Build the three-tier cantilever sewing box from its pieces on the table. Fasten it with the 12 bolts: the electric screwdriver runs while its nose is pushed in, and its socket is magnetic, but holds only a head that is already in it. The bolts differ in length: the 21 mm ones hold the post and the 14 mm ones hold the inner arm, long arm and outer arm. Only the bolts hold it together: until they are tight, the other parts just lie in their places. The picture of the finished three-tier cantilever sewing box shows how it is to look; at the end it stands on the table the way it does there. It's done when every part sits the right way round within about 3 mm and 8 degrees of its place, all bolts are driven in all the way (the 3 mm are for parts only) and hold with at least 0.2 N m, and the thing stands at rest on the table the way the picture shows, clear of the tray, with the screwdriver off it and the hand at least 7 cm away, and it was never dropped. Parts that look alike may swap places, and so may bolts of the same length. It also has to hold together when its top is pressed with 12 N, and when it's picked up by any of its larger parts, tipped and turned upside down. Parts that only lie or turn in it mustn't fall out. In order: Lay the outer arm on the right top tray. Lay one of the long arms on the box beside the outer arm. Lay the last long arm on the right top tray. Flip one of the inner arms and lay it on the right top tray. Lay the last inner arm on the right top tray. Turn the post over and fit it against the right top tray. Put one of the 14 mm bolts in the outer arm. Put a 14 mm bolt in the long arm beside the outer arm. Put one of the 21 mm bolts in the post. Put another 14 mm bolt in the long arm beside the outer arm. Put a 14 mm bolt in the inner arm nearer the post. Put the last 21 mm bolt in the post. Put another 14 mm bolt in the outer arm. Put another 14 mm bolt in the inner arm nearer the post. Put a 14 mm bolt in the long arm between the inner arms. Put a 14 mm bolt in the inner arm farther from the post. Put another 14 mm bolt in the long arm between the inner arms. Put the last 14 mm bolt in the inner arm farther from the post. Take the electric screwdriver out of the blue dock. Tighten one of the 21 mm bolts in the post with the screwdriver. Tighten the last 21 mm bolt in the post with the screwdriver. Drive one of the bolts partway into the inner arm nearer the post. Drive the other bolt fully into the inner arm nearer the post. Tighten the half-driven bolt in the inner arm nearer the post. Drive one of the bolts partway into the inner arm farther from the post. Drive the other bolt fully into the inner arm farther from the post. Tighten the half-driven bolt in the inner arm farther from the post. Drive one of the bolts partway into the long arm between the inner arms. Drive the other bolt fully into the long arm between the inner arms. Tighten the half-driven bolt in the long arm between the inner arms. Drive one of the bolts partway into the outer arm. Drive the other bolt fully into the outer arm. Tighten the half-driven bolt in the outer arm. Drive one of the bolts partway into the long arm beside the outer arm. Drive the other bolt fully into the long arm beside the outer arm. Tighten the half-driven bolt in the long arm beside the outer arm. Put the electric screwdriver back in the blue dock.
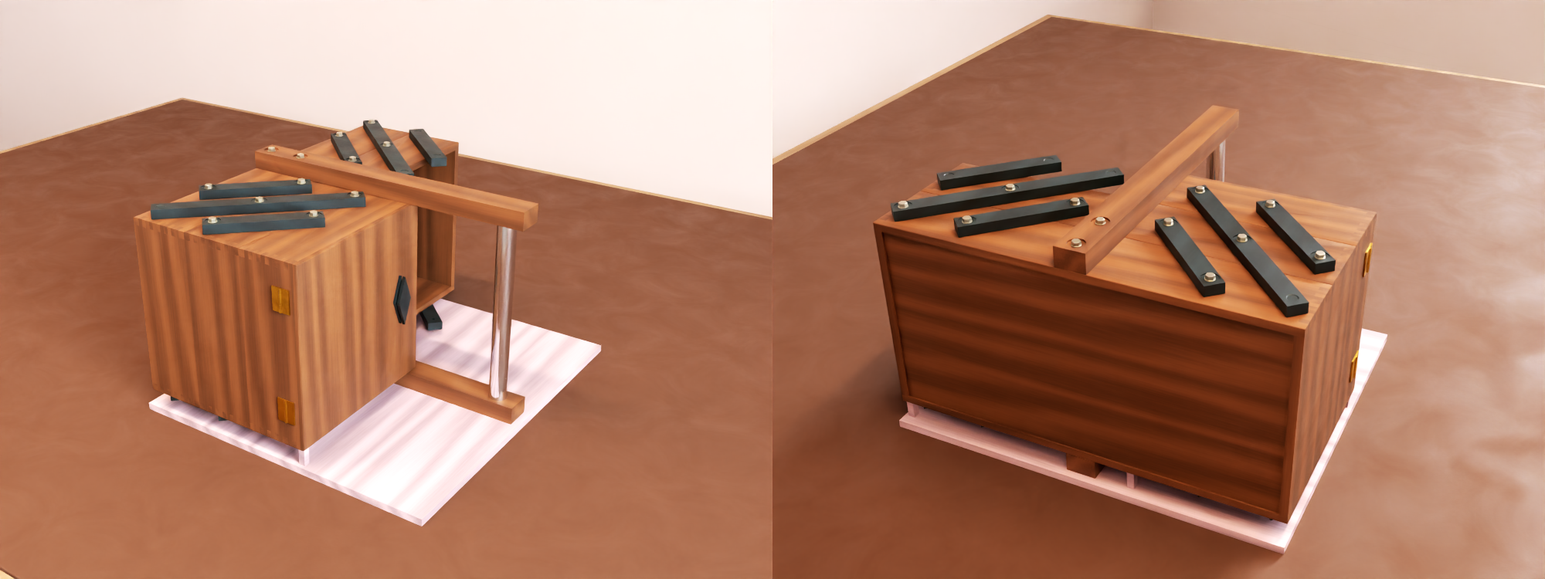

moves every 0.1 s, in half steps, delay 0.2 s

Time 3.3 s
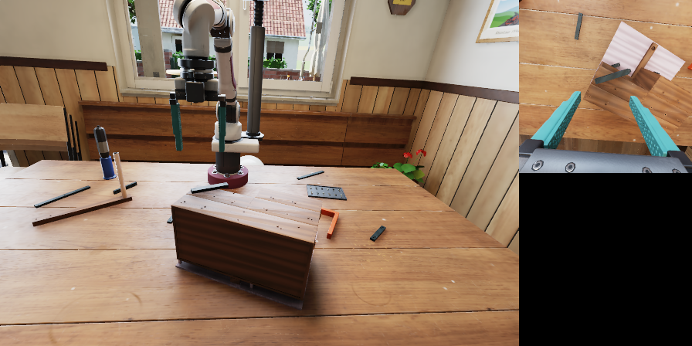C525 R469548377500600501600500506080

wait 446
R500500500500500500460
R493510504500500500460
R484522510502502500460
R472540520502504502500
R460560531504506501500
R453574537504506501460
R451578539505506503500
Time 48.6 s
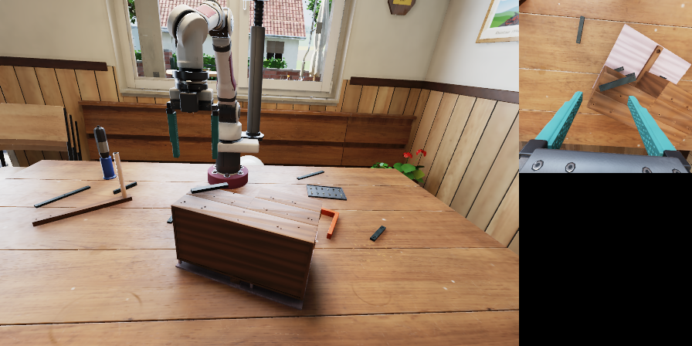C525 R465555380500600502600500504067

R451578541505506503500
R454580542506508501500
R458580544506508501500
R460578545504506501500
R463578549504506501500
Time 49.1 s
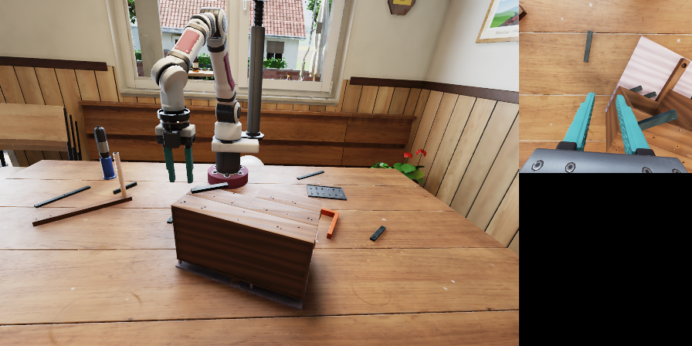C525 R452577391500600507600500498035

R466578552506508501500
R466580554506508501500
R468580552504506501500
R473572547504506501500
R480564541504506501500
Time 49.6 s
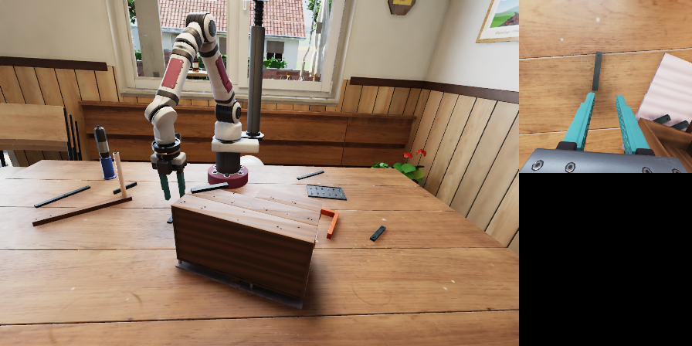C525 R442600405502599512600500491035

R487552527
R495540513502502502500
R497524505
hold
R500500500
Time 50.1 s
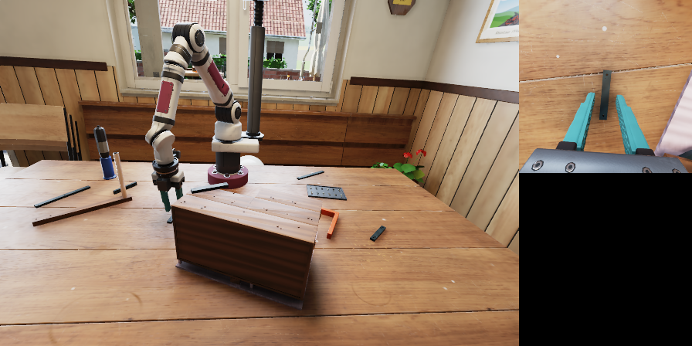C525 R438615413502599515599500487035

hold
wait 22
R500504500
R500512500
R500516500
R500508500498498500500
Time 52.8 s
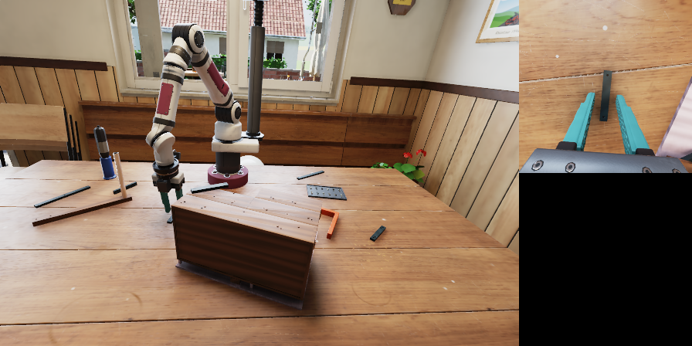C525 R438616413502599515599500487035

hold
R500500500500500500500
R500500500500500500466
hold
hold
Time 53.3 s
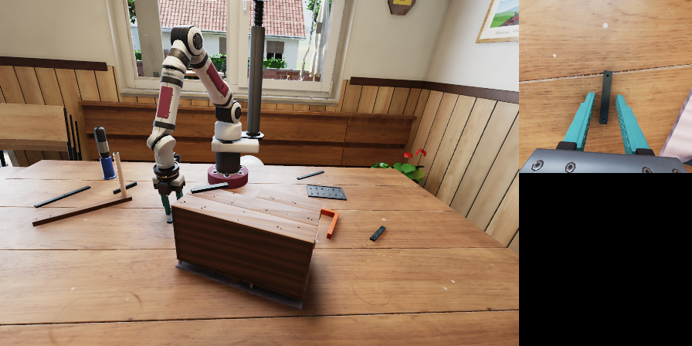C525 R438617413502599514599500488035

hold
hold
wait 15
R500498500
R502484500
R502466498500502500500
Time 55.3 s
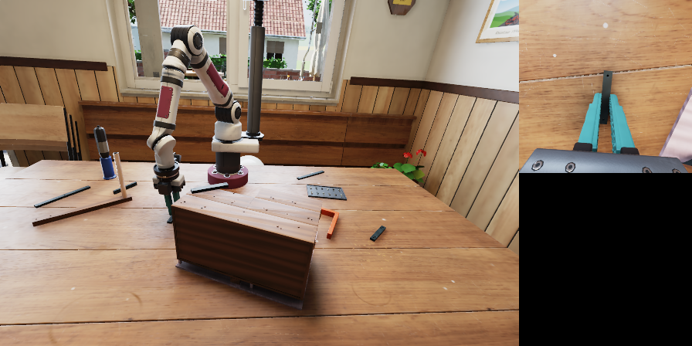C525 R438617413501599514599500488013

R502442481500508500500
R504424462500516502500
R508414451500522502500
R513410446500524502500
R518410441498524502500
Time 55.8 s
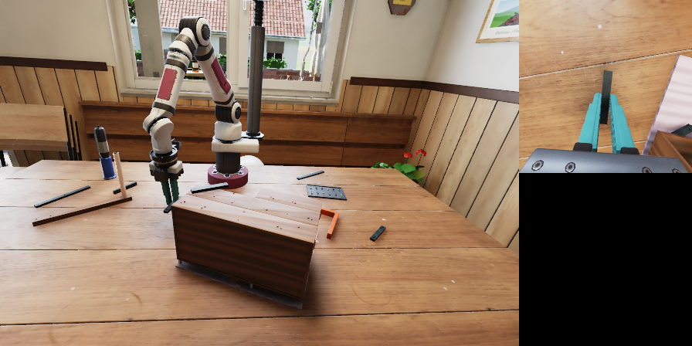C525 R439600407501599514597502477013

R524414438498526502500
R530416437498528502500
R535418435498530500500
R543426434498534500500
R553434432498536500500
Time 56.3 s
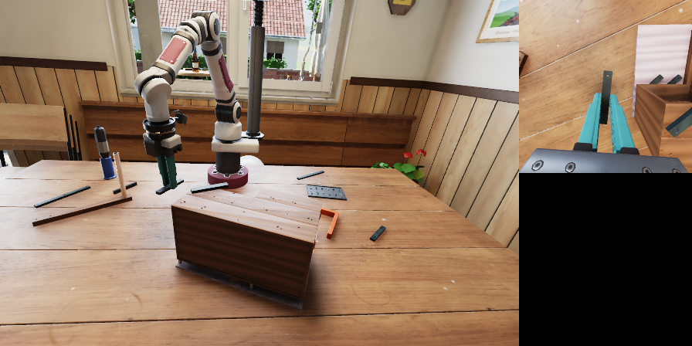C525 R445578392501599512590505456013

R563446430496538499500
R573462431495540497500
R587482437497542495500
R595500445496542493500
R589516455496538493500
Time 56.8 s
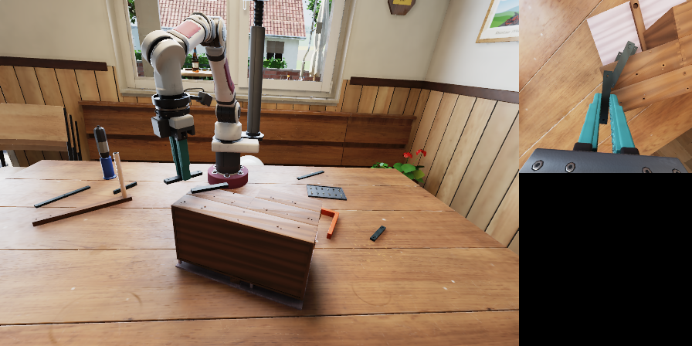C525 R462563374505599510569504427013

R575526466498532492500
R549532479499522494500
R524532489499512496500
R509520494
R504508497
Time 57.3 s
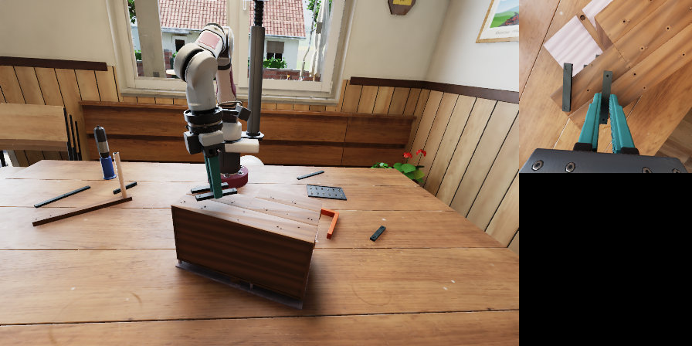C525 R481569365512599507546501411013

hold
R500500500
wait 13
R498504500
R498512500
R498514500
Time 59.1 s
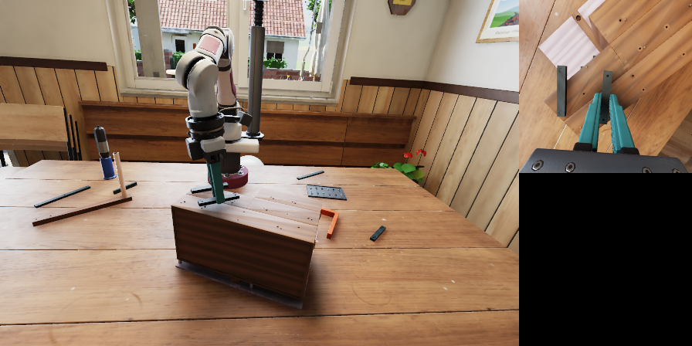C525 R482571364513599507545500411013

R498510500498500502500
R500506500
R500504500500500500515
R498502500500500500509
hold
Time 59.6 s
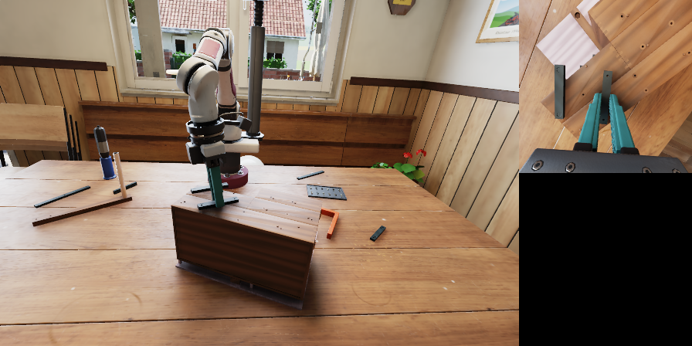C525 R482573364512599506545500411013

hold
hold
hold
hold
hold
hold
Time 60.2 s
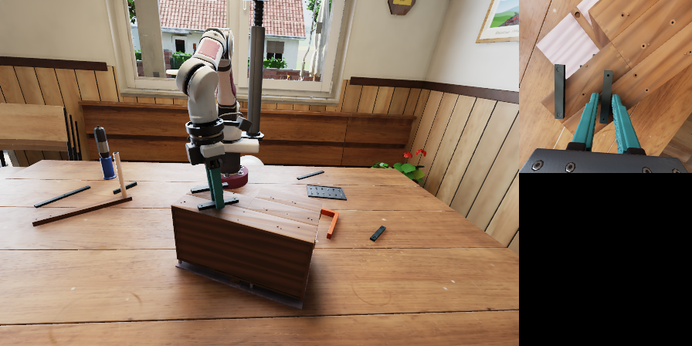C525 R481573364512599506545500411022

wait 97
R500488500
R496472499500504500500
R468474494500516500500
R435484491502530502500
R414492488500540502500
R403498486500546502512
R399502488500548502500
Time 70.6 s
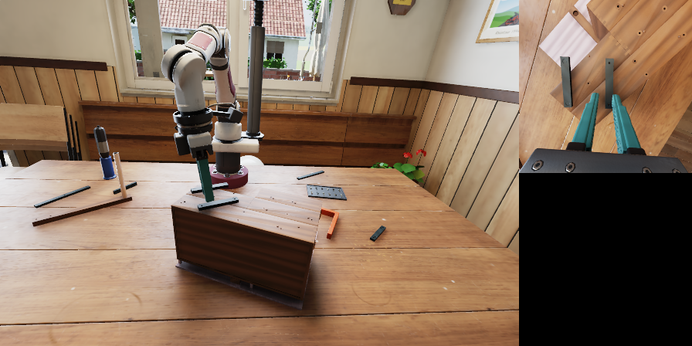C525 R474568363512599505534500406022

R398508493498546502500
R398514501498546502500
R397516507500546502500
R398520511501544504500
R399524513499544504500
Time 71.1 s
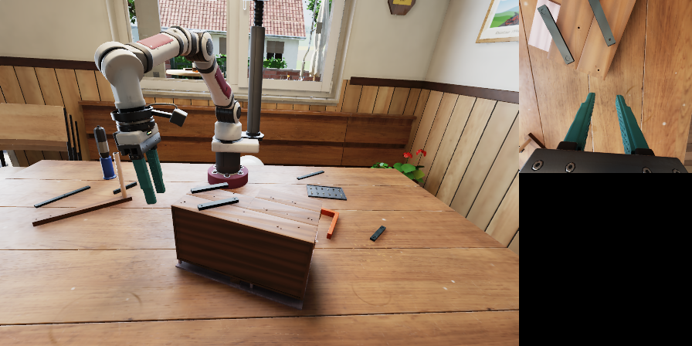C525 R447570361513599499490501400034

R401526517498544502500
R403530523500544502500
R405532524500544502500
R405534526498544502500
R405534532499542504500
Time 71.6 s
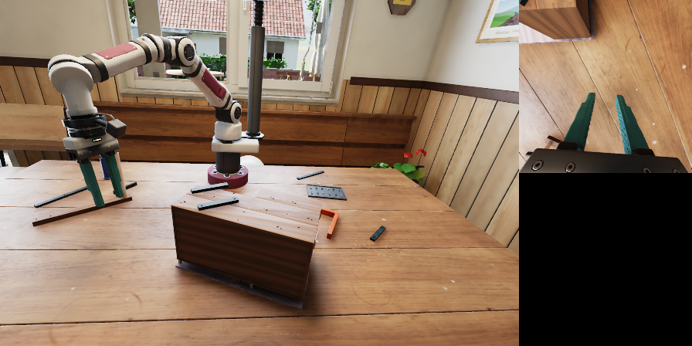C525 R420576365511599495450501413034

R405534536500542502500
R409532542500542502500
R412534547500540502500
R415534551498540502500
R417534554498542502500
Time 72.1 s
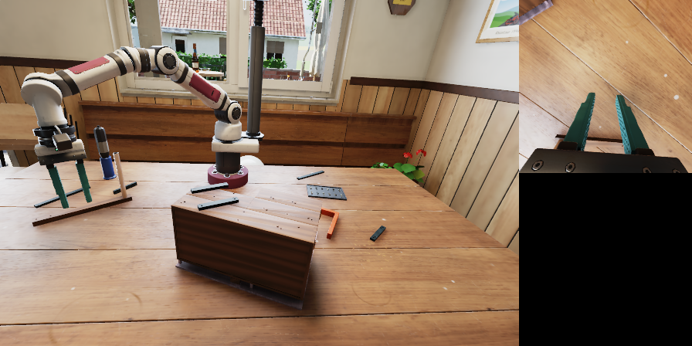C525 R395585374508599491420501440034

R418534558500542502500
R421532560500540502500
R425532561500540502500
R428532564500540502500
R430534568498540502500
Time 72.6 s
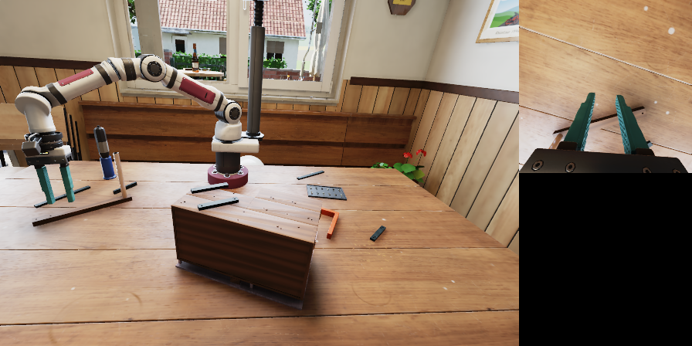C525 R372594389503599488403500475034

R429534572498540502500
R434532575500540502500
R438530576500538502500
R441530578500538502500
R444532581498538502500
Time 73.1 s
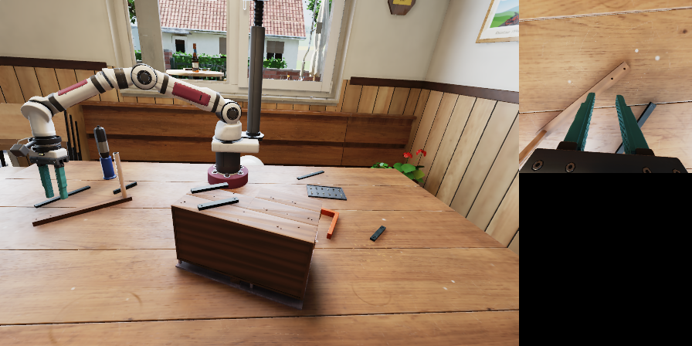C525 R353603408499599487401500513034

R451530576498536502500
R460526564500530500500
R472526543500520502500
R486528521500510502500
R493520508500504502500
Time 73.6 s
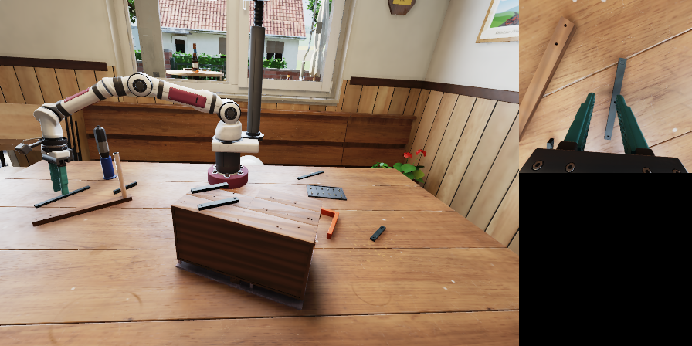C525 R339611428494599487411501545034

hold
hold
hold
R500500500
hold
hold
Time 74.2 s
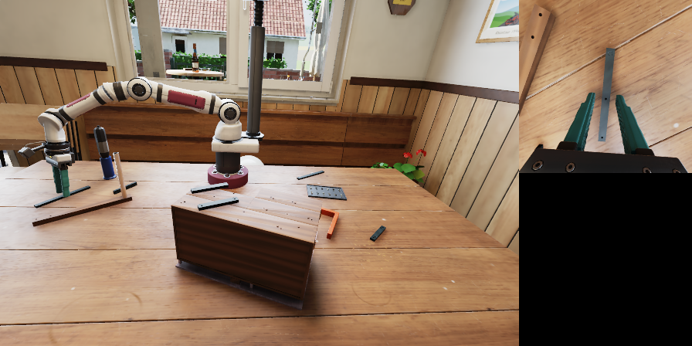C525 R337615431493599487413500550034

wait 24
R501508504
R501516506502500500466
R501512504
hold
hold
hold
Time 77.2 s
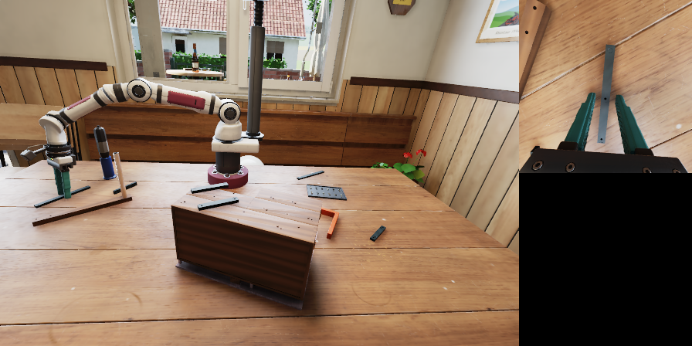C525 R337618432493599488413500549025

hold
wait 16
R500494498
R501478496500498500500
R509462484500492500500
R526452458500480500500
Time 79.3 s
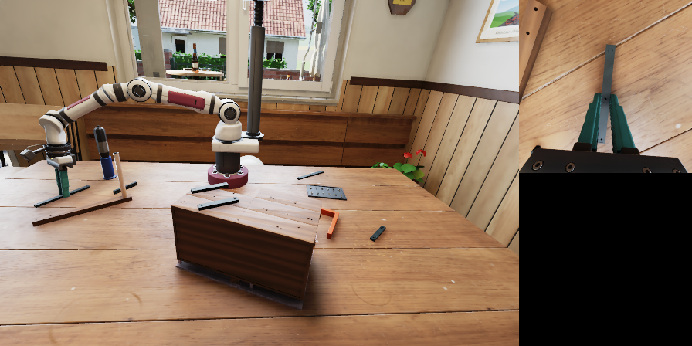C525 R337615432493599488413499549013

R542450436502472498500
R552450428502466498500
R560450424502462498500
R562448426502462498500
R563446430500462498500
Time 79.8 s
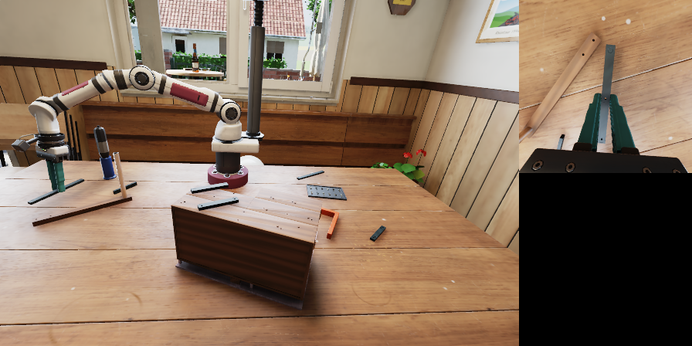C525 R347603418495599488404499528013

R563446431500460498500
R566448433502460498500
R570450436502460498500
R575450439500460498500
R575448441500460498500
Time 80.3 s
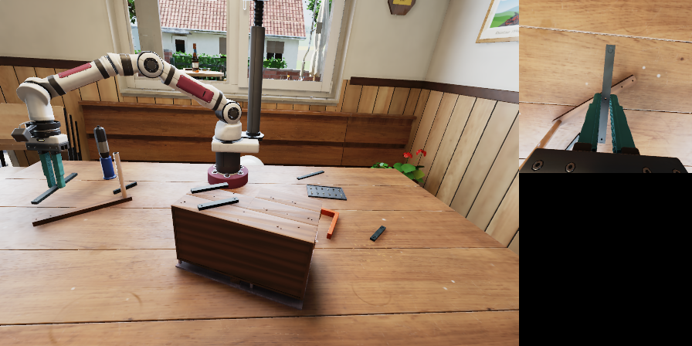C525 R364589399500599489400499491013

R576448443500460498500
R581450448502460498500
R586452451502458498500
R589458455500456498500
R591464456500456498500
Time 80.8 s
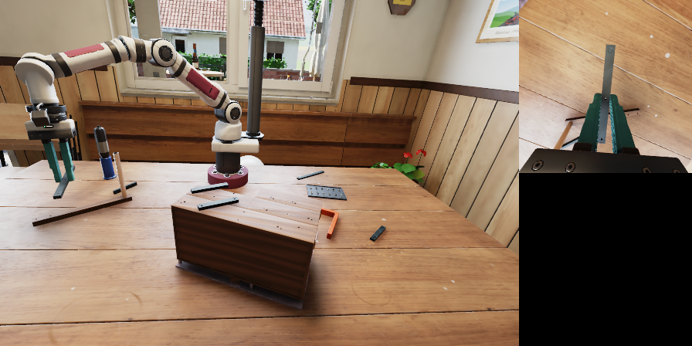C525 R386575384504599490411499454013

R598470459502454498500
R602476462502454498500
R602484468500452498500
R602490472499450496500
R603496476501450496500
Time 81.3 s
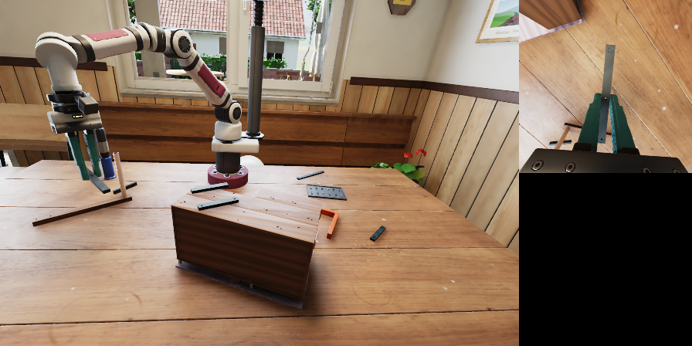C525 R412566373507599493438499421013

R607500482502450498500
R607502486500450498500
R606504490499450496500
R608506498501448496500
R609506506502448498500
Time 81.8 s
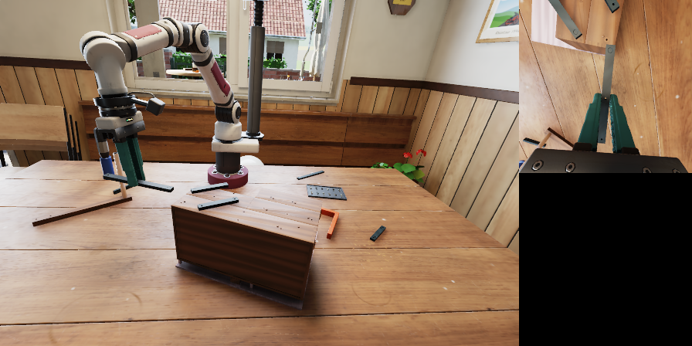C525 R440566368510599498481500402013

R609508512502448498500
R603508515501448496500
R595508517501452496500
R577510516501460496500
R547518510499476496500
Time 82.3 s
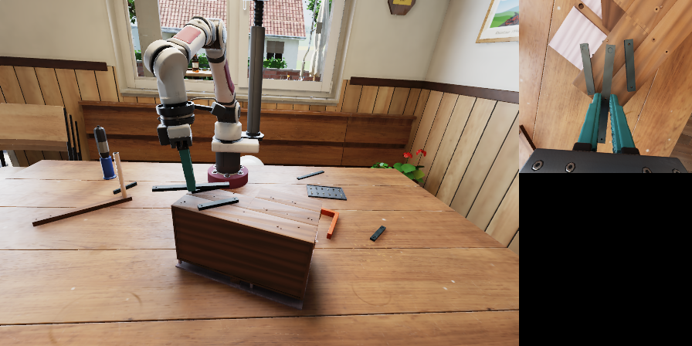C525 R469568370511599504530501405013

R524520505500488498500
R509512502
hold
hold
hold
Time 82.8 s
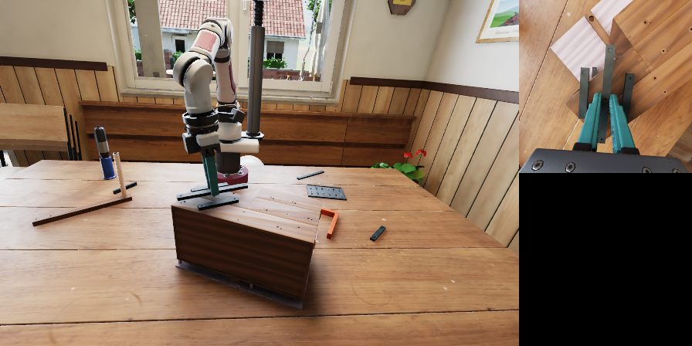C525 R478571373512599506545500411013

R500500500
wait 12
R500506500
R500514500
R500514500
R500508502
R500504502
R500502500502500500514
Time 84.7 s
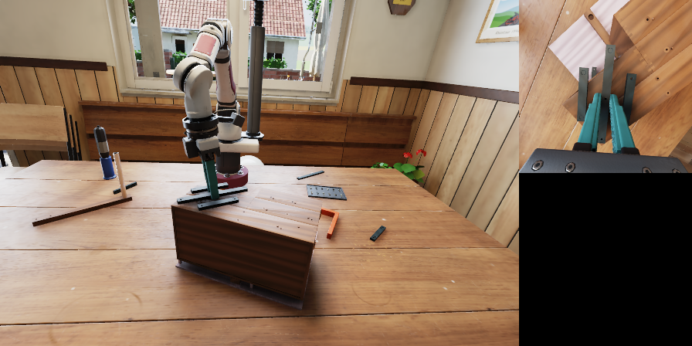C525 R478574373512599506545500411013

R500502500502500500509
hold
hold
hold
hold
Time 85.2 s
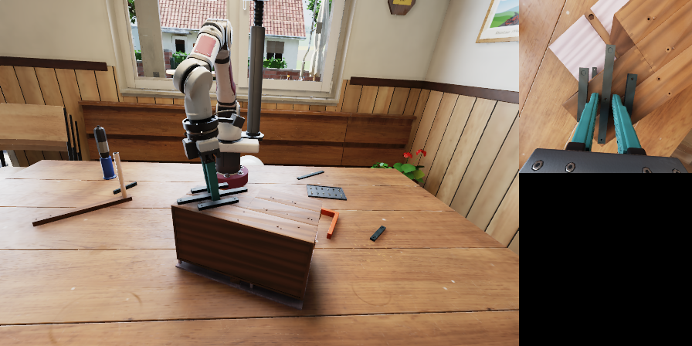C525 R477574373512599507545500411022

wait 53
R502496500
R504480501500498500500
R515466503500494500500
R544472507498478500500
R574482513498462500500
R592486519498452500500
R600488526498448498512
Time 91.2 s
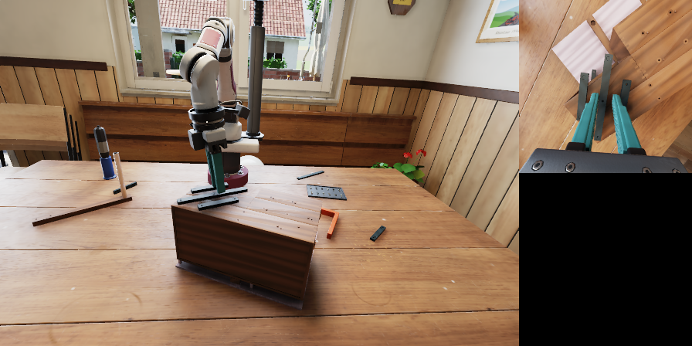C525 R482569373511599507552500415022

R601492534498448498500
R600494538498448498500
R597498543497446496500
R594504550497446496500
R589510555497446496500
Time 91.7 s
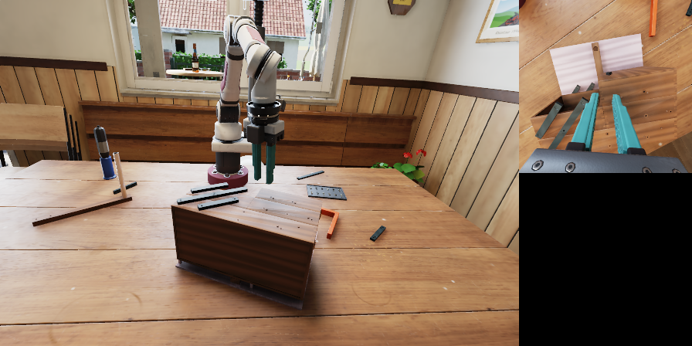C525 R508566381506599508586499448022

R586518560497446496500
R583522564498446498500
R580526569500446498500
R574532572500446498500
R569536575499448496500
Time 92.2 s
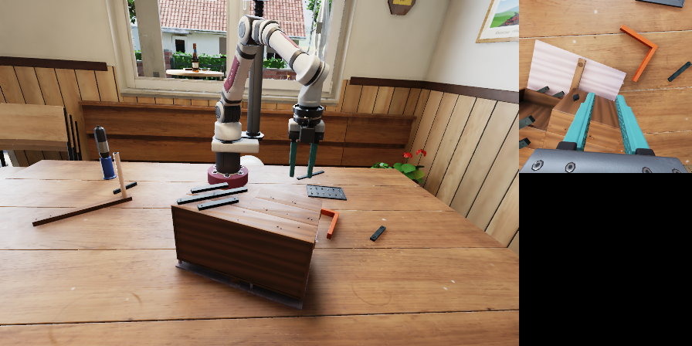C525 R533569396503600507600497498034

R566538580499448496500
R563538585500448498500
R559538588500448498500
R555538587499446496500
R547536588499446496500
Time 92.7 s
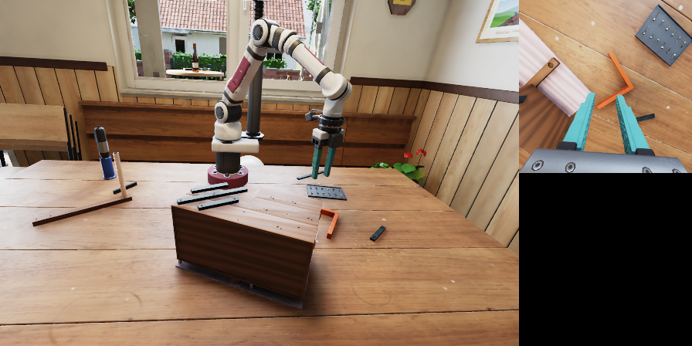C525 R551579417500600506588497547034

R540534592500446498500
R536534595502446498500
R532534595502446498500
R524536595500446498500
R518538596500446498500
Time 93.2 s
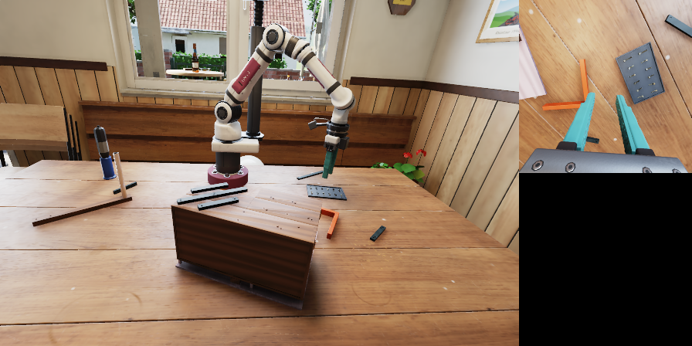C525 R564589441498600504554497584034

R515540601502444498500
R511540602502444498500
R503538604502444498500
R500538604502444498500
R493538602502446498500
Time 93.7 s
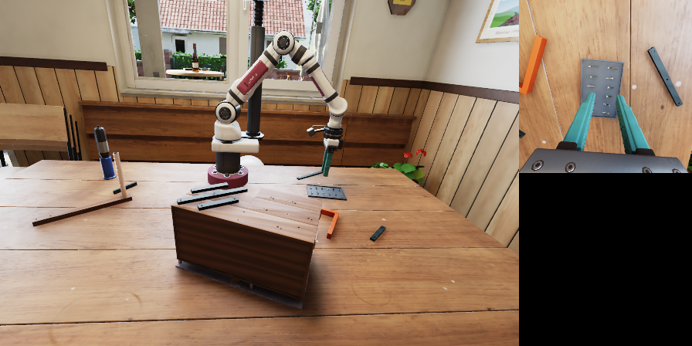C525 R570599468498600501504499600034

R488538599502446498500
R484538589502450498500
R481536574502458500500
R485534546502474500500
R492532522502488500500
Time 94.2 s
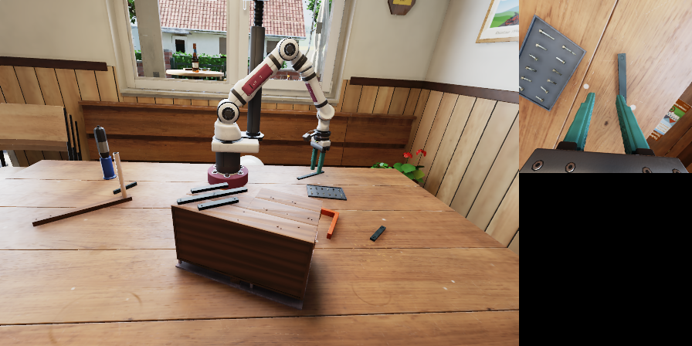C525 R568610494499600499455500589034

R498518509
R500506502502498500500
R500500500
hold
hold
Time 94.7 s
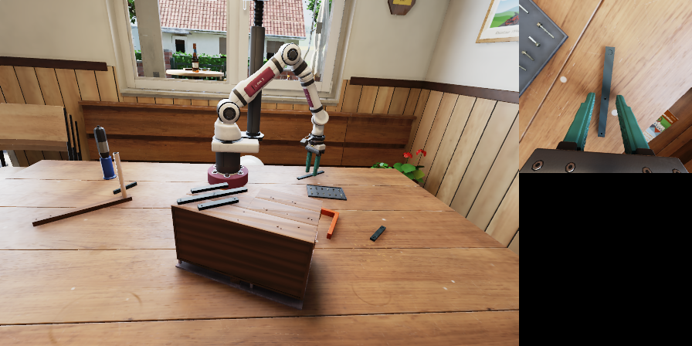C525 R566616501499600500443500582034

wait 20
R500502500
R502506502498502500500
R505510503
R503510504
R500508502
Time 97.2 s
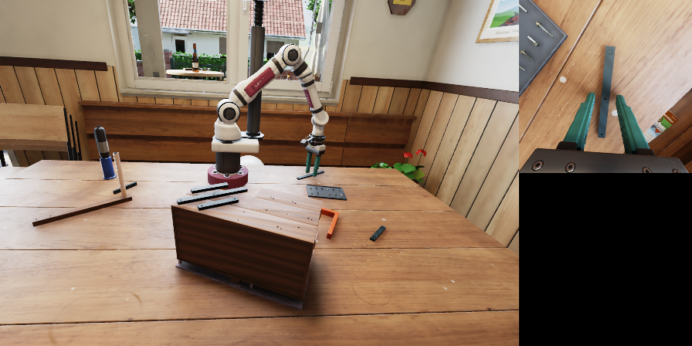C525 R566616501499600499444500583034

hold
hold
R500500500502500498466
hold
R500500500500500500500
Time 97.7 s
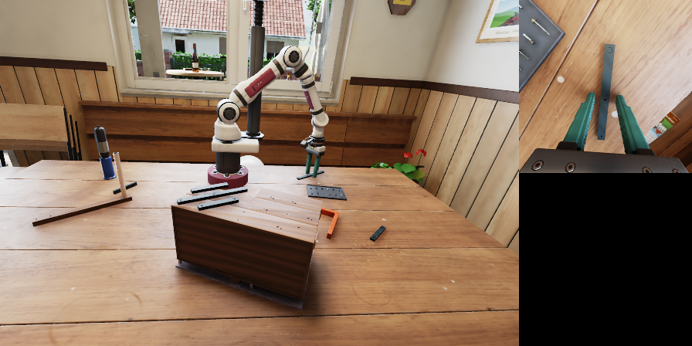C525 R566618502499600499444500583034

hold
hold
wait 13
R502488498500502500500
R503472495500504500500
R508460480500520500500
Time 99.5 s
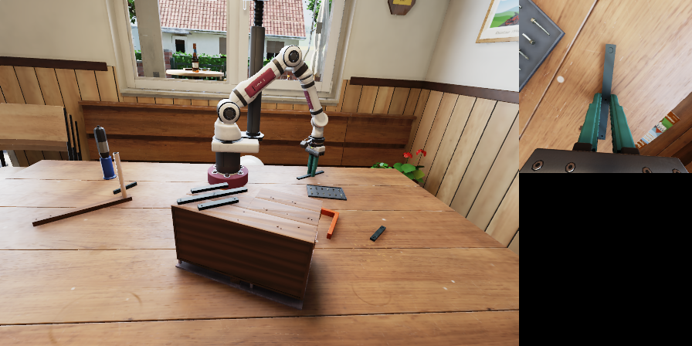C525 R566618502500600500444500583013

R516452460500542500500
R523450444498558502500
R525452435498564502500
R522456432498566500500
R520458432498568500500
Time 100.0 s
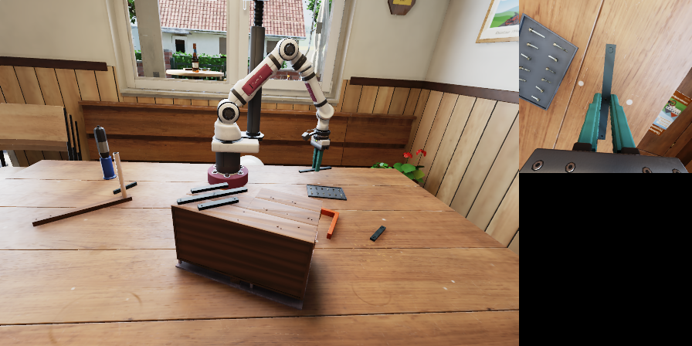C525 R570607494499600500470500595014

R518458431498568500500
R516456429498566500500
R513454428498566500500
R511452426498568500500
R507452427498568500500
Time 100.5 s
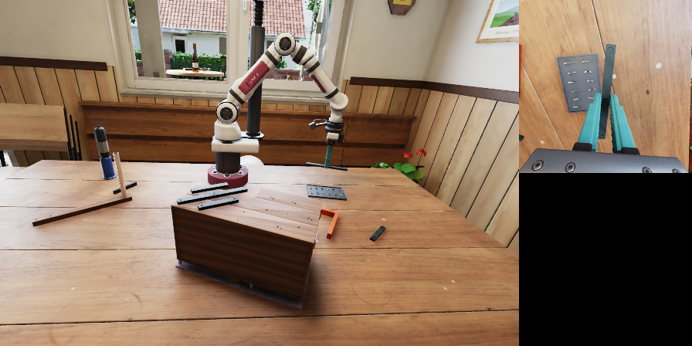C525 R574594475499600501532500595013

R505454427498566500500
R503454428498568500500
R501452426498568500500
R496454423498566500500
R493456420498566500500
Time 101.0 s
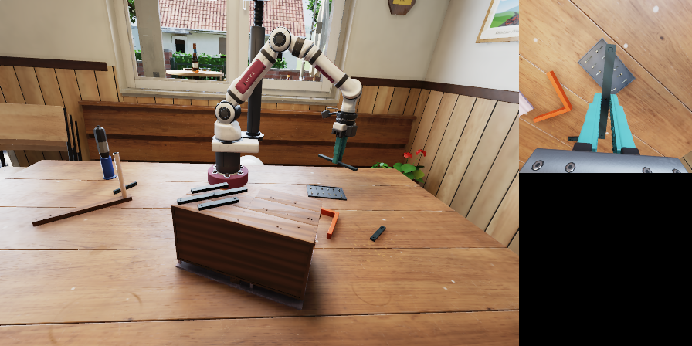C525 R576581456499600501583500556013

R491462420498568500500
R488468423498566500500
R484474424498566500500
R480478423498566500500
R475484421498566500500
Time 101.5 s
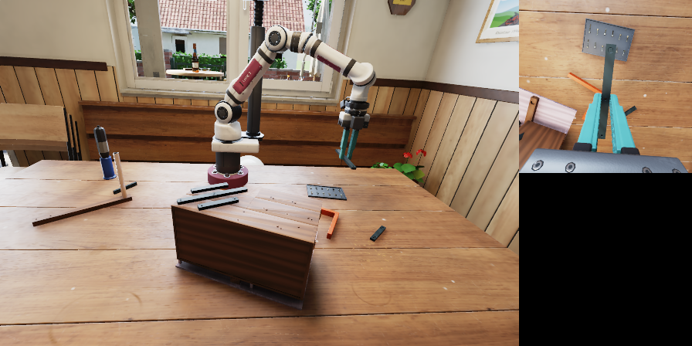C525 R574570435500600501600500495013

R472490424498566500500
R468494425498566500500
R466496425498566502500
R466500425498566502500
R462504428498566500500
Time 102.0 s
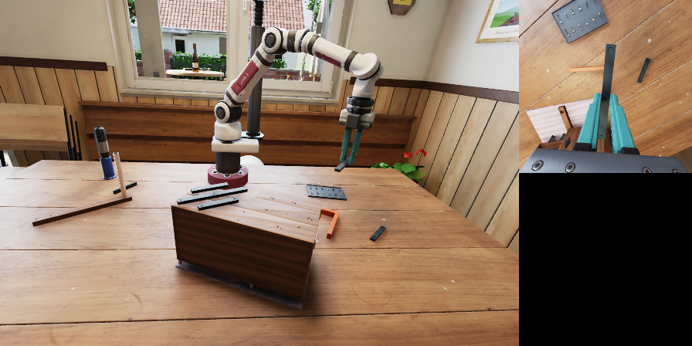C525 R567565414500600501577501436013

R458508427498566500500
R454506428498566500500
R448506429498566500500
R445508432498566500500
R443508432498566500500
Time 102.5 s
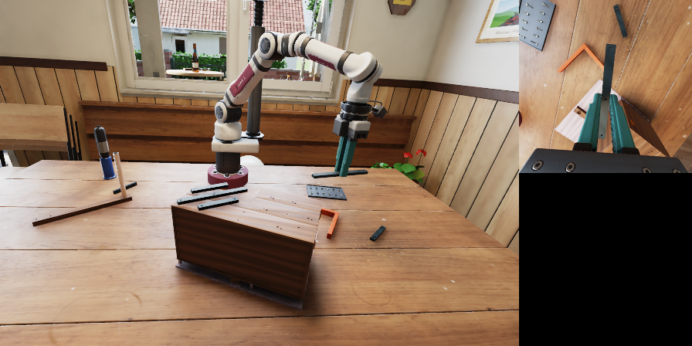C525 R556566394500600502523501403013

R443504434498568500500
R442504437498568502500
R438504437498566502500
R434506440498566502500
R433506445498566502500
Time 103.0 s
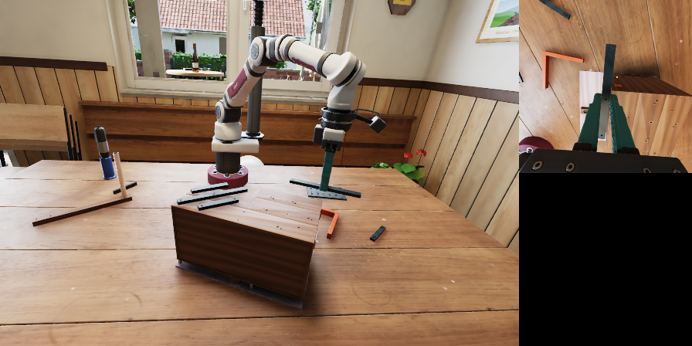C525 R541568375500600501459501409013

R436506450498562500500
R440506456498556500500
R455510469498540502500
R472516481498524502500
R486516491
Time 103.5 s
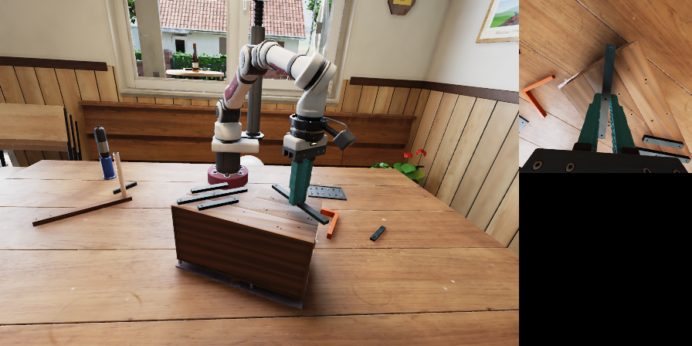C525 R523569360501600501414501448013

R496508499500502500500
R500502500
hold
hold
hold
hold
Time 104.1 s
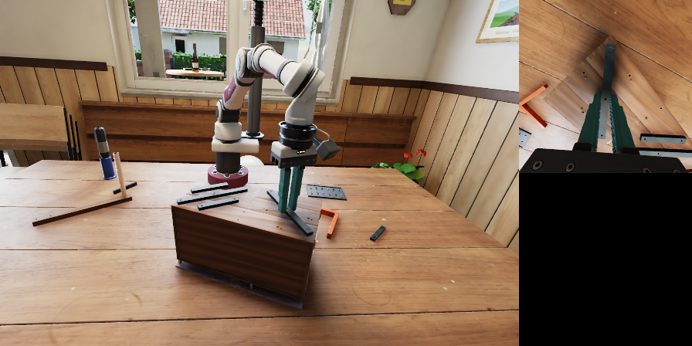C525 R519572358500600500409500458013

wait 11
R500504500
R502510502
R502510502498502500500
R502506500
R500504500
R500504500502500500514
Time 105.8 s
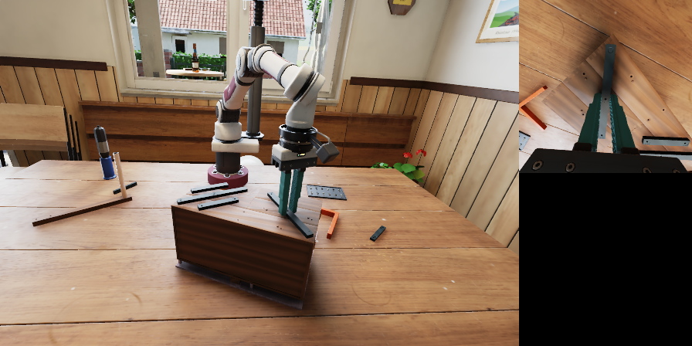C525 R520573358500600499409499458013

R500504500502500500509
hold
hold
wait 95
R500490502
R502476502500498500500
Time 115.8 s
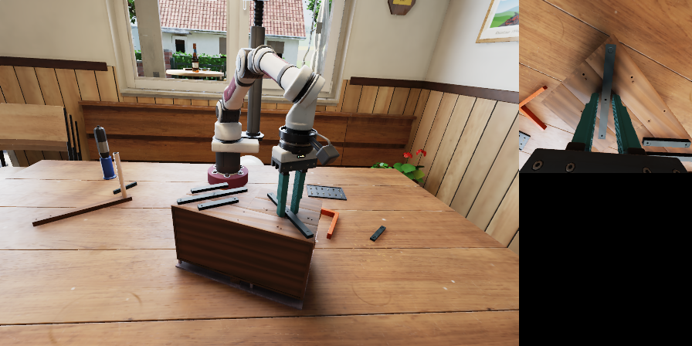C525 R520574358500600500409500458022

R521472504498486500500
R551480510498468500500
R575490515498452498500
R588498520498442498500
R593502525496438499505
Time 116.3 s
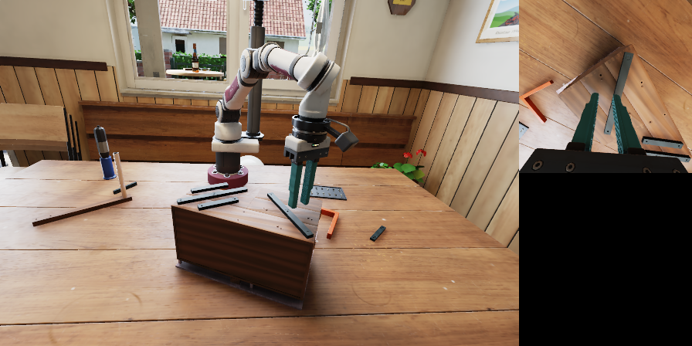C525 R527569359500600499418499443022

R594506529496438499500
R593512534496440499500
R590522538496442499497
R586530541495442497500
R583538546498444498500
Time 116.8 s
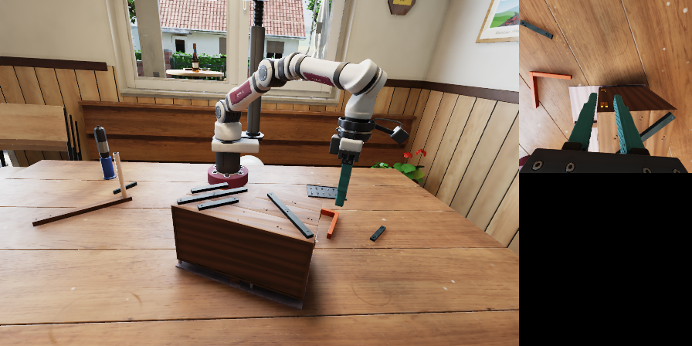C525 R552571368501600495462496408027

R579546545498448498500
R572554542496450499500
R568558543496452499500
R566562543498456498500
R562564544498456498500
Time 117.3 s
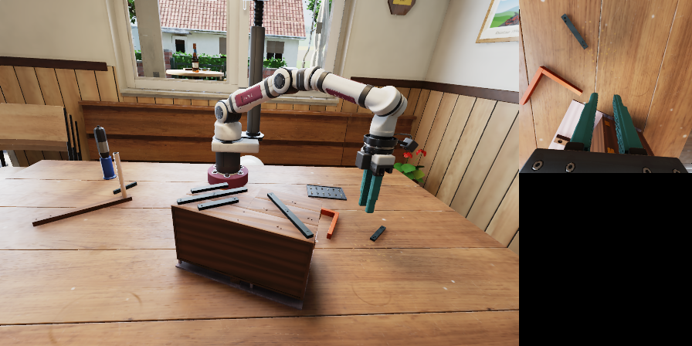C525 R574583380504600493512493401024

R559566545496456499500
R557568545496458499500
R557568547498458498500
R552562544497462496500
R545556540497468496500
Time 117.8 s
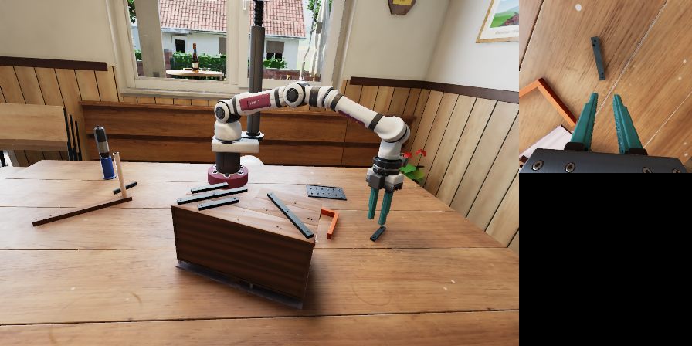C525 R590601393506600492552490415024

R531550530498476498500
R517540515498488498500
R509528506500496498500
hold
hold
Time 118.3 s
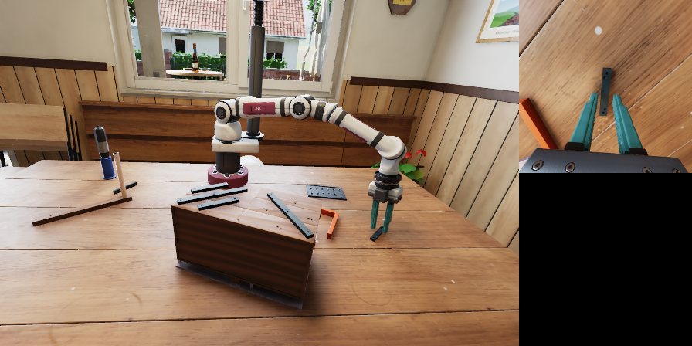C525 R598615401508599492569488429024

R500500498500500500500
hold
R500500500
hold
hold
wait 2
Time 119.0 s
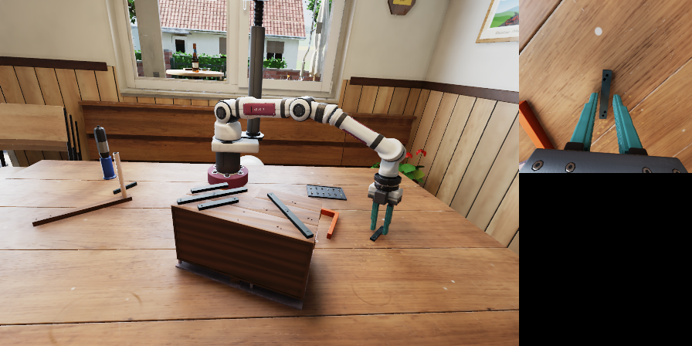C525 R599615401509599492569488429024

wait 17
R500502500
R500512500
R500518502500500500476
hold
hold
R500502500
hold
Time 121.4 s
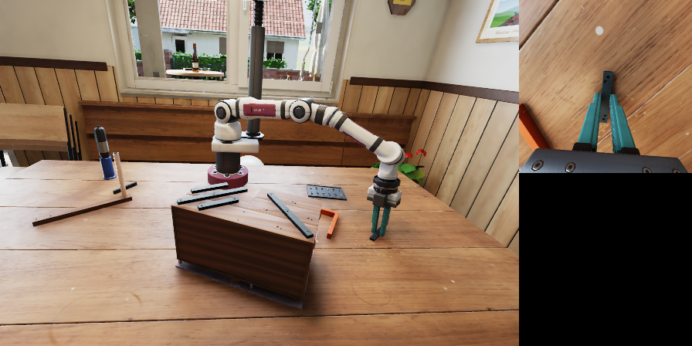C525 R599618401509599492569488429013

hold
hold
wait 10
R500494502
R502478508
R505470532
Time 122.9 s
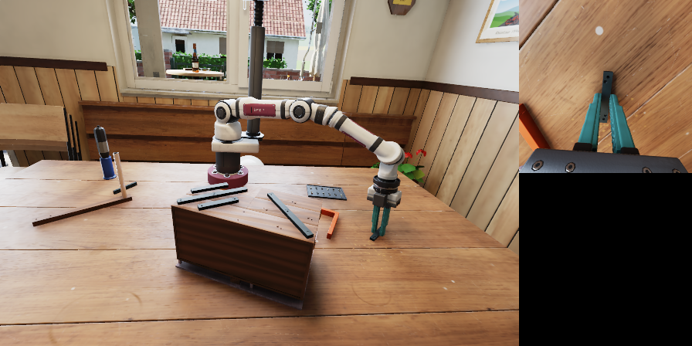C525 R599618401509599492569488429013

R508478566502500502500
R509486590504500501500
R505488601506500501500
R502490606507500503500
R498490609
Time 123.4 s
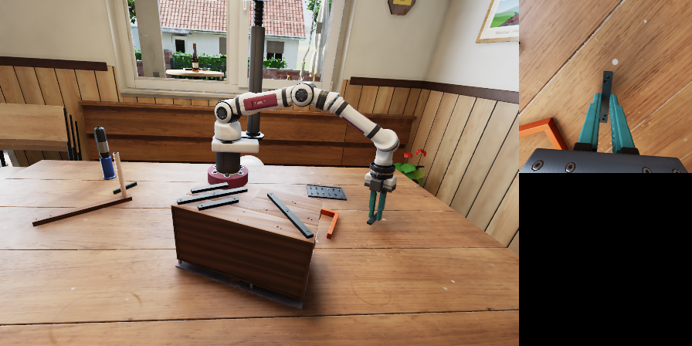C525 R601612416509599493569488429013

R494492608505500503500
R488496609507500505500
R484498608
R480500607505498503500
R473502606505500505500
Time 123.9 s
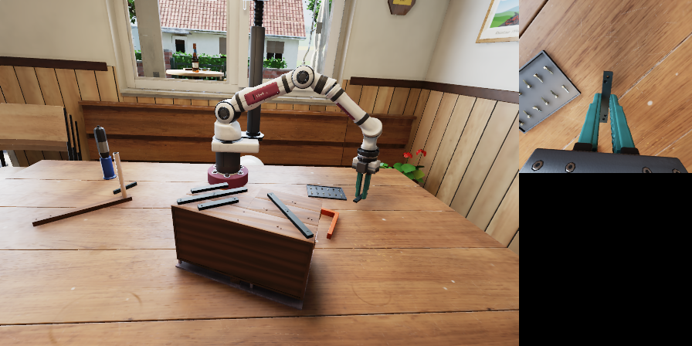C525 R599610446507600496570493429013

R469504607505500505500
R467506603503500505500
R461510598503500505500
R457510595503500505500
R452512592503500505500
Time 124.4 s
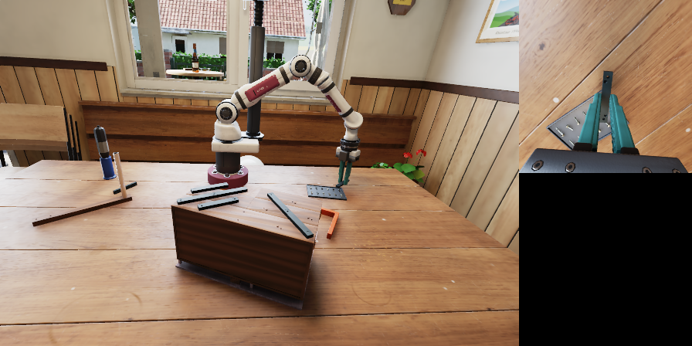C525 R591611475504600498570496429013

R455516579
R464520555503500504500
R478520531
R491518514
R499514504
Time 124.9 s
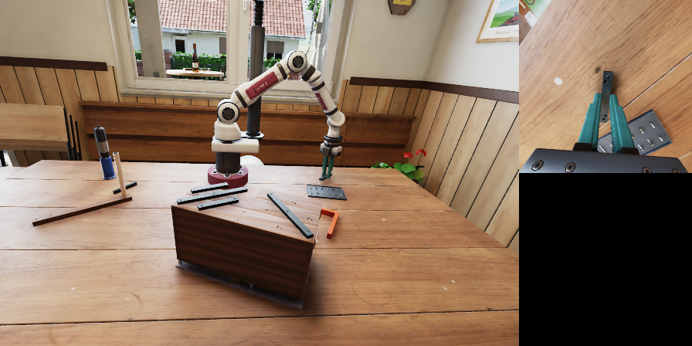C525 R580615494501600500570499429013

hold
R500500500500500500515
R500500500500500500511
hold
hold
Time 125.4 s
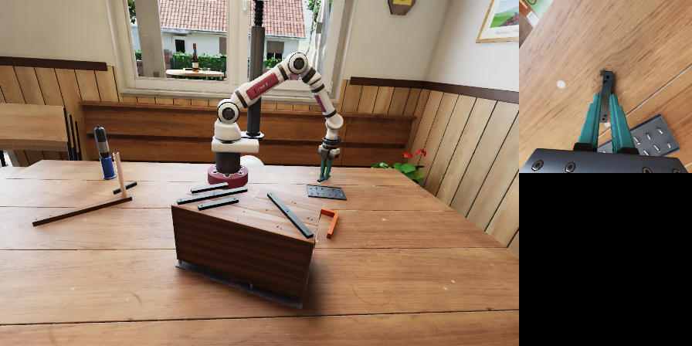C525 R580617496500600500570500429020

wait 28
R500494500500498500500
R500482500502494500500
R500476498502482498500
R497482496503462495500
R495490495507446492506
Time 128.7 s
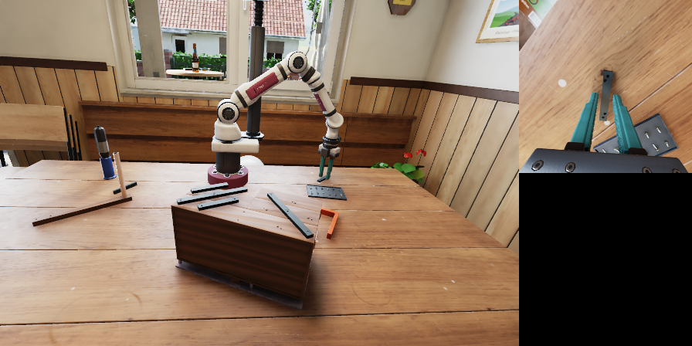C525 R579616496501600501572500430024

R497492495507438492500
R497494496504436491500
R495494497504434489500
R497492495503434487500
R497492495501436487500
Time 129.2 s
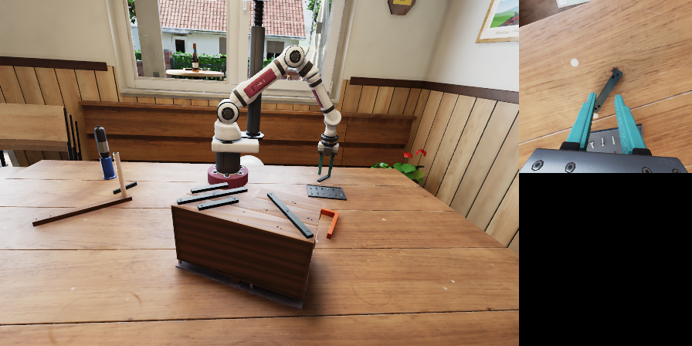C525 R578612494506600507596496473030

R495494497501436487500
R495496497501436485500
R497496496499436484500
R497496496498436482500
R495498495498436482500
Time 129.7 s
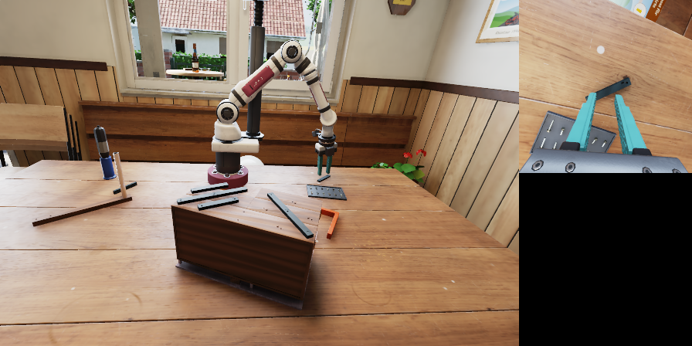C525 R577611493513598515593483533030

R495500495496436480500
R495500495494438481500
R495502495494442481500
R497504496494444481500
R495504497494446481500
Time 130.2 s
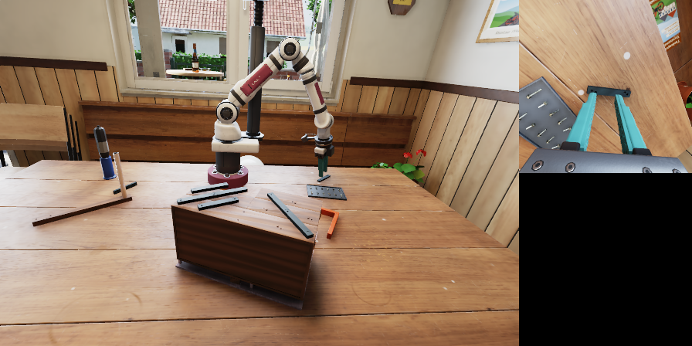C525 R576610491520596522549471582030

R495504497494448479500
R495506497492448479500
R497506496492450479500
R495506497491450477500
R495506497491450477500
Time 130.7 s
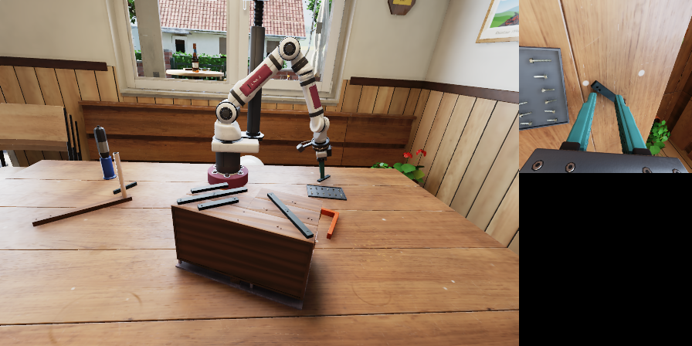C525 R575611490525593527502472596030

R497508496489448476500
R499508496488448474500
R497506495486450474500
R495504497489456478500
R498504498490466484500
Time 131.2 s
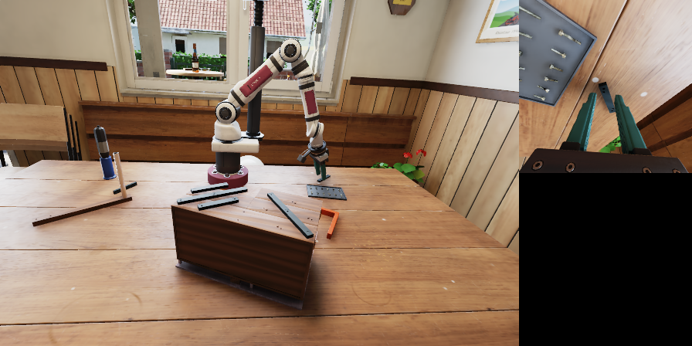C525 R575613489532589532452486587030

R498502498494478489500
R498502500497490495500
R500500500
R500500500
hold
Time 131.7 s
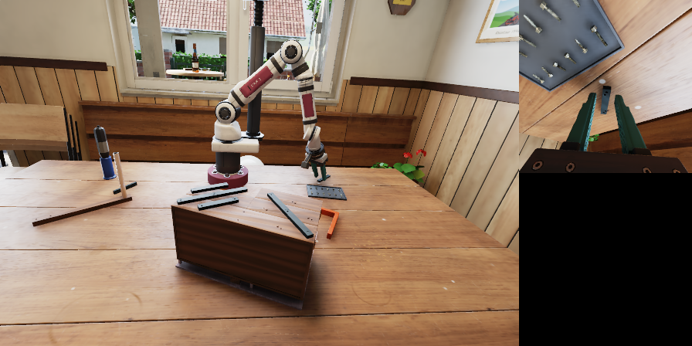C525 R574614488535587535430500571030

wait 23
R500506500
R498514502
R498514502
R500510500
R500506500
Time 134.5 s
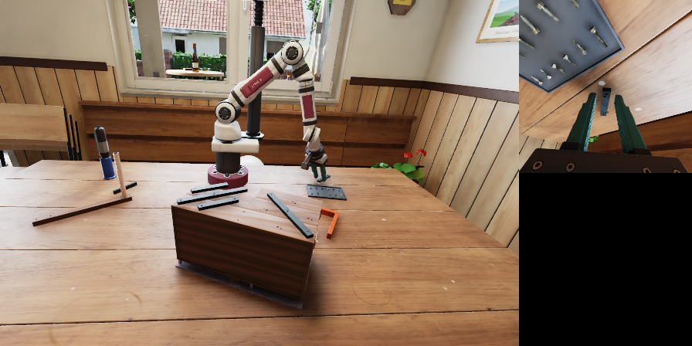C525 R574616489535587535430500571030

hold
hold
R500500500500500500497
hold
hold
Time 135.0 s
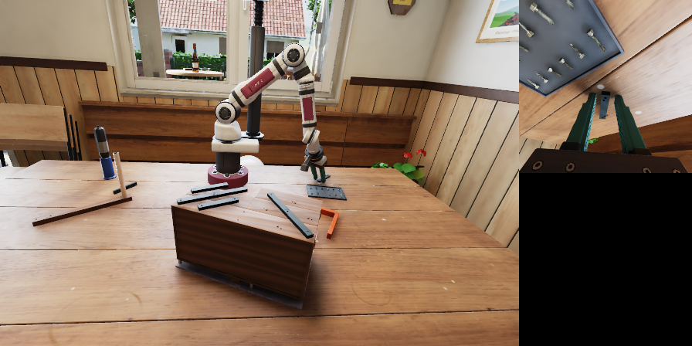C525 R574617489535587535430500571030

R502500500500500500497
hold
R500500500500500500497
hold
R500500500500500500497
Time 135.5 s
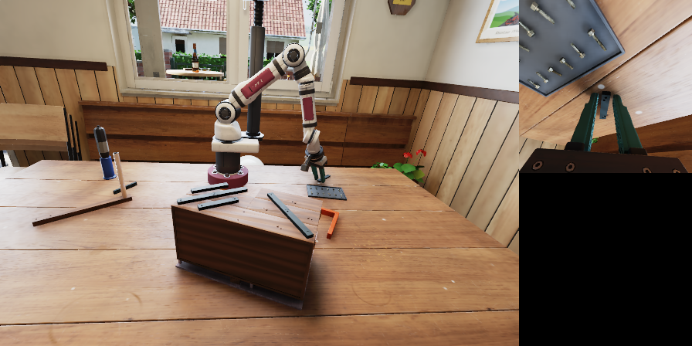C525 R574617489535587535430500571021

hold
R500500500500500500497
hold
R500500500500500500497
hold
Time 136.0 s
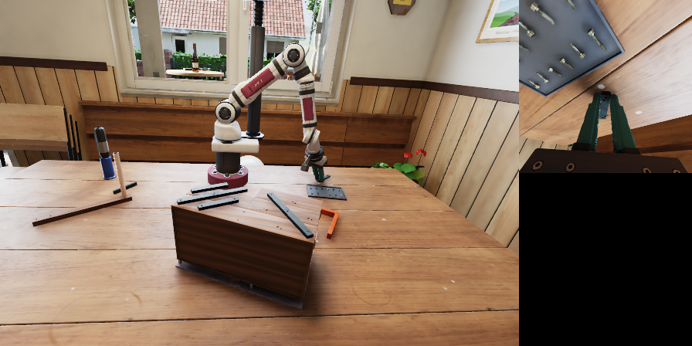C525 R574617489535587535430500571015

R500500500500500500497
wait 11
R500494500502502500500
R500480502504506501500
R505472505511514504500
R510476508524526509500
R514482509536538515500
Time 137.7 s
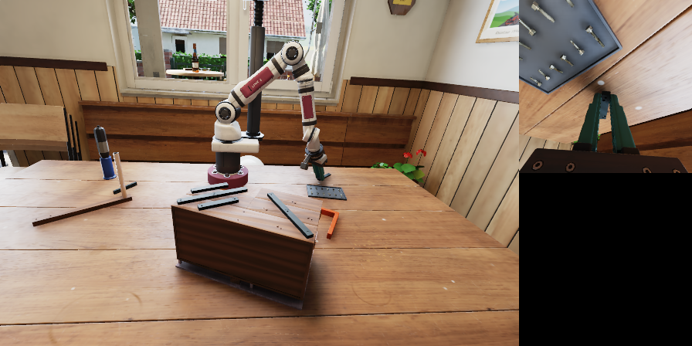C525 R575614489536586536432498574014

R517482511541544520500
R517482513543544522500
R517482511544542523500
R516480509544542525500
R516482509545540527500
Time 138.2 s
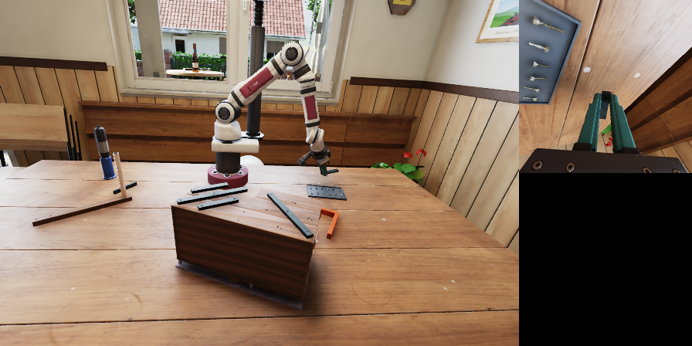C525 R578609492538577551467460585014

R518482508545538529500
R517482511545536531500
R517482511545536531500
R517486513544534534500
R517486513544530536500
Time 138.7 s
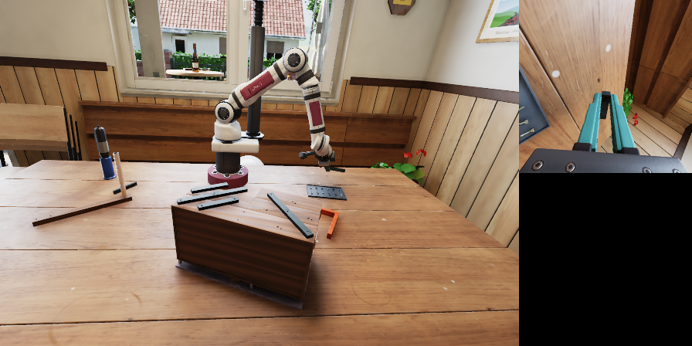C525 R583604495540563567513424564014

R515488511545528538500
R517490511545528540500
R517492511545526540500
R515492511545524540500
R515492511546522541500
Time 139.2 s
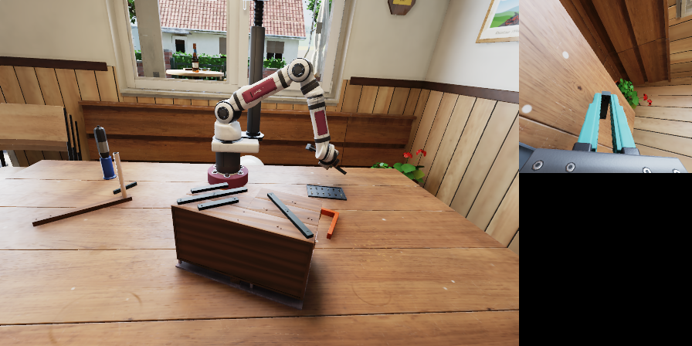C525 R587601499540547579555419520014

R515494511544518544500
R514494509544516546500
R514496509544516546500
R516496509544514546500
R514494509542510546500
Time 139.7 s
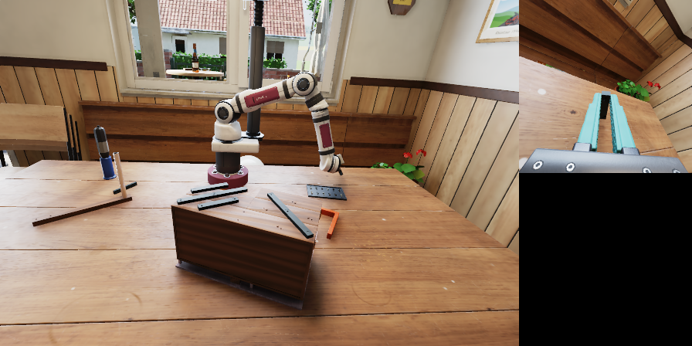C525 R591598502539528588584451478014

R514496509538506543500
R512500508532504534500
R505508505521504522500
R502512500505504513500
R498512492488502511500
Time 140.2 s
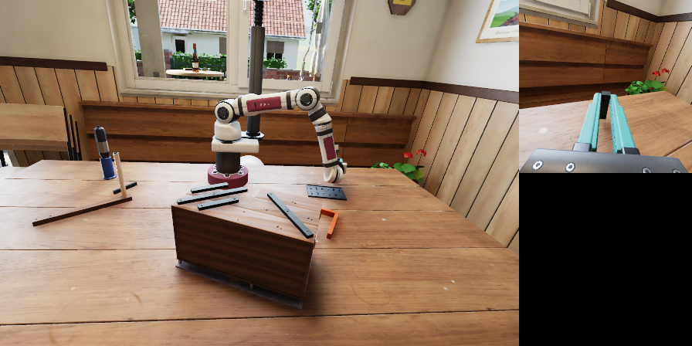C525 R595597504538511592593497462014

R495512487474500512500
R493510485464500514500
R492512483460500515500
R492512481462500514500
R492512481463500516500
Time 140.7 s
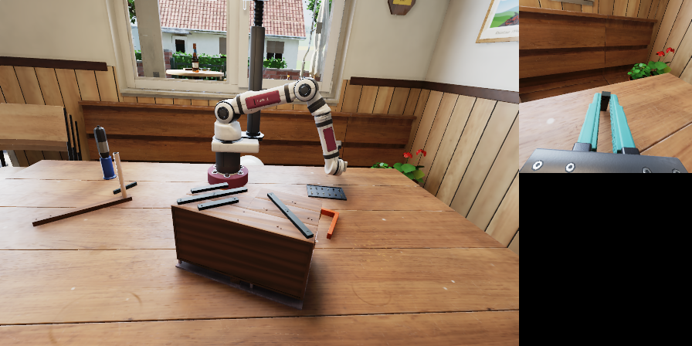C525 R594600502537533587592500461014

R492512481461500516500
R494512481461498516500
R494512481461498516500
R494514481461500516500
R492514483461502516500
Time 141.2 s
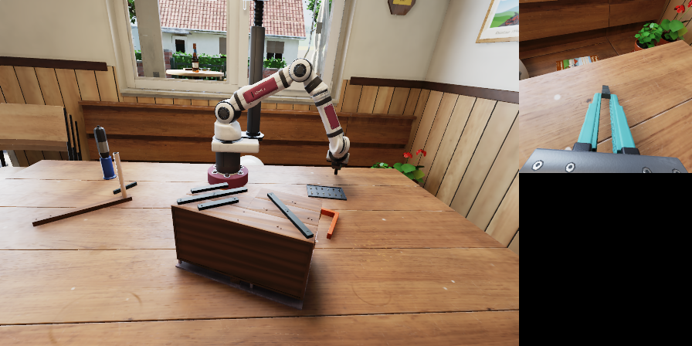C525 R591604496528566569592501462014

R492516483462500514500
R492516483464500514500
R493516485466500515500
R493516487466500515500
R491518488466500513500
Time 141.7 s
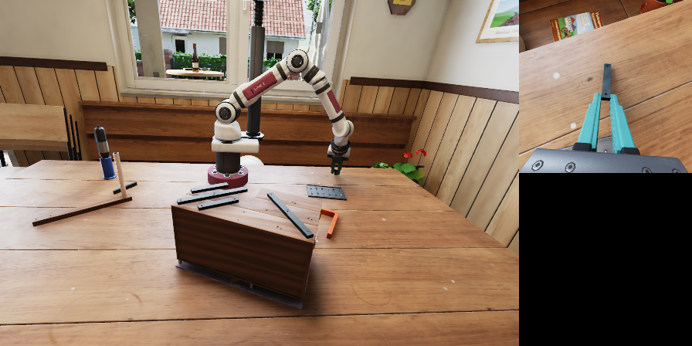C525 R589608491518589542592500461014

R491522488468500513500
R493524487470500514500
R496522489474500512500
R494522493477500509500
R496522493481500508500
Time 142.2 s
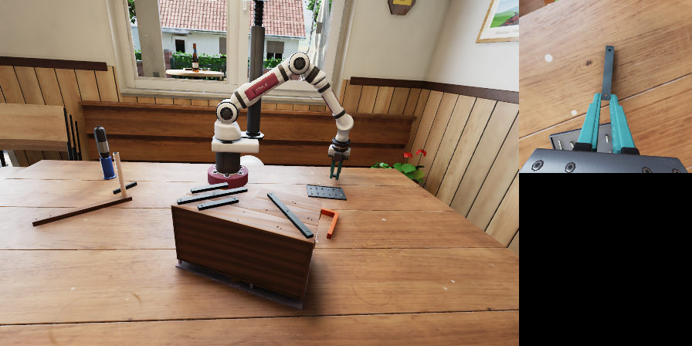C525 R588613488506599514592500461014

R497520495485500507500
hold
R498502500496500501515
R500500498
hold
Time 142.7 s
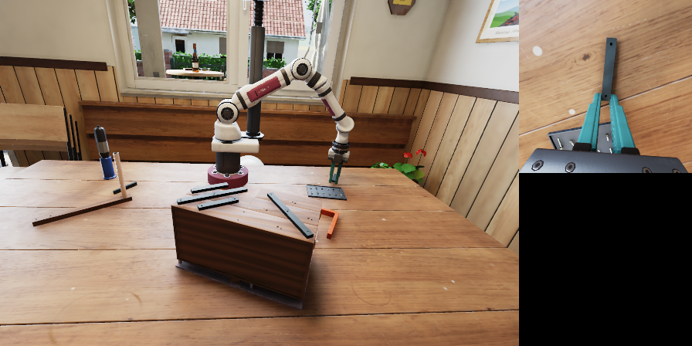C525 R587618486500600501592500461014

R500500500
hold
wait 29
R501500504
R505500515
R512500526
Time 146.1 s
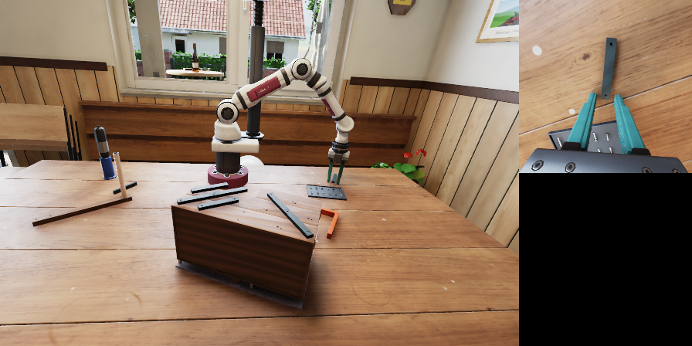C525 R587618486500600500592500461029

R513500534
R514500538502500500500
R513500534
R510500527
hold
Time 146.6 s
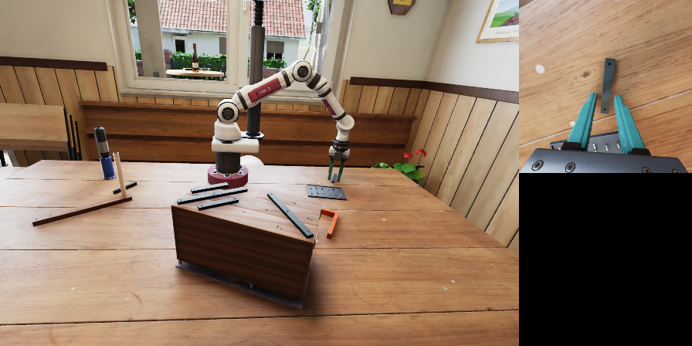C525 R590618493500600500592500461029

hold
R500500500
R500500500500500500472
hold
hold
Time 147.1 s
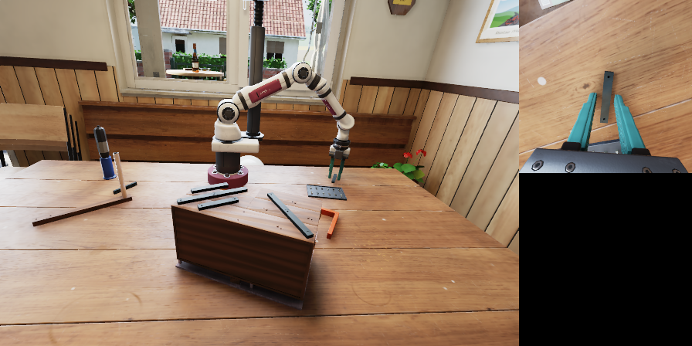C525 R591618497500600501592500461029

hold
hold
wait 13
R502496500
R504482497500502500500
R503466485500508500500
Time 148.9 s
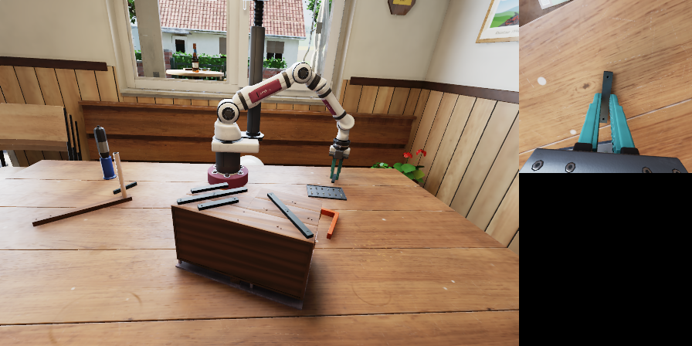C525 R591618497500600501592500461013

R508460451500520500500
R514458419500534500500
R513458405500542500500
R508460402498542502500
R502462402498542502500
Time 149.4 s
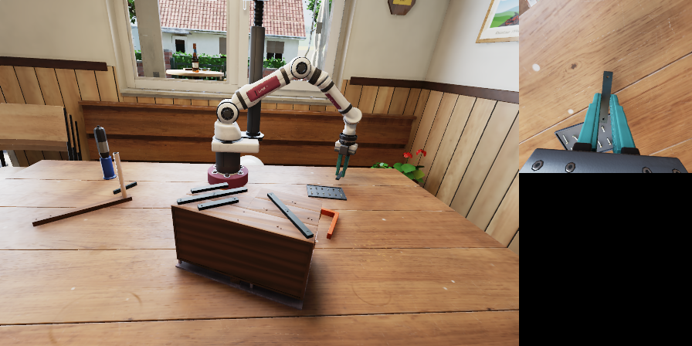C525 R594608484501600501583500444014

R497462400498544500500
R493462399498544500500
R489462398498544500500
R483462399496544501500
R477464401498542500500
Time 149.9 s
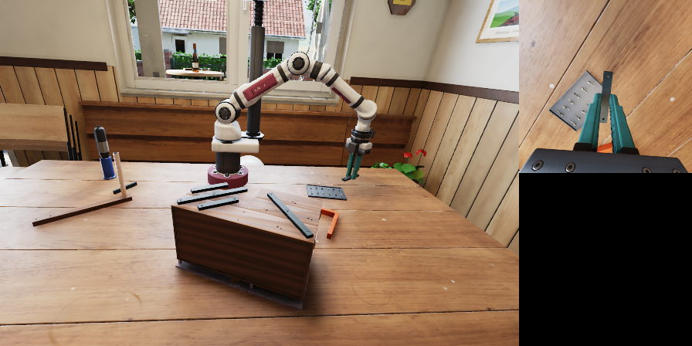C525 R593597457501600502554501416013

R475466401498542500500
R469466402498544500500
R463462403498544502500
R457460403498542502500
R455462405498542500500
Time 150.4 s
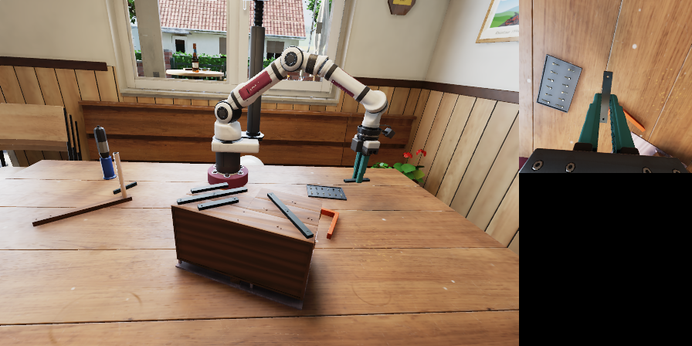C525 R587587430501600501515501401013

R452464408498542500500
R448466411498542502500
R447466411498542502500
R443468416498542502500
R438472419498544500500
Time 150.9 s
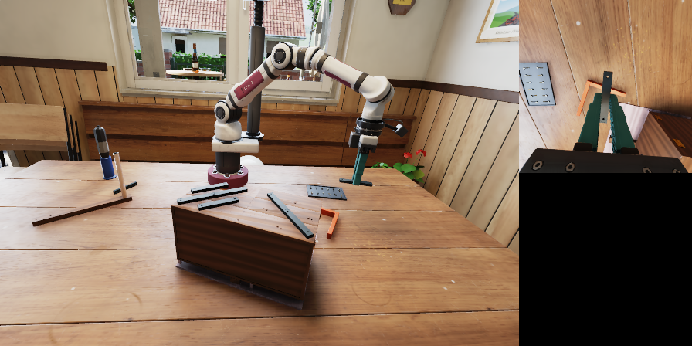C525 R574577404501600501475501403013

R434476420498544500500
R430478421498542502500
R424484422498542502500
R421490427498544500500
R414496432498544502500
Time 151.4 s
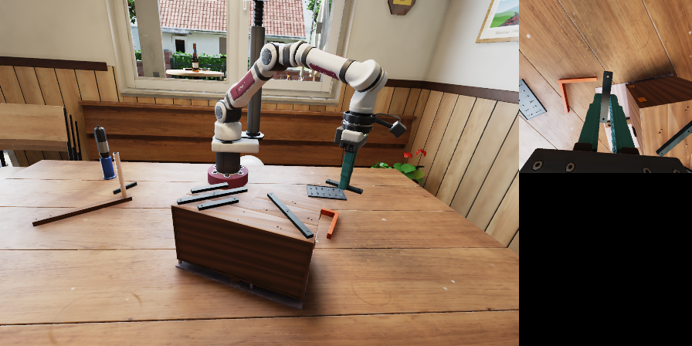C525 R556569382501600500438501421013

R413500437498542502500
R417504446500540500500
R430506458500532500500
R453514471498520502500
R476518485498512502500
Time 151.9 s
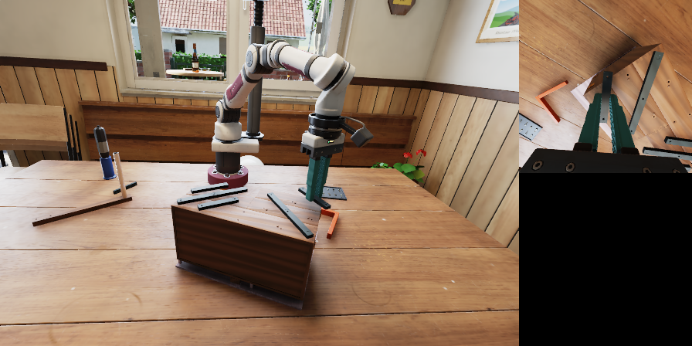C525 R533569365501600500413501451013

R491512494
hold
hold
hold
hold
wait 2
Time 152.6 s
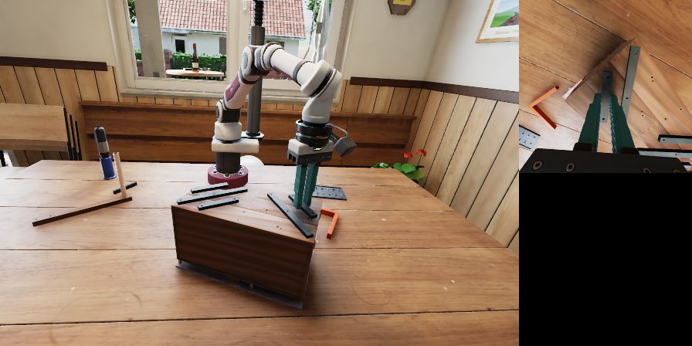C525 R528572362500600499409500458013

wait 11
R500504500
R502510502
R502512502498500500500
R502510500
hold
R500504500500500500514
R500504500500500498509
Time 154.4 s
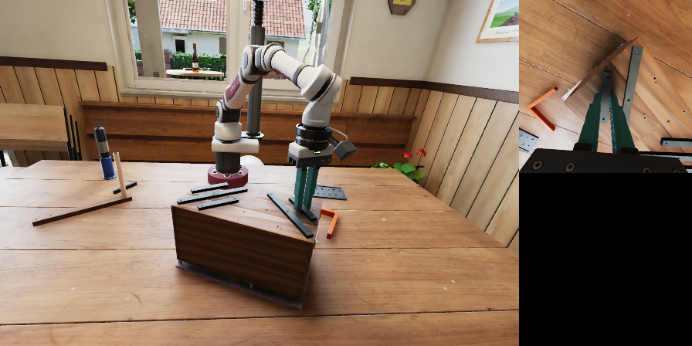C525 R528574362500600498409499458013

hold
hold
hold
hold
hold
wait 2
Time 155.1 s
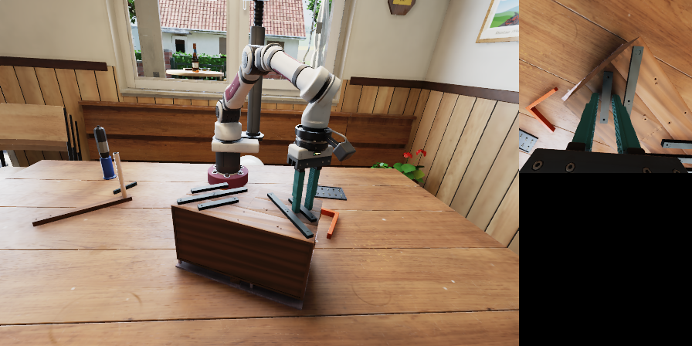C525 R528574362501600498409500458022

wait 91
R500496500
R498482500
R489468496500502500500
R461470482500506500500
R430480470500508502500
R411490466500512502500
R403496465500514500512
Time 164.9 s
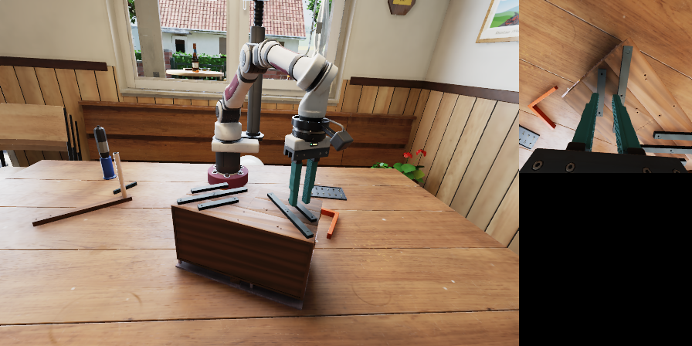C525 R524569360501600498408500460022

R399498468500512500500
R400498474500512502500
R399498478500514502500
R396498483500514502500
R395498487500512502500
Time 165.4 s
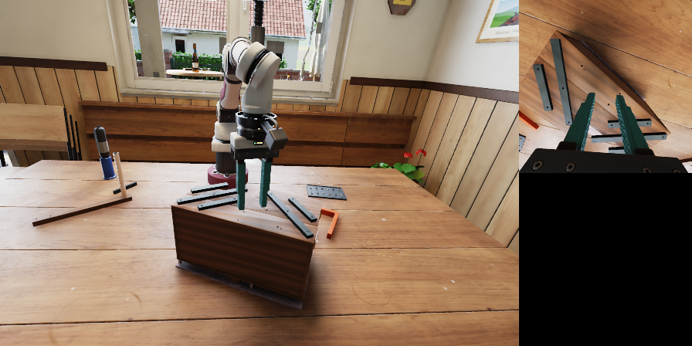C525 R498567351501600499404500471034

R394498492498512502500
R395498498498512502500
R396498501500514502500
R395498506500514502500
R394498512500512500500
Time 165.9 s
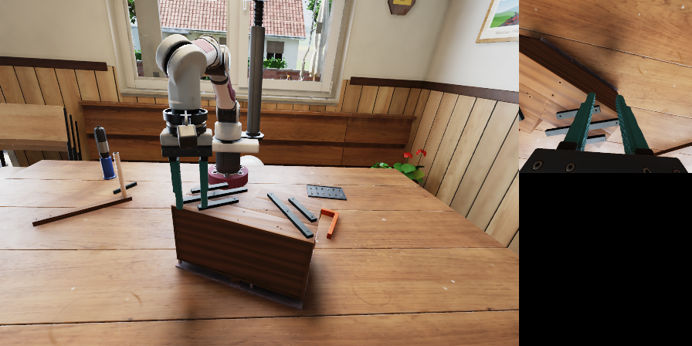C525 R469567348500600499402500483034

R395496518500512502500
R397496524500512502500
R398498528500514502500
R400498531500514502500
R401498533500512502500
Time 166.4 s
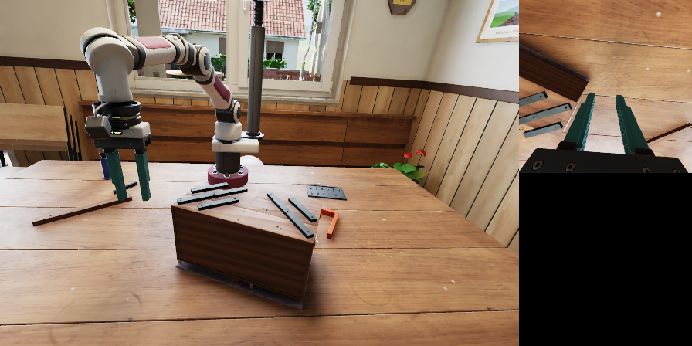C525 R440566352500600499400500495034

R400496538500512502500
R403496543500512502500
R404496547500514502500
R406498550500514502500
R409500552500512502500
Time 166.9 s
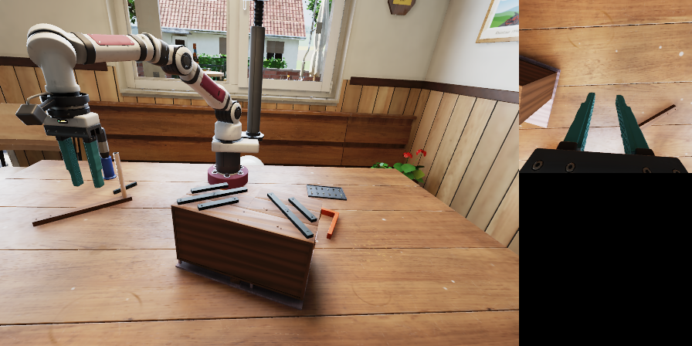C525 R412565362500600499400500507034

R414500557500512502500
R417502562502512500500
R425508571502512500500
R435516577500514502500
R444524581500512502500
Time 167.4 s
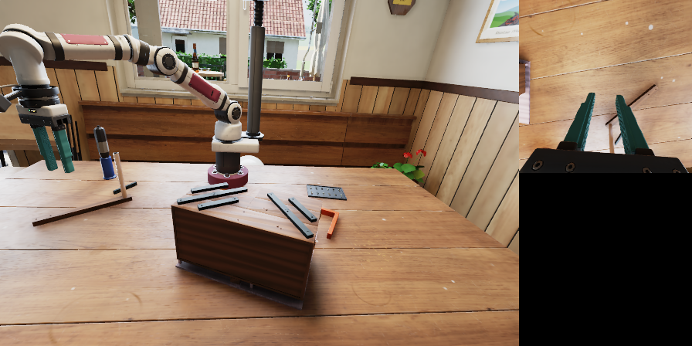C525 R388565378500600499402501520034

R453532586502512502500
R463540587502512502500
R472546590500510502500
R484550589500510500500
R494554589502510500500
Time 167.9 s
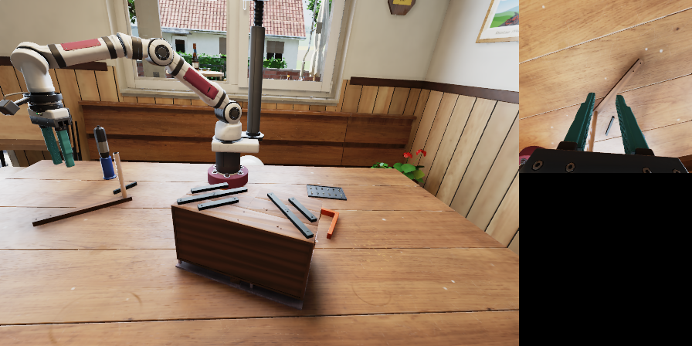C525 R373573401500600499405500531034

R500558588502510502500
R506562585502510502500
R511562583502510500500
R515562583502510500500
R521562579502510500500
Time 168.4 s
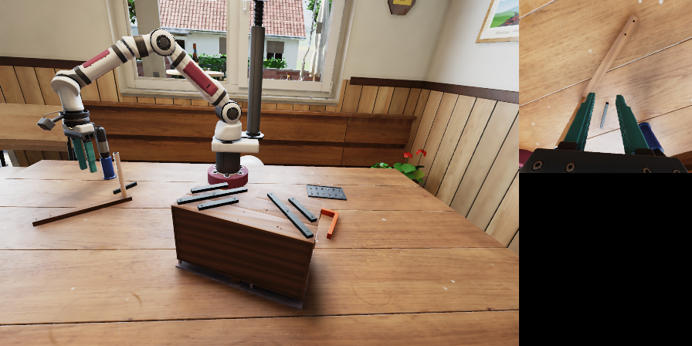C525 R371589425499600499408500540034

R524562575502508500500
R522560567502508500500
R518554556502508500500
R514544536
R507534515
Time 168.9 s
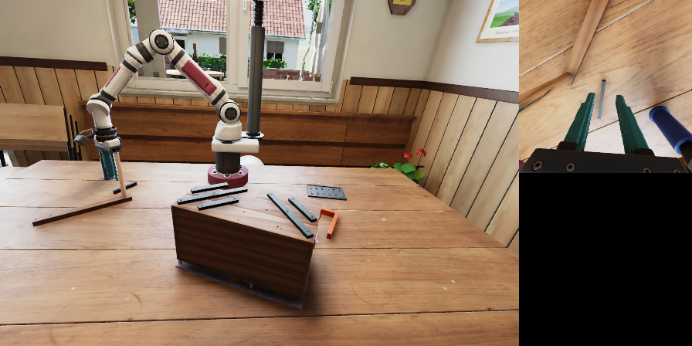C525 R376606446500600499412500548034

R503520505
R500506502
hold
hold
hold
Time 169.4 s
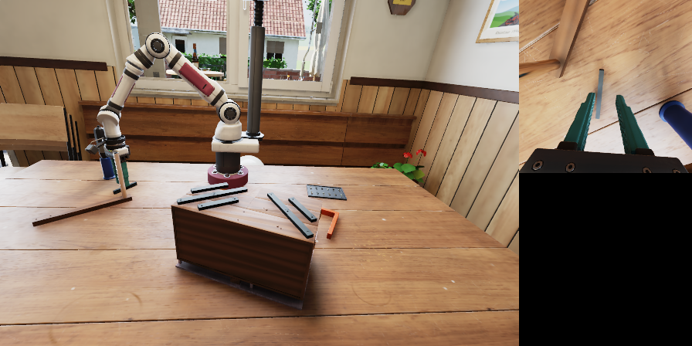C525 R378614451500600500413500550034

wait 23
R500506500500502500500
R500514498
R498512500
R495504503
R491500504
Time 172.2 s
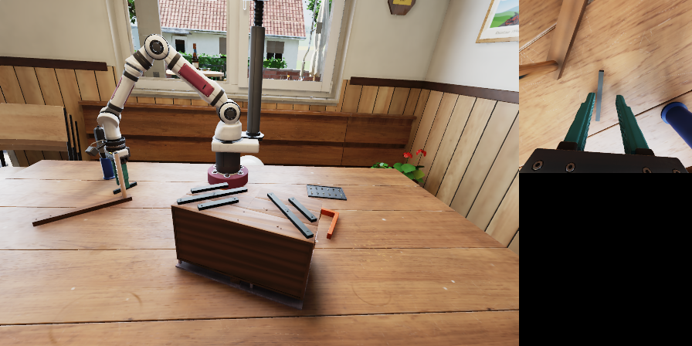C525 R378615451500600500414500551034

R491498506
R491498506
R491498506
hold
hold
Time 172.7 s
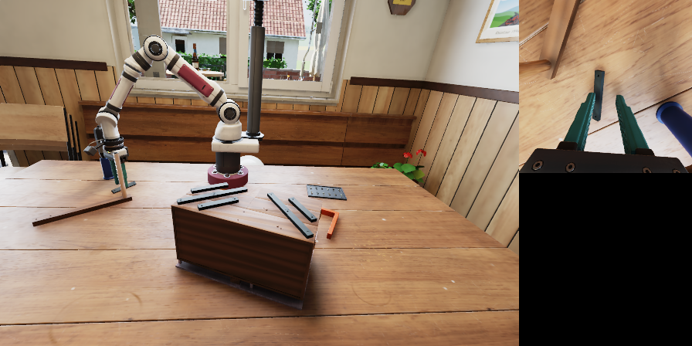C525 R376615452500600500414500551034

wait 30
R507502496
R517506492
R515510493
R507514496
R502512500
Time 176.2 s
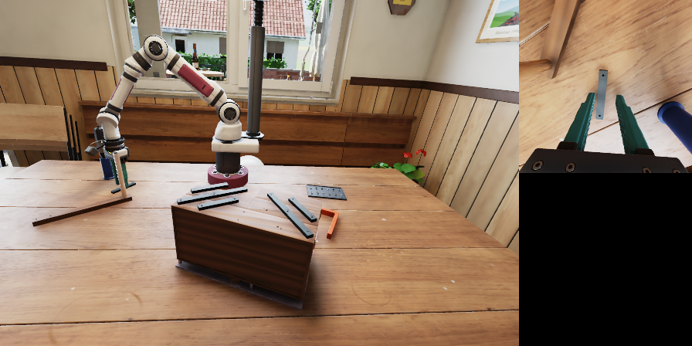C525 R377616452500600500414500551034

hold
R500500500
R500500500500500500466
hold
hold
hold
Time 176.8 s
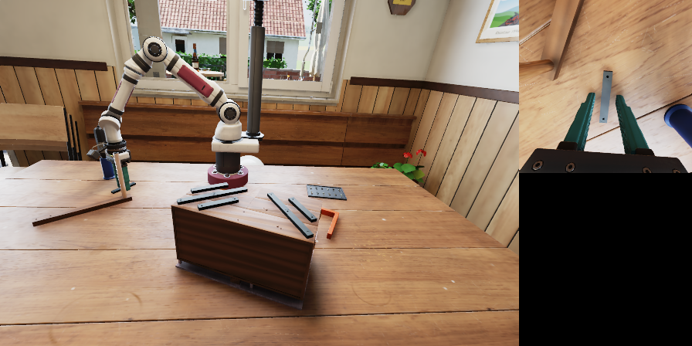C525 R378618451500600500414500551034

hold
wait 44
R500498500
R500486498
R499468496
R496446482500496500500
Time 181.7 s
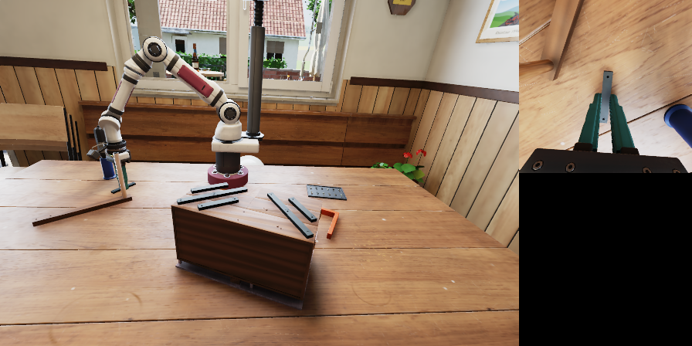C525 R378618452500600500414500551013

R493428465500494500500
R491418455500492498500
R492414451500492498500
R495414448500492498500
R497412447500490498500
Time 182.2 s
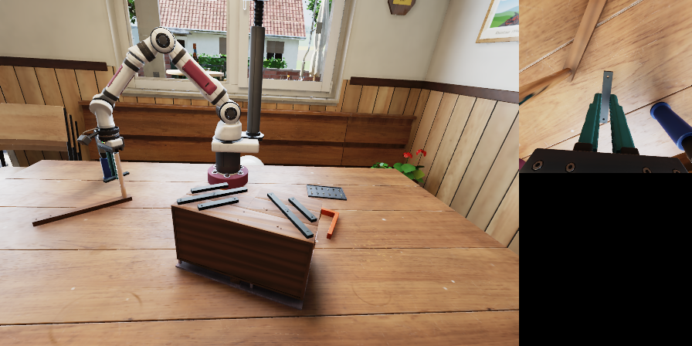C525 R377602445499600500412499547013

R498412443500490498500
R499416439500490500500
R502428430500488500500
R505440419500488498500
R514450411500486498500
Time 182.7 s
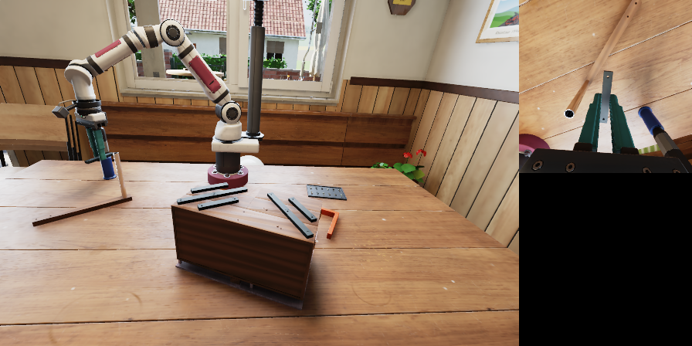C525 R376578430499600500408499539013

R521458406500486500500
R527474404500484500500
R534488401498484500500
R541496402498484500500
R545500405498484500500
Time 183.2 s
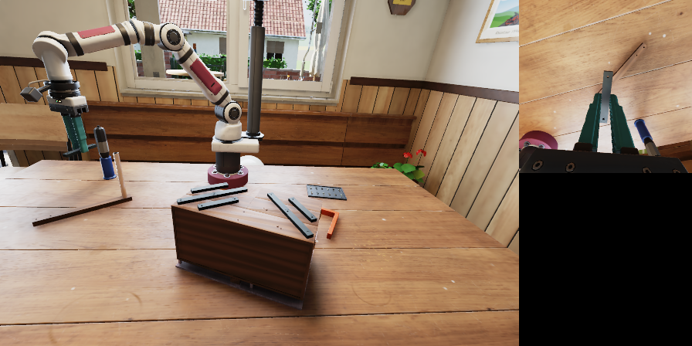C525 R381564404500600502403499525013

R552500409498486498500
R559500412498486498500
R566502417498484500500
R571502422498486500500
R577502427500486500500
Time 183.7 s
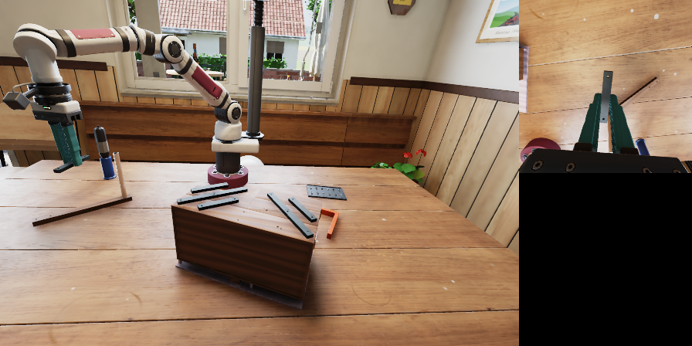C525 R394564381499600502401499512013

R582504434500486500500
R586504441498486498500
R588502445498486498500
R592498450500486498500
R595498455500486498500
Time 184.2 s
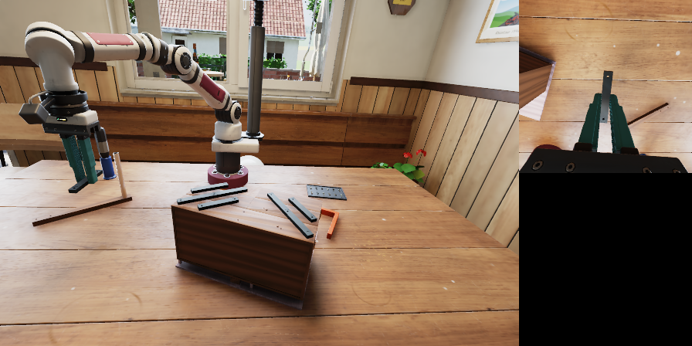C525 R415564362498600502400498499013

R600498459498486498500
R603500466500486498500
R605502474500488498500
R604502480498488498500
R601500487498488498500
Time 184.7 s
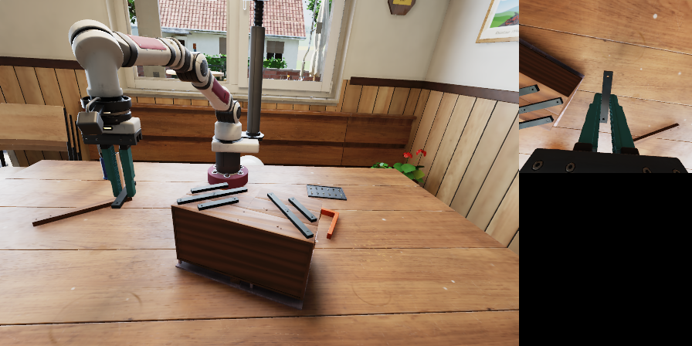C525 R442564351498600501401498486013

R600500489500488498500
R603500493500488498500
R606500498500486498500
R606504506500486498500
R602508511500488498500
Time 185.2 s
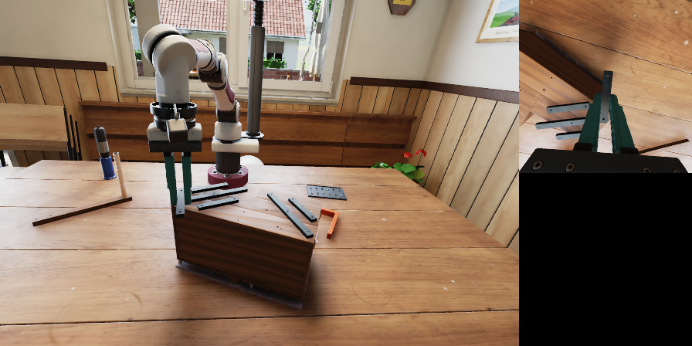C525 R470564347498600500403498474013

R603510515500488498500
R604514519499488496500
R594518519499490496500
R579516518500492498500
R554518513502494498500
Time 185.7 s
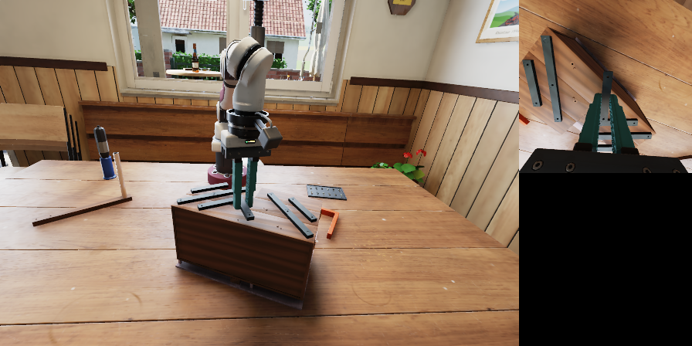C525 R499566350499600500407499463013

R526522507
R509518502500498498500
hold
R500500500
hold
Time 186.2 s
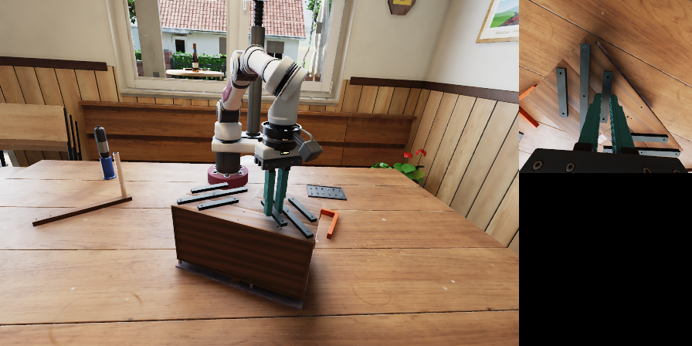C525 R512572353500600500409500458013

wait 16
R498502500
R498508500
R498512502
R498512502
R498508500
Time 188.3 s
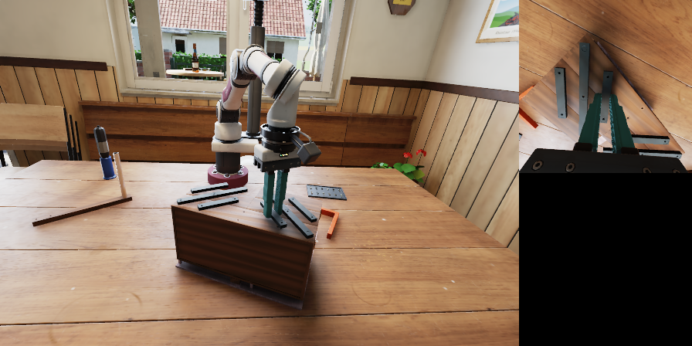C525 R511573353500600500409500458013

hold
R500504500500500500515
R500504500500500500509
hold
hold
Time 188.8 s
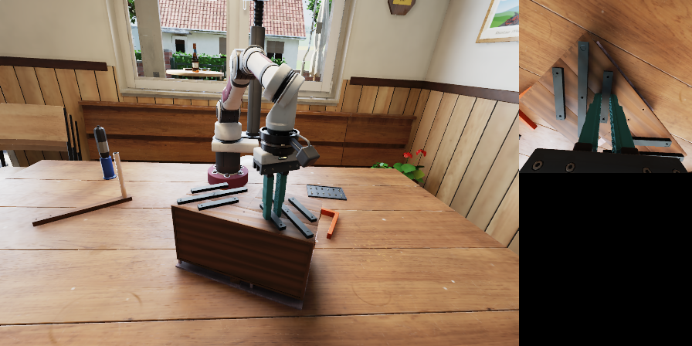C525 R511574354501600500409500458014

R500500500
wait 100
R500496500
R498482500
R490468500498500502500
R463462500497498507500
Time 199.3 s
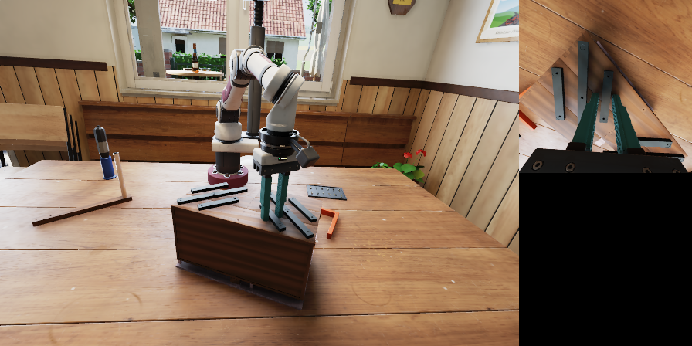C525 R511574354501600500409500458022

R432462498499496513500
R406472501499496516500
R391486507500496518516
R388492511502496520500
R389494517505496522500
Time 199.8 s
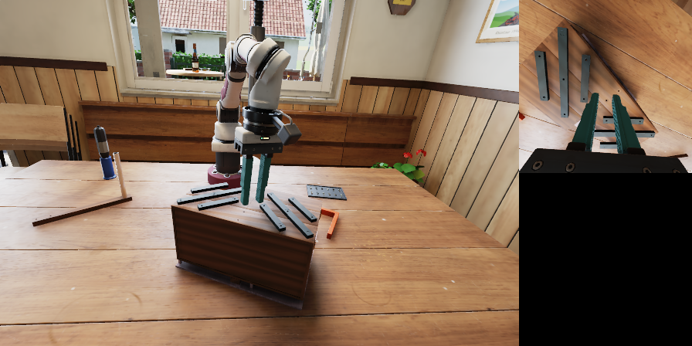C525 R497565353493600498410492456022

R388494524506496521500
R389496527509496523500
R391498533509496523500
R394502539511496522500
R397508544515496521500
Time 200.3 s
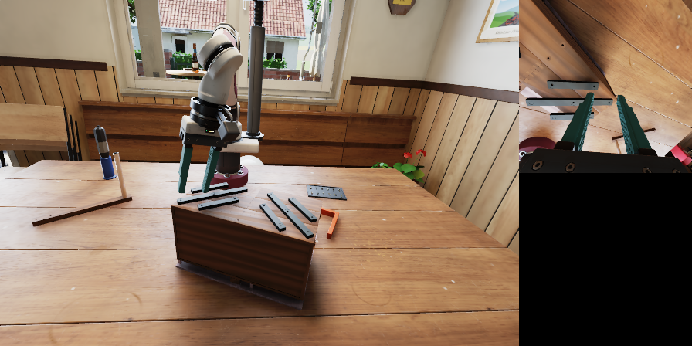C525 R467563359475597501415478452038

R400512548516498519500
R405518553520498518500
R408524558520498518500
R413528563522498516500
R418530566524500515500
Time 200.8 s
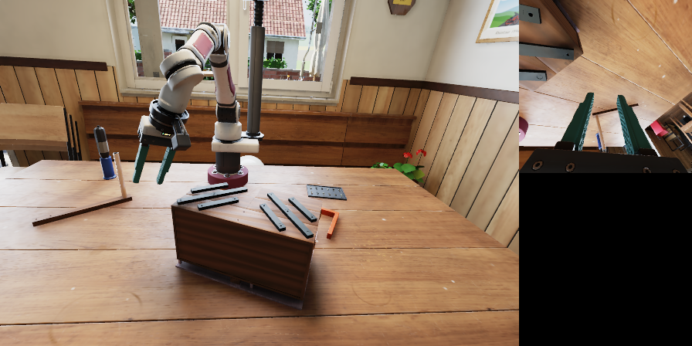C525 R439566371458590512421471446038

R425536569525500513500
R429540572527500511500
R431546572527502511500
R434550573528502508500
R439550578530502506500
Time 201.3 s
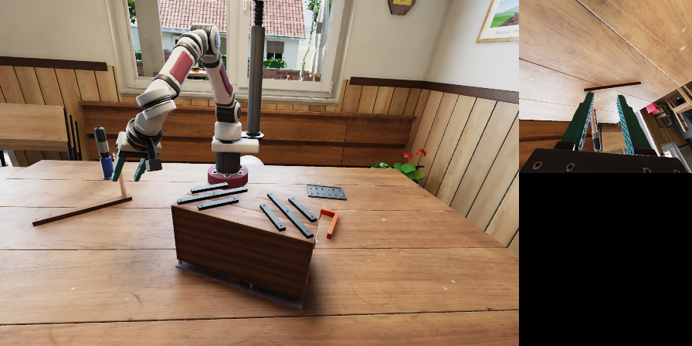C525 R417575389448580530425474439038

R446548583529504504500
R453548588531504502500
R457550589531504500500
R462544580526506499500
R467538566522504497500
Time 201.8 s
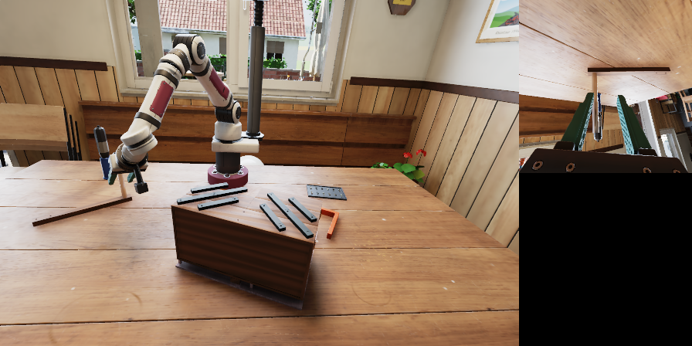C525 R401589412446567552424488436038

R475532548514502499500
R482524530
R489514515
R497504505
hold
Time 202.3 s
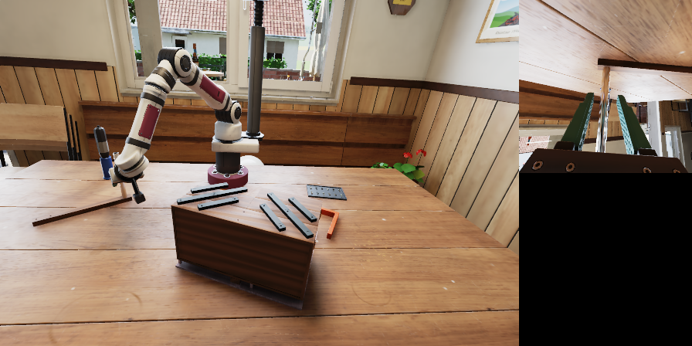C525 R393598427449558564422500437038

hold
hold
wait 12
R498502502
R494508509
R491512514
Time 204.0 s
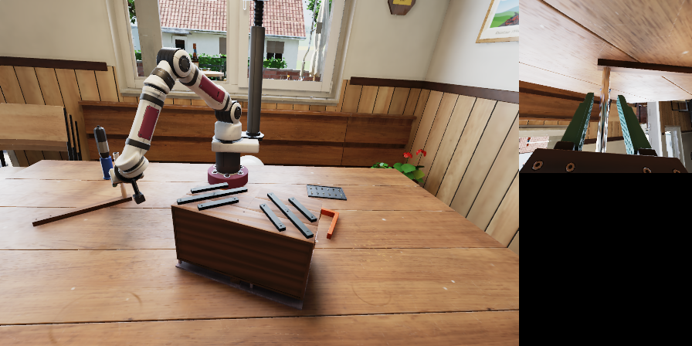C525 R393599428449558563422500437038

R489512515
R487512515
R489514515
R492510510
R495504505
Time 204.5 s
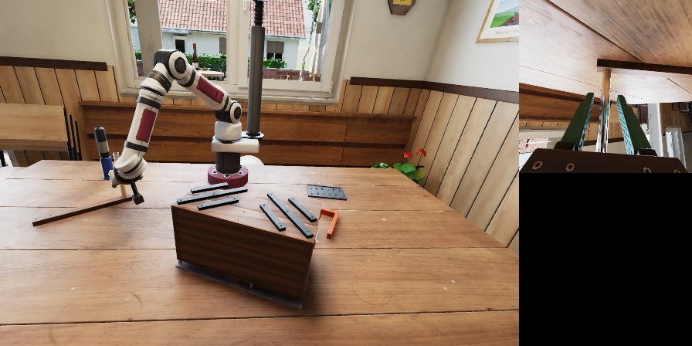C525 R390602432449558563422500437038

hold
hold
R500500500500500500462
hold
hold
hold
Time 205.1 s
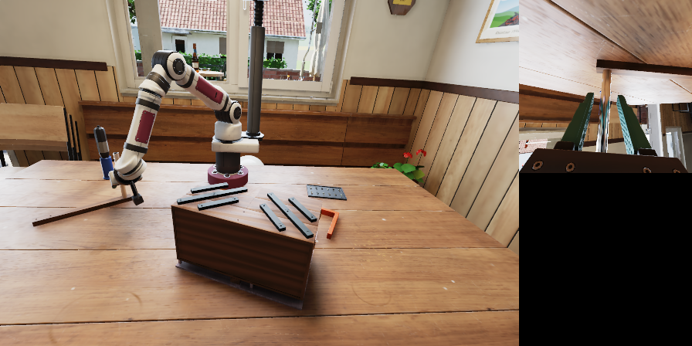C525 R389603433449558563422500437038

hold
hold
hold
hold
hold
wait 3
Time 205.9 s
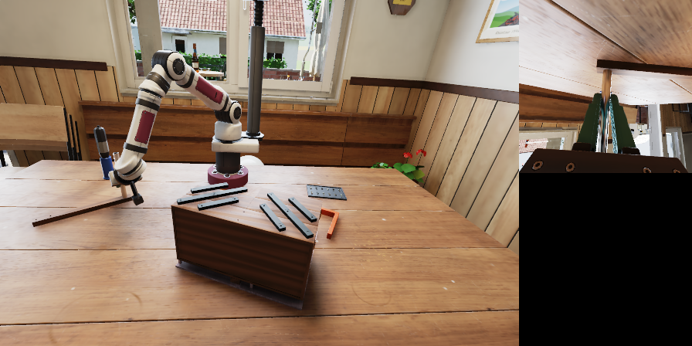C525 R389603433449558564422500437015

hold
R498500500493498495500
R496498501483498487500
R496498501473498477500
R495500503465496471500
R494504501462496465500
R496506499462496463500
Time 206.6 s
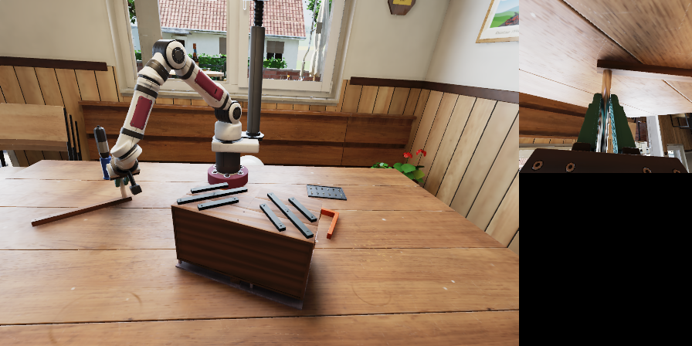C525 R388603433456573553423500436015

R496510499462496465500
R498514498462494465500
R500514498466494466500
R499514496471494467500
R501516496471496469500
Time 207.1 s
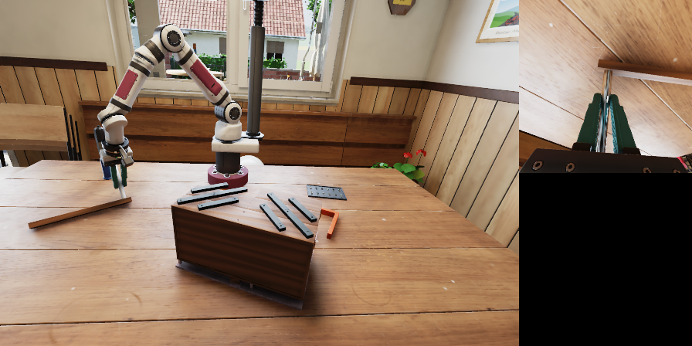C525 R387605433483597518426499433015

R501518496471496469500
R503520495471496469500
R505524493469496468500
R504526491466496466500
R504524489467496468500
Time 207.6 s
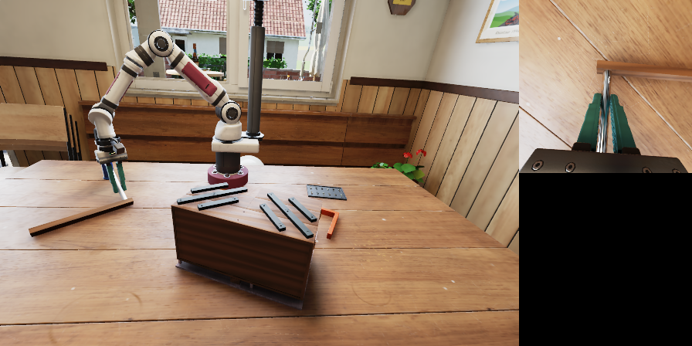C525 R387609431512599489428501430015

R504520489472496473500
R504518491479496478500
R505516493482498483500
R505514495485500485500
R504508497492500491500
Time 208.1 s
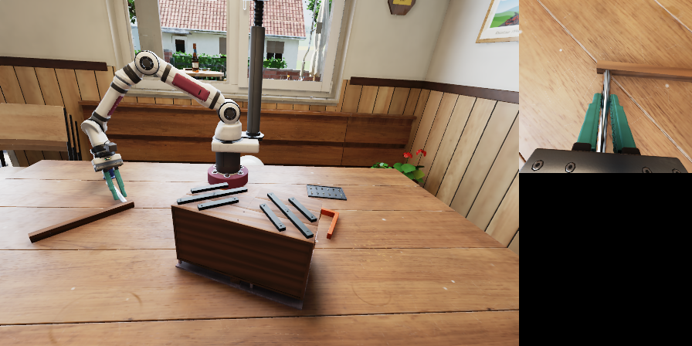C525 R388615429538586465431501427014

R502504498498500498522
hold
hold
hold
hold
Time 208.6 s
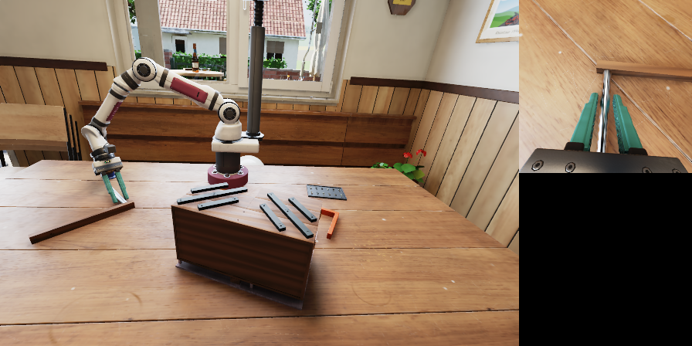C525 R389616428542581460431500427031

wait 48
R500492500
R500478500500498500500
R499470496499488506500
R499476486498472519500
R500484480496458529500
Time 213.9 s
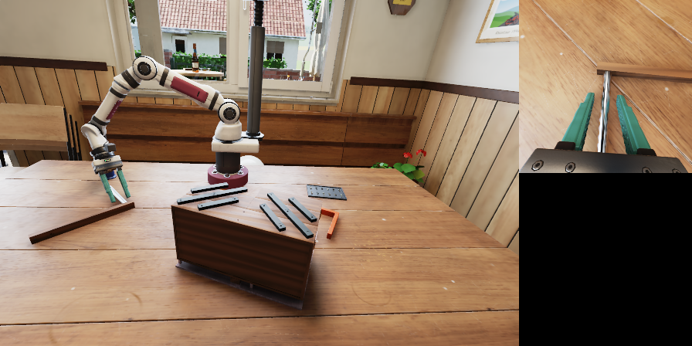C525 R389614428542582461432500427036

R497490476497450533500
R496492472497446533496
R496492472496444531500
R499494474498444531500
R499492474500444529500
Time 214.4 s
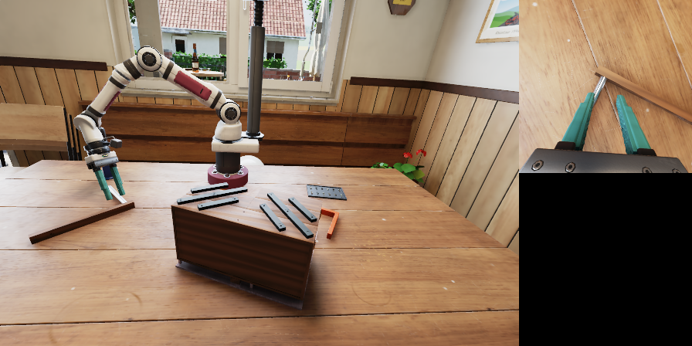C525 R388610423533591473468484407036

R498492472502442528500
R498492472504442528500
R501492473505442525500
R501490473507442523500
R501492473506444521500
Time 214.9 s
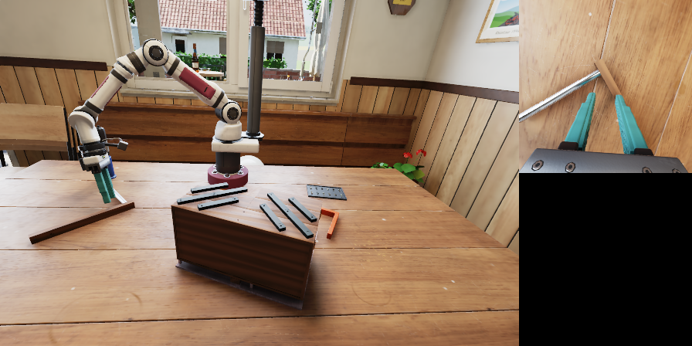C525 R387608415517598488527484405032

R501498475508450519500
R500510482507462515500
R500524490504480507500
R501528496500494502500
hold
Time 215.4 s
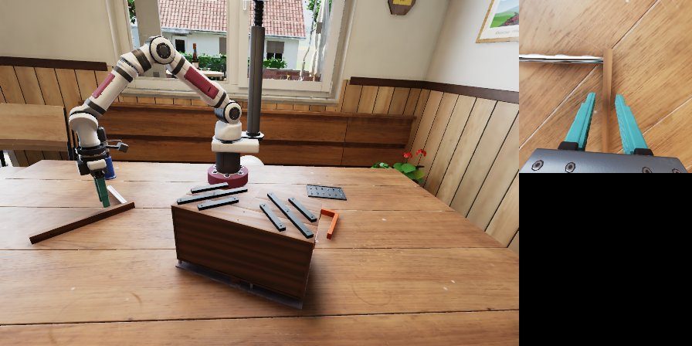C525 R387607409501600500570499429032

hold
hold
hold
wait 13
R500506500500498500500
R498514500
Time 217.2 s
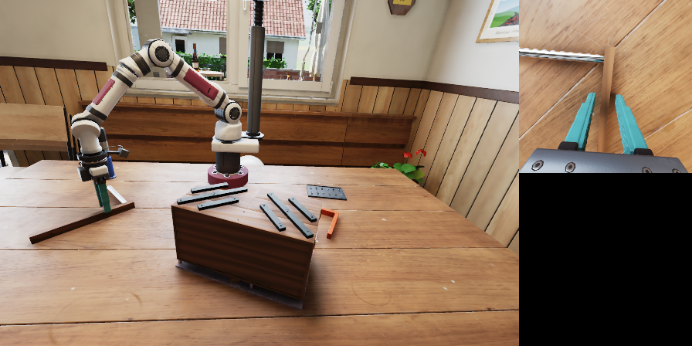C525 R387611408500600500572500431032

R500518500
R500520502
R500520502
R500520500
R500514500
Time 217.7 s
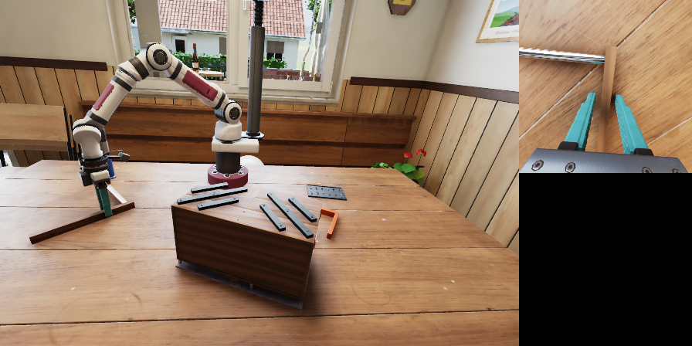C525 R387615409500600500573500431032

R500504500
hold
R500500500500500500468
hold
hold
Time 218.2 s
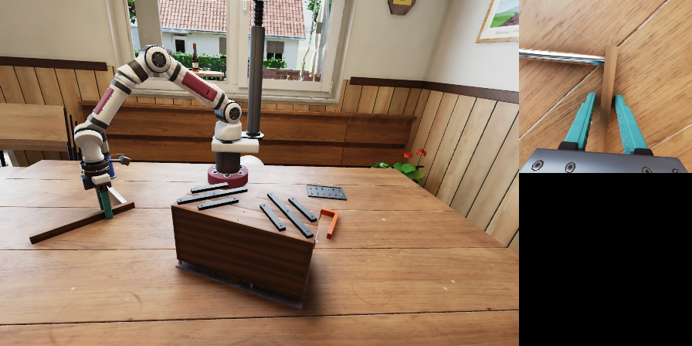C525 R387618409500600500573500431032

hold
hold
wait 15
R502486500
R504470497
R516454487494496499500
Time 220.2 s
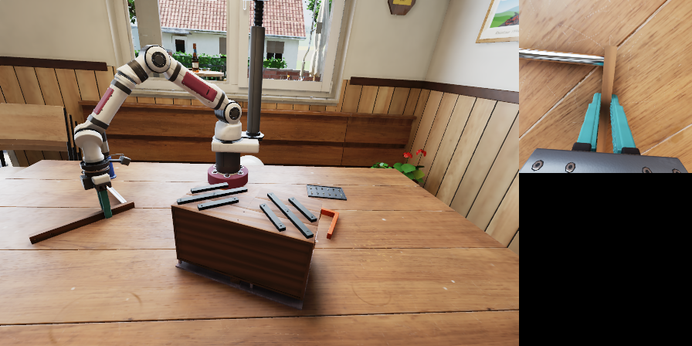C525 R387617409500600500573500431014

R535446472485494499500
R557442459481492498500
R571440450477488497500
R577438449472486496500
R578438453472488494500
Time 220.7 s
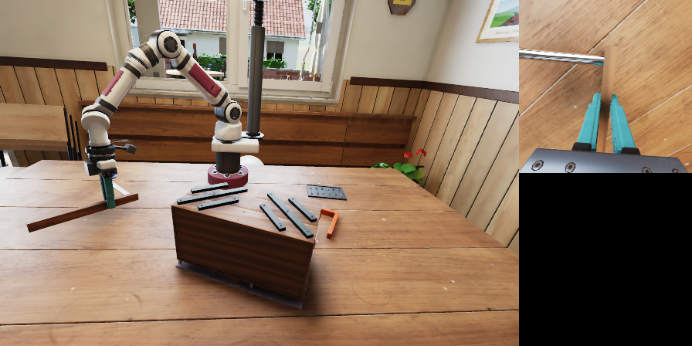C525 R396604402500599489576493436014

R578436455471488490500
R581434456473486487500
R584434462473486487500
R587436467472486485500
R590436471474484483500
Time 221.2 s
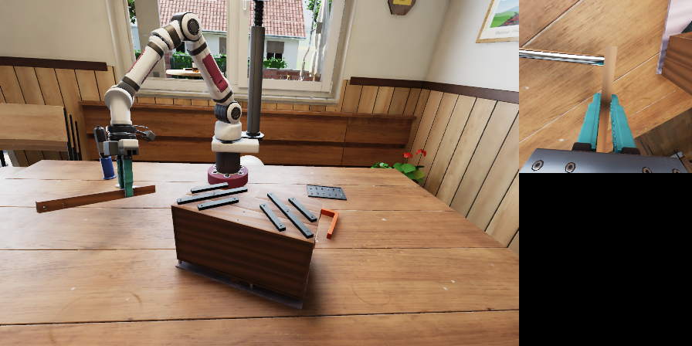C525 R418587389509593465582473450014

R592436472474484481500
R597438477473482477500
R603444486474480475500
R605452494474480473500
R610458497475480470500
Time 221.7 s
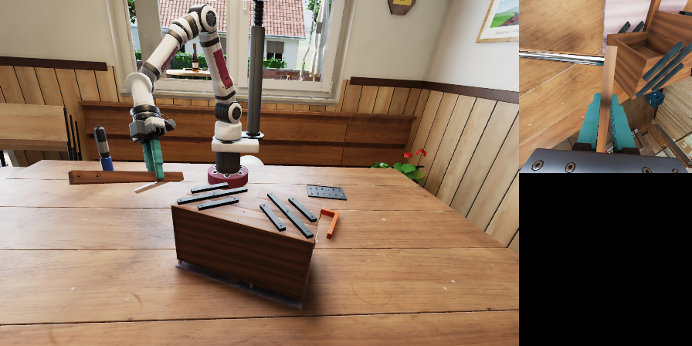C525 R444570382530579446582450472014

R613466503477478468500
R616474508476476464500
R616482518480474461500
R612490527484474461500
R608494537485472458500
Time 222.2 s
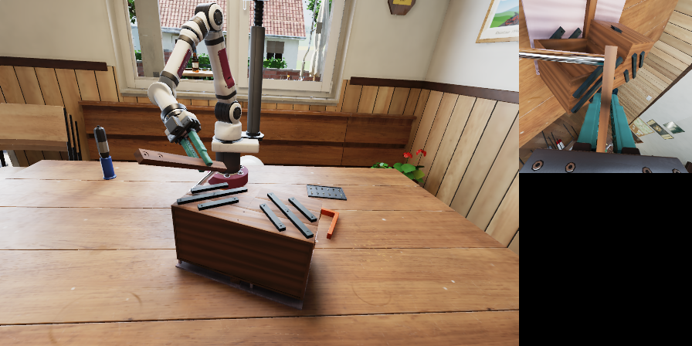C525 R475561383560553440567425500014

R603496544487470456500
R601498550491470455500
R594498556493470457500
R576504551496472462500
R554514542498478470500
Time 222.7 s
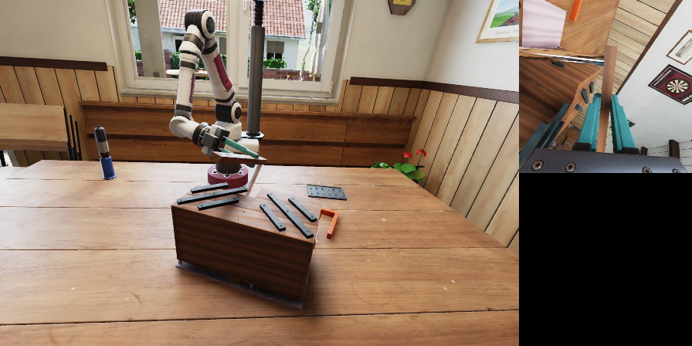C525 R504560394588517455530408523014

R530524526498488482500
R511532512501494494500
R500524502
R500510500
hold
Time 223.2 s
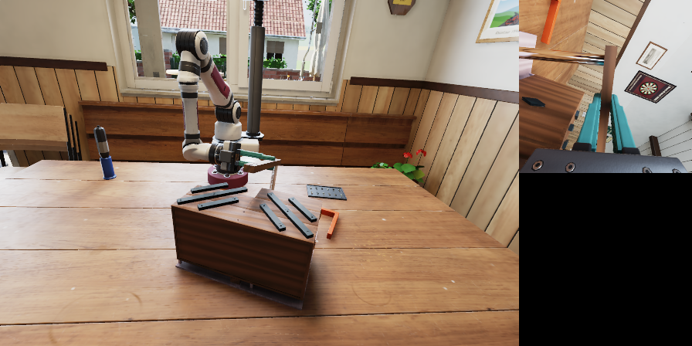C525 R514565402595499468509404527014

hold
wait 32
R500504498
R500510498498502500500
R500512500
R500510500500502500500
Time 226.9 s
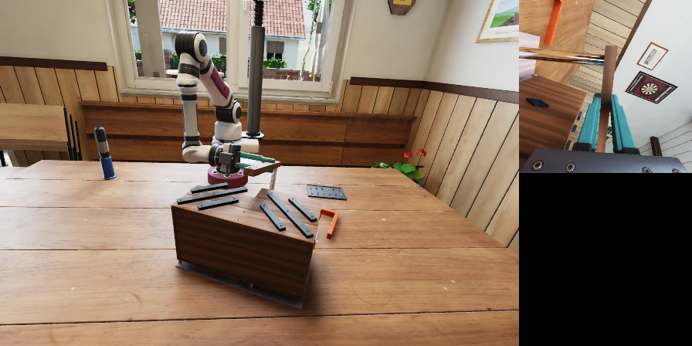C525 R514566401595500467509404527014

R500506502
R501504506
R502502508
R504500507
R503500504
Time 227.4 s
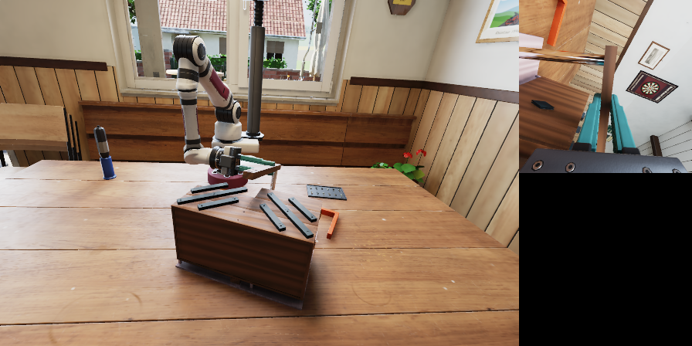C525 R514568402594500466510404527014

R500502500
hold
hold
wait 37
R497502496504500497500
R496502489509500496500
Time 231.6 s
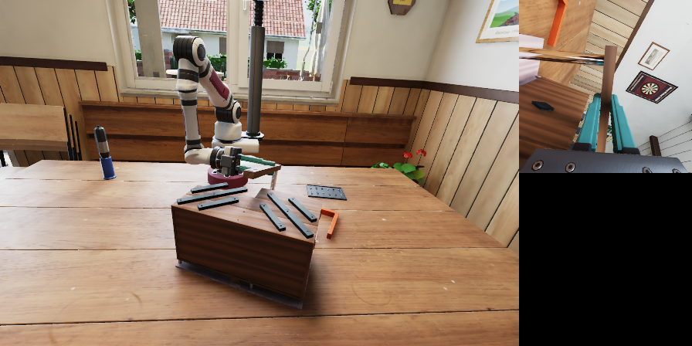C525 R514569403594500466510405528014

R494504481513500495500
R491504477515500495500
R491506475517500494500
R492508473517500494500
R492508471517502494500
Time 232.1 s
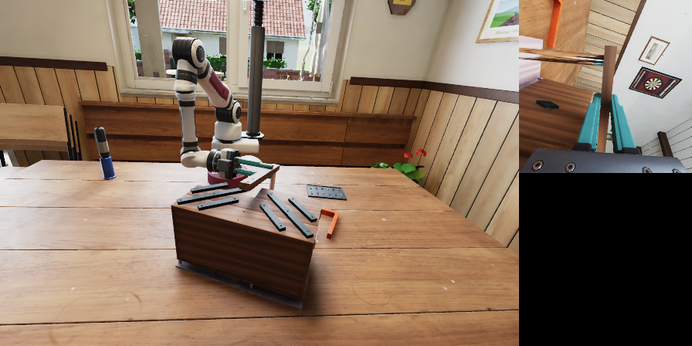C525 R513569398594499467506402518014

R490508473517502494500
R491508477513502495500
R495508485510502498500
R496508491506502499500
R497506495504500499500
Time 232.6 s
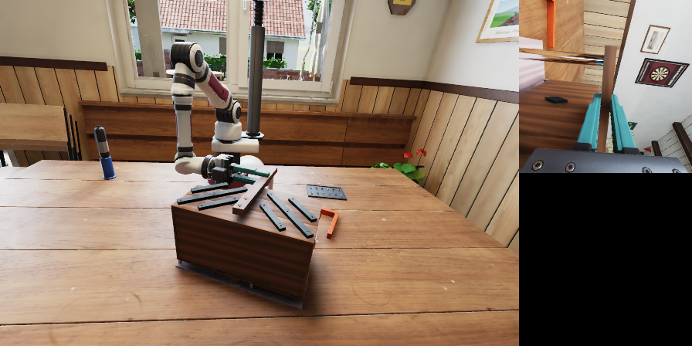C525 R510572392594500467501400503014

R499504494
hold
hold
hold
hold
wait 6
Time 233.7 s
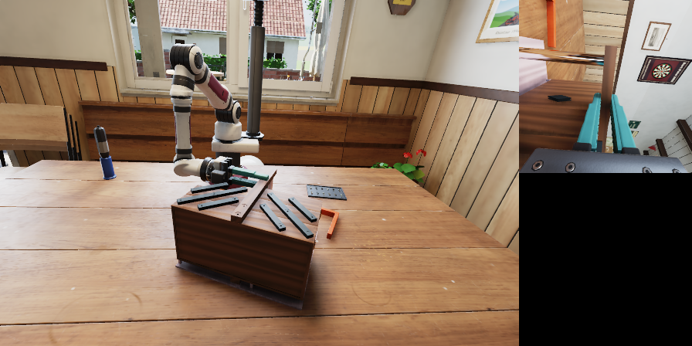C525 R510573390594500467500400500014

hold
hold
hold
hold
hold
hold
hold
hold
hold
hold
hold
hold
hold
hold
hold
hold
hold
hold
hold
hold
hold
hold
hold
hold
R500500500500500500518
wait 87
R490500502
R475500507
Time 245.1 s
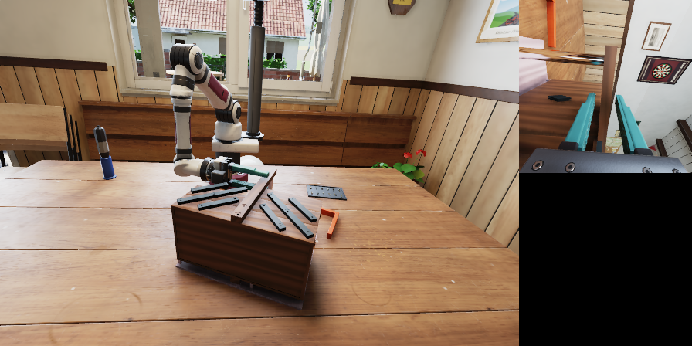C525 R510573390594500467500400500032

R462492514496498503500
R456480522492496510500
R467466525484490520500
R491452526472480532500
R517452523465472538479
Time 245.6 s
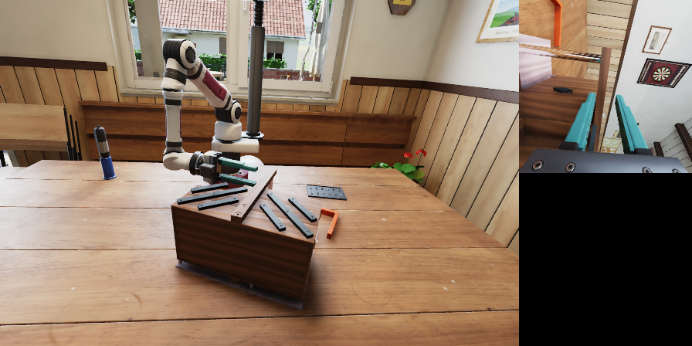C525 R501570394595504468506400504032

R543466518461466539500
R559480516459464537500
R563486517458462535500
R565490519458460533500
R566494521458460531500
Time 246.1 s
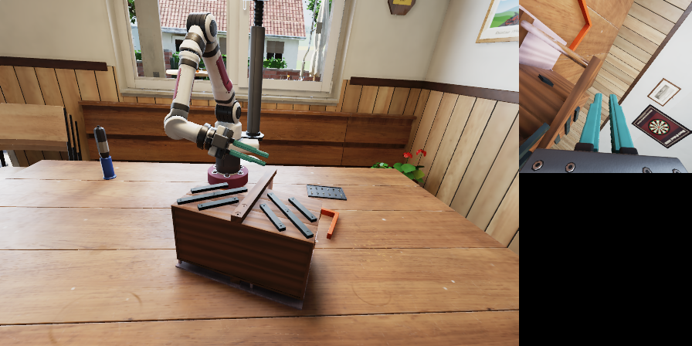C525 R510561399594531490532416543011

R564498523459458529500
R565502525461456527500
R563508530460454525500
R562514532462452522500
R562520532461450520500
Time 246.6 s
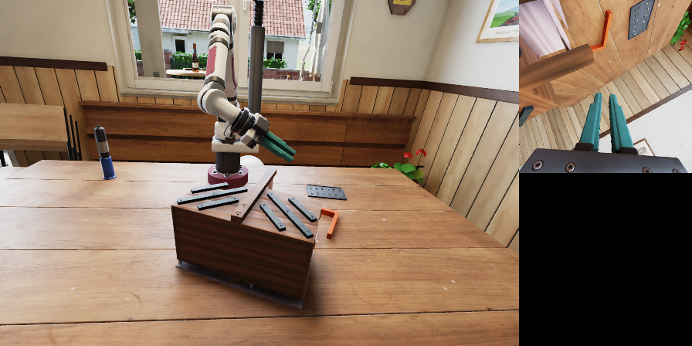C525 R528560405582557508526450582011

R560526534463448520500
R557534539465448520500
R556540541467446517500
R554546544466444515500
R555554546468444515500
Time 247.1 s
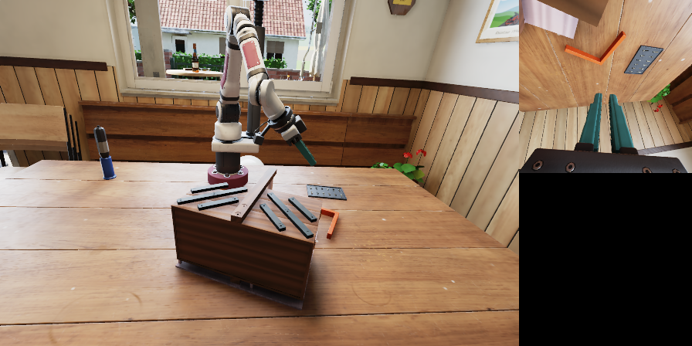C525 R544567414561577520488484598011

R553560548470444514500
R550566551472442514500
R546566552472442514500
R545562556474442514500
R543560560476440513500
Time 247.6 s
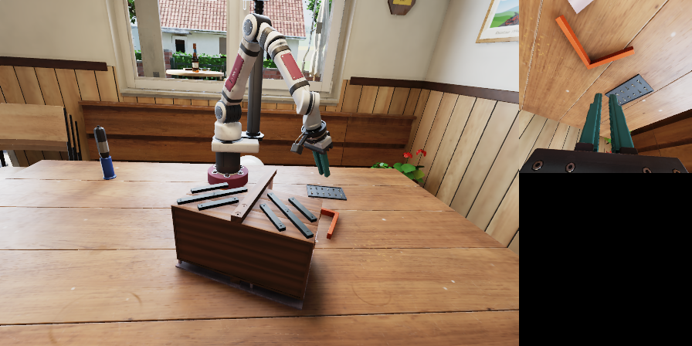C525 R559583427536591522439505579011

R542562563476440513500
R540564563476440513500
R540564565479440515500
R536560564482442514500
R526556556484450512500
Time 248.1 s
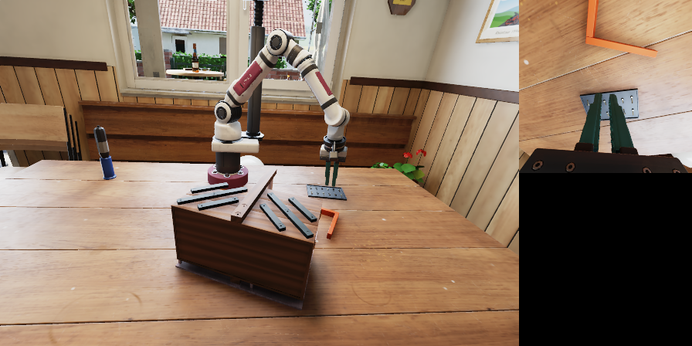C525 R571600444511598514405506531011

R516552539489464506500
R508544521495480503500
R504530509
R501514504
hold
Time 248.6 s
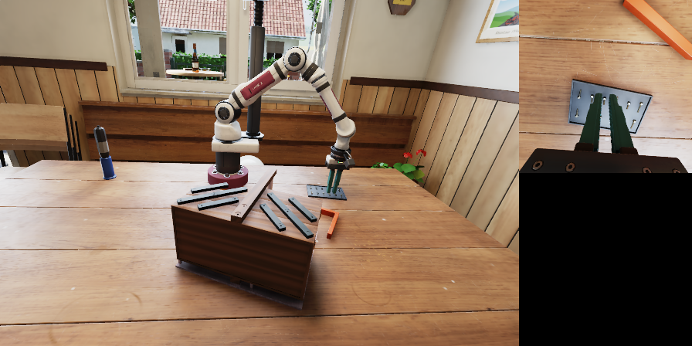C525 R577614454499600504400499497011

hold
hold
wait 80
R500502500
R500508502500502500500
R500514502500504500500
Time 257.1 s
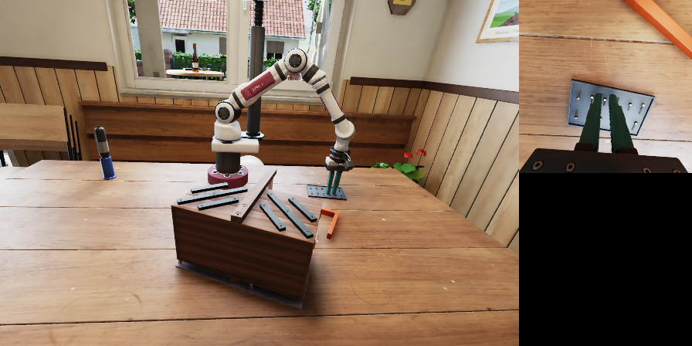C525 R577615454500600505400500497011

R498514502
R498510500500502500500
hold
hold
R500504500500500500489
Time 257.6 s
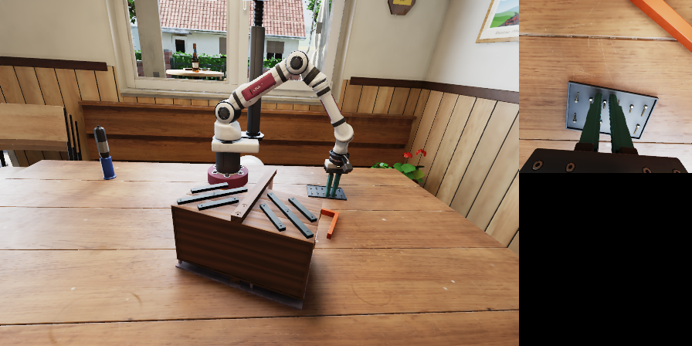C525 R577617455500600505400500500011

hold
hold
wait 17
R500494498
R500478498500502500500
R498456488502516498500
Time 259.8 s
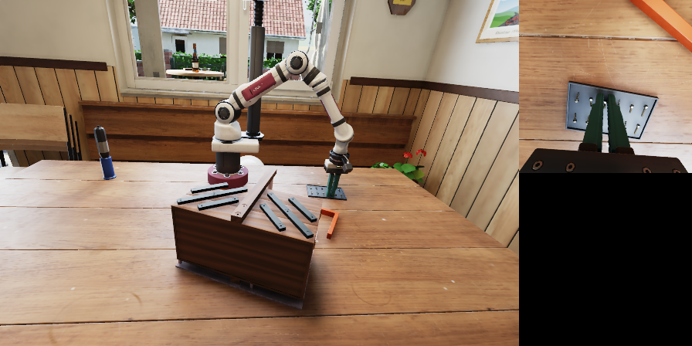C525 R577617455500600505400500500006

R496438470505534495500
R493428457507550492500
R489424449506560491500
R488422445508564490500
R486422444511564492500
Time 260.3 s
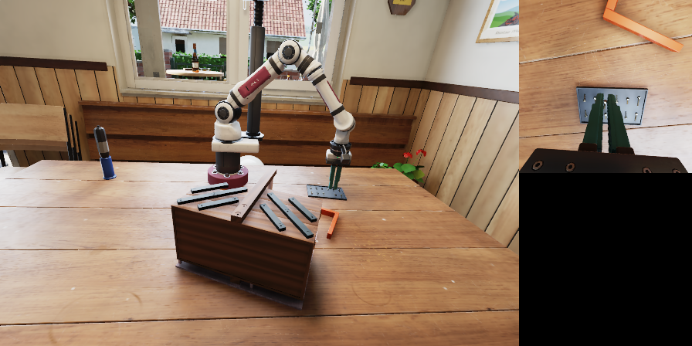C525 R575604449506600507403504523006

R484422444511564492500
R484422444512566491500
R484428444512564491500
R482434444514564489500
R480440445516564488500
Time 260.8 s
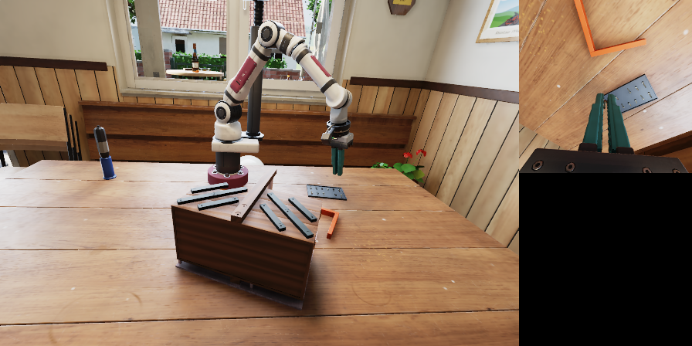C525 R571582433521597509435507576006

R478448445516564488500
R476456446516564488500
R475464448518562488500
R475472448520560488500
R473478449520560488500
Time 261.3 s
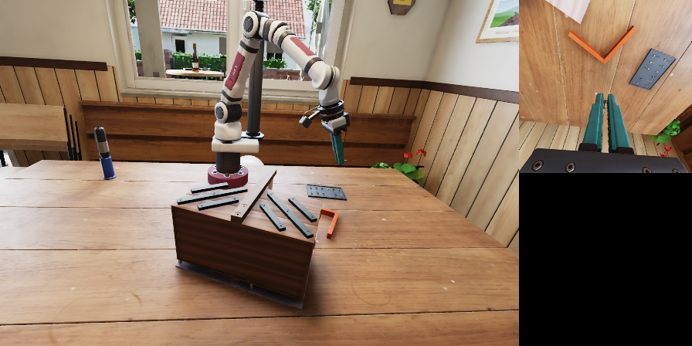C525 R565567418537593506491498600006

R469486451520560488500
R465494452521560485500
R463498451523560483500
R463500451523560483500
R463500451523558483500
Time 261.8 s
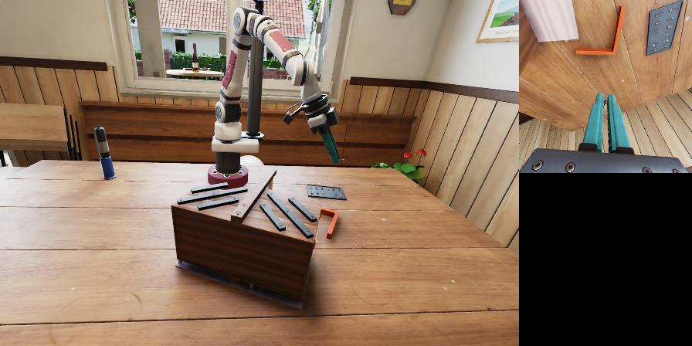C525 R556562405550586499545475586006

R461500451525556482500
R460500453526556480500
R458500456526556478500
R457500460528556478500
R455498460528554476500
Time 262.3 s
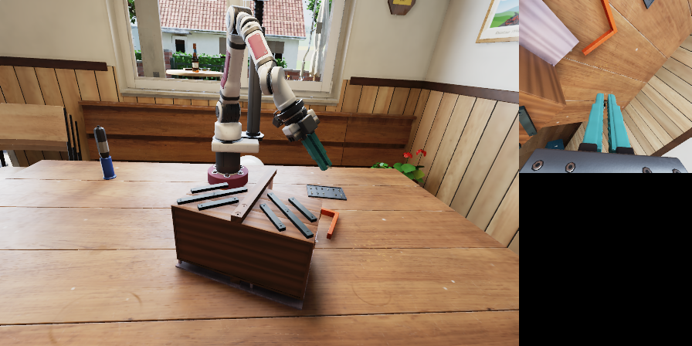C525 R546562392562578488574448542006

R451498461527552474500
R449496462527552474500
R447496462529552473500
R445498463529552471500
R443500463528550468500
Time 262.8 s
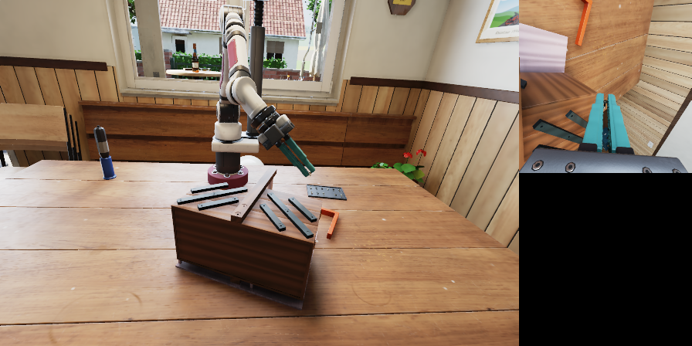C525 R533561381570566473566426486006

R442500465529548465500
R442500467529548465500
R440500470527546464500
R438500470527544462500
R437496470529544461500
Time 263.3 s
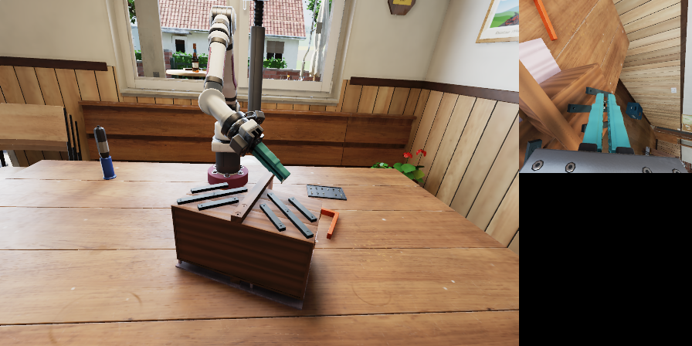C525 R517560371572554457523422442006

R433498475528542459500
R432502478525542456500
R432504480525540454500
R430504480525538454500
R429504482525538452500
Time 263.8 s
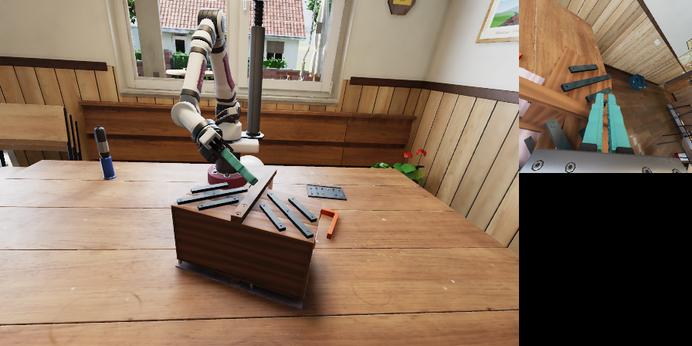C525 R499560364570539440467443425006

R429504484524536450500
R436508489521530453500
R445510491516526458500
R460516494510518469500
R481526496505510485500
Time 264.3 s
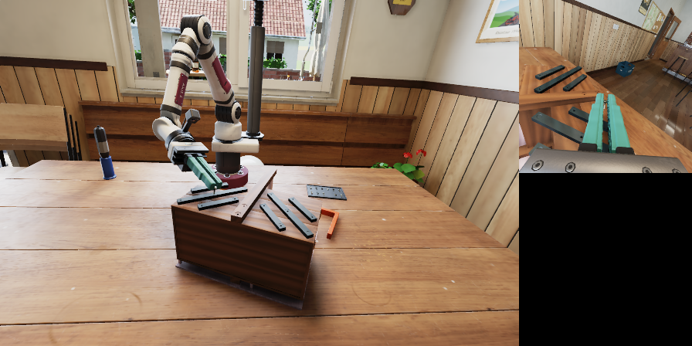C525 R480561360561524425426486435006

R493524497
R500512498
hold
hold
hold
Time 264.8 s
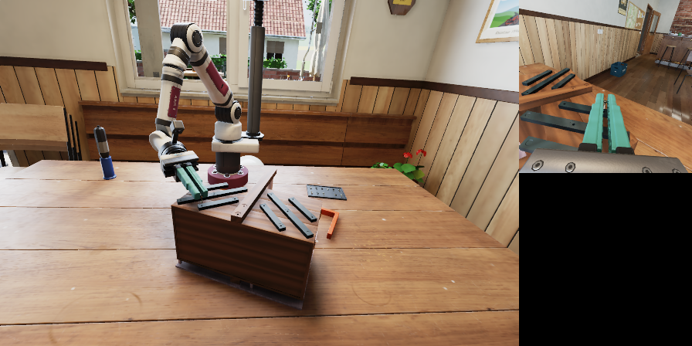C525 R474565358557519420419500442006

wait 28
R500502500
R500504500
R498506500
R498508500
R500508500
R500506500
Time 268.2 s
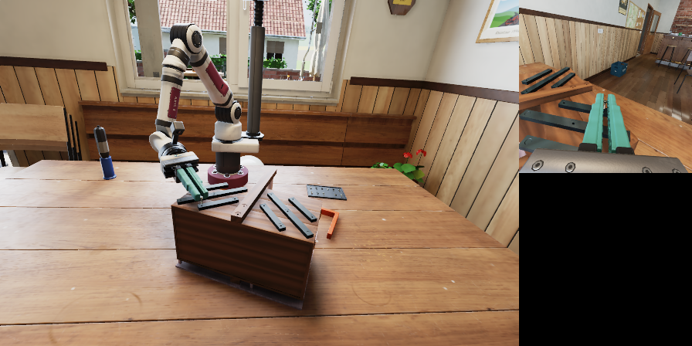C525 R474566358557519420419500442006

R500504500
hold
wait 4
R500502500
R500504500
R500506502
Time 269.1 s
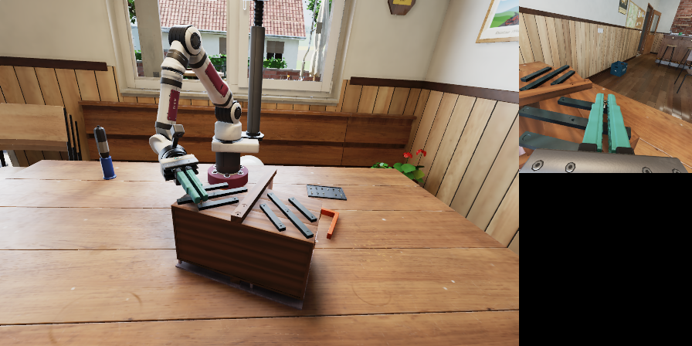C525 R474568358557519420419500442006

R500506502
R500504500
hold
R500500500500500500514
R500500500500500500508
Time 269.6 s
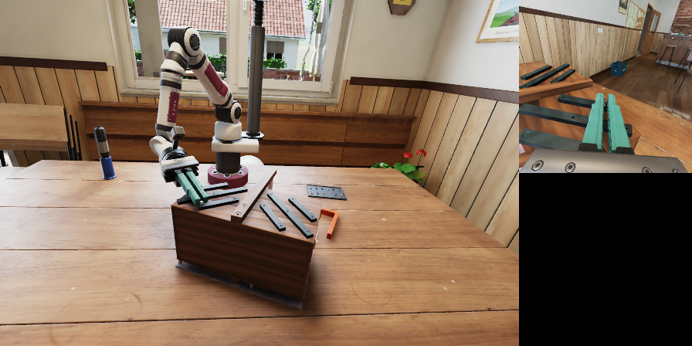C525 R474569358557519420419500442006

hold
hold
hold
hold
hold
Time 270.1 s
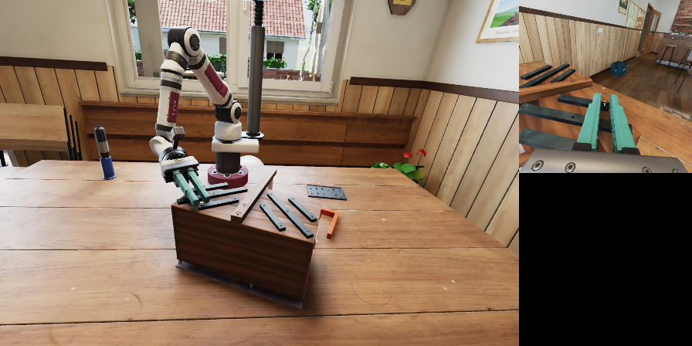C525 R474569358557519420419500442014

hold
hold
hold
hold
hold
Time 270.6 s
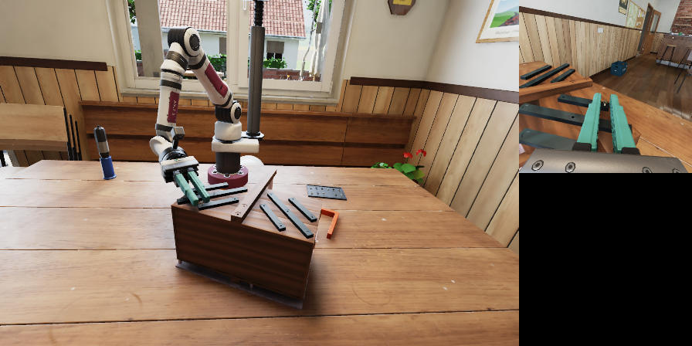C525 R474569358557519420419500442014

hold
hold
hold
hold
hold
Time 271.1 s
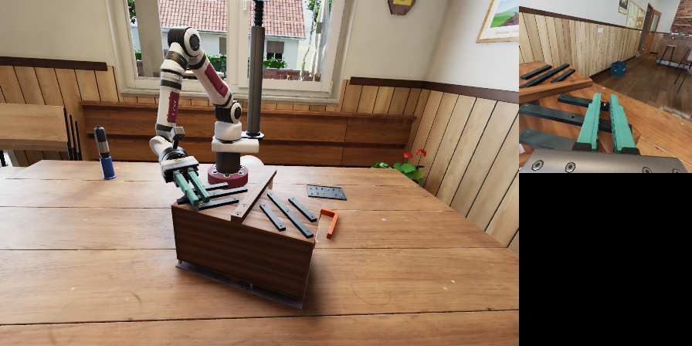C525 R474569358557519420419500442014

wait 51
R500496500
R499482504
R508468509501496504500
R539464512502488512500
R571468516506480521500
R592472519508472527500
R601476526506468529497
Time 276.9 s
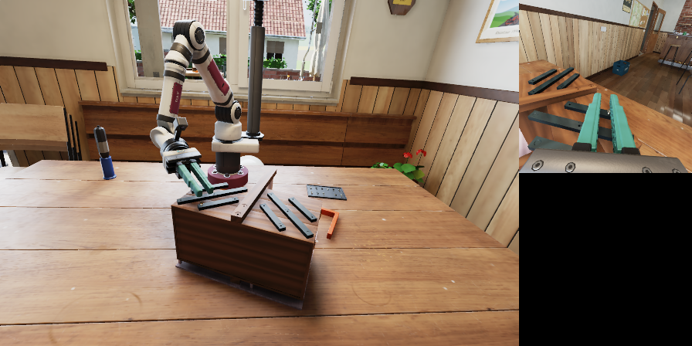C525 R480562361561524424423496437014

R603482531505466532507
R602490538503464532500
R601502544503462532500
R598514549503460532500
R595524552501460533500
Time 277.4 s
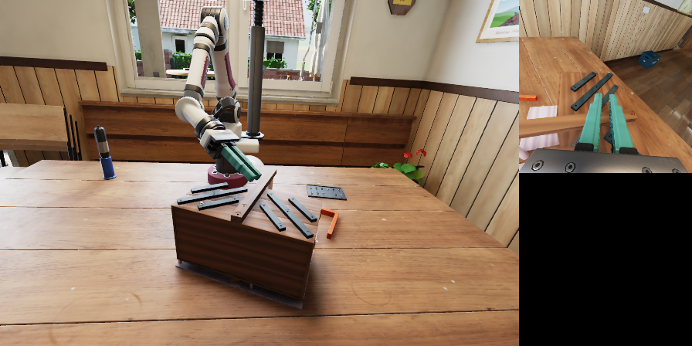C525 R505558368569545443445481419011

R592530556498460531500
R587536561498460529500
R581542565498460529500
R576548568498458529500
R570552571496458529500
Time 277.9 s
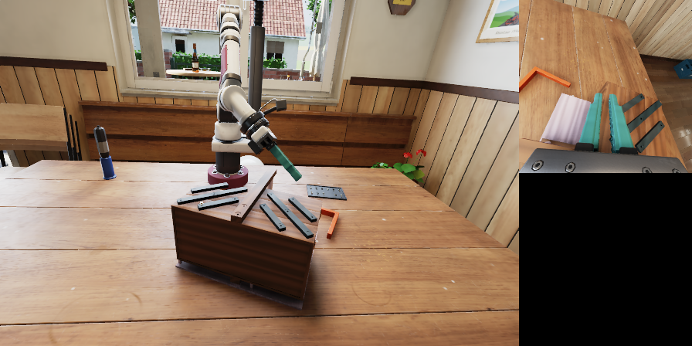C525 R530565383568566468485470406011

R567552574496458529500
R564550579496456528500
R560550581496456528500
R557550584494456528500
R553550587493456526500
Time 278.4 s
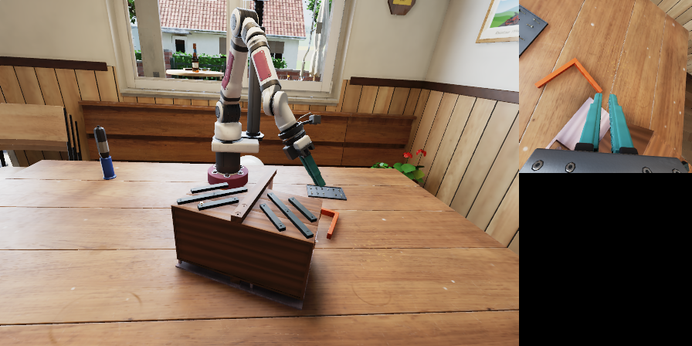C525 R549579402555583488530468410011

R547550588493454526500
R544550591491454526500
R540550592491454526500
R532548593491454526500
R524548593491454526500
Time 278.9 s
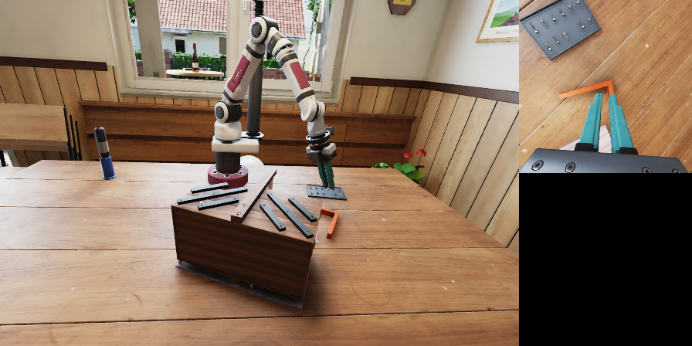C525 R563593426533594499571475434011

R518548594491452526500
R514546593491454524500
R508544584492458522500
R504542569494466520500
R503542542496478511500
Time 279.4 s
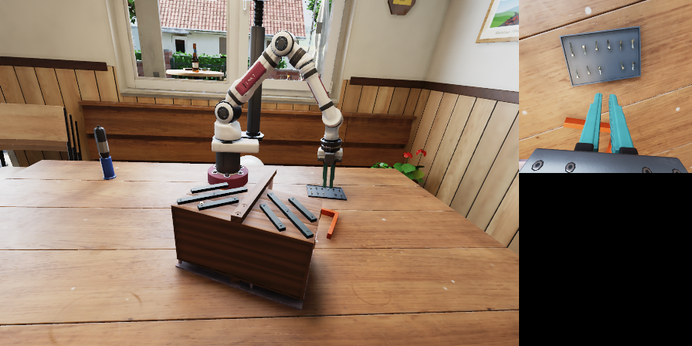C525 R569605451508600498596491473011

R500536518499490504500
R499520506
hold
hold
hold
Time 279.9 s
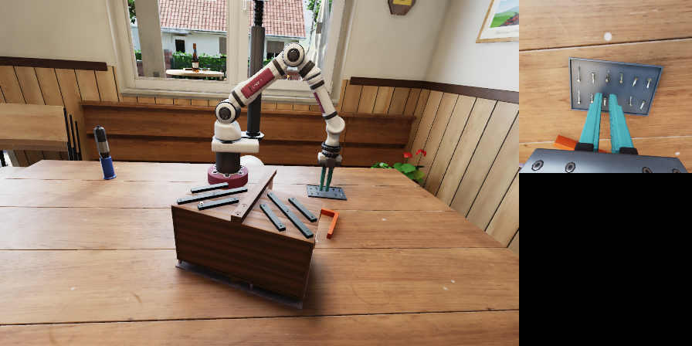C525 R570614461499600495600500490011

hold
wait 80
R500502500
R498504500500496500500
R498504498500492500500
R500506498500490500500
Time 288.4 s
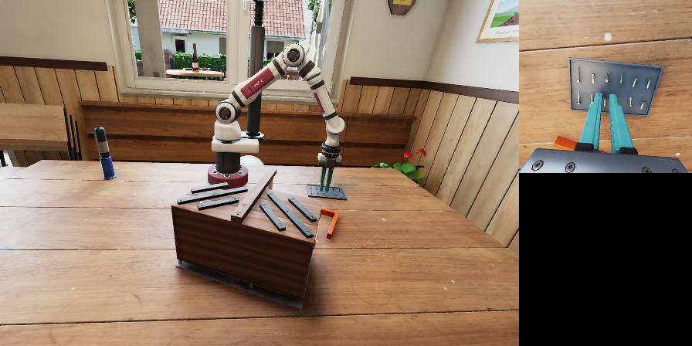C525 R570615461499600495600500490011

R500510498500492500500
R498510500
R500510500
R500508500
hold
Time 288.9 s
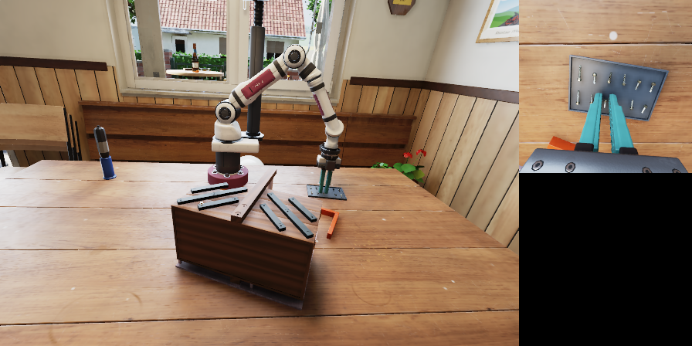C525 R569617461500600495600500497011

hold
R500504500500500500489
hold
hold
hold
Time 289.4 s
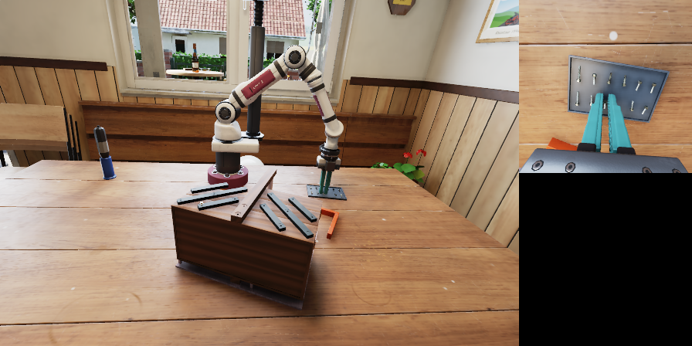C525 R570617461500600495600500497006

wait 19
R500502500
R499488496
R498470490502502500500
R496454472507512496500
R494448450513522493500
R490446433516528490500
R486446423518530488500
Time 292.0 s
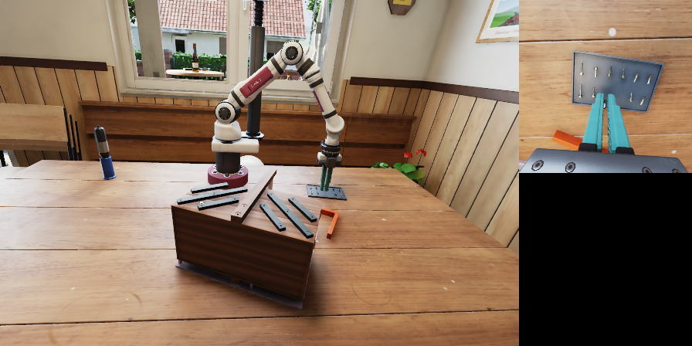C525 R569611457501600498600498493006

R481446420518532488500
R479444419518532488500
R475442419518532486500
R471442420516532487500
R467444423516532487500
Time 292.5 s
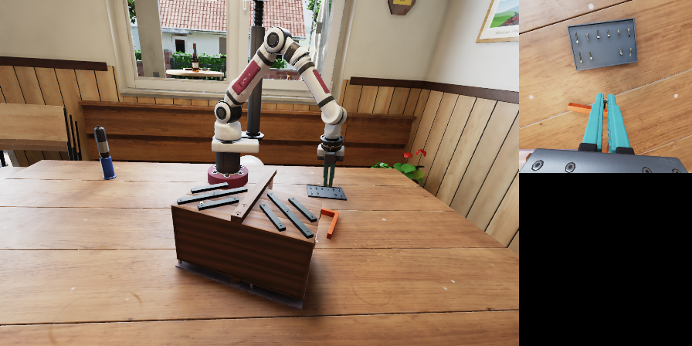C525 R565596437515598514593491464006

R465448423515532485500
R462448426515532485500
R460448427515530485500
R452448428515530483500
R446450430513532483500
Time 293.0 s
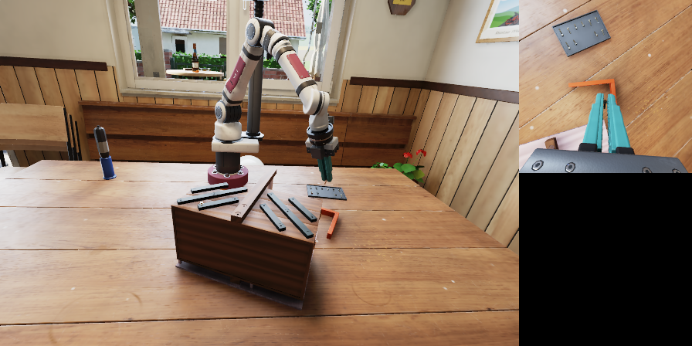C525 R556580416535591521576486436006

R440454429513532483500
R434458428514532481500
R431466433514534479500
R429472435512534479500
R424478438512532479500
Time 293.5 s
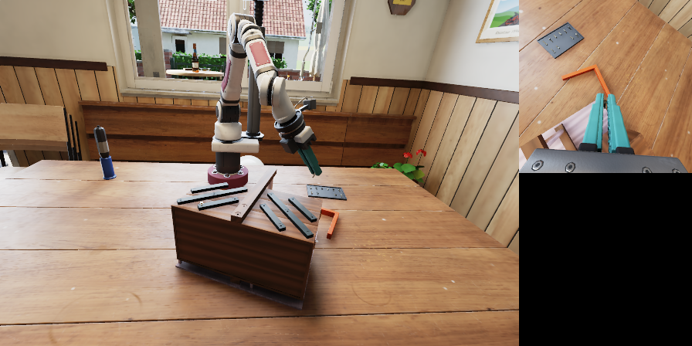C525 R541566397557580519550484415006

R420482441512532477500
R417490444510534478500
R415496446510534478500
R412500453507532476500
R407500458507532476500
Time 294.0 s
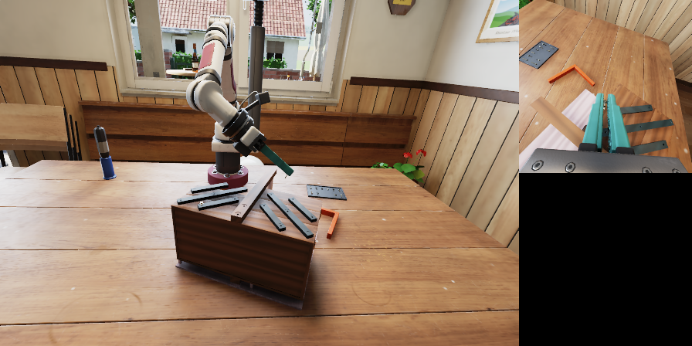C525 R520560380578563506518486403006

R402498461505532476500
R398498464505530474500
R400500470503530475500
R401502476503530475500
R400508482503528475500
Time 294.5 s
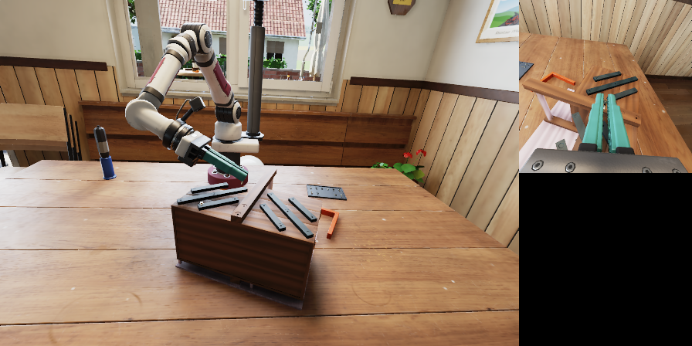C525 R494558368589543484486492401006

R403512488501528475500
R419520493500524480500
R438526497499516486500
R465530499500510492500
R488530501
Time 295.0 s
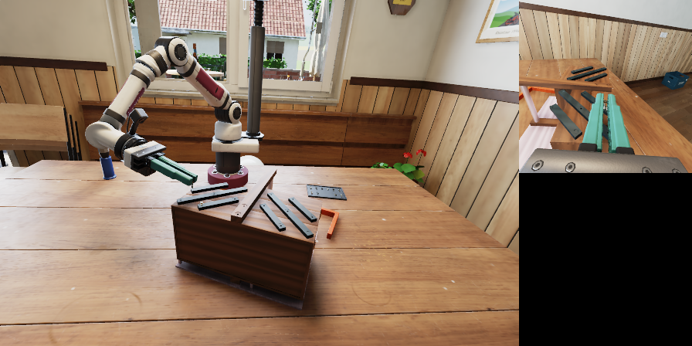C525 R467560363589522461460498408006

R498520500
R500508500
hold
hold
hold
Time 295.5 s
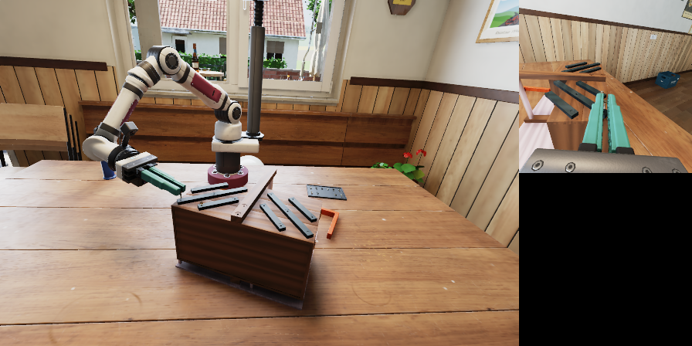C525 R463566363588519457456500410006

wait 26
R500502500
R500504500
R498506500
R498506500
R500506500
R500506500
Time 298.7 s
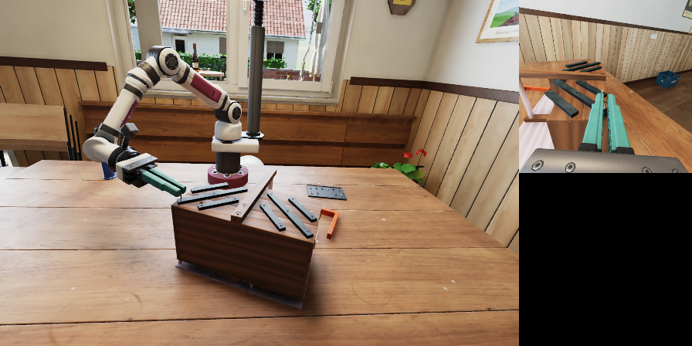C525 R462566363588519457456500410006

R500506500500500500500
hold
hold
hold
hold
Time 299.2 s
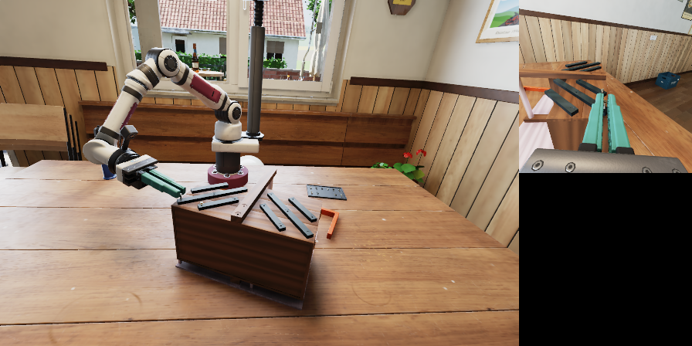C525 R462567363588517457456500410006

hold
hold
hold
hold
hold
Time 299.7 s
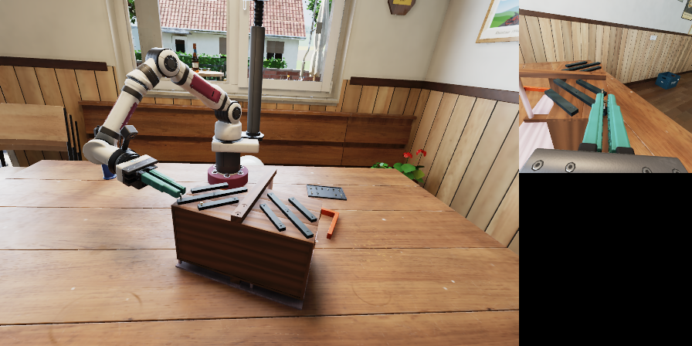C525 R462567363588517457456500410006

hold
hold
hold
hold
hold
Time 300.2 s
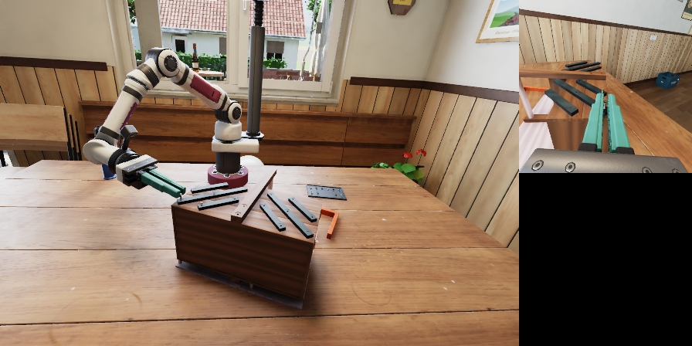C525 R462567363588517457456500410006

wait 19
R500502500
R500498500
hold
hold
R498500502
R498502502
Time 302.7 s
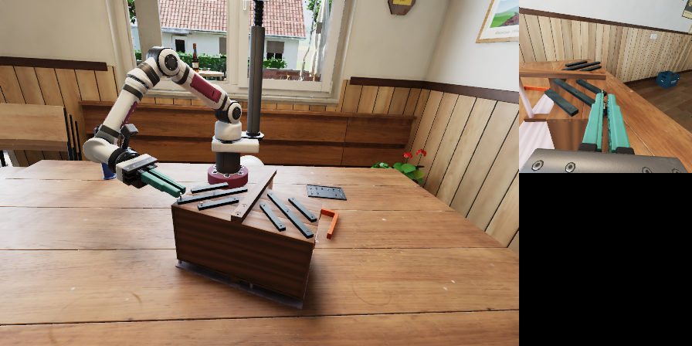C525 R462567363588519457456500410006

R500504500
R500504500
R500502500
hold
hold
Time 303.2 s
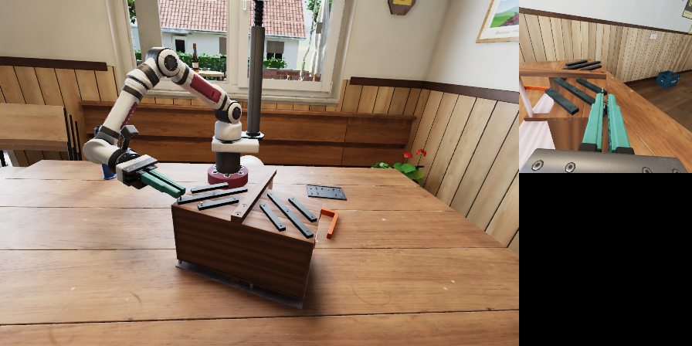C525 R462567364588519457456500410006

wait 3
R500502500
R500506500
R500506500
R500504500
hold
R500502500500500500515
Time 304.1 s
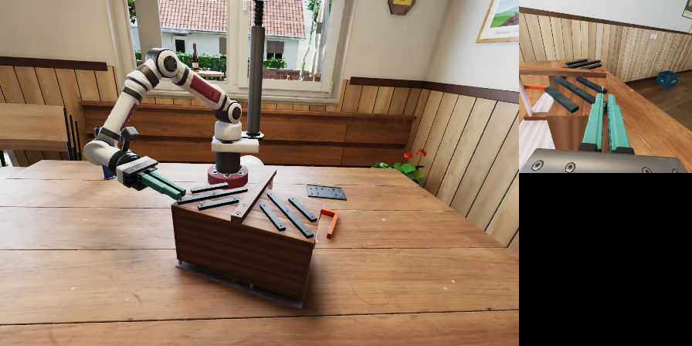C525 R462568364588519457456500410006

R500502500500500500508
hold
hold
hold
hold
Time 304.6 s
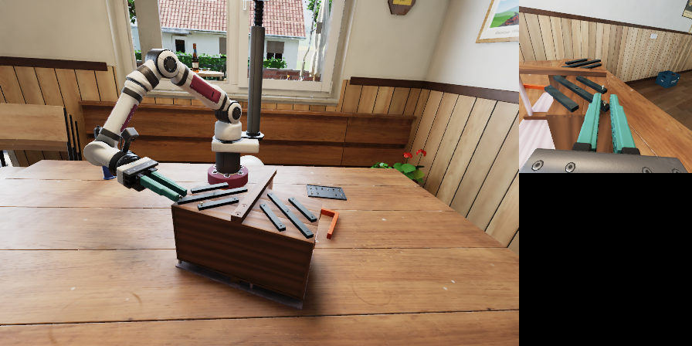C525 R462569364588519457456500410014

hold
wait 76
R500494500
R498480502
R505470505495496505500
R534472505483484518500
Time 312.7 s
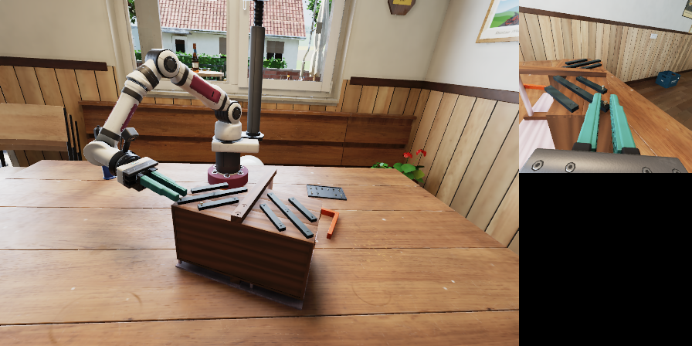C525 R462568364588519457456500410014

R563480507473472526500
R581486514466466532500
R588492518462462535497
R590494520462458533507
R588494520461456531500
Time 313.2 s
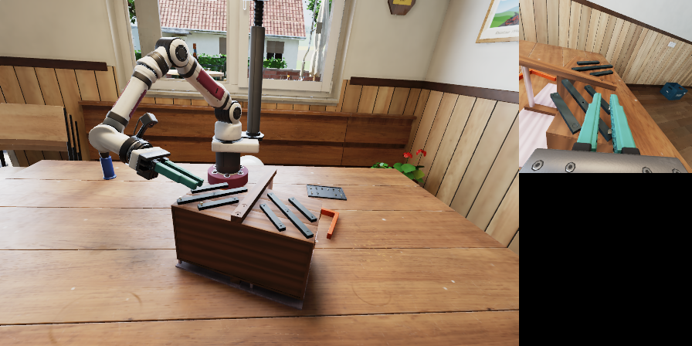C525 R474562366591528468474476406014

R585494527461456527500
R582494532460454525500
R581492534460452523500
R579492534459452521500
R575492537461452518500
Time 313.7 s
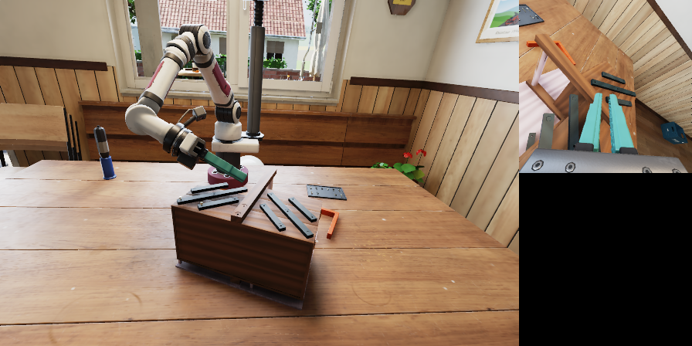C525 R498561373588547491522442421011

R570494540463450518500
R566494543463448516500
R565494546462446514500
R562498550464446512500
R558502553466446511500
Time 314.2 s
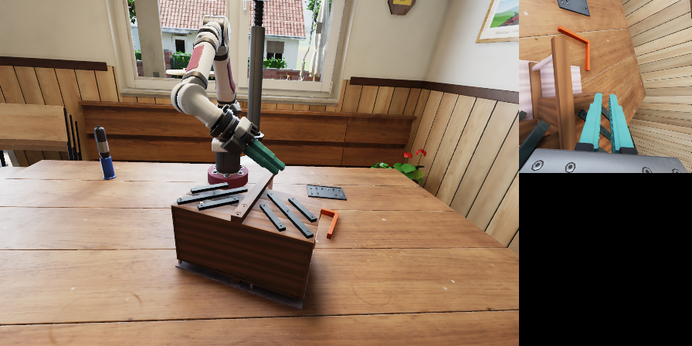C525 R517560383578562509562429467011

R554506554467444509500
R552510552467442507500
R550514553467442507500
R546518554469444507500
R542522554471442506500
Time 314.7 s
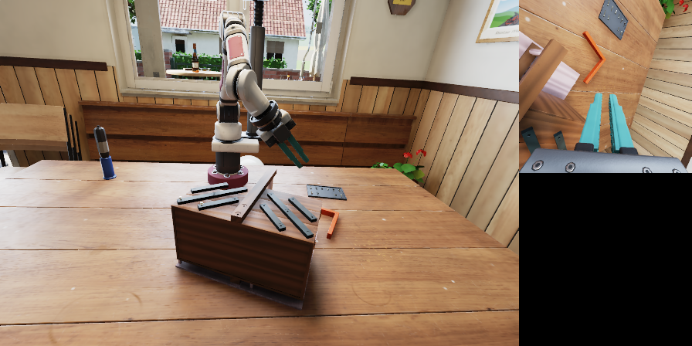C525 R533561397562575523571434526011

R540528555472442504500
R539534557474442503500
R537540560474440503500
R531544559476440503500
R527548560478440503500
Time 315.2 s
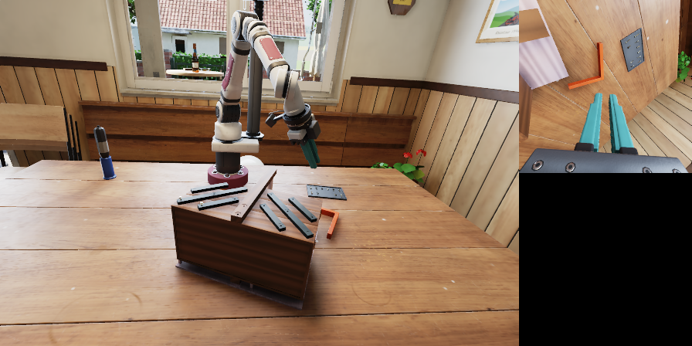C525 R545568412542586528545453576011

R526548558478440503500
R526544558478440501500
R523544559480438500500
R521544559482438502500
R517544560482438502500
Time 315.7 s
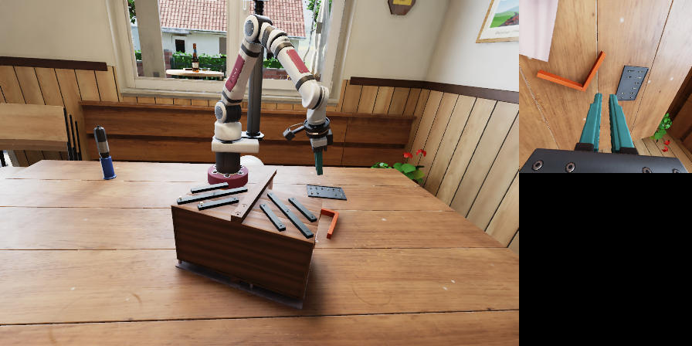C525 R553581428523594527493474596011

R513546561484438501500
R511546561484438503500
R510544559484438503500
R508544558486438503500
R506544556488438502500
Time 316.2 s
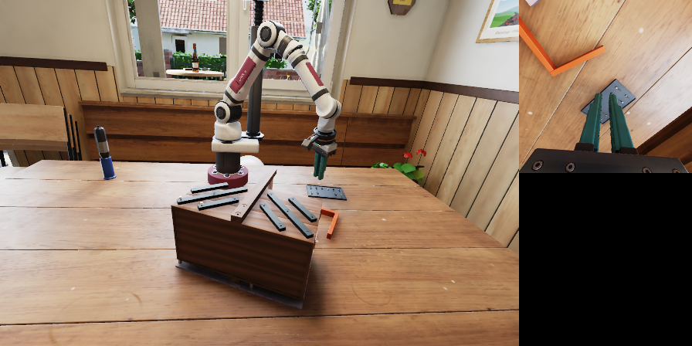C525 R558595446504598518434489575011

R506544556489438504500
R506544556489440504500
R502542551491446504500
R500540541493456506500
R499538525496474503500
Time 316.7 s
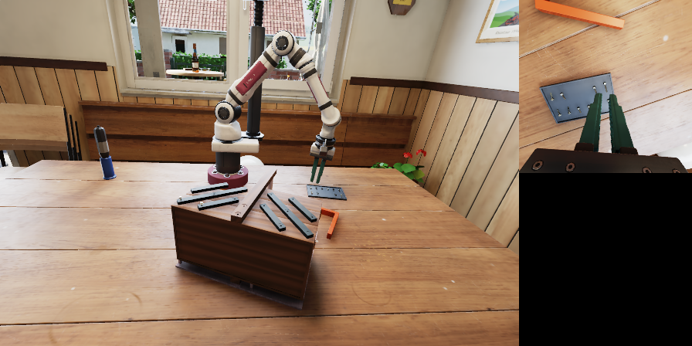C525 R560606460494600506405492531011

R498532511500490500500
R499518504
hold
hold
hold
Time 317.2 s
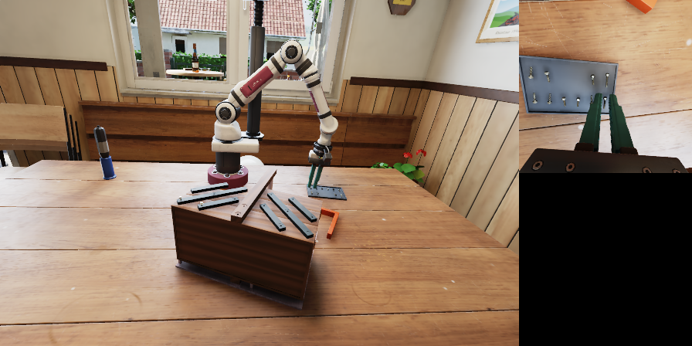C525 R560615466490600500401490509011

hold
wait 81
R500500498499498504500
R497502496500498508500
R499506496
R500508498501500504500
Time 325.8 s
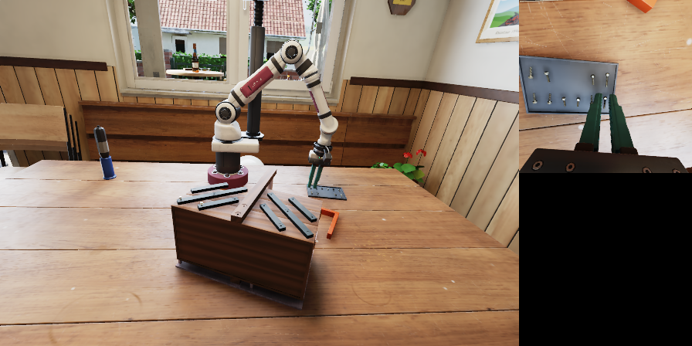C525 R560615466489599500401489509011

R500510500
R498510500
hold
R500502500
hold
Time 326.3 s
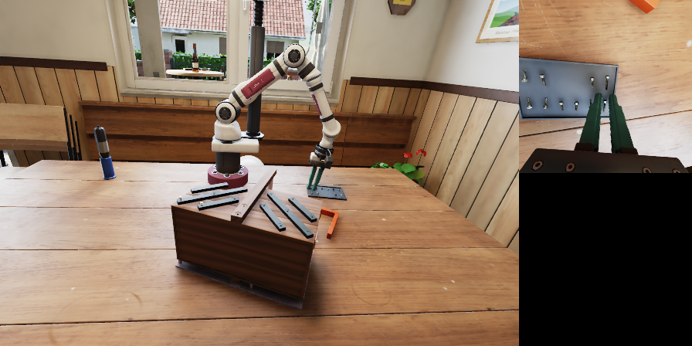C525 R560617466485599501401486509011

R500502500500498500489
hold
hold
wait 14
R500494500500502500500
R500478498500504500500
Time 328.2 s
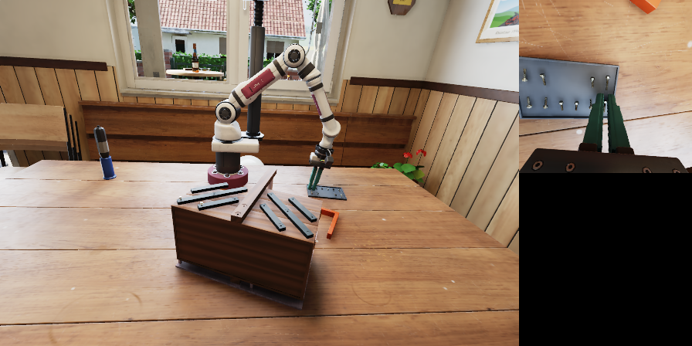C525 R560617466486599501401486508006

R501464487502514500500
R506454470508534498500
R509452457512552498500
R510454449512560498500
R508456443514564499500
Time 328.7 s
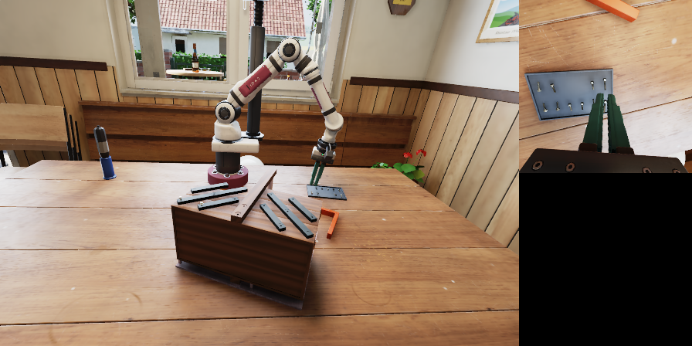C525 R561608461488599507404486526006

R506456441515564501500
R506454441515562501500
R502454440516562501500
R497456439517564503500
R495458440519562504500
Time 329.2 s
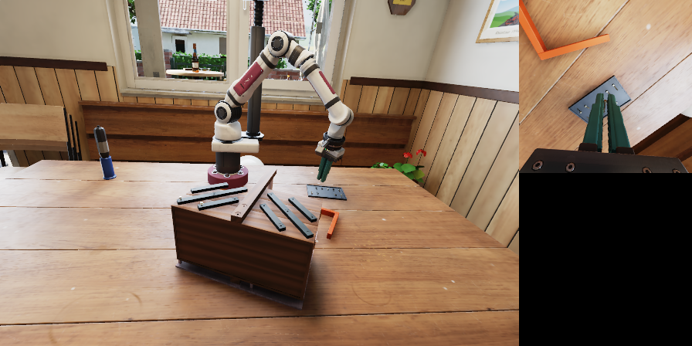C525 R562595445499597526436479574006

R493456440519562504500
R491454439521562504500
R489454437523560503500
R487456437524560505500
R484456436526560507500
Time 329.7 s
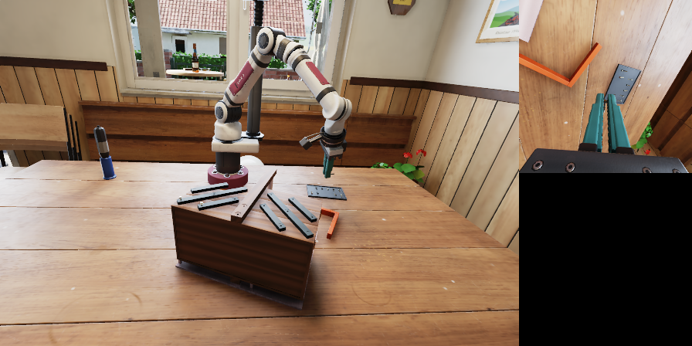C525 R559581427519589541494459591006

R481458437528558506500
R478460435528558506500
R478464435530558506500
R474468436532556506500
R470472437534556505500
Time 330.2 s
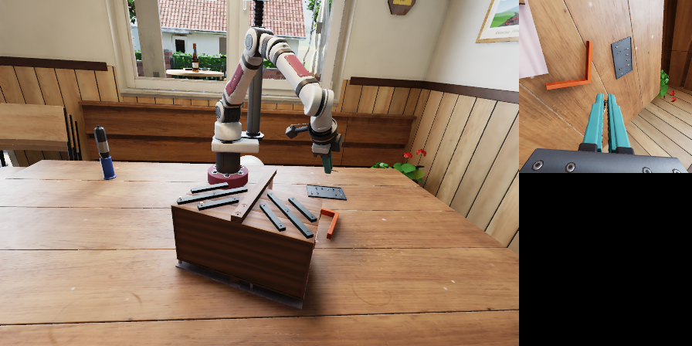C525 R554570409540579547543439566006

R466476438536556505500
R462480436537554502500
R460484437537552502500
R458488437539552502500
R454492436541550502500
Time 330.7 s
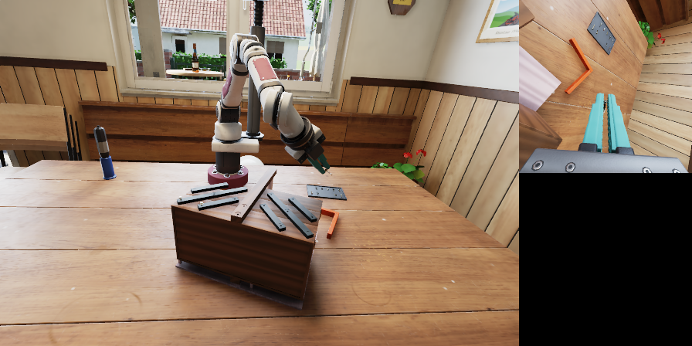C525 R545563394560565547566427518006

R450496437543548501500
R448496439545548499500
R444494438546548496500
R442494439548546494500
R437496442548544494500
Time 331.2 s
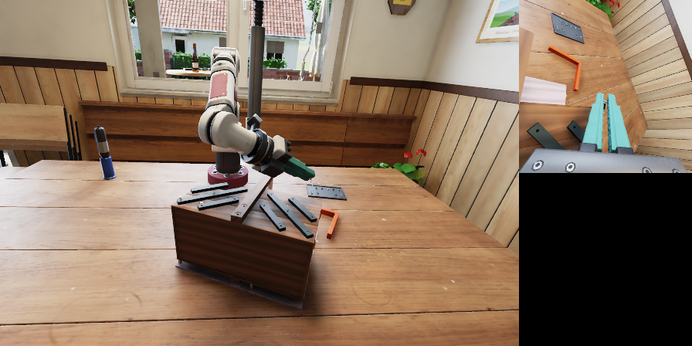C525 R532560377579548537561433457006

R431496445549542492500
R427496444551540489500
R423496445552538487500
R420496449552536485500
R421500455550532483500
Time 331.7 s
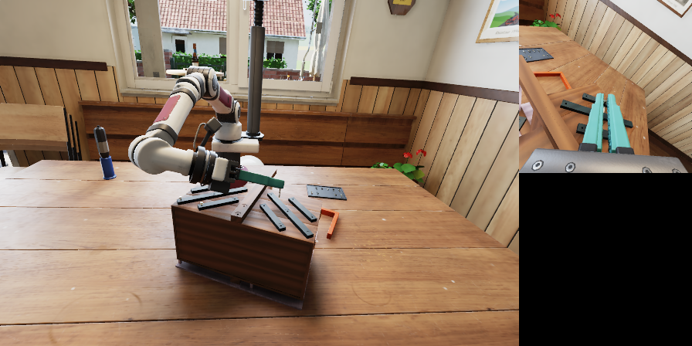C525 R510558359595524519526467409006

R429504464542526485500
R448512476530518488500
R473524489515510493500
R491526496506504499500
hold
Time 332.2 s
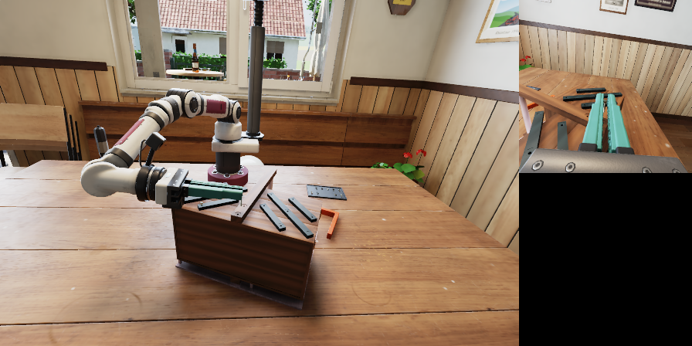C525 R495559351600509504505497400006

hold
hold
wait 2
R500502500
hold
hold
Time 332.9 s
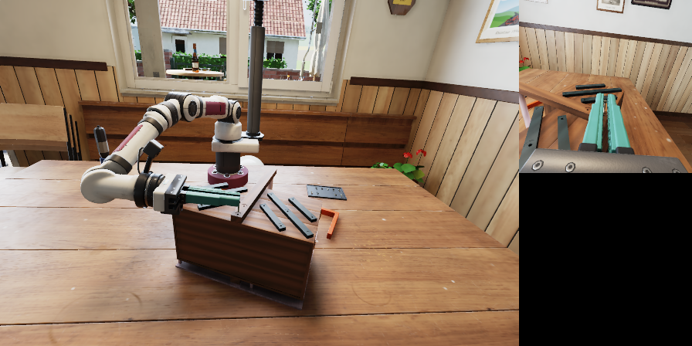C525 R494562351600509504504498400006

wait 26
R500502500
R500504500
R500506500
R500506500
R500506500
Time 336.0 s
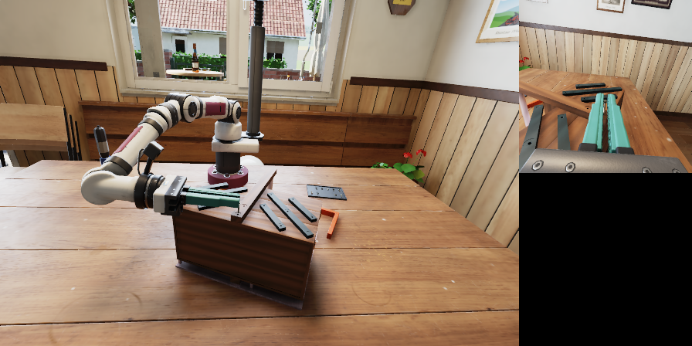C525 R494563351600509504504498400006

R500506500
hold
hold
hold
hold
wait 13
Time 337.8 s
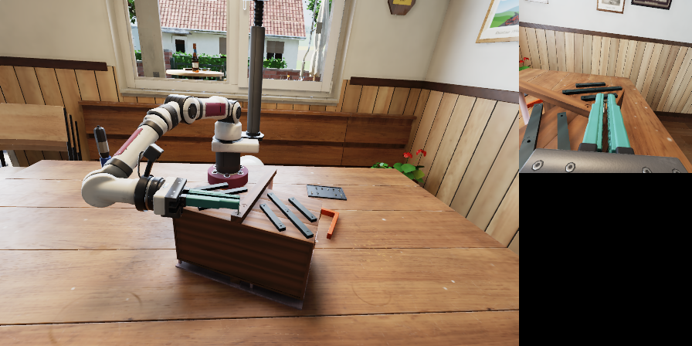C525 R494563351600508504504498400006

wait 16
R500500500
R498498500
R498496500
R498498500
hold
R500504500
R500506500
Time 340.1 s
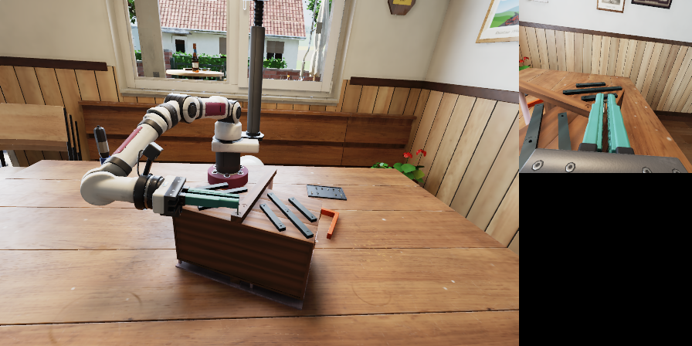C525 R494563351600509504504498400006

R500504500
R500502500
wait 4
R500502500
R500506500
R502510500
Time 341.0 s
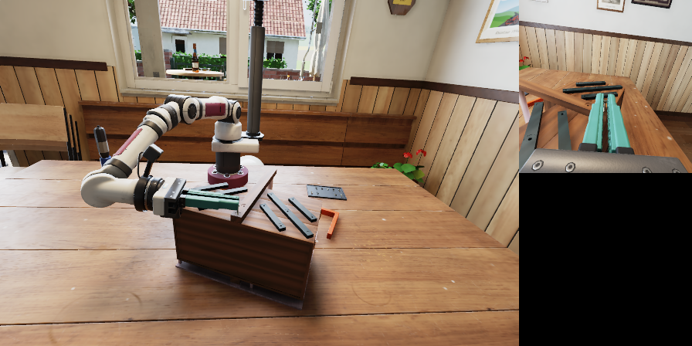C525 R494564351600509504504498400006

R502510500
R500508500
R500508500
R500506500
R500504500
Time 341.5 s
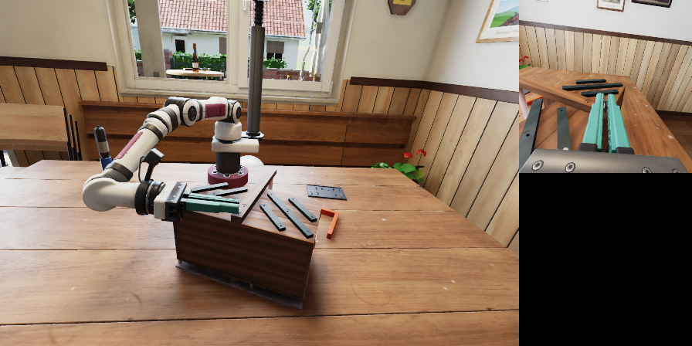C525 R494566351600509504504498400006

R500502500500500500514
R500500500500500500508
hold
hold
hold
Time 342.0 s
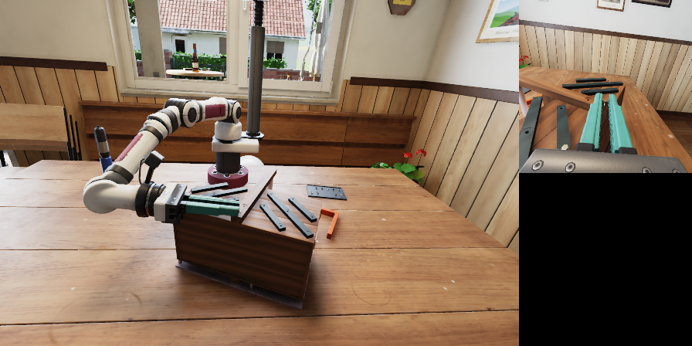C525 R494567351600509504504498400014

hold
hold
hold
hold
hold
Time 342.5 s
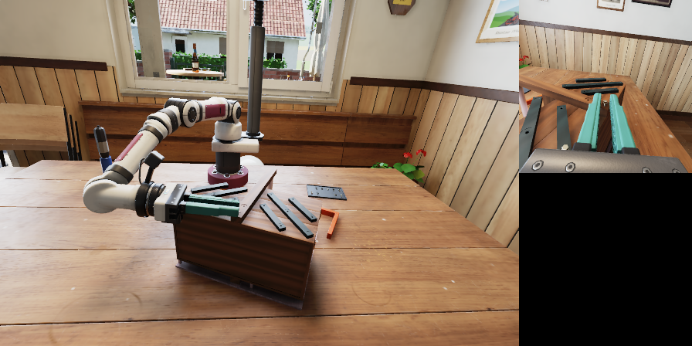C525 R494567351600509504504498400014

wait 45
R498486500
R496468503496500501500
R521460510481492506500
R551464518464482512500
R573476526452474514500
R584488531446468515497
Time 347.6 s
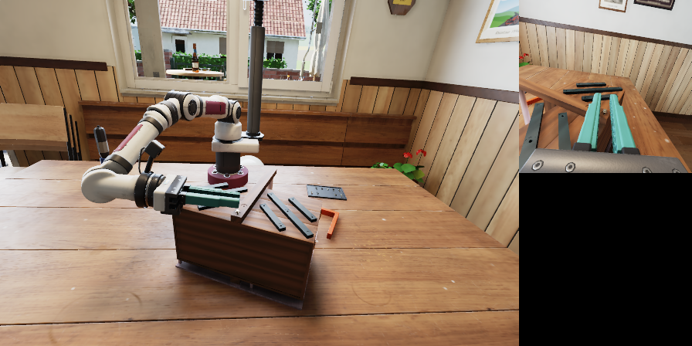C525 R495561352599511505506492401014

R583496536446466514507
R579500536445464512500
R575502537445462510500
R572502540446460507500
R569504545446458505500
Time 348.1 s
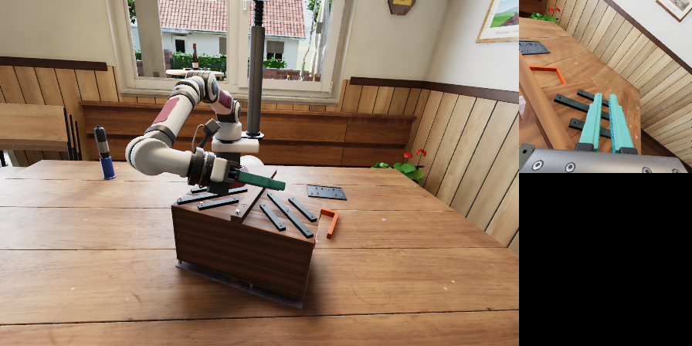C525 R517558360592531523536449422011

R569504547448458505500
R565504548450456504500
R561504548451454502500
R558506551453452500500
R556508554454452497500
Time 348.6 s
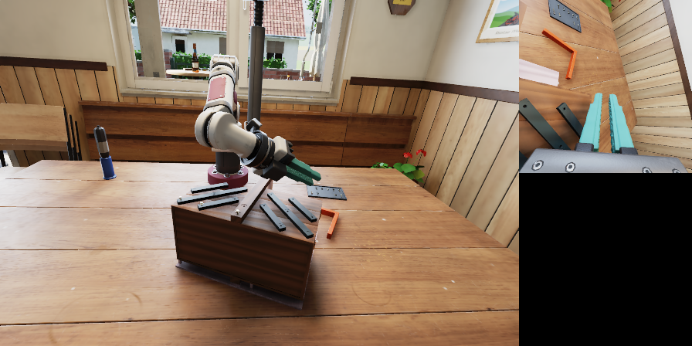C525 R536560373578551536561424476011

R554512554456450497500
R552516552458450497500
R548520553458448497500
R545524556460446496500
R543528558462446496500
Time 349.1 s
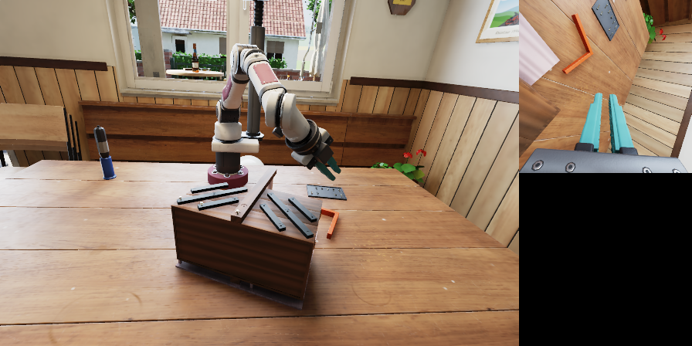C525 R551563387561567543555426538011

R541530559464446495500
R537534560464444493500
R535540560466444493500
R535544560468442494500
R535544560468442494500
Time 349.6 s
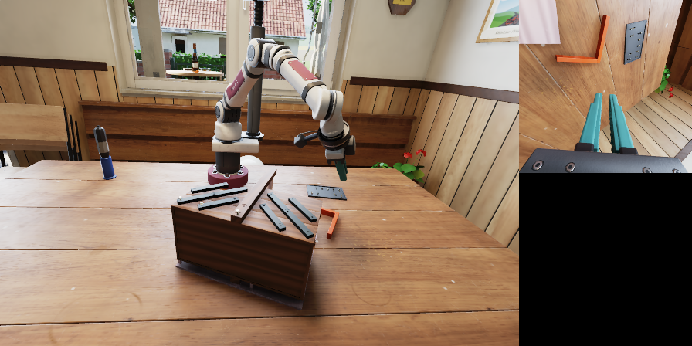C525 R563572402541581542518447583011

R531546561470440494500
R529546559472440496500
R525546560472440496500
R521544561474440495500
R519546561474438495500
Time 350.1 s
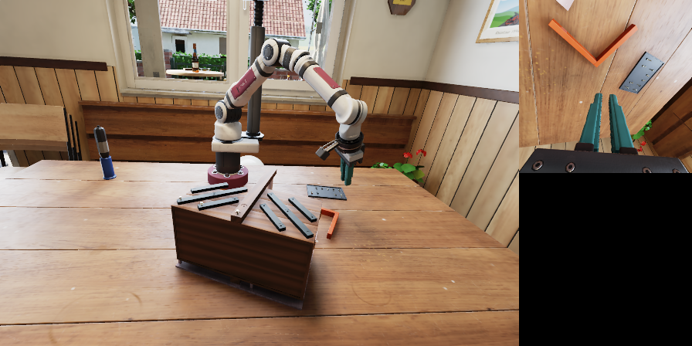C525 R573584419523591535465474590011

R519546561477438497500
R517544562479438496500
R515544562479438496500
R515544562479438498500
R515544562480438500500
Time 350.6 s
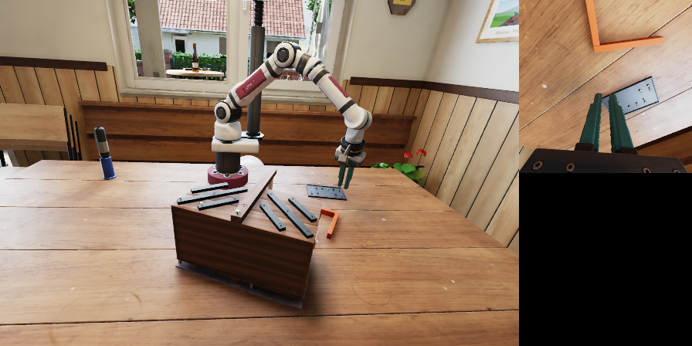C525 R579597436509597522418494557011

R510544557482442500500
R506544550486448501500
R503542534490464500500
R501536516496484499500
R499522504500496500500
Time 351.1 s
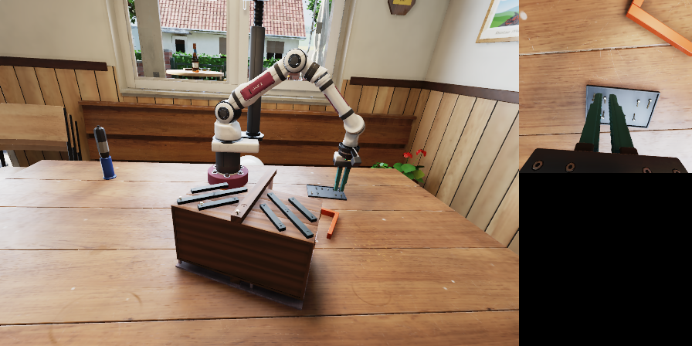C525 R582610452500600507400500504011

R500508500
hold
hold
hold
hold
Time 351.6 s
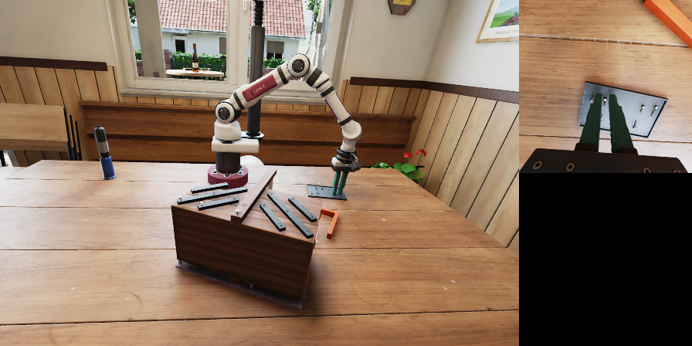C525 R582615454500600505400500497011

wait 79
R500502500
R500506500500504500500
R500510500500506500500
R500512500
R500508500
R500504500
hold
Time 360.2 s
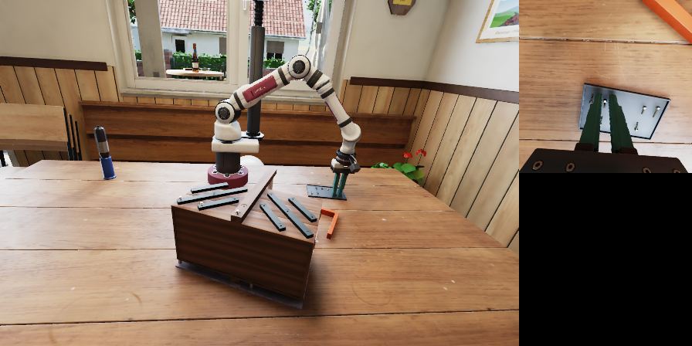C525 R582617454500600505400500499011

R500500500500500500489
hold
hold
hold
hold
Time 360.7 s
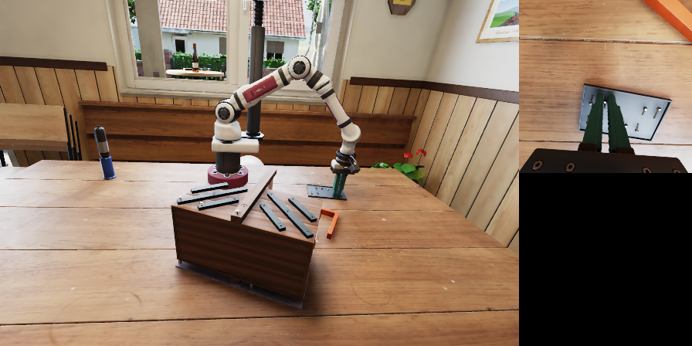C525 R582617454500600505400500499006

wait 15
R500490498
R499474494498502498500
R490462471493504495500
R480454445484508493500
R472452426478510492500
R464450416474512491500
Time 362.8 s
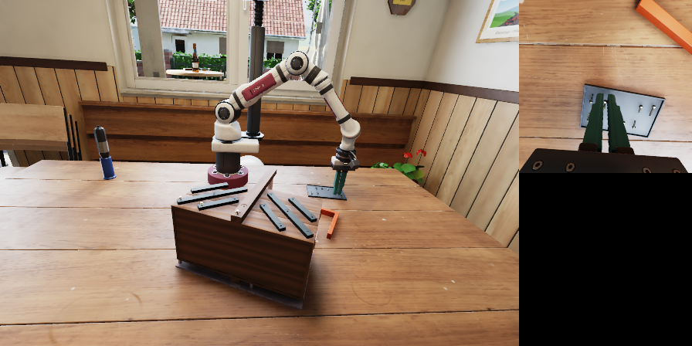C525 R581612451502600502400502501006

R457450413472514492500
R454450416470514494500
R448450419469514496500
R444450420467514497500
R443448422467516499500
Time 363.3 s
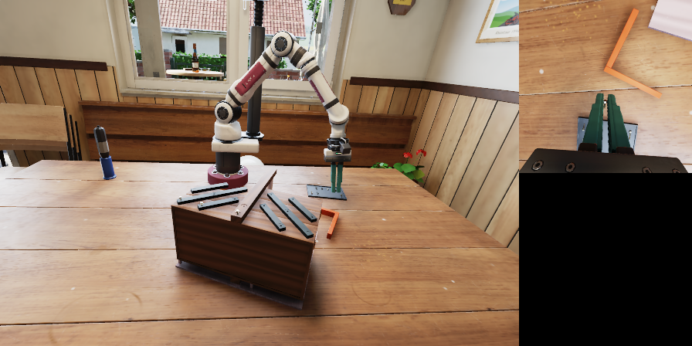C525 R571598429510597479401512511006

R439446425468516503500
R432444429466516505500
R426442432466516505500
R425442436467518507500
R424442440465518509500
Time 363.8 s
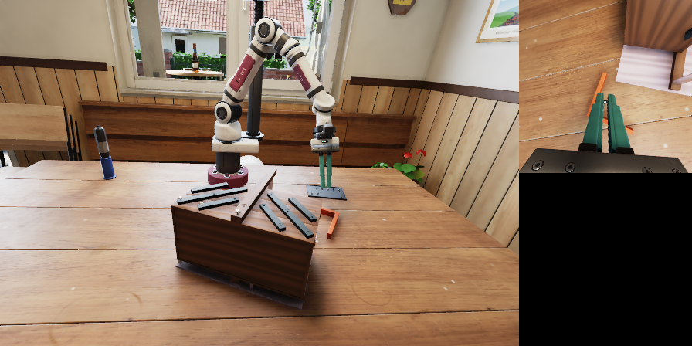C525 R552582407505585448404519520006

R419442444466518513500
R415444446468520515500
R411448447468520515500
R409452448467520517500
R403462449470522521500
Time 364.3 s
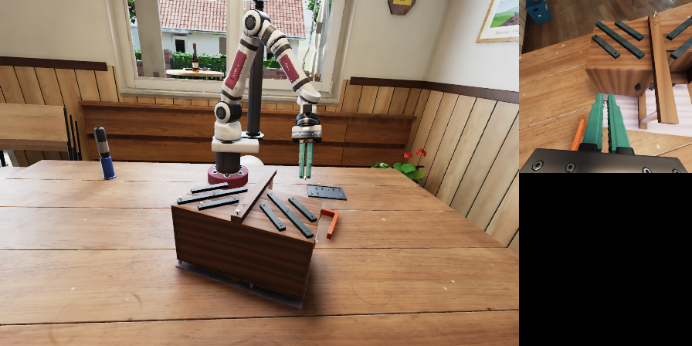C525 R532568393490569428406517529006

R399470450472522522500
R398482454472522524500
R397494458474522524500
R396502461476522523500
R395510465481522525500
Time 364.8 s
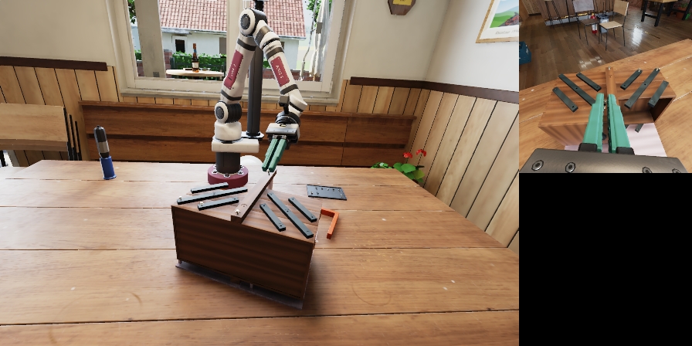C525 R506559379465544417410510543006

R409514474485518524500
R429516484488516519500
R455522491492510512500
R479526496497506505500
R494522499498502502500
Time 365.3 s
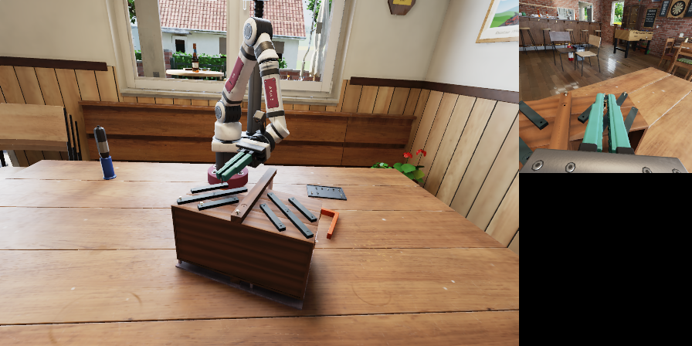C525 R480561371444521420418501557006

hold
hold
hold
hold
hold
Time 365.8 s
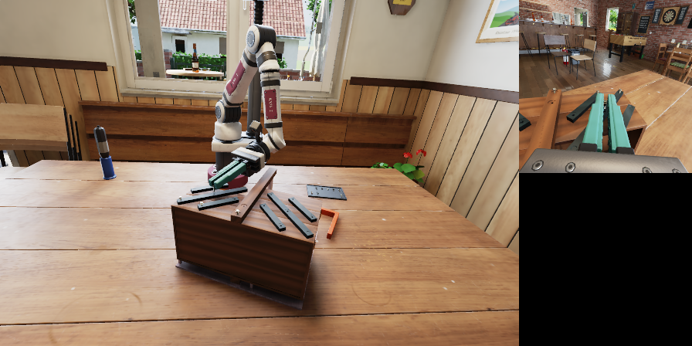C525 R477565370442518421419500559006

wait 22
R498502500
R498504500
R500506500
R500506500
R500506500
R498506500
R500504500
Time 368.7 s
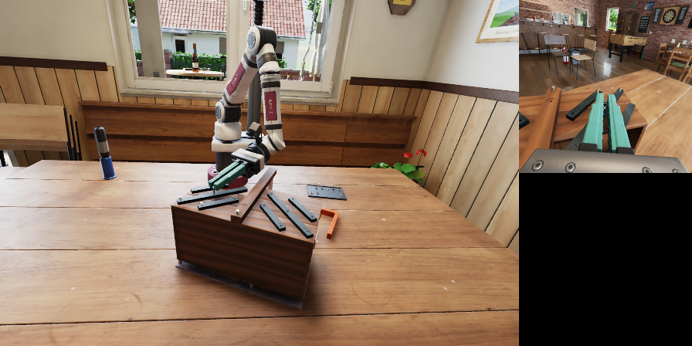C525 R477567370442518420419500559006

hold
hold
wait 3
R500502500
R500504500
R500506500
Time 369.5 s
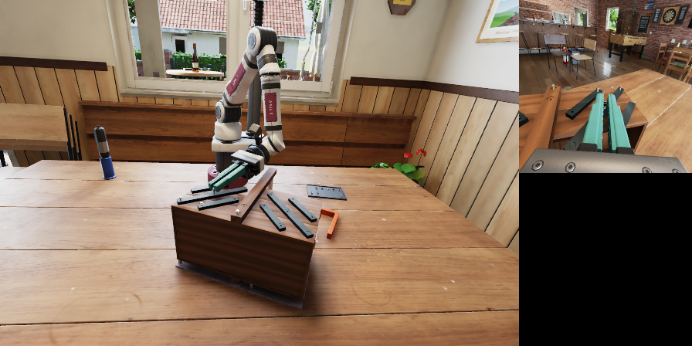C525 R477567370442518421419500559006

R500506502
hold
R500502500502500500514
R500500500502500500508
hold
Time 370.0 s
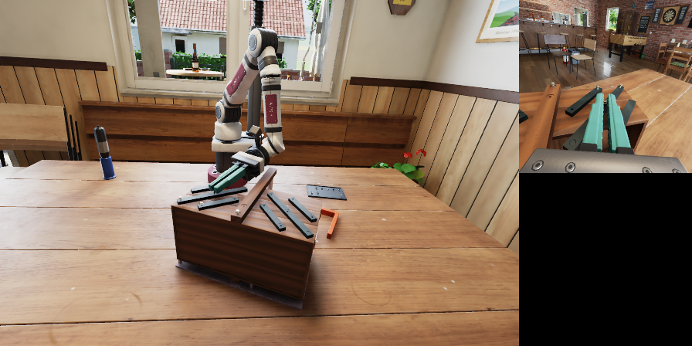C525 R477569371442518420419500559006

R500500500
hold
hold
hold
hold
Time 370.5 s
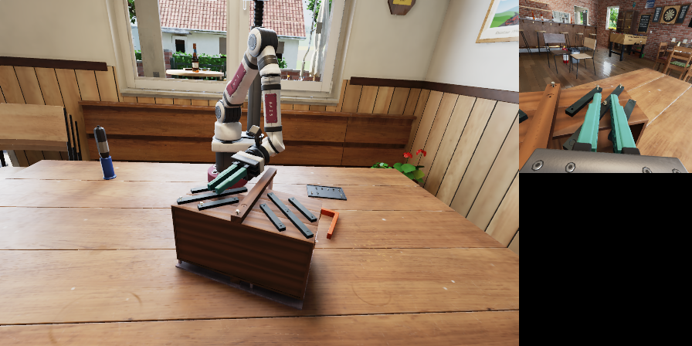C525 R477569371442519421419500559014

hold
hold
hold
hold
hold
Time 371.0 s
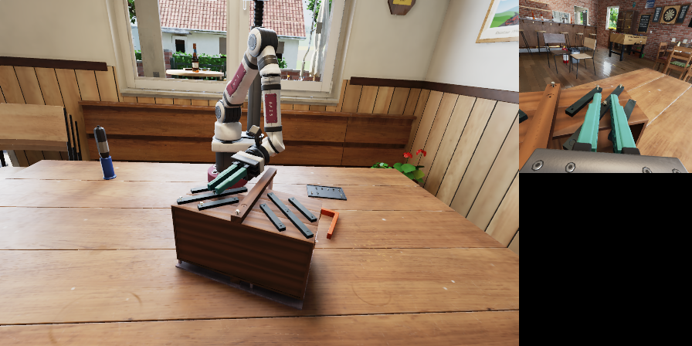C525 R477569371442519421419500559014

hold
hold
hold
hold
hold
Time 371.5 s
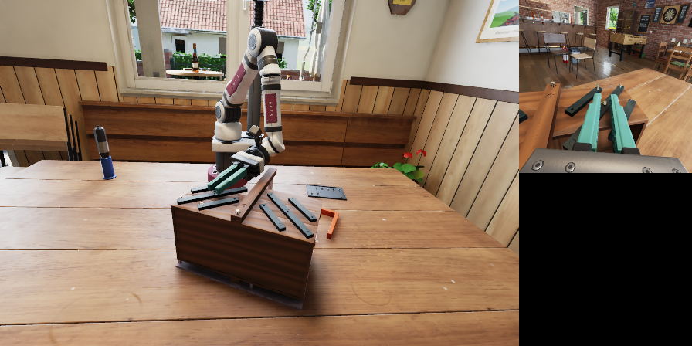C525 R477569371442519421419500559014

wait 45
R500498500
R503484504
R509470506497500495500
R534466505493498477500
R556468505489496459500
R573474507486496446500
R584480509487498437497
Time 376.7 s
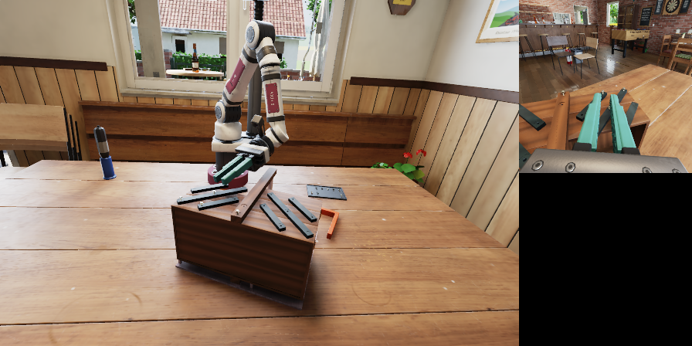C525 R483562372446523419419512558014

R586482512490500435507
R588486518494502434500
R588496522496506433500
R589506526500508433500
R588514530504510434500
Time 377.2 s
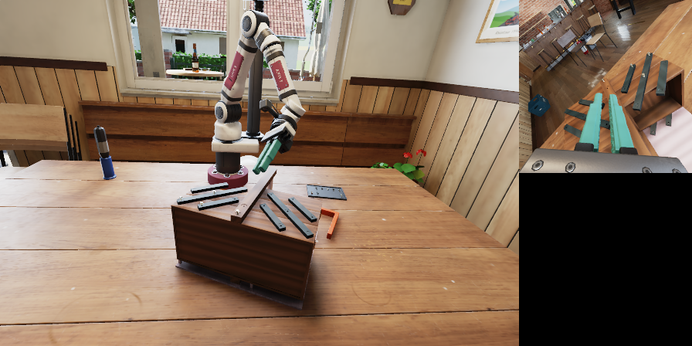C525 R505557376464542416442560555011

R589522534507512435500
R588528541509516435500
R585534545513520436500
R582540550518522439500
R581544554522524440500
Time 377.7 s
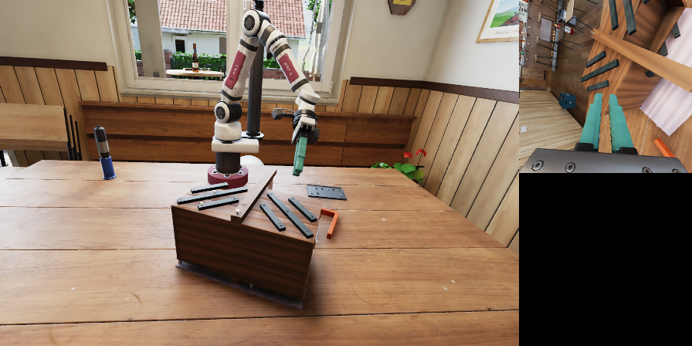C525 R529563385485561422494578562011

R578550561525528444500
R575552566526532448500
R574554570529534453500
R573552573532534457500
R570548579533536460500
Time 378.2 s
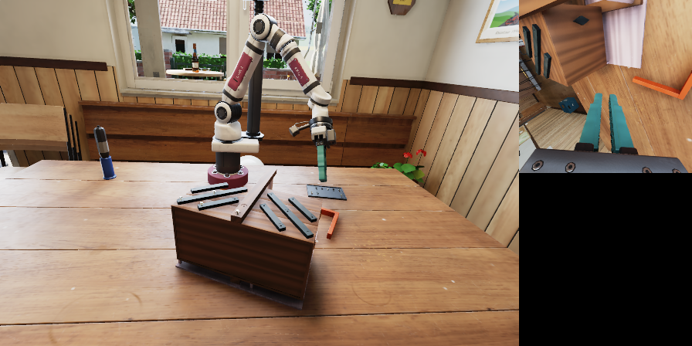C525 R550576402502578437549554568011

R567546584533540464500
R561550587535542470500
R553552589533542475500
R548550590533544481500
R544548593534546485500
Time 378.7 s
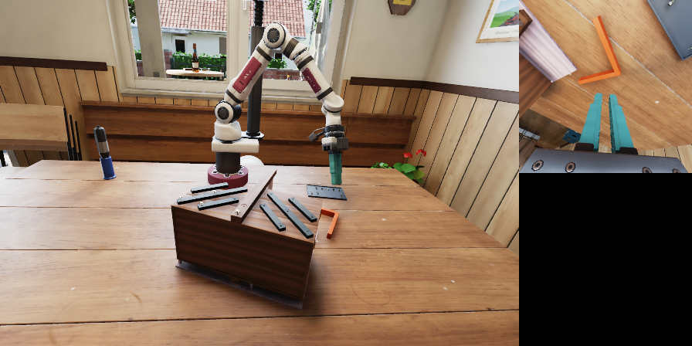C525 R568589425510591459584515552011

R540548594532546489500
R536548595531548491500
R529548598530548496500
R525546597527548501500
R519544588522544506500
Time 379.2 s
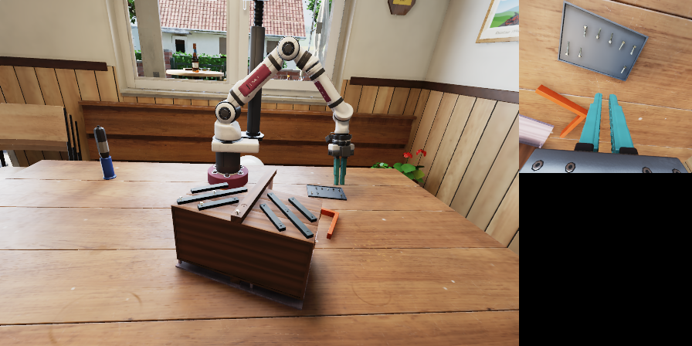C525 R580602450507598481599495511011

R511542573518536506500
R504540546511522504500
R500536520506510501500
R499522506504504499500
hold
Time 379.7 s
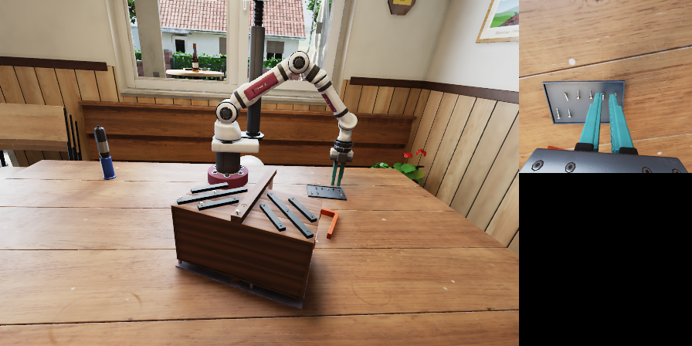C525 R583613469499600494598500479011

hold
hold
hold
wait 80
R498502500500496500500
R494504501500492500500
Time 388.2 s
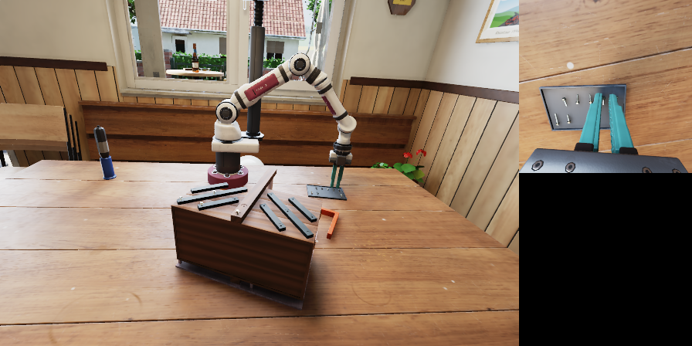C525 R583615470499600495598500478011

R496506501500492500500
R498508500500492500500
R500510500
R500510500
R500508500
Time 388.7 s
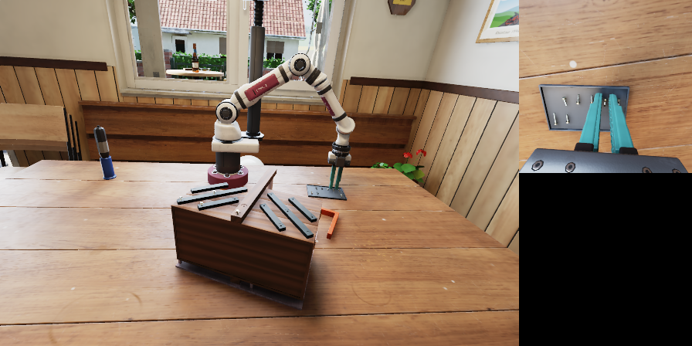C525 R582617470499600495599500484011

hold
R500502500500500500489
hold
hold
hold
hold
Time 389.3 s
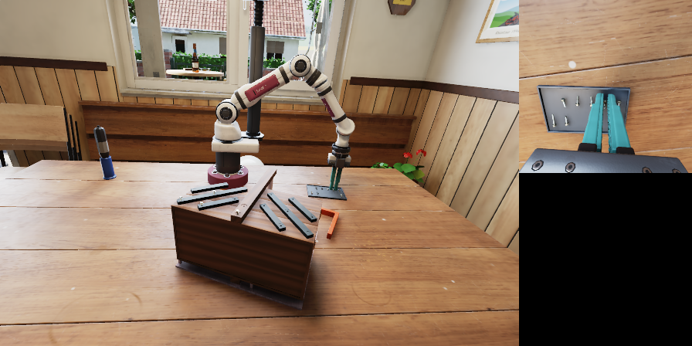C525 R582617470499600495599500484006

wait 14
R500500500
R499486496500498500500
R499468488498494498500
R502458461489478498500
R504456432482462500500
R504456413476452501500
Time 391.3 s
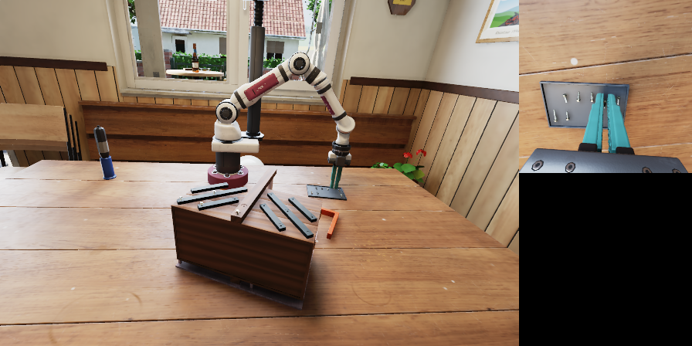C525 R582613467501600494599498489006

R500454404472448504500
R497456398471446508500
R492458395470448512500
R486456397469450517500
R480456398468450521500
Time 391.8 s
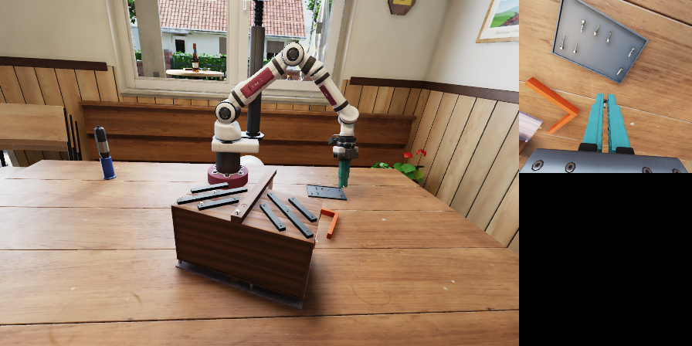C525 R582602445505597476595503531006

R477456399467452527500
R473454399468456531500
R469454402471458535500
R466456405471458539500
R460456406474460542500
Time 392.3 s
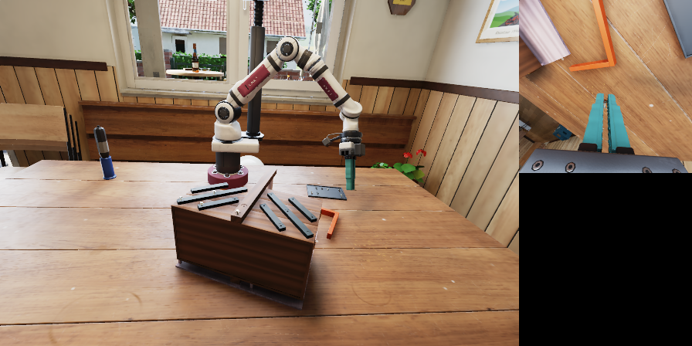C525 R577590417502588452568534565006

R456454409475464546500
R452454410478466550500
R446454409481468553500
R440458410481472557500
R437462415484474561500
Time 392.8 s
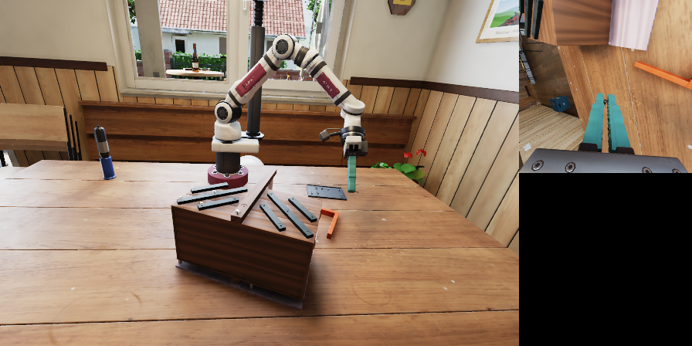C525 R566577391490574434521567571006

R432466420488476562500
R429468423493478563500
R427472423495482564500
R423476426498486566500
R420482433501488565500
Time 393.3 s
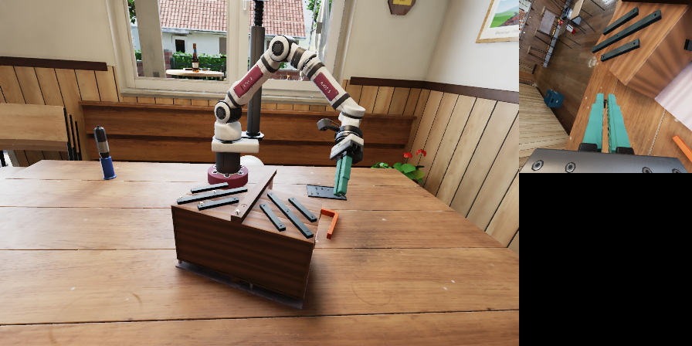C525 R548567368472556422464569563006

R420486439504490567500
R419492444508492566500
R421494447509494563500
R432498457510498555500
R444506469509500543500
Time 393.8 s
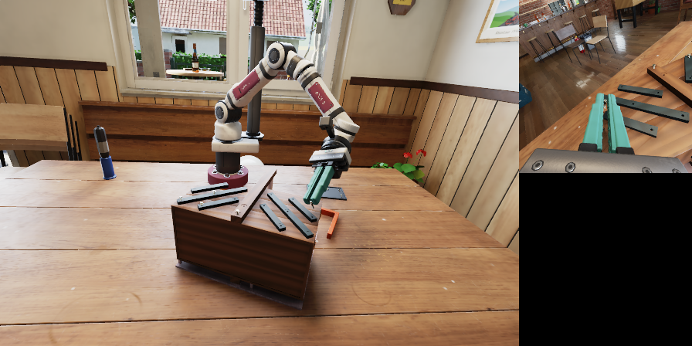C525 R526562350452536420425531559006

R466518483506500527500
R486524493502500512500
R496518499501500504500
hold
hold
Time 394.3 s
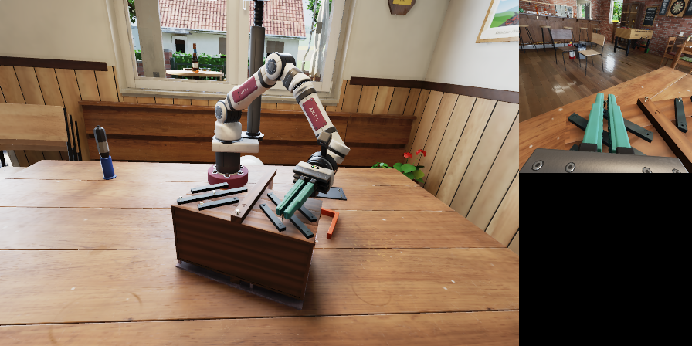C525 R514565343443524421419500559006

hold
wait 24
R500502500
hold
R500504500
R498506500
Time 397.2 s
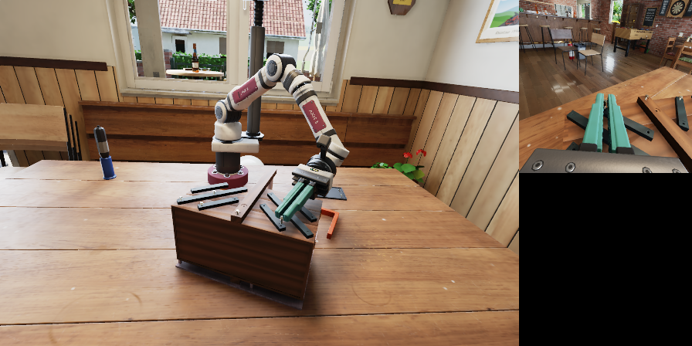C525 R514566343443524422419500559006

R498506500
R500506500
hold
hold
hold
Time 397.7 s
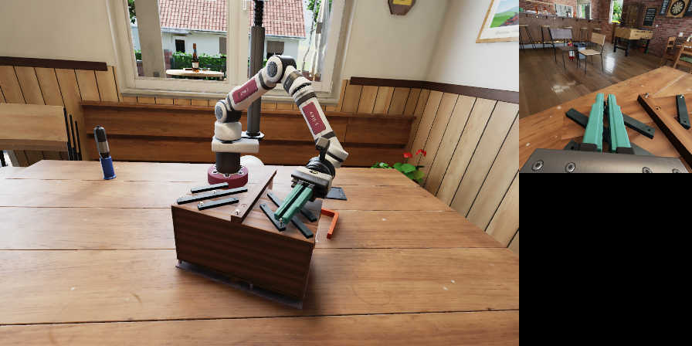C525 R514568343443524422419500559006

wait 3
R500502500
R500504502
R502506502
R502506500
R500504500
R500502500500500500515
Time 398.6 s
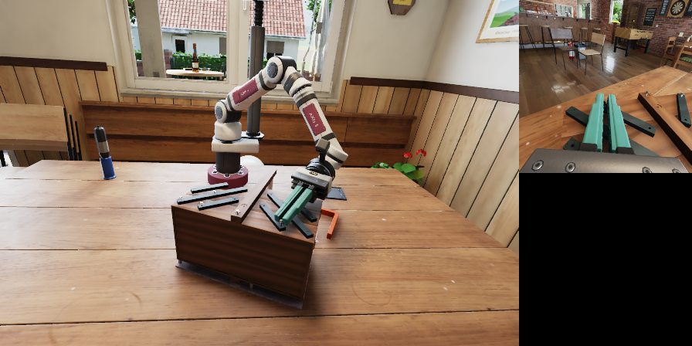C525 R514569343443524421419500559006

R500502500500500500508
hold
hold
hold
hold
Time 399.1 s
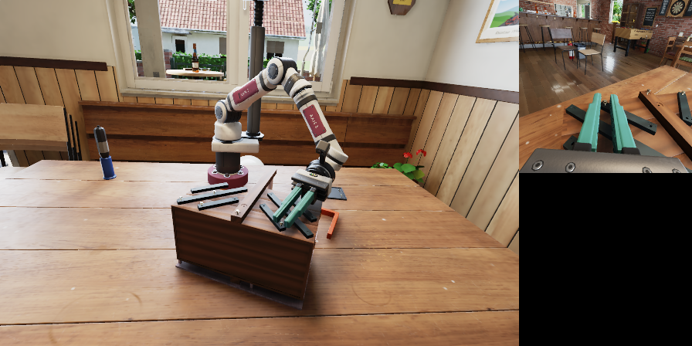C525 R514569343443524422419500559014

hold
hold
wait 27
R500496502
R503482504
R510470510502498498500
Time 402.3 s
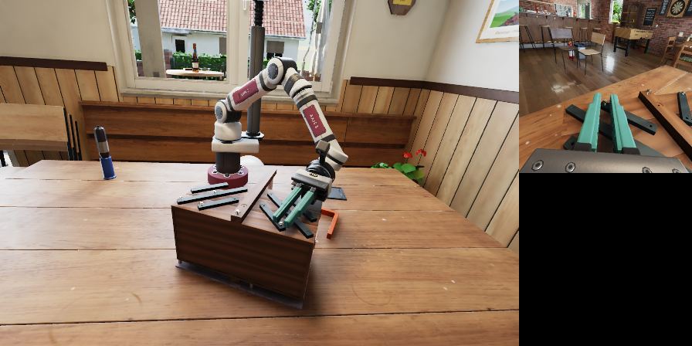C525 R514569343443524422419500559014

R530474526509494492500
R550486545514490487500
R568496559519488482500
R574504570522486479496
R573510577525484481500
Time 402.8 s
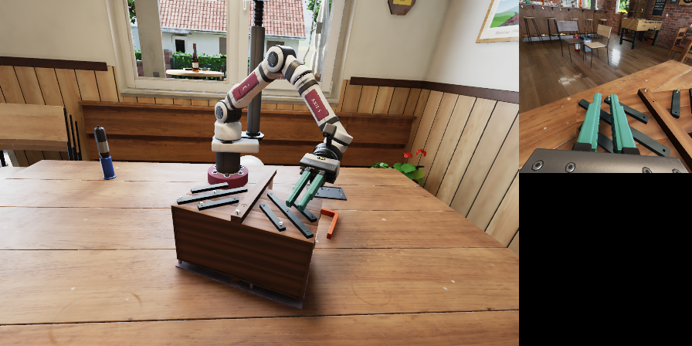C525 R523564351450533420416502554014

R570512579525484481500
R567510584526486480500
R564510589529486482500
R559514594531484483500
R553520595532486485500
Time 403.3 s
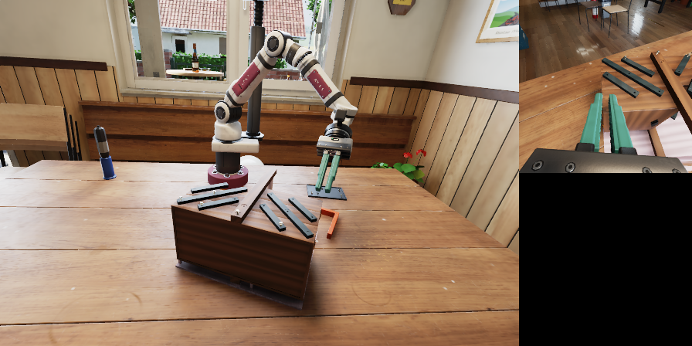C525 R542566373469558425410507543010

R547526596532486487500
R543532599534486489500
R538538600535488491500
R534544601533488493500
R527552599533488493500
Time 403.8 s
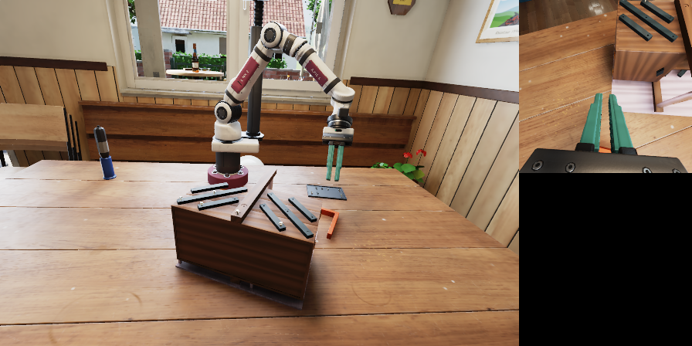C525 R555573399487580441406508532010

R520558596534488495500
R514560593534488497500
R507560591533488499500
R501564590533490501500
R497564591533490503500
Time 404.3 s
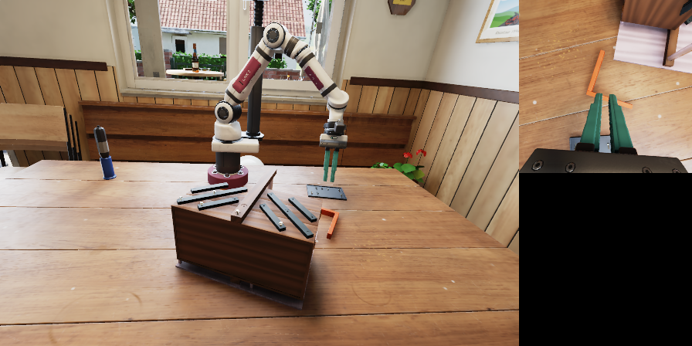C525 R561588425495594465403504523010

R492564590534488505500
R491564584532488508500
R489562574528492506500
R488554560522494506500
R494546538513496503500
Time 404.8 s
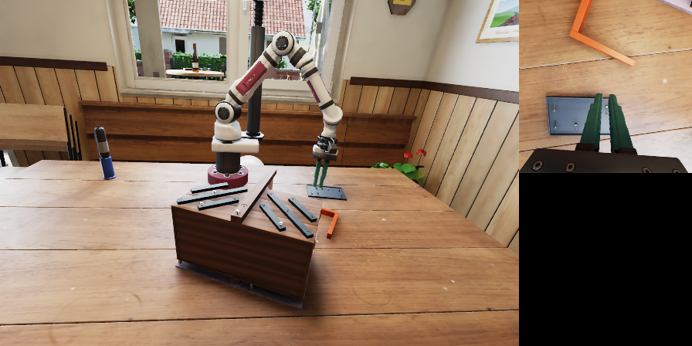C525 R560605449492599492401494513010

R497536517506498501500
R499520504
R500506500502500500500
hold
hold
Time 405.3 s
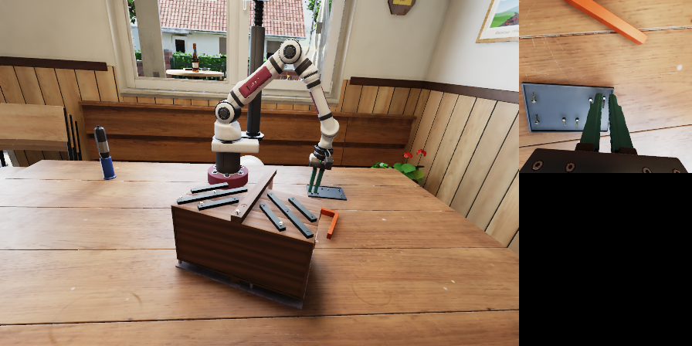C525 R559614456490600500401491510010

hold
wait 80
R500506500500496500500
R502512498500492500500
R502512498
R500512498
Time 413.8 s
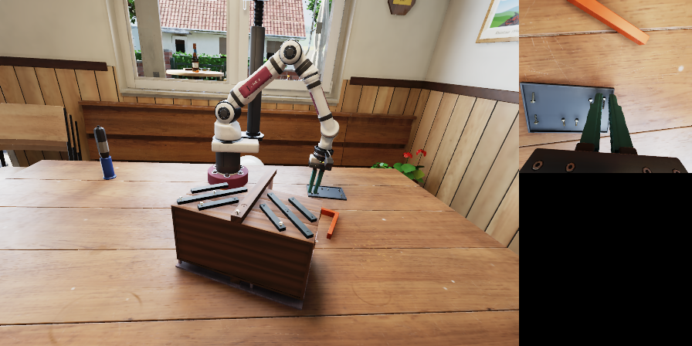C525 R559616456490600500401490507010

hold
hold
R500504500500500500490
hold
hold
hold
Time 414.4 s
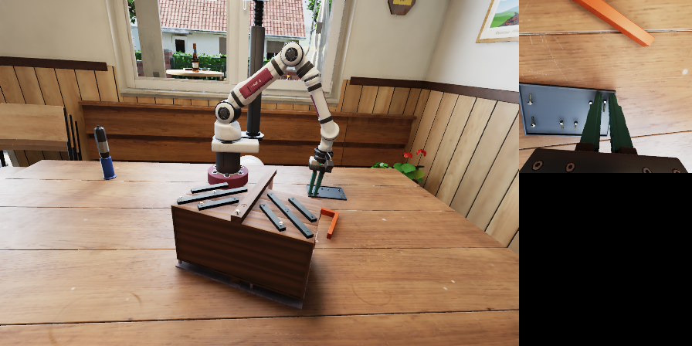C525 R559617455490600500401490506010

hold
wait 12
R502498498
R503484495
R503466487496502499500
R502450461487506497500
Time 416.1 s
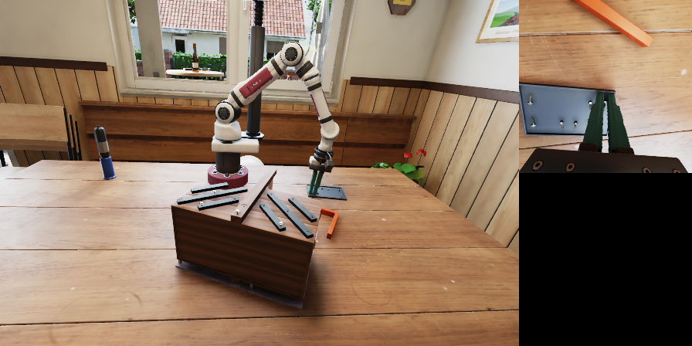C525 R559616455490600500401490506006

R500444434478510492500
R495444417470514494500
R491444408467516497500
R488440406467516497500
R485438407465516499500
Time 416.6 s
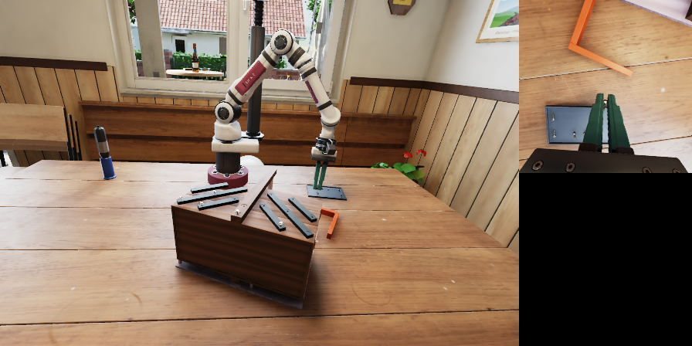C525 R558602440495599484401497516006

R479438408465516501500
R473440410466514503500
R467442411464514505500
R465442411465516507500
R461442412467518509500
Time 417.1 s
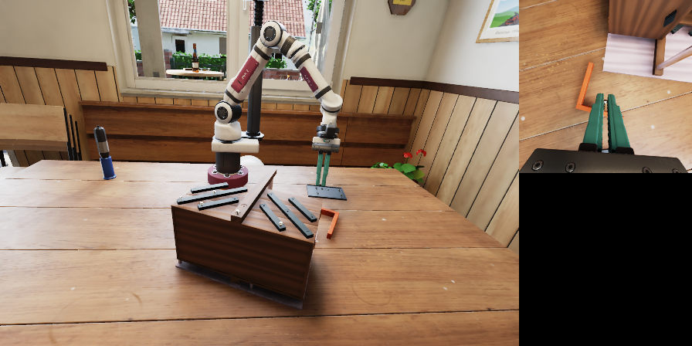C525 R552586415491590456404505529006

R454442416468516511500
R448440417468516513500
R442442420468518515500
R437446423469518517500
R433452424471518516500
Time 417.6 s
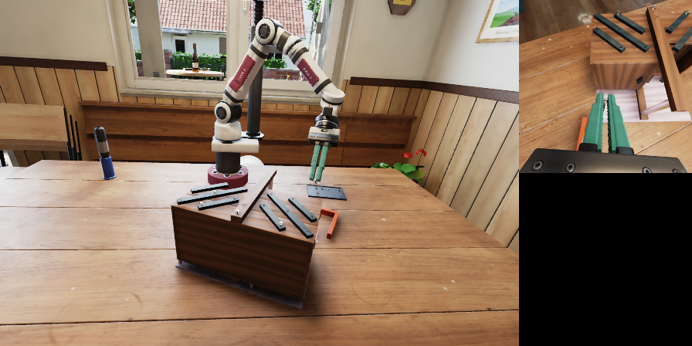C525 R540569391475573436409506542006

R427458425471518518500
R422464429472518522500
R416474432472518524500
R411484435472520524500
R410496443474520524500
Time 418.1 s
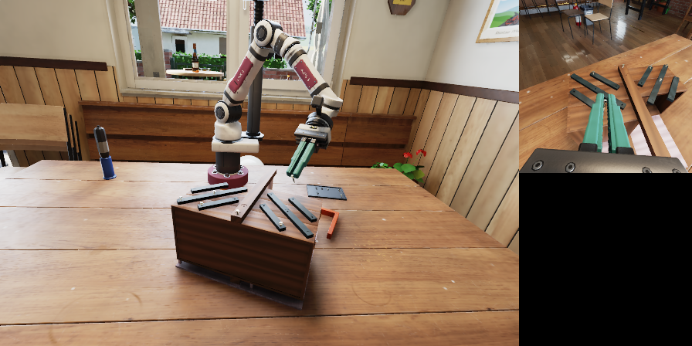C525 R520558371453549426417504555006

R414506451477520525500
R426512460482516522500
R447516472487512515500
R472524485493506508500
R489526494499502504500
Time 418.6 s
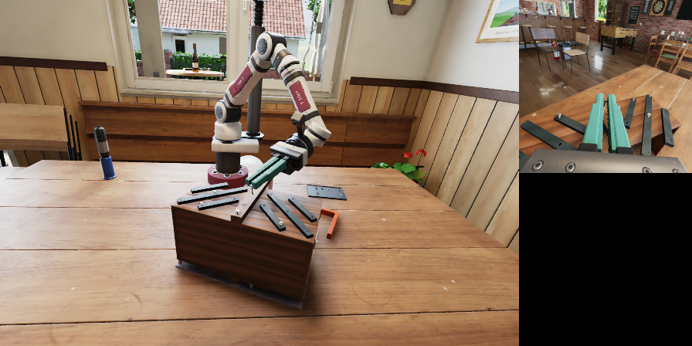C525 R497558357434523429427500568006

R496516499
hold
hold
hold
hold
hold
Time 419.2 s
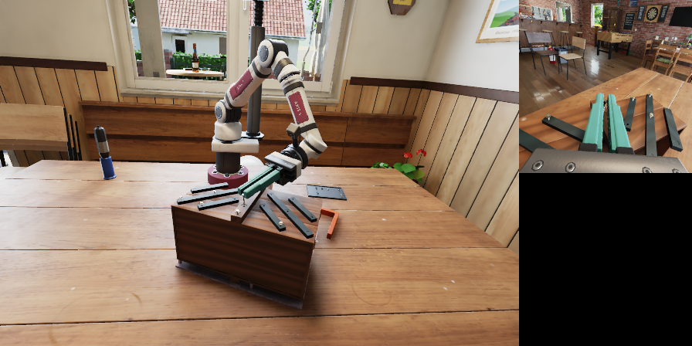C525 R495562356432520430428499570006

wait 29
R500502500
R500504500
R500506502
R500506502
R500506500
R500506500
hold
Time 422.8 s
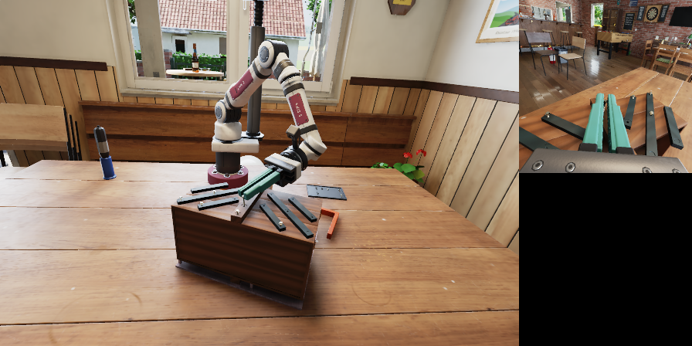C525 R495564356432520430428499570006

hold
hold
hold
hold
hold
R500504500
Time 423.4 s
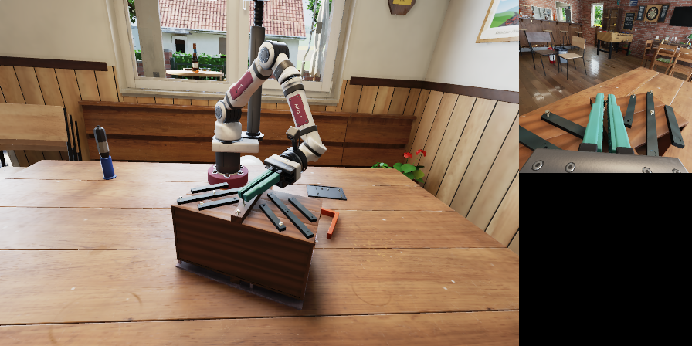C525 R495564356432520430428499570006

R500508498
R500510498
R500510500
R498510500
R498508500
hold
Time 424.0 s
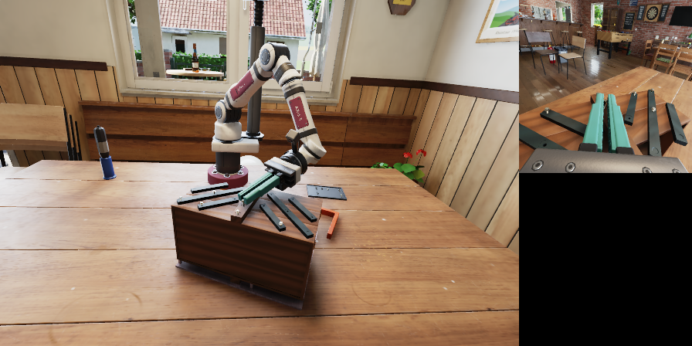C525 R495566356432520430428499570006

R498506500502500500514
R498506500502500500508
hold
hold
hold
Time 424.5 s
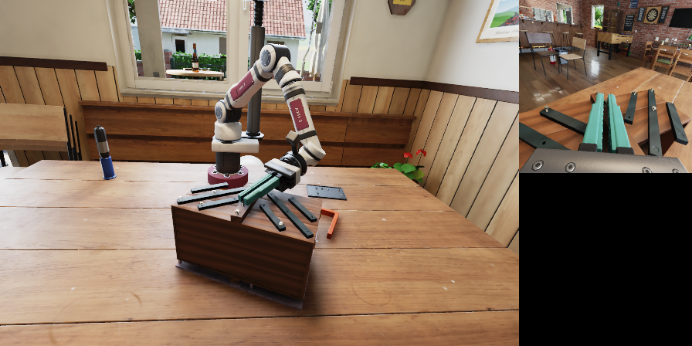C525 R495566356432519429428499569006

hold
hold
hold
hold
hold
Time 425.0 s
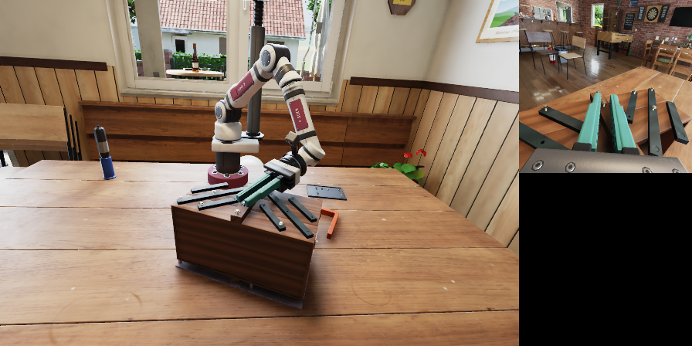C525 R495567356432519430428499569014

hold
hold
hold
hold
hold
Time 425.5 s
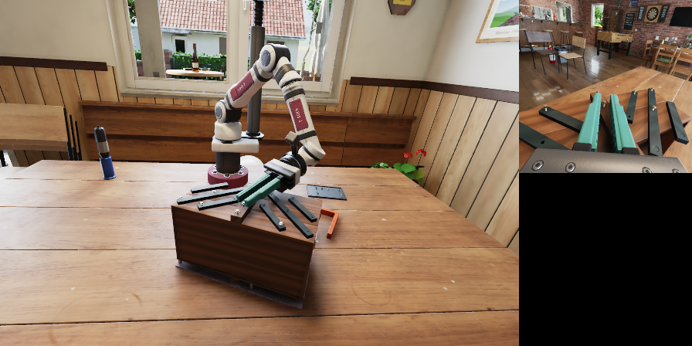C525 R495567356432520430428499569014

hold
hold
hold
hold
hold
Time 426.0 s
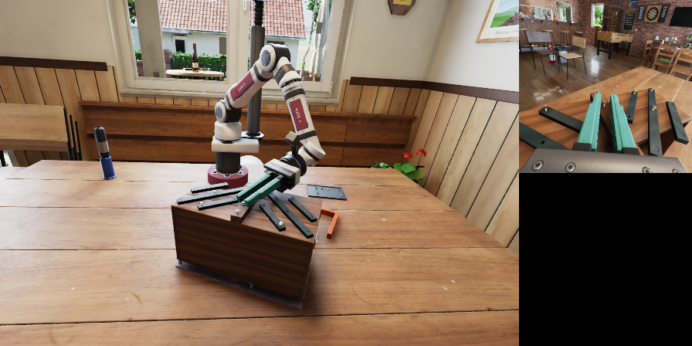C525 R495567356432520430428499569014

hold
hold
hold
hold
hold
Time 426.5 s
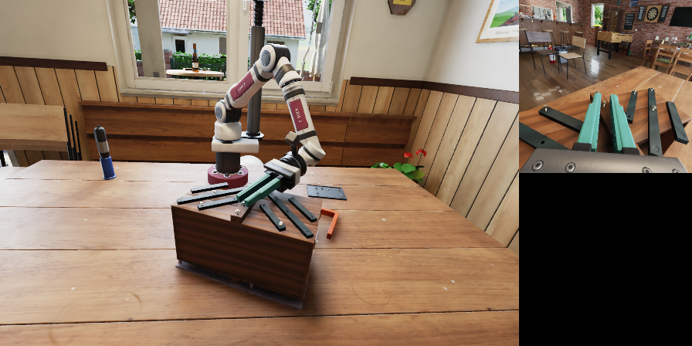C525 R495567356432520430428499569014

hold
hold
hold
hold
hold
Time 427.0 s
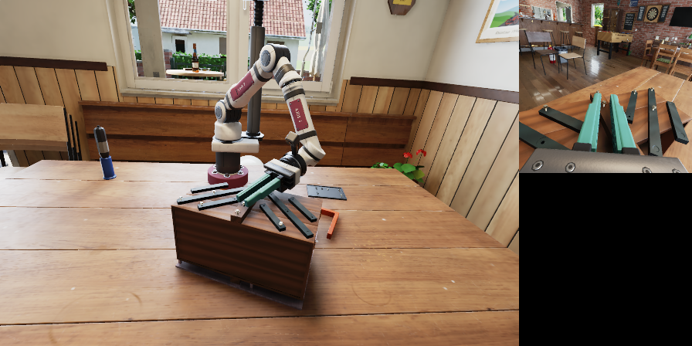C525 R495567356432520430428499569014

hold
hold
hold
hold
hold
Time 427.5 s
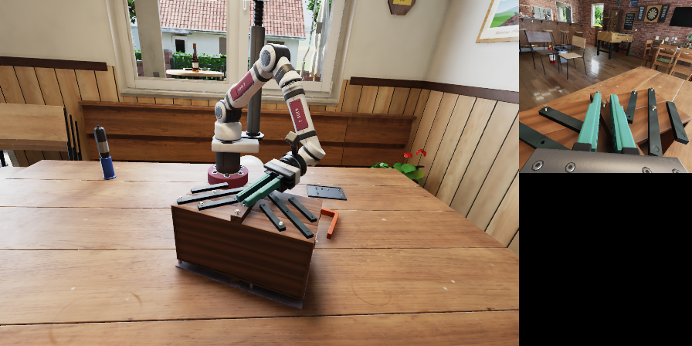C525 R495567356432520430428499569014

hold
hold
hold
hold
hold
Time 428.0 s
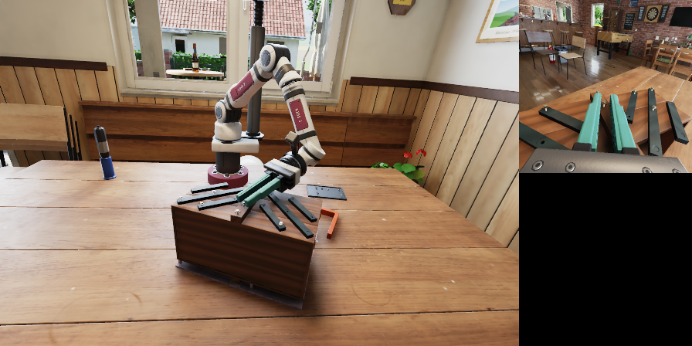C525 R495567356432520430428499569014

hold
hold
hold
hold
hold
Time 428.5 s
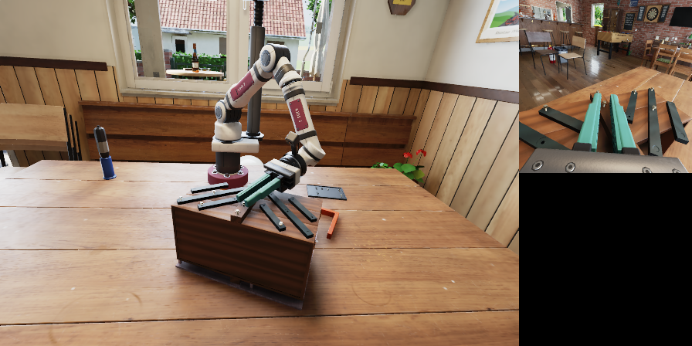C525 R495567356432520430428499569014

hold
hold
hold
hold
hold
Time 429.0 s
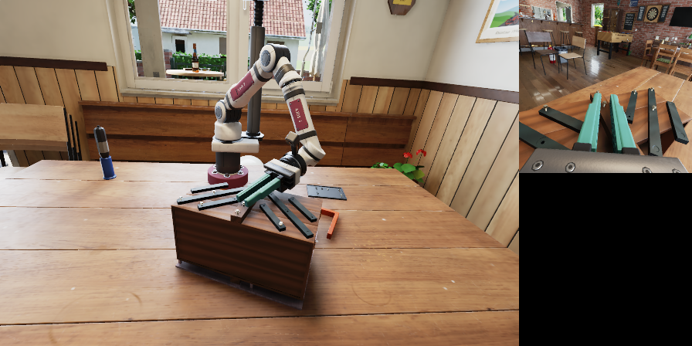C525 R495567356432520430428499569014

hold
hold
hold
hold
hold
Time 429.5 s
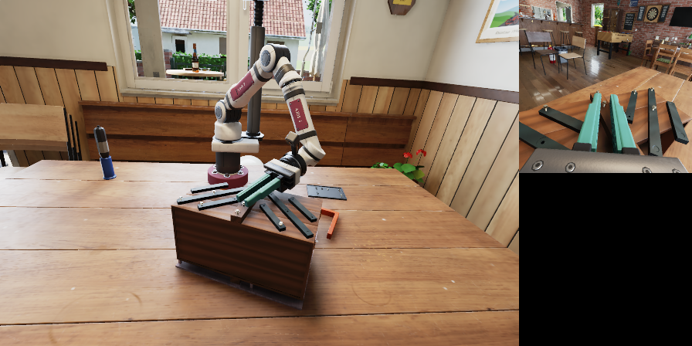C525 R495567356432520430428499569014

hold
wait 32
R502494500
R507478503500500498500
R523472512503496495500
R552480522508490488500
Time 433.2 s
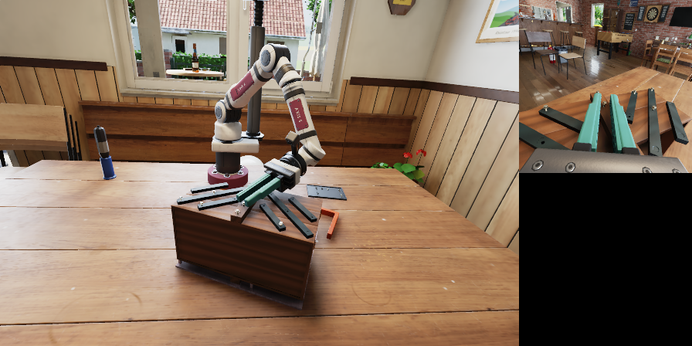C525 R495566356432520430428499569014

R574492531512484481500
R590500540516480478500
R597506545519478475497
R598510549521478475500
R597512555524478477500
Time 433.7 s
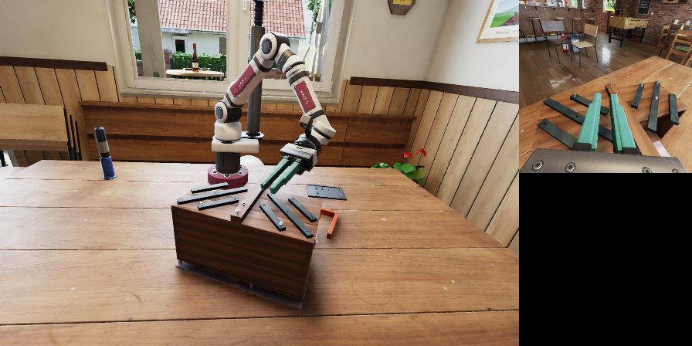C525 R511562363443534425421503561014

R597512561526478478500
R592512567526478480500
R587512572526478480500
R584514576529478482500
R580522579531480483500
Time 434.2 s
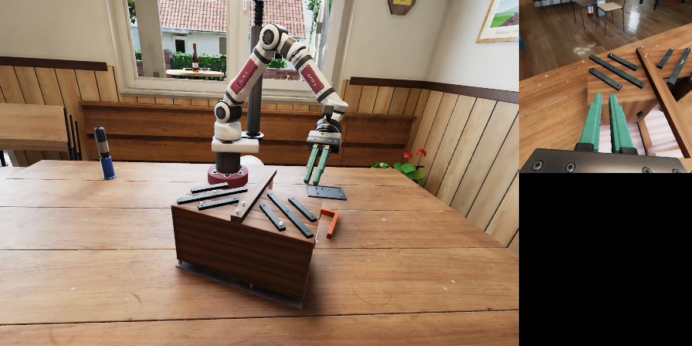C525 R537565379468559426411509545011

R575530582532480485500
R565536586532480487500
R558540590530480489500
R552546591531482491500
R547550588533482493500
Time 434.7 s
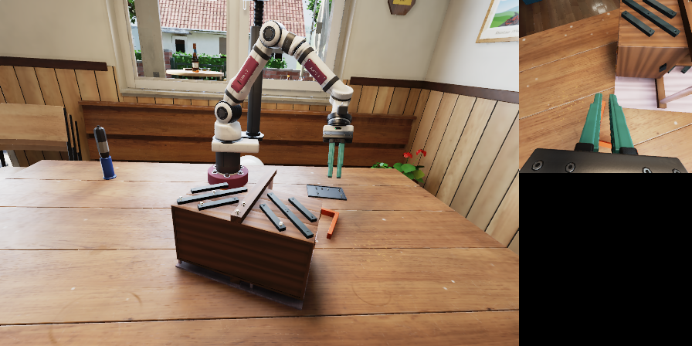C525 R558572402491580441405512530011

R541554587532482495500
R537558588530482496500
R534562593532482497500
R528562594533484499500
R524558593531484502500
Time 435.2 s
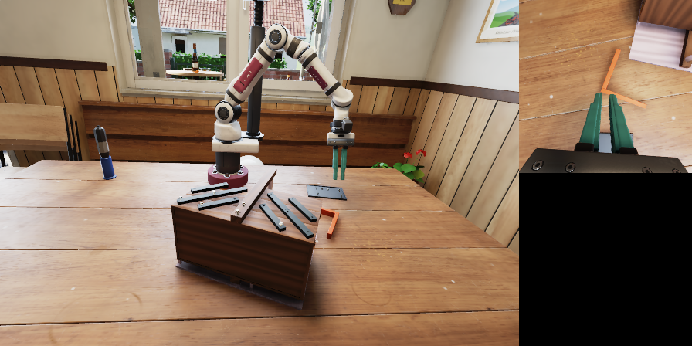C525 R570586426503593463402510517011

R520558594529484504500
R515558593530484506500
R510556588530484506500
R505552581526486505500
R503546561519490504500
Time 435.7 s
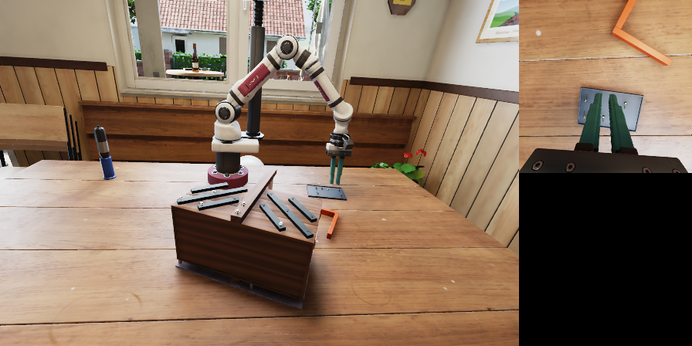C525 R577602452503599490400504504011

R501542533513494503500
R501532512
R501516504
hold
hold
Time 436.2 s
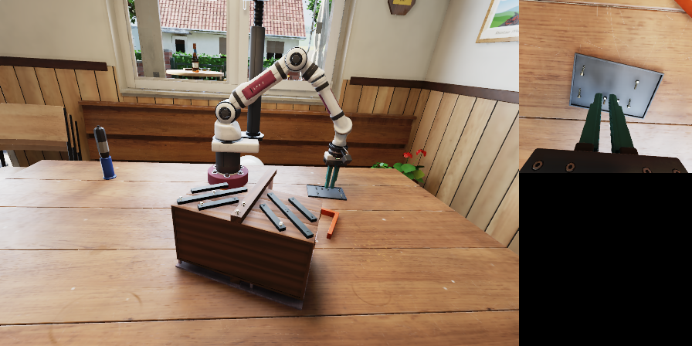C525 R578614465499600504400499497011

hold
hold
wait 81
R500502498500504500500
R498506498500508500500
R498508500500508500500
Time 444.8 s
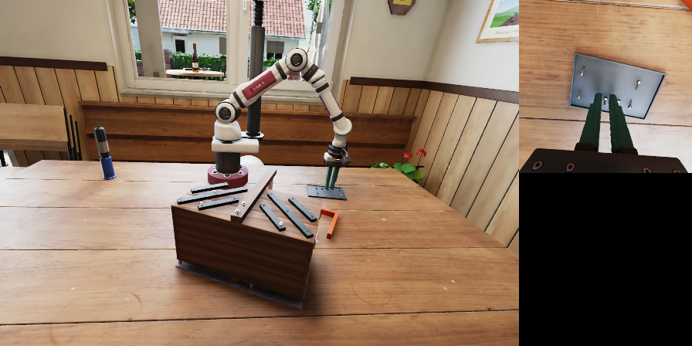C525 R578615465500600505400500497011

R500508500500506500500
R500510500
R500510500
hold
hold
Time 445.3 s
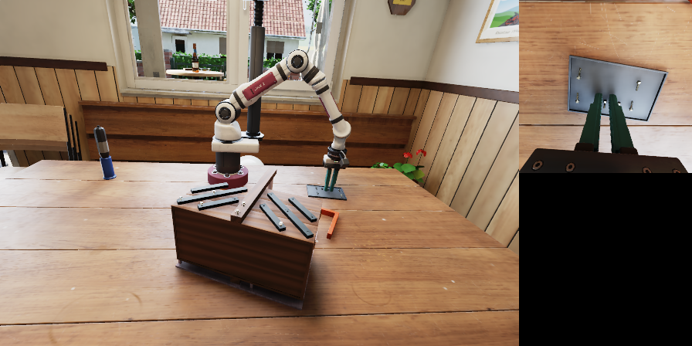C525 R578617465500600505400500502011

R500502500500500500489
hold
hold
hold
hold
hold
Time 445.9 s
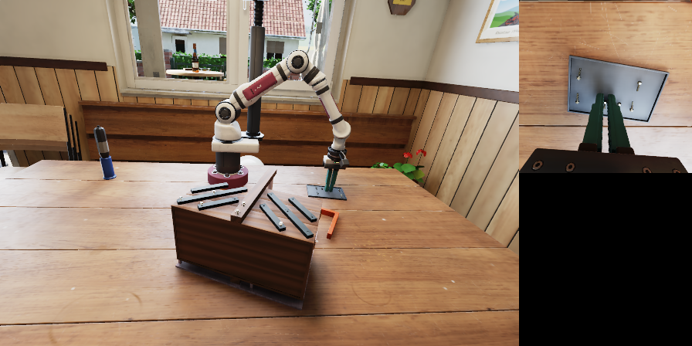C525 R578617465500600505400500502006

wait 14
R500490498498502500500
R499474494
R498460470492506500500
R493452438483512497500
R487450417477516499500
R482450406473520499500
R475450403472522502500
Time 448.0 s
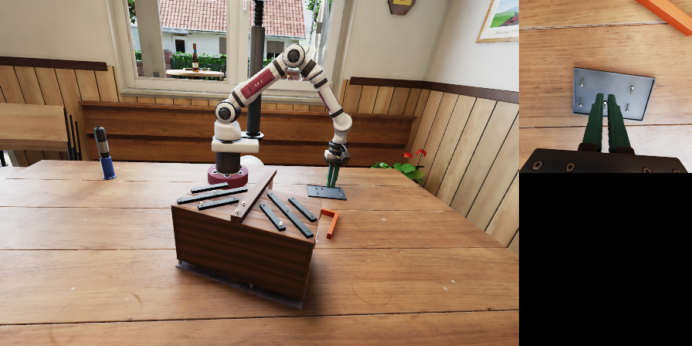C525 R577609458502600498400502507007

R471450402470522504500
R465452403470522504500
R462452406471522506500
R456452409471522508500
R453450412471522508500
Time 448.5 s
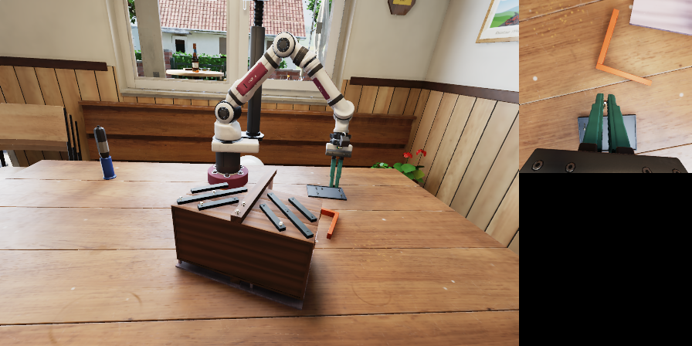C525 R570595432498597475404505526006

R449450415471522510500
R445448415472522512500
R440448419472522514500
R436450421473522516500
R431450427475522518500
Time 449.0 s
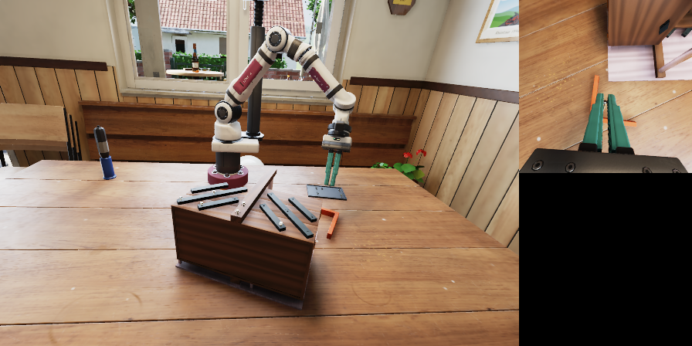C525 R556582408484587454410507544006

R428450429475522518500
R422452433475522519500
R417456438476524521500
R414460440476524521500
R410466441478524523500
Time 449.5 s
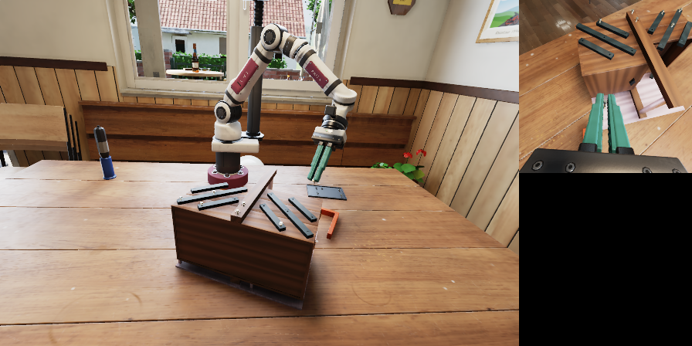C525 R537568388461572442420505560006

R404476445481526525500
R402484451481526526500
R400492460481526528500
R398500464483524528500
R408508472487522523500
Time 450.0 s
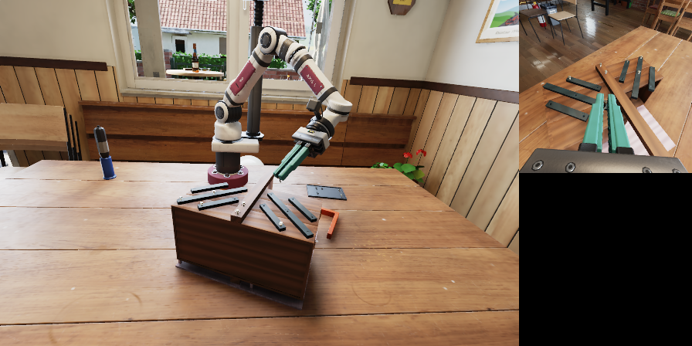C525 R511560373435550443435503576006

R426514481490518519500
R453520490495512513500
R478528494
R493522497498502502500
hold
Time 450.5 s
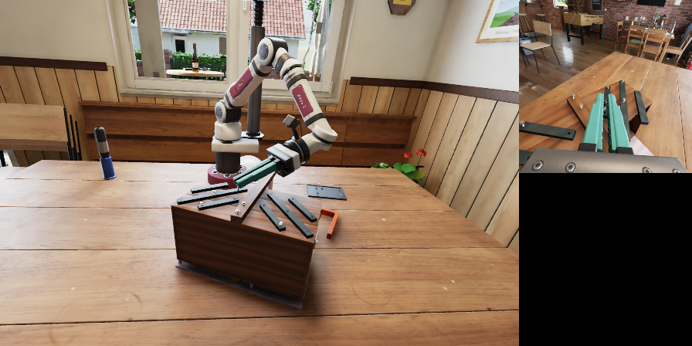C525 R490563366418530452450500587006

hold
R500500500
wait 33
R500502498
R500504498
R500506498
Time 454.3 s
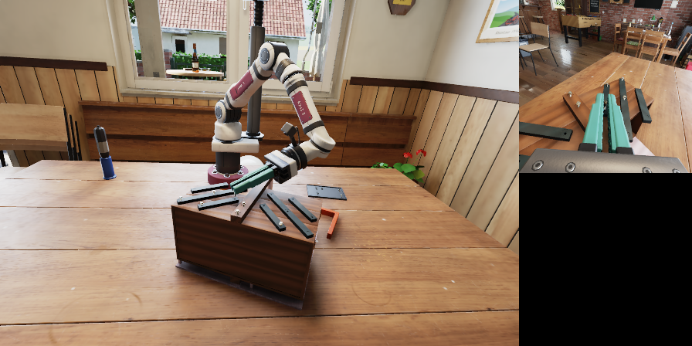C525 R489565366417529453451500587006

R500508500
R500508500
R500506500
hold
hold
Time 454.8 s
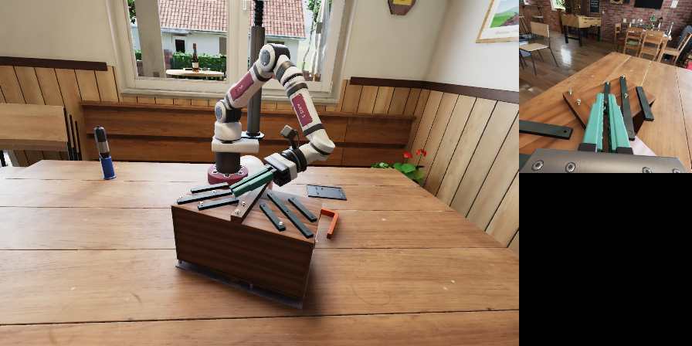C525 R489567366417529453451500587006

hold
hold
hold
hold
hold
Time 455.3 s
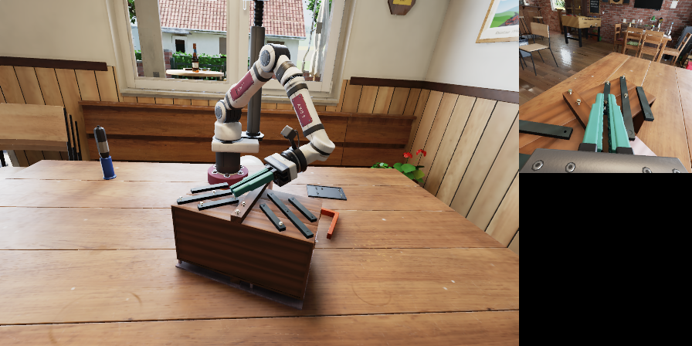C525 R489567366417529453451500587006

hold
hold
hold
hold
hold
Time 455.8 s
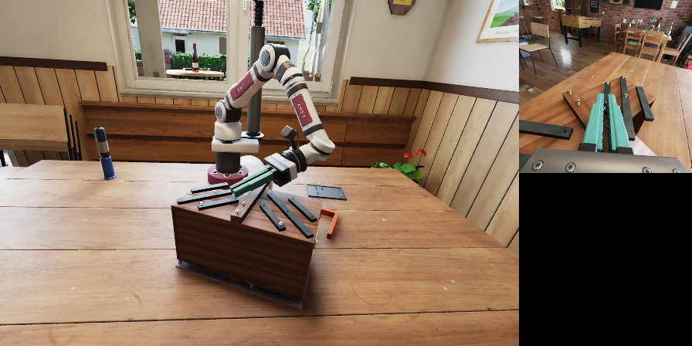C525 R489567366417529453451500587006

hold
hold
hold
hold
hold
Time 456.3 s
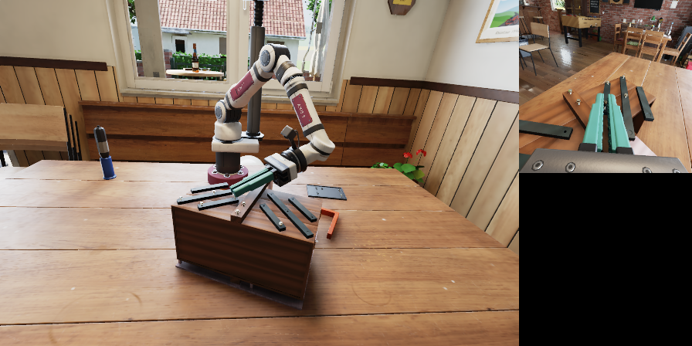C525 R489567366417529453451500587006

hold
hold
hold
hold
hold
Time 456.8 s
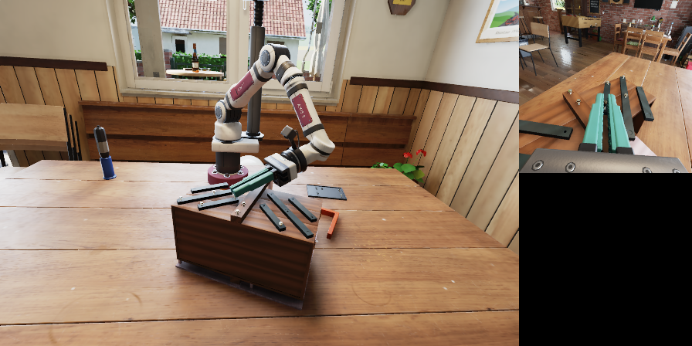C525 R489567366417529453451500587006

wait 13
R500500500
R498496500
hold
hold
hold
R500502500
R500504500
R500506500
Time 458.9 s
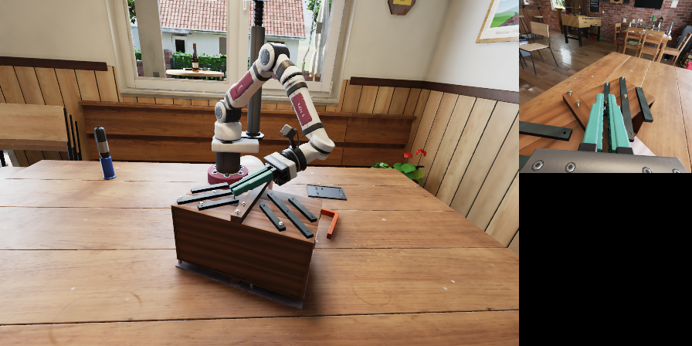C525 R488567366417529453451500587006

hold
hold
hold
hold
hold
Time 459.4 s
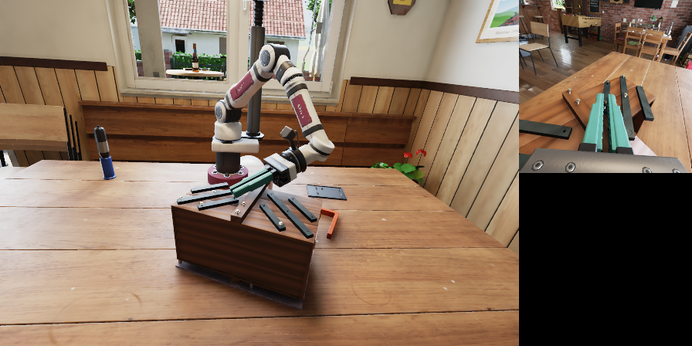C525 R489568366417529453451500587006

hold
R500502500
R500504500
R500506500
R500506502
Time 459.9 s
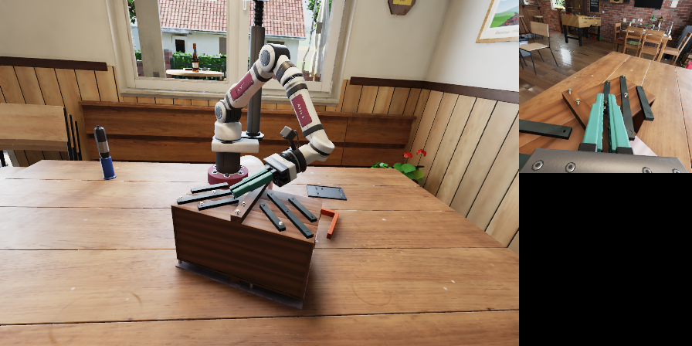C525 R489568366417529453451500587006

hold
R500502500500500500514
R500500500500500500508
hold
hold
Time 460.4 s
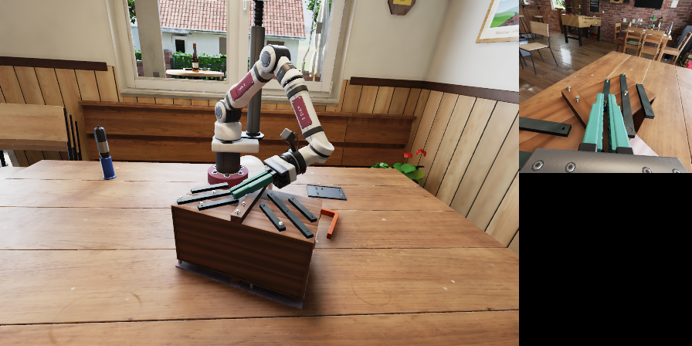C525 R489569366417529453451500587006

hold
hold
hold
hold
hold
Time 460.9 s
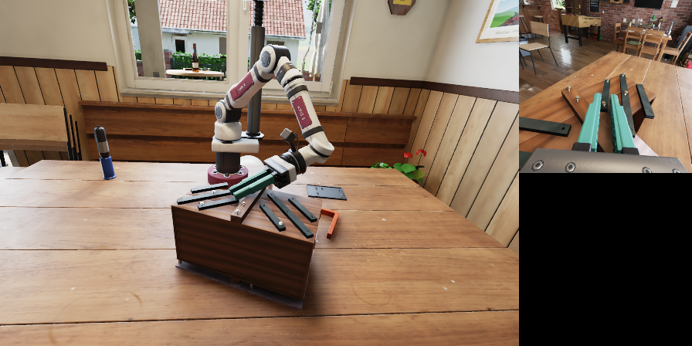C525 R489569366417529453451500587014

hold
hold
hold
hold
hold
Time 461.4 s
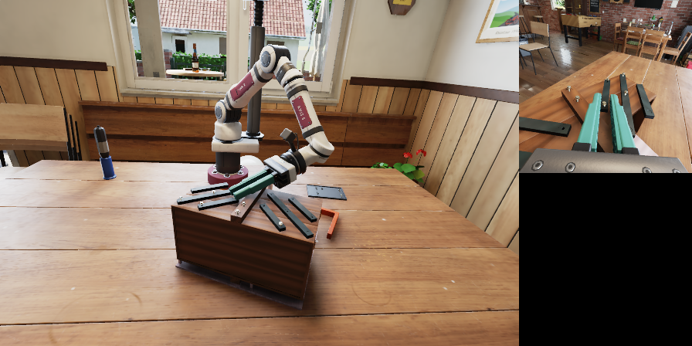C525 R489569366417529453451500587014

hold
hold
hold
hold
hold
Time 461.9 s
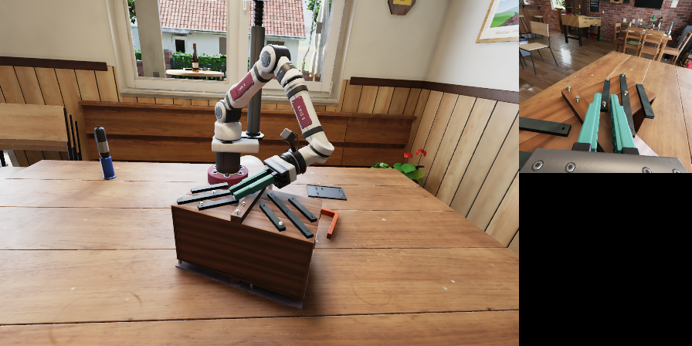C525 R489569366417529453451500587014

hold
hold
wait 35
R502492502
R507476505502498500500
R525468511505494495500
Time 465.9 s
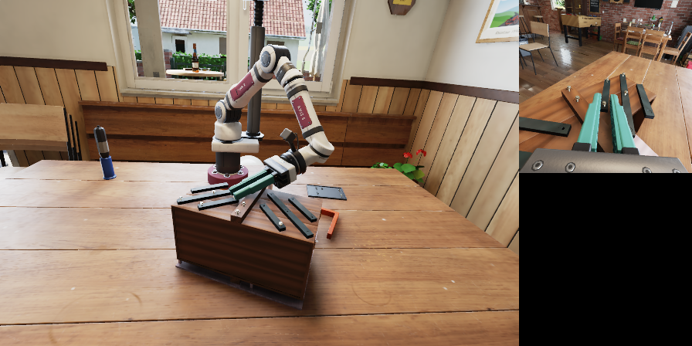C525 R489569366417529453451500587014

R553472519508488488500
R578482531512480481500
R593492542517476476500
R598504549521474473497
R597516553523472473500
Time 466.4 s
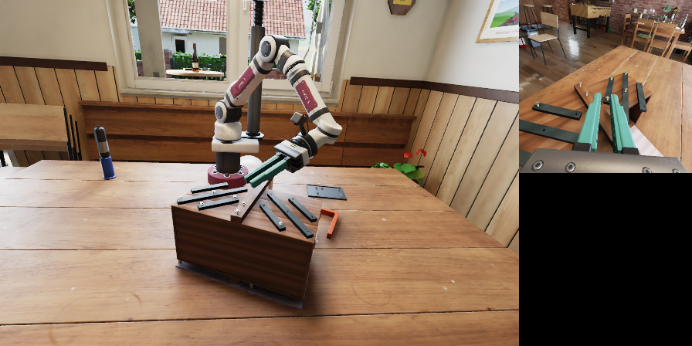C525 R500562371425539447442500582014

R594526560525472474507
R593534564526474476500
R586544568528474478500
R578550571528474478500
R573554575528474480500
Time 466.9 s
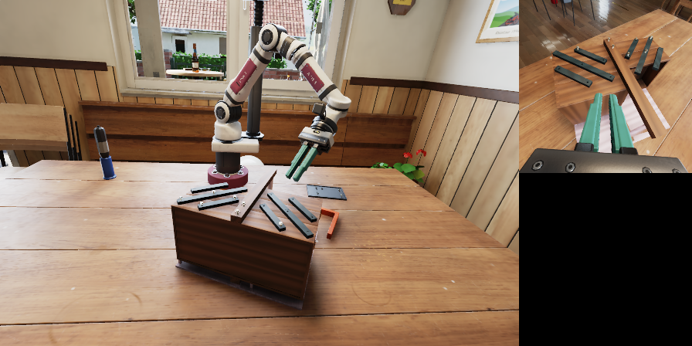C525 R526567386451565442424500564011

R567556578531474481500
R564556581531474483500
R560554583532474485500
R557554586532472485500
R550554590534472487500
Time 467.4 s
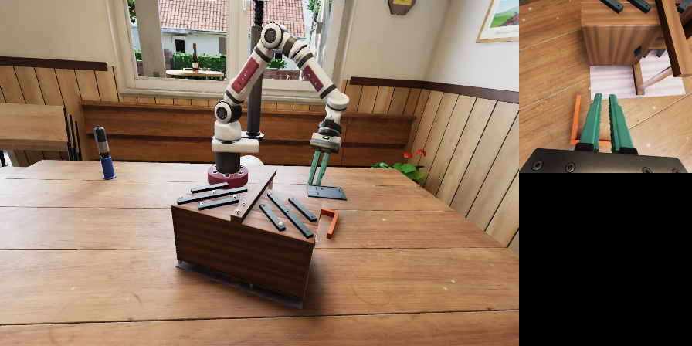C525 R548583409479586454409500542011

R544554591534474489500
R540554592535474491500
R536554593535472493500
R530554596536472495500
R524552593534474495500
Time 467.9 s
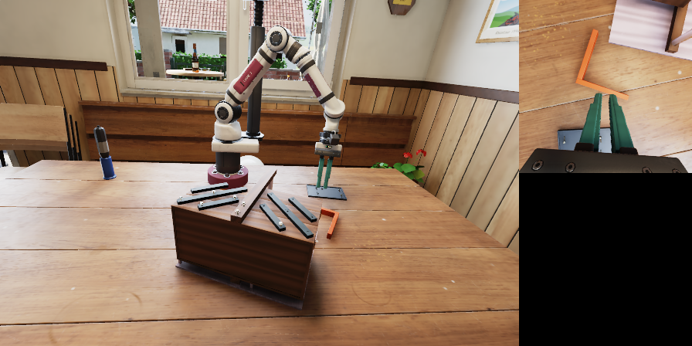C525 R560596431495597475402500520011

R516550585532478497500
R509546563524484499500
R505542534514492499500
R501530514508496498500
R499514504
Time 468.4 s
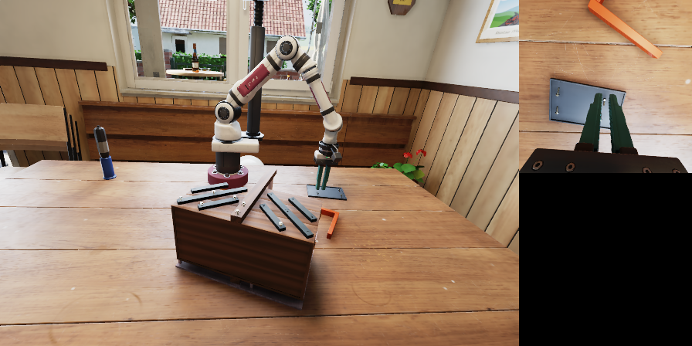C525 R565610454499600502400499498011

hold
hold
hold
hold
hold
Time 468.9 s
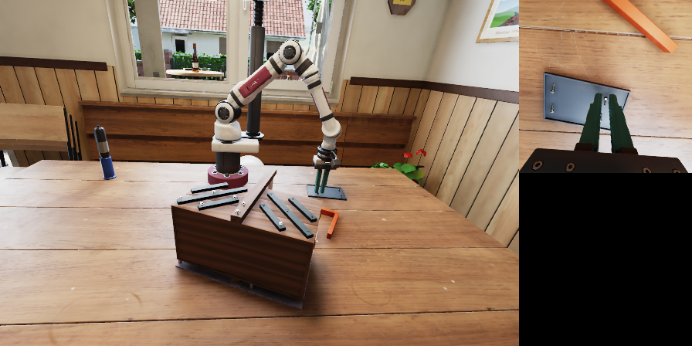C525 R565614456500600505400500496011

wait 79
R498504500500504500500
R498508500500508500500
R498510500
R498510500498504500500
R500510500
R500508500500500500500
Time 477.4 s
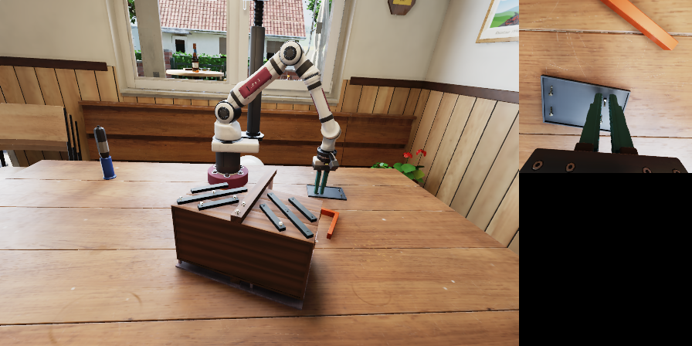C525 R565616456500600505400500500011

R500504500
R500502500
R500502500500500500489
hold
hold
hold
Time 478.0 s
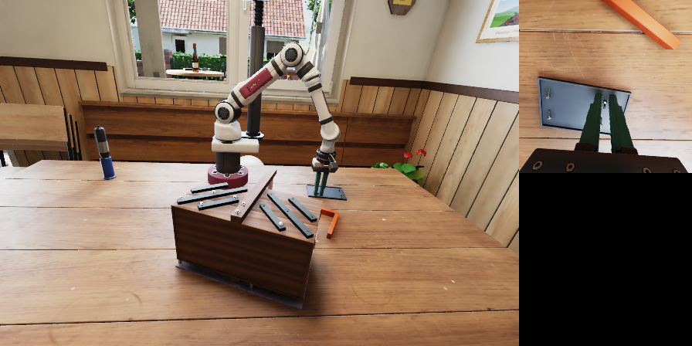C525 R565617456500600504400500501011

hold
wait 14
R500488498
R499470494498500498500
R498456472489504496500
R500448441480510494500
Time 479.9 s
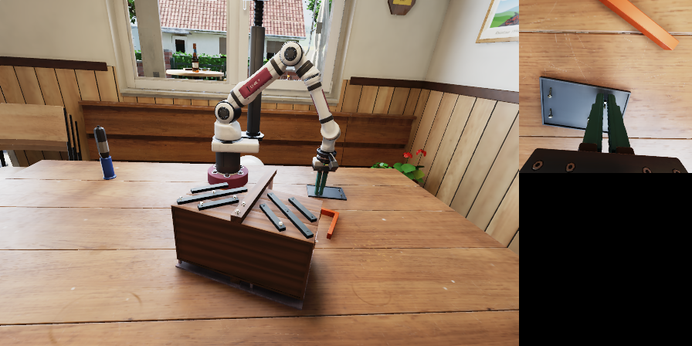C525 R565615456500600504400500501006

R497444419472514494500
R488444406464516495500
R484444403462516496500
R482442404461516498500
R476440405461518500500
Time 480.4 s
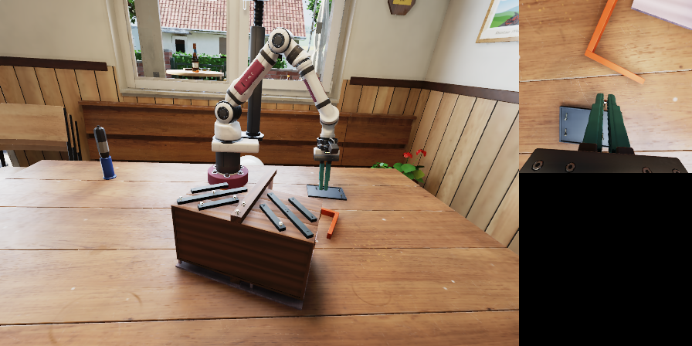C525 R563601436505598481401507511006

R474440407462518502500
R470442408462518506500
R465440409461518508500
R457440411461516508500
R451438412463516510500
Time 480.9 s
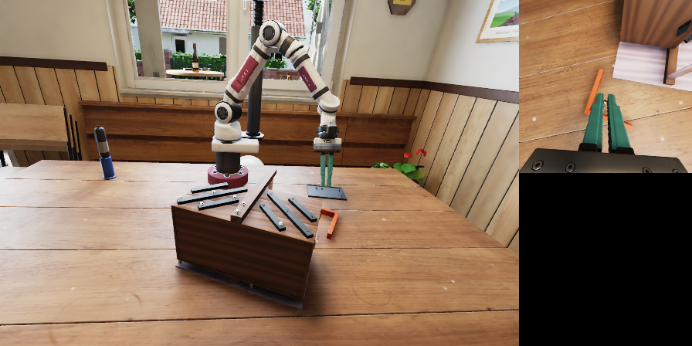C525 R556584411498587450403512523006

R445440413464518514500
R441442416464520516500
R436446418465520518500
R432452420465520520500
R427462423466520522500
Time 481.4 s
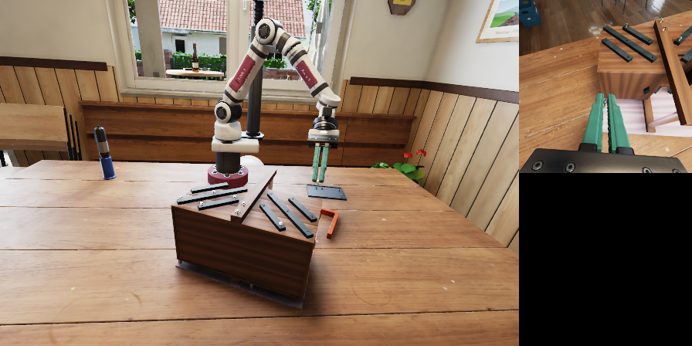C525 R541568388480566427407510535006

R421470427466522523500
R414482432467522525500
R411492437469522527500
R421502447474520524500
R436510460479516519500
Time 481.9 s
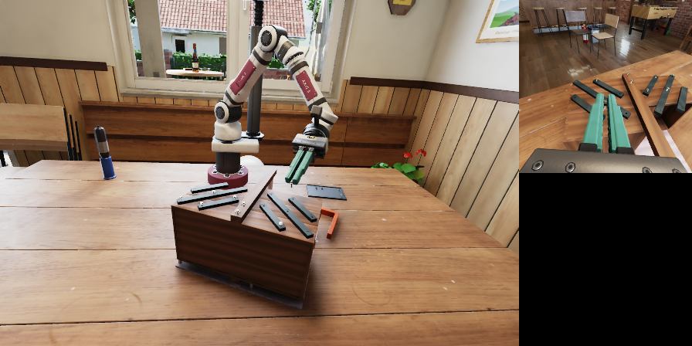C525 R519560368454536419414504550006

R458520476486510513500
R479528490493504508500
R491524498
hold
hold
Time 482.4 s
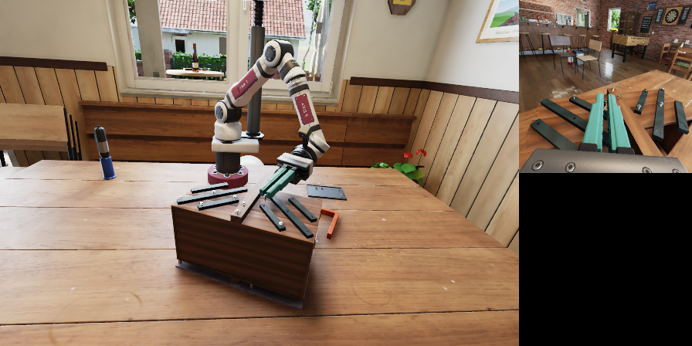C525 R506565360442518420419501559006

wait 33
R500502500
R498504502
R498506502
R500508500
R500506500
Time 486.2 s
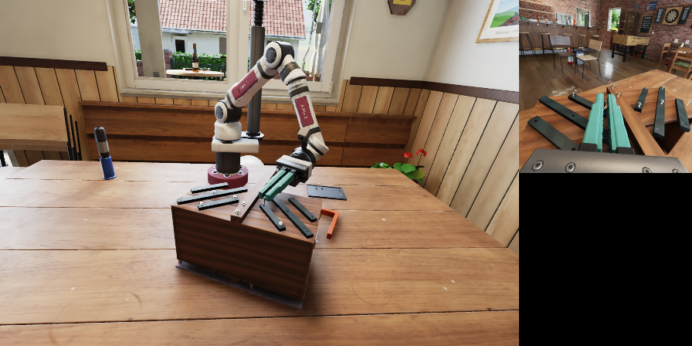C525 R506566360442518420419500559006

R500506500
hold
hold
hold
hold
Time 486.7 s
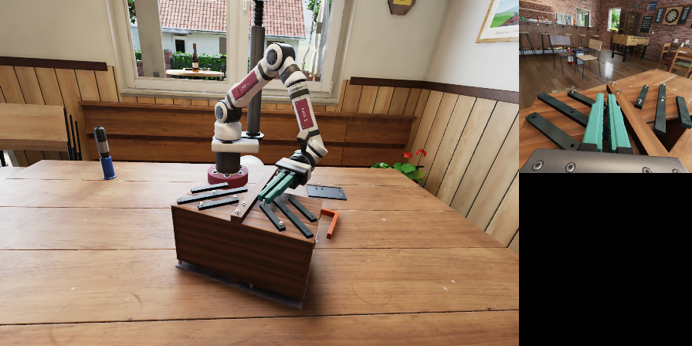C525 R506568360442518420419500559006

hold
hold
R502502500
R502504500
R500506500
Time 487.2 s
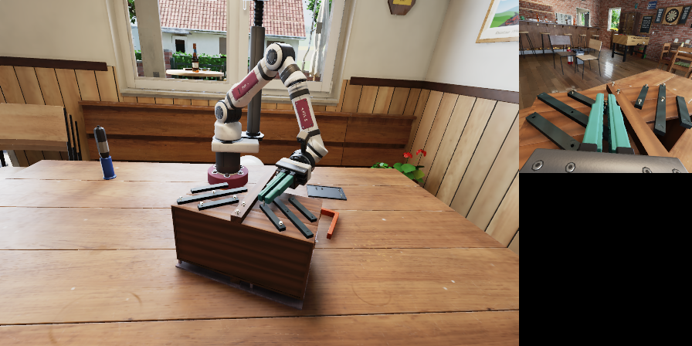C525 R506568360442518420419500559006

R500506500
R500504500
R500502500500500500514
R500502500500500500508
hold
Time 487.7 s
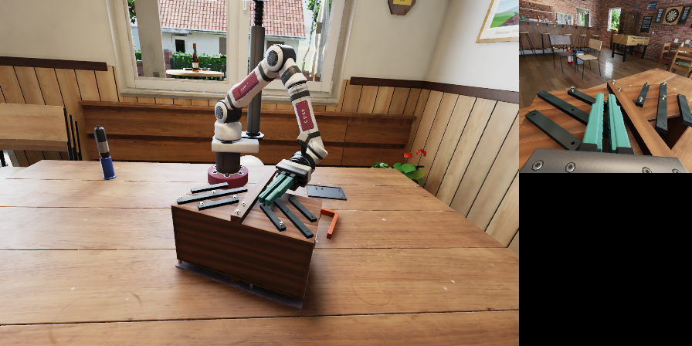C525 R506569360442518420419500559006

hold
hold
hold
hold
hold
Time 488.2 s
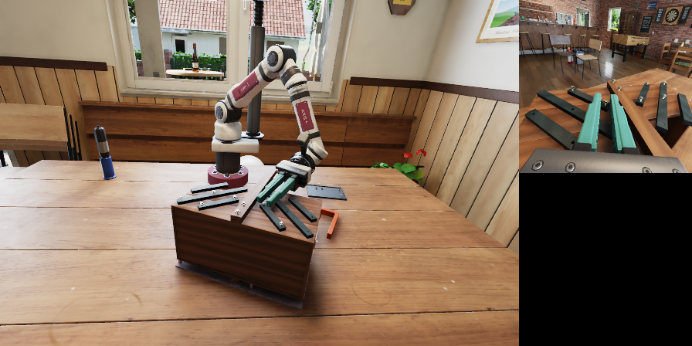C525 R506569360442518420419500559014

hold
hold
hold
hold
hold
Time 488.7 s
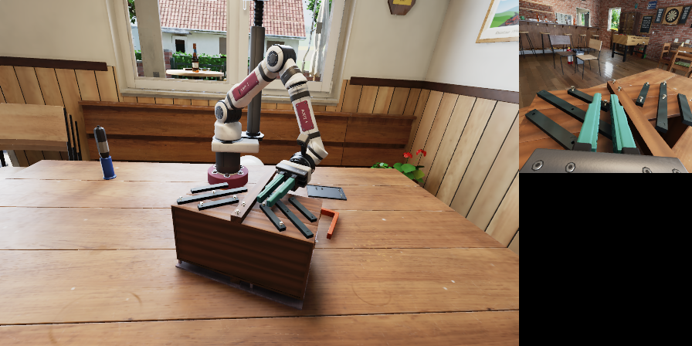C525 R506569360442518420419500559014

hold
hold
hold
hold
hold
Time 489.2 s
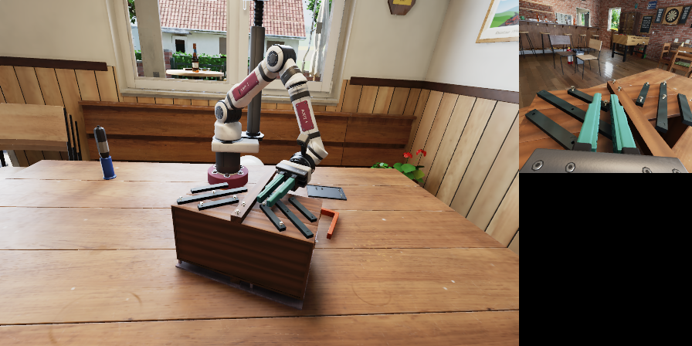C525 R506569360442518420419500559014

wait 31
R500496502
R503482505
R511470512498500492500
R531472522494498473500
R552480532489498455500
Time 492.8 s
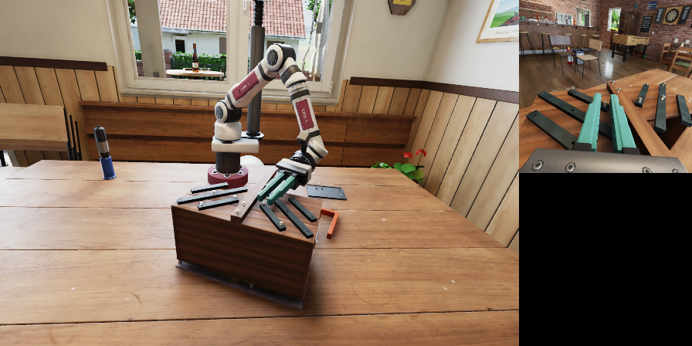C525 R507567361442518420419500559014

R564488540488500443500
R571494544491502437497
R573498548492504432507
R572502552494506432500
R569512557498510433500
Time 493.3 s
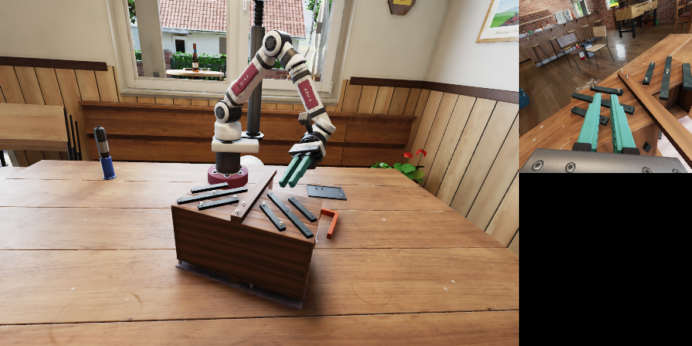C525 R521562370454533418427539556014

R566520562502512432500
R563526566506516433500
R560530571511520434500
R557534576513522436500
R555538578515526437500
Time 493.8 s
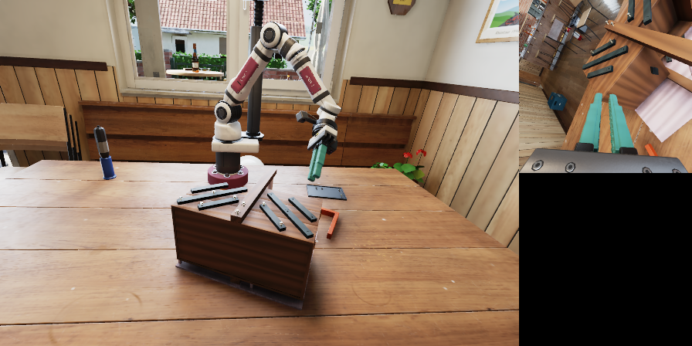C525 R539566386474554420471574560011

R553544579520530441500
R552550581523532444500
R549552586525536446500
R543550589528538449500
R538548592531540455500
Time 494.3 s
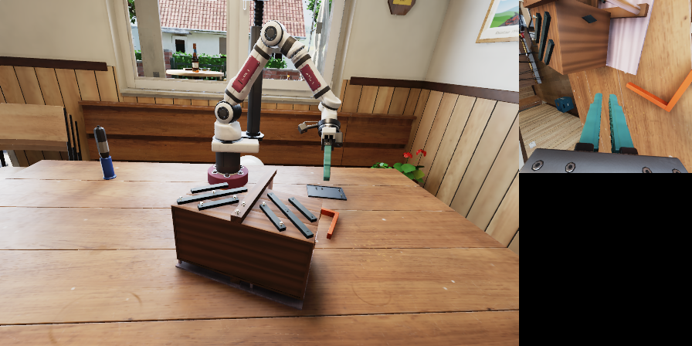C525 R554577408492574433530566569011

R532548593534544458500
R527550597535548464500
R521550600537550470500
R515552601537554474500
R511554600537556480500
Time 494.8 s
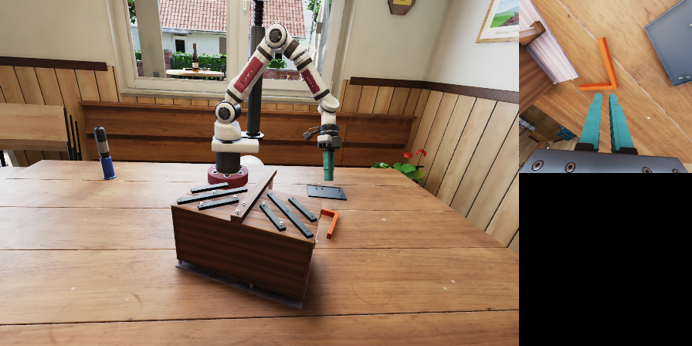C525 R563590434504590456577526558011

R505554599536556486500
R498552598535556493500
R494550587532554497500
R493548571525546501500
R495542542517528503500
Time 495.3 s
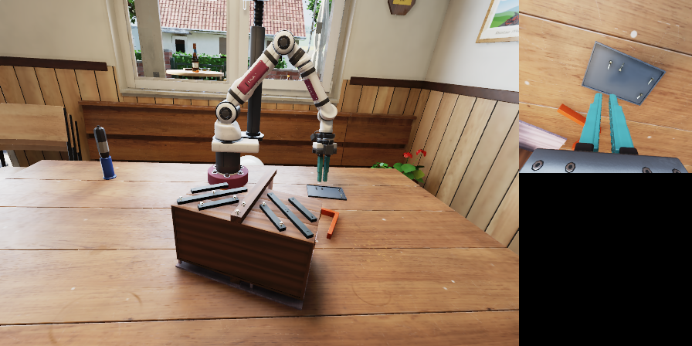C525 R566605461503598483599499514011

R500534518509512502500
R501520506
hold
hold
hold
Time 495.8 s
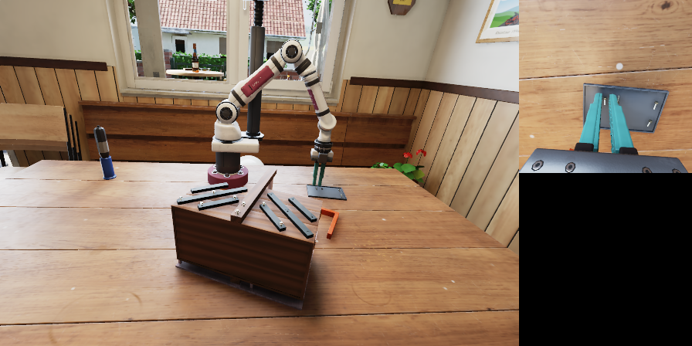C525 R565614472499600495600500490011

hold
hold
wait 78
R500500500502498500500
R500502498502494500500
R500506498500490500500
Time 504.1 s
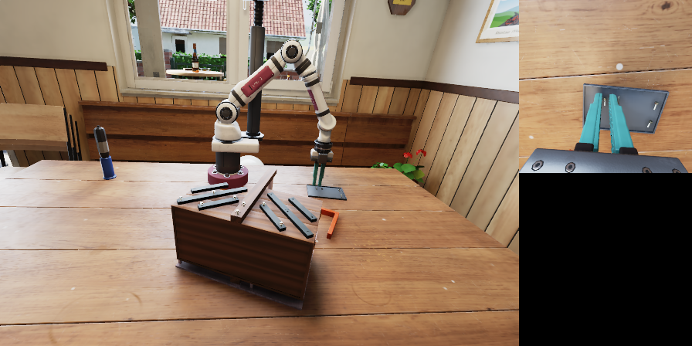C525 R565614472499600495600500491011

R498508500500488500500
R498508502500490500500
R500510500
R500510500
R500506500
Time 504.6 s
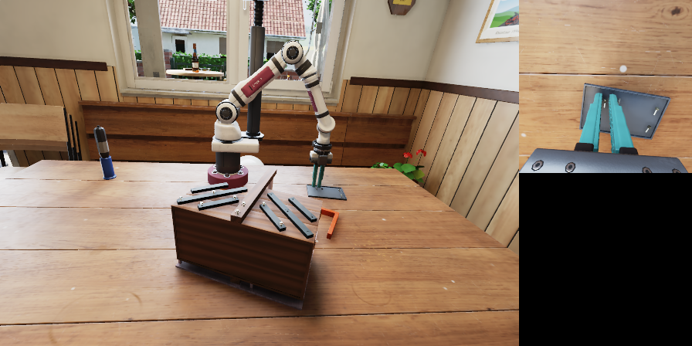C525 R565616472500600496600500499011

hold
R500502500500500500489
hold
hold
hold
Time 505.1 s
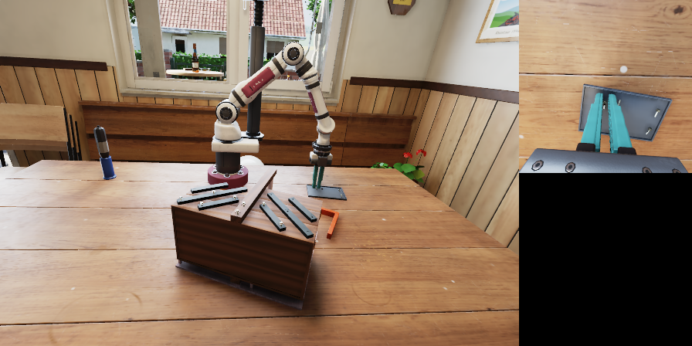C525 R565617472500600496600500499006

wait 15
R500492498
R499478496500498498500
R504466479493486497500
R512458452485468495500
R514456432479454496500
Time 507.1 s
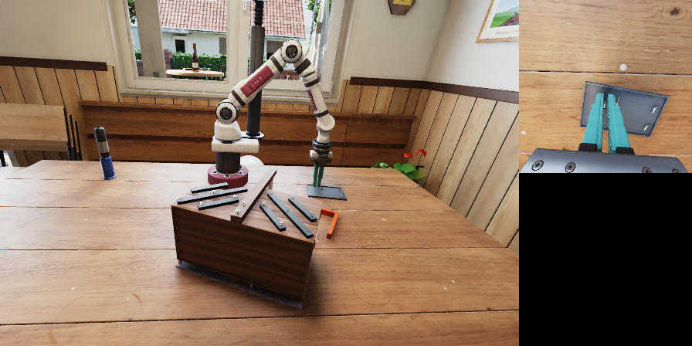C525 R565614471501600495600499502006

R510456422473446498500
R507456415467444501500
R504454411465444507500
R501454408464446512500
R497456407463448516500
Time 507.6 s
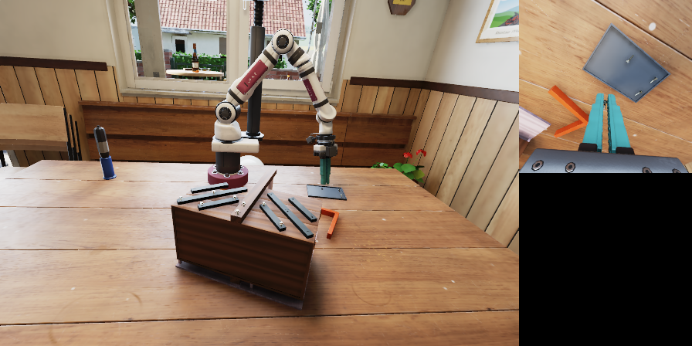C525 R567602450510596476588503547006

R490454406461450520500
R486452405461452527500
R485450407461456531500
R481452410462458535500
R476452413464460540500
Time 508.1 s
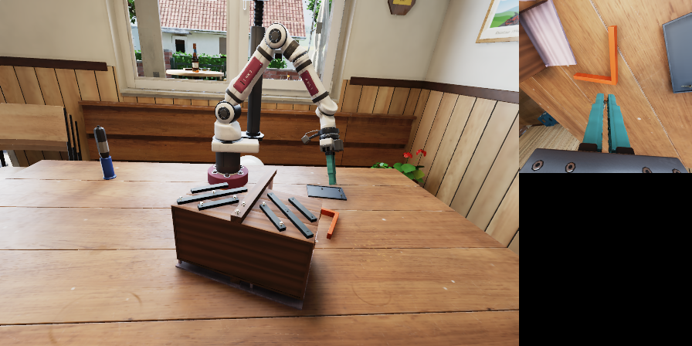C525 R565589424510586450553537576006

R472452416466464544500
R466454417469466545500
R460456416470468549500
R458458419470472553500
R457460423473474557500
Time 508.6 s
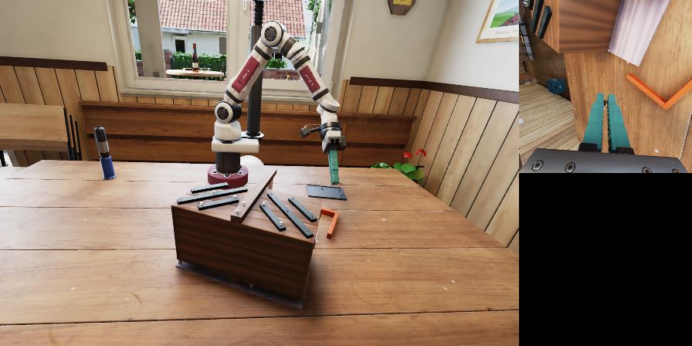C525 R557576401501571430504570571006

R452462426476478558500
R450466429480480559500
R447470432482482561500
R446474436485486563500
R444480438487490564500
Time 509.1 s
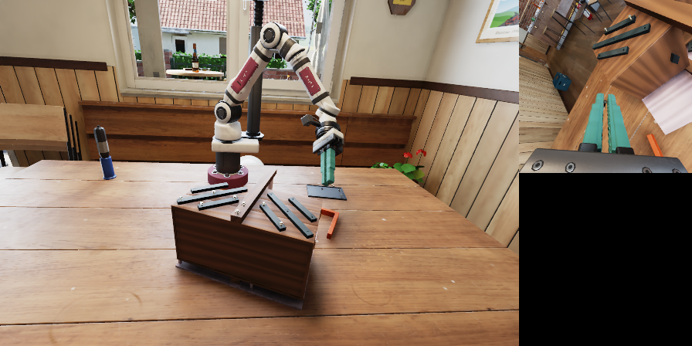C525 R545566380486552416450570551006

R440486439489492566500
R437490442493494565500
R436492446495496564500
R439496454496498560500
R449502462499502551500
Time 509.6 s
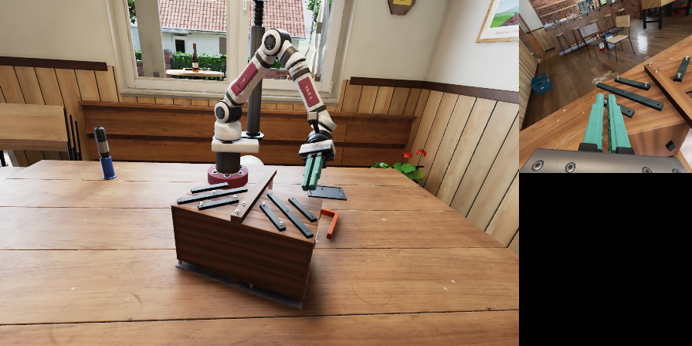C525 R529561364469531410414531541006

R464512473502502536500
R481524488500500518500
R493524495499500506500
R498514498
hold
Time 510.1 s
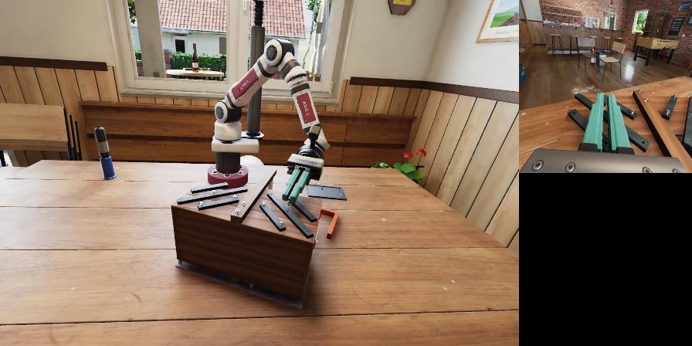C525 R519565356460518410409500541006

hold
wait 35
R502502500
hold
R502504500
R500506500
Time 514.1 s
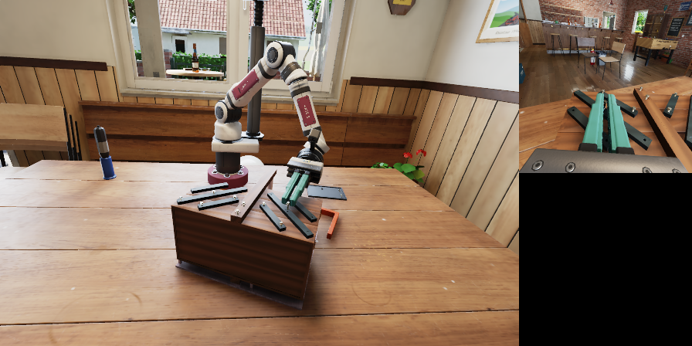C525 R519566356460518410409500541006

R500508500
R498506500
hold
R500500500
hold
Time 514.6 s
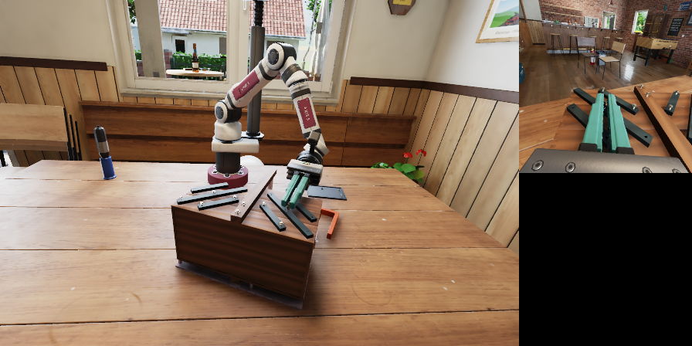C525 R519567356460518410409500541006

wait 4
R500502500
R502506500
R502506500
R500506500
hold
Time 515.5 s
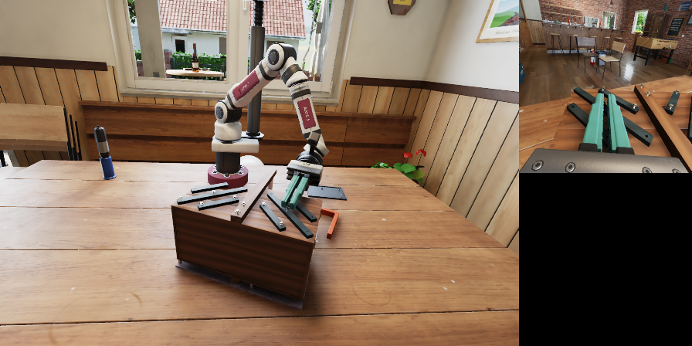C525 R519568356460518410409500541006

R500502500500500502514
R500500500500500500508
R500500500500500500500
hold
hold
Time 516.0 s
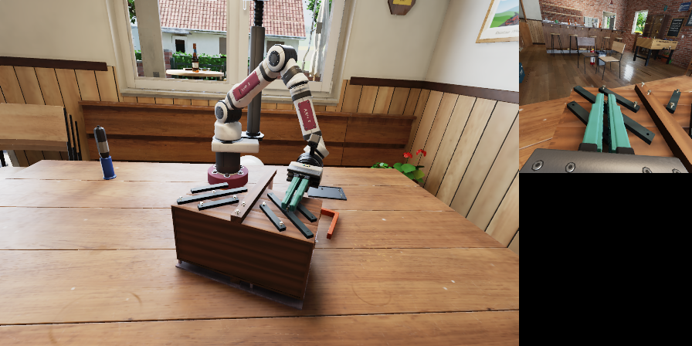C525 R519569356460518410409500541006

hold
hold
hold
hold
hold
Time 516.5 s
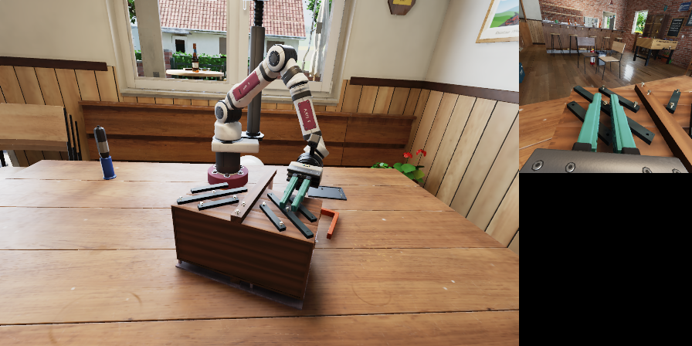C525 R519569356460518410409500541014

hold
hold
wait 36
R503488504
R508472509502500498500
R530472524506494491500
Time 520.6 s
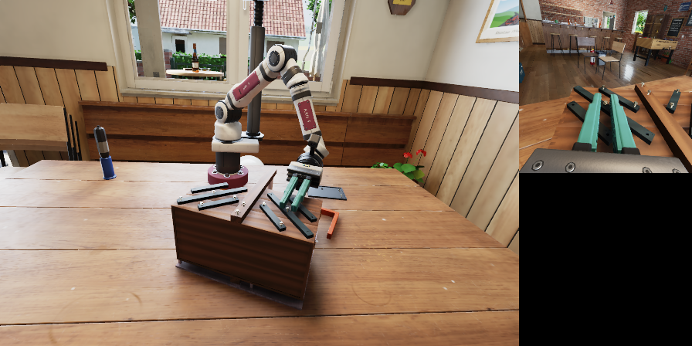C525 R519569356460518410409500541014

R554482542513488483500
R572496558520486477500
R584506568525484472497
R586516576529482471507
R580526579531482473500
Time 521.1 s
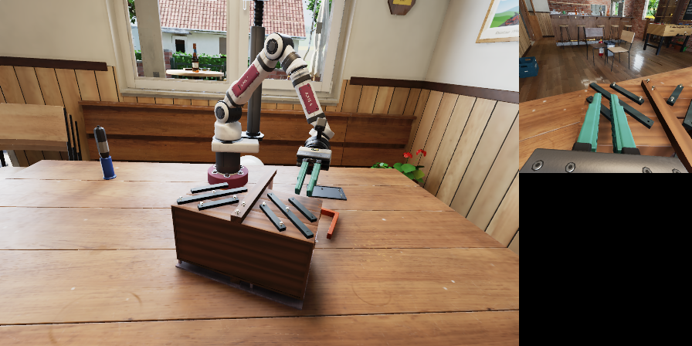C525 R530564365469530410406507534014

R575534582534484477500
R571540585534486478500
R564542589535488480500
R556542590537488482500
R550544592537488484500
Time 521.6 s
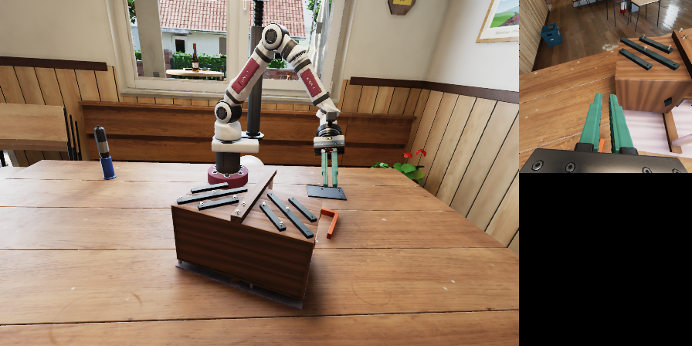C525 R551571387492558419405521524011

R547550596538488486500
R543552599539490490500
R539550598539492492500
R533552599540492496500
R528554604540492498500
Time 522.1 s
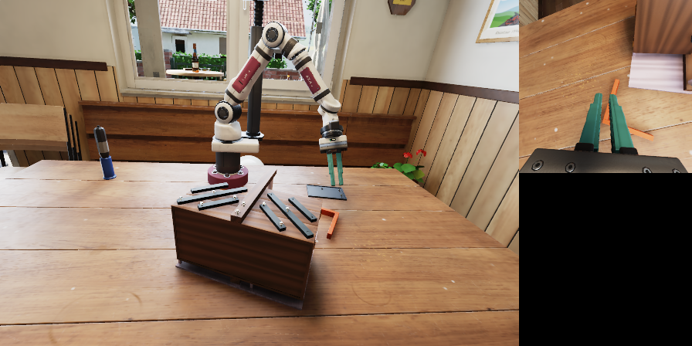C525 R565584413509581442406526523011

R520554606541492502500
R510554606540492504500
R504554605539492508500
R500552604539494510500
R498548597537496513500
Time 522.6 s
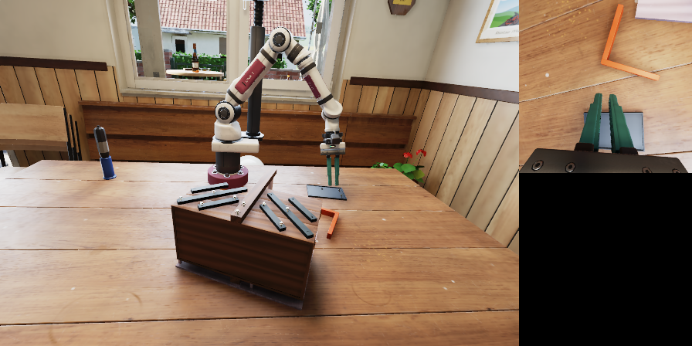C525 R572598441512596474405518524011

R496544587532496514500
R494540560522496510500
R496538531
R499526513506500501500
hold
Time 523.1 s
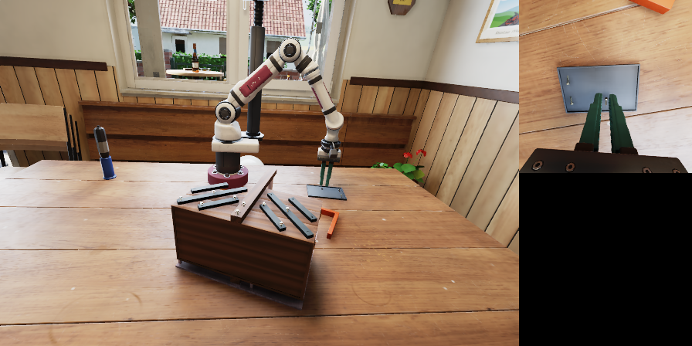C525 R571611464501600502403501523011

R500502500
R500500500500500500500
hold
hold
hold
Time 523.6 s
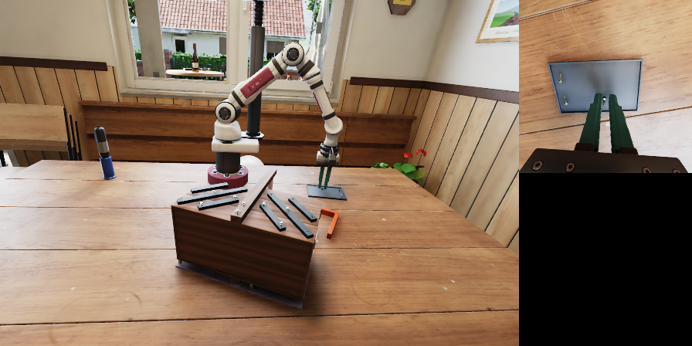C525 R571614466501600504403500523011

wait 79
R500502500500498500500
R502506500500494500500
R502508500500492500500
R500510500
R500510500
R500510500
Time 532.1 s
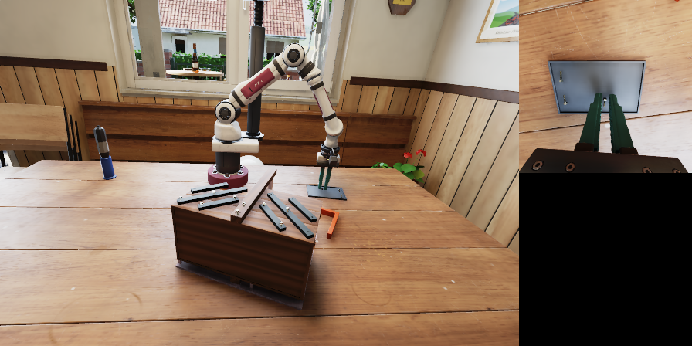C525 R571616466501600504402500519011

R500508498
hold
hold
R500502500500500500489
hold
hold
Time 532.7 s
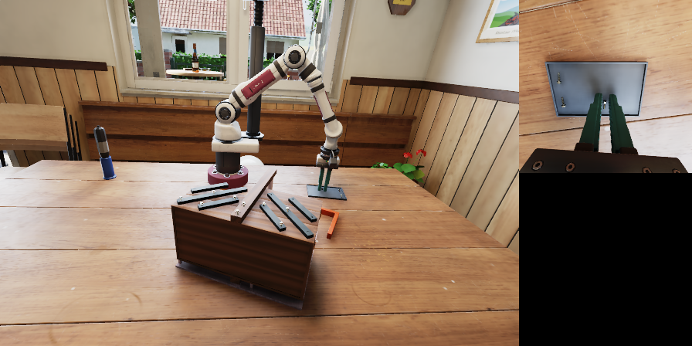C525 R571617466501600504402500519011

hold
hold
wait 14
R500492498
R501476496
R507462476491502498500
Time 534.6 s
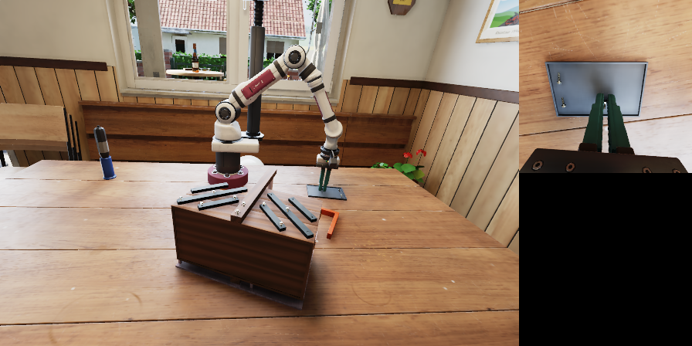C525 R571617466501600504402500519006

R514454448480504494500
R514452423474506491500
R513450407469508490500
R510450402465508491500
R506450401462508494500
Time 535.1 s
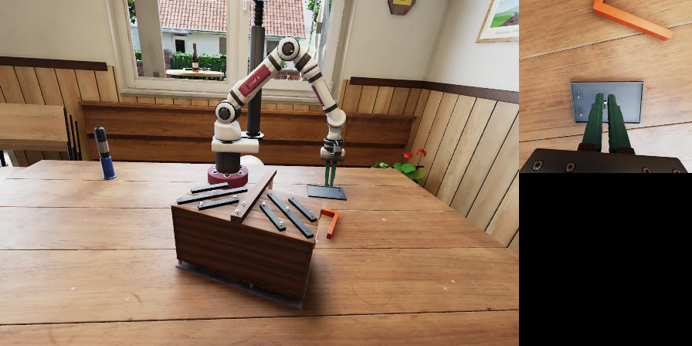C525 R574604450507599487403510522007

R500448404463508498500
R494448405463510500500
R490446402464510502500
R486444403462510504500
R480446404462510506500
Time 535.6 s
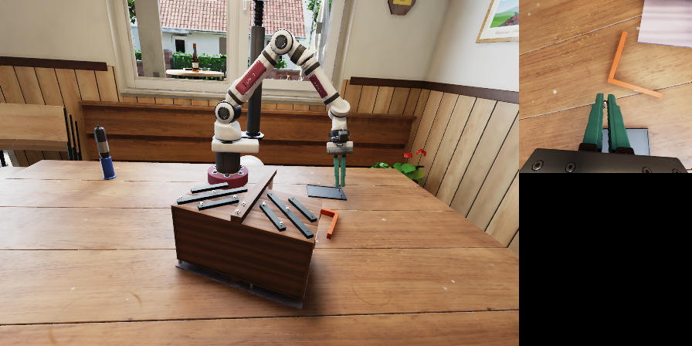C525 R574592426508591459405519525006

R476448405465510507500
R470450404466510511500
R464450405466512513500
R460452406466512513500
R456456407466512515500
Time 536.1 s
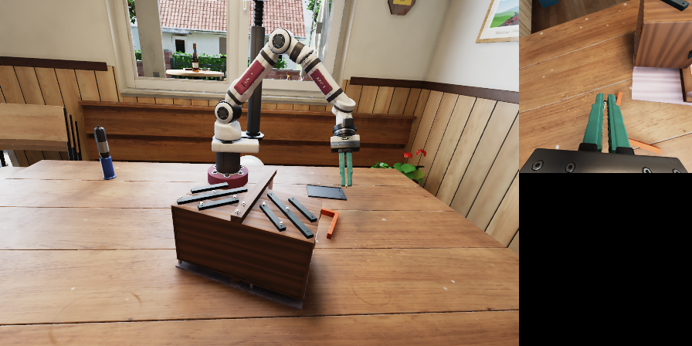C525 R567577400497574433406520527006

R450458408467514519500
R445462412468514521500
R441468412470514521500
R437470413470516523500
R434476418472516524500
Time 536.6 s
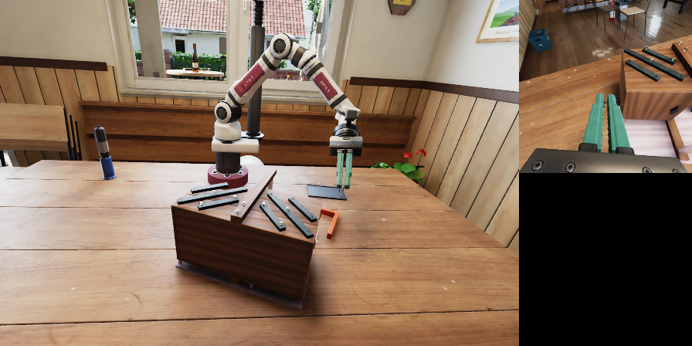C525 R553566375477550417407513533006

R429486423475516526500
R431494435476514523500
R445502450481512518500
R463512469488508513500
R481524486493504508500
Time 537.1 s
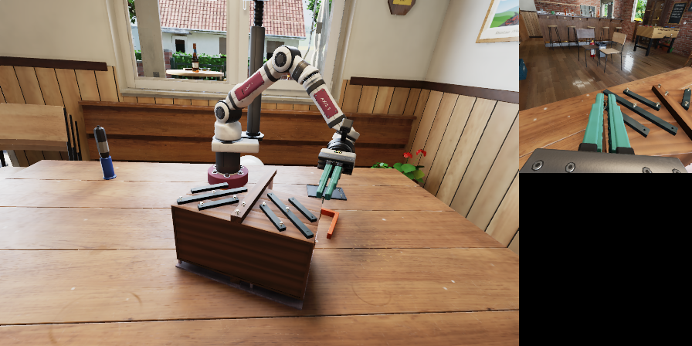C525 R535561355457524413411502545006

R493524495
hold
hold
hold
hold
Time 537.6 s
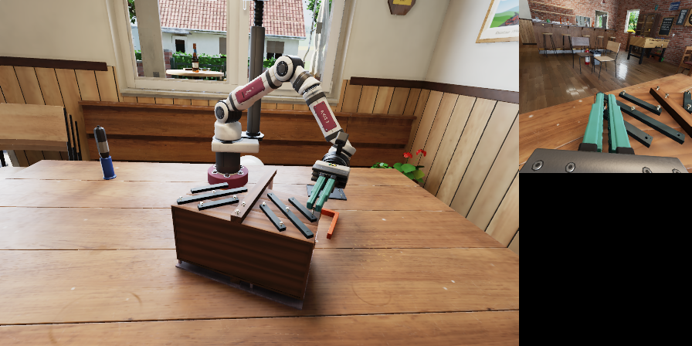C525 R531565352454519413412500547006

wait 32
R500502500
hold
R502504500
R500506500
R500508500
R500508498
hold
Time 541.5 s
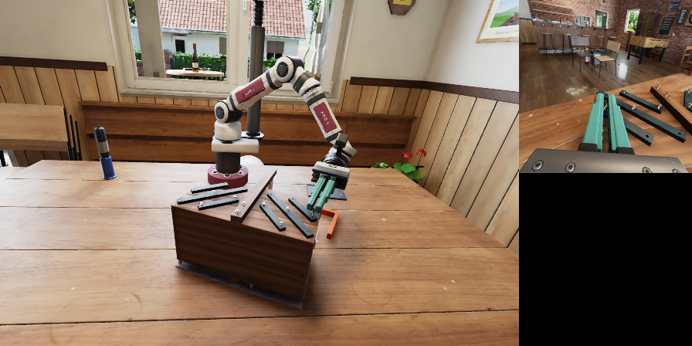C525 R531566352454519413412500547006

R500502500
hold
hold
hold
hold
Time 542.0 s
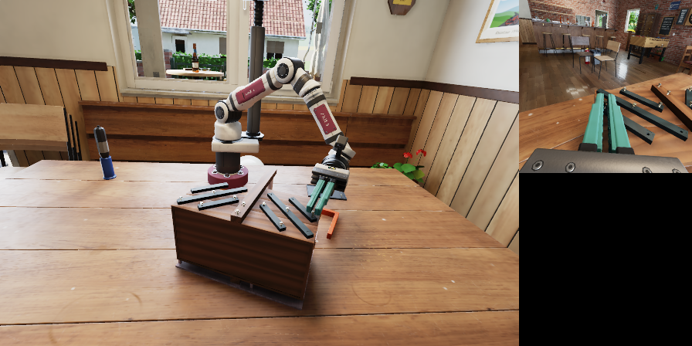C525 R531568351454519413412500547006

hold
R500504500
R500506500
R500506500
hold
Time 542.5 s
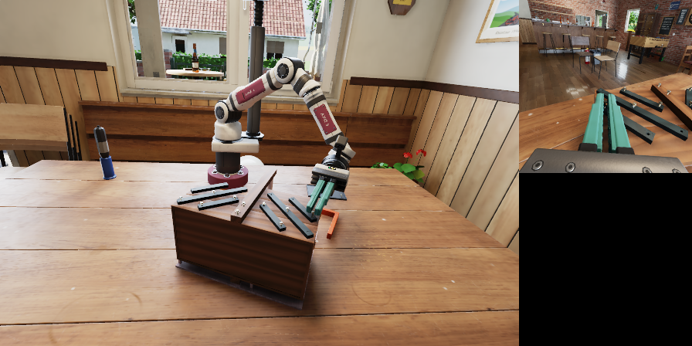C525 R531568351454519413412500547006

hold
R500500500500500500514
R500500500500500500508
hold
hold
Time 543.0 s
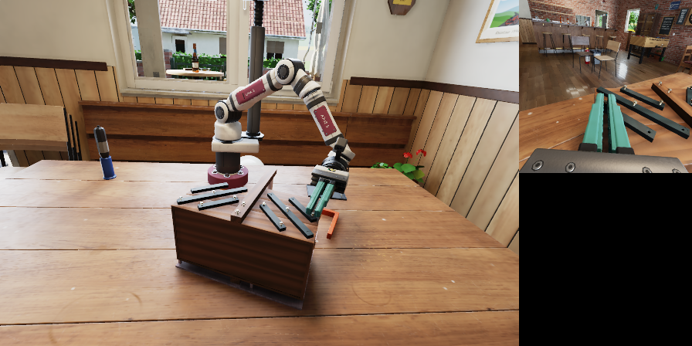C525 R531569351454519413412500547006

hold
hold
hold
hold
hold
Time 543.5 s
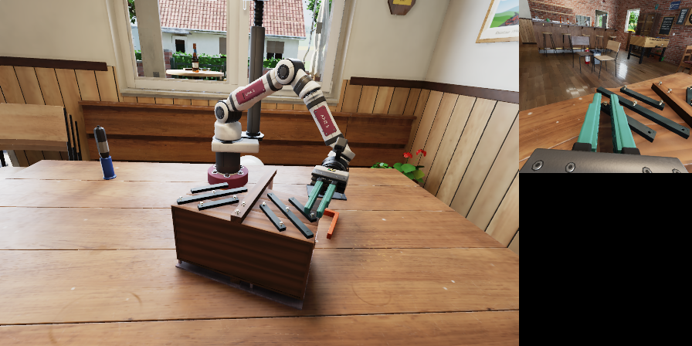C525 R531569351454519413412500547014

hold
hold
hold
hold
hold
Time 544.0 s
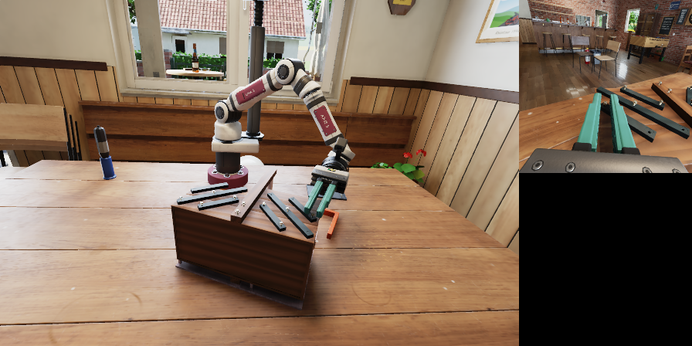C525 R531569351454519413412500547014

hold
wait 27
R500494502
R504478507500500498500
R516476517498500488500
R537490529495498466500
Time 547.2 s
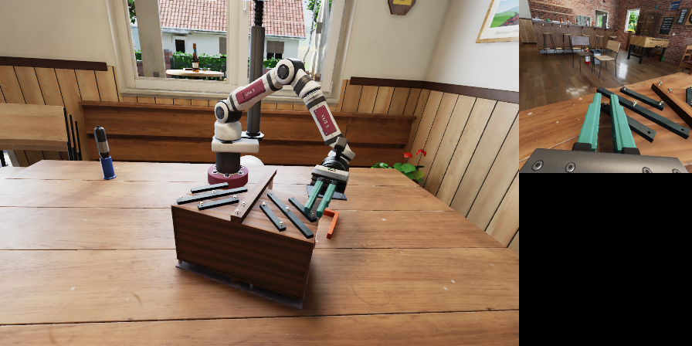C525 R531568352454519413412500547014

R554508542495498448500
R562522550495500440500
R563528554499502437497
R563530556500504434507
R563530558504508434500
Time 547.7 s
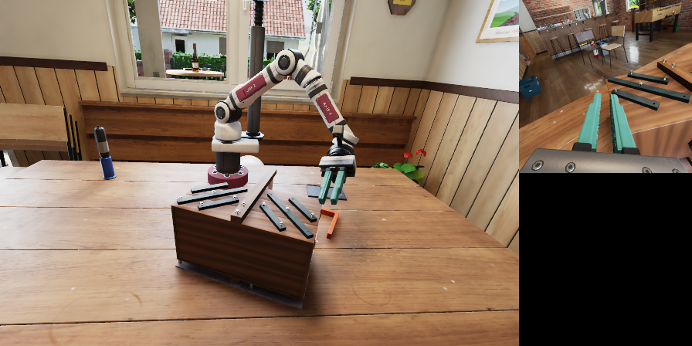C525 R542567361463529412417533546014

R559532559506510433500
R558534561509512435500
R556534564513514436500
R555534566517518437500
R554532570520520439500
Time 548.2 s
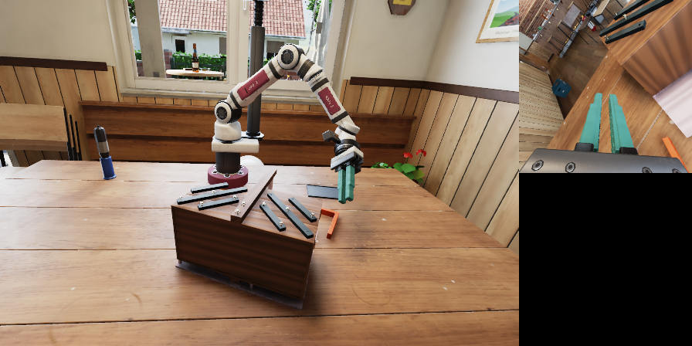C525 R558576377481549415455573552011

R552530573520522441500
R549530578523526442500
R546532580527528445500
R541532579530530447500
R537532578532534450500
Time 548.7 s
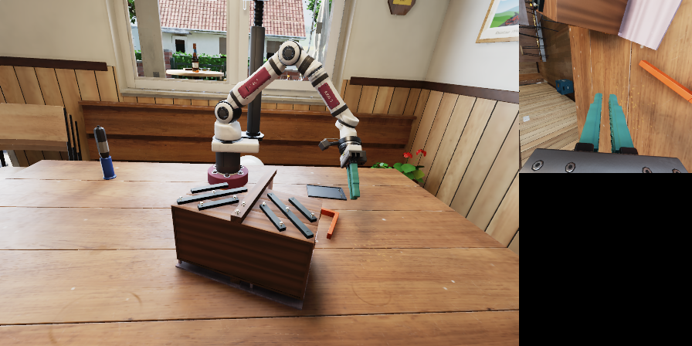C525 R573584397499568426511573567011

R537532580535536454500
R536532582536538458500
R531532588539540461500
R525532591540542467500
R520532594541544471500
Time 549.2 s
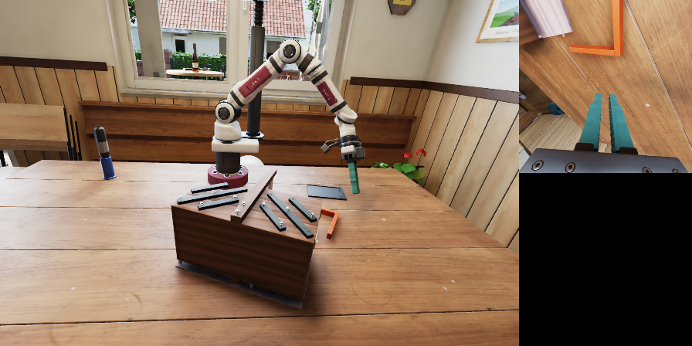C525 R583593419512583446561536570011

R516532595542546475500
R511530592543548481500
R509530590544550485500
R505530591543550489500
R501530590540550496500
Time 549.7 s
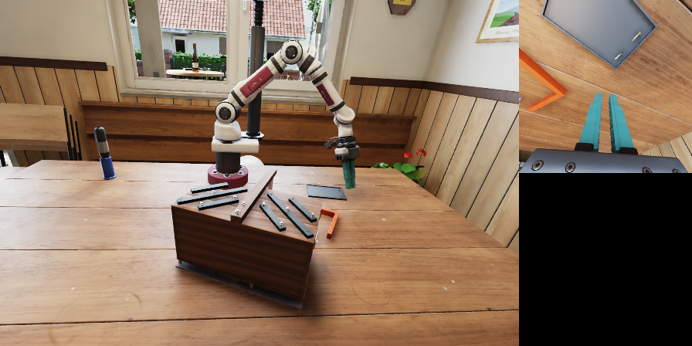C525 R588602445518594472591495541011

R497530582537546500500
R497532564529536502500
R499534535517520503500
R499530513508508500500
hold
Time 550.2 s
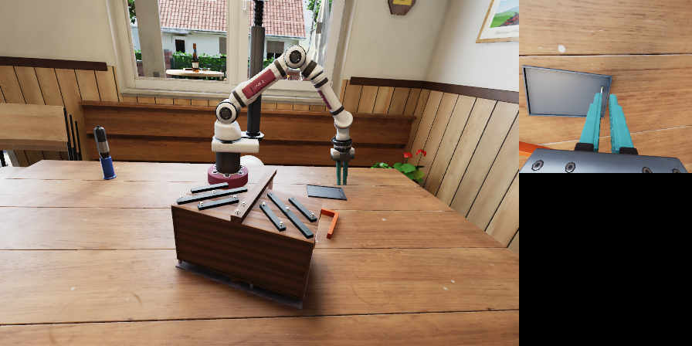C525 R589610467515599496599484495011

R500504500
hold
hold
hold
hold
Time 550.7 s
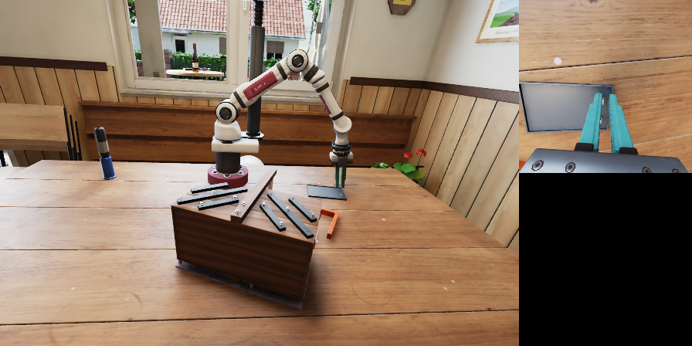C525 R589614469515599499598485491011

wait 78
R498500500500498500500
R498504500500492500500
R498506500500490502500
R498508500500488502500
R498508500500490500500
R500510502
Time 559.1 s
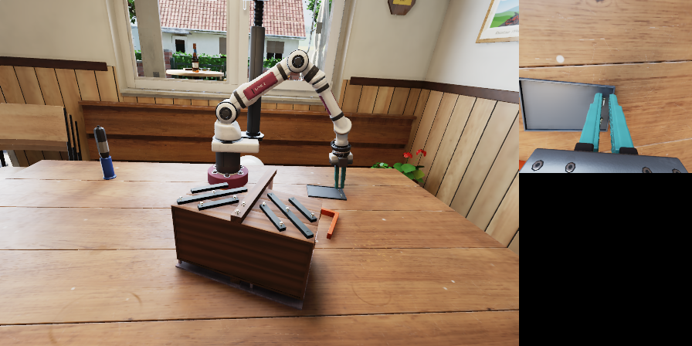C525 R588615469514599500599486496011

R500510502
R500506500
hold
R500502500500500500489
hold
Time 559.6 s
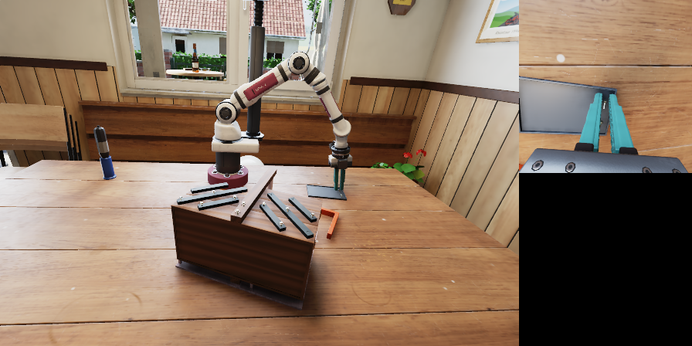C525 R588617469515599501599485500011

hold
hold
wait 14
R500492498
R499476494498498498500
R495464475489486498500
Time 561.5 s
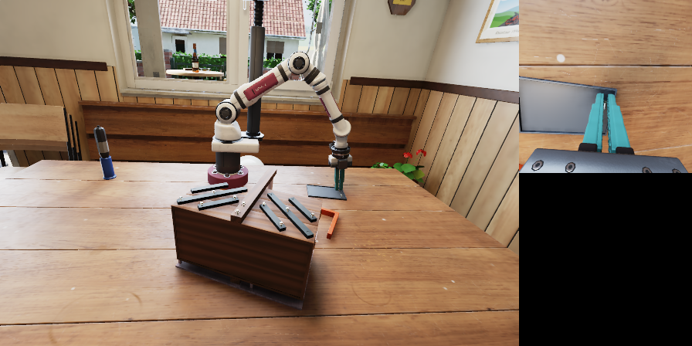C525 R588617469515599501599485500006

R493458446477470499500
R486456423467460501500
R479456410460454504500
R474456405457452509500
R470454406456452515500
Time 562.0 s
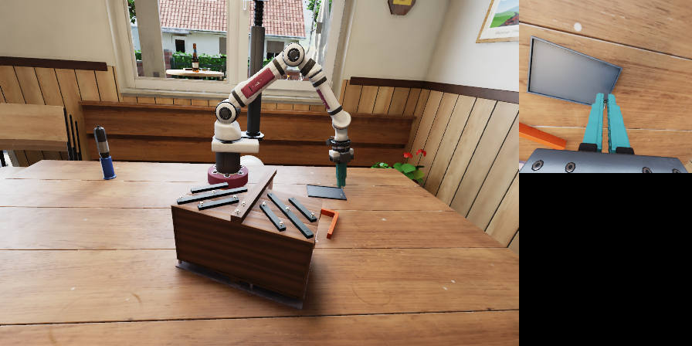C525 R586608458517598489597485522006

R468454407456454522500
R465456409456456526500
R461454412458458531500
R457452413458460535500
R452454416462462541500
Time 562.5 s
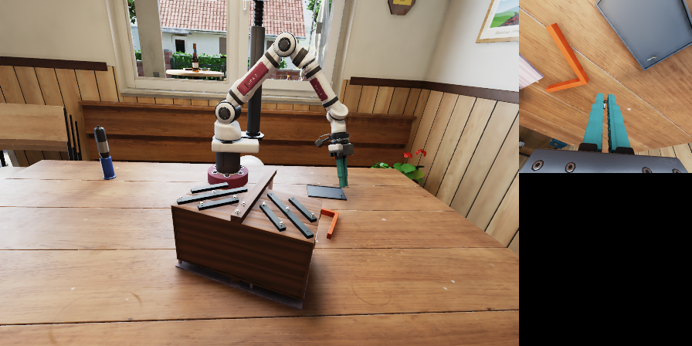C525 R577595433515591460576515563006

R447454423464466544500
R445454426467468548500
R444456428468470552500
R441456433471474555500
R440454437476476558500
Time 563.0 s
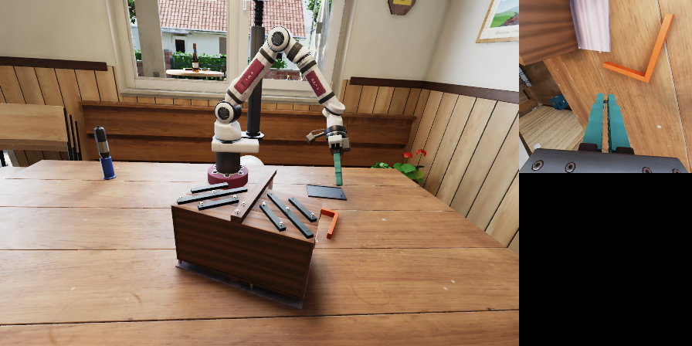C525 R562581409500575434531563571006

R438456439480478561500
R437458444483482563500
R438464448485486563500
R436468450489488564500
R435474454494490567500
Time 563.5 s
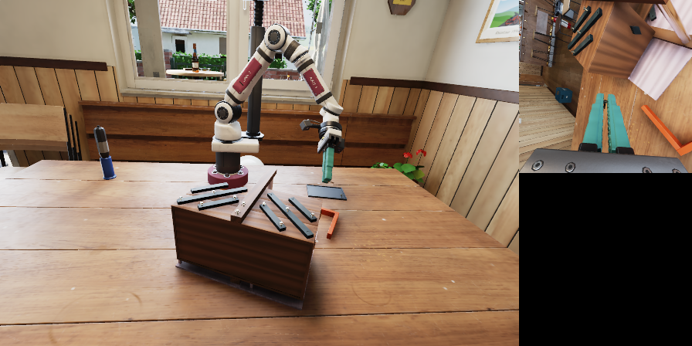C525 R548570394482558421481577561006

R434478459496492566500
R433484461500494566500
R431486463502498567500
R432488467506500566500
R433492471508502566500
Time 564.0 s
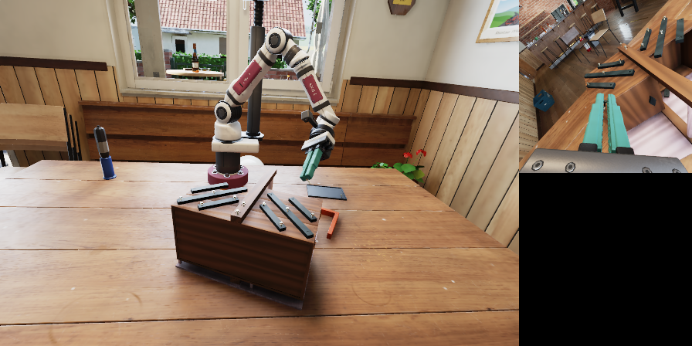C525 R530564381461537416434553554006

R440496476508506560500
R449500482508506549500
R465510489507504533500
R483524495504502518500
R494522501
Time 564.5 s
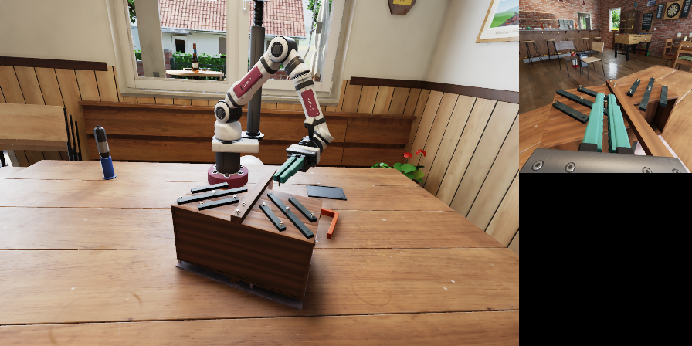C525 R513562374444516419418505558006

R498510500
R500502500502500500500
hold
hold
hold
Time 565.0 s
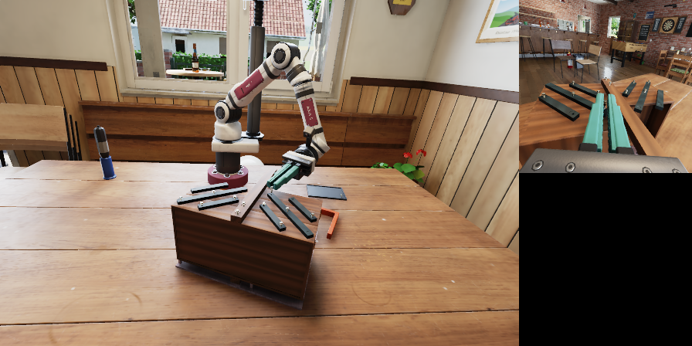C525 R511566373442513420419498558006

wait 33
R500502498
R500504498
R500506498
R500506498
R500506500
R500504500
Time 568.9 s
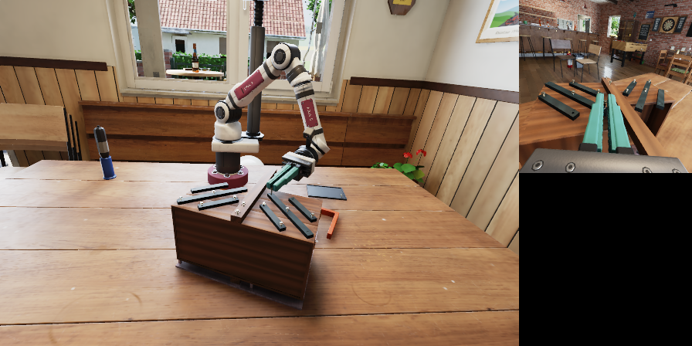C525 R511567373442514420419498558006

hold
hold
hold
hold
hold
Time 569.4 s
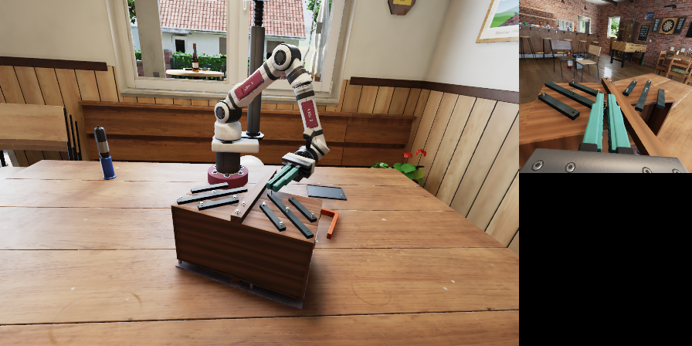C525 R511567373442513420419498559006

hold
hold
hold
hold
hold
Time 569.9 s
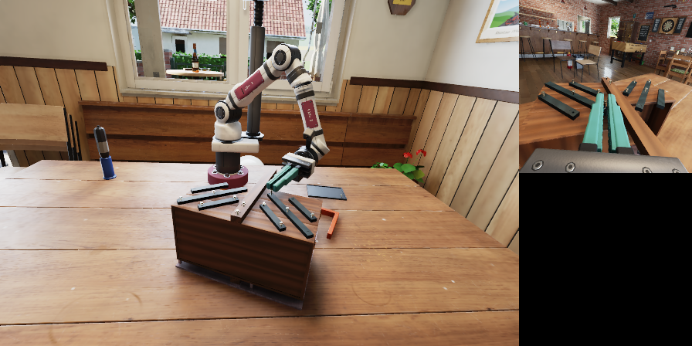C525 R511567373442513420419498559006

hold
hold
hold
hold
hold
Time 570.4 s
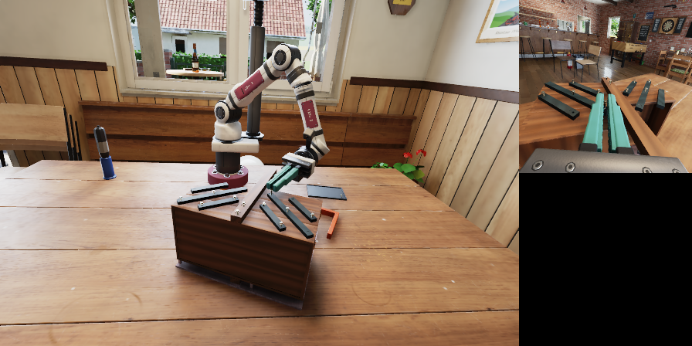C525 R511567373442513420419498559006

hold
hold
hold
hold
hold
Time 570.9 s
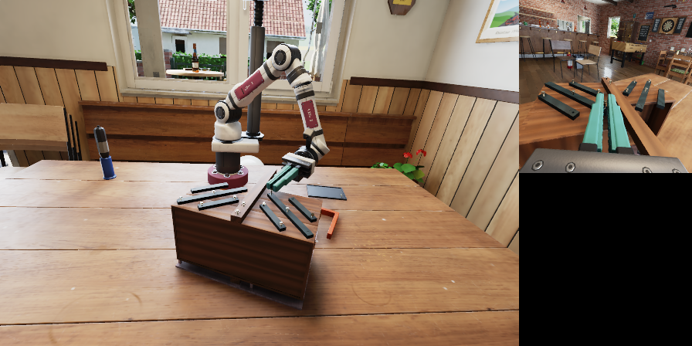C525 R511567373442513420419498559006

hold
hold
hold
hold
hold
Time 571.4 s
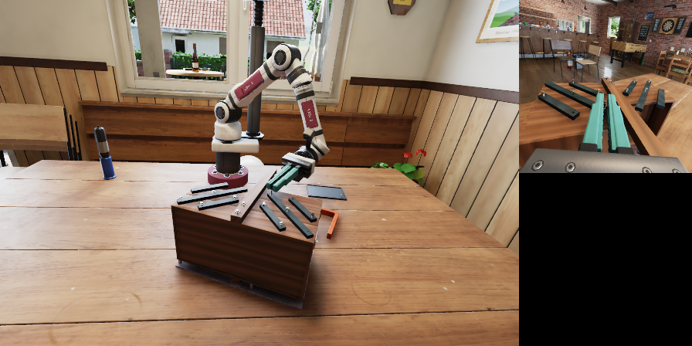C525 R511567373442513420419498559006

hold
hold
hold
hold
hold
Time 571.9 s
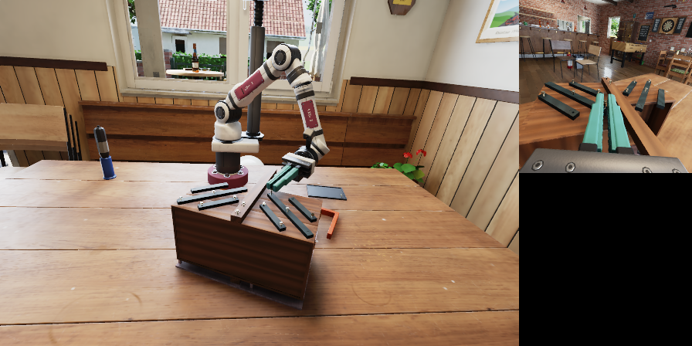C525 R511567373442513420419498559006

hold
hold
R500502500
R500498500
hold
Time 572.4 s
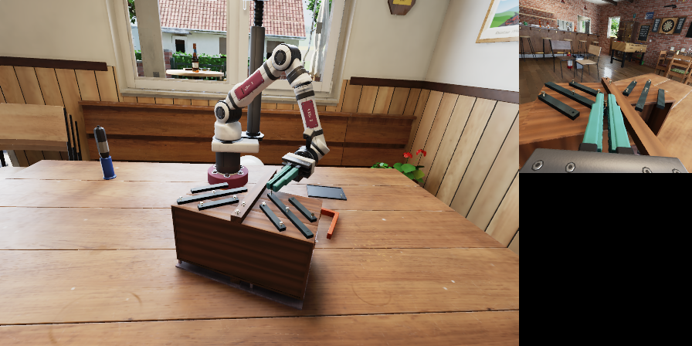C525 R511567373442513420419498559006

hold
R500500502
hold
R500502502
R502504500
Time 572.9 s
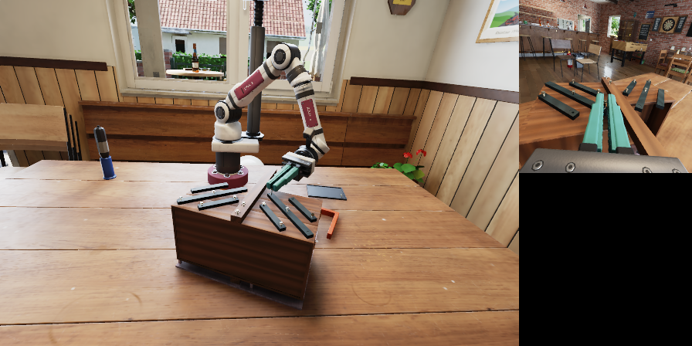C525 R511567373442514420419498558006

R502504500
R500502500
hold
hold
hold
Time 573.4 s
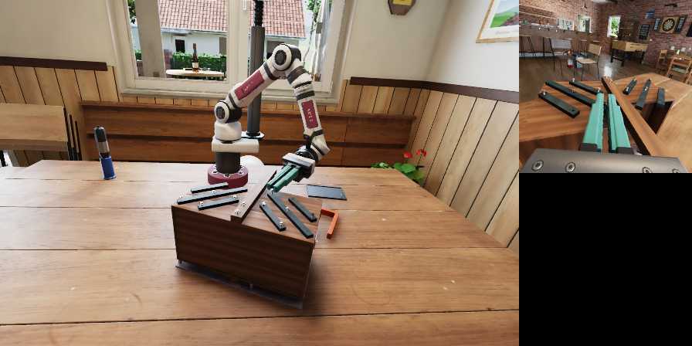C525 R511567373442514420419498558006

hold
R500502500
R500506500
R500506500
R500504500
R500504500
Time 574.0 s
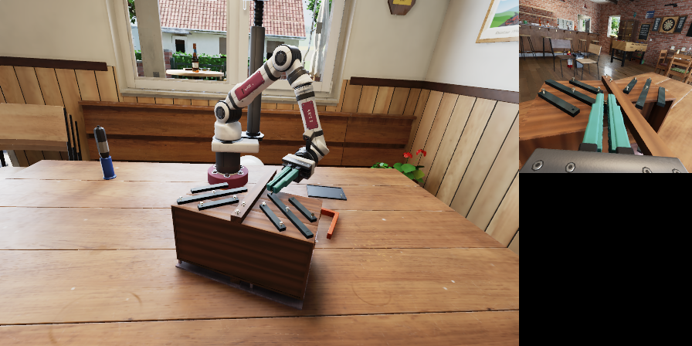C525 R511568373442513420419498558006

R500502500500500500514
R500500500500500500508
hold
hold
hold
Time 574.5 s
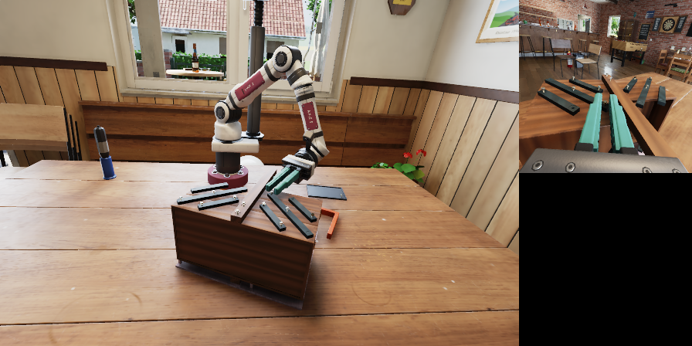C525 R511569373442514420419498558019

hold
hold
hold
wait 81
R500492502
R505476505500500498500
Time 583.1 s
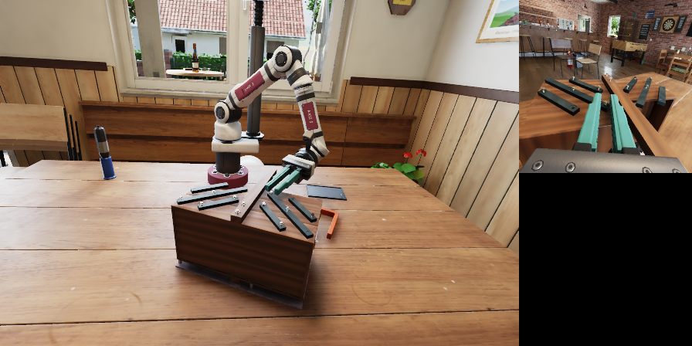C525 R511569373442514420419498558014

R517472511495500487500
R534480515491498467500
R549492518487496450500
R558500523487498439500
R562502524488500435497
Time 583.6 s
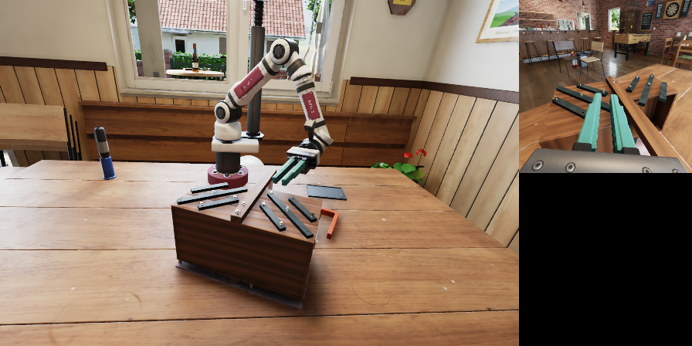C525 R517564376446520418419515557014

R563504528490502435500
R562506532494504434507
R560508534498506433500
R560508534500510433500
R561508536502512434500
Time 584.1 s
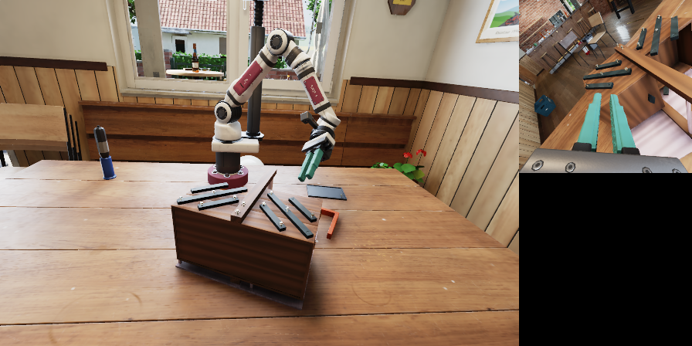C525 R535565385465542416450567555011

R562508540507516435500
R562508544511518434500
R561512546513520436500
R557516549515524437500
R554522554518528441500
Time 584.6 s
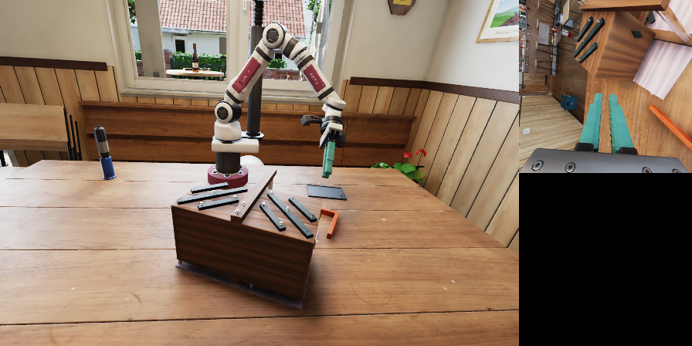C525 R550567395482561422501579561011

R553528556523530444500
R551536559525532446500
R552542561528534447500
R550546565530536451500
R547550570534540456500
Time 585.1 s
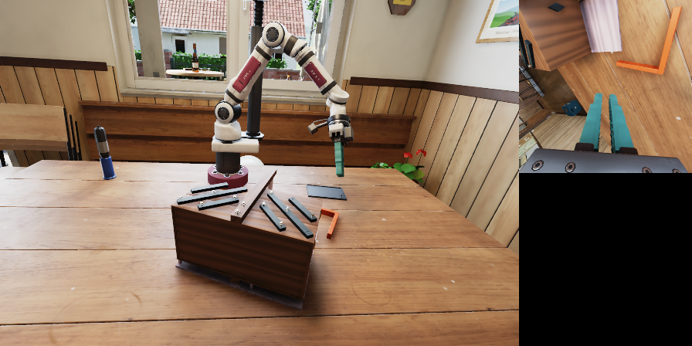C525 R564575411500578438557551564011

R543556571535542462500
R544558573537544464500
R544558574540546467500
R539558580541548473500
R536560582541550479500
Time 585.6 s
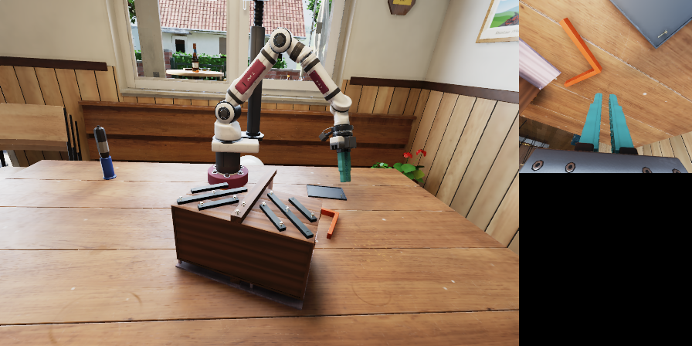C525 R577590430512591461591505542011

R532562583542552485500
R527560580541550489500
R522556573535544493500
R514552556528534496500
R505546532516518499500
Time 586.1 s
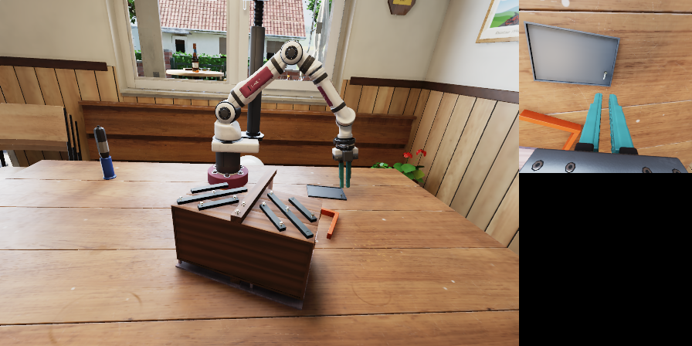C525 R586606453515598489598484492011

R502534512508506500500
R501516504
hold
hold
hold
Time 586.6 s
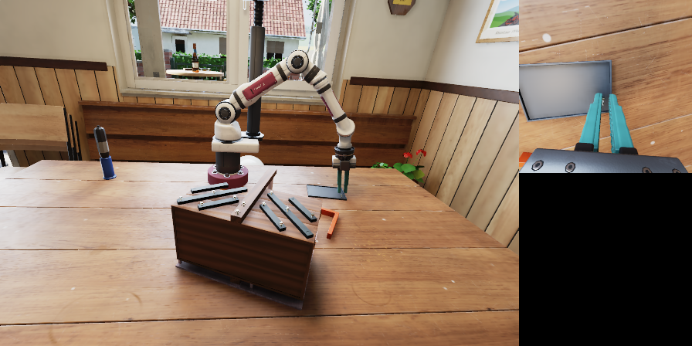C525 R588614459514599497596486478011

hold
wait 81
R500506500500498500500
R498512500500496498500
R498512500
R500510500
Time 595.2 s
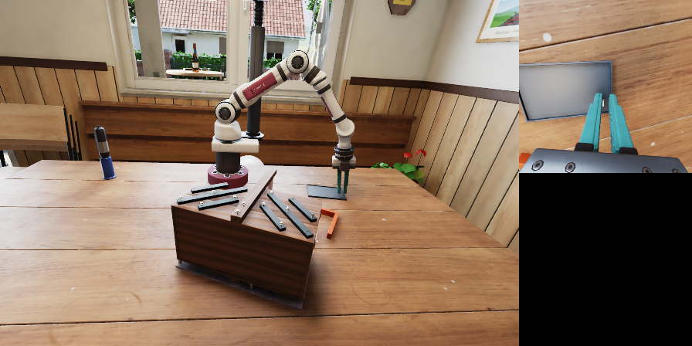C525 R588615459515599498597485479011

R500506500
R500502500
R500502500
R500502500500500502489
hold
hold
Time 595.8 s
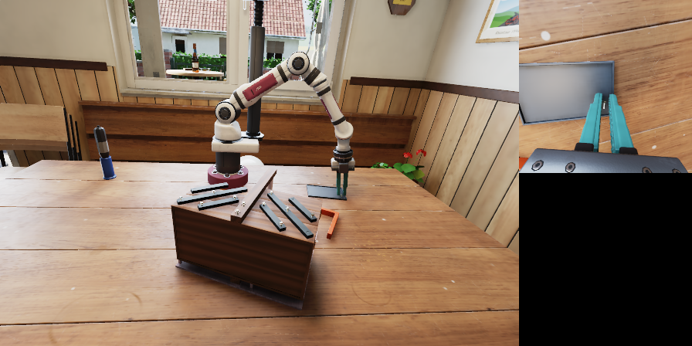C525 R588617459515599498597485480011

hold
hold
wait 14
R500498500
R500482498500498498500
R498466488494492499500
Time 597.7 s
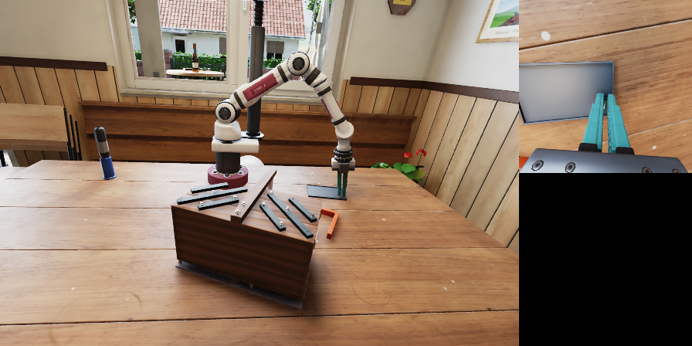C525 R588617459514599498597485480006

R495460464484476499500
R490460443474460501500
R486458432466454503500
R482458426460450506500
R480460426460450513500
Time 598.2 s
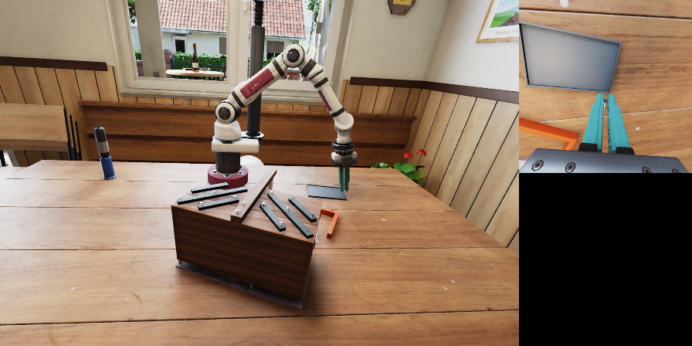C525 R586607450517598487598483504006

R478460427461452518500
R476460427460452523500
R473458428460452525500
R469458429461456529500
R465458430462458535500
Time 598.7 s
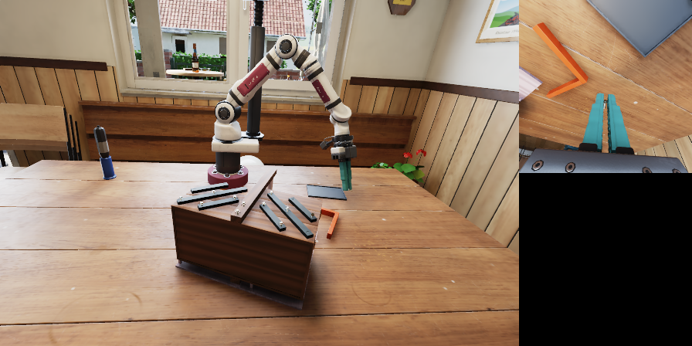C525 R580596429516591461585507552006

R464456434463460538500
R462456436466462542500
R460456435467464546500
R458456435469466547500
R457456440471470549500
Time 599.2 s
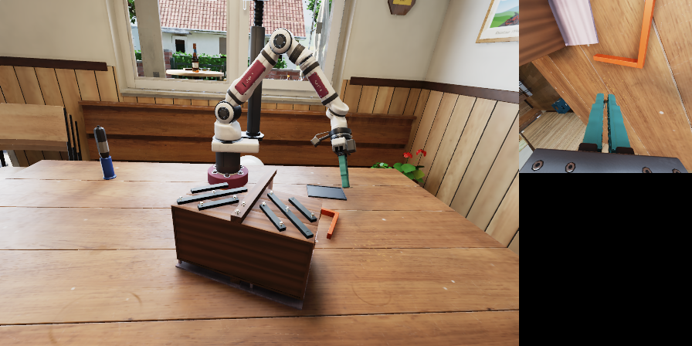C525 R570584411507579439550551570006

R453458442474472552500
R453462442475474556500
R452464445477476558500
R452466449482478559500
R453468451484482561500
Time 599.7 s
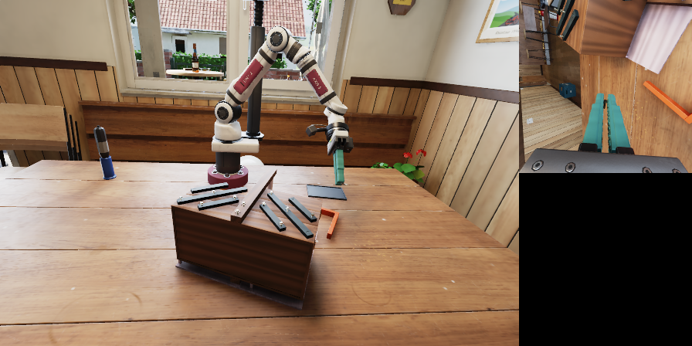C525 R558573394492562422497578562006

R451470453485484563500
R450474455487486564500
R448478458491490565500
R447482460493492565500
R447488462497494564500
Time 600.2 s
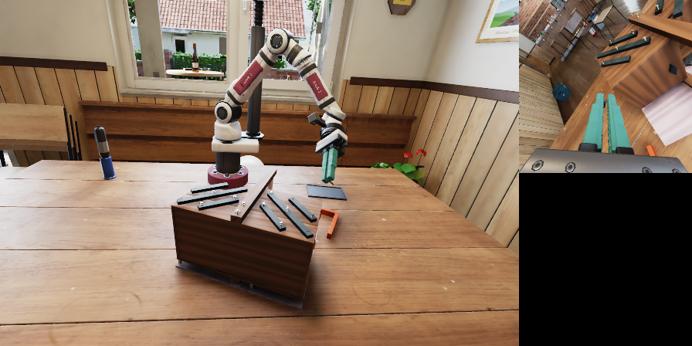C525 R545564382475543413444567549006

R446492466500496566500
R444494469501498565500
R447498472503502563500
R455502479503504554500
R464506485502502540500
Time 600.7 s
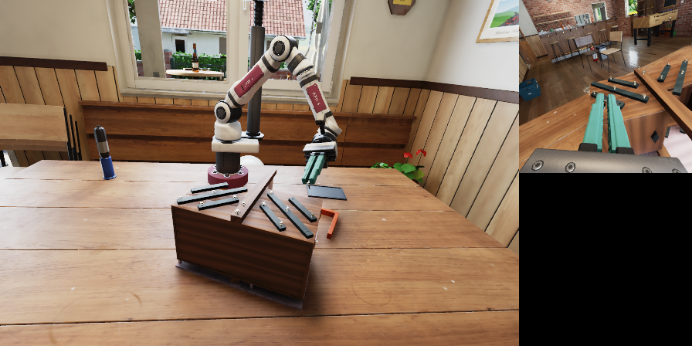C525 R530562372459523412414522545006

R479518490503502522500
R493524495502502510500
R498514500
R498504500
hold
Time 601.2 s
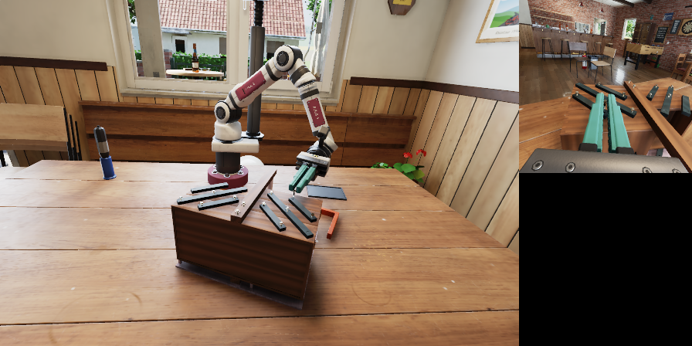C525 R524565369452513413412498548006

R500500500
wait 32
R500502500
R500504500
R500506500
R500506500
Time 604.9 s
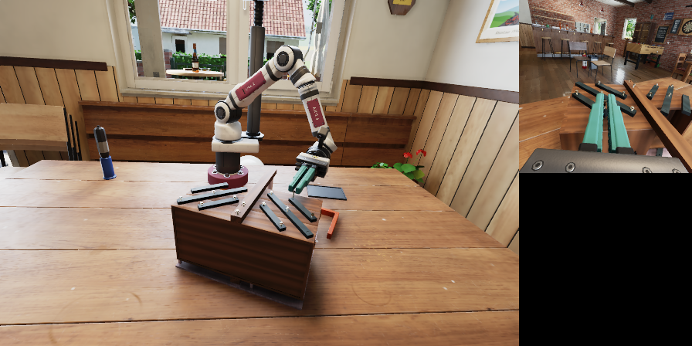C525 R524566369453513413412498548006

R498508500
hold
R500502500
hold
hold
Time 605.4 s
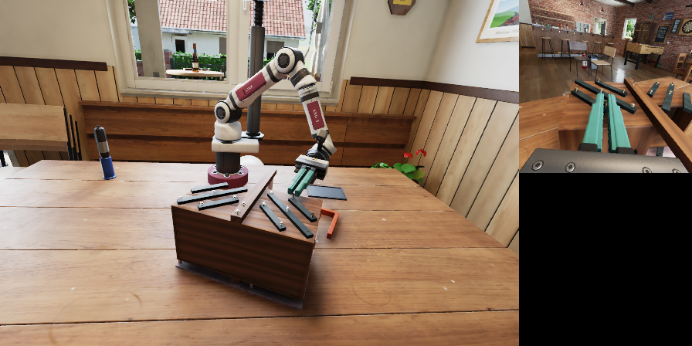C525 R523567369453513413412498548006

hold
hold
R500502500
R500504502
R500506502
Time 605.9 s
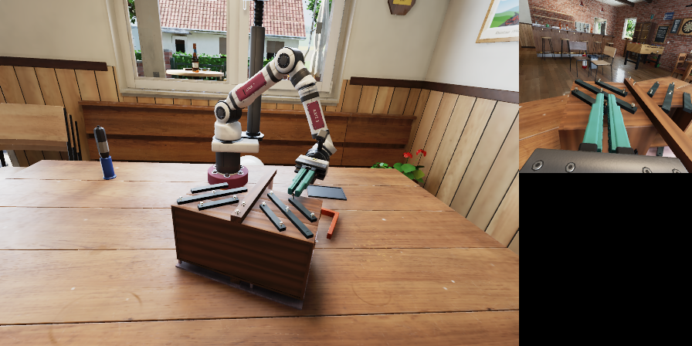C525 R523567369453513413412498548006

R500506500
R500506500
hold
R500500500500500500514
R500500500500500500508
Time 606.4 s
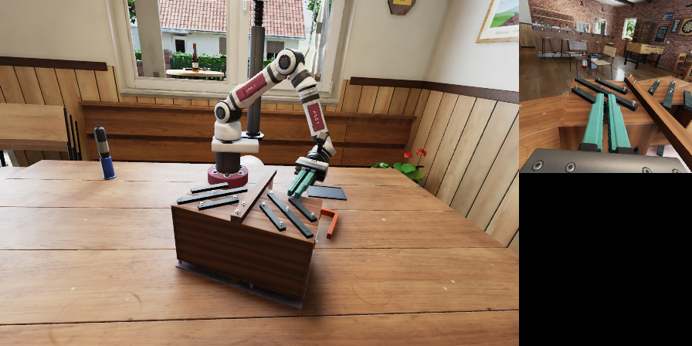C525 R524569369453513413412498548006

hold
hold
hold
hold
hold
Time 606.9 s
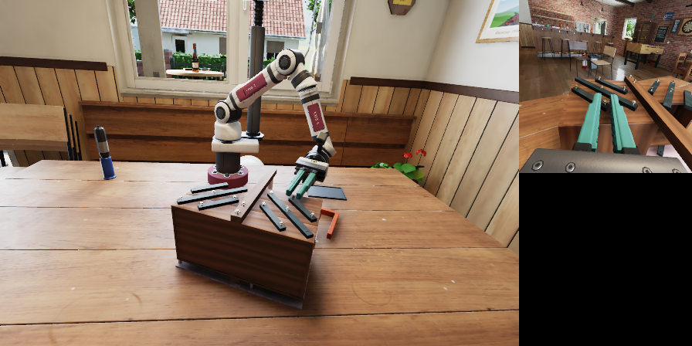C525 R524569369453513413412498548014

hold
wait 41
R500490502
R499472504500500498500
R481466496498508488500
R449472480493520475500
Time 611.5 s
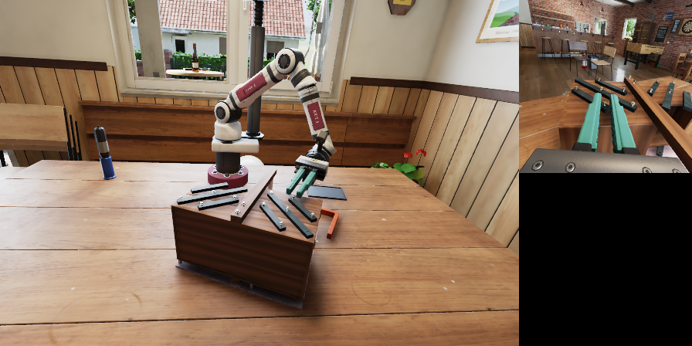C525 R524567370453513413412498547014

R420476472489528466500
R404478471487534460500
R398480470485538458534
R394482473481540459500
R393484478479540459500
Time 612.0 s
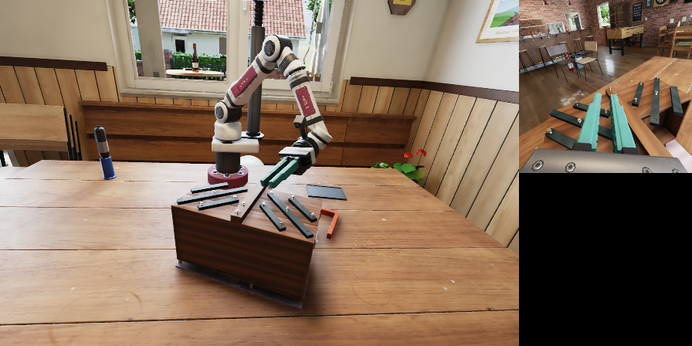C525 R505560364439522424429526565014

R392488484478542462500
R390490491476544462500
R389490495474544465500
R389492499473546467500
R389498505471548467500
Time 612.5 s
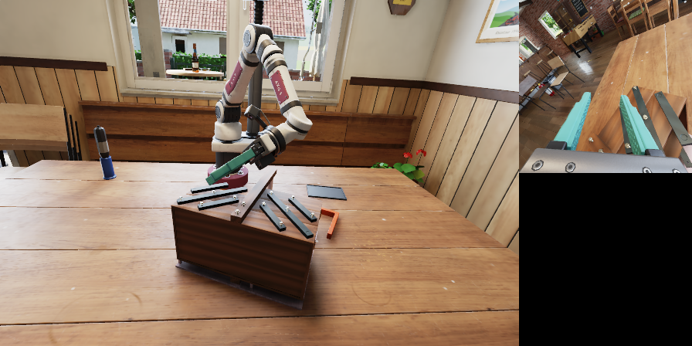C525 R471556359423536447478563575048

R390498513469548470500
R390498519470548472500
R390500523468550474500
R393504527466552476500
R396506532467552478500
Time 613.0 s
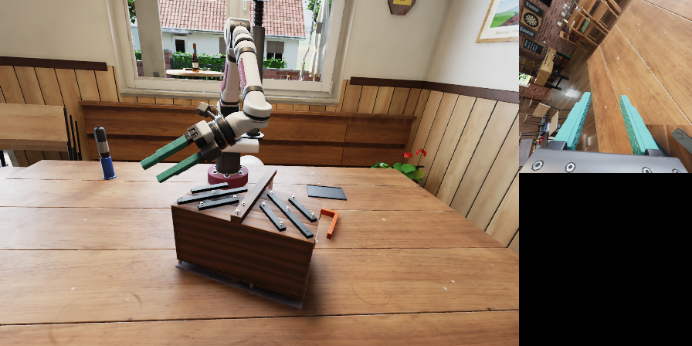C525 R444555362417547470525580555048

R398506538467552480500
R399506544466554483500
R400504548466556485500
R403504555467556487500
R410506560465558489500
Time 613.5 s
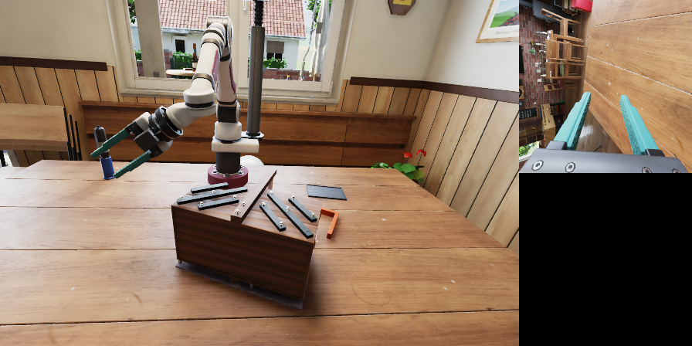C525 R415557373419558495557582507048

R414508565465558491500
R413506573466558493500
R414504577468560494500
R418504579469560496500
R423506582469560498500
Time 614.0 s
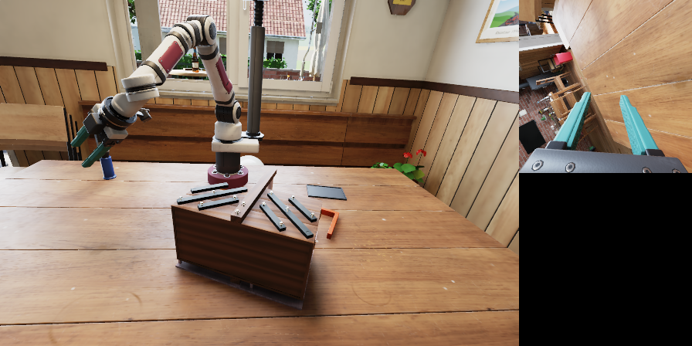C525 R391559391428568516553568450048

R430506584469562498500
R436506585469562500500
R438502585472562502500
R443502588474564503500
R448504595475564505500
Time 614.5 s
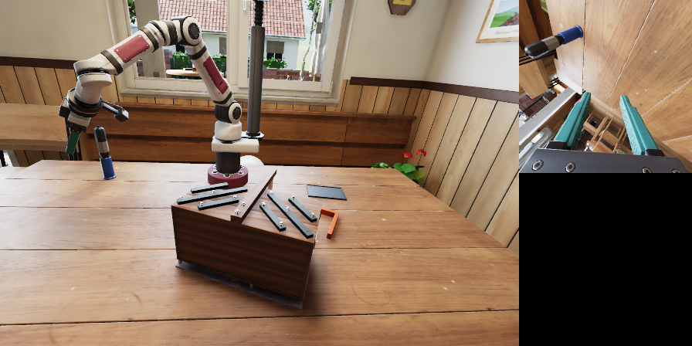C525 R372561414444577532513546412048

R453506598475564507500
R457508597477564507500
R464506600479564506500
R469504603479564508500
R472504602481566508500
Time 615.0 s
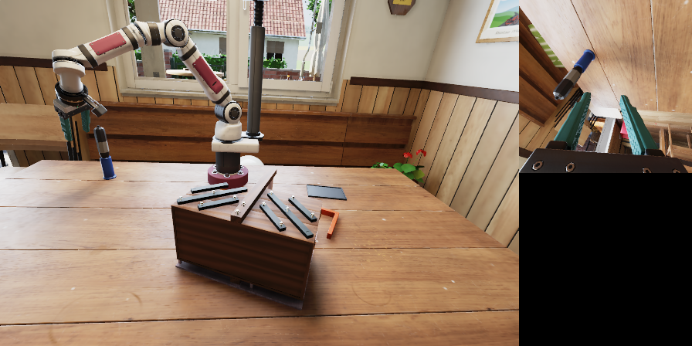C525 R359562439463584540457523413048

R478504599483566508500
R483504595484564510500
R487502595486562509500
R493502581489554506500
R496502560493538506500
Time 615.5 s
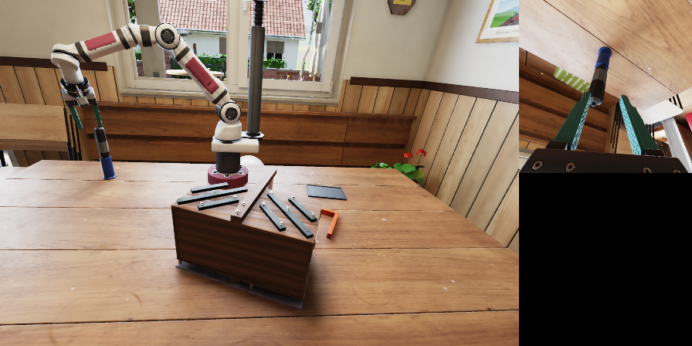C525 R353563466482589541413505452048

R498500537497522505500
R499500515500510502500
hold
hold
hold
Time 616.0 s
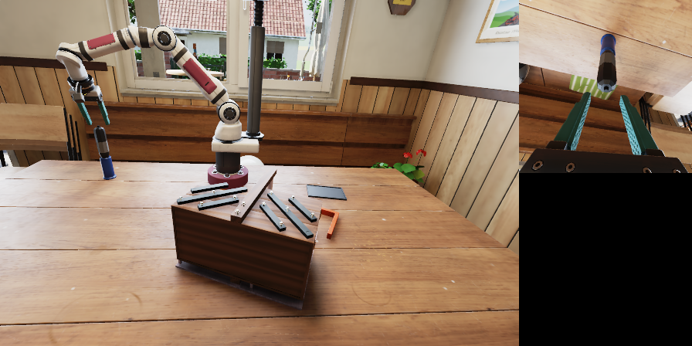C525 R352564477490591540403500476048

hold
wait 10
R500504500
R500518500500496500500
R500532500
R502544498
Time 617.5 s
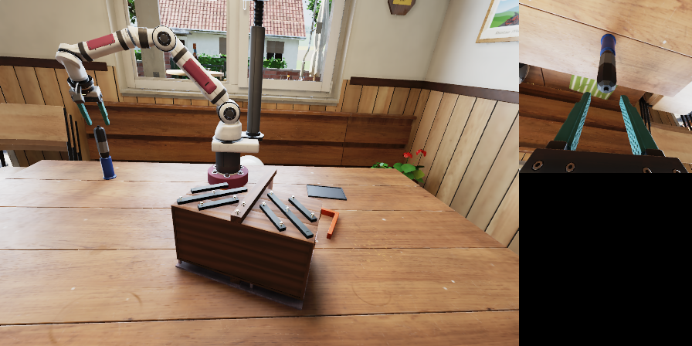C525 R352564477489591541403500475048

R502554498
R500556500
R500556500
R500556500
R500552500500498500500
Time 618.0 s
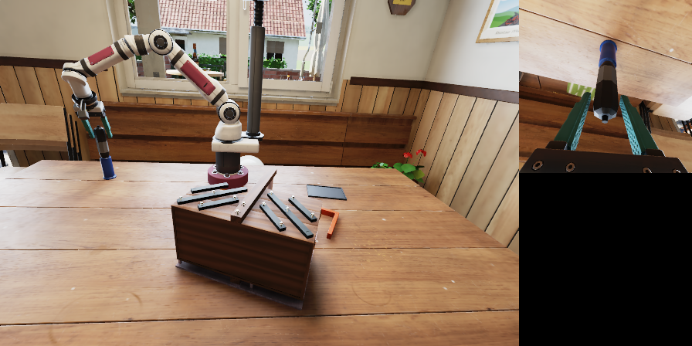C525 R352578477489591541403500474048

R500542500
R500530500
R500514500498500500500
hold
hold
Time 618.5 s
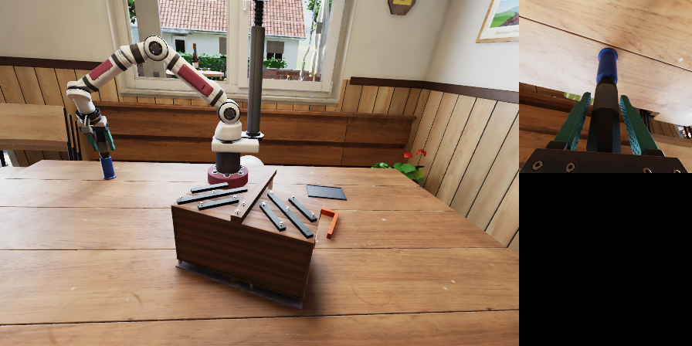C525 R352589477489591541404500473048

hold
R500498500500500500460
R500500500500500500460
R500500500500500500460
R500500500500500500460
R500500500500500500490
R500500500500500500490
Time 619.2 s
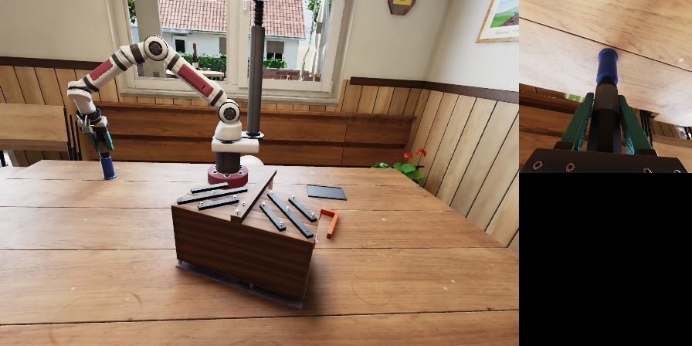C525 R352589477489591540404500473034

R500500500500500500490
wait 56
R500490500
R500474500
R500454498
R499438496
R500432498
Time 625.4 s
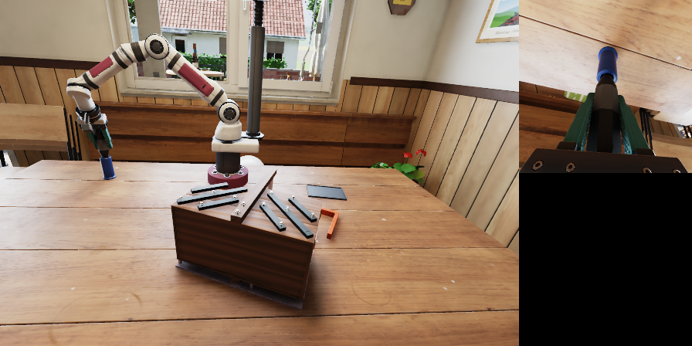C525 R352586477489591540404500473034

R498432498
R497432496
R499436494502496500500
R502448471500486498500
R505466436497474496500
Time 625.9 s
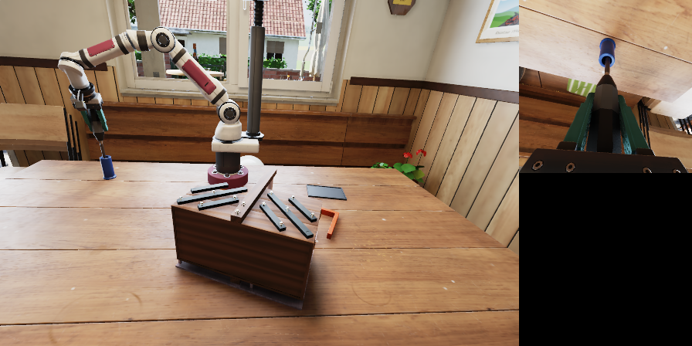C525 R352568476489591540404500473034

R510480412497464496500
R514488401497458496500
R517490396495456497500
R519488396495456497500
R525488397495456497500
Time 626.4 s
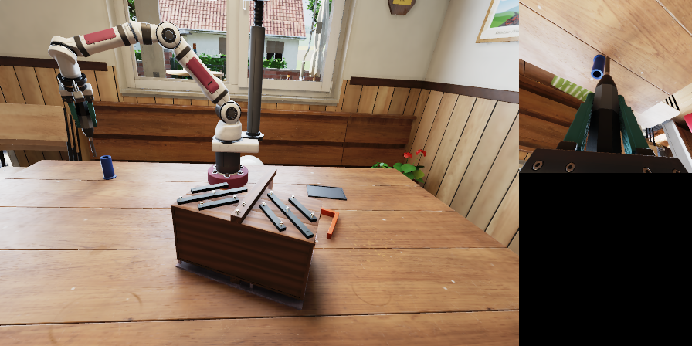C525 R354561456480592534416502445034

R531488397497456496500
R538486400497456496500
R543486401495456497500
R547488402495456497500
R550486406497454496500
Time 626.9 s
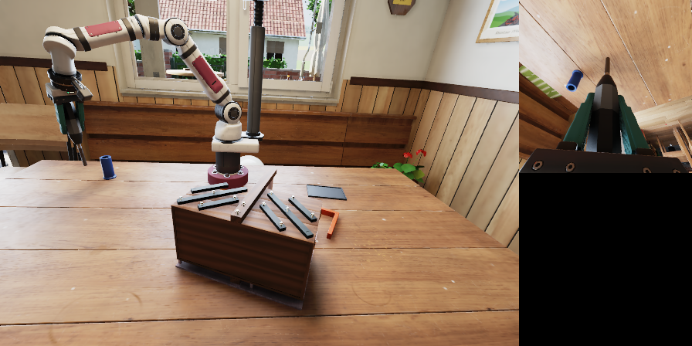C525 R363557428471593521446502416034

R555484411498454498500
R561484413498456498500
R568484414498456498500
R572486415497456496500
R572486417497456496500
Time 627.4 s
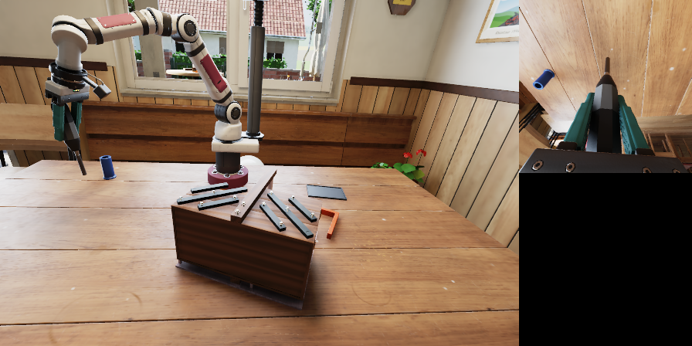C525 R378554403467594506486502401034

R573486421498456498500
R577486427498456498500
R580486432498456498500
R583486438498456498500
R588486441498456498500
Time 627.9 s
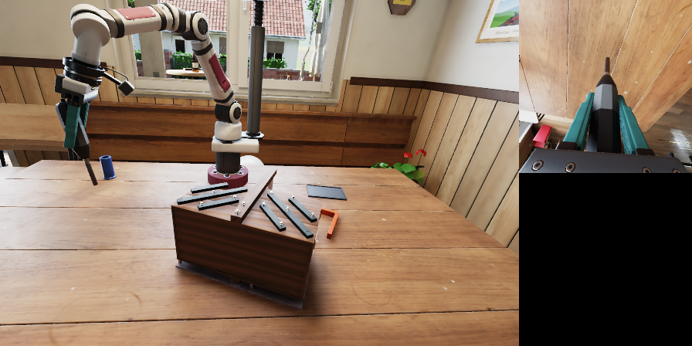C525 R398550382468594492527500404034

R591486446498456500500
R596486451498456500500
R597486455498456498500
R599486455498456498500
R600486459496456499500
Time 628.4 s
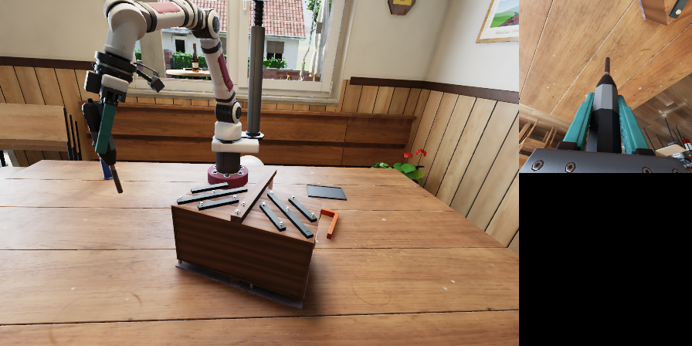C525 R422547367474594478564500423034

R603484464496456499500
R604482470498456500500
R603482476496456501500
R605484482496456499500
R606486488496456499500
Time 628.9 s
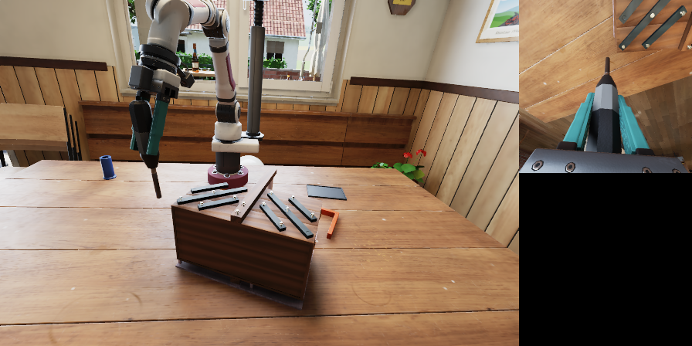C525 R450543356484593468589499455034

R607486492496456501500
R605486496496456501500
R604486499496458499500
R599486504496460499500
R583488505496466499500
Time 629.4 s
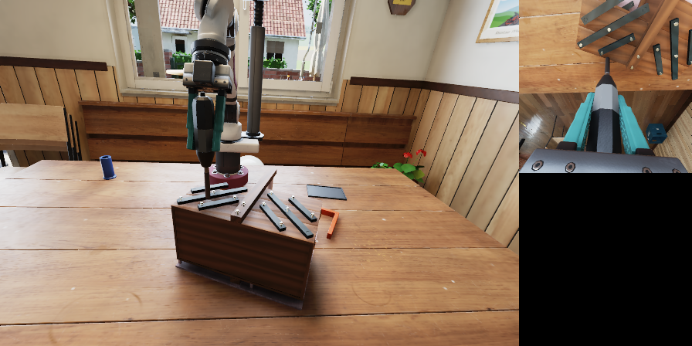C525 R479539354498592461600500495034

R560492506498476500500
R535494503498486500500
R515496501
hold
hold
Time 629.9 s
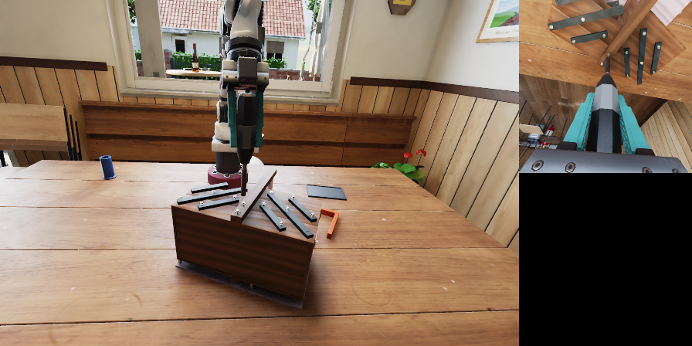C525 R496537354507591459598501518034

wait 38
R498500500
R498504502
R498506502
R498508502
R500508500
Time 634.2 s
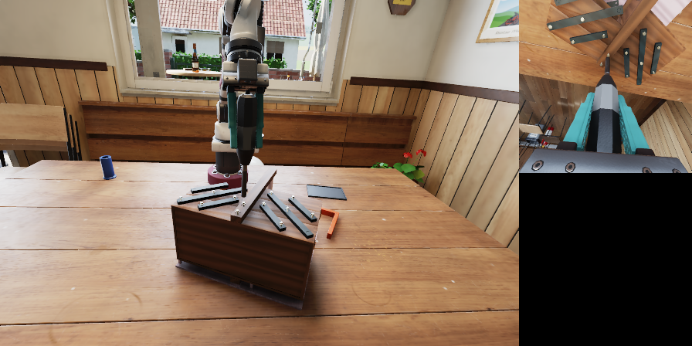C525 R495538355507591459598500518034

R500506500
R500506502
R500506502
R500502500
R500502500
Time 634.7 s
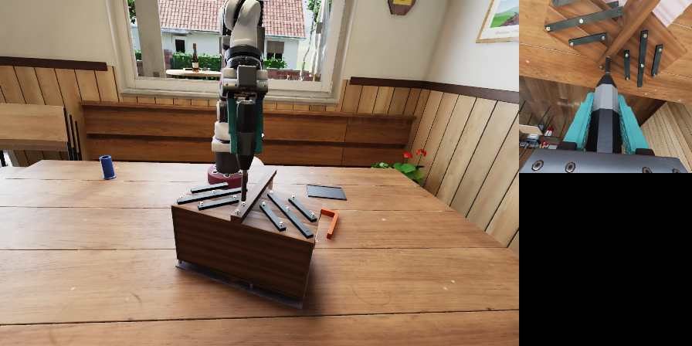C525 R495541355507591459598500518034

hold
R500500500
R500500500
R500500500
hold
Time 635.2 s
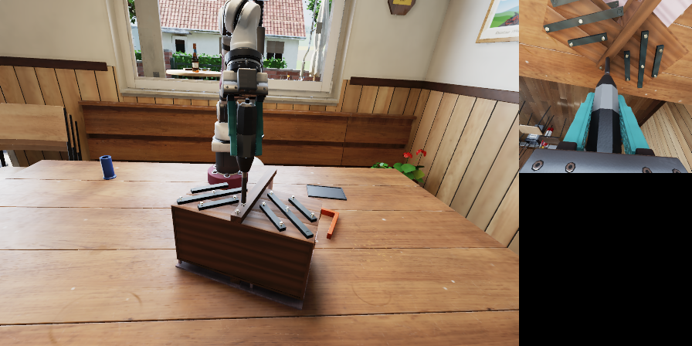C525 R495541355507591459598500518034

R500500500
R502500500
hold
R502500500
hold
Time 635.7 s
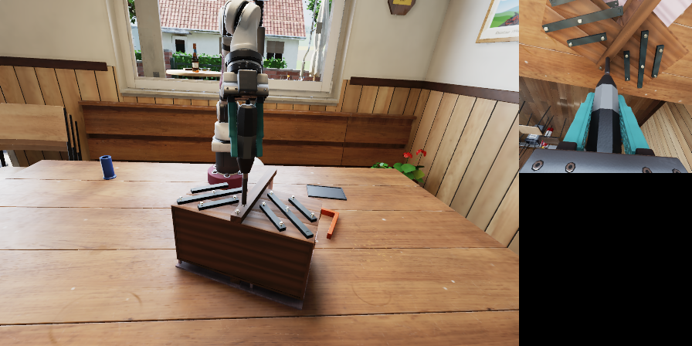C525 R496542355507591459598500518034

R500502500
R498504500500500500500
R500506502
R500506502
hold
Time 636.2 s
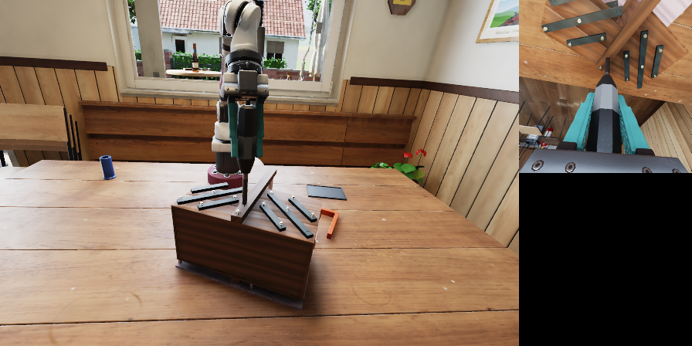C525 R496542355508591459598500518034

hold
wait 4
R500508500
R500510500
R500510500
R500510500
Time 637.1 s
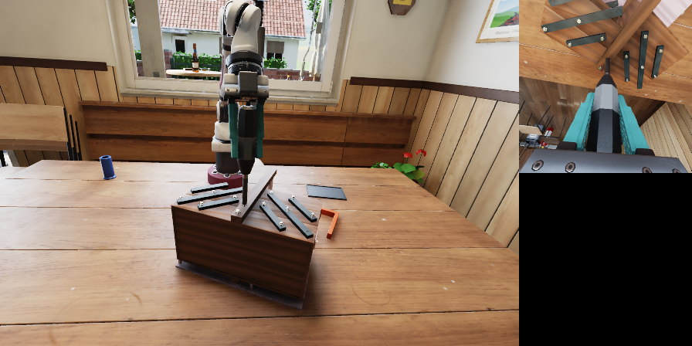C525 R496543355507591459598500518034

R500510500
R500510500
R500512500
hold
hold
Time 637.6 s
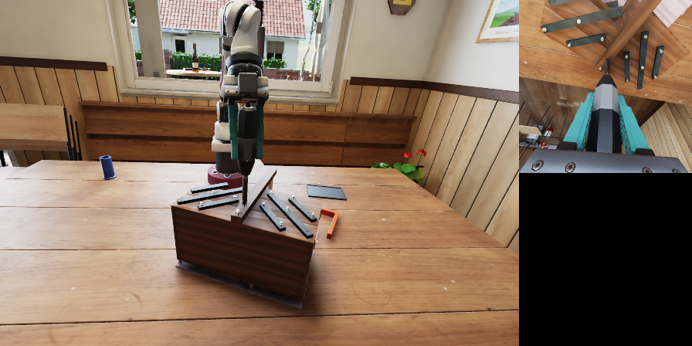C525 R496543355508591459598500518034

hold
hold
hold
R500512500
hold
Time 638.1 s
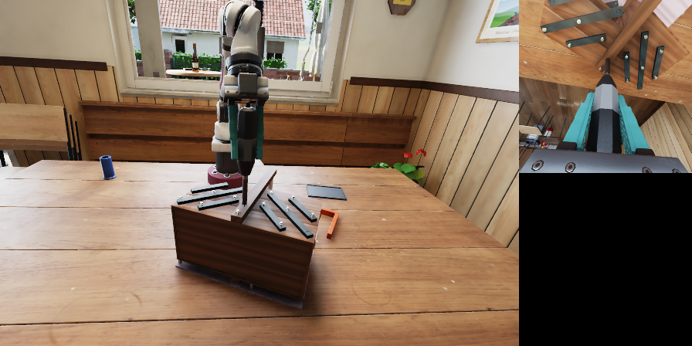C525 R496543355508591459598500518034

hold
hold
hold
R500512498
hold
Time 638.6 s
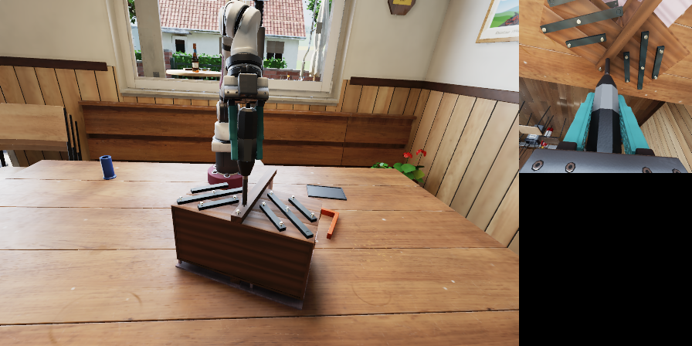C525 R496543355508591459598500518034

R500512500
hold
hold
hold
hold
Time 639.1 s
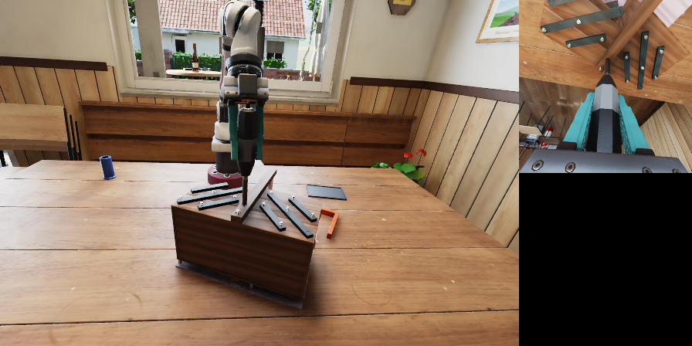C525 R496544355508591459598500518034

R500512500
hold
hold
hold
R500512498
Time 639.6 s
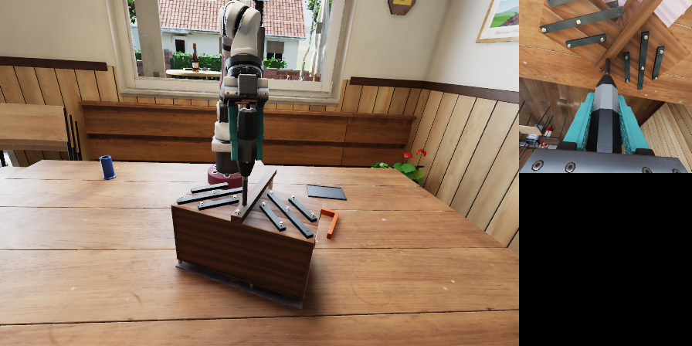C525 R496544355508591459598500518034

hold
R500512500
hold
hold
hold
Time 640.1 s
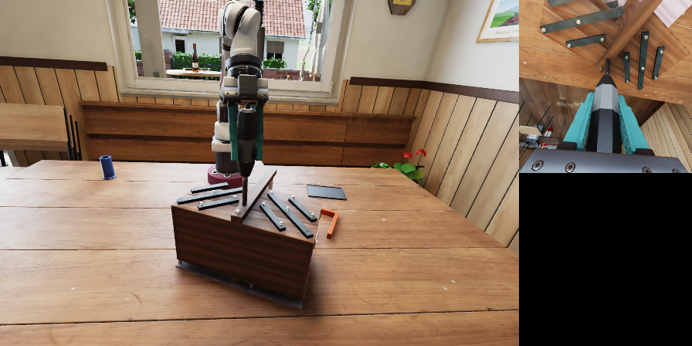C525 R496544355508591459598500518034

hold
hold
R500512500
hold
hold
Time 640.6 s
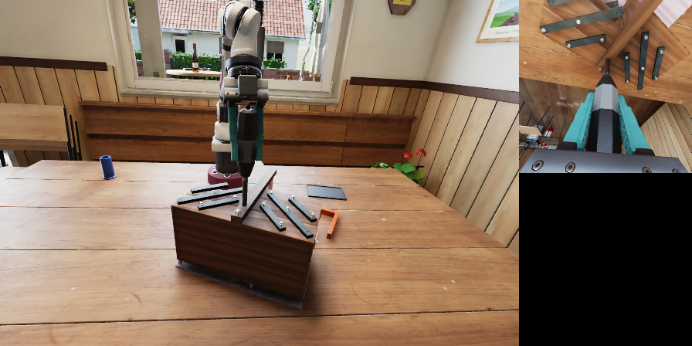C525 R496544355508591459598500518034

hold
hold
R500512500
hold
hold
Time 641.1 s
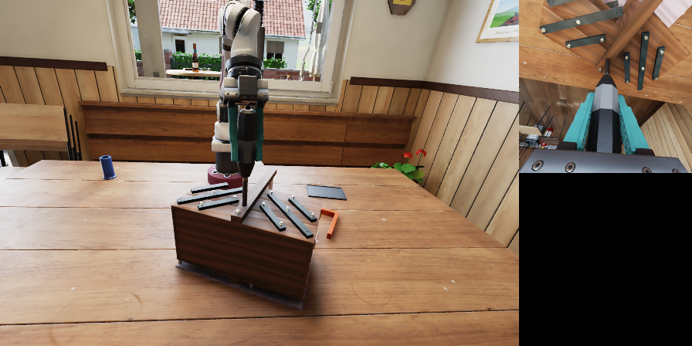C525 R496544355508591459598500518034

hold
R500512500
hold
hold
R500512500
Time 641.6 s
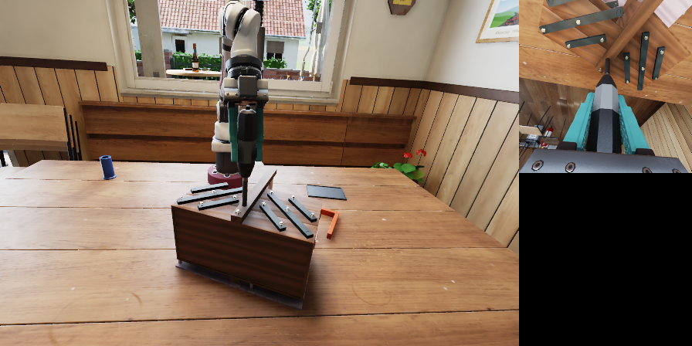C525 R496544355508591459598500518034

hold
hold
R500512500
hold
R500514500
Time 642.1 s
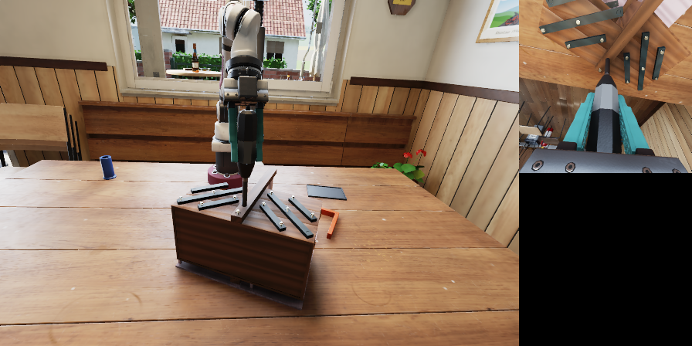C525 R496544355508591459598500518034

hold
R500512500
hold
hold
hold
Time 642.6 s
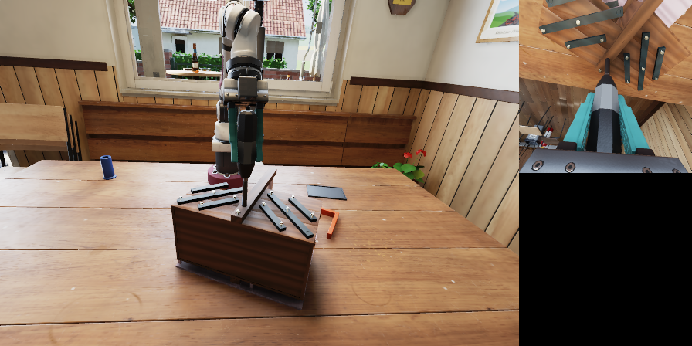C525 R496545355508591459598500518034

hold
hold
hold
hold
hold
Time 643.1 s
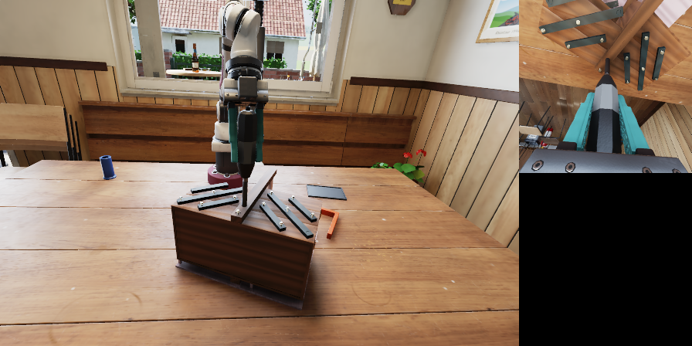C525 R496545355508591459598500518034

hold
hold
hold
hold
hold
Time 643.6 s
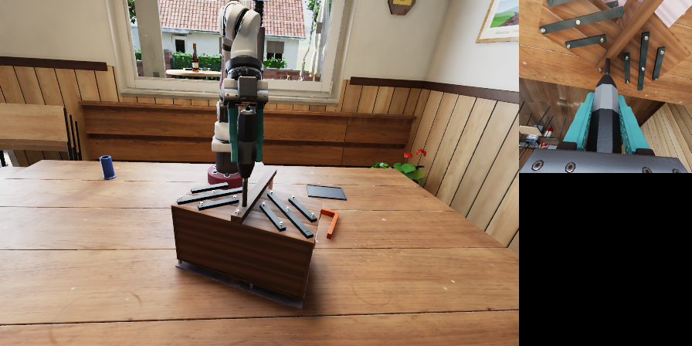C525 R496545355508591459598500518034

hold
hold
hold
hold
hold
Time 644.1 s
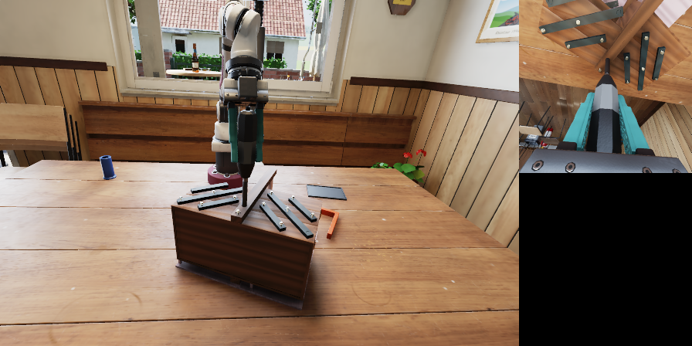C525 R496545355508591459598500518034

hold
hold
hold
hold
hold
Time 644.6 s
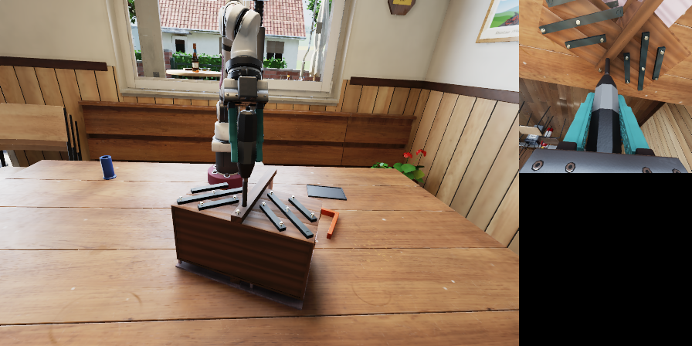C525 R496545355508591459598500518034

hold
hold
hold
hold
hold
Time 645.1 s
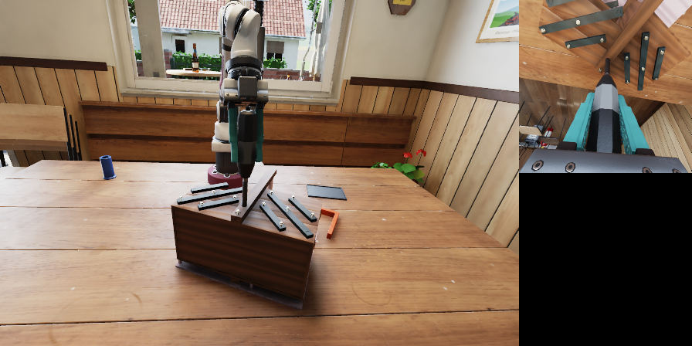C525 R496545355508591459598500518034

hold
hold
hold
hold
hold
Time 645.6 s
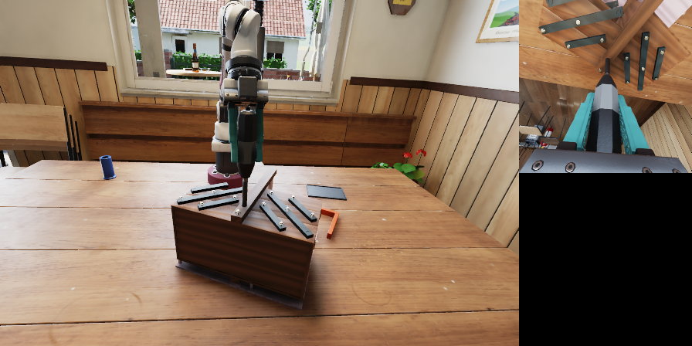C525 R496545355508591459598500518034

hold
hold
hold
hold
hold
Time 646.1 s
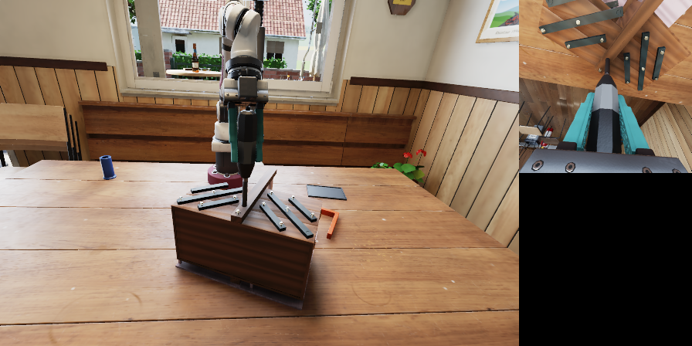C525 R496545355508591459598500518034

hold
hold
hold
hold
hold
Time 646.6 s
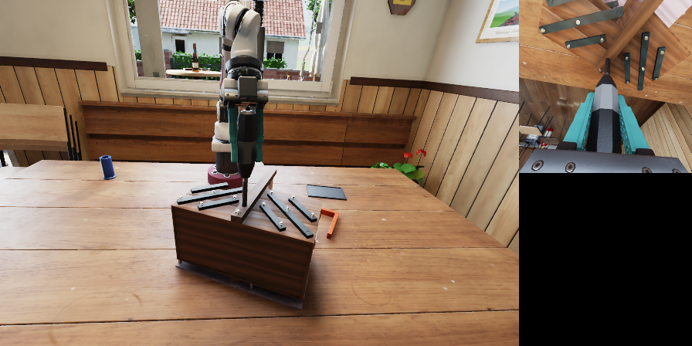C525 R496545355508591459598500518034

hold
hold
hold
hold
hold
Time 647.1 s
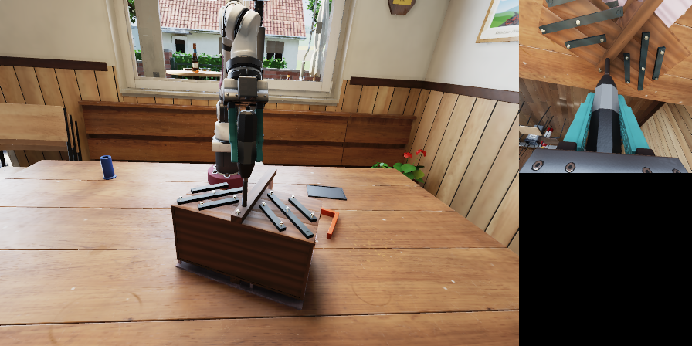C525 R496545355508591459598500518034

hold
hold
hold
hold
hold
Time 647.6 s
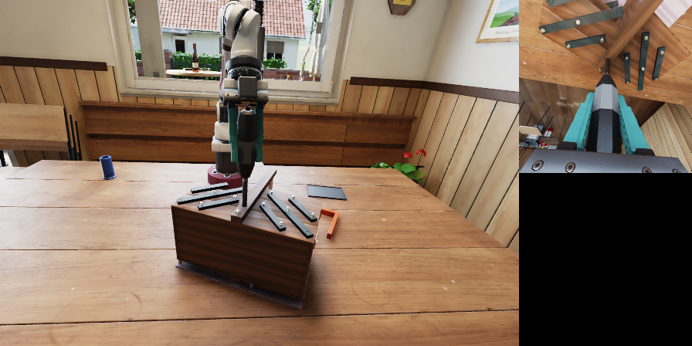C525 R496545355508591459598500518034

hold
hold
hold
hold
hold
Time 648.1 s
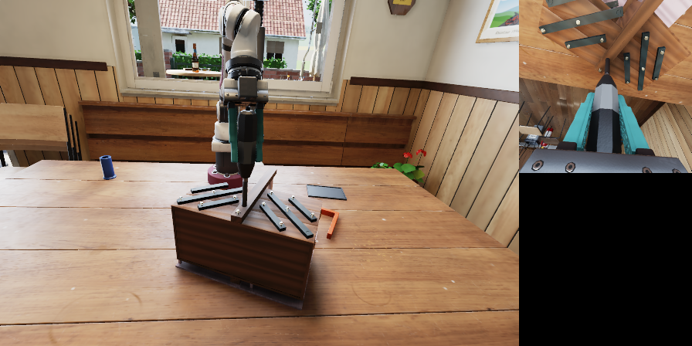C525 R496545355508591459598500518034

hold
hold
hold
hold
hold
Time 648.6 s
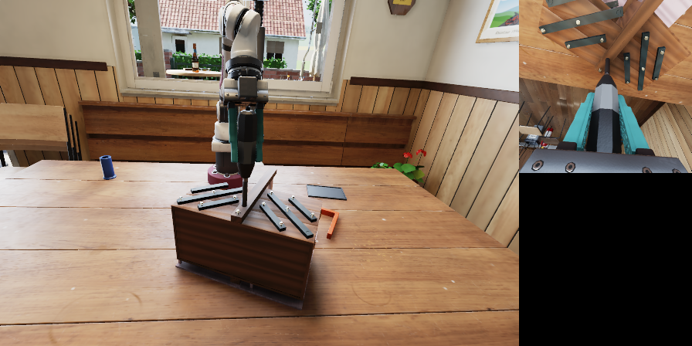C525 R496545355508591459598500518034

hold
hold
hold
hold
hold
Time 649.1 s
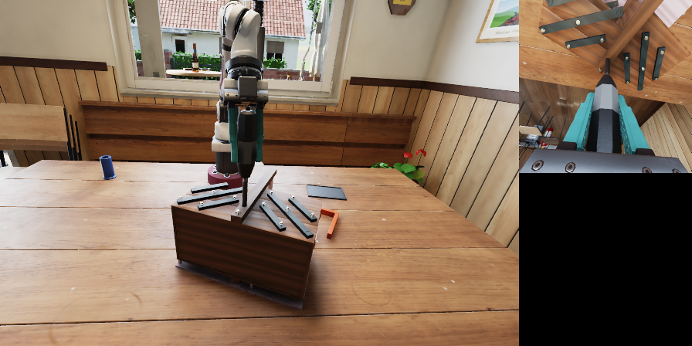C525 R496545355508591459598500518034

hold
hold
hold
hold
hold
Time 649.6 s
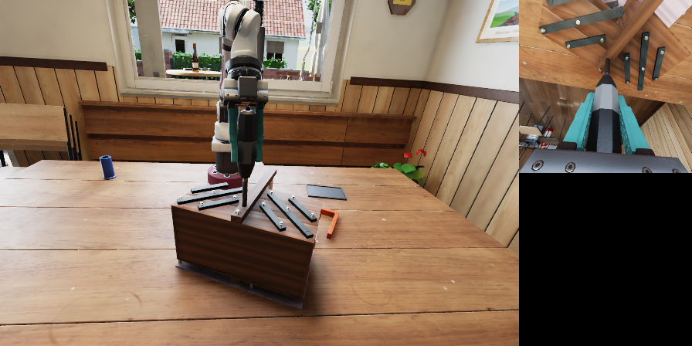C525 R496545355508591459598500518034

hold
hold
hold
hold
hold
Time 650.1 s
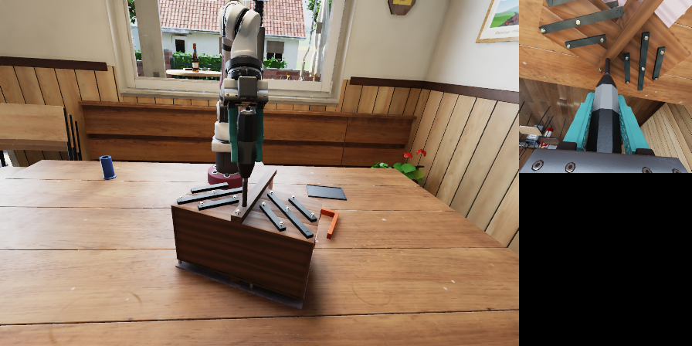C525 R496545355508591459598500518034

hold
hold
hold
hold
hold
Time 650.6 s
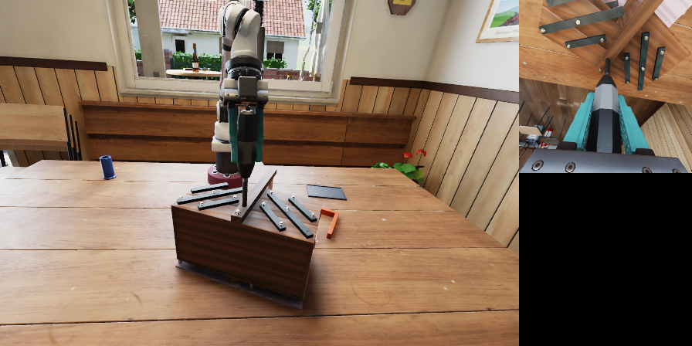C525 R496545355508591459598500518034

hold
hold
hold
hold
hold
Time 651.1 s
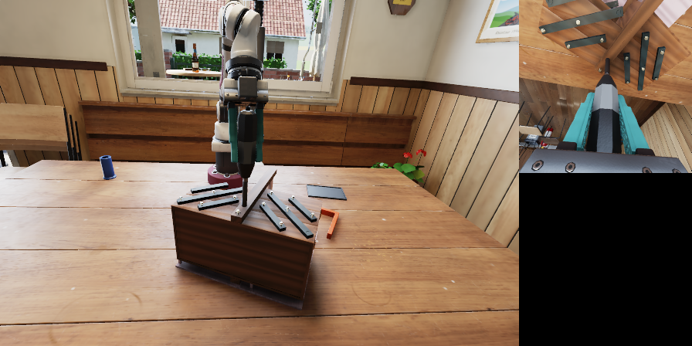C525 R496545355508591459598500518034

hold
hold
hold
R500508500
R500494500
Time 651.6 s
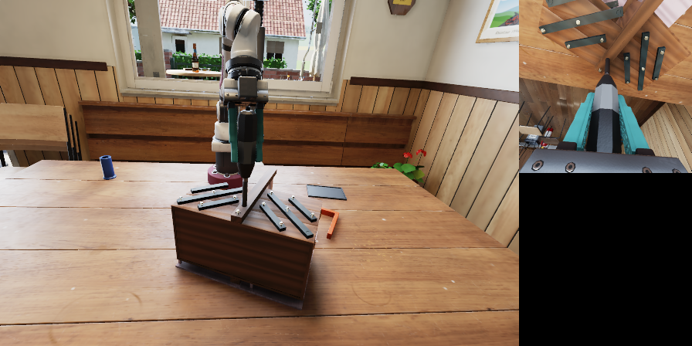C525 R496545355508591459598500518034

R499478494
R494468479502502500500
R489462466498504500500
R488476464498504500500
R490490471498504498500
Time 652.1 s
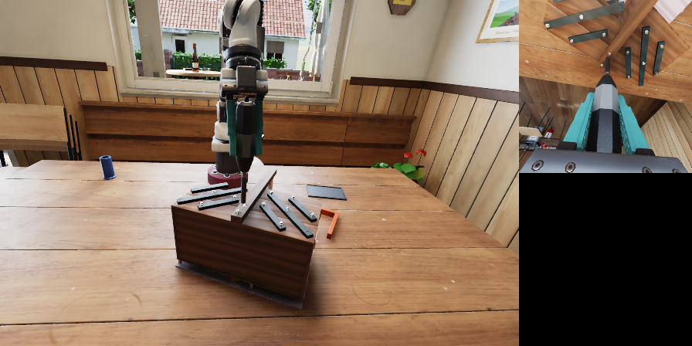C525 R495540352507591460598500517034

R493496487
R497496496
R500496500
hold
hold
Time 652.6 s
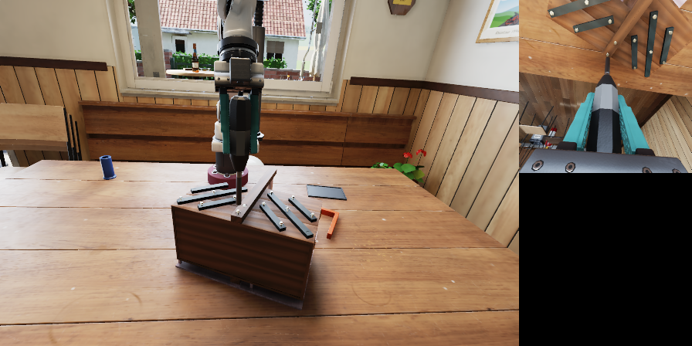C525 R493538347507591459599499515034

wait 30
R498500500
R498502502
R498506502
R500508500
R500508500
R500508502
R500506502
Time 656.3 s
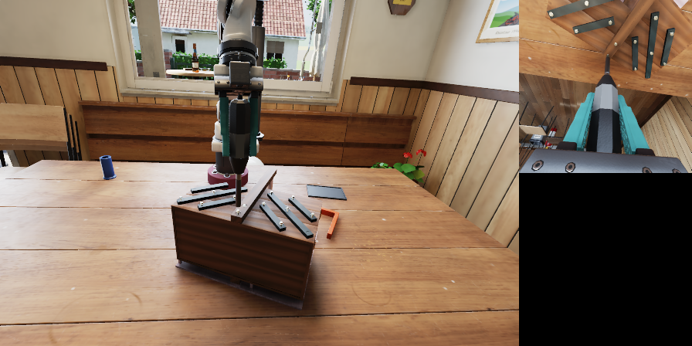C525 R493539347507591459599500515034

R500504500
R500502500
R498502500
R498502502
R500502502
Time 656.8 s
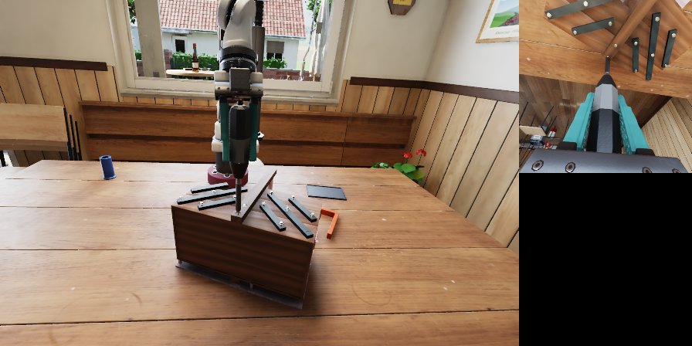C525 R493541347507591459599500515034

R500504500
hold
R500506500
R500508500
R500508500
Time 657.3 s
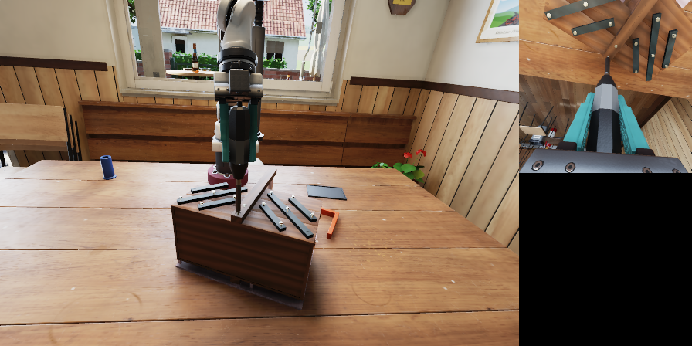C525 R493542347507591459599499515034

R500510500
hold
R500508500
hold
hold
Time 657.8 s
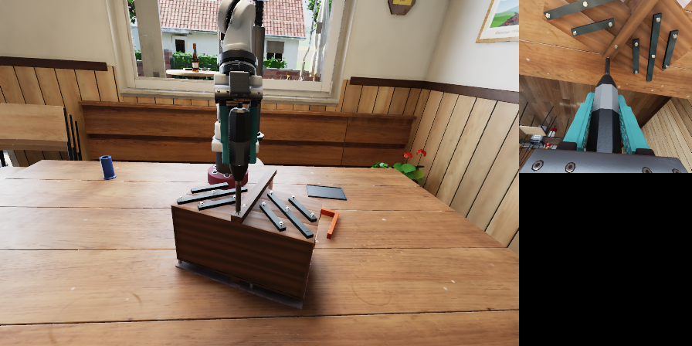C525 R493542347507591458599499515034

hold
hold
hold
hold
R500506500
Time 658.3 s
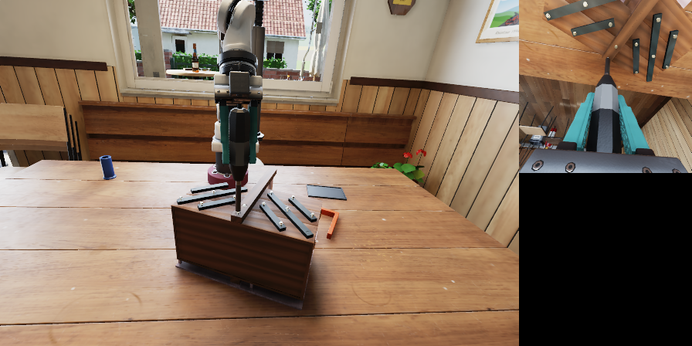C525 R493543347507591458599500515034

R500510500
R500512500
R500510500
R500512500
R500512498
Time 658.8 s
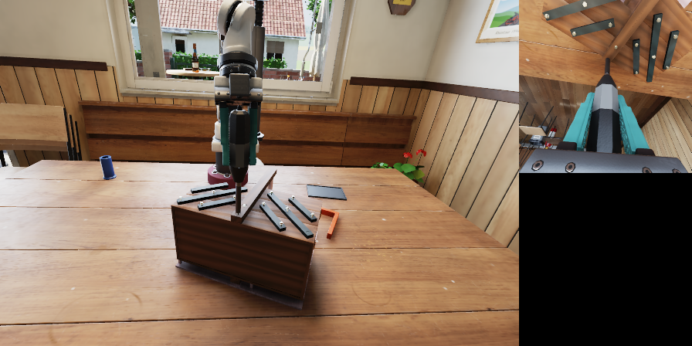C525 R493543347507591458599499515034

hold
R500514498
hold
hold
hold
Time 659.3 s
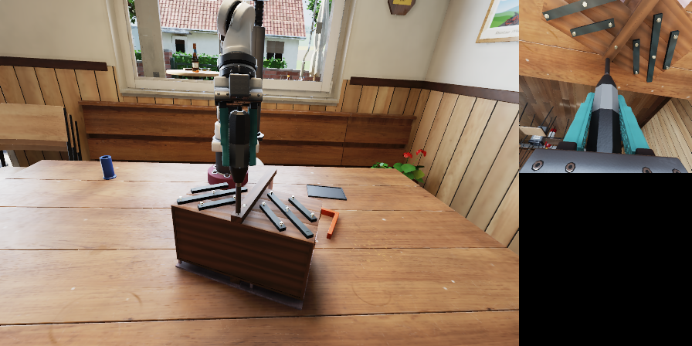C525 R493543347507591459599499515034

hold
hold
hold
hold
hold
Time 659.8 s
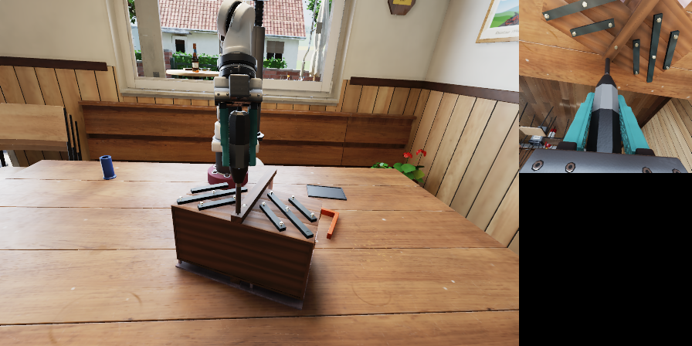C525 R493544347507591459599499515034

hold
R500514500
hold
hold
hold
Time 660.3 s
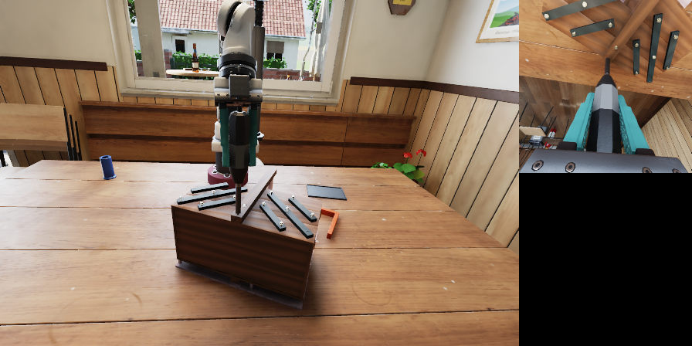C525 R493544347507591458599499515034

hold
hold
hold
hold
hold
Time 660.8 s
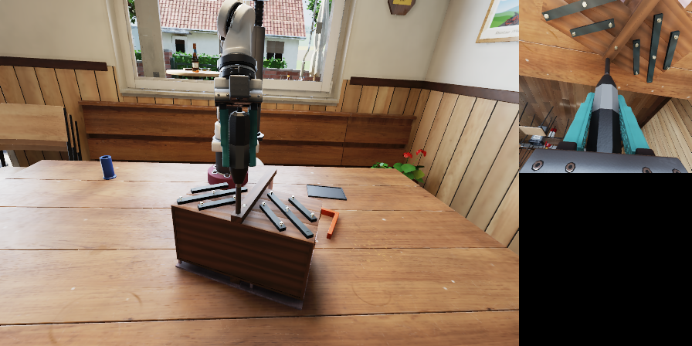C525 R493544347507591458599499515034

R502514498
hold
hold
R500512500
hold
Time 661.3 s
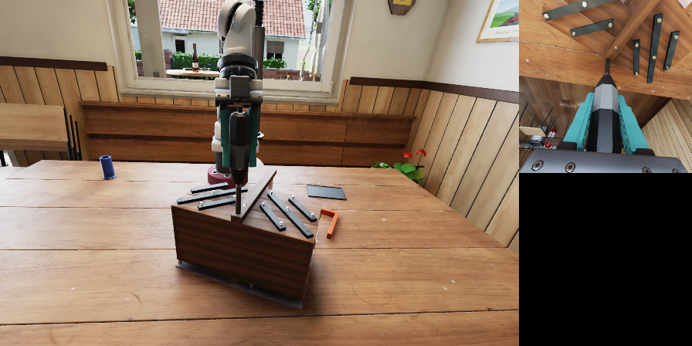C525 R493544347507591459599500515034

hold
hold
R500514498
hold
hold
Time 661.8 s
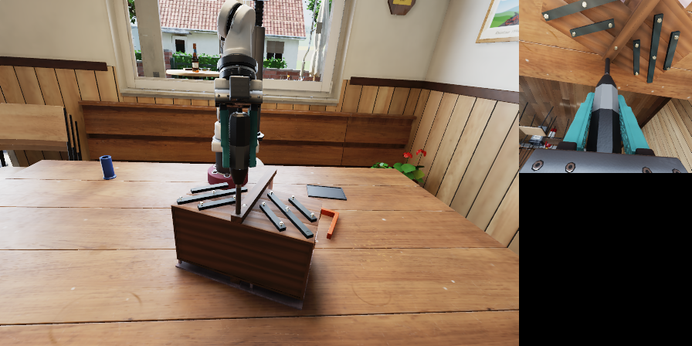C525 R493544347507591458599500515034

hold
hold
hold
hold
hold
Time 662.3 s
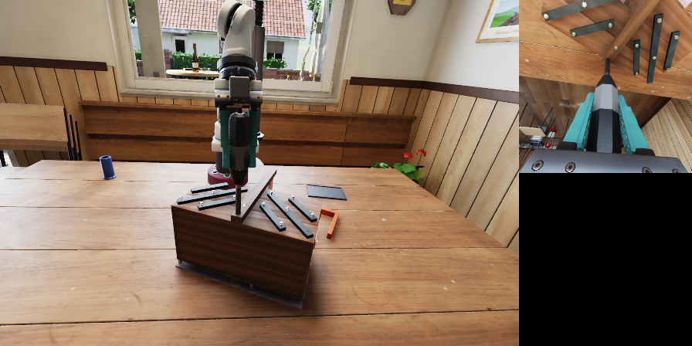C525 R493544347507591459599499515034

hold
hold
R500512500
hold
R500514500
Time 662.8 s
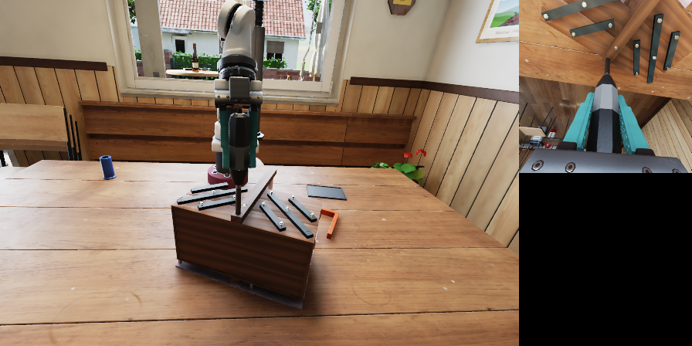C525 R493544347507591459599499515034

hold
hold
hold
R500512498
hold
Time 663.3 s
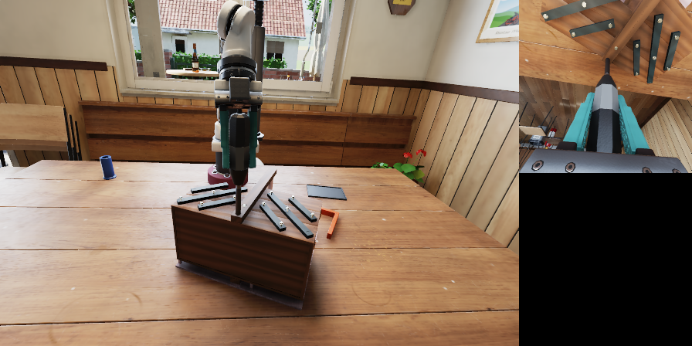C525 R493545347507591458599500516034

hold
R500514500
hold
hold
hold
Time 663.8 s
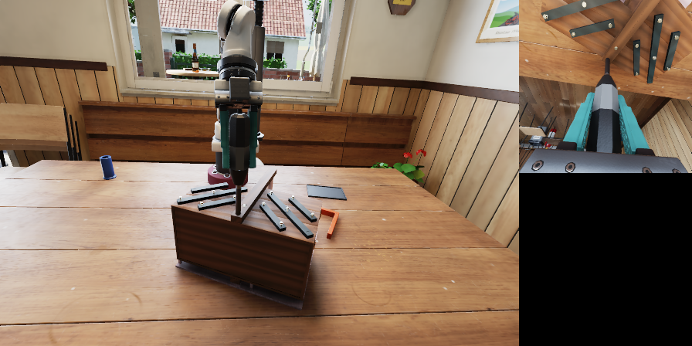C525 R493545347507591458599499515034

hold
hold
hold
hold
hold
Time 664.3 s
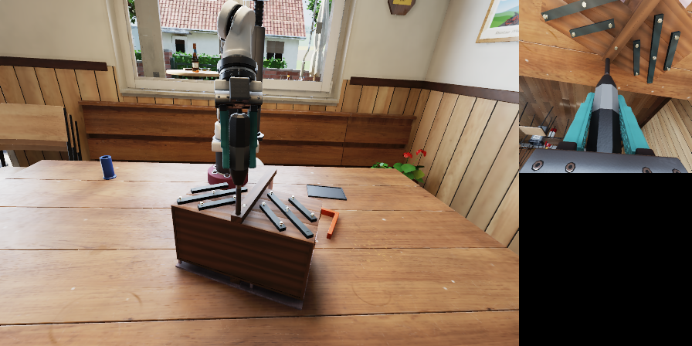C525 R493545347507591458599499515034

hold
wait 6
R500508498
R500496500
R500482500
R500474502
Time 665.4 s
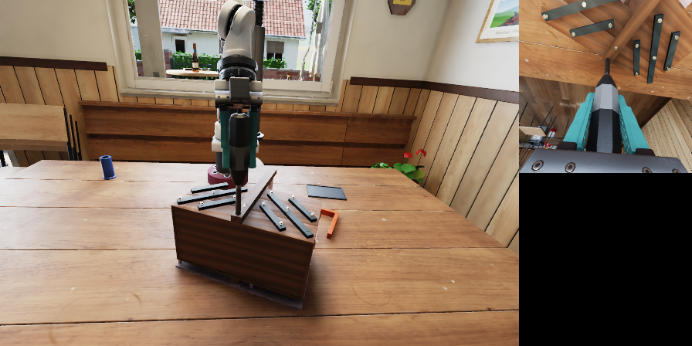C525 R493545347507591459599499515034

R500468500
R500480500
hold
hold
hold
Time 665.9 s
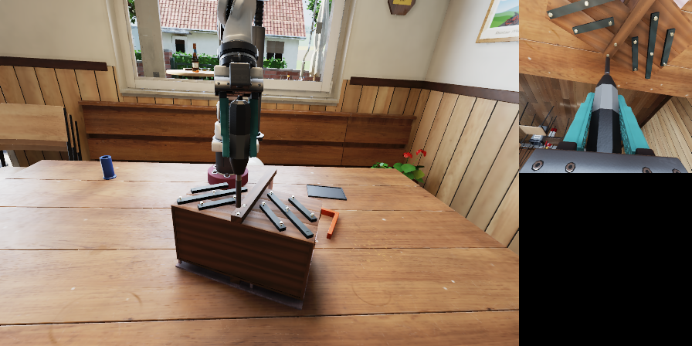C525 R493539347507591459599499515034

hold
hold
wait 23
R505498503
R517498511
R530498524
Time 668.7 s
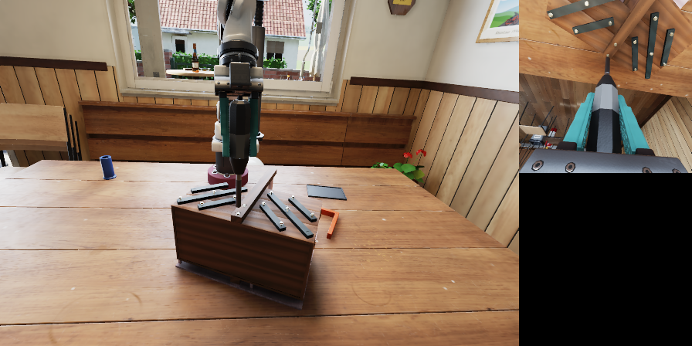C525 R493539347507591459599499515034

R545496540502498502500
R553498548
R546500541
R530500528500498500500
R515498513
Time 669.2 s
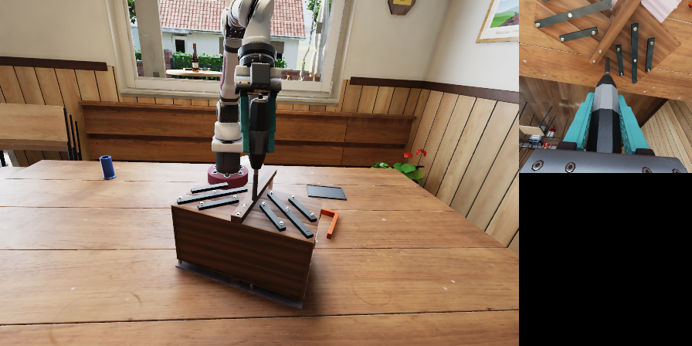C525 R502539355506591459599500516034

hold
hold
hold
hold
hold
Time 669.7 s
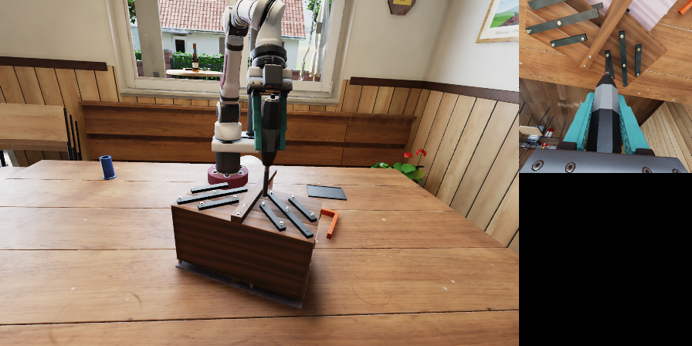C525 R506539359506591459599500517034

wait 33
R500502500
R498504500
R498506500
R498508500
R498510500
R498508500
R500504500
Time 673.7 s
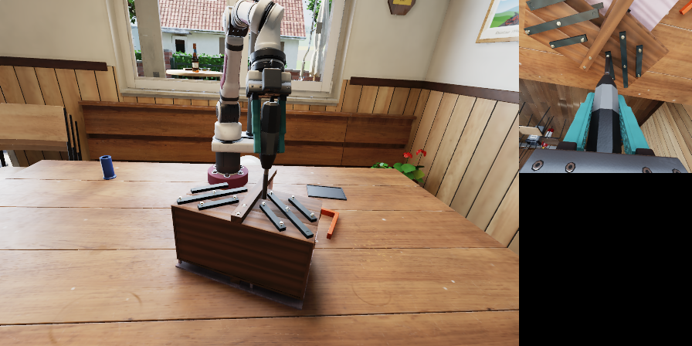C525 R506541358507591459599500517034

R500502500
R500502500
R500502500
R500502500
R500502500
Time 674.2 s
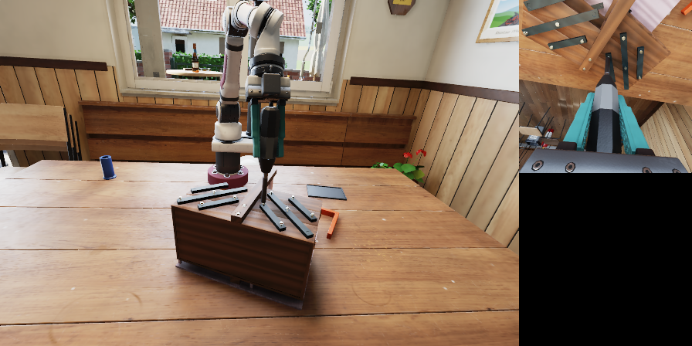C525 R506543358506591459599500517034

hold
R498500502
R498500500
R500500500
R502500500
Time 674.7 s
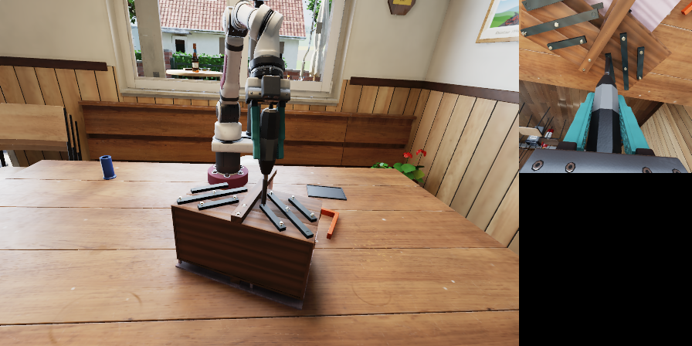C525 R506544358507591459599500517034

R502500502
R502500502
R504500501
hold
hold
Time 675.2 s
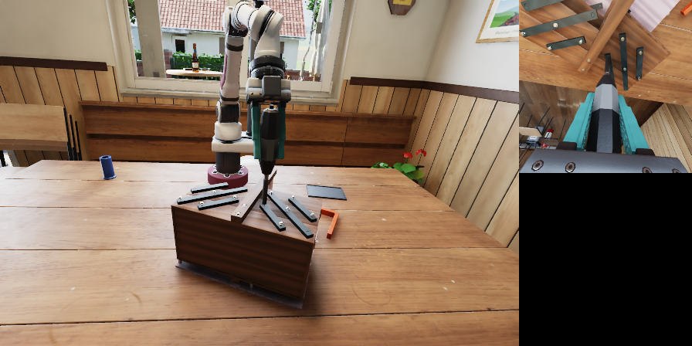C525 R506544358507591459599500516034

hold
R500500500
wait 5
R500502500
R500506500
R500510500
R500508500
R500508500
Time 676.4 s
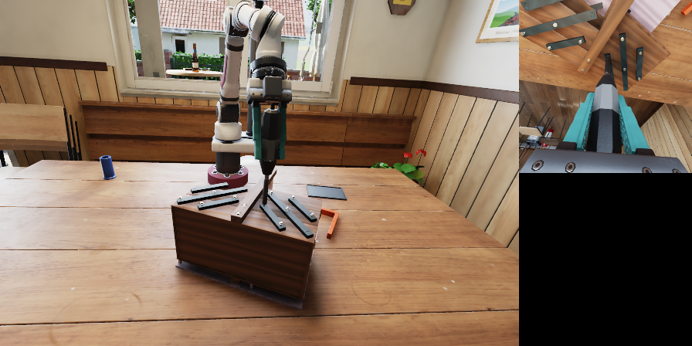C525 R507544359506591459599501517034

R500508500
R500510498
hold
R500510500
hold
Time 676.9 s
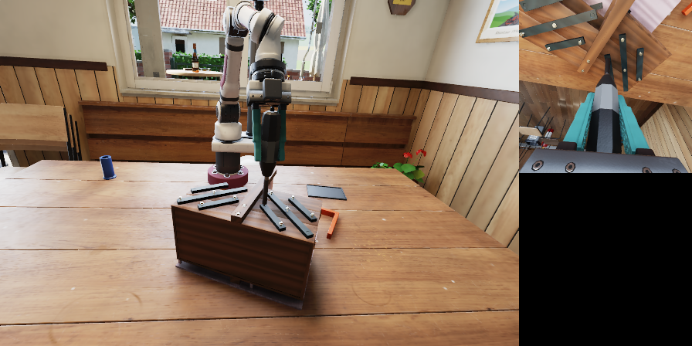C525 R507545359506591459599501517034

hold
R500512498
hold
hold
hold
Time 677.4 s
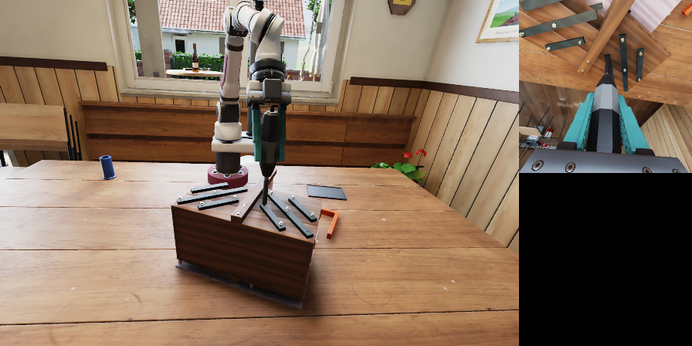C525 R507545359506591459599501517034

hold
hold
hold
hold
hold
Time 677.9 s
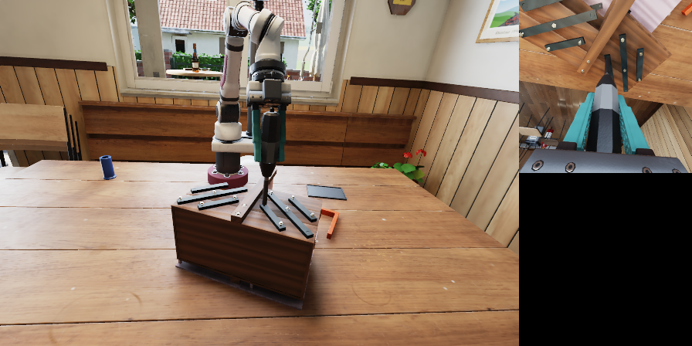C525 R507545358507591459599500517034

hold
hold
R500508500
R500496500
R500480500
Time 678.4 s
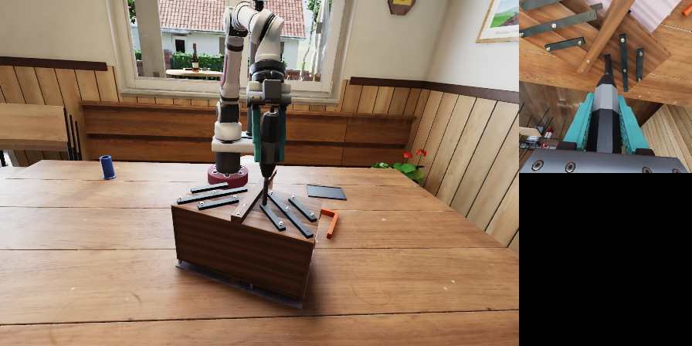C525 R507545358507591459599500517034

R500470500
R500462498
R500474498
hold
hold
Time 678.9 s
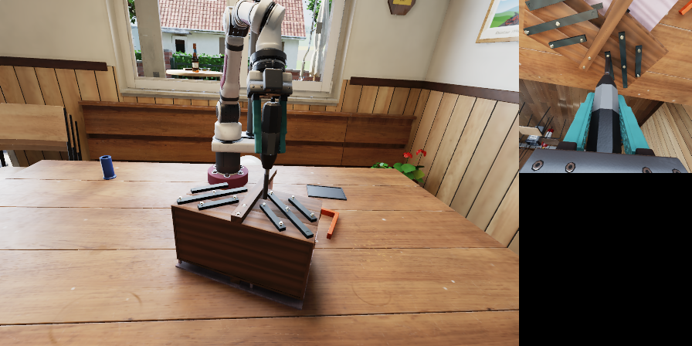C525 R507540358506591459599500517034

hold
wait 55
R502498498
R507498486
R514498468
R523498446500498498500
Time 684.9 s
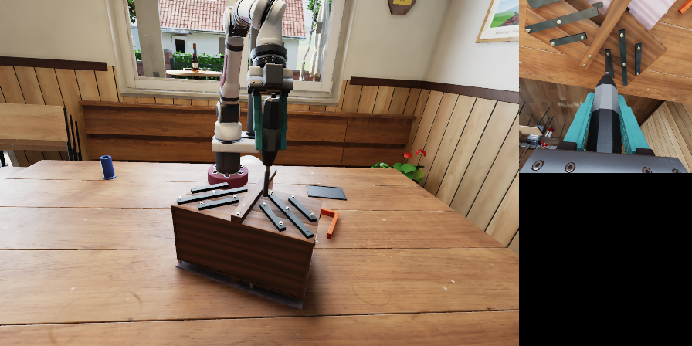C525 R507539358506591459599500517034

R531498432498496498500
R528500439
R523500456498498498500
R513498477
hold
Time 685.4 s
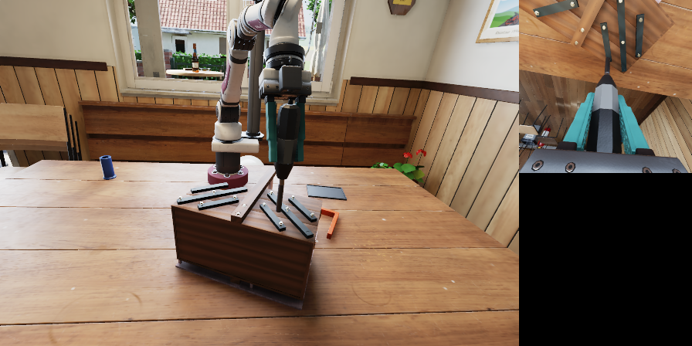C525 R513539343507591460598500518034

hold
hold
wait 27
R498500500
R498504500
R498508500
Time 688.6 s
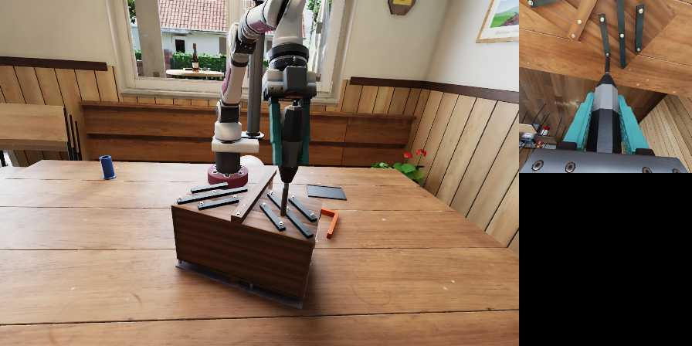C525 R514539341508591459598500519034

R498508502
R498506500
R498506500
R500504502
R500502502
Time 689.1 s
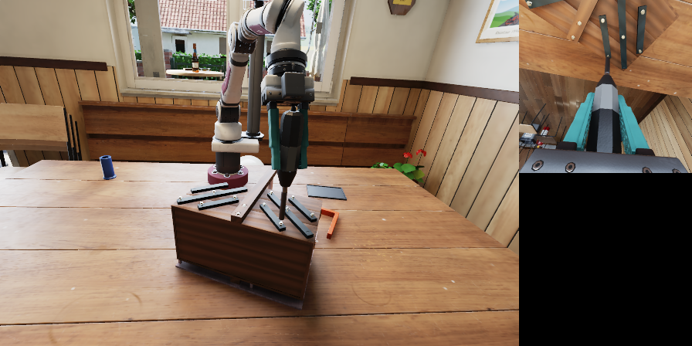C525 R514542341508591459598500519034

R500502500
R500502500
hold
R500500502
hold
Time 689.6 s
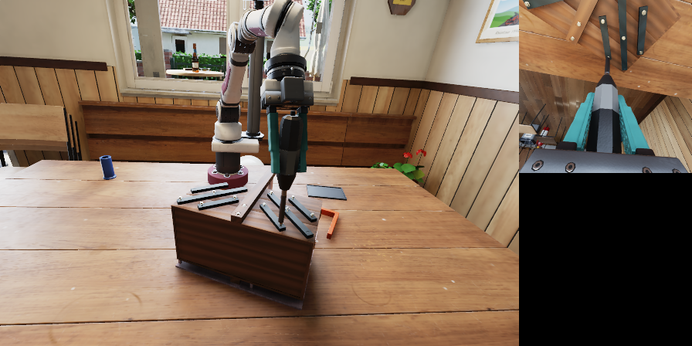C525 R514543341508591459598500519034

R500500500
hold
hold
hold
R502500502
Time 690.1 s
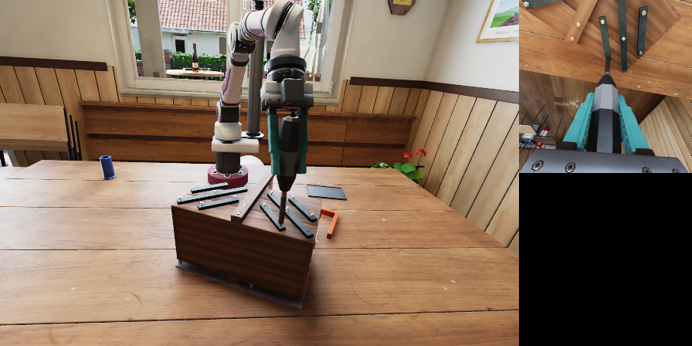C525 R514544341508591459598500519034

hold
hold
R502498500
R500498500
hold
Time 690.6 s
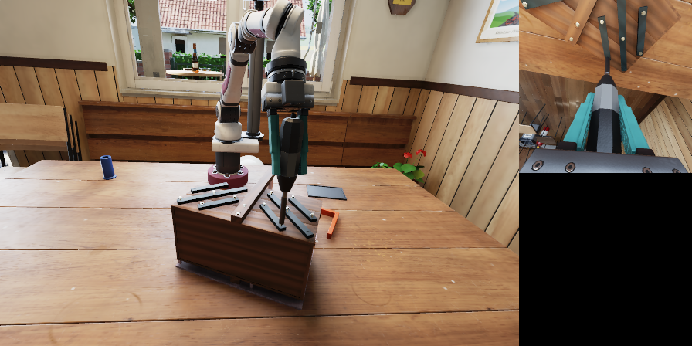C525 R514544342508591459598500519034

hold
hold
hold
hold
hold
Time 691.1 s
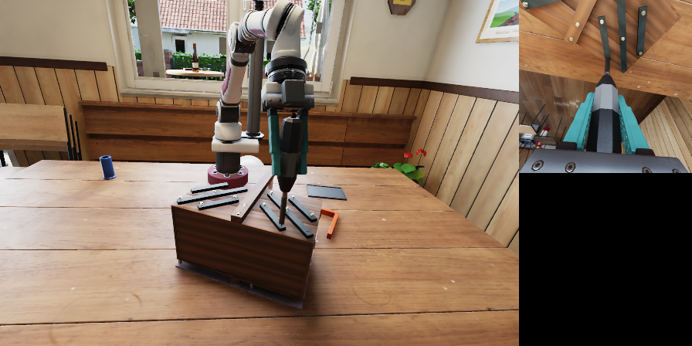C525 R514544342508591459598500519034

hold
R500502500
R500506500
R500512500
R500512500
R500510500
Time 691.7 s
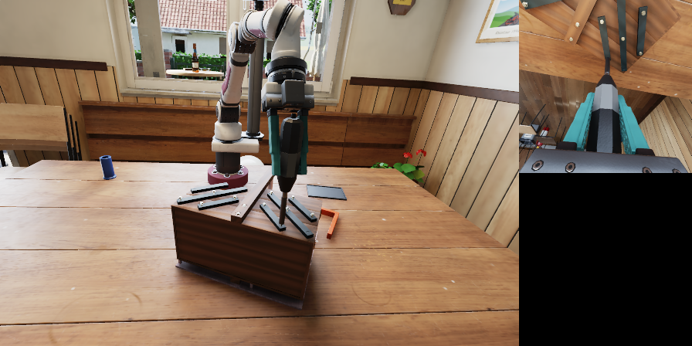C525 R514544342508591459598500519034

R500510500
R500512500
hold
R500512498
R500514498
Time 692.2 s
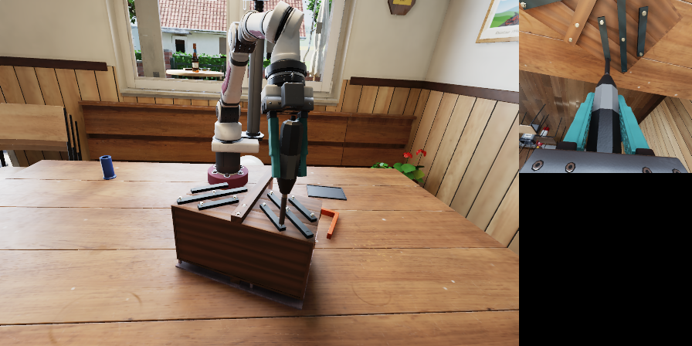C525 R514545342508591459598500519034

hold
hold
hold
hold
hold
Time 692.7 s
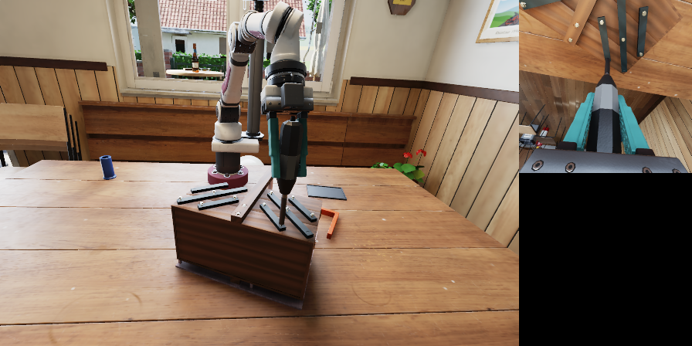C525 R514545342508591459598499519034

R500514500
hold
hold
hold
hold
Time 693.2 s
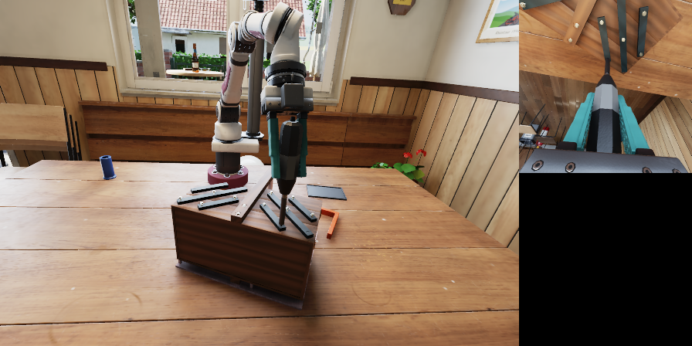C525 R514545342508591459598500519034

hold
hold
hold
R500514498
hold
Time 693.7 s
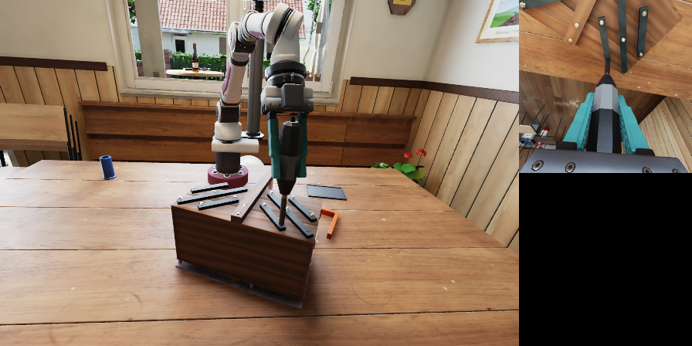C525 R514545342508591459598500519034

hold
hold
hold
hold
hold
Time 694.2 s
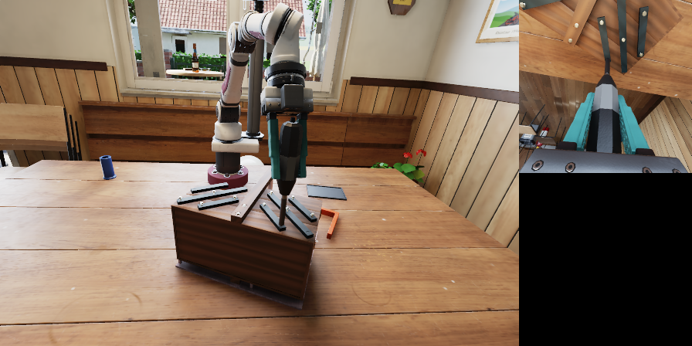C525 R514546342508591459598499519034

hold
hold
hold
R500514500
hold
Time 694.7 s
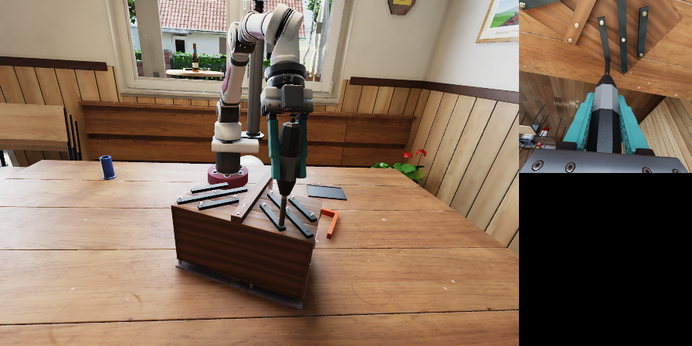C525 R514546342508591459598499519034

hold
R500512498
hold
hold
R500514500
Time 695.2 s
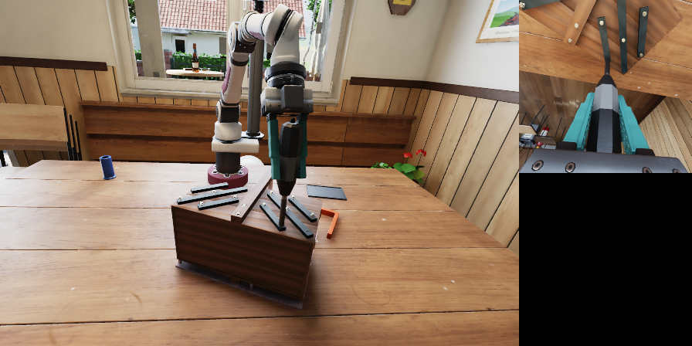C525 R514546342508591459598499519034

hold
hold
hold
hold
hold
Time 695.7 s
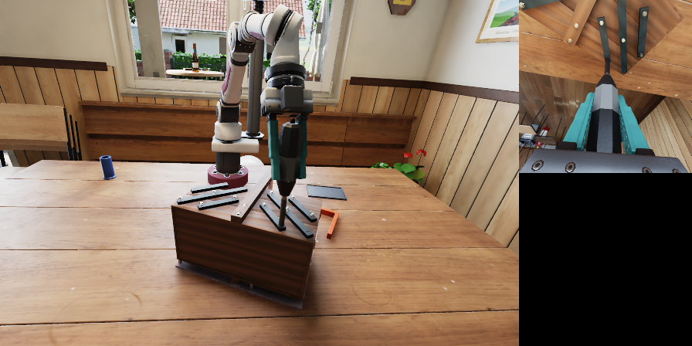C525 R514546342508591459598500519034

hold
hold
hold
hold
R500514498
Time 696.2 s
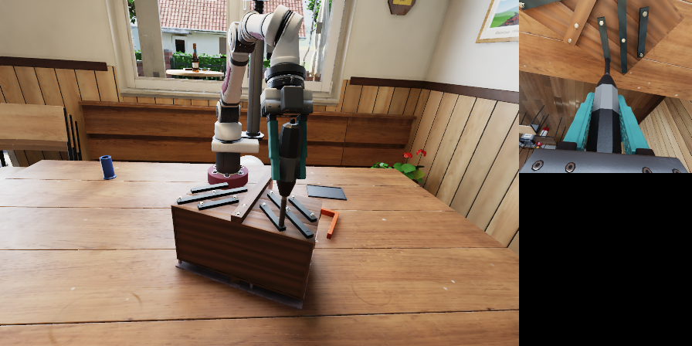C525 R514546342508591459598499519034

hold
hold
R500512500
hold
hold
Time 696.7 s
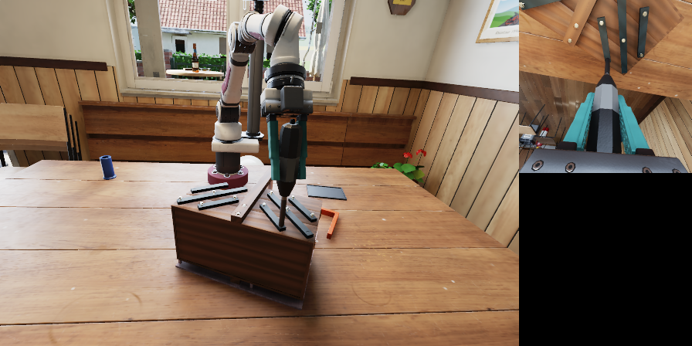C525 R514546342508591459598499519034

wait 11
R500498500
R498480502
R493470516500498502500
R487462533500496502500
R479474554500492500500
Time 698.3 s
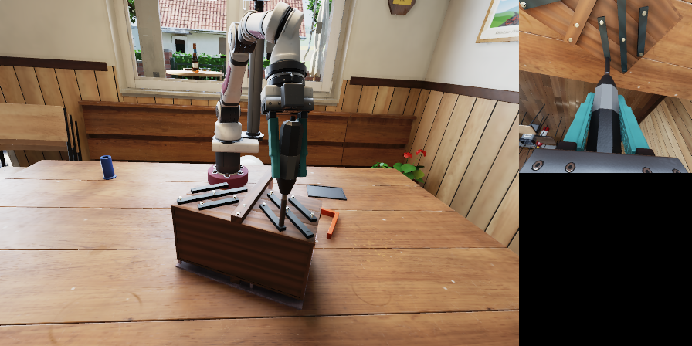C525 R514545342508591459598500519034

R471490567500490500500
R474498561502492502500
R479500545504494501500
R489500525
R496498509
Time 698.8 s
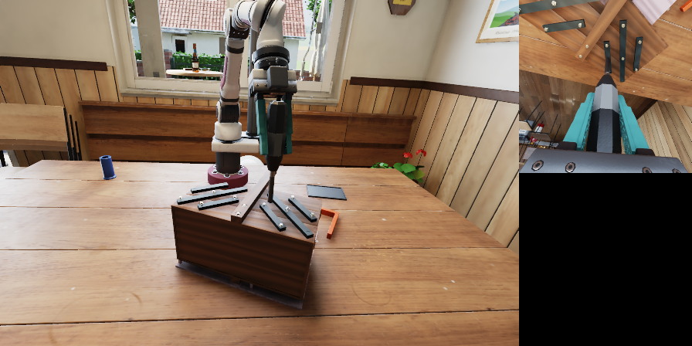C525 R509540355511590459597500525034

hold
R500498500
hold
hold
hold
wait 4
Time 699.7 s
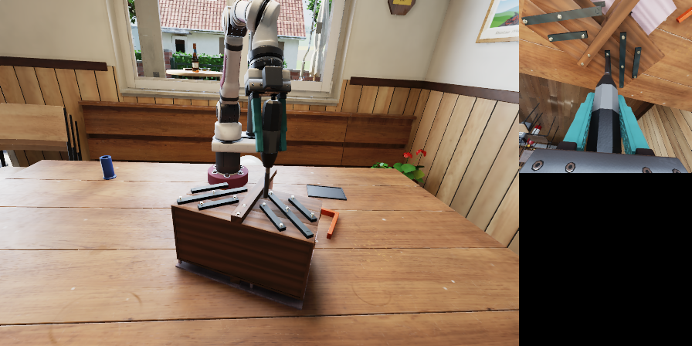C525 R507540358511591460596500527034

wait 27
R500500502
R500502502
R498506500
R498508500
R498508502
R500508502
R500506500
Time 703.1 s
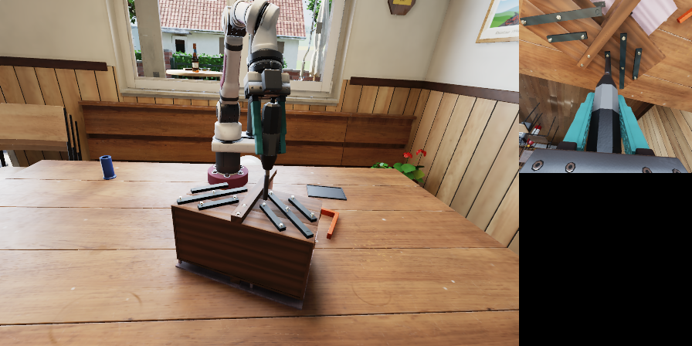C525 R507542358511591460596500527034

R500504500
R500504500
R500504502
R498502502
R498502500
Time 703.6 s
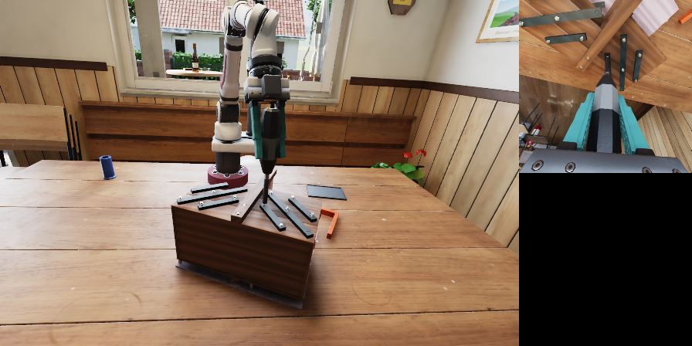C525 R507544358511591460596500527034

R500502500
R500500502
R500502502
R500504500
R500508500
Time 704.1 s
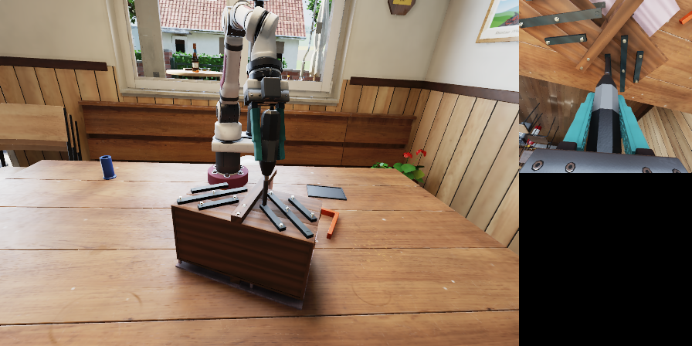C525 R507545359511591460596500527034

R500508500
R500508500
hold
R500506500500500500500
hold
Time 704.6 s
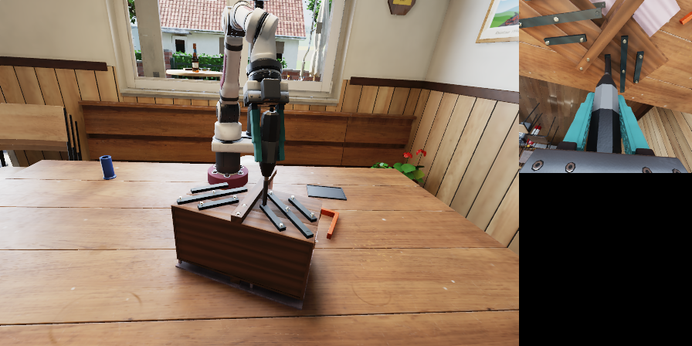C525 R507545359511591460596500527034

hold
hold
hold
hold
R500508500
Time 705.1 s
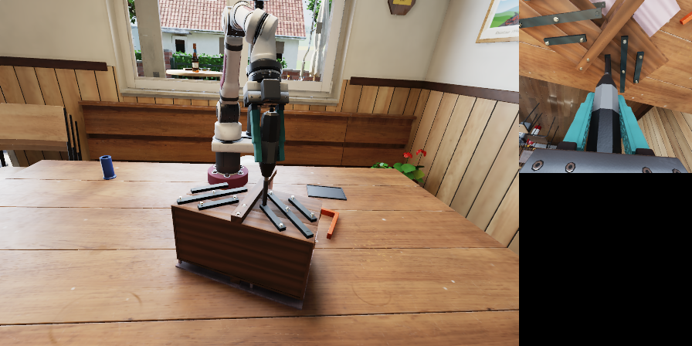C525 R507545359511591460596500527034

R500510500
R500510500
hold
R500510498
hold
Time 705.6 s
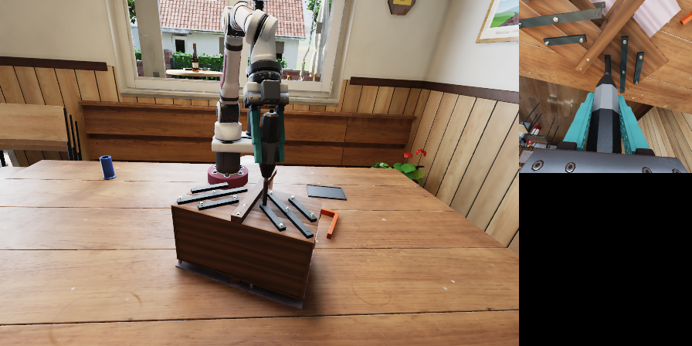C525 R507546359511591460596500527034

hold
R500510500
hold
R500512498
hold
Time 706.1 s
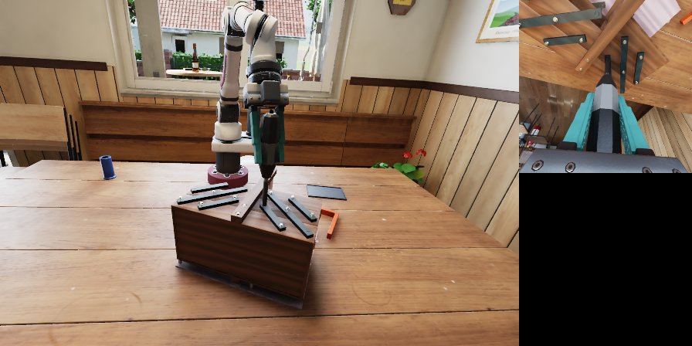C525 R507546359511591460596500527034

hold
R500510500
hold
hold
hold
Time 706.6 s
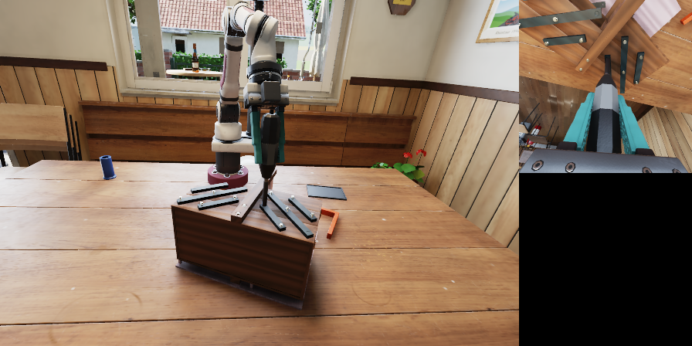C525 R507546358511591460596500527034

R500512500
hold
hold
hold
hold
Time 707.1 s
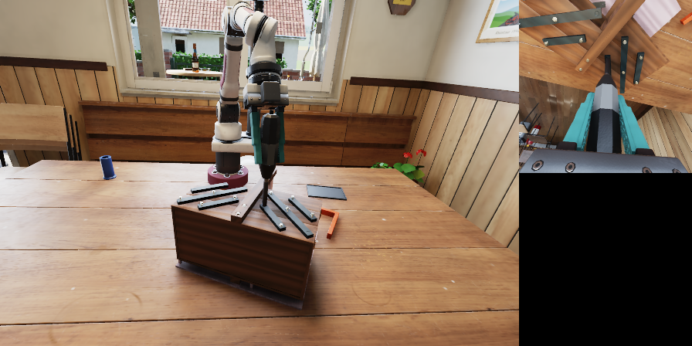C525 R507546359512591460596500528034

hold
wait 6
R500512498
hold
hold
hold
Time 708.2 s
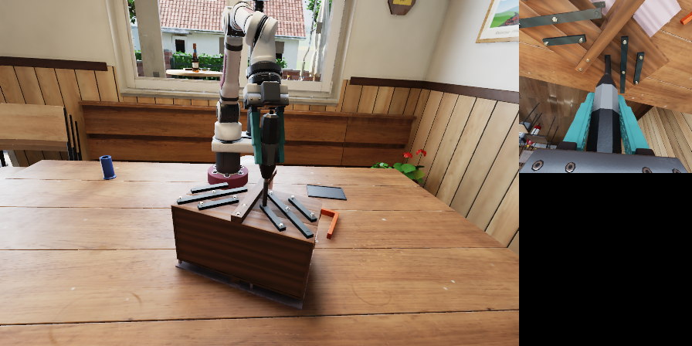C525 R507546358511591460596500527034

hold
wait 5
R500502500
R500486500
R500472500
R500462502
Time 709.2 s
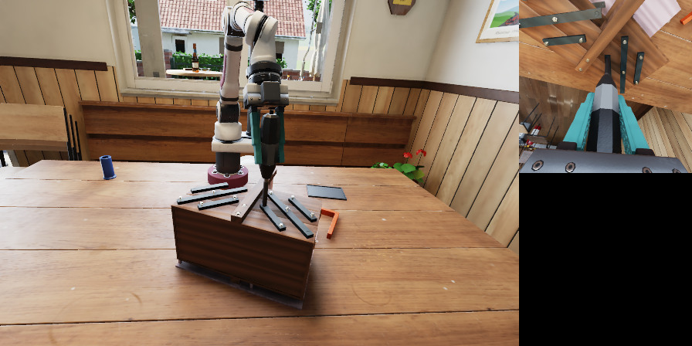C525 R507546358511591460596500527034

R500468500
hold
R500496500
hold
hold
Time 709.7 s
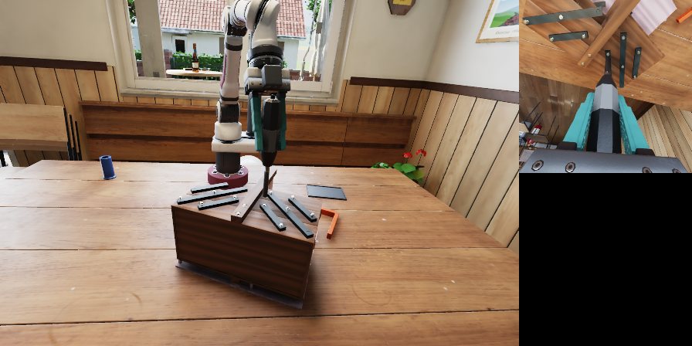C525 R507540358511591460596500527034

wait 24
R505496503
R518496508500504500500
R536496517500510500500
R555496527500516500500
R564498533500518500500
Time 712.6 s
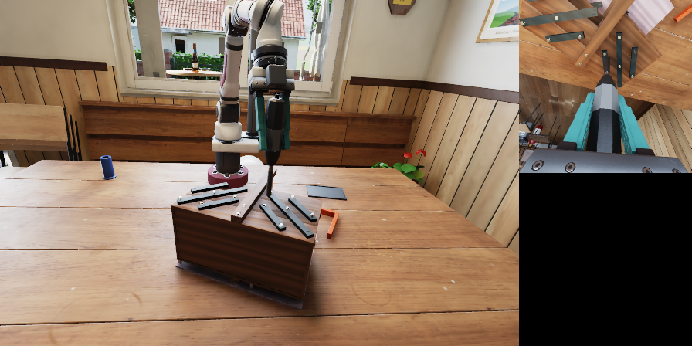C525 R511539360509591459597500523034

R555498529500514498500
R537498521500508498500
R517498511
hold
hold
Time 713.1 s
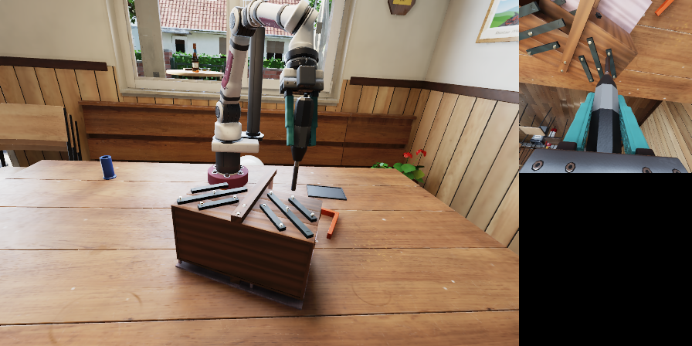C525 R523539367505591458599500512034

R500498500500502500500
hold
hold
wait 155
R500500502
R498502502
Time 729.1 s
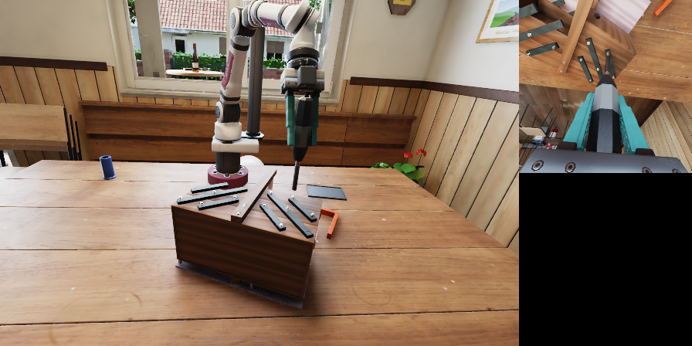C525 R523539367505591458599500511034

R498504502
R498506500
R500508500
R500508500
R500508500
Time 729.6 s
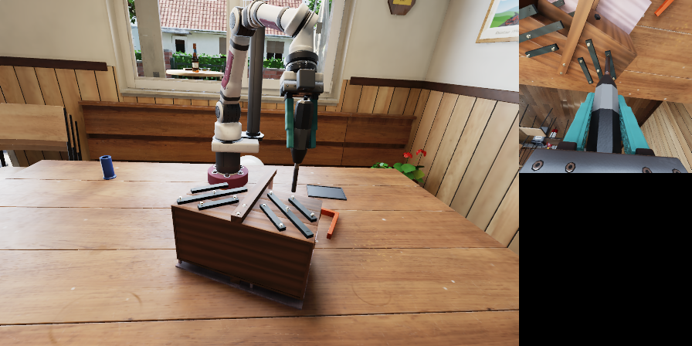C525 R523541367505591458599500511034

R500504500
R500502500
R500502502
R500502502
R500502500
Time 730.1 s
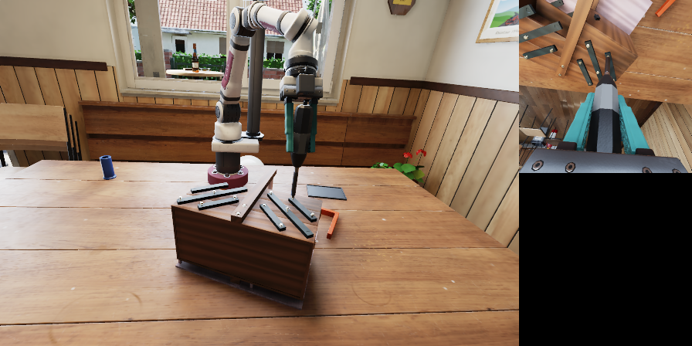C525 R523543367505591458599500511034

R500502500
hold
R500500502
hold
R500500500
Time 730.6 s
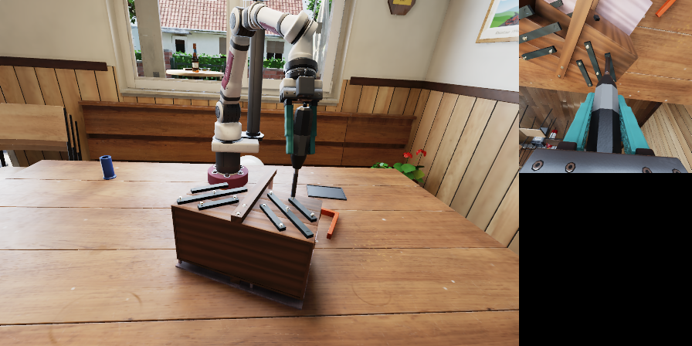C525 R523544367505591458599500511034

hold
hold
hold
hold
hold
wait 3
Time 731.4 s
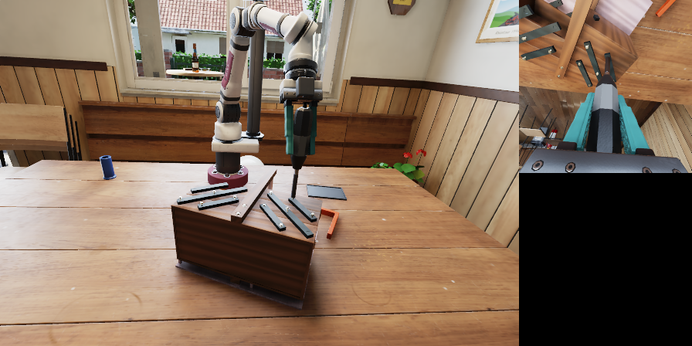C525 R523544367505591458599500511034

R500498502
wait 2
R500498502
hold
R500500502
hold
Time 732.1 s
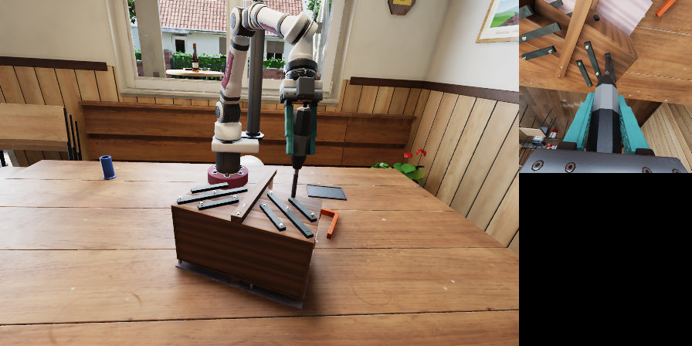C525 R523544367505590458599500511034

hold
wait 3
R500502500
R500508500
R500510500
R500510502
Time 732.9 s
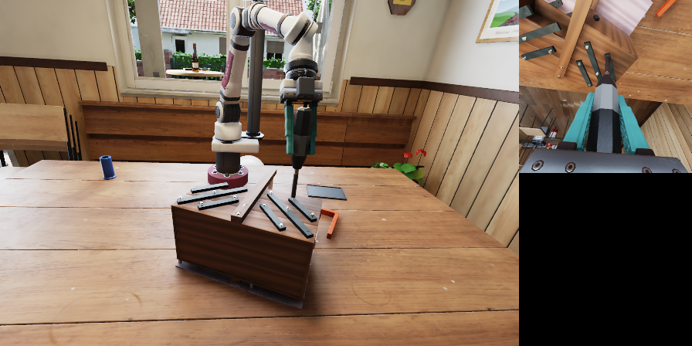C525 R523544367505590457599500511034

R500510500
hold
R500510500
R500512500
hold
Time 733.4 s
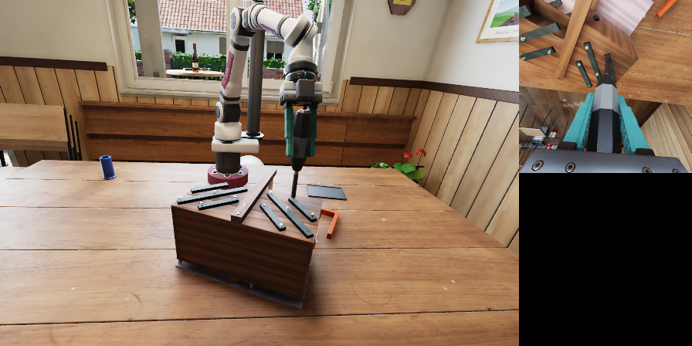C525 R523545367505590457599500511034

R500512500
R500512500502500500500
hold
hold
R500512500
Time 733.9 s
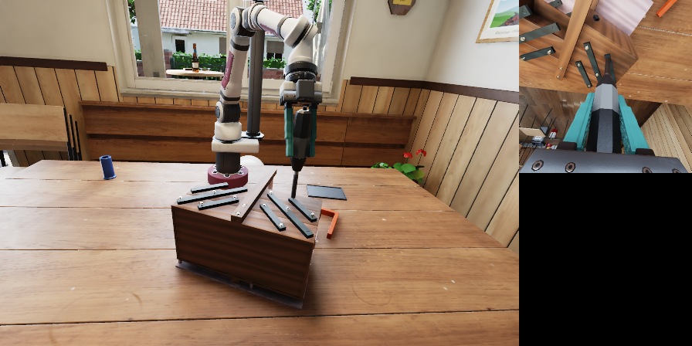C525 R523545367505590458599500511034

hold
R500514500
hold
hold
hold
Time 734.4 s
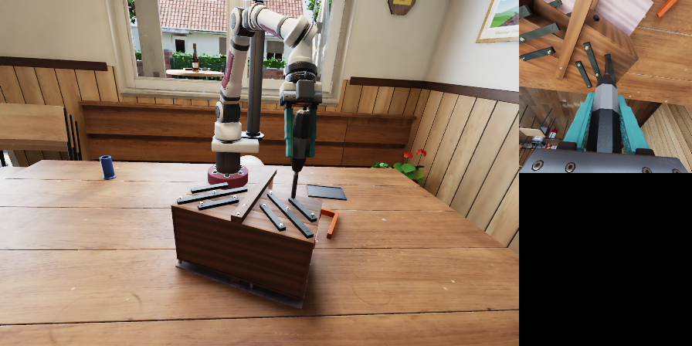C525 R523545367505590458599500511034

hold
hold
hold
R500504502
R500490502
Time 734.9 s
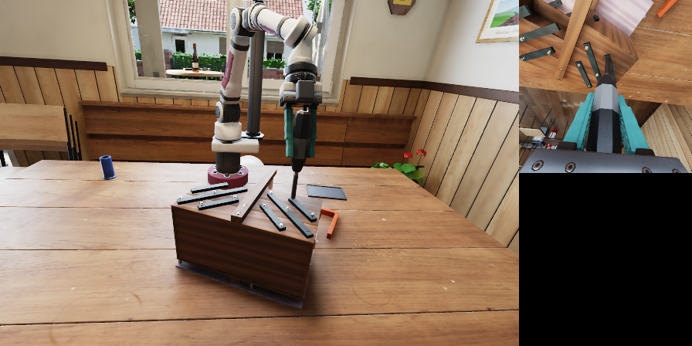C525 R523545367505590458599500511034

R500476500
R500466500
R500468500
R500484500
hold
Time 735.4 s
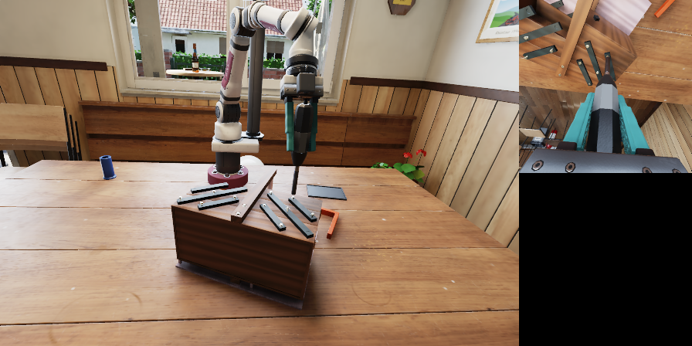C525 R523541367505591459599500511034

hold
hold
hold
hold
hold
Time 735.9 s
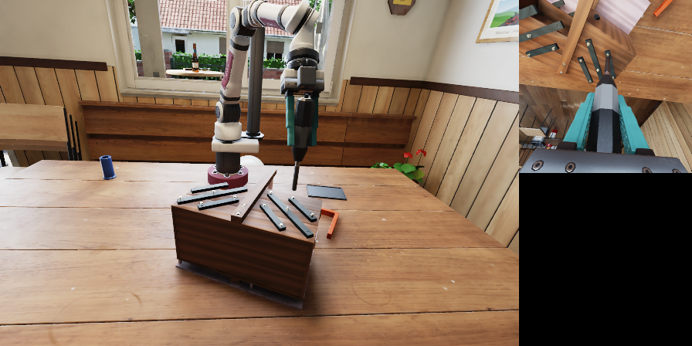C525 R523539367505591458599500511034

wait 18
R503496495500496500500
R509496486500486500500
R515498472502474500500
R522498459502462500500
R528498449500456500500
R530498449498454498500
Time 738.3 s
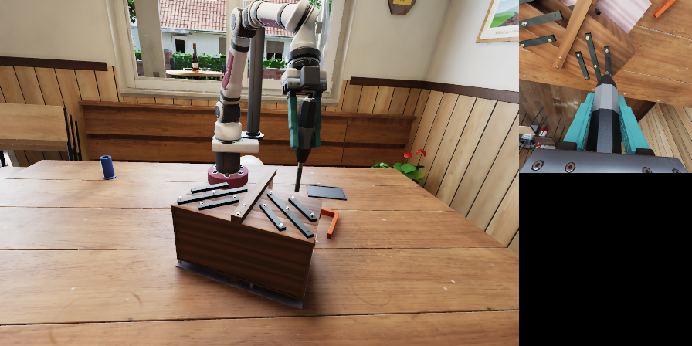C525 R525539364509591460598500522033

R525498456496458499500
R517500466496468499500
R510498479496482499500
R504498491
hold
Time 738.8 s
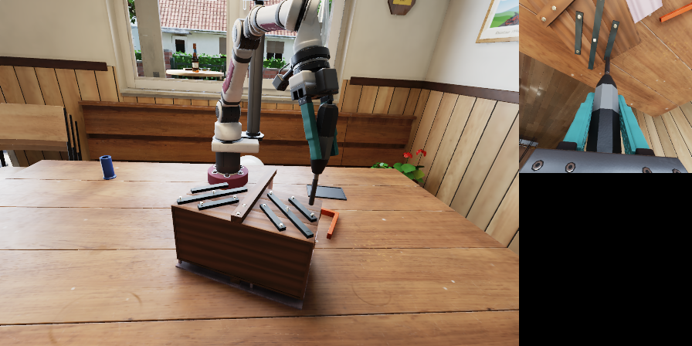C525 R532539352524591466582500557034

hold
hold
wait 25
R498500500
R498502500
R500504500
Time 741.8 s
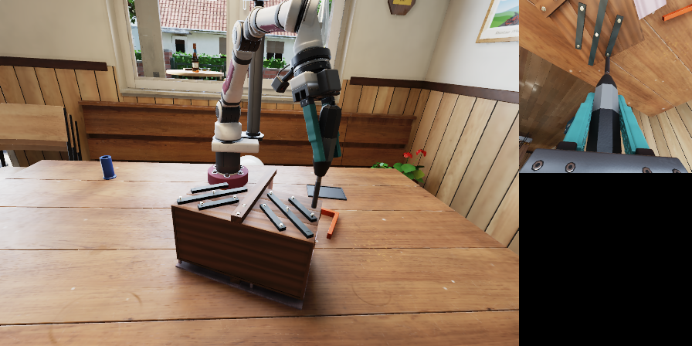C525 R533540350525591466581500559034

R500508502
R500508502
R500506500
R500504500
R500504500
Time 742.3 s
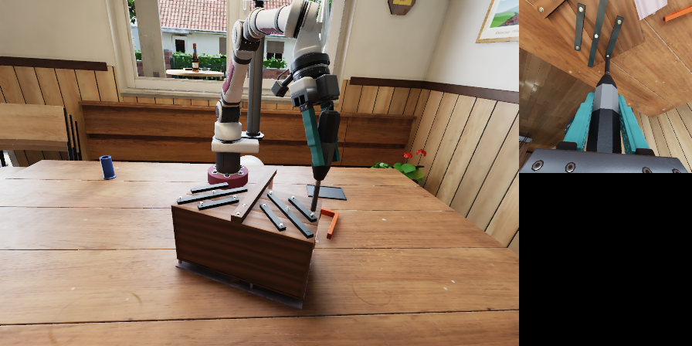C525 R533542350525591466581500559034

R500502502
R500502502
R498502500
hold
R500500500
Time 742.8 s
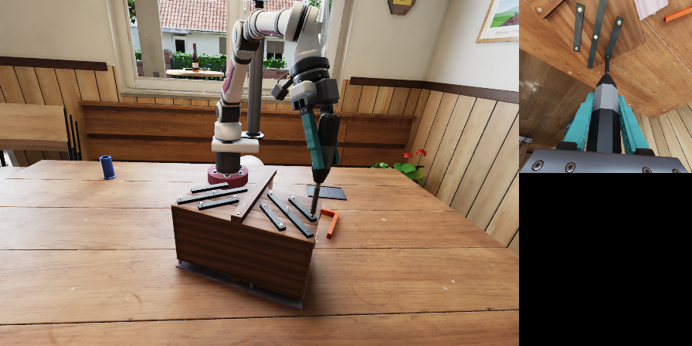C525 R533543351525591466581500559034

R500500500
R500500500
hold
R500500502
hold
hold
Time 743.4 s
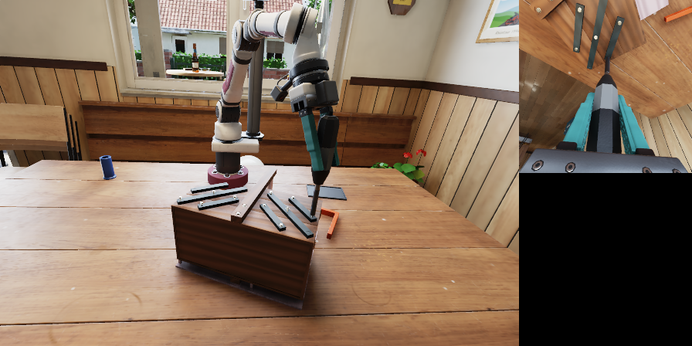C525 R533544350525591466581500559034

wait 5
R500504500
R500508500
R500510502
R500510502
R500510500
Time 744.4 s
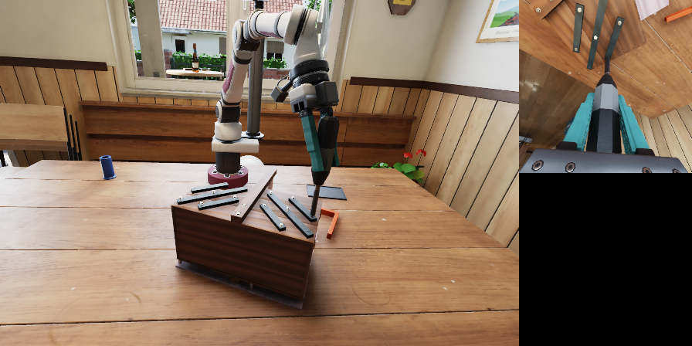C525 R533544350525590465581500559034

R500512500
hold
R500512500
hold
R500514500
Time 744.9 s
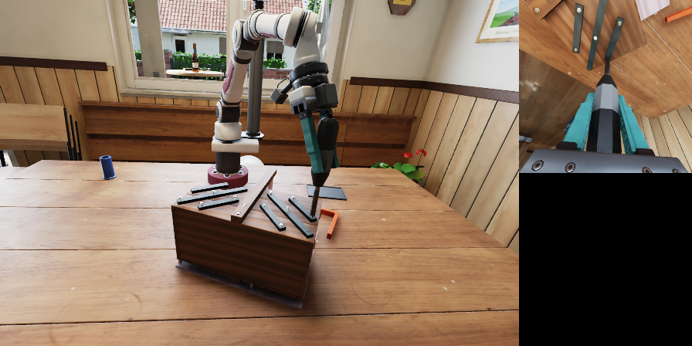C525 R533545351525590465581501559034

hold
hold
hold
hold
R502514500
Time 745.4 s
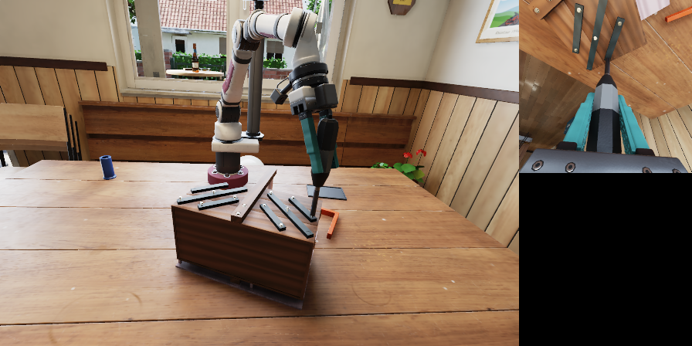C525 R533545351525590465581501559034

hold
R500514500
hold
R500514500502500500500
hold
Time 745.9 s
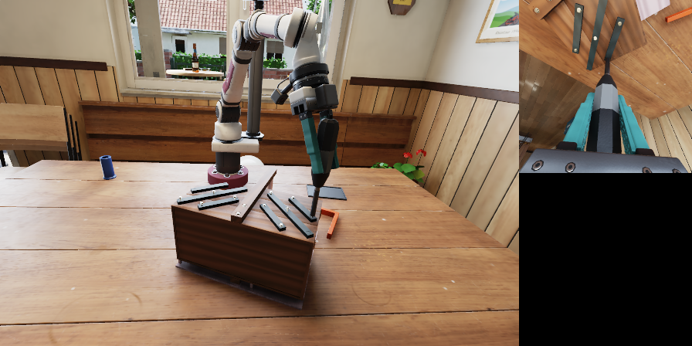C525 R533545351525590465581501559034

hold
hold
hold
R502514500
hold
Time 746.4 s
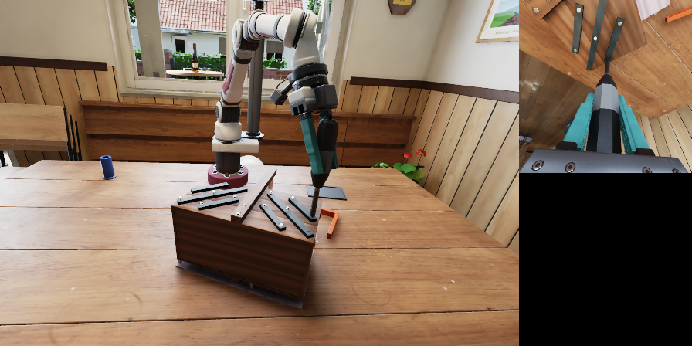C525 R533545351525590465580500559034

R500514500
R500514500
hold
hold
hold
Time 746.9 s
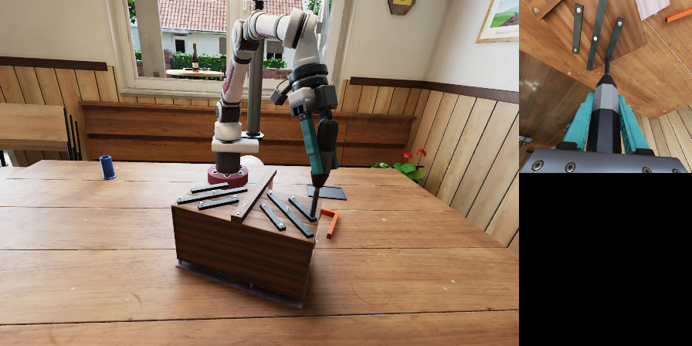C525 R533546350525590465580500559034

hold
R500514500
hold
hold
R502514500
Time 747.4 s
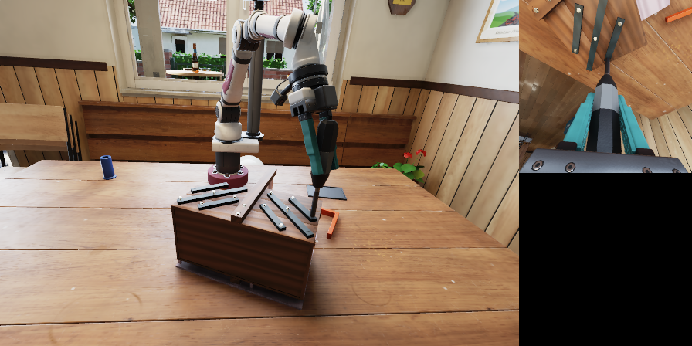C525 R533546350525590465580500559034

hold
hold
R500514500
hold
hold
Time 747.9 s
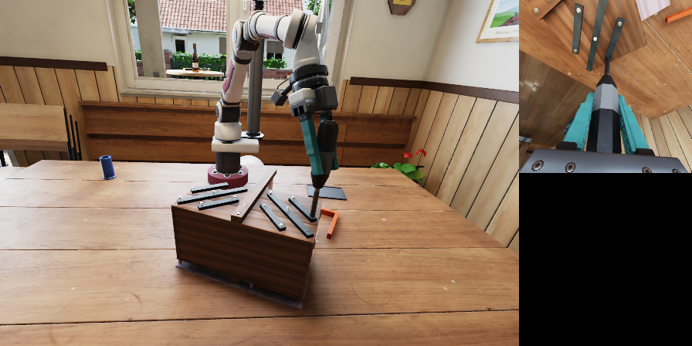C525 R533546350525590465580501559034

hold
R502514500
hold
hold
R500514500
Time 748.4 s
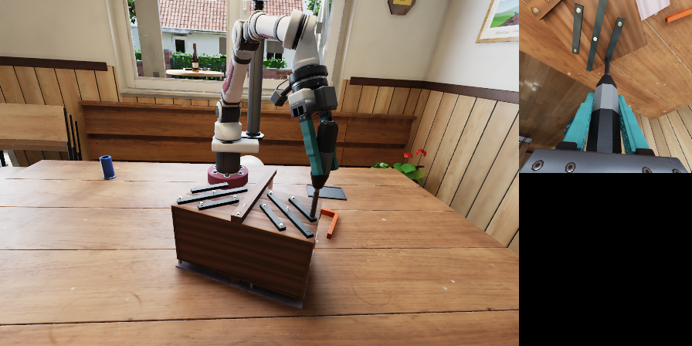C525 R533546350525590465580500559034

hold
hold
hold
R502514500
hold
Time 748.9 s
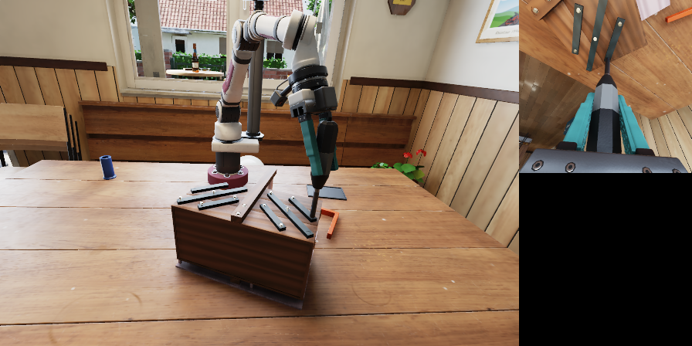C525 R533546350525590465580500559034

R500516500
hold
R500514500
hold
hold
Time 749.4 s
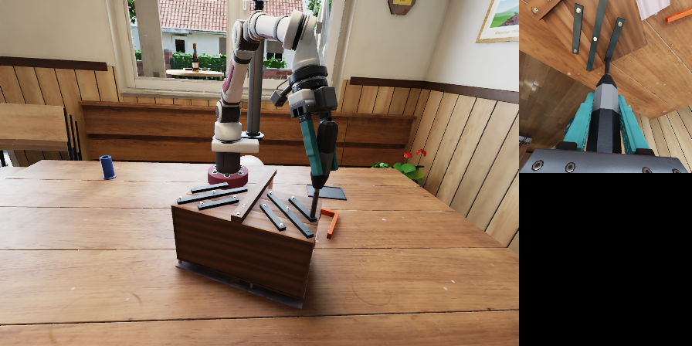C525 R533546350525590465580500559034

hold
hold
hold
hold
hold
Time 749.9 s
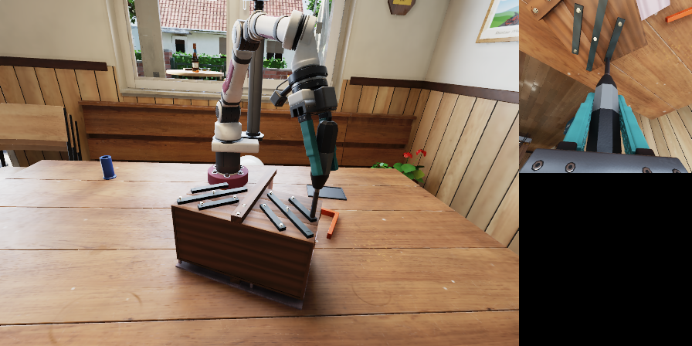C525 R533546350525590465580500559034

hold
hold
hold
hold
R502508500
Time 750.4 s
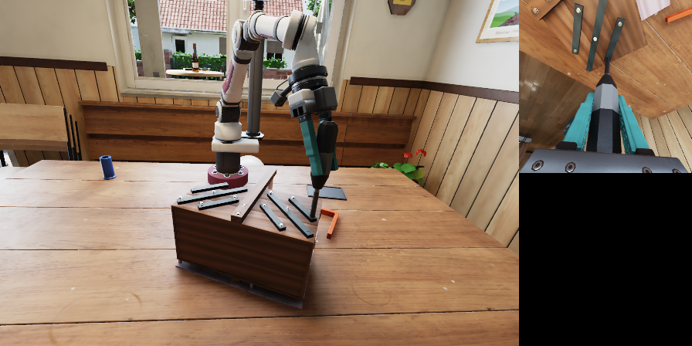C525 R533546350525590465580500559034

R500492500
R497476507502502500500
R490466521502508500500
R480464541502514502500
R468482560500520500500
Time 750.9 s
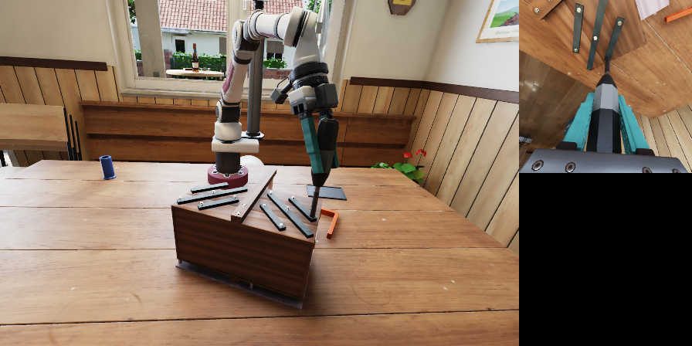C525 R532544351525590465581500559034

R463496567500524500500
R473502555502520502500
R483500536504512501500
R491498516502506500500
hold
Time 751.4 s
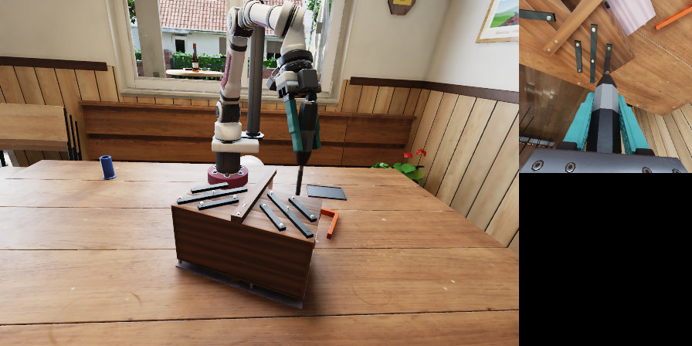C525 R525540366518590462590500543034

hold
hold
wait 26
R500498502
R498500502
R498502502
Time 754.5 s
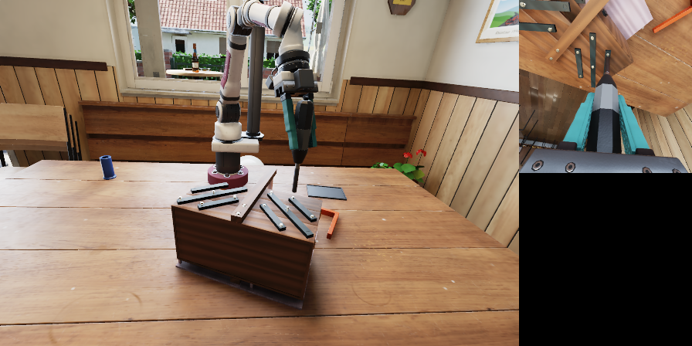C525 R524540367518591462591499541034

R498506502
R500508502
R500508500
R500506500
R498504500
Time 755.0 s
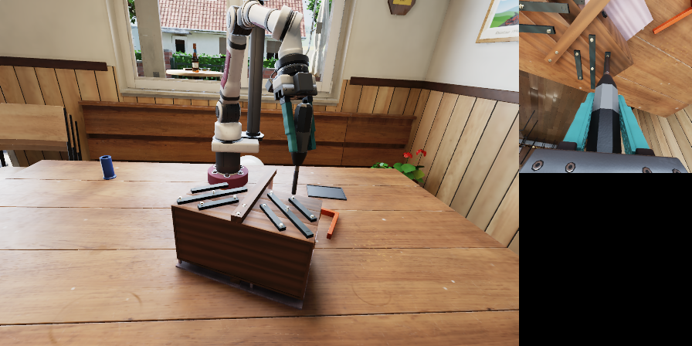C525 R524542367518591462591499541034

R498504500
R498504500
hold
R500502500
hold
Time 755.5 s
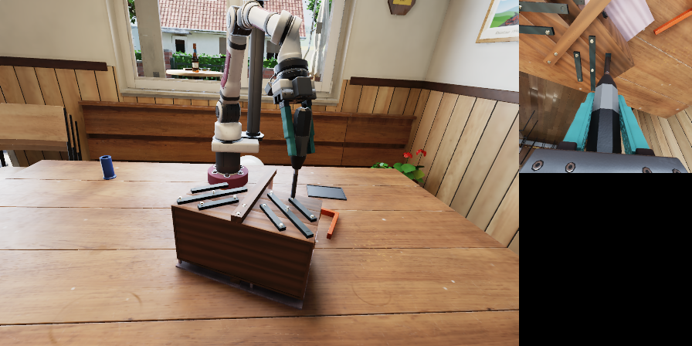C525 R524544367518591462591499541034

R500504500
hold
R500506502
R500508502
R500510500
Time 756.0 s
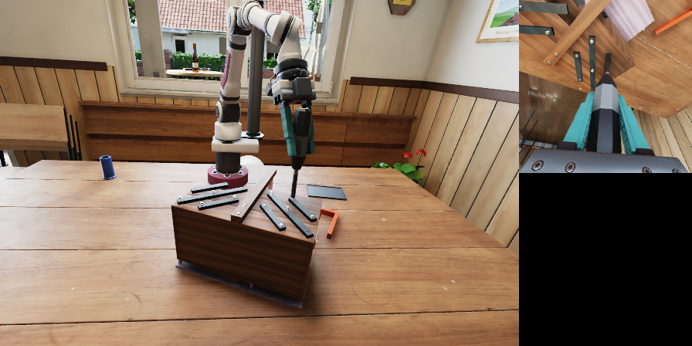C525 R524544367518591462591499541034

hold
R500508500
hold
hold
hold
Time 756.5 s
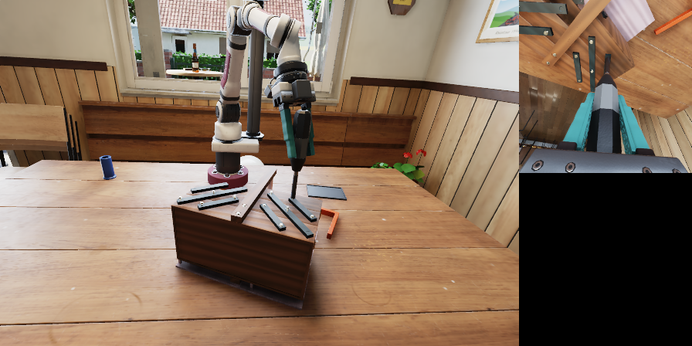C525 R524545367518590461591499542034

hold
hold
hold
hold
R500508500
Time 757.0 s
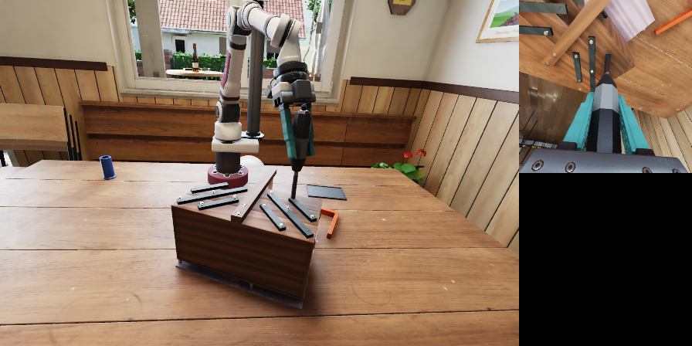C525 R524545367518590461591499542034

R500512500
hold
R500510500
R500512500
hold
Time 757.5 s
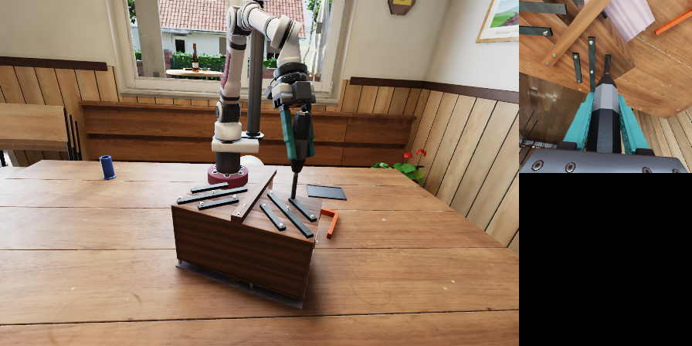C525 R524546367518590461591499542034

R500512500
R500514500
hold
hold
hold
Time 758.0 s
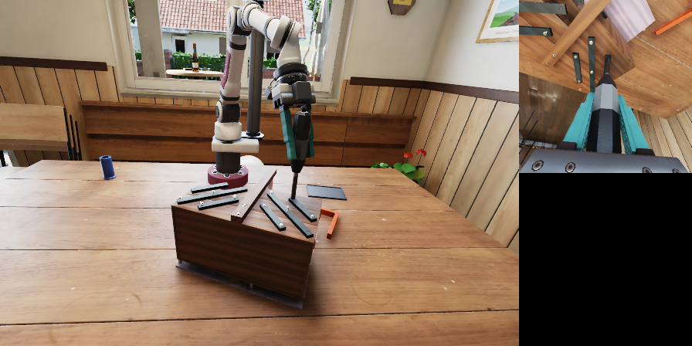C525 R524546367518590461591499542034

hold
hold
R500514500
hold
hold
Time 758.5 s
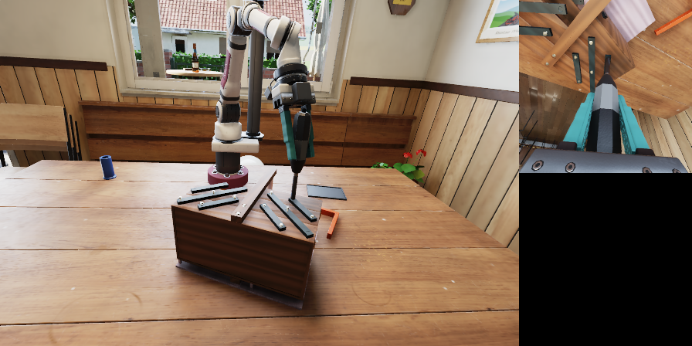C525 R524546367518590461591499542034

hold
hold
hold
hold
hold
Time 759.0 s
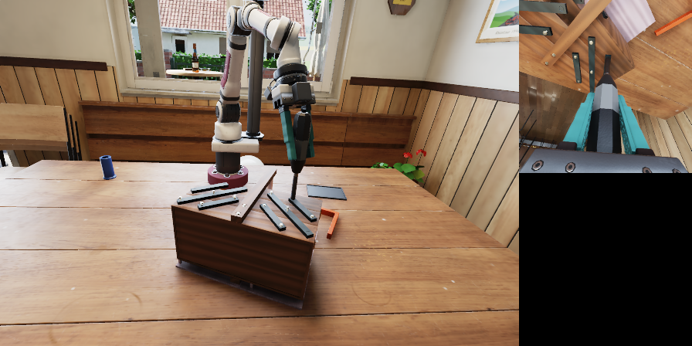C525 R524546367518590461591499542034

R500514500
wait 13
R500512500
R500498500
R500482500
R500470502
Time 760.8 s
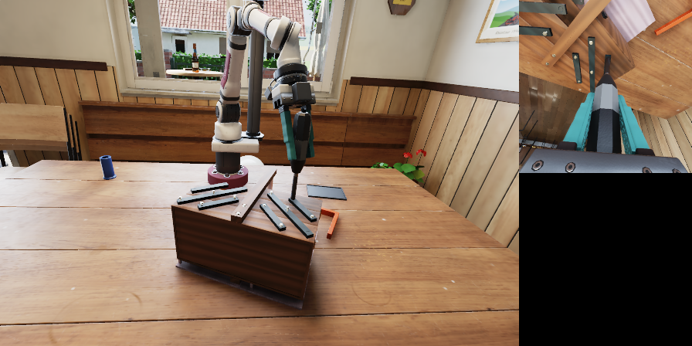C525 R524546367518590461591499542034

R500458502
R500472500
hold
hold
hold
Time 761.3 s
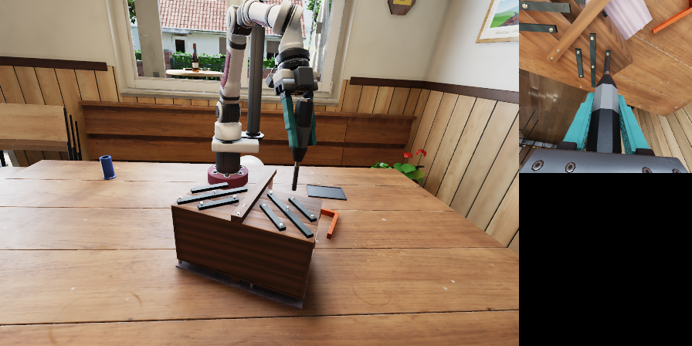C525 R524539367518591462591499541034

hold
hold
hold
hold
hold
hold
R498496500
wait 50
R494498501500502500500
R482498504500506500500
R467496509500510500500
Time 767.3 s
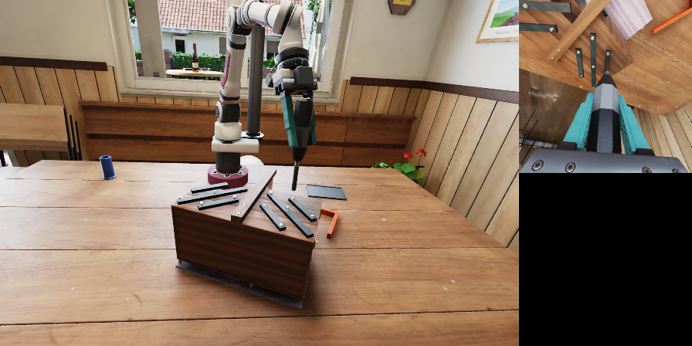C525 R524539367518591462591499541034

R452498516500514502500
R450500517500516502500
R462500514500514502500
R477498509500508502500
R489498504
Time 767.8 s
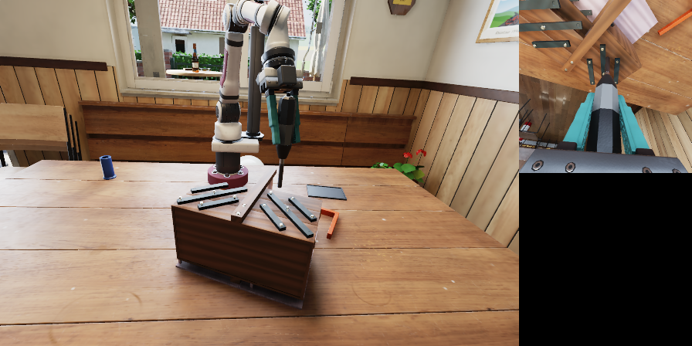C525 R514539370514590460595500532034

hold
hold
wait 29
R500500500
R500504500
R498506500
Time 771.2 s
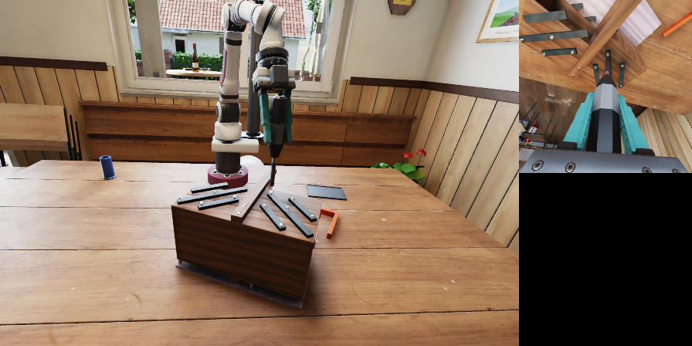C525 R511539371512591459596500529034

R498506500
R500508500
R500508500
R500506502
R498504502
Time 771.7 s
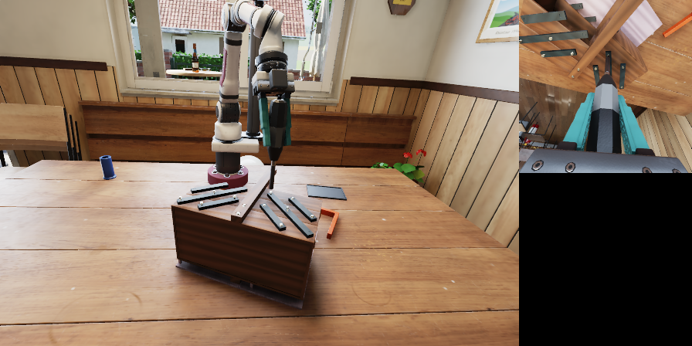C525 R511542371512591459596500529034

R498502500
R500502500
R500502500
R500502502
hold
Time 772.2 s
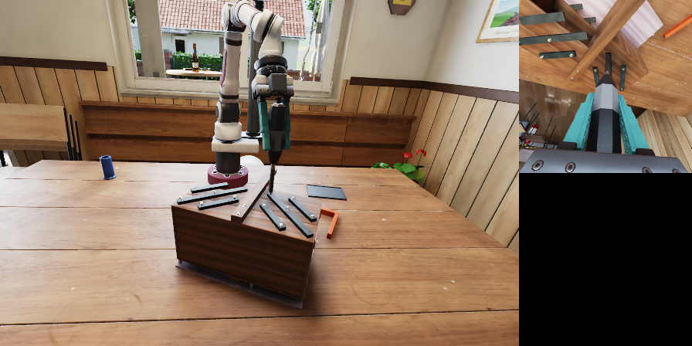C525 R511543371512591460596500529034

hold
hold
R500500500
hold
hold
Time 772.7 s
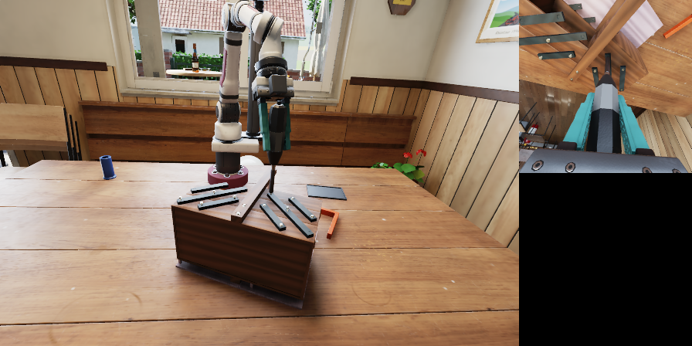C525 R511544371512591459596500529034

R500500502
hold
hold
R500502502
hold
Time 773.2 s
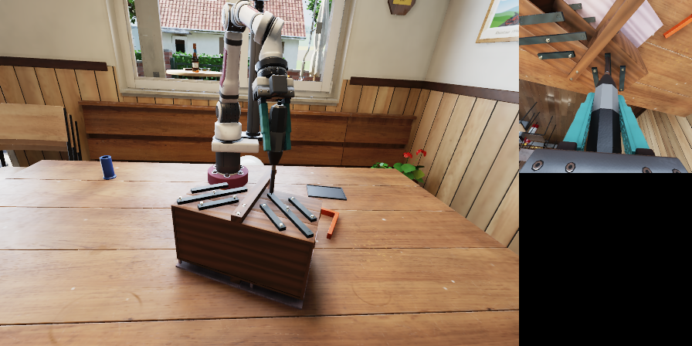C525 R511544372512590459596500529034

hold
R498502500
hold
hold
hold
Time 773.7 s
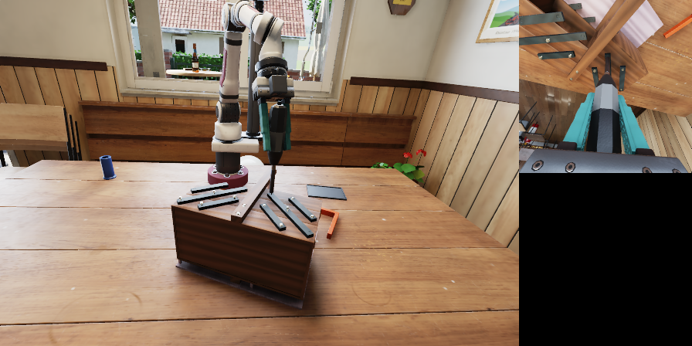C525 R511544372512590459596500529034

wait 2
R500506500
R500508500
R500508500
R500508500
R500508500
R500510500
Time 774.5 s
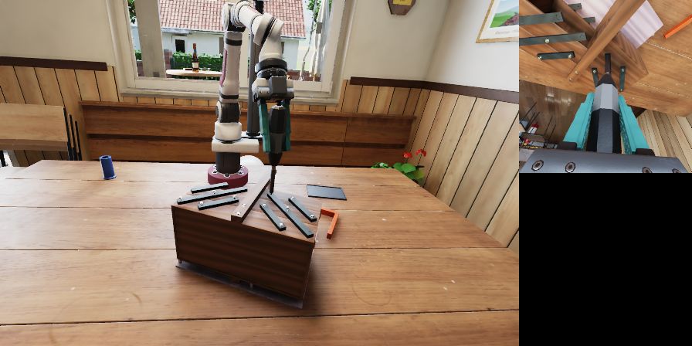C525 R511545372512590459596500529034

R500510500
R500510500
hold
R500512500
hold
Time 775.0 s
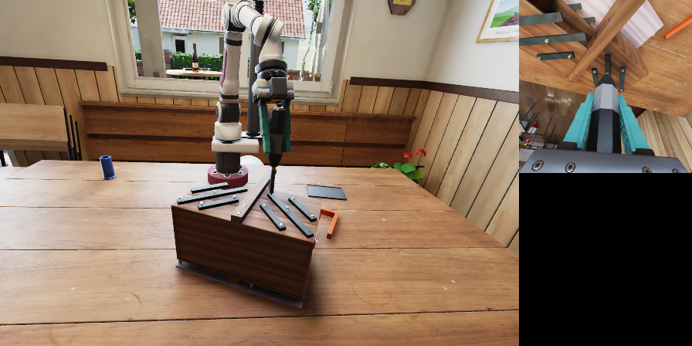C525 R511545372512590459596500529034

hold
hold
hold
hold
hold
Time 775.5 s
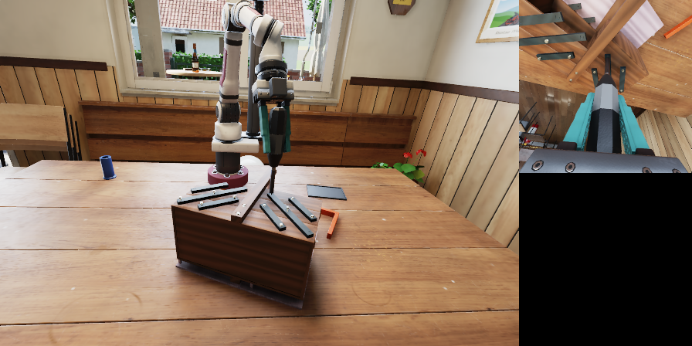C525 R511545372512590459596500529034

hold
hold
hold
hold
hold
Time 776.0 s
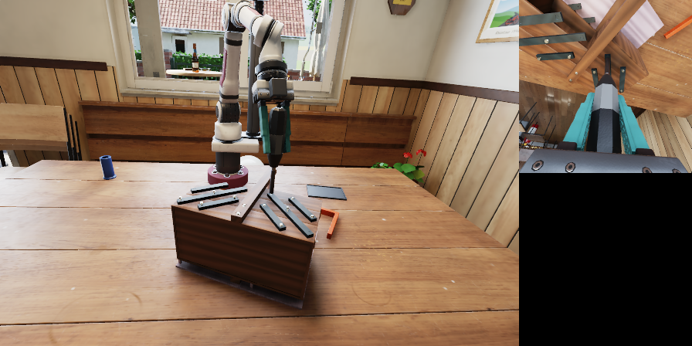C525 R511545372512590459596500529034

hold
R500496500
R500480502
R500470502
R498462502
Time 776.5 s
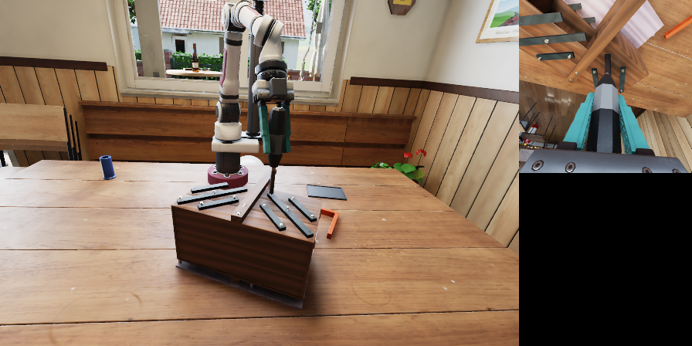C525 R511544372512590459596500529034

R500472500
hold
hold
hold
hold
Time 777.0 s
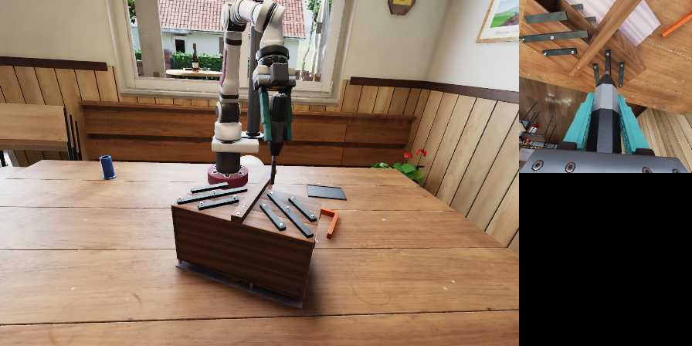C525 R511539372512591460596500529034

hold
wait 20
R500498498
R507500484500494500500
R515500466500488500500
R527500443500480500500
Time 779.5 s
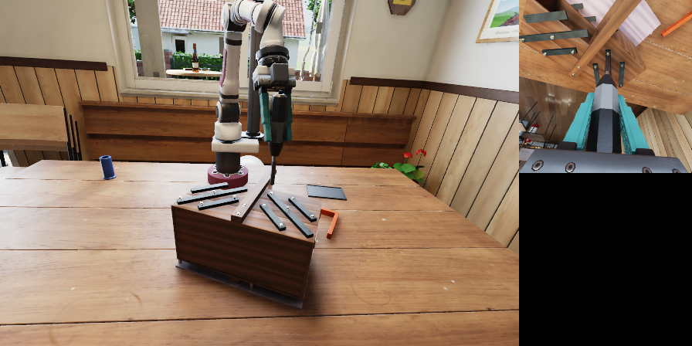C525 R512539371512591460596500529034

R534500429500474498500
R530498438498478498500
R522498457496484499500
R512496479498490498500
R503496493
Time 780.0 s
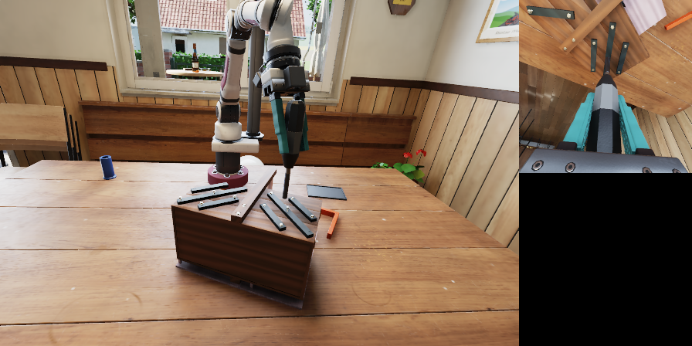C525 R519539356519591463589500546034

hold
hold
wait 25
R500500502
R502502502
R502504502
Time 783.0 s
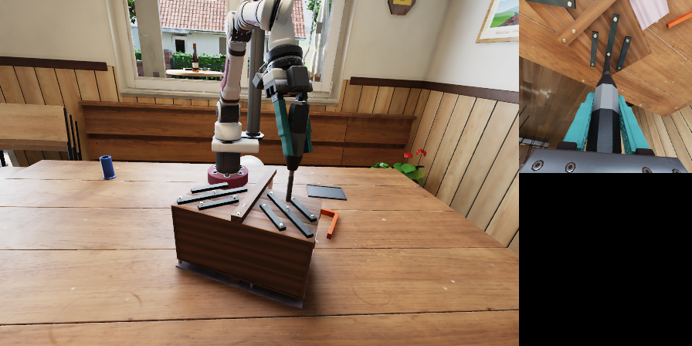C525 R520539354521591463587500549034

R500506502
R498506502
R498508502
R500508500
R500506500
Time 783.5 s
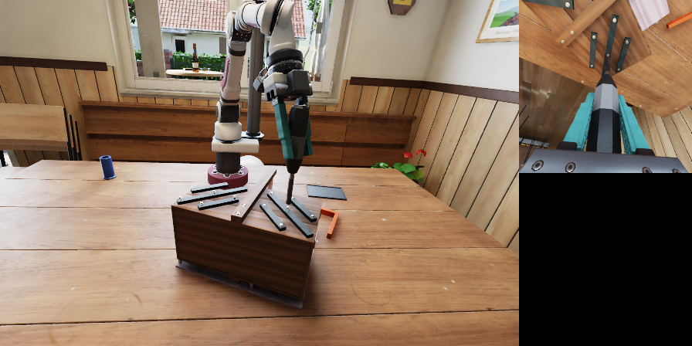C525 R520541355521591463587500549034

R500504500
R500502500
R498502500
R498502502
R500502502
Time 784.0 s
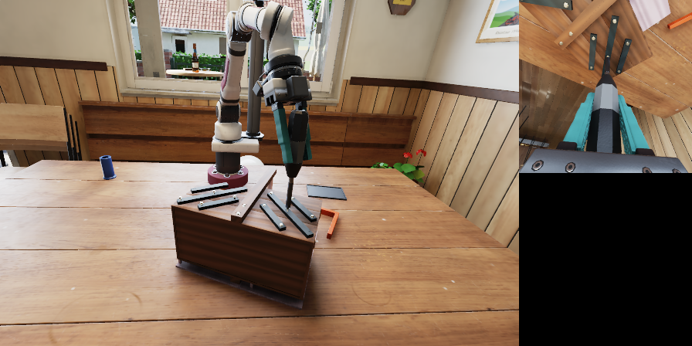C525 R520543355521591463587500549034

hold
hold
hold
hold
hold
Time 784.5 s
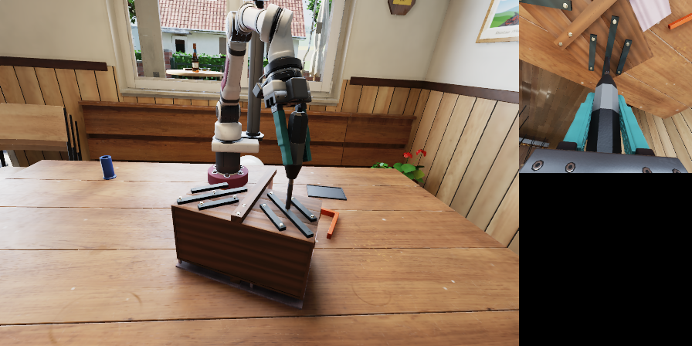C525 R520544355521591463587500549034

R500500500
R502500498
hold
hold
hold
hold
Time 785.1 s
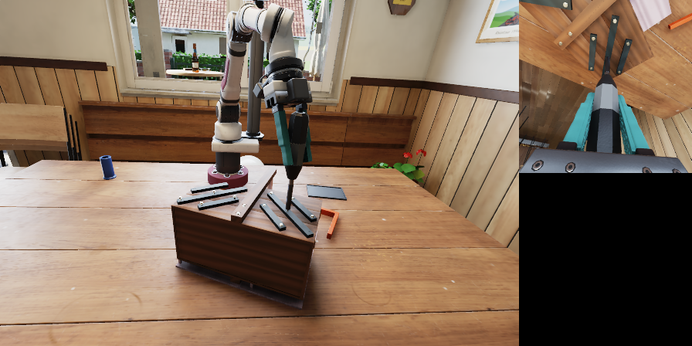C525 R520544354521591463587500549034

R498500502
hold
hold
R500500500
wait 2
R500502500
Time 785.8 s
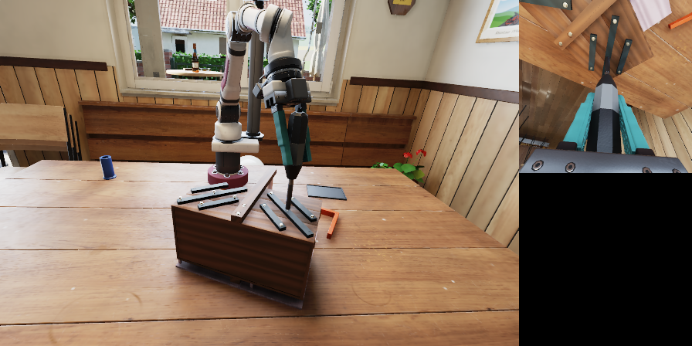C525 R520544355521591463587500549034

R500506500
R500510502
R500510500
R500510500
R500510500
R502510500
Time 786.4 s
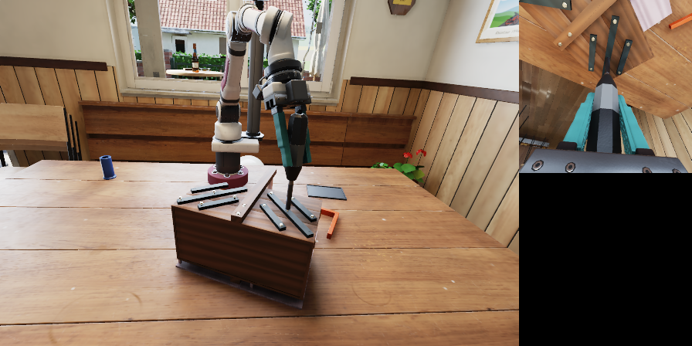C525 R520545355521591463587500549034

hold
R500512500
R500512500
hold
hold
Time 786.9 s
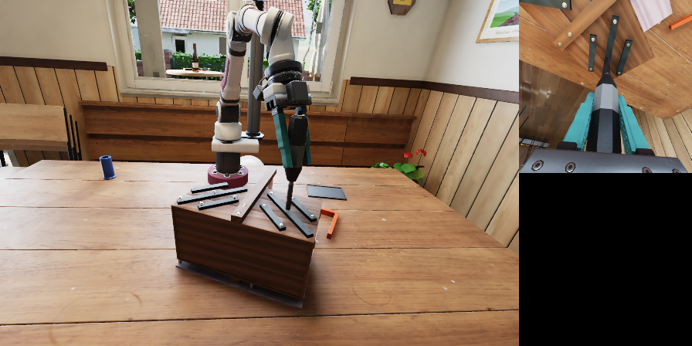C525 R520545355521591463587500549034

hold
hold
hold
R500512500
hold
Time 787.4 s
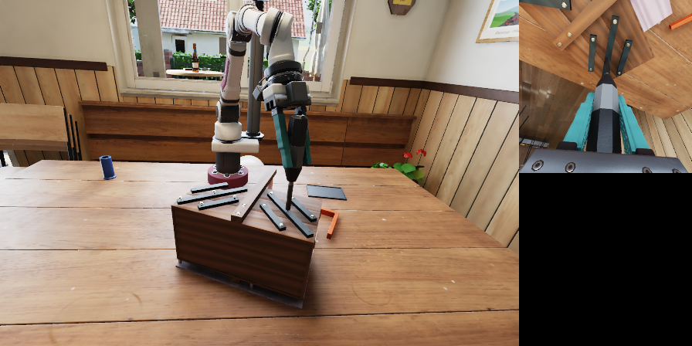C525 R520545355521591463587500549034

hold
R502512500
hold
R500512500
R500512500
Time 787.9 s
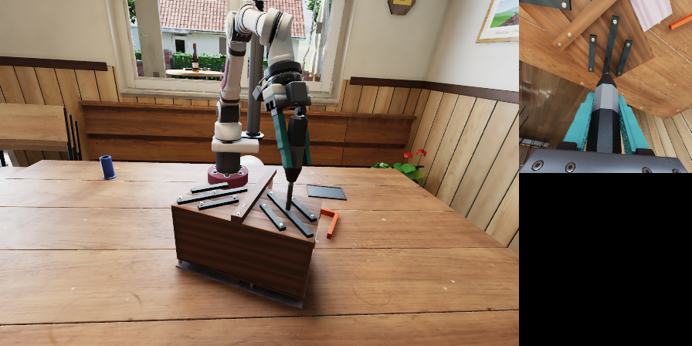C525 R520545355521591463587500549034

hold
hold
hold
R500512500
hold
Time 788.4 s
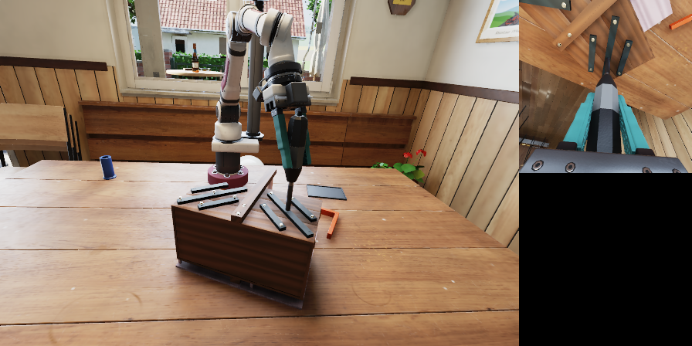C525 R520546355521591463587500549034

hold
R502512500
hold
R500512500
R500512500
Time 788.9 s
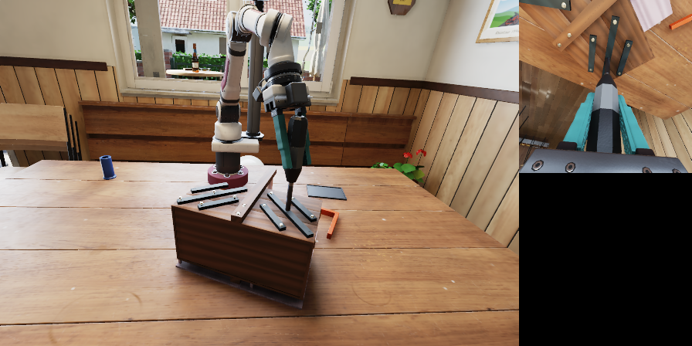C525 R520546355521591463587500549034

hold
hold
hold
R500512500
hold
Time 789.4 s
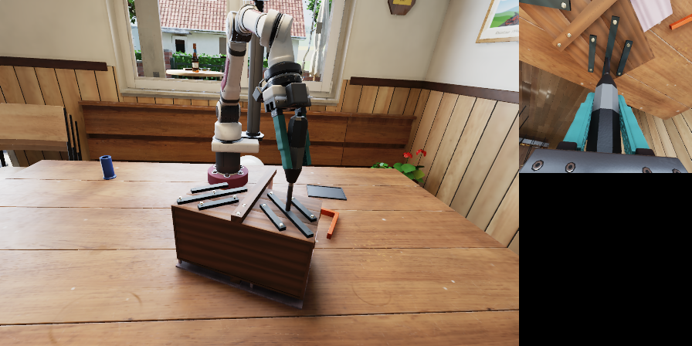C525 R520546355521591463587500549034

hold
R502512500
hold
R500512500
R500512500
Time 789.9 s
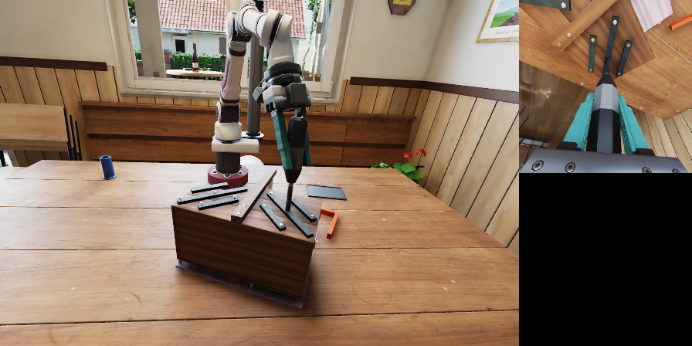C525 R520546355521591463587500549034

hold
hold
hold
hold
R500512500
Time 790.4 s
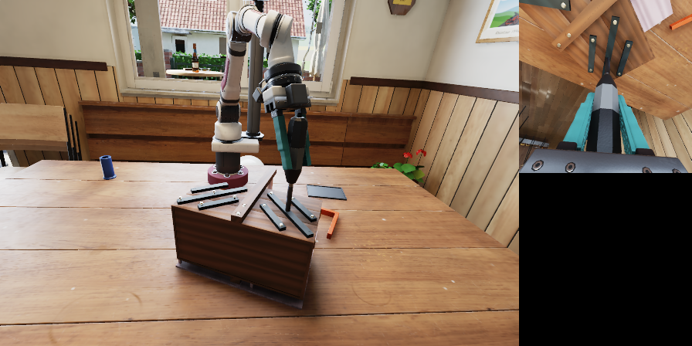C525 R520546355521591463587500549034

hold
hold
hold
hold
hold
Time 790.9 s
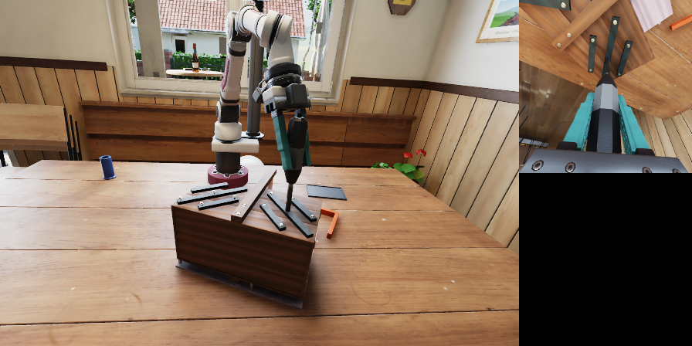C525 R520546355521591463587500550034

hold
R502512500
hold
hold
R500514500
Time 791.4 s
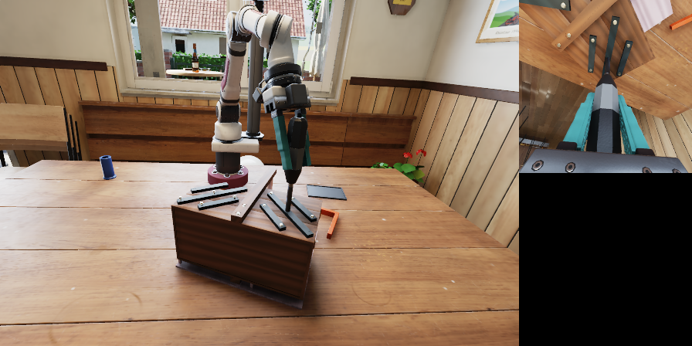C525 R520546355521591463587500549034

hold
hold
hold
hold
hold
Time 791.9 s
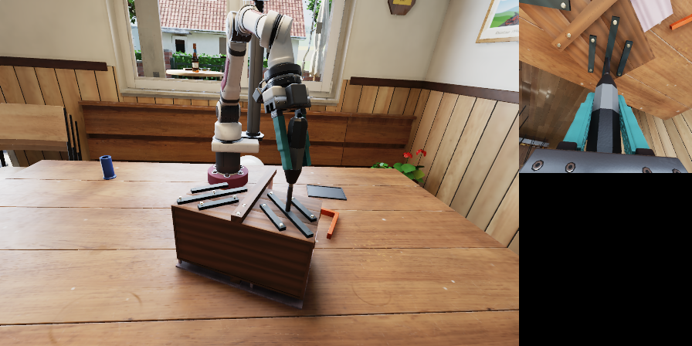C525 R520546355521591463587500549034

hold
hold
hold
R500508500
R500494500
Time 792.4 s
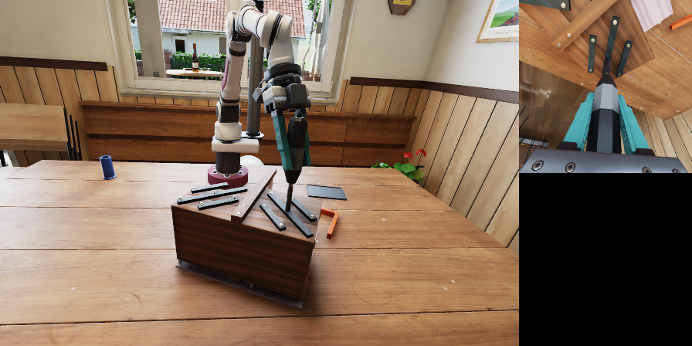C525 R520546355521591463587500549034

R499476506502502500500
R490468521502506500500
R480464541502512500500
R472480559500518500500
R467494568500520502500
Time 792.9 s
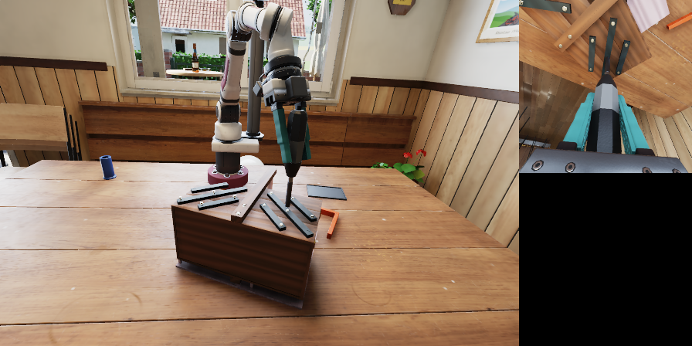C525 R519542357520591463588499547034

R469498558500516502500
R480498539502510500500
R490498519502506500500
hold
hold
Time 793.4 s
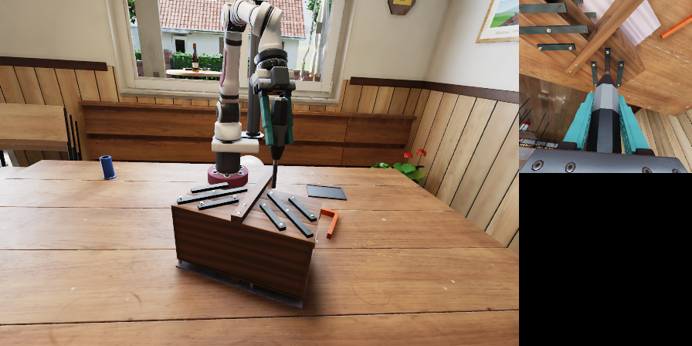C525 R512540371515590460594499534034

hold
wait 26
R500500500
R500502500
R500506500
R498508500
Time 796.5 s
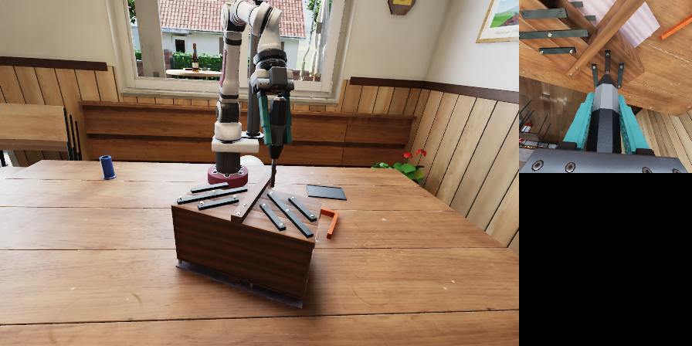C525 R511540372514591460594499533034

R498508500
R500508500
R500506500
R500504500
R500504500
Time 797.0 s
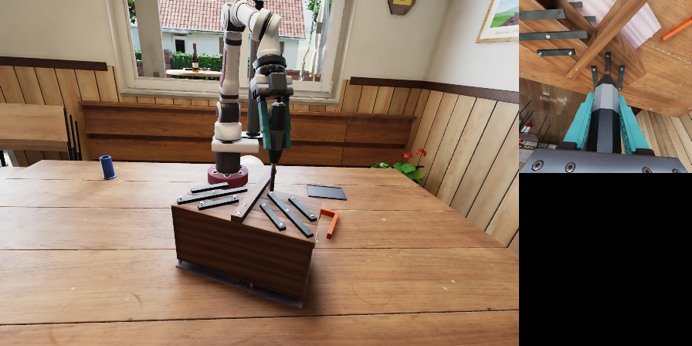C525 R511543371514591460594500533034

hold
R500502502
hold
R500502500
R500500500
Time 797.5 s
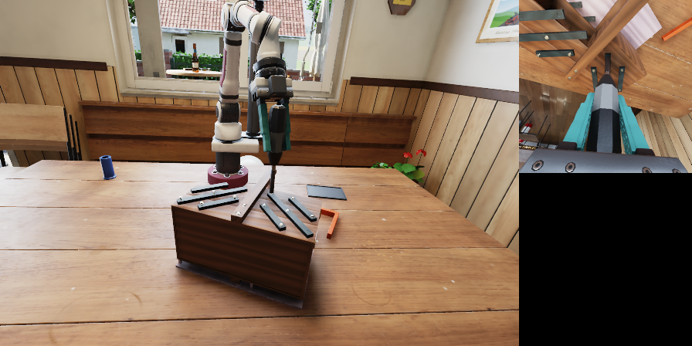C525 R511544371514591460594500533034

R500502500
R500504500
R498508502
R498508502
R500506500
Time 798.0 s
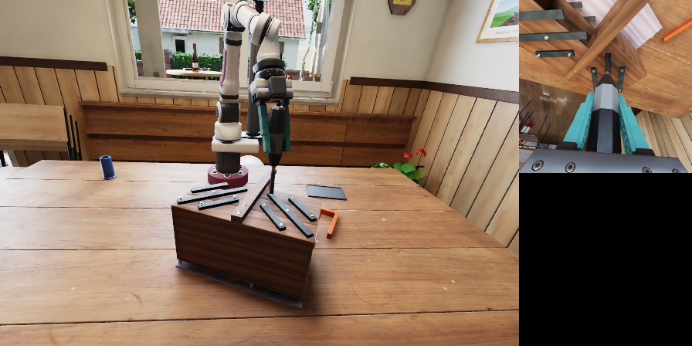C525 R511545371514591460594500533034

R500506500
hold
hold
R500506500
hold
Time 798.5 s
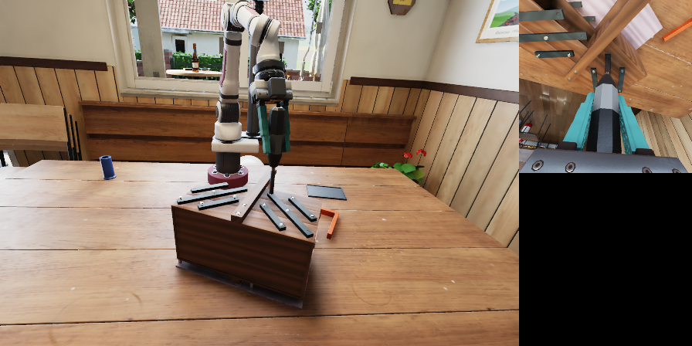C525 R511545372515590460594500533034

hold
hold
R500508500
R500510500
R500510500
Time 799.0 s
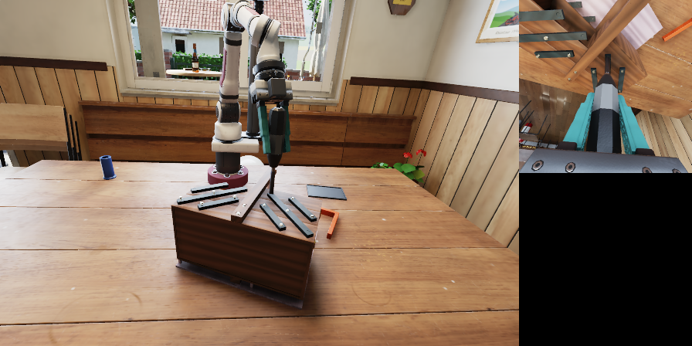C525 R511545372514590460594500533034

R500510500
R500510500
R500512500
hold
R500512500
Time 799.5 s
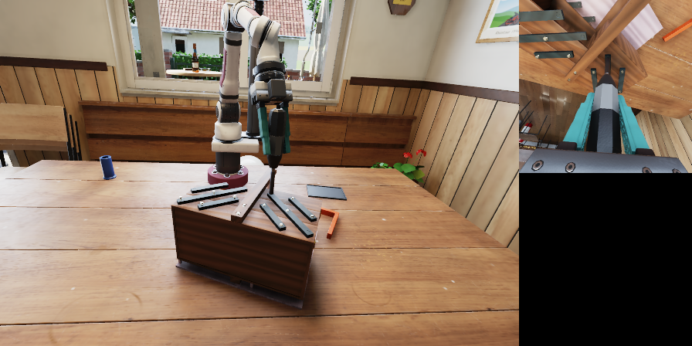C525 R511546371514590460594500533034

R500514500
hold
hold
R500512500
hold
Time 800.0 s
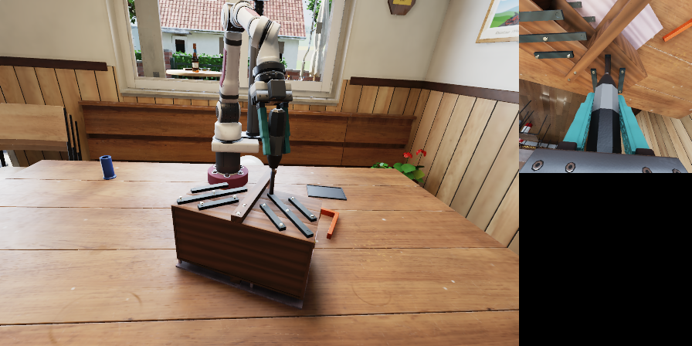C525 R511546372514590460594500533034

hold
R500514500
hold
hold
hold
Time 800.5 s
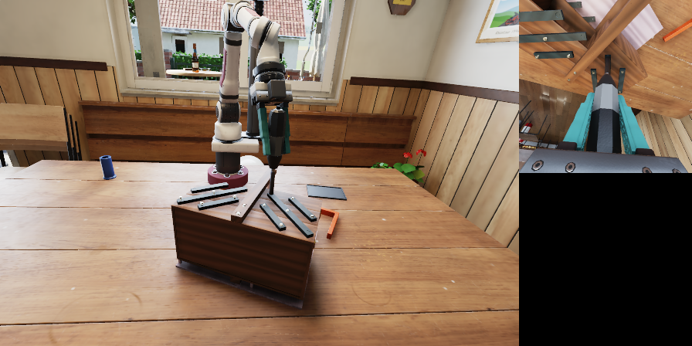C525 R511546372514590460594500533034

hold
hold
hold
hold
hold
hold
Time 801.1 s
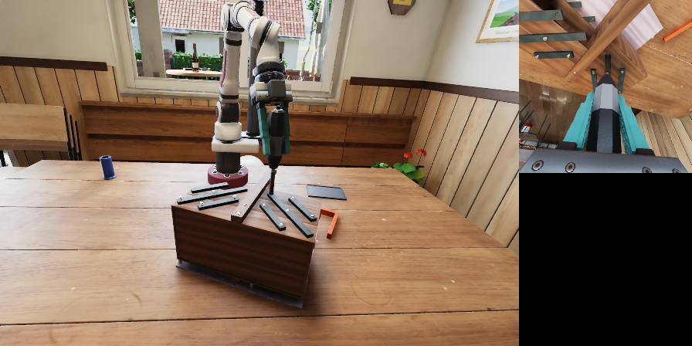C525 R511546372514590460594500533034

hold
hold
hold
hold
hold
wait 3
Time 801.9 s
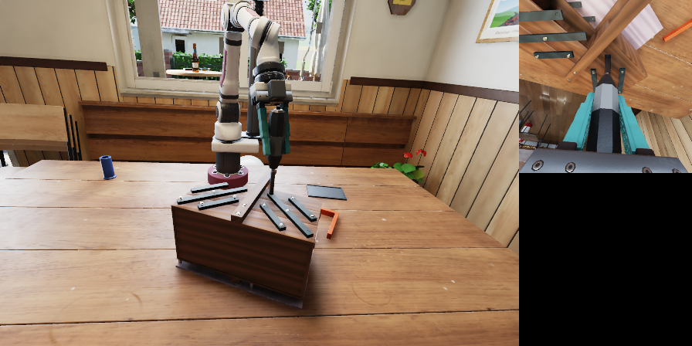C525 R511546372514590460594500533034

hold
hold
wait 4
R500504500
R500488500
R500474500
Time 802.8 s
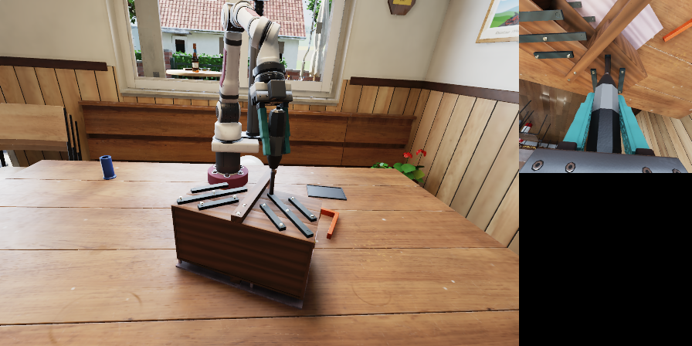C525 R511546372514590460594500533034

R498462500
R498466502
R500482500
hold
hold
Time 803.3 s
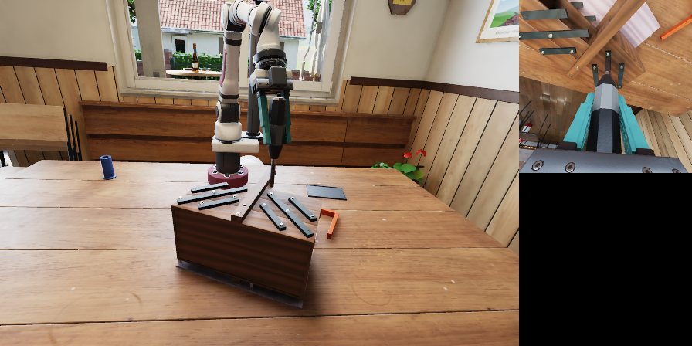C525 R511540372514591460594499533034

hold
hold
hold
hold
hold
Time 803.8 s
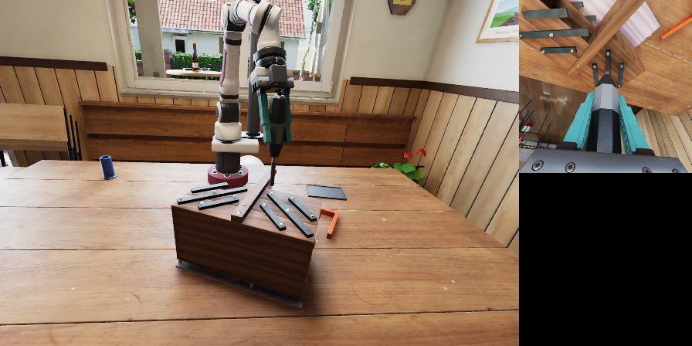C525 R511539372514591460594499533034

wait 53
R498498500
R489498496500498500500
R476496491500496500500
R458496484500492502500
R443498479500490502500
R436500479500490502500
R439500480498490502500
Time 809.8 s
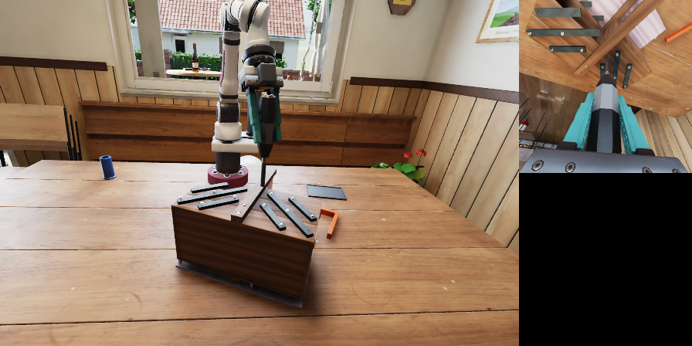C525 R504539369516591461593500538034

R452500484498492500500
R465500491498494500500
R481498498
R494498499
R500498500
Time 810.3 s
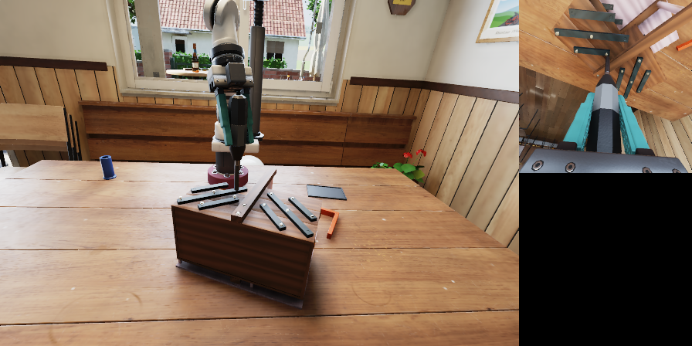C525 R491539365519590462589500545034

hold
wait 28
R500500500
R500502500
R500506500
R498508500
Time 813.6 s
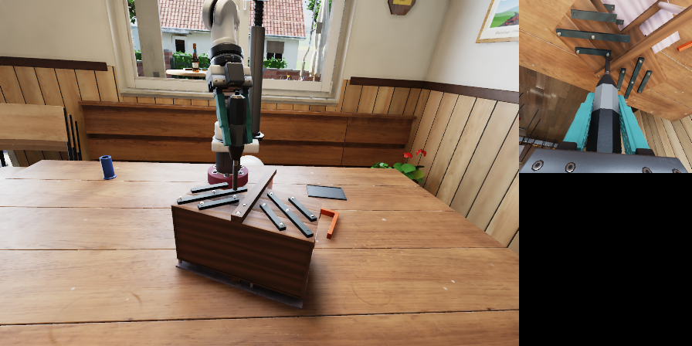C525 R491540365519590462589500545034

R498508500
R500506500
R500506500
R498504500
R498504502
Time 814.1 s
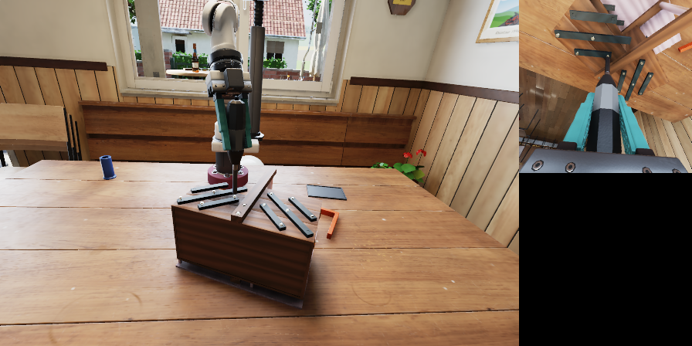C525 R491542365519590462589500545034

hold
R500502502
R500502500
hold
R500504500
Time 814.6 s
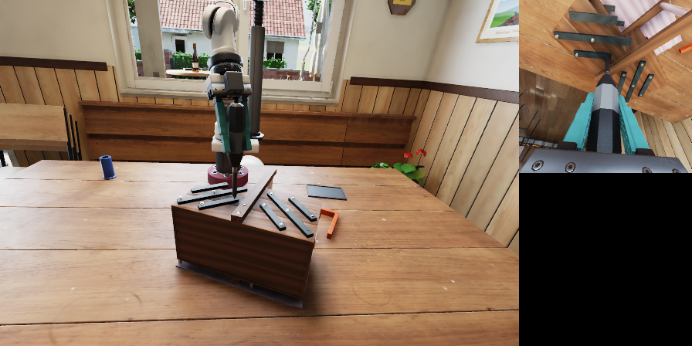C525 R491543365519590462589501545034

hold
hold
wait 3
R500504502
hold
hold
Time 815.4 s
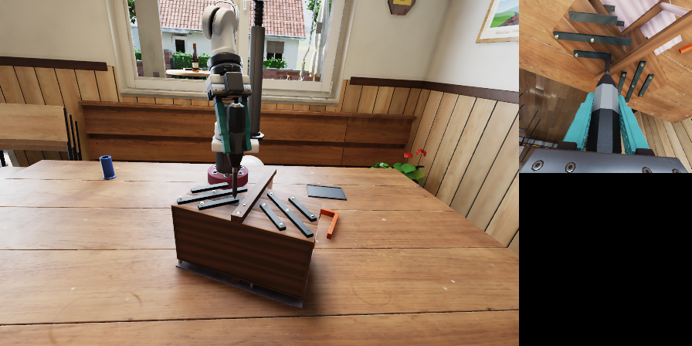C525 R491543365519590462589500545034

hold
R500504500
hold
hold
hold
hold
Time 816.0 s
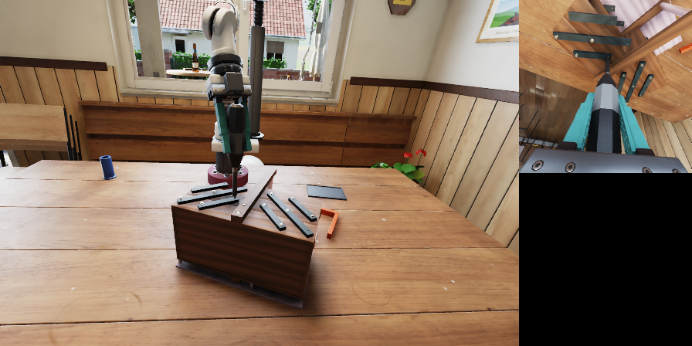C525 R491544365519590461589501545034

hold
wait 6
R500502500
R500492500
R500484500502498500500
R500478498500494500500
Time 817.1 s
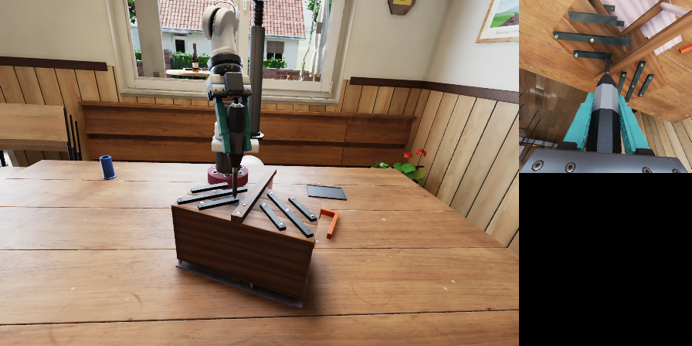C525 R491543365519590461589500545034

R500478498500492500500
R502486498500494500500
R500494500
hold
R500498500
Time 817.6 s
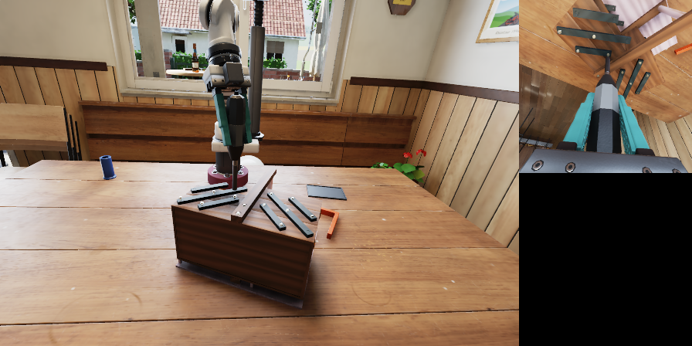C525 R491539365521591463587500549034

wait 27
R500500500
R500504500
R500506502
R502508502
R502508500
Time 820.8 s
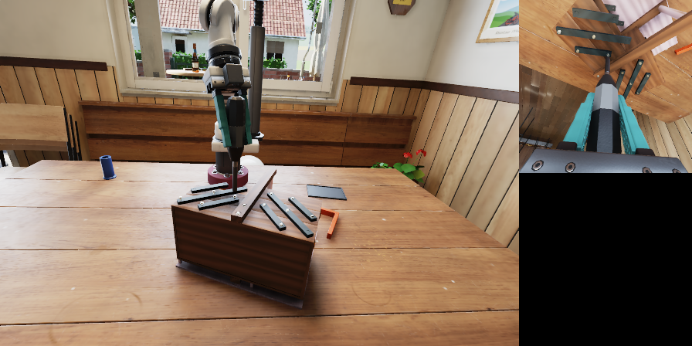C525 R491540365521591463587500549034

R500508500
R498506500
R498504500
R500502500
R500502500
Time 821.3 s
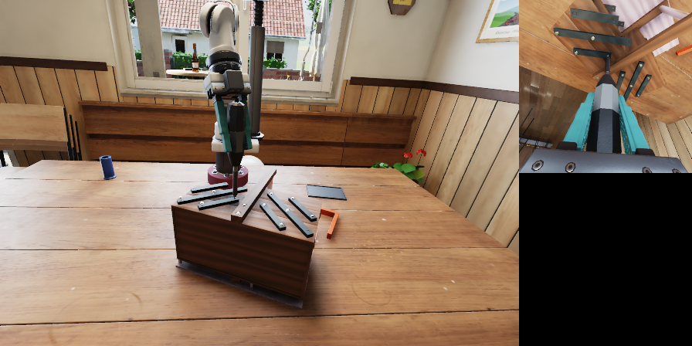C525 R491543365521591463587500549034

R498502500
R500502500
hold
R500500500
hold
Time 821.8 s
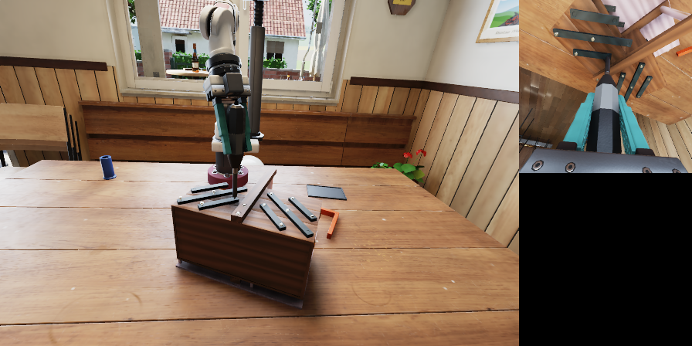C525 R491544365520591463587500549034

hold
R500502500
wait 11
R500496500
R500484498500504500500
R500476498500510500500
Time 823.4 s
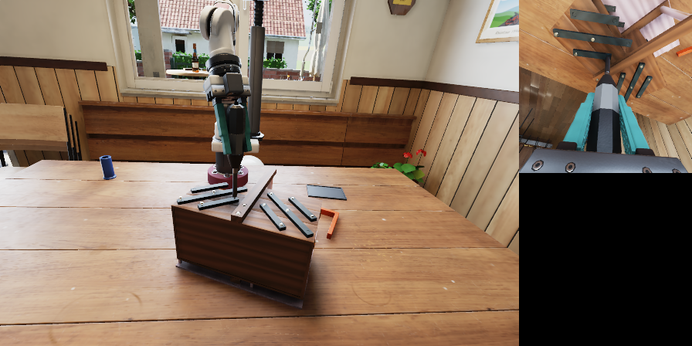C525 R491544365521591463587500549034

R500476498500514498500
R498484498500514498500
R498492500500508500500
hold
hold
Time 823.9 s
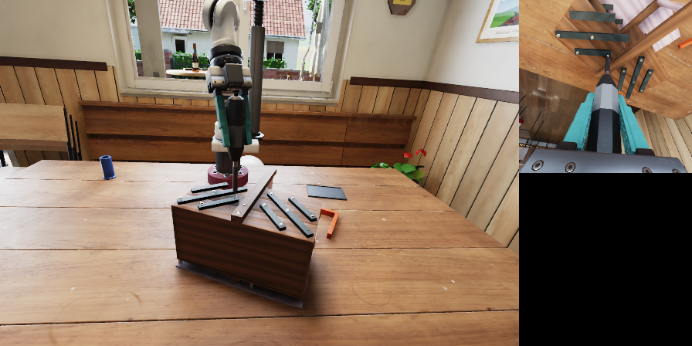C525 R491540364518591461591499541034

hold
hold
hold
hold
hold
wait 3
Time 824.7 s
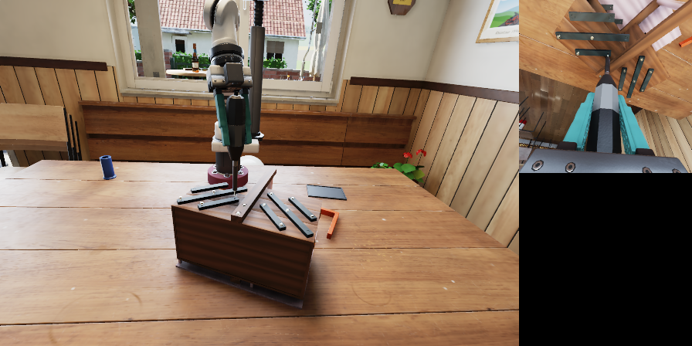C525 R491540364517591461592500540034

hold
hold
hold
hold
hold
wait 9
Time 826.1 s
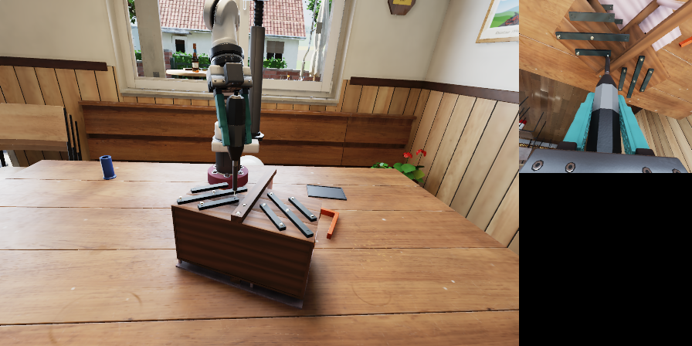C525 R491540364517591461592500540034

hold
hold
hold
hold
hold
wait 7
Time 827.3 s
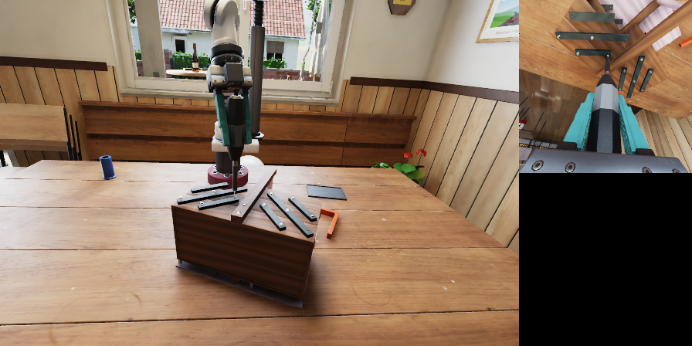C525 R491540364517591461592500540034

hold
hold
hold
hold
hold
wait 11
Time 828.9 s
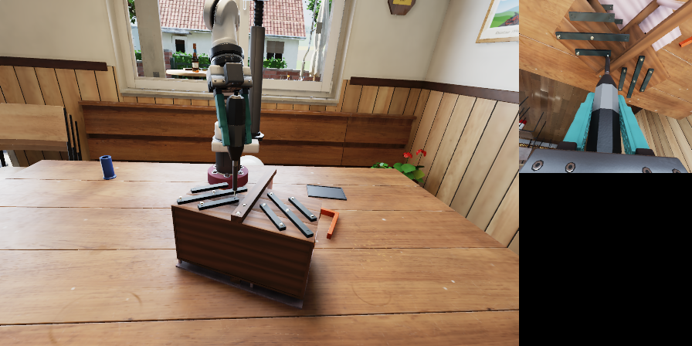C525 R491540364517591461592500540034

hold
hold
hold
hold
hold
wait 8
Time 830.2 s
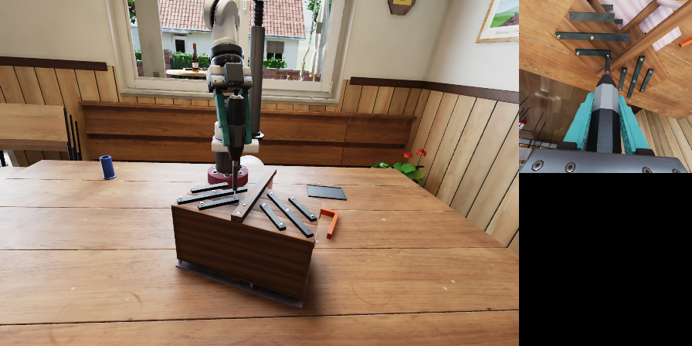C525 R491540364517591461592500540034

hold
hold
hold
hold
hold
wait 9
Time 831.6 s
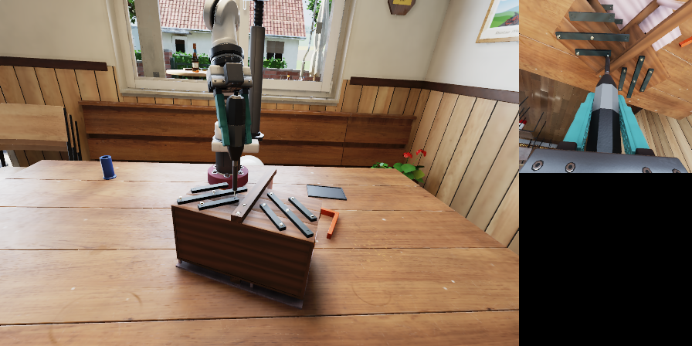C525 R491540364517591461592500540034

hold
hold
hold
hold
hold
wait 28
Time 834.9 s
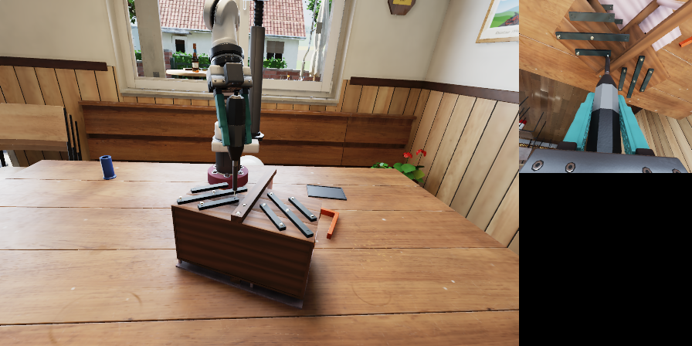C525 R491540364517591461592500540034

hold
hold
hold
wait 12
R500500500
R500502500
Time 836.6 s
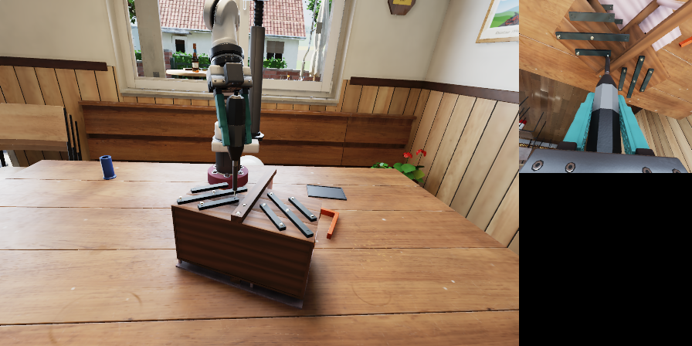C525 R491540364517591461592500540034

R500504500
R500506500
R500504500
R500502500
R498502500
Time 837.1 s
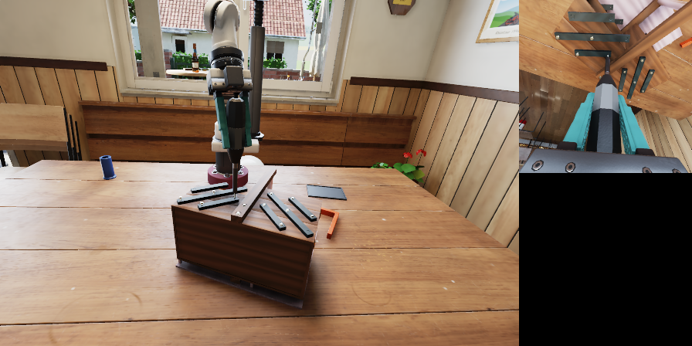C525 R491541364517591461592500540034

R498502502
R500500502
R500502500
R500504500
hold
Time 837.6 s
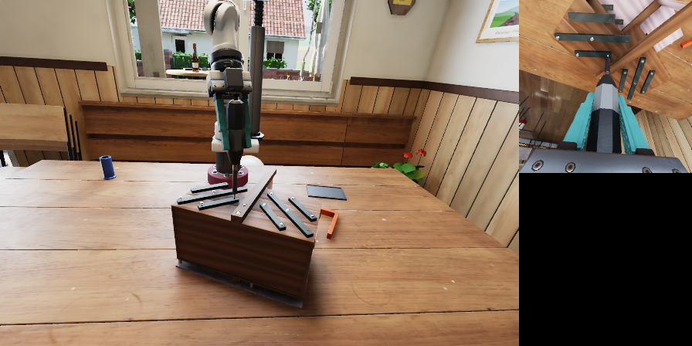C525 R490542364517590461592500540034

R500504502
hold
hold
hold
hold
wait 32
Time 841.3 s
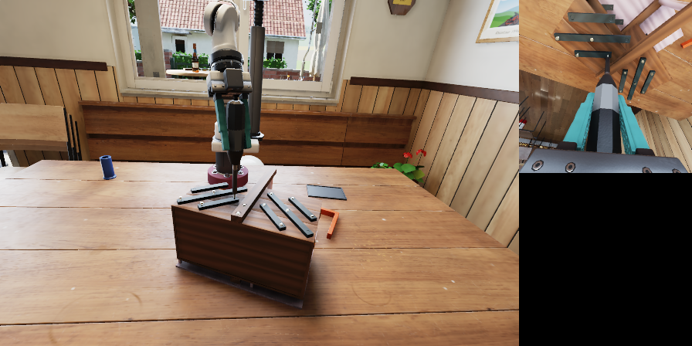C525 R490542364517590461592500540034

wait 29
R500502500
R500498502
R502498502
R502496500
hold
hold
R500498502
R500500500
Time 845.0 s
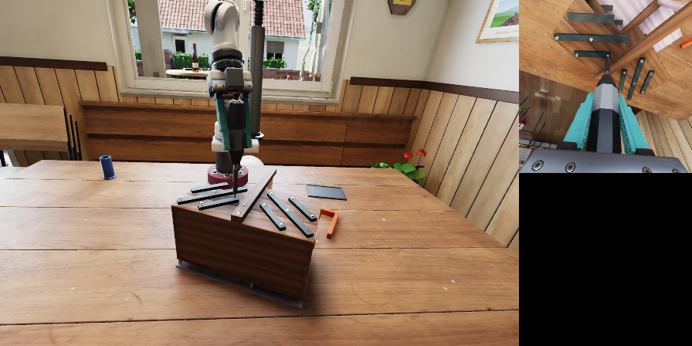C525 R491542364517591461592500540034

R500500500
R500502500
R500504500
hold
R500504500
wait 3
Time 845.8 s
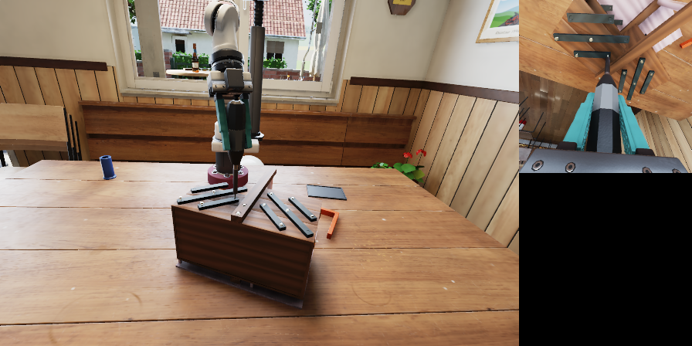C525 R491542365517591461592500540034

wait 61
R498502500
hold
hold
R500502498
R498502498
hold
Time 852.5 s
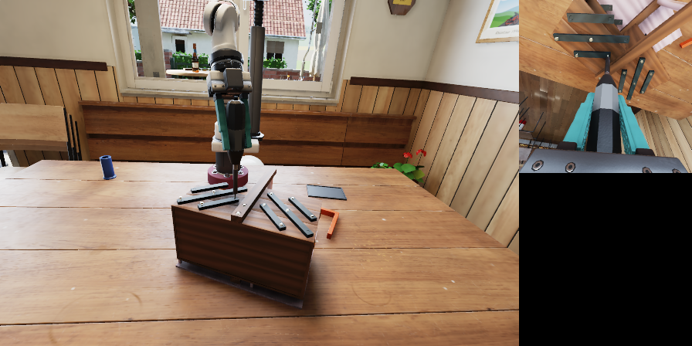C525 R491542365518590461592499540034

R500502500
hold
R500504500
hold
hold
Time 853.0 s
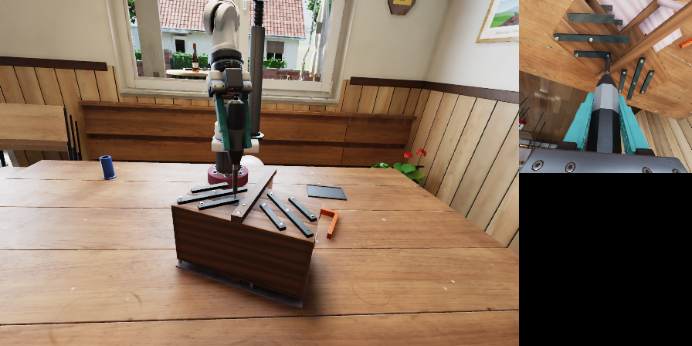C525 R491542365518591461592499540034

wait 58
R498500500
R500496500
R500498500
hold
hold
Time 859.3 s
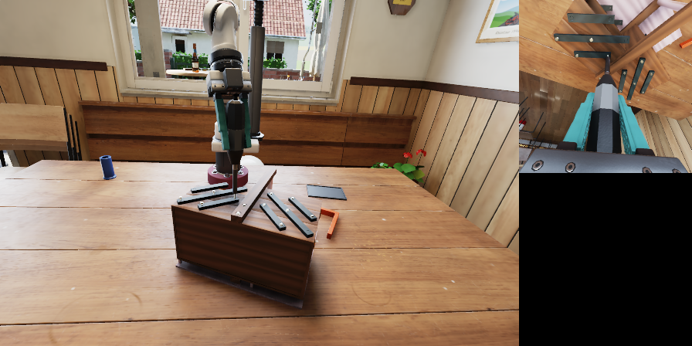C525 R490542365517591461592499540034

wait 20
R500498498
hold
hold
hold
hold
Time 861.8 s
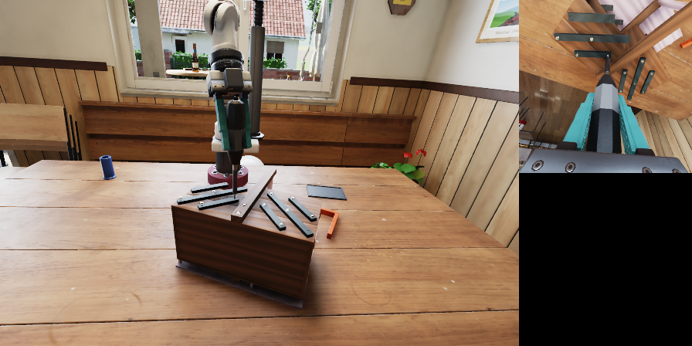C525 R490542364517591461592500540034

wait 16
R498502500
hold
hold
R500500500
hold
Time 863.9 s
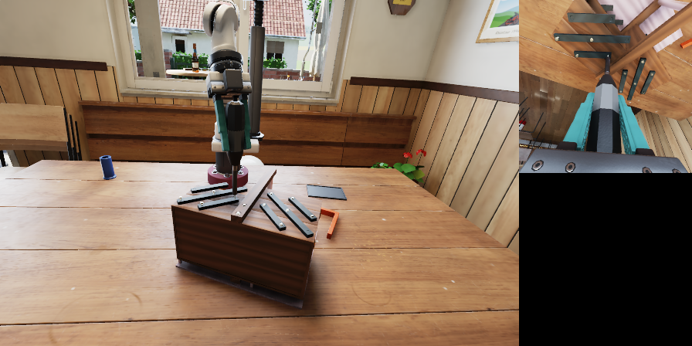C525 R490542364518591461592499540034

R500498500
hold
hold
hold
hold
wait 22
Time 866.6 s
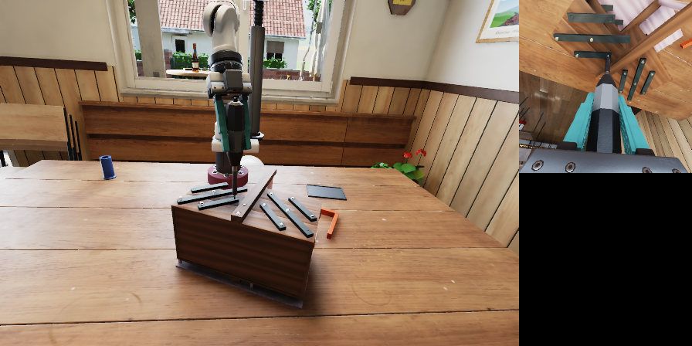C525 R490543364517591461592499540034

hold
hold
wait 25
R500500500
R498502502
R498502502
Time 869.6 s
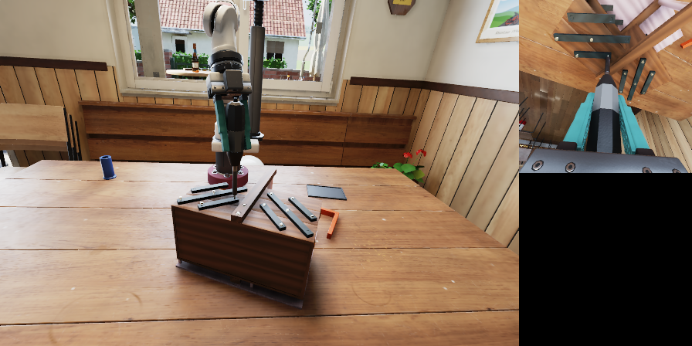C525 R490543364517591461592499540034

R500502500
R500502500
hold
R500500500
R500500500
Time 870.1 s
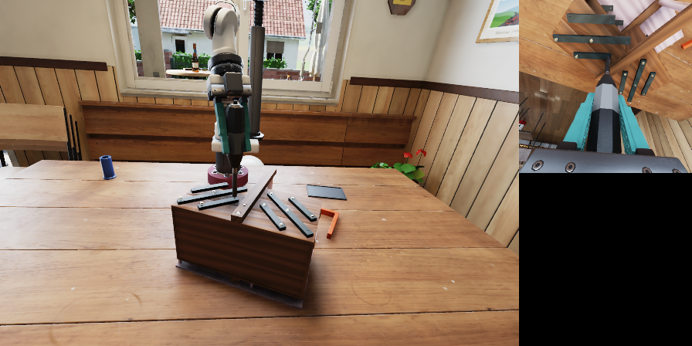C525 R490544364517591461592499540034

R500500500
hold
hold
R500500500
hold
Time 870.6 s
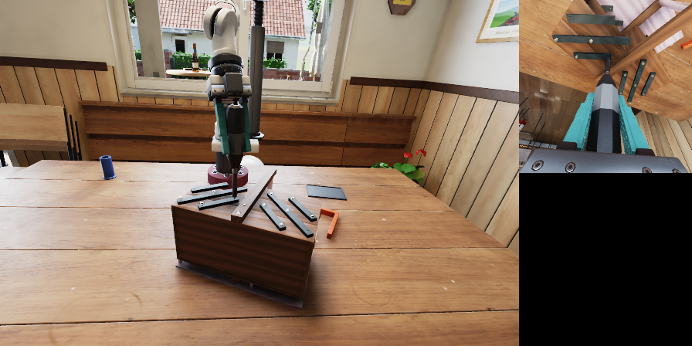C525 R490544364517591462592499540034

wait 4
R500502500
R500506500
R500508500
R500508498
R500508498
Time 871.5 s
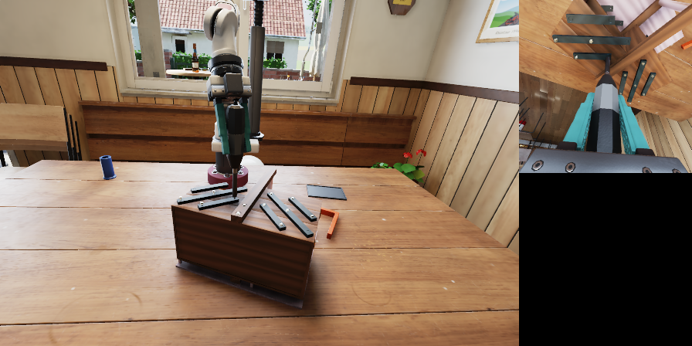C525 R490544365517591461592500540034

R500510498
hold
R500510498
hold
hold
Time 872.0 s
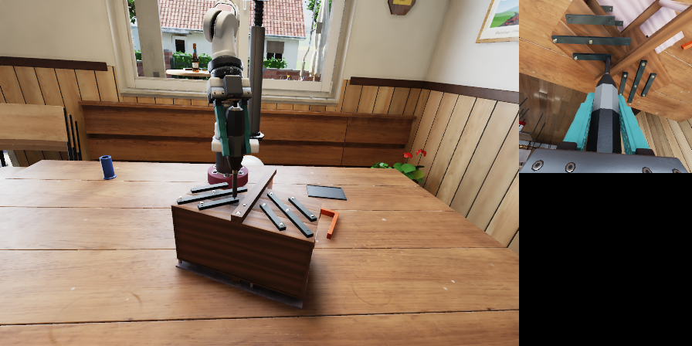C525 R490545364517591462592499540034

R500512498
hold
hold
hold
hold
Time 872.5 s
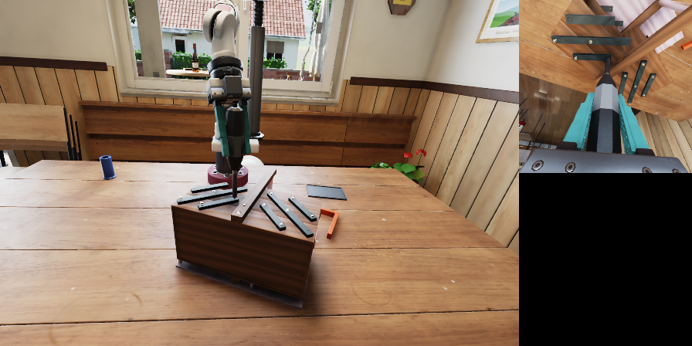C525 R490545364518591462592499540034

hold
hold
hold
hold
hold
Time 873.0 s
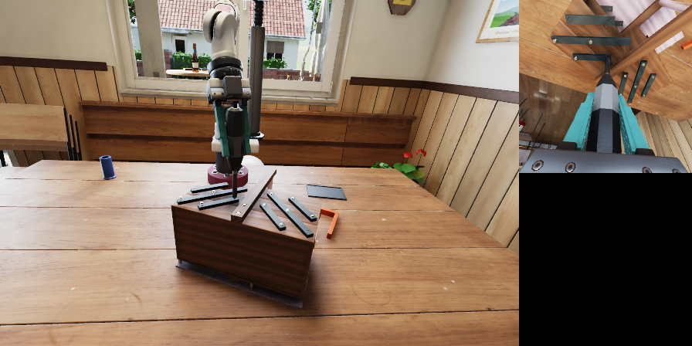C525 R490545364518591462592499540034

hold
hold
R500508500
R500496498
R502480498
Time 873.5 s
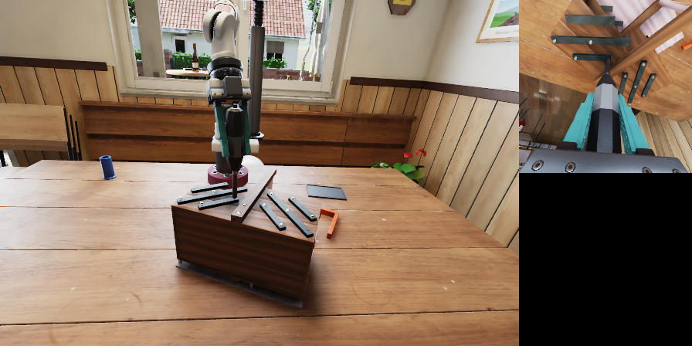C525 R490545364518591462592499540034

R502470500
R500462500
R500476500
hold
hold
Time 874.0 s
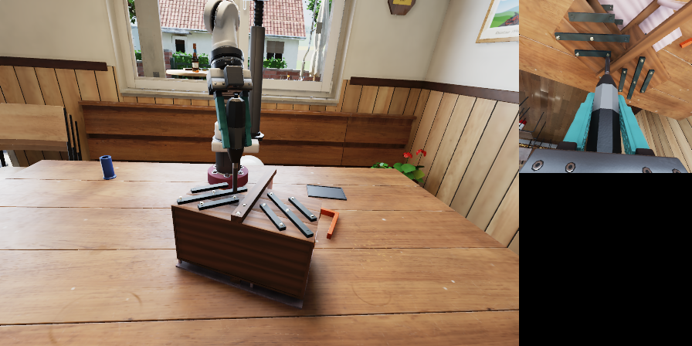C525 R490539364517591461592500540034

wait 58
R498498498
R484498491500504500500
R465496481500510500500
R445498471500514500500
R432500467500516500500
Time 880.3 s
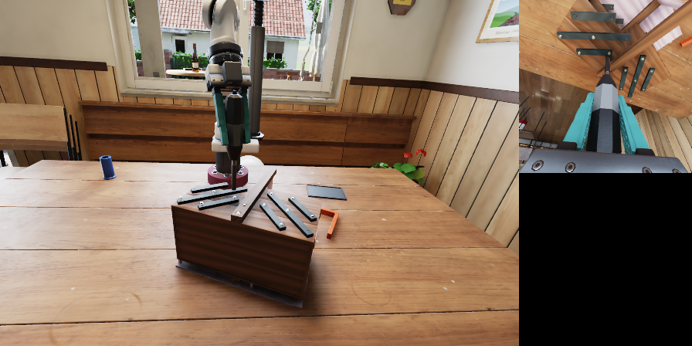C525 R488539363517591461593499538034

R439500472500516502500
R455498481498512502500
R476498491
hold
hold
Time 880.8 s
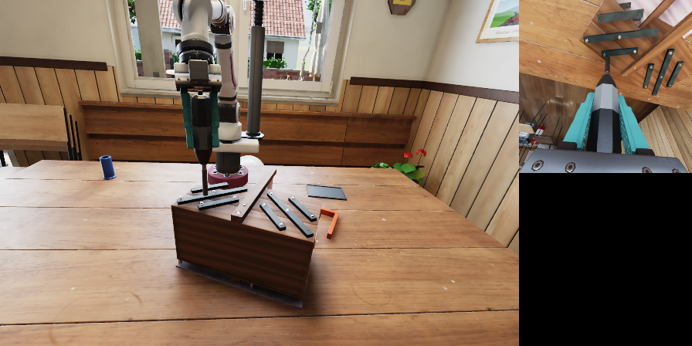C525 R474539356512591460596499526034

hold
R500496500
hold
R500498500
hold
hold
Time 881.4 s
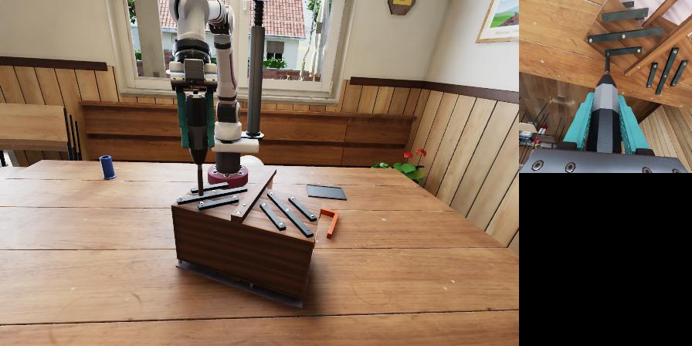C525 R473539356511591459597500526034

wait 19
R500500500
R500504500
R500506500
R502506500
R502508500
R500508500
R500506500
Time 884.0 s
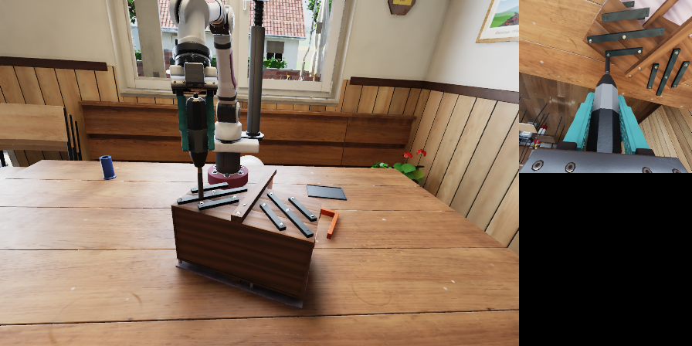C525 R473541356511591459597500526034

R500506500
R500504500
R500502500
R500502502
R498502502
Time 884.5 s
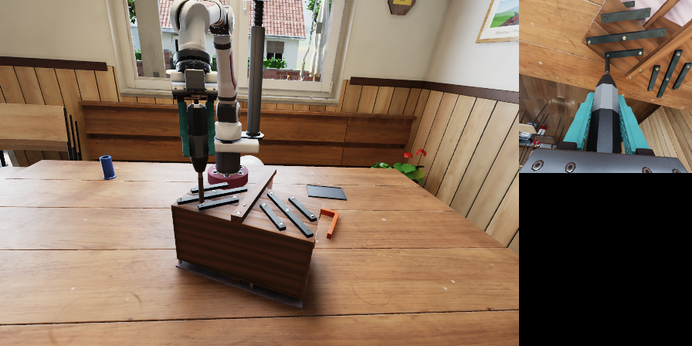C525 R473543355511591459597500526034

R498502500
hold
hold
hold
hold
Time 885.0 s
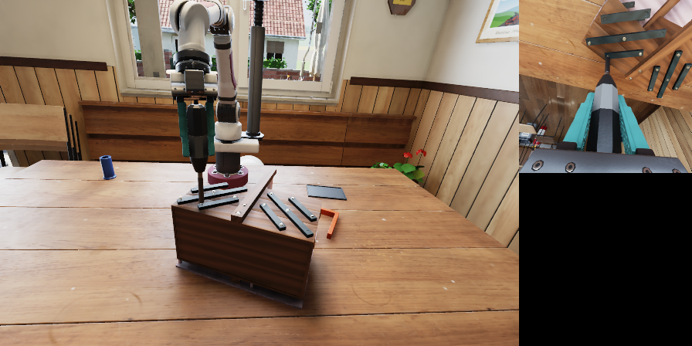C525 R473543356511591459597500526034

R500502500
R500502502
R498502502
hold
R500504500
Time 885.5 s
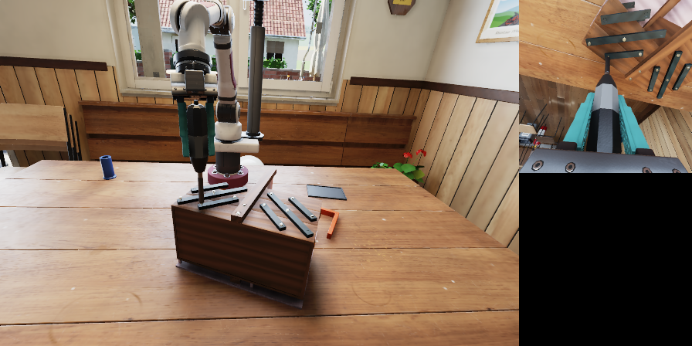C525 R473543356511591459597500526034

hold
R500502498
R500502498
hold
hold
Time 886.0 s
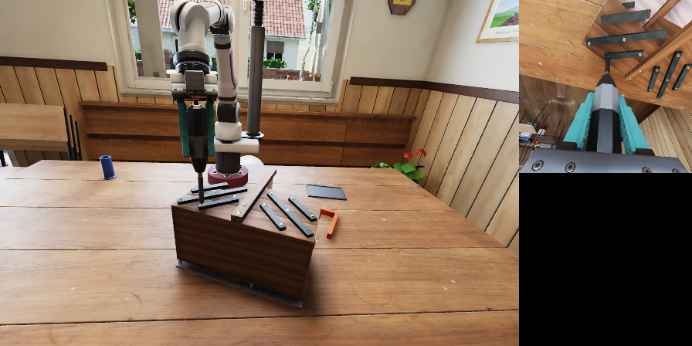C525 R473543356511591459597499526034

hold
hold
hold
hold
hold
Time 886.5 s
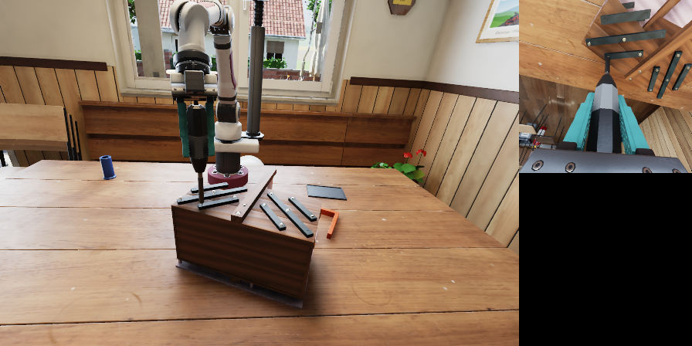C525 R473544356512591460597499526034

hold
hold
hold
R500498498
R500488500
R500480500
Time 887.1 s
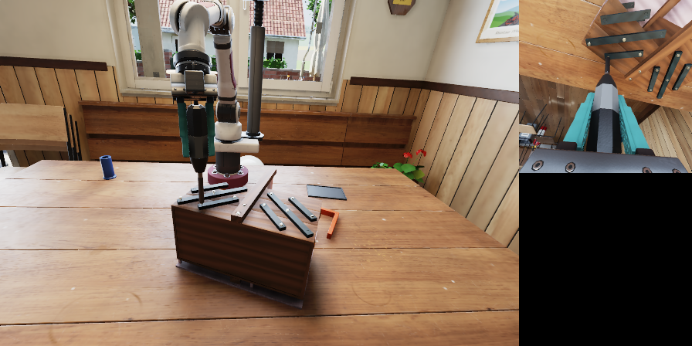C525 R473543356512591460597499526034

R502474502
R502480502500502500500
hold
hold
hold
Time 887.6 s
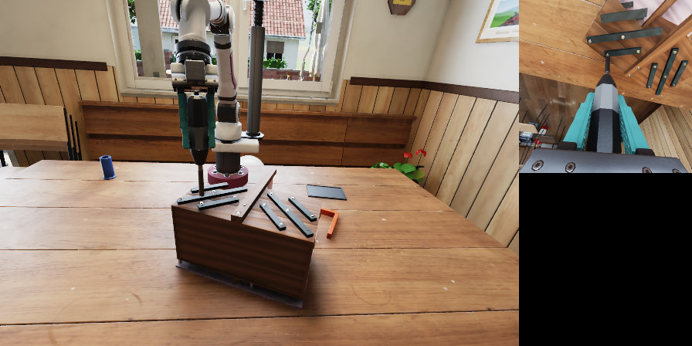C525 R473539356511591459597500525034

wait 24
R500500498
R500504498
R500506498
R500508500
R498508500
R498506502
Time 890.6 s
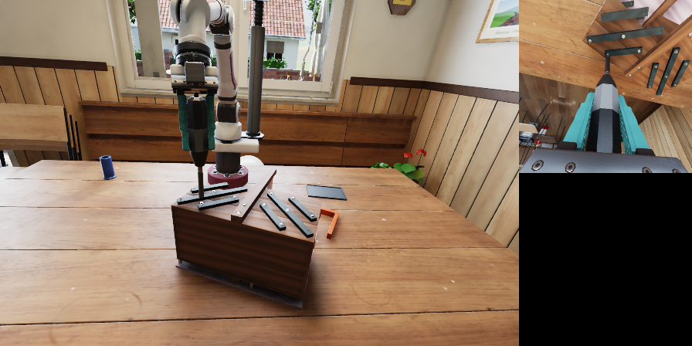C525 R473540356511591459597500525034

R500504502
R500502500
R500504500
hold
R500502500
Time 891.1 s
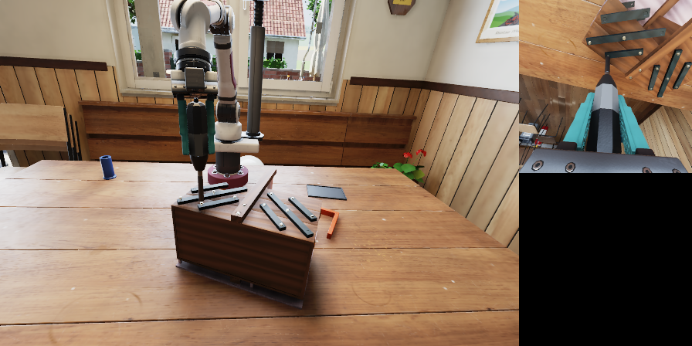C525 R473542356511591459597500525034

hold
R498500500
R498500500
R500500500
R500500502
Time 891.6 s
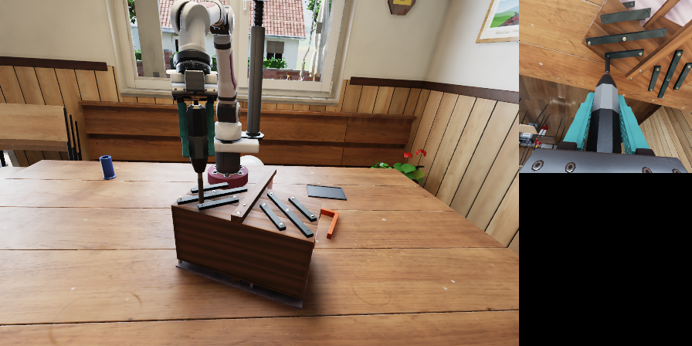C525 R473544356511591459597500525034

hold
hold
hold
hold
hold
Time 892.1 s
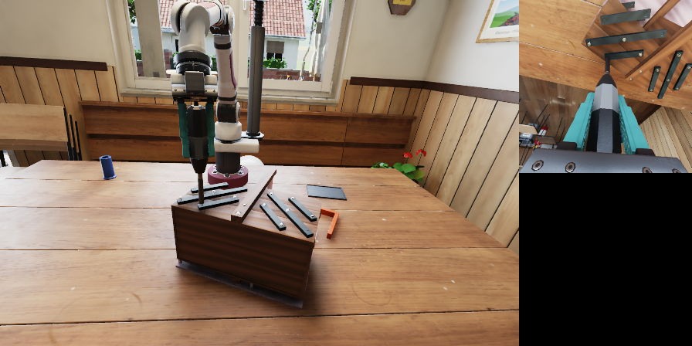C525 R473544356511591459597500525034

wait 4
R500502500
R500508500
R500510500
R500510500
hold
R500508498
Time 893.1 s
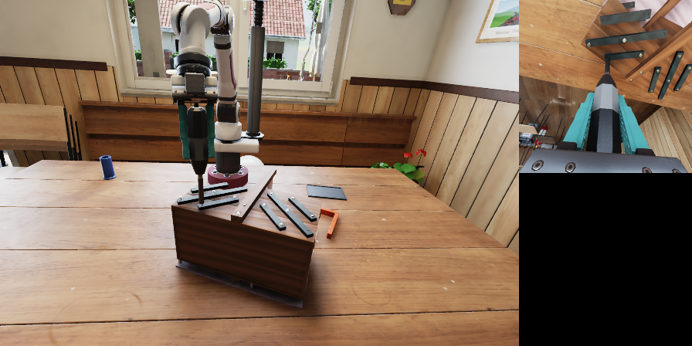C525 R473545356511591459597500525034

R500510498
R500512498
hold
hold
hold
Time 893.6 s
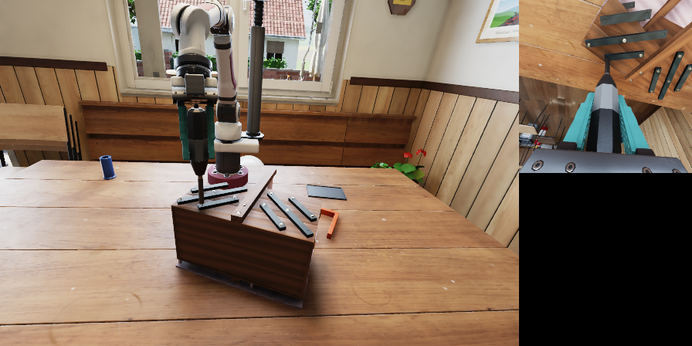C525 R473545356511591459597500525034

R500512498
hold
hold
R500512500
hold
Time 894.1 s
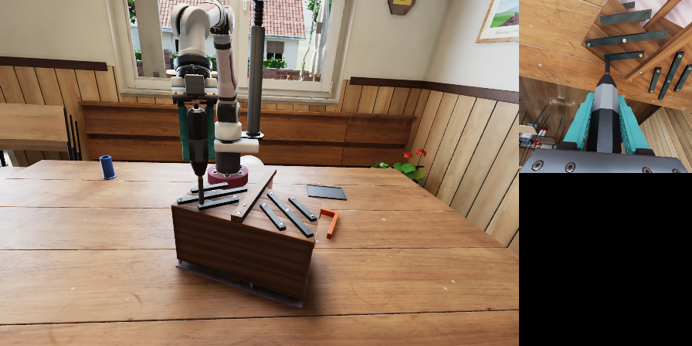C525 R473545356511591460597499525034

R500512498
hold
R500514498
hold
R500512498
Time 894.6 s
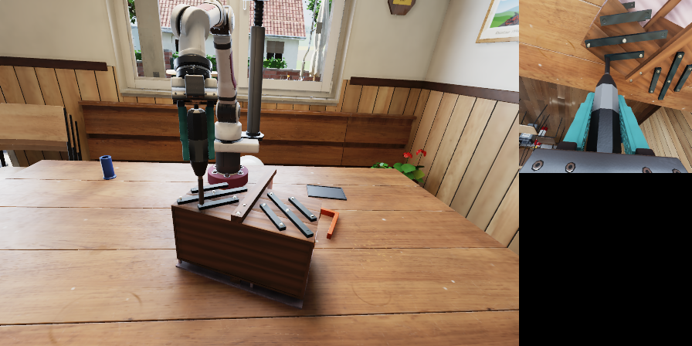C525 R473545356511591459597500525034

hold
hold
R500512500
hold
R500512498
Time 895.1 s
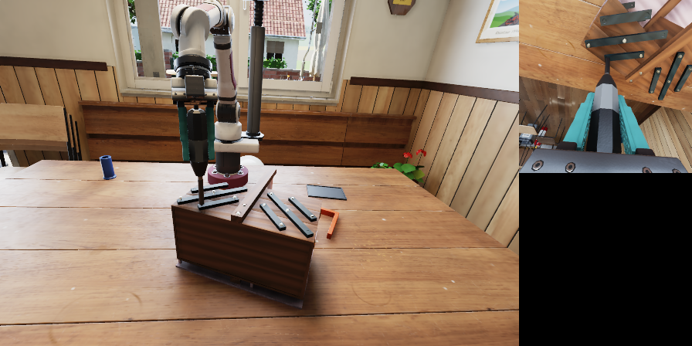C525 R473545356511591459597499525034

hold
hold
R500514498
hold
hold
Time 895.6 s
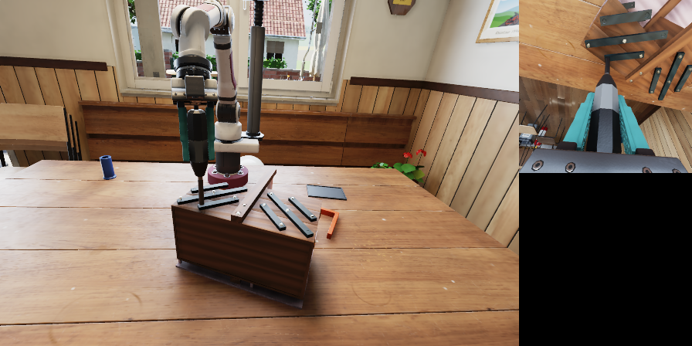C525 R473546356511591459597499525034

R500512500
hold
R500512498
hold
hold
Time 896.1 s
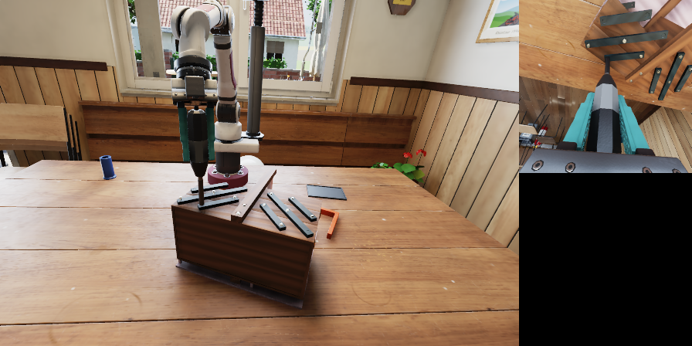C525 R473546356511591459597499525034

R500514500
hold
R500512498
hold
hold
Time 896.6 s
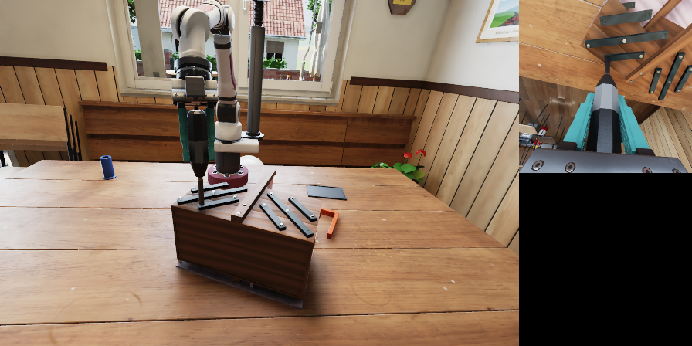C525 R473546356511591459597500525034

R500514500
hold
R500512498
hold
hold
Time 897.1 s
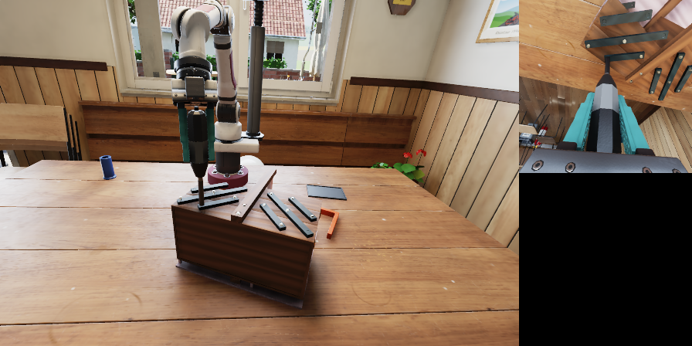C525 R473546356511591459597500525034

R500512500
hold
R500514498
hold
hold
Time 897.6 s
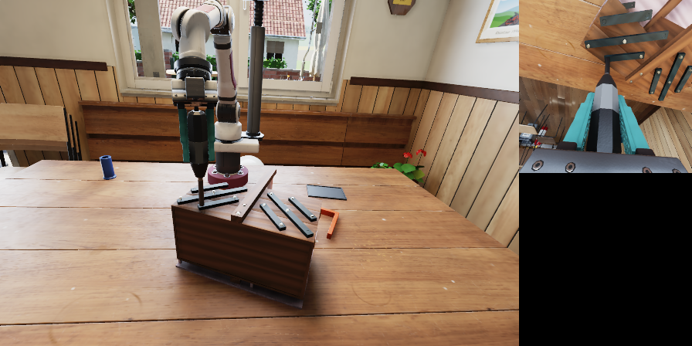C525 R473546356511591459597500525034

R500512498
hold
hold
hold
hold
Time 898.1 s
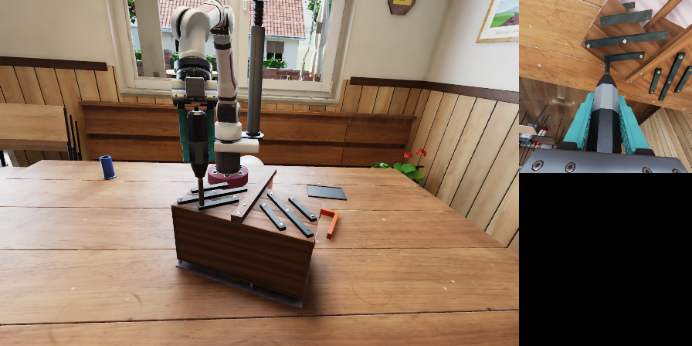C525 R473546356511591459597500525034

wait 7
R500510498
R500496500
R502478502
R516468507500504500500
R536462517500506500490
R557478529500510500490
R567494535500514500490
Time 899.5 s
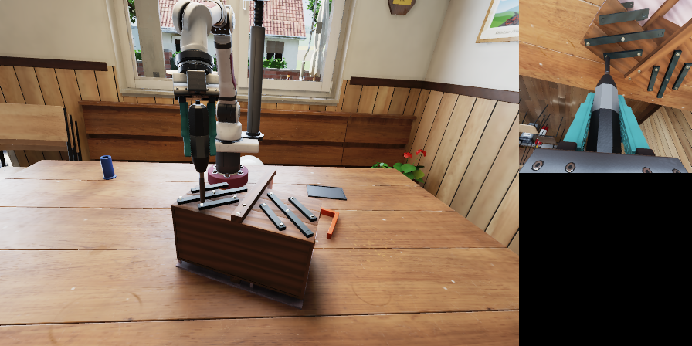C525 R475542357510591459597500524034

R555500529500510500490
R538500523500506498500
R519500512
R505498503
R500498500500500500500
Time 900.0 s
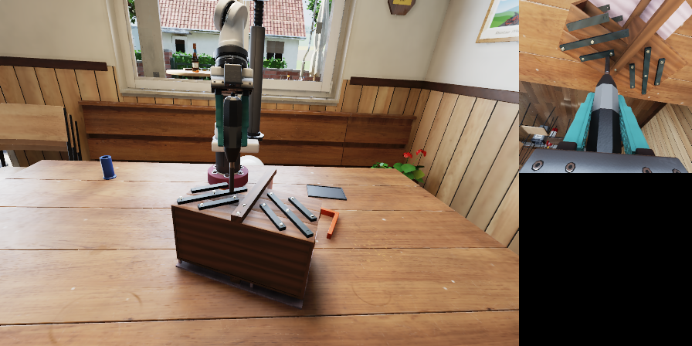C525 R489540364506590458599500515034

hold
hold
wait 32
R498500500
R498502502
R500506502
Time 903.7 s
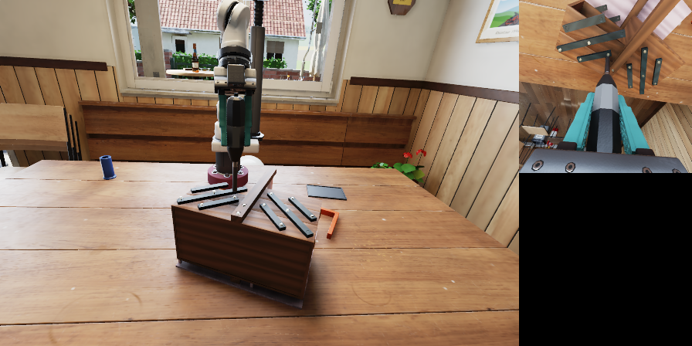C525 R490540364506590458599500515034

R500506500
R500506500
R500508502
R500506502
R500502500
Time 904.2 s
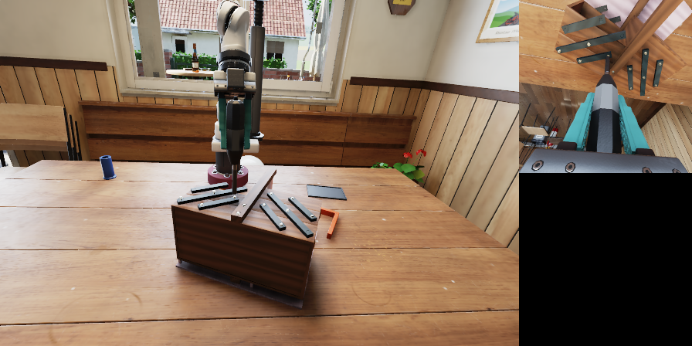C525 R489542365506590458599500515034

R500502500
R498502500
R498502502
R500502502
R500504500
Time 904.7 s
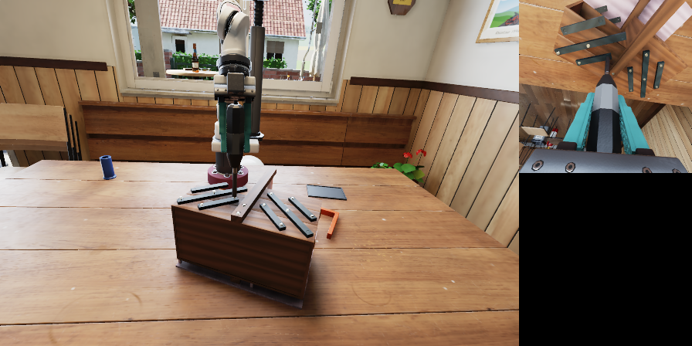C525 R489544365506590458599500515034

hold
R500506500
R500508500
R500508500
hold
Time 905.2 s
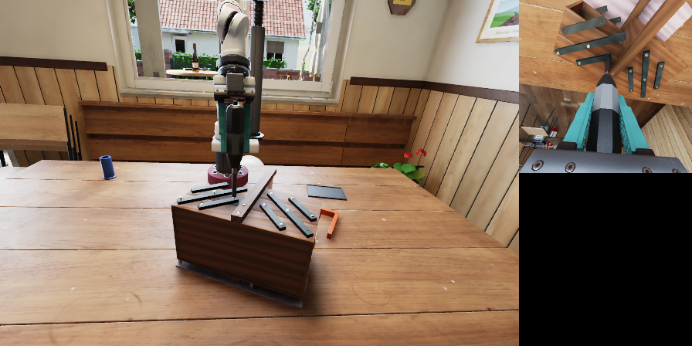C525 R489544365506590457599500515034

R500508498
hold
R498508500
hold
hold
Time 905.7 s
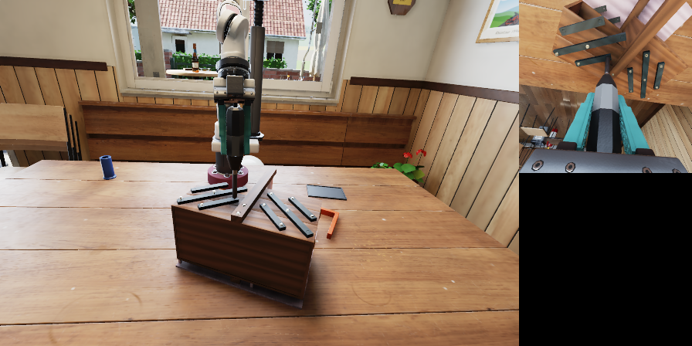C525 R489545365507590458599499515034

hold
hold
hold
R498506500
R498510500
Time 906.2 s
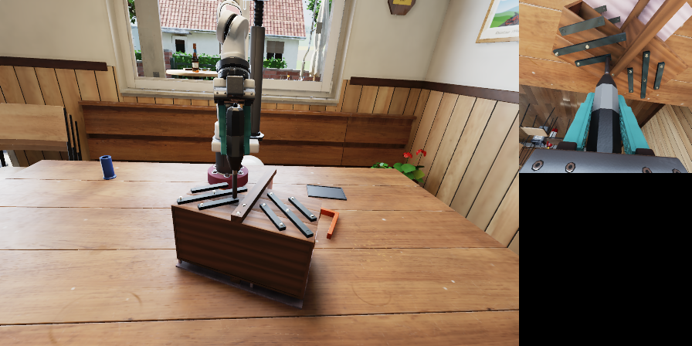C525 R489545365507590457599499515034

R498510500
R498510500
R498510500
hold
R498512498
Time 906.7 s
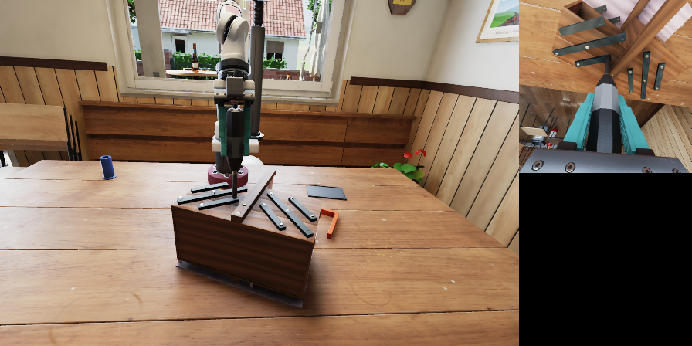C525 R489546365507590457599499515034

hold
hold
R498510500
hold
hold
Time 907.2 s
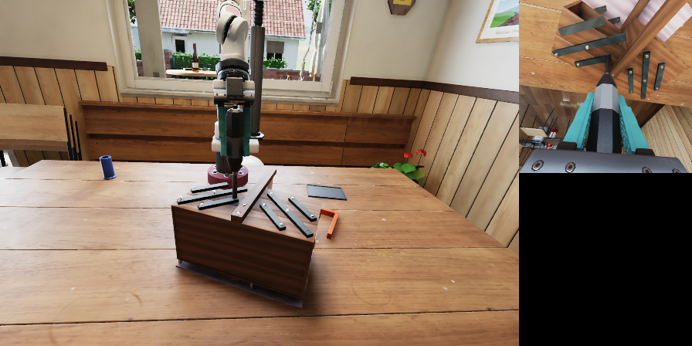C525 R489546365507590458599499515034

R498512500
hold
hold
hold
hold
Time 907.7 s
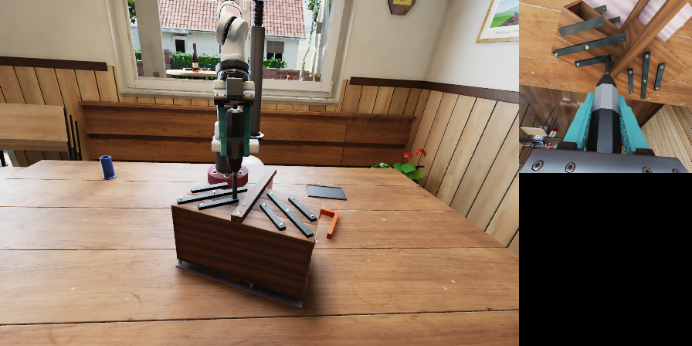C525 R489546365507590457599499515034

hold
hold
R498512500
hold
hold
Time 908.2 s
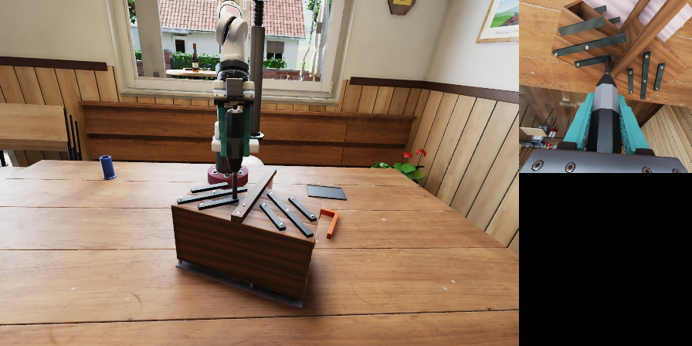C525 R489546365508590457599499516034

hold
hold
hold
hold
hold
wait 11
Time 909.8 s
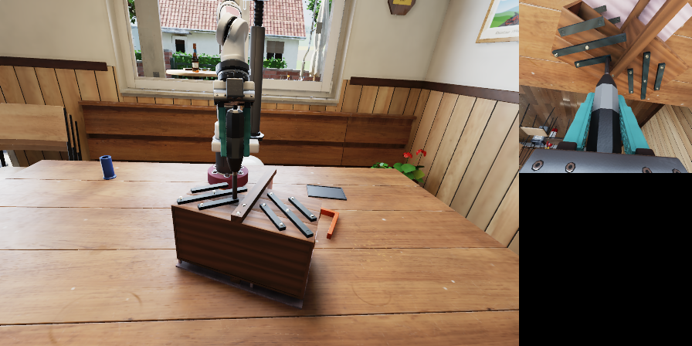C525 R489546365507590457599499515034

hold
hold
R498500500
R498484500
R498470500
R498460500
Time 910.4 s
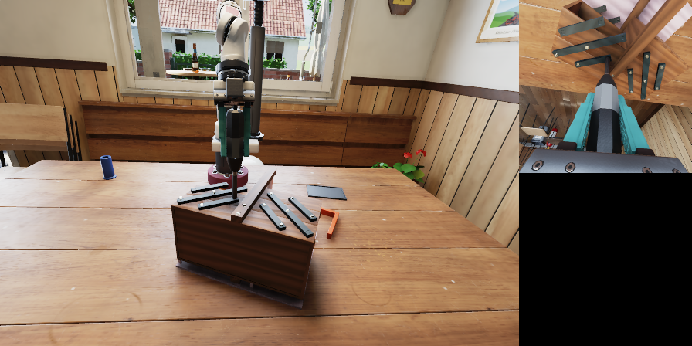C525 R489546365507590457599499515034

R500470500
R500486500
hold
hold
hold
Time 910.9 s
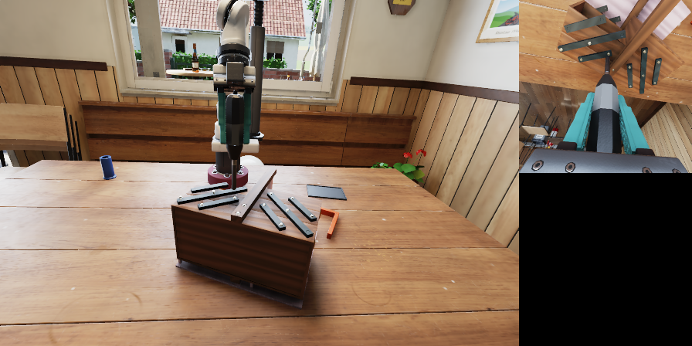C525 R489539365506590458599500515034

hold
hold
hold
hold
hold
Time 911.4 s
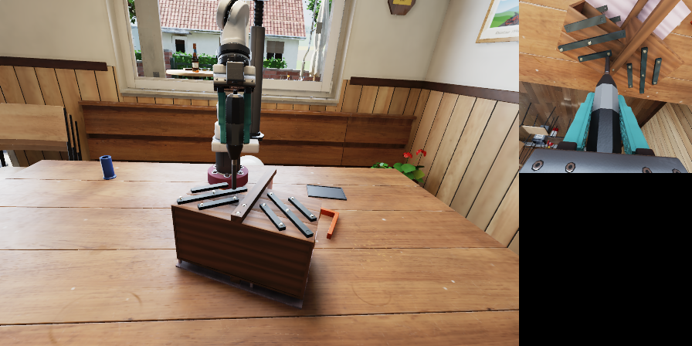C525 R489539365506590458599500515034

hold
hold
hold
hold
hold
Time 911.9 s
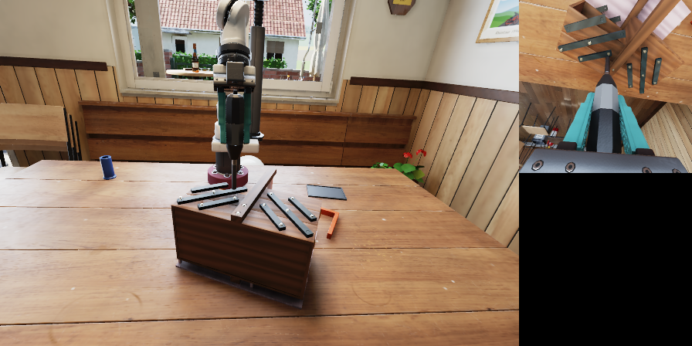C525 R489539365506590458599500515034

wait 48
R492498502500506500500
R478498505502516500500
R463500510502526500500
R448502515500536500500
R450500515500534500500
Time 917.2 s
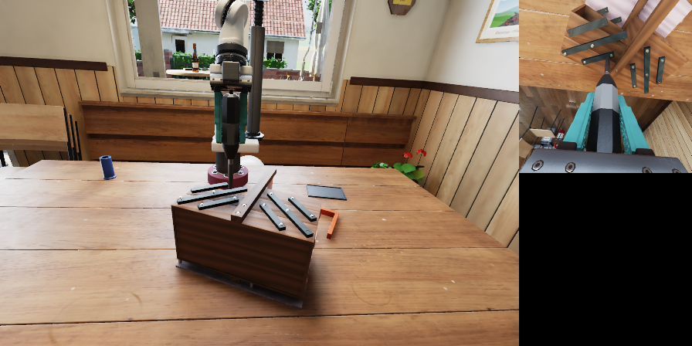C525 R486539366503591458600499507034

R462498512500526502500
R477498509500516502500
hold
hold
hold
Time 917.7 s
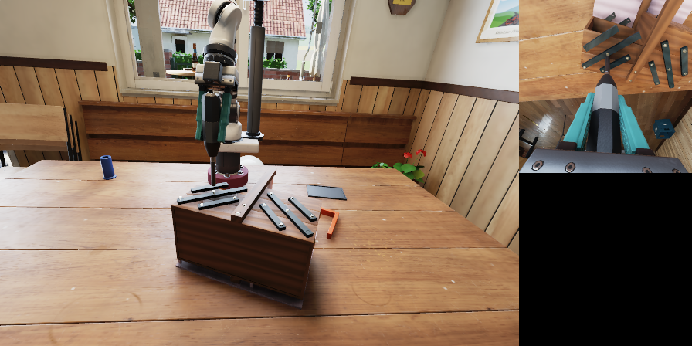C525 R476540369493591458599500483034

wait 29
R500500502
R500504502
R500506500
R498506500
R498506500
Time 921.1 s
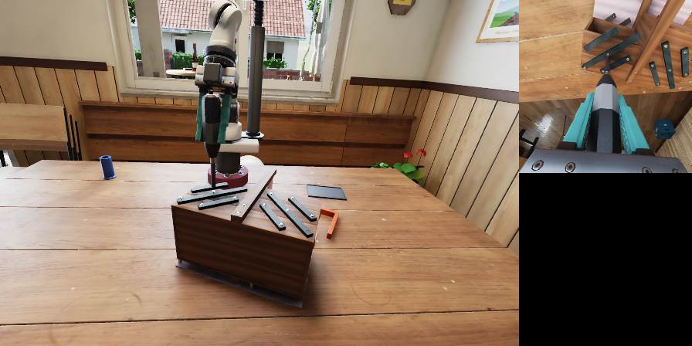C525 R476541369493591458599500483034

R500506500
R500504500
R500502502
R500502502
R500502500
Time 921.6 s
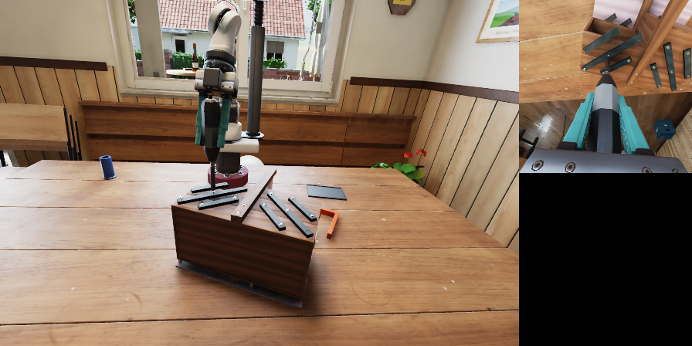C525 R476543369493591458599500483034

R500502500
hold
R500500500
R500500500
R502500500
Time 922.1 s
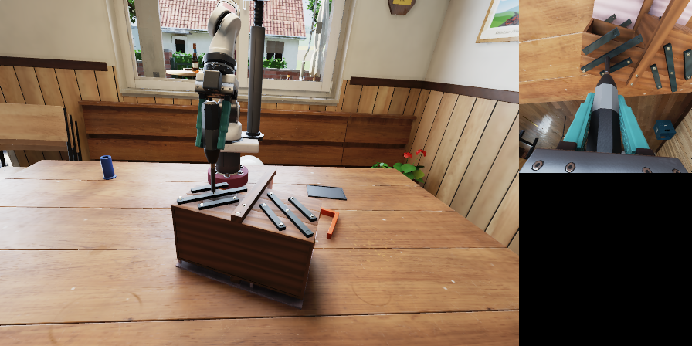C525 R476544369493591458599500483034

R500500502
hold
hold
hold
hold
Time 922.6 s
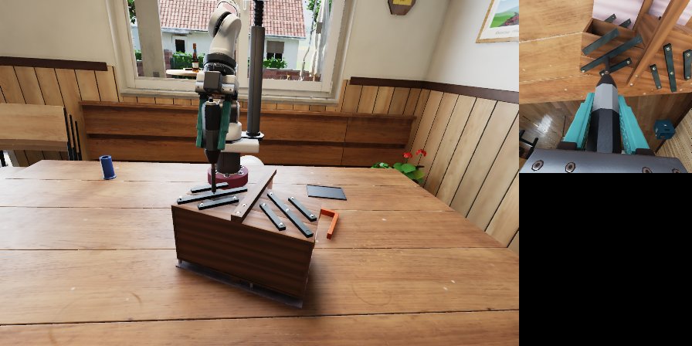C525 R476544369493591458599500483034

hold
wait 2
R500502500
R500508500
R500510500
R500508500
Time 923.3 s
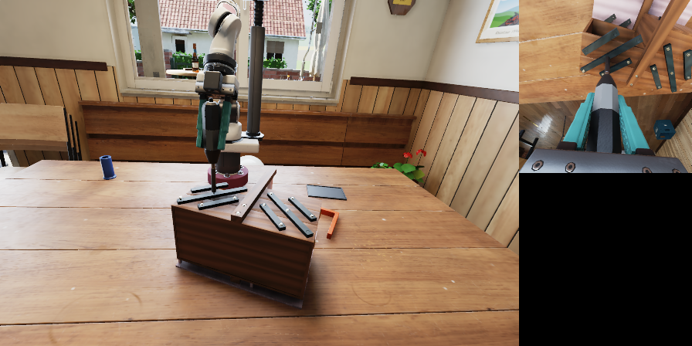C525 R476544369493591458599500483034

R500508500
R500510498
hold
R500510500
hold
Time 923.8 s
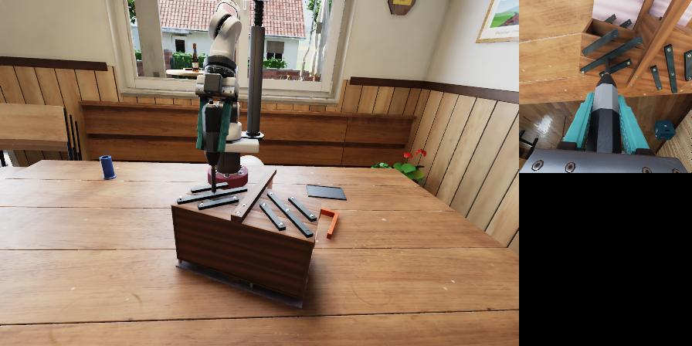C525 R476545369493591458599500483034

hold
R500512498
hold
hold
hold
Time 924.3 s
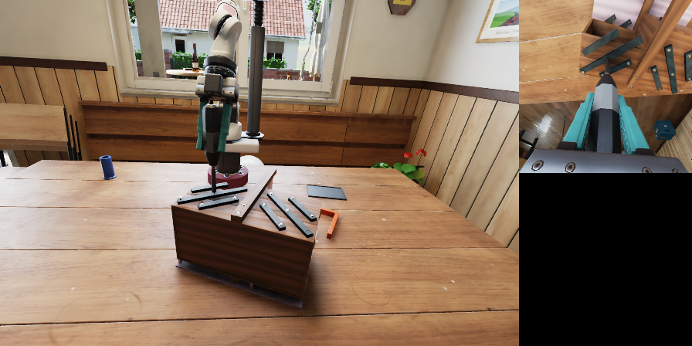C525 R476545369493591458599500483034

hold
hold
hold
hold
hold
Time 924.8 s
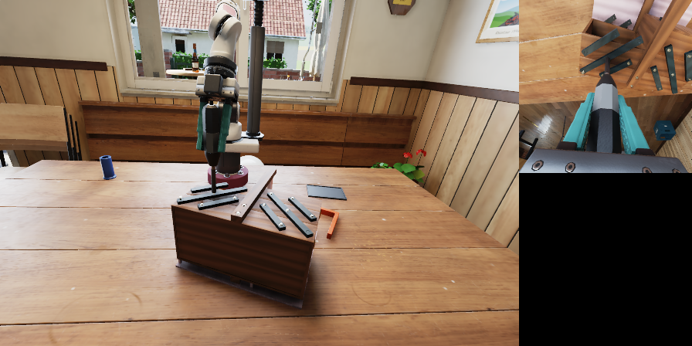C525 R476545369493591458599500483034

hold
hold
hold
R500502500
R500486500
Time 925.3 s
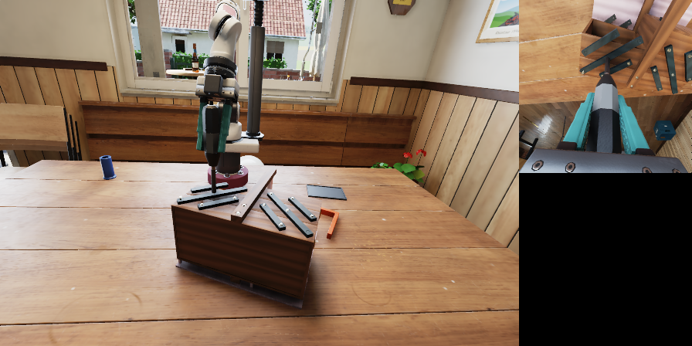C525 R476545369493591458599500483034

R500474500
R500464500
R500466502
R500482500
hold
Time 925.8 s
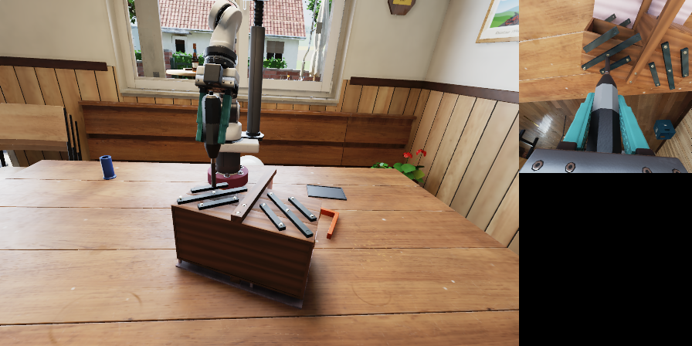C525 R476540369493591458599500483034

hold
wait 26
R495498497500504500500
R479500490500512500500
R459500480500522500500
R440500468500530500500
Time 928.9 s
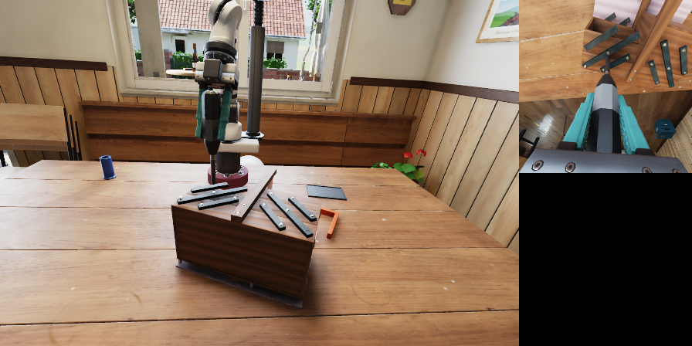C525 R476539369492591458598500482034

R433498465498534500500
R441498474498528500500
R460498486498520500500
R480498494
hold
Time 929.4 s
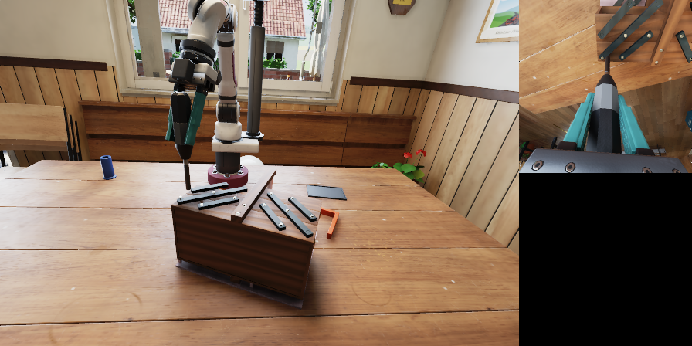C525 R461539362483591462591499458034

R500498500
hold
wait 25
R498500502
R496504503
R496506501
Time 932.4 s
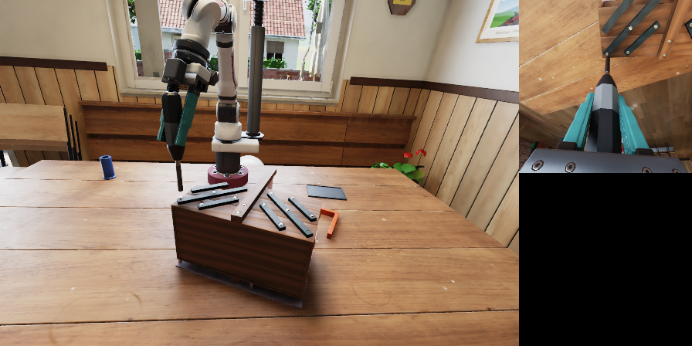C525 R459539361481590462589499454034

R498508500
R500508502
R500506502
R500504502
R500504500
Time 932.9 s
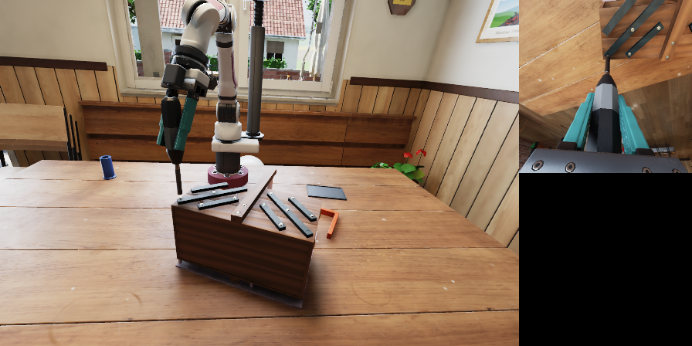C525 R458542361481590462589499454034

R500504500
R500502500
R500502500
hold
R500500502
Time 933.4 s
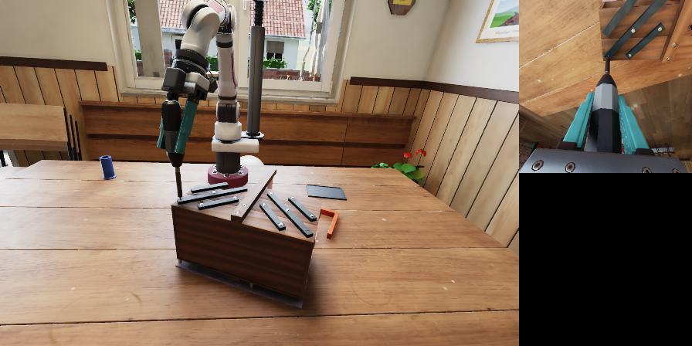C525 R458543361481590462589499454034

hold
R500500500
hold
hold
R500500502500500502500
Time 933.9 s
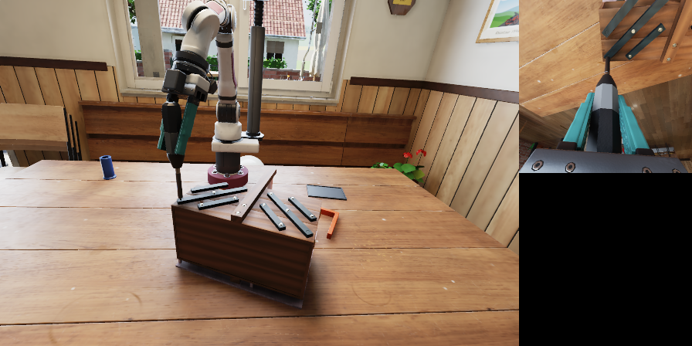C525 R458544361481591462589499454034

hold
hold
hold
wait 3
R500504500
R500508500
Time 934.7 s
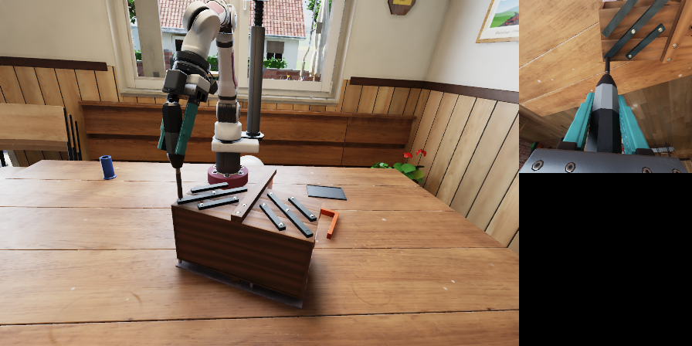C525 R458544361481590462589499454034

R500510500
R498508500
R498508500
R500510500
R500510498
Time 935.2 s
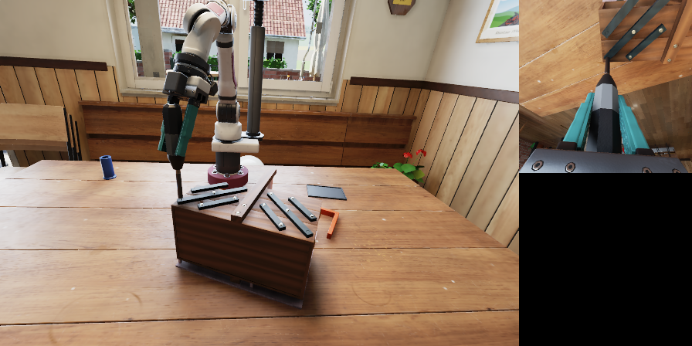C525 R458545361481590462589499454034

R498510500
R498512500
hold
hold
hold
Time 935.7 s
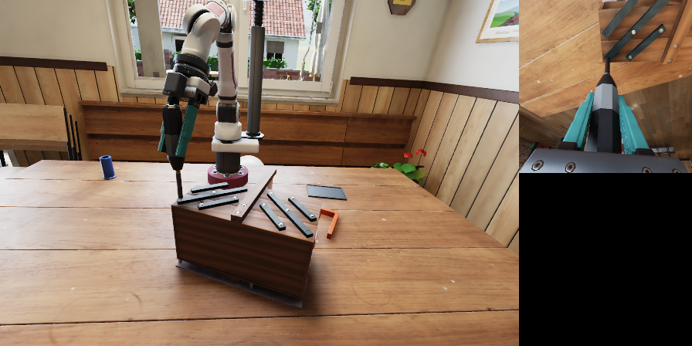C525 R458545361481590462589499454034

R500514500
hold
hold
R498512498
hold
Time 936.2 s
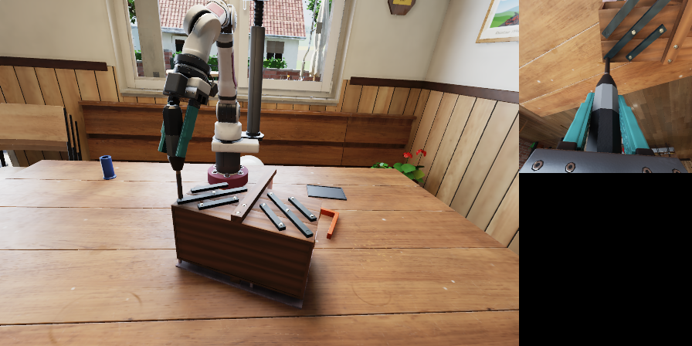C525 R459545361481590462589500455034

R498512500
R498514500
hold
hold
hold
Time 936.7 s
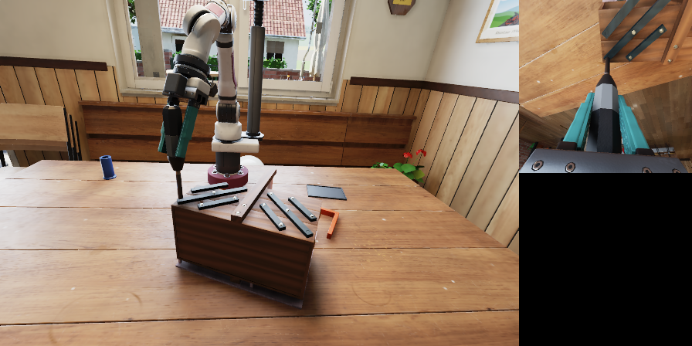C525 R458545361481590462589499455034

hold
hold
hold
hold
hold
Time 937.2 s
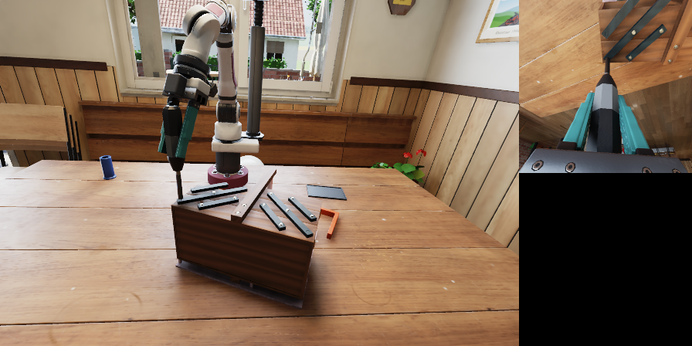C525 R458545361481590462589499454034

hold
R500514500
hold
hold
hold
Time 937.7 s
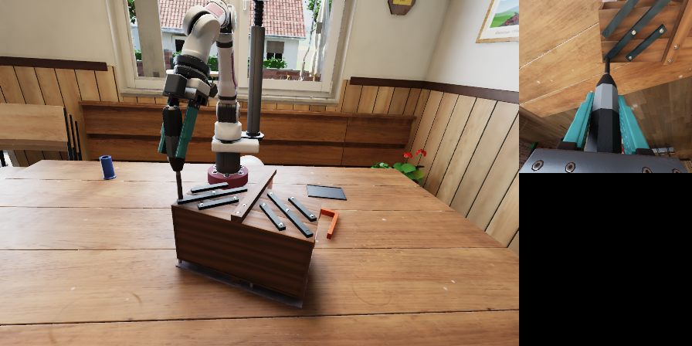C525 R458546361481590462589499454034

hold
hold
hold
hold
hold
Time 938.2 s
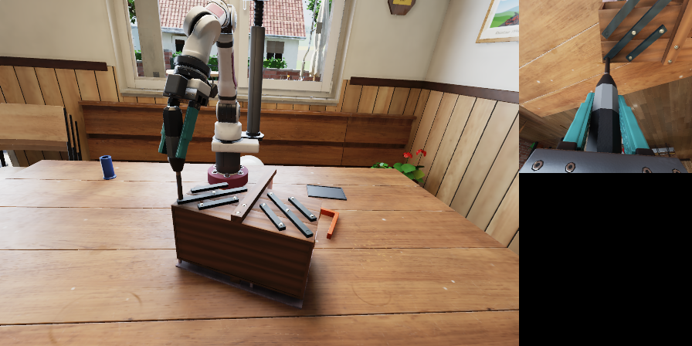C525 R459546361481590462589500455034

R498514500
hold
hold
hold
hold
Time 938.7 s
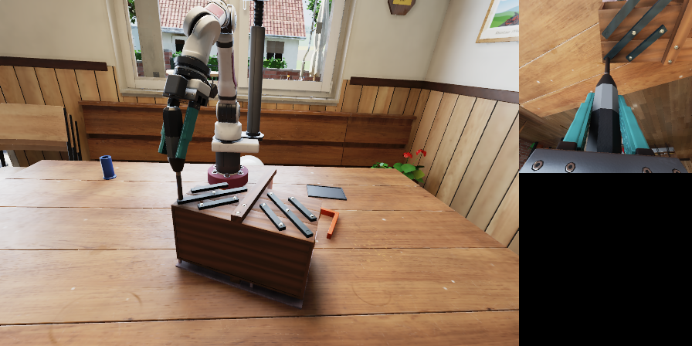C525 R458546361481590462589499455034

hold
hold
hold
R498514498
hold
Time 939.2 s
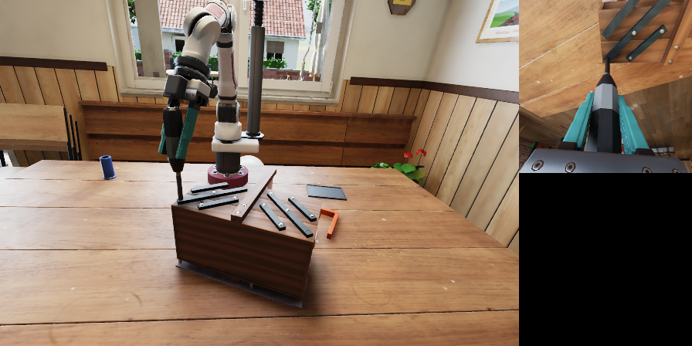C525 R458546361481590462589499455034

hold
hold
hold
hold
hold
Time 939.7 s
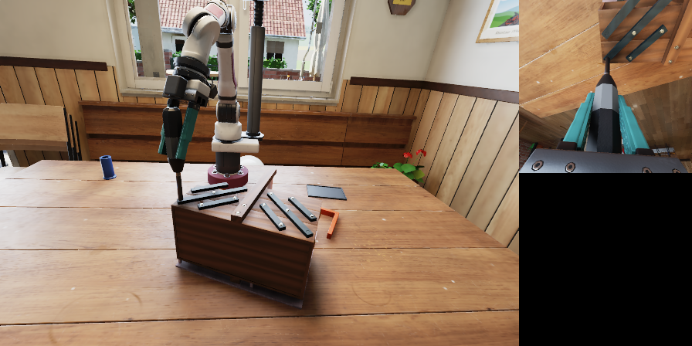C525 R458546361481590462589499455034

hold
hold
hold
hold
hold
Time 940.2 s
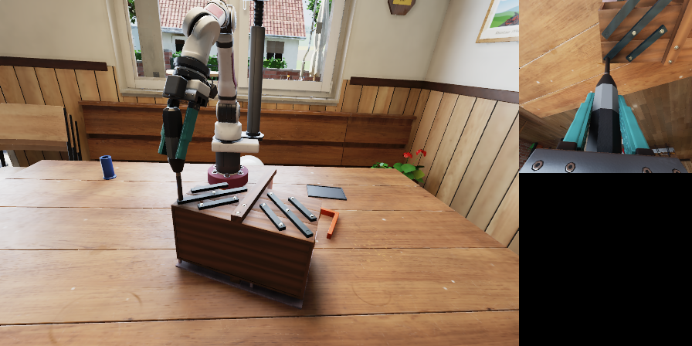C525 R458546361481590462589499455034

hold
hold
hold
hold
hold
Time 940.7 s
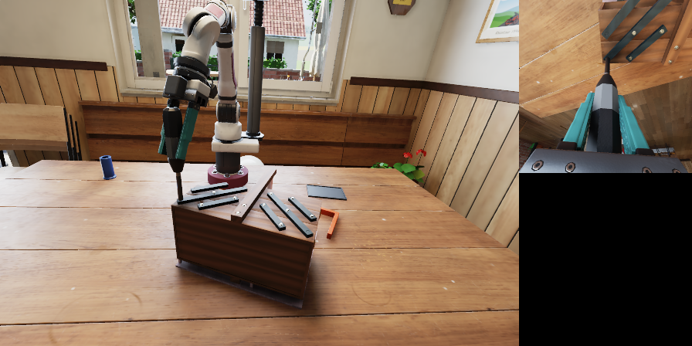C525 R458546361481590462589499455034

hold
hold
R498508500
R498496500
R502478502500498502500
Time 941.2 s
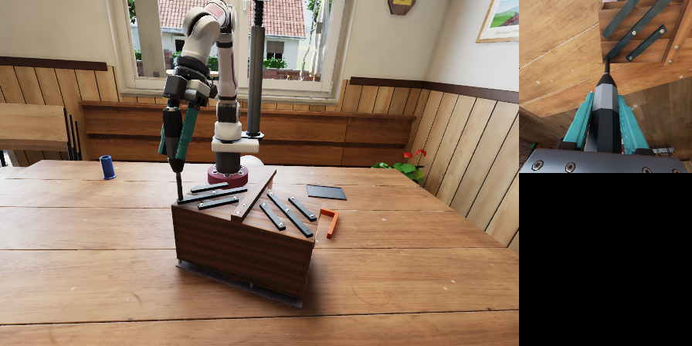C525 R458546361481590462589499455034

R511466504500492502500
R529462510502478500500
R551480518502462500500
R562496524500452500500
R560500524500452500500
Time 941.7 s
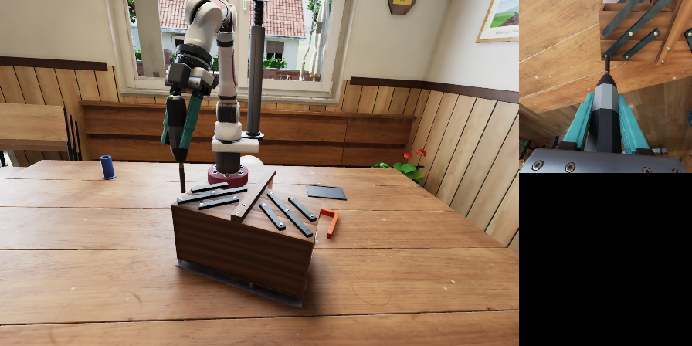C525 R461540362484591461592500462034

R550500522500458500500
R537500519500470498500
R523498513500480498500
R511498506
hold
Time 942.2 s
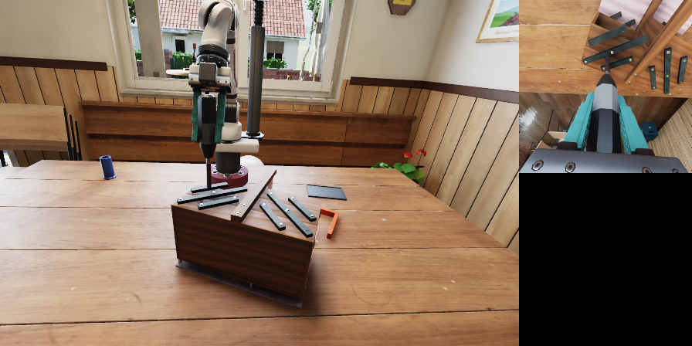C525 R475540368499590457600501500034

hold
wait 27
R500498502
R501502504
R501506504
R500506502
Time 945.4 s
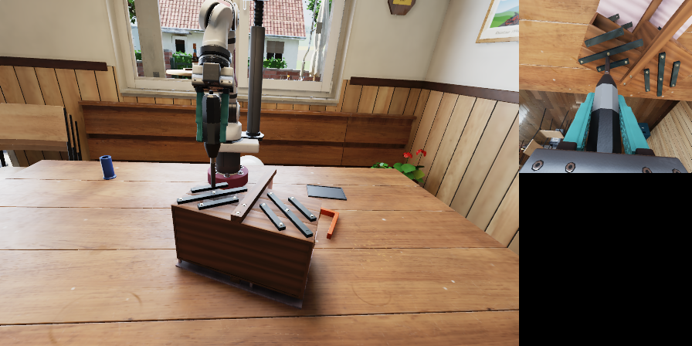C525 R477540369501590457600500504034

R500506500
R500508500
R500506502
R500504502
R500502500
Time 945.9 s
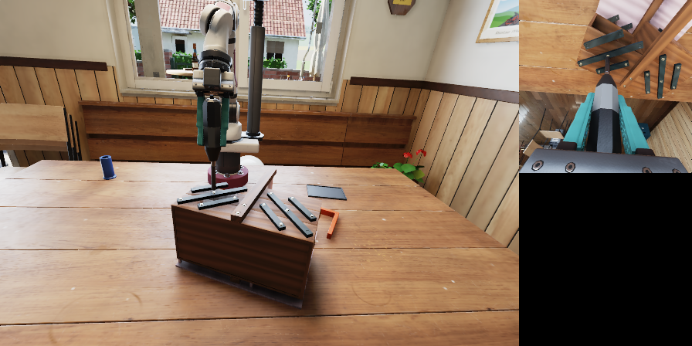C525 R477543369501590457600500504034

R500502500
R500502502
R500502502
R500502500
hold
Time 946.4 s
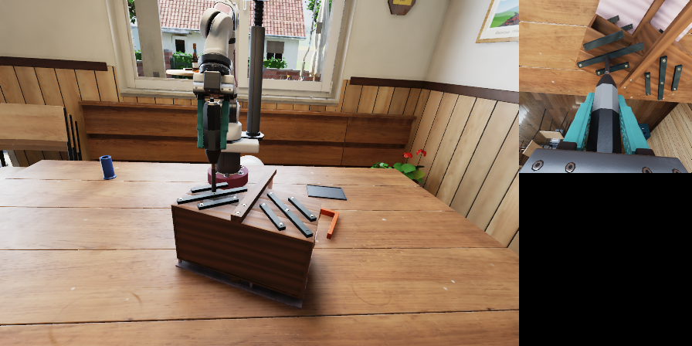C525 R477544369501590457600500504034

R498504500
R498506500
R500508500
R500508502
R500508502
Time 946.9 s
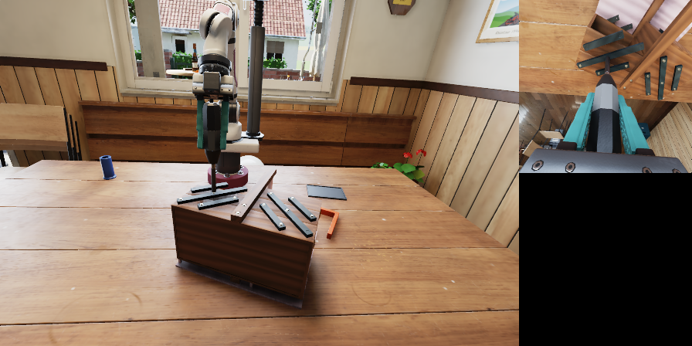C525 R477544369502590457600500504034

R500508500
R500508500
hold
hold
hold
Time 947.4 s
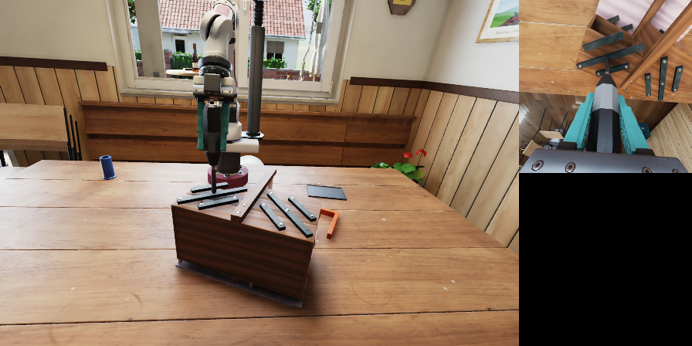C525 R477545369502590457600500504034

hold
hold
hold
R500508500
R500510500
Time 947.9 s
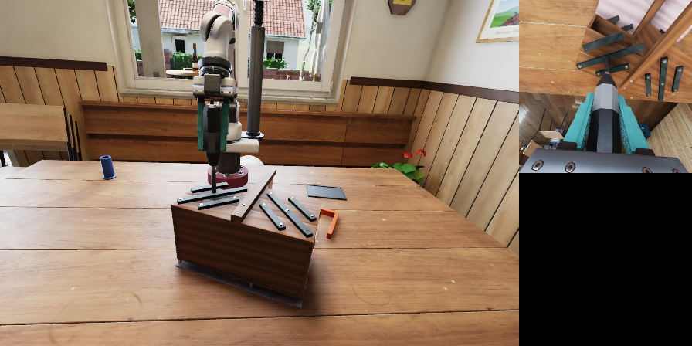C525 R477545369502590457600500504034

R500510500
hold
R500510500
hold
R500510500
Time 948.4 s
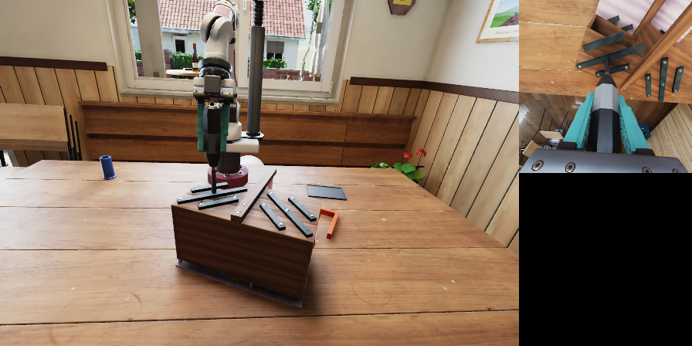C525 R477546369501590457600500504034

R500512500
hold
hold
R500510500
hold
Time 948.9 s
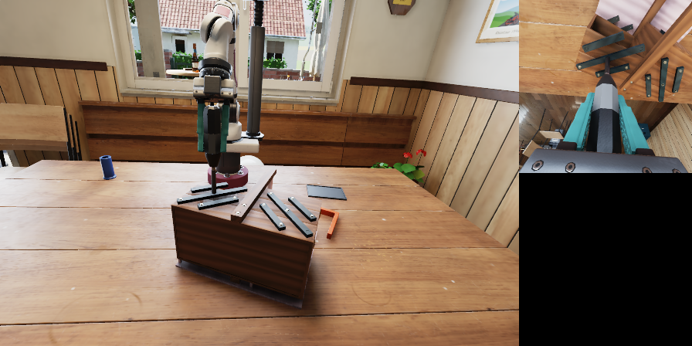C525 R477546369501590457600500504034

hold
R500510500
R500512500
hold
hold
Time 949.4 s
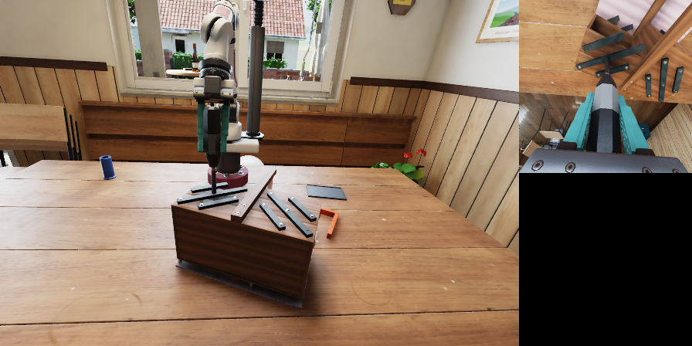C525 R477546369501590457600500504034

R500510500
hold
hold
hold
R500512500
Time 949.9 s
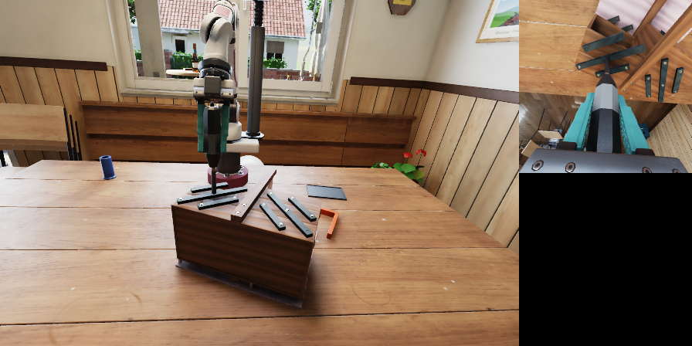C525 R477546369502590457600500504034

hold
hold
hold
R500510500
hold
R500512500
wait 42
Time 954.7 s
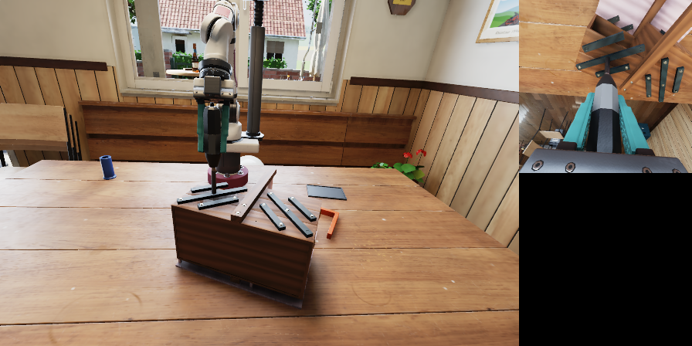C525 R477546369501590457600500504034

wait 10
R500504500
R500488500
R491474498502504500500
R471468496500510500500
R444474495500518500500
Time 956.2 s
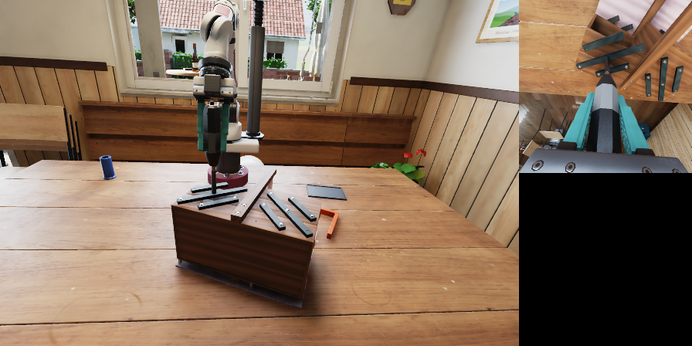C525 R477545369501590457600500504034

R415494495500528500500
R398510501500536500500
R391514509500538502500
R391512515502538502500
R392510519502538502500
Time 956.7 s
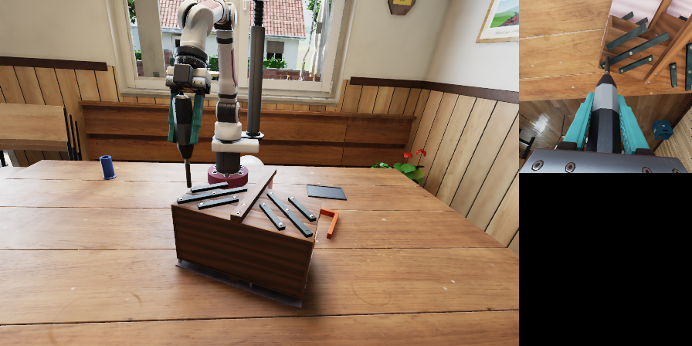C525 R459542369494591458599499483034

R393512525500540502500
R392514531500540502500
R395512534500538502500
R396510538500538502500
R398510542500536502500
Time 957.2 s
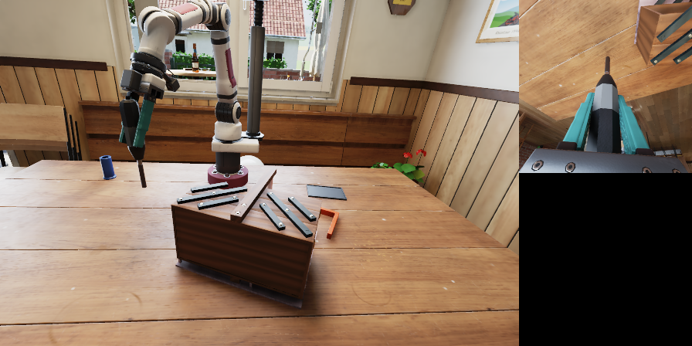C525 R427547376479591465584499446034

R402510549500536502500
R406508557500538502500
R409508562502538502500
R414510565502538502500
R416510569500536502500
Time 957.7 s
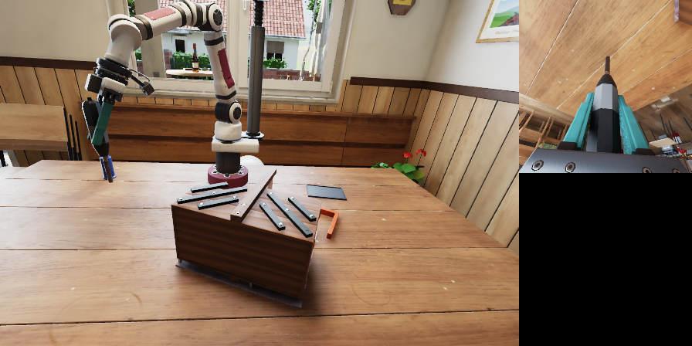C525 R403550388469591473564499423034

R419512572500536502500
R422512578502538502500
R427512581502536502500
R430512584500536502500
R433512590501536504500
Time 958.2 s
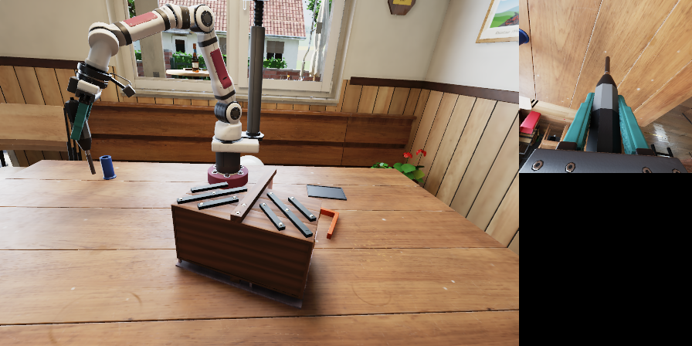C525 R380553407462592486534500406034

R438512593503536504500
R445510596502536502500
R451508598500536502500
R456510599500536502500
R460512600502536502500
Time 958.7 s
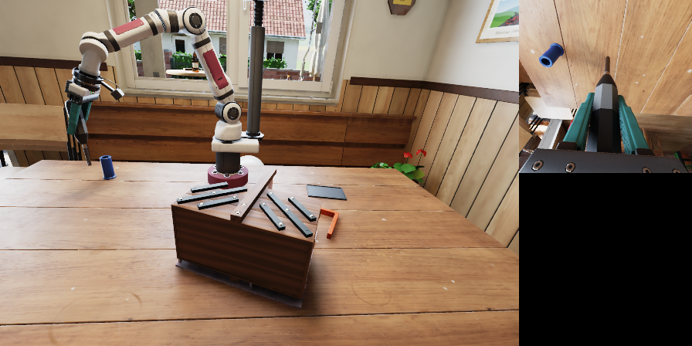C525 R363558432459591500501500400034

R467512603502536502500
R473510606500536502500
R477510605502534502500
R481512594502530502500
R485514575502524502500
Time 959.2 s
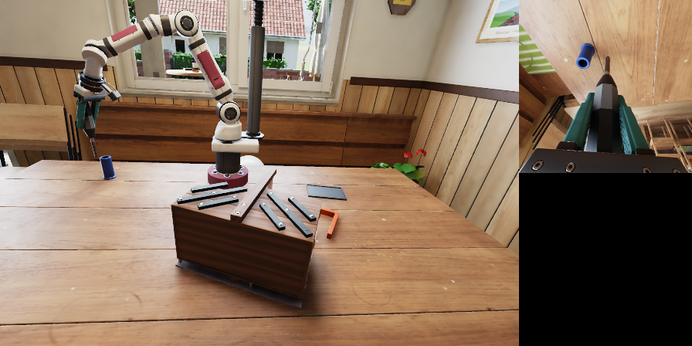C525 R353561460460591513468499405034

R493522544502516502500
R498524519
R501512506
hold
hold
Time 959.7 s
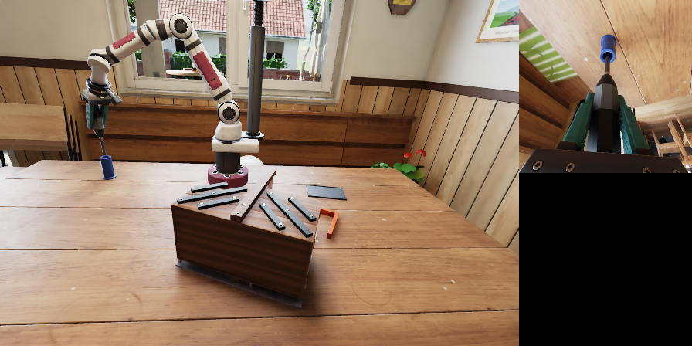C525 R350567476463590521451500413034

hold
hold
R500498500
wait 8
R500502500
R500512498
R500528498
R500546498
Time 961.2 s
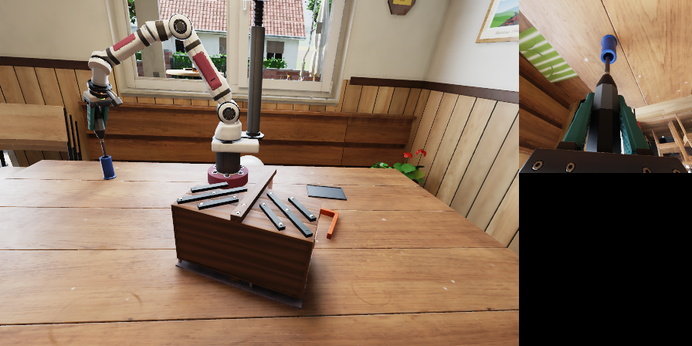C525 R350568476463590521451500413034

R502558500
R502562502
R500558502
R500542502
R502526500498500500500
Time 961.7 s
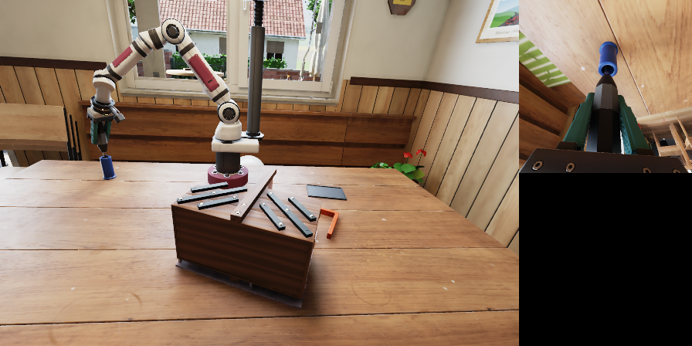C525 R350583476463590521451500413034

R502518500
R502512500
hold
R500504502502500500516
hold
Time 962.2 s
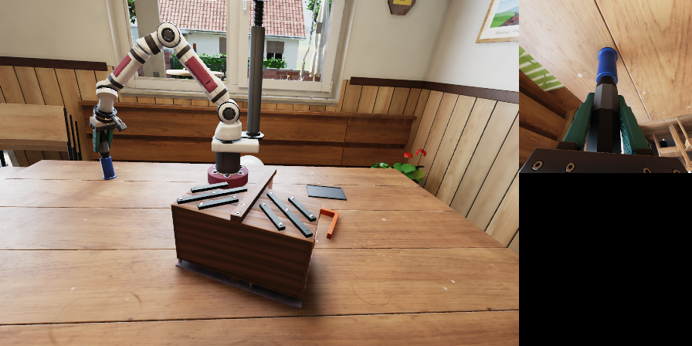C525 R350589476462590520451499413034

hold
hold
hold
hold
hold
hold
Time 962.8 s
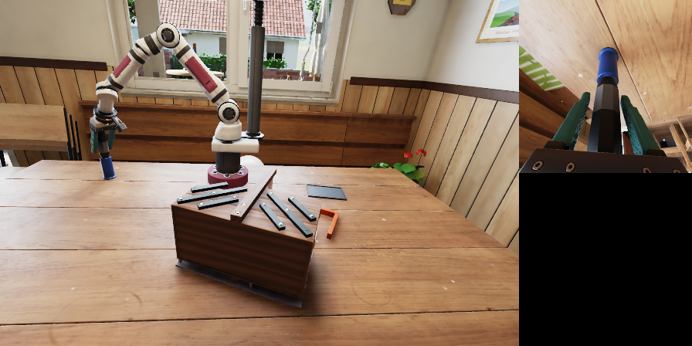C525 R350590476463590521451500413050

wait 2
R500496500
R498482500
R498464500
R498442500
R498426500
R502420500
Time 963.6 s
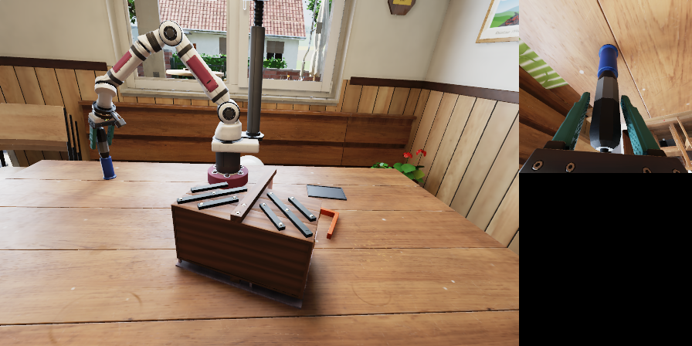C525 R350584476463590521451500413050

R502422500
R502438500
R502456498
R500478498
R500494500
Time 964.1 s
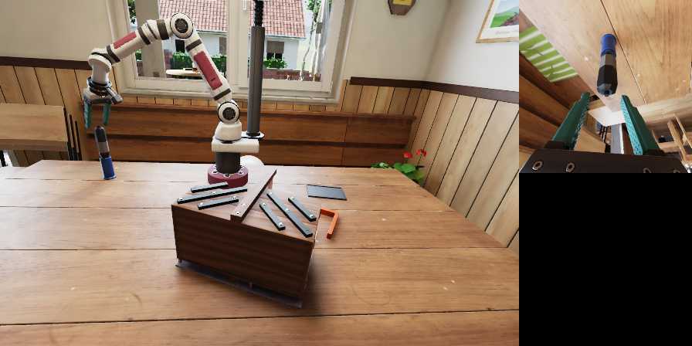C525 R350564476462590520451499413050

hold
hold
hold
hold
hold
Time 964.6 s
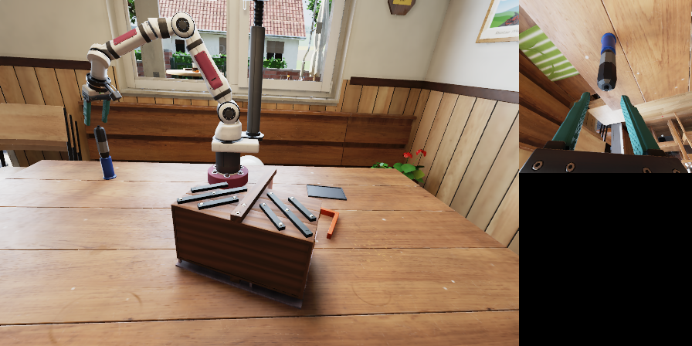C525 R350563476463590521451500413050

hold
hold
hold
hold
hold
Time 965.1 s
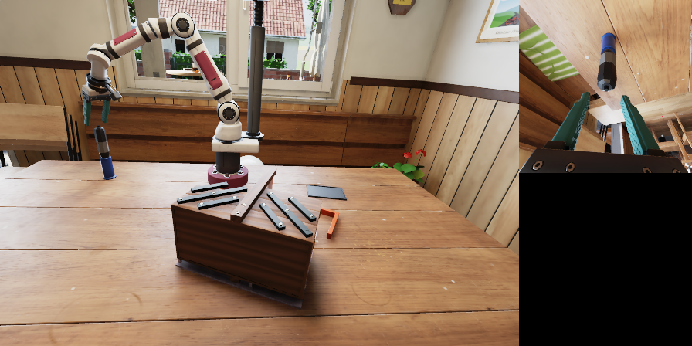C525 R350563476463590521451500413050

done
